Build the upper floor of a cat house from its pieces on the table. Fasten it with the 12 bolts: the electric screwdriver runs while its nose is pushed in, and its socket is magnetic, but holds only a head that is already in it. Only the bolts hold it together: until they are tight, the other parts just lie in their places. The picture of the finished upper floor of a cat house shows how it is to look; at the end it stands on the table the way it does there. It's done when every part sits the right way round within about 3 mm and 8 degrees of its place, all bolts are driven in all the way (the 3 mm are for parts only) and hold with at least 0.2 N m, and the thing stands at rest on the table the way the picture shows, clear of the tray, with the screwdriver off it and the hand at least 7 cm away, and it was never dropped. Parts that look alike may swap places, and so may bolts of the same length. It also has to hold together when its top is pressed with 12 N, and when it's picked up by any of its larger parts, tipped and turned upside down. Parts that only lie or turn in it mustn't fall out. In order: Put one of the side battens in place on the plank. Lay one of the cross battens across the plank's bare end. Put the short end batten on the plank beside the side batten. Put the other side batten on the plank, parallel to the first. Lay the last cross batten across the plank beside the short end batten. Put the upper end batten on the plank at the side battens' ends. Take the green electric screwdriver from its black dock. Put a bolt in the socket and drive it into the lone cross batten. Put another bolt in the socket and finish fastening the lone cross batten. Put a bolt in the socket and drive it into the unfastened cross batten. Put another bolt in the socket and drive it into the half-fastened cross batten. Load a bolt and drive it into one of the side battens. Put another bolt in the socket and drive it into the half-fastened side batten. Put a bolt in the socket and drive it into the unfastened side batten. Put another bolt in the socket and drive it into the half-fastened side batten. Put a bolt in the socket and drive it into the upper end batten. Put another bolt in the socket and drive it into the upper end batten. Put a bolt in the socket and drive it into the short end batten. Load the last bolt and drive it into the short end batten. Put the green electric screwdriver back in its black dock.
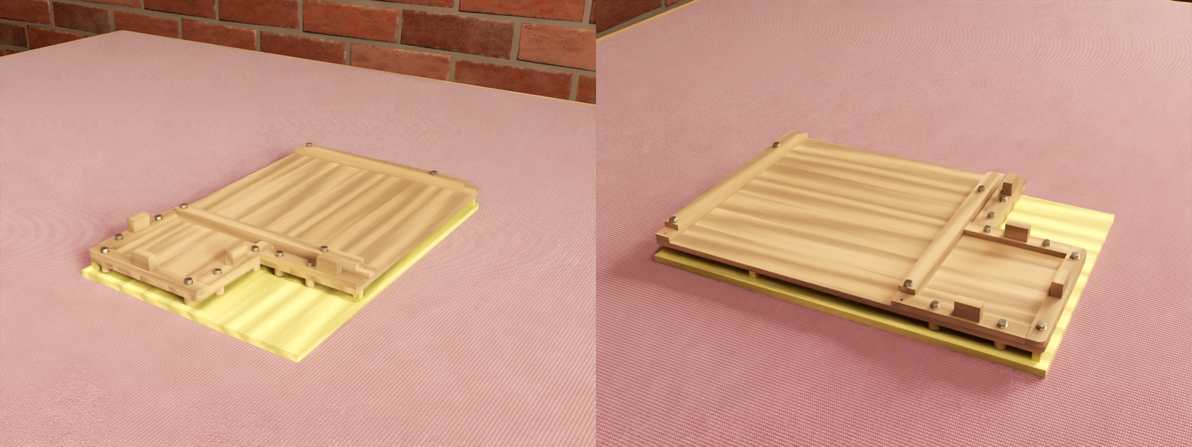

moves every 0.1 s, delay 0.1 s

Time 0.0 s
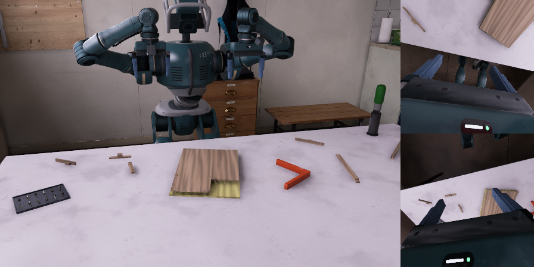C522 R454569579500600500598500521110e389548593 L544569573500600500402500479110e589548623

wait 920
R500499500 L500499500
R500495500 L500495500
R500487500e500487500 L500487500e500487500
R500479500e499477500 L500479500e501477500
R500473500e499471500 L500473500e502471500
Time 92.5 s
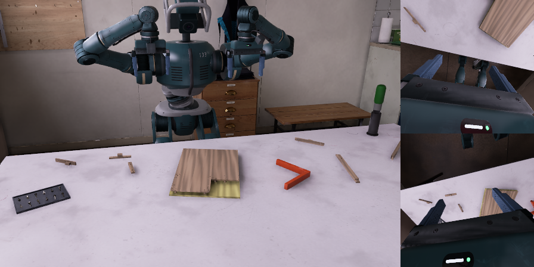C522 R454566579500600500598500521110e389546593 L544567573500600500402500479110e588545623

R500473500e499471499 L500472500e502471499
R500473500e499471498 L500472500e502472499
R500475500e499474498 L500476500e502475498
R500482500e499480497 L500483500e503481498
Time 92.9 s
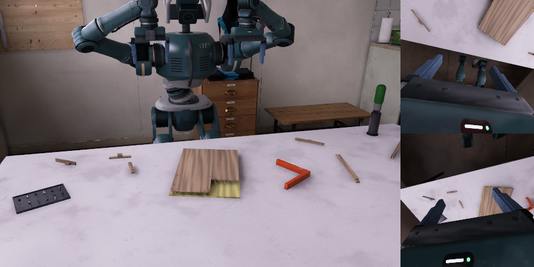C522 R454555579500600500598500521110e389534593 L544555573500600500402500479110e588533623

R500491500 L500491500
hold
hold
hold
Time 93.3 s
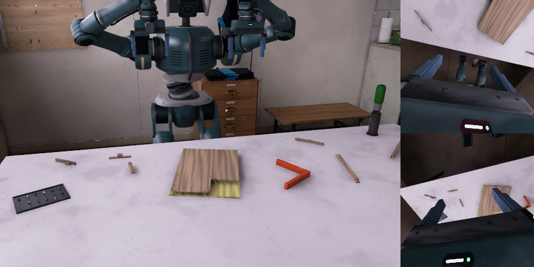C522 R454550579500600500598500521110e389529593 L544550574500600500402500479110e588528623

hold
hold
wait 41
R500500500500500500460
R498505500500500500460e495498504
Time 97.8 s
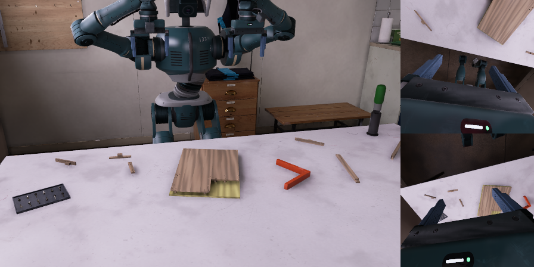C522 R454550579500600500598500521110e389529593 L544550574500600500402500479110e588528623

R494512499500499500460e489498508
R489523499500498500460e482499513
R486534499500498500460e478502517
R483542499500498500465e476510516
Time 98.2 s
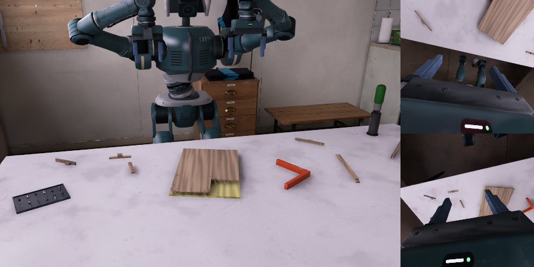C522 R451557579499600500597501523074e385528596 L544550574500600500402500479110e588528623

R481546500500498500500
R481547500500497500500
R481547499500497500500
R480546498500497500500
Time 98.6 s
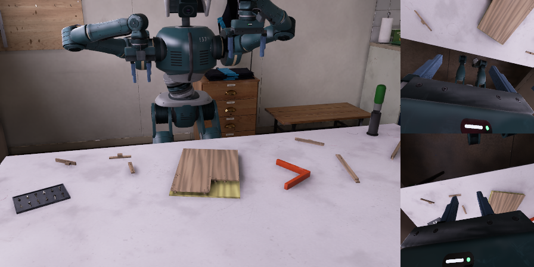C522 R443577578499600500596501526044e375536602 L544550574500600500402500479110e588528623

R480545497500497500500e482519516
R479546497500497500500
R479546497
R481545498500498500500
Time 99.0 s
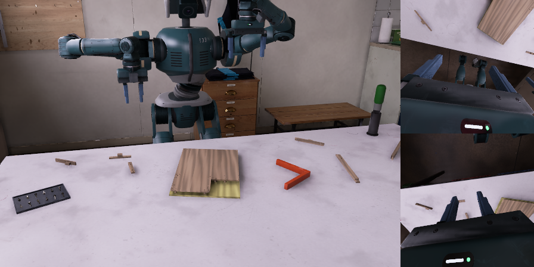C522 R434596577500600500595500530044e367545608 L544550574500600500402500479110e588529623

R483543499500497500500
R487533499
R491521499
R495511499
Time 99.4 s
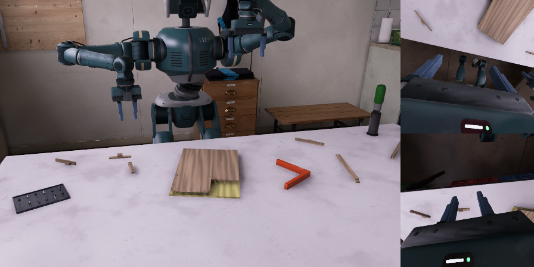C522 R428613576500600500594500533044e363552613 L544550574500600500402500479110e588529623

hold
hold
R500499500500499500500
hold
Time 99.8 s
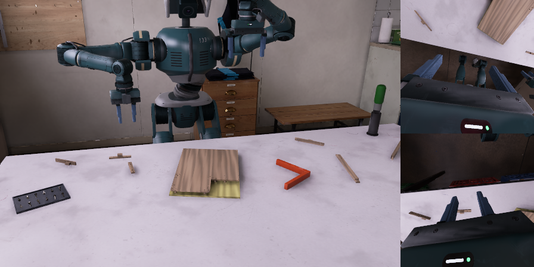C522 R427615576500600500594500533044e363553614 L544550574500600500402500479110e588529623

hold
R500500500
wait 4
B501500500
B508500500
B520500500
B534500500
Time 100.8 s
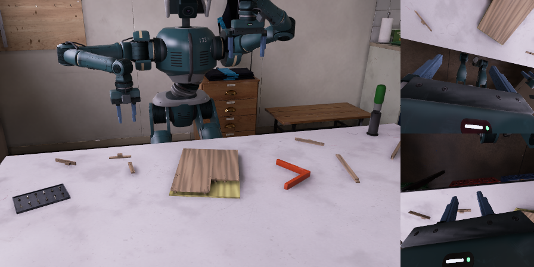C522 R427614576500600500594500534044e363553613 L544550573500600500402500479110e588529622

B547500500
B556500500
B561500499
B562500499
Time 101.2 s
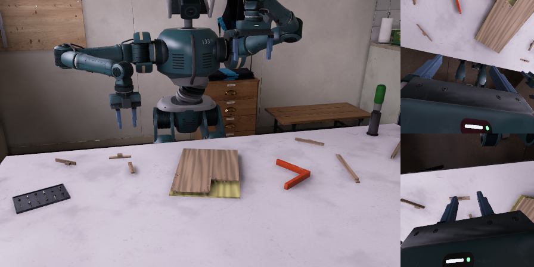C522 R431614557500600500594500534044e367553595 L548550555500600500402500479110e592529604

B559500500
B551500500
B541500500
B529500500
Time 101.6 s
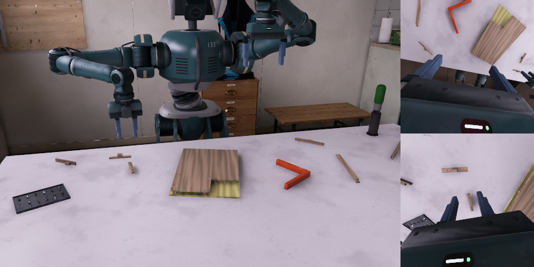C522 R436615532500600500594500534044e372552570 L553550529500600500402500479110e597529579

B515500500
hold
hold
hold
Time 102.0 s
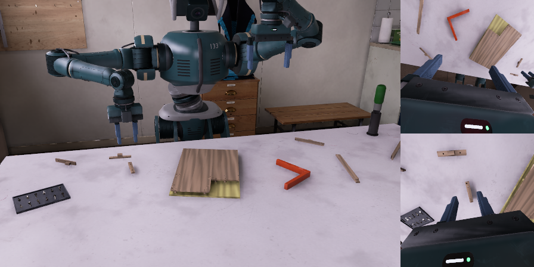C522 R438615524500600500594500534044e374552562 L555550521500600500402500479110e599529571

hold
hold
hold
hold
hold
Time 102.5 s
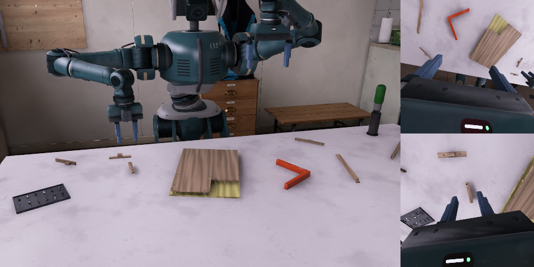C522 R437614525500600500594500534044e373552563 L554550522500600500402500479110e599529572

hold
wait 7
R500507500
R500518501
R499526501
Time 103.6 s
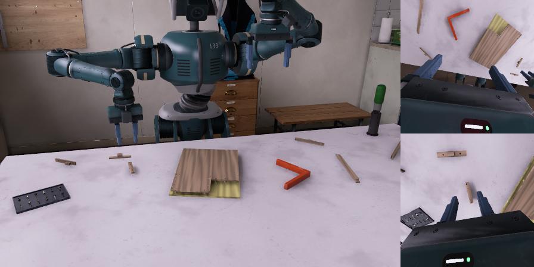C522 R437616525500600500594500534044e373553563 L554550522500600500402500479110e599529572

R500528501
R500520502
hold
R500501501
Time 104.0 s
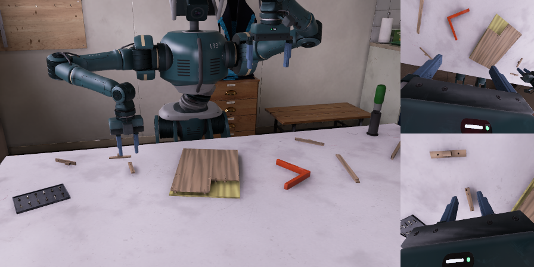C522 R437626526499600500594500534044e374555562 L554550522500600500402500479110e599529572

R500500500
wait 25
R500501500500500500485
R501507499
R501514498
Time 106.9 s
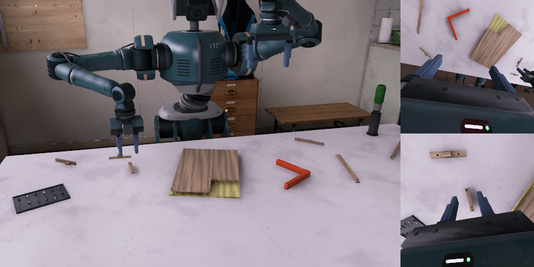C522 R437626526500600500594500534041e374556562 L554550522500600500402500479110e599529572

R501520498
R500522499500501500500
R501518500
R501512500
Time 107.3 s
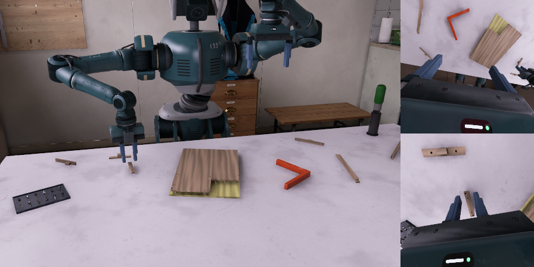C522 R438634525500600500594500533029e375558560 L554550522500600500402500479110e599529572

R500506500
hold
hold
R501499500500500500471
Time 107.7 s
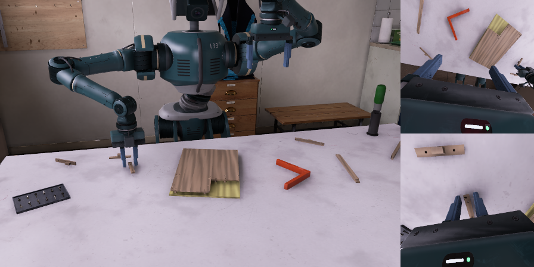C522 R438637525500600500594500533029e376559559 L554550522500600500402500479110e599529572

hold
R500500500
hold
hold
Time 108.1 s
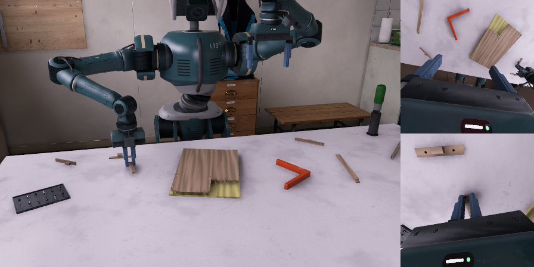C522 R438637525500600500594500533013e376559559 L554550522500600500402500479110e599529572

hold
R500498500
R500488500
R500477499
R499472499
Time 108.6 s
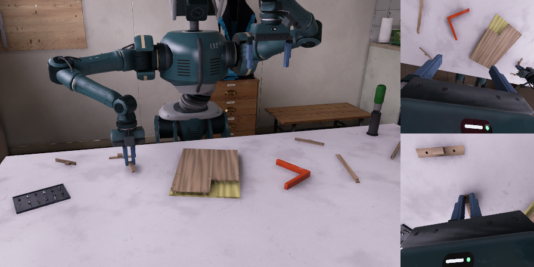C522 R438635525500600500594500533012e375558560 L554550522500600500402500479110e599529572

R500473500
R500483500
R500494500
hold
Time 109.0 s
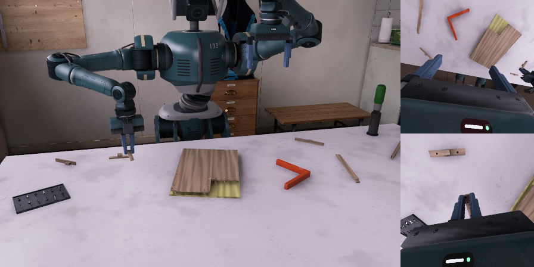C522 R438625525500600500594500533012e374556561 L554550522500600500402500479110e599529572

hold
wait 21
R503499500500503498500
R507498500501507496500 L500500500500500500460
R514497499503513493500e502496498 L499502500500497502460
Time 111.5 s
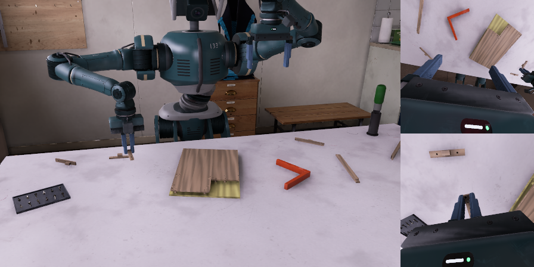C522 R438625525501600500595499531012e374556562 L554550522500600500402500479110e599529572

R521495499504519490500 L497505501500493504460
R525494498505524487500 L496511502499487508460
R527493499507526486500 L494517502499481512460
R528492498509526486500 L492518502500476515465
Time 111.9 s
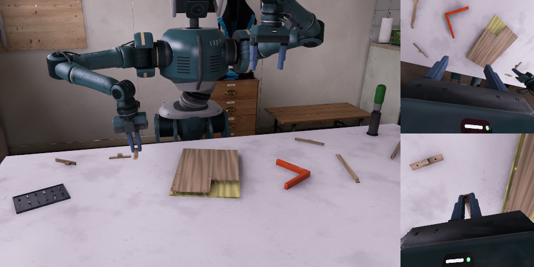C522 R446623525515599504599485505012e375555560 L553552522494600499405494469079e602530573

R529492498511526486500 L491519502502474516500
R528492499512526486500 L491520502504474517500
R527492498513525487500 L491520503505475517500e517518518
R528491498515524487500e503501495 L492520504506475518500
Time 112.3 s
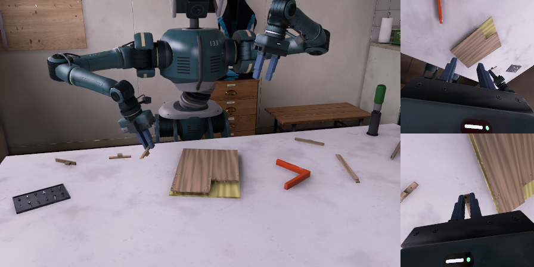C522 R458619524537593509588468464012e376556559 L549560523473596495426475437044e609538578

R528490498516524487500 L492519503507475518500
R528489497517523487500 L492519502509476519500
R527492498519522488500 L491520503511477519500
R527491496520521488500 L492518503512477519500
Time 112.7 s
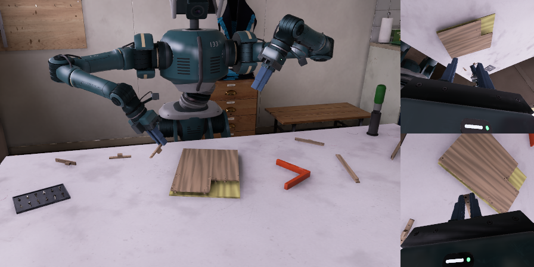C522 R470615523557581513562467429012e377557557 L546569525451586490462468413044e616545586

R527490497521520488500 L492518504513478519500
R527490498523518489500 L493518503514480519500
R527490499524517489500e508505490 L492518503515481519500
R527490498524516489500 L492518503516482520500e507519516
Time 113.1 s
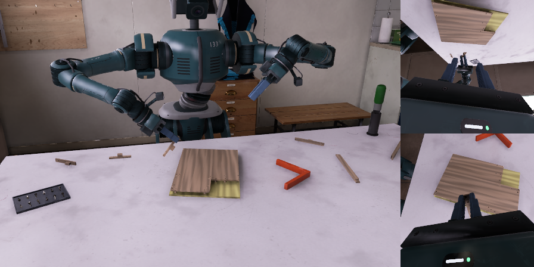C522 R482611522574565517534486407012e380561554 L542577526432572486500481402044e621554593

R527489498525515489500 L493517503517484520500
R526489499526514490500 L494516503518485520500
R525491499526513490500 L493519504520486521500
R526489498527511490500 L493518503520487521500
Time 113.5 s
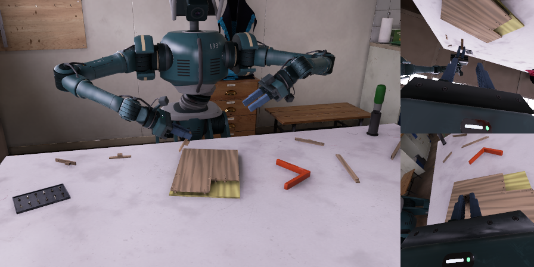C522 R494607522587546520512520403012e384564550 L539584527417553483526510404044e624562600

R526489498528509490500 L494517503520489520500
R525489497529508490500 L494517503521491521500
R524490497529507490500 L494517504522492521500
R523490498528505490500 L493517504523494521500
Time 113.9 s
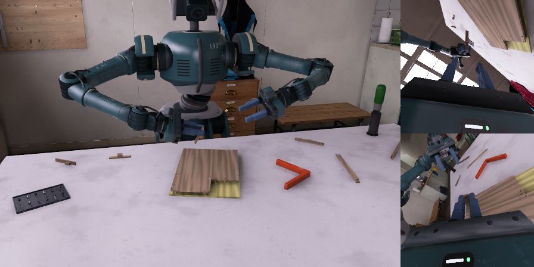C522 R505602521595524522504557418012e390571546 L536592528407531481533548418044e624570604

R522491498526503491500 L494517504522495521500
R518493497521502493500 L491516502520496519500
R513495498515501495500 L488513500517498515500
R507497500508501497500 L482509498511499510500
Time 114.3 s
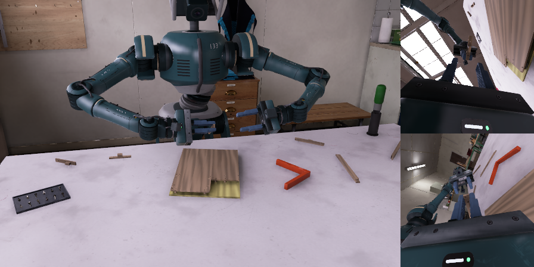C522 R514598519598504522509583445012e397578543 L533599529402508480519579441044e622580605

L477505497506500506500e492509488
L479501497
R499500500500500500500 L484500497
R500500500 L491501499
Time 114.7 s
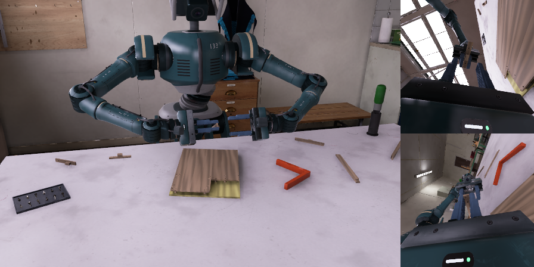C522 R516597519598500521511586451012e398580543 L525601528402500480510587451044e618584601

hold
hold
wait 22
L499500500500500500478
L495499499
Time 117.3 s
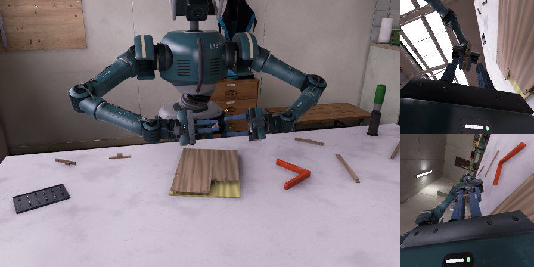C522 R516597519598500521511586451012e398580543 L523601528402500480510586451044e617585599

L490499498
L485499497
L483500496
L486500497
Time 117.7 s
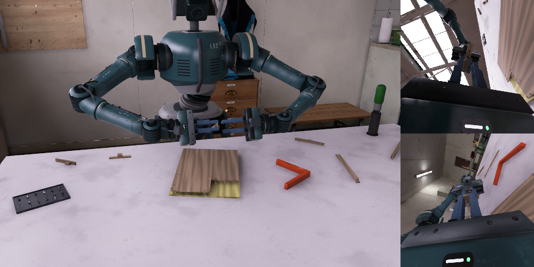C522 R516597519598500521511586451012e398580543 L519601527402500480510586451022e616586597

L491500497
L495500499
hold
hold
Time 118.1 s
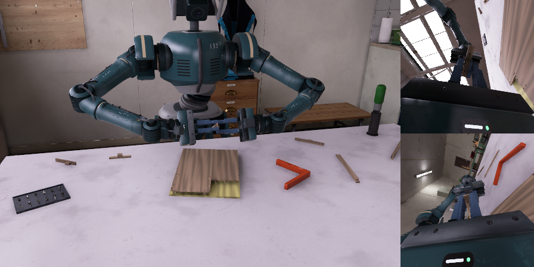C522 R516597519598500521511586451012e398580543 L514601526402500480510586451022e614587595

L501500500500499499478
hold
L500500500499500500500
hold
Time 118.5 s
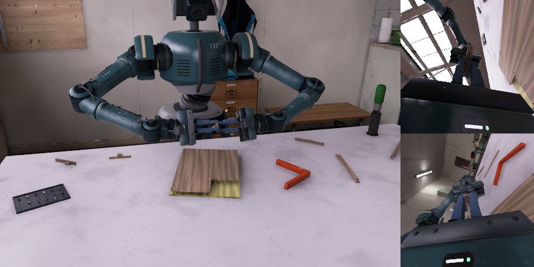C522 R516597519598500521511586451012e398580543 L514601526402501479511586451011e614587595

hold
hold
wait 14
R500500500500500500515
R500500500500500500512
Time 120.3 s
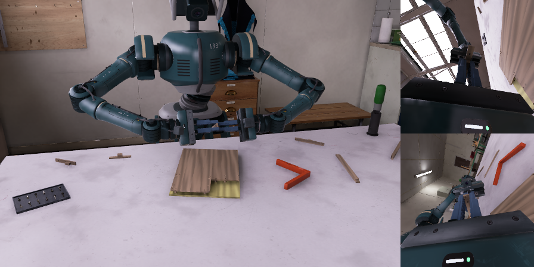C522 R516597519598500521511586451012e398580543 L514601526402500479511586450007e614587595

hold
hold
R493500498
R480500495
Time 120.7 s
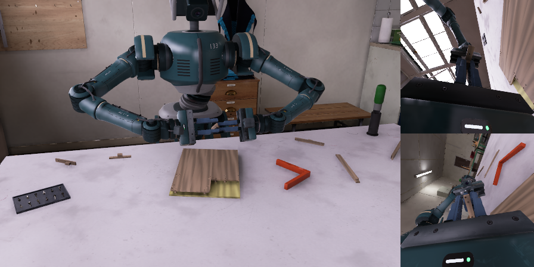C522 R516597519598500521511586451024e398580543 L514601526402500479511586450007e614587595

R469500493
R465500493
R472499495e485491509
R486499497
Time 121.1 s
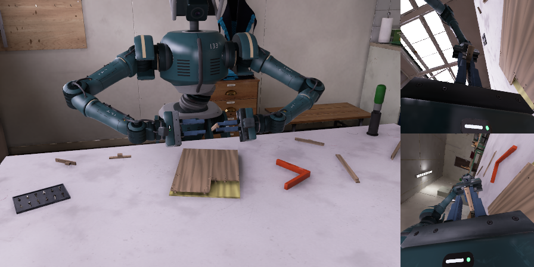C522 R503597516598500521511586451024e391578547 L514601526402500479511586450007e614587595

hold
hold
hold
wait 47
R497501501498500502500 L501501499501500498500
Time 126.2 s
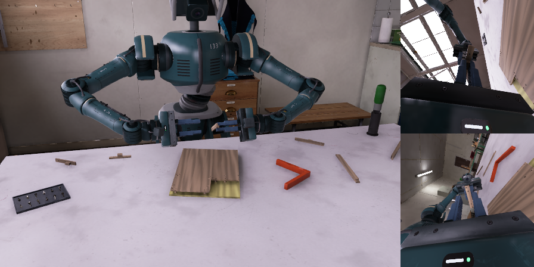C522 R501597516598500521511586451024e390576548 L514601526402500479511586450007e614587595

R494502501494500505500 L502502497502500496500
R488503501488499509500 L501505493504500490500
R482505502483497514500 L499509487506500484500
R476505502479496518500 L495511481509499478500
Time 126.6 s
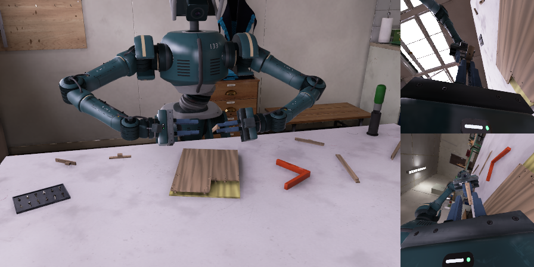C522 R498598516597509521505582443024e387573549 L515602524402508479517586453007e615583593

R474506502476495520500 L492512478510499473500
R473506502476493520500 L491513476510498471500
R472506501477491520500 L492514476510497470500
R471506501478489521500 L494514475510496470500e455432459
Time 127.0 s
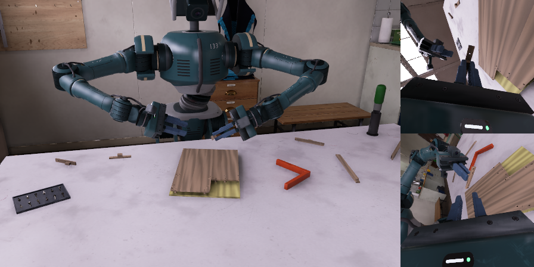C522 R488600517589542519491557419024e381562553 L511608516412545482548580465007e610562577

R470506502479487521500 L496513476510496470500
R470506502480486521500 L496512476510496470500
R470506502481485522500 L496512476509496470500
R469505501483484522500 L496510476508495470500
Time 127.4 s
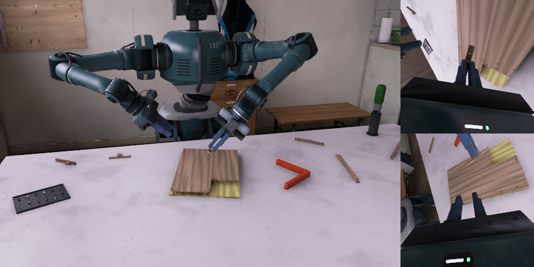C522 R475603518568571515494526404024e379554555 L509614505441580488580556479007e588537561

R468504501484482523500 L496510476508495470500e431497482
R468503501486481523500e503487498 L495511477507495472500e439517484
R469503500488481523500 L495514480506496476500e446530487
R470503500490481523500 L497517486504497482500e457533492
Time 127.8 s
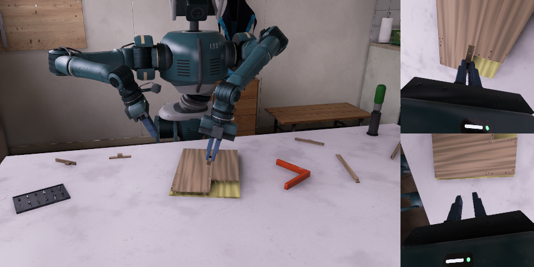C522 R461605518538592509515503401024e379550556 L508618495481598496598519490007e560535553

R472503501492481522500e505493495 L498521493503498489500
R477501501494484518500 L499521497502499494500e487525497
R484499501496489513500e503493497 L500515499
R490501501498494508500 L500511501
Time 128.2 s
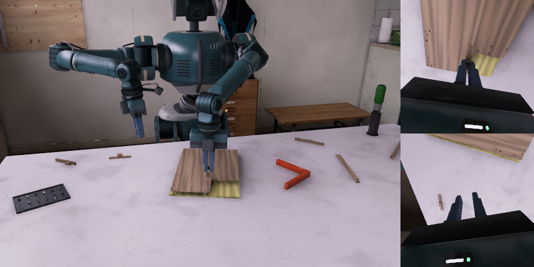C522 R449606518507600502540499409024e380545554 L507625490500600500600500493007e546547550

hold
hold
hold
hold
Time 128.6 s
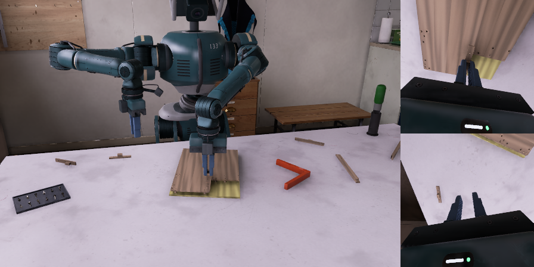C522 R447606518500600500545500411024e381545554 L507628490501600500600499493007e547550550

hold
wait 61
L500502499
L501504498
L501506497e501509500
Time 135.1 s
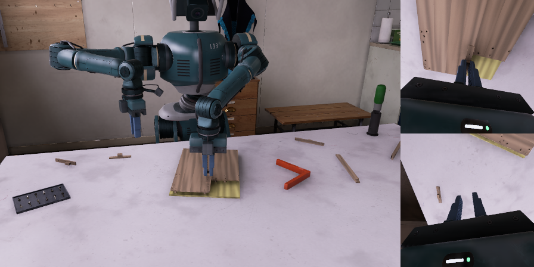C522 R447606519500600500545500411024e381545554 L507628490500600500600500494007e547551550

Re500500500 L500507497499501500500
L500508498
L500508500
L500503500
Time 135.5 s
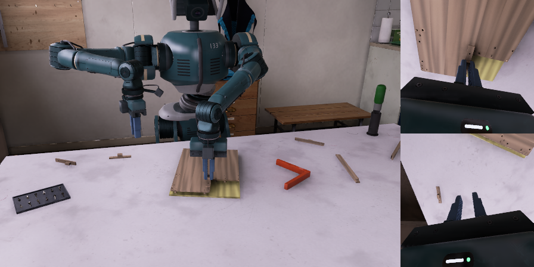C522 R447606519500600500545500411024e381545554 L507632489500600500600500493007e547555550

L500504500
L500504500
hold
L500503500
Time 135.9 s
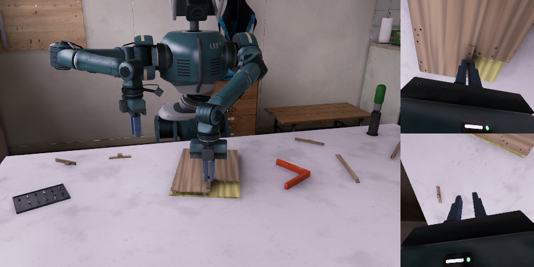C522 R447606519500600500545500411024e381545554 L507632489500600500600500493007e546556550

L499503500
L499503500500500500500
hold
hold
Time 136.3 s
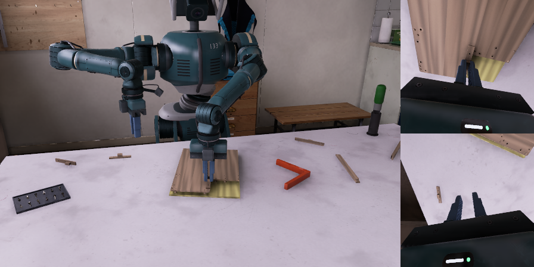C522 R447606519500600500545500411024e381545554 L507632489501600500600499493007e546556550

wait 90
L499501500
L499500500500500500514
L499500500500500500510
hold
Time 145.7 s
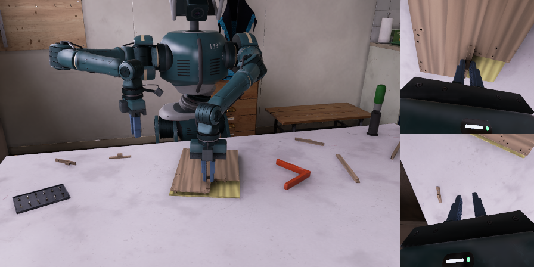C522 R447606518500600500545500411024e381545554 L507632489501600500600499493016e546556550

hold
L500499500
L501494500
L501487500
L504479501
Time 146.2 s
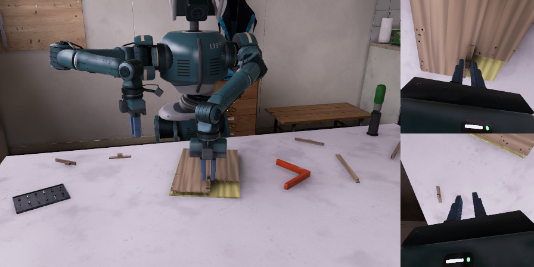C522 R447606518500600500545500411024e381545554 L507631489501600500600499493017e546555550

L509474503500500500527
L520478504
L531486506
L542495508e538482505
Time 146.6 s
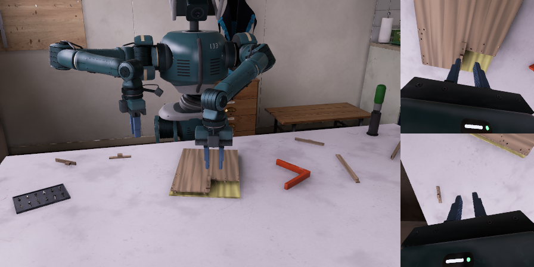C522 R447606519500600500545500411024e381545554 L513622490501600499600499493034e553547550

L548500509
L550503510501499500500
L550503511
L550503511
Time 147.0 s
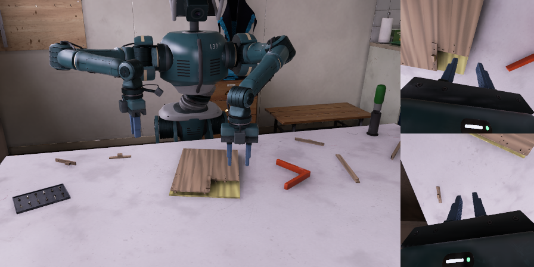C522 R447606518500600500545500411024e381546554 L533621494501600500600499494044e570541553

L550502510
L550503510
L550504510
L550504510
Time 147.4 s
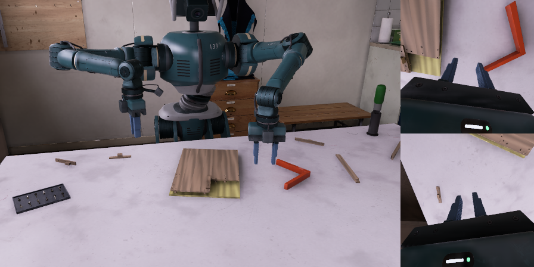C522 R447606518500600500545500411024e381545554 L555623499500600500600499494044e586540560

L552504510500499500500e533507520
L552504510
L551504510
L550502509
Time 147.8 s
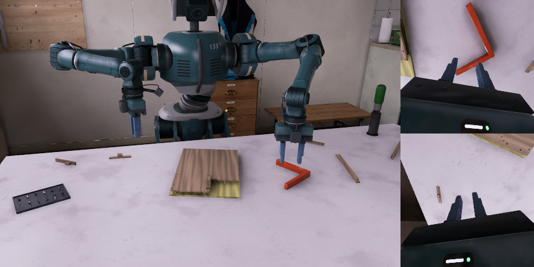C522 R447606519500600500545500411024e381546554 L577624503500600500600500494044e600542568

L550502510
L551502510
L551502509
L551503509500499499500e516512516
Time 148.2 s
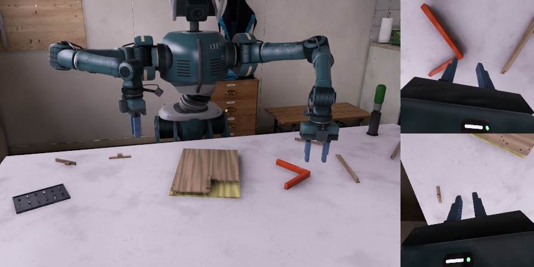C522 R447606519500600500545500411024e381546554 L598625508500600500600500494044e609544577

L550504509
R500500500 L548504509
L544502509
L534501507
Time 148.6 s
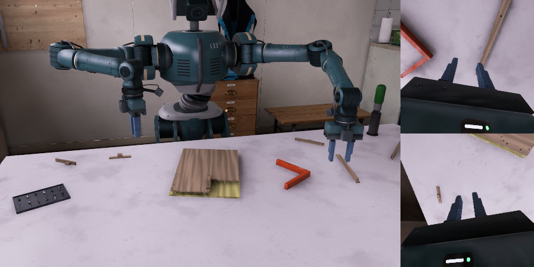C522 R447606518500600500545500411024e381545554 L619627512501600500600499495044e615548583

L523501505
L512501503
hold
hold
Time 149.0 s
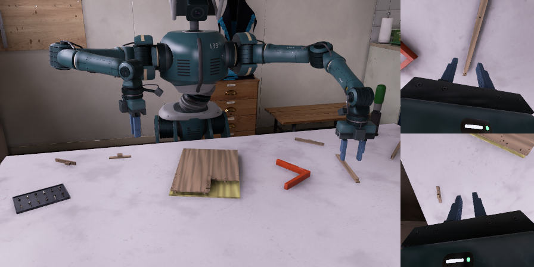C522 R447606518500600500545500411024e381545554 L628627514501600500600499495044e617550585

hold
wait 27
L501503500500499500485
L502510499500500501500
L503517499
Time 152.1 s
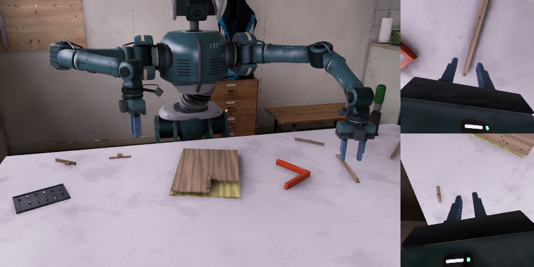C522 R447606518500600500545500411024e381545554 L628627514501600500600499496041e617550585

L503523499
L502522499
L501516499
L501508499
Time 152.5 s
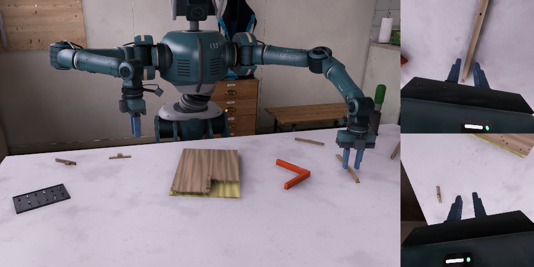C522 R447606518500600500545500411024e381545554 L629636513500600500600500495029e615555583

hold
L500500500
L500500500500500500471
hold
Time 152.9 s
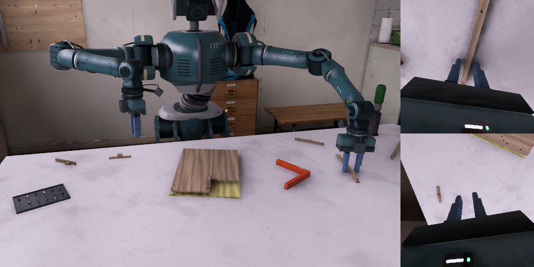C522 R447606518500600500545500411024e381545554 L629638513500600500600500495029e615556582

hold
hold
hold
hold
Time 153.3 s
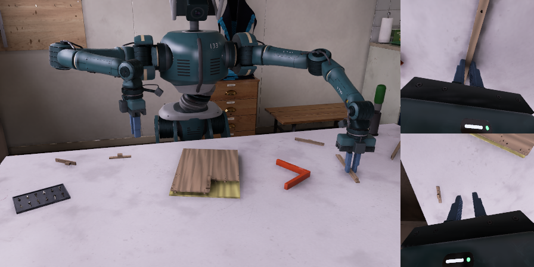C522 R447606518500600500545500411024e381545554 L629638513500600500600500495012e615556582

L500498500
L500487500
L500476501
L499471502
L499473502
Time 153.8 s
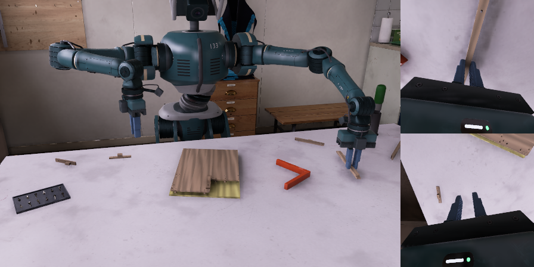C522 R447606518500600500545500411024e381545554 L629633513500600500600500495012e616554584

L500483501
hold
hold
hold
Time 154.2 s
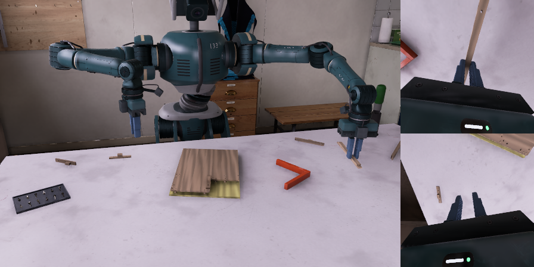C522 R447606518500600500545500411024e381545554 L629625514500600500600500495012e617550586

hold
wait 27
R497500499500501500500 L496500501500501500500
R490501497500504500500 L489499502500503500500
R480501494500509500500 L478499504500506500500e502492504
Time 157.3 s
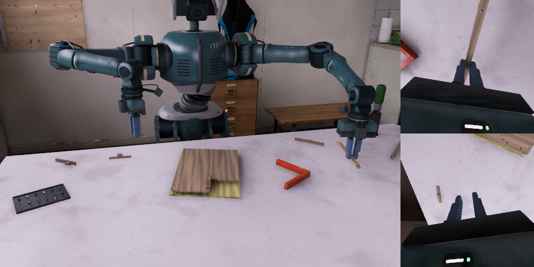C522 R446606518500600500544500410024e381545554 L628626514500600500600500494012e617550586

R469501492500514500500 L465498506500509500500
R460500489500517500500 L456497509500511500500
R455500487500519500500 L452496510500513500500
R455501487500520500500 L450496511500514501500
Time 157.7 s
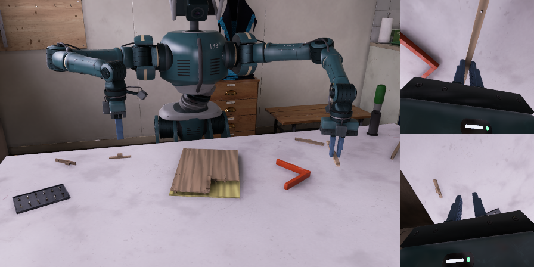C522 R432606514500600500524500403024e375548561 L612625517501600500598499480012e618547588

R457500488500519500500 L448497511500514501500
R465500490500515501500 L448497510500514500500e495492494
R475500493500511501500 L448496510501514500500
R486500496500507500500 L449496511501514500500
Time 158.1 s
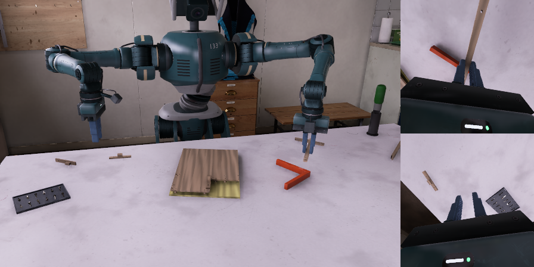C522 R415606509500600500499500400024e370551569 L590623521501600499592499460012e617544588

R495500498 L449497511500513501500
R499500499 L448498510500513501500e487493484
R500500500 L448498510500514500500
L448498510500514500500
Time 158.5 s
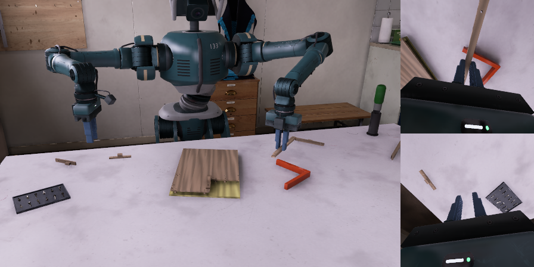C522 R413606508500600500495500400024e370551570 L568622526500600499582499442012e613541582

L449498510500514501500
L449498510500514501500
L448497511500514500500e473494476
L448497512500513500500
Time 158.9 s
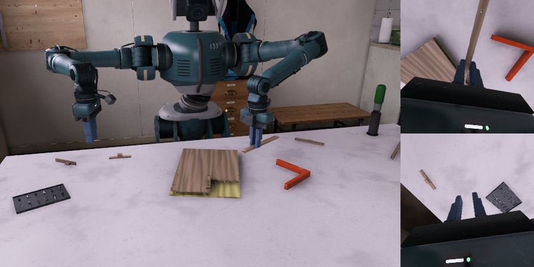C522 R413606508500600500495500400024e370551570 L546621530500600499568499427012e605539573

L448496512500513500500
L449497512500514500500
L448497511500514501500
L448497511500514501500e461498481
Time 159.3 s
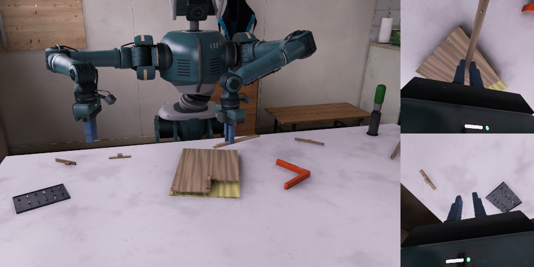C522 R413606508500600500495500400024e370551570 L523620535501600499551499414012e591538563

L449497510500514500500
L451497509500513500500
L453497509500512500500
L460497508500511501500
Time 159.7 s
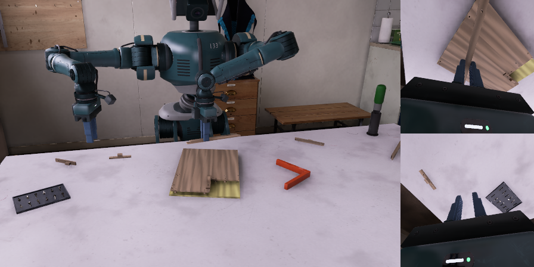C522 R413606508500600500495500400024e370551570 L502618540500600499534499406012e573537555

L471498506500508501500
L483499503500504500500
L493500501500502500500
hold
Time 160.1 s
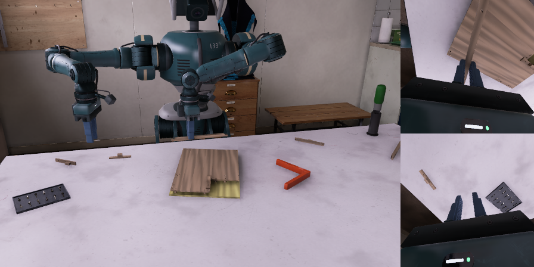C522 R413606508500600500495500400024e370551570 L491618542500600499524499403012e562539552

hold
hold
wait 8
B500504500
B499510500
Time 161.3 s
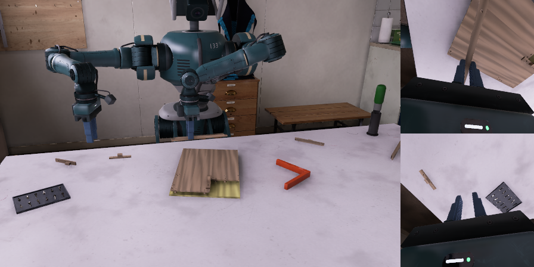C522 R413606508500600500495500400024e370551570 L491618542500600499524499403012e562539552

B499517500
B499523500
B499527500
B499531500
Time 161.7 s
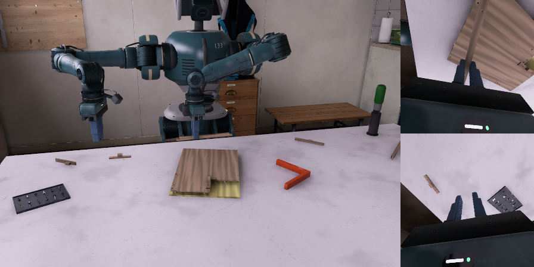C522 R419606510500600500495500400024e376551572 L497618543500600499523499403012e568539554

B498534500
B498535500
B498534500
B499533500
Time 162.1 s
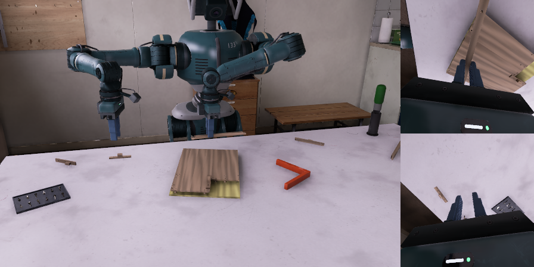C522 R433606514500600500495500400024e389551575 L511618547500600499524499403012e582539557

B499530500
B499526500
B499520500
B499515500
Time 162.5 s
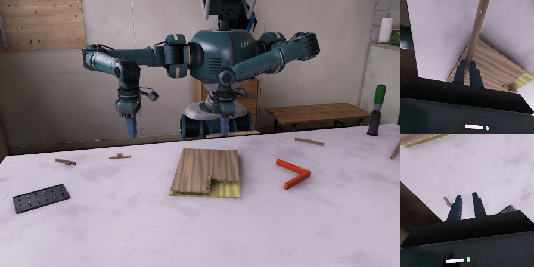C522 R446606517500600500495500400024e402551578 L524618550500600499524499403012e594539561

B500508500
B500503497
B500500485
B500499467
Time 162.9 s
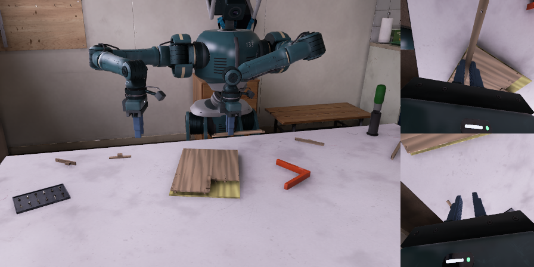C522 R450606518500600500495500400024e406551580 L527618551500600499523499403012e598539561

B500500450
B500500440
B500500435
B500500438
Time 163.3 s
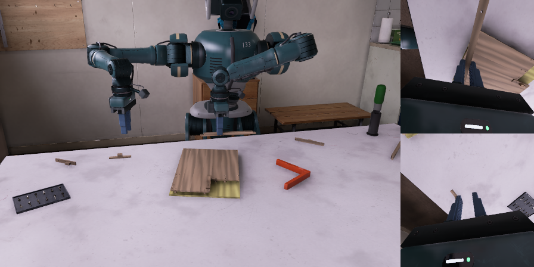C522 R434606530500600500482500402024e399551596 L516618552500600499510499401012e587539553

B500501446
B500500460
B500500477
hold
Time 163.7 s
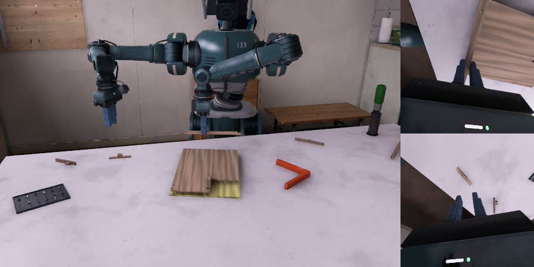C522 R418606546500600500466500406024e395551618 L502618556500600499494499400012e573539545

hold
hold
hold
hold
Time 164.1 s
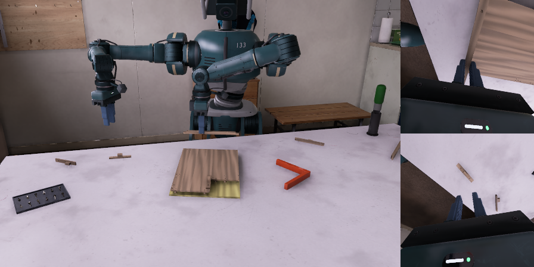C522 R417606548500600500465500406024e394551619 L501618556500600499493499400012e572539544

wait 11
L500502500
L499511500
L498521500
L497527500
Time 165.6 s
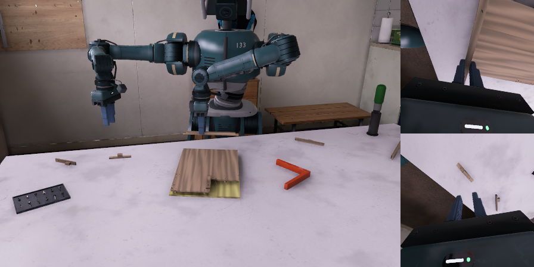C522 R417606548500600500465500406024e394551619 L501620556500600499493499400012e572540544

L497525500
L499516500
hold
hold
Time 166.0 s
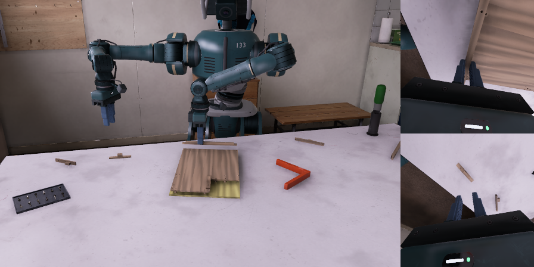C522 R417606548500600500465500406024e394551619 L500629556500600499493499400012e569545544

hold
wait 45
L500501499
L500502497
L501504495
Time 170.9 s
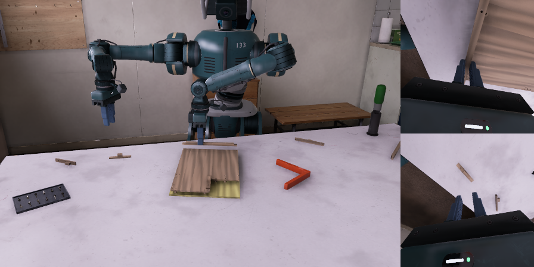C522 R417606548500600500465500406024e394551619 L500629556500600499493499400012e569546544

L502506494
L501507494
L500507496
L500506498
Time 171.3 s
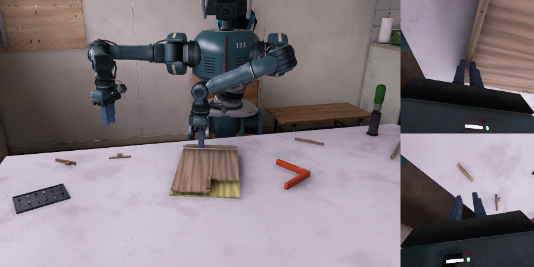C522 R417606548500600500465500406024e394551619 L501632553500600499493499400012e570547543

L500505499
L500504500
L500504500
hold
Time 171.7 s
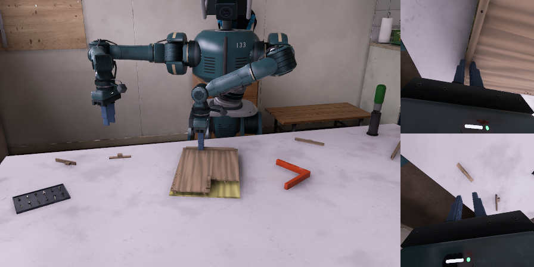C522 R417606548500600500465500406024e394551619 L501633553500600499493499400012e569548543

hold
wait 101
R500500500500500500520
R495503498 L500503500
R488506496 L500501500500500500514
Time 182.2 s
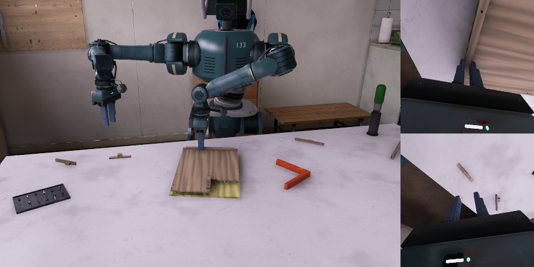C522 R417606548500600500465500406035e394551619 L501633553500600499493499400012e569548543

R477511493 L500500499500500500510
R467516490
R459520488 L500491500
R454523487 L500479500
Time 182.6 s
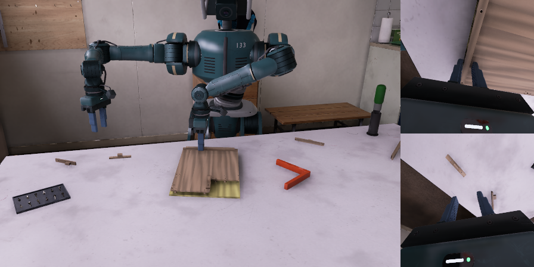C522 R406611544501600500465501406044e394552619 L501633553500600500493499400022e569548543

R453524487 L500472500
R454523486500499501500 L500471501
R455522486 L500479501
R457520487
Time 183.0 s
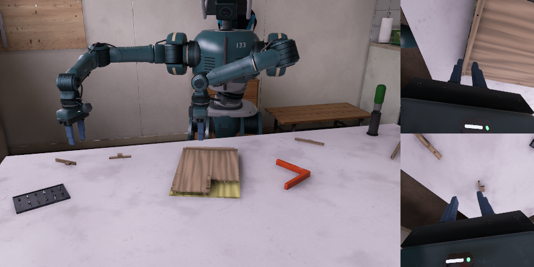C522 R386621538501600501466501406044e396553613 L501622553499600499493499400022e571542544

R465516490 L500499500
R477511493e505502484
R488506496
R495502498
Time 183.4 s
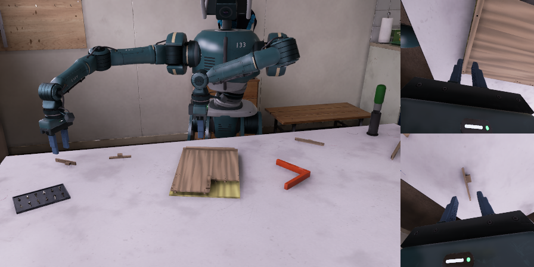C522 R374627535501600501466501406044e398555604 L501620553500600499493499400022e572541544

hold
hold
hold
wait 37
R500504500500500500476
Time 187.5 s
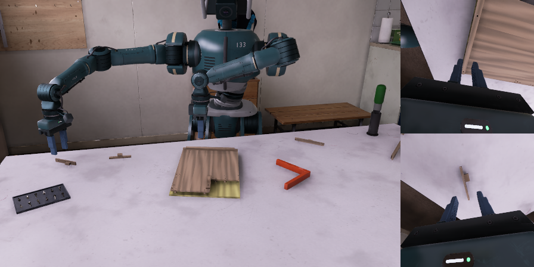C522 R373628534500600501466501406044e399555603 L501621553500600499493499400022e572541544

R500511501
R501518501
R501522501
R501521500
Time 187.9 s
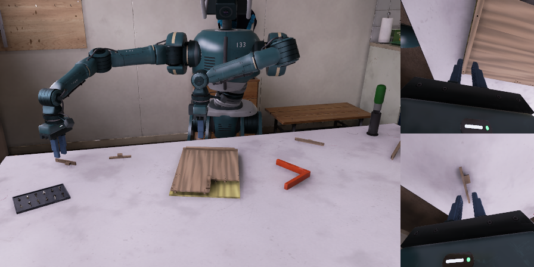C522 R373633535500600501466501406020e399557602 L501621553500600499493499400022e572541544

R501515500
R500508500
R500503500
hold
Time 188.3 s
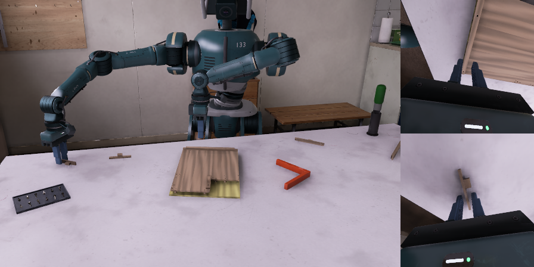C522 R373639535500600501466501406020e400559601 L501621553500600499493499400022e572541544

hold
R500500500500500500480
hold
hold
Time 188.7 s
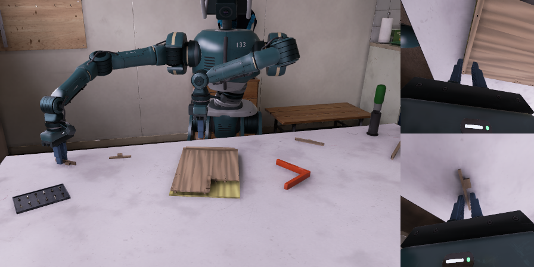C522 R373639535500600501466501406011e400559601 L501621553500600499493499400022e572541544

hold
R500498500
R500488500
R499477500
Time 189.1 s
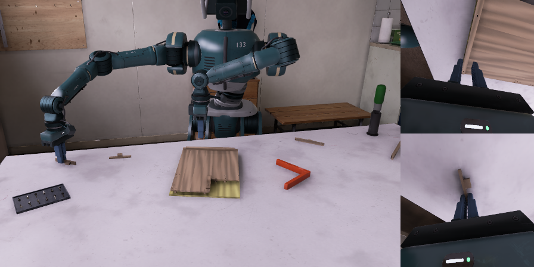C522 R373638535500600501466501406004e400559601 L501621553500600499493499400022e572541544

R499471499
R500473499
R500483500
hold
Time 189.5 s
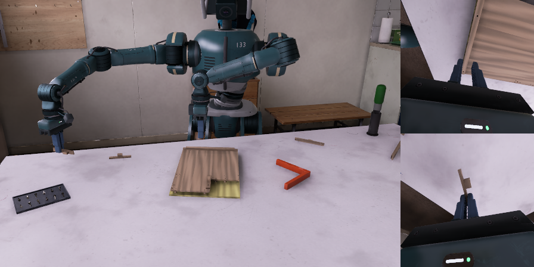C522 R373627534500600500466500406004e399556603 L501621553500600499493499400022e572541544

hold
hold
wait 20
R502499500
R509498499499497499500
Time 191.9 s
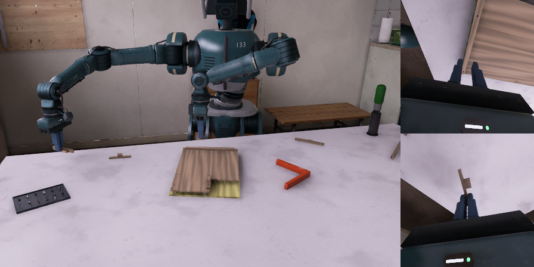C522 R373626535500600501466501406004e398555603 L501621553500600499493499400022e572541544

R519496499497493499500
R532494499496489499500
R543492498495485499500
R550491496494483499500
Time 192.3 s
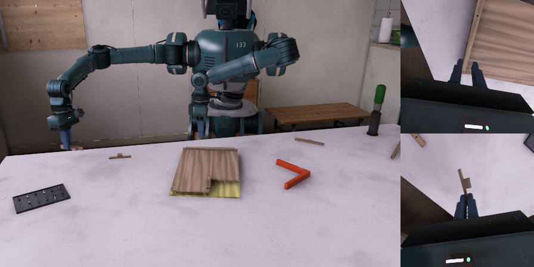C522 R383624534501600496477497403004e397555608 L501621553500600499493499400022e572541544

R552490496494482499500e497495511
R552491497494481499500
R553492496494481500500
R553492496494482500500
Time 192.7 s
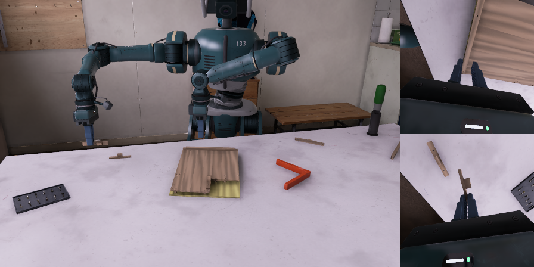C522 R405620533504599488505487401004e395553613 L501621553500600499493499400022e571541544

R554489495493482500500 L501499500500500501522
R555490496493481501500 L503498498501497504500
R555491496493481502500e503495489 L507496495502493508500
R554493497493482502500 L514493491503489514500
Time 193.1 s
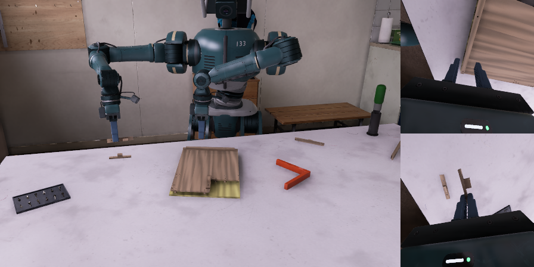C522 R429616531507598479532478408004e396553612 L502620552496600500496500400039e573541543

R553492497493482502500 L519490488505485520500
R553492496493482503500e507495479 L522489486507482523500
R553492495492482503500 L522488486509481524500
R551491496492482504500 L522486486510482524500
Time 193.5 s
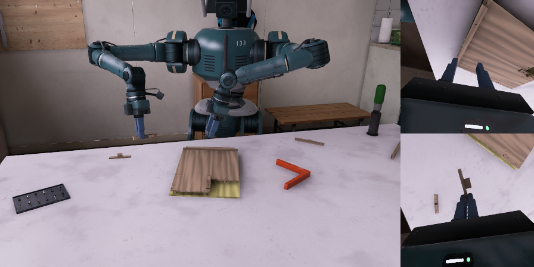C522 R451613530509595471556471422004e398551604 L510616547466594504518510402044e597543543

R551491498492482504500e513493472 L522484485512483524500
R552491497492483504500 L523485485514484523500
R553491496492483505500 L523485485515485523500
R552490496492483505500e525491465 L522485485516487523500
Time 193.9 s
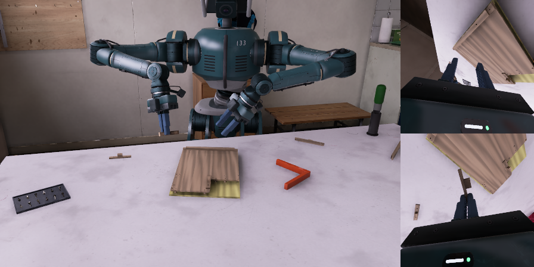C522 R474609529512592462575467443004e404548592 L520609541435576507533537413044e625552552

R552489497492483505500 L523485484518488523500
R552489496491483506500 L524485484519489523500
R553490496491483506500 L523484485519490523500
R551491496492484506500 L516488488517493520500
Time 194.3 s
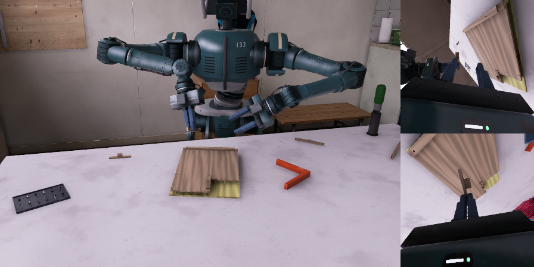C522 R496605527515588454590469469004e416544577 L530602534412547509529568433044e641566566

R545492496493486506500e536489474 L505492491513495515500
R533493497494490505500 L491498496508498510500
R521495499496493503500 L482502501504499505500
R510497499 L482503502
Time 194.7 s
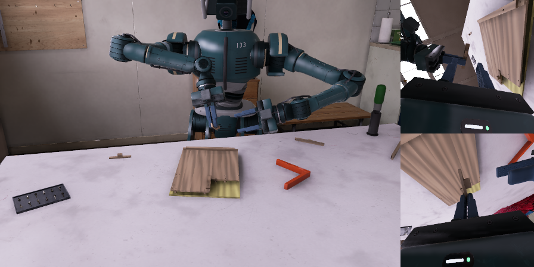C522 R513602526516584449596474488004e431541566 L531600531404526510517583447044e643574571

R503499500499499500500 L487504502
L494502501500500500500
R500501500
L500500500
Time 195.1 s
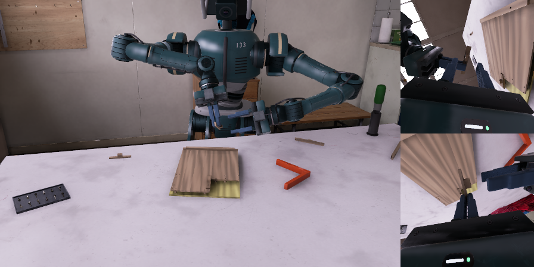C522 R515601526517584448596474491004e433540565 L526601532404526510517583448044e640576569

hold
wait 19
L500500500500500500478
L497501501
L492502502
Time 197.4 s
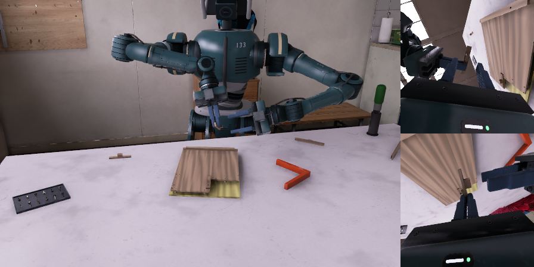C522 R515601526517584448596474490004e433540565 L526601531404526510517583448040e640576569

L486504503501500501500
L483505504
L485505504
L489503502
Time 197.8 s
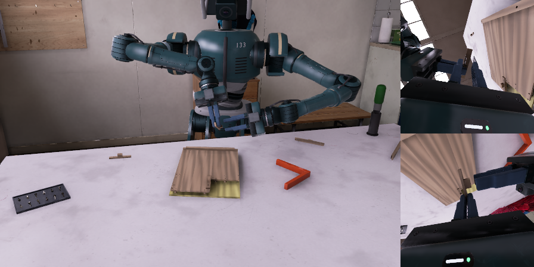C522 R515601526517584448596474490004e433540565 L521602533404525510516584449022e637578566

L493501501
hold
hold
L500500500500501500478
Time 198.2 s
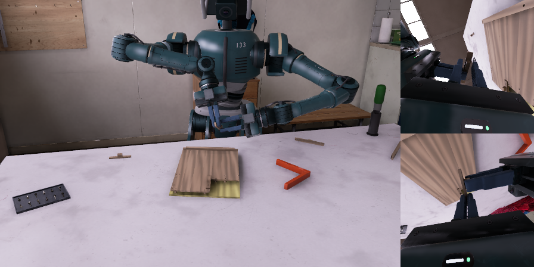C522 R515601526517584448596474490004e433540565 L518603533404525510517584448022e635579565

hold
L500500500500500500500
hold
hold
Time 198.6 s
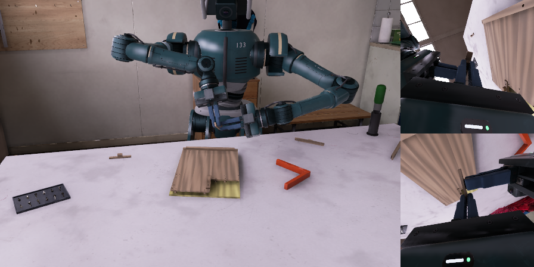C522 R515601526517584448596474491004e433540565 L518603533404525511516584448007e635579565

hold
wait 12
R500500500500500500520
hold
hold
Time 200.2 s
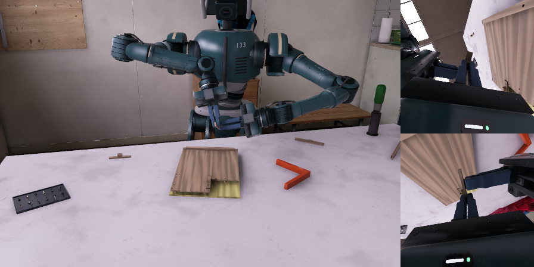C522 R515601526517584448596475491009e433540565 L518603533404525510516584448007e635579565

hold
R499497502
R498486508
R496475514
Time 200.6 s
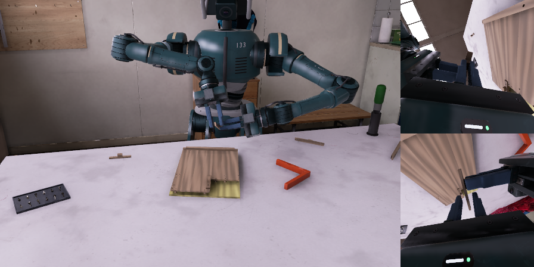C522 R515601526517584448596474491024e432540565 L518603533404525510516584448007e635579565

R495471518
R495474518
R497485511
hold
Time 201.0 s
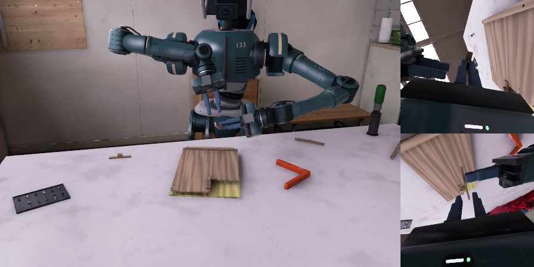C522 R513590533517584448596474491024e429534569 L518603533404525510516584448007e635579565

hold
R500500499
hold
hold
hold
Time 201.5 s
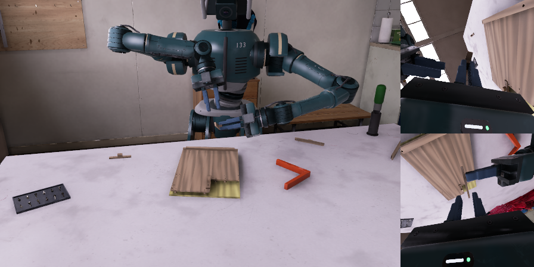C522 R512589534517584448596474491024e429533569 L518603533404525510516584448007e635579565

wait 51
R498501500500501500520 L501500499
R491503501502503499500 L503500496498501498500
R482507502505506497500 L505502492494502494500e500485494
R470513503507510496500 L505505486489503488500
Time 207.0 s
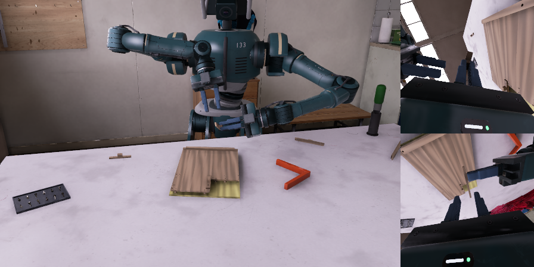C522 R511589534516584449596474488037e428534570 L518603533404526511517583447007e635578565

R460518504509514495500 L505509480485505483500
R453520505511516495500 L503511476483508480500
R451520506512517495500e468513531 L502512473481510478500
R452521506511517495500 L502512473481511477500
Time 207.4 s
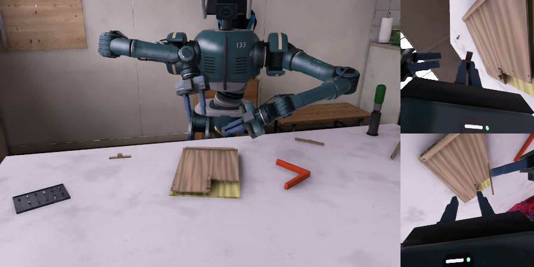C522 R495596535514589457590470467044e415540578 L520607525413549510529566430007e631568558

R453521506511518496500 L503512473482512476500
R452521508511518497500 L504512472484513476500
R451520508510518497500 L504512471485515477500
R451521509510519498500 L504512471486517477500
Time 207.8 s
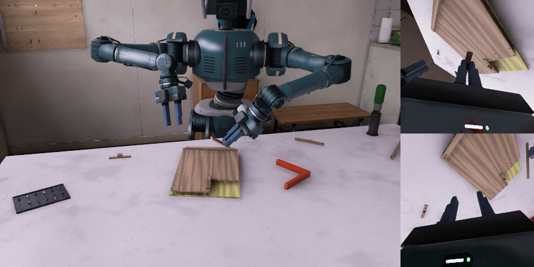C522 R475605538510595469576473441044e404546592 L521612513437577507532534411007e618556549

R451521509511519499500 L504511472488517476500
R451521508511519499500 L505510472490517476500
R450520507510519499500 L505511474491518476500
R449520507509519501500e494504520 L505513476493517478500
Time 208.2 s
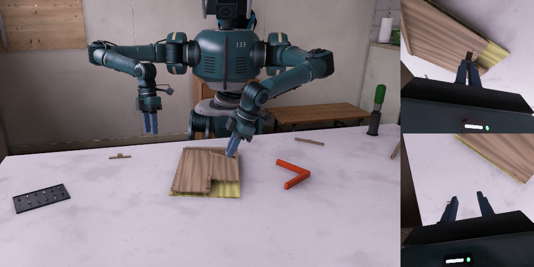C522 R454614542506598482555482419044e398551605 L523617501469595504515509402007e600551543

R450520507509519501500 L504515479495515482500
R454519506508518501500 L502519486497510488500
R460518507508516502500 L501522492498506493500
R471512505506512502500 L500518498499502497500
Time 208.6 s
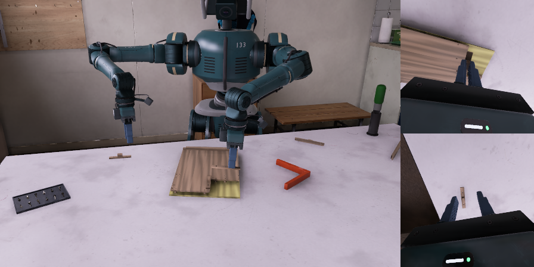C522 R432622544502600494530494405044e396553612 L525623493496600501495501400007e581552542

R481507502503508501500 L500512500
R491503501501503501500 L500506501
hold
hold
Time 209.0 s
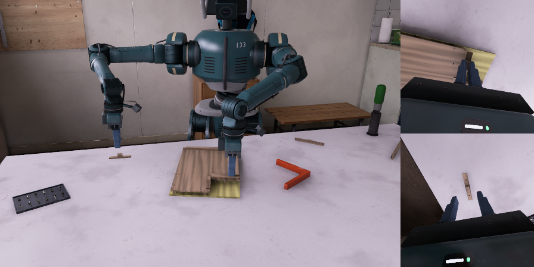C522 R423626546500600500518500402044e395554613 L525629492499600500493500400007e579555542

hold
hold
hold
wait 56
L501502504
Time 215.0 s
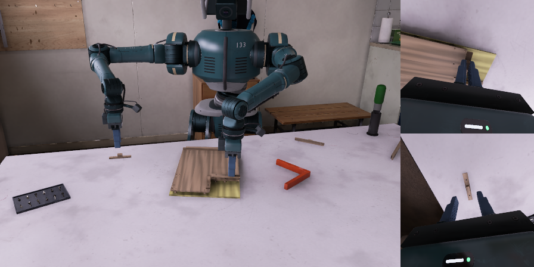C522 R423626546500600500518500402044e395554613 L525629492499600500493500400007e579555542

L501504507
L501506508
L500507506
L501506503
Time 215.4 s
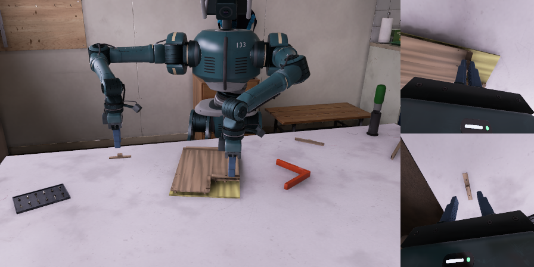C522 R423626546500600500518500402044e395554613 L525631495499600500493500400007e581555541

L501504501
L499502500
hold
R500500499 L498502501
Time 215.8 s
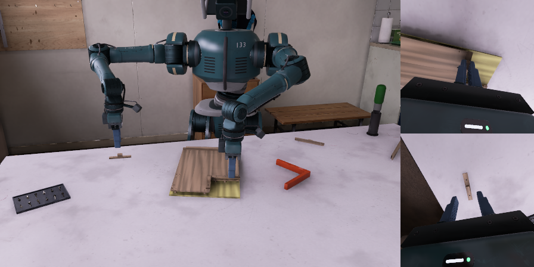C522 R423626546500600500518500402044e395554613 L525632495499600500493500400007e581556542

L498502501
L498503501
L499505500
L500504500
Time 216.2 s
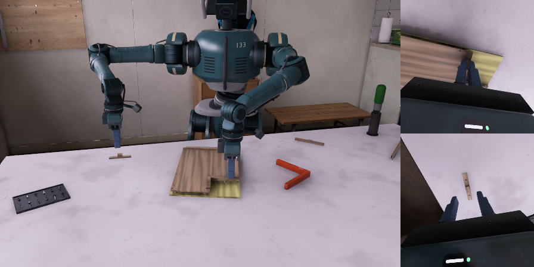C522 R423626546500600500518500402044e395554613 L525632496499600500493500400007e581556542

R500500500 L500505500
L500506500
hold
hold
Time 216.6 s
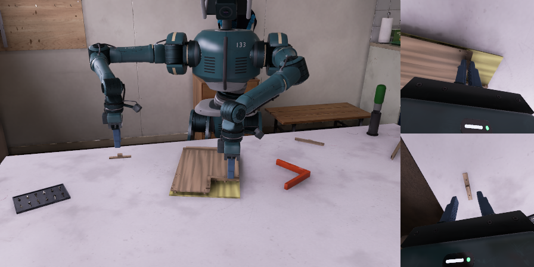C522 R423626546500600500518500402044e395554613 L525633495499600500493500400007e580556542

hold
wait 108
R500501500500500500480
R500505499500501500500 L500504500
R501511498 L500502500500500500514
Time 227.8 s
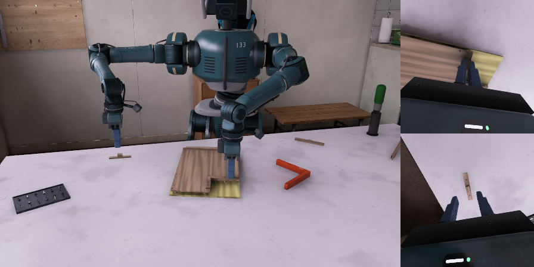C522 R424626546500600500518500402038e395554613 L525633495499600500493500400007e581557542

R502518498501501500500 L500501500500500500510
R502522498500502499500
R502521499 L500492500
R501515500 L500480500
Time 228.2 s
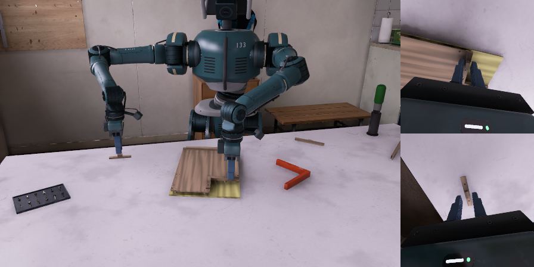C522 R424634545501600500516500401024e396555611 L525633496499600500493500400017e581557542

R500508500 L499471499
R500503500 L499469499
L499477500e500485501
Re501496498
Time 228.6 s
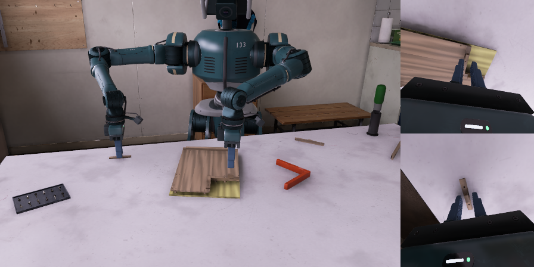C522 R424637545501600500516500401024e396556610 L524621495499600500493499400017e582551542

Le499498500
R500500499500500500476
L501502501
L500498500
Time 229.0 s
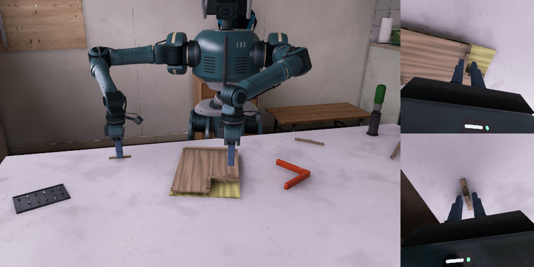C522 R424637545501600500516500401018e396557610 L524620495499600500493500400017e582549542

R500500501
hold
hold
hold
R500493500
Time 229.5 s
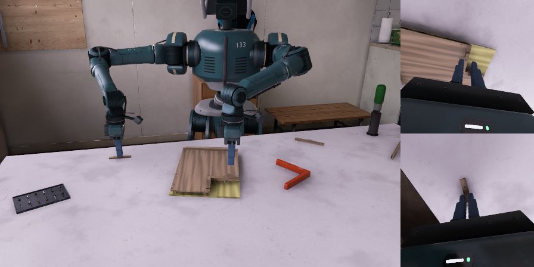C522 R424637545501600500516500401007e396556610 L524620495499600500493500400017e582549542

R499482501
R499473501e499491506
R500471501
R500479500
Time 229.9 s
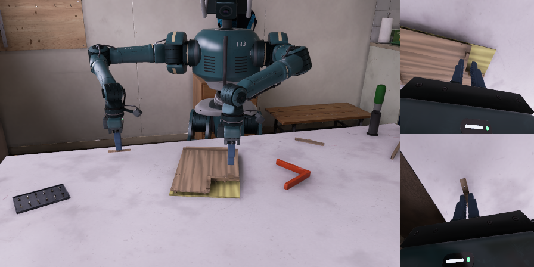C522 R424629545501600500516500401007e396555612 L524620495499600500493500400017e582548542

hold
hold
R500500500
hold
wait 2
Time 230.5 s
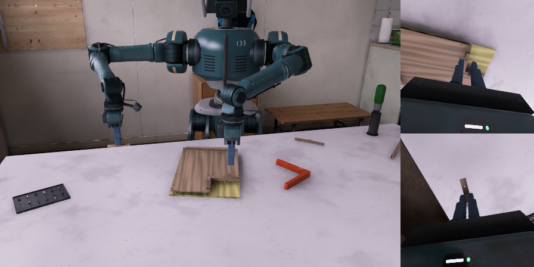C522 R424625545501600500516500401007e395553613 L524620495499600500493500400017e582548542

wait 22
R501500499 L501500500
R506499494500496500500 L507499504
R512499488500492500500 L515497508
R522498480500486501500 L526494515
R530497472500481501500 L536493521
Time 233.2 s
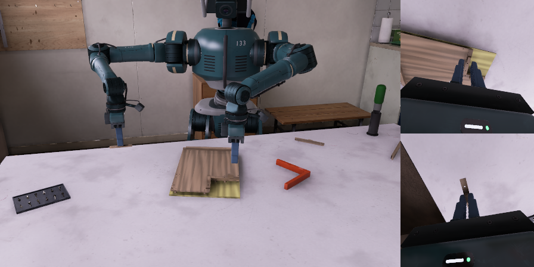C522 R428625542501600500524500403007e396553610 L529619498499600500493500400017e586547542

R536496467500477500500 L544491525500501499500
R538496466500476500500 L546491527
R539497466499475500500 L546489528501501500500
R539497465499475500500 L546488527
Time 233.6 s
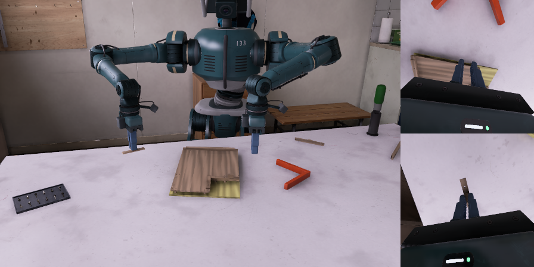C522 R443623528500600501555501416007e403553593 L547615509499600499492499400017e606540545

R538497465500475500500e530497460 L546488527501501499500
R537497465500476500500 L545489528
R537498465499476500500 L545490528
R537498465499475500500 L545491527
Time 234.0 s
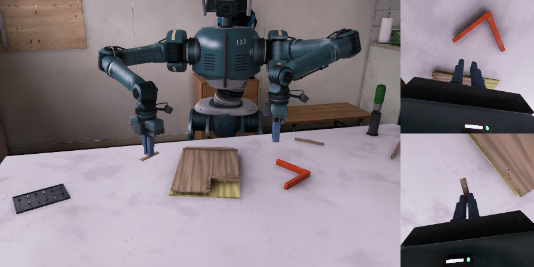C522 R459622513500600501581501442007e416552576 L566610520500600499491499400017e627536555

R537496465499475500500 L543490526
R536496466500476500500 L539491524500501499500
R534498468500477500500 L530493519
R530502472499480500500 L520495512
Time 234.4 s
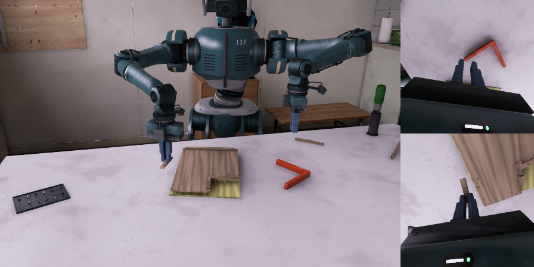C522 R475621499500600501597501474007e434554562 L583606531500600499490499400017e644537570

R521510480499486500500 L510498506
R512516487499492500500
R504517494
R501513498
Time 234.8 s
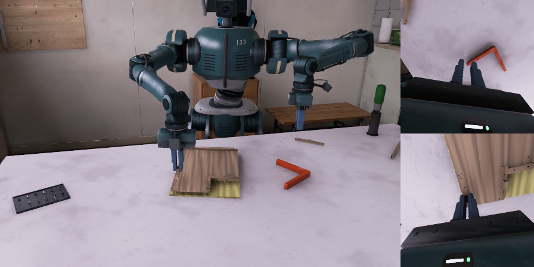C522 R483625491500600501600500493007e448557556 L587605533500600499490499400017e648539576

R500507500500500500500
hold
hold
R499500500
hold
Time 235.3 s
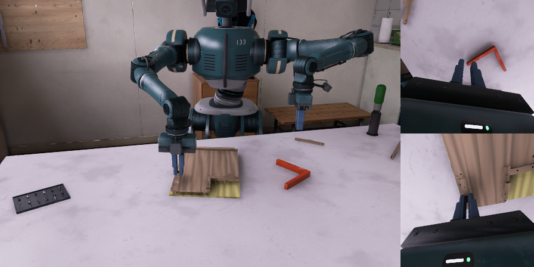C522 R483628491500600501600500493007e450559556 L587605533500600499490499400017e648539575

hold
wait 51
R498502500
R495504501
R493507501
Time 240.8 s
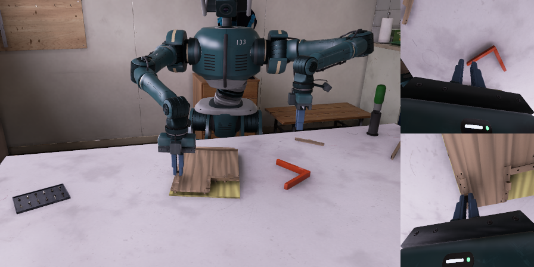C522 R483628491500600501600500493007e449559556 L587605533500600499490499400017e648539575

R493508501
R495508501
R497506501
R499505500499500500500
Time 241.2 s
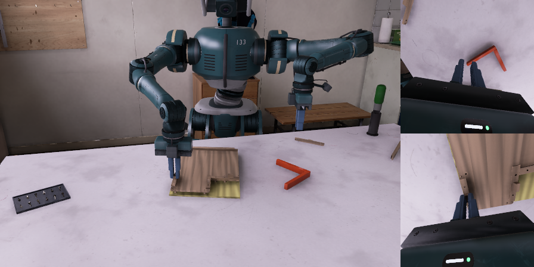C522 R480631492500600501600500493007e448561557 L587605533500600499490499400017e648539575

R500505499
R500505500
R500505500
hold
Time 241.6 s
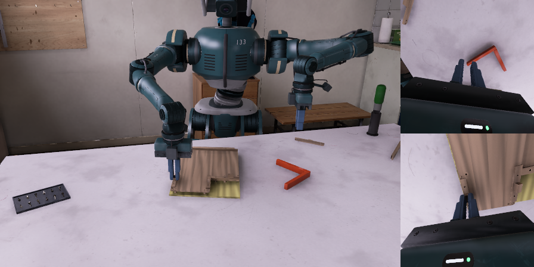C522 R480632492500600500600500493007e448561557 L587605533500600499490499400017e648538575

hold
hold
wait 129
L500500499501500500527
R500504500 L501501495
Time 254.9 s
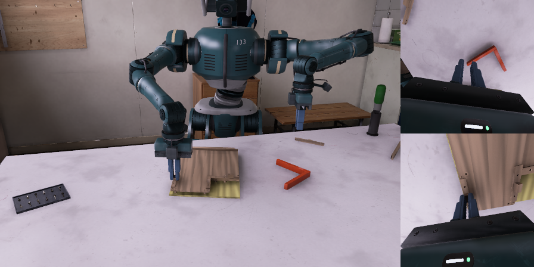C522 R480632491500600499600500493007e448561557 L587605534500600499490499400017e648539575

R500502500501500500514 L503502489500498500500
R500501500501500500510 L506504478500495500500
L509506465500493500500
R500492500 L512508456500492500500
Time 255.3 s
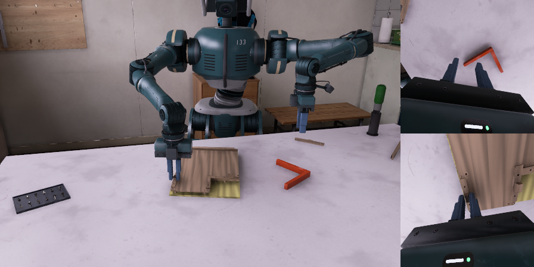C522 R480633491500600500600500493016e448561557 L588606529500600500494500400044e647539574

R500481500 L513509452500491500500
R500472500 L513509452499490500500e481501480
R500470501 L513509451499490500500
R500477500 L514508451499491500500
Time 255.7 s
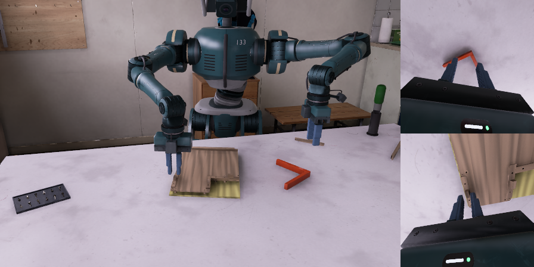C522 R480626492500600500600500493017e447558557 L593610509500600500507500400044e640540566

L515508452500491500500
R500499500 L515509454499491500500
L514509457499491499500
L512507465499492499500
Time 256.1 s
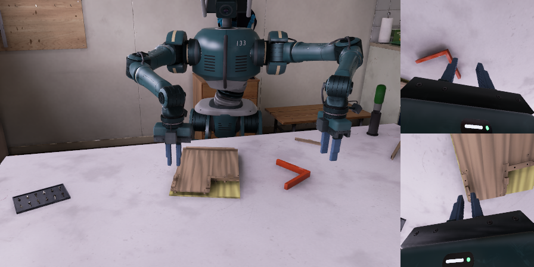C522 R480620491500600500600500493017e446555557 L600613489500600501520501402044e629543556

L507505474499495500500
L504503485
L502501494500499500500
hold
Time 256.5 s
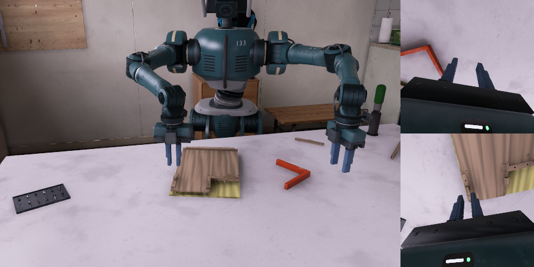C522 R480620491500600500600500493017e446555557 L603616477500600500528500404044e619548549

hold
hold
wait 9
B500500504
B500500514
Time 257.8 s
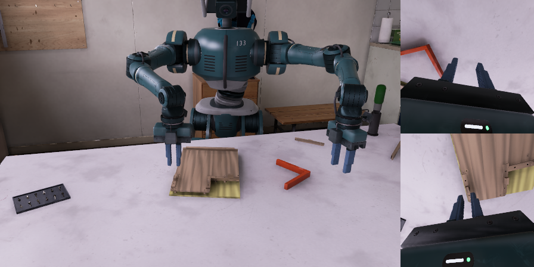C522 R480620492500600500600500493017e446555557 L603615477500600500529500404044e619548549

B500500528
B500500541
B500500552
B500500562
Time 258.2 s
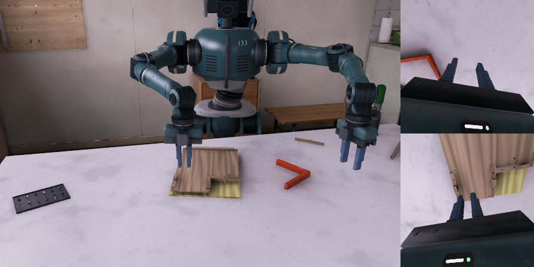C522 R491620488500600500600500500017e452555551 L615615483500600500536500407044e625548556

B500500569
B500500574
B500500576
B500500576
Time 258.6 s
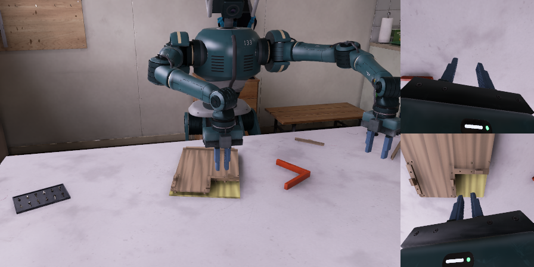C522 R522620484500600500598500520017e471555537 L644616503500600500553500415044e639548577

B500500573
B500500569
B500500562
B500500553
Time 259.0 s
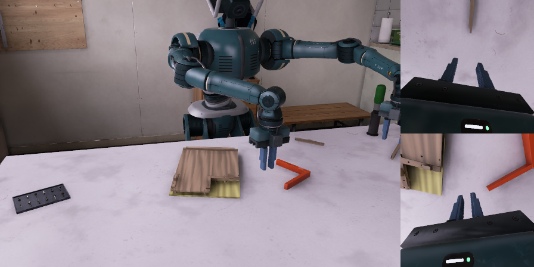C522 R555620486499600500591500541017e494555527 L670616531499600500571500429044e650548602

B500500541
B500500529
B500500515
hold
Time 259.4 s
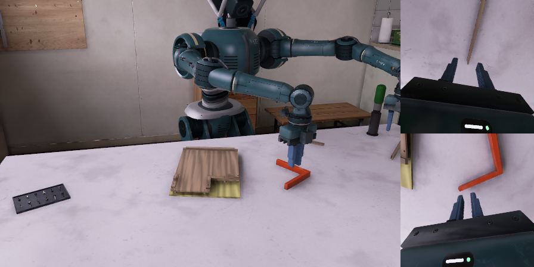C522 R575620490499600500585501552017e508555523 L683616550499600500579500439044e653548618

hold
hold
hold
hold
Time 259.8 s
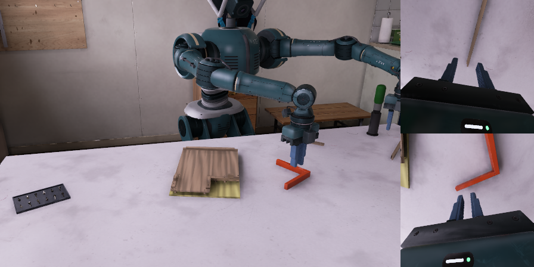C522 R576620491500600500585500553017e509555523 L683616551500600500580500439044e653548619

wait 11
L500504500
L499514499
L499523498
L499526498
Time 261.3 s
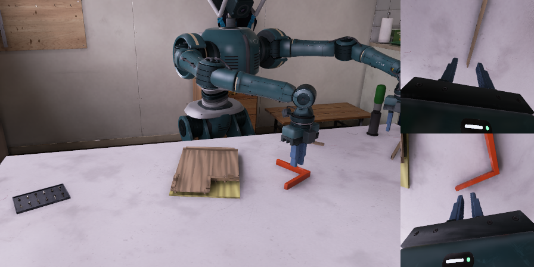C522 R576620491500600500585500553017e509555523 L683618551500600500580500439044e653550618

L499522499500501500500
L500512500
hold
hold
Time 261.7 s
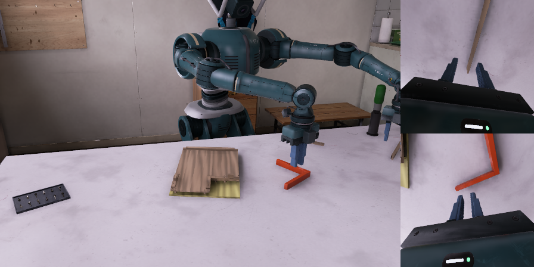C522 R576620491500600500585500553017e509555523 L683627551499600500579501439044e652554617

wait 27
L500501499500500500482
L501507496
L502515494
L503522493
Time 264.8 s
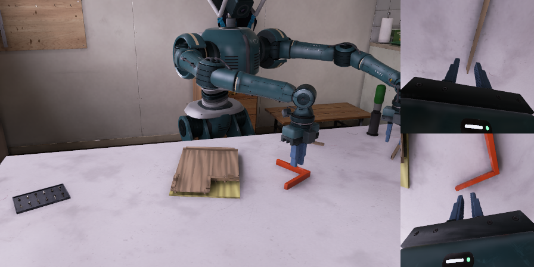C522 R576620491500600500585500553017e509555523 L683628550499600500579501439030e652555616

L503523493
L502519496
L500512498
L500505500
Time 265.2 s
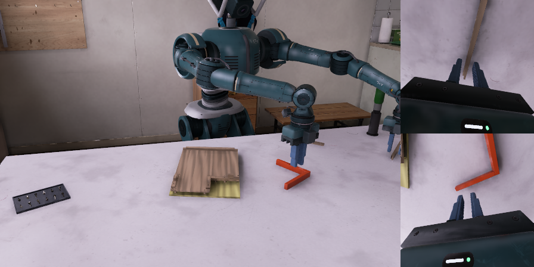C522 R576620491500600500585500553017e509555523 L684637548499600500579501439026e647562609

hold
hold
hold
L500500500500500500474
hold
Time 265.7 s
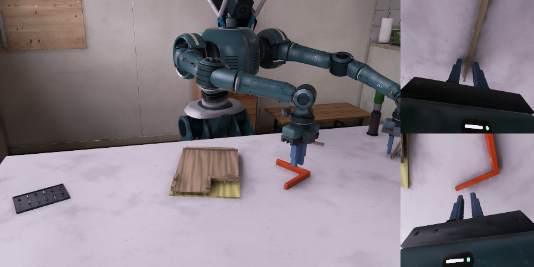C522 R576620491500600500585500553017e509555523 L684638548499600500579501439026e647563609

hold
hold
hold
hold
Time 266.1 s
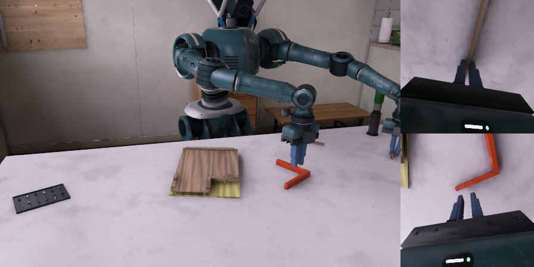C522 R576620491500600500585500553017e509555523 L684638548499600500579501439009e647563609

L500497500
L500487499
L501477499
L501471499
L500474499
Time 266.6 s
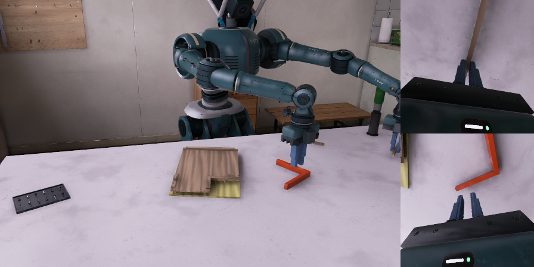C522 R576620491500600500585500553017e509555523 L684633547499600500579500439009e648560610

L500485499
L500495500
hold
hold
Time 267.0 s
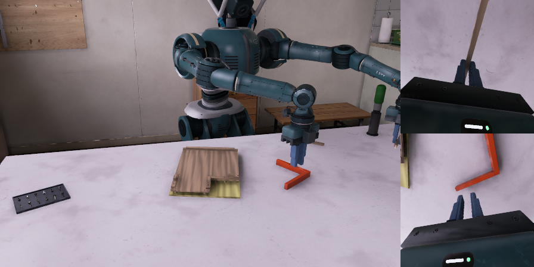C522 R576620491500600500585500553017e509555523 L684626547499600500579501439009e649556611

hold
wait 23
R500500501500502500527 L498499500500499499500
R500499502501506499500 L492497499499497499500
R499499503502512497500 L483493497497493499500
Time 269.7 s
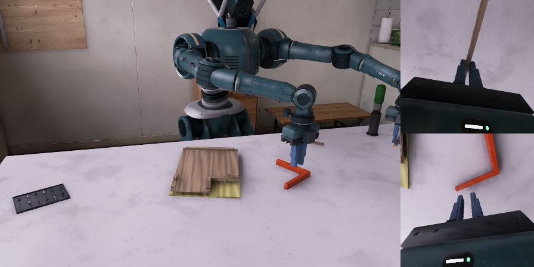C522 R576620491500600500585500552017e509555523 L684626547500600500579500439009e649556612

R498498505503519495500 L471490495495489498500
R498498507505525495500 L461487494494486498500
R499498508506529494500 L456485493494485498500e506478514
R499498509507531494500 L454484491493484499500
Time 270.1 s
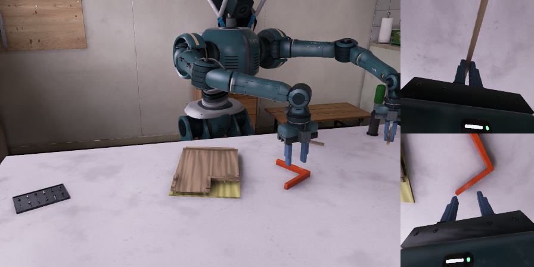C522 R575619493506600504596493528044e504556522 L673622545504600494587494452009e654549619

R499497509508531495500 L452483491493483499500
R500496509509531496500 L452482491493483499500
R500498509510530496500 L453483492492483499500
R499498509511530496500 L453483491492483500500
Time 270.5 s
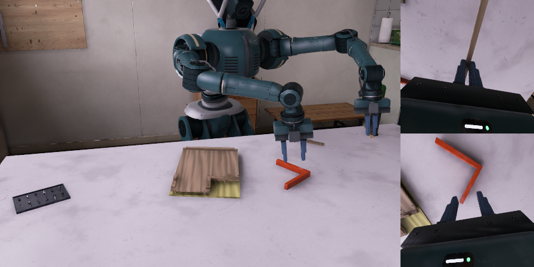C522 R575618497516598510597486481044e497557521 L653615541509598485596487475009e654541622

R499497509512530497500 L453483491492484500500
R499497509512530497500e485500499 L452483491491484501500
R498498509513530498500 L452484492491484501500
R498498508514529498500 L452484492491484501500
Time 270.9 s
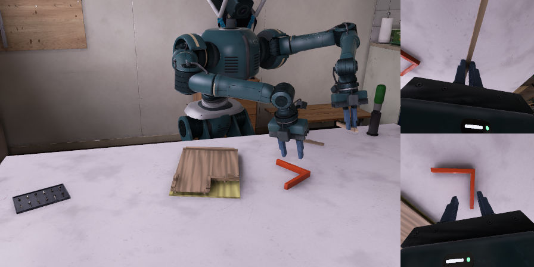C522 R575617500527595517578488439044e491558520 L633607537514596475599485500009e651534619

R498498508515529499500 L452484493491484502500
R498497509515528499500 L452482492491484502500
R498496509515527499500 L453482492491484502500e476484479
R498497509517527500500 L454483491490485503500
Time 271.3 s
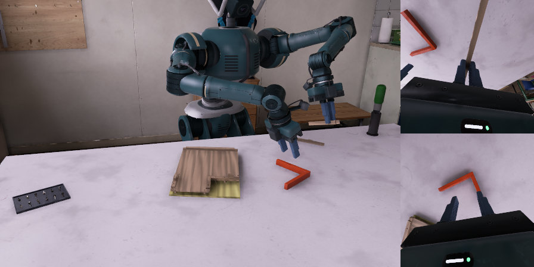C522 R574616504537590522546503411044e484559520 L612600534519592466596489525009e644528611

R498497509518527500500 L457484491490486503500
R499497508518527501500e487500501 L464486493492487503500
R499497508519526501500 L473489495494491502500
R499496509520525502500 L484493497496495501500
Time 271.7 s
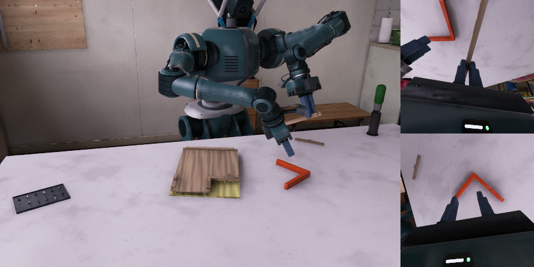C522 R573614508547584528507527404044e478561521 L594593530524588458589497545009e633523603

R499496509520525502500 L493497499498498501500
R499497509521524502500 L498500500
R498497508522523503500 L500500500
R498497508522523503500
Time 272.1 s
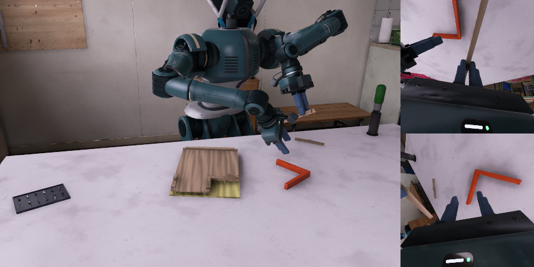C522 R573613511556576533473554420044e473562521 L590591529525586456587500550009e631522601

R499496509523522503500
R499496509524521504500
R498496508524521504500
R497496508524520505500
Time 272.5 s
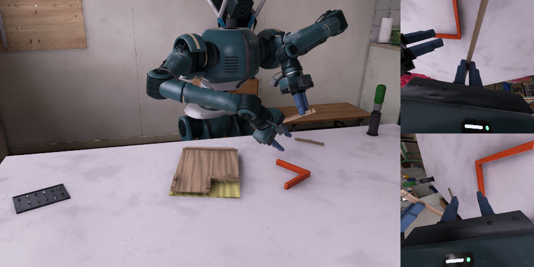C522 R572611515564568538448573456044e468563523 L590591529525586456587500550009e631522601

R497496508525519505500
R498496508526519505500e492499503
R498496508527518505500
R498496508526517505500
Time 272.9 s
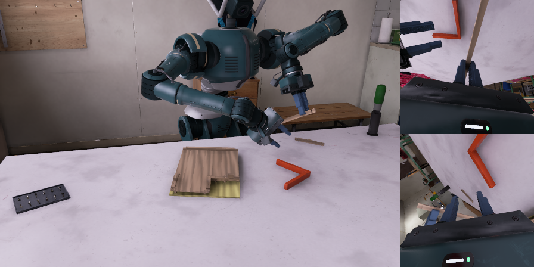C522 R571610518570558541436577502044e464563524 L590591529525586456587500550009e631522601

R497497509527516506500
R497496509527515506500
R497496509528514506500
R498496508528513506500
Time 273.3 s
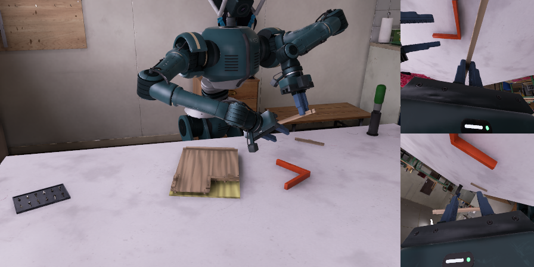C522 R570608522576547544435561546044e460564525 L590591529525586456587500550009e631521601

R498496508529512507500
R498496508529512507500
R498496508529511507500
R498496508529510507500
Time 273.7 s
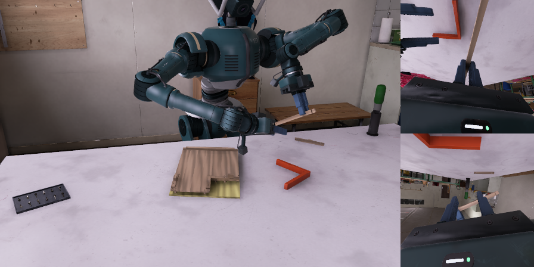C522 R569606526581536547443528577044e457565527 L590591529525586456587500550009e631521601

R498496508530509507500
R497496508530508507500
R497496508530507508500
R497495508530506508500
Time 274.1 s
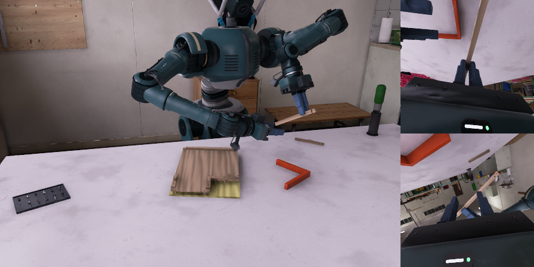C522 R568605529584524549454484587044e455567528 L590591529525586456587500550009e631521601

R497495508531505508500e498500500
R497496508531504507500
R497495508530503507500
R499496509529502507500
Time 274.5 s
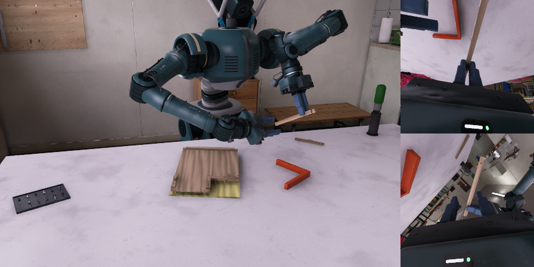C522 R566603533586511550465442573044e454567528 L590591529525586456587500550009e631522601

R503497510525501507500
R509498511519501505500
R515498513511500503500
R518499513505500501500
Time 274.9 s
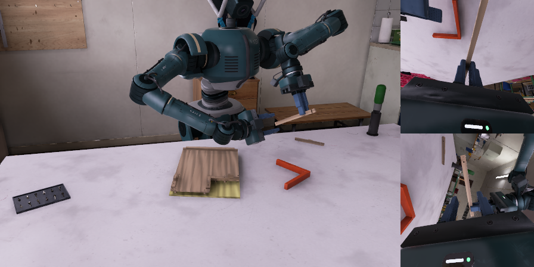C522 R568601537586501550474416547044e455569528 L590591529525586456587500550009e631522601

R516499509
R511499506
R505499503500500500500
R501500501
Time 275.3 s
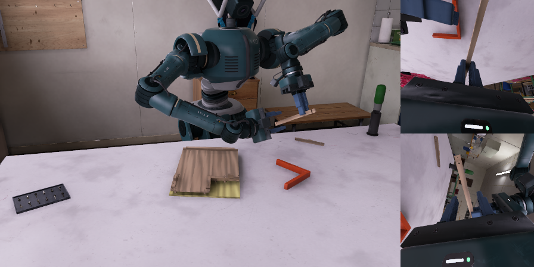C522 R574601541586500551474414544044e459571527 L590591529525586456587500550009e631522601

hold
hold
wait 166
R501501502500500500483
R503503506
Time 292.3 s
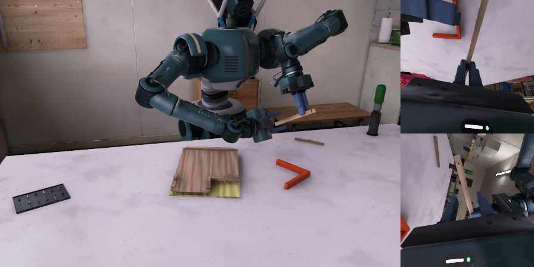C522 R574601541586500551475414543043e459571527 L590591529525586456587500550009e631522601

R507505510500501501500
R510505513
R511504513
R509502509
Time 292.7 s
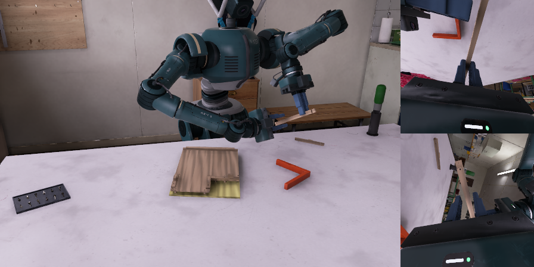C522 R577602546587501550476413544027e461573527 L590591529525586456587500550009e631522601

R506500504
R503500501
hold
hold
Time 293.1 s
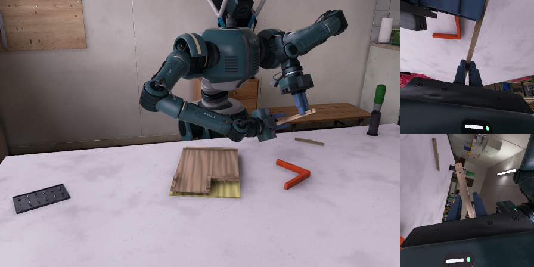C522 R580603548587501550476413544027e463574526 L590591529525586456587500550009e631522601

R500500500500500500473
hold
hold
hold
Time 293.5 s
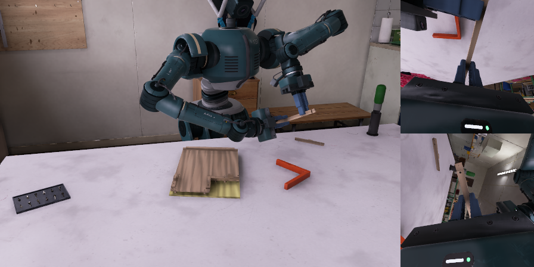C522 R580603548587501550476413544012e463574526 L590591529525586456587500550009e631522601

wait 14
L500500500500499500520
hold
hold
hold
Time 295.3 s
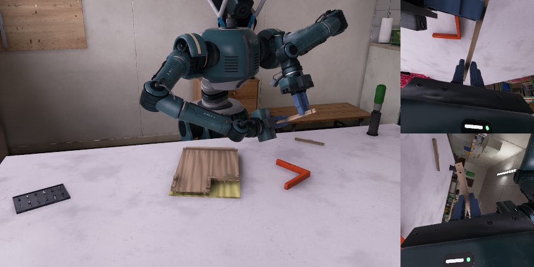C522 R580603547587501550476413544012e463574526 L590591529525586456586500550019e630522601

hold
hold
L499498501
L498492504
L496484508
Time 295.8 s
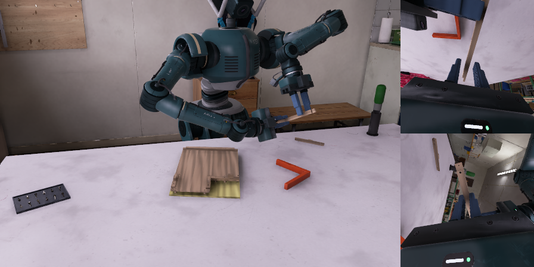C522 R580603548587501550476413544012e463574526 L590591529525586456586500550029e630522601

L494476512e499483509
L493474514
L494479512
L495486508
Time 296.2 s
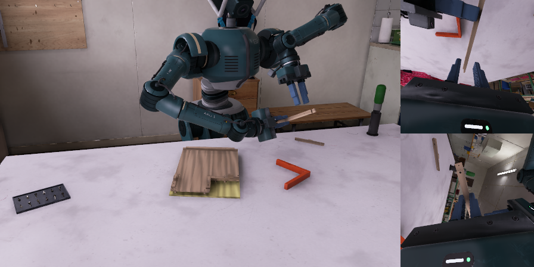C522 R580603548587501550476413544012e463574526 L587582534525586456586500550029e630516604

hold
hold
hold
L500500500
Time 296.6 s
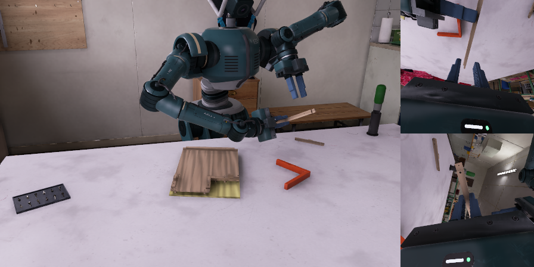C522 R580603548587501550476413544012e463574526 L586578536525586456586500550029e630514606

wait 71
R498500499 L501502501500500500515
R493501496498500502500 L504506505501499501500
R485503491495500505500 L508513510503497503500
R475507485491499510500 L514522517505494506500
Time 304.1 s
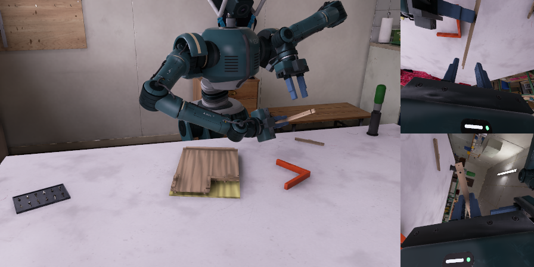C522 R578603547587502550476414545012e462573526 L587579537525587457586500551043e631514606

R465510480486499514500 L519529522506492508500
R459512478483498517500 L523532525507491508500
R457512477481497519500 L524534527507491508500
R455512476481497520500 L523535528508491509500e523518519
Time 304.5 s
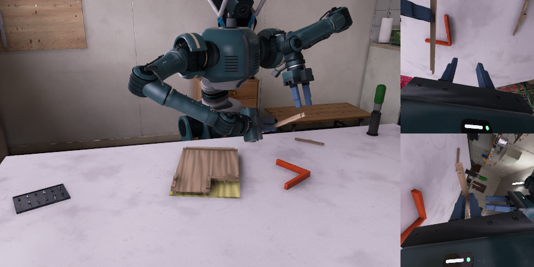C522 R565607539583527548491421560012e453560528 L595591545520592467580504560044e640521610

R454511475481496520500 L523535529508490508500
R452511474482495521500 L523535529508490508500
R452511474482495522500e484485512 L523535528509490507500
R453512474482494522500e485495511 L523535528509490507500
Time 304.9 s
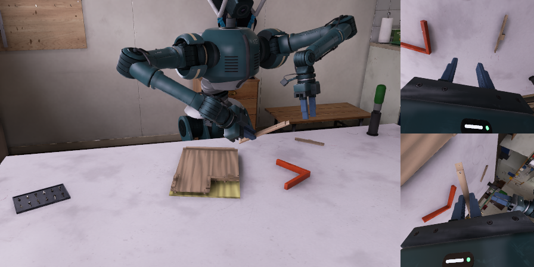C522 R545612528568562539508440580012e444546532 L605606558512597480570506571044e649529619

R452512474482494522500 L522533527509489506500
R451510473483493522500e490499508 L521532525509490506500
R450510473484493522500 L519528522507492505500e510514515
R449510473484493523500e493503505 L514521516505494503500
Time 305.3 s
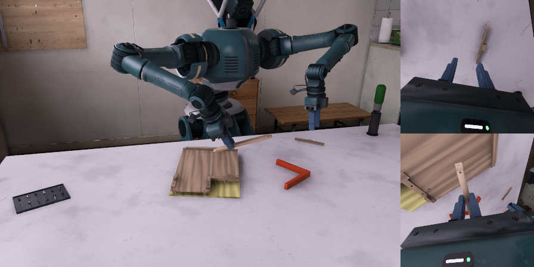C522 R525616517542588524515467593012e438545537 L614621569504600494558503582044e656538627

R450510474485492522500 L509512511504496502500
R454512477487493521500e495509504 L504506505
R463513481489494517500 Le500499501
R475518488493496512500e500508499 L500500500
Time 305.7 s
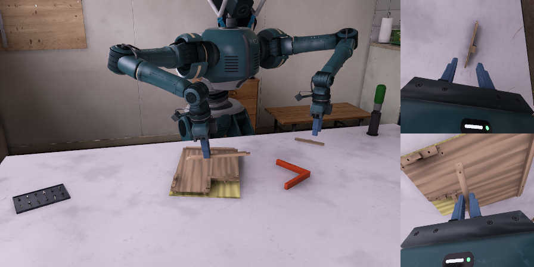C522 R504620506512599507511492599012e435546539 L618627574501600500552500585044e658542631

R486520494496498507500
R494519498
R500511499
R501506500
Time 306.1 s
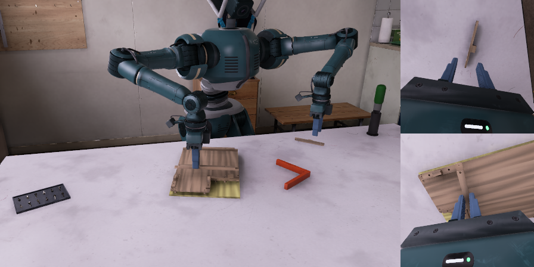C522 R497628502500600500508501600012e436549539 L618627574501600500552500585044e658541631

hold
R500500500
hold
hold
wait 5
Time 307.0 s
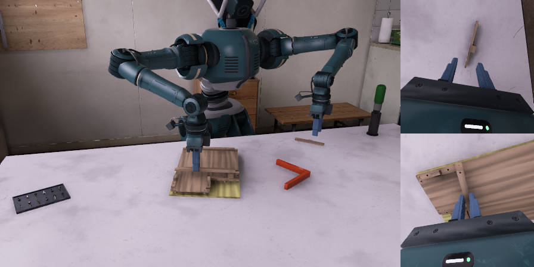C522 R497629502500600500508500600012e436549538 L618627574501600500553500585044e658541631

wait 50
R501503501
R501506501
R501507501
R500507500
R500505500500499500500
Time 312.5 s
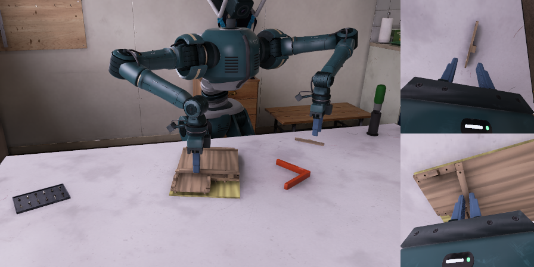C522 R497631503500600500508500600012e437550538 L618627574501600500553500585044e658541631

R499503500
R499501500500500500500
R499501499
R499501498
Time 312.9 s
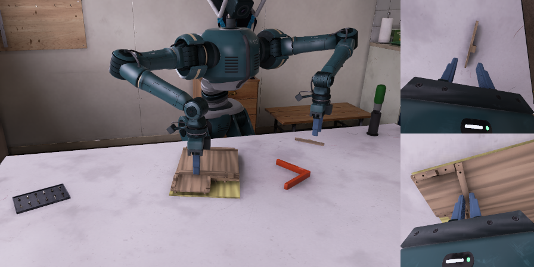C522 R497633503500600500507500600012e437550537 L619627574501600500553500585044e658541631

hold
R500503498
R500504499
R500504500
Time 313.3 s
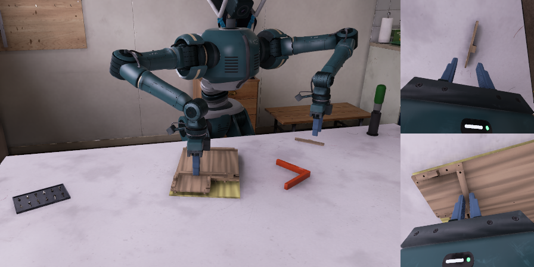C522 R497633502499600500508500600012e437550537 L618627574501600500553500585044e658541631

R500506500
hold
hold
L500500499
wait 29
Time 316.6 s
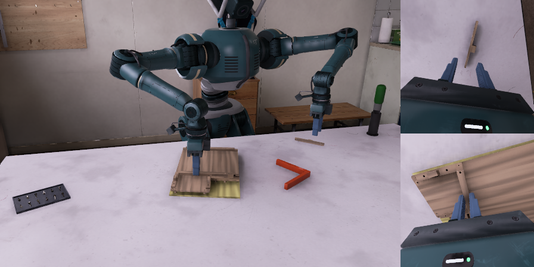C522 R497633502499600499508501600012e438550537 L618627575501600500553500585044e658541631

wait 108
R500505500 L501503499500500500477
R500503500 L503509499
R500502500500500500514 L504517499
R500502500500500500510 L504522499
R500497500 L502522499
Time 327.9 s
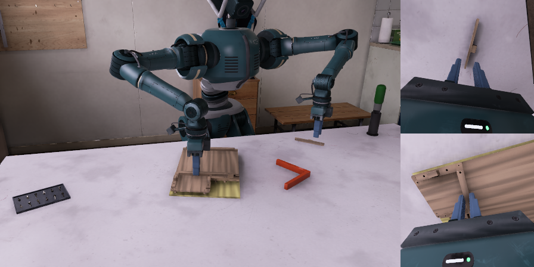C522 R497633502499600500508501600015e437550537 L620630574501600500552500585025e658543630

R500484499 L501517499
R500474499 L501511500
R500471499 L501505500
R500476500
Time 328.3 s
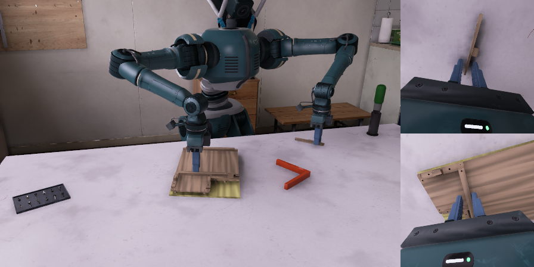C522 R497628502500600499508501600022e436549538 L620638574501600500553500585021e658547628

R500487500
hold
R500500500
L500500500500501500479
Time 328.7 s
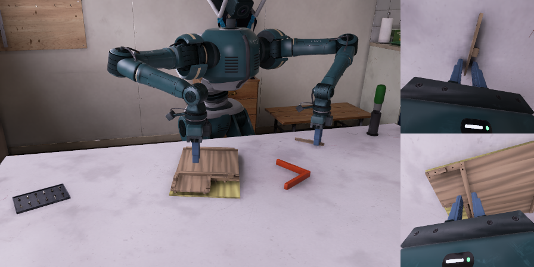C522 R497621502499600499508501600022e435548539 L620638574501600500553500585021e658547628

hold
L500500500500500500500
hold
hold
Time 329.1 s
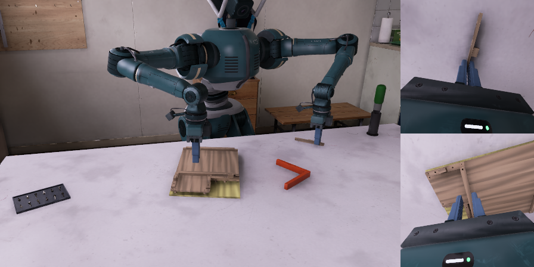C522 R497621502499600500508500600022e435548539 L620638574501600500553500585004e658547628

hold
L500496500
L501485500
L501474499e501485506
L500471499
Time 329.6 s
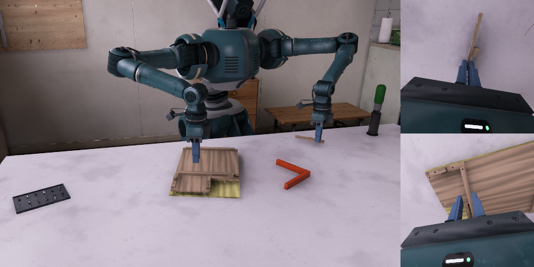C522 R497621502499600500508500600022e435548539 L621634574501600500553500585004e658546629

L499476499
L500488500
hold
L500500500
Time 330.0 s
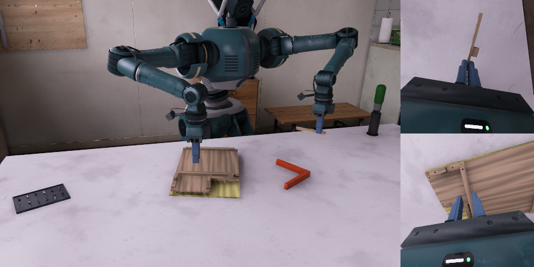C522 R497621502499600500508500600022e435547539 L620626574501600500553500585004e658541632

hold
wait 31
L499499499500504500500
L496499499499509499500
L493497497498516498500
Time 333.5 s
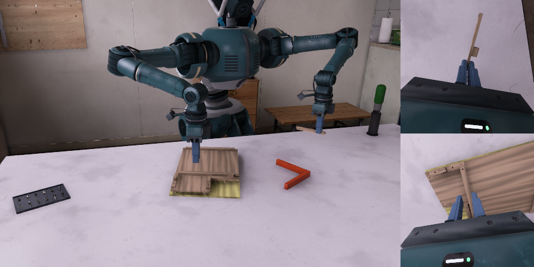C522 R497621502499600500508500600022e435547539 L620626573501600500556500583004e658541631

R500500500500500500522 L491495495497523498500
R503499502501497499500 L489494494497528497500
R507498503502492496500 L488494494497530497500e495493491
R514497506503485492500 L487494493497531496500
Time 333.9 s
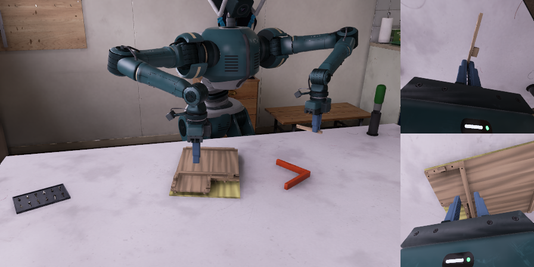C522 R498621502501600501504499600036e435547539 L616624571504600495582500558004e657540629

R519497510504480488500 L487495493497531496500
R523496512504476486500 L487495493498531495500
R524495513504473484500 L487494494498531495500
R525495514502473483500 L487494494498531494500e493491490
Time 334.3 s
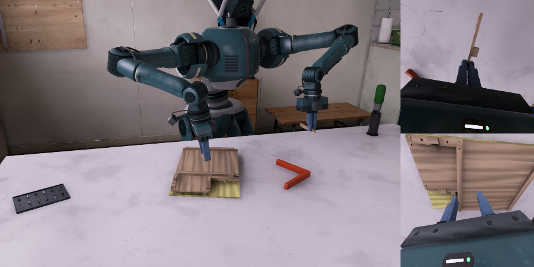C522 R506619506517598509473496596044e435548540 L610621569507599489599495515004e655537625

R526495514501473482500 L488494494498531494500
R526494514499474481500 L488494494499531493500
R525494513498475480500 L489494493499531493500
R524494513497475479500 L488494494499531492500
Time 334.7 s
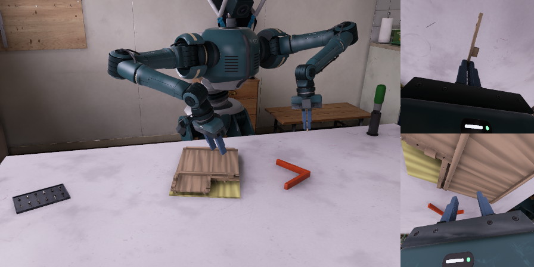C522 R517617512537591520438507578044e435550539 L605619566510598483594485470004e652534621

R525494512496476478500 L488494494500530492500e490490489
R525493512494477478500e503503497 L488494494500530491500
R525493512493478477500 L488494494500530491500
R524493512492479477500 L487494494500530491500
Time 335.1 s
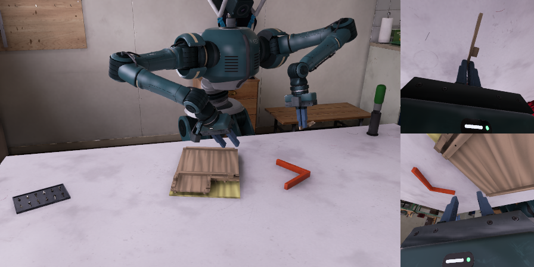C522 R528614518555578531422534551044e436552539 L599616564514596477569474432004e648530616

R523494512491480476500 L487495494501530491500
R524493512489482475500 L488494494501530490500
R525492513488483475500 L488494494501530489500
R524491513488484475500 L488494494501530489500
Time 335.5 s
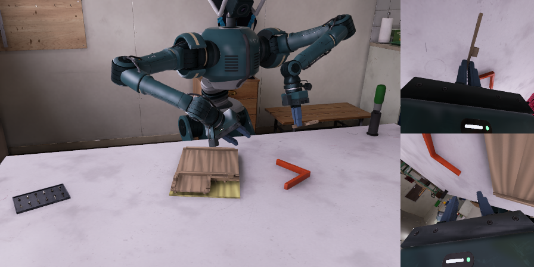C522 R539611523569560539429567523044e438555537 L594614561516595472528468410004e643527611

R524491512487485474500 L488494494501530488500e484487490
R523491512486487473500 L487494494502529488500
R523491512486489473500 L487494494502529487500
R523491511485490473500 L487494493502529487500
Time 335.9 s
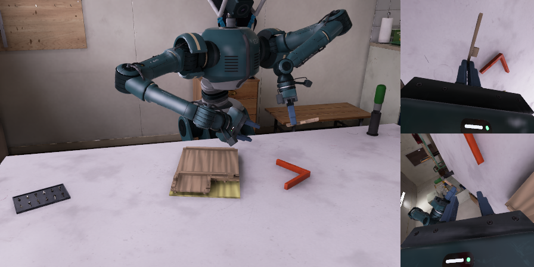C522 R549607529580539546458591495044e441561535 L589611559519592466481470406004e637522606

R523492511484492473500e511518496 L487494493503529487500
R522493512484494472500 L487494493503528487500
R522493512484495472500 L488493494503528486500
R523493511486496475500 L489493494503527486500
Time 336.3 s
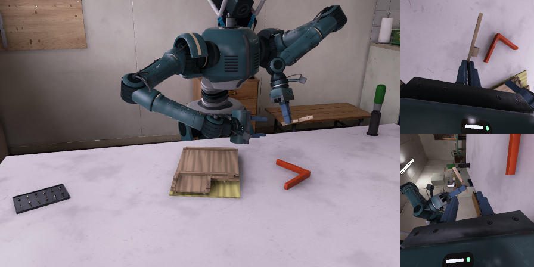C522 R559604534586516549499596471044e445569534 L583609556522589461439482423004e629518602

R524494512488498479500 L489494494503525487500e480489494
R524496513492500486500 L491496495502519489500
R524497514496500493500 L494498497501513492500
R520498512498500497500 L498499499501507496500
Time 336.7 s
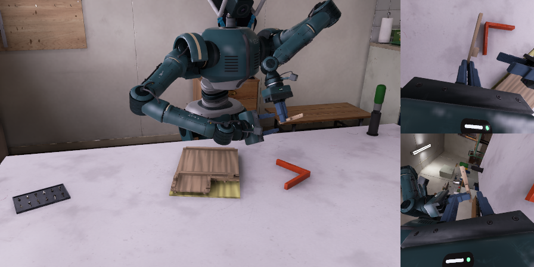C522 R569602539587500550524587458044e452579533 L579606554525587457415498447004e622514599

R515500508
R508500504
hold
hold
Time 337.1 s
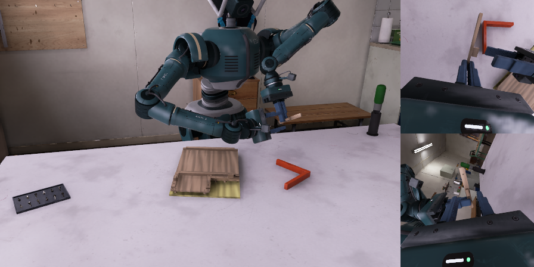C522 R574601542586499550526586457044e456582532 L579606554525587457413500450004e621513599

hold
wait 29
R502501501500500500478
R506501503e505499497
R511501506
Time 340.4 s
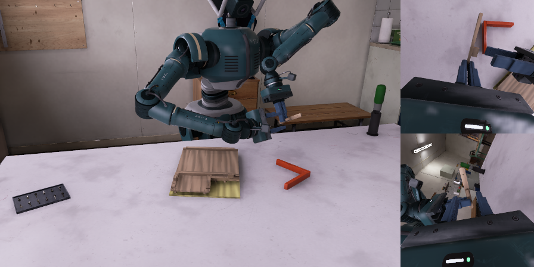C522 R575601542587499550526586457037e456582532 L579606554525587457413500450004e621513599

R514500508
R514500509
R510500506
R506500504
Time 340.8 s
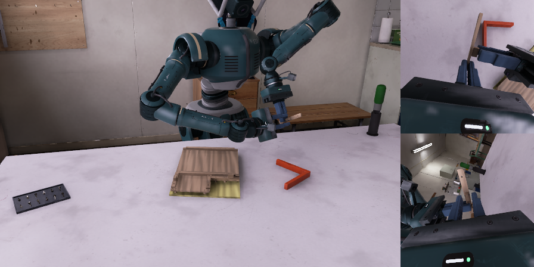C522 R580601546586499550526586457022e460583531 L579606554525587457413500450004e621513599

R503500501
hold
hold
R500500500500500500478
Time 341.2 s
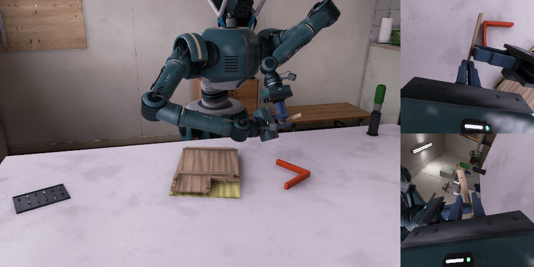C522 R581601546587499550526586457022e462584531 L579606554525587457413500450004e621513599

hold
hold
hold
hold
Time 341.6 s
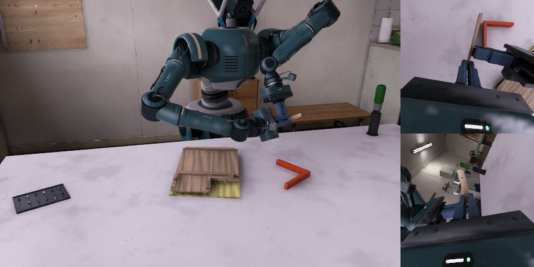C522 R581601546587499550526586457007e462584531 L579606554525587457414500450004e621513599

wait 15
L500500500500500500520
hold
hold
hold
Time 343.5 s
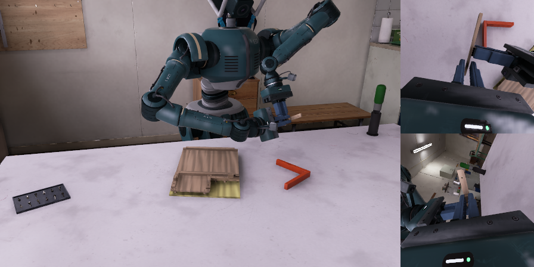C522 R581602546587499550526586457007e462584531 L579606554525587457413500450018e621513599

hold
L497492504
L493480510
L491472514
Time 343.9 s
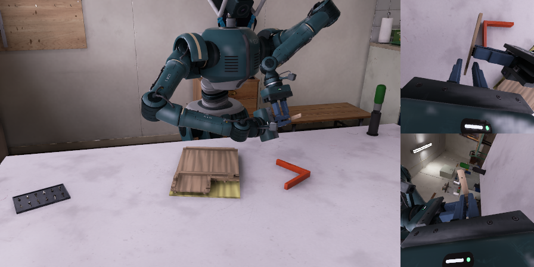C522 R581602546587499550526586457007e462584531 L579605554525587457414500450024e621513600

L491470515
L494478511
L497490506
hold
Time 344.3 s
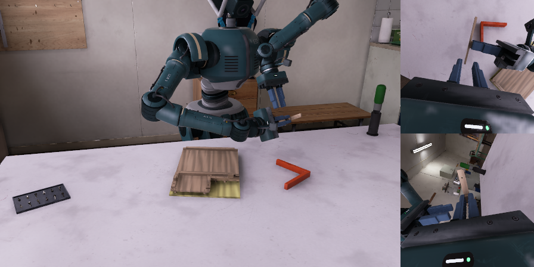C522 R581601546587499550526586457007e462584531 L575594560525587457413500450024e621506605

hold
hold
hold
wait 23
R496500498 L504500501500499501500
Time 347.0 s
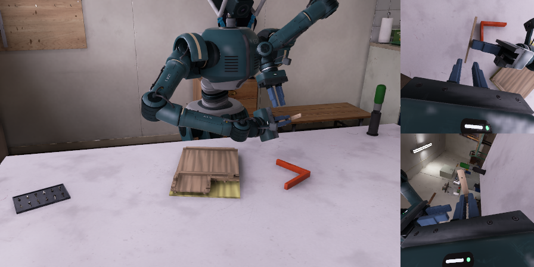C522 R581601546587499550526586457007e462584531 L575594560525587457414500450024e621506605

R490502493498500502500 L510502504501496503500
R481504486494500506500 L520505509502492506500
R471507477490499510500 L531507514503487509500e531506522
R464509471487499514500 L539509518504483511500
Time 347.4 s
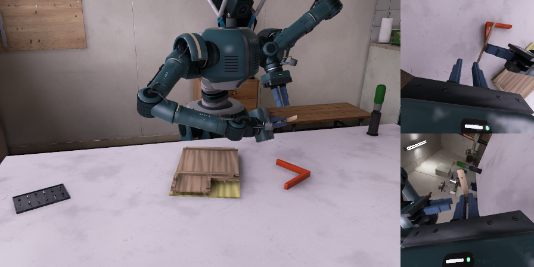C522 R575603542586507550521585452007e458580530 L581595563523589460418496443024e626507608

R460510467484499516500 L543509520505480512500
R459510466483498517500 L545509519506479512500
R458510465483497518500 L546508518506479512500e536517544
R457510465484497518500 L546508518506479511500
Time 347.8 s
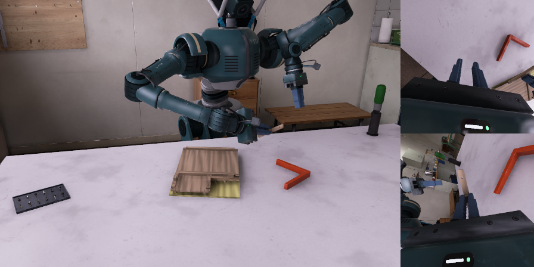C522 R559607528580538546503574433007e449567531 L599599571516595473440488421024e643512623

R455510465484496518500 L545508519507479510500
R455510464484496518500e492481503 L545508519508479509500e524528540
R456511463484495518500 L545507518508478508500
R456511462484495518500 L545507519508478507500e516531535
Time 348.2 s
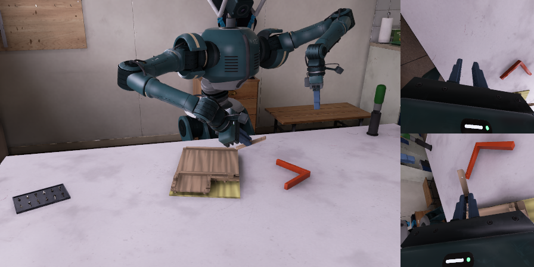C522 R539611512564567537490555417007e444558533 L619602579507599487469490405024e655522642

R457511464485494519500 L541507519508480506500
R456510464485494519500 L534507517507484504500
R456509464485494519500 L524505512505488502500
R454509464486494520500 L513502507503493501500e503509508
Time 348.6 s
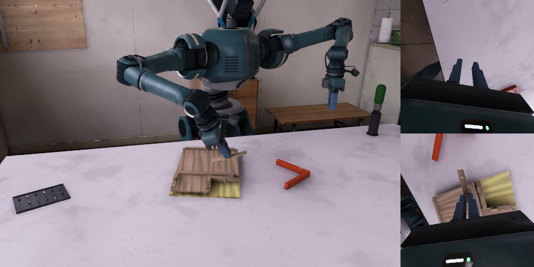C522 R521615496541588523485532406007e443554533 L635605587501600498496498400024e660532655

R454508465487493520500
R457508466487493519500 L502500500
R459511469488494518500 L500500499500500500500
R468515476491495515500
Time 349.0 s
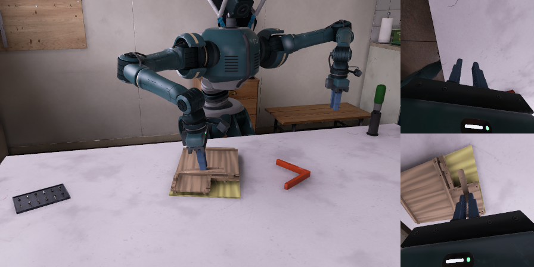C522 R501619482513599507488509401007e444552532 L637605588500600500501500400024e661535657

R480520484494496510500
R490520491497497505500e506501496
R496517496499499502500
R500510499
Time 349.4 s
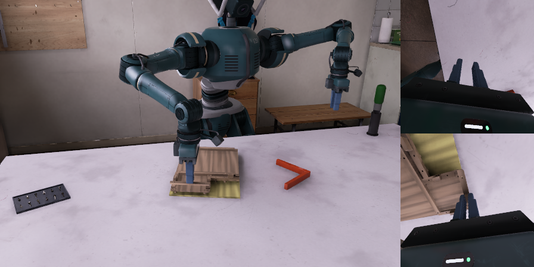C522 R493626475500600501492501400007e446553531 L637605588500600500501500400024e661534657

R501505501
hold
hold
R500500500
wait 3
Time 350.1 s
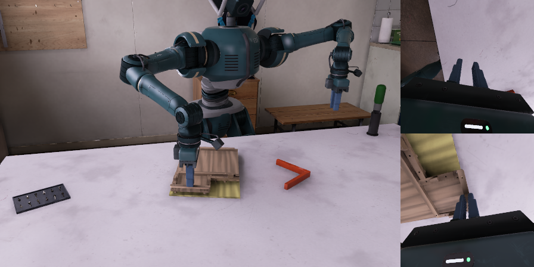C522 R494628475500600500492500400007e447553531 L637605588500600500501500400024e661534657

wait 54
R500501501
R500503504
R500506506
R500508506
R500508503
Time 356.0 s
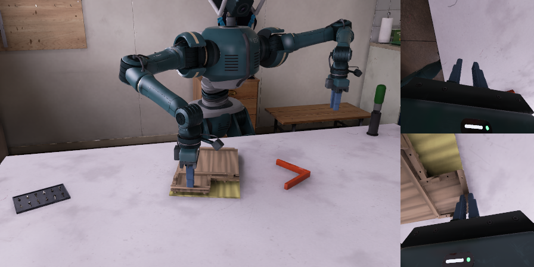C522 R494630477500600500492500400007e446553531 L637605588500600500501500400024e661534657

R500505501
R500502501
hold
R499501502
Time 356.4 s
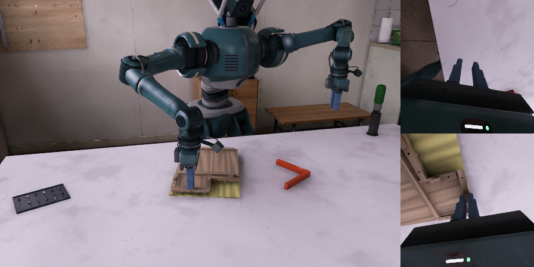C522 R494632478500600500492500400007e446554531 L637605588500600500501500400024e661534657

hold
R500501502
R500503501
R500504501
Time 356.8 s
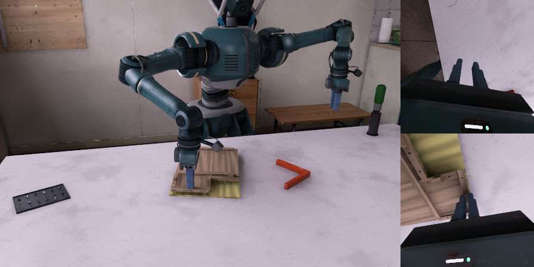C522 R494632478500600500492500400007e445554531 L637605588500600500501500400024e661534657

R499506501
R499507501
hold
hold
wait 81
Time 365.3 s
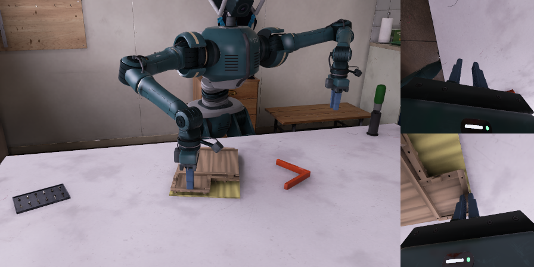C522 R493632479500600500492500400007e445554531 L637605588500600500501500400024e661534657

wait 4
R500504500 L501499500500499500540
R500503499 L507496502501498499540
R500501499500500500514 L514491504501496498540
R500501499500500500510 L525485507502492497533
R500498499 L534479510502489495500
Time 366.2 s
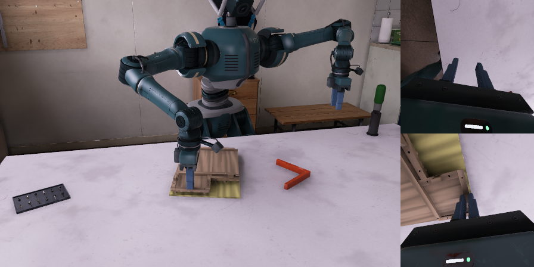C522 R493632478500600500492500400007e445554531 L640603589502600501504501400046e661534659

R500486499 L539475513502488494500
R499474500 L540472513503487494500
R499470501 L540472513503487494500e497494511
R500475501 L540473512502487494500
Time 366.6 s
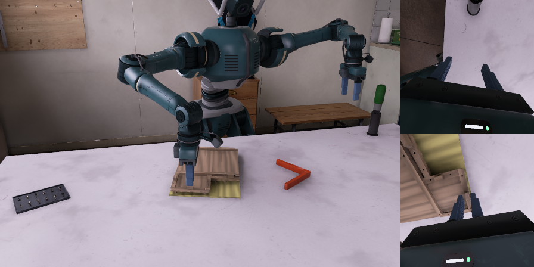C522 R493627478500600500492500400017e444553532 L656593594508600505521503402070e660534665

R500486500 L542472512502487493500
L542473512502487493500
L541475511501487493500
L538479510501488494500
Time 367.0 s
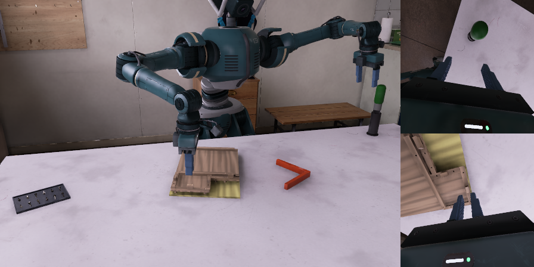C522 R493620479500600500492500400017e443551533 L673581599516598510540503409070e659532668

L531487509501491495500
L522495506501494496500e499496499
L512503503501497497500
L504506501500499498500
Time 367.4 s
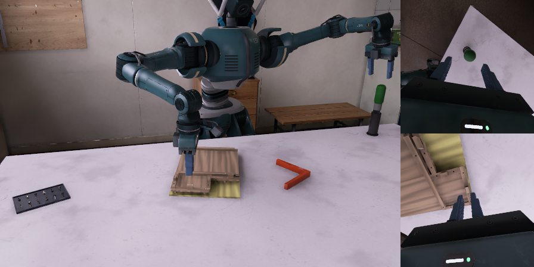C522 R493620479500600500492500400017e443551533 L686575603521597514553501415070e659531668

hold
hold
hold
hold
hold
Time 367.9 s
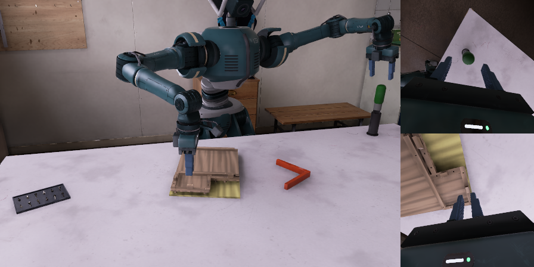C522 R493620479500600500492500400017e443551533 L687576603522597514554500416070e659531668

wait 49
L501501500
L503505500
L505509501
L507515501
L507520500
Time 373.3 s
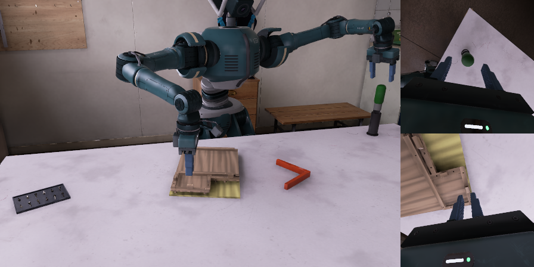C522 R493620479500600500492500400017e443551533 L689579604522597514554500416070e659532668

L505525500
L502527500
L500527500
L500525500
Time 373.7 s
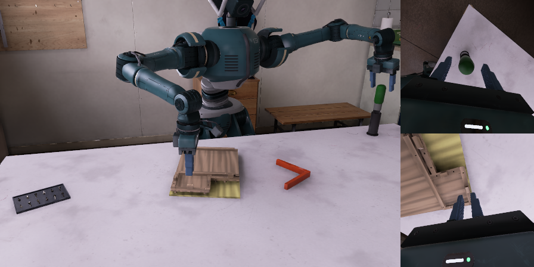C522 R493620479500600500492500400017e443551533 L690590604522596514554500416070e660535668

L500524500
L500521500e502512500
L500515500
L500509500
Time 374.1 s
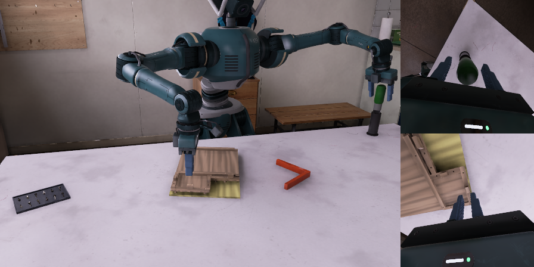C522 R493620479500600500492500400017e443552533 L690599604522597514554500416070e660539668

L500504499
hold
hold
L500500500500500500460
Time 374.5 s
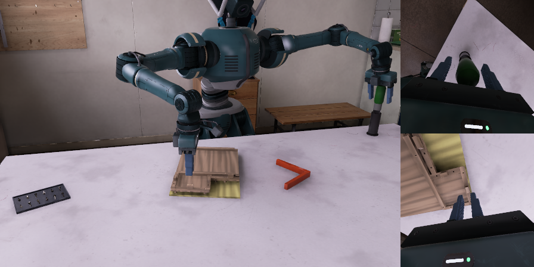C522 R493620479500600500492500400017e443552533 L691601603522596514554500416070e661540668

L500500500500500500460
L500500500500500500460
L500500500500500500460
L500500500500500500460
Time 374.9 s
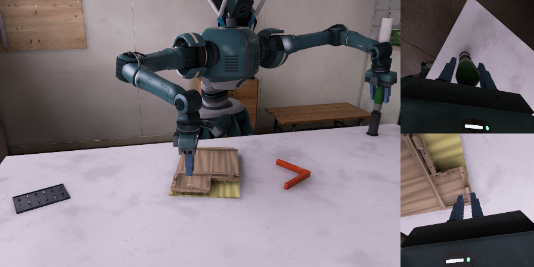C522 R493620479500600500492500400017e443552533 L691601603522596514554500416045e661540668

L500500500500500500460
hold
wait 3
L501499499
L501497499
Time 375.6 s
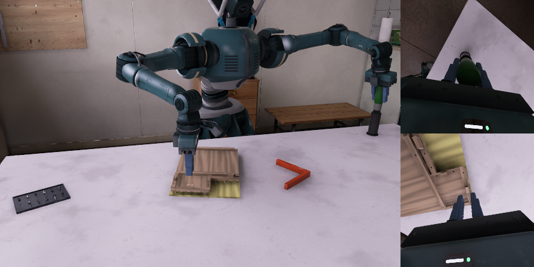C522 R493620479500600500492500400017e443552533 L690601604522596514554500416037e661540668

L501493498
L500484499
L499475499
L499468500
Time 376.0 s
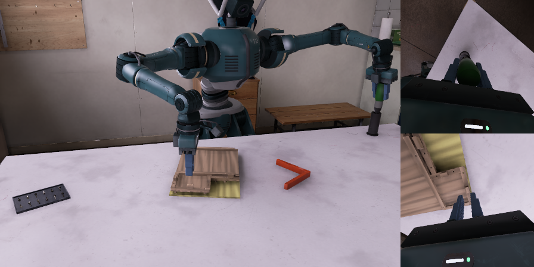C522 R493620479500600500492500400017e443552533 L691597603522597514554500416037e661539668

L500464500
L501460501
L501458501
L501460501
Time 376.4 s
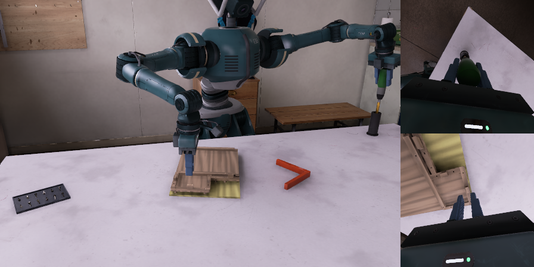C522 R493620479500600500492500400017e443552533 L691581604522597514554500416037e660536668

L501467500
L501475499
L500484500
hold
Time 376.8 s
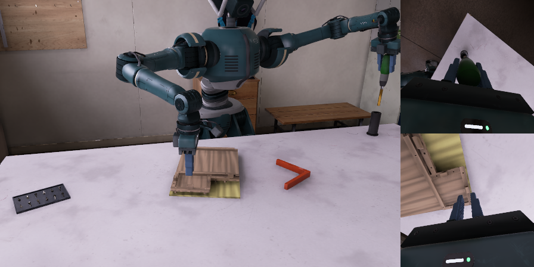C522 R493620479500600500492500400017e443552533 L691569604522597514554500416037e659532666

hold
hold
hold
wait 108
R500500500500500500492
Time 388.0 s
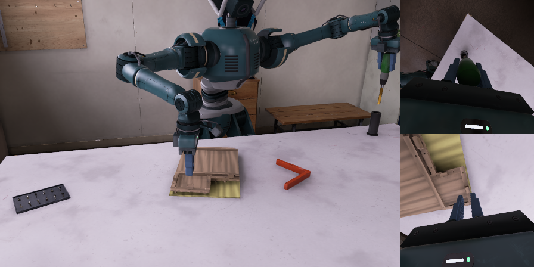C522 R493620479500600500492500400017e443552533 L691568604522597514554500416037e659532666

R501500501500497500500 L496498496500502500500
R503500502500492500500e501496499 L492497490500505501500
R505500503500485500500 L484495481500510502500
R507500505500477500500 L476493472500514502500
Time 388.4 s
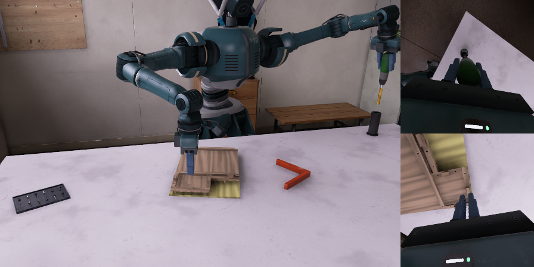C522 R494620479500600500500500400007e443551533 L689567601522597513549500413037e659531665

R508500506500471500500 L471493464499518502500
R509499506500468500500 L468492460499520503500
R510500507500468500500 L466492460500521502500
R510500507500468500500 L466492460499521502500
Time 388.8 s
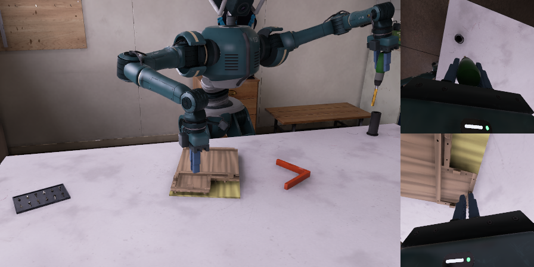C522 R498620482500600500542500409007e444551532 L676565585521598507524501403037e659527656

R509500506500467500500 L465492460499521502500
R509500507500467500500 L465492460499521501500
R510500507500467500500 L466492459499521500500e489489469
R511500507500467500500e504497498 L467493459499521501500
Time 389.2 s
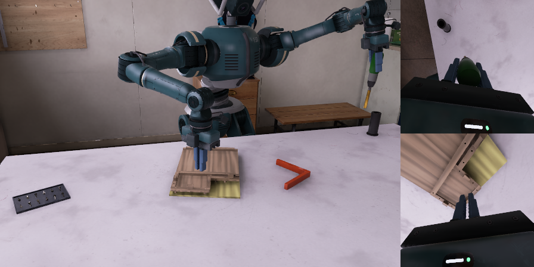C522 R502620485499600500580500439007e445551532 L662562568520598499493501400037e656523643

R510499507501468500500 L467493460499521500500e486492468
R510500508501468500500e503497498 L466493460498521500500
R509501508500467500500 L466493460499521499500e482497467
R511499507500467499500e503496498 L468491460498521499500
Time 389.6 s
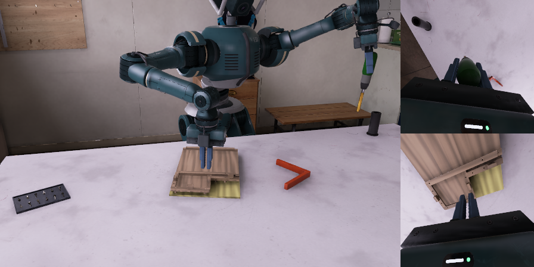C522 R506620488499600500599501484007e446551531 L648559551518598492462499407037e651519629

R510501507500468500500 L468494460499521499500
R511499507500468500500 L469491460498521498500
R509501508500468500500 L468493462498520498500
R508499506500470500500 L469491462498519497500
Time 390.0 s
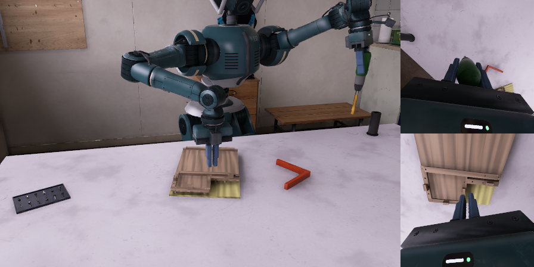C522 R510620491499600500595501532007e448551530 L634557534517597485435499424037e642517615

R507499505500475500500 L475493469499515498500
R505500504500482500500 L482496479499511498500
R503500503500490500500 L491497489499506499500
L497498496
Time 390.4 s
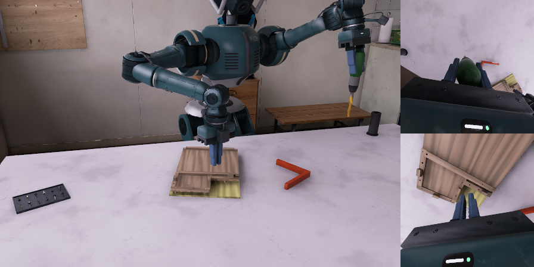C522 R513620493500600500580501561007e449551529 L625555522516597480421501438037e633517604

hold
hold
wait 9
B500499500
B499496500
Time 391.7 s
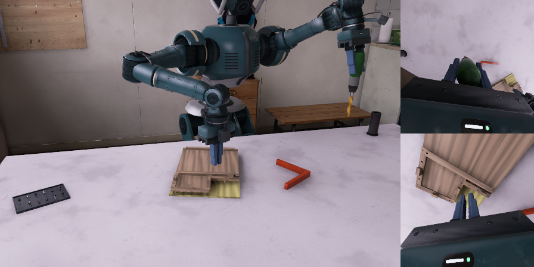C522 R513620493500600500579500561007e449551529 L625554521516597480421500439037e632517603

B497493500
B496489500
B495486500
B495483500
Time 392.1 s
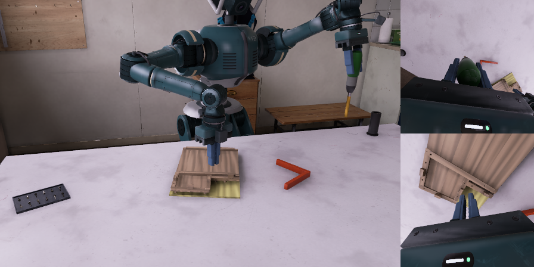C522 R510620493500600500579501561007e446551529 L622554521516597480421500439037e629517603

B494481500
B493478500
B491475500
B491472500
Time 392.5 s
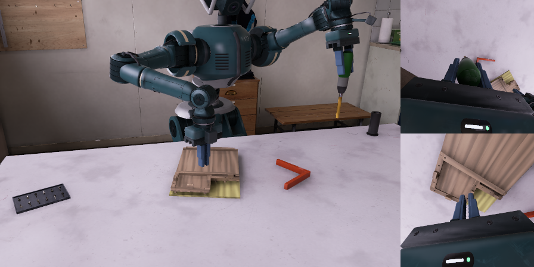C522 R502620491500600500579501561007e438551527 L614554519516597480421500439037e621517601

B490470500
B490468500
B489466500
B488465501
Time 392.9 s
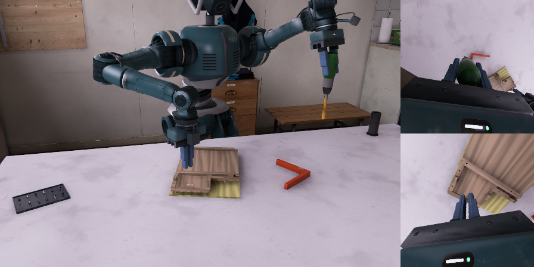C522 R489620488500600500579501561007e425551524 L600554516516597480421500439037e608517598

B487463501
B487462500
B487461500
B487461500
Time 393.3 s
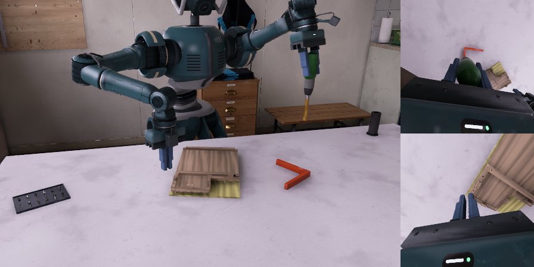C522 R473620485500600500579500562007e409551521 L584554513516597480421500439037e592517595

B487460500
B487460500
B487460500
B487461500
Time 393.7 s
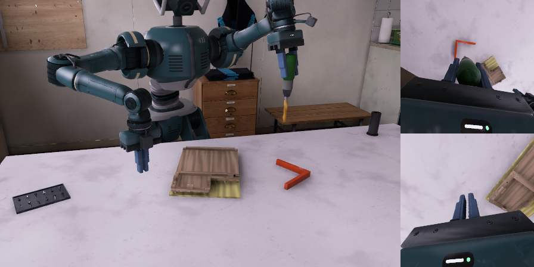C522 R455620481500600500579500562007e391551517 L567554509516597480421500439037e574517591

B487462500
B488463500
B488464500
B489465500
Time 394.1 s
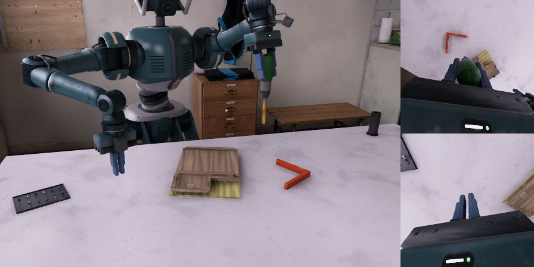C522 R438620477500600500579500562007e374551513 L550554505516597480421500439037e557517587

B489467501
B490469501
B490471500
B491473500
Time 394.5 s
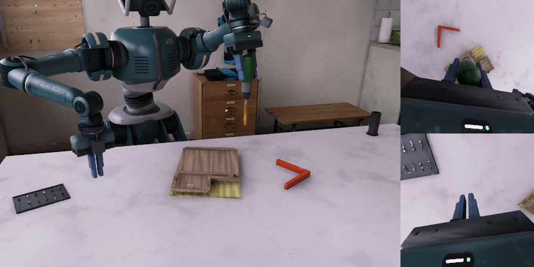C522 R424620474500600500579500562007e359551510 L535554502516597480421500438037e542517584

B492476500
B493479500
B494482500
B495485500
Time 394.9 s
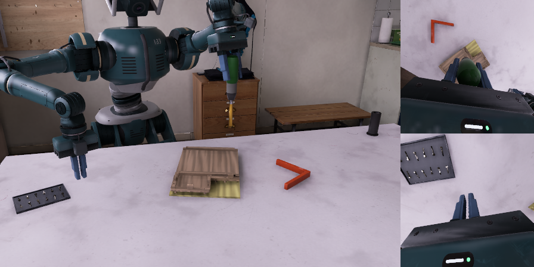C522 R413620471500600500579500562007e348551507 L524554500516597480421500438037e531517582

B496488500
B497491500
B498494500
hold
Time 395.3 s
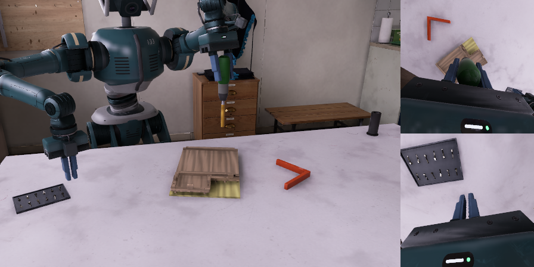C522 R407620470500600500579500562007e343551506 L518554499516597480421500438037e526517581

hold
B500499500
B499497500
B499496500
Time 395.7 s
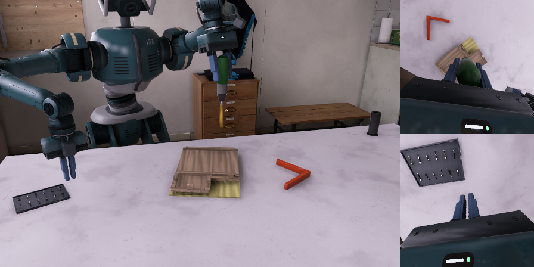C522 R406620470500600500579501562007e342551506 L518554499516597480421500438037e525517580

B498495500
B498494500
B498494500
B498493500
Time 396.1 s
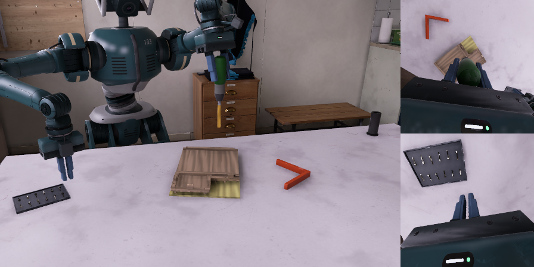C522 R404620470500600500579501562007e340551506 L516554498516597480421500438037e523517580

B497492500
B497491500
B497491500
B497490500
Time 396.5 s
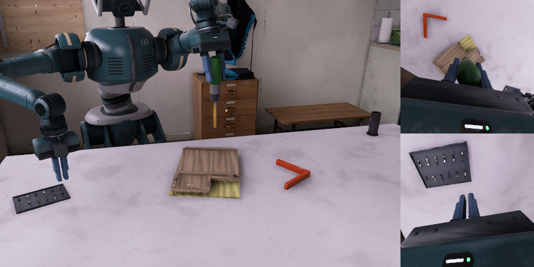C522 R401620469500600500579500562007e337551505 L512554497516597480421500438037e520517579

B497490500
B496490500
B496490500
B497490500
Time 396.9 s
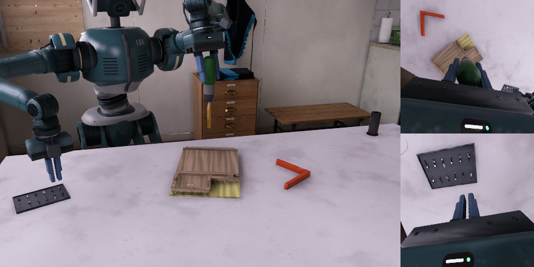C522 R396620468500600500579500562007e332551504 L508554496516597480421500438037e515517578

B497490500
B497490500
B497491500
B497491500
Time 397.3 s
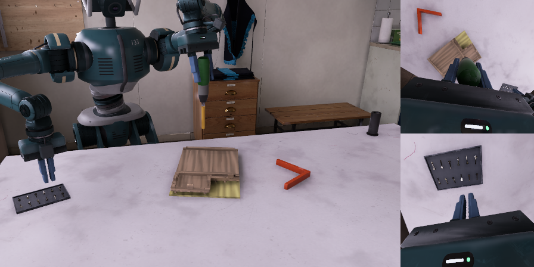C522 R392620467500600500579500562007e328551503 L503554495516597480421500438037e511517577

B497492500
B497492500
B498493500
B498494500
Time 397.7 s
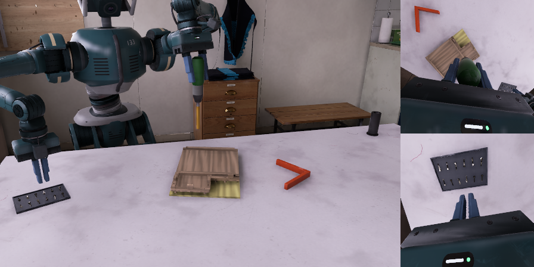C522 R388620466500600500579500562007e324551502 L500554495516597480421500438037e507517577

B498495500
B499496500
B499497500
hold
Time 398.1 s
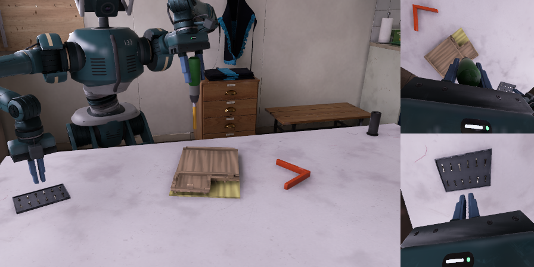C522 R386620466500600500579500562007e322551502 L497554494516597480421500438037e505517576

hold
hold
hold
hold
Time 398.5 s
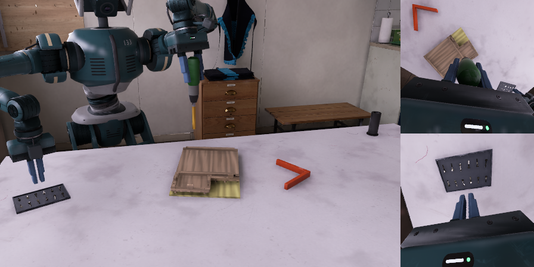C522 R386620466500600500579500562007e321551502 L497554494516597480421500438037e504517576

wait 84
R498502500 L499500502
R492508499 L495506507500501500500
R486516497 L490513514500502500500
R483524497 L484522522500503500500
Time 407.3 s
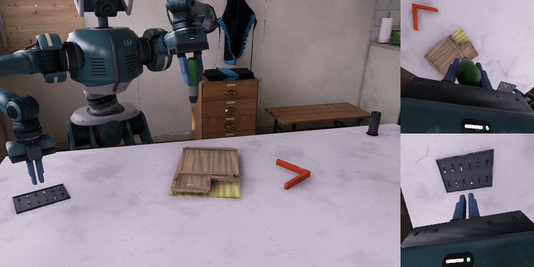C522 R384621465500600500579500562007e321551502 L496556495516597480421500439037e506517577

R484528497500501500500 L482526527500504500500
R490524498 L484524524500504500500
R496517499 L489517516
L494508508
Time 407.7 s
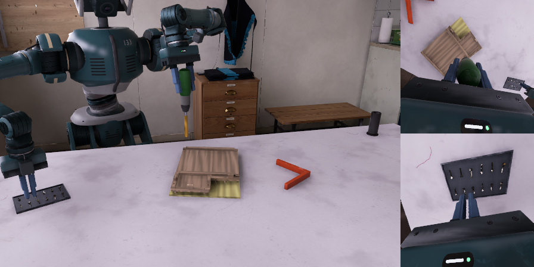C522 R378632464499600500579500561007e319555503 L490566505515596478418500443037e513520584

R500502500
hold
hold
hold
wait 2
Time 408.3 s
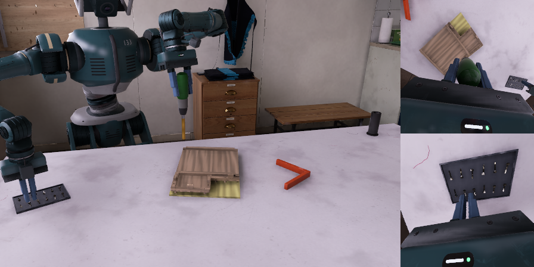C522 R378634464499600500579500561007e319555503 L488568507515597479418500443037e514520585

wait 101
R500501500
R500502499
R499505498500499500500
R498508498
R498510497500499500500
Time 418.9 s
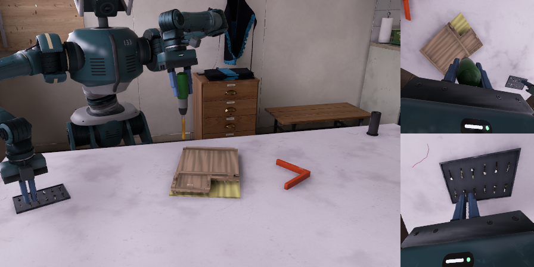C522 R378635463500600500579500562007e319556503 L488568507515597479418500443037e514520585

R499509498
R500506499
R500504500
R500503500
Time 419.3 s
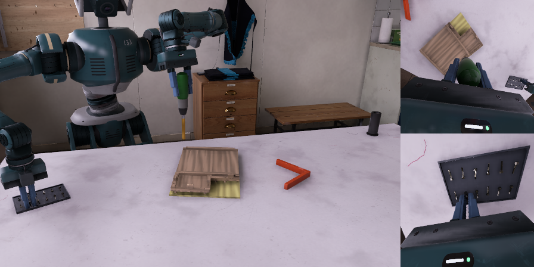C522 R378638463500600500578500562007e320557503 L488568507515597479418500443037e514520584

hold
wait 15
R500503500500500500493
hold
hold
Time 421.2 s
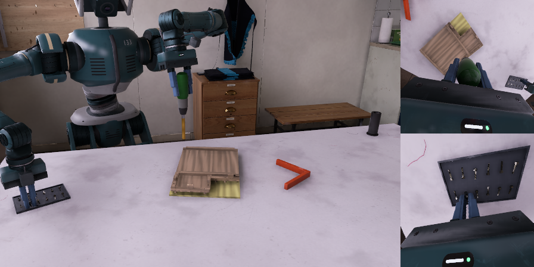C522 R378638463500600500578500562004e320557503 L488568507515597479418500443037e514520585

hold
R499502500
R499499499
R499492500
R500482500
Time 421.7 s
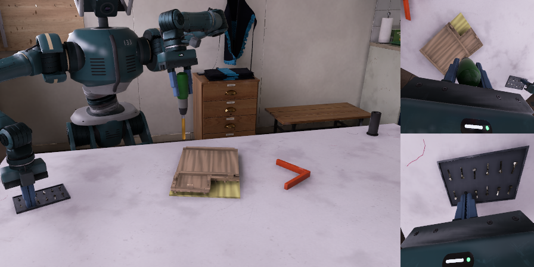C522 R378638463500600500578500562002e320557503 L488568507515597479418500443037e514520585

R504476502501503498500
R511476504503506495500
R522481508506511492500
R533488511510517488500
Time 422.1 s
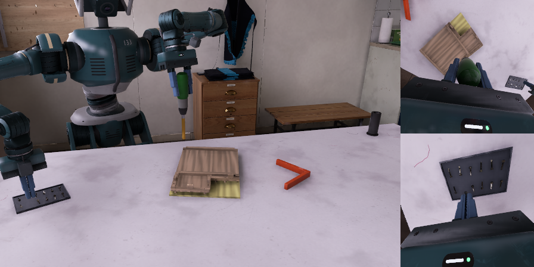C522 R380630464503600502581497559002e318555504 L488568507515597479418500443037e514520585

R541493515513521486500e509501495
R545495517515523485500
R545496518516523486500
R544497518518522486500
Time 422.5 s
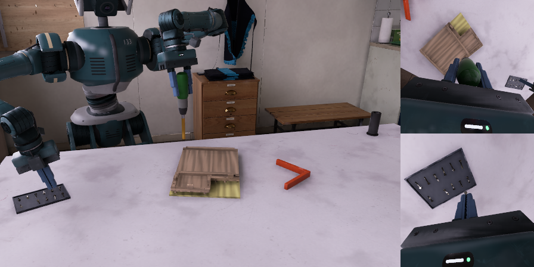C522 R396626470524596515591472531002e322555502 L488568507515597479418500443037e514520584

R544496517519522487500
R545495517521521488500
R545494517522520488500e514511495
R544494517523518489500
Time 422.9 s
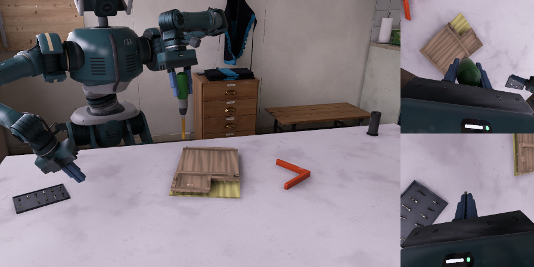C522 R415624477548583529588453490002e327560500 L488568507515597479418500443037e514520584

R543494517524517490500
R544494517526516491500
R544494517527515491500
R543494517527513492500
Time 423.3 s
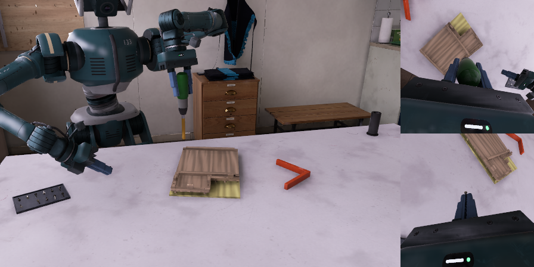C522 R434621485567561541573452451002e334567498 L488568507515597479418500443037e514520584

R543494516528511492500
R543493515529510493500e527524502
R540492515529508493500 L498500499
R537492515528507494500 L494500497
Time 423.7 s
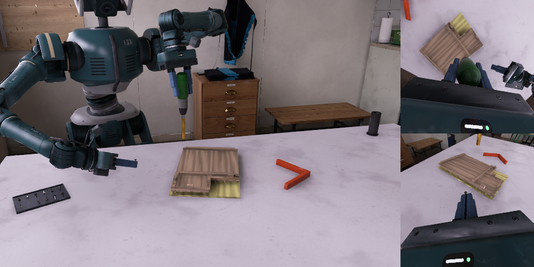C522 R453619492580534549558473423002e345577498 L488568507515597479418500443037e514520584

R531494512524505495500 L489501494
R522496509517503496500 L484502490
R513498505509501498500 L480503488
R505500502503500499500 L476504486
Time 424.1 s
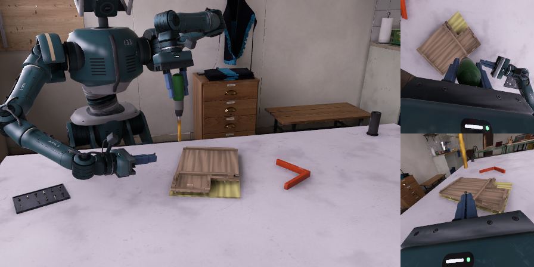C522 R466616497586511550551498414002e355586501 L484569504515597479418500443037e511520581

L475504486
R499500500500500500500 L476504487
L481503489
L487502492
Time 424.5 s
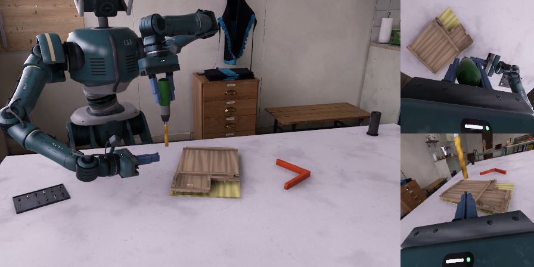C522 R467616497586508551551500414002e357587502 L474571498515597479418500443037e504521573

L493501496
L497500499
hold
hold
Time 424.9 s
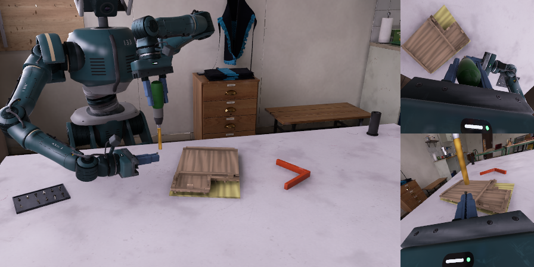C522 R467616498586509551551500414002e356587502 L470572496515597479418500443037e501522571

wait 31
L499499500
L498500500
L496501501
L495503501
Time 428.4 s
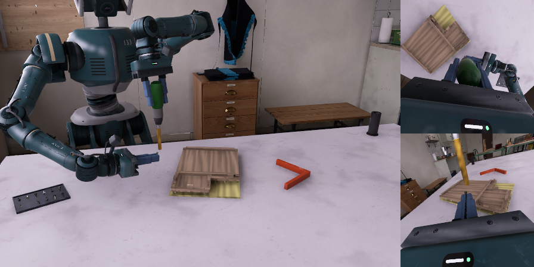C522 R467616497586509551551500414002e356587502 L470572496515597479418500443037e501522571

L494504501
L495505501
L497505501
R500499501 L499506501
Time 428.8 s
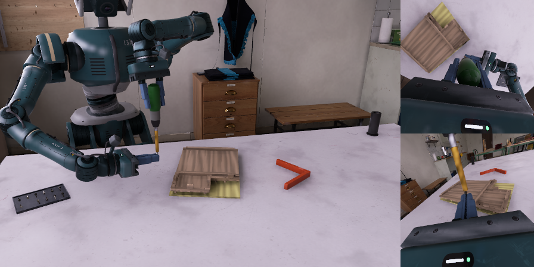C522 R467616497586509551551500414002e356587502 L468574496515597479418500443037e501522570

L499505501
L500506500
L500507500e500500500
L500506500
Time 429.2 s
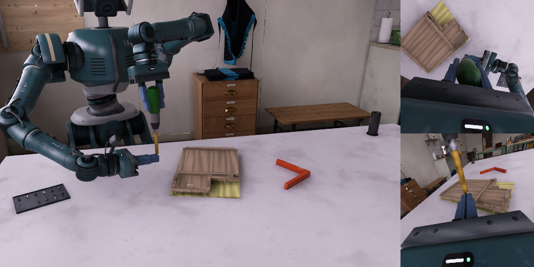C522 R467617498586510551551500414002e356587502 L467576496515597479418500443037e501523570

L500505500
hold
hold
hold
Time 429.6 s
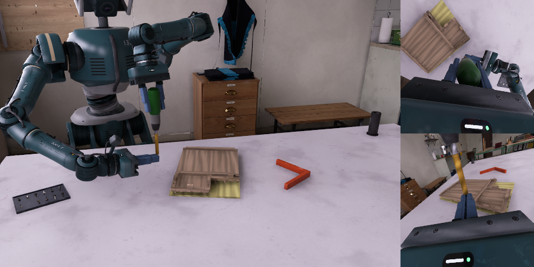C522 R467616498586510550551500414002e356587502 L467577496515597479418500443037e501523570

hold
hold
hold
hold
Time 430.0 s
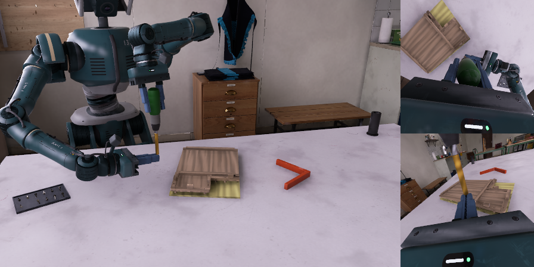C522 R467616498586509550551500414002e356587502 L467577496515597479418501443037e501523570

L499502500
L499500500
L500498499
hold
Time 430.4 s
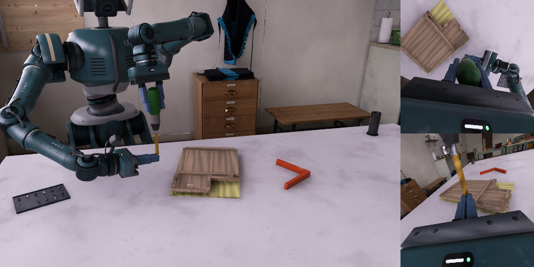C522 R467616498586509551551500414002e356587502 L467577496515597479418501443037e501523570

R500499500
L499501500
hold
hold
hold
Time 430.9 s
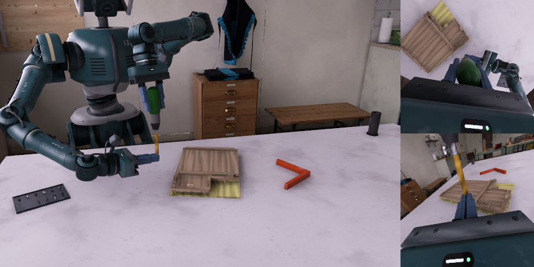C522 R467616498586509551551500414002e356587502 L467576496515597479418501443037e500522570

hold
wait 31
R500500500500500500515
R500500500500500500507
hold
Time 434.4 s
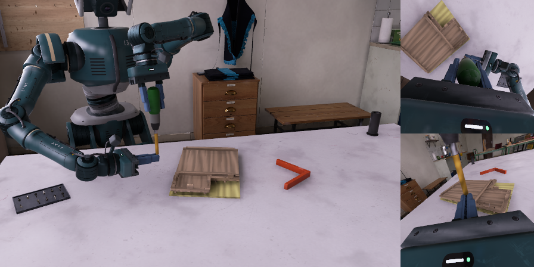C522 R467616498586509551551500414007e356587502 L467576496515597479418501443037e500523570

hold
L500500500
R497500499 L502500501
R494499497 L505499503
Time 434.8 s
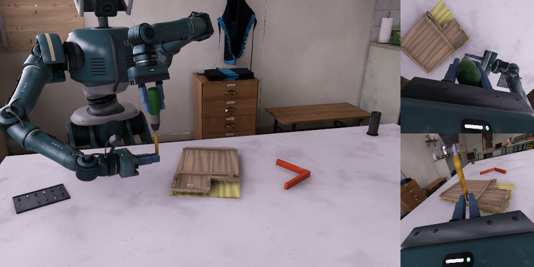C522 R467616498586509551551500414009e356587502 L467577496515597479418500443037e501523570

R487499493501500501500 L513499508
R480501490501501503497 L521498514
R473503488503502510500e479484494 L527498520
R467505488505502517505 L533499527
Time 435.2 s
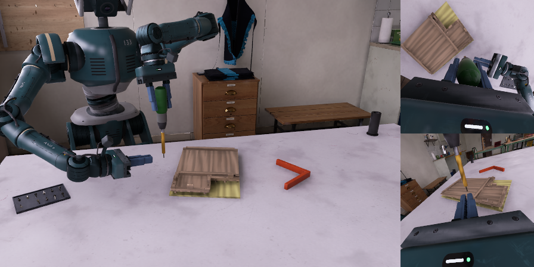C522 R461616494586512550550503413003e352586501 L474577500515597479417500444037e505523573

R510498504498499495500 L490499493
hold
R514501507499499493500
hold
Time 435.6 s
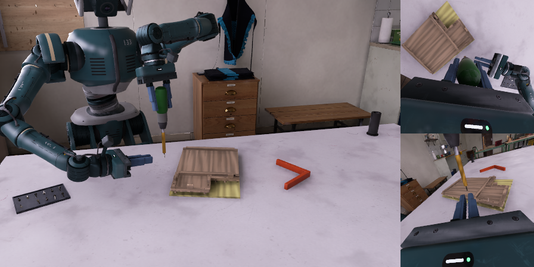C522 R461616494586511550550502414006e352585501 L473577500515597480418501443037e505523574

hold
hold
R500500499
hold
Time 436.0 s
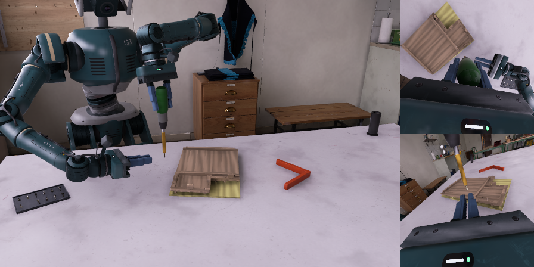C522 R462616494586511550550502413006e352585501 L473577500515597479418500443037e506523574

hold
hold
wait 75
R498500500500500501500 L502499502
R491502498502501505500 L507500506
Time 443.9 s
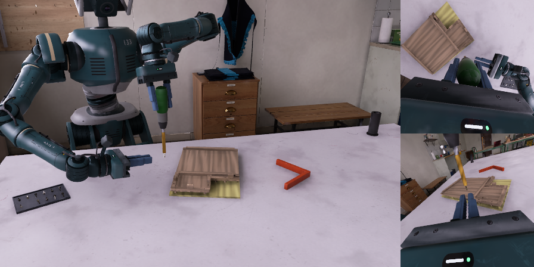C522 R462616494586511550550502413006e352585501 L473577500515597479418500443037e506523574

R482503494503502511500 L515500513
R471505491505503519500 L525501523
R461506488507505526500 L533502530
R454507487508507529500 L537503534
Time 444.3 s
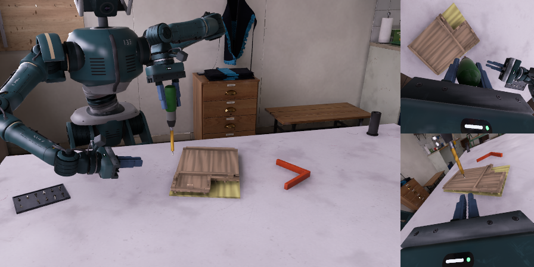C522 R452618491584526548545517412006e346580499 L481578507515596478417500443037e512523580

R452508485508509530500 L538503535e527503541
R452509484507511530500 L540503535
R453508484506512529500 L541502535
R452507484505514529500e483466502 L541502535
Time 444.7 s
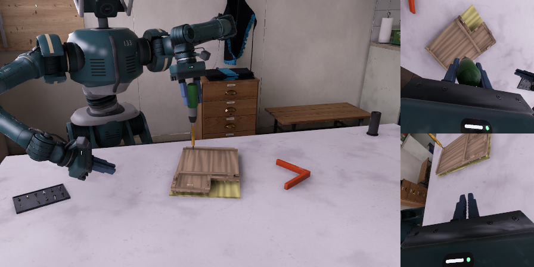C522 R432621485572556540518541410006e333564498 L497579522515596478417500444037e524525597

R450508484504516529500 L540503536
R449507485503517528500 L539504535e514509545
R450506485502518527500 L537503534
R451506483500520526500 L535504533
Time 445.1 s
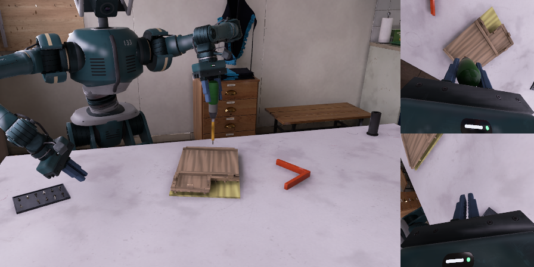C522 R411624478552580529479545413006e325551500 L515581537515597478417500444037e531530617

R451506483499521526500 L532507530
R451504483498521525500e488493507 L524510522
R450504482496522524500e486500508 L516513514
R450506482494522522500 L507513508
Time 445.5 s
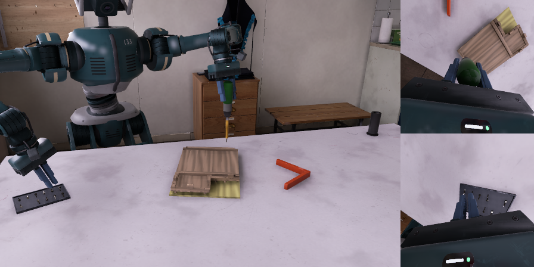C522 R390626470526596514439527426006e320545503 L527585548515597478418500443037e533535632

R455507483493520519500 L502509503
R465509487494515515500e495504503 L500504501
R478512492496510510500
R489514496498505505500 L500499500
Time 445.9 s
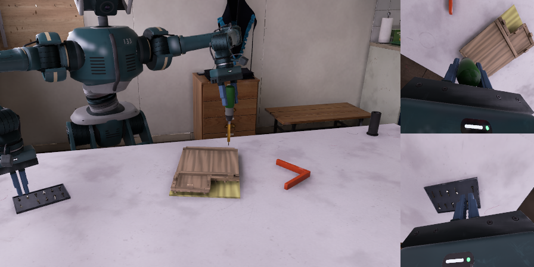C522 R373630464503600501418503443006e316545505 L528589550515597479418500443037e534537635

R497511498499502502500
hold
hold
hold
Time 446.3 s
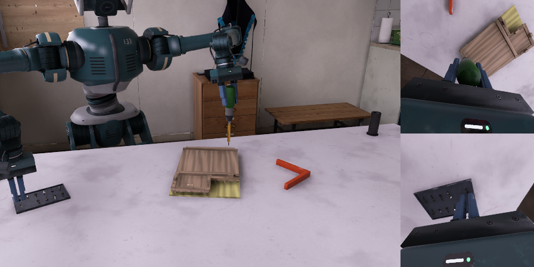C522 R371633463500600500416500446006e316547505 L528588550515597479418500443037e534537635

hold
hold
hold
hold
hold
hold
R500501500
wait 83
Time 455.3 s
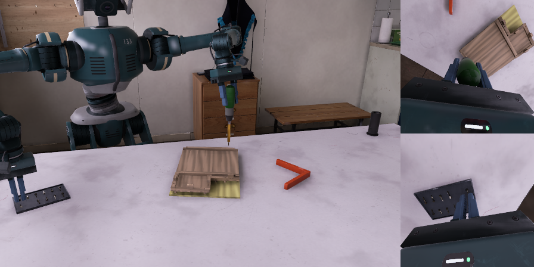C522 R371634463500600500416500446006e317547505 L528588550515597479418500443037e534537635

hold
hold
hold
hold
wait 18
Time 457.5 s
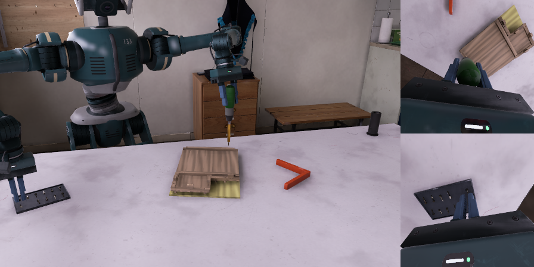C522 R371634463500600500416500446006e317547505 L528588550515597479418500443037e534537635

hold
hold
hold
hold
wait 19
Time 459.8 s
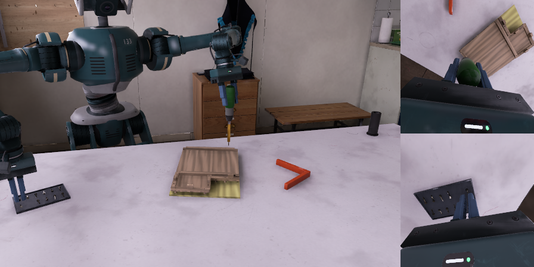C522 R371634463500600500416500446006e317547505 L528588550515597479418500443037e534537635

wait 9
L499499500500501500500
L494499499
L490499498500502500500
hold
L497499500
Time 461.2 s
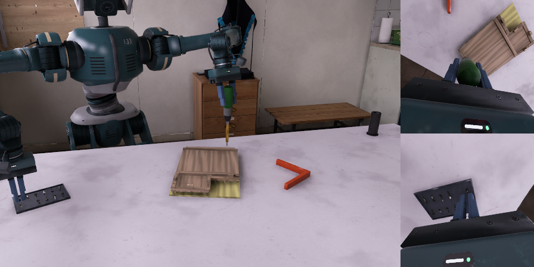C522 R371634463500600500416500446006e317547505 L526589549515597479417500445037e534537634

hold
hold
hold
hold
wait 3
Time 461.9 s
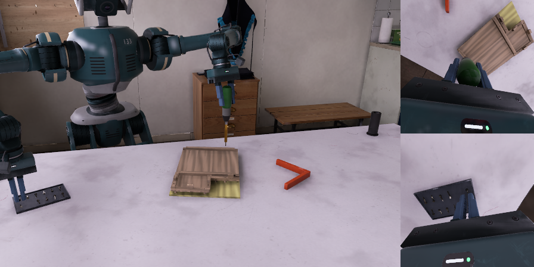C522 R371634463500600500416500446006e317547505 L525589549514597479416500445037e534537634

hold
hold
hold
hold
hold
hold
hold
hold
L500499500
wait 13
L500500500
L501501501
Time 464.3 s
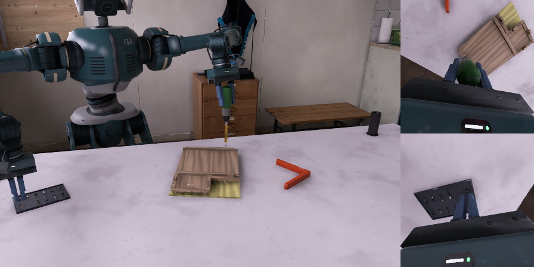C522 R371634463500600500416500446006e317547505 L525589549514597479416500445037e534537634

L501503502
L501505502
L500505501
L500505500
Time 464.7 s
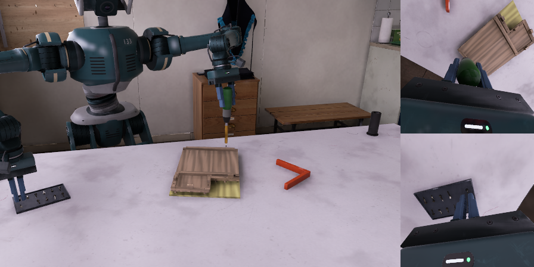C522 R371634463500600500416500446006e317547505 L526590550514597479416500445037e534538634

L499505500
L499505500
L500505500
L500505500
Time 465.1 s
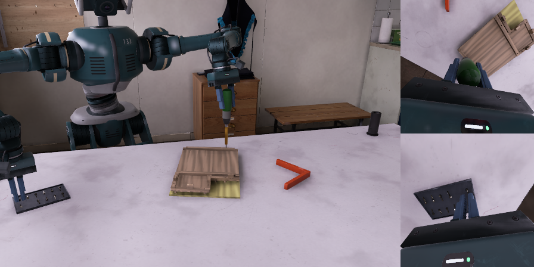C522 R371633463500600500416500446006e317547505 L526592550515597478416501445037e534538634

hold
hold
hold
hold
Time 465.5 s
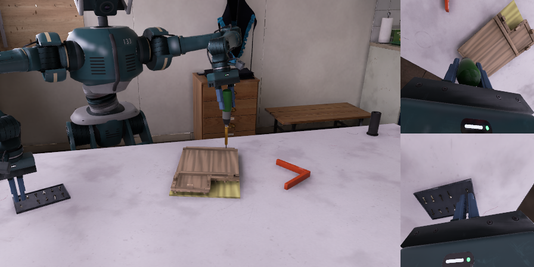C522 R371634463500600500416500446006e317547505 L525592549515596478416500445037e534538634

L500504501
hold
hold
hold
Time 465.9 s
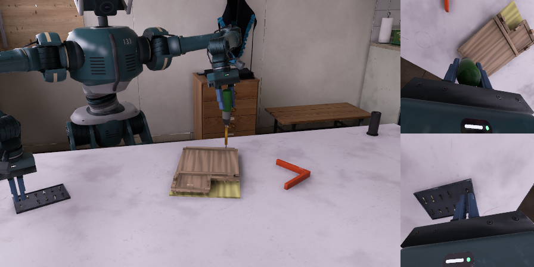C522 R371634463500600500416500446006e317547505 L525592549515596478416500445037e534538634

hold
hold
hold
hold
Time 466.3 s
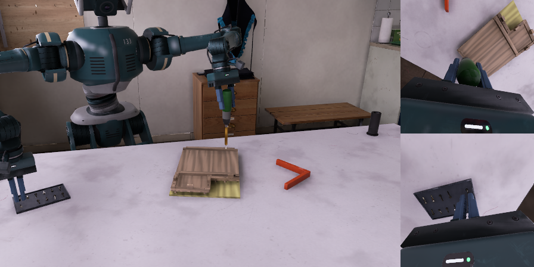C522 R371634463500600500416500446006e317547505 L525592549515596478416500445037e534538634

hold
hold
hold
L500504502
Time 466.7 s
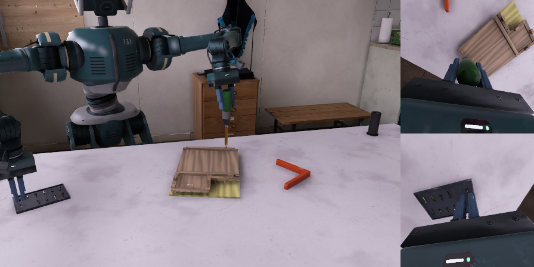C522 R371634463500600500416500446006e317547505 L525592549515596478416500445037e534538634

L500504503
L500504503
L500504503
hold
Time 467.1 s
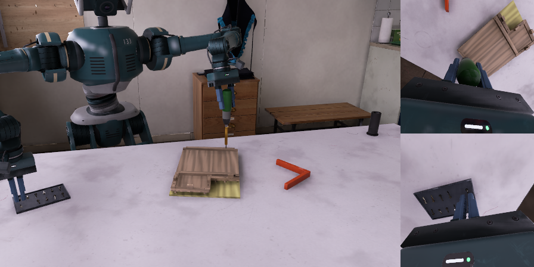C522 R371634463500600500416500446006e317547505 L525592550515596477416500445037e534539635

hold
hold
hold
hold
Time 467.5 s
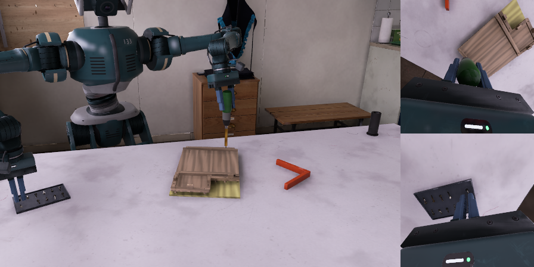C522 R371634463500600500416500446006e317547505 L526593550514597478416500445037e534539635

hold
hold
hold
hold
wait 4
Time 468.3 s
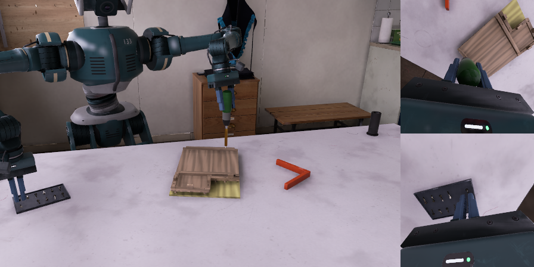C522 R371634463500600500416500446006e317547505 L525593550515597478416500445037e534539635

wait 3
L500502501
L500505501
L500507500
L500508500
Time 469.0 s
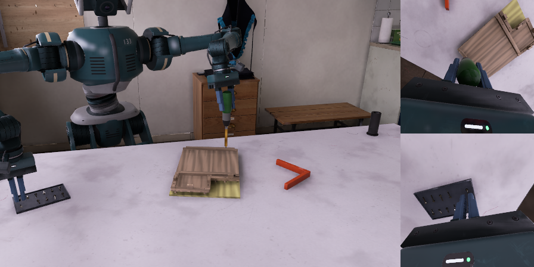C522 R371633463500600500416500446006e317547505 L525594550515596478416500445037e534539635

hold
L500505501
L500506501
hold
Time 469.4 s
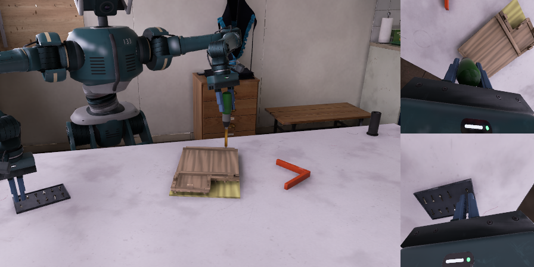C522 R371634463500600500416500446006e317547505 L525594550515596478416500445037e534539635

hold
hold
hold
hold
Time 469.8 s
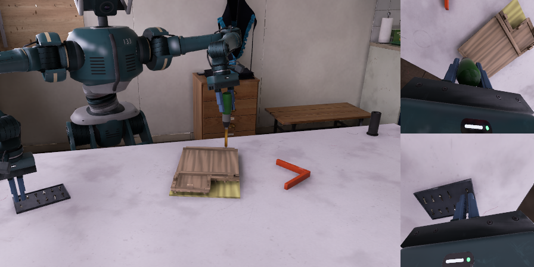C522 R371634463500600500416500446006e317547505 L525595550515596478416500445037e534539635

Le501517500
Re499503501 L500506501
hold
hold
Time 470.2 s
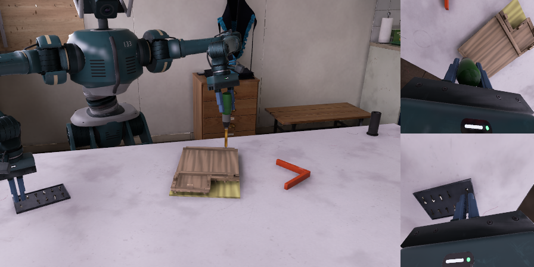C522 R371633463500600500416500446006e316548505 L525595550515596478416500445037e534543635

L500506501
L500507501
hold
hold
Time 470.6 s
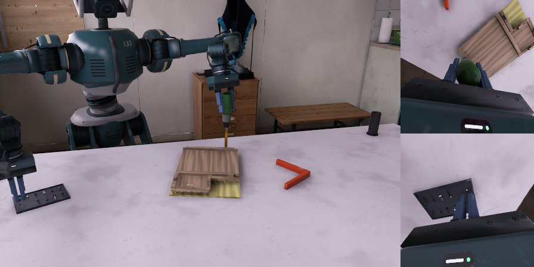C522 R371633463500600500416500446006e316548505 L525595550515596478416500445037e534543635

hold
L500507501
hold
hold
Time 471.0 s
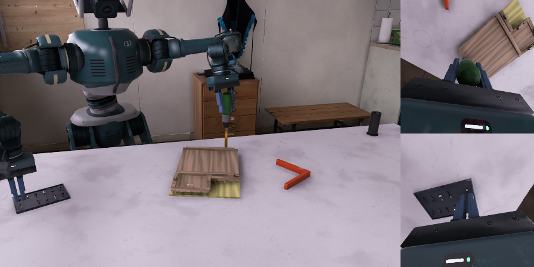C522 R371634463500600500416500446006e316548505 L525595550515596478416500445037e534543635

hold
hold
hold
L500507501
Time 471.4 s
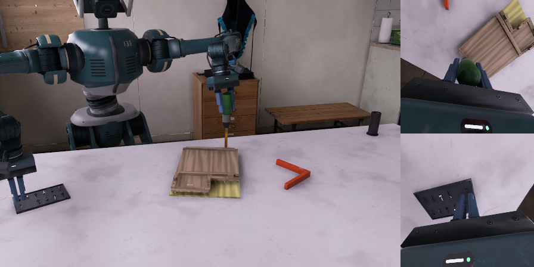C522 R371634463500600500416500446006e316548505 L525595550515596478416500445037e534543635

hold
hold
hold
hold
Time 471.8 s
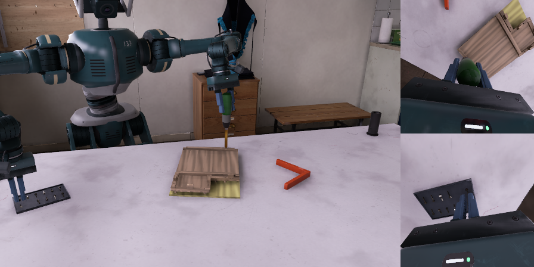C522 R371633463500600500416500446006e316548505 L525595550515596478416500445037e534543635

L500507501
hold
hold
hold
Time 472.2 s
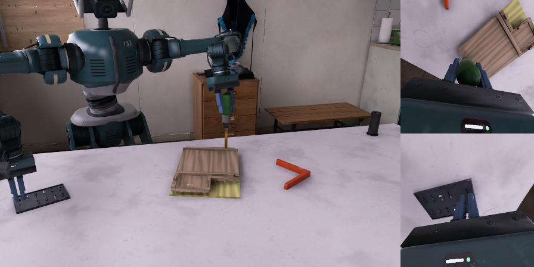C522 R371633463500600500416500446006e316548505 L525595550515596478416500445037e534543635

L500507501
hold
hold
hold
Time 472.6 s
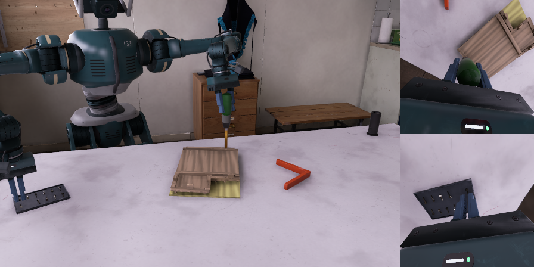C522 R371633463500600500416500446006e316548505 L525596550515596478416500445037e534544635

hold
hold
L500507501
hold
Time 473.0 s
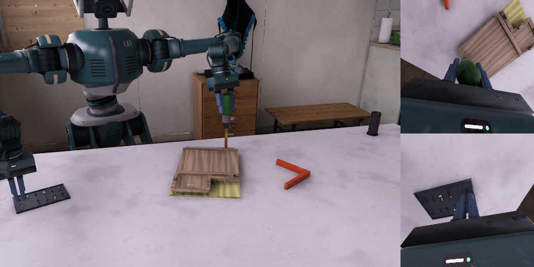C522 R371633463500600500416500446006e316548505 L525596550515596478416500445037e534544635

hold
hold
hold
hold
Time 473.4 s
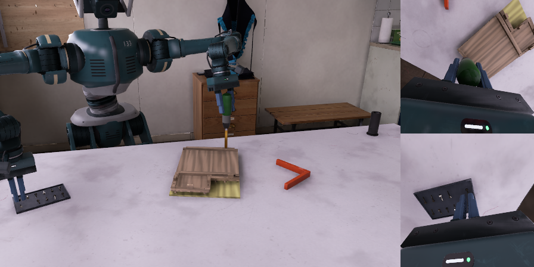C522 R371633463500600500416500446006e316548505 L525596550515596478416500445037e534544635

L500507501
hold
R500502500
R500506500
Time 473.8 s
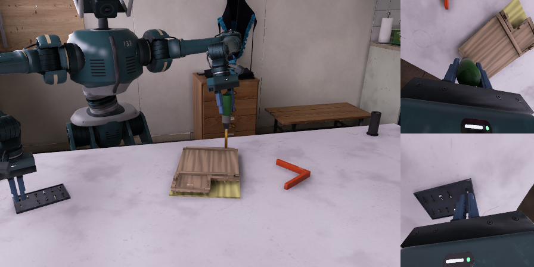C522 R371634463500600500416500446006e316548505 L525596550515596478416500445037e534544635

R500508499
R500509499501499500500
R500507500
R500503500 L500507501
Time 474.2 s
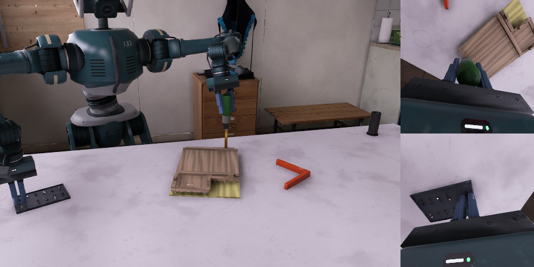C522 R371637463500600501416501445006e317549504 L525596550515596478416500445037e534544635

hold
hold
hold
hold
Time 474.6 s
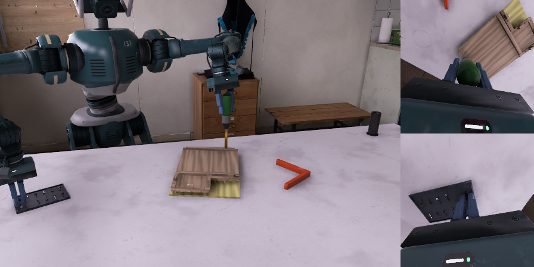C522 R371637463500600500416501445006e317549504 L525596550515596478416501445037e534544635

hold
hold
hold
hold
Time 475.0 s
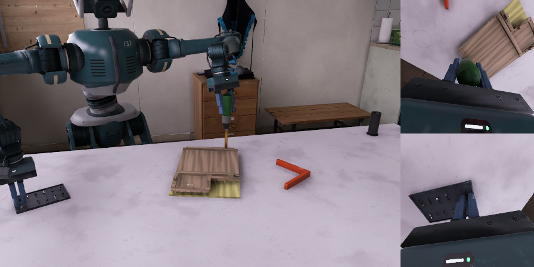C522 R371637463500600500416501445006e317549504 L525596550515596478416500445037e534544635

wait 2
R500501500
R501502500
R501504500
R500505500
R500504500
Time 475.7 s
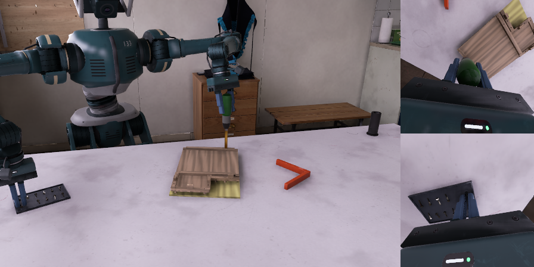C522 R371638463500600500416501445006e318549504 L525596550515596478416500445037e534544635

R500503500
hold
L500507501
hold
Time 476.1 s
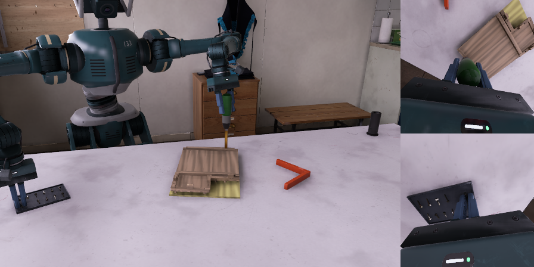C522 R371638463500600500416500445006e318549504 L525596550515596478416500445037e534544635

hold
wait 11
R500503500500500500494
hold
hold
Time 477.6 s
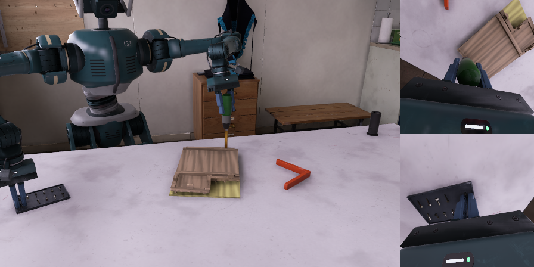C522 R371638463500600500416500445003e318549504 L525596550515596478416500445037e534544635

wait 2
R501500500
R501496500
R501487500
R503479501501499499500
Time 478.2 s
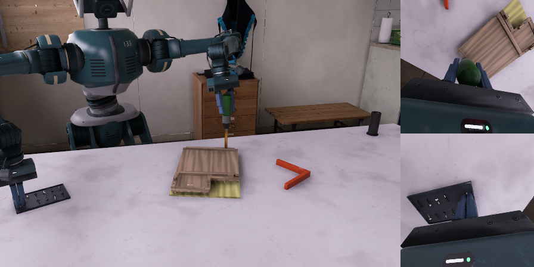C522 R371638463500600500416500445002e317549504 L525596550515596478416500445037e534544635

R512476504502495496500
R523478507504490492500
R536484512506485486500
R546492517507481482500
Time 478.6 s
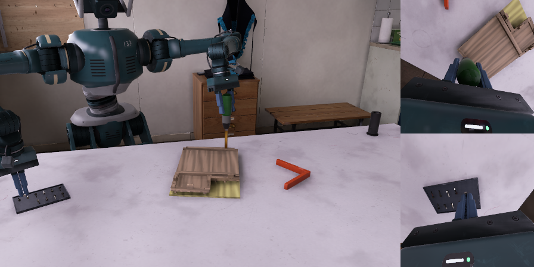C522 R375629465506600503421507439002e316547505 L525596550515596478416500445037e534544635

R552496519506478479500e511504493
R554496520505478476500
R553495519504479475500
R552495518502479475500
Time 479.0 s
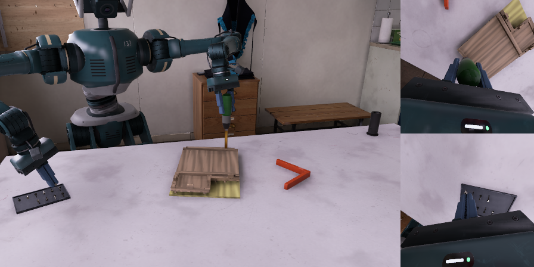C522 R396626473532593518449533421002e320549502 L525596550515596478416500445037e534544635

R553494517500480474500
R553494518499481473500
R553494518498483472500
R552495517497485471500e520526495
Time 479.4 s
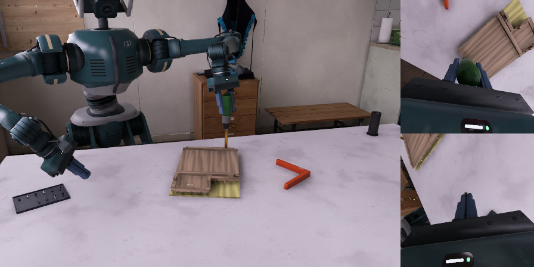C522 R419623481556576533490546412002e327557499 L525596550515596478416500445037e534544635

R553495517495486471500
R553495516494487470500
R552494517493489470500
R550493517493491470500
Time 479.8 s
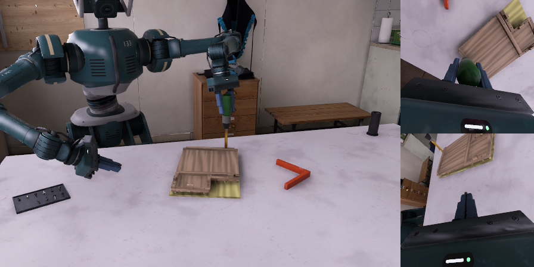C522 R441620488575549544528537411002e337570498 L525596550515596478416500445037e534544635

R548492517492493470500
R544493516493495472500
R534495512494497478500
R523497507496499485500
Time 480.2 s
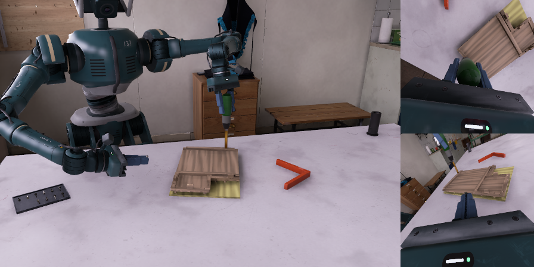C522 R461617496585519550549510413002e350586501 L525596550515596478416500445037e534544635

R512499503498500493500
R504500501499500498500
hold
hold
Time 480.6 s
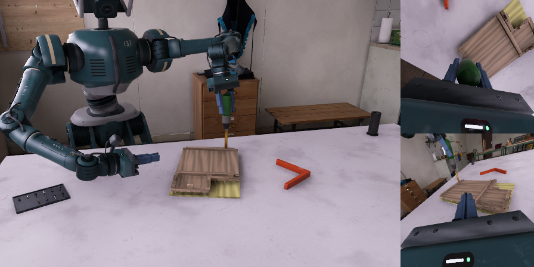C522 R467616498586509550551500414002e356592504 L525596550515596478416500445037e534544635

hold
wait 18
Le501514499
Re501497498
hold
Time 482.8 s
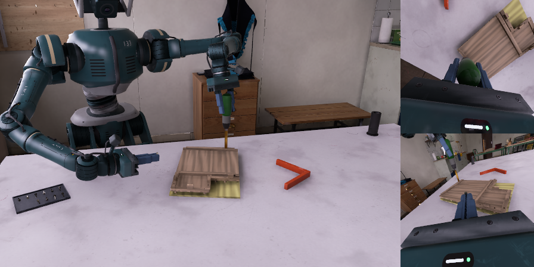C522 R467616498586509550551500414002e356592503 L525596550515596478416501445037e534545635

hold
hold
hold
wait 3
L498507499502500499500
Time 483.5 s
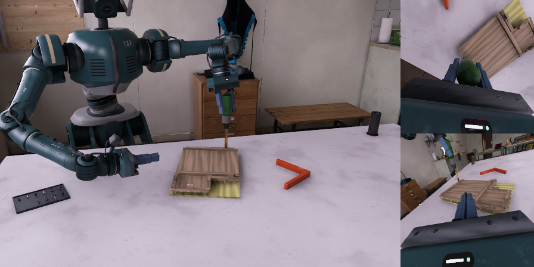C522 R467616498586509550551500414002e356591503 L525596550515596478416500445037e534546635

L496506497504500497500
L492505494506500493500
L488504491507500490500
L485505489508500488500
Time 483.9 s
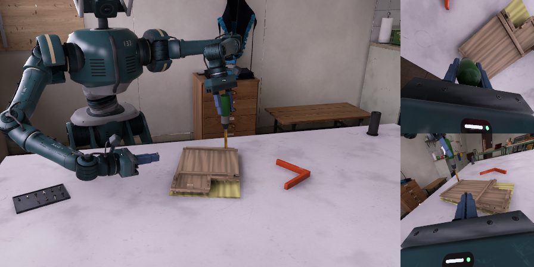C522 R467616498586509550551500414002e356591503 L523596549520596482417507445037e535545630

L484506488509500487500
L484506488509500487500
L484506489508500487500
L487506492506501490500
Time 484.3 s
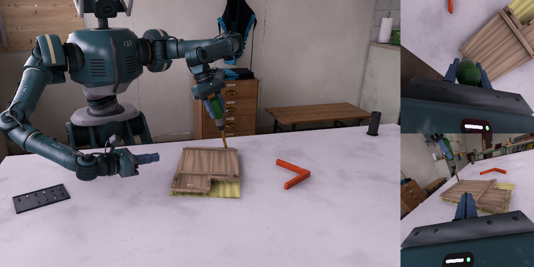C522 R467616498586509550551500414002e356591503 L517597544538592495420530448037e532543611

L492505495504501494500
L497500498501500497500
L500494500499500500500
L503484501498500503500
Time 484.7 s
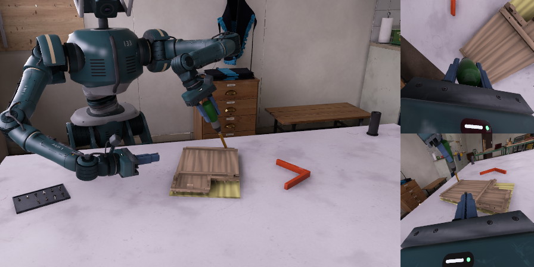C522 R467616498586509550551500414002e356591503 L513598541548587501424543451037e529542601

L504476502497500505500
L500473497495500506500
L495473491494500507500
L485477481495500508500
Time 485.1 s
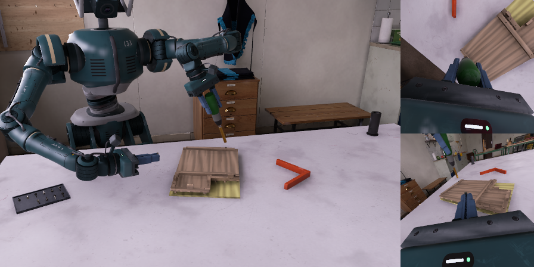C522 R467616498586509550551500414002e356591503 L514590541542591497421535449037e531539606

L476482472495499507500
L470485466495499506500
L466485464495500507500
L465486464495500507500
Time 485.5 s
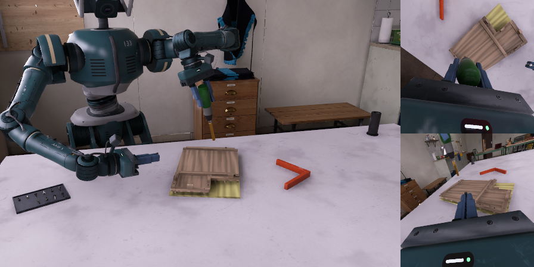C522 R467616498586509550551500414002e356591503 L505582530532594490419522446037e527537598

L465486462495500506500e480492468
L466487462496500506500
L467487463496500507500
L468489465496499506500
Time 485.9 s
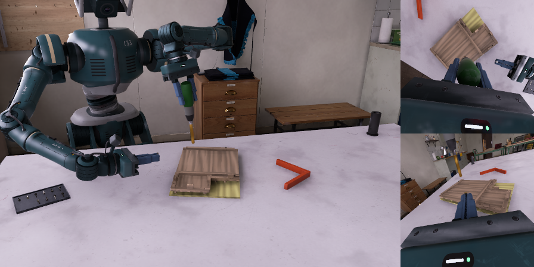C522 R467616498586509550551500414002e356590503 L490576514523596484417510445037e519534584

L468491468496499505500
L470494474497500503500
L473496481498500502500
L480497487
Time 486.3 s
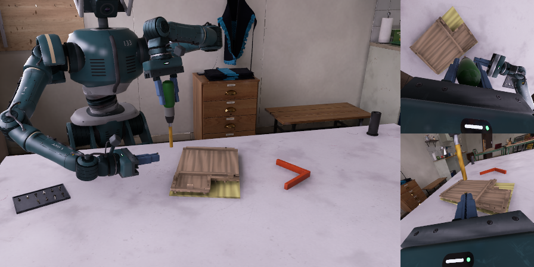C522 R467616498586509550551500414002e356590503 L476573501516597480417502444037e509533573

L486498492
L493498496
hold
hold
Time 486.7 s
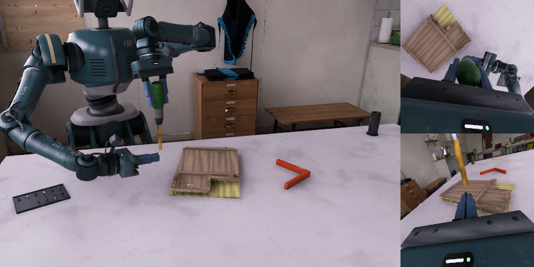C522 R467616498586509550551500414002e356590503 L470572497515597479418500443037e503532569

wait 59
L498500500
L496502500
L495505500
L495506501
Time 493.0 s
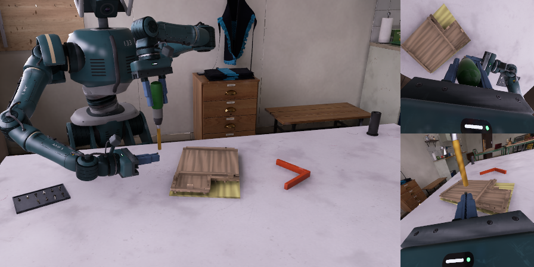C522 R467616498586509550551500414002e356590503 L469573496515597479417500444037e503533568

L496506501
L497506500
L499506500
L500506500
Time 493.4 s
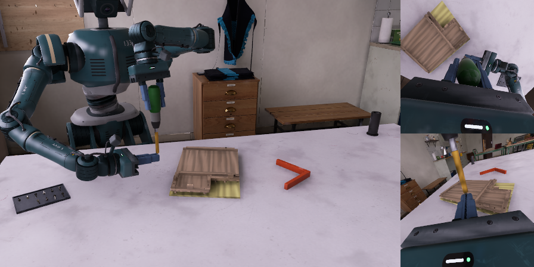C522 R467616498586509550551500414002e356590503 L468576497515597479417500444037e503534568

L500506500
L500505500
L500504500
hold
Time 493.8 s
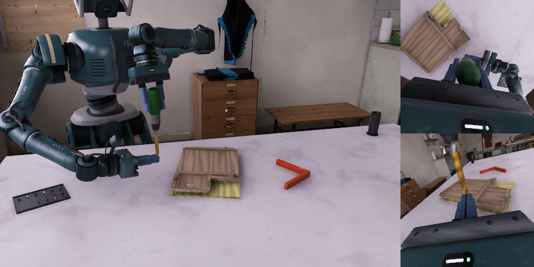C522 R467617498586510550550500414002e356590503 L467577496515597479418500443037e503535568

hold
hold
hold
L500502500
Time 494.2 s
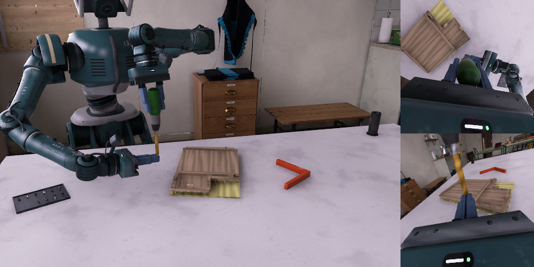C522 R467616498586510550550500414002e356590503 L467577496515597479417500443037e503535567

L500500500
L500499500
L500499500
hold
hold
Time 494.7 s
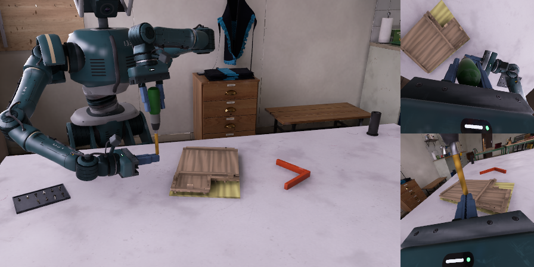C522 R467616498586509550551500414002e356590503 L467577496515597479417500443037e503534567

R500499501
hold
L500501500
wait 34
R500499500500500499514
R500499500500500499507
hold
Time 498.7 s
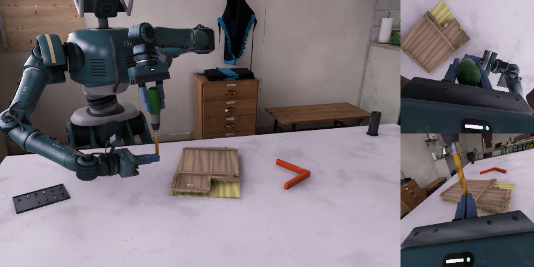C522 R467616498586509550551500414005e356590503 L468577496515597479417501443037e503534567

hold
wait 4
R499499500 L501500501
R496500498 L503500502
R491500495501500501500 L507499505
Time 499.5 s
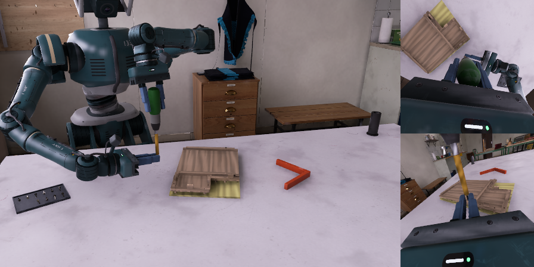C522 R467616498586509550551500414007e356591503 L468577496515597479417500444037e503534568

R483501491501500503500 L512499510501501499500
R476503490502500506500 L514498516500503499500
R469504490504502513500 L515499526500505500500
R463505491506503520500 L515502535500508500500
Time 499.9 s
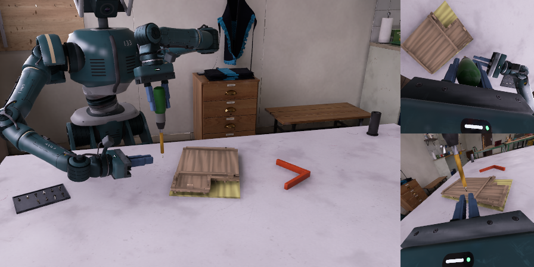C522 R461616495586512550550503414007e351589502 L472577500515597479416501445037e508535571

R458506491507505525500 L514504542500510501500
R455507492508507528500 L513505546501511501500
R454508492508508529500 L512504547501512500500
R454508491507510529500 L511504547500512500500
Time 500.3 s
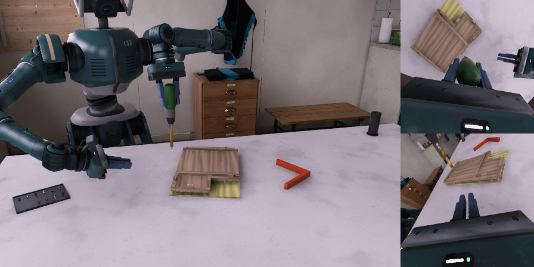C522 R444619491581536546538527412007e336576500 L478579517511597477410500457037e521537586

R455508491506512529500e476464500 L512503547500512500500
R454507491505513528500 L513504546500512500500e519504546
R453507491505514528500e480473506 L513505545500511500500
R453506490504516527500 L511507541500510500500
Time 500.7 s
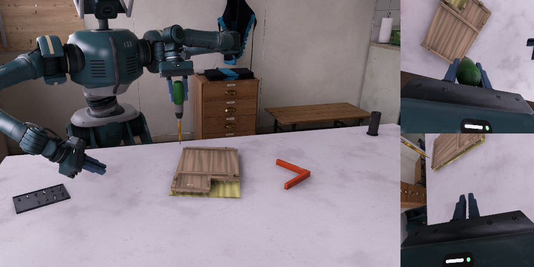C522 R424622487567564538507545411007e326561500 L483581537507597475403500474037e530540604

R454507490502518526500 L508513531501507500500
R454505489501519526500 L506514519501505500500
R453505490500519525500 L503513509
R453504490498520524500 L501509503
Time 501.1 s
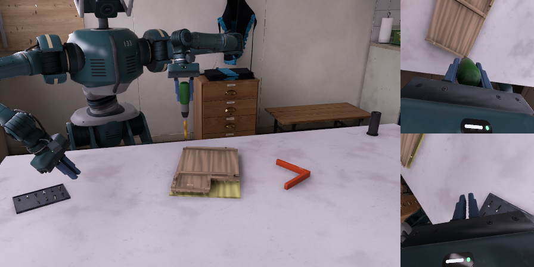C522 R404625482546585526466543416007e318553504 L487586551504597474401500485037e534544620

R452505491497521523500
R452505491496522522500
R454505491494521521500e489494509
R460506492494519518500
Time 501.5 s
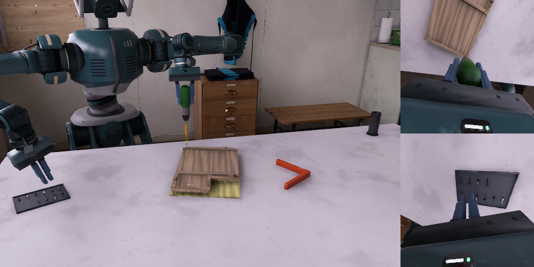C522 R384627478520597511431522431007e311550509 L488589552504597475401500486037e534545621

R470510494495514513500
R479514496496509509500
R490514498 L500499500
R497511500500502501500
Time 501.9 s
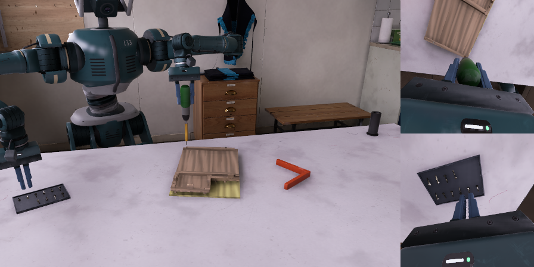C522 R370631475501600500415502447007e308550511 L488589552504597475401500486037e534545621

R500505500500501500500
hold
hold
hold
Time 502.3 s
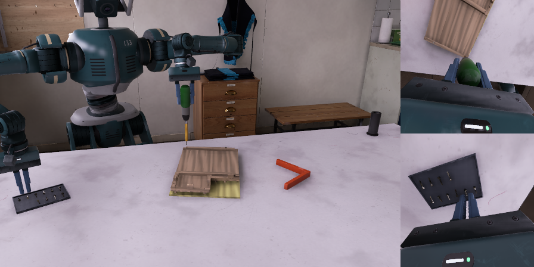C522 R369634475500600500414500448007e309550510 L488589552504597475401500486037e534545621

hold
hold
hold
hold
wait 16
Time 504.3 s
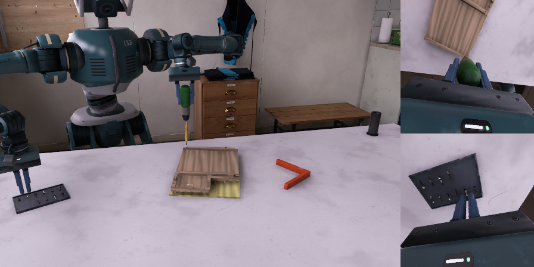C522 R369634475500600500414500448007e309550510 L488589552504597475401500486037e534545621

hold
hold
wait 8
L500500500
L500501500
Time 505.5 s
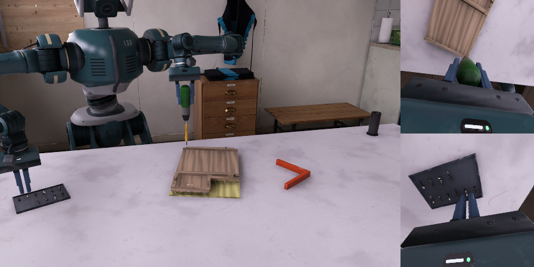C522 R369634475500600500414500448007e309550510 L488589552504597475401500486037e534545621

L500502501
L500504501
L500505501
L500505501
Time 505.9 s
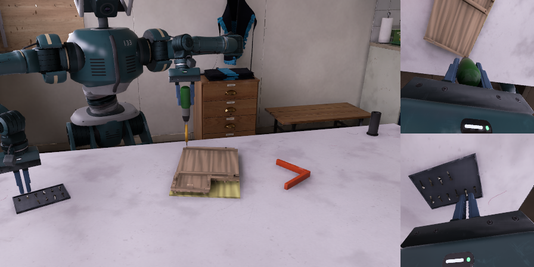C522 R369634475500600500414500448007e309550510 L488590552504597475401500486037e534546621

L500504500
L500504500
L500505500
L500505500
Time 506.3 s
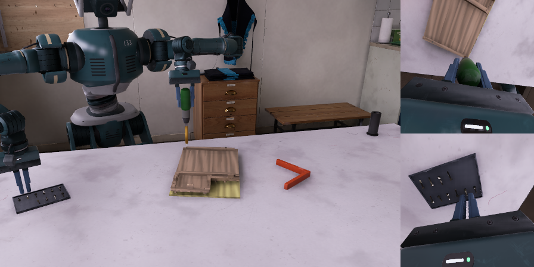C522 R369634475501600500414500448007e309550510 L488592552504597475401500486037e534546621

L500505501
hold
hold
hold
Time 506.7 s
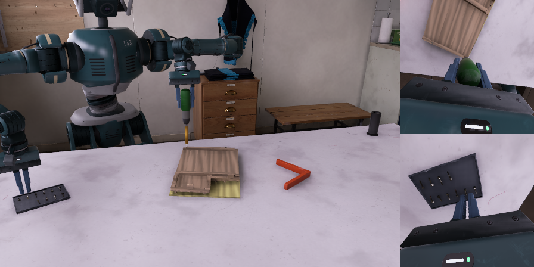C522 R369634475501600500414500449007e309550510 L488592552504596474401500486037e534547622

hold
hold
hold
hold
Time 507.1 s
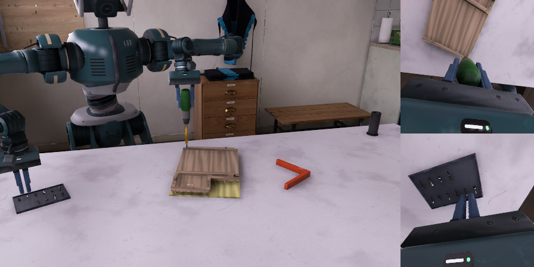C522 R369634475501600500414500448007e309550510 L488592552504596474401500485037e534547622

hold
hold
hold
hold
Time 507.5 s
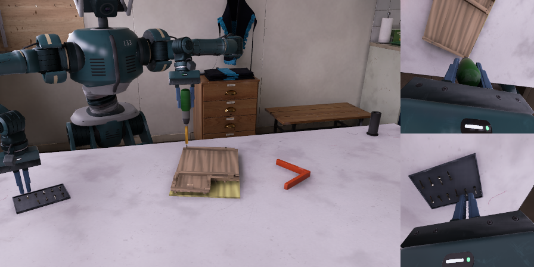C522 R369634475501600500414500448007e309550510 L488592552504596474401500485037e534547622

hold
hold
hold
hold
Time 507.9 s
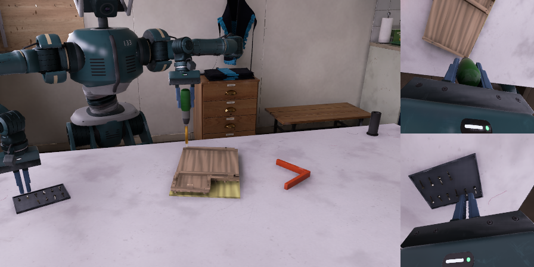C522 R369634475501600500414500448007e309550510 L488592552504596474401500485037e534547622

L499504502
hold
hold
L500504502
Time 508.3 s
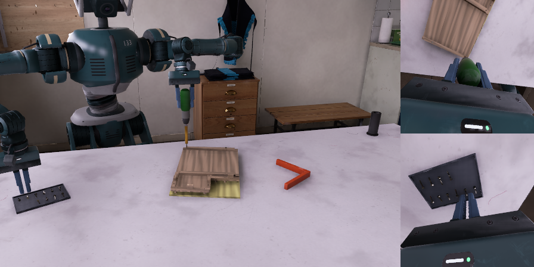C522 R369634475501600500414500448007e309550510 L487592552504596474401500486037e534547622

hold
hold
hold
hold
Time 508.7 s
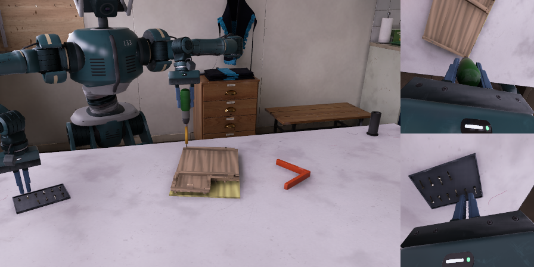C522 R369634475501600500414500448007e309550510 L487593553504597474401501486037e534547622

hold
hold
hold
hold
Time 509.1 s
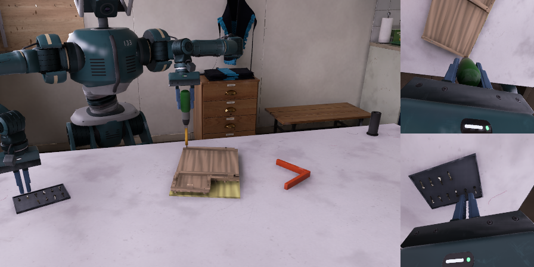C522 R369634475500600500414500448007e309550510 L487593552504597474401500486037e535547622

hold
hold
hold
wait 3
L500501500
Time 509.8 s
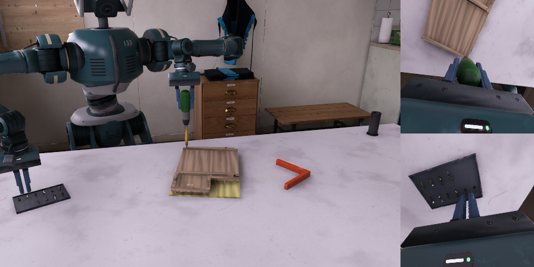C522 R369634475500600500414500449007e309550510 L488593552504597474401500486037e534547622

L500503500
L500505501
L500507501
hold
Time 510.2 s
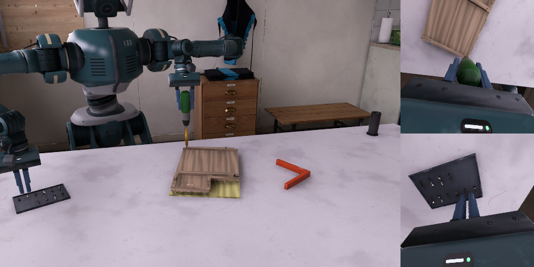C522 R369634475501600500414500448007e309550510 L488594552504596474401500486037e535547622

hold
L500504500
L500505500
hold
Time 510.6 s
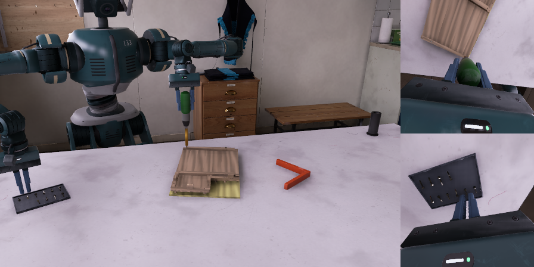C522 R369634475501600500414500448007e309550510 L488595552504597474401500486037e535548622

hold
hold
hold
hold
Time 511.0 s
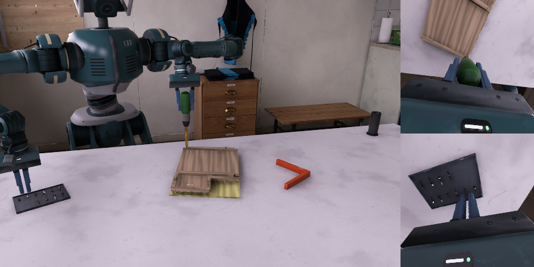C522 R369634475501600500414500448007e309550510 L488595552504597474401500486037e535548622

L500505501e500516498
Re501498499
Le500508499
Re502496499
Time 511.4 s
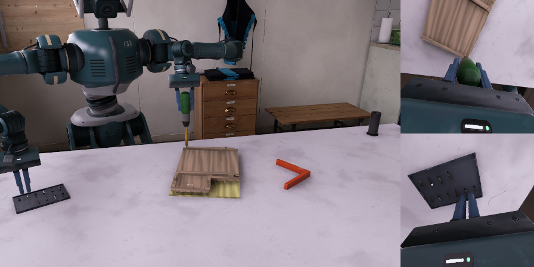C522 R369633475501600500414500448007e309551510 L488595553504596474401501486037e535551622

hold
hold
L500505500
L500505500
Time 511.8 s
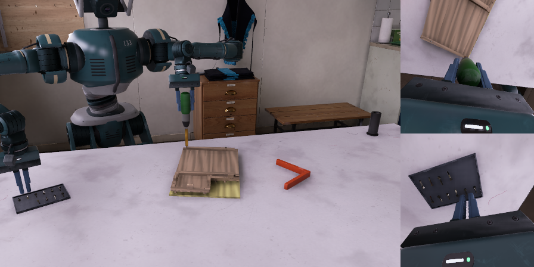C522 R369634475500600500414500448007e309550510 L488595553504596474401500486037e535551622

hold
L500506501
hold
hold
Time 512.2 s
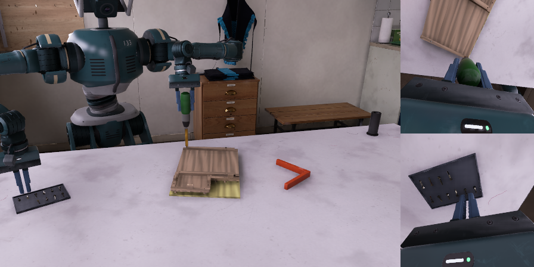C522 R369634475501600500414500448007e309550510 L488595552504596474401500486037e535551622

hold
L500505500
hold
hold
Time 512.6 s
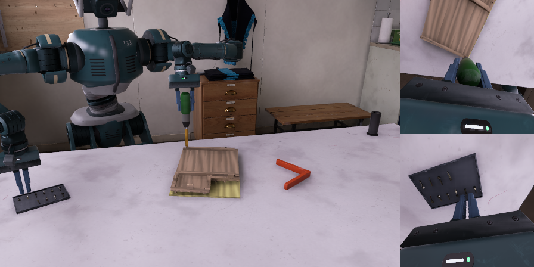C522 R369634475501600500414500448007e309550510 L488595552504596474401500486037e535551622

L500506500
hold
hold
L500505501
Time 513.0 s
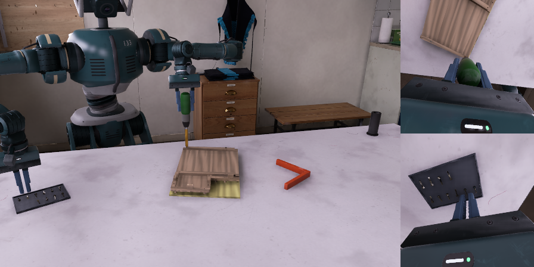C522 R369634475501600500414500448007e309550510 L488595552504597474401500486037e535551622

hold
hold
L500506500
hold
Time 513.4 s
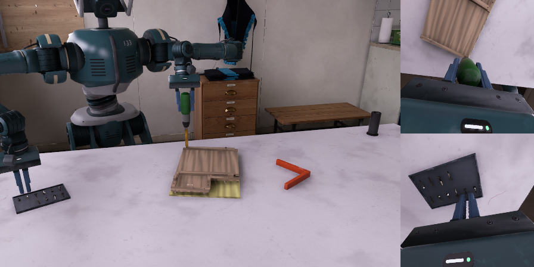C522 R369634475501600500414500448007e309550510 L488596552504596474401500486037e535551622

hold
hold
hold
hold
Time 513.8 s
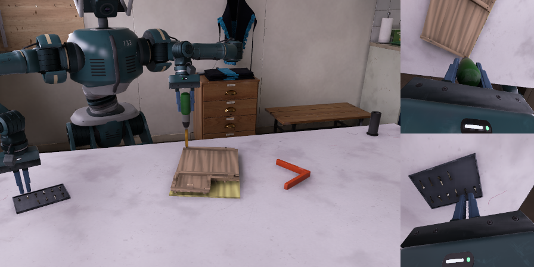C522 R369634475501600500414500448007e309550510 L488596552504597474401500486037e535551622

hold
hold
hold
hold
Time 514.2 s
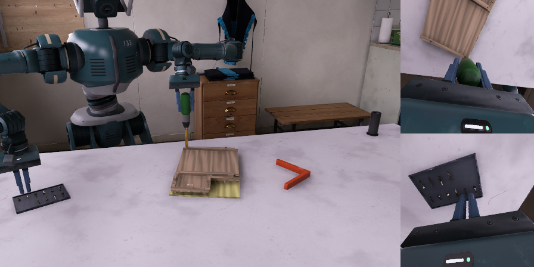C522 R369634475501600500414500448007e309550510 L488596552504597474401500486037e535551622

hold
hold
L500506501
hold
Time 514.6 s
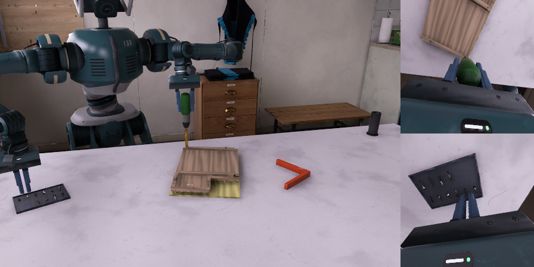C522 R369634475501600500414500448007e309550510 L488596552504597474401500486037e535551622

hold
hold
L500505500
hold
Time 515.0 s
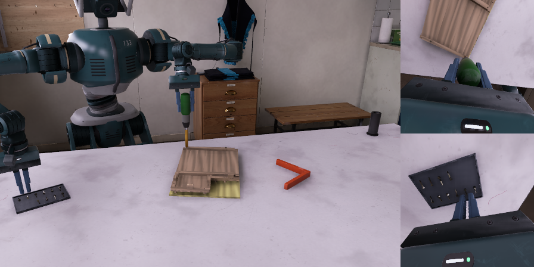C522 R369634475501600500414500448007e309550510 L488596553504596474401500486037e535551622

hold
L500506500
hold
hold
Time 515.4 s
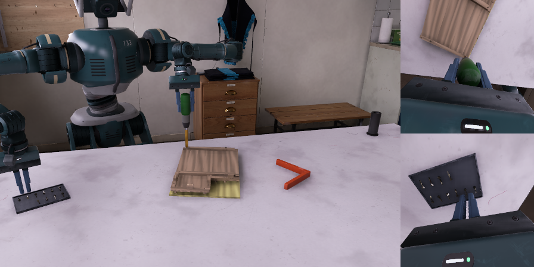C522 R369634475501600500414500448007e309550510 L488596552504597474401501485037e535552622

R500501500
R500503500
R501505500500499500500
R501508500
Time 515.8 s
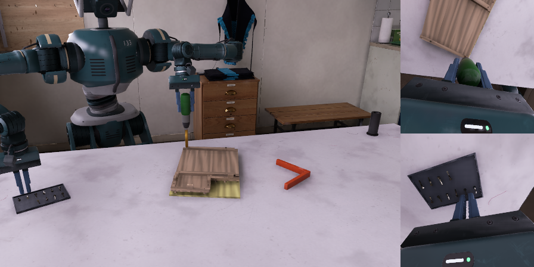C522 R369634475501600500414500448007e309550510 L488596552504597474401501485037e535552622

R501510500500499501500
R500509500
R501507500
R501505500
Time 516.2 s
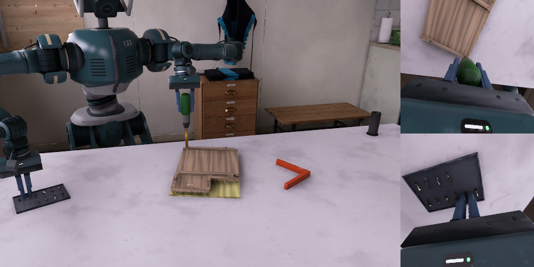C522 R369638475500600500415500447007e311551509 L488596552504597474401500485037e535552622

hold
hold
R500503500
hold
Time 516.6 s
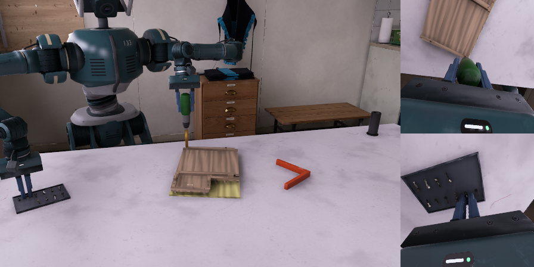C522 R369638475500600500415500447007e311551509 L488596552504596474401501485037e535552622

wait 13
R500503500500500500493
hold
hold
hold
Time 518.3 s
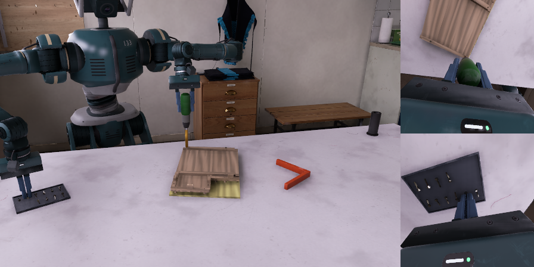C522 R370638475500600500415500447002e311551509 L488596553504596474401500486037e535552622

R500502499
R499499499
R500494499
R502485500
R506479500501498498500
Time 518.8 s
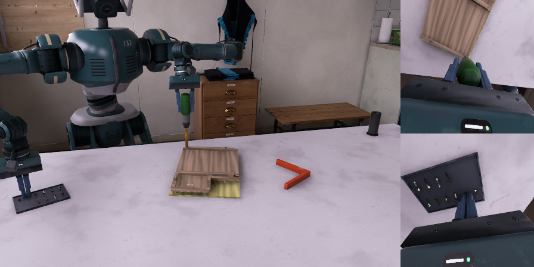C522 R369638475500600500415500447002e310551509 L488596552504597474401501486037e535552622

R514478502503494495500
R525480505505489491500
R538486509506483485500
R548492512507479481500
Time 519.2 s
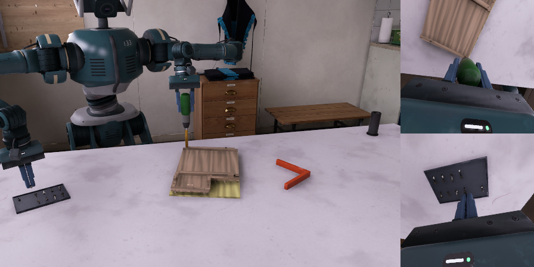C522 R375629476507600504420508440002e310549509 L488596552504597474401501486037e535552622

R552496512506478478500e515502489
R553496511505478476500
R553495510503479475500
R554496510501479474500
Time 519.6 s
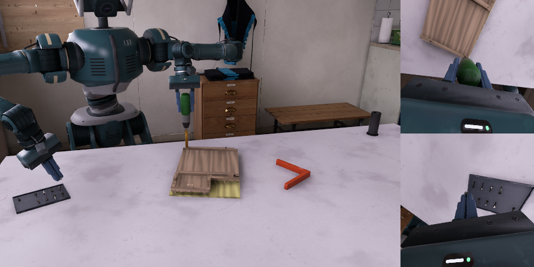C522 R396626481533592519450535421002e316550505 L488596552504597474401501486037e535551622

R553496511500480473500
R553496512499482473500
R553495511497484472500
R554494510496485471500e524526492
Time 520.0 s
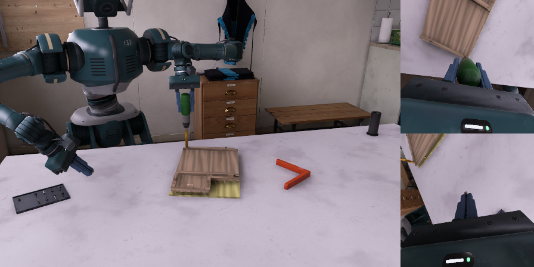C522 R419624487558574534491547412002e324558501 L488596552504597474401501486037e535551622

R553494511495486470500
R552494511493487470500
R552493511492489470500 L500505501
R551493510492491470500
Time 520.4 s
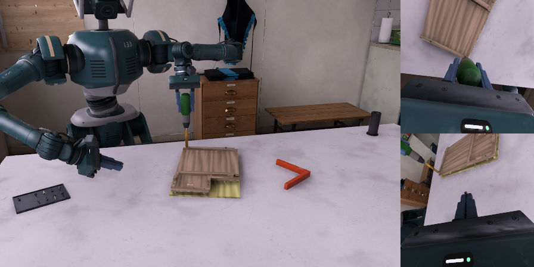C522 R442621492576547545529536411002e336571498 L488596552504597474401500486037e535552622

R549492509492493470500
R543492507493495473500
R532494506494498479500
R521496505496499486500
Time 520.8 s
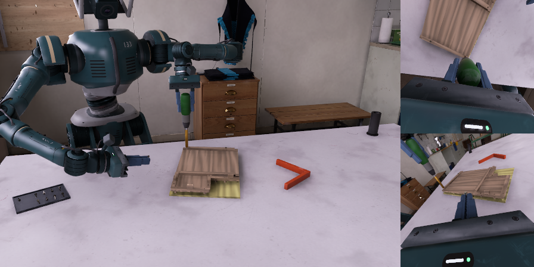C522 R462617496585518550550509414002e351587501 L488596552504596474401500486037e535552622

R510498503
L499506500
hold
R500500499500500500500
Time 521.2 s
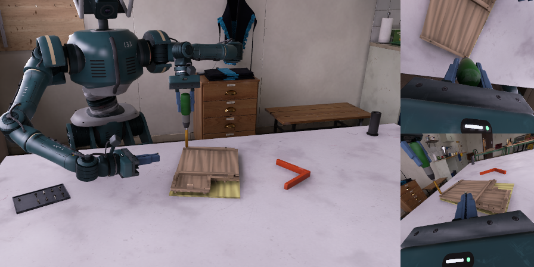C522 R468616497586509551551500414002e356592503 L488596552504596474401501486037e535552622

hold
hold
hold
hold
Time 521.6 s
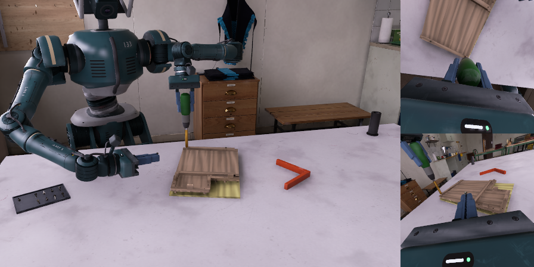C522 R467616497586509551551500414002e356592503 L487596552505596474401501486037e535552621

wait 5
L501505501501500502500
L504505501500500504500
L508504502500500507500
L513503502499500511500
L518503502499501514500
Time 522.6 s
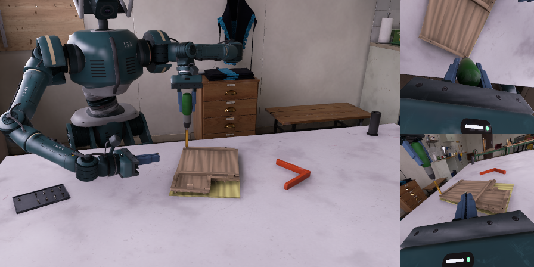C522 R467616497586509551551500414002e356592503 L489596553500596474401496485037e535553625

L520504502498501516500
L521505502498500517500
L519506502498499516500
L516506502498499513500
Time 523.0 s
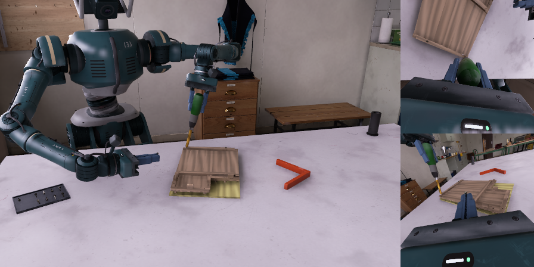C522 R468616497586509551551500414002e356592503 L498597554477593471405473487037e534555639

L511505502498500509500
L506502501499500505500
L501497501
L497488500500500498500
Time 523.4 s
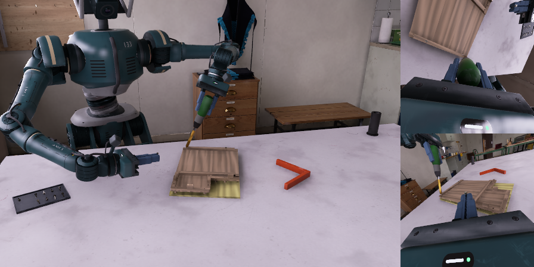C522 R468616497586509551551500414002e356592503 L503598554464588469410458487037e533555645

L494477498501500495500e502492492
L490473492501499493500
R500501500 L485473484502497491500
L481477474503494491500
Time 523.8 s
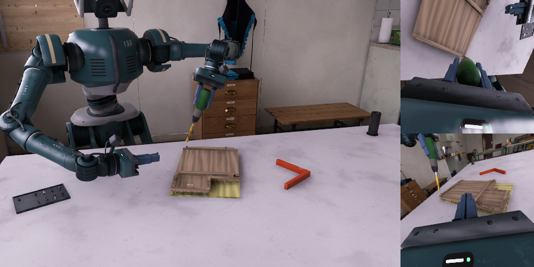C522 R468615497586509551551500414002e357591503 L501590553470590469407465486037e534553642

L481481463504492492500e501488442
Re499500499 L483486457504490493500
L484488456503489492500e490485439
L483488456503489492500
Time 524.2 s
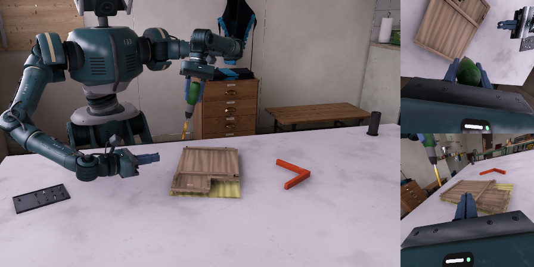C522 R468616497586509551551500414002e357591504 L493582539485595472406478474037e534549618

L482484455502489493500
L482486455502489493500
L483487455501489492500
L482487456501489492500
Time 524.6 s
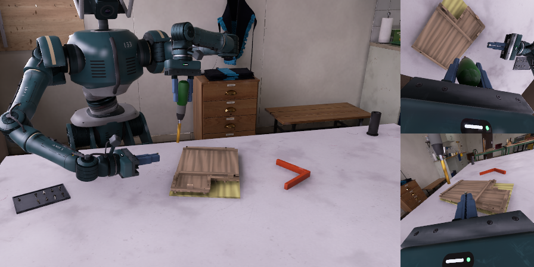C522 R468616497586509551551500414002e356592503 L486577520500597476410490458037e526542593

L480488459501490494500
L479491464500493495500
L477495472500496497500
L479497481
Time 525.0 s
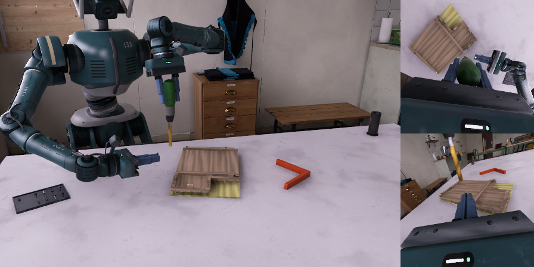C522 R468616497586509551551500414002e356592503 L477572502513597479416499445037e510535574

L484499489
L491500495
L496500498
hold
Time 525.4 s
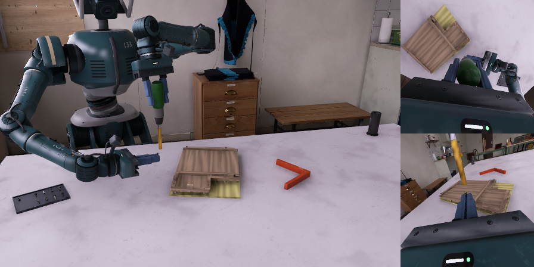C522 R468616497586509551551500414002e356592503 L470572496514597479417500444037e503534568

hold
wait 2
L500499501500500499500
hold
hold
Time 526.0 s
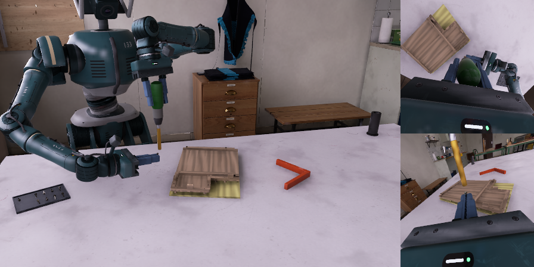C522 R468616497586509551551500414002e356592503 L470572496515597479417500444037e503534568

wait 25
L499499500
L498500499
L496501499
L495503499
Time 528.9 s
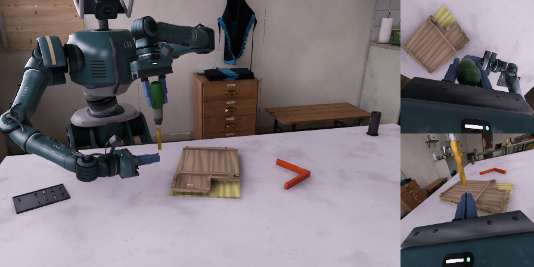C522 R468616497586509551551500414002e356592503 L469572496515597479417501444037e503534568

L495505499
R500499500 L496506499
L498507500
L500507500
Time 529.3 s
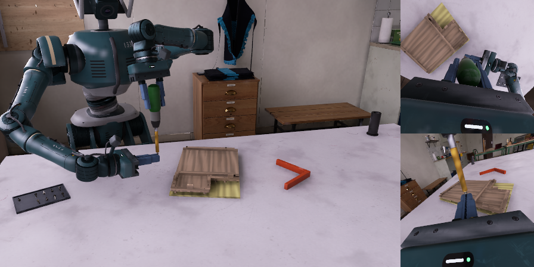C522 R468616497586509551551500414002e356592503 L468575495515597479417501444037e502535567

L501506500
L501506500
L501505500
hold
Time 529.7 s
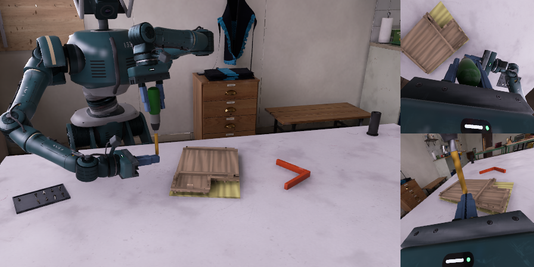C522 R468617497586510551551500414002e356592503 L468576495515597479417500444037e502536567

hold
hold
hold
hold
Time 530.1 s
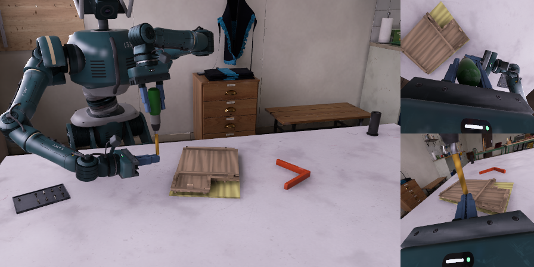C522 R468616497586510551551500414001e356591503 L468577495515597479417501444037e502536567

hold
hold
L500502500
L500500501
L500499501
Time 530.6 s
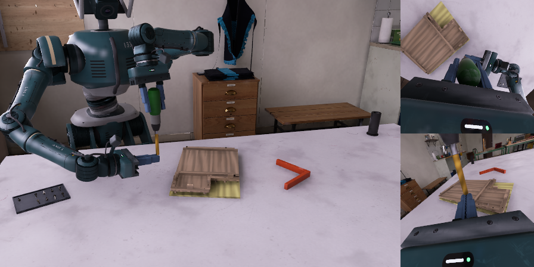C522 R468616497586509551551500414001e356592503 L468577495515597479417501444037e502536567

hold
hold
hold
hold
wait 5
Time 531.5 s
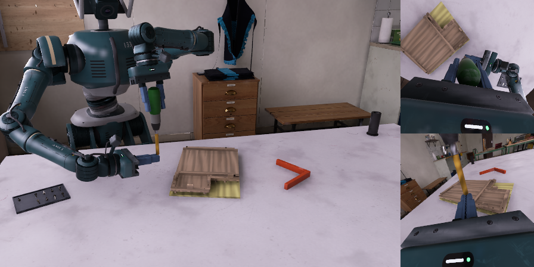C522 R468616497586509551551500414001e356592503 L468576496515597479417501444037e502536567

hold
hold
hold
L500500500
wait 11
R500499500500500499500
hold
hold
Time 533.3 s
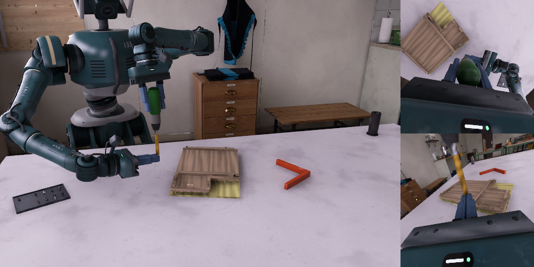C522 R468616497586509551551500414001e356592503 L468576496515597479417501444037e502536567

hold
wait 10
R500500500500500500514
R500500500500500500508
hold
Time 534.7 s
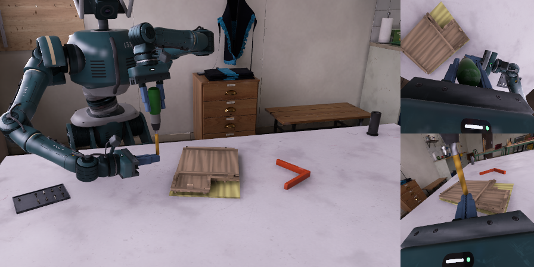C522 R468616497586509551551500414002e356592503 L468576496515597479417501444037e502536567

hold
hold
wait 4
R497500499 L502499502
R492500497 L506499503
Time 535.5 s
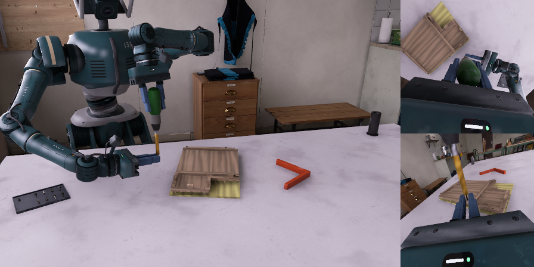C522 R468616497586509551551500414008e356592503 L468577496515597479417501444037e502536567

R485501493497500501500 L514498506
R478502490494499501500 L521498506
R471502490486498502500 L532500506
R467504489479496504500e474479495 L540502504
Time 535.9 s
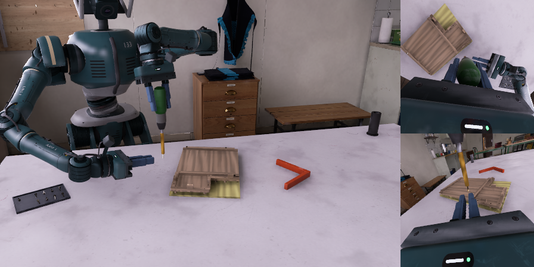C522 R462616494585512551551497414008e352590503 L473576498515597479417501444037e506536570

R464507489473494506500 L547503502
R462509489470492506500 L551503501
R462508489470491506500 L552505501
R463506488470489507500 L552506500499501500500
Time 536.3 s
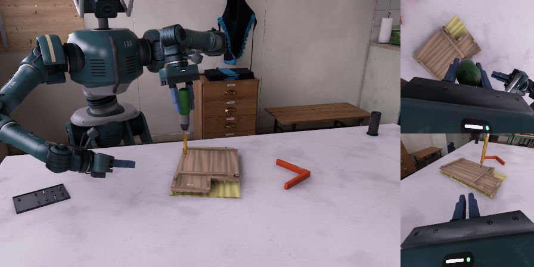C522 R447619489580536548559470425008e340581501 L493578499515597479417501444037e514538577

R463506488470487508500 L550507500
R463506488472485508500 L547507500
R461507487473483509500 L537510501
R460507486474482510500 L526514501
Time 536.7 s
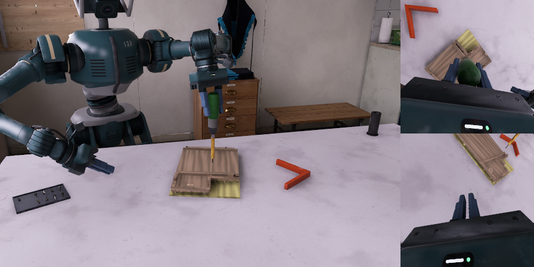C522 R431622484567563540574450455008e331572500 L514581499514597478416500445037e520541583

R460506486476481510500e487481501 L514515501
R460506486477480511500 L505511501
R459504486478479512500 L500506501
R459504486480478513500
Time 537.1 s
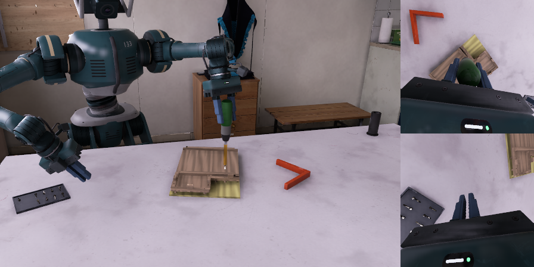C522 R414625478546584528588452497008e325565501 L522588499514596478417500445037e521544585

R459504486481477514500
R460504487483476514500
R460504487485476515500
R462507488487477515500
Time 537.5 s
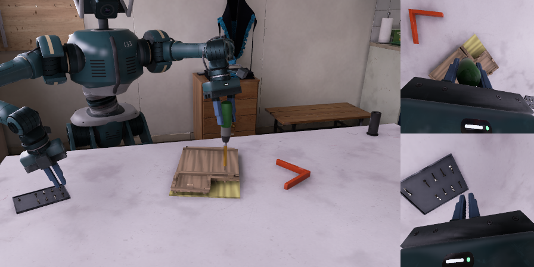C522 R396626472522597513589475539008e321561503 L521588499515596478417500445037e521545585

R470510490490482513500
R479513493493487510500
R489513496496493505500
R496512498
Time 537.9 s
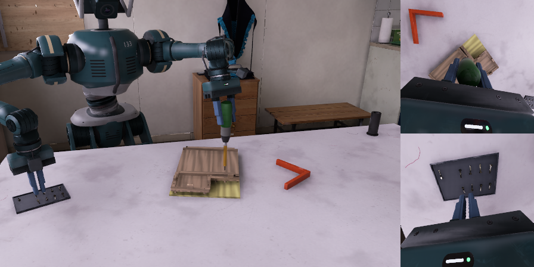C522 R383630467501600501577499564008e319560504 L521588499515596478417500445037e521545585

R499507499500500500500
hold
hold
hold
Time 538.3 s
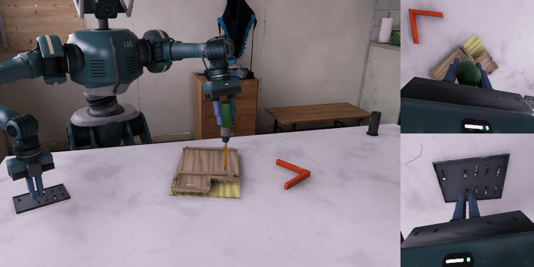C522 R382634466500600500575500566008e319561504 L521588499515596478417500445037e521545585

hold
hold
hold
hold
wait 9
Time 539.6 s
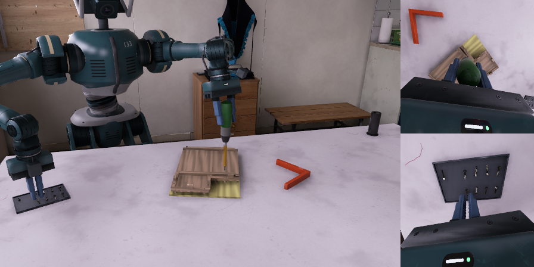C522 R382634466500600500575500566008e319561504 L521588499515596478417500445037e521545585

hold
hold
hold
hold
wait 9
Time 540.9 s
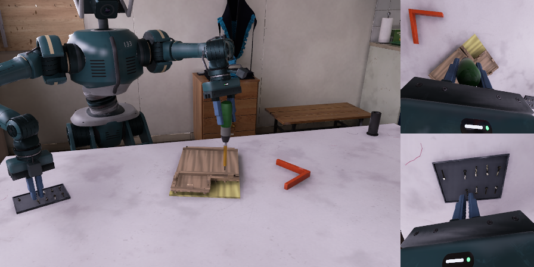C522 R382634466500600500575500566008e319561504 L521588499515596478417500445037e521545585

hold
hold
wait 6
L500499500
L500500500
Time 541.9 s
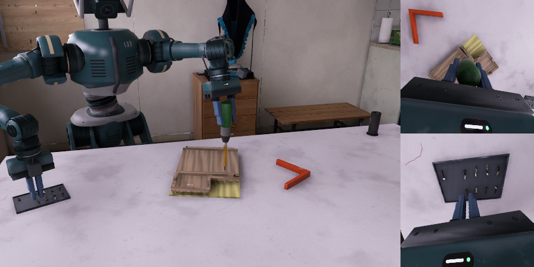C522 R382634466500600500575500566008e319561504 L521588499515596478417500445037e521545585

L500502500
L500504500
L500505501
L500504501
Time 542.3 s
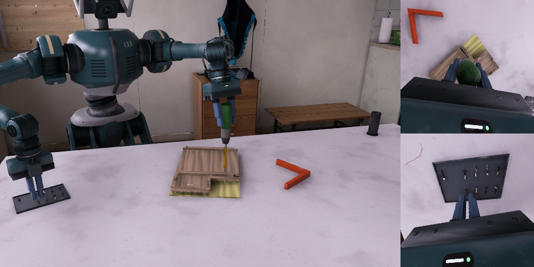C522 R382634466500600500575500566008e319561504 L521590499515596478417500445037e521545585

L500504501
L500504501
L501504501
L501505500
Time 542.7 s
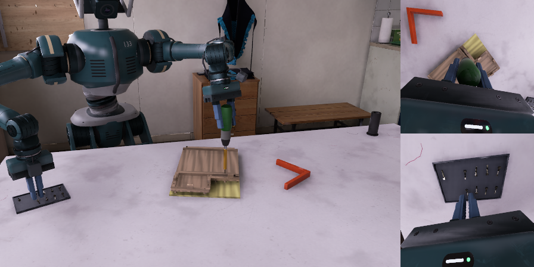C522 R382634466500600500575500566008e319561504 L522591500515596478417500445037e522546585

L501505500
hold
hold
hold
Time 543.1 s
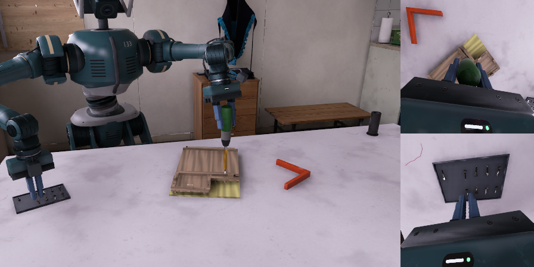C522 R382634466500600500575500566008e319561504 L522592499515596478417500445037e522546585

hold
hold
hold
hold
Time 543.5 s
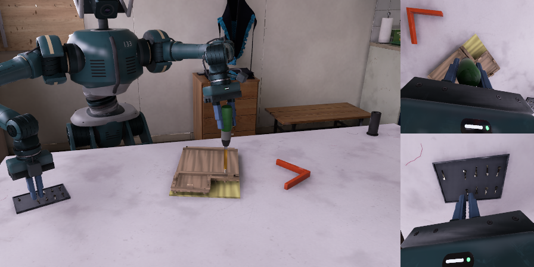C522 R382634466500600500575500566008e319561504 L522592500515596478417500445037e522546585

L500500500
hold
R500500500
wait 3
L500501500
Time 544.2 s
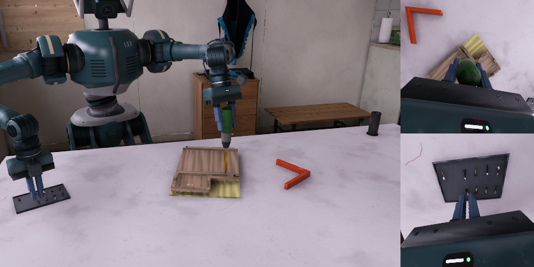C522 R382634466500600500575500566008e319561504 L522593500515596478417500445037e522547585

L500503500
L500506501
L500507501
L500508500
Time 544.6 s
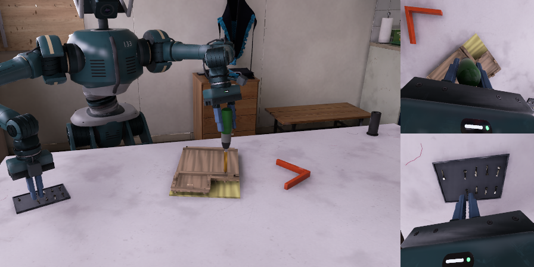C522 R382634466500600500575500566008e319561504 L522594500515596478417500445037e522547586

L500507500
hold
L500507500
hold
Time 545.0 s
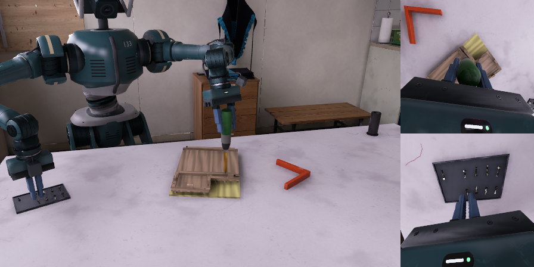C522 R382634466500600500575500566008e319561504 L522594500515596478417500445037e522548586

hold
hold
hold
hold
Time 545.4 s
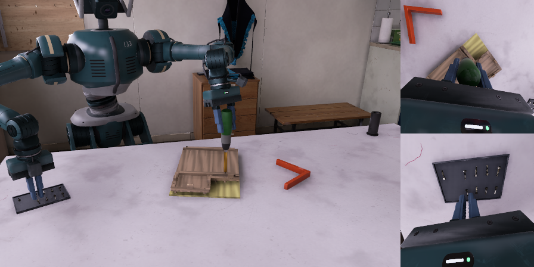C522 R382634467500600500575500566008e319561504 L522595500515596478417500445037e522548585

hold
L500507500
hold
L500507500
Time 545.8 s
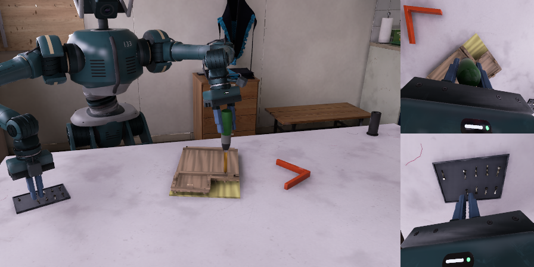C522 R382634467500600499575500566008e319561504 L522595500515596478417500445037e522548585

L500508500
hold
hold
hold
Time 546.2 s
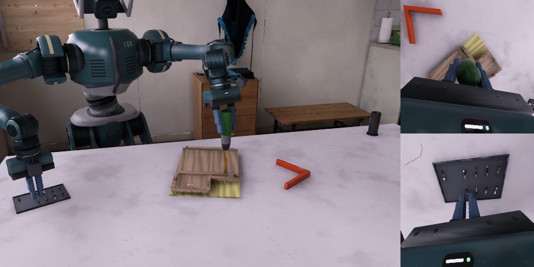C522 R382634467500600499575500566008e319561504 L522595500515596478417500445037e522548585

hold
hold
hold
hold
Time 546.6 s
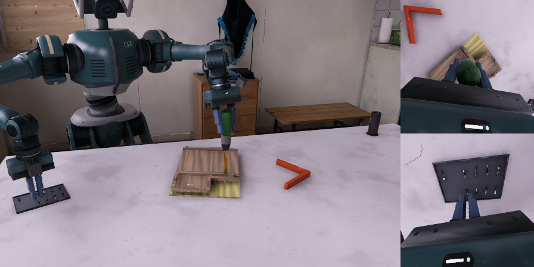C522 R382634467500600499575500566008e319561504 L522595500515596478417500445037e522548585

L500508500
hold
hold
hold
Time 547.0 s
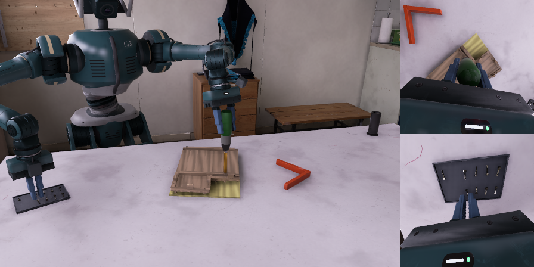C522 R382634467500600499575500566008e319561504 L522595500515596478417500445037e522548585

hold
L500508500
hold
hold
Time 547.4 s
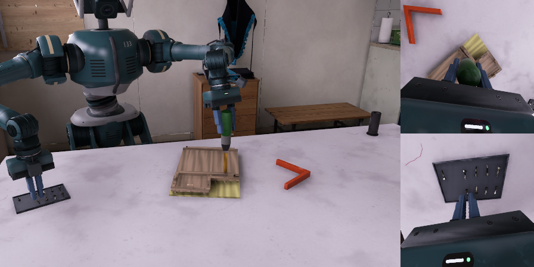C522 R382634467500600499575500566008e319561504 L522595500515596478417500445037e522548585

hold
L500508500
hold
hold
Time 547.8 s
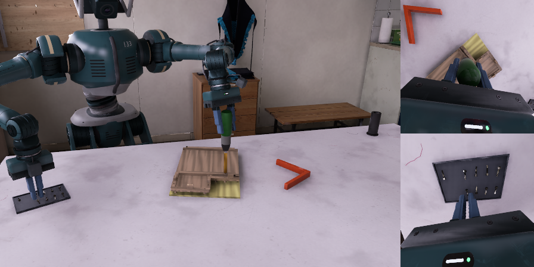C522 R382634467500600499575500566008e319561504 L522595500515596478417500445037e522548585

hold
L500508500
hold
hold
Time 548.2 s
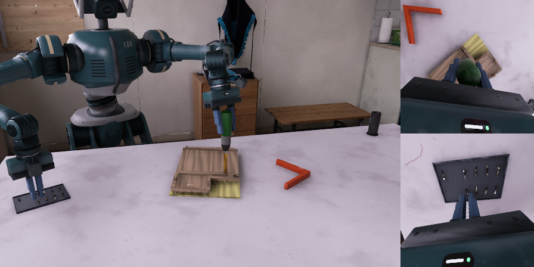C522 R382634467500600499575500566008e319561504 L522596500515596478417500445037e522548585

L500508500
hold
hold
L500508500
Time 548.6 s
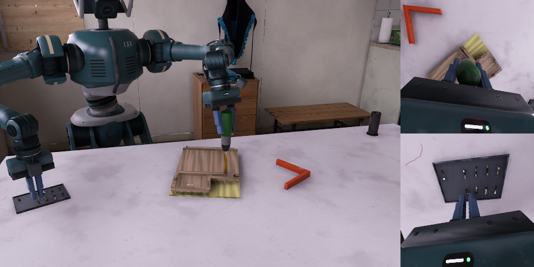C522 R382634467500600499575500566008e319561504 L522596500515596478417500445037e522548585

hold
hold
L500508500
hold
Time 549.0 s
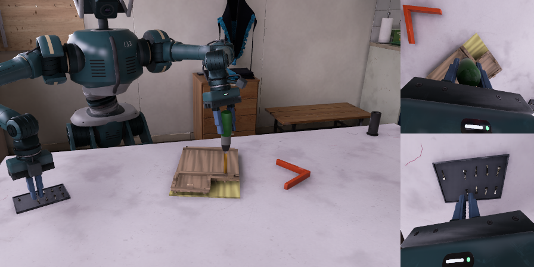C522 R382634467500600499575500566008e319561504 L522596500515596478417500445037e522548585

hold
L500508500
hold
hold
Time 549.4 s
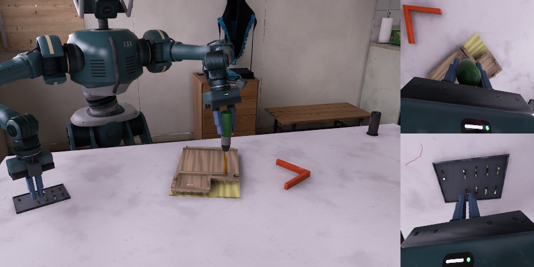C522 R382634467500600499575500566008e319561504 L522596500515596478417500445037e522548585

L500508500
hold
R501502500
R501504500500501501500 L500508500
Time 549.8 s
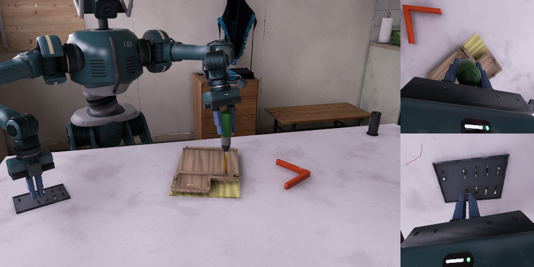C522 R382634467500600499575500566008e319561504 L522596500515596478417500445037e522548585

R501507499500502501500
R501510499500503500500 L500508500
R500510499
R500508499500501500500
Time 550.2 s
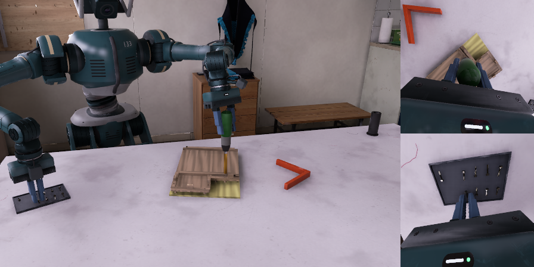C522 R382637466500600499577501563008e320562503 L522596500515596478417500445037e522548585

R500506500
R501505500
R501503500
hold
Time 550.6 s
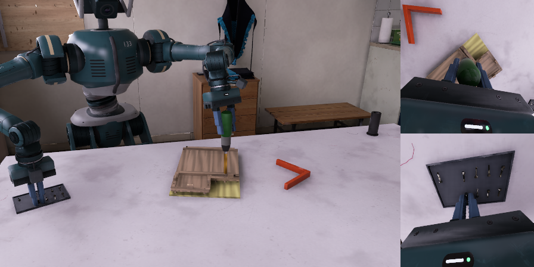C522 R382638466499600499578501563008e320563503 L522596500515596478417500445037e522548585

L500509500
hold
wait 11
R501501500
R501501499
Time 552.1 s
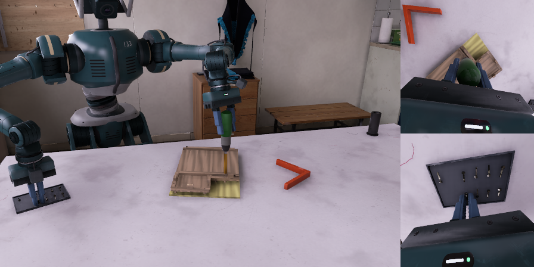C522 R382638466499600499578501563008e320563503 L522596500515596478417500445037e522548586

hold
R501502499
R501503499
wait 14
R501503499500501500492
hold
hold
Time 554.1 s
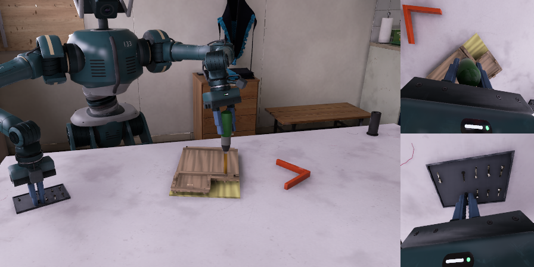C522 R382638467500600500578500563004e321563503 L522596500515596478417500445037e522549586

R499503498500500500500
R499502498
R499500498
R499495499
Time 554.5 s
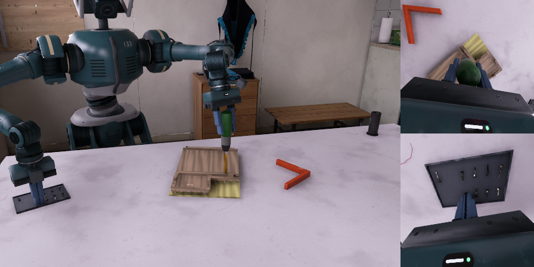C522 R382638466500600500578500563002e321563503 L522596500515596478417500445037e522549586

R500486500
R503480501501501499500e498490500
R510478503503504497500
R519480506505509494500
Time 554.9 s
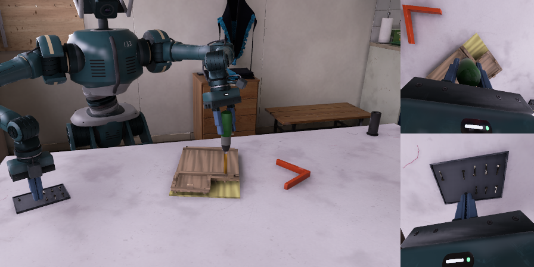C522 R382633467500600500578500562002e320561503 L522596500515596478417500445037e522548586

R529486510508516489500
R537493512512521486500
R541497514515522485500
R543497514516522485500
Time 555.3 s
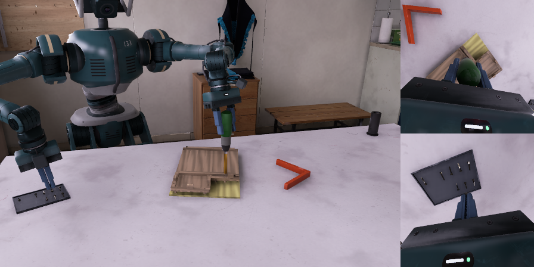C522 R394627471516598510588482543002e321561502 L522596500515596478417500445037e522548586

R542497514517523486500
R543496515519522487500
R543495515521521488500
R542495514522520489500
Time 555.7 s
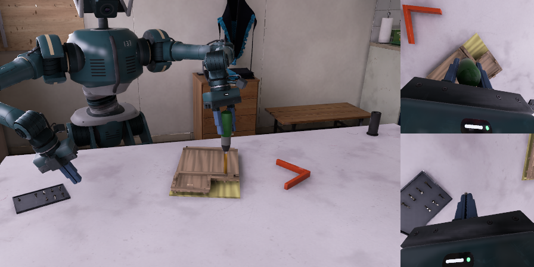C522 R412625477541588525590457505002e326565501 L522596500515596478417500445037e522548586

R541495514523519490500e513511497
R541494515524518490500
R542493514525516490500
R542494514526515491500
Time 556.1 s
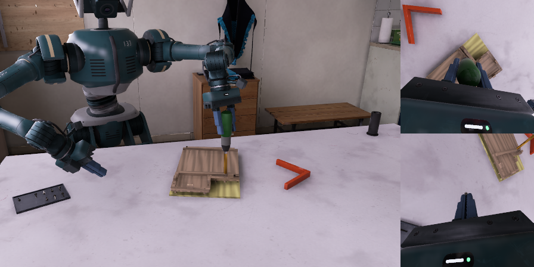C522 R430622484562569537579450464002e332570500 L522596500515596478417500445037e522548586

R541494514527514492500
R541494514528512493500
R541495514529510493500
R540495513529509493500
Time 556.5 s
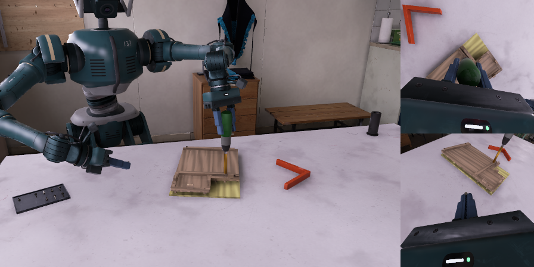C522 R447619490577544547563463431002e341580500 L522596500515596478417500445037e522548586

R538494513528507494500
R534494512526505494500
R525495509520504496500
R516498505513502498500
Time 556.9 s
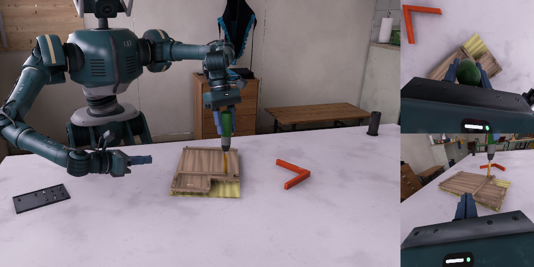C522 R463617496585516551553491416002e353590503 L522596500515596478417500445037e522548586

R508499502506501499500
Re502499499
hold
hold
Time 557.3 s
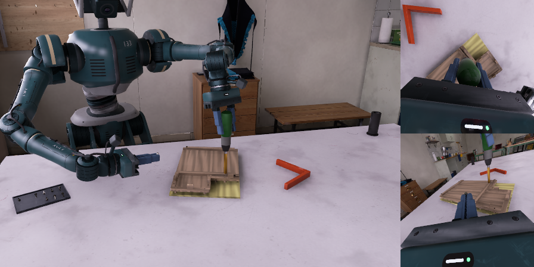C522 R467616498586508551551500414002e356593504 L522596500515596478417500445037e522548586

hold
hold
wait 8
L498508499501500499500
L496508497503500496500
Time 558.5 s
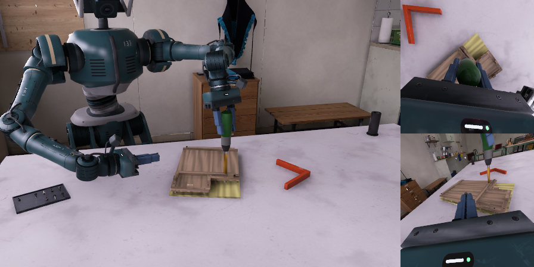C522 R467616498586508551551500414002e356592504 L522596500515596478417500445037e522548586

L492507494505500493500
L488506491507500490500
L485506489509501488500
L483506488509501486500
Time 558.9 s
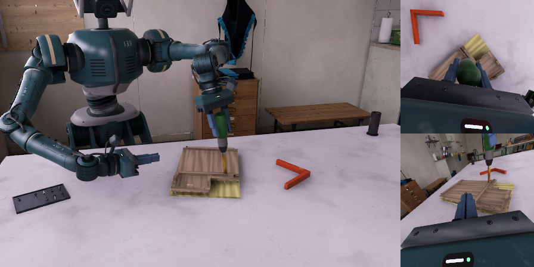C522 R467616498586509551551500414002e356592504 L517596497527595486418515445037e517546579

L483507489509500486500
L485507490508500487500
L489507493506500490500
L493505495504500494500
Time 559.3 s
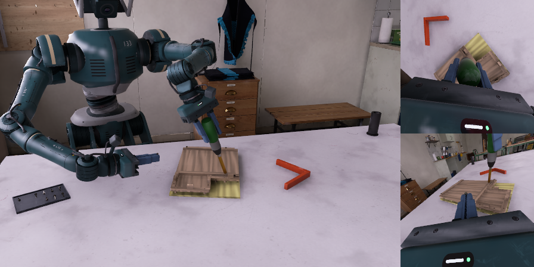C522 R467616498586508551551500414002e356592504 L510597492545589498423538449037e504545567

L497501498502500497500
L500496500500500500500
L503485503498500503500
L504475505497500505500
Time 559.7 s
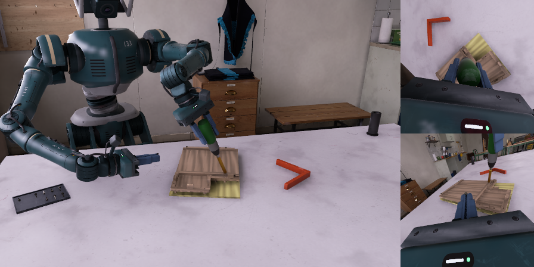C522 R468616498586508551551500414002e356592504 L509597491547588500424541450037e500545564

L497470506495500507500
L488471508494500509500
L475474510493500511500
L463477511493499511500
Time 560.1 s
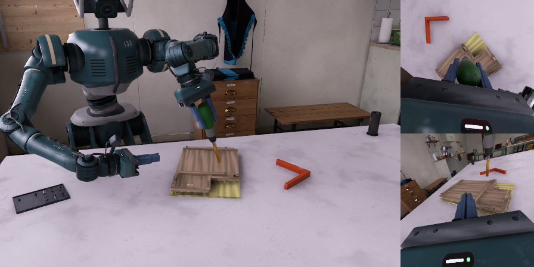C522 R468616498586508551551500414002e356592504 L507585494537593492420528447037e506540569

L456479512493499510500
L453479513493499510500
L454481511494499510500
L456484507495499509500
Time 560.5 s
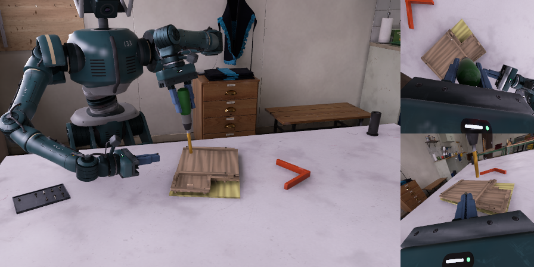C522 R468616498586508551551500414002e356592504 L488576499522596482417509444037e510537573

L461490500497500506500
L467494494498500503500
L476497491
L484498492
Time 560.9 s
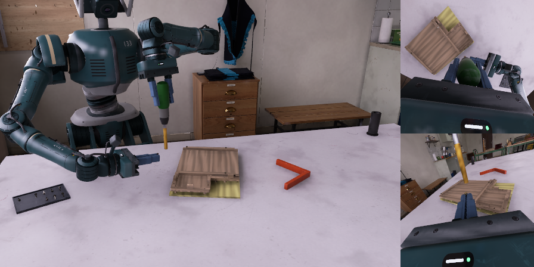C522 R468616498586509551551500414002e356592504 L473573499515596478417500444037e507535571

L493499496
L498499499
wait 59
L499499500
L498500500
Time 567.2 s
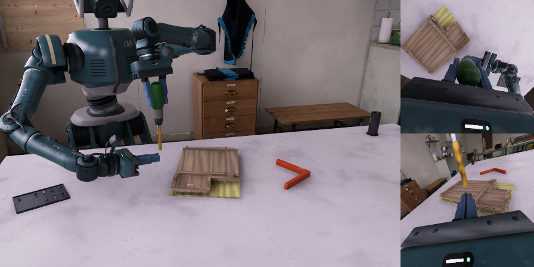C522 R468616498586509551551500414002e356592504 L470573497515596478417500444037e504535568

L497501500
L495503500
L495505500
L496506500
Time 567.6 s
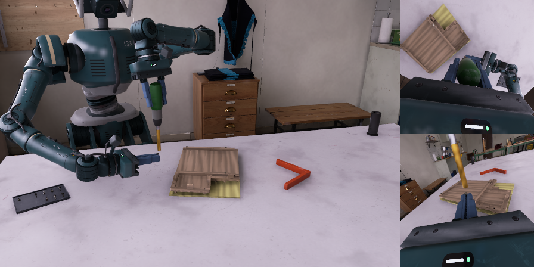C522 R468616498586509551551500414002e356592504 L469574497515596478417500444037e503535568

L497506500
L499506500
L500506500
R500498500500500499500 L500505500
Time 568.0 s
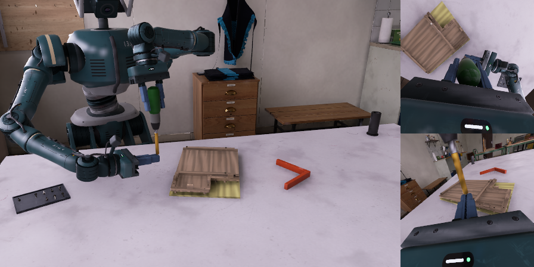C522 R467616498586509551551500414002e356592504 L467576497516596478417501444037e503536567

L500505500
hold
R501496500
hold
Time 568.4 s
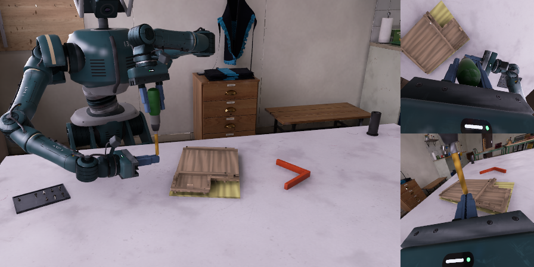C522 R467617497586509550551500414002e356592504 L467577497515596478417500444036e503537567

hold
hold
L500502500
L500500500
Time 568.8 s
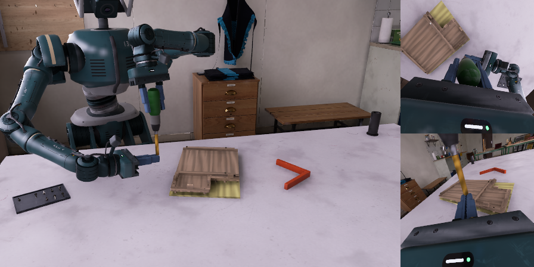C522 R467616497586509550551500414001e356592504 L467577497516596478417500444037e503537567

L500498501
hold
hold
L500501500
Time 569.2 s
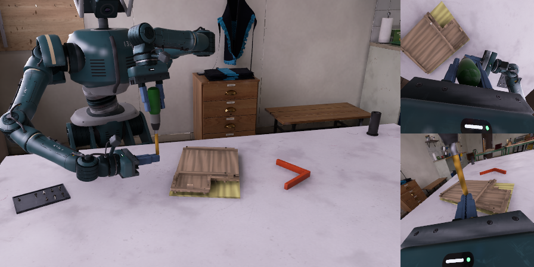C522 R468616498586509551551500414001e356592504 L467577497516596478417500444037e503537567

hold
hold
hold
hold
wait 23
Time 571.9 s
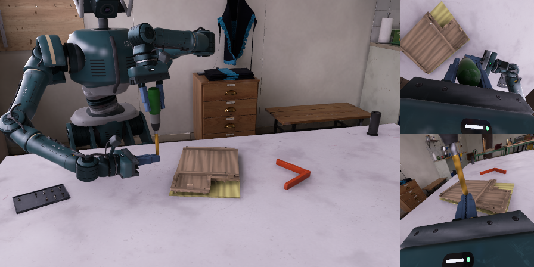C522 R468616497586509551551500414001e356592504 L467577497516596478417500444037e503537567

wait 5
R500499500500500500514
R500499500500500500508
hold
hold
hold
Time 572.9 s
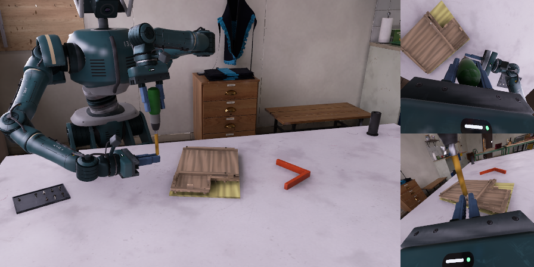C522 R468616497586509551551500414008e356592504 L467577497515596478417500444037e503537567

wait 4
R497500499 L502500501
R493500497 L504500503
R487500494499500500500 L511500506
R480501491496500501500 L519501508
R473504491490498502500 L524504508500501499500
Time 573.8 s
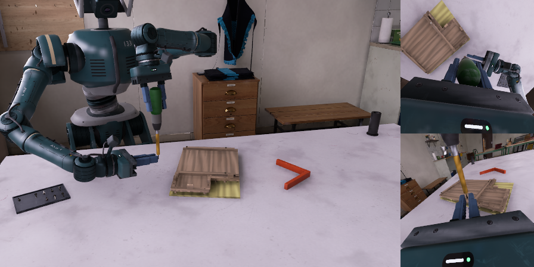C522 R465616496586509550551499414008e354592504 L470577498515596478417500444037e505537569

R467506491483497504500 L529511509500501500500
R463507491477496506500 L528517507
R460506492473494507500 L523521505
R459506492471492508500 L514519503500501500500
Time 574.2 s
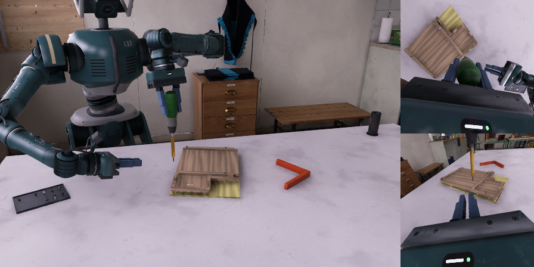C522 R452618492583525549554482418008e343586502 L481582501515596478417500444037e513540575

R459506492471490509500e473471497 L506514501
R459506492472488509500 L501506500e501507500
R458506491473487510500
R457506490474486510500
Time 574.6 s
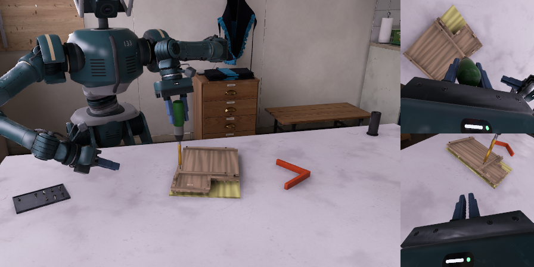C522 R434621489572555543568458439008e331575501 L485588502515596478416500445037e515544577

R457506490475484511500
R457506491477483512500
R456506491478482512500
R455505490479480512500
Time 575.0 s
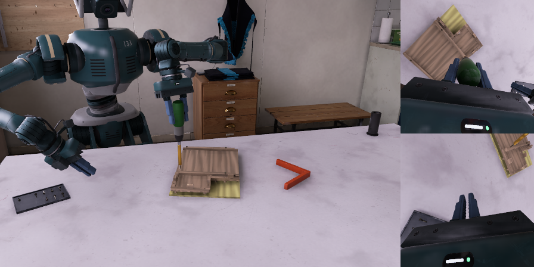C522 R416624484553579532585454474008e322567503 L485588502515596478416500445037e515545577

R455505490480480514500
R455505491482479515500
R456505491483478515500
R458505491485479515500
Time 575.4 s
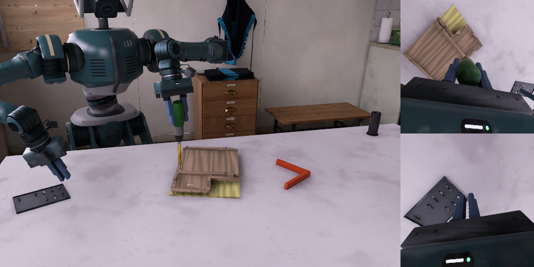C522 R396626480528594518594469513008e316562506 L485588502515596478416500445037e515545577

R460506490487480516500
R468509492490483513500
R477513495493488510500e497497501
R487514498497493506500
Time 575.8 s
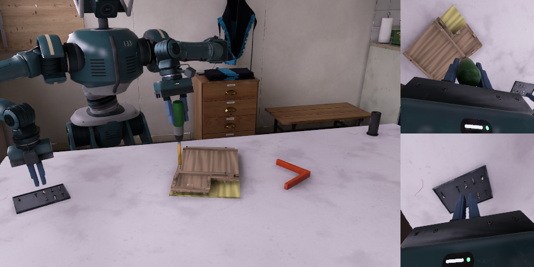C522 R380629476505600503590494544008e312560508 L485588502515596478416500445037e515545577

R495511498
R499507500 L500498500
hold
hold
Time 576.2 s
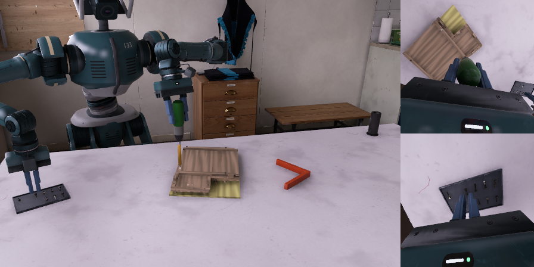C522 R376633475499600500587500550008e312560508 L485588502515596478416500445037e515545577

R500500500499500500500
hold
hold
hold
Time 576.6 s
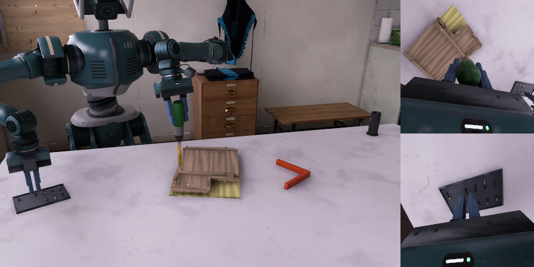C522 R376634475499600500587501550008e312560508 L485588502515596478416500445037e515545577

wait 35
L499501501
L499502501
L499503501
L499503501
L499504502
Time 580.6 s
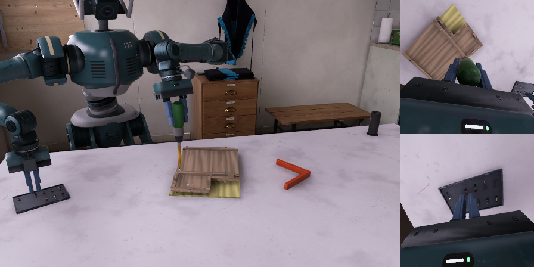C522 R376634475499600500587501550008e312560508 L484590502515596478416500445037e515546577

L500505501
L500505500
L500504500
L500503500
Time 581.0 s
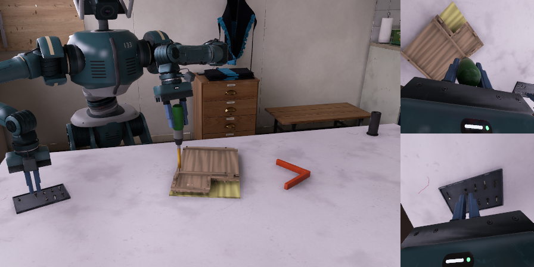C522 R376634475499600500587501550008e312560508 L484592502515596478416500445037e516547577

hold
hold
hold
L499499500
hold
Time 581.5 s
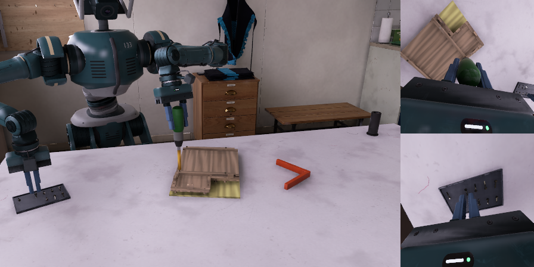C522 R376634475499600500587501550008e312560508 L484593502515596478416500445037e516548577

hold
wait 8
L500500500
L500503500
L500505500
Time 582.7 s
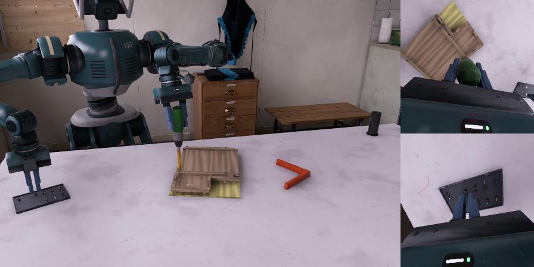C522 R376634475499600500587501550008e312560508 L484593502515596478416500445037e516548577

L500507500
L500508500
hold
hold
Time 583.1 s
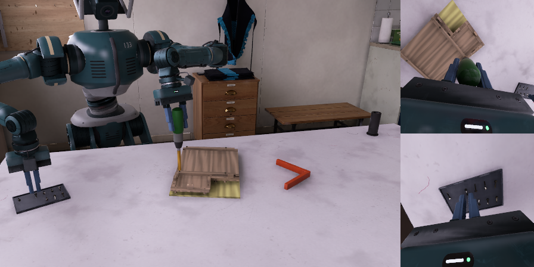C522 R376633475499600499587501550008e312560508 L484594502515596478416500445037e516548577

L500506500
L500507500
hold
hold
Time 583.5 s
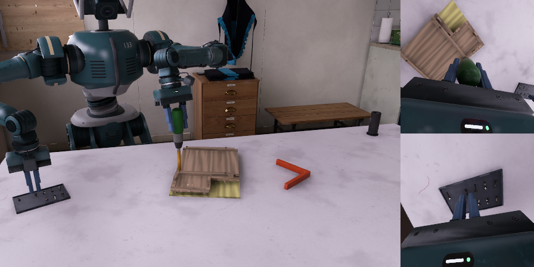C522 R376634475499600499587501550008e312560508 L484595502515596478416500445037e516549577

hold
hold
hold
hold
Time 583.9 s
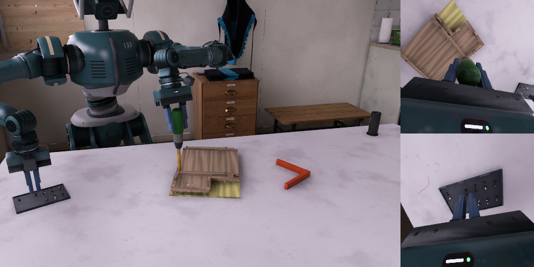C522 R376634475499600499587501550008e312560508 L484595502515596478416500445037e516549577

L501507500
hold
hold
L500507500
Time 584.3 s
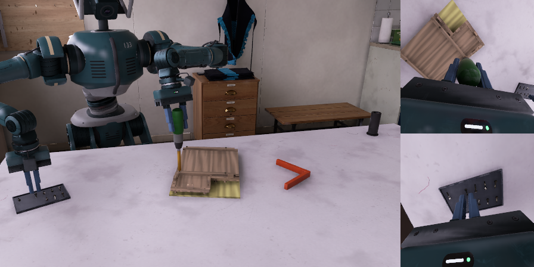C522 R376633475500600499587501550008e312560508 L484595502515596478416500445037e516549577

hold
L500507500
hold
L500508500
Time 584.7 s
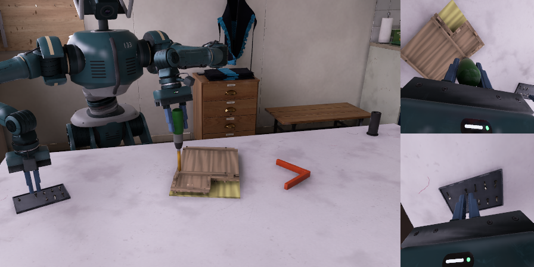C522 R376633475500600499587501550008e312560508 L484595502515596478416500445037e516549577

hold
hold
hold
hold
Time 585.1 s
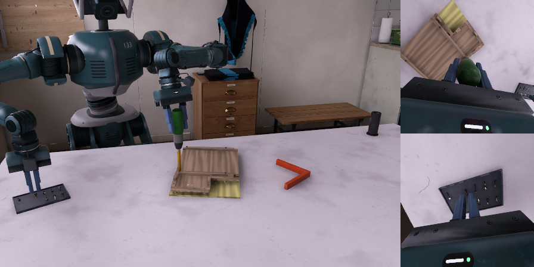C522 R376633475500600499587501550008e312560508 L484595503515596478417500445037e516549577

hold
hold
hold
hold
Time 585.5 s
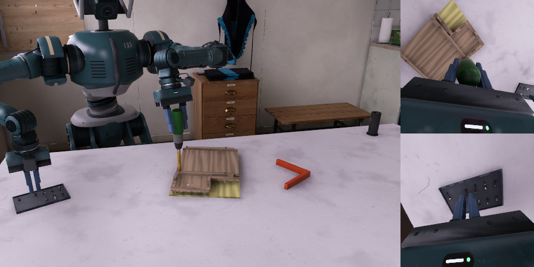C522 R376633475500600499587501550008e312560508 L484595502515596478416500445037e516549577

hold
hold
L500508500
hold
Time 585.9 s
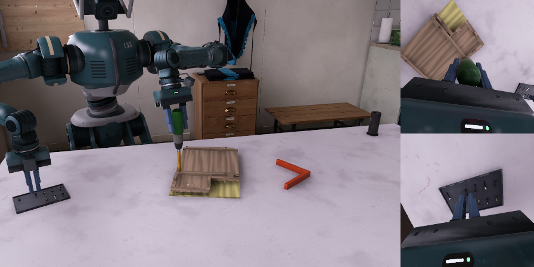C522 R376633475500600499587501550008e312560508 L484595502515596478416500445037e516549577

hold
hold
hold
hold
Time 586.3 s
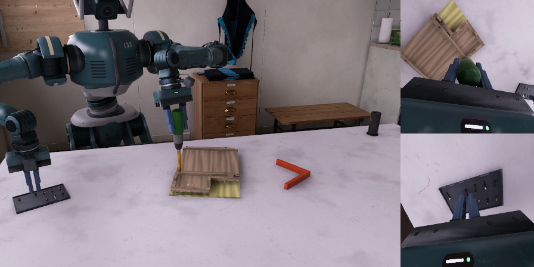C522 R376633475500600499587501550008e312560508 L484595502515596478417500445037e516549577

hold
hold
hold
hold
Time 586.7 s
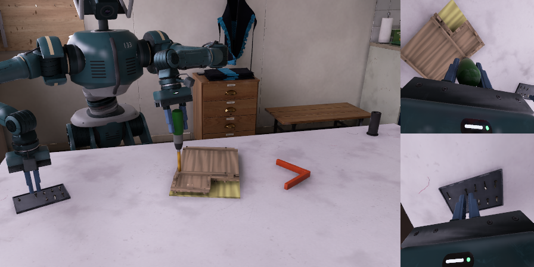C522 R376633475500600499587501550008e312560508 L484596502515596478416500445037e516549577

L501508500
hold
hold
hold
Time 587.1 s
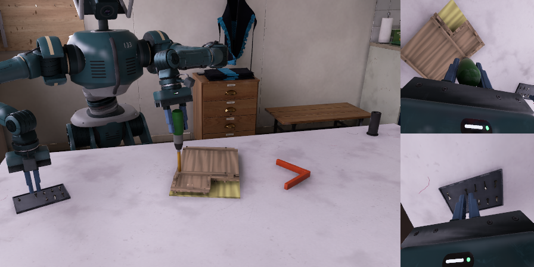C522 R376633475500600499587501550008e312560508 L484596502515596477416500445037e516549577

hold
L500507500
hold
L500508500
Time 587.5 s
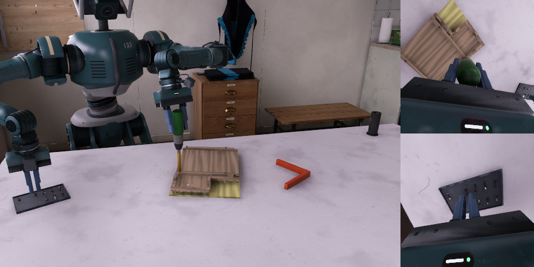C522 R376633475500600499587501550008e312560508 L484596502515596478416500445037e516549577

R501501500
R501503499
R500506499501499500500
R500509499501498500500
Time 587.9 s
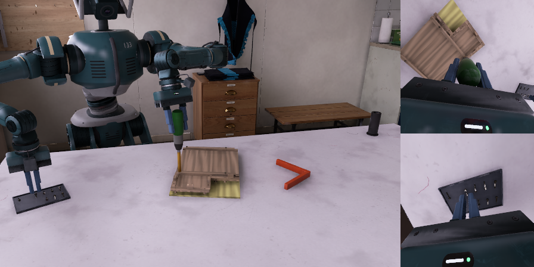C522 R376634475500600499587501550008e312560508 L484596502515596477416500445037e516549577

R500510499500498500500
R500509500
R500507500
R500505500
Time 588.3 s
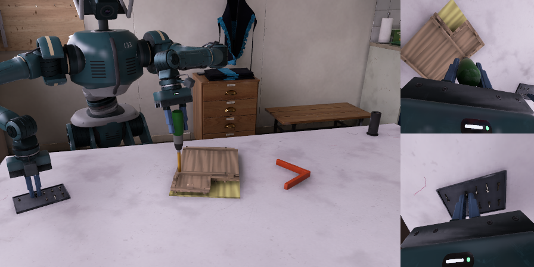C522 R376638475500600500586500552008e313561508 L484596502515596478416500445037e516549577

R500503499 L500508500
hold
hold
hold
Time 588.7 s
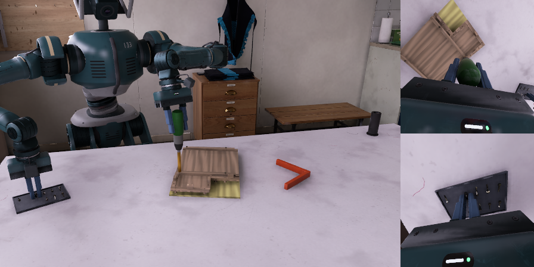C522 R376638475500600500586500552008e313562508 L484596503515596477416500445037e516549577

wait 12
R499502499500500500492
hold
hold
R500502500
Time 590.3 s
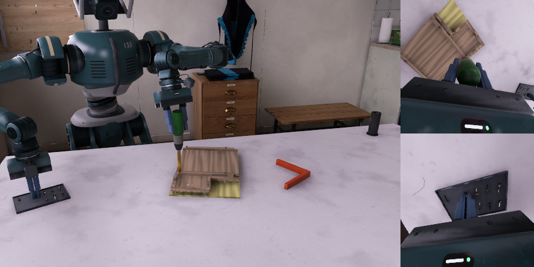C522 R376638475500600500586500552002e313562508 L484596503515596477416500445037e516549577

hold
R500500500
R500496500
R501486500
R503478500501501499500
R511476502503505496500
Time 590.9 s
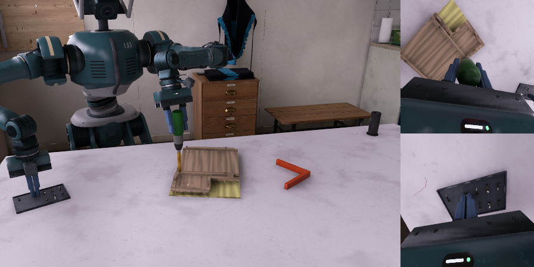C522 R376636475500600500586500552002e312561508 L484596502515596477416500445037e516549577

R521479505506510493500
R533485508510516488500
R543492511513521485500
R549496512516523484500
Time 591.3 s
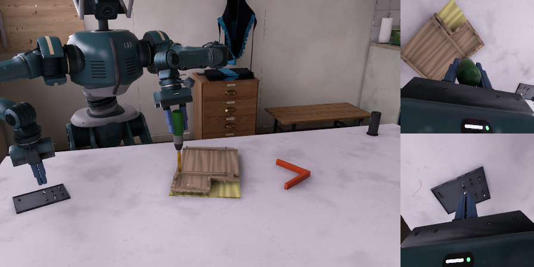C522 R385627477511599507591487539002e313560507 L484596503515596477416500445037e516549577

R551497511518523484500
R550497511519522485500e515508492
R549497512520521485500
R549496513522520486500
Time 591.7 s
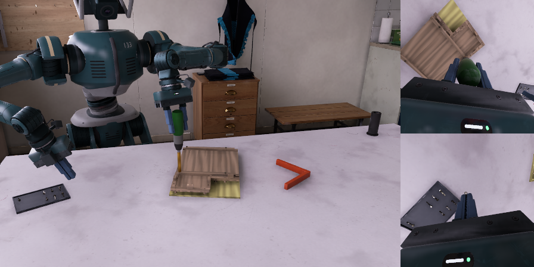C522 R406625483538590524592461500002e320563504 L484596502515596477416500445037e516549577

R548496512524520488500
R549494512526518489500
R549494511526517489500
R548493510527515489500
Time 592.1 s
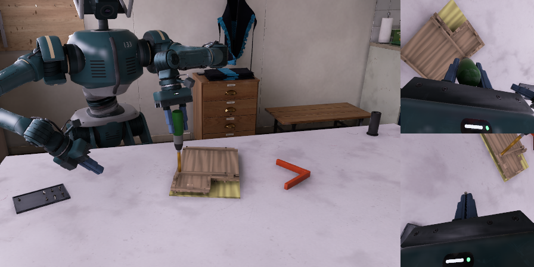C522 R426623488561570538579453459002e327570501 L484596503515596477416500445037e516549577

R547493510528514490500e525522497
R548493511530512491500
R548493511530510492500
R546492510530508492500
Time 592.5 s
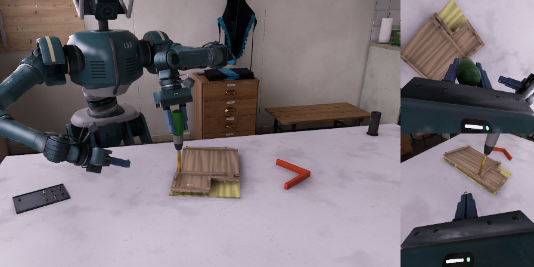C522 R447619493578541547561468428002e339580500 L484596503515596477416500445037e516549577

R542492508528506492500
R532494506522504494500
R522497505515503496500
R511500502508502498500
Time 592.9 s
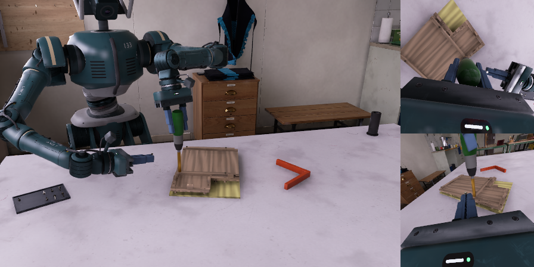C522 R464616497585513551552494415002e353591502 L484596502515596477416500445037e516549577

R504500500
hold
hold
hold
hold
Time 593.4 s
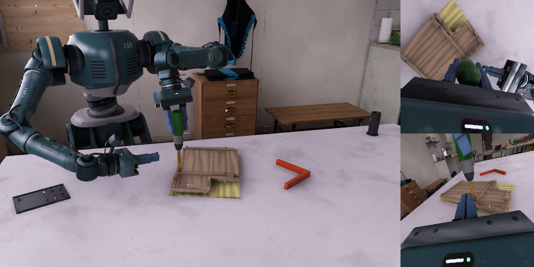C522 R467616498586508550551499414002e355593504 L484596503515596477416500445037e516549577

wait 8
L503507501499500502500
L506506503497500505500
L511505506495500508500
L515504507493500511500
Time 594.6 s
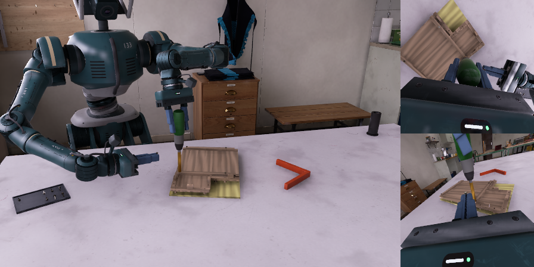C522 R467616498586508550551499414002e355593504 L485596503512596476417497445037e518550579

L517505509492500513500
L518506511491500514500
L517507511490500513500
L516507510491500512500
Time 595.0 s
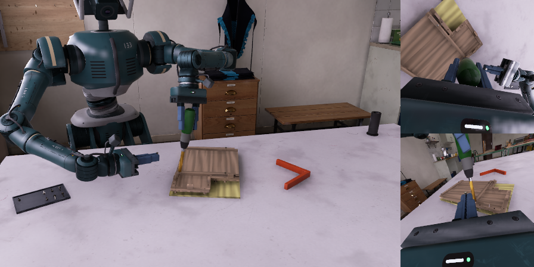C522 R467616498586508550551500414002e355593504 L492597507494594465419475447037e526555593

L512506507494500509500
L508505505496500506500
L503501502
L500494500500499499500
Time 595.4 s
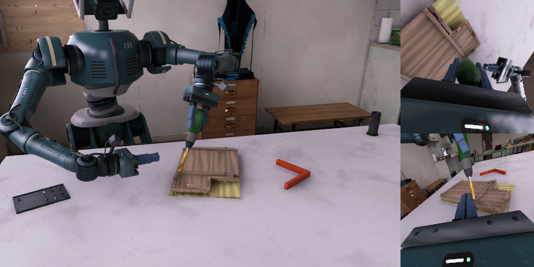C522 R467616498586508550551500414002e355593503 L497598511481588456424458451037e531560605

L496484497502500496500
L492474494503500494500
L486468492506500491500
L481467491508499489500
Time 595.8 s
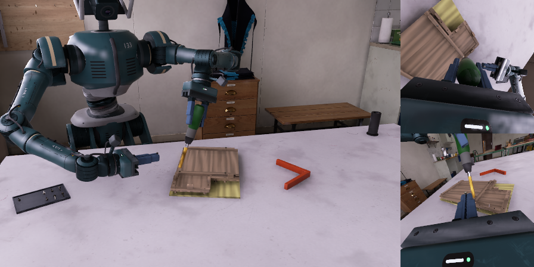C522 R467616498586508550551500414002e355593503 L496593510485590458422463449037e530557601

L475468489509499486500
L471471487509499485500
L468475485508499487500
L468479485507499489500
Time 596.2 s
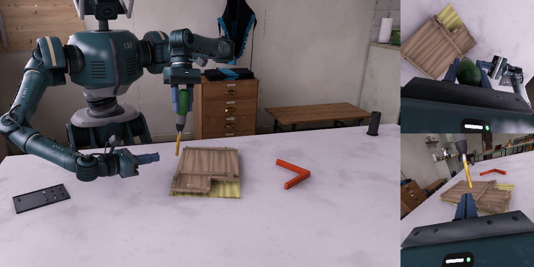C522 R467616498586508550551500414002e355593503 L486579505504595470418486445037e520544584

L470485485505500493500
L474492486502500496500
L481497489
L488498493500500500500
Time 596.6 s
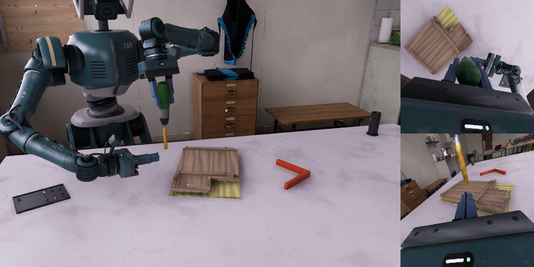C522 R467616498586508550551500414002e355593503 L473573498515596478417500444037e506537570

L494499497
hold
hold
hold
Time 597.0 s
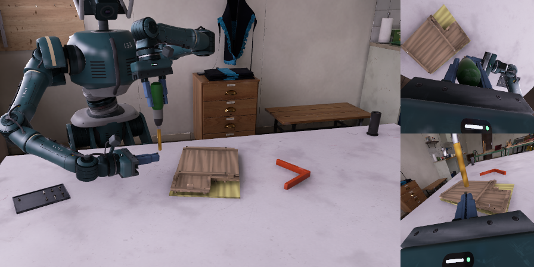C522 R467616498586508550551500414002e355593504 L470573496515596478417500444037e503536568

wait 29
L499499500
L497499500
L496500501
L495502501
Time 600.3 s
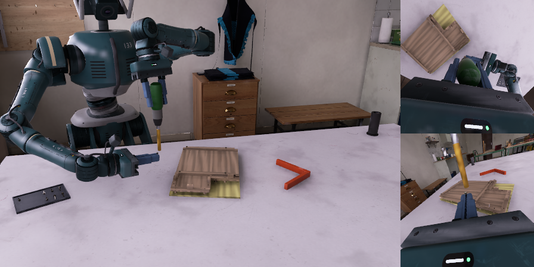C522 R467616498586508550551500414002e355593504 L469573496515596478417500444037e503536568

L495504500
L496505500
L498506500
L500506500
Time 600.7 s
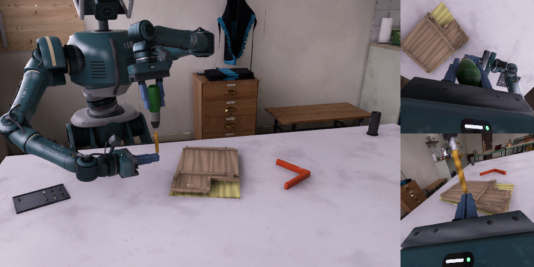C522 R467616498586508550551500414002e355593504 L467575496515596478417500444037e503537567

L500506500
L500505500
L500504500
hold
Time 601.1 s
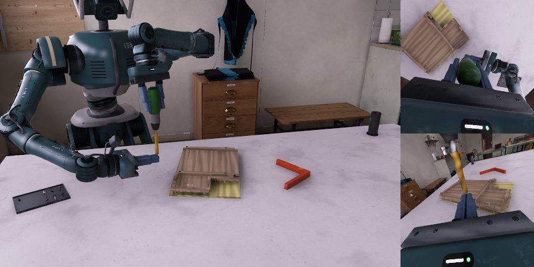C522 R467617498586509550550500414002e355593504 L467576496515596478417500444037e503538567

hold
hold
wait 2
L500501500
L500499500
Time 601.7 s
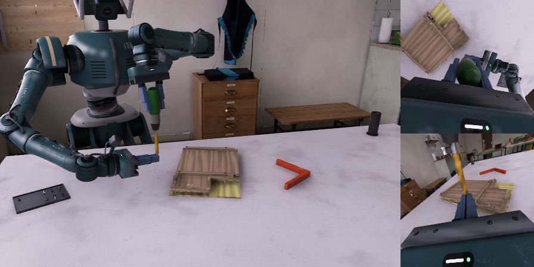C522 R467616498586509550550500414002e355593503 L467577496515596478417500444037e503538567

L500499500
L500500500
hold
R500499500500500500500
hold
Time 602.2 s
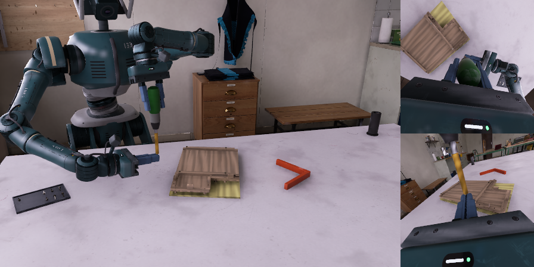C522 R467616498586508550551500414002e355593503 L467576496515596478417500444037e503538567

hold
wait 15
L500500500
L500497500
L500493500
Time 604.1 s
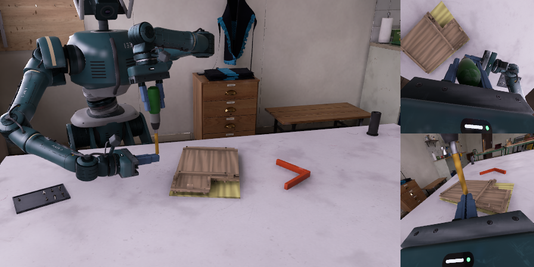C522 R467616498586509550551500414002e355593503 L467576496515596478417500444037e503538567

L502490500
L505488501
L507489501
R499502501 L505493501
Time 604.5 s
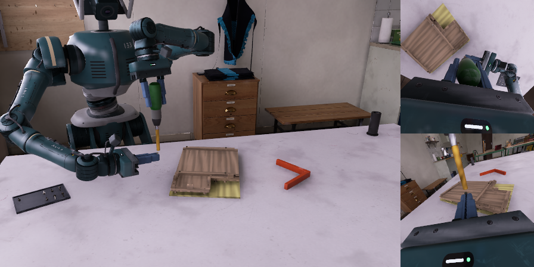C522 R467615497586508550551499414002e355593503 L469573497515596478417500444037e503536567

hold
L501498500
hold
hold
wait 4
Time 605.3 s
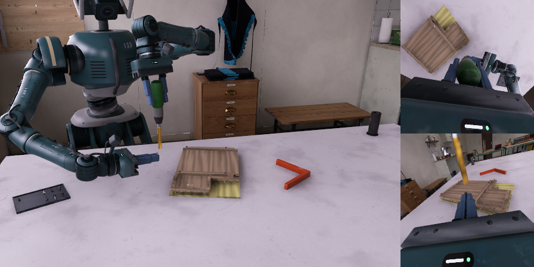C522 R467616498586508550551500414002e355593503 L470572497515596478417500444037e503536568

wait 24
L498500501
L497502501
L496503500
L495504500
L495505500
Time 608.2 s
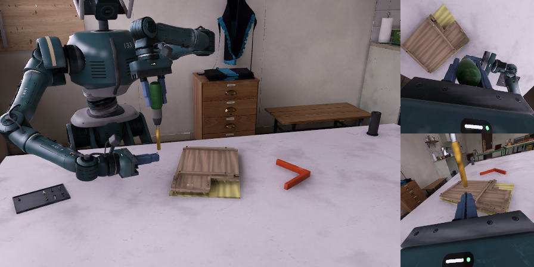C522 R467616498586508550551500414002e355593503 L469573497515596478417500444037e503536568

L497505501
L498505501
R500499500 L499506500
L500506500
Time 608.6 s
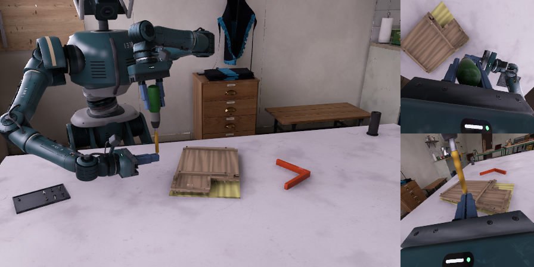C522 R467616498586508550551500414002e355593503 L467575497515596478417500444037e503537567

L500505500
L500505500
L500504500
hold
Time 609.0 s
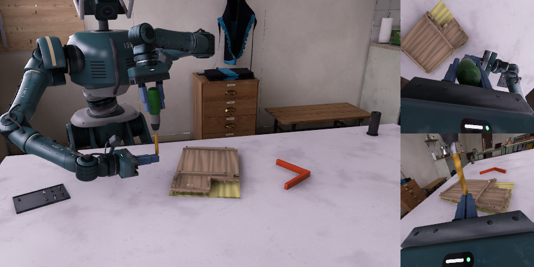C522 R467616498586509550550500414002e355593503 L467577497515596478417500444037e503538567

hold
hold
hold
hold
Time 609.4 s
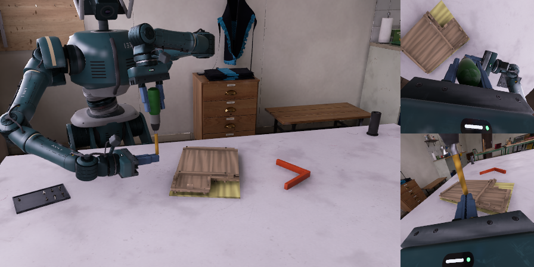C522 R467616498586509550550500414002e355593503 L467577497515596478417500444037e503538567

hold
L500500500
L500499500
L500499500
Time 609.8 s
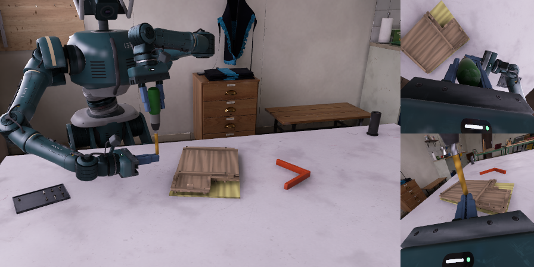C522 R467616498586509550550500414002e355593503 L467576497515596478417500444037e503538567

hold
hold
R500500500
hold
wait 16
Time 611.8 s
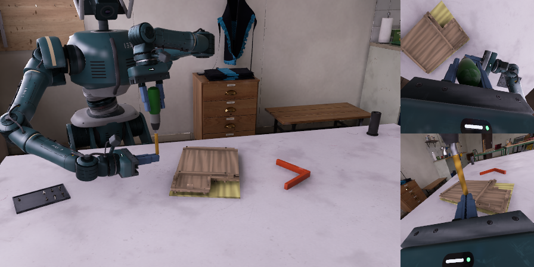C522 R467616498586509550551500414002e355593503 L467576497515596478417500444037e503538567

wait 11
R500499500500500500515
R500499500500500500507
hold
hold
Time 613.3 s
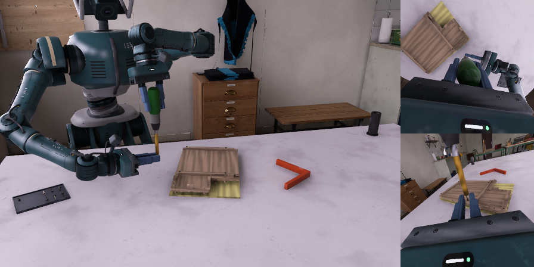C522 R467616498586508550551500414010e355593503 L467577497515596478417500444037e503538567

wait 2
L500499501
hold
R498500499 L501499501
R495500497 L503499503
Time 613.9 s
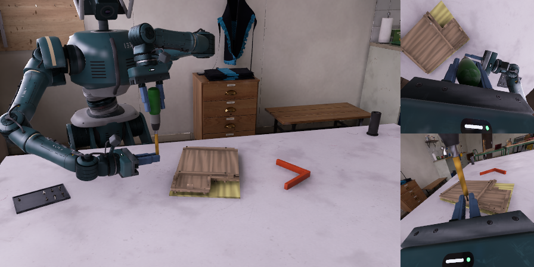C522 R467616498586509550551500414010e355593503 L467577497515596478417500444037e503538567

R489500494 L508499504
R482501491501500503500 L515500506
R476503491503501509500 L520504503
R471504493505502516500e474477492 L525511499500501500500
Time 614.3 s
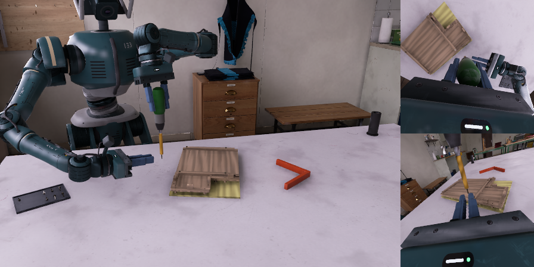C522 R462616495586511550550502414007e352592503 L472577498515596478417500444037e506538569

R466505494507504522500 L525518497
R462507494508506526500 L520523496
R460508495509507528500 L513522497
R459507495508509529500 L506516498
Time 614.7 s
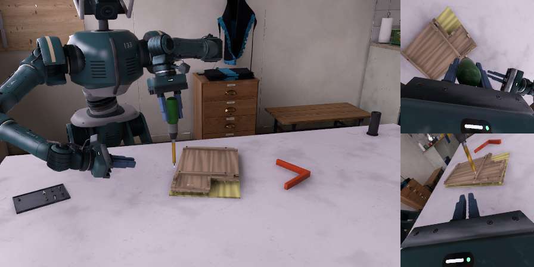C522 R447619492582534547539527412007e340580500 L481586497515596478417500445037e510543572

R459507495507511529500 L501508500
R459507495507513529500 L499503500
R459506495507514528500
R459506495505515528500 L500499500
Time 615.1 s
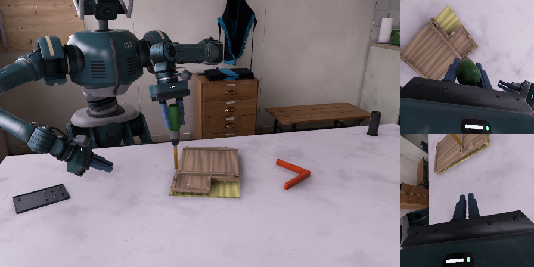C522 R429622490568562538507546412007e329566499 L482590497515596478417500445037e511545573

R459506495504517527500e486473504
R459506494503518526500
R458505493501519525500
R458504493500520525500
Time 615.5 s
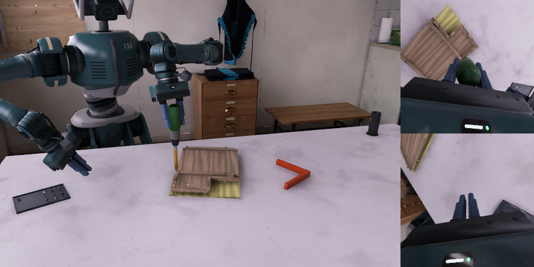C522 R412624487548584527467545417007e322555502 L482590497515596478417500445037e511546573

R458504493498522524500
R459505494497522523500
R459505494496522522500
R460505494494522521500
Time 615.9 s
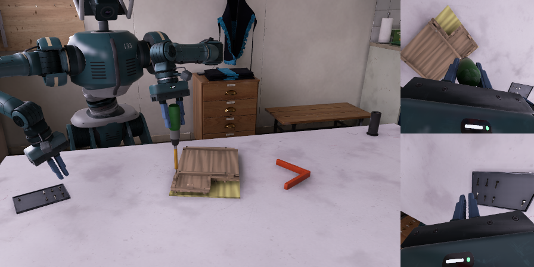C522 R394626484523597512430525433007e316550505 L482589497515596478417500445037e511546573

R465507495494520517500
R474512497495515513500e499497501
R484514498497509508500 Le501497501
R493513499e503501497
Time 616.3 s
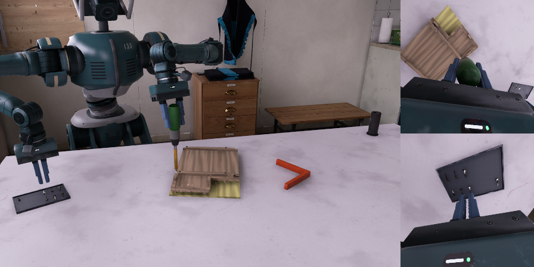C522 R380630482502600501412502452007e313548507 L482590497515596478417500445037e511546573

R498510501499501501500
hold
hold
hold
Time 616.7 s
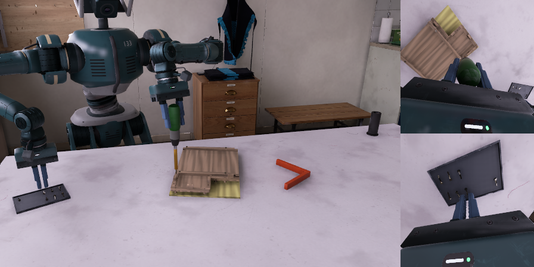C522 R379634482500600499411500454007e314549506 L482590497515596478417500445037e511544573

hold
R500500500
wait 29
L500500500
L499502501
L499504501
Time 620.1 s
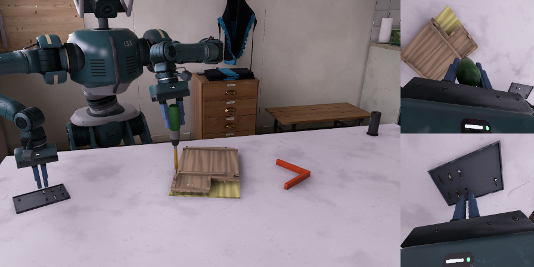C522 R379634482500600499411500454007e314549506 L482590497515596478417500445037e511544573

L499505501
L499505501
L499505500
L500504500
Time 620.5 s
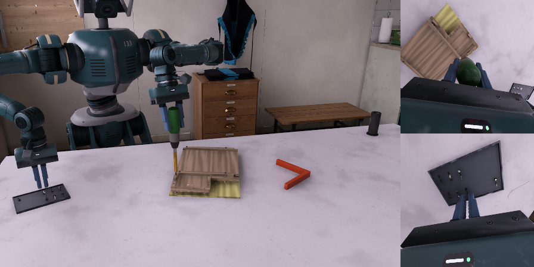C522 R379634482500600499411500454007e314549506 L482592497515596478417500445037e511546573

L500504500
L501505499
L501505499
hold
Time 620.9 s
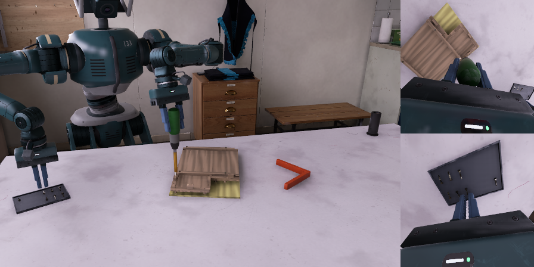C522 R379633482500600499411500454007e314549506 L482593497515597478417500444037e511546573

hold
hold
hold
hold
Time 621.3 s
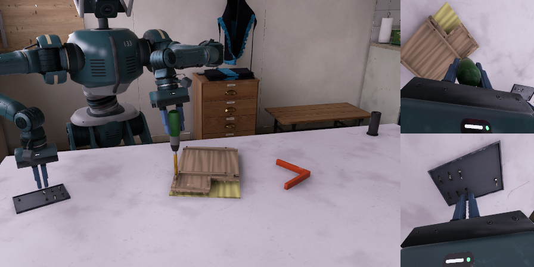C522 R379634482500600499411500454007e314549506 L482594497515596478417500445037e511547573

L500498500
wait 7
L499502500
L499505500
L500506500
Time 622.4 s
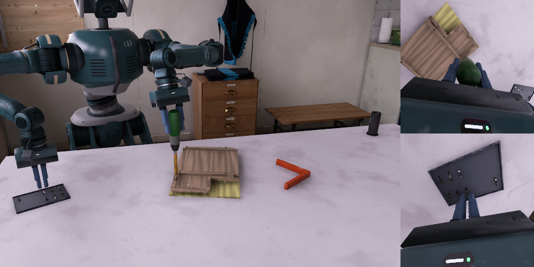C522 R379634482500600499411500454007e314549506 L482594497515596478417500445037e511547573

L500508500
hold
L500506500
L500506500
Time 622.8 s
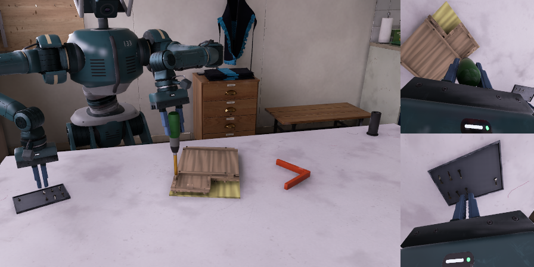C522 R379633482500600499411500454007e314549506 L482596497515596478417500445037e511547572

hold
hold
hold
L501506500
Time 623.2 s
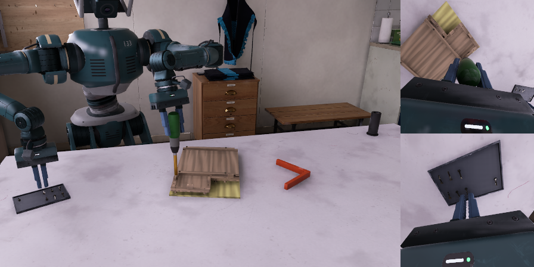C522 R379634482500600499411500454007e314549506 L482596497515596478417500445037e511547572

hold
hold
L500506500
L500507500
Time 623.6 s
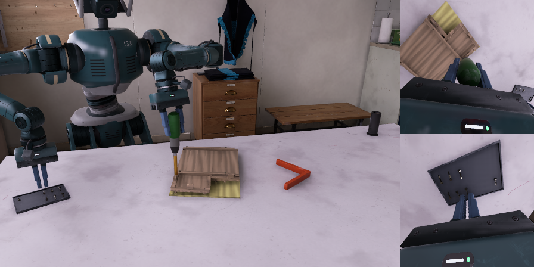C522 R379633482500600499411500454007e314549506 L482596497515596478417500445037e511548573

hold
L500507500
hold
L500508500
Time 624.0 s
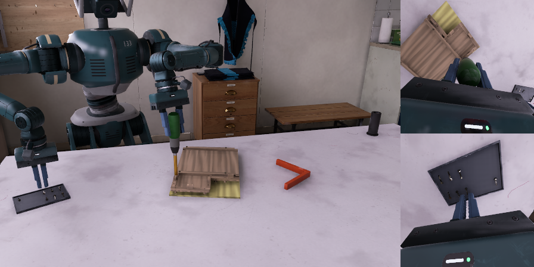C522 R379633482500600499411500454007e314549506 L482596497515596478417500445037e511548572

hold
hold
hold
hold
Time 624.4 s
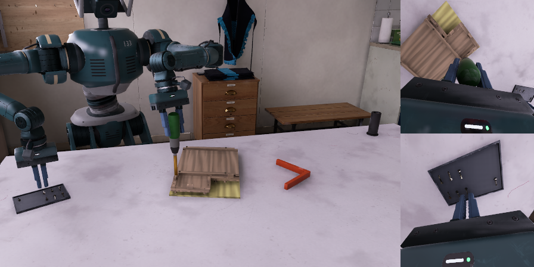C522 R379633482500600499411500454007e314549506 L482596497515596478417500445037e511548572

hold
hold
hold
hold
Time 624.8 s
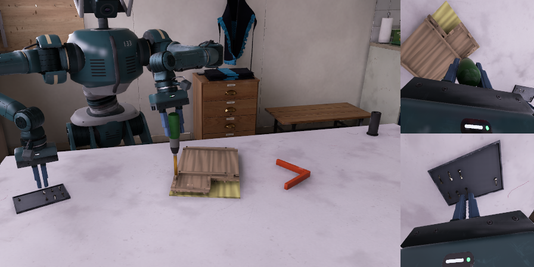C522 R379633482500600499411500454007e314549506 L482596497515596478417500445037e511548572

L501508500
hold
hold
hold
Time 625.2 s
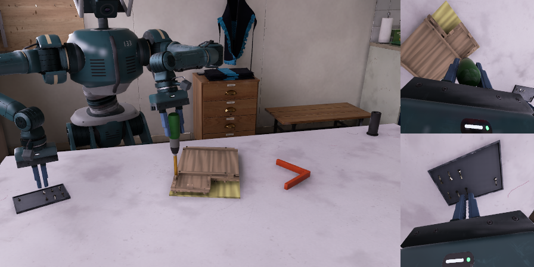C522 R379633482500600499411500454007e314549506 L482596497515596478417500445037e511548572

hold
hold
hold
hold
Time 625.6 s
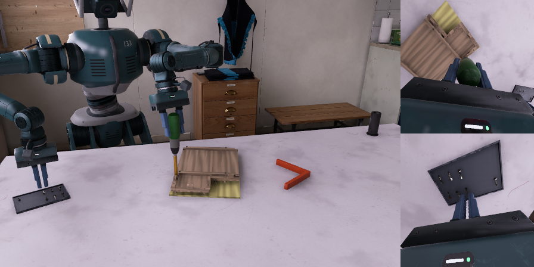C522 R379633482500600499411500454007e314549506 L482597497515596478417500445037e511548573

hold
L500508500
hold
hold
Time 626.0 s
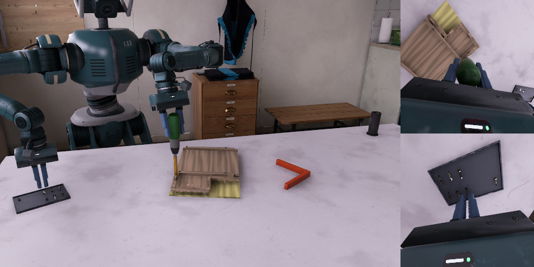C522 R379633482500600499411500454007e314549506 L482597497515596478417500445037e511548573

hold
hold
hold
hold
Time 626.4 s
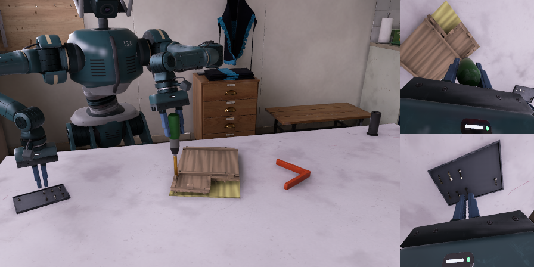C522 R379633482500600499411500454007e314549506 L482597497515596478417500445037e511548572

hold
L501508500
hold
L501508500500500500500
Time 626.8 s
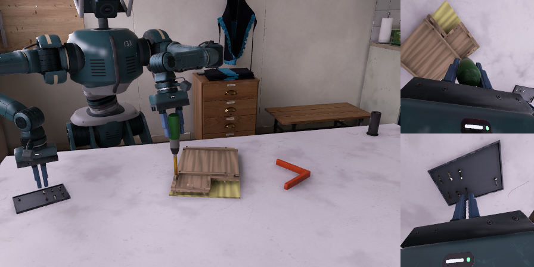C522 R379633482500600499411500454007e314549506 L482597497515596478417500445037e511548572

hold
hold
R500503499
R500506499
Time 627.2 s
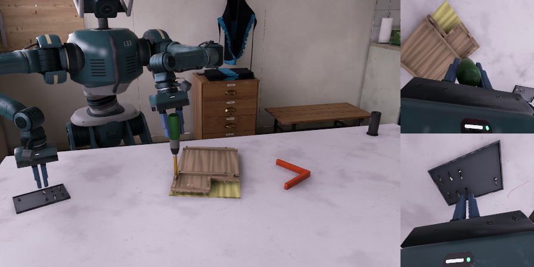C522 R379633482500600499411500454007e314549506 L482597497515596478417500445037e511548573

R500509499
R500510499
R501510499
R501508499 L500508500
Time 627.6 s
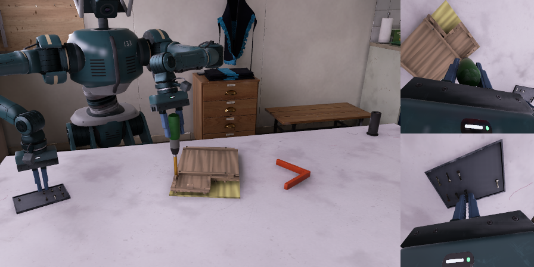C522 R379637481500600499411500454007e315550505 L482597497515596478417500445037e511548573

R500505499
R500503499
hold
hold
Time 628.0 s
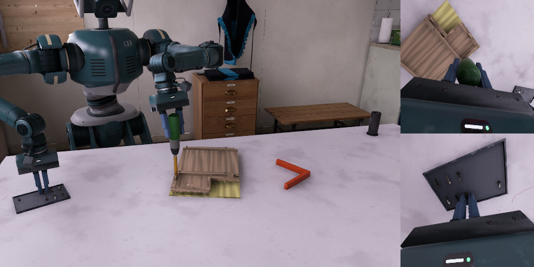C522 R379638481500600499411500454007e316550505 L482597497515596478417500444037e511548572

L501508500
hold
hold
hold
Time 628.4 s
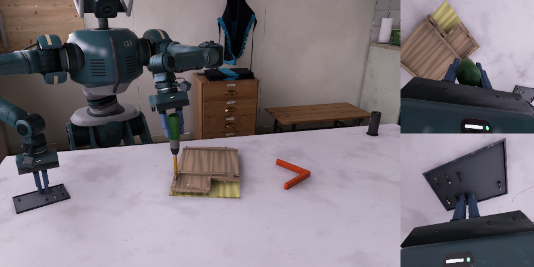C522 R379638481500600499411500454007e316550505 L482597497515596478417500445037e511548573

hold
hold
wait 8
R500503499501500500493
hold
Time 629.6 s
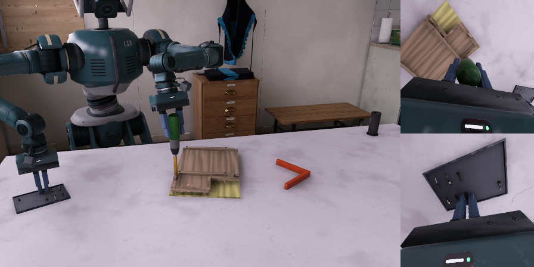C522 R379638481500600500411500454007e316550505 L482597497515596478417500445037e511548573

R500503500500500500500
hold
R500502500
R500499500
R500494500
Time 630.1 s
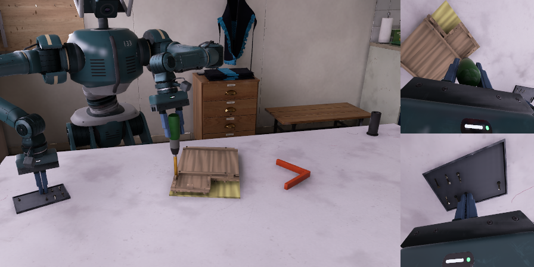C522 R379638481500600500411500454002e316550505 L482597497515596478417500445037e511548573

R501485500500499500500
R504478500501498499500
R513477501502494495500
R523481503504489490500
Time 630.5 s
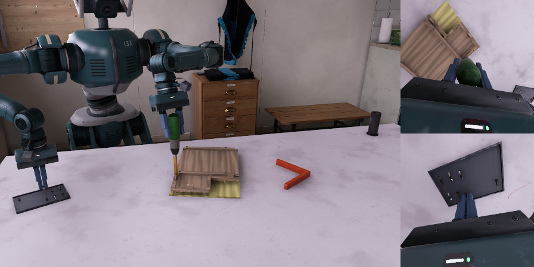C522 R380633481501600500412501453002e314549506 L482597497515596478417500445037e511548573

R534488506506483485500
R543493507507478481500
R547496507506476478500e514504491
R548496506504477477500
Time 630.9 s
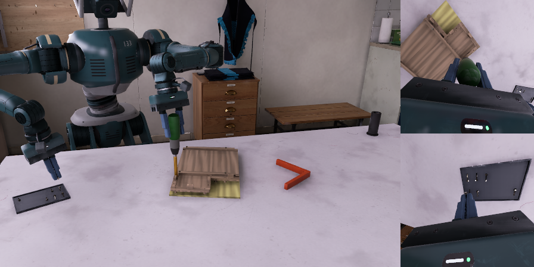C522 R393627484520597510428522434002e316549505 L482597497515596478417500445037e511548573

R548495507502478475500
R549494509501478474500
R549494509499479473500
R548494508498480473500
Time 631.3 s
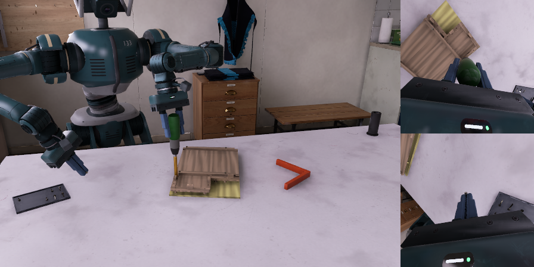C522 R414624488546585526466544417002e323554501 L482597497515596478417500445037e511548573

R547495507497482472500
R548495507495484471500
R548494507494485470500
R547493508493486470500
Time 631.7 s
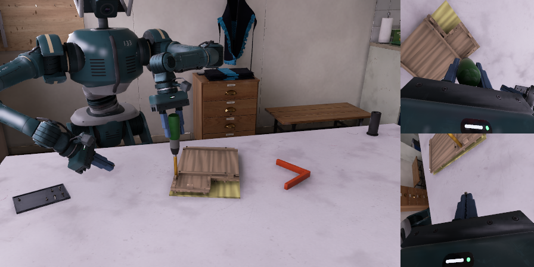C522 R434621491568562539509546412002e331565498 L482597497515596478417500445037e511548573

R545493508492489470500
R544493507491491469500e529537506
R542494506491493470500
R538495506492494472500
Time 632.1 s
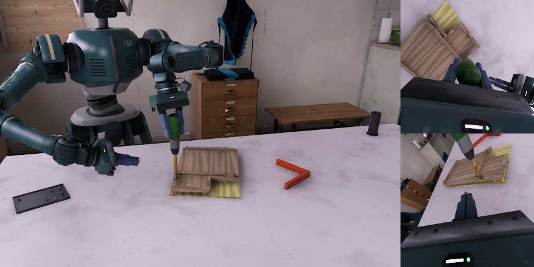C522 R454618495582533547541525412002e343581500 L482597497515596478417500445037e511548573

R529497505493496478500
R519498503495498486500
R510498501497500493500
hold
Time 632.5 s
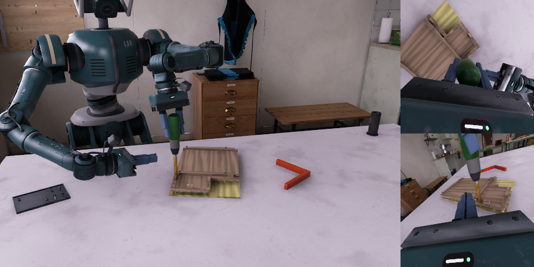C522 R466616497586510551551501414002e355592504 L482597497515596478417500445037e511548573

hold
hold
R500501500
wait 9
L502508500500500501500
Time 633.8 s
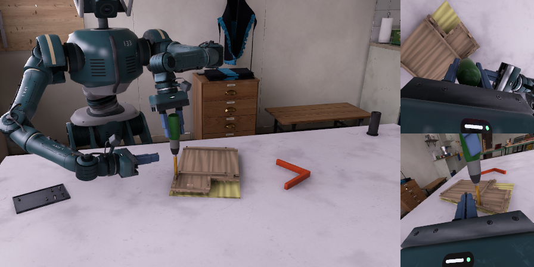C522 R467616498586509550551499414002e356593504 L482597497515596478417500445037e511548573

L504507502499500503500
L508506505497500505500
L512505508494500509500
L516505509493500512500
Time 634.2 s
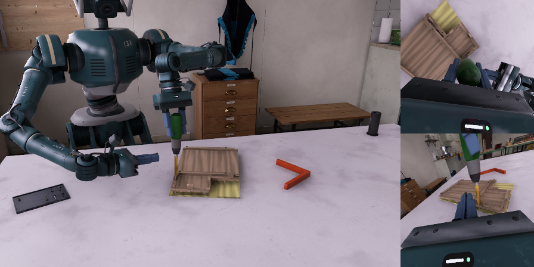C522 R467616497586509550551499414002e356593504 L484597498510596474417494445037e514549575

L518506510492501513500
L519507510491500513500
L518508510491500513500
L516508508492500511500
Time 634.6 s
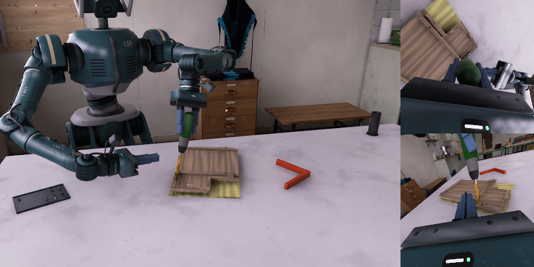C522 R467616498586509550551499414002e356593504 L491598502490592462420470448037e524555589

L511507506494500507500
L506504503497499503500
L502500501
L499493499500499498500
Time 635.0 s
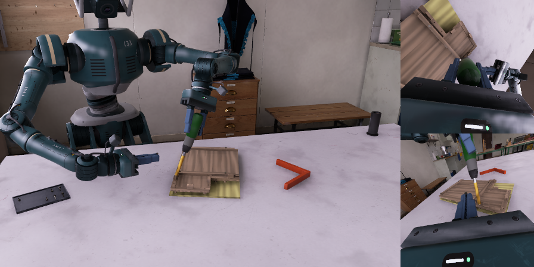C522 R467616497586509550551499414002e356593504 L495599505480588456424458450037e529559599

L496483497502500496500
L492472496504500494500
L485467495506500490500
L480466495508499487500
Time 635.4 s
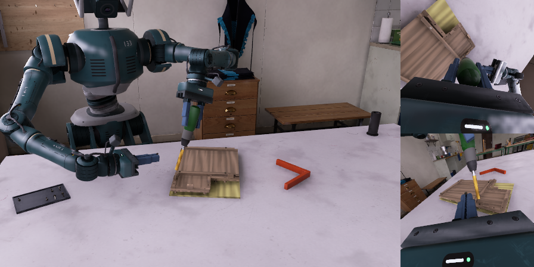C522 R467616497586509550551499414002e356593504 L493591504487591460421466448037e527555595

L475465495509499486500
L472466495509499486500
L471471494508499487500
L472479493507500490500
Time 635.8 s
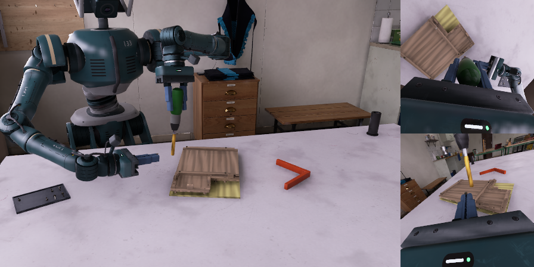C522 R467616497586509550551499414002e356593504 L482577501507596473418490444037e518542580

L474488491504500494500
L479495490502500497500
L486499492
L491499495
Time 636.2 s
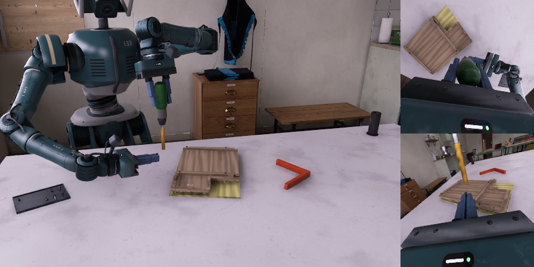C522 R467616497586509550551499414002e356593504 L472573497515597479417501444037e506535570

L496499498499500500500
hold
hold
hold
hold
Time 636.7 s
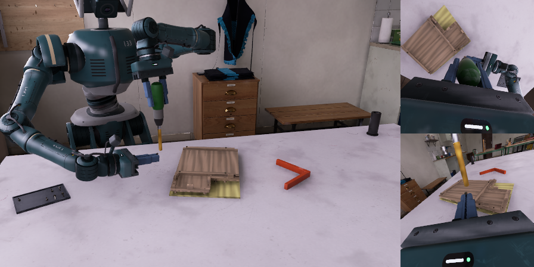C522 R467616497586509550551499414002e356593504 L470573497515596478417500444037e504535568

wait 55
L499500500
L497500500
L494502500
L493503500
L494504501
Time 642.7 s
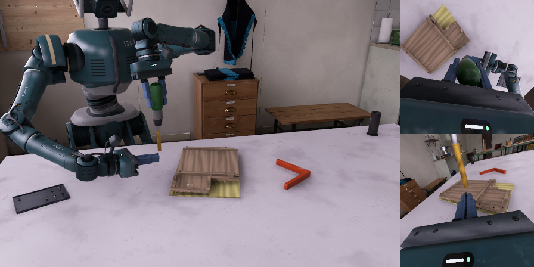C522 R467616497586509550551499414002e356593504 L469574496515596478417500444037e503535568

L497505501
L499506501
L500506500
L499505500
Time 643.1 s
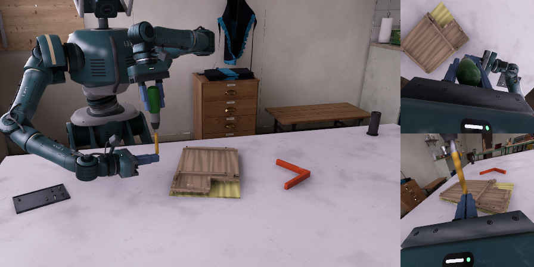C522 R467616497586509550551499414002e356593504 L467576497515596478417500444037e503536567

L499505500
hold
L500503500
L500503500
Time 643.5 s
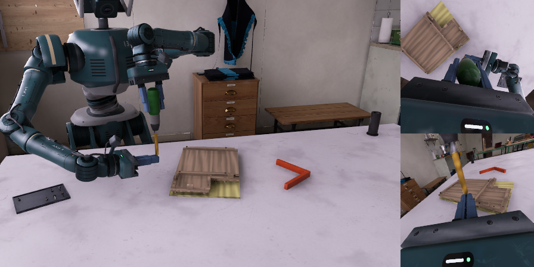C522 R467617497586510550551499414002e356593504 L467577496516596478417501444037e503537567

hold
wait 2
L500501500
L500499500
L500499501
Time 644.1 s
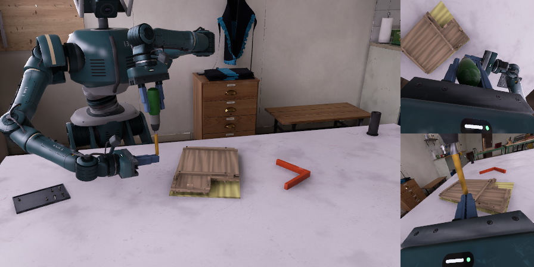C522 R467616497586510550551499414002e356593504 L467577496516596478417501444037e503537567

hold
hold
hold
hold
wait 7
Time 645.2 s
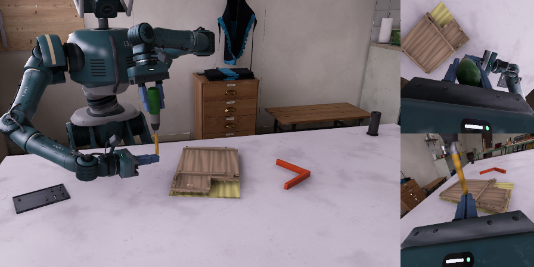C522 R467616497586510550551499414002e356593504 L467577497516596478417500444037e503536567

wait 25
R500499500501500499515
R500499500501500499507
hold
hold
hold
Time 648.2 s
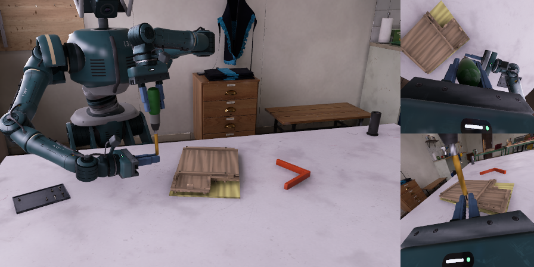C522 R467616497586509550551500414007e356593504 L467577497515596478417500444037e503537567

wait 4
R498499499 L501499501
R494499497 L504499502
R487500493500500502500 L509499503
R480501490501500504500 L513499503
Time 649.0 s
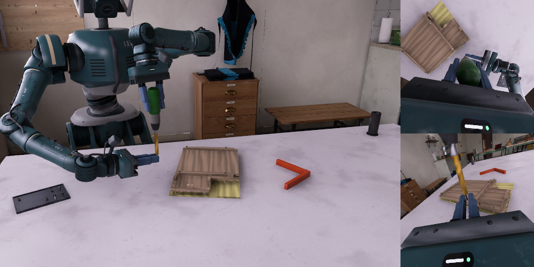C522 R466616497586508550551500414007e355593504 L468577497515596478417500444036e504537568

R474503490503501510500 L515501496
R470504490506503517500 L518506487500501500500
R468506489507505524500 L519511478
R466508490508506528500 L518515472
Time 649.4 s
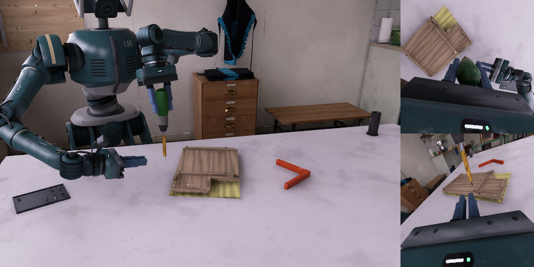C522 R456617492585519549548511413007e347587502 L474578495515596478417500444037e506538569

R463507490508508529500 L514518475
R461507491508509529500e477462494 L509518482
R461507491508511529500 L504515491
R462508490507513528500 L502511497
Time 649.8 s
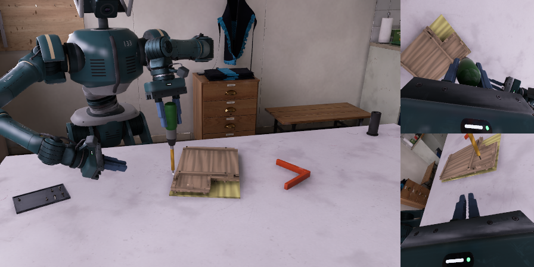C522 R441620488576548544528537411007e336573499 L481586485515597478417500445037e502542565

R462508490505515528500 L500506500
R462506490504516527500 L500502501
R462505490503517527500
R461506490503518526500
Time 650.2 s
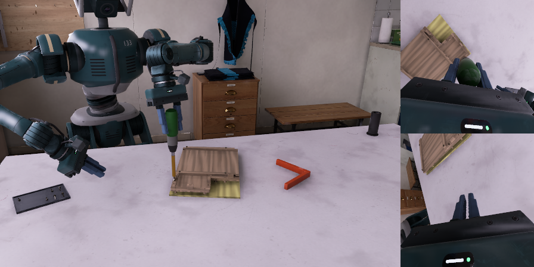C522 R424623484560573533490548413007e328560499 L481589484515596478417500445037e502543565

R461506490501520525500
R461505490499521524500
R462504490498521524500
R461504489496522523500e496485502
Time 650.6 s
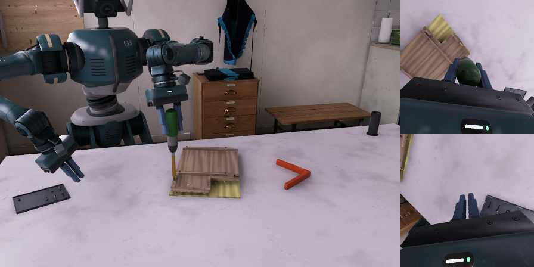C522 R408626479537591520450538422007e324552500 L481590484515596478417500445037e502543565

R462504489495522521500
R463505490494521519500
R470509493494518516500
R479512495495513511500
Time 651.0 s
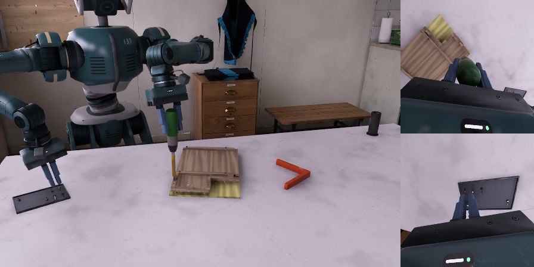C522 R391628474511599506420512442007e321548502 L481589485515596478417500445037e502543565

R488513498497507506500
R495512499499503503500
R499508500
hold
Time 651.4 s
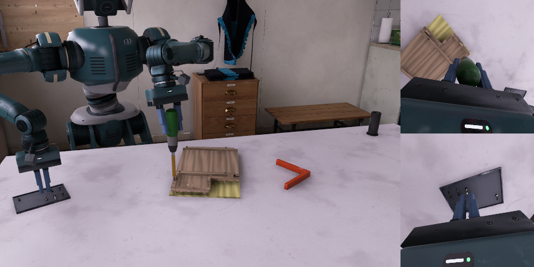C522 R385633473500600500412500453007e322548501 L481589484515596478417500445037e502543565

hold
hold
hold
hold
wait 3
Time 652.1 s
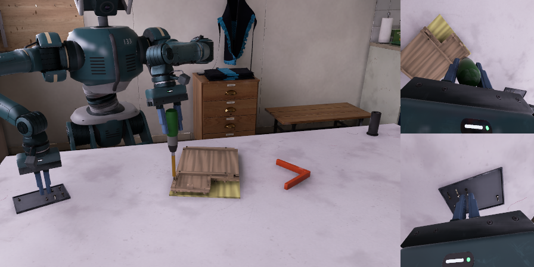C522 R385634473500600500412500453007e322549501 L481589484515596478417500445037e502543565

hold
hold
hold
hold
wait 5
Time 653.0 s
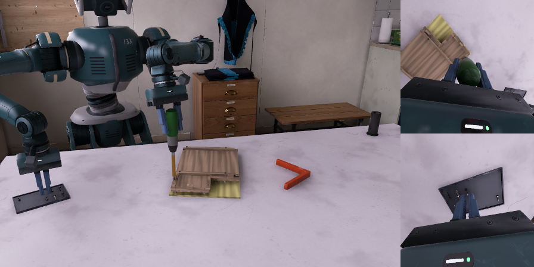C522 R385634473500600500412500453007e322549501 L481589484515596478417500445037e502543565

hold
hold
hold
hold
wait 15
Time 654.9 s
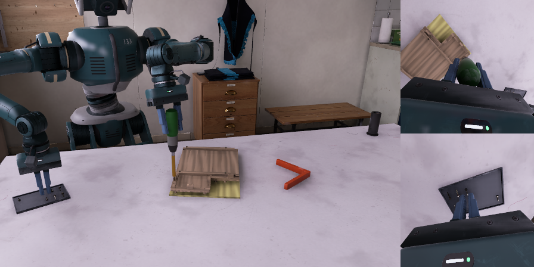C522 R385634473500600500412500453007e322549501 L481589484515596478417500445037e502543565

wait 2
L499500501
L499502501
L499505501
L499505501
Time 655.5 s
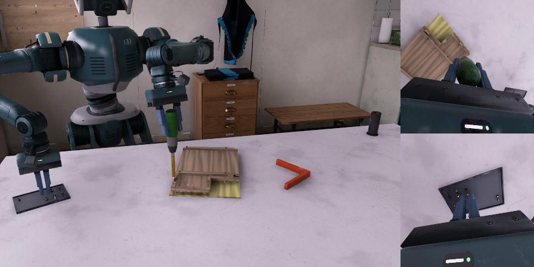C522 R385634473500600500412500453007e322549501 L481590485515596478417500445037e502543565

L499505500
L500505500
L500505500
L500503500
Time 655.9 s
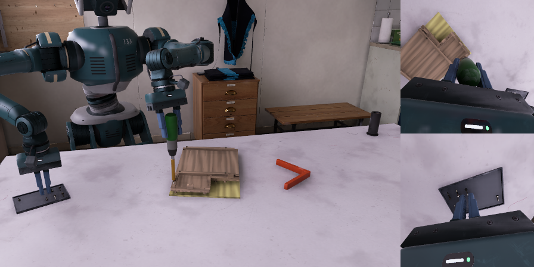C522 R385634473500600500412500453007e322549501 L481593485515596478417500445037e502544565

L500502500
hold
hold
hold
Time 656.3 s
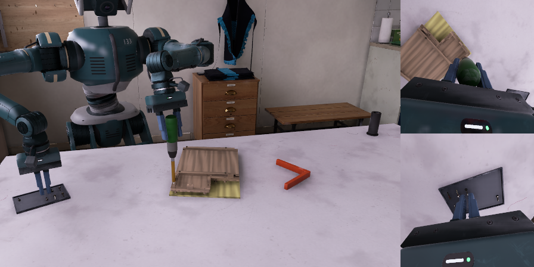C522 R385634473500600500412500453007e322549501 L481594485515596478417500445037e502545565

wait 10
L500500500
L500502500
L500505500
L499506500
L500508500
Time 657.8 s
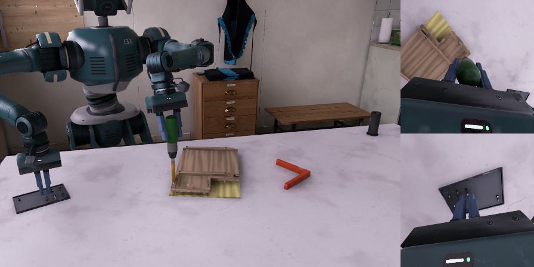C522 R385634473500600500412500453007e322549501 L481595485515596478417500445037e502545565

L500507500
hold
L500506500
L500507500
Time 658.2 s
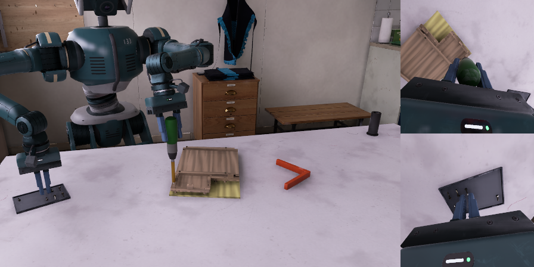C522 R385634473500600500412500453007e322549501 L481595485515596478417501445037e502546565

hold
hold
hold
hold
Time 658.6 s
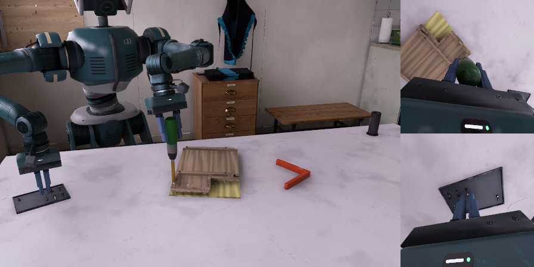C522 R385634473500600500412500453007e322549501 L481596485515596478417501445037e502546565

hold
L500507500
hold
hold
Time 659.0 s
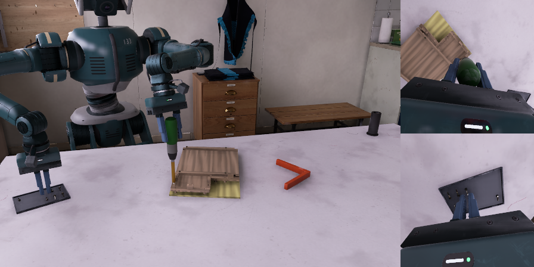C522 R385634473500600500412500453007e322549501 L481596485515596478417501445037e502546565

L500507500
L500508500
hold
hold
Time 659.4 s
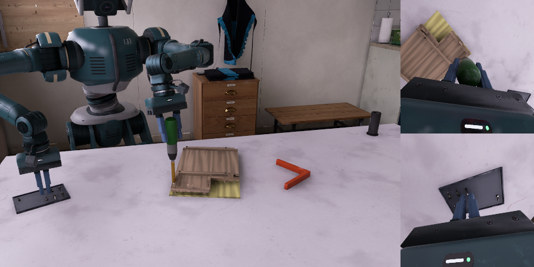C522 R385634473500600500412500453007e322549501 L481596485515596478417501445037e502546565

hold
hold
hold
hold
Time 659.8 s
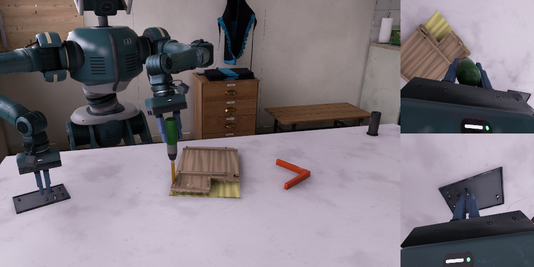C522 R385634473500600500412500453007e322549501 L481596485515596478417501445037e502546565

hold
hold
L500508500
hold
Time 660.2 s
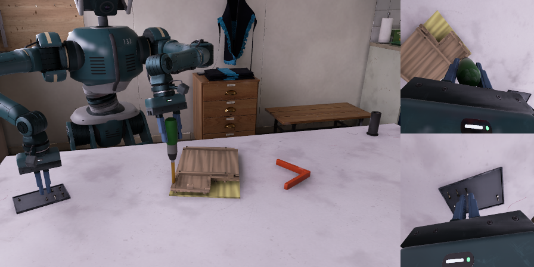C522 R385634473500600500412500453007e322549501 L481596485515596478417501445037e502546565

hold
hold
hold
hold
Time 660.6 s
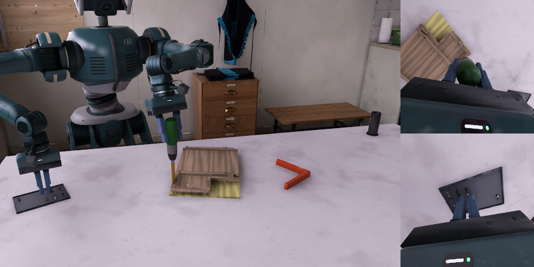C522 R385634473500600500412500453007e322549501 L481596485516596478417501445037e502546565

hold
hold
L500508500
hold
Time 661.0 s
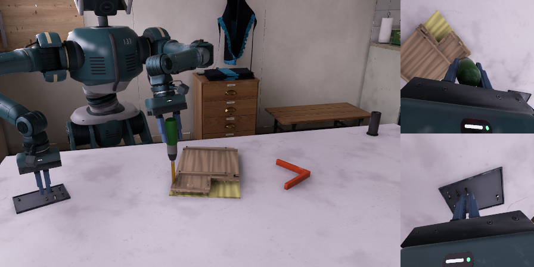C522 R385634473500600500412500453007e322549501 L481596485516596478417501445037e502546565

hold
hold
hold
hold
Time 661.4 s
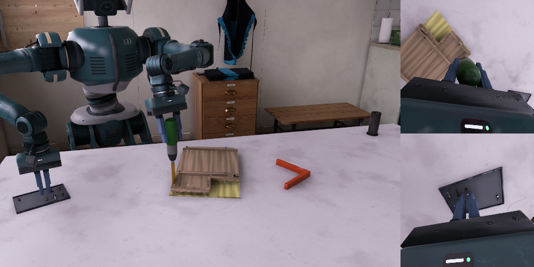C522 R385634473500600500412500453007e322549501 L481597485516596478417501445037e502546565

hold
hold
L500508500
hold
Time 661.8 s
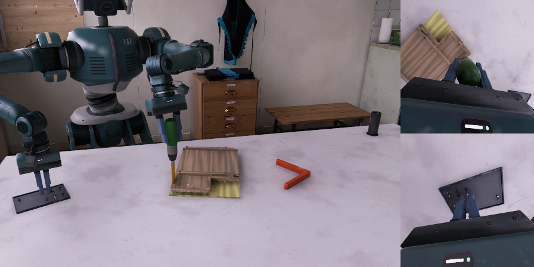C522 R385634473500600500412500453007e322549501 L481597485516596478417501445037e502546565

hold
hold
R500502499
R500504499500499500500
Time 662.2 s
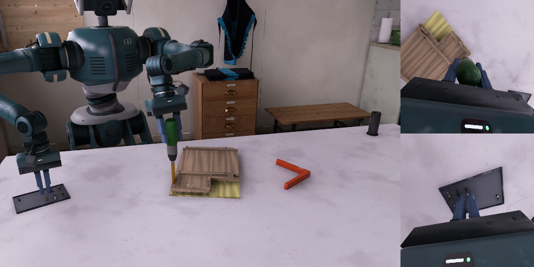C522 R385634473500600500412500453007e322549501 L481597485516596478417501445037e502546565

R500507499
R500509500500498500500 L500508500
R500509500
R500508500
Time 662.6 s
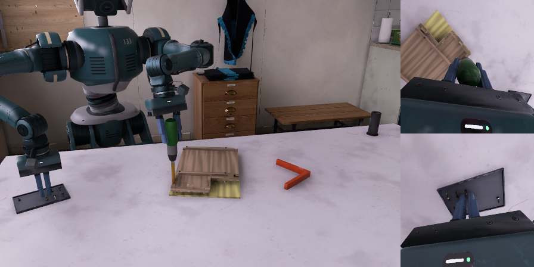C522 R385636473500600500413500451007e323550501 L481597485516596478417501445037e502546565

R500507499
hold
R501502499
hold
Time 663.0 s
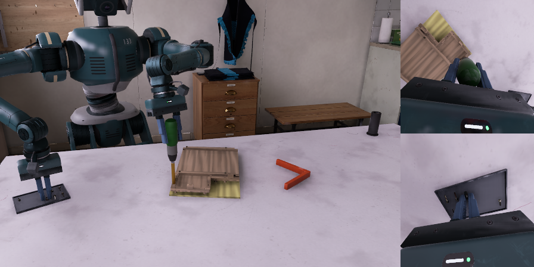C522 R385638473500600500413500451007e323551501 L481597485516596478417501445037e502546565

hold
L500508500
hold
hold
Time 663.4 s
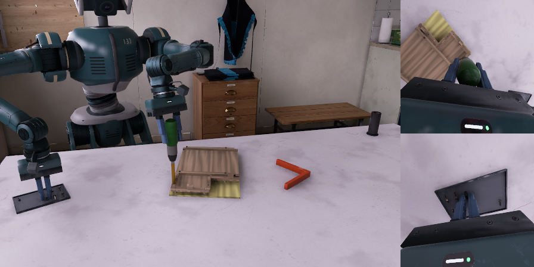C522 R385638473500600500413500451007e323551501 L481597485516596478417501445037e502547565

L500508499
hold
hold
hold
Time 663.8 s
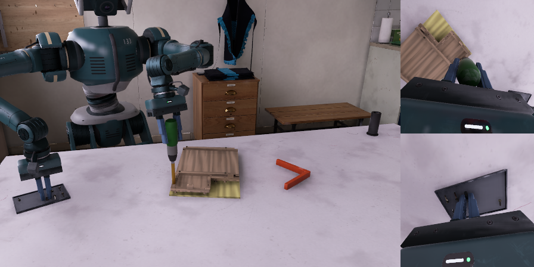C522 R385638473500600500413500451007e323551501 L481597485515596478417501445037e502547565

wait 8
R501502499500500500493
hold
R500502499
hold
R499501499
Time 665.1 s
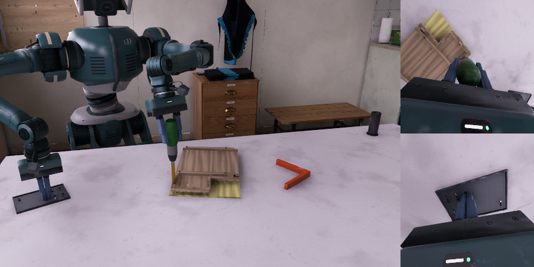C522 R385638473500600500413500450002e324551500 L481597485515596478417501445037e502547565

R499498499
R500492499
R501483500501499500500
R505479502502497498500
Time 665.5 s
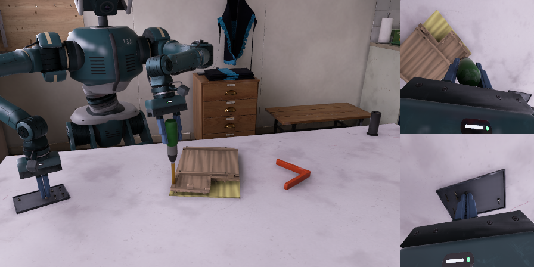C522 R385636473500600500413500450002e323550501 L481597485515596478417501445037e502547565

R514478504503493494500 L500508500
R524481506505487489500
R535489509506482484500
R543495512507478480500
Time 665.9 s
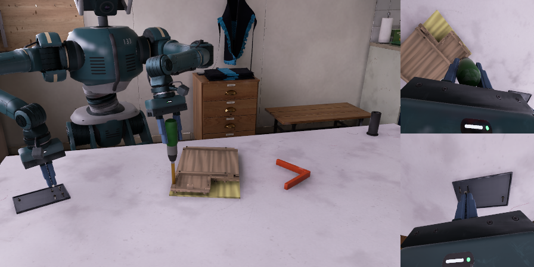C522 R392627475511599506422513439002e321548502 L481597485516596478417501445037e502547565

R546497513506477478500
R546496512504478476500e511510495
R545496512502478475500
R544495513501479474500
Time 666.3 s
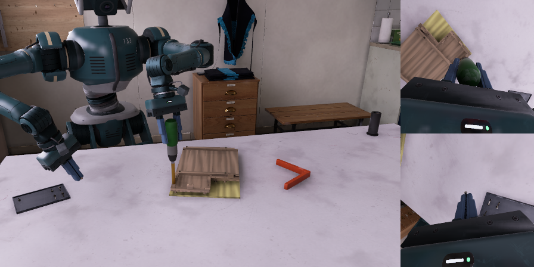C522 R412625481538590522455539420002e326552500 L481597485515596478417501445037e502546565

R544496513500480473500
R544495512498481472500
R545494512496483471500
R545493512495485471500
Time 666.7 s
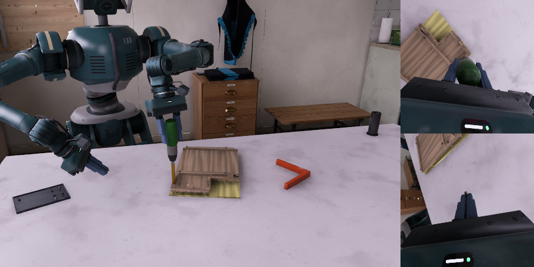C522 R430623487562570536498547412002e331561498 L481597485515596478417501445037e502546565

R544493512494486471500
R543493512493487470500
R543493512492489469500
R542493511492491470500e528536508
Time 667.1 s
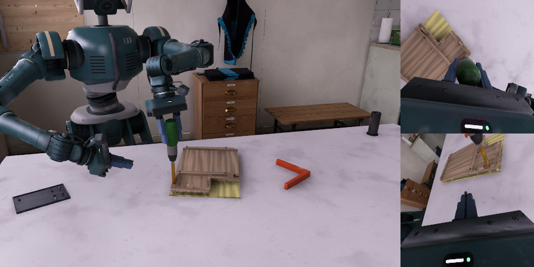C522 R449619492578542546534533412002e340575499 L481597485515596478417501445037e502546565

R540493510492493470500
R535494509492496474500
R525495507494498481500
R515497504496499488500
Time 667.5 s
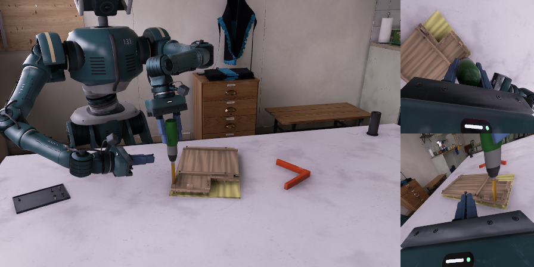C522 R465616497585514550550505413002e353590504 L481597485515596478417501445037e502547565

R507499501498499494500
hold
hold
hold
hold
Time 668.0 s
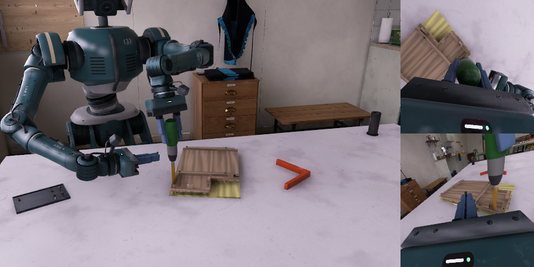C522 R467616498586509551551499414002e357593506 L481597485515596478417501445037e502547565

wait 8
L502507501499500501500
L504507502498500503500
L509506505496501506500
L513505507494501510500
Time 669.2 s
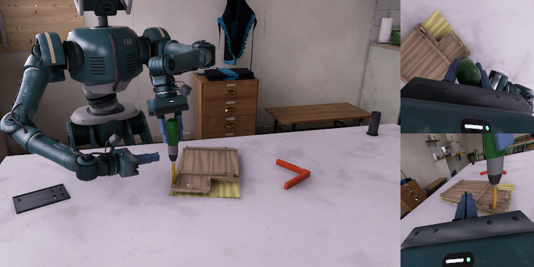C522 R467616498586509551551499414002e357593506 L482597485513596476417497445037e504547566

L517504509492500512500
L518505511491500514500
L518506511491500513500
L517508511491500513500
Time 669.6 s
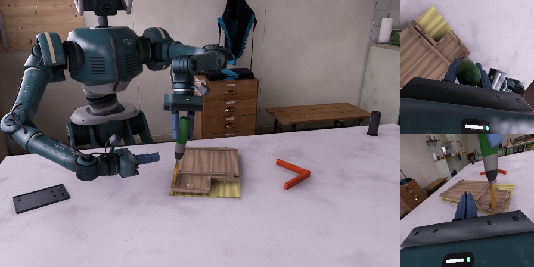C522 R467616498586509551551499414002e357593506 L489598490494593464419475447037e516551577

L514508509493500510500
L510507506495500507500
L505503503497500503500
L501498501
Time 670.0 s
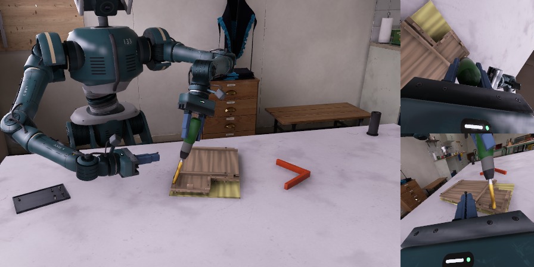C522 R467616498586509551551499414002e357593506 L494599493481588456424458451037e523557588

L498490499501500498500
L495480497503500495500
L490471498505499493500
L486467502506499490500
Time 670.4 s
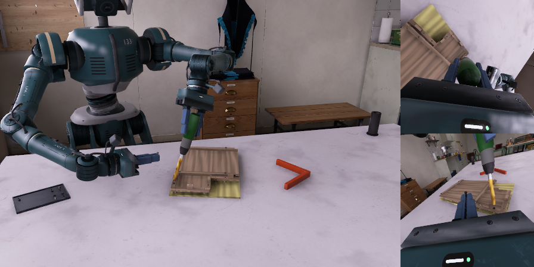C522 R467616498586509551551499414002e357593506 L492594492485590458422463449037e523555587

L481465507508499487500
L477464514510500485500
L474467516510500486500
L473473513508499488500
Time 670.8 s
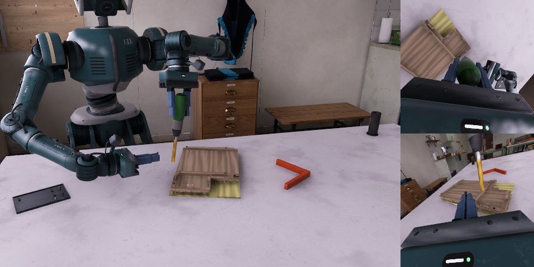C522 R467616497586509551551499414002e357593506 L484579496504595470418486445036e517542579

L473483506506499491500
L474490498504500495500
L479495494502500498500
L485498494500500499500
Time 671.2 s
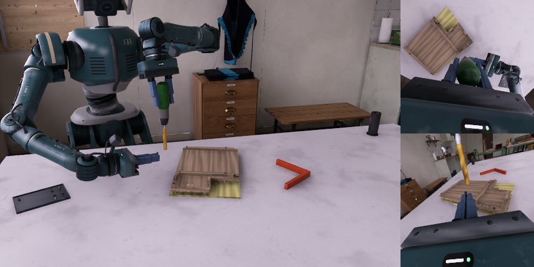C522 R467616497586509551551499414002e357593506 L473573498515596478417500444037e507534571

L492500496
hold
L499499500
hold
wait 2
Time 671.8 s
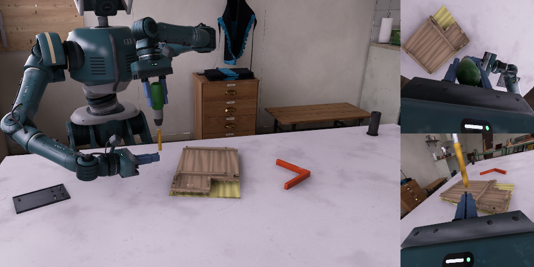C522 R467616498586509551551499414002e357593506 L470573496515596478417500444037e504533568

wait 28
L499499500
L498500501
L496501501
L495502501
L495504501
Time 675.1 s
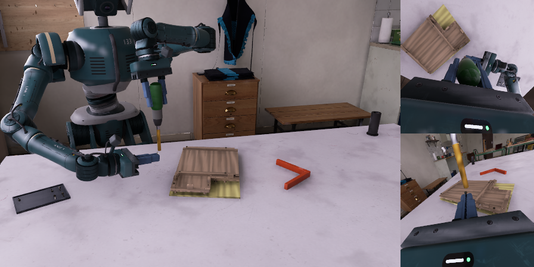C522 R467616498586509551551499414002e357593506 L469573496515596478417500444037e504533568

R500499500 L497506501
L498507500
L499506500
L500506500
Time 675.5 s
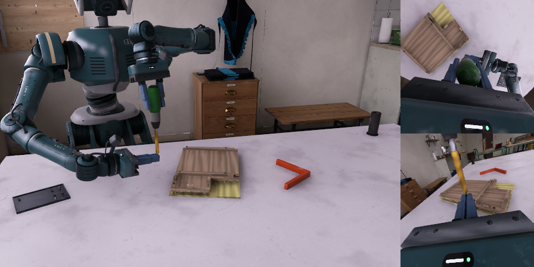C522 R467616498586509551551500414002e357593506 L468575497515596478417500444037e504534568

L500506500
hold
L500504500
hold
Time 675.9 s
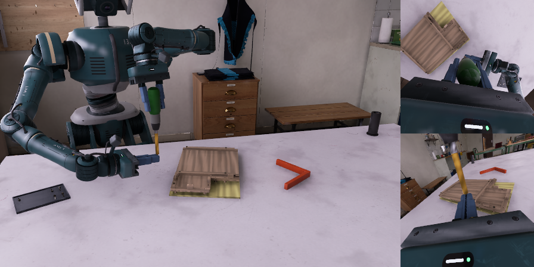C522 R467616497586510551551500414002e357593506 L467577497516596478417500444037e503535567

hold
hold
hold
hold
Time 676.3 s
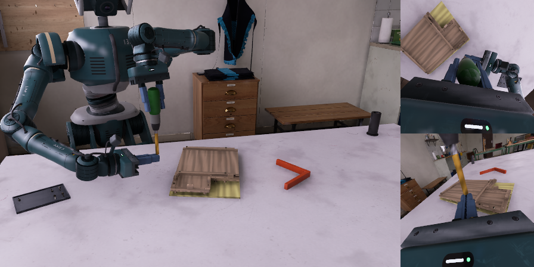C522 R467616497586509551551499414002e357593506 L467577497516596478417500444037e503535567

hold
L500501500
L500499501
L500499501
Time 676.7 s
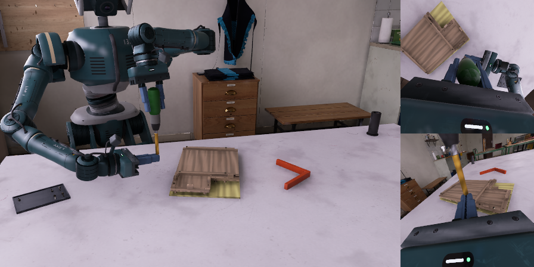C522 R467616497586509551551499414002e357593506 L467577496515596478417500444037e503535567

hold
L500501500
hold
hold
hold
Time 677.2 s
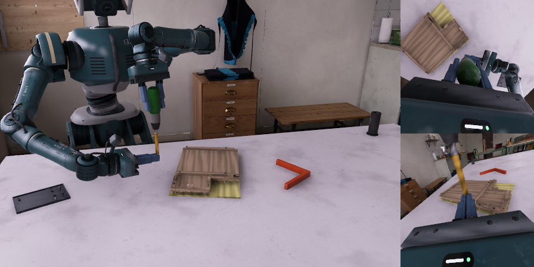C522 R467616497586509551551499414001e357593506 L467576497515596478417500444037e504535568

hold
hold
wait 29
R500499500500500500515
R500499500500500500508
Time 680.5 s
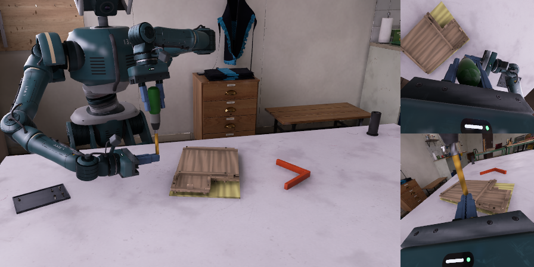C522 R467616497586509551551499414001e357593506 L467576497515596478417500444037e504535568

hold
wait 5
R498499499 L501500501
R495500498 L504500502
R490500495 L510500505
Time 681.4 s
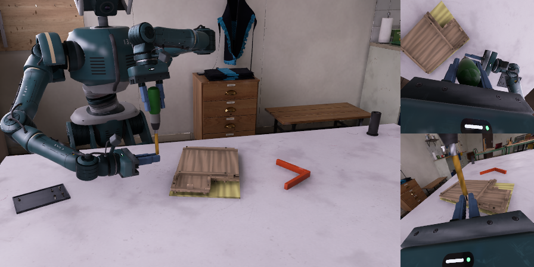C522 R467616497586509551551499414008e357593506 L467576497515596478417500444037e504535568

R483500492501501503500 L518501507
R476503492503501508500 L526501504
R470505494505502515500 L535503500
R467507496506503521500 L543505497500501500500
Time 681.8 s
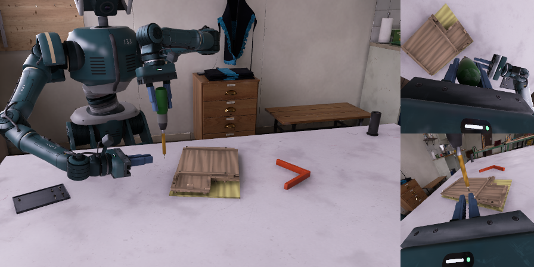C522 R461616495586513550550503413008e351591505 L474577499515596478417500444037e508536571

R465508496507505526500e468466490 L548506493
R463508496507507528500 L549507491
R462508496507509529500 L549509492
R461508497507510529500 L542512494
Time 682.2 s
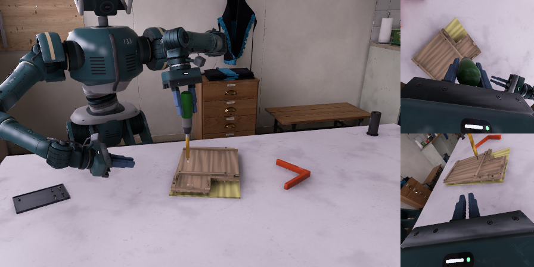C522 R446619492580538546538528412008e338578501 L494580496515596478417500445037e514538576

R460507496506512528500 L532515496
R460506496505513528500 L519516497
R460505496504515527500 L508513499
R461505496503516527500 L502508500
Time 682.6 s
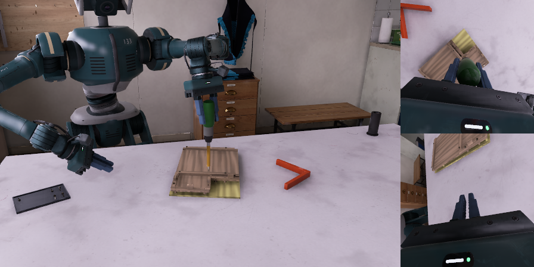C522 R429622491565566538506545411008e328564500 L508587494515596478417500445037e517542579

R460505495502518526500 L500503500
R461504493501519525500
R461504494499519525500
R461504495498520524500
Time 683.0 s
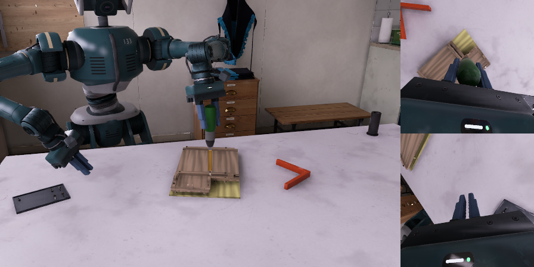C522 R412624488545586525466542416008e321555502 L509589494515596478417500445037e517543579

R461504496496521523500e492487504
R461505496495522522500
R462505495494521520500
R466508496494518517500
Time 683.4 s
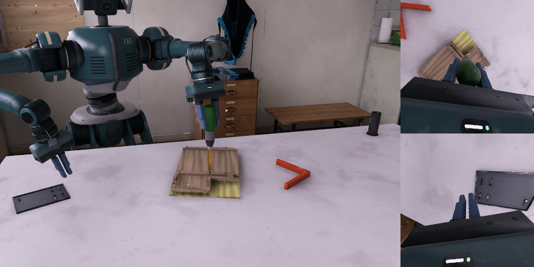C522 R396626486518598510431520430008e317550504 L509589494515596478417500445037e517543579

R476512497495513512500
R485515499497508508500
R493513499499504504500
R498509500
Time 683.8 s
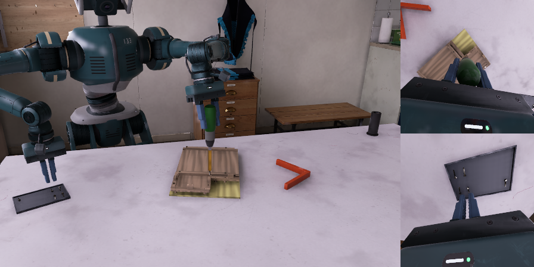C522 R385631484501600500416501445008e316550505 L509589494515596478417500445037e517543579

hold
R501501500
hold
hold
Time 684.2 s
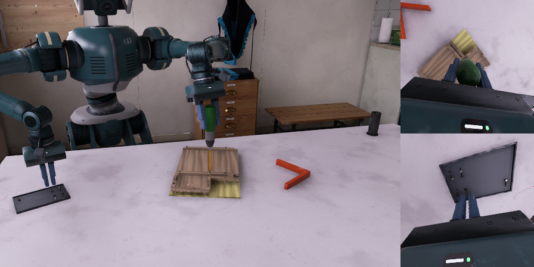C522 R384633484500600500416500446008e317551504 L509589494515596478417500445037e517543579

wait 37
L499500501
L499502501
L499504502
L498505501
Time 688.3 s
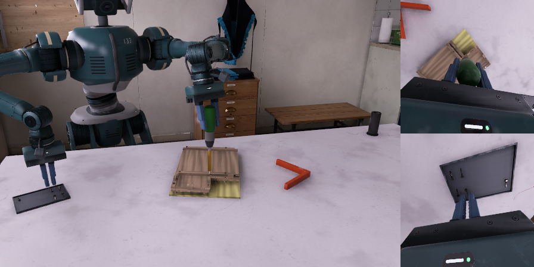C522 R384633484500600500416500446008e317551504 L509590494515596478417500445037e517543579

L499505501
L499505500
L500505501
L500504501
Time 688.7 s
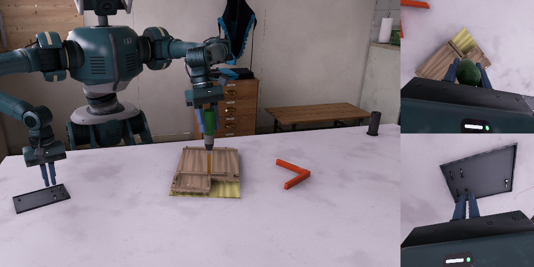C522 R384633484500600500416500446008e317551504 L508593494515596478417500445037e517545579

L500502500
hold
hold
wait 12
L500501501
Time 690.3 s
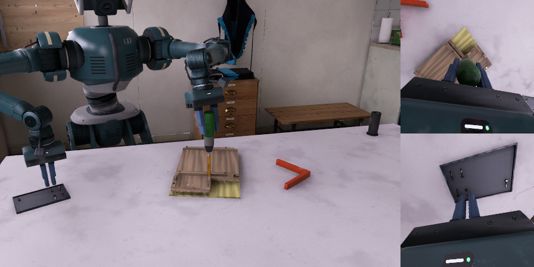C522 R384633484500600500416500446008e317551504 L508594494515596478417500445037e517545579

L500504501
L500506500
L500507500
L500508500
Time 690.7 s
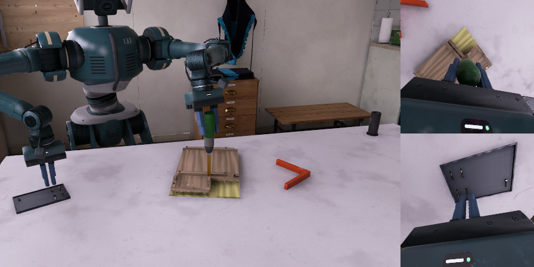C522 R384633484500600500416500446008e317551504 L508595495515596478417500445037e517546579

hold
L500506500
L500507500
hold
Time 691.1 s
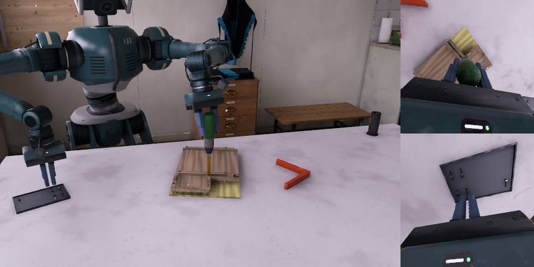C522 R384633484500600500416500446008e317551504 L508596495515596478417500445037e517546579

R500500500
hold
hold
hold
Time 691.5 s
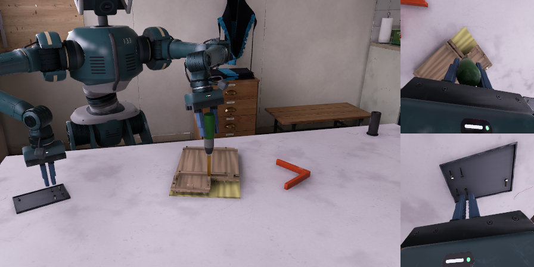C522 R384633484500600500416500446008e317551504 L508596495515596478417500445037e517546579

hold
L500507500
hold
hold
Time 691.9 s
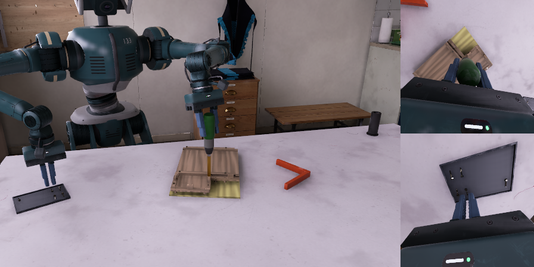C522 R384633484500600500416500446008e317551504 L508596495515596478417500445037e517546579

L500507500
hold
L500508500
hold
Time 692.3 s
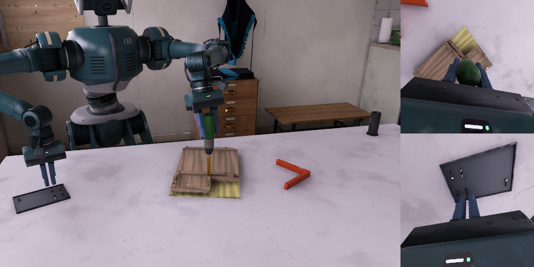C522 R384633484500600500416500446008e317551504 L508596495515596478417501445037e517546579

hold
hold
hold
hold
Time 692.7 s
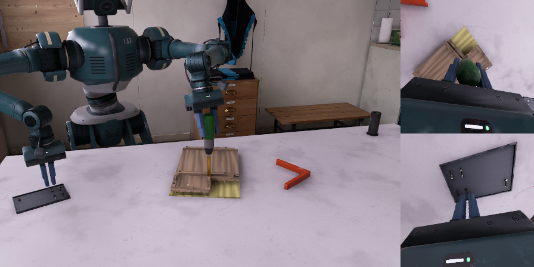C522 R384633484500600500416500446008e317551504 L508596495516596478417501445037e517546579

hold
hold
hold
hold
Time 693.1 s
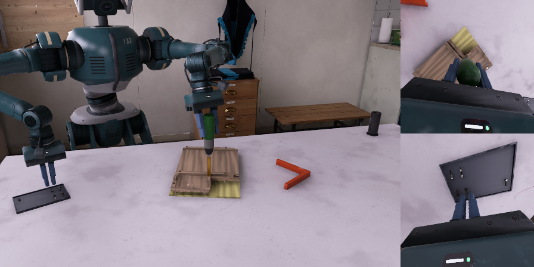C522 R384633484500600500416500446008e317551504 L508596495516596478417501445037e517546579

L500508500
hold
hold
hold
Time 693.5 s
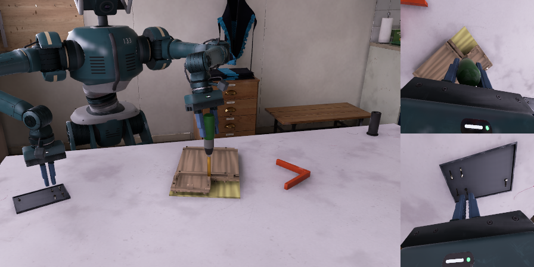C522 R384633484500600500416500446008e317551504 L508596495516596478417501445037e517547579

hold
hold
hold
hold
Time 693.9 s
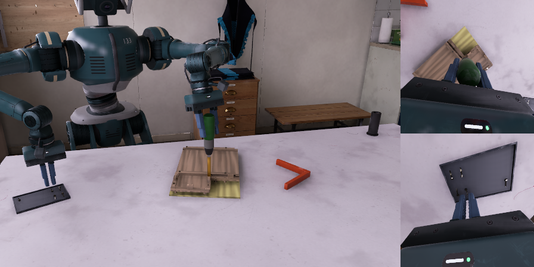C522 R384633484500600500416500446008e317551504 L508596495516596478417501445037e517547579

hold
L500508500
hold
hold
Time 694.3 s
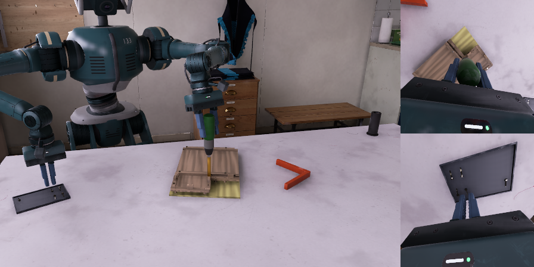C522 R384633484500600500416500446008e317551504 L508597495516596478417501445037e517547579

hold
hold
hold
hold
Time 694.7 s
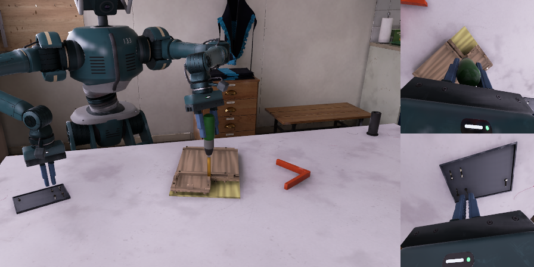C522 R384633484500600500416500446008e317551504 L508597495516596478417501445037e517547579

hold
hold
hold
R500502500 L500508500
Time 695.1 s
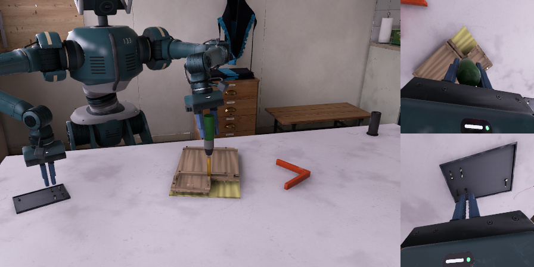C522 R384633484500600500416500446008e317551504 L508597495516596478417501445037e517547579

R500505500500499500500
R500508500
R500510499500498500500
R500511499
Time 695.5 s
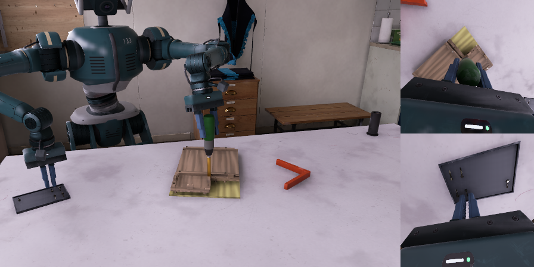C522 R384635484500600500417500445008e317551504 L508597495516596478417501445037e517547579

R500509500
R501505500
R501504500
R500503500
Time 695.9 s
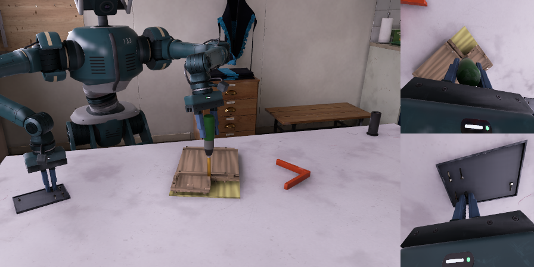C522 R384638484500600500417500444008e318553504 L508597495516596478417501445037e517547579

hold
L500508500
hold
hold
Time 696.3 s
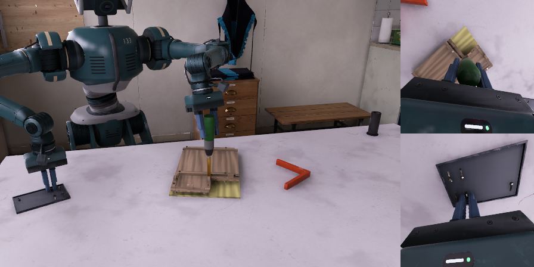C522 R384638484500600500417500444008e318553504 L508597495516596477417500444037e517547579

hold
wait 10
R500502500500500500492
hold
hold
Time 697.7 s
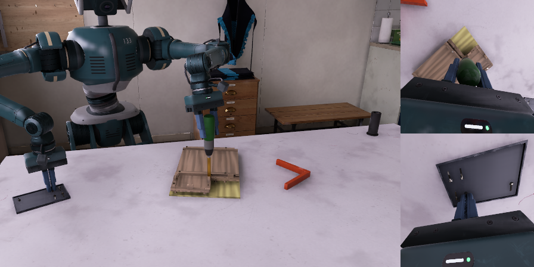C522 R384638484500600500417500444002e318553504 L508597495516596477417500445037e517547579

R499500500
R499497500
R500489499501499500500
R502480499e497491501
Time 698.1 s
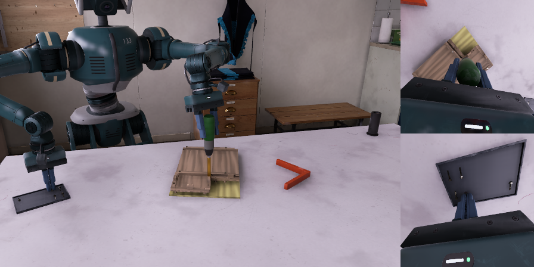C522 R384637485500600500417500444002e318553504 L508597495516596478417501445037e517547579

R509477500502496497500
R518478502503492493500
R530484503505486487500
R539491505507481483500
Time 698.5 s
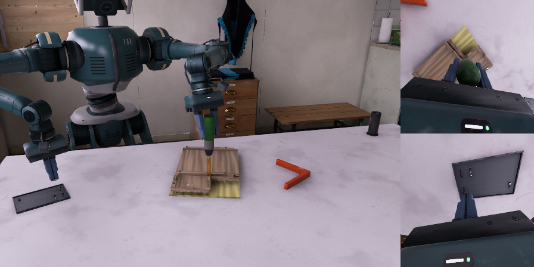C522 R389628485507600504423508437002e317550504 L508597495516596477417501445037e517547579

R544495507507479479500
R546496507506478477500
R546496507504478476500
R547496506502479475500
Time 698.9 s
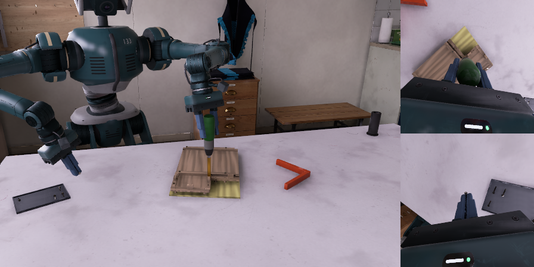C522 R408625489533592520453534419002e321552502 L508597495516596477417501445037e517547579

R546495506501481474500e514515494
R545494506500482473500
R546494506498483472500
R545495505497484471500
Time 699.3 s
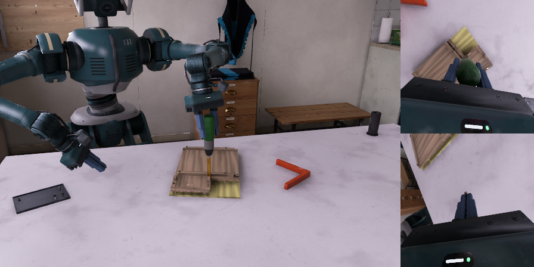C522 R427623492558574534493546411002e328559499 L508597495516596477417500445037e517548579

R545494505495485471500
R545494506494487470500
R544493506493489470500
R543493505493490470500
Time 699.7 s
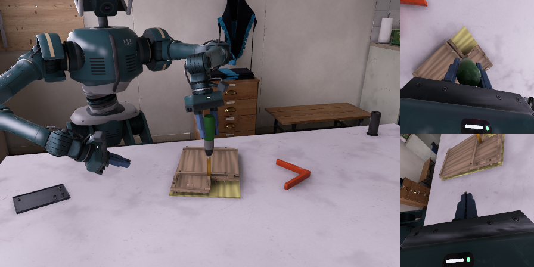C522 R446620495576547545531534411002e337573499 L508597495516596477417500445037e517547579

R541493505493492470500
R538494505493495471500
R530495504493497477500
R521497503495498484500
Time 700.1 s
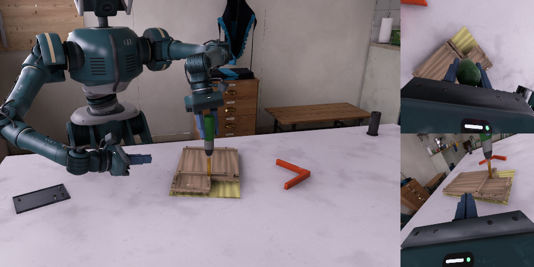C522 R463617497585517550549508413002e350589503 L508597495516596478417501445037e517547579

R511498501497499491500
R505499500
hold
hold
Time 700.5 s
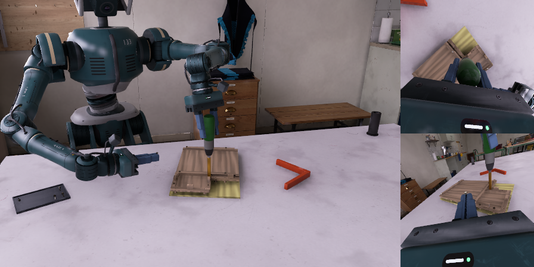C522 R467616498586509551551499414002e357594506 L508597495516596477417501445037e517547579

hold
R500501499
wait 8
L498507499501500499500
L496506497503500497500
L492505494505501493500
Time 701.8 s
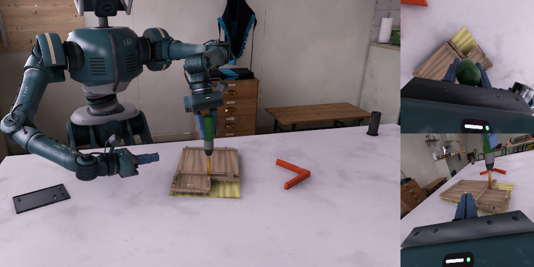C522 R467616497586509551551499414002e357594506 L508597494517596478417502445037e517547579

L488504491507501490500
L484505490509500487500
L483506489509500486500
L483507489509500487500
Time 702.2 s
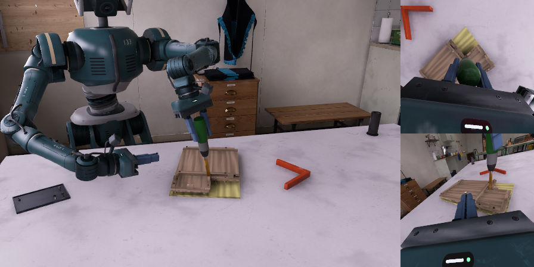C522 R467616497586509551551499414002e357594506 L502597490532594489418521446037e508545569

L485507489509500488500
L488507492507500490500
L492505496504501493500
L497500499
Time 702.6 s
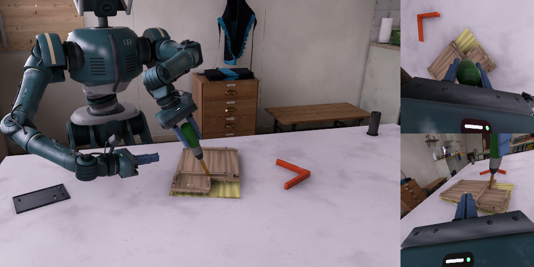C522 R467616497586509551551499414002e357594506 L496599486548588499424541450037e492545559

L501495500500500500500
L503484502498499503500
L504473505497500505500
L499467511494500508500
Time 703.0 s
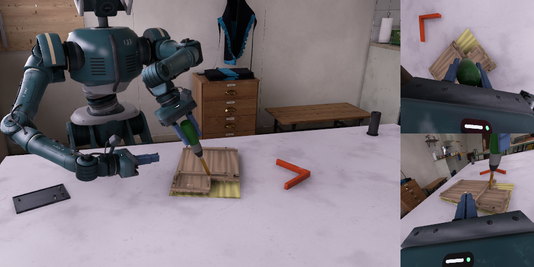C522 R467616497586509551551499414002e357594506 L496595487546589498423539449037e491544559

L491466516492499511500
L479467519491499513500
L469470521491499514500
L463474520492499513500
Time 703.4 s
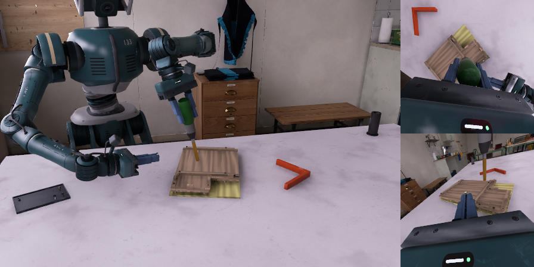C522 R467616497586509551551499414002e357594506 L491581494531594487418519445037e503537567

L462478516493499512500
L465484508495500509500
L468490499498500505500
L476495494499500502500
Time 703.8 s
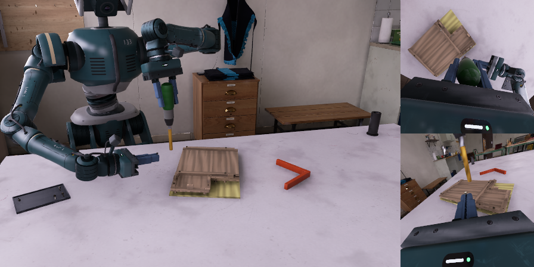C522 R467616497586509551551499414002e357594506 L476573499516596478417501444037e508535572

L484498493
L493499496
hold
L499499500
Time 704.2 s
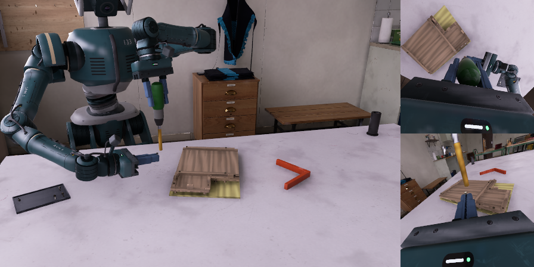C522 R467616497586509551551499414002e357594506 L470573497515596478417500444037e504534568

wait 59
L498499500
L496500500
L494501500
L494502500
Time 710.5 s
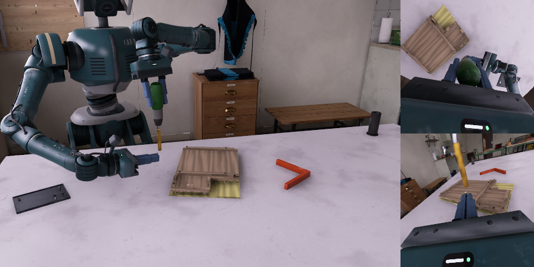C522 R467616497586509551551499414002e357594506 L469573496515596478417500444037e504534568

L495504500
L497506500
L499506500
L500506501
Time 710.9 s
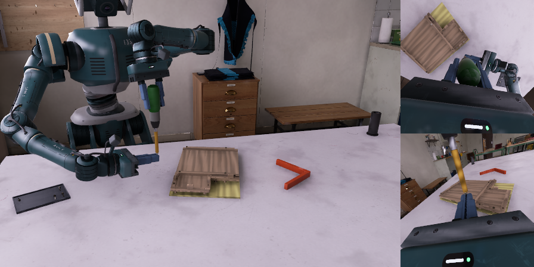C522 R467616497586509551551499414002e357594506 L467575496515596478417500444037e503535567

L500506501
L500505500
L500504500
hold
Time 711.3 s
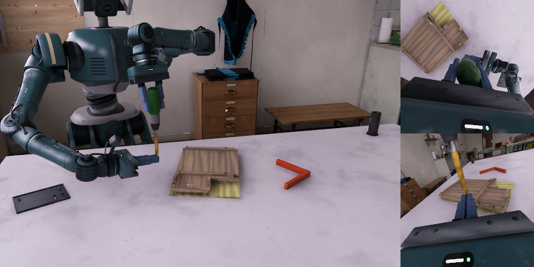C522 R467617497586510550551499414002e357594506 L467576496516596478417500444037e503536567

hold
hold
hold
L500502500
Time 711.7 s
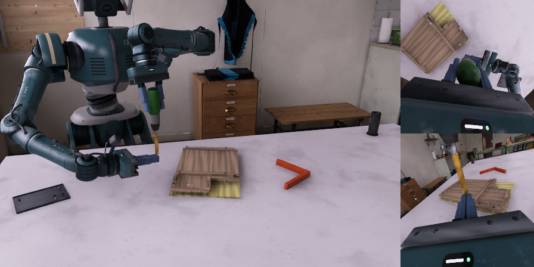C522 R467616497586510551551499414001e357594506 L467577496516596478417500444037e503536567

L500500501
L500498501
hold
hold
hold
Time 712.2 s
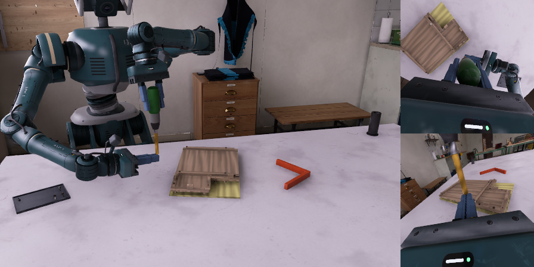C522 R467616497586509551551499414001e357594506 L467576497516596477417500444037e503535567

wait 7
L499500500
hold
hold
hold
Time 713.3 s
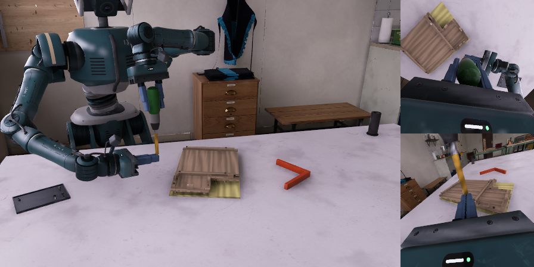C522 R467616497586509551551499414001e357594506 L467576496516596477417501444037e503536567

hold
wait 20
R500500500500500500514
R500500500500500500508
hold
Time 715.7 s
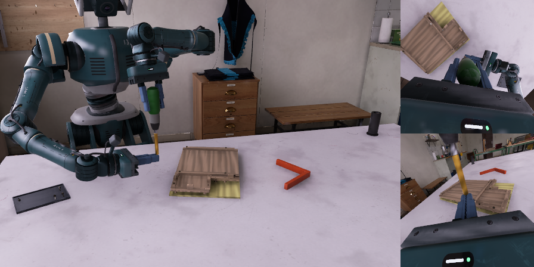C522 R467616497586509551551499414004e357594506 L467576497516596478417501444037e503536567

hold
hold
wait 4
R497500499 L503499502
R493500496 L507498503
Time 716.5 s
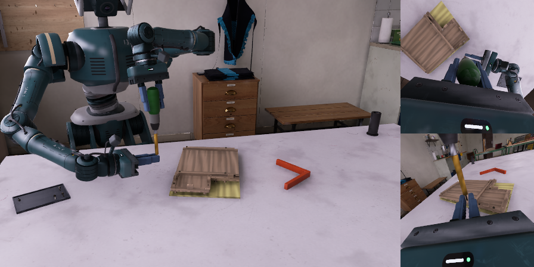C522 R467616497586509551551499414008e357594506 L467576497515596478417500444037e503536567

R486501494498500500500 L515499504
R480501492495500501500e485491497 L521500503
R475503491488498503500 L531502496500501500500
R472504490481497505500 L538504488
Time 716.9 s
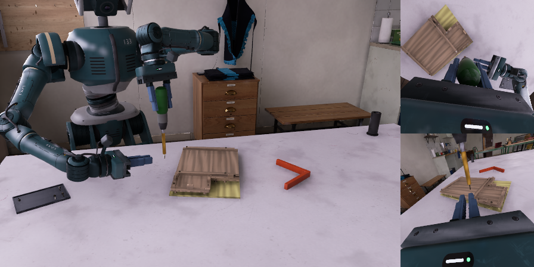C522 R460616494586513550551495414008e352592505 L474576498515596478417500444037e507536570

R470507491476495506500 L544507482
R468507490472493507500 L547507479
R466508491471491508500 L547508477
R465507490471490509500 L544510477
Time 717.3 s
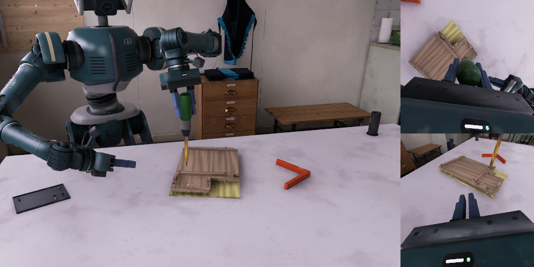C522 R447619490579539547559470425008e342584503 L493580490515596478417500444037e509538572

R466506490473488509500 L535513481
R466506490473487509500 L525516487
R465506491474485510500 L513515493
R464506490475484511500 L504512498500501500500
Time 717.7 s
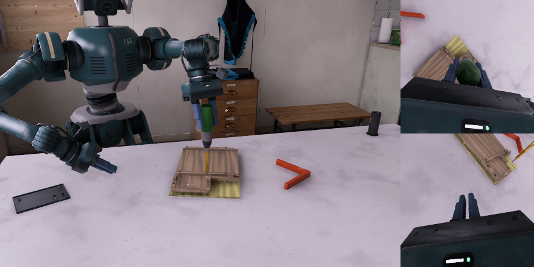C522 R433622486565566538575453454008e333575501 L507587483515596478417500444037e507541569

R465506489477483511500 L500506499
R465506489478481512500
R465505489479480513500
R464504489480480514500
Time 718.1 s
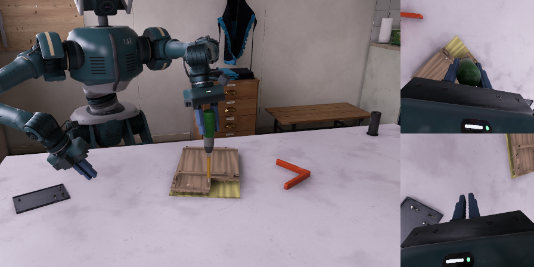C522 R417625481543586526590457493008e328568501 L508589482515596478416500445037e507543568

R464504489482479514500
R465504489483478515500e495487499
R466505490485478516500
R468505490488480516500
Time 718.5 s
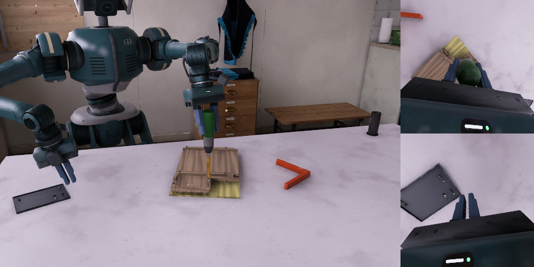C522 R402627476518598510593480531008e325563501 L508589482515596478416500445037e507544568

R475509491491484513500
R482513494494489509500
R490514498497494505500
R496512499
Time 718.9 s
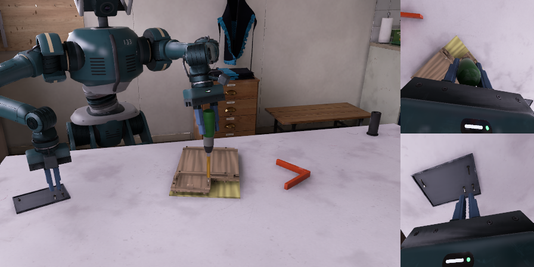C522 R392631473500600500586500551008e324561501 L508589482515596478416500445037e506544568

R499507500
hold
hold
hold
hold
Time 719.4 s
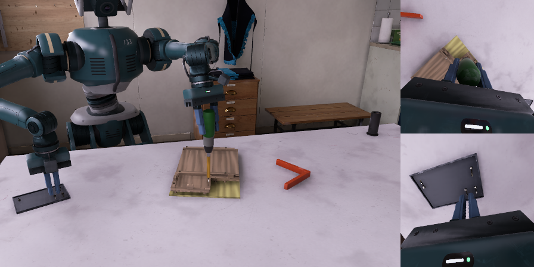C522 R392634473499600500586501552008e325562501 L508589482515596478416500445037e506544568

hold
hold
hold
hold
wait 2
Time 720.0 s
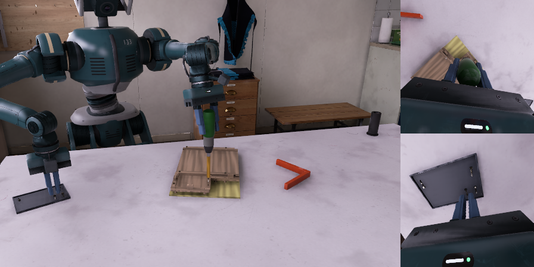C522 R392633473500600500586501552008e325562501 L508589482515596478416500445037e506544568

hold
hold
hold
hold
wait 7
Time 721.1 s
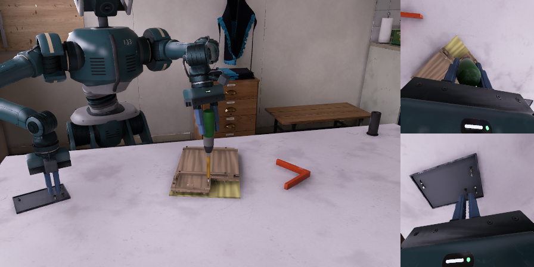C522 R392633473500600500586501552008e325562501 L508589482515596478416500445037e506544568

hold
hold
hold
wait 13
L500500501
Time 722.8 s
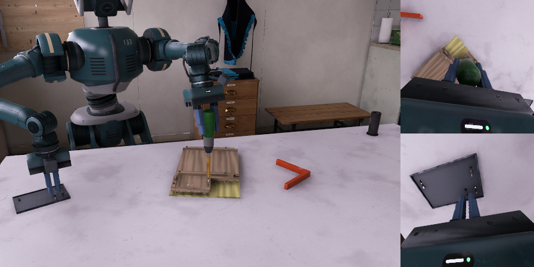C522 R392633473500600500586501552008e325562501 L508589482515596478416500445037e506544568

L500501501
L500503501
L499505501
L499505500
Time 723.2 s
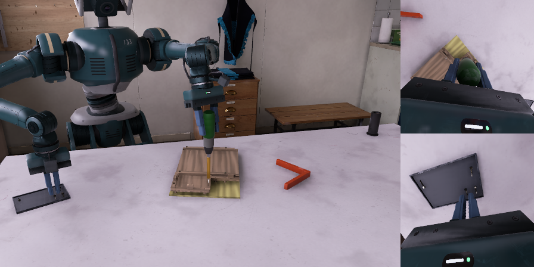C522 R392633473500600500586501552008e325562501 L508590483515596478416500445037e507544569

L500505500
L500504500
L500504500
L500502500
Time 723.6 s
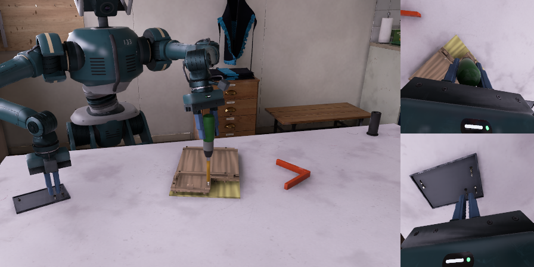C522 R392633473500600500586501552008e325562501 L508593483515596478416500445037e507546569

L499501500
hold
hold
hold
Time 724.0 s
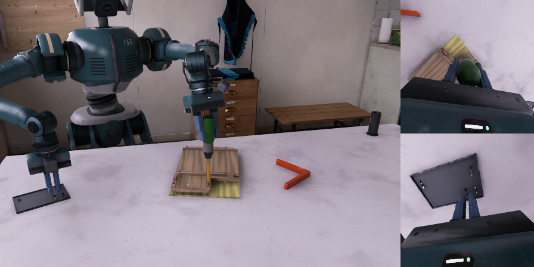C522 R392633473500600500586501552008e325562501 L508594483515596478416500445037e507546569

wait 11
L500502500
L500505500
L500506500
L500508500
L500508500
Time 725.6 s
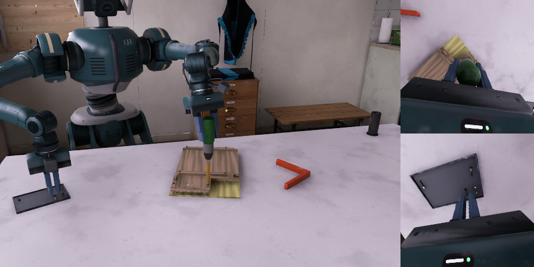C522 R392633473500600500586501552008e325562501 L508595483515596478416500445037e507547569

L500507500
hold
L500507500
hold
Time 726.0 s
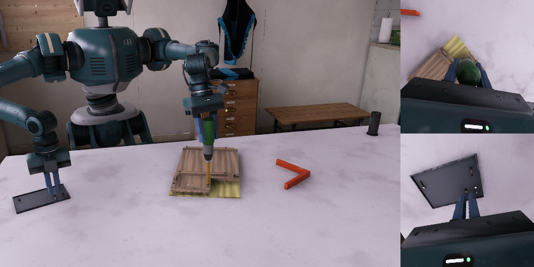C522 R392633473500600500586501552008e325562501 L508595483515596478416500445037e507547569

hold
hold
hold
hold
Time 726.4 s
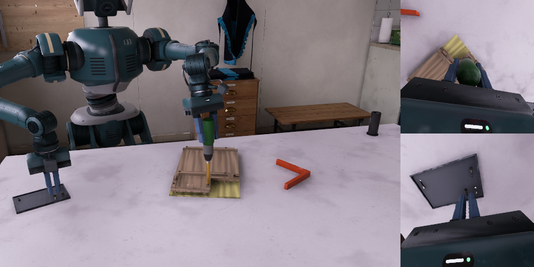C522 R392633473500600500586501552008e325562501 L507596483515596478416500445037e507547569

L500507500
L500508500
hold
hold
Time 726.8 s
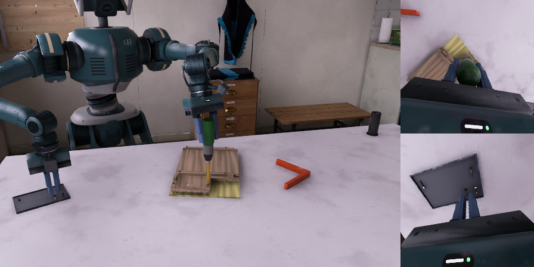C522 R392633473500600500586501552008e325562501 L507596483515596478416500445037e507547569

hold
L500508500
hold
hold
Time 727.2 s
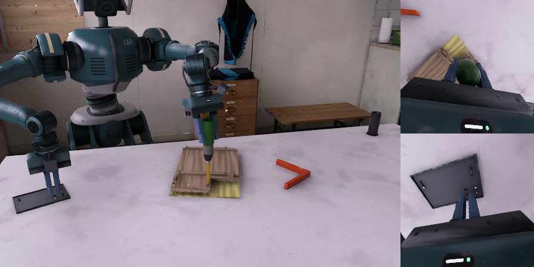C522 R392633473500600500586501552008e325562501 L507596483515596478416500445037e507547569

hold
L500508500
hold
hold
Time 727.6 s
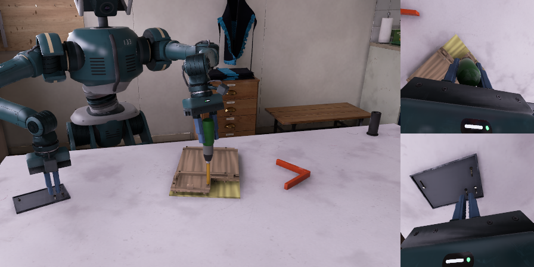C522 R392633473500600500586501552008e325562501 L507596483515596478416500445037e507547569

L501508500
hold
L500508500
L500508500
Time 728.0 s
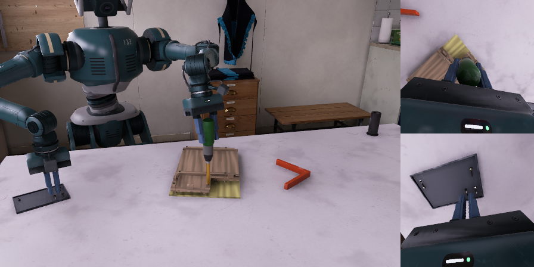C522 R392633473500600500586501552008e325562501 L508596483515596478416500445037e507547569

hold
hold
L500508500
hold
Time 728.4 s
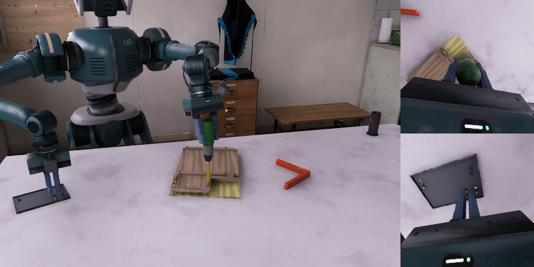C522 R392633473500600500586501552008e325562501 L507596483515596478416500445037e507547569

hold
L500508500
hold
hold
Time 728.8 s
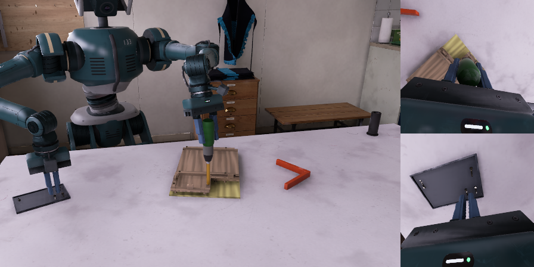C522 R392633473500600500586501552008e325562501 L507596483515596478416500445037e507547569

L500508500
hold
hold
L500508500
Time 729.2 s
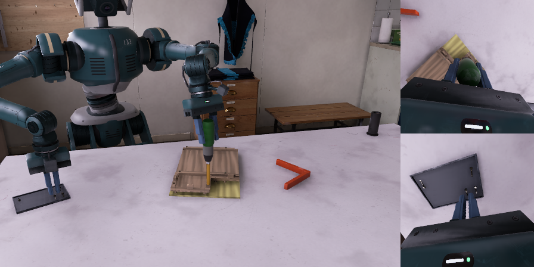C522 R392633473500600500586501552008e325562501 L507597483515596478416500445037e507547569

hold
hold
L500508500
hold
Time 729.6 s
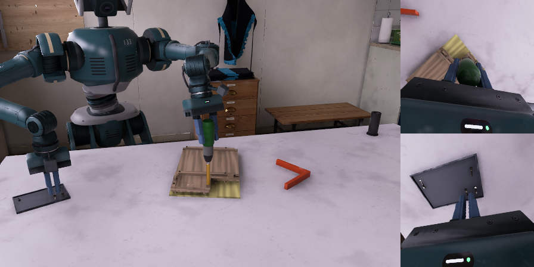C522 R392633473500600500586501552008e325562501 L507597483515596478416500445037e507548569

hold
L500508500
hold
hold
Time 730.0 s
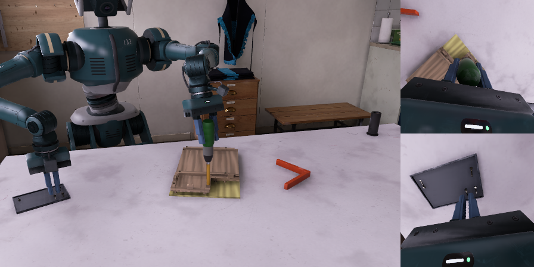C522 R392633473500600500586501552008e325562501 L507597483515596478416500445037e507548569

L500508500
R501502499
R501504500500499500500
R500507500 L500508500
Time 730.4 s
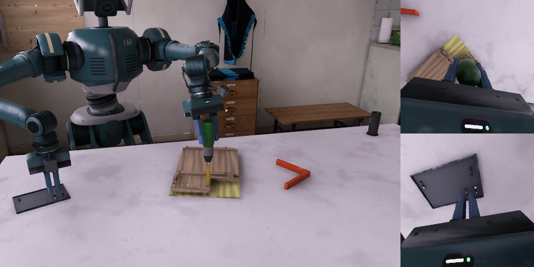C522 R392633473500600500586501552008e325562501 L507597483515596478416500445037e507548569

R500510500500499500500
R500510500
R500509500 L500508500
R500507499
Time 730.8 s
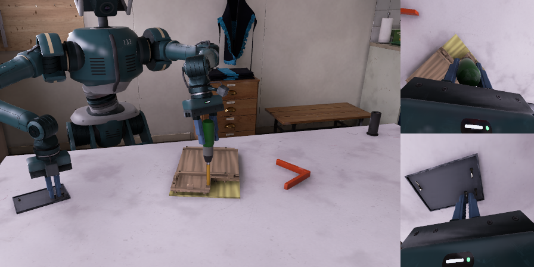C522 R392637473500600500585501553008e325564501 L507597483515596478416500445037e507548569

R500504499
R500502499 L500508500
hold
hold
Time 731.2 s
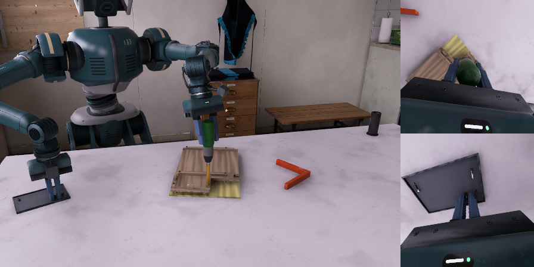C522 R392638473500600499585500553008e325564501 L507597483515596478417500445037e507548569

L500509499
hold
hold
L500508500
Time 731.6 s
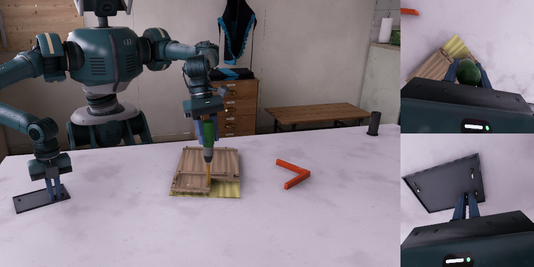C522 R392638473500600500585500553008e325564501 L508597483515596478416500445037e507548569

hold
L500509500
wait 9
R500502500500500500492
hold
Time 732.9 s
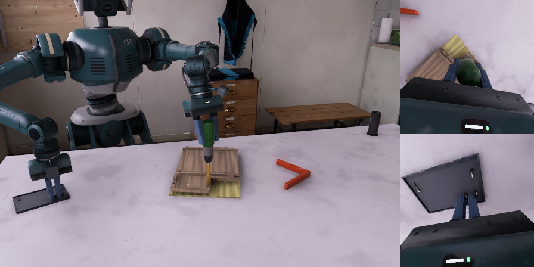C522 R392638473500600500585500553008e325564501 L507597483515596477416500445037e507548569

hold
hold
R500501499
R500498499
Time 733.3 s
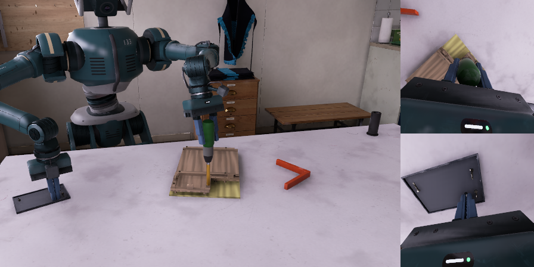C522 R392638473500600499585500553002e325564501 L507597483515596477416500445037e507548569

R500493499
R501484500
R505477501501502498500
R513477503504507495500 L500508500
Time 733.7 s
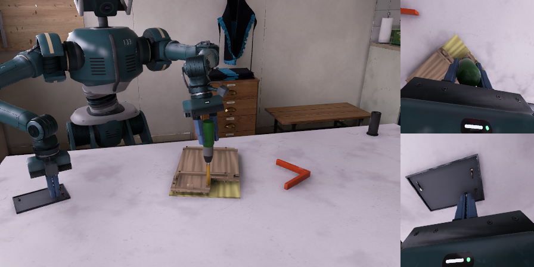C522 R392635473500600499585500553002e325563501 L507597483515596478416500445037e507548569

R522481506507512491500
R532488509511517487500 L500509500
R539494512514521484500
R541497513517523484500
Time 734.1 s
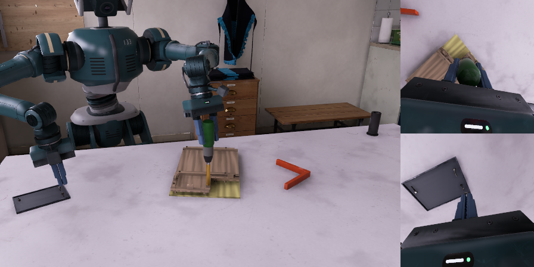C522 R401627476513599508591485537002e325562501 L507597483515596478416500445037e507548569

R541497512518523484500
R542496513520523485500
R541496513522522486500e510511499
R541495513523520487500
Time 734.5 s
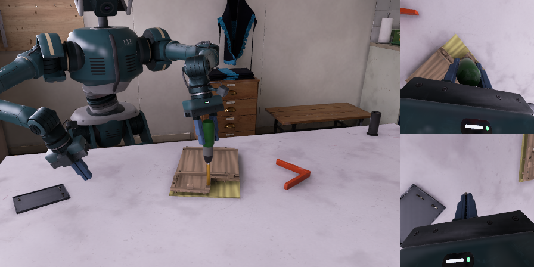C522 R418625482540588524591459498002e329567500 L507597483515596478416500445037e507548569

R540495512524519488500
R539495513525517489500
R539494512527516489500
R540494512528515490500
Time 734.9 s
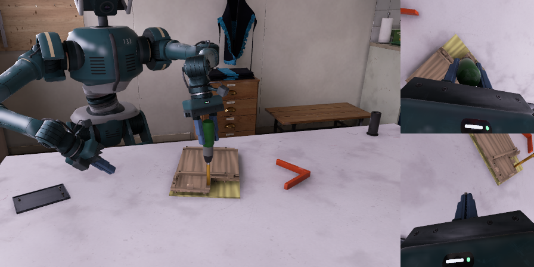C522 R435622488563568538577453457002e335574500 L507597483515596478416500445037e507547569

R540494512529513491500
R539493512530511491500
R537492511530510492500
R536492510529508493500
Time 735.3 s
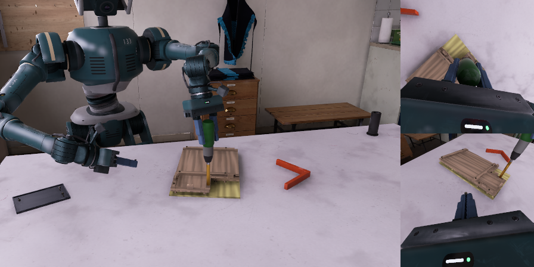C522 R452619493579539548560469426002e344584502 L507597483515596478416500445037e507547569

R533493509527505493500
R525495506520503495500
R516498504513502497500
R507499501506501498500
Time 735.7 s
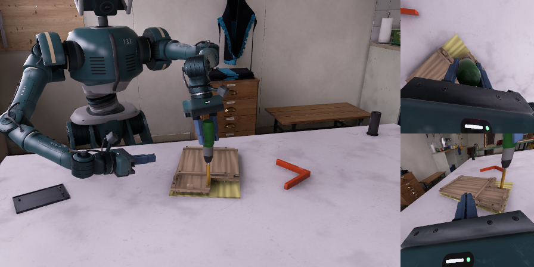C522 R465616497585513551552496415002e355593506 L507597483515596478416500445037e507547569

hold
hold
hold
hold
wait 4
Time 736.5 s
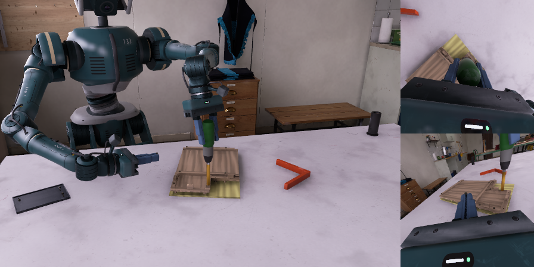C522 R467615497586508551551499414002e357594507 L507597483515596478416500445037e507547569

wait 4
L501508500
L503508501499500502500
L506507503498500504500
L510506506495500508500
L514505508493501511500
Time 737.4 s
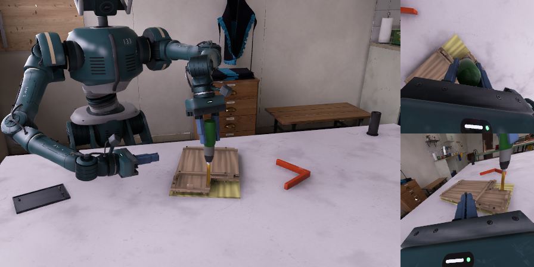C522 R467616497586508551551499414002e357594507 L509597484511596475416496445036e509548570

L517505510492501513500
L517506511491500514500
L516508511491500514500
L515508510492500513500
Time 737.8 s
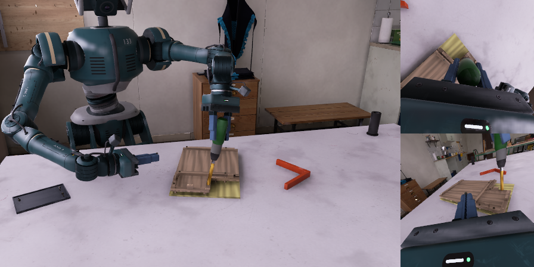C522 R467616497586508551551499414002e357594507 L516598488492593463419473448037e519552581

L511507507494500510500
L507506505496500506500
L503501502
L500496500
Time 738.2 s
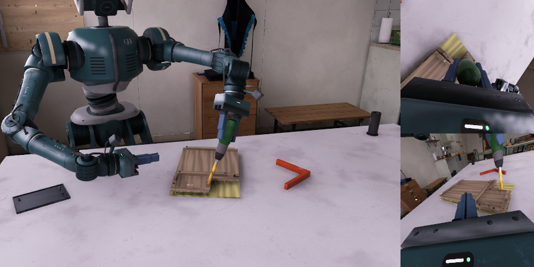C522 R467616497586509551551499414002e357594507 L521599491481587455424458451037e524557589

L496487498502500497500
L492476498503500495500
L485470499504500493500
L479471501505500491500
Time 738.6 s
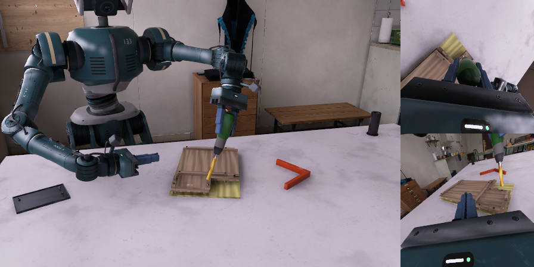C522 R467616497586508551551499414002e357594507 L518593490486590459422464449037e523554588

L469474506506499491500
L462477511506499492500
L458481513506500492500
L457482513505500492500
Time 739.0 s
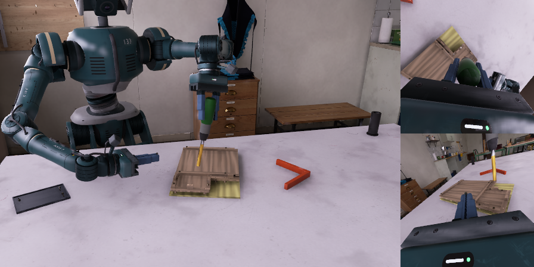C522 R467616497586508551551499414002e357594507 L504582493498594466418479446037e521545584

L456482513505499492500
L457481514506499492500
L459484511505500493500
L460488505504500494500
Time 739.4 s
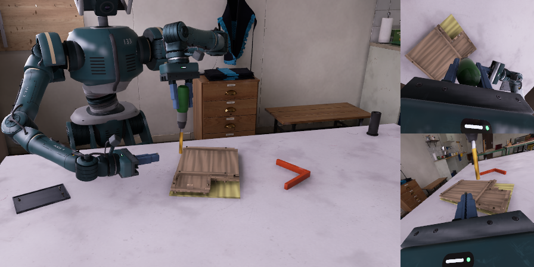C522 R467616497586508551551499414002e357594507 L486575499510596474417494444037e516538578

L465492498503500496500
L471495493
L480498492
L487499494500500500500
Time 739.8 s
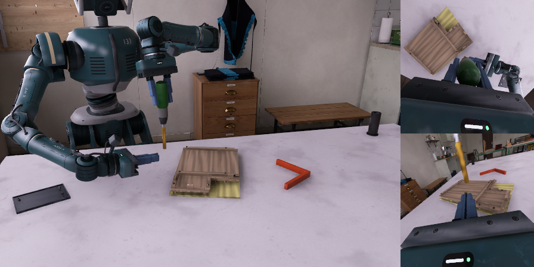C522 R467616497586508551551499414002e357594507 L472572498515596478417500444037e507533570

L493499497
hold
hold
hold
hold
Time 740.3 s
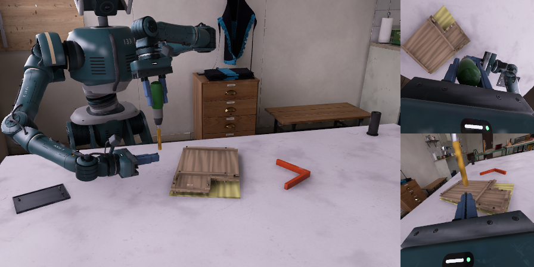C522 R467616497586509551551499414002e357594507 L470572496515596478417500444037e504533568

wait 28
L499500500
L497501500
L495502500
L494503500
L495505500
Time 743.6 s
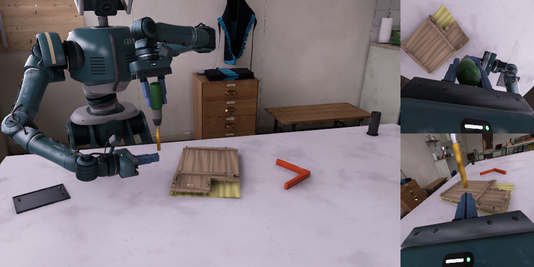C522 R467616497586508551551499414002e357594507 L469573496515596478417500444037e504533568

L497507500
L499507500
L500506500
L500505500
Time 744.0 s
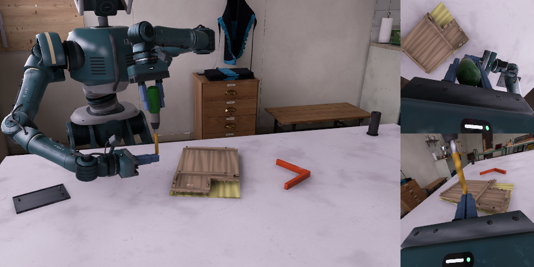C522 R467616497586509551551499414002e357594507 L467576496515596478417500444037e503535567

L500505500
L500505500
hold
hold
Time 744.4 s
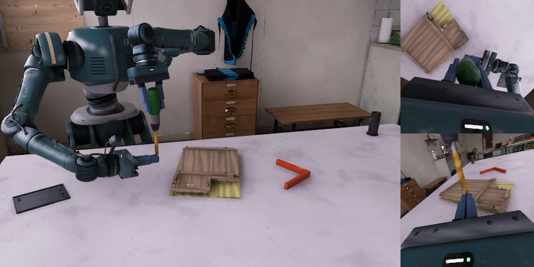C522 R467617497586509551551499414001e357594507 L467577496515596478417500444037e503535567

hold
hold
hold
L500501500
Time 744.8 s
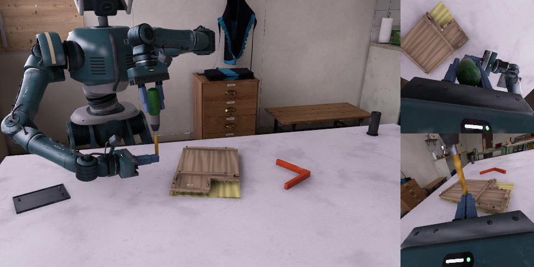C522 R467616497586509551551499414001e357594507 L467577496515596478417500444037e503535567

L501499500
hold
hold
L500501500
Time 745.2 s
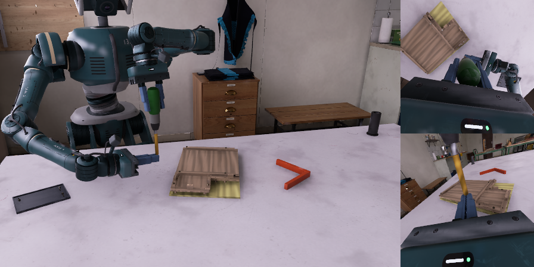C522 R467616497586509551551499414001e357594507 L467576496515596478417500444037e503535567

hold
hold
hold
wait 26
R500499500500500500514
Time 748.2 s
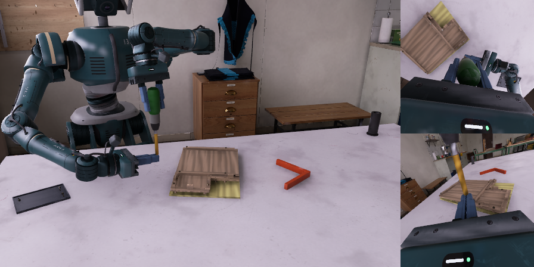C522 R467616497586509551551499414001e357594507 L467576496515596478417500444037e503535567

R500499500500500500508
hold
hold
hold
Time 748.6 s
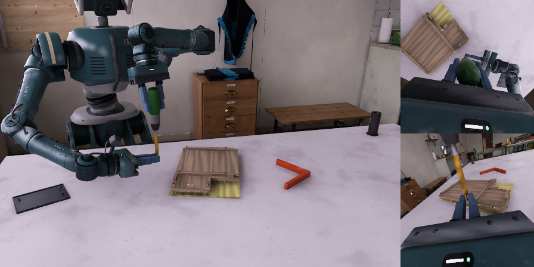C522 R467616497586509551551499414008e357594507 L467577496515596478417500444037e503535567

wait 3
R499499500 L501500501
R495499498 L504500502
R490499496 L509500503
R484501493497500500500 L517500503
R479503490492499502500 L525500499
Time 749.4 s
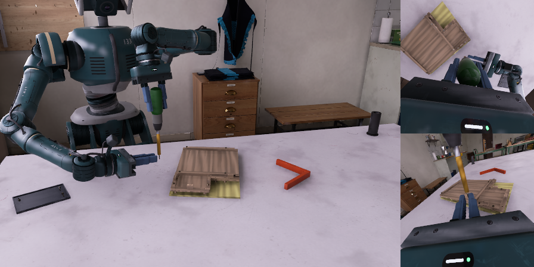C522 R465615496586509551551499414008e356594506 L470577497515596478417500444037e505535568

R475506490485498504500e480485493 L533501490
R472507491479496505500 L539505480500501500500
R470509492474495506500 L541508472
R470508492472493508500 L542510469
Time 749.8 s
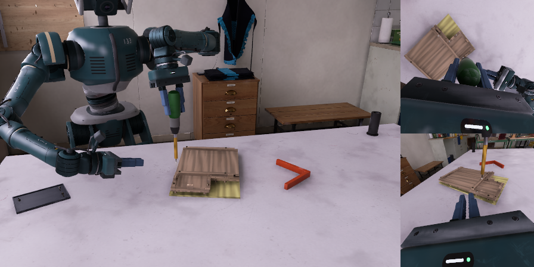C522 R454618492583526549555481419008e347589504 L485579492515596478417500445037e508537571

R469507492471491509500 L542509469
R468506492472489509500 L537511473
R466506493473487509500 L529514480
R466506492473486509500 L519516487
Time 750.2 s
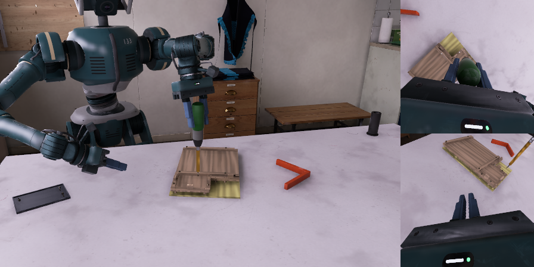C522 R440621488571556542568458441008e337579502 L502584480514597478417500445037e503540566

R466506491474484510500 L509514493
R467506491476483511500 L502509497
R467505491477482512500 L500503499
R467504491478481512500
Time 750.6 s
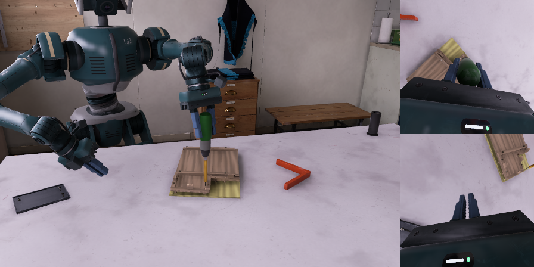C522 R426624485552579531585453477008e331571501 L505590477515596478417500445037e500543563

R467503491480480513500
R466504491481479514500
R467503491482478515500
R468503492484478515500e497487498
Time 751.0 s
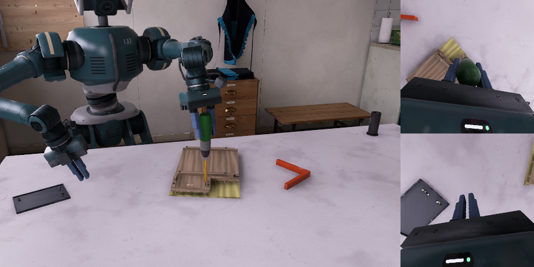C522 R411626480528594517594469517008e328566501 L505590477515596478417500445037e500543563

R468504492486479516500
R471507492489482514500
R478511494492486511500
R485514497495491507500
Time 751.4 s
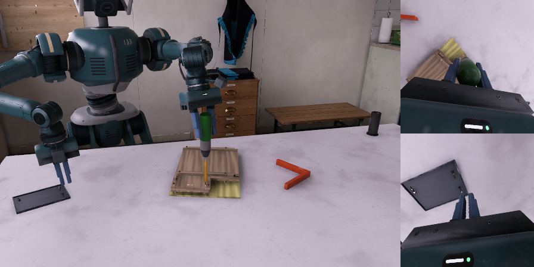C522 R399628477505600503588494547008e326561500 L505590477515596478417500445037e500544563

R493514498498496504500
R498511499
R500506500
hold
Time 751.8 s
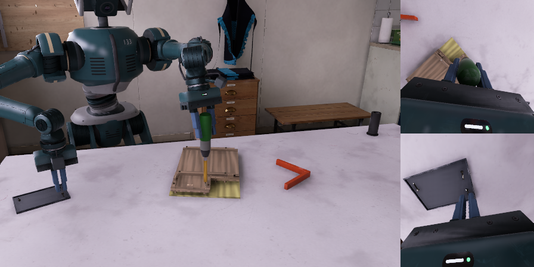C522 R396633476500600500586500552008e327563500 L505590477515596478417500445037e500544563

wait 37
L500500500
L499501500
L499503501
L499504501
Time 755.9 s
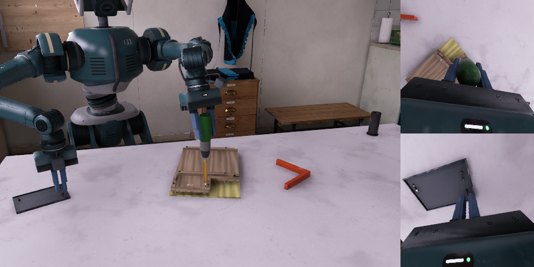C522 R396633476500600500586500552008e327563500 L505590477515596478417500445037e499544563

L500505501
L499505500
L500505500
L500506499
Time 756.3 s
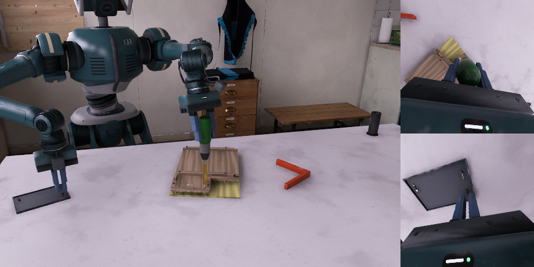C522 R396633476500600500586500552008e327563500 L505592477515596478417500445037e500545564

R500500500500499500500 L500504499500501500500
L499500500
L500499500
L501500500500499500500
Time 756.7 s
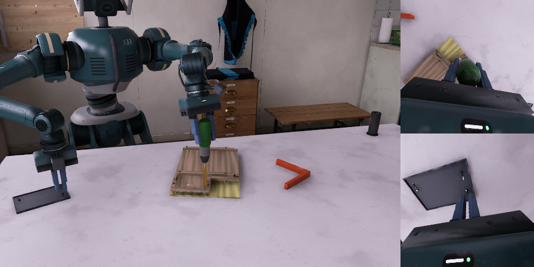C522 R396633476500600500585500552008e327563500 L505594477515596478416500445037e500546563

L500499500
hold
hold
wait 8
L500501500
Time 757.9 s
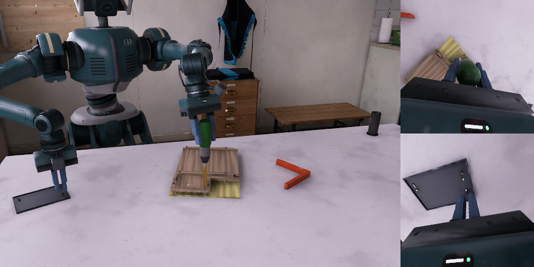C522 R396633476500600500585500552008e327563500 L505595477515596478417500445037e500546563

L500504500
L500506500
L500508500
L500508500
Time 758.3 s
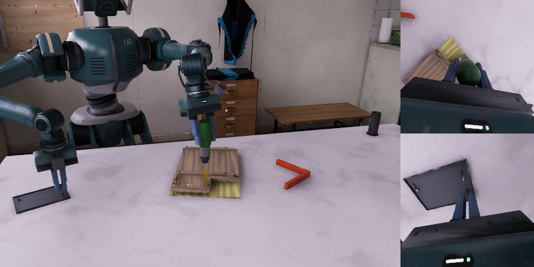C522 R396633476500600500585500552008e327563500 L505595477515596478417500445037e500546563

hold
L501507500
hold
L501507500
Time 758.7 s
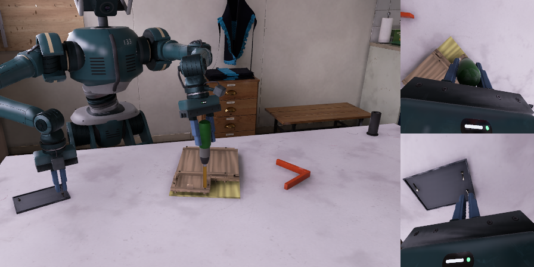C522 R396633476500600500585500552008e327563500 L505596477515596478417500445037e500546563

hold
hold
hold
hold
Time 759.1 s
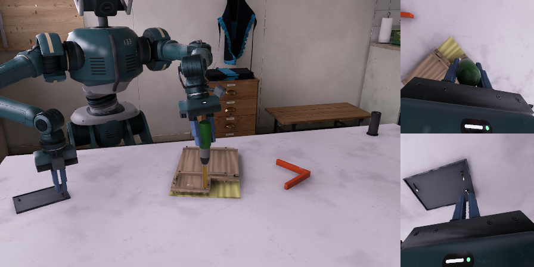C522 R396633476500600500585500552008e327563500 L505596477515596478417500445037e500547563

L500507499
hold
L500508500
hold
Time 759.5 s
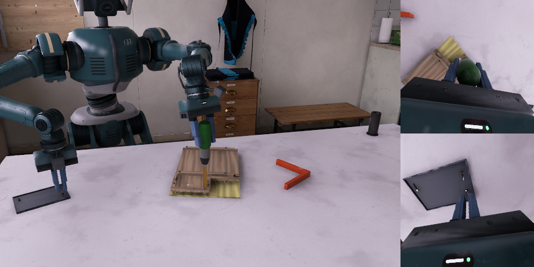C522 R396633476500600500585500552008e327563500 L505596477515596478417501445037e499547563

hold
hold
L501508499
hold
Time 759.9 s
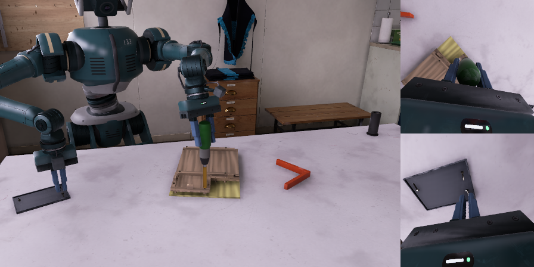C522 R396633476500600500585500552008e327563500 L505596477515596478417500445037e500547563

hold
hold
L500508500
hold
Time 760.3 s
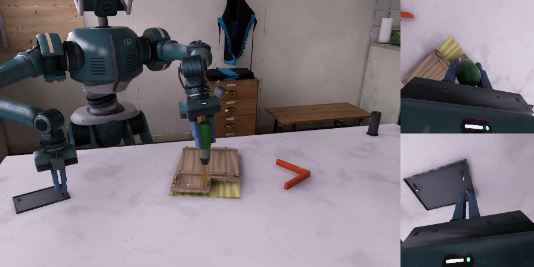C522 R396633476500600500585500552008e327563500 L505596477515596478417500445037e499547563

hold
hold
L501508500
hold
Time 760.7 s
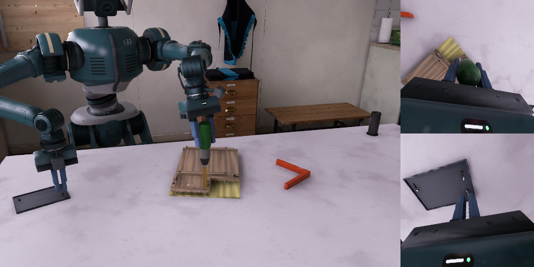C522 R396633476500600500585500552008e327563500 L505596477515596478417500445037e500547563

hold
hold
L500508499
hold
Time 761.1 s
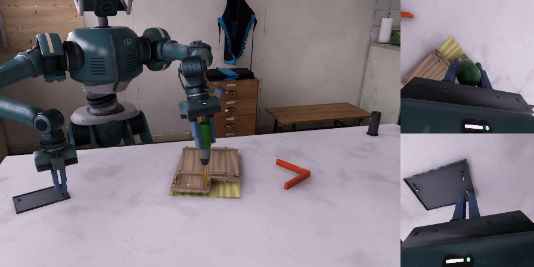C522 R396633476500600500585500552008e327563500 L505596477515596478417500445037e500547563

hold
L501508500
hold
hold
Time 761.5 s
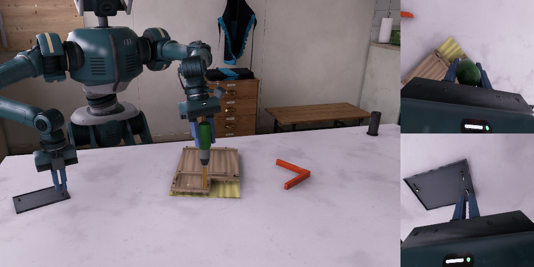C522 R396633476500600500585500552008e327563500 L505596477515596478417500445037e500547563

hold
hold
L500508499
hold
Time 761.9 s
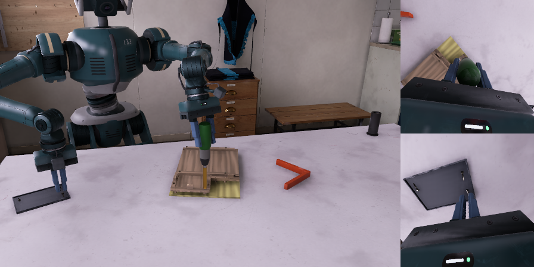C522 R396633476500600500585500552008e327563500 L505597477515596478417500445037e500547563

hold
L501508500
hold
R501504499500501500500
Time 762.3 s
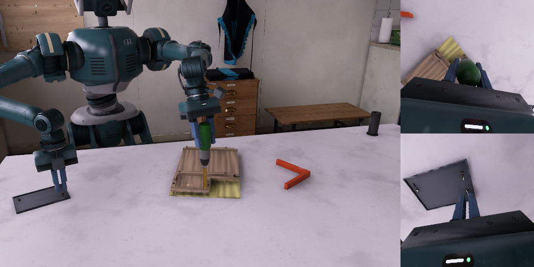C522 R396633476500600500585500552008e327563500 L505597477515596478417500445037e500547563

R501507499
R501509499
R500508499500501500500
R500506499 L500508499
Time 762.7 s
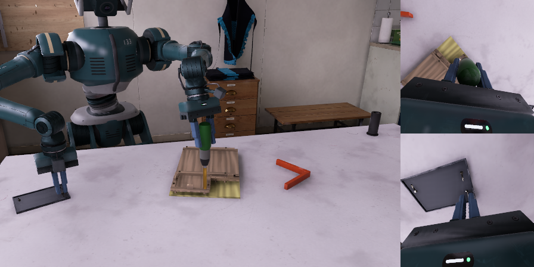C522 R396635476500600500586500552008e327564500 L505597477515596478417500445037e500547563

hold
hold
L501508500
hold
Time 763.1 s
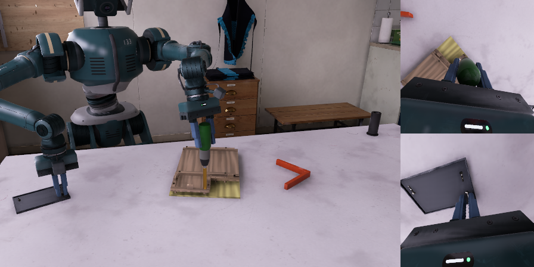C522 R396637476500600500586500551008e327564500 L505597477515596478417501445037e499547563

hold
hold
hold
hold
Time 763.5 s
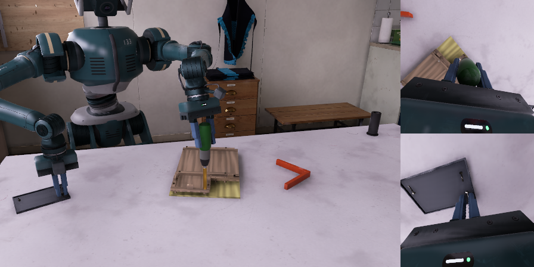C522 R396637476500600500586500551008e327564500 L505597477515596478417500445037e500547563

L500508499
hold
hold
hold
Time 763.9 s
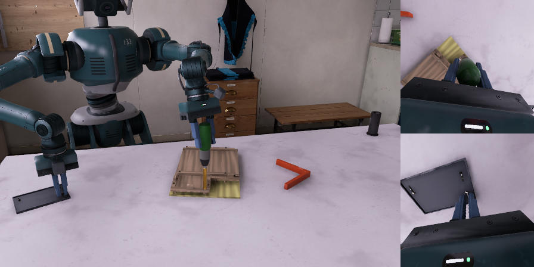C522 R396637476500600500586500551008e327564500 L505597477515596478417500445037e500547563

R501501499
R501502498
R501504498
R501505499
R501505499
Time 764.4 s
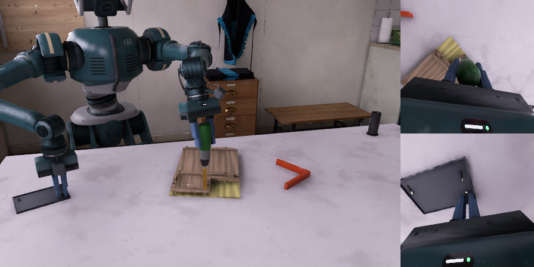C522 R396638475500600500586500551008e328564500 L505597477515596478417500445037e500547563

R500504499
hold
hold
hold
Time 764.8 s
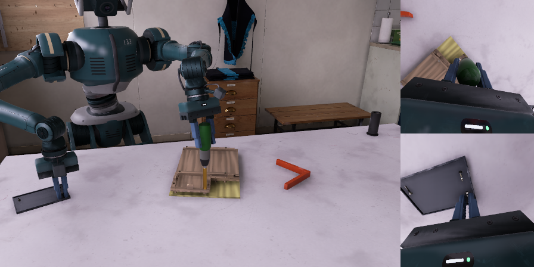C522 R396638475500600500586500551008e328565500 L505597477515596478417500445037e500547563

hold
hold
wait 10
R500502500500500500492
hold
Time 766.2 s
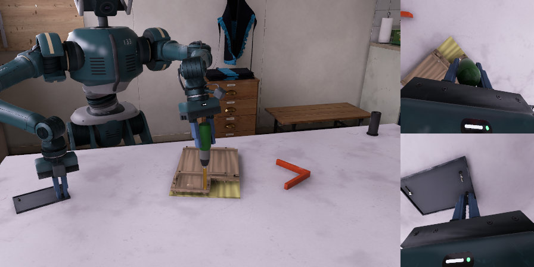C522 R396638475500600500586500551008e328565500 L505597477515596478417500445037e500547563

hold
hold
hold
R500500499
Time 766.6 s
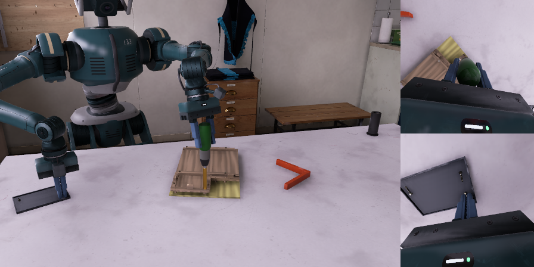C522 R396638475500600499586500551002e328565500 L505597477515596478417500445037e500547563

R501496499
R502488499
R502480499
R507477502503504497500
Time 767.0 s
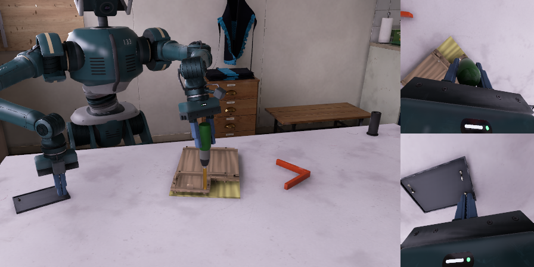C522 R396635475500600499586500551002e328564500 L505597477515596478417500445037e500547563

R515479505506509493500
R525485508509515488500
R534491510512520485500
R539496511515522484500
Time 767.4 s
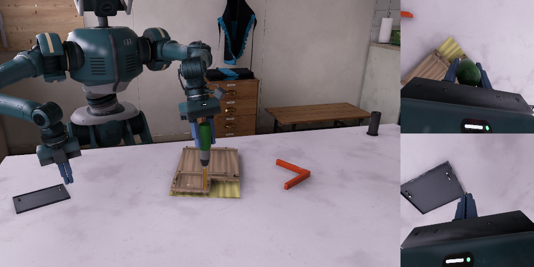C522 R404627478513599508592485535002e327563500 L505597477515596478417500445037e500547563

R540497512517523484500
R540496512519523484500
R539496512521521485500
R538496511522520487500
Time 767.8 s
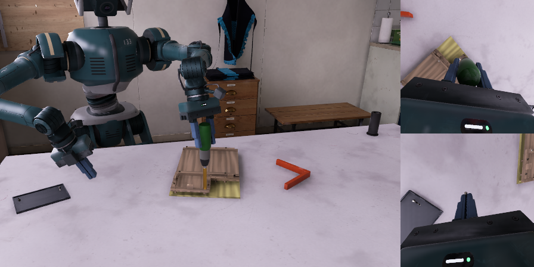C522 R421625484541588524591459496002e330567500 L505597477515596478417500445037e500547563

R539495511524519488500e512513500
R539494510525518488500
R539494510526517489500
R538494510527515490500
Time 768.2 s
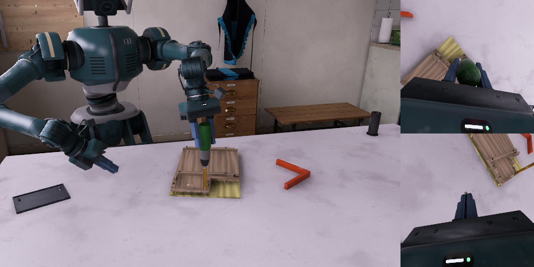C522 R437622489563567538577453456002e335573500 L505597477515596478417500445037e500547563

R537493511528514490500
R536492511529512490500
R535492511530510491500
R535493510530508492500
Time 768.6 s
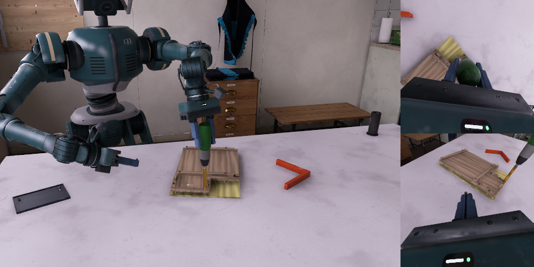C522 R453619494579539547560469426002e343583502 L505597477515596478417500445037e500547563

R533494509529506493500
R527495506523504494500
R519497504516503496500
R510499502509502498500
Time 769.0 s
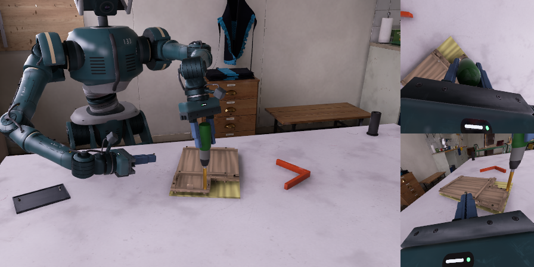C522 R466616497585512551552496414002e355593506 L505597477515596478417500445037e500547563

hold
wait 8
R501501499
hold
hold
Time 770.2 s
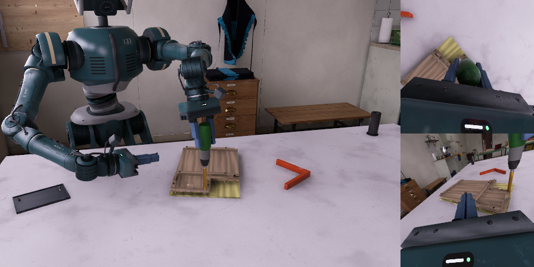C522 R467616497586509550551499414002e357595507 L505597477515596478417500445037e500547563

hold
hold
L501509500
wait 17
L501508500
L503508501499500502500
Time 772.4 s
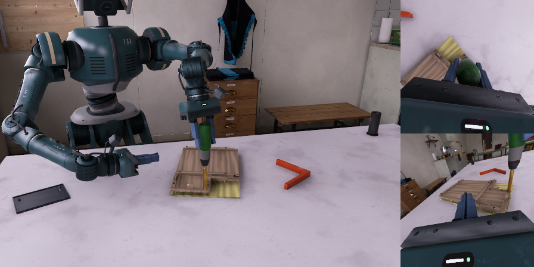C522 R467616497586509550551499414002e357595507 L505597477515596478417500445037e500547563

L507507503497500505500
L512506506494501508500
L515505509493501511500
L518505510491500513500
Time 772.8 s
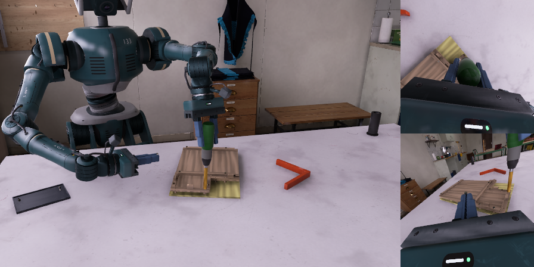C522 R467616497586509550551499414002e357595507 L507597478508596473417492445037e505548567

L519506511491500514500
L518507510491500513500
L515507509492500511500e519511523
Re500498499 L511506507494500508500
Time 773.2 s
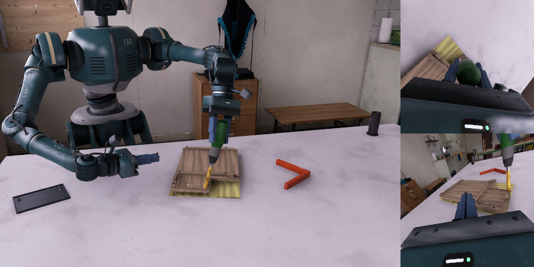C522 R467616497586509550551499414002e357595507 L515598483488591461420468449037e517553579

L507505504496499505500
L503500501
L499494499500500499500
L496483497502500496500
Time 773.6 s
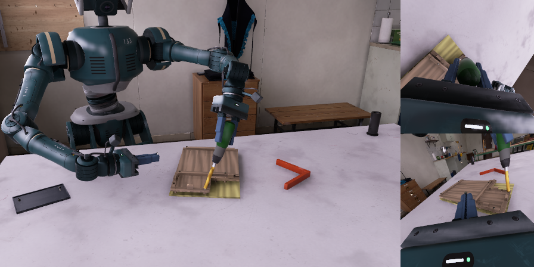C522 R467616497586509550551499414002e357594507 L518599485480587456424458450037e521555584

L491473497503500494500
L483470500504500492500
L476472505505499491500
L469475511506499491500
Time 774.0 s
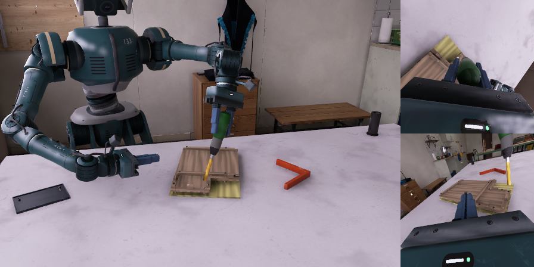C522 R467616497586509550551499414002e357594507 L514590484488591460421467449037e519549581

L463478515506500492500
L461482519506500492500
L460484521506499492500
L459483521505499492500
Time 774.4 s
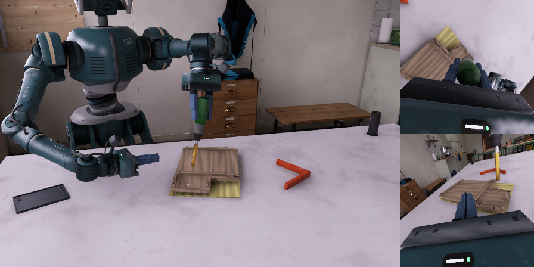C522 R467616497586509550551499414002e357594507 L500581490501595468418482446037e517540580

L459483520506500492500
L462485516505500493500
L465488509504500495500
L468492501503500497500
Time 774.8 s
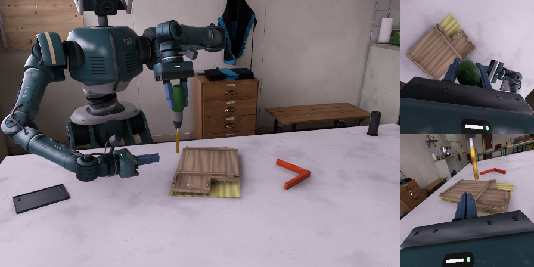C522 R467616497586509550551499414002e357594507 L483574498513596475417496444037e513533576

L473496495
L481499493
L488499494
L494499497
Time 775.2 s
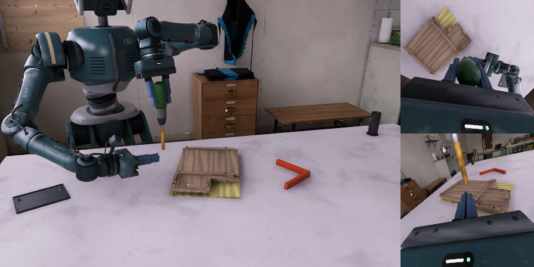C522 R467616497586509550551499414002e357594507 L472573497515596478417500444037e505531570

hold
hold
hold
hold
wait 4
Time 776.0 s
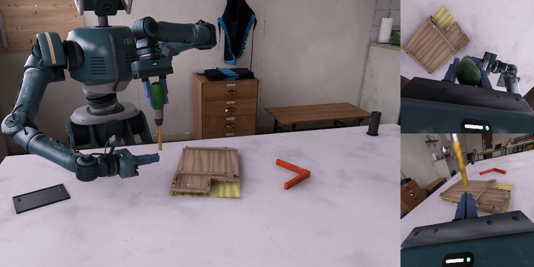C522 R467616497586509550551499414002e357594507 L470573496515596478417500444037e504531569

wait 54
L499499500
L497500500
L495501500
L494502500
L494504500
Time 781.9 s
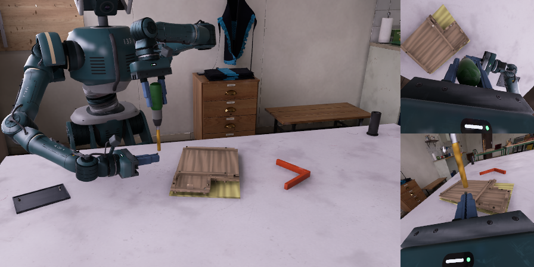C522 R467616497586509550551499414002e357594507 L469573496515596477417500444037e504531569

L496506500
R500499500 L498507500
L499507500
L500506500
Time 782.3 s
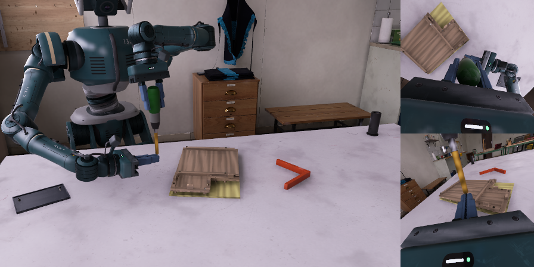C522 R467616497586509550551500414002e357594507 L467576496515596477417500444037e503532568

L500506500
L500505500
hold
hold
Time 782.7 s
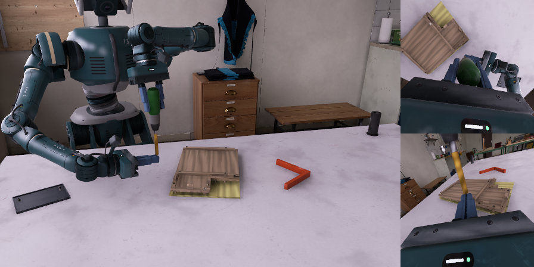C522 R467617497586510550550500414002e357594507 L467577496515596477417500444037e503532568

hold
hold
hold
hold
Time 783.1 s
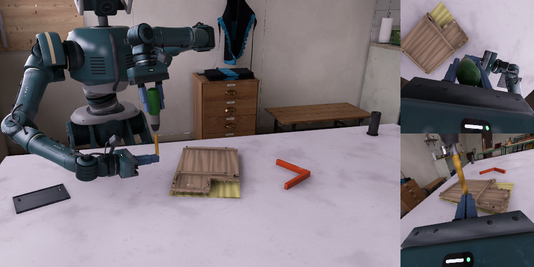C522 R467616497586509550550499414002e357594507 L467577496516596478417501444037e503532568

L500500500
L500499500
hold
L500501500
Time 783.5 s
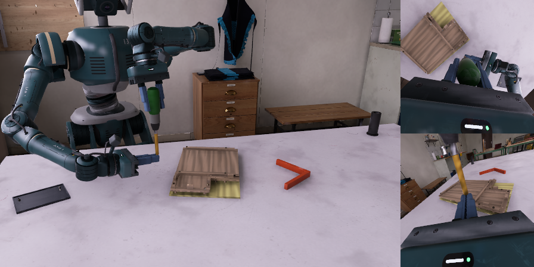C522 R467616497586509550551499414002e357594507 L467576496516596478417500444037e503532568

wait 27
R500499501500500499514
R500499501500500499507
hold
R500499499
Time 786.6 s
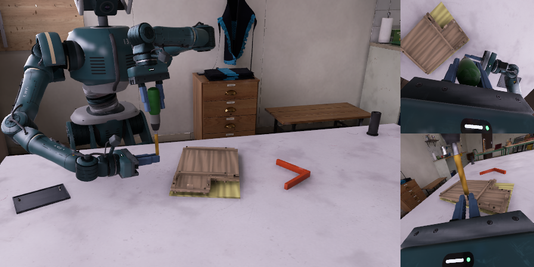C522 R467616498586509550551499414012e357594507 L467576496516596477417500444037e503532568

hold
hold
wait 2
R499499500 L501500501
R496499498 L504500503
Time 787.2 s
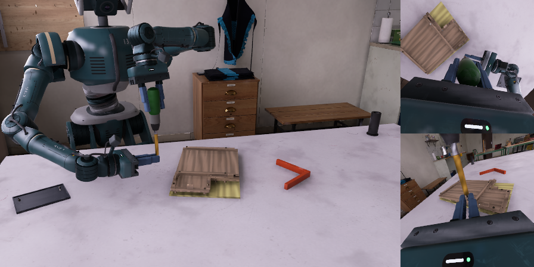C522 R467616497586509550551499414007e357594507 L467577496515596477417500444037e503532568

R490499496499500500500 L508500503
R483500493497500501500 L515501502
R477502491493499502500 L518502496
R473505492487498504500 L520504484500501499500
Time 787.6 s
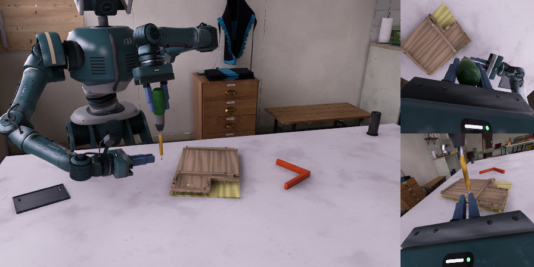C522 R462616495586511550551497414007e354594506 L472577497515596478417500444037e506533570

R470506493480496505500 L521508472
R468508495475495507500 L519513464
R466509497473493508500 L516516463
R465508497472491509500 L512517471
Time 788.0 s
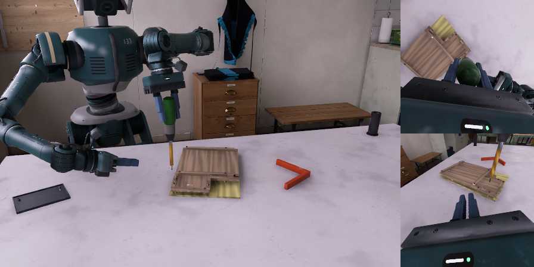C522 R449619493581534548557475422007e343587504 L480582485515596478417501445037e502536566

R465508497472490509500 L507516482
R465506497473488510500 L503513491499501500500
R464506497474486510500 L500508496
R464506496475485511500 L499503499
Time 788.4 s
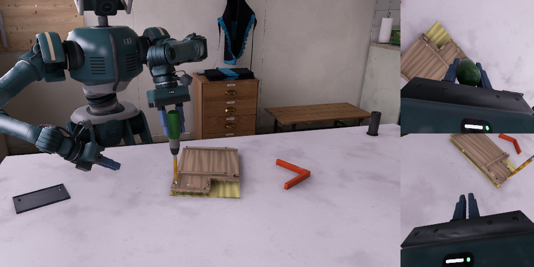C522 R434622491567562540572456446007e332577503 L483589478515596478416500445037e496540561

R464507496476484512500
R464506495477483512500
R464506495479482512500
R463505495480481513500
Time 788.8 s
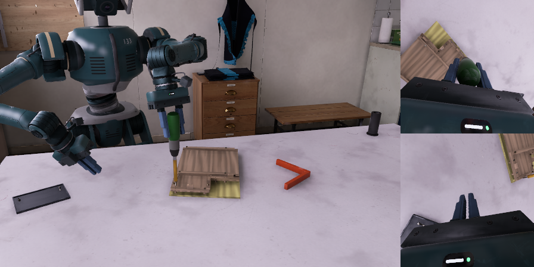C522 R419625489547584527588456482007e325570503 L483590478515596477416500445037e496541561

R462504495482480515500e492485500
R462503495483479516500
R464503494484479516500
R465505495486480516500
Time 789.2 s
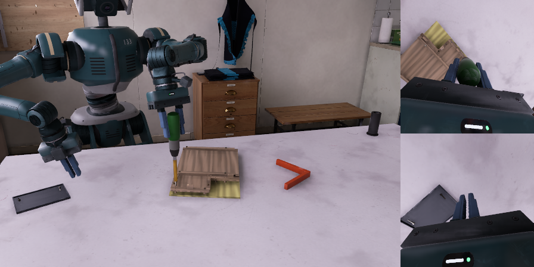C522 R403626486521597513595477520007e321564503 L483590478515596477416500445037e496541561

R469508496489482514500
R477512497493486511500
R485514498496492507500
R493513499498496503500
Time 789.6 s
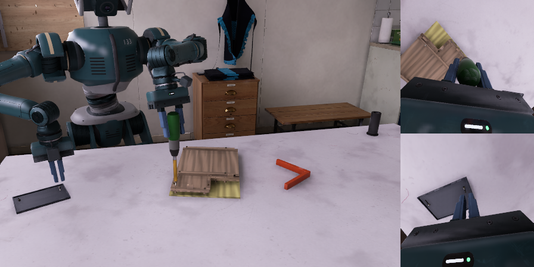C522 R391631485501600501590498544007e319562504 L483589478515596477416500445037e496541561

R498510501499499501500
hold
hold
hold
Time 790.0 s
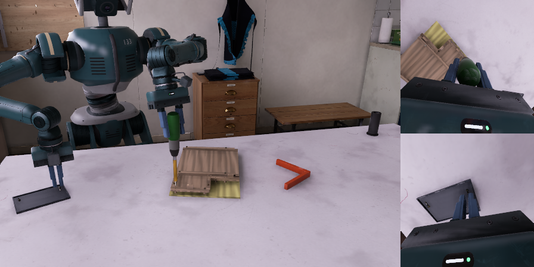C522 R390634485500600500589500545007e319564504 L483589478515596477416500445037e496541561

R500500500
hold
hold
hold
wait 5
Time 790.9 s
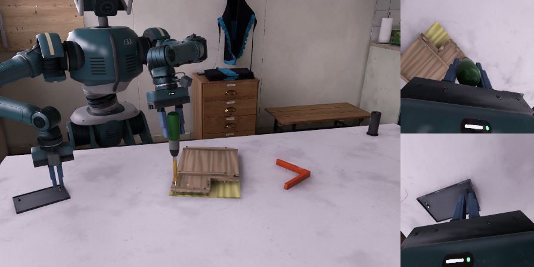C522 R390634485500600500589500545007e319564504 L483589478515596477416500445037e496541561

hold
hold
hold
hold
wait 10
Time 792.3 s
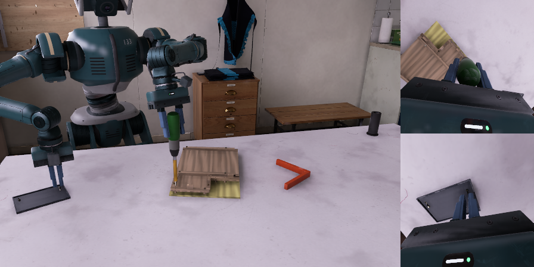C522 R390634485500600500589500545007e319564504 L483589478515596477416500445037e496541561

hold
hold
hold
hold
hold
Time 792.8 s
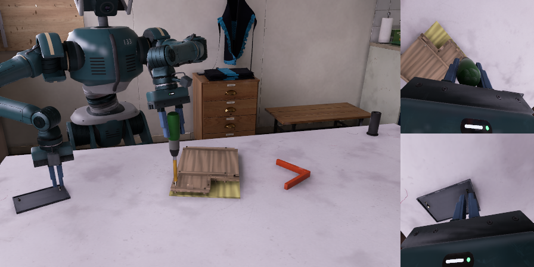C522 R390634485500600500589500545007e319564504 L483589478515596477416500445037e496541561

hold
hold
hold
hold
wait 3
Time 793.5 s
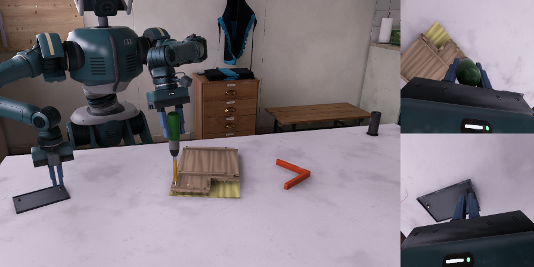C522 R390634485500600500589500545007e319564504 L483589478515596477416500445037e496541561

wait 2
L500500501
L499501501
L499503501
L499504501
L499505502
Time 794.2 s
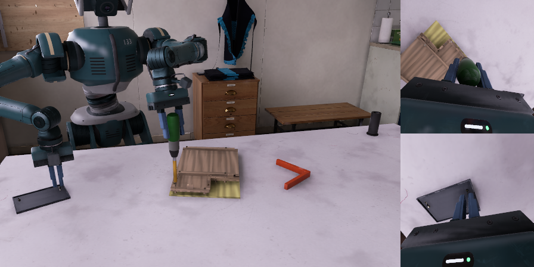C522 R390634485500600500589500545007e319564504 L483591478515596477416500445037e496541561

L500505502
L500504501
L500504501
L500506501
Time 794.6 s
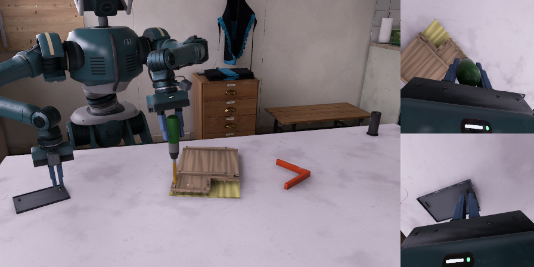C522 R390634485500600500589500545007e319564504 L482592478515596477416500445037e497542562

hold
hold
hold
hold
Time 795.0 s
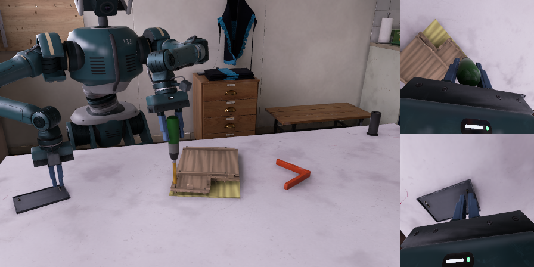C522 R390634485500600500589500545007e319564504 L482593478515596477416500445037e497543562

hold
hold
hold
hold
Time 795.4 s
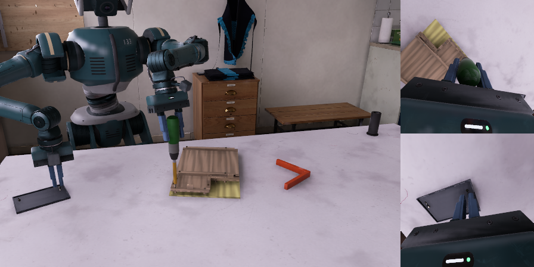C522 R390634485500600500589500545007e319564504 L482593479515596477416500445037e497543562

hold
hold
hold
hold
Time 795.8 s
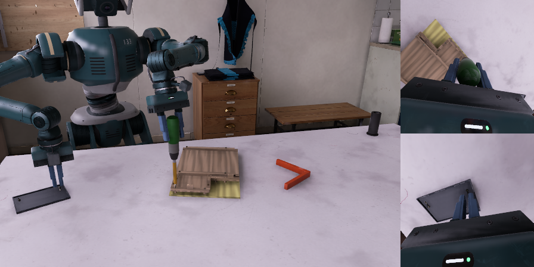C522 R390634485500600500589500545007e319564504 L482593478515596477416500445037e497543562

hold
hold
hold
L500505501
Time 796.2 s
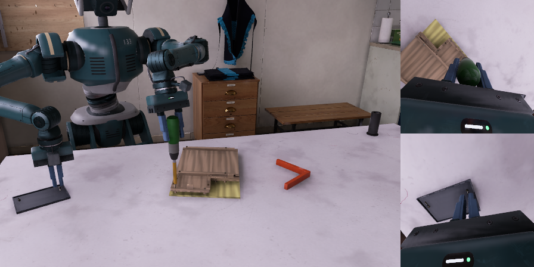C522 R390634485500600500589500545007e319564504 L482593478515596477416500445037e497543562

L500505502
hold
L501504501
hold
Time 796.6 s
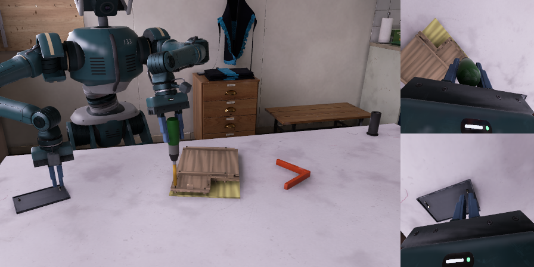C522 R390634484500600500589500545007e319564504 L482594479515596477416500445037e498543562

hold
hold
hold
hold
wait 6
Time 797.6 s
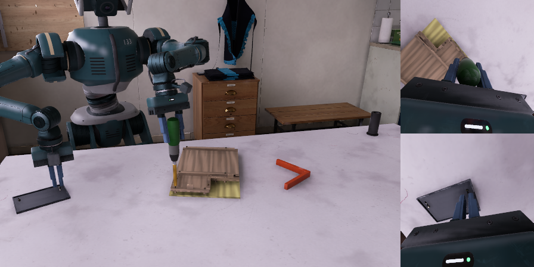C522 R390634484500600500589500545007e319564504 L483594479515596477416500445037e498543562

hold
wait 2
L500502500
L500505500
L500507501
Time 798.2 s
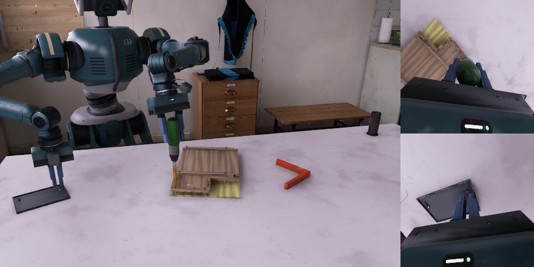C522 R390634485500600500589500545007e319564504 L483594479515596477416500445037e498543562

L500508501
L500507500
L501507500
hold
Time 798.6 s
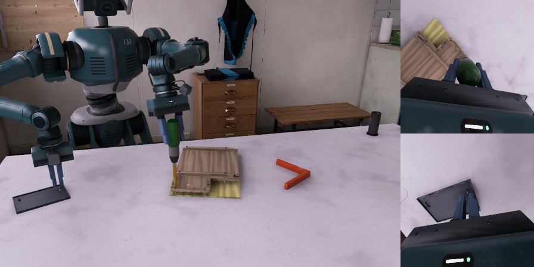C522 R390634485500600500589500545007e319564504 L482595479515596477416500445037e498544562

L501507501
hold
hold
L500506500501500499500
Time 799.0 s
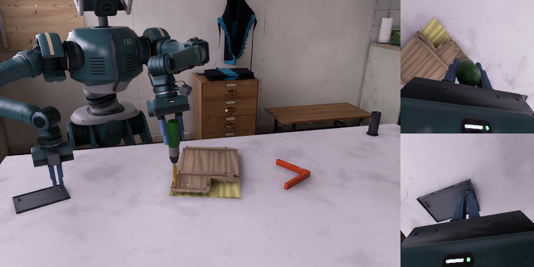C522 R390634485500600500589500545007e319564504 L482596479515596477416500445037e498544562

hold
hold
hold
L501507500
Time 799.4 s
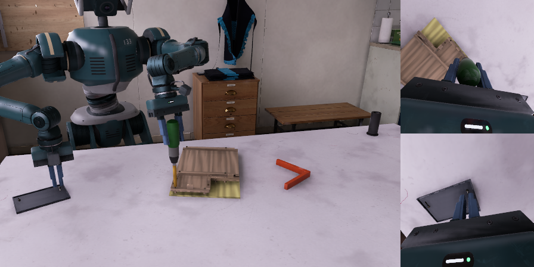C522 R390634485500600500589500545007e319564504 L482596479515596477416500445037e498544562

hold
L501507501
L501508501
hold
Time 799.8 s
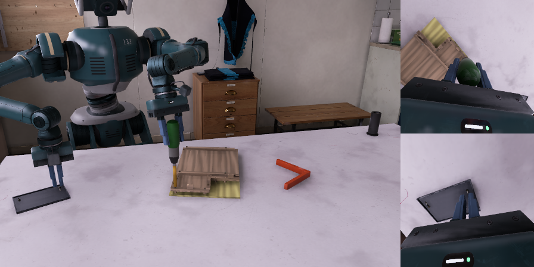C522 R390634485500600500589500545007e319564504 L482596479515596477416500445037e498544562

hold
hold
hold
L501508500
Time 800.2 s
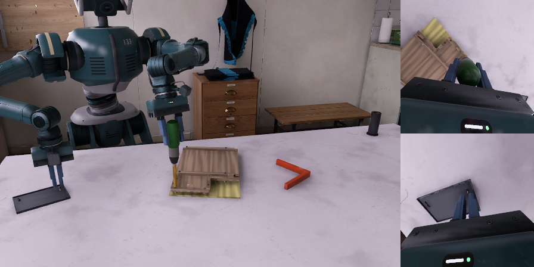C522 R390634485500600500589500545007e319564504 L482596479515596477416500445037e498544562

hold
hold
hold
hold
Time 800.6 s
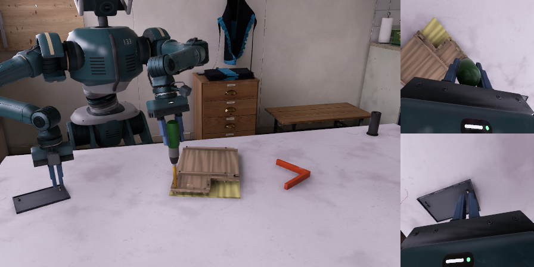C522 R390634485500600500589500545007e319564504 L482596479515596477416500445037e498544562

hold
L501508501
hold
hold
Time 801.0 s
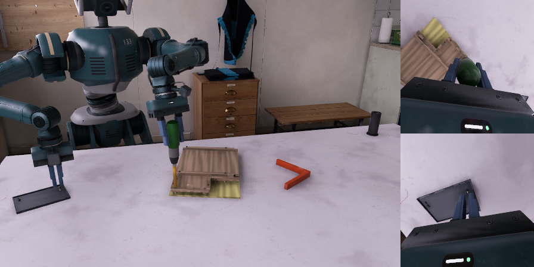C522 R390634485500600500589500545007e319564504 L482596479515596477416500445037e498544562

L501508500
hold
hold
hold
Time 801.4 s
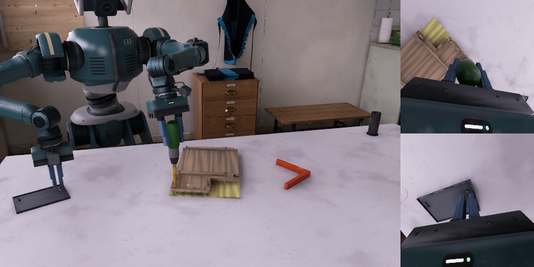C522 R390634485500600500589500545007e319564504 L482596479515596477416500445037e498544562

hold
hold
L501508500
hold
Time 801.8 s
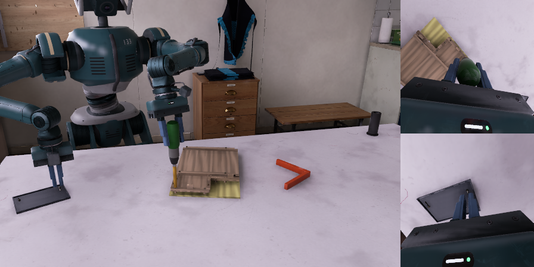C522 R390634485500600500589500545007e319564504 L482596479515596477416500445037e498544562

hold
hold
hold
L501508501
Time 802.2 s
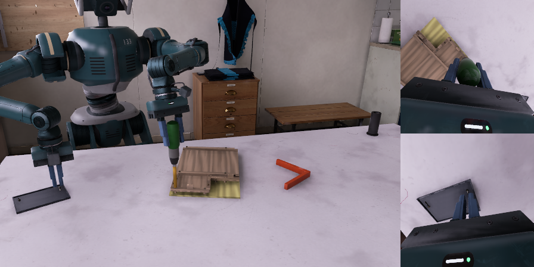C522 R390634485500600500589500545007e319564504 L482597479515596477416500445037e497545562

hold
hold
hold
L501508500
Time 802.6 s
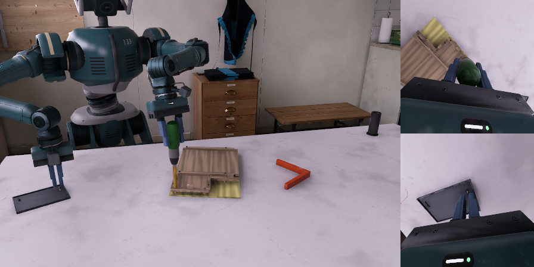C522 R390634485500600500589500545007e319564504 L482597479515596477416500445037e498545562

hold
R501501499
R501504499500498500500
R501507499500496500500
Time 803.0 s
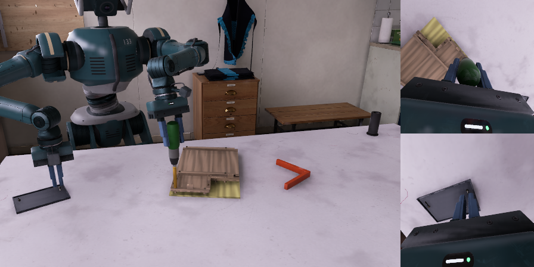C522 R390634485500600500589500545007e319564504 L482597479515596477416500445037e498545562

R501508499500496500500
R502507499500497500500 L501508501
hold
hold
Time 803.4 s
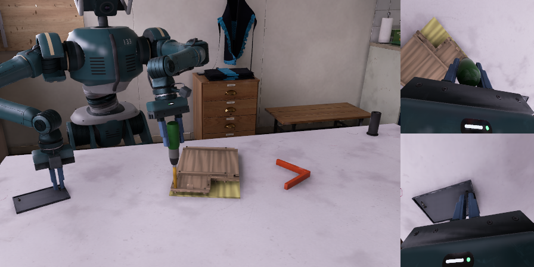C522 R390637484500600500587500550007e320565504 L482597479515596477416500445037e498545562

L501508500
hold
hold
hold
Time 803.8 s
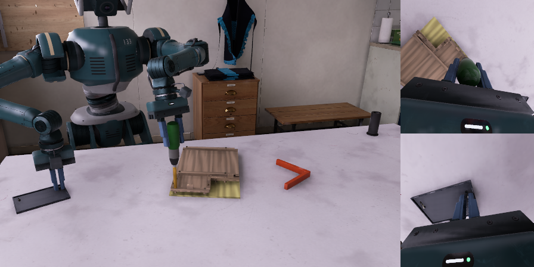C522 R390637484500600499586500550007e320565504 L482597479515596477417500445037e497545562

hold
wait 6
R501501499
R501503499
R500504500
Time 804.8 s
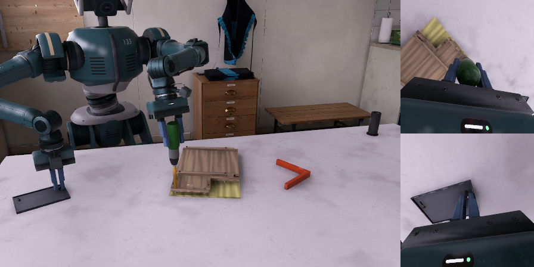C522 R391637484500600499587500550007e320565504 L482597479515596477416500445037e498545562

R499505500
R500504500
R500503499
R501502500
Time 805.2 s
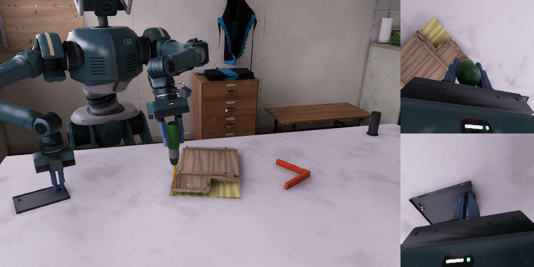C522 R390638484500600499586500550007e320565504 L482597479515596477416500445037e498545562

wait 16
R500502499501500500493
hold
hold
hold
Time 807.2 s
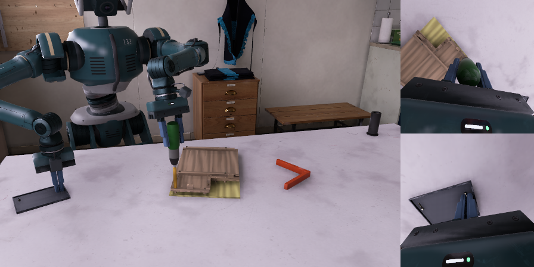C522 R390638484500600500587500550002e321565504 L482597479515596477416500445037e498545562

R501501500
R500499500
R500493499
R501483499
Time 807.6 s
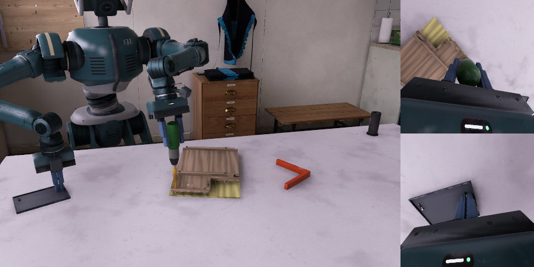C522 R390638484500600500586500550002e321565504 L482597479515596477416500445037e498545562

R505477500501502498500
R513477501503506495500
R522482503507512491500
R533490506511518487500
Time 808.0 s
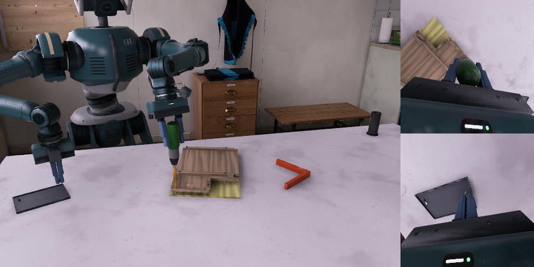C522 R393630485503600502588496547002e320563504 L482597479515596477416500445037e498545562

R539495508514522484500
R542496508516523483500e508506498
R542496507518522484500
R542496506520522485500
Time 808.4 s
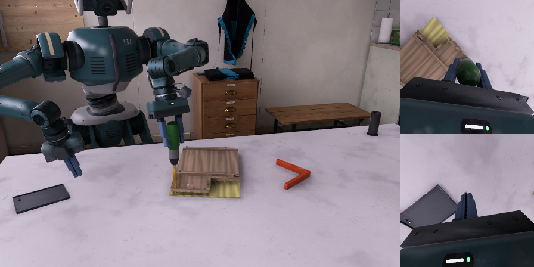C522 R408626488527595517594470516002e323565503 L482597479515596477416500445037e498544562

R543495506522521486500 L501509500
R544494505523520487500
R543494505524519488500 L501508500
R542494505525518488500
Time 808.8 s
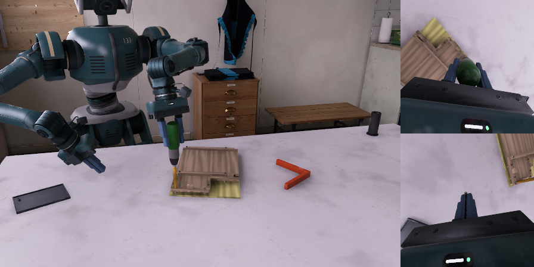C522 R426624491553579532585454475002e329571502 L482597479515596477416500445037e497544562

R542493506527516489500
R541493506528514490500
R540493506529513490500
R540493506529511491500e526524504
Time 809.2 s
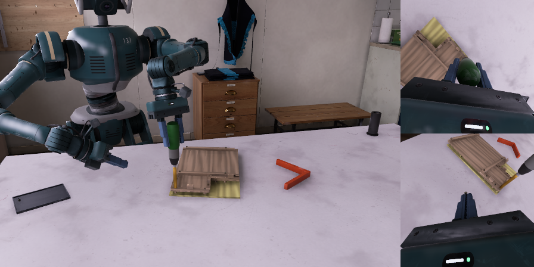C522 R444621494572554544568460438002e338580502 L482597479515596477416500445037e497544562

R539493505529509492500
R538493505529507492500
R533494504526505493500
R523496503519503495500
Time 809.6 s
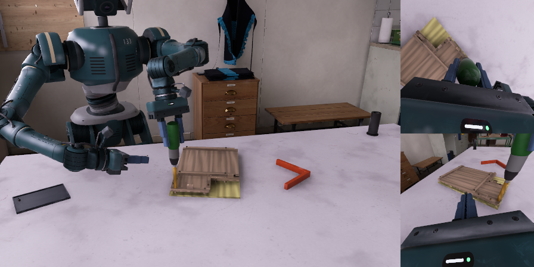C522 R461617496583523550554485417002e351591505 L482597479515596477416500445037e497545562

R514497501512502497500
R506499500
hold
R500501499500500500500
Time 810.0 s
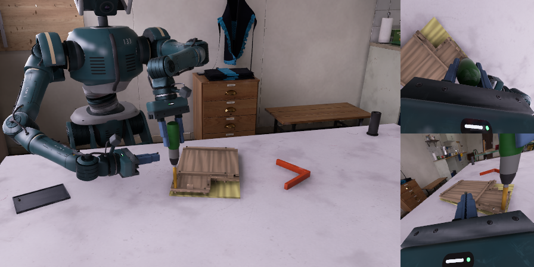C522 R468615497586508551551499414002e358595507 L482597479515596477416500445037e497545562

R500501499
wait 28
L501508501
L503507502499500502500
L507507504498500505500
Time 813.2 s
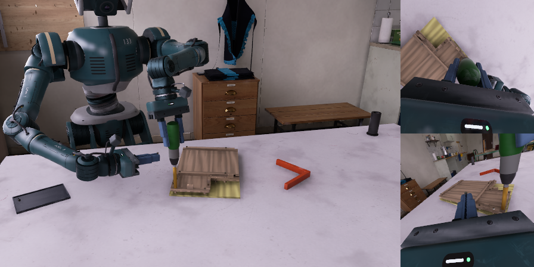C522 R468616497586508551551499414002e358595507 L482597479515596477416500445037e498545562

L511506506496500508500
L515505508494501511500
L518505510492501513500
L519506512491500514500
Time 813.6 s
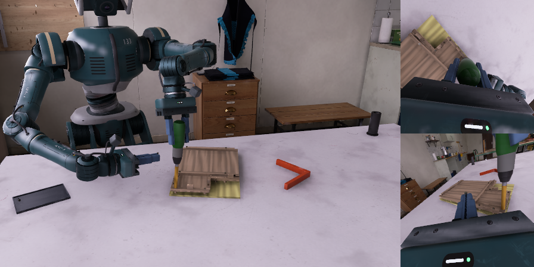C522 R468616497586508551551499414002e358595507 L486597481504595471417487446037e507547568

L517507512492500513500
L516508511493500511500
L512507508495500508500
L508505506497500505500
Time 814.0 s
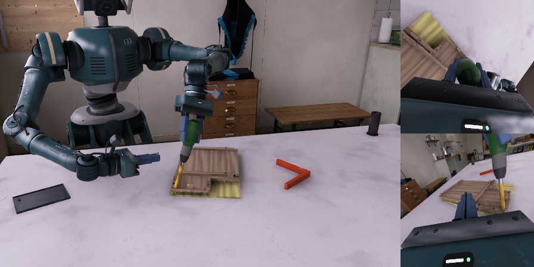C522 R468616497586508551551499414002e358595507 L494598486485590458422464450037e519553581

L503501502
L499494500
L496483498503500496500
L492473497504500493500
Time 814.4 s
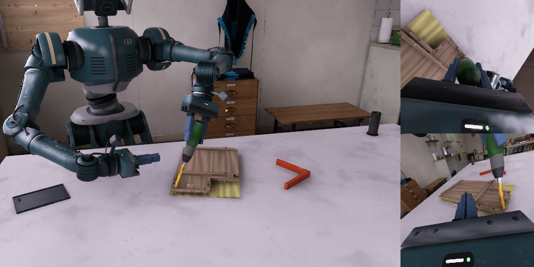C522 R468616497586508551551499414002e358595507 L496599487481588456423459451037e521555584

L486467502506499490500
L481466510507499488500
L477465520508499487500
L475468527509499487500
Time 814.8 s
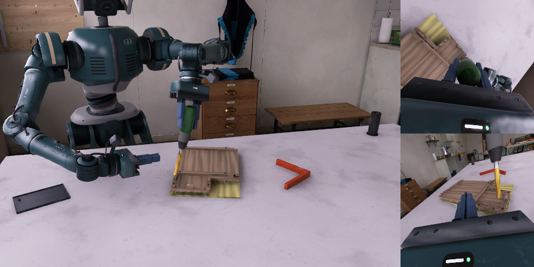C522 R468616497586508551551499414002e358595507 L490586488494593464419474447037e517544579

L473472525509499487500
L472478520508499489500
L472486509505500493500
L474492499503500497500
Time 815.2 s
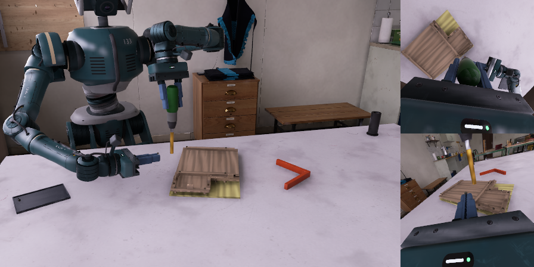C522 R468616497586508551551499414002e358595507 L479574498513596476417497444037e511533574

L480496494
L487498493
L494499496
L498499499
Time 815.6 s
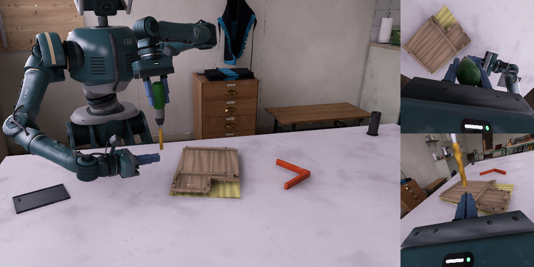C522 R468616497586508551551499414002e358595507 L470572497515596478417501444037e504530569

hold
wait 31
L498500500
L497501500
L496502499
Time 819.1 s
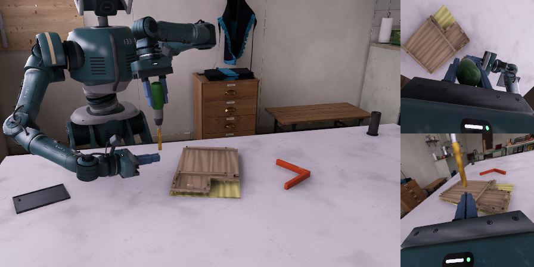C522 R468616497586508551551499414002e358595507 L470573496515596478417500444037e504531569

L496503499
L497505500
L498506500
L499507500
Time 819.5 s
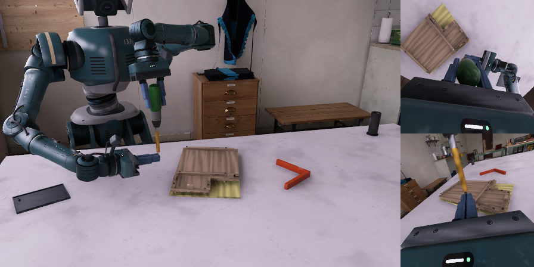C522 R468616497586508551551499414002e358595507 L468574496515596478417500444037e503531568

L500507500
L500506501
L501505501
hold
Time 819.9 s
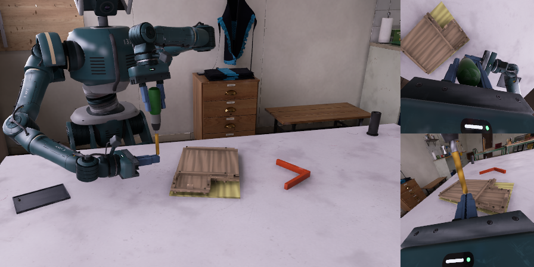C522 R468617497586509551551499414002e358595507 L468576496515596478417500444037e503532568

R501496500501500499500 L500504500
hold
hold
hold
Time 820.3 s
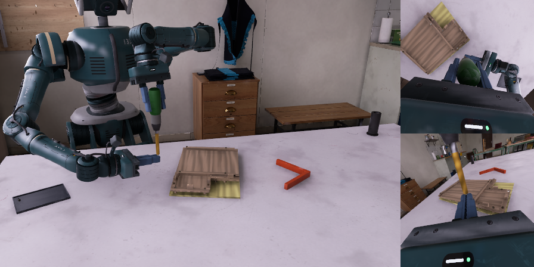C522 R468616497586509550551500414002e358595507 L468577496515596478417501444036e503532568

hold
L500501500
L500499500500501500500
L500499501
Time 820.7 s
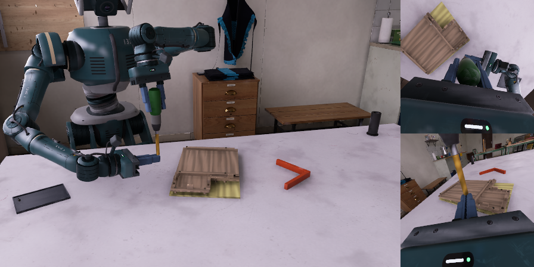C522 R468616497586509550551500414002e358595507 L468577496515596478417500444037e503532568

hold
hold
hold
hold
L500501500
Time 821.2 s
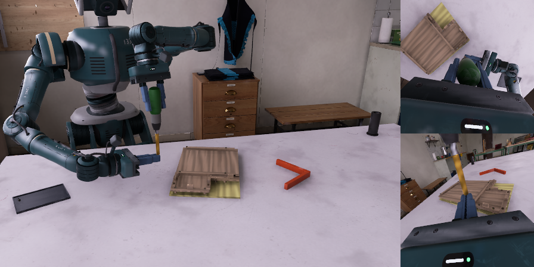C522 R468616497586509551551500414002e358595507 L468576496515596478417500444037e503532568

hold
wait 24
R499499500500500499515
R499499500500500499507
hold
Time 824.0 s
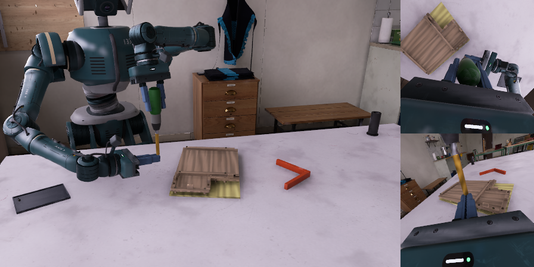C522 R468616497586508551551499414006e358595507 L468576496515596478417500444037e503532568

R500499500
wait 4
R499499499 L500500501
R496499497500500500500 L502500502
R492500495 L507499504
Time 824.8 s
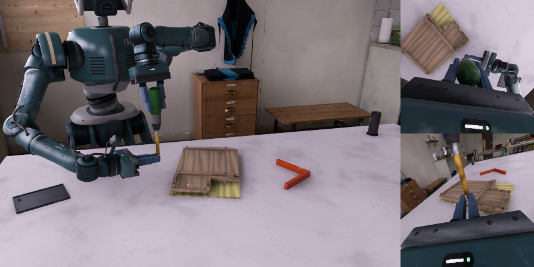C522 R468616497586508551551499414007e358595507 L468576496515596477417500444037e504532568

R484500492501500502500 L516500506
R476502490502501505500 L524499506
R468504490503502512500 L532499503
R462506491505503518500 L541502501
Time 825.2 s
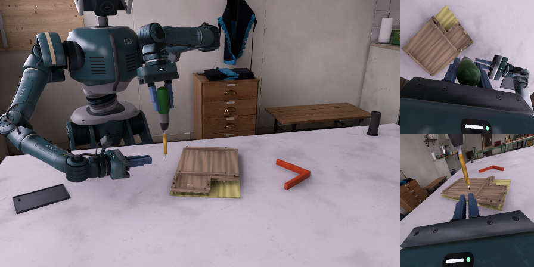C522 R460616493586512550550504413007e353594507 L476577498515596478417500445037e507533571

R458505490506504524500 L547504497
R455506490507506528500e464463490 L551505494
R453507490507508529500 L553505494
R452509490507509529500 L554506495
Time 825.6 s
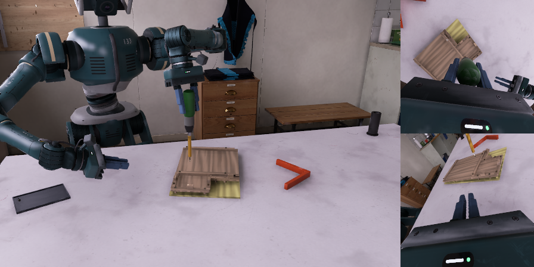C522 R442619489580539546537528411007e337582503 L496579497515596478417500444037e514535577

R452508490506510528500 L552507495
R451507489505512528500 L549510495499501499500
R452506489504514527500 L536513496
R452505489503515527500 L524516497
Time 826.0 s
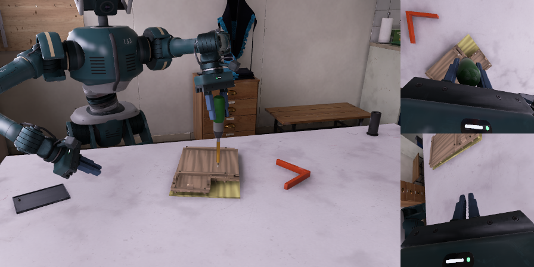C522 R421622484565566537506544410007e325569503 L518583495515596478416500445037e518538580

R451505489502517526500 L511515498
R450505489501518525500 L504511499
R450504491500519524500 L500505500
R450504492498519524500
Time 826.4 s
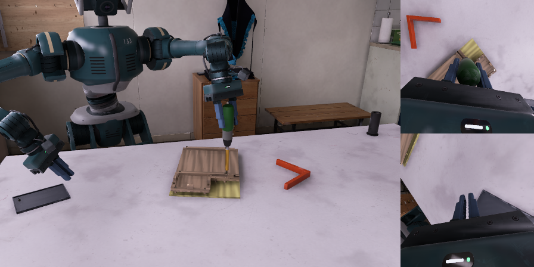C522 R400624479544586524467541415007e316560506 L522589494515596477416501445037e518542581

R450504490496520524500
R450505489495521523500
R451505489494521520500
R454507490494519518500
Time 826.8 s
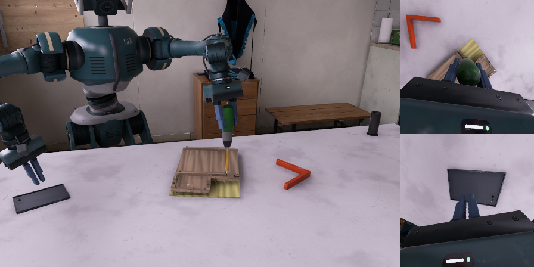C522 R379626475518598509433519429007e309555510 L522590494515596477416500445037e518542581

R465511493495514514500
R478514495496510509500
R488515498498505505500
R495512500
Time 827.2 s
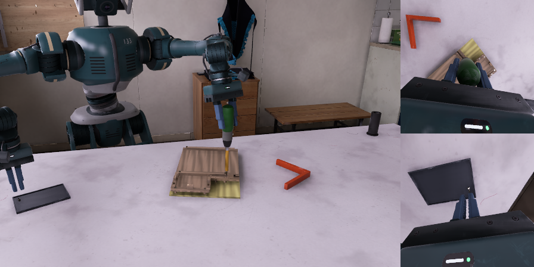C522 R365631472501600500418501443007e306555513 L522589494515596477416500445037e518542581

R500506501
R501502500
hold
R500500500
hold
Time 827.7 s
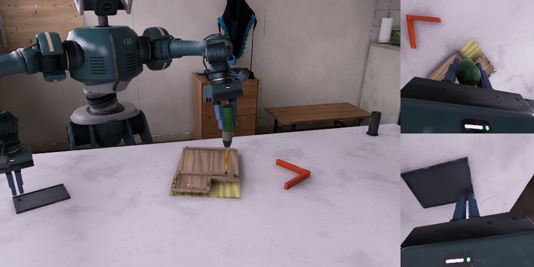C522 R365634472500600500418500443007e306556513 L522589494515596477416500445037e518542581

hold
hold
hold
hold
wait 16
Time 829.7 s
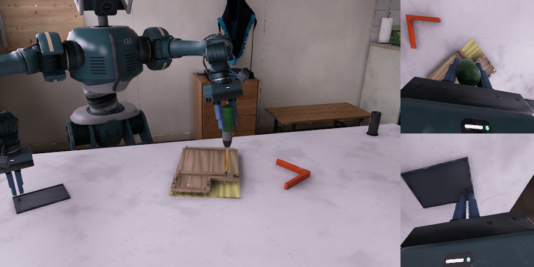C522 R365634472500600500418500443007e306556513 L522589494515596477416500445037e518542581

hold
hold
hold
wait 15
L499499501
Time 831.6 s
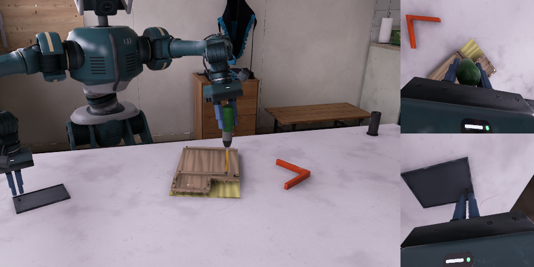C522 R365634472500600500418500443007e306556513 L522589494515596477416500445037e518542581

L499500501
L498502502
L498504502
L498505502
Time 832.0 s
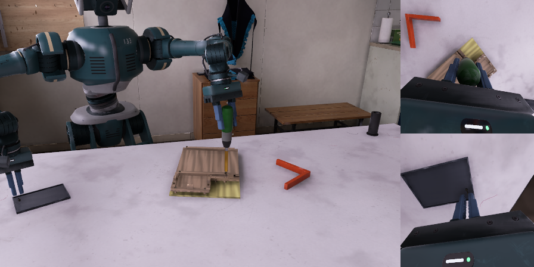C522 R365634472500600500418500443007e306556513 L522590494515596477416500445037e519542581

L499505501
L499504500
L500504500
L500503501
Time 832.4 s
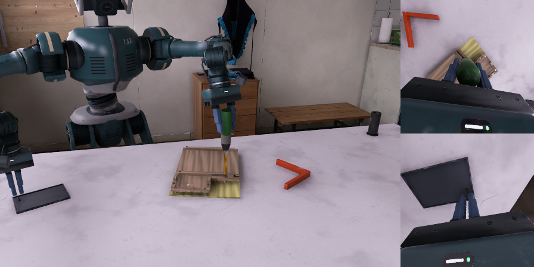C522 R365634472500600500418500443007e306556513 L521593495515596477416500445037e519543581

L500502501
L500501501
L500500500
hold
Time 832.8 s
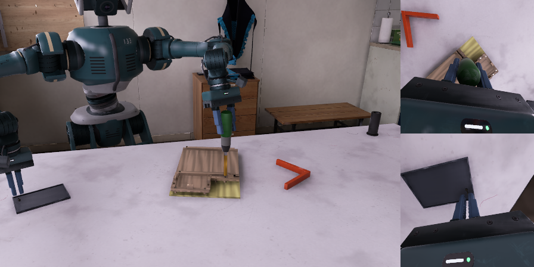C522 R365634472500600500418500443007e306556513 L521594495515596477416500445037e519544582

hold
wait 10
L500500500
L500502500
L500505501
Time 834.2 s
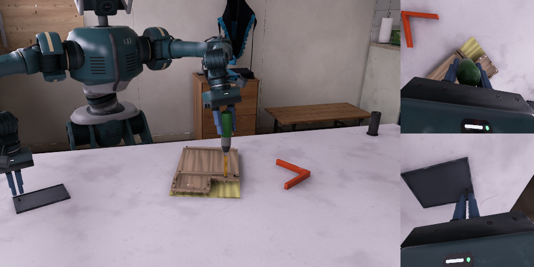C522 R365634472500600500418500443007e306556513 L521594495515596477416500445037e519544581

L500507501
L500508500
L500507500
hold
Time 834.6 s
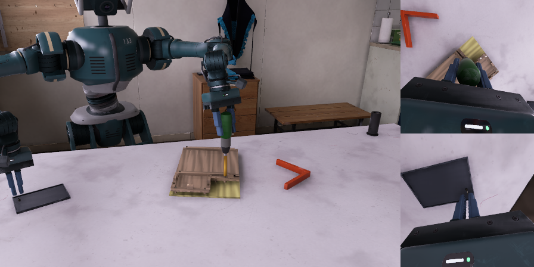C522 R365633472500600500418500443007e306556513 L521595495516596477416500445037e519545582

L501507500
L501507500
hold
hold
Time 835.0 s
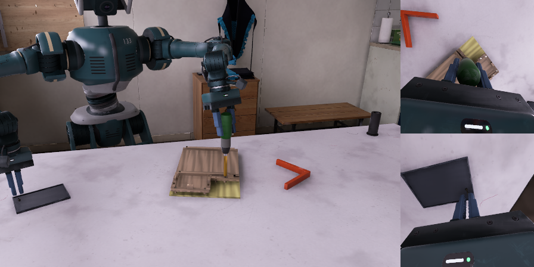C522 R365633472500600500418500443007e306556513 L521595495515596477416500445037e519545581

hold
hold
hold
L500507500
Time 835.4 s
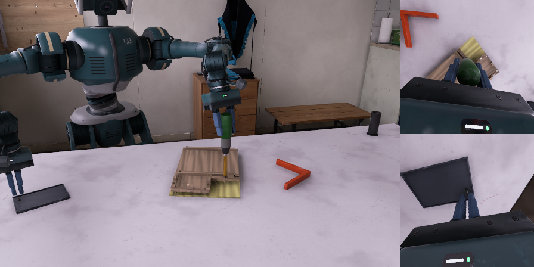C522 R365633472500600500418500443007e306556513 L521596495515596477416500445037e519545581

hold
L500508500
hold
hold
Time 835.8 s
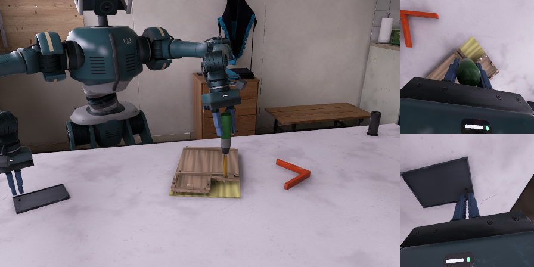C522 R365633472500600500418500443007e306556513 L521596495516596477416501445037e519545581

hold
hold
hold
hold
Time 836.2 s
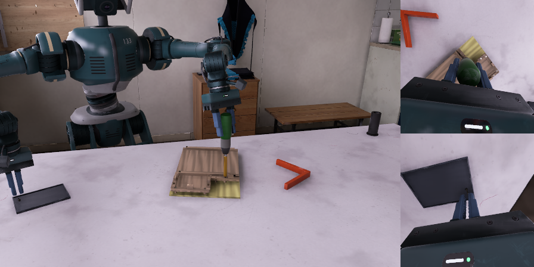C522 R365633472500600500418500443007e306556513 L521596495516596477416501445037e519545581

L501508500
hold
hold
hold
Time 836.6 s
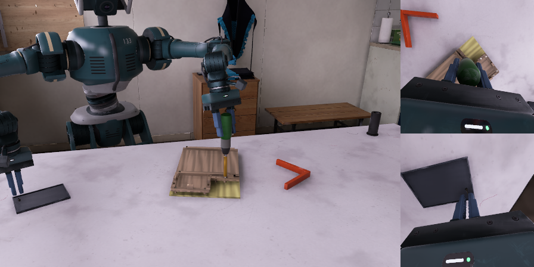C522 R365633472500600500418500443007e306556513 L521596495516596477416500445037e519545581

hold
hold
hold
L500508500
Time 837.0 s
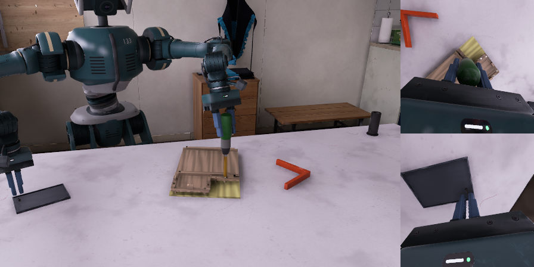C522 R365633472500600500418500443007e306556513 L521596495515596477416500445037e519545581

hold
hold
hold
hold
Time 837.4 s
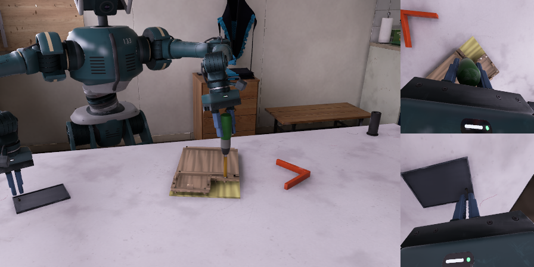C522 R365633472500600500418500443007e306556513 L521596495516596477416501445037e519545581

L501508500
hold
hold
hold
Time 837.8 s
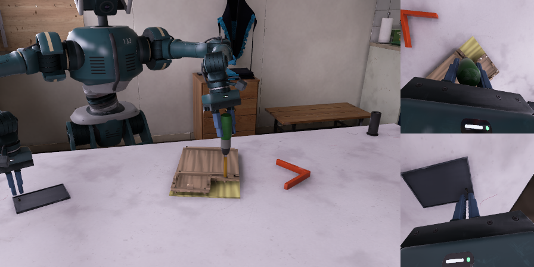C522 R365633472500600500418500443007e306556513 L521596495516596477416500445037e519545581

hold
L500508500
hold
hold
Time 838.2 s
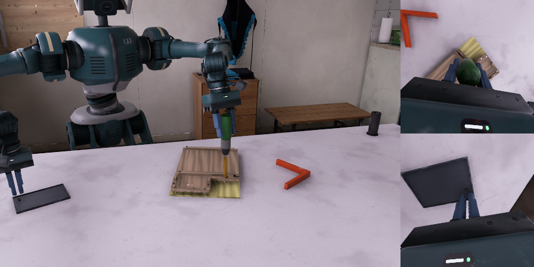C522 R365633472500600500418500443007e306556513 L521596495516596477416501445037e519545581

hold
R500502500500501500500
R500506500 L501508500
R500508499500501500500
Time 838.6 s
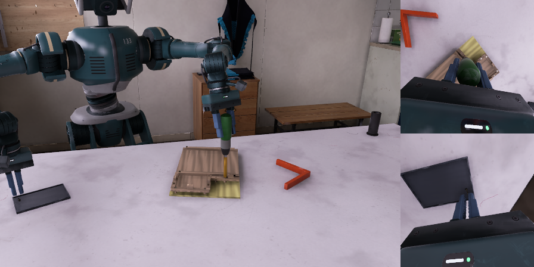C522 R365634472500600500418500443007e306556513 L521597495516596477416501445037e519545581

R501508499500502500500e503499497
R501506499
hold
L500508500
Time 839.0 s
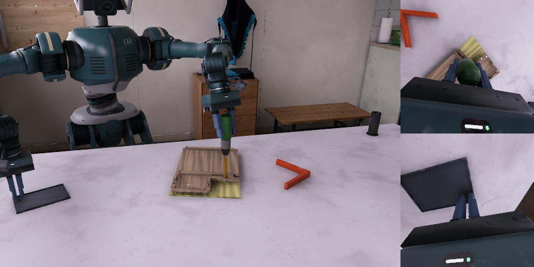C522 R365637472501600500417500445007e307556512 L521597495515596477416500445037e519546581

hold
hold
hold
hold
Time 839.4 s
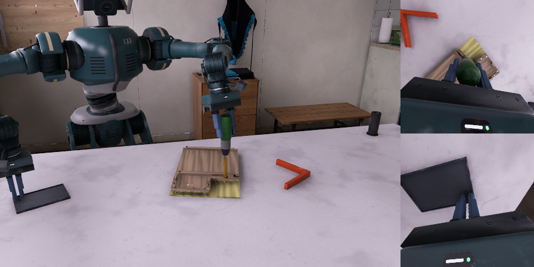C522 R365637472500600500417500445007e307556512 L521597495516596477416501445037e519546581

L501508500
hold
hold
hold
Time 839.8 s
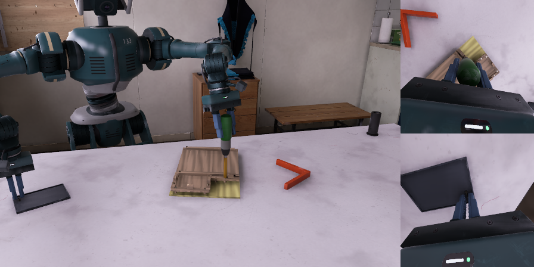C522 R365637472500600500417500445007e307556512 L521597495515596477416500445037e519546581

R501500500 L500508501
R501501500
L500508500
R501503499
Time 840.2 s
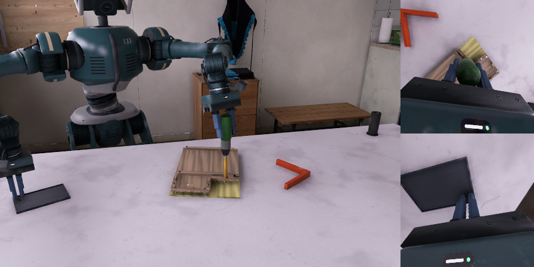C522 R365637472500600500417500445007e307556512 L521597495516596477417500445037e519546582

R501505499
R501505499
R500504499
R500503499
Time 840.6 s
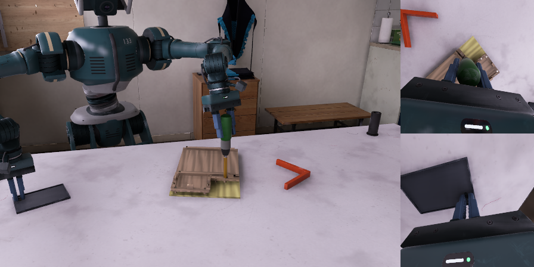C522 R365638472500600500417500445007e308556512 L521597495516596477416501445037e519546581

hold
hold
L500509500
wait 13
R500502500500500501493
hold
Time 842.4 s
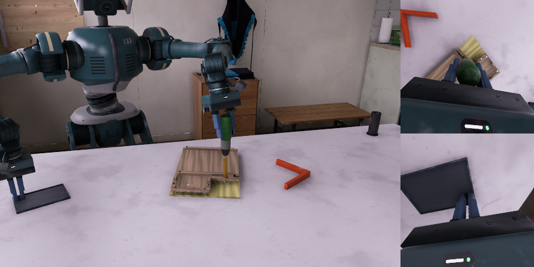C522 R365638471500600500417500445007e308556512 L521597495516596477416501445037e519546581

L501509500
R499502499
hold
R499499499500500500500
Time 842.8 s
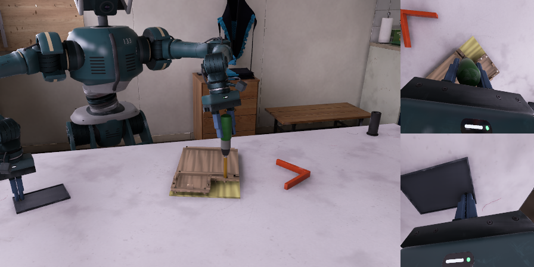C522 R365638472500600500417500445001e308556511 L521597495516596477416500445037e519546581

R500495499
R502486499500499499500
R504479499501498498500
R512477502502495496500
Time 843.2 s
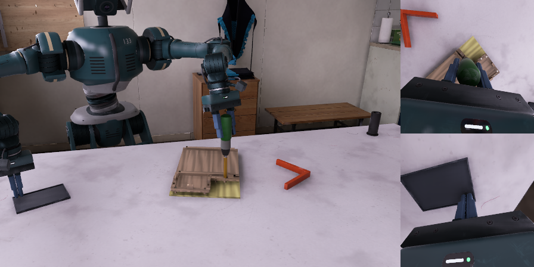C522 R365634471501600500417501444001e307556512 L521597495516596477416500445037e519546581

R524480505504490492500
R539486508506484486500
R549492511507480481500
R556495513506478478500
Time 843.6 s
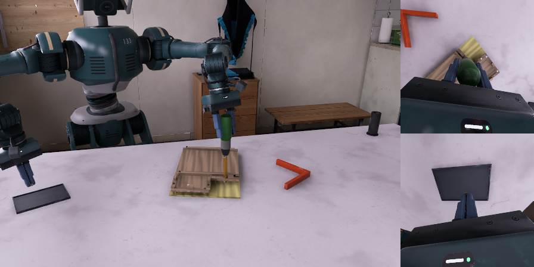C522 R378627474516598508430517431002e308555511 L521597495516596477416500445037e519546581

R557495514505478477500
R558495514504479476500e518508488
R557496514502480475500
R556496514500481474500
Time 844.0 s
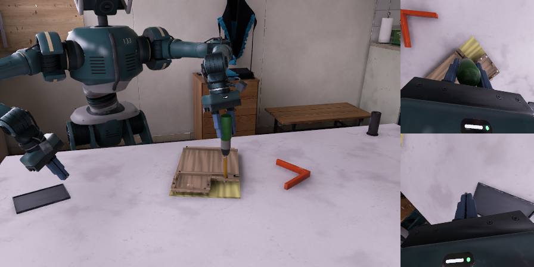C522 R402624481543587524465540415002e315558506 L521597495516596477416500445037e519546581

R555496514499482473500
R555494513498483472500
R556493513496484471500
R556493513495486471500
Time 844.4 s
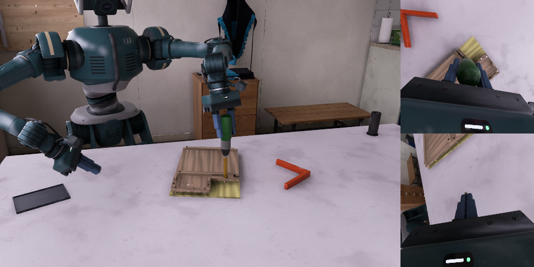C522 R426622487565566538507545411002e325567502 L521597495516596477416500445037e519546581

R555494512494488471500
R554494512493489470500e534534501
R553493512493491470500
R552493511492493470500
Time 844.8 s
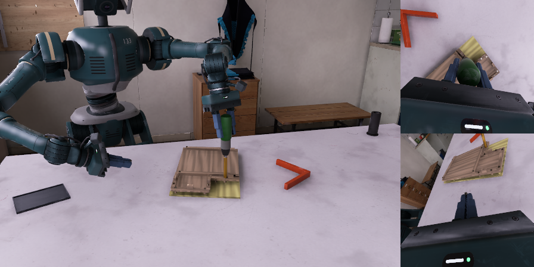C522 R449619493580537547539526412002e338580502 L521597495516596477416500445037e519546581

R547494509492495473500
R535496507494497479500 L500508500
R523497505496498486500
R512499502498500493500
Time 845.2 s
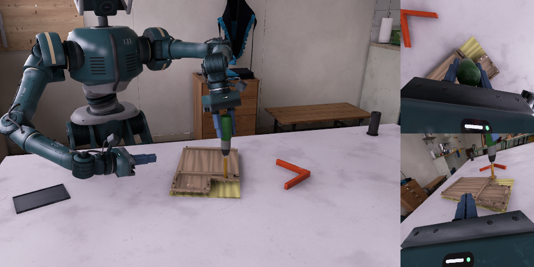C522 R466616497586511550550502414002e355594506 L521597495516596477416500445037e519546581

hold
hold
hold
hold
hold
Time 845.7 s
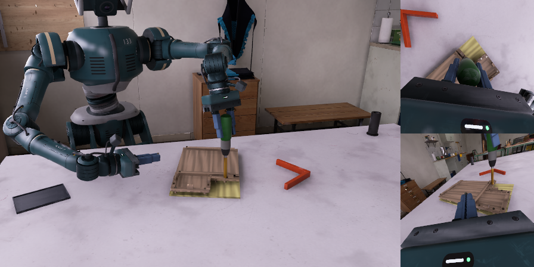C522 R468616497586508550550499414002e358596508 L521597495516596477416501445037e519546581

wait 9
L498507499502500498500
L495506496504500495500
L490506493506501492500
L486505490508501489500
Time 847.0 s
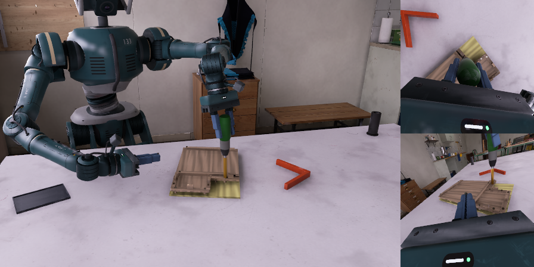C522 R468616497586509550550499414002e358596508 L520597494519596479416505445037e517545579

L484506488509500487500
L483506488509500487500
L484507489508500487500
L486508491507500488500
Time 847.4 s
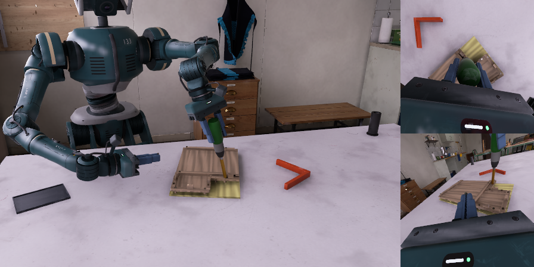C522 R468616497586509550550499414002e358596508 L513597489536593492419527448037e505544567

L490507494506500491500
L494505496504501495500
L498500499
L502493501499500501500
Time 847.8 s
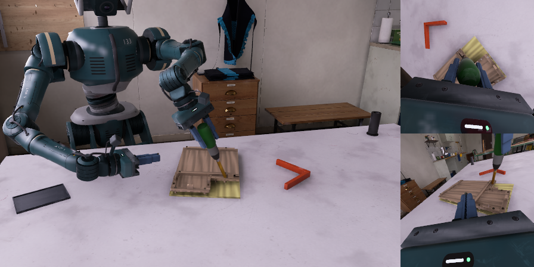C522 R468616497586508550550499414002e358596508 L508599486548588499424542451037e494545560

L504482504497499504500
L503472506496499506500
L496468510495500508500
L486469514494500510500
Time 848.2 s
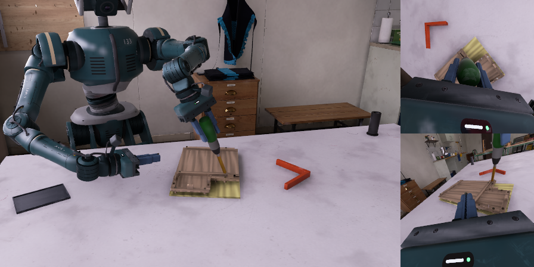C522 R468616497586508550550499414002e358596508 L510593487544590496422536449037e498541563

L472473516493499510500
L460476516493499510500
L455478517493499510500
L455478517494499510500
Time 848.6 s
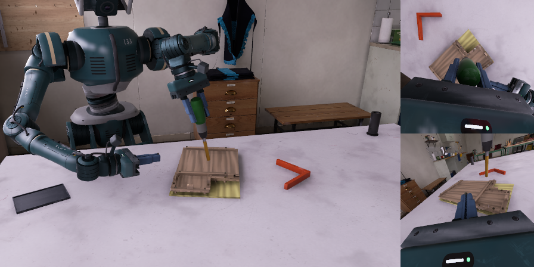C522 R468616497586508550550499414002e358596508 L499581494531594487418519446037e507535571

L456481515495499510500
L457484510496499508500
L462490502497500505500
L469494495498500503500
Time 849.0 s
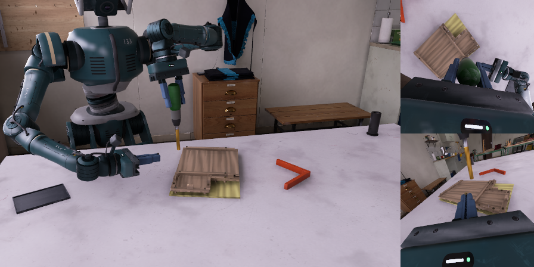C522 R468616497586509550550499414002e358596508 L481573500518596479417503444037e510532573

L479498492
L487500493
L494500497
hold
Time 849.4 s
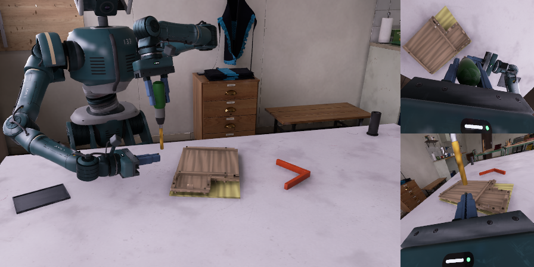C522 R468616497586509550550499414002e358596508 L471572497515596478417500444037e505532569

L500499500
hold
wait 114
L499499500
L498501500
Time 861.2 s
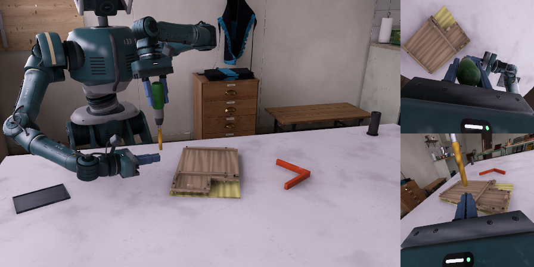C522 R468616497586509550550499414002e358596508 L470572497515596478417500444037e504532569

L496503500
L495505500
L495505499
L497505499
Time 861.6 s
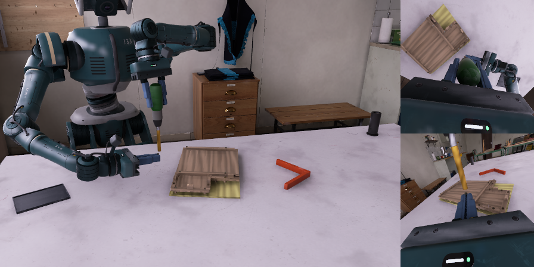C522 R468616497586509550550499414002e358596508 L469574497515596478417500444037e504532568

L499505500
L500506500
L500506500
L500506500
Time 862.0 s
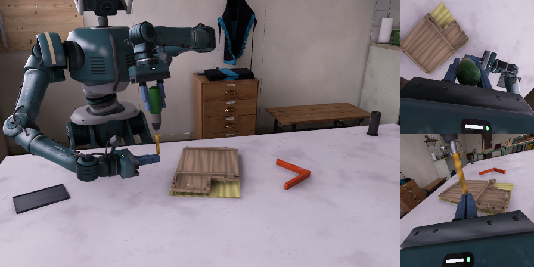C522 R468616497586509550550499414002e358596508 L468576496515596478417500444037e504533568

hold
hold
hold
hold
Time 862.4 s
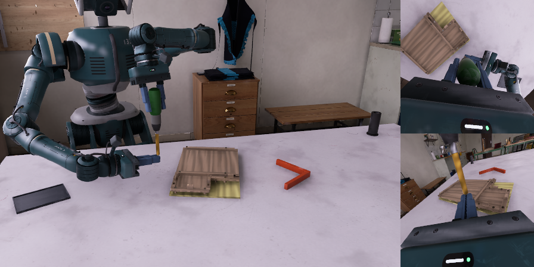C522 R468617497586510550550499413002e358596508 L468577496515596478417500444036e504534568

R500497501
hold
L499502500
L500500500
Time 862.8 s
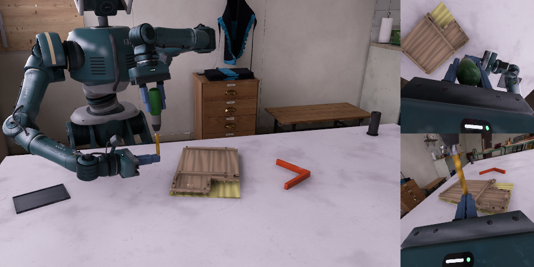C522 R468616497586509550550499413001e357596508 L468577496516596478417500444037e504534568

L500499500500501500500
hold
hold
R500499500
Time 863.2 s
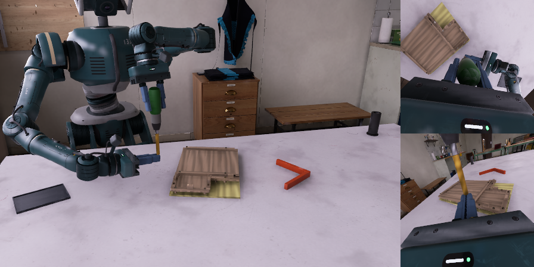C522 R468616497586509550550499414002e357596508 L468576496515596478417500444037e504533568

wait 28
R500499500500499500514
R500499500500499500507
hold
hold
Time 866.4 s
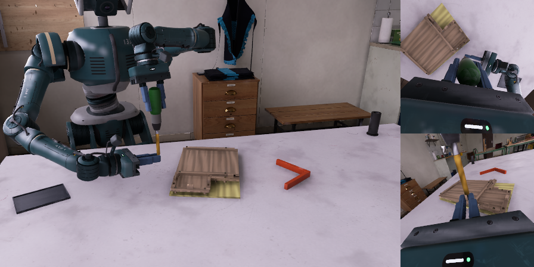C522 R468616497586509551551499414007e358595507 L468576496516596477417500444037e504533568

R500499500
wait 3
R499499500
R496499498 L502500502
R491499495 L506500504
R483499493497500501500 L514501506
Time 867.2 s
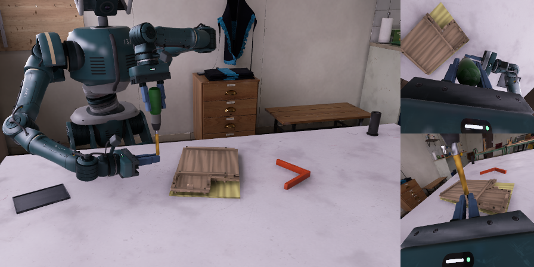C522 R467616497586509551551499414007e357595507 L468576496514596477417499445036e504534568

R475499492493500503500 L520501506
R469500494486498506500 L527499504
R464499496480496510500 L534501502
R461497499475495513500 L542504499
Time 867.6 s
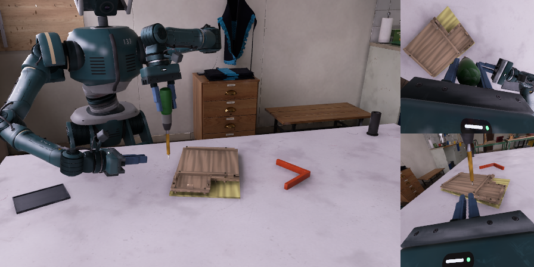C522 R456615494584522550553490416007e349592506 L478577499515596478417500444037e509534572

R460495501472493514500 L545505496
R459494500471490515500 L547506494
R457493499472489516500e474461495 L548507494
R456493499474487516500 L546509495
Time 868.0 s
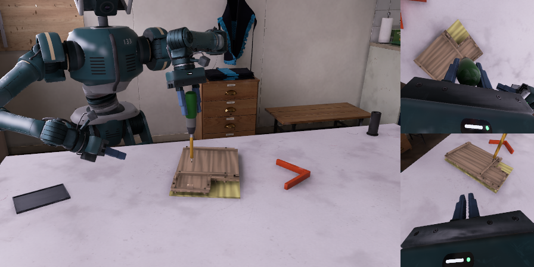C522 R439613494570558542566470431007e333577502 L497580497515596478417500444037e515537578

R456493500475486517500 L540509496499501500500
R455494499476485518500 L529513497
R454493498478484519500 L520515499
R454492498479482520500 L510513499500500499500
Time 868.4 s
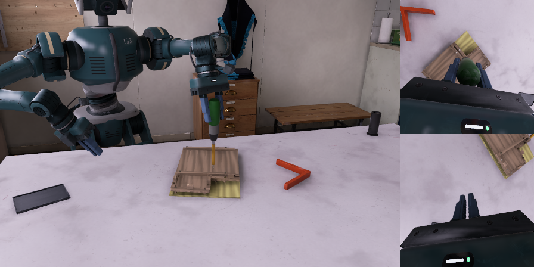C522 R420610493545585526585467459007e324564502 L513586495514596477416500445037e518540581

R455491498480481520500 L503509500
R456491499483482521500 L499504500
R459492499486483520500
R469494499490486516500
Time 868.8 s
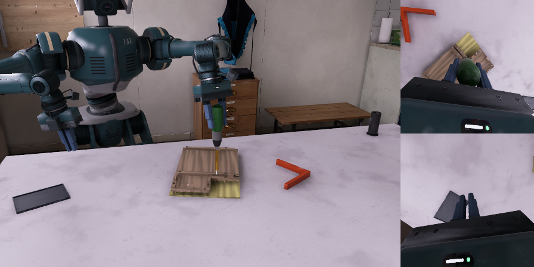C522 R401607492514599508599487489007e320557503 L515590495515596477416500445037e519543581

R479496499493490511500
R490498500497495506500
hold
R500500500500500501500
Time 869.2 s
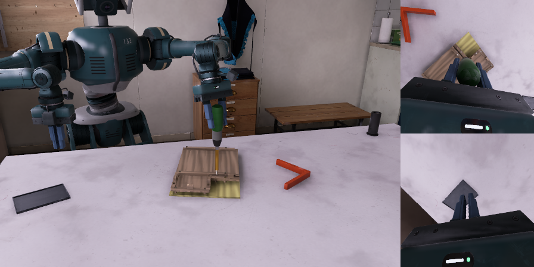C522 R393605492500600500600500502007e319555504 L514589495515596477416500445037e519543581

R500500500
hold
hold
hold
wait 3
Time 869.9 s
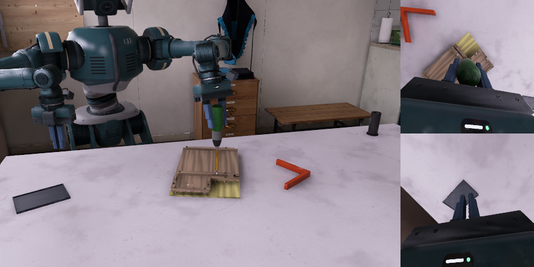C522 R393605492500600500600500502007e319555503 L514589495515596477416500445037e519542581

hold
hold
hold
hold
hold
L500499500
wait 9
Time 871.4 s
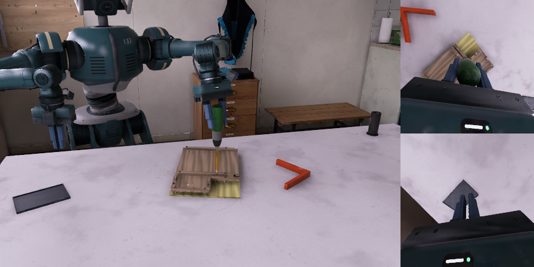C522 R393605492500600500600500502007e319555503 L514589495515596477416500445037e519543581

hold
hold
hold
hold
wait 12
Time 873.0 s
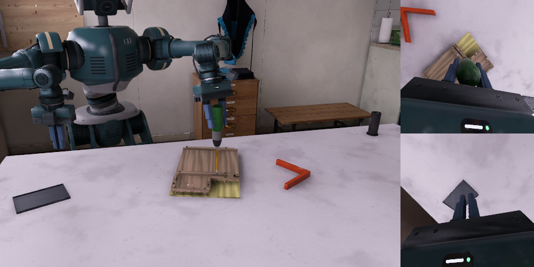C522 R393605492500600500600500502007e319555503 L514589495515596477416500445037e519543581

hold
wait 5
L499500500
L499501500
L498503500
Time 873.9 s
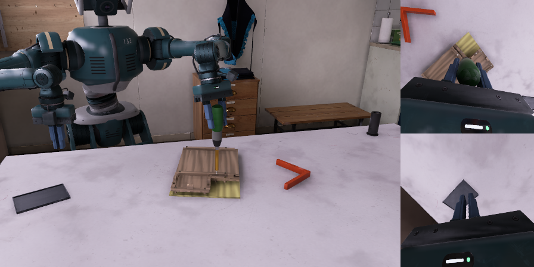C522 R393605492500600500600500502007e319555503 L514590495515596477416500445037e519543581

L498504501
L498505501
L499505501
L499505500
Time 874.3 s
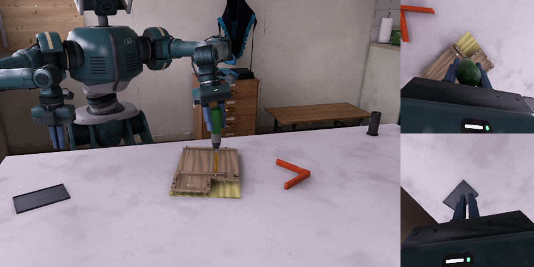C522 R393605492500600500600500502007e319555503 L514592495515596477416500445037e519543581

L499504500
L499503500
L500502500
hold
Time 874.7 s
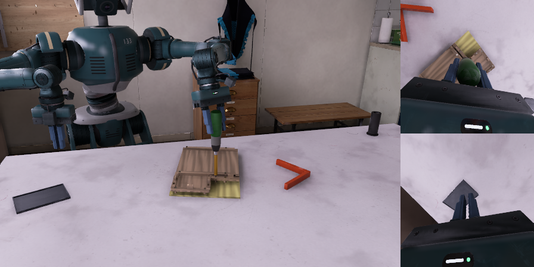C522 R393605492500600500600500502007e319555503 L514594495516596477416501445037e519544581

hold
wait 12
L499501500
L499504500
L499506500
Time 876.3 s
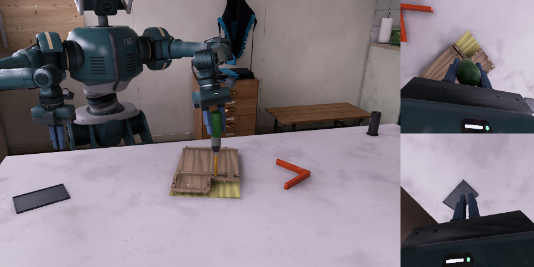C522 R393605492500600500600500502007e319555503 L514594495515596477416501445037e519545581

L500508500
L500507500
hold
L500507500
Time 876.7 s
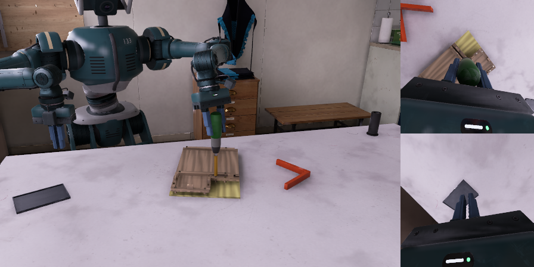C522 R393605492500600499600500502007e319555503 L514595495516596477416501445037e519545581

hold
L500507500
L500507500
hold
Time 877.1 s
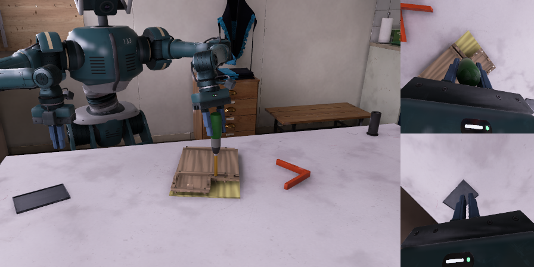C522 R393605492500600499600500502007e319555503 L514596495516596477416501445037e519545581

L500508500
hold
hold
L500508500
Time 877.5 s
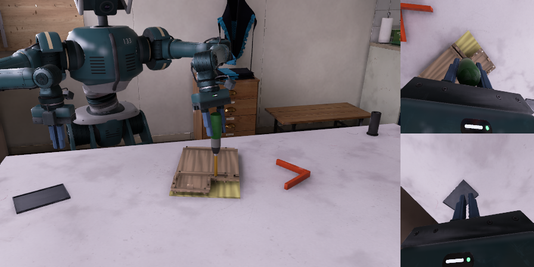C522 R393605492500600499600500502007e319555503 L514596495516596477416501445037e519545581

hold
hold
L500508500
hold
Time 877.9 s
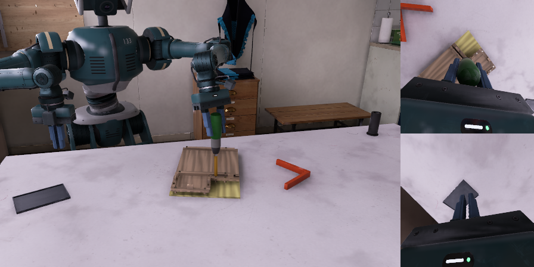C522 R393605492500600499600500502007e319555503 L513596495516596477416501445037e519545581

L500508500
hold
L500508500
L500509500
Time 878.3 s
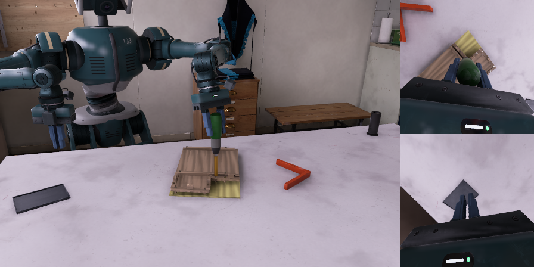C522 R393605492500600499600500502007e319555503 L513596495516596477416501445037e519546581

hold
L500508500
hold
L500508500
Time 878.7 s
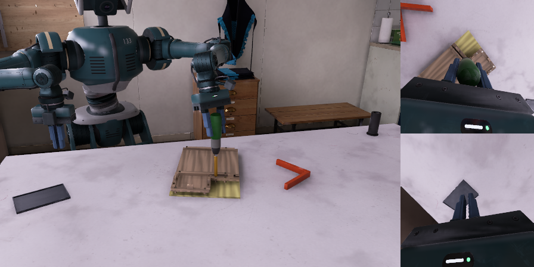C522 R393605492500600499600500502007e319555503 L513596495516596477416501445037e519546581

hold
L500508500
hold
L500509500
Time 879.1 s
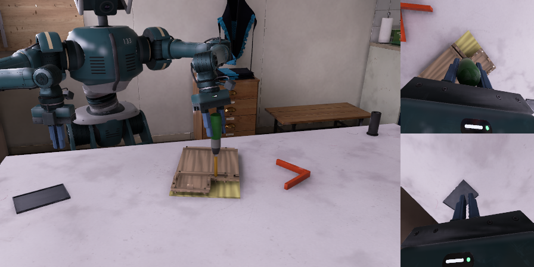C522 R393605492500600499600500502007e319555503 L514596495516596477416501445037e519546581

hold
L500508500
hold
L500508500
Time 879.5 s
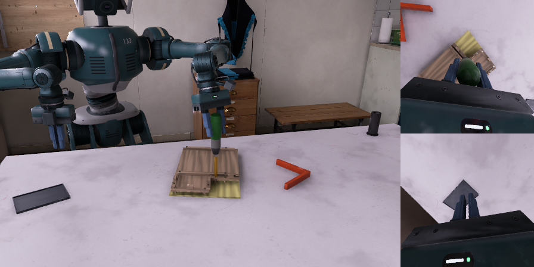C522 R393605492500600499600500502007e319555503 L513596495516596477416501445037e519546581

hold
L500508500
hold
L500509500
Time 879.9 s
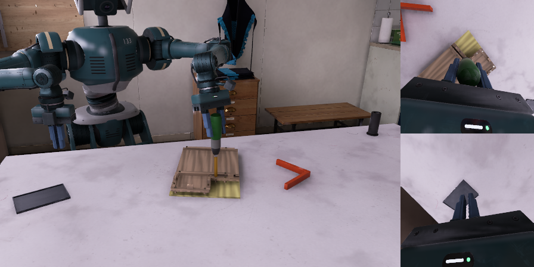C522 R393605492500600499600500502007e319555503 L514596495516596477416501445037e519546581

hold
L500508500
hold
L500508500
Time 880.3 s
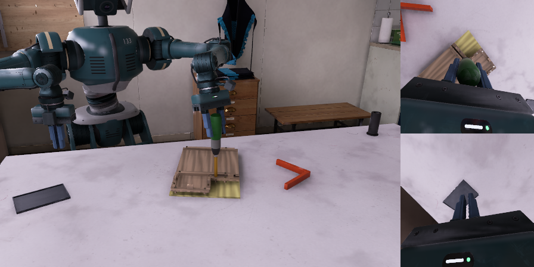C522 R393605492500600499600500502007e319555503 L514597495516596477416501445037e519546581

hold
L500508500
hold
L500509500
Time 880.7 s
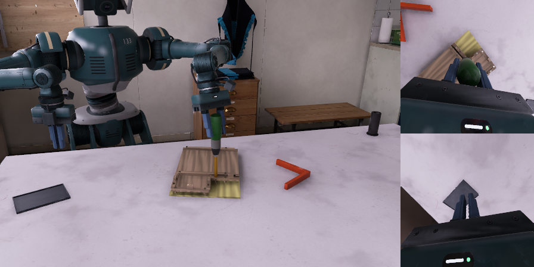C522 R393605492500600499600500502007e319555503 L514597495516596477416501445037e519546581

hold
hold
L500508500
hold
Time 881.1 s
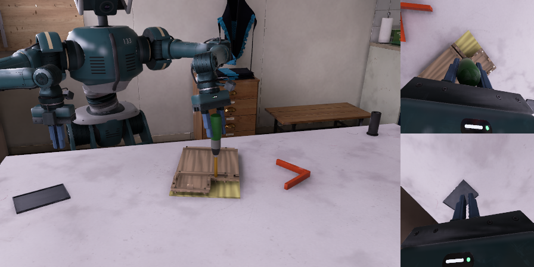C522 R393605492500600499600500502007e319555503 L514597495516596477416501445037e519546581

L500508500
hold
L500508500
L500509500
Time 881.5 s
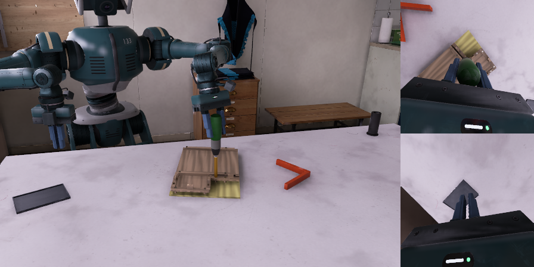C522 R393605492500600499600500502007e319555503 L514597495516596477416501445037e519546581

hold
hold
hold
hold
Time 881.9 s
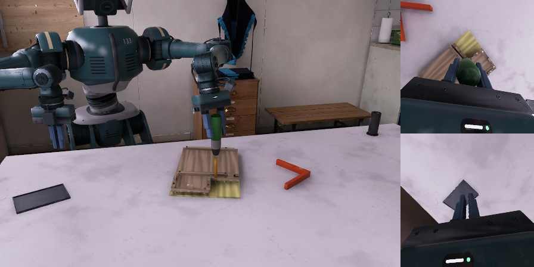C522 R393605492500600499600500502007e319555503 L514597495516596477417501444037e519546581

hold
L500508500
hold
hold
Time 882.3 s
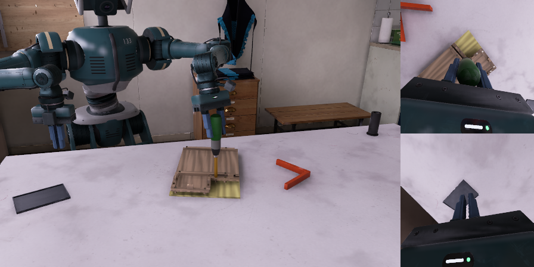C522 R393605492500600499600500502007e319555503 L514597495516596477416501445037e519546581

hold
hold
hold
Le501512501
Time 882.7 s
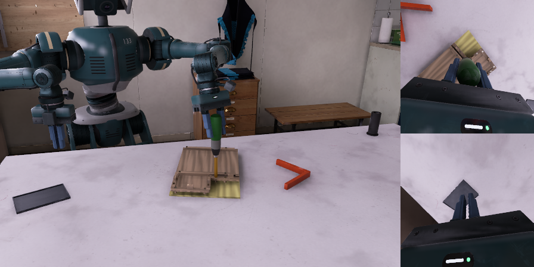C522 R393605492500600499600500502007e319555503 L514597495516596477416501445037e519546581

Re500497500
hold
hold
hold
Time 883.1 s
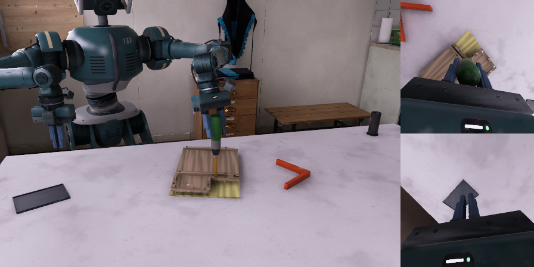C522 R393605492500600499600500502007e319554503 L514597495516596477416501445037e519547581

L500509500
hold
L500508500
hold
L500509500
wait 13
L498508498501500499500
L495507496503500497500
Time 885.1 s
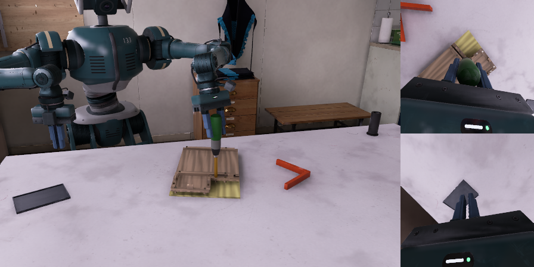C522 R393605492500600499600500502007e319554503 L514597495516596477416501445037e519547581

L491506493505501494500
L487505491507501491500
L484505489508501488500
L483506489509500487500
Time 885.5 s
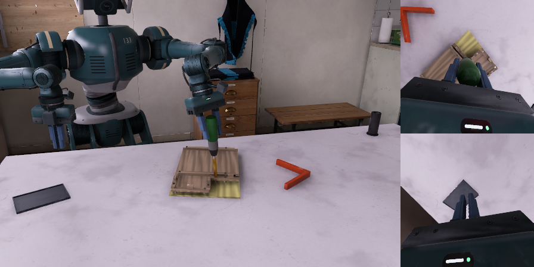C522 R393605492500600499600500502007e319554503 L510597493525595484417513446037e513545574

L484507489508500487500
L485508491508500488500
L488507493506501491500
L492506495504501494500
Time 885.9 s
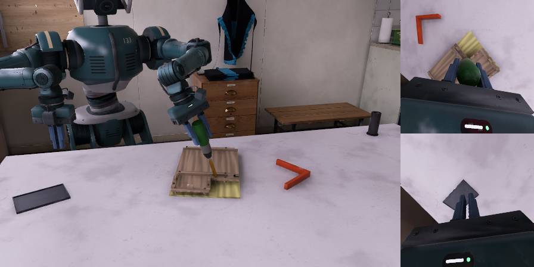C522 R393605492500600499600500502007e319554503 L503598488544590496422536449037e498545562

L497501498502500498500
L500495500
L505483503498499503500
L509472507496499506500
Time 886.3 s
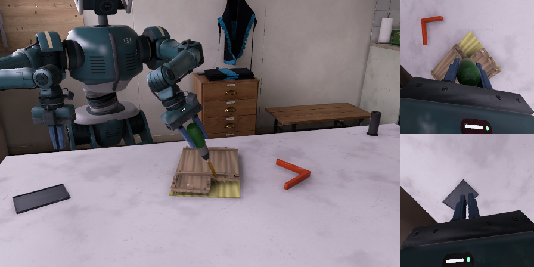C522 R393605492500600500600500502007e319554503 L501599487548588499423542451037e493545559

L516471514495498507500
L522476521495496506500
L530483528495493505500e538496531
L536488534496491503500
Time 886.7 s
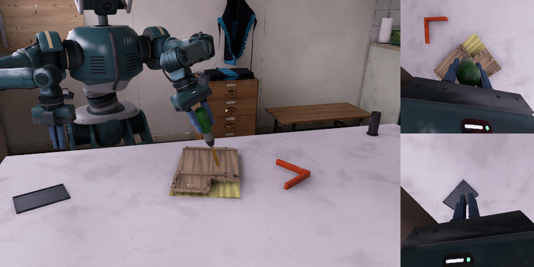C522 R393605492500600500600500502007e319554503 L507588492541591494422531446037e504539567

L539492537497490502500
L538491537497490502500
L537491538497490502500
L537490539497490502500
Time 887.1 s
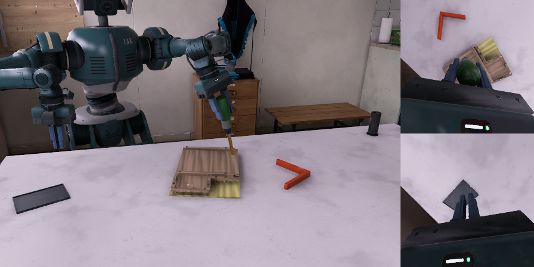C522 R393605492500600500600500502007e319555503 L523584507537593494429525434037e519539583

L537491539497491502500
L537493538497491502500
L538493537497490502500
L539492537497490502500
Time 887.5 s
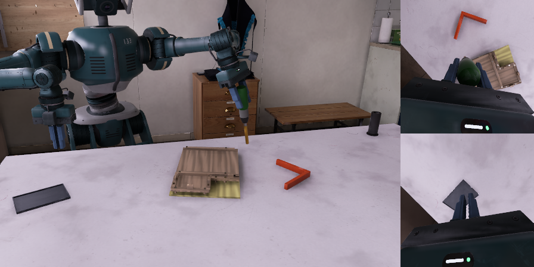C522 R393605492500600500600500502007e319555503 L539580524535593494438519424037e529539600

L540491538497490502500
L539490538497490502500
L538489538497490502500
L536489538497490502500
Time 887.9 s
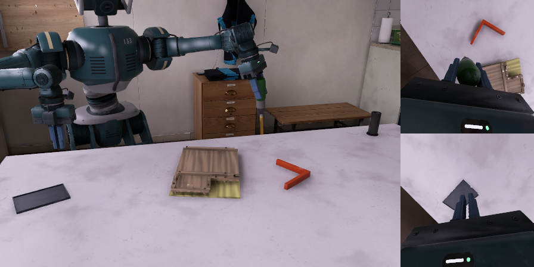C522 R393605492500600500600500502007e319555503 L556577540533594495450513414037e533539616

L536490538498490501500
L536489537498490501500
L538490537497490502500
L539491538497490502500
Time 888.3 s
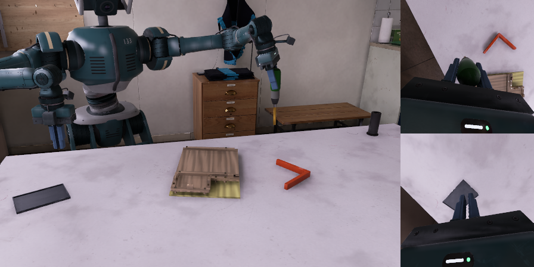C522 R393605492500600500600500502007e319555503 L571573557531595496463508408037e534540628

L539493538497490501500
L537493537498490501500
L535493536498491501500
L534493534498491501500
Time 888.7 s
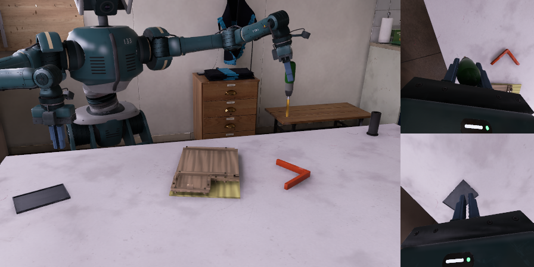C522 R393605492500600500600500502007e319555503 L588570573529596496477503403037e534541635

L527494527498493501500
L518495518499495501500
L509496509
hold
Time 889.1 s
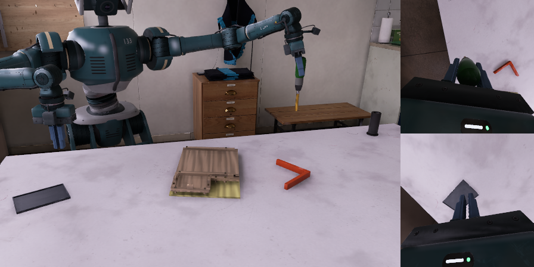C522 R393605492500600500600500502007e319555503 L599568585527596497487500401037e534540636

hold
hold
hold
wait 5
B501502500
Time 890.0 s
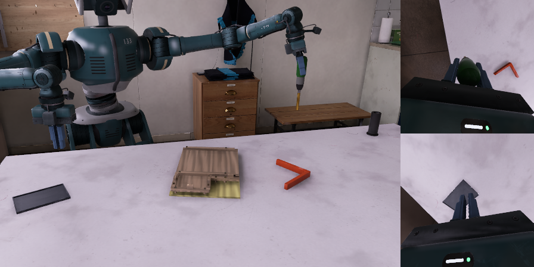C522 R393605492500600500600500502007e319555503 L600568585527596497488500401037e534540635

B502505500
B503509500
B504513500
B505516500
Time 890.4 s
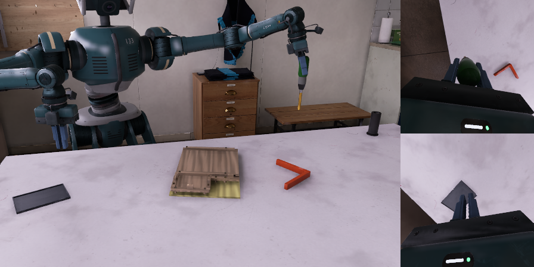C522 R396605492500600500600500502007e321555504 L603568586527596497488500401037e536540636

B506519500
B508523500
B509526500
B509528500
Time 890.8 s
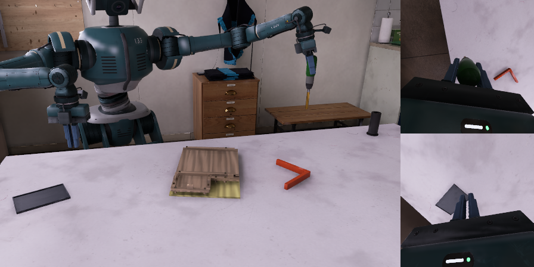C522 R405605494500600500600500502007e329555505 L612568588527596497488500401037e544540638

B510530500
B511533500
B512535500
B512537500
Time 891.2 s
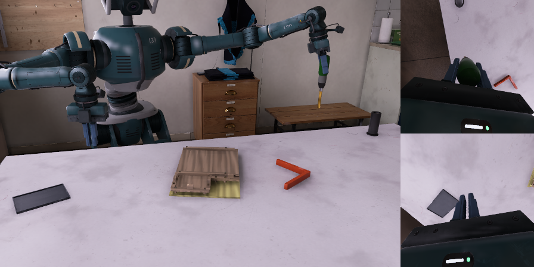C522 R418605497500600500600500502007e343555508 L626568591527596497488500401037e557540640

B512538500
B513538500
B513539500
B513539500
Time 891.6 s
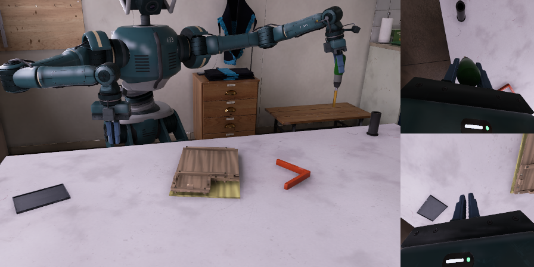C522 R435605501500600500600500502007e359555512 L642568595527596497488500401037e574540644

B513539500
B513539500
B513538500
B512537500
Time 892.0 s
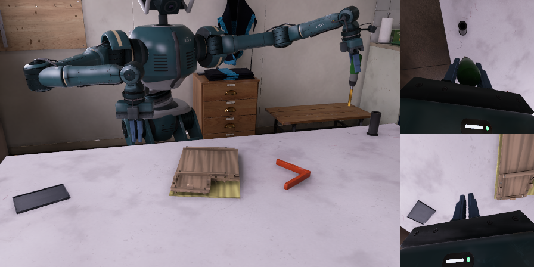C522 R453605505500600500600500502007e377555516 L660568598527596497488500401037e592540648

B512535500
B511534500
B511532500
B510529500
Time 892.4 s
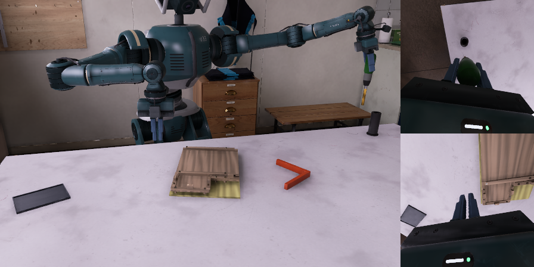C522 R468605508500600500600500502007e392555519 L675568602527596497488500401037e607540651

B509526500
L499498500 B507523500
B506520500
B506517500
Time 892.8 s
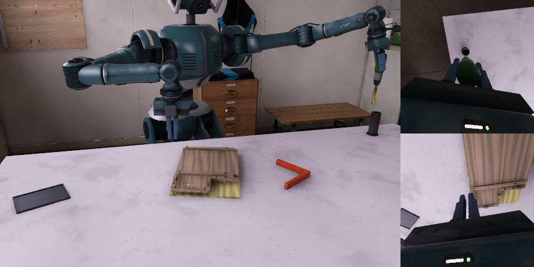C522 R479605510500600500600500502007e404555522 L687568604527596497488500401037e619540654

B505514500
B504510500
B502507500
hold
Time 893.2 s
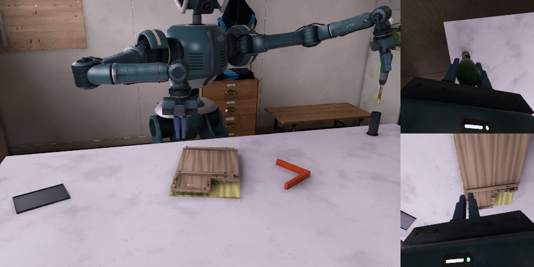C522 R485605511500600500600500502007e411555523 L692568605527596497488500401037e626540655

hold
hold
hold
hold
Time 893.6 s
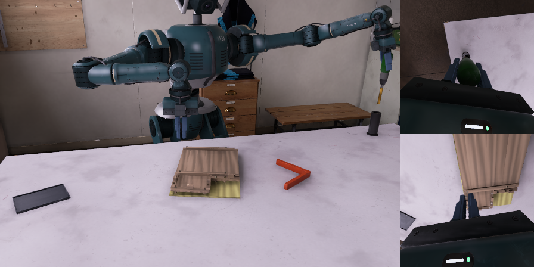C522 R485605512500600500600500502007e411555523 L692568605527596497488500401037e626540655

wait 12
L496498496
L492497492500501500500
L492497493
hold
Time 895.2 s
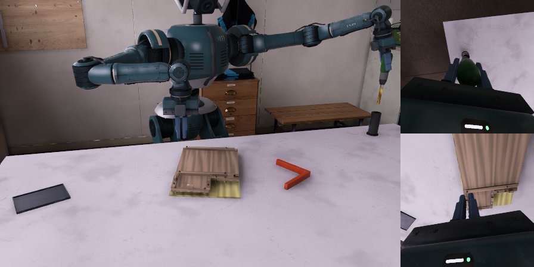C522 R485605512500600500600500502007e411555523 L691568604527596497487500401037e626540655

hold
hold
hold
hold
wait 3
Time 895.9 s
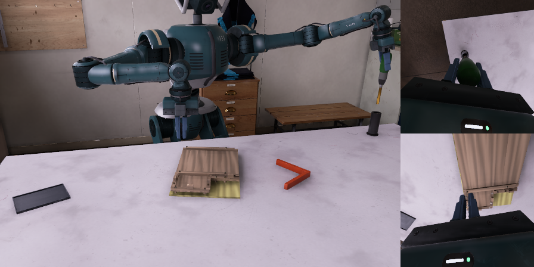C522 R485605512500600500600500502007e411555523 L690567603527596497487500401037e626540655

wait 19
L500501500
L500505500
L500511500
L499518501
L499524500
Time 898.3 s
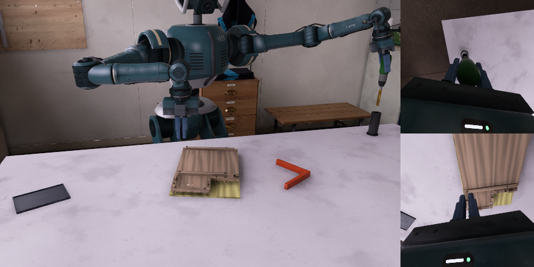C522 R485605512500600500600500502007e411555523 L690570603527596497487500401037e626541656

L500529499
L500532500
L499533500
L499531500
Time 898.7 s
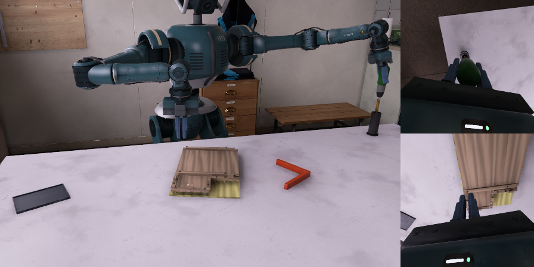C522 R485605512500600500600500502007e411555523 L690583603527596497487501401037e626545659

L500529500
L500523500
L500517500
L499512500
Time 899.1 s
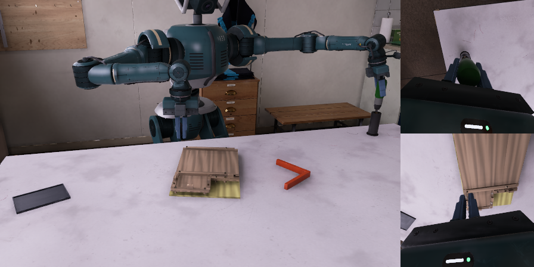C522 R485605512500600500600500502007e411555523 L690595603527596497487501401037e626548660

L499510500
L500506500
L499504500
L499502500
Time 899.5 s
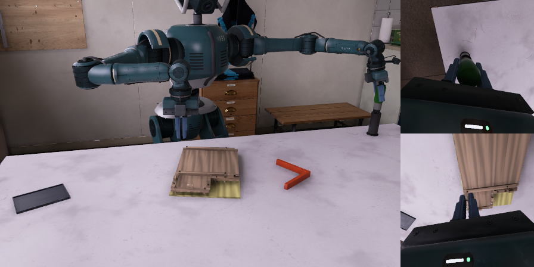C522 R485605512500600500600500502007e411555523 L690600603527596497487501401037e626549661

L499502500
hold
hold
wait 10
L499502500500500501529
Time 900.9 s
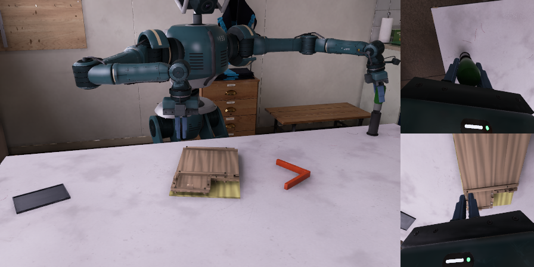C522 R485605512500600500600500502007e411555523 L691601603528596497487501401037e626549661

hold
hold
hold
hold
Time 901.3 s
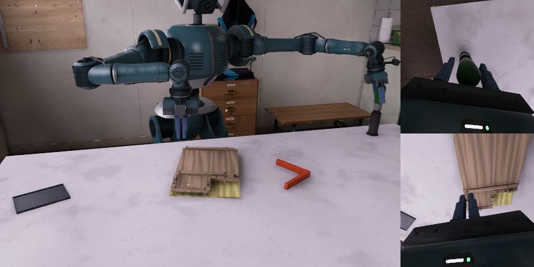C522 R485605512500600500600500502007e411555523 L690601603527596497487501401062e626550661

hold
L500497500
L500491499
L500481499
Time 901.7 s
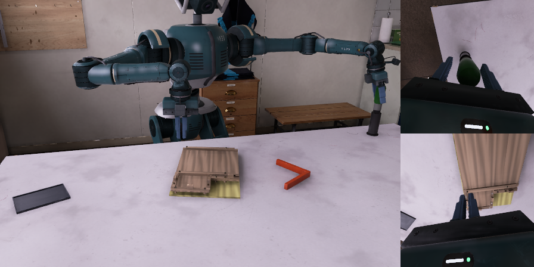C522 R485605512500600500600500502007e411555523 L690600603527596497487500401066e626549661

L500470500
L500462500
L499459501
L499463501
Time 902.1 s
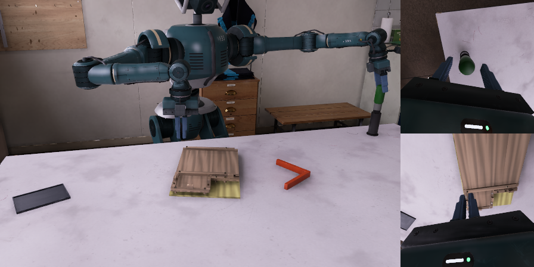C522 R485605512500600500600500502007e411555523 L690587603527596497487500401066e626547660

L500473501
L501483500
hold
L500498499
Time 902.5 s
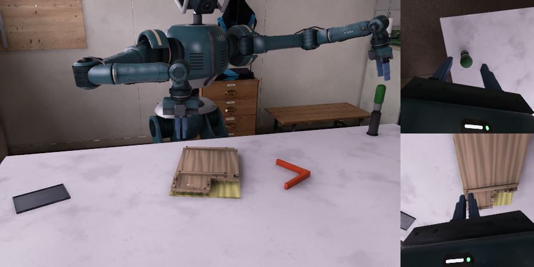C522 R485605512500600500600500502007e411555523 L690576603527596497487500401066e626544658

hold
hold
hold
hold
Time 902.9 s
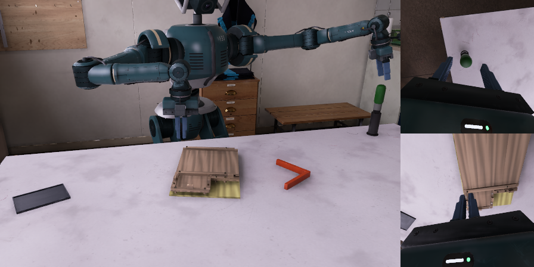C522 R485605512500600500600500502007e411555523 L690576603527596497487500401066e626543657

hold
hold
hold
hold
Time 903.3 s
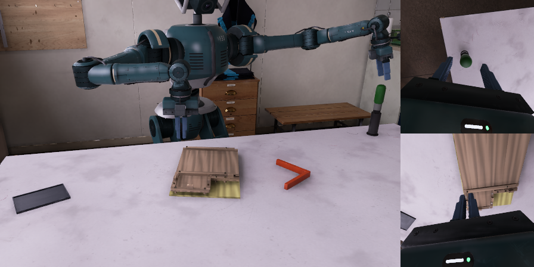C522 R485605512500600500600500502007e411555523 L690576603527596497487500401066e626543657

done
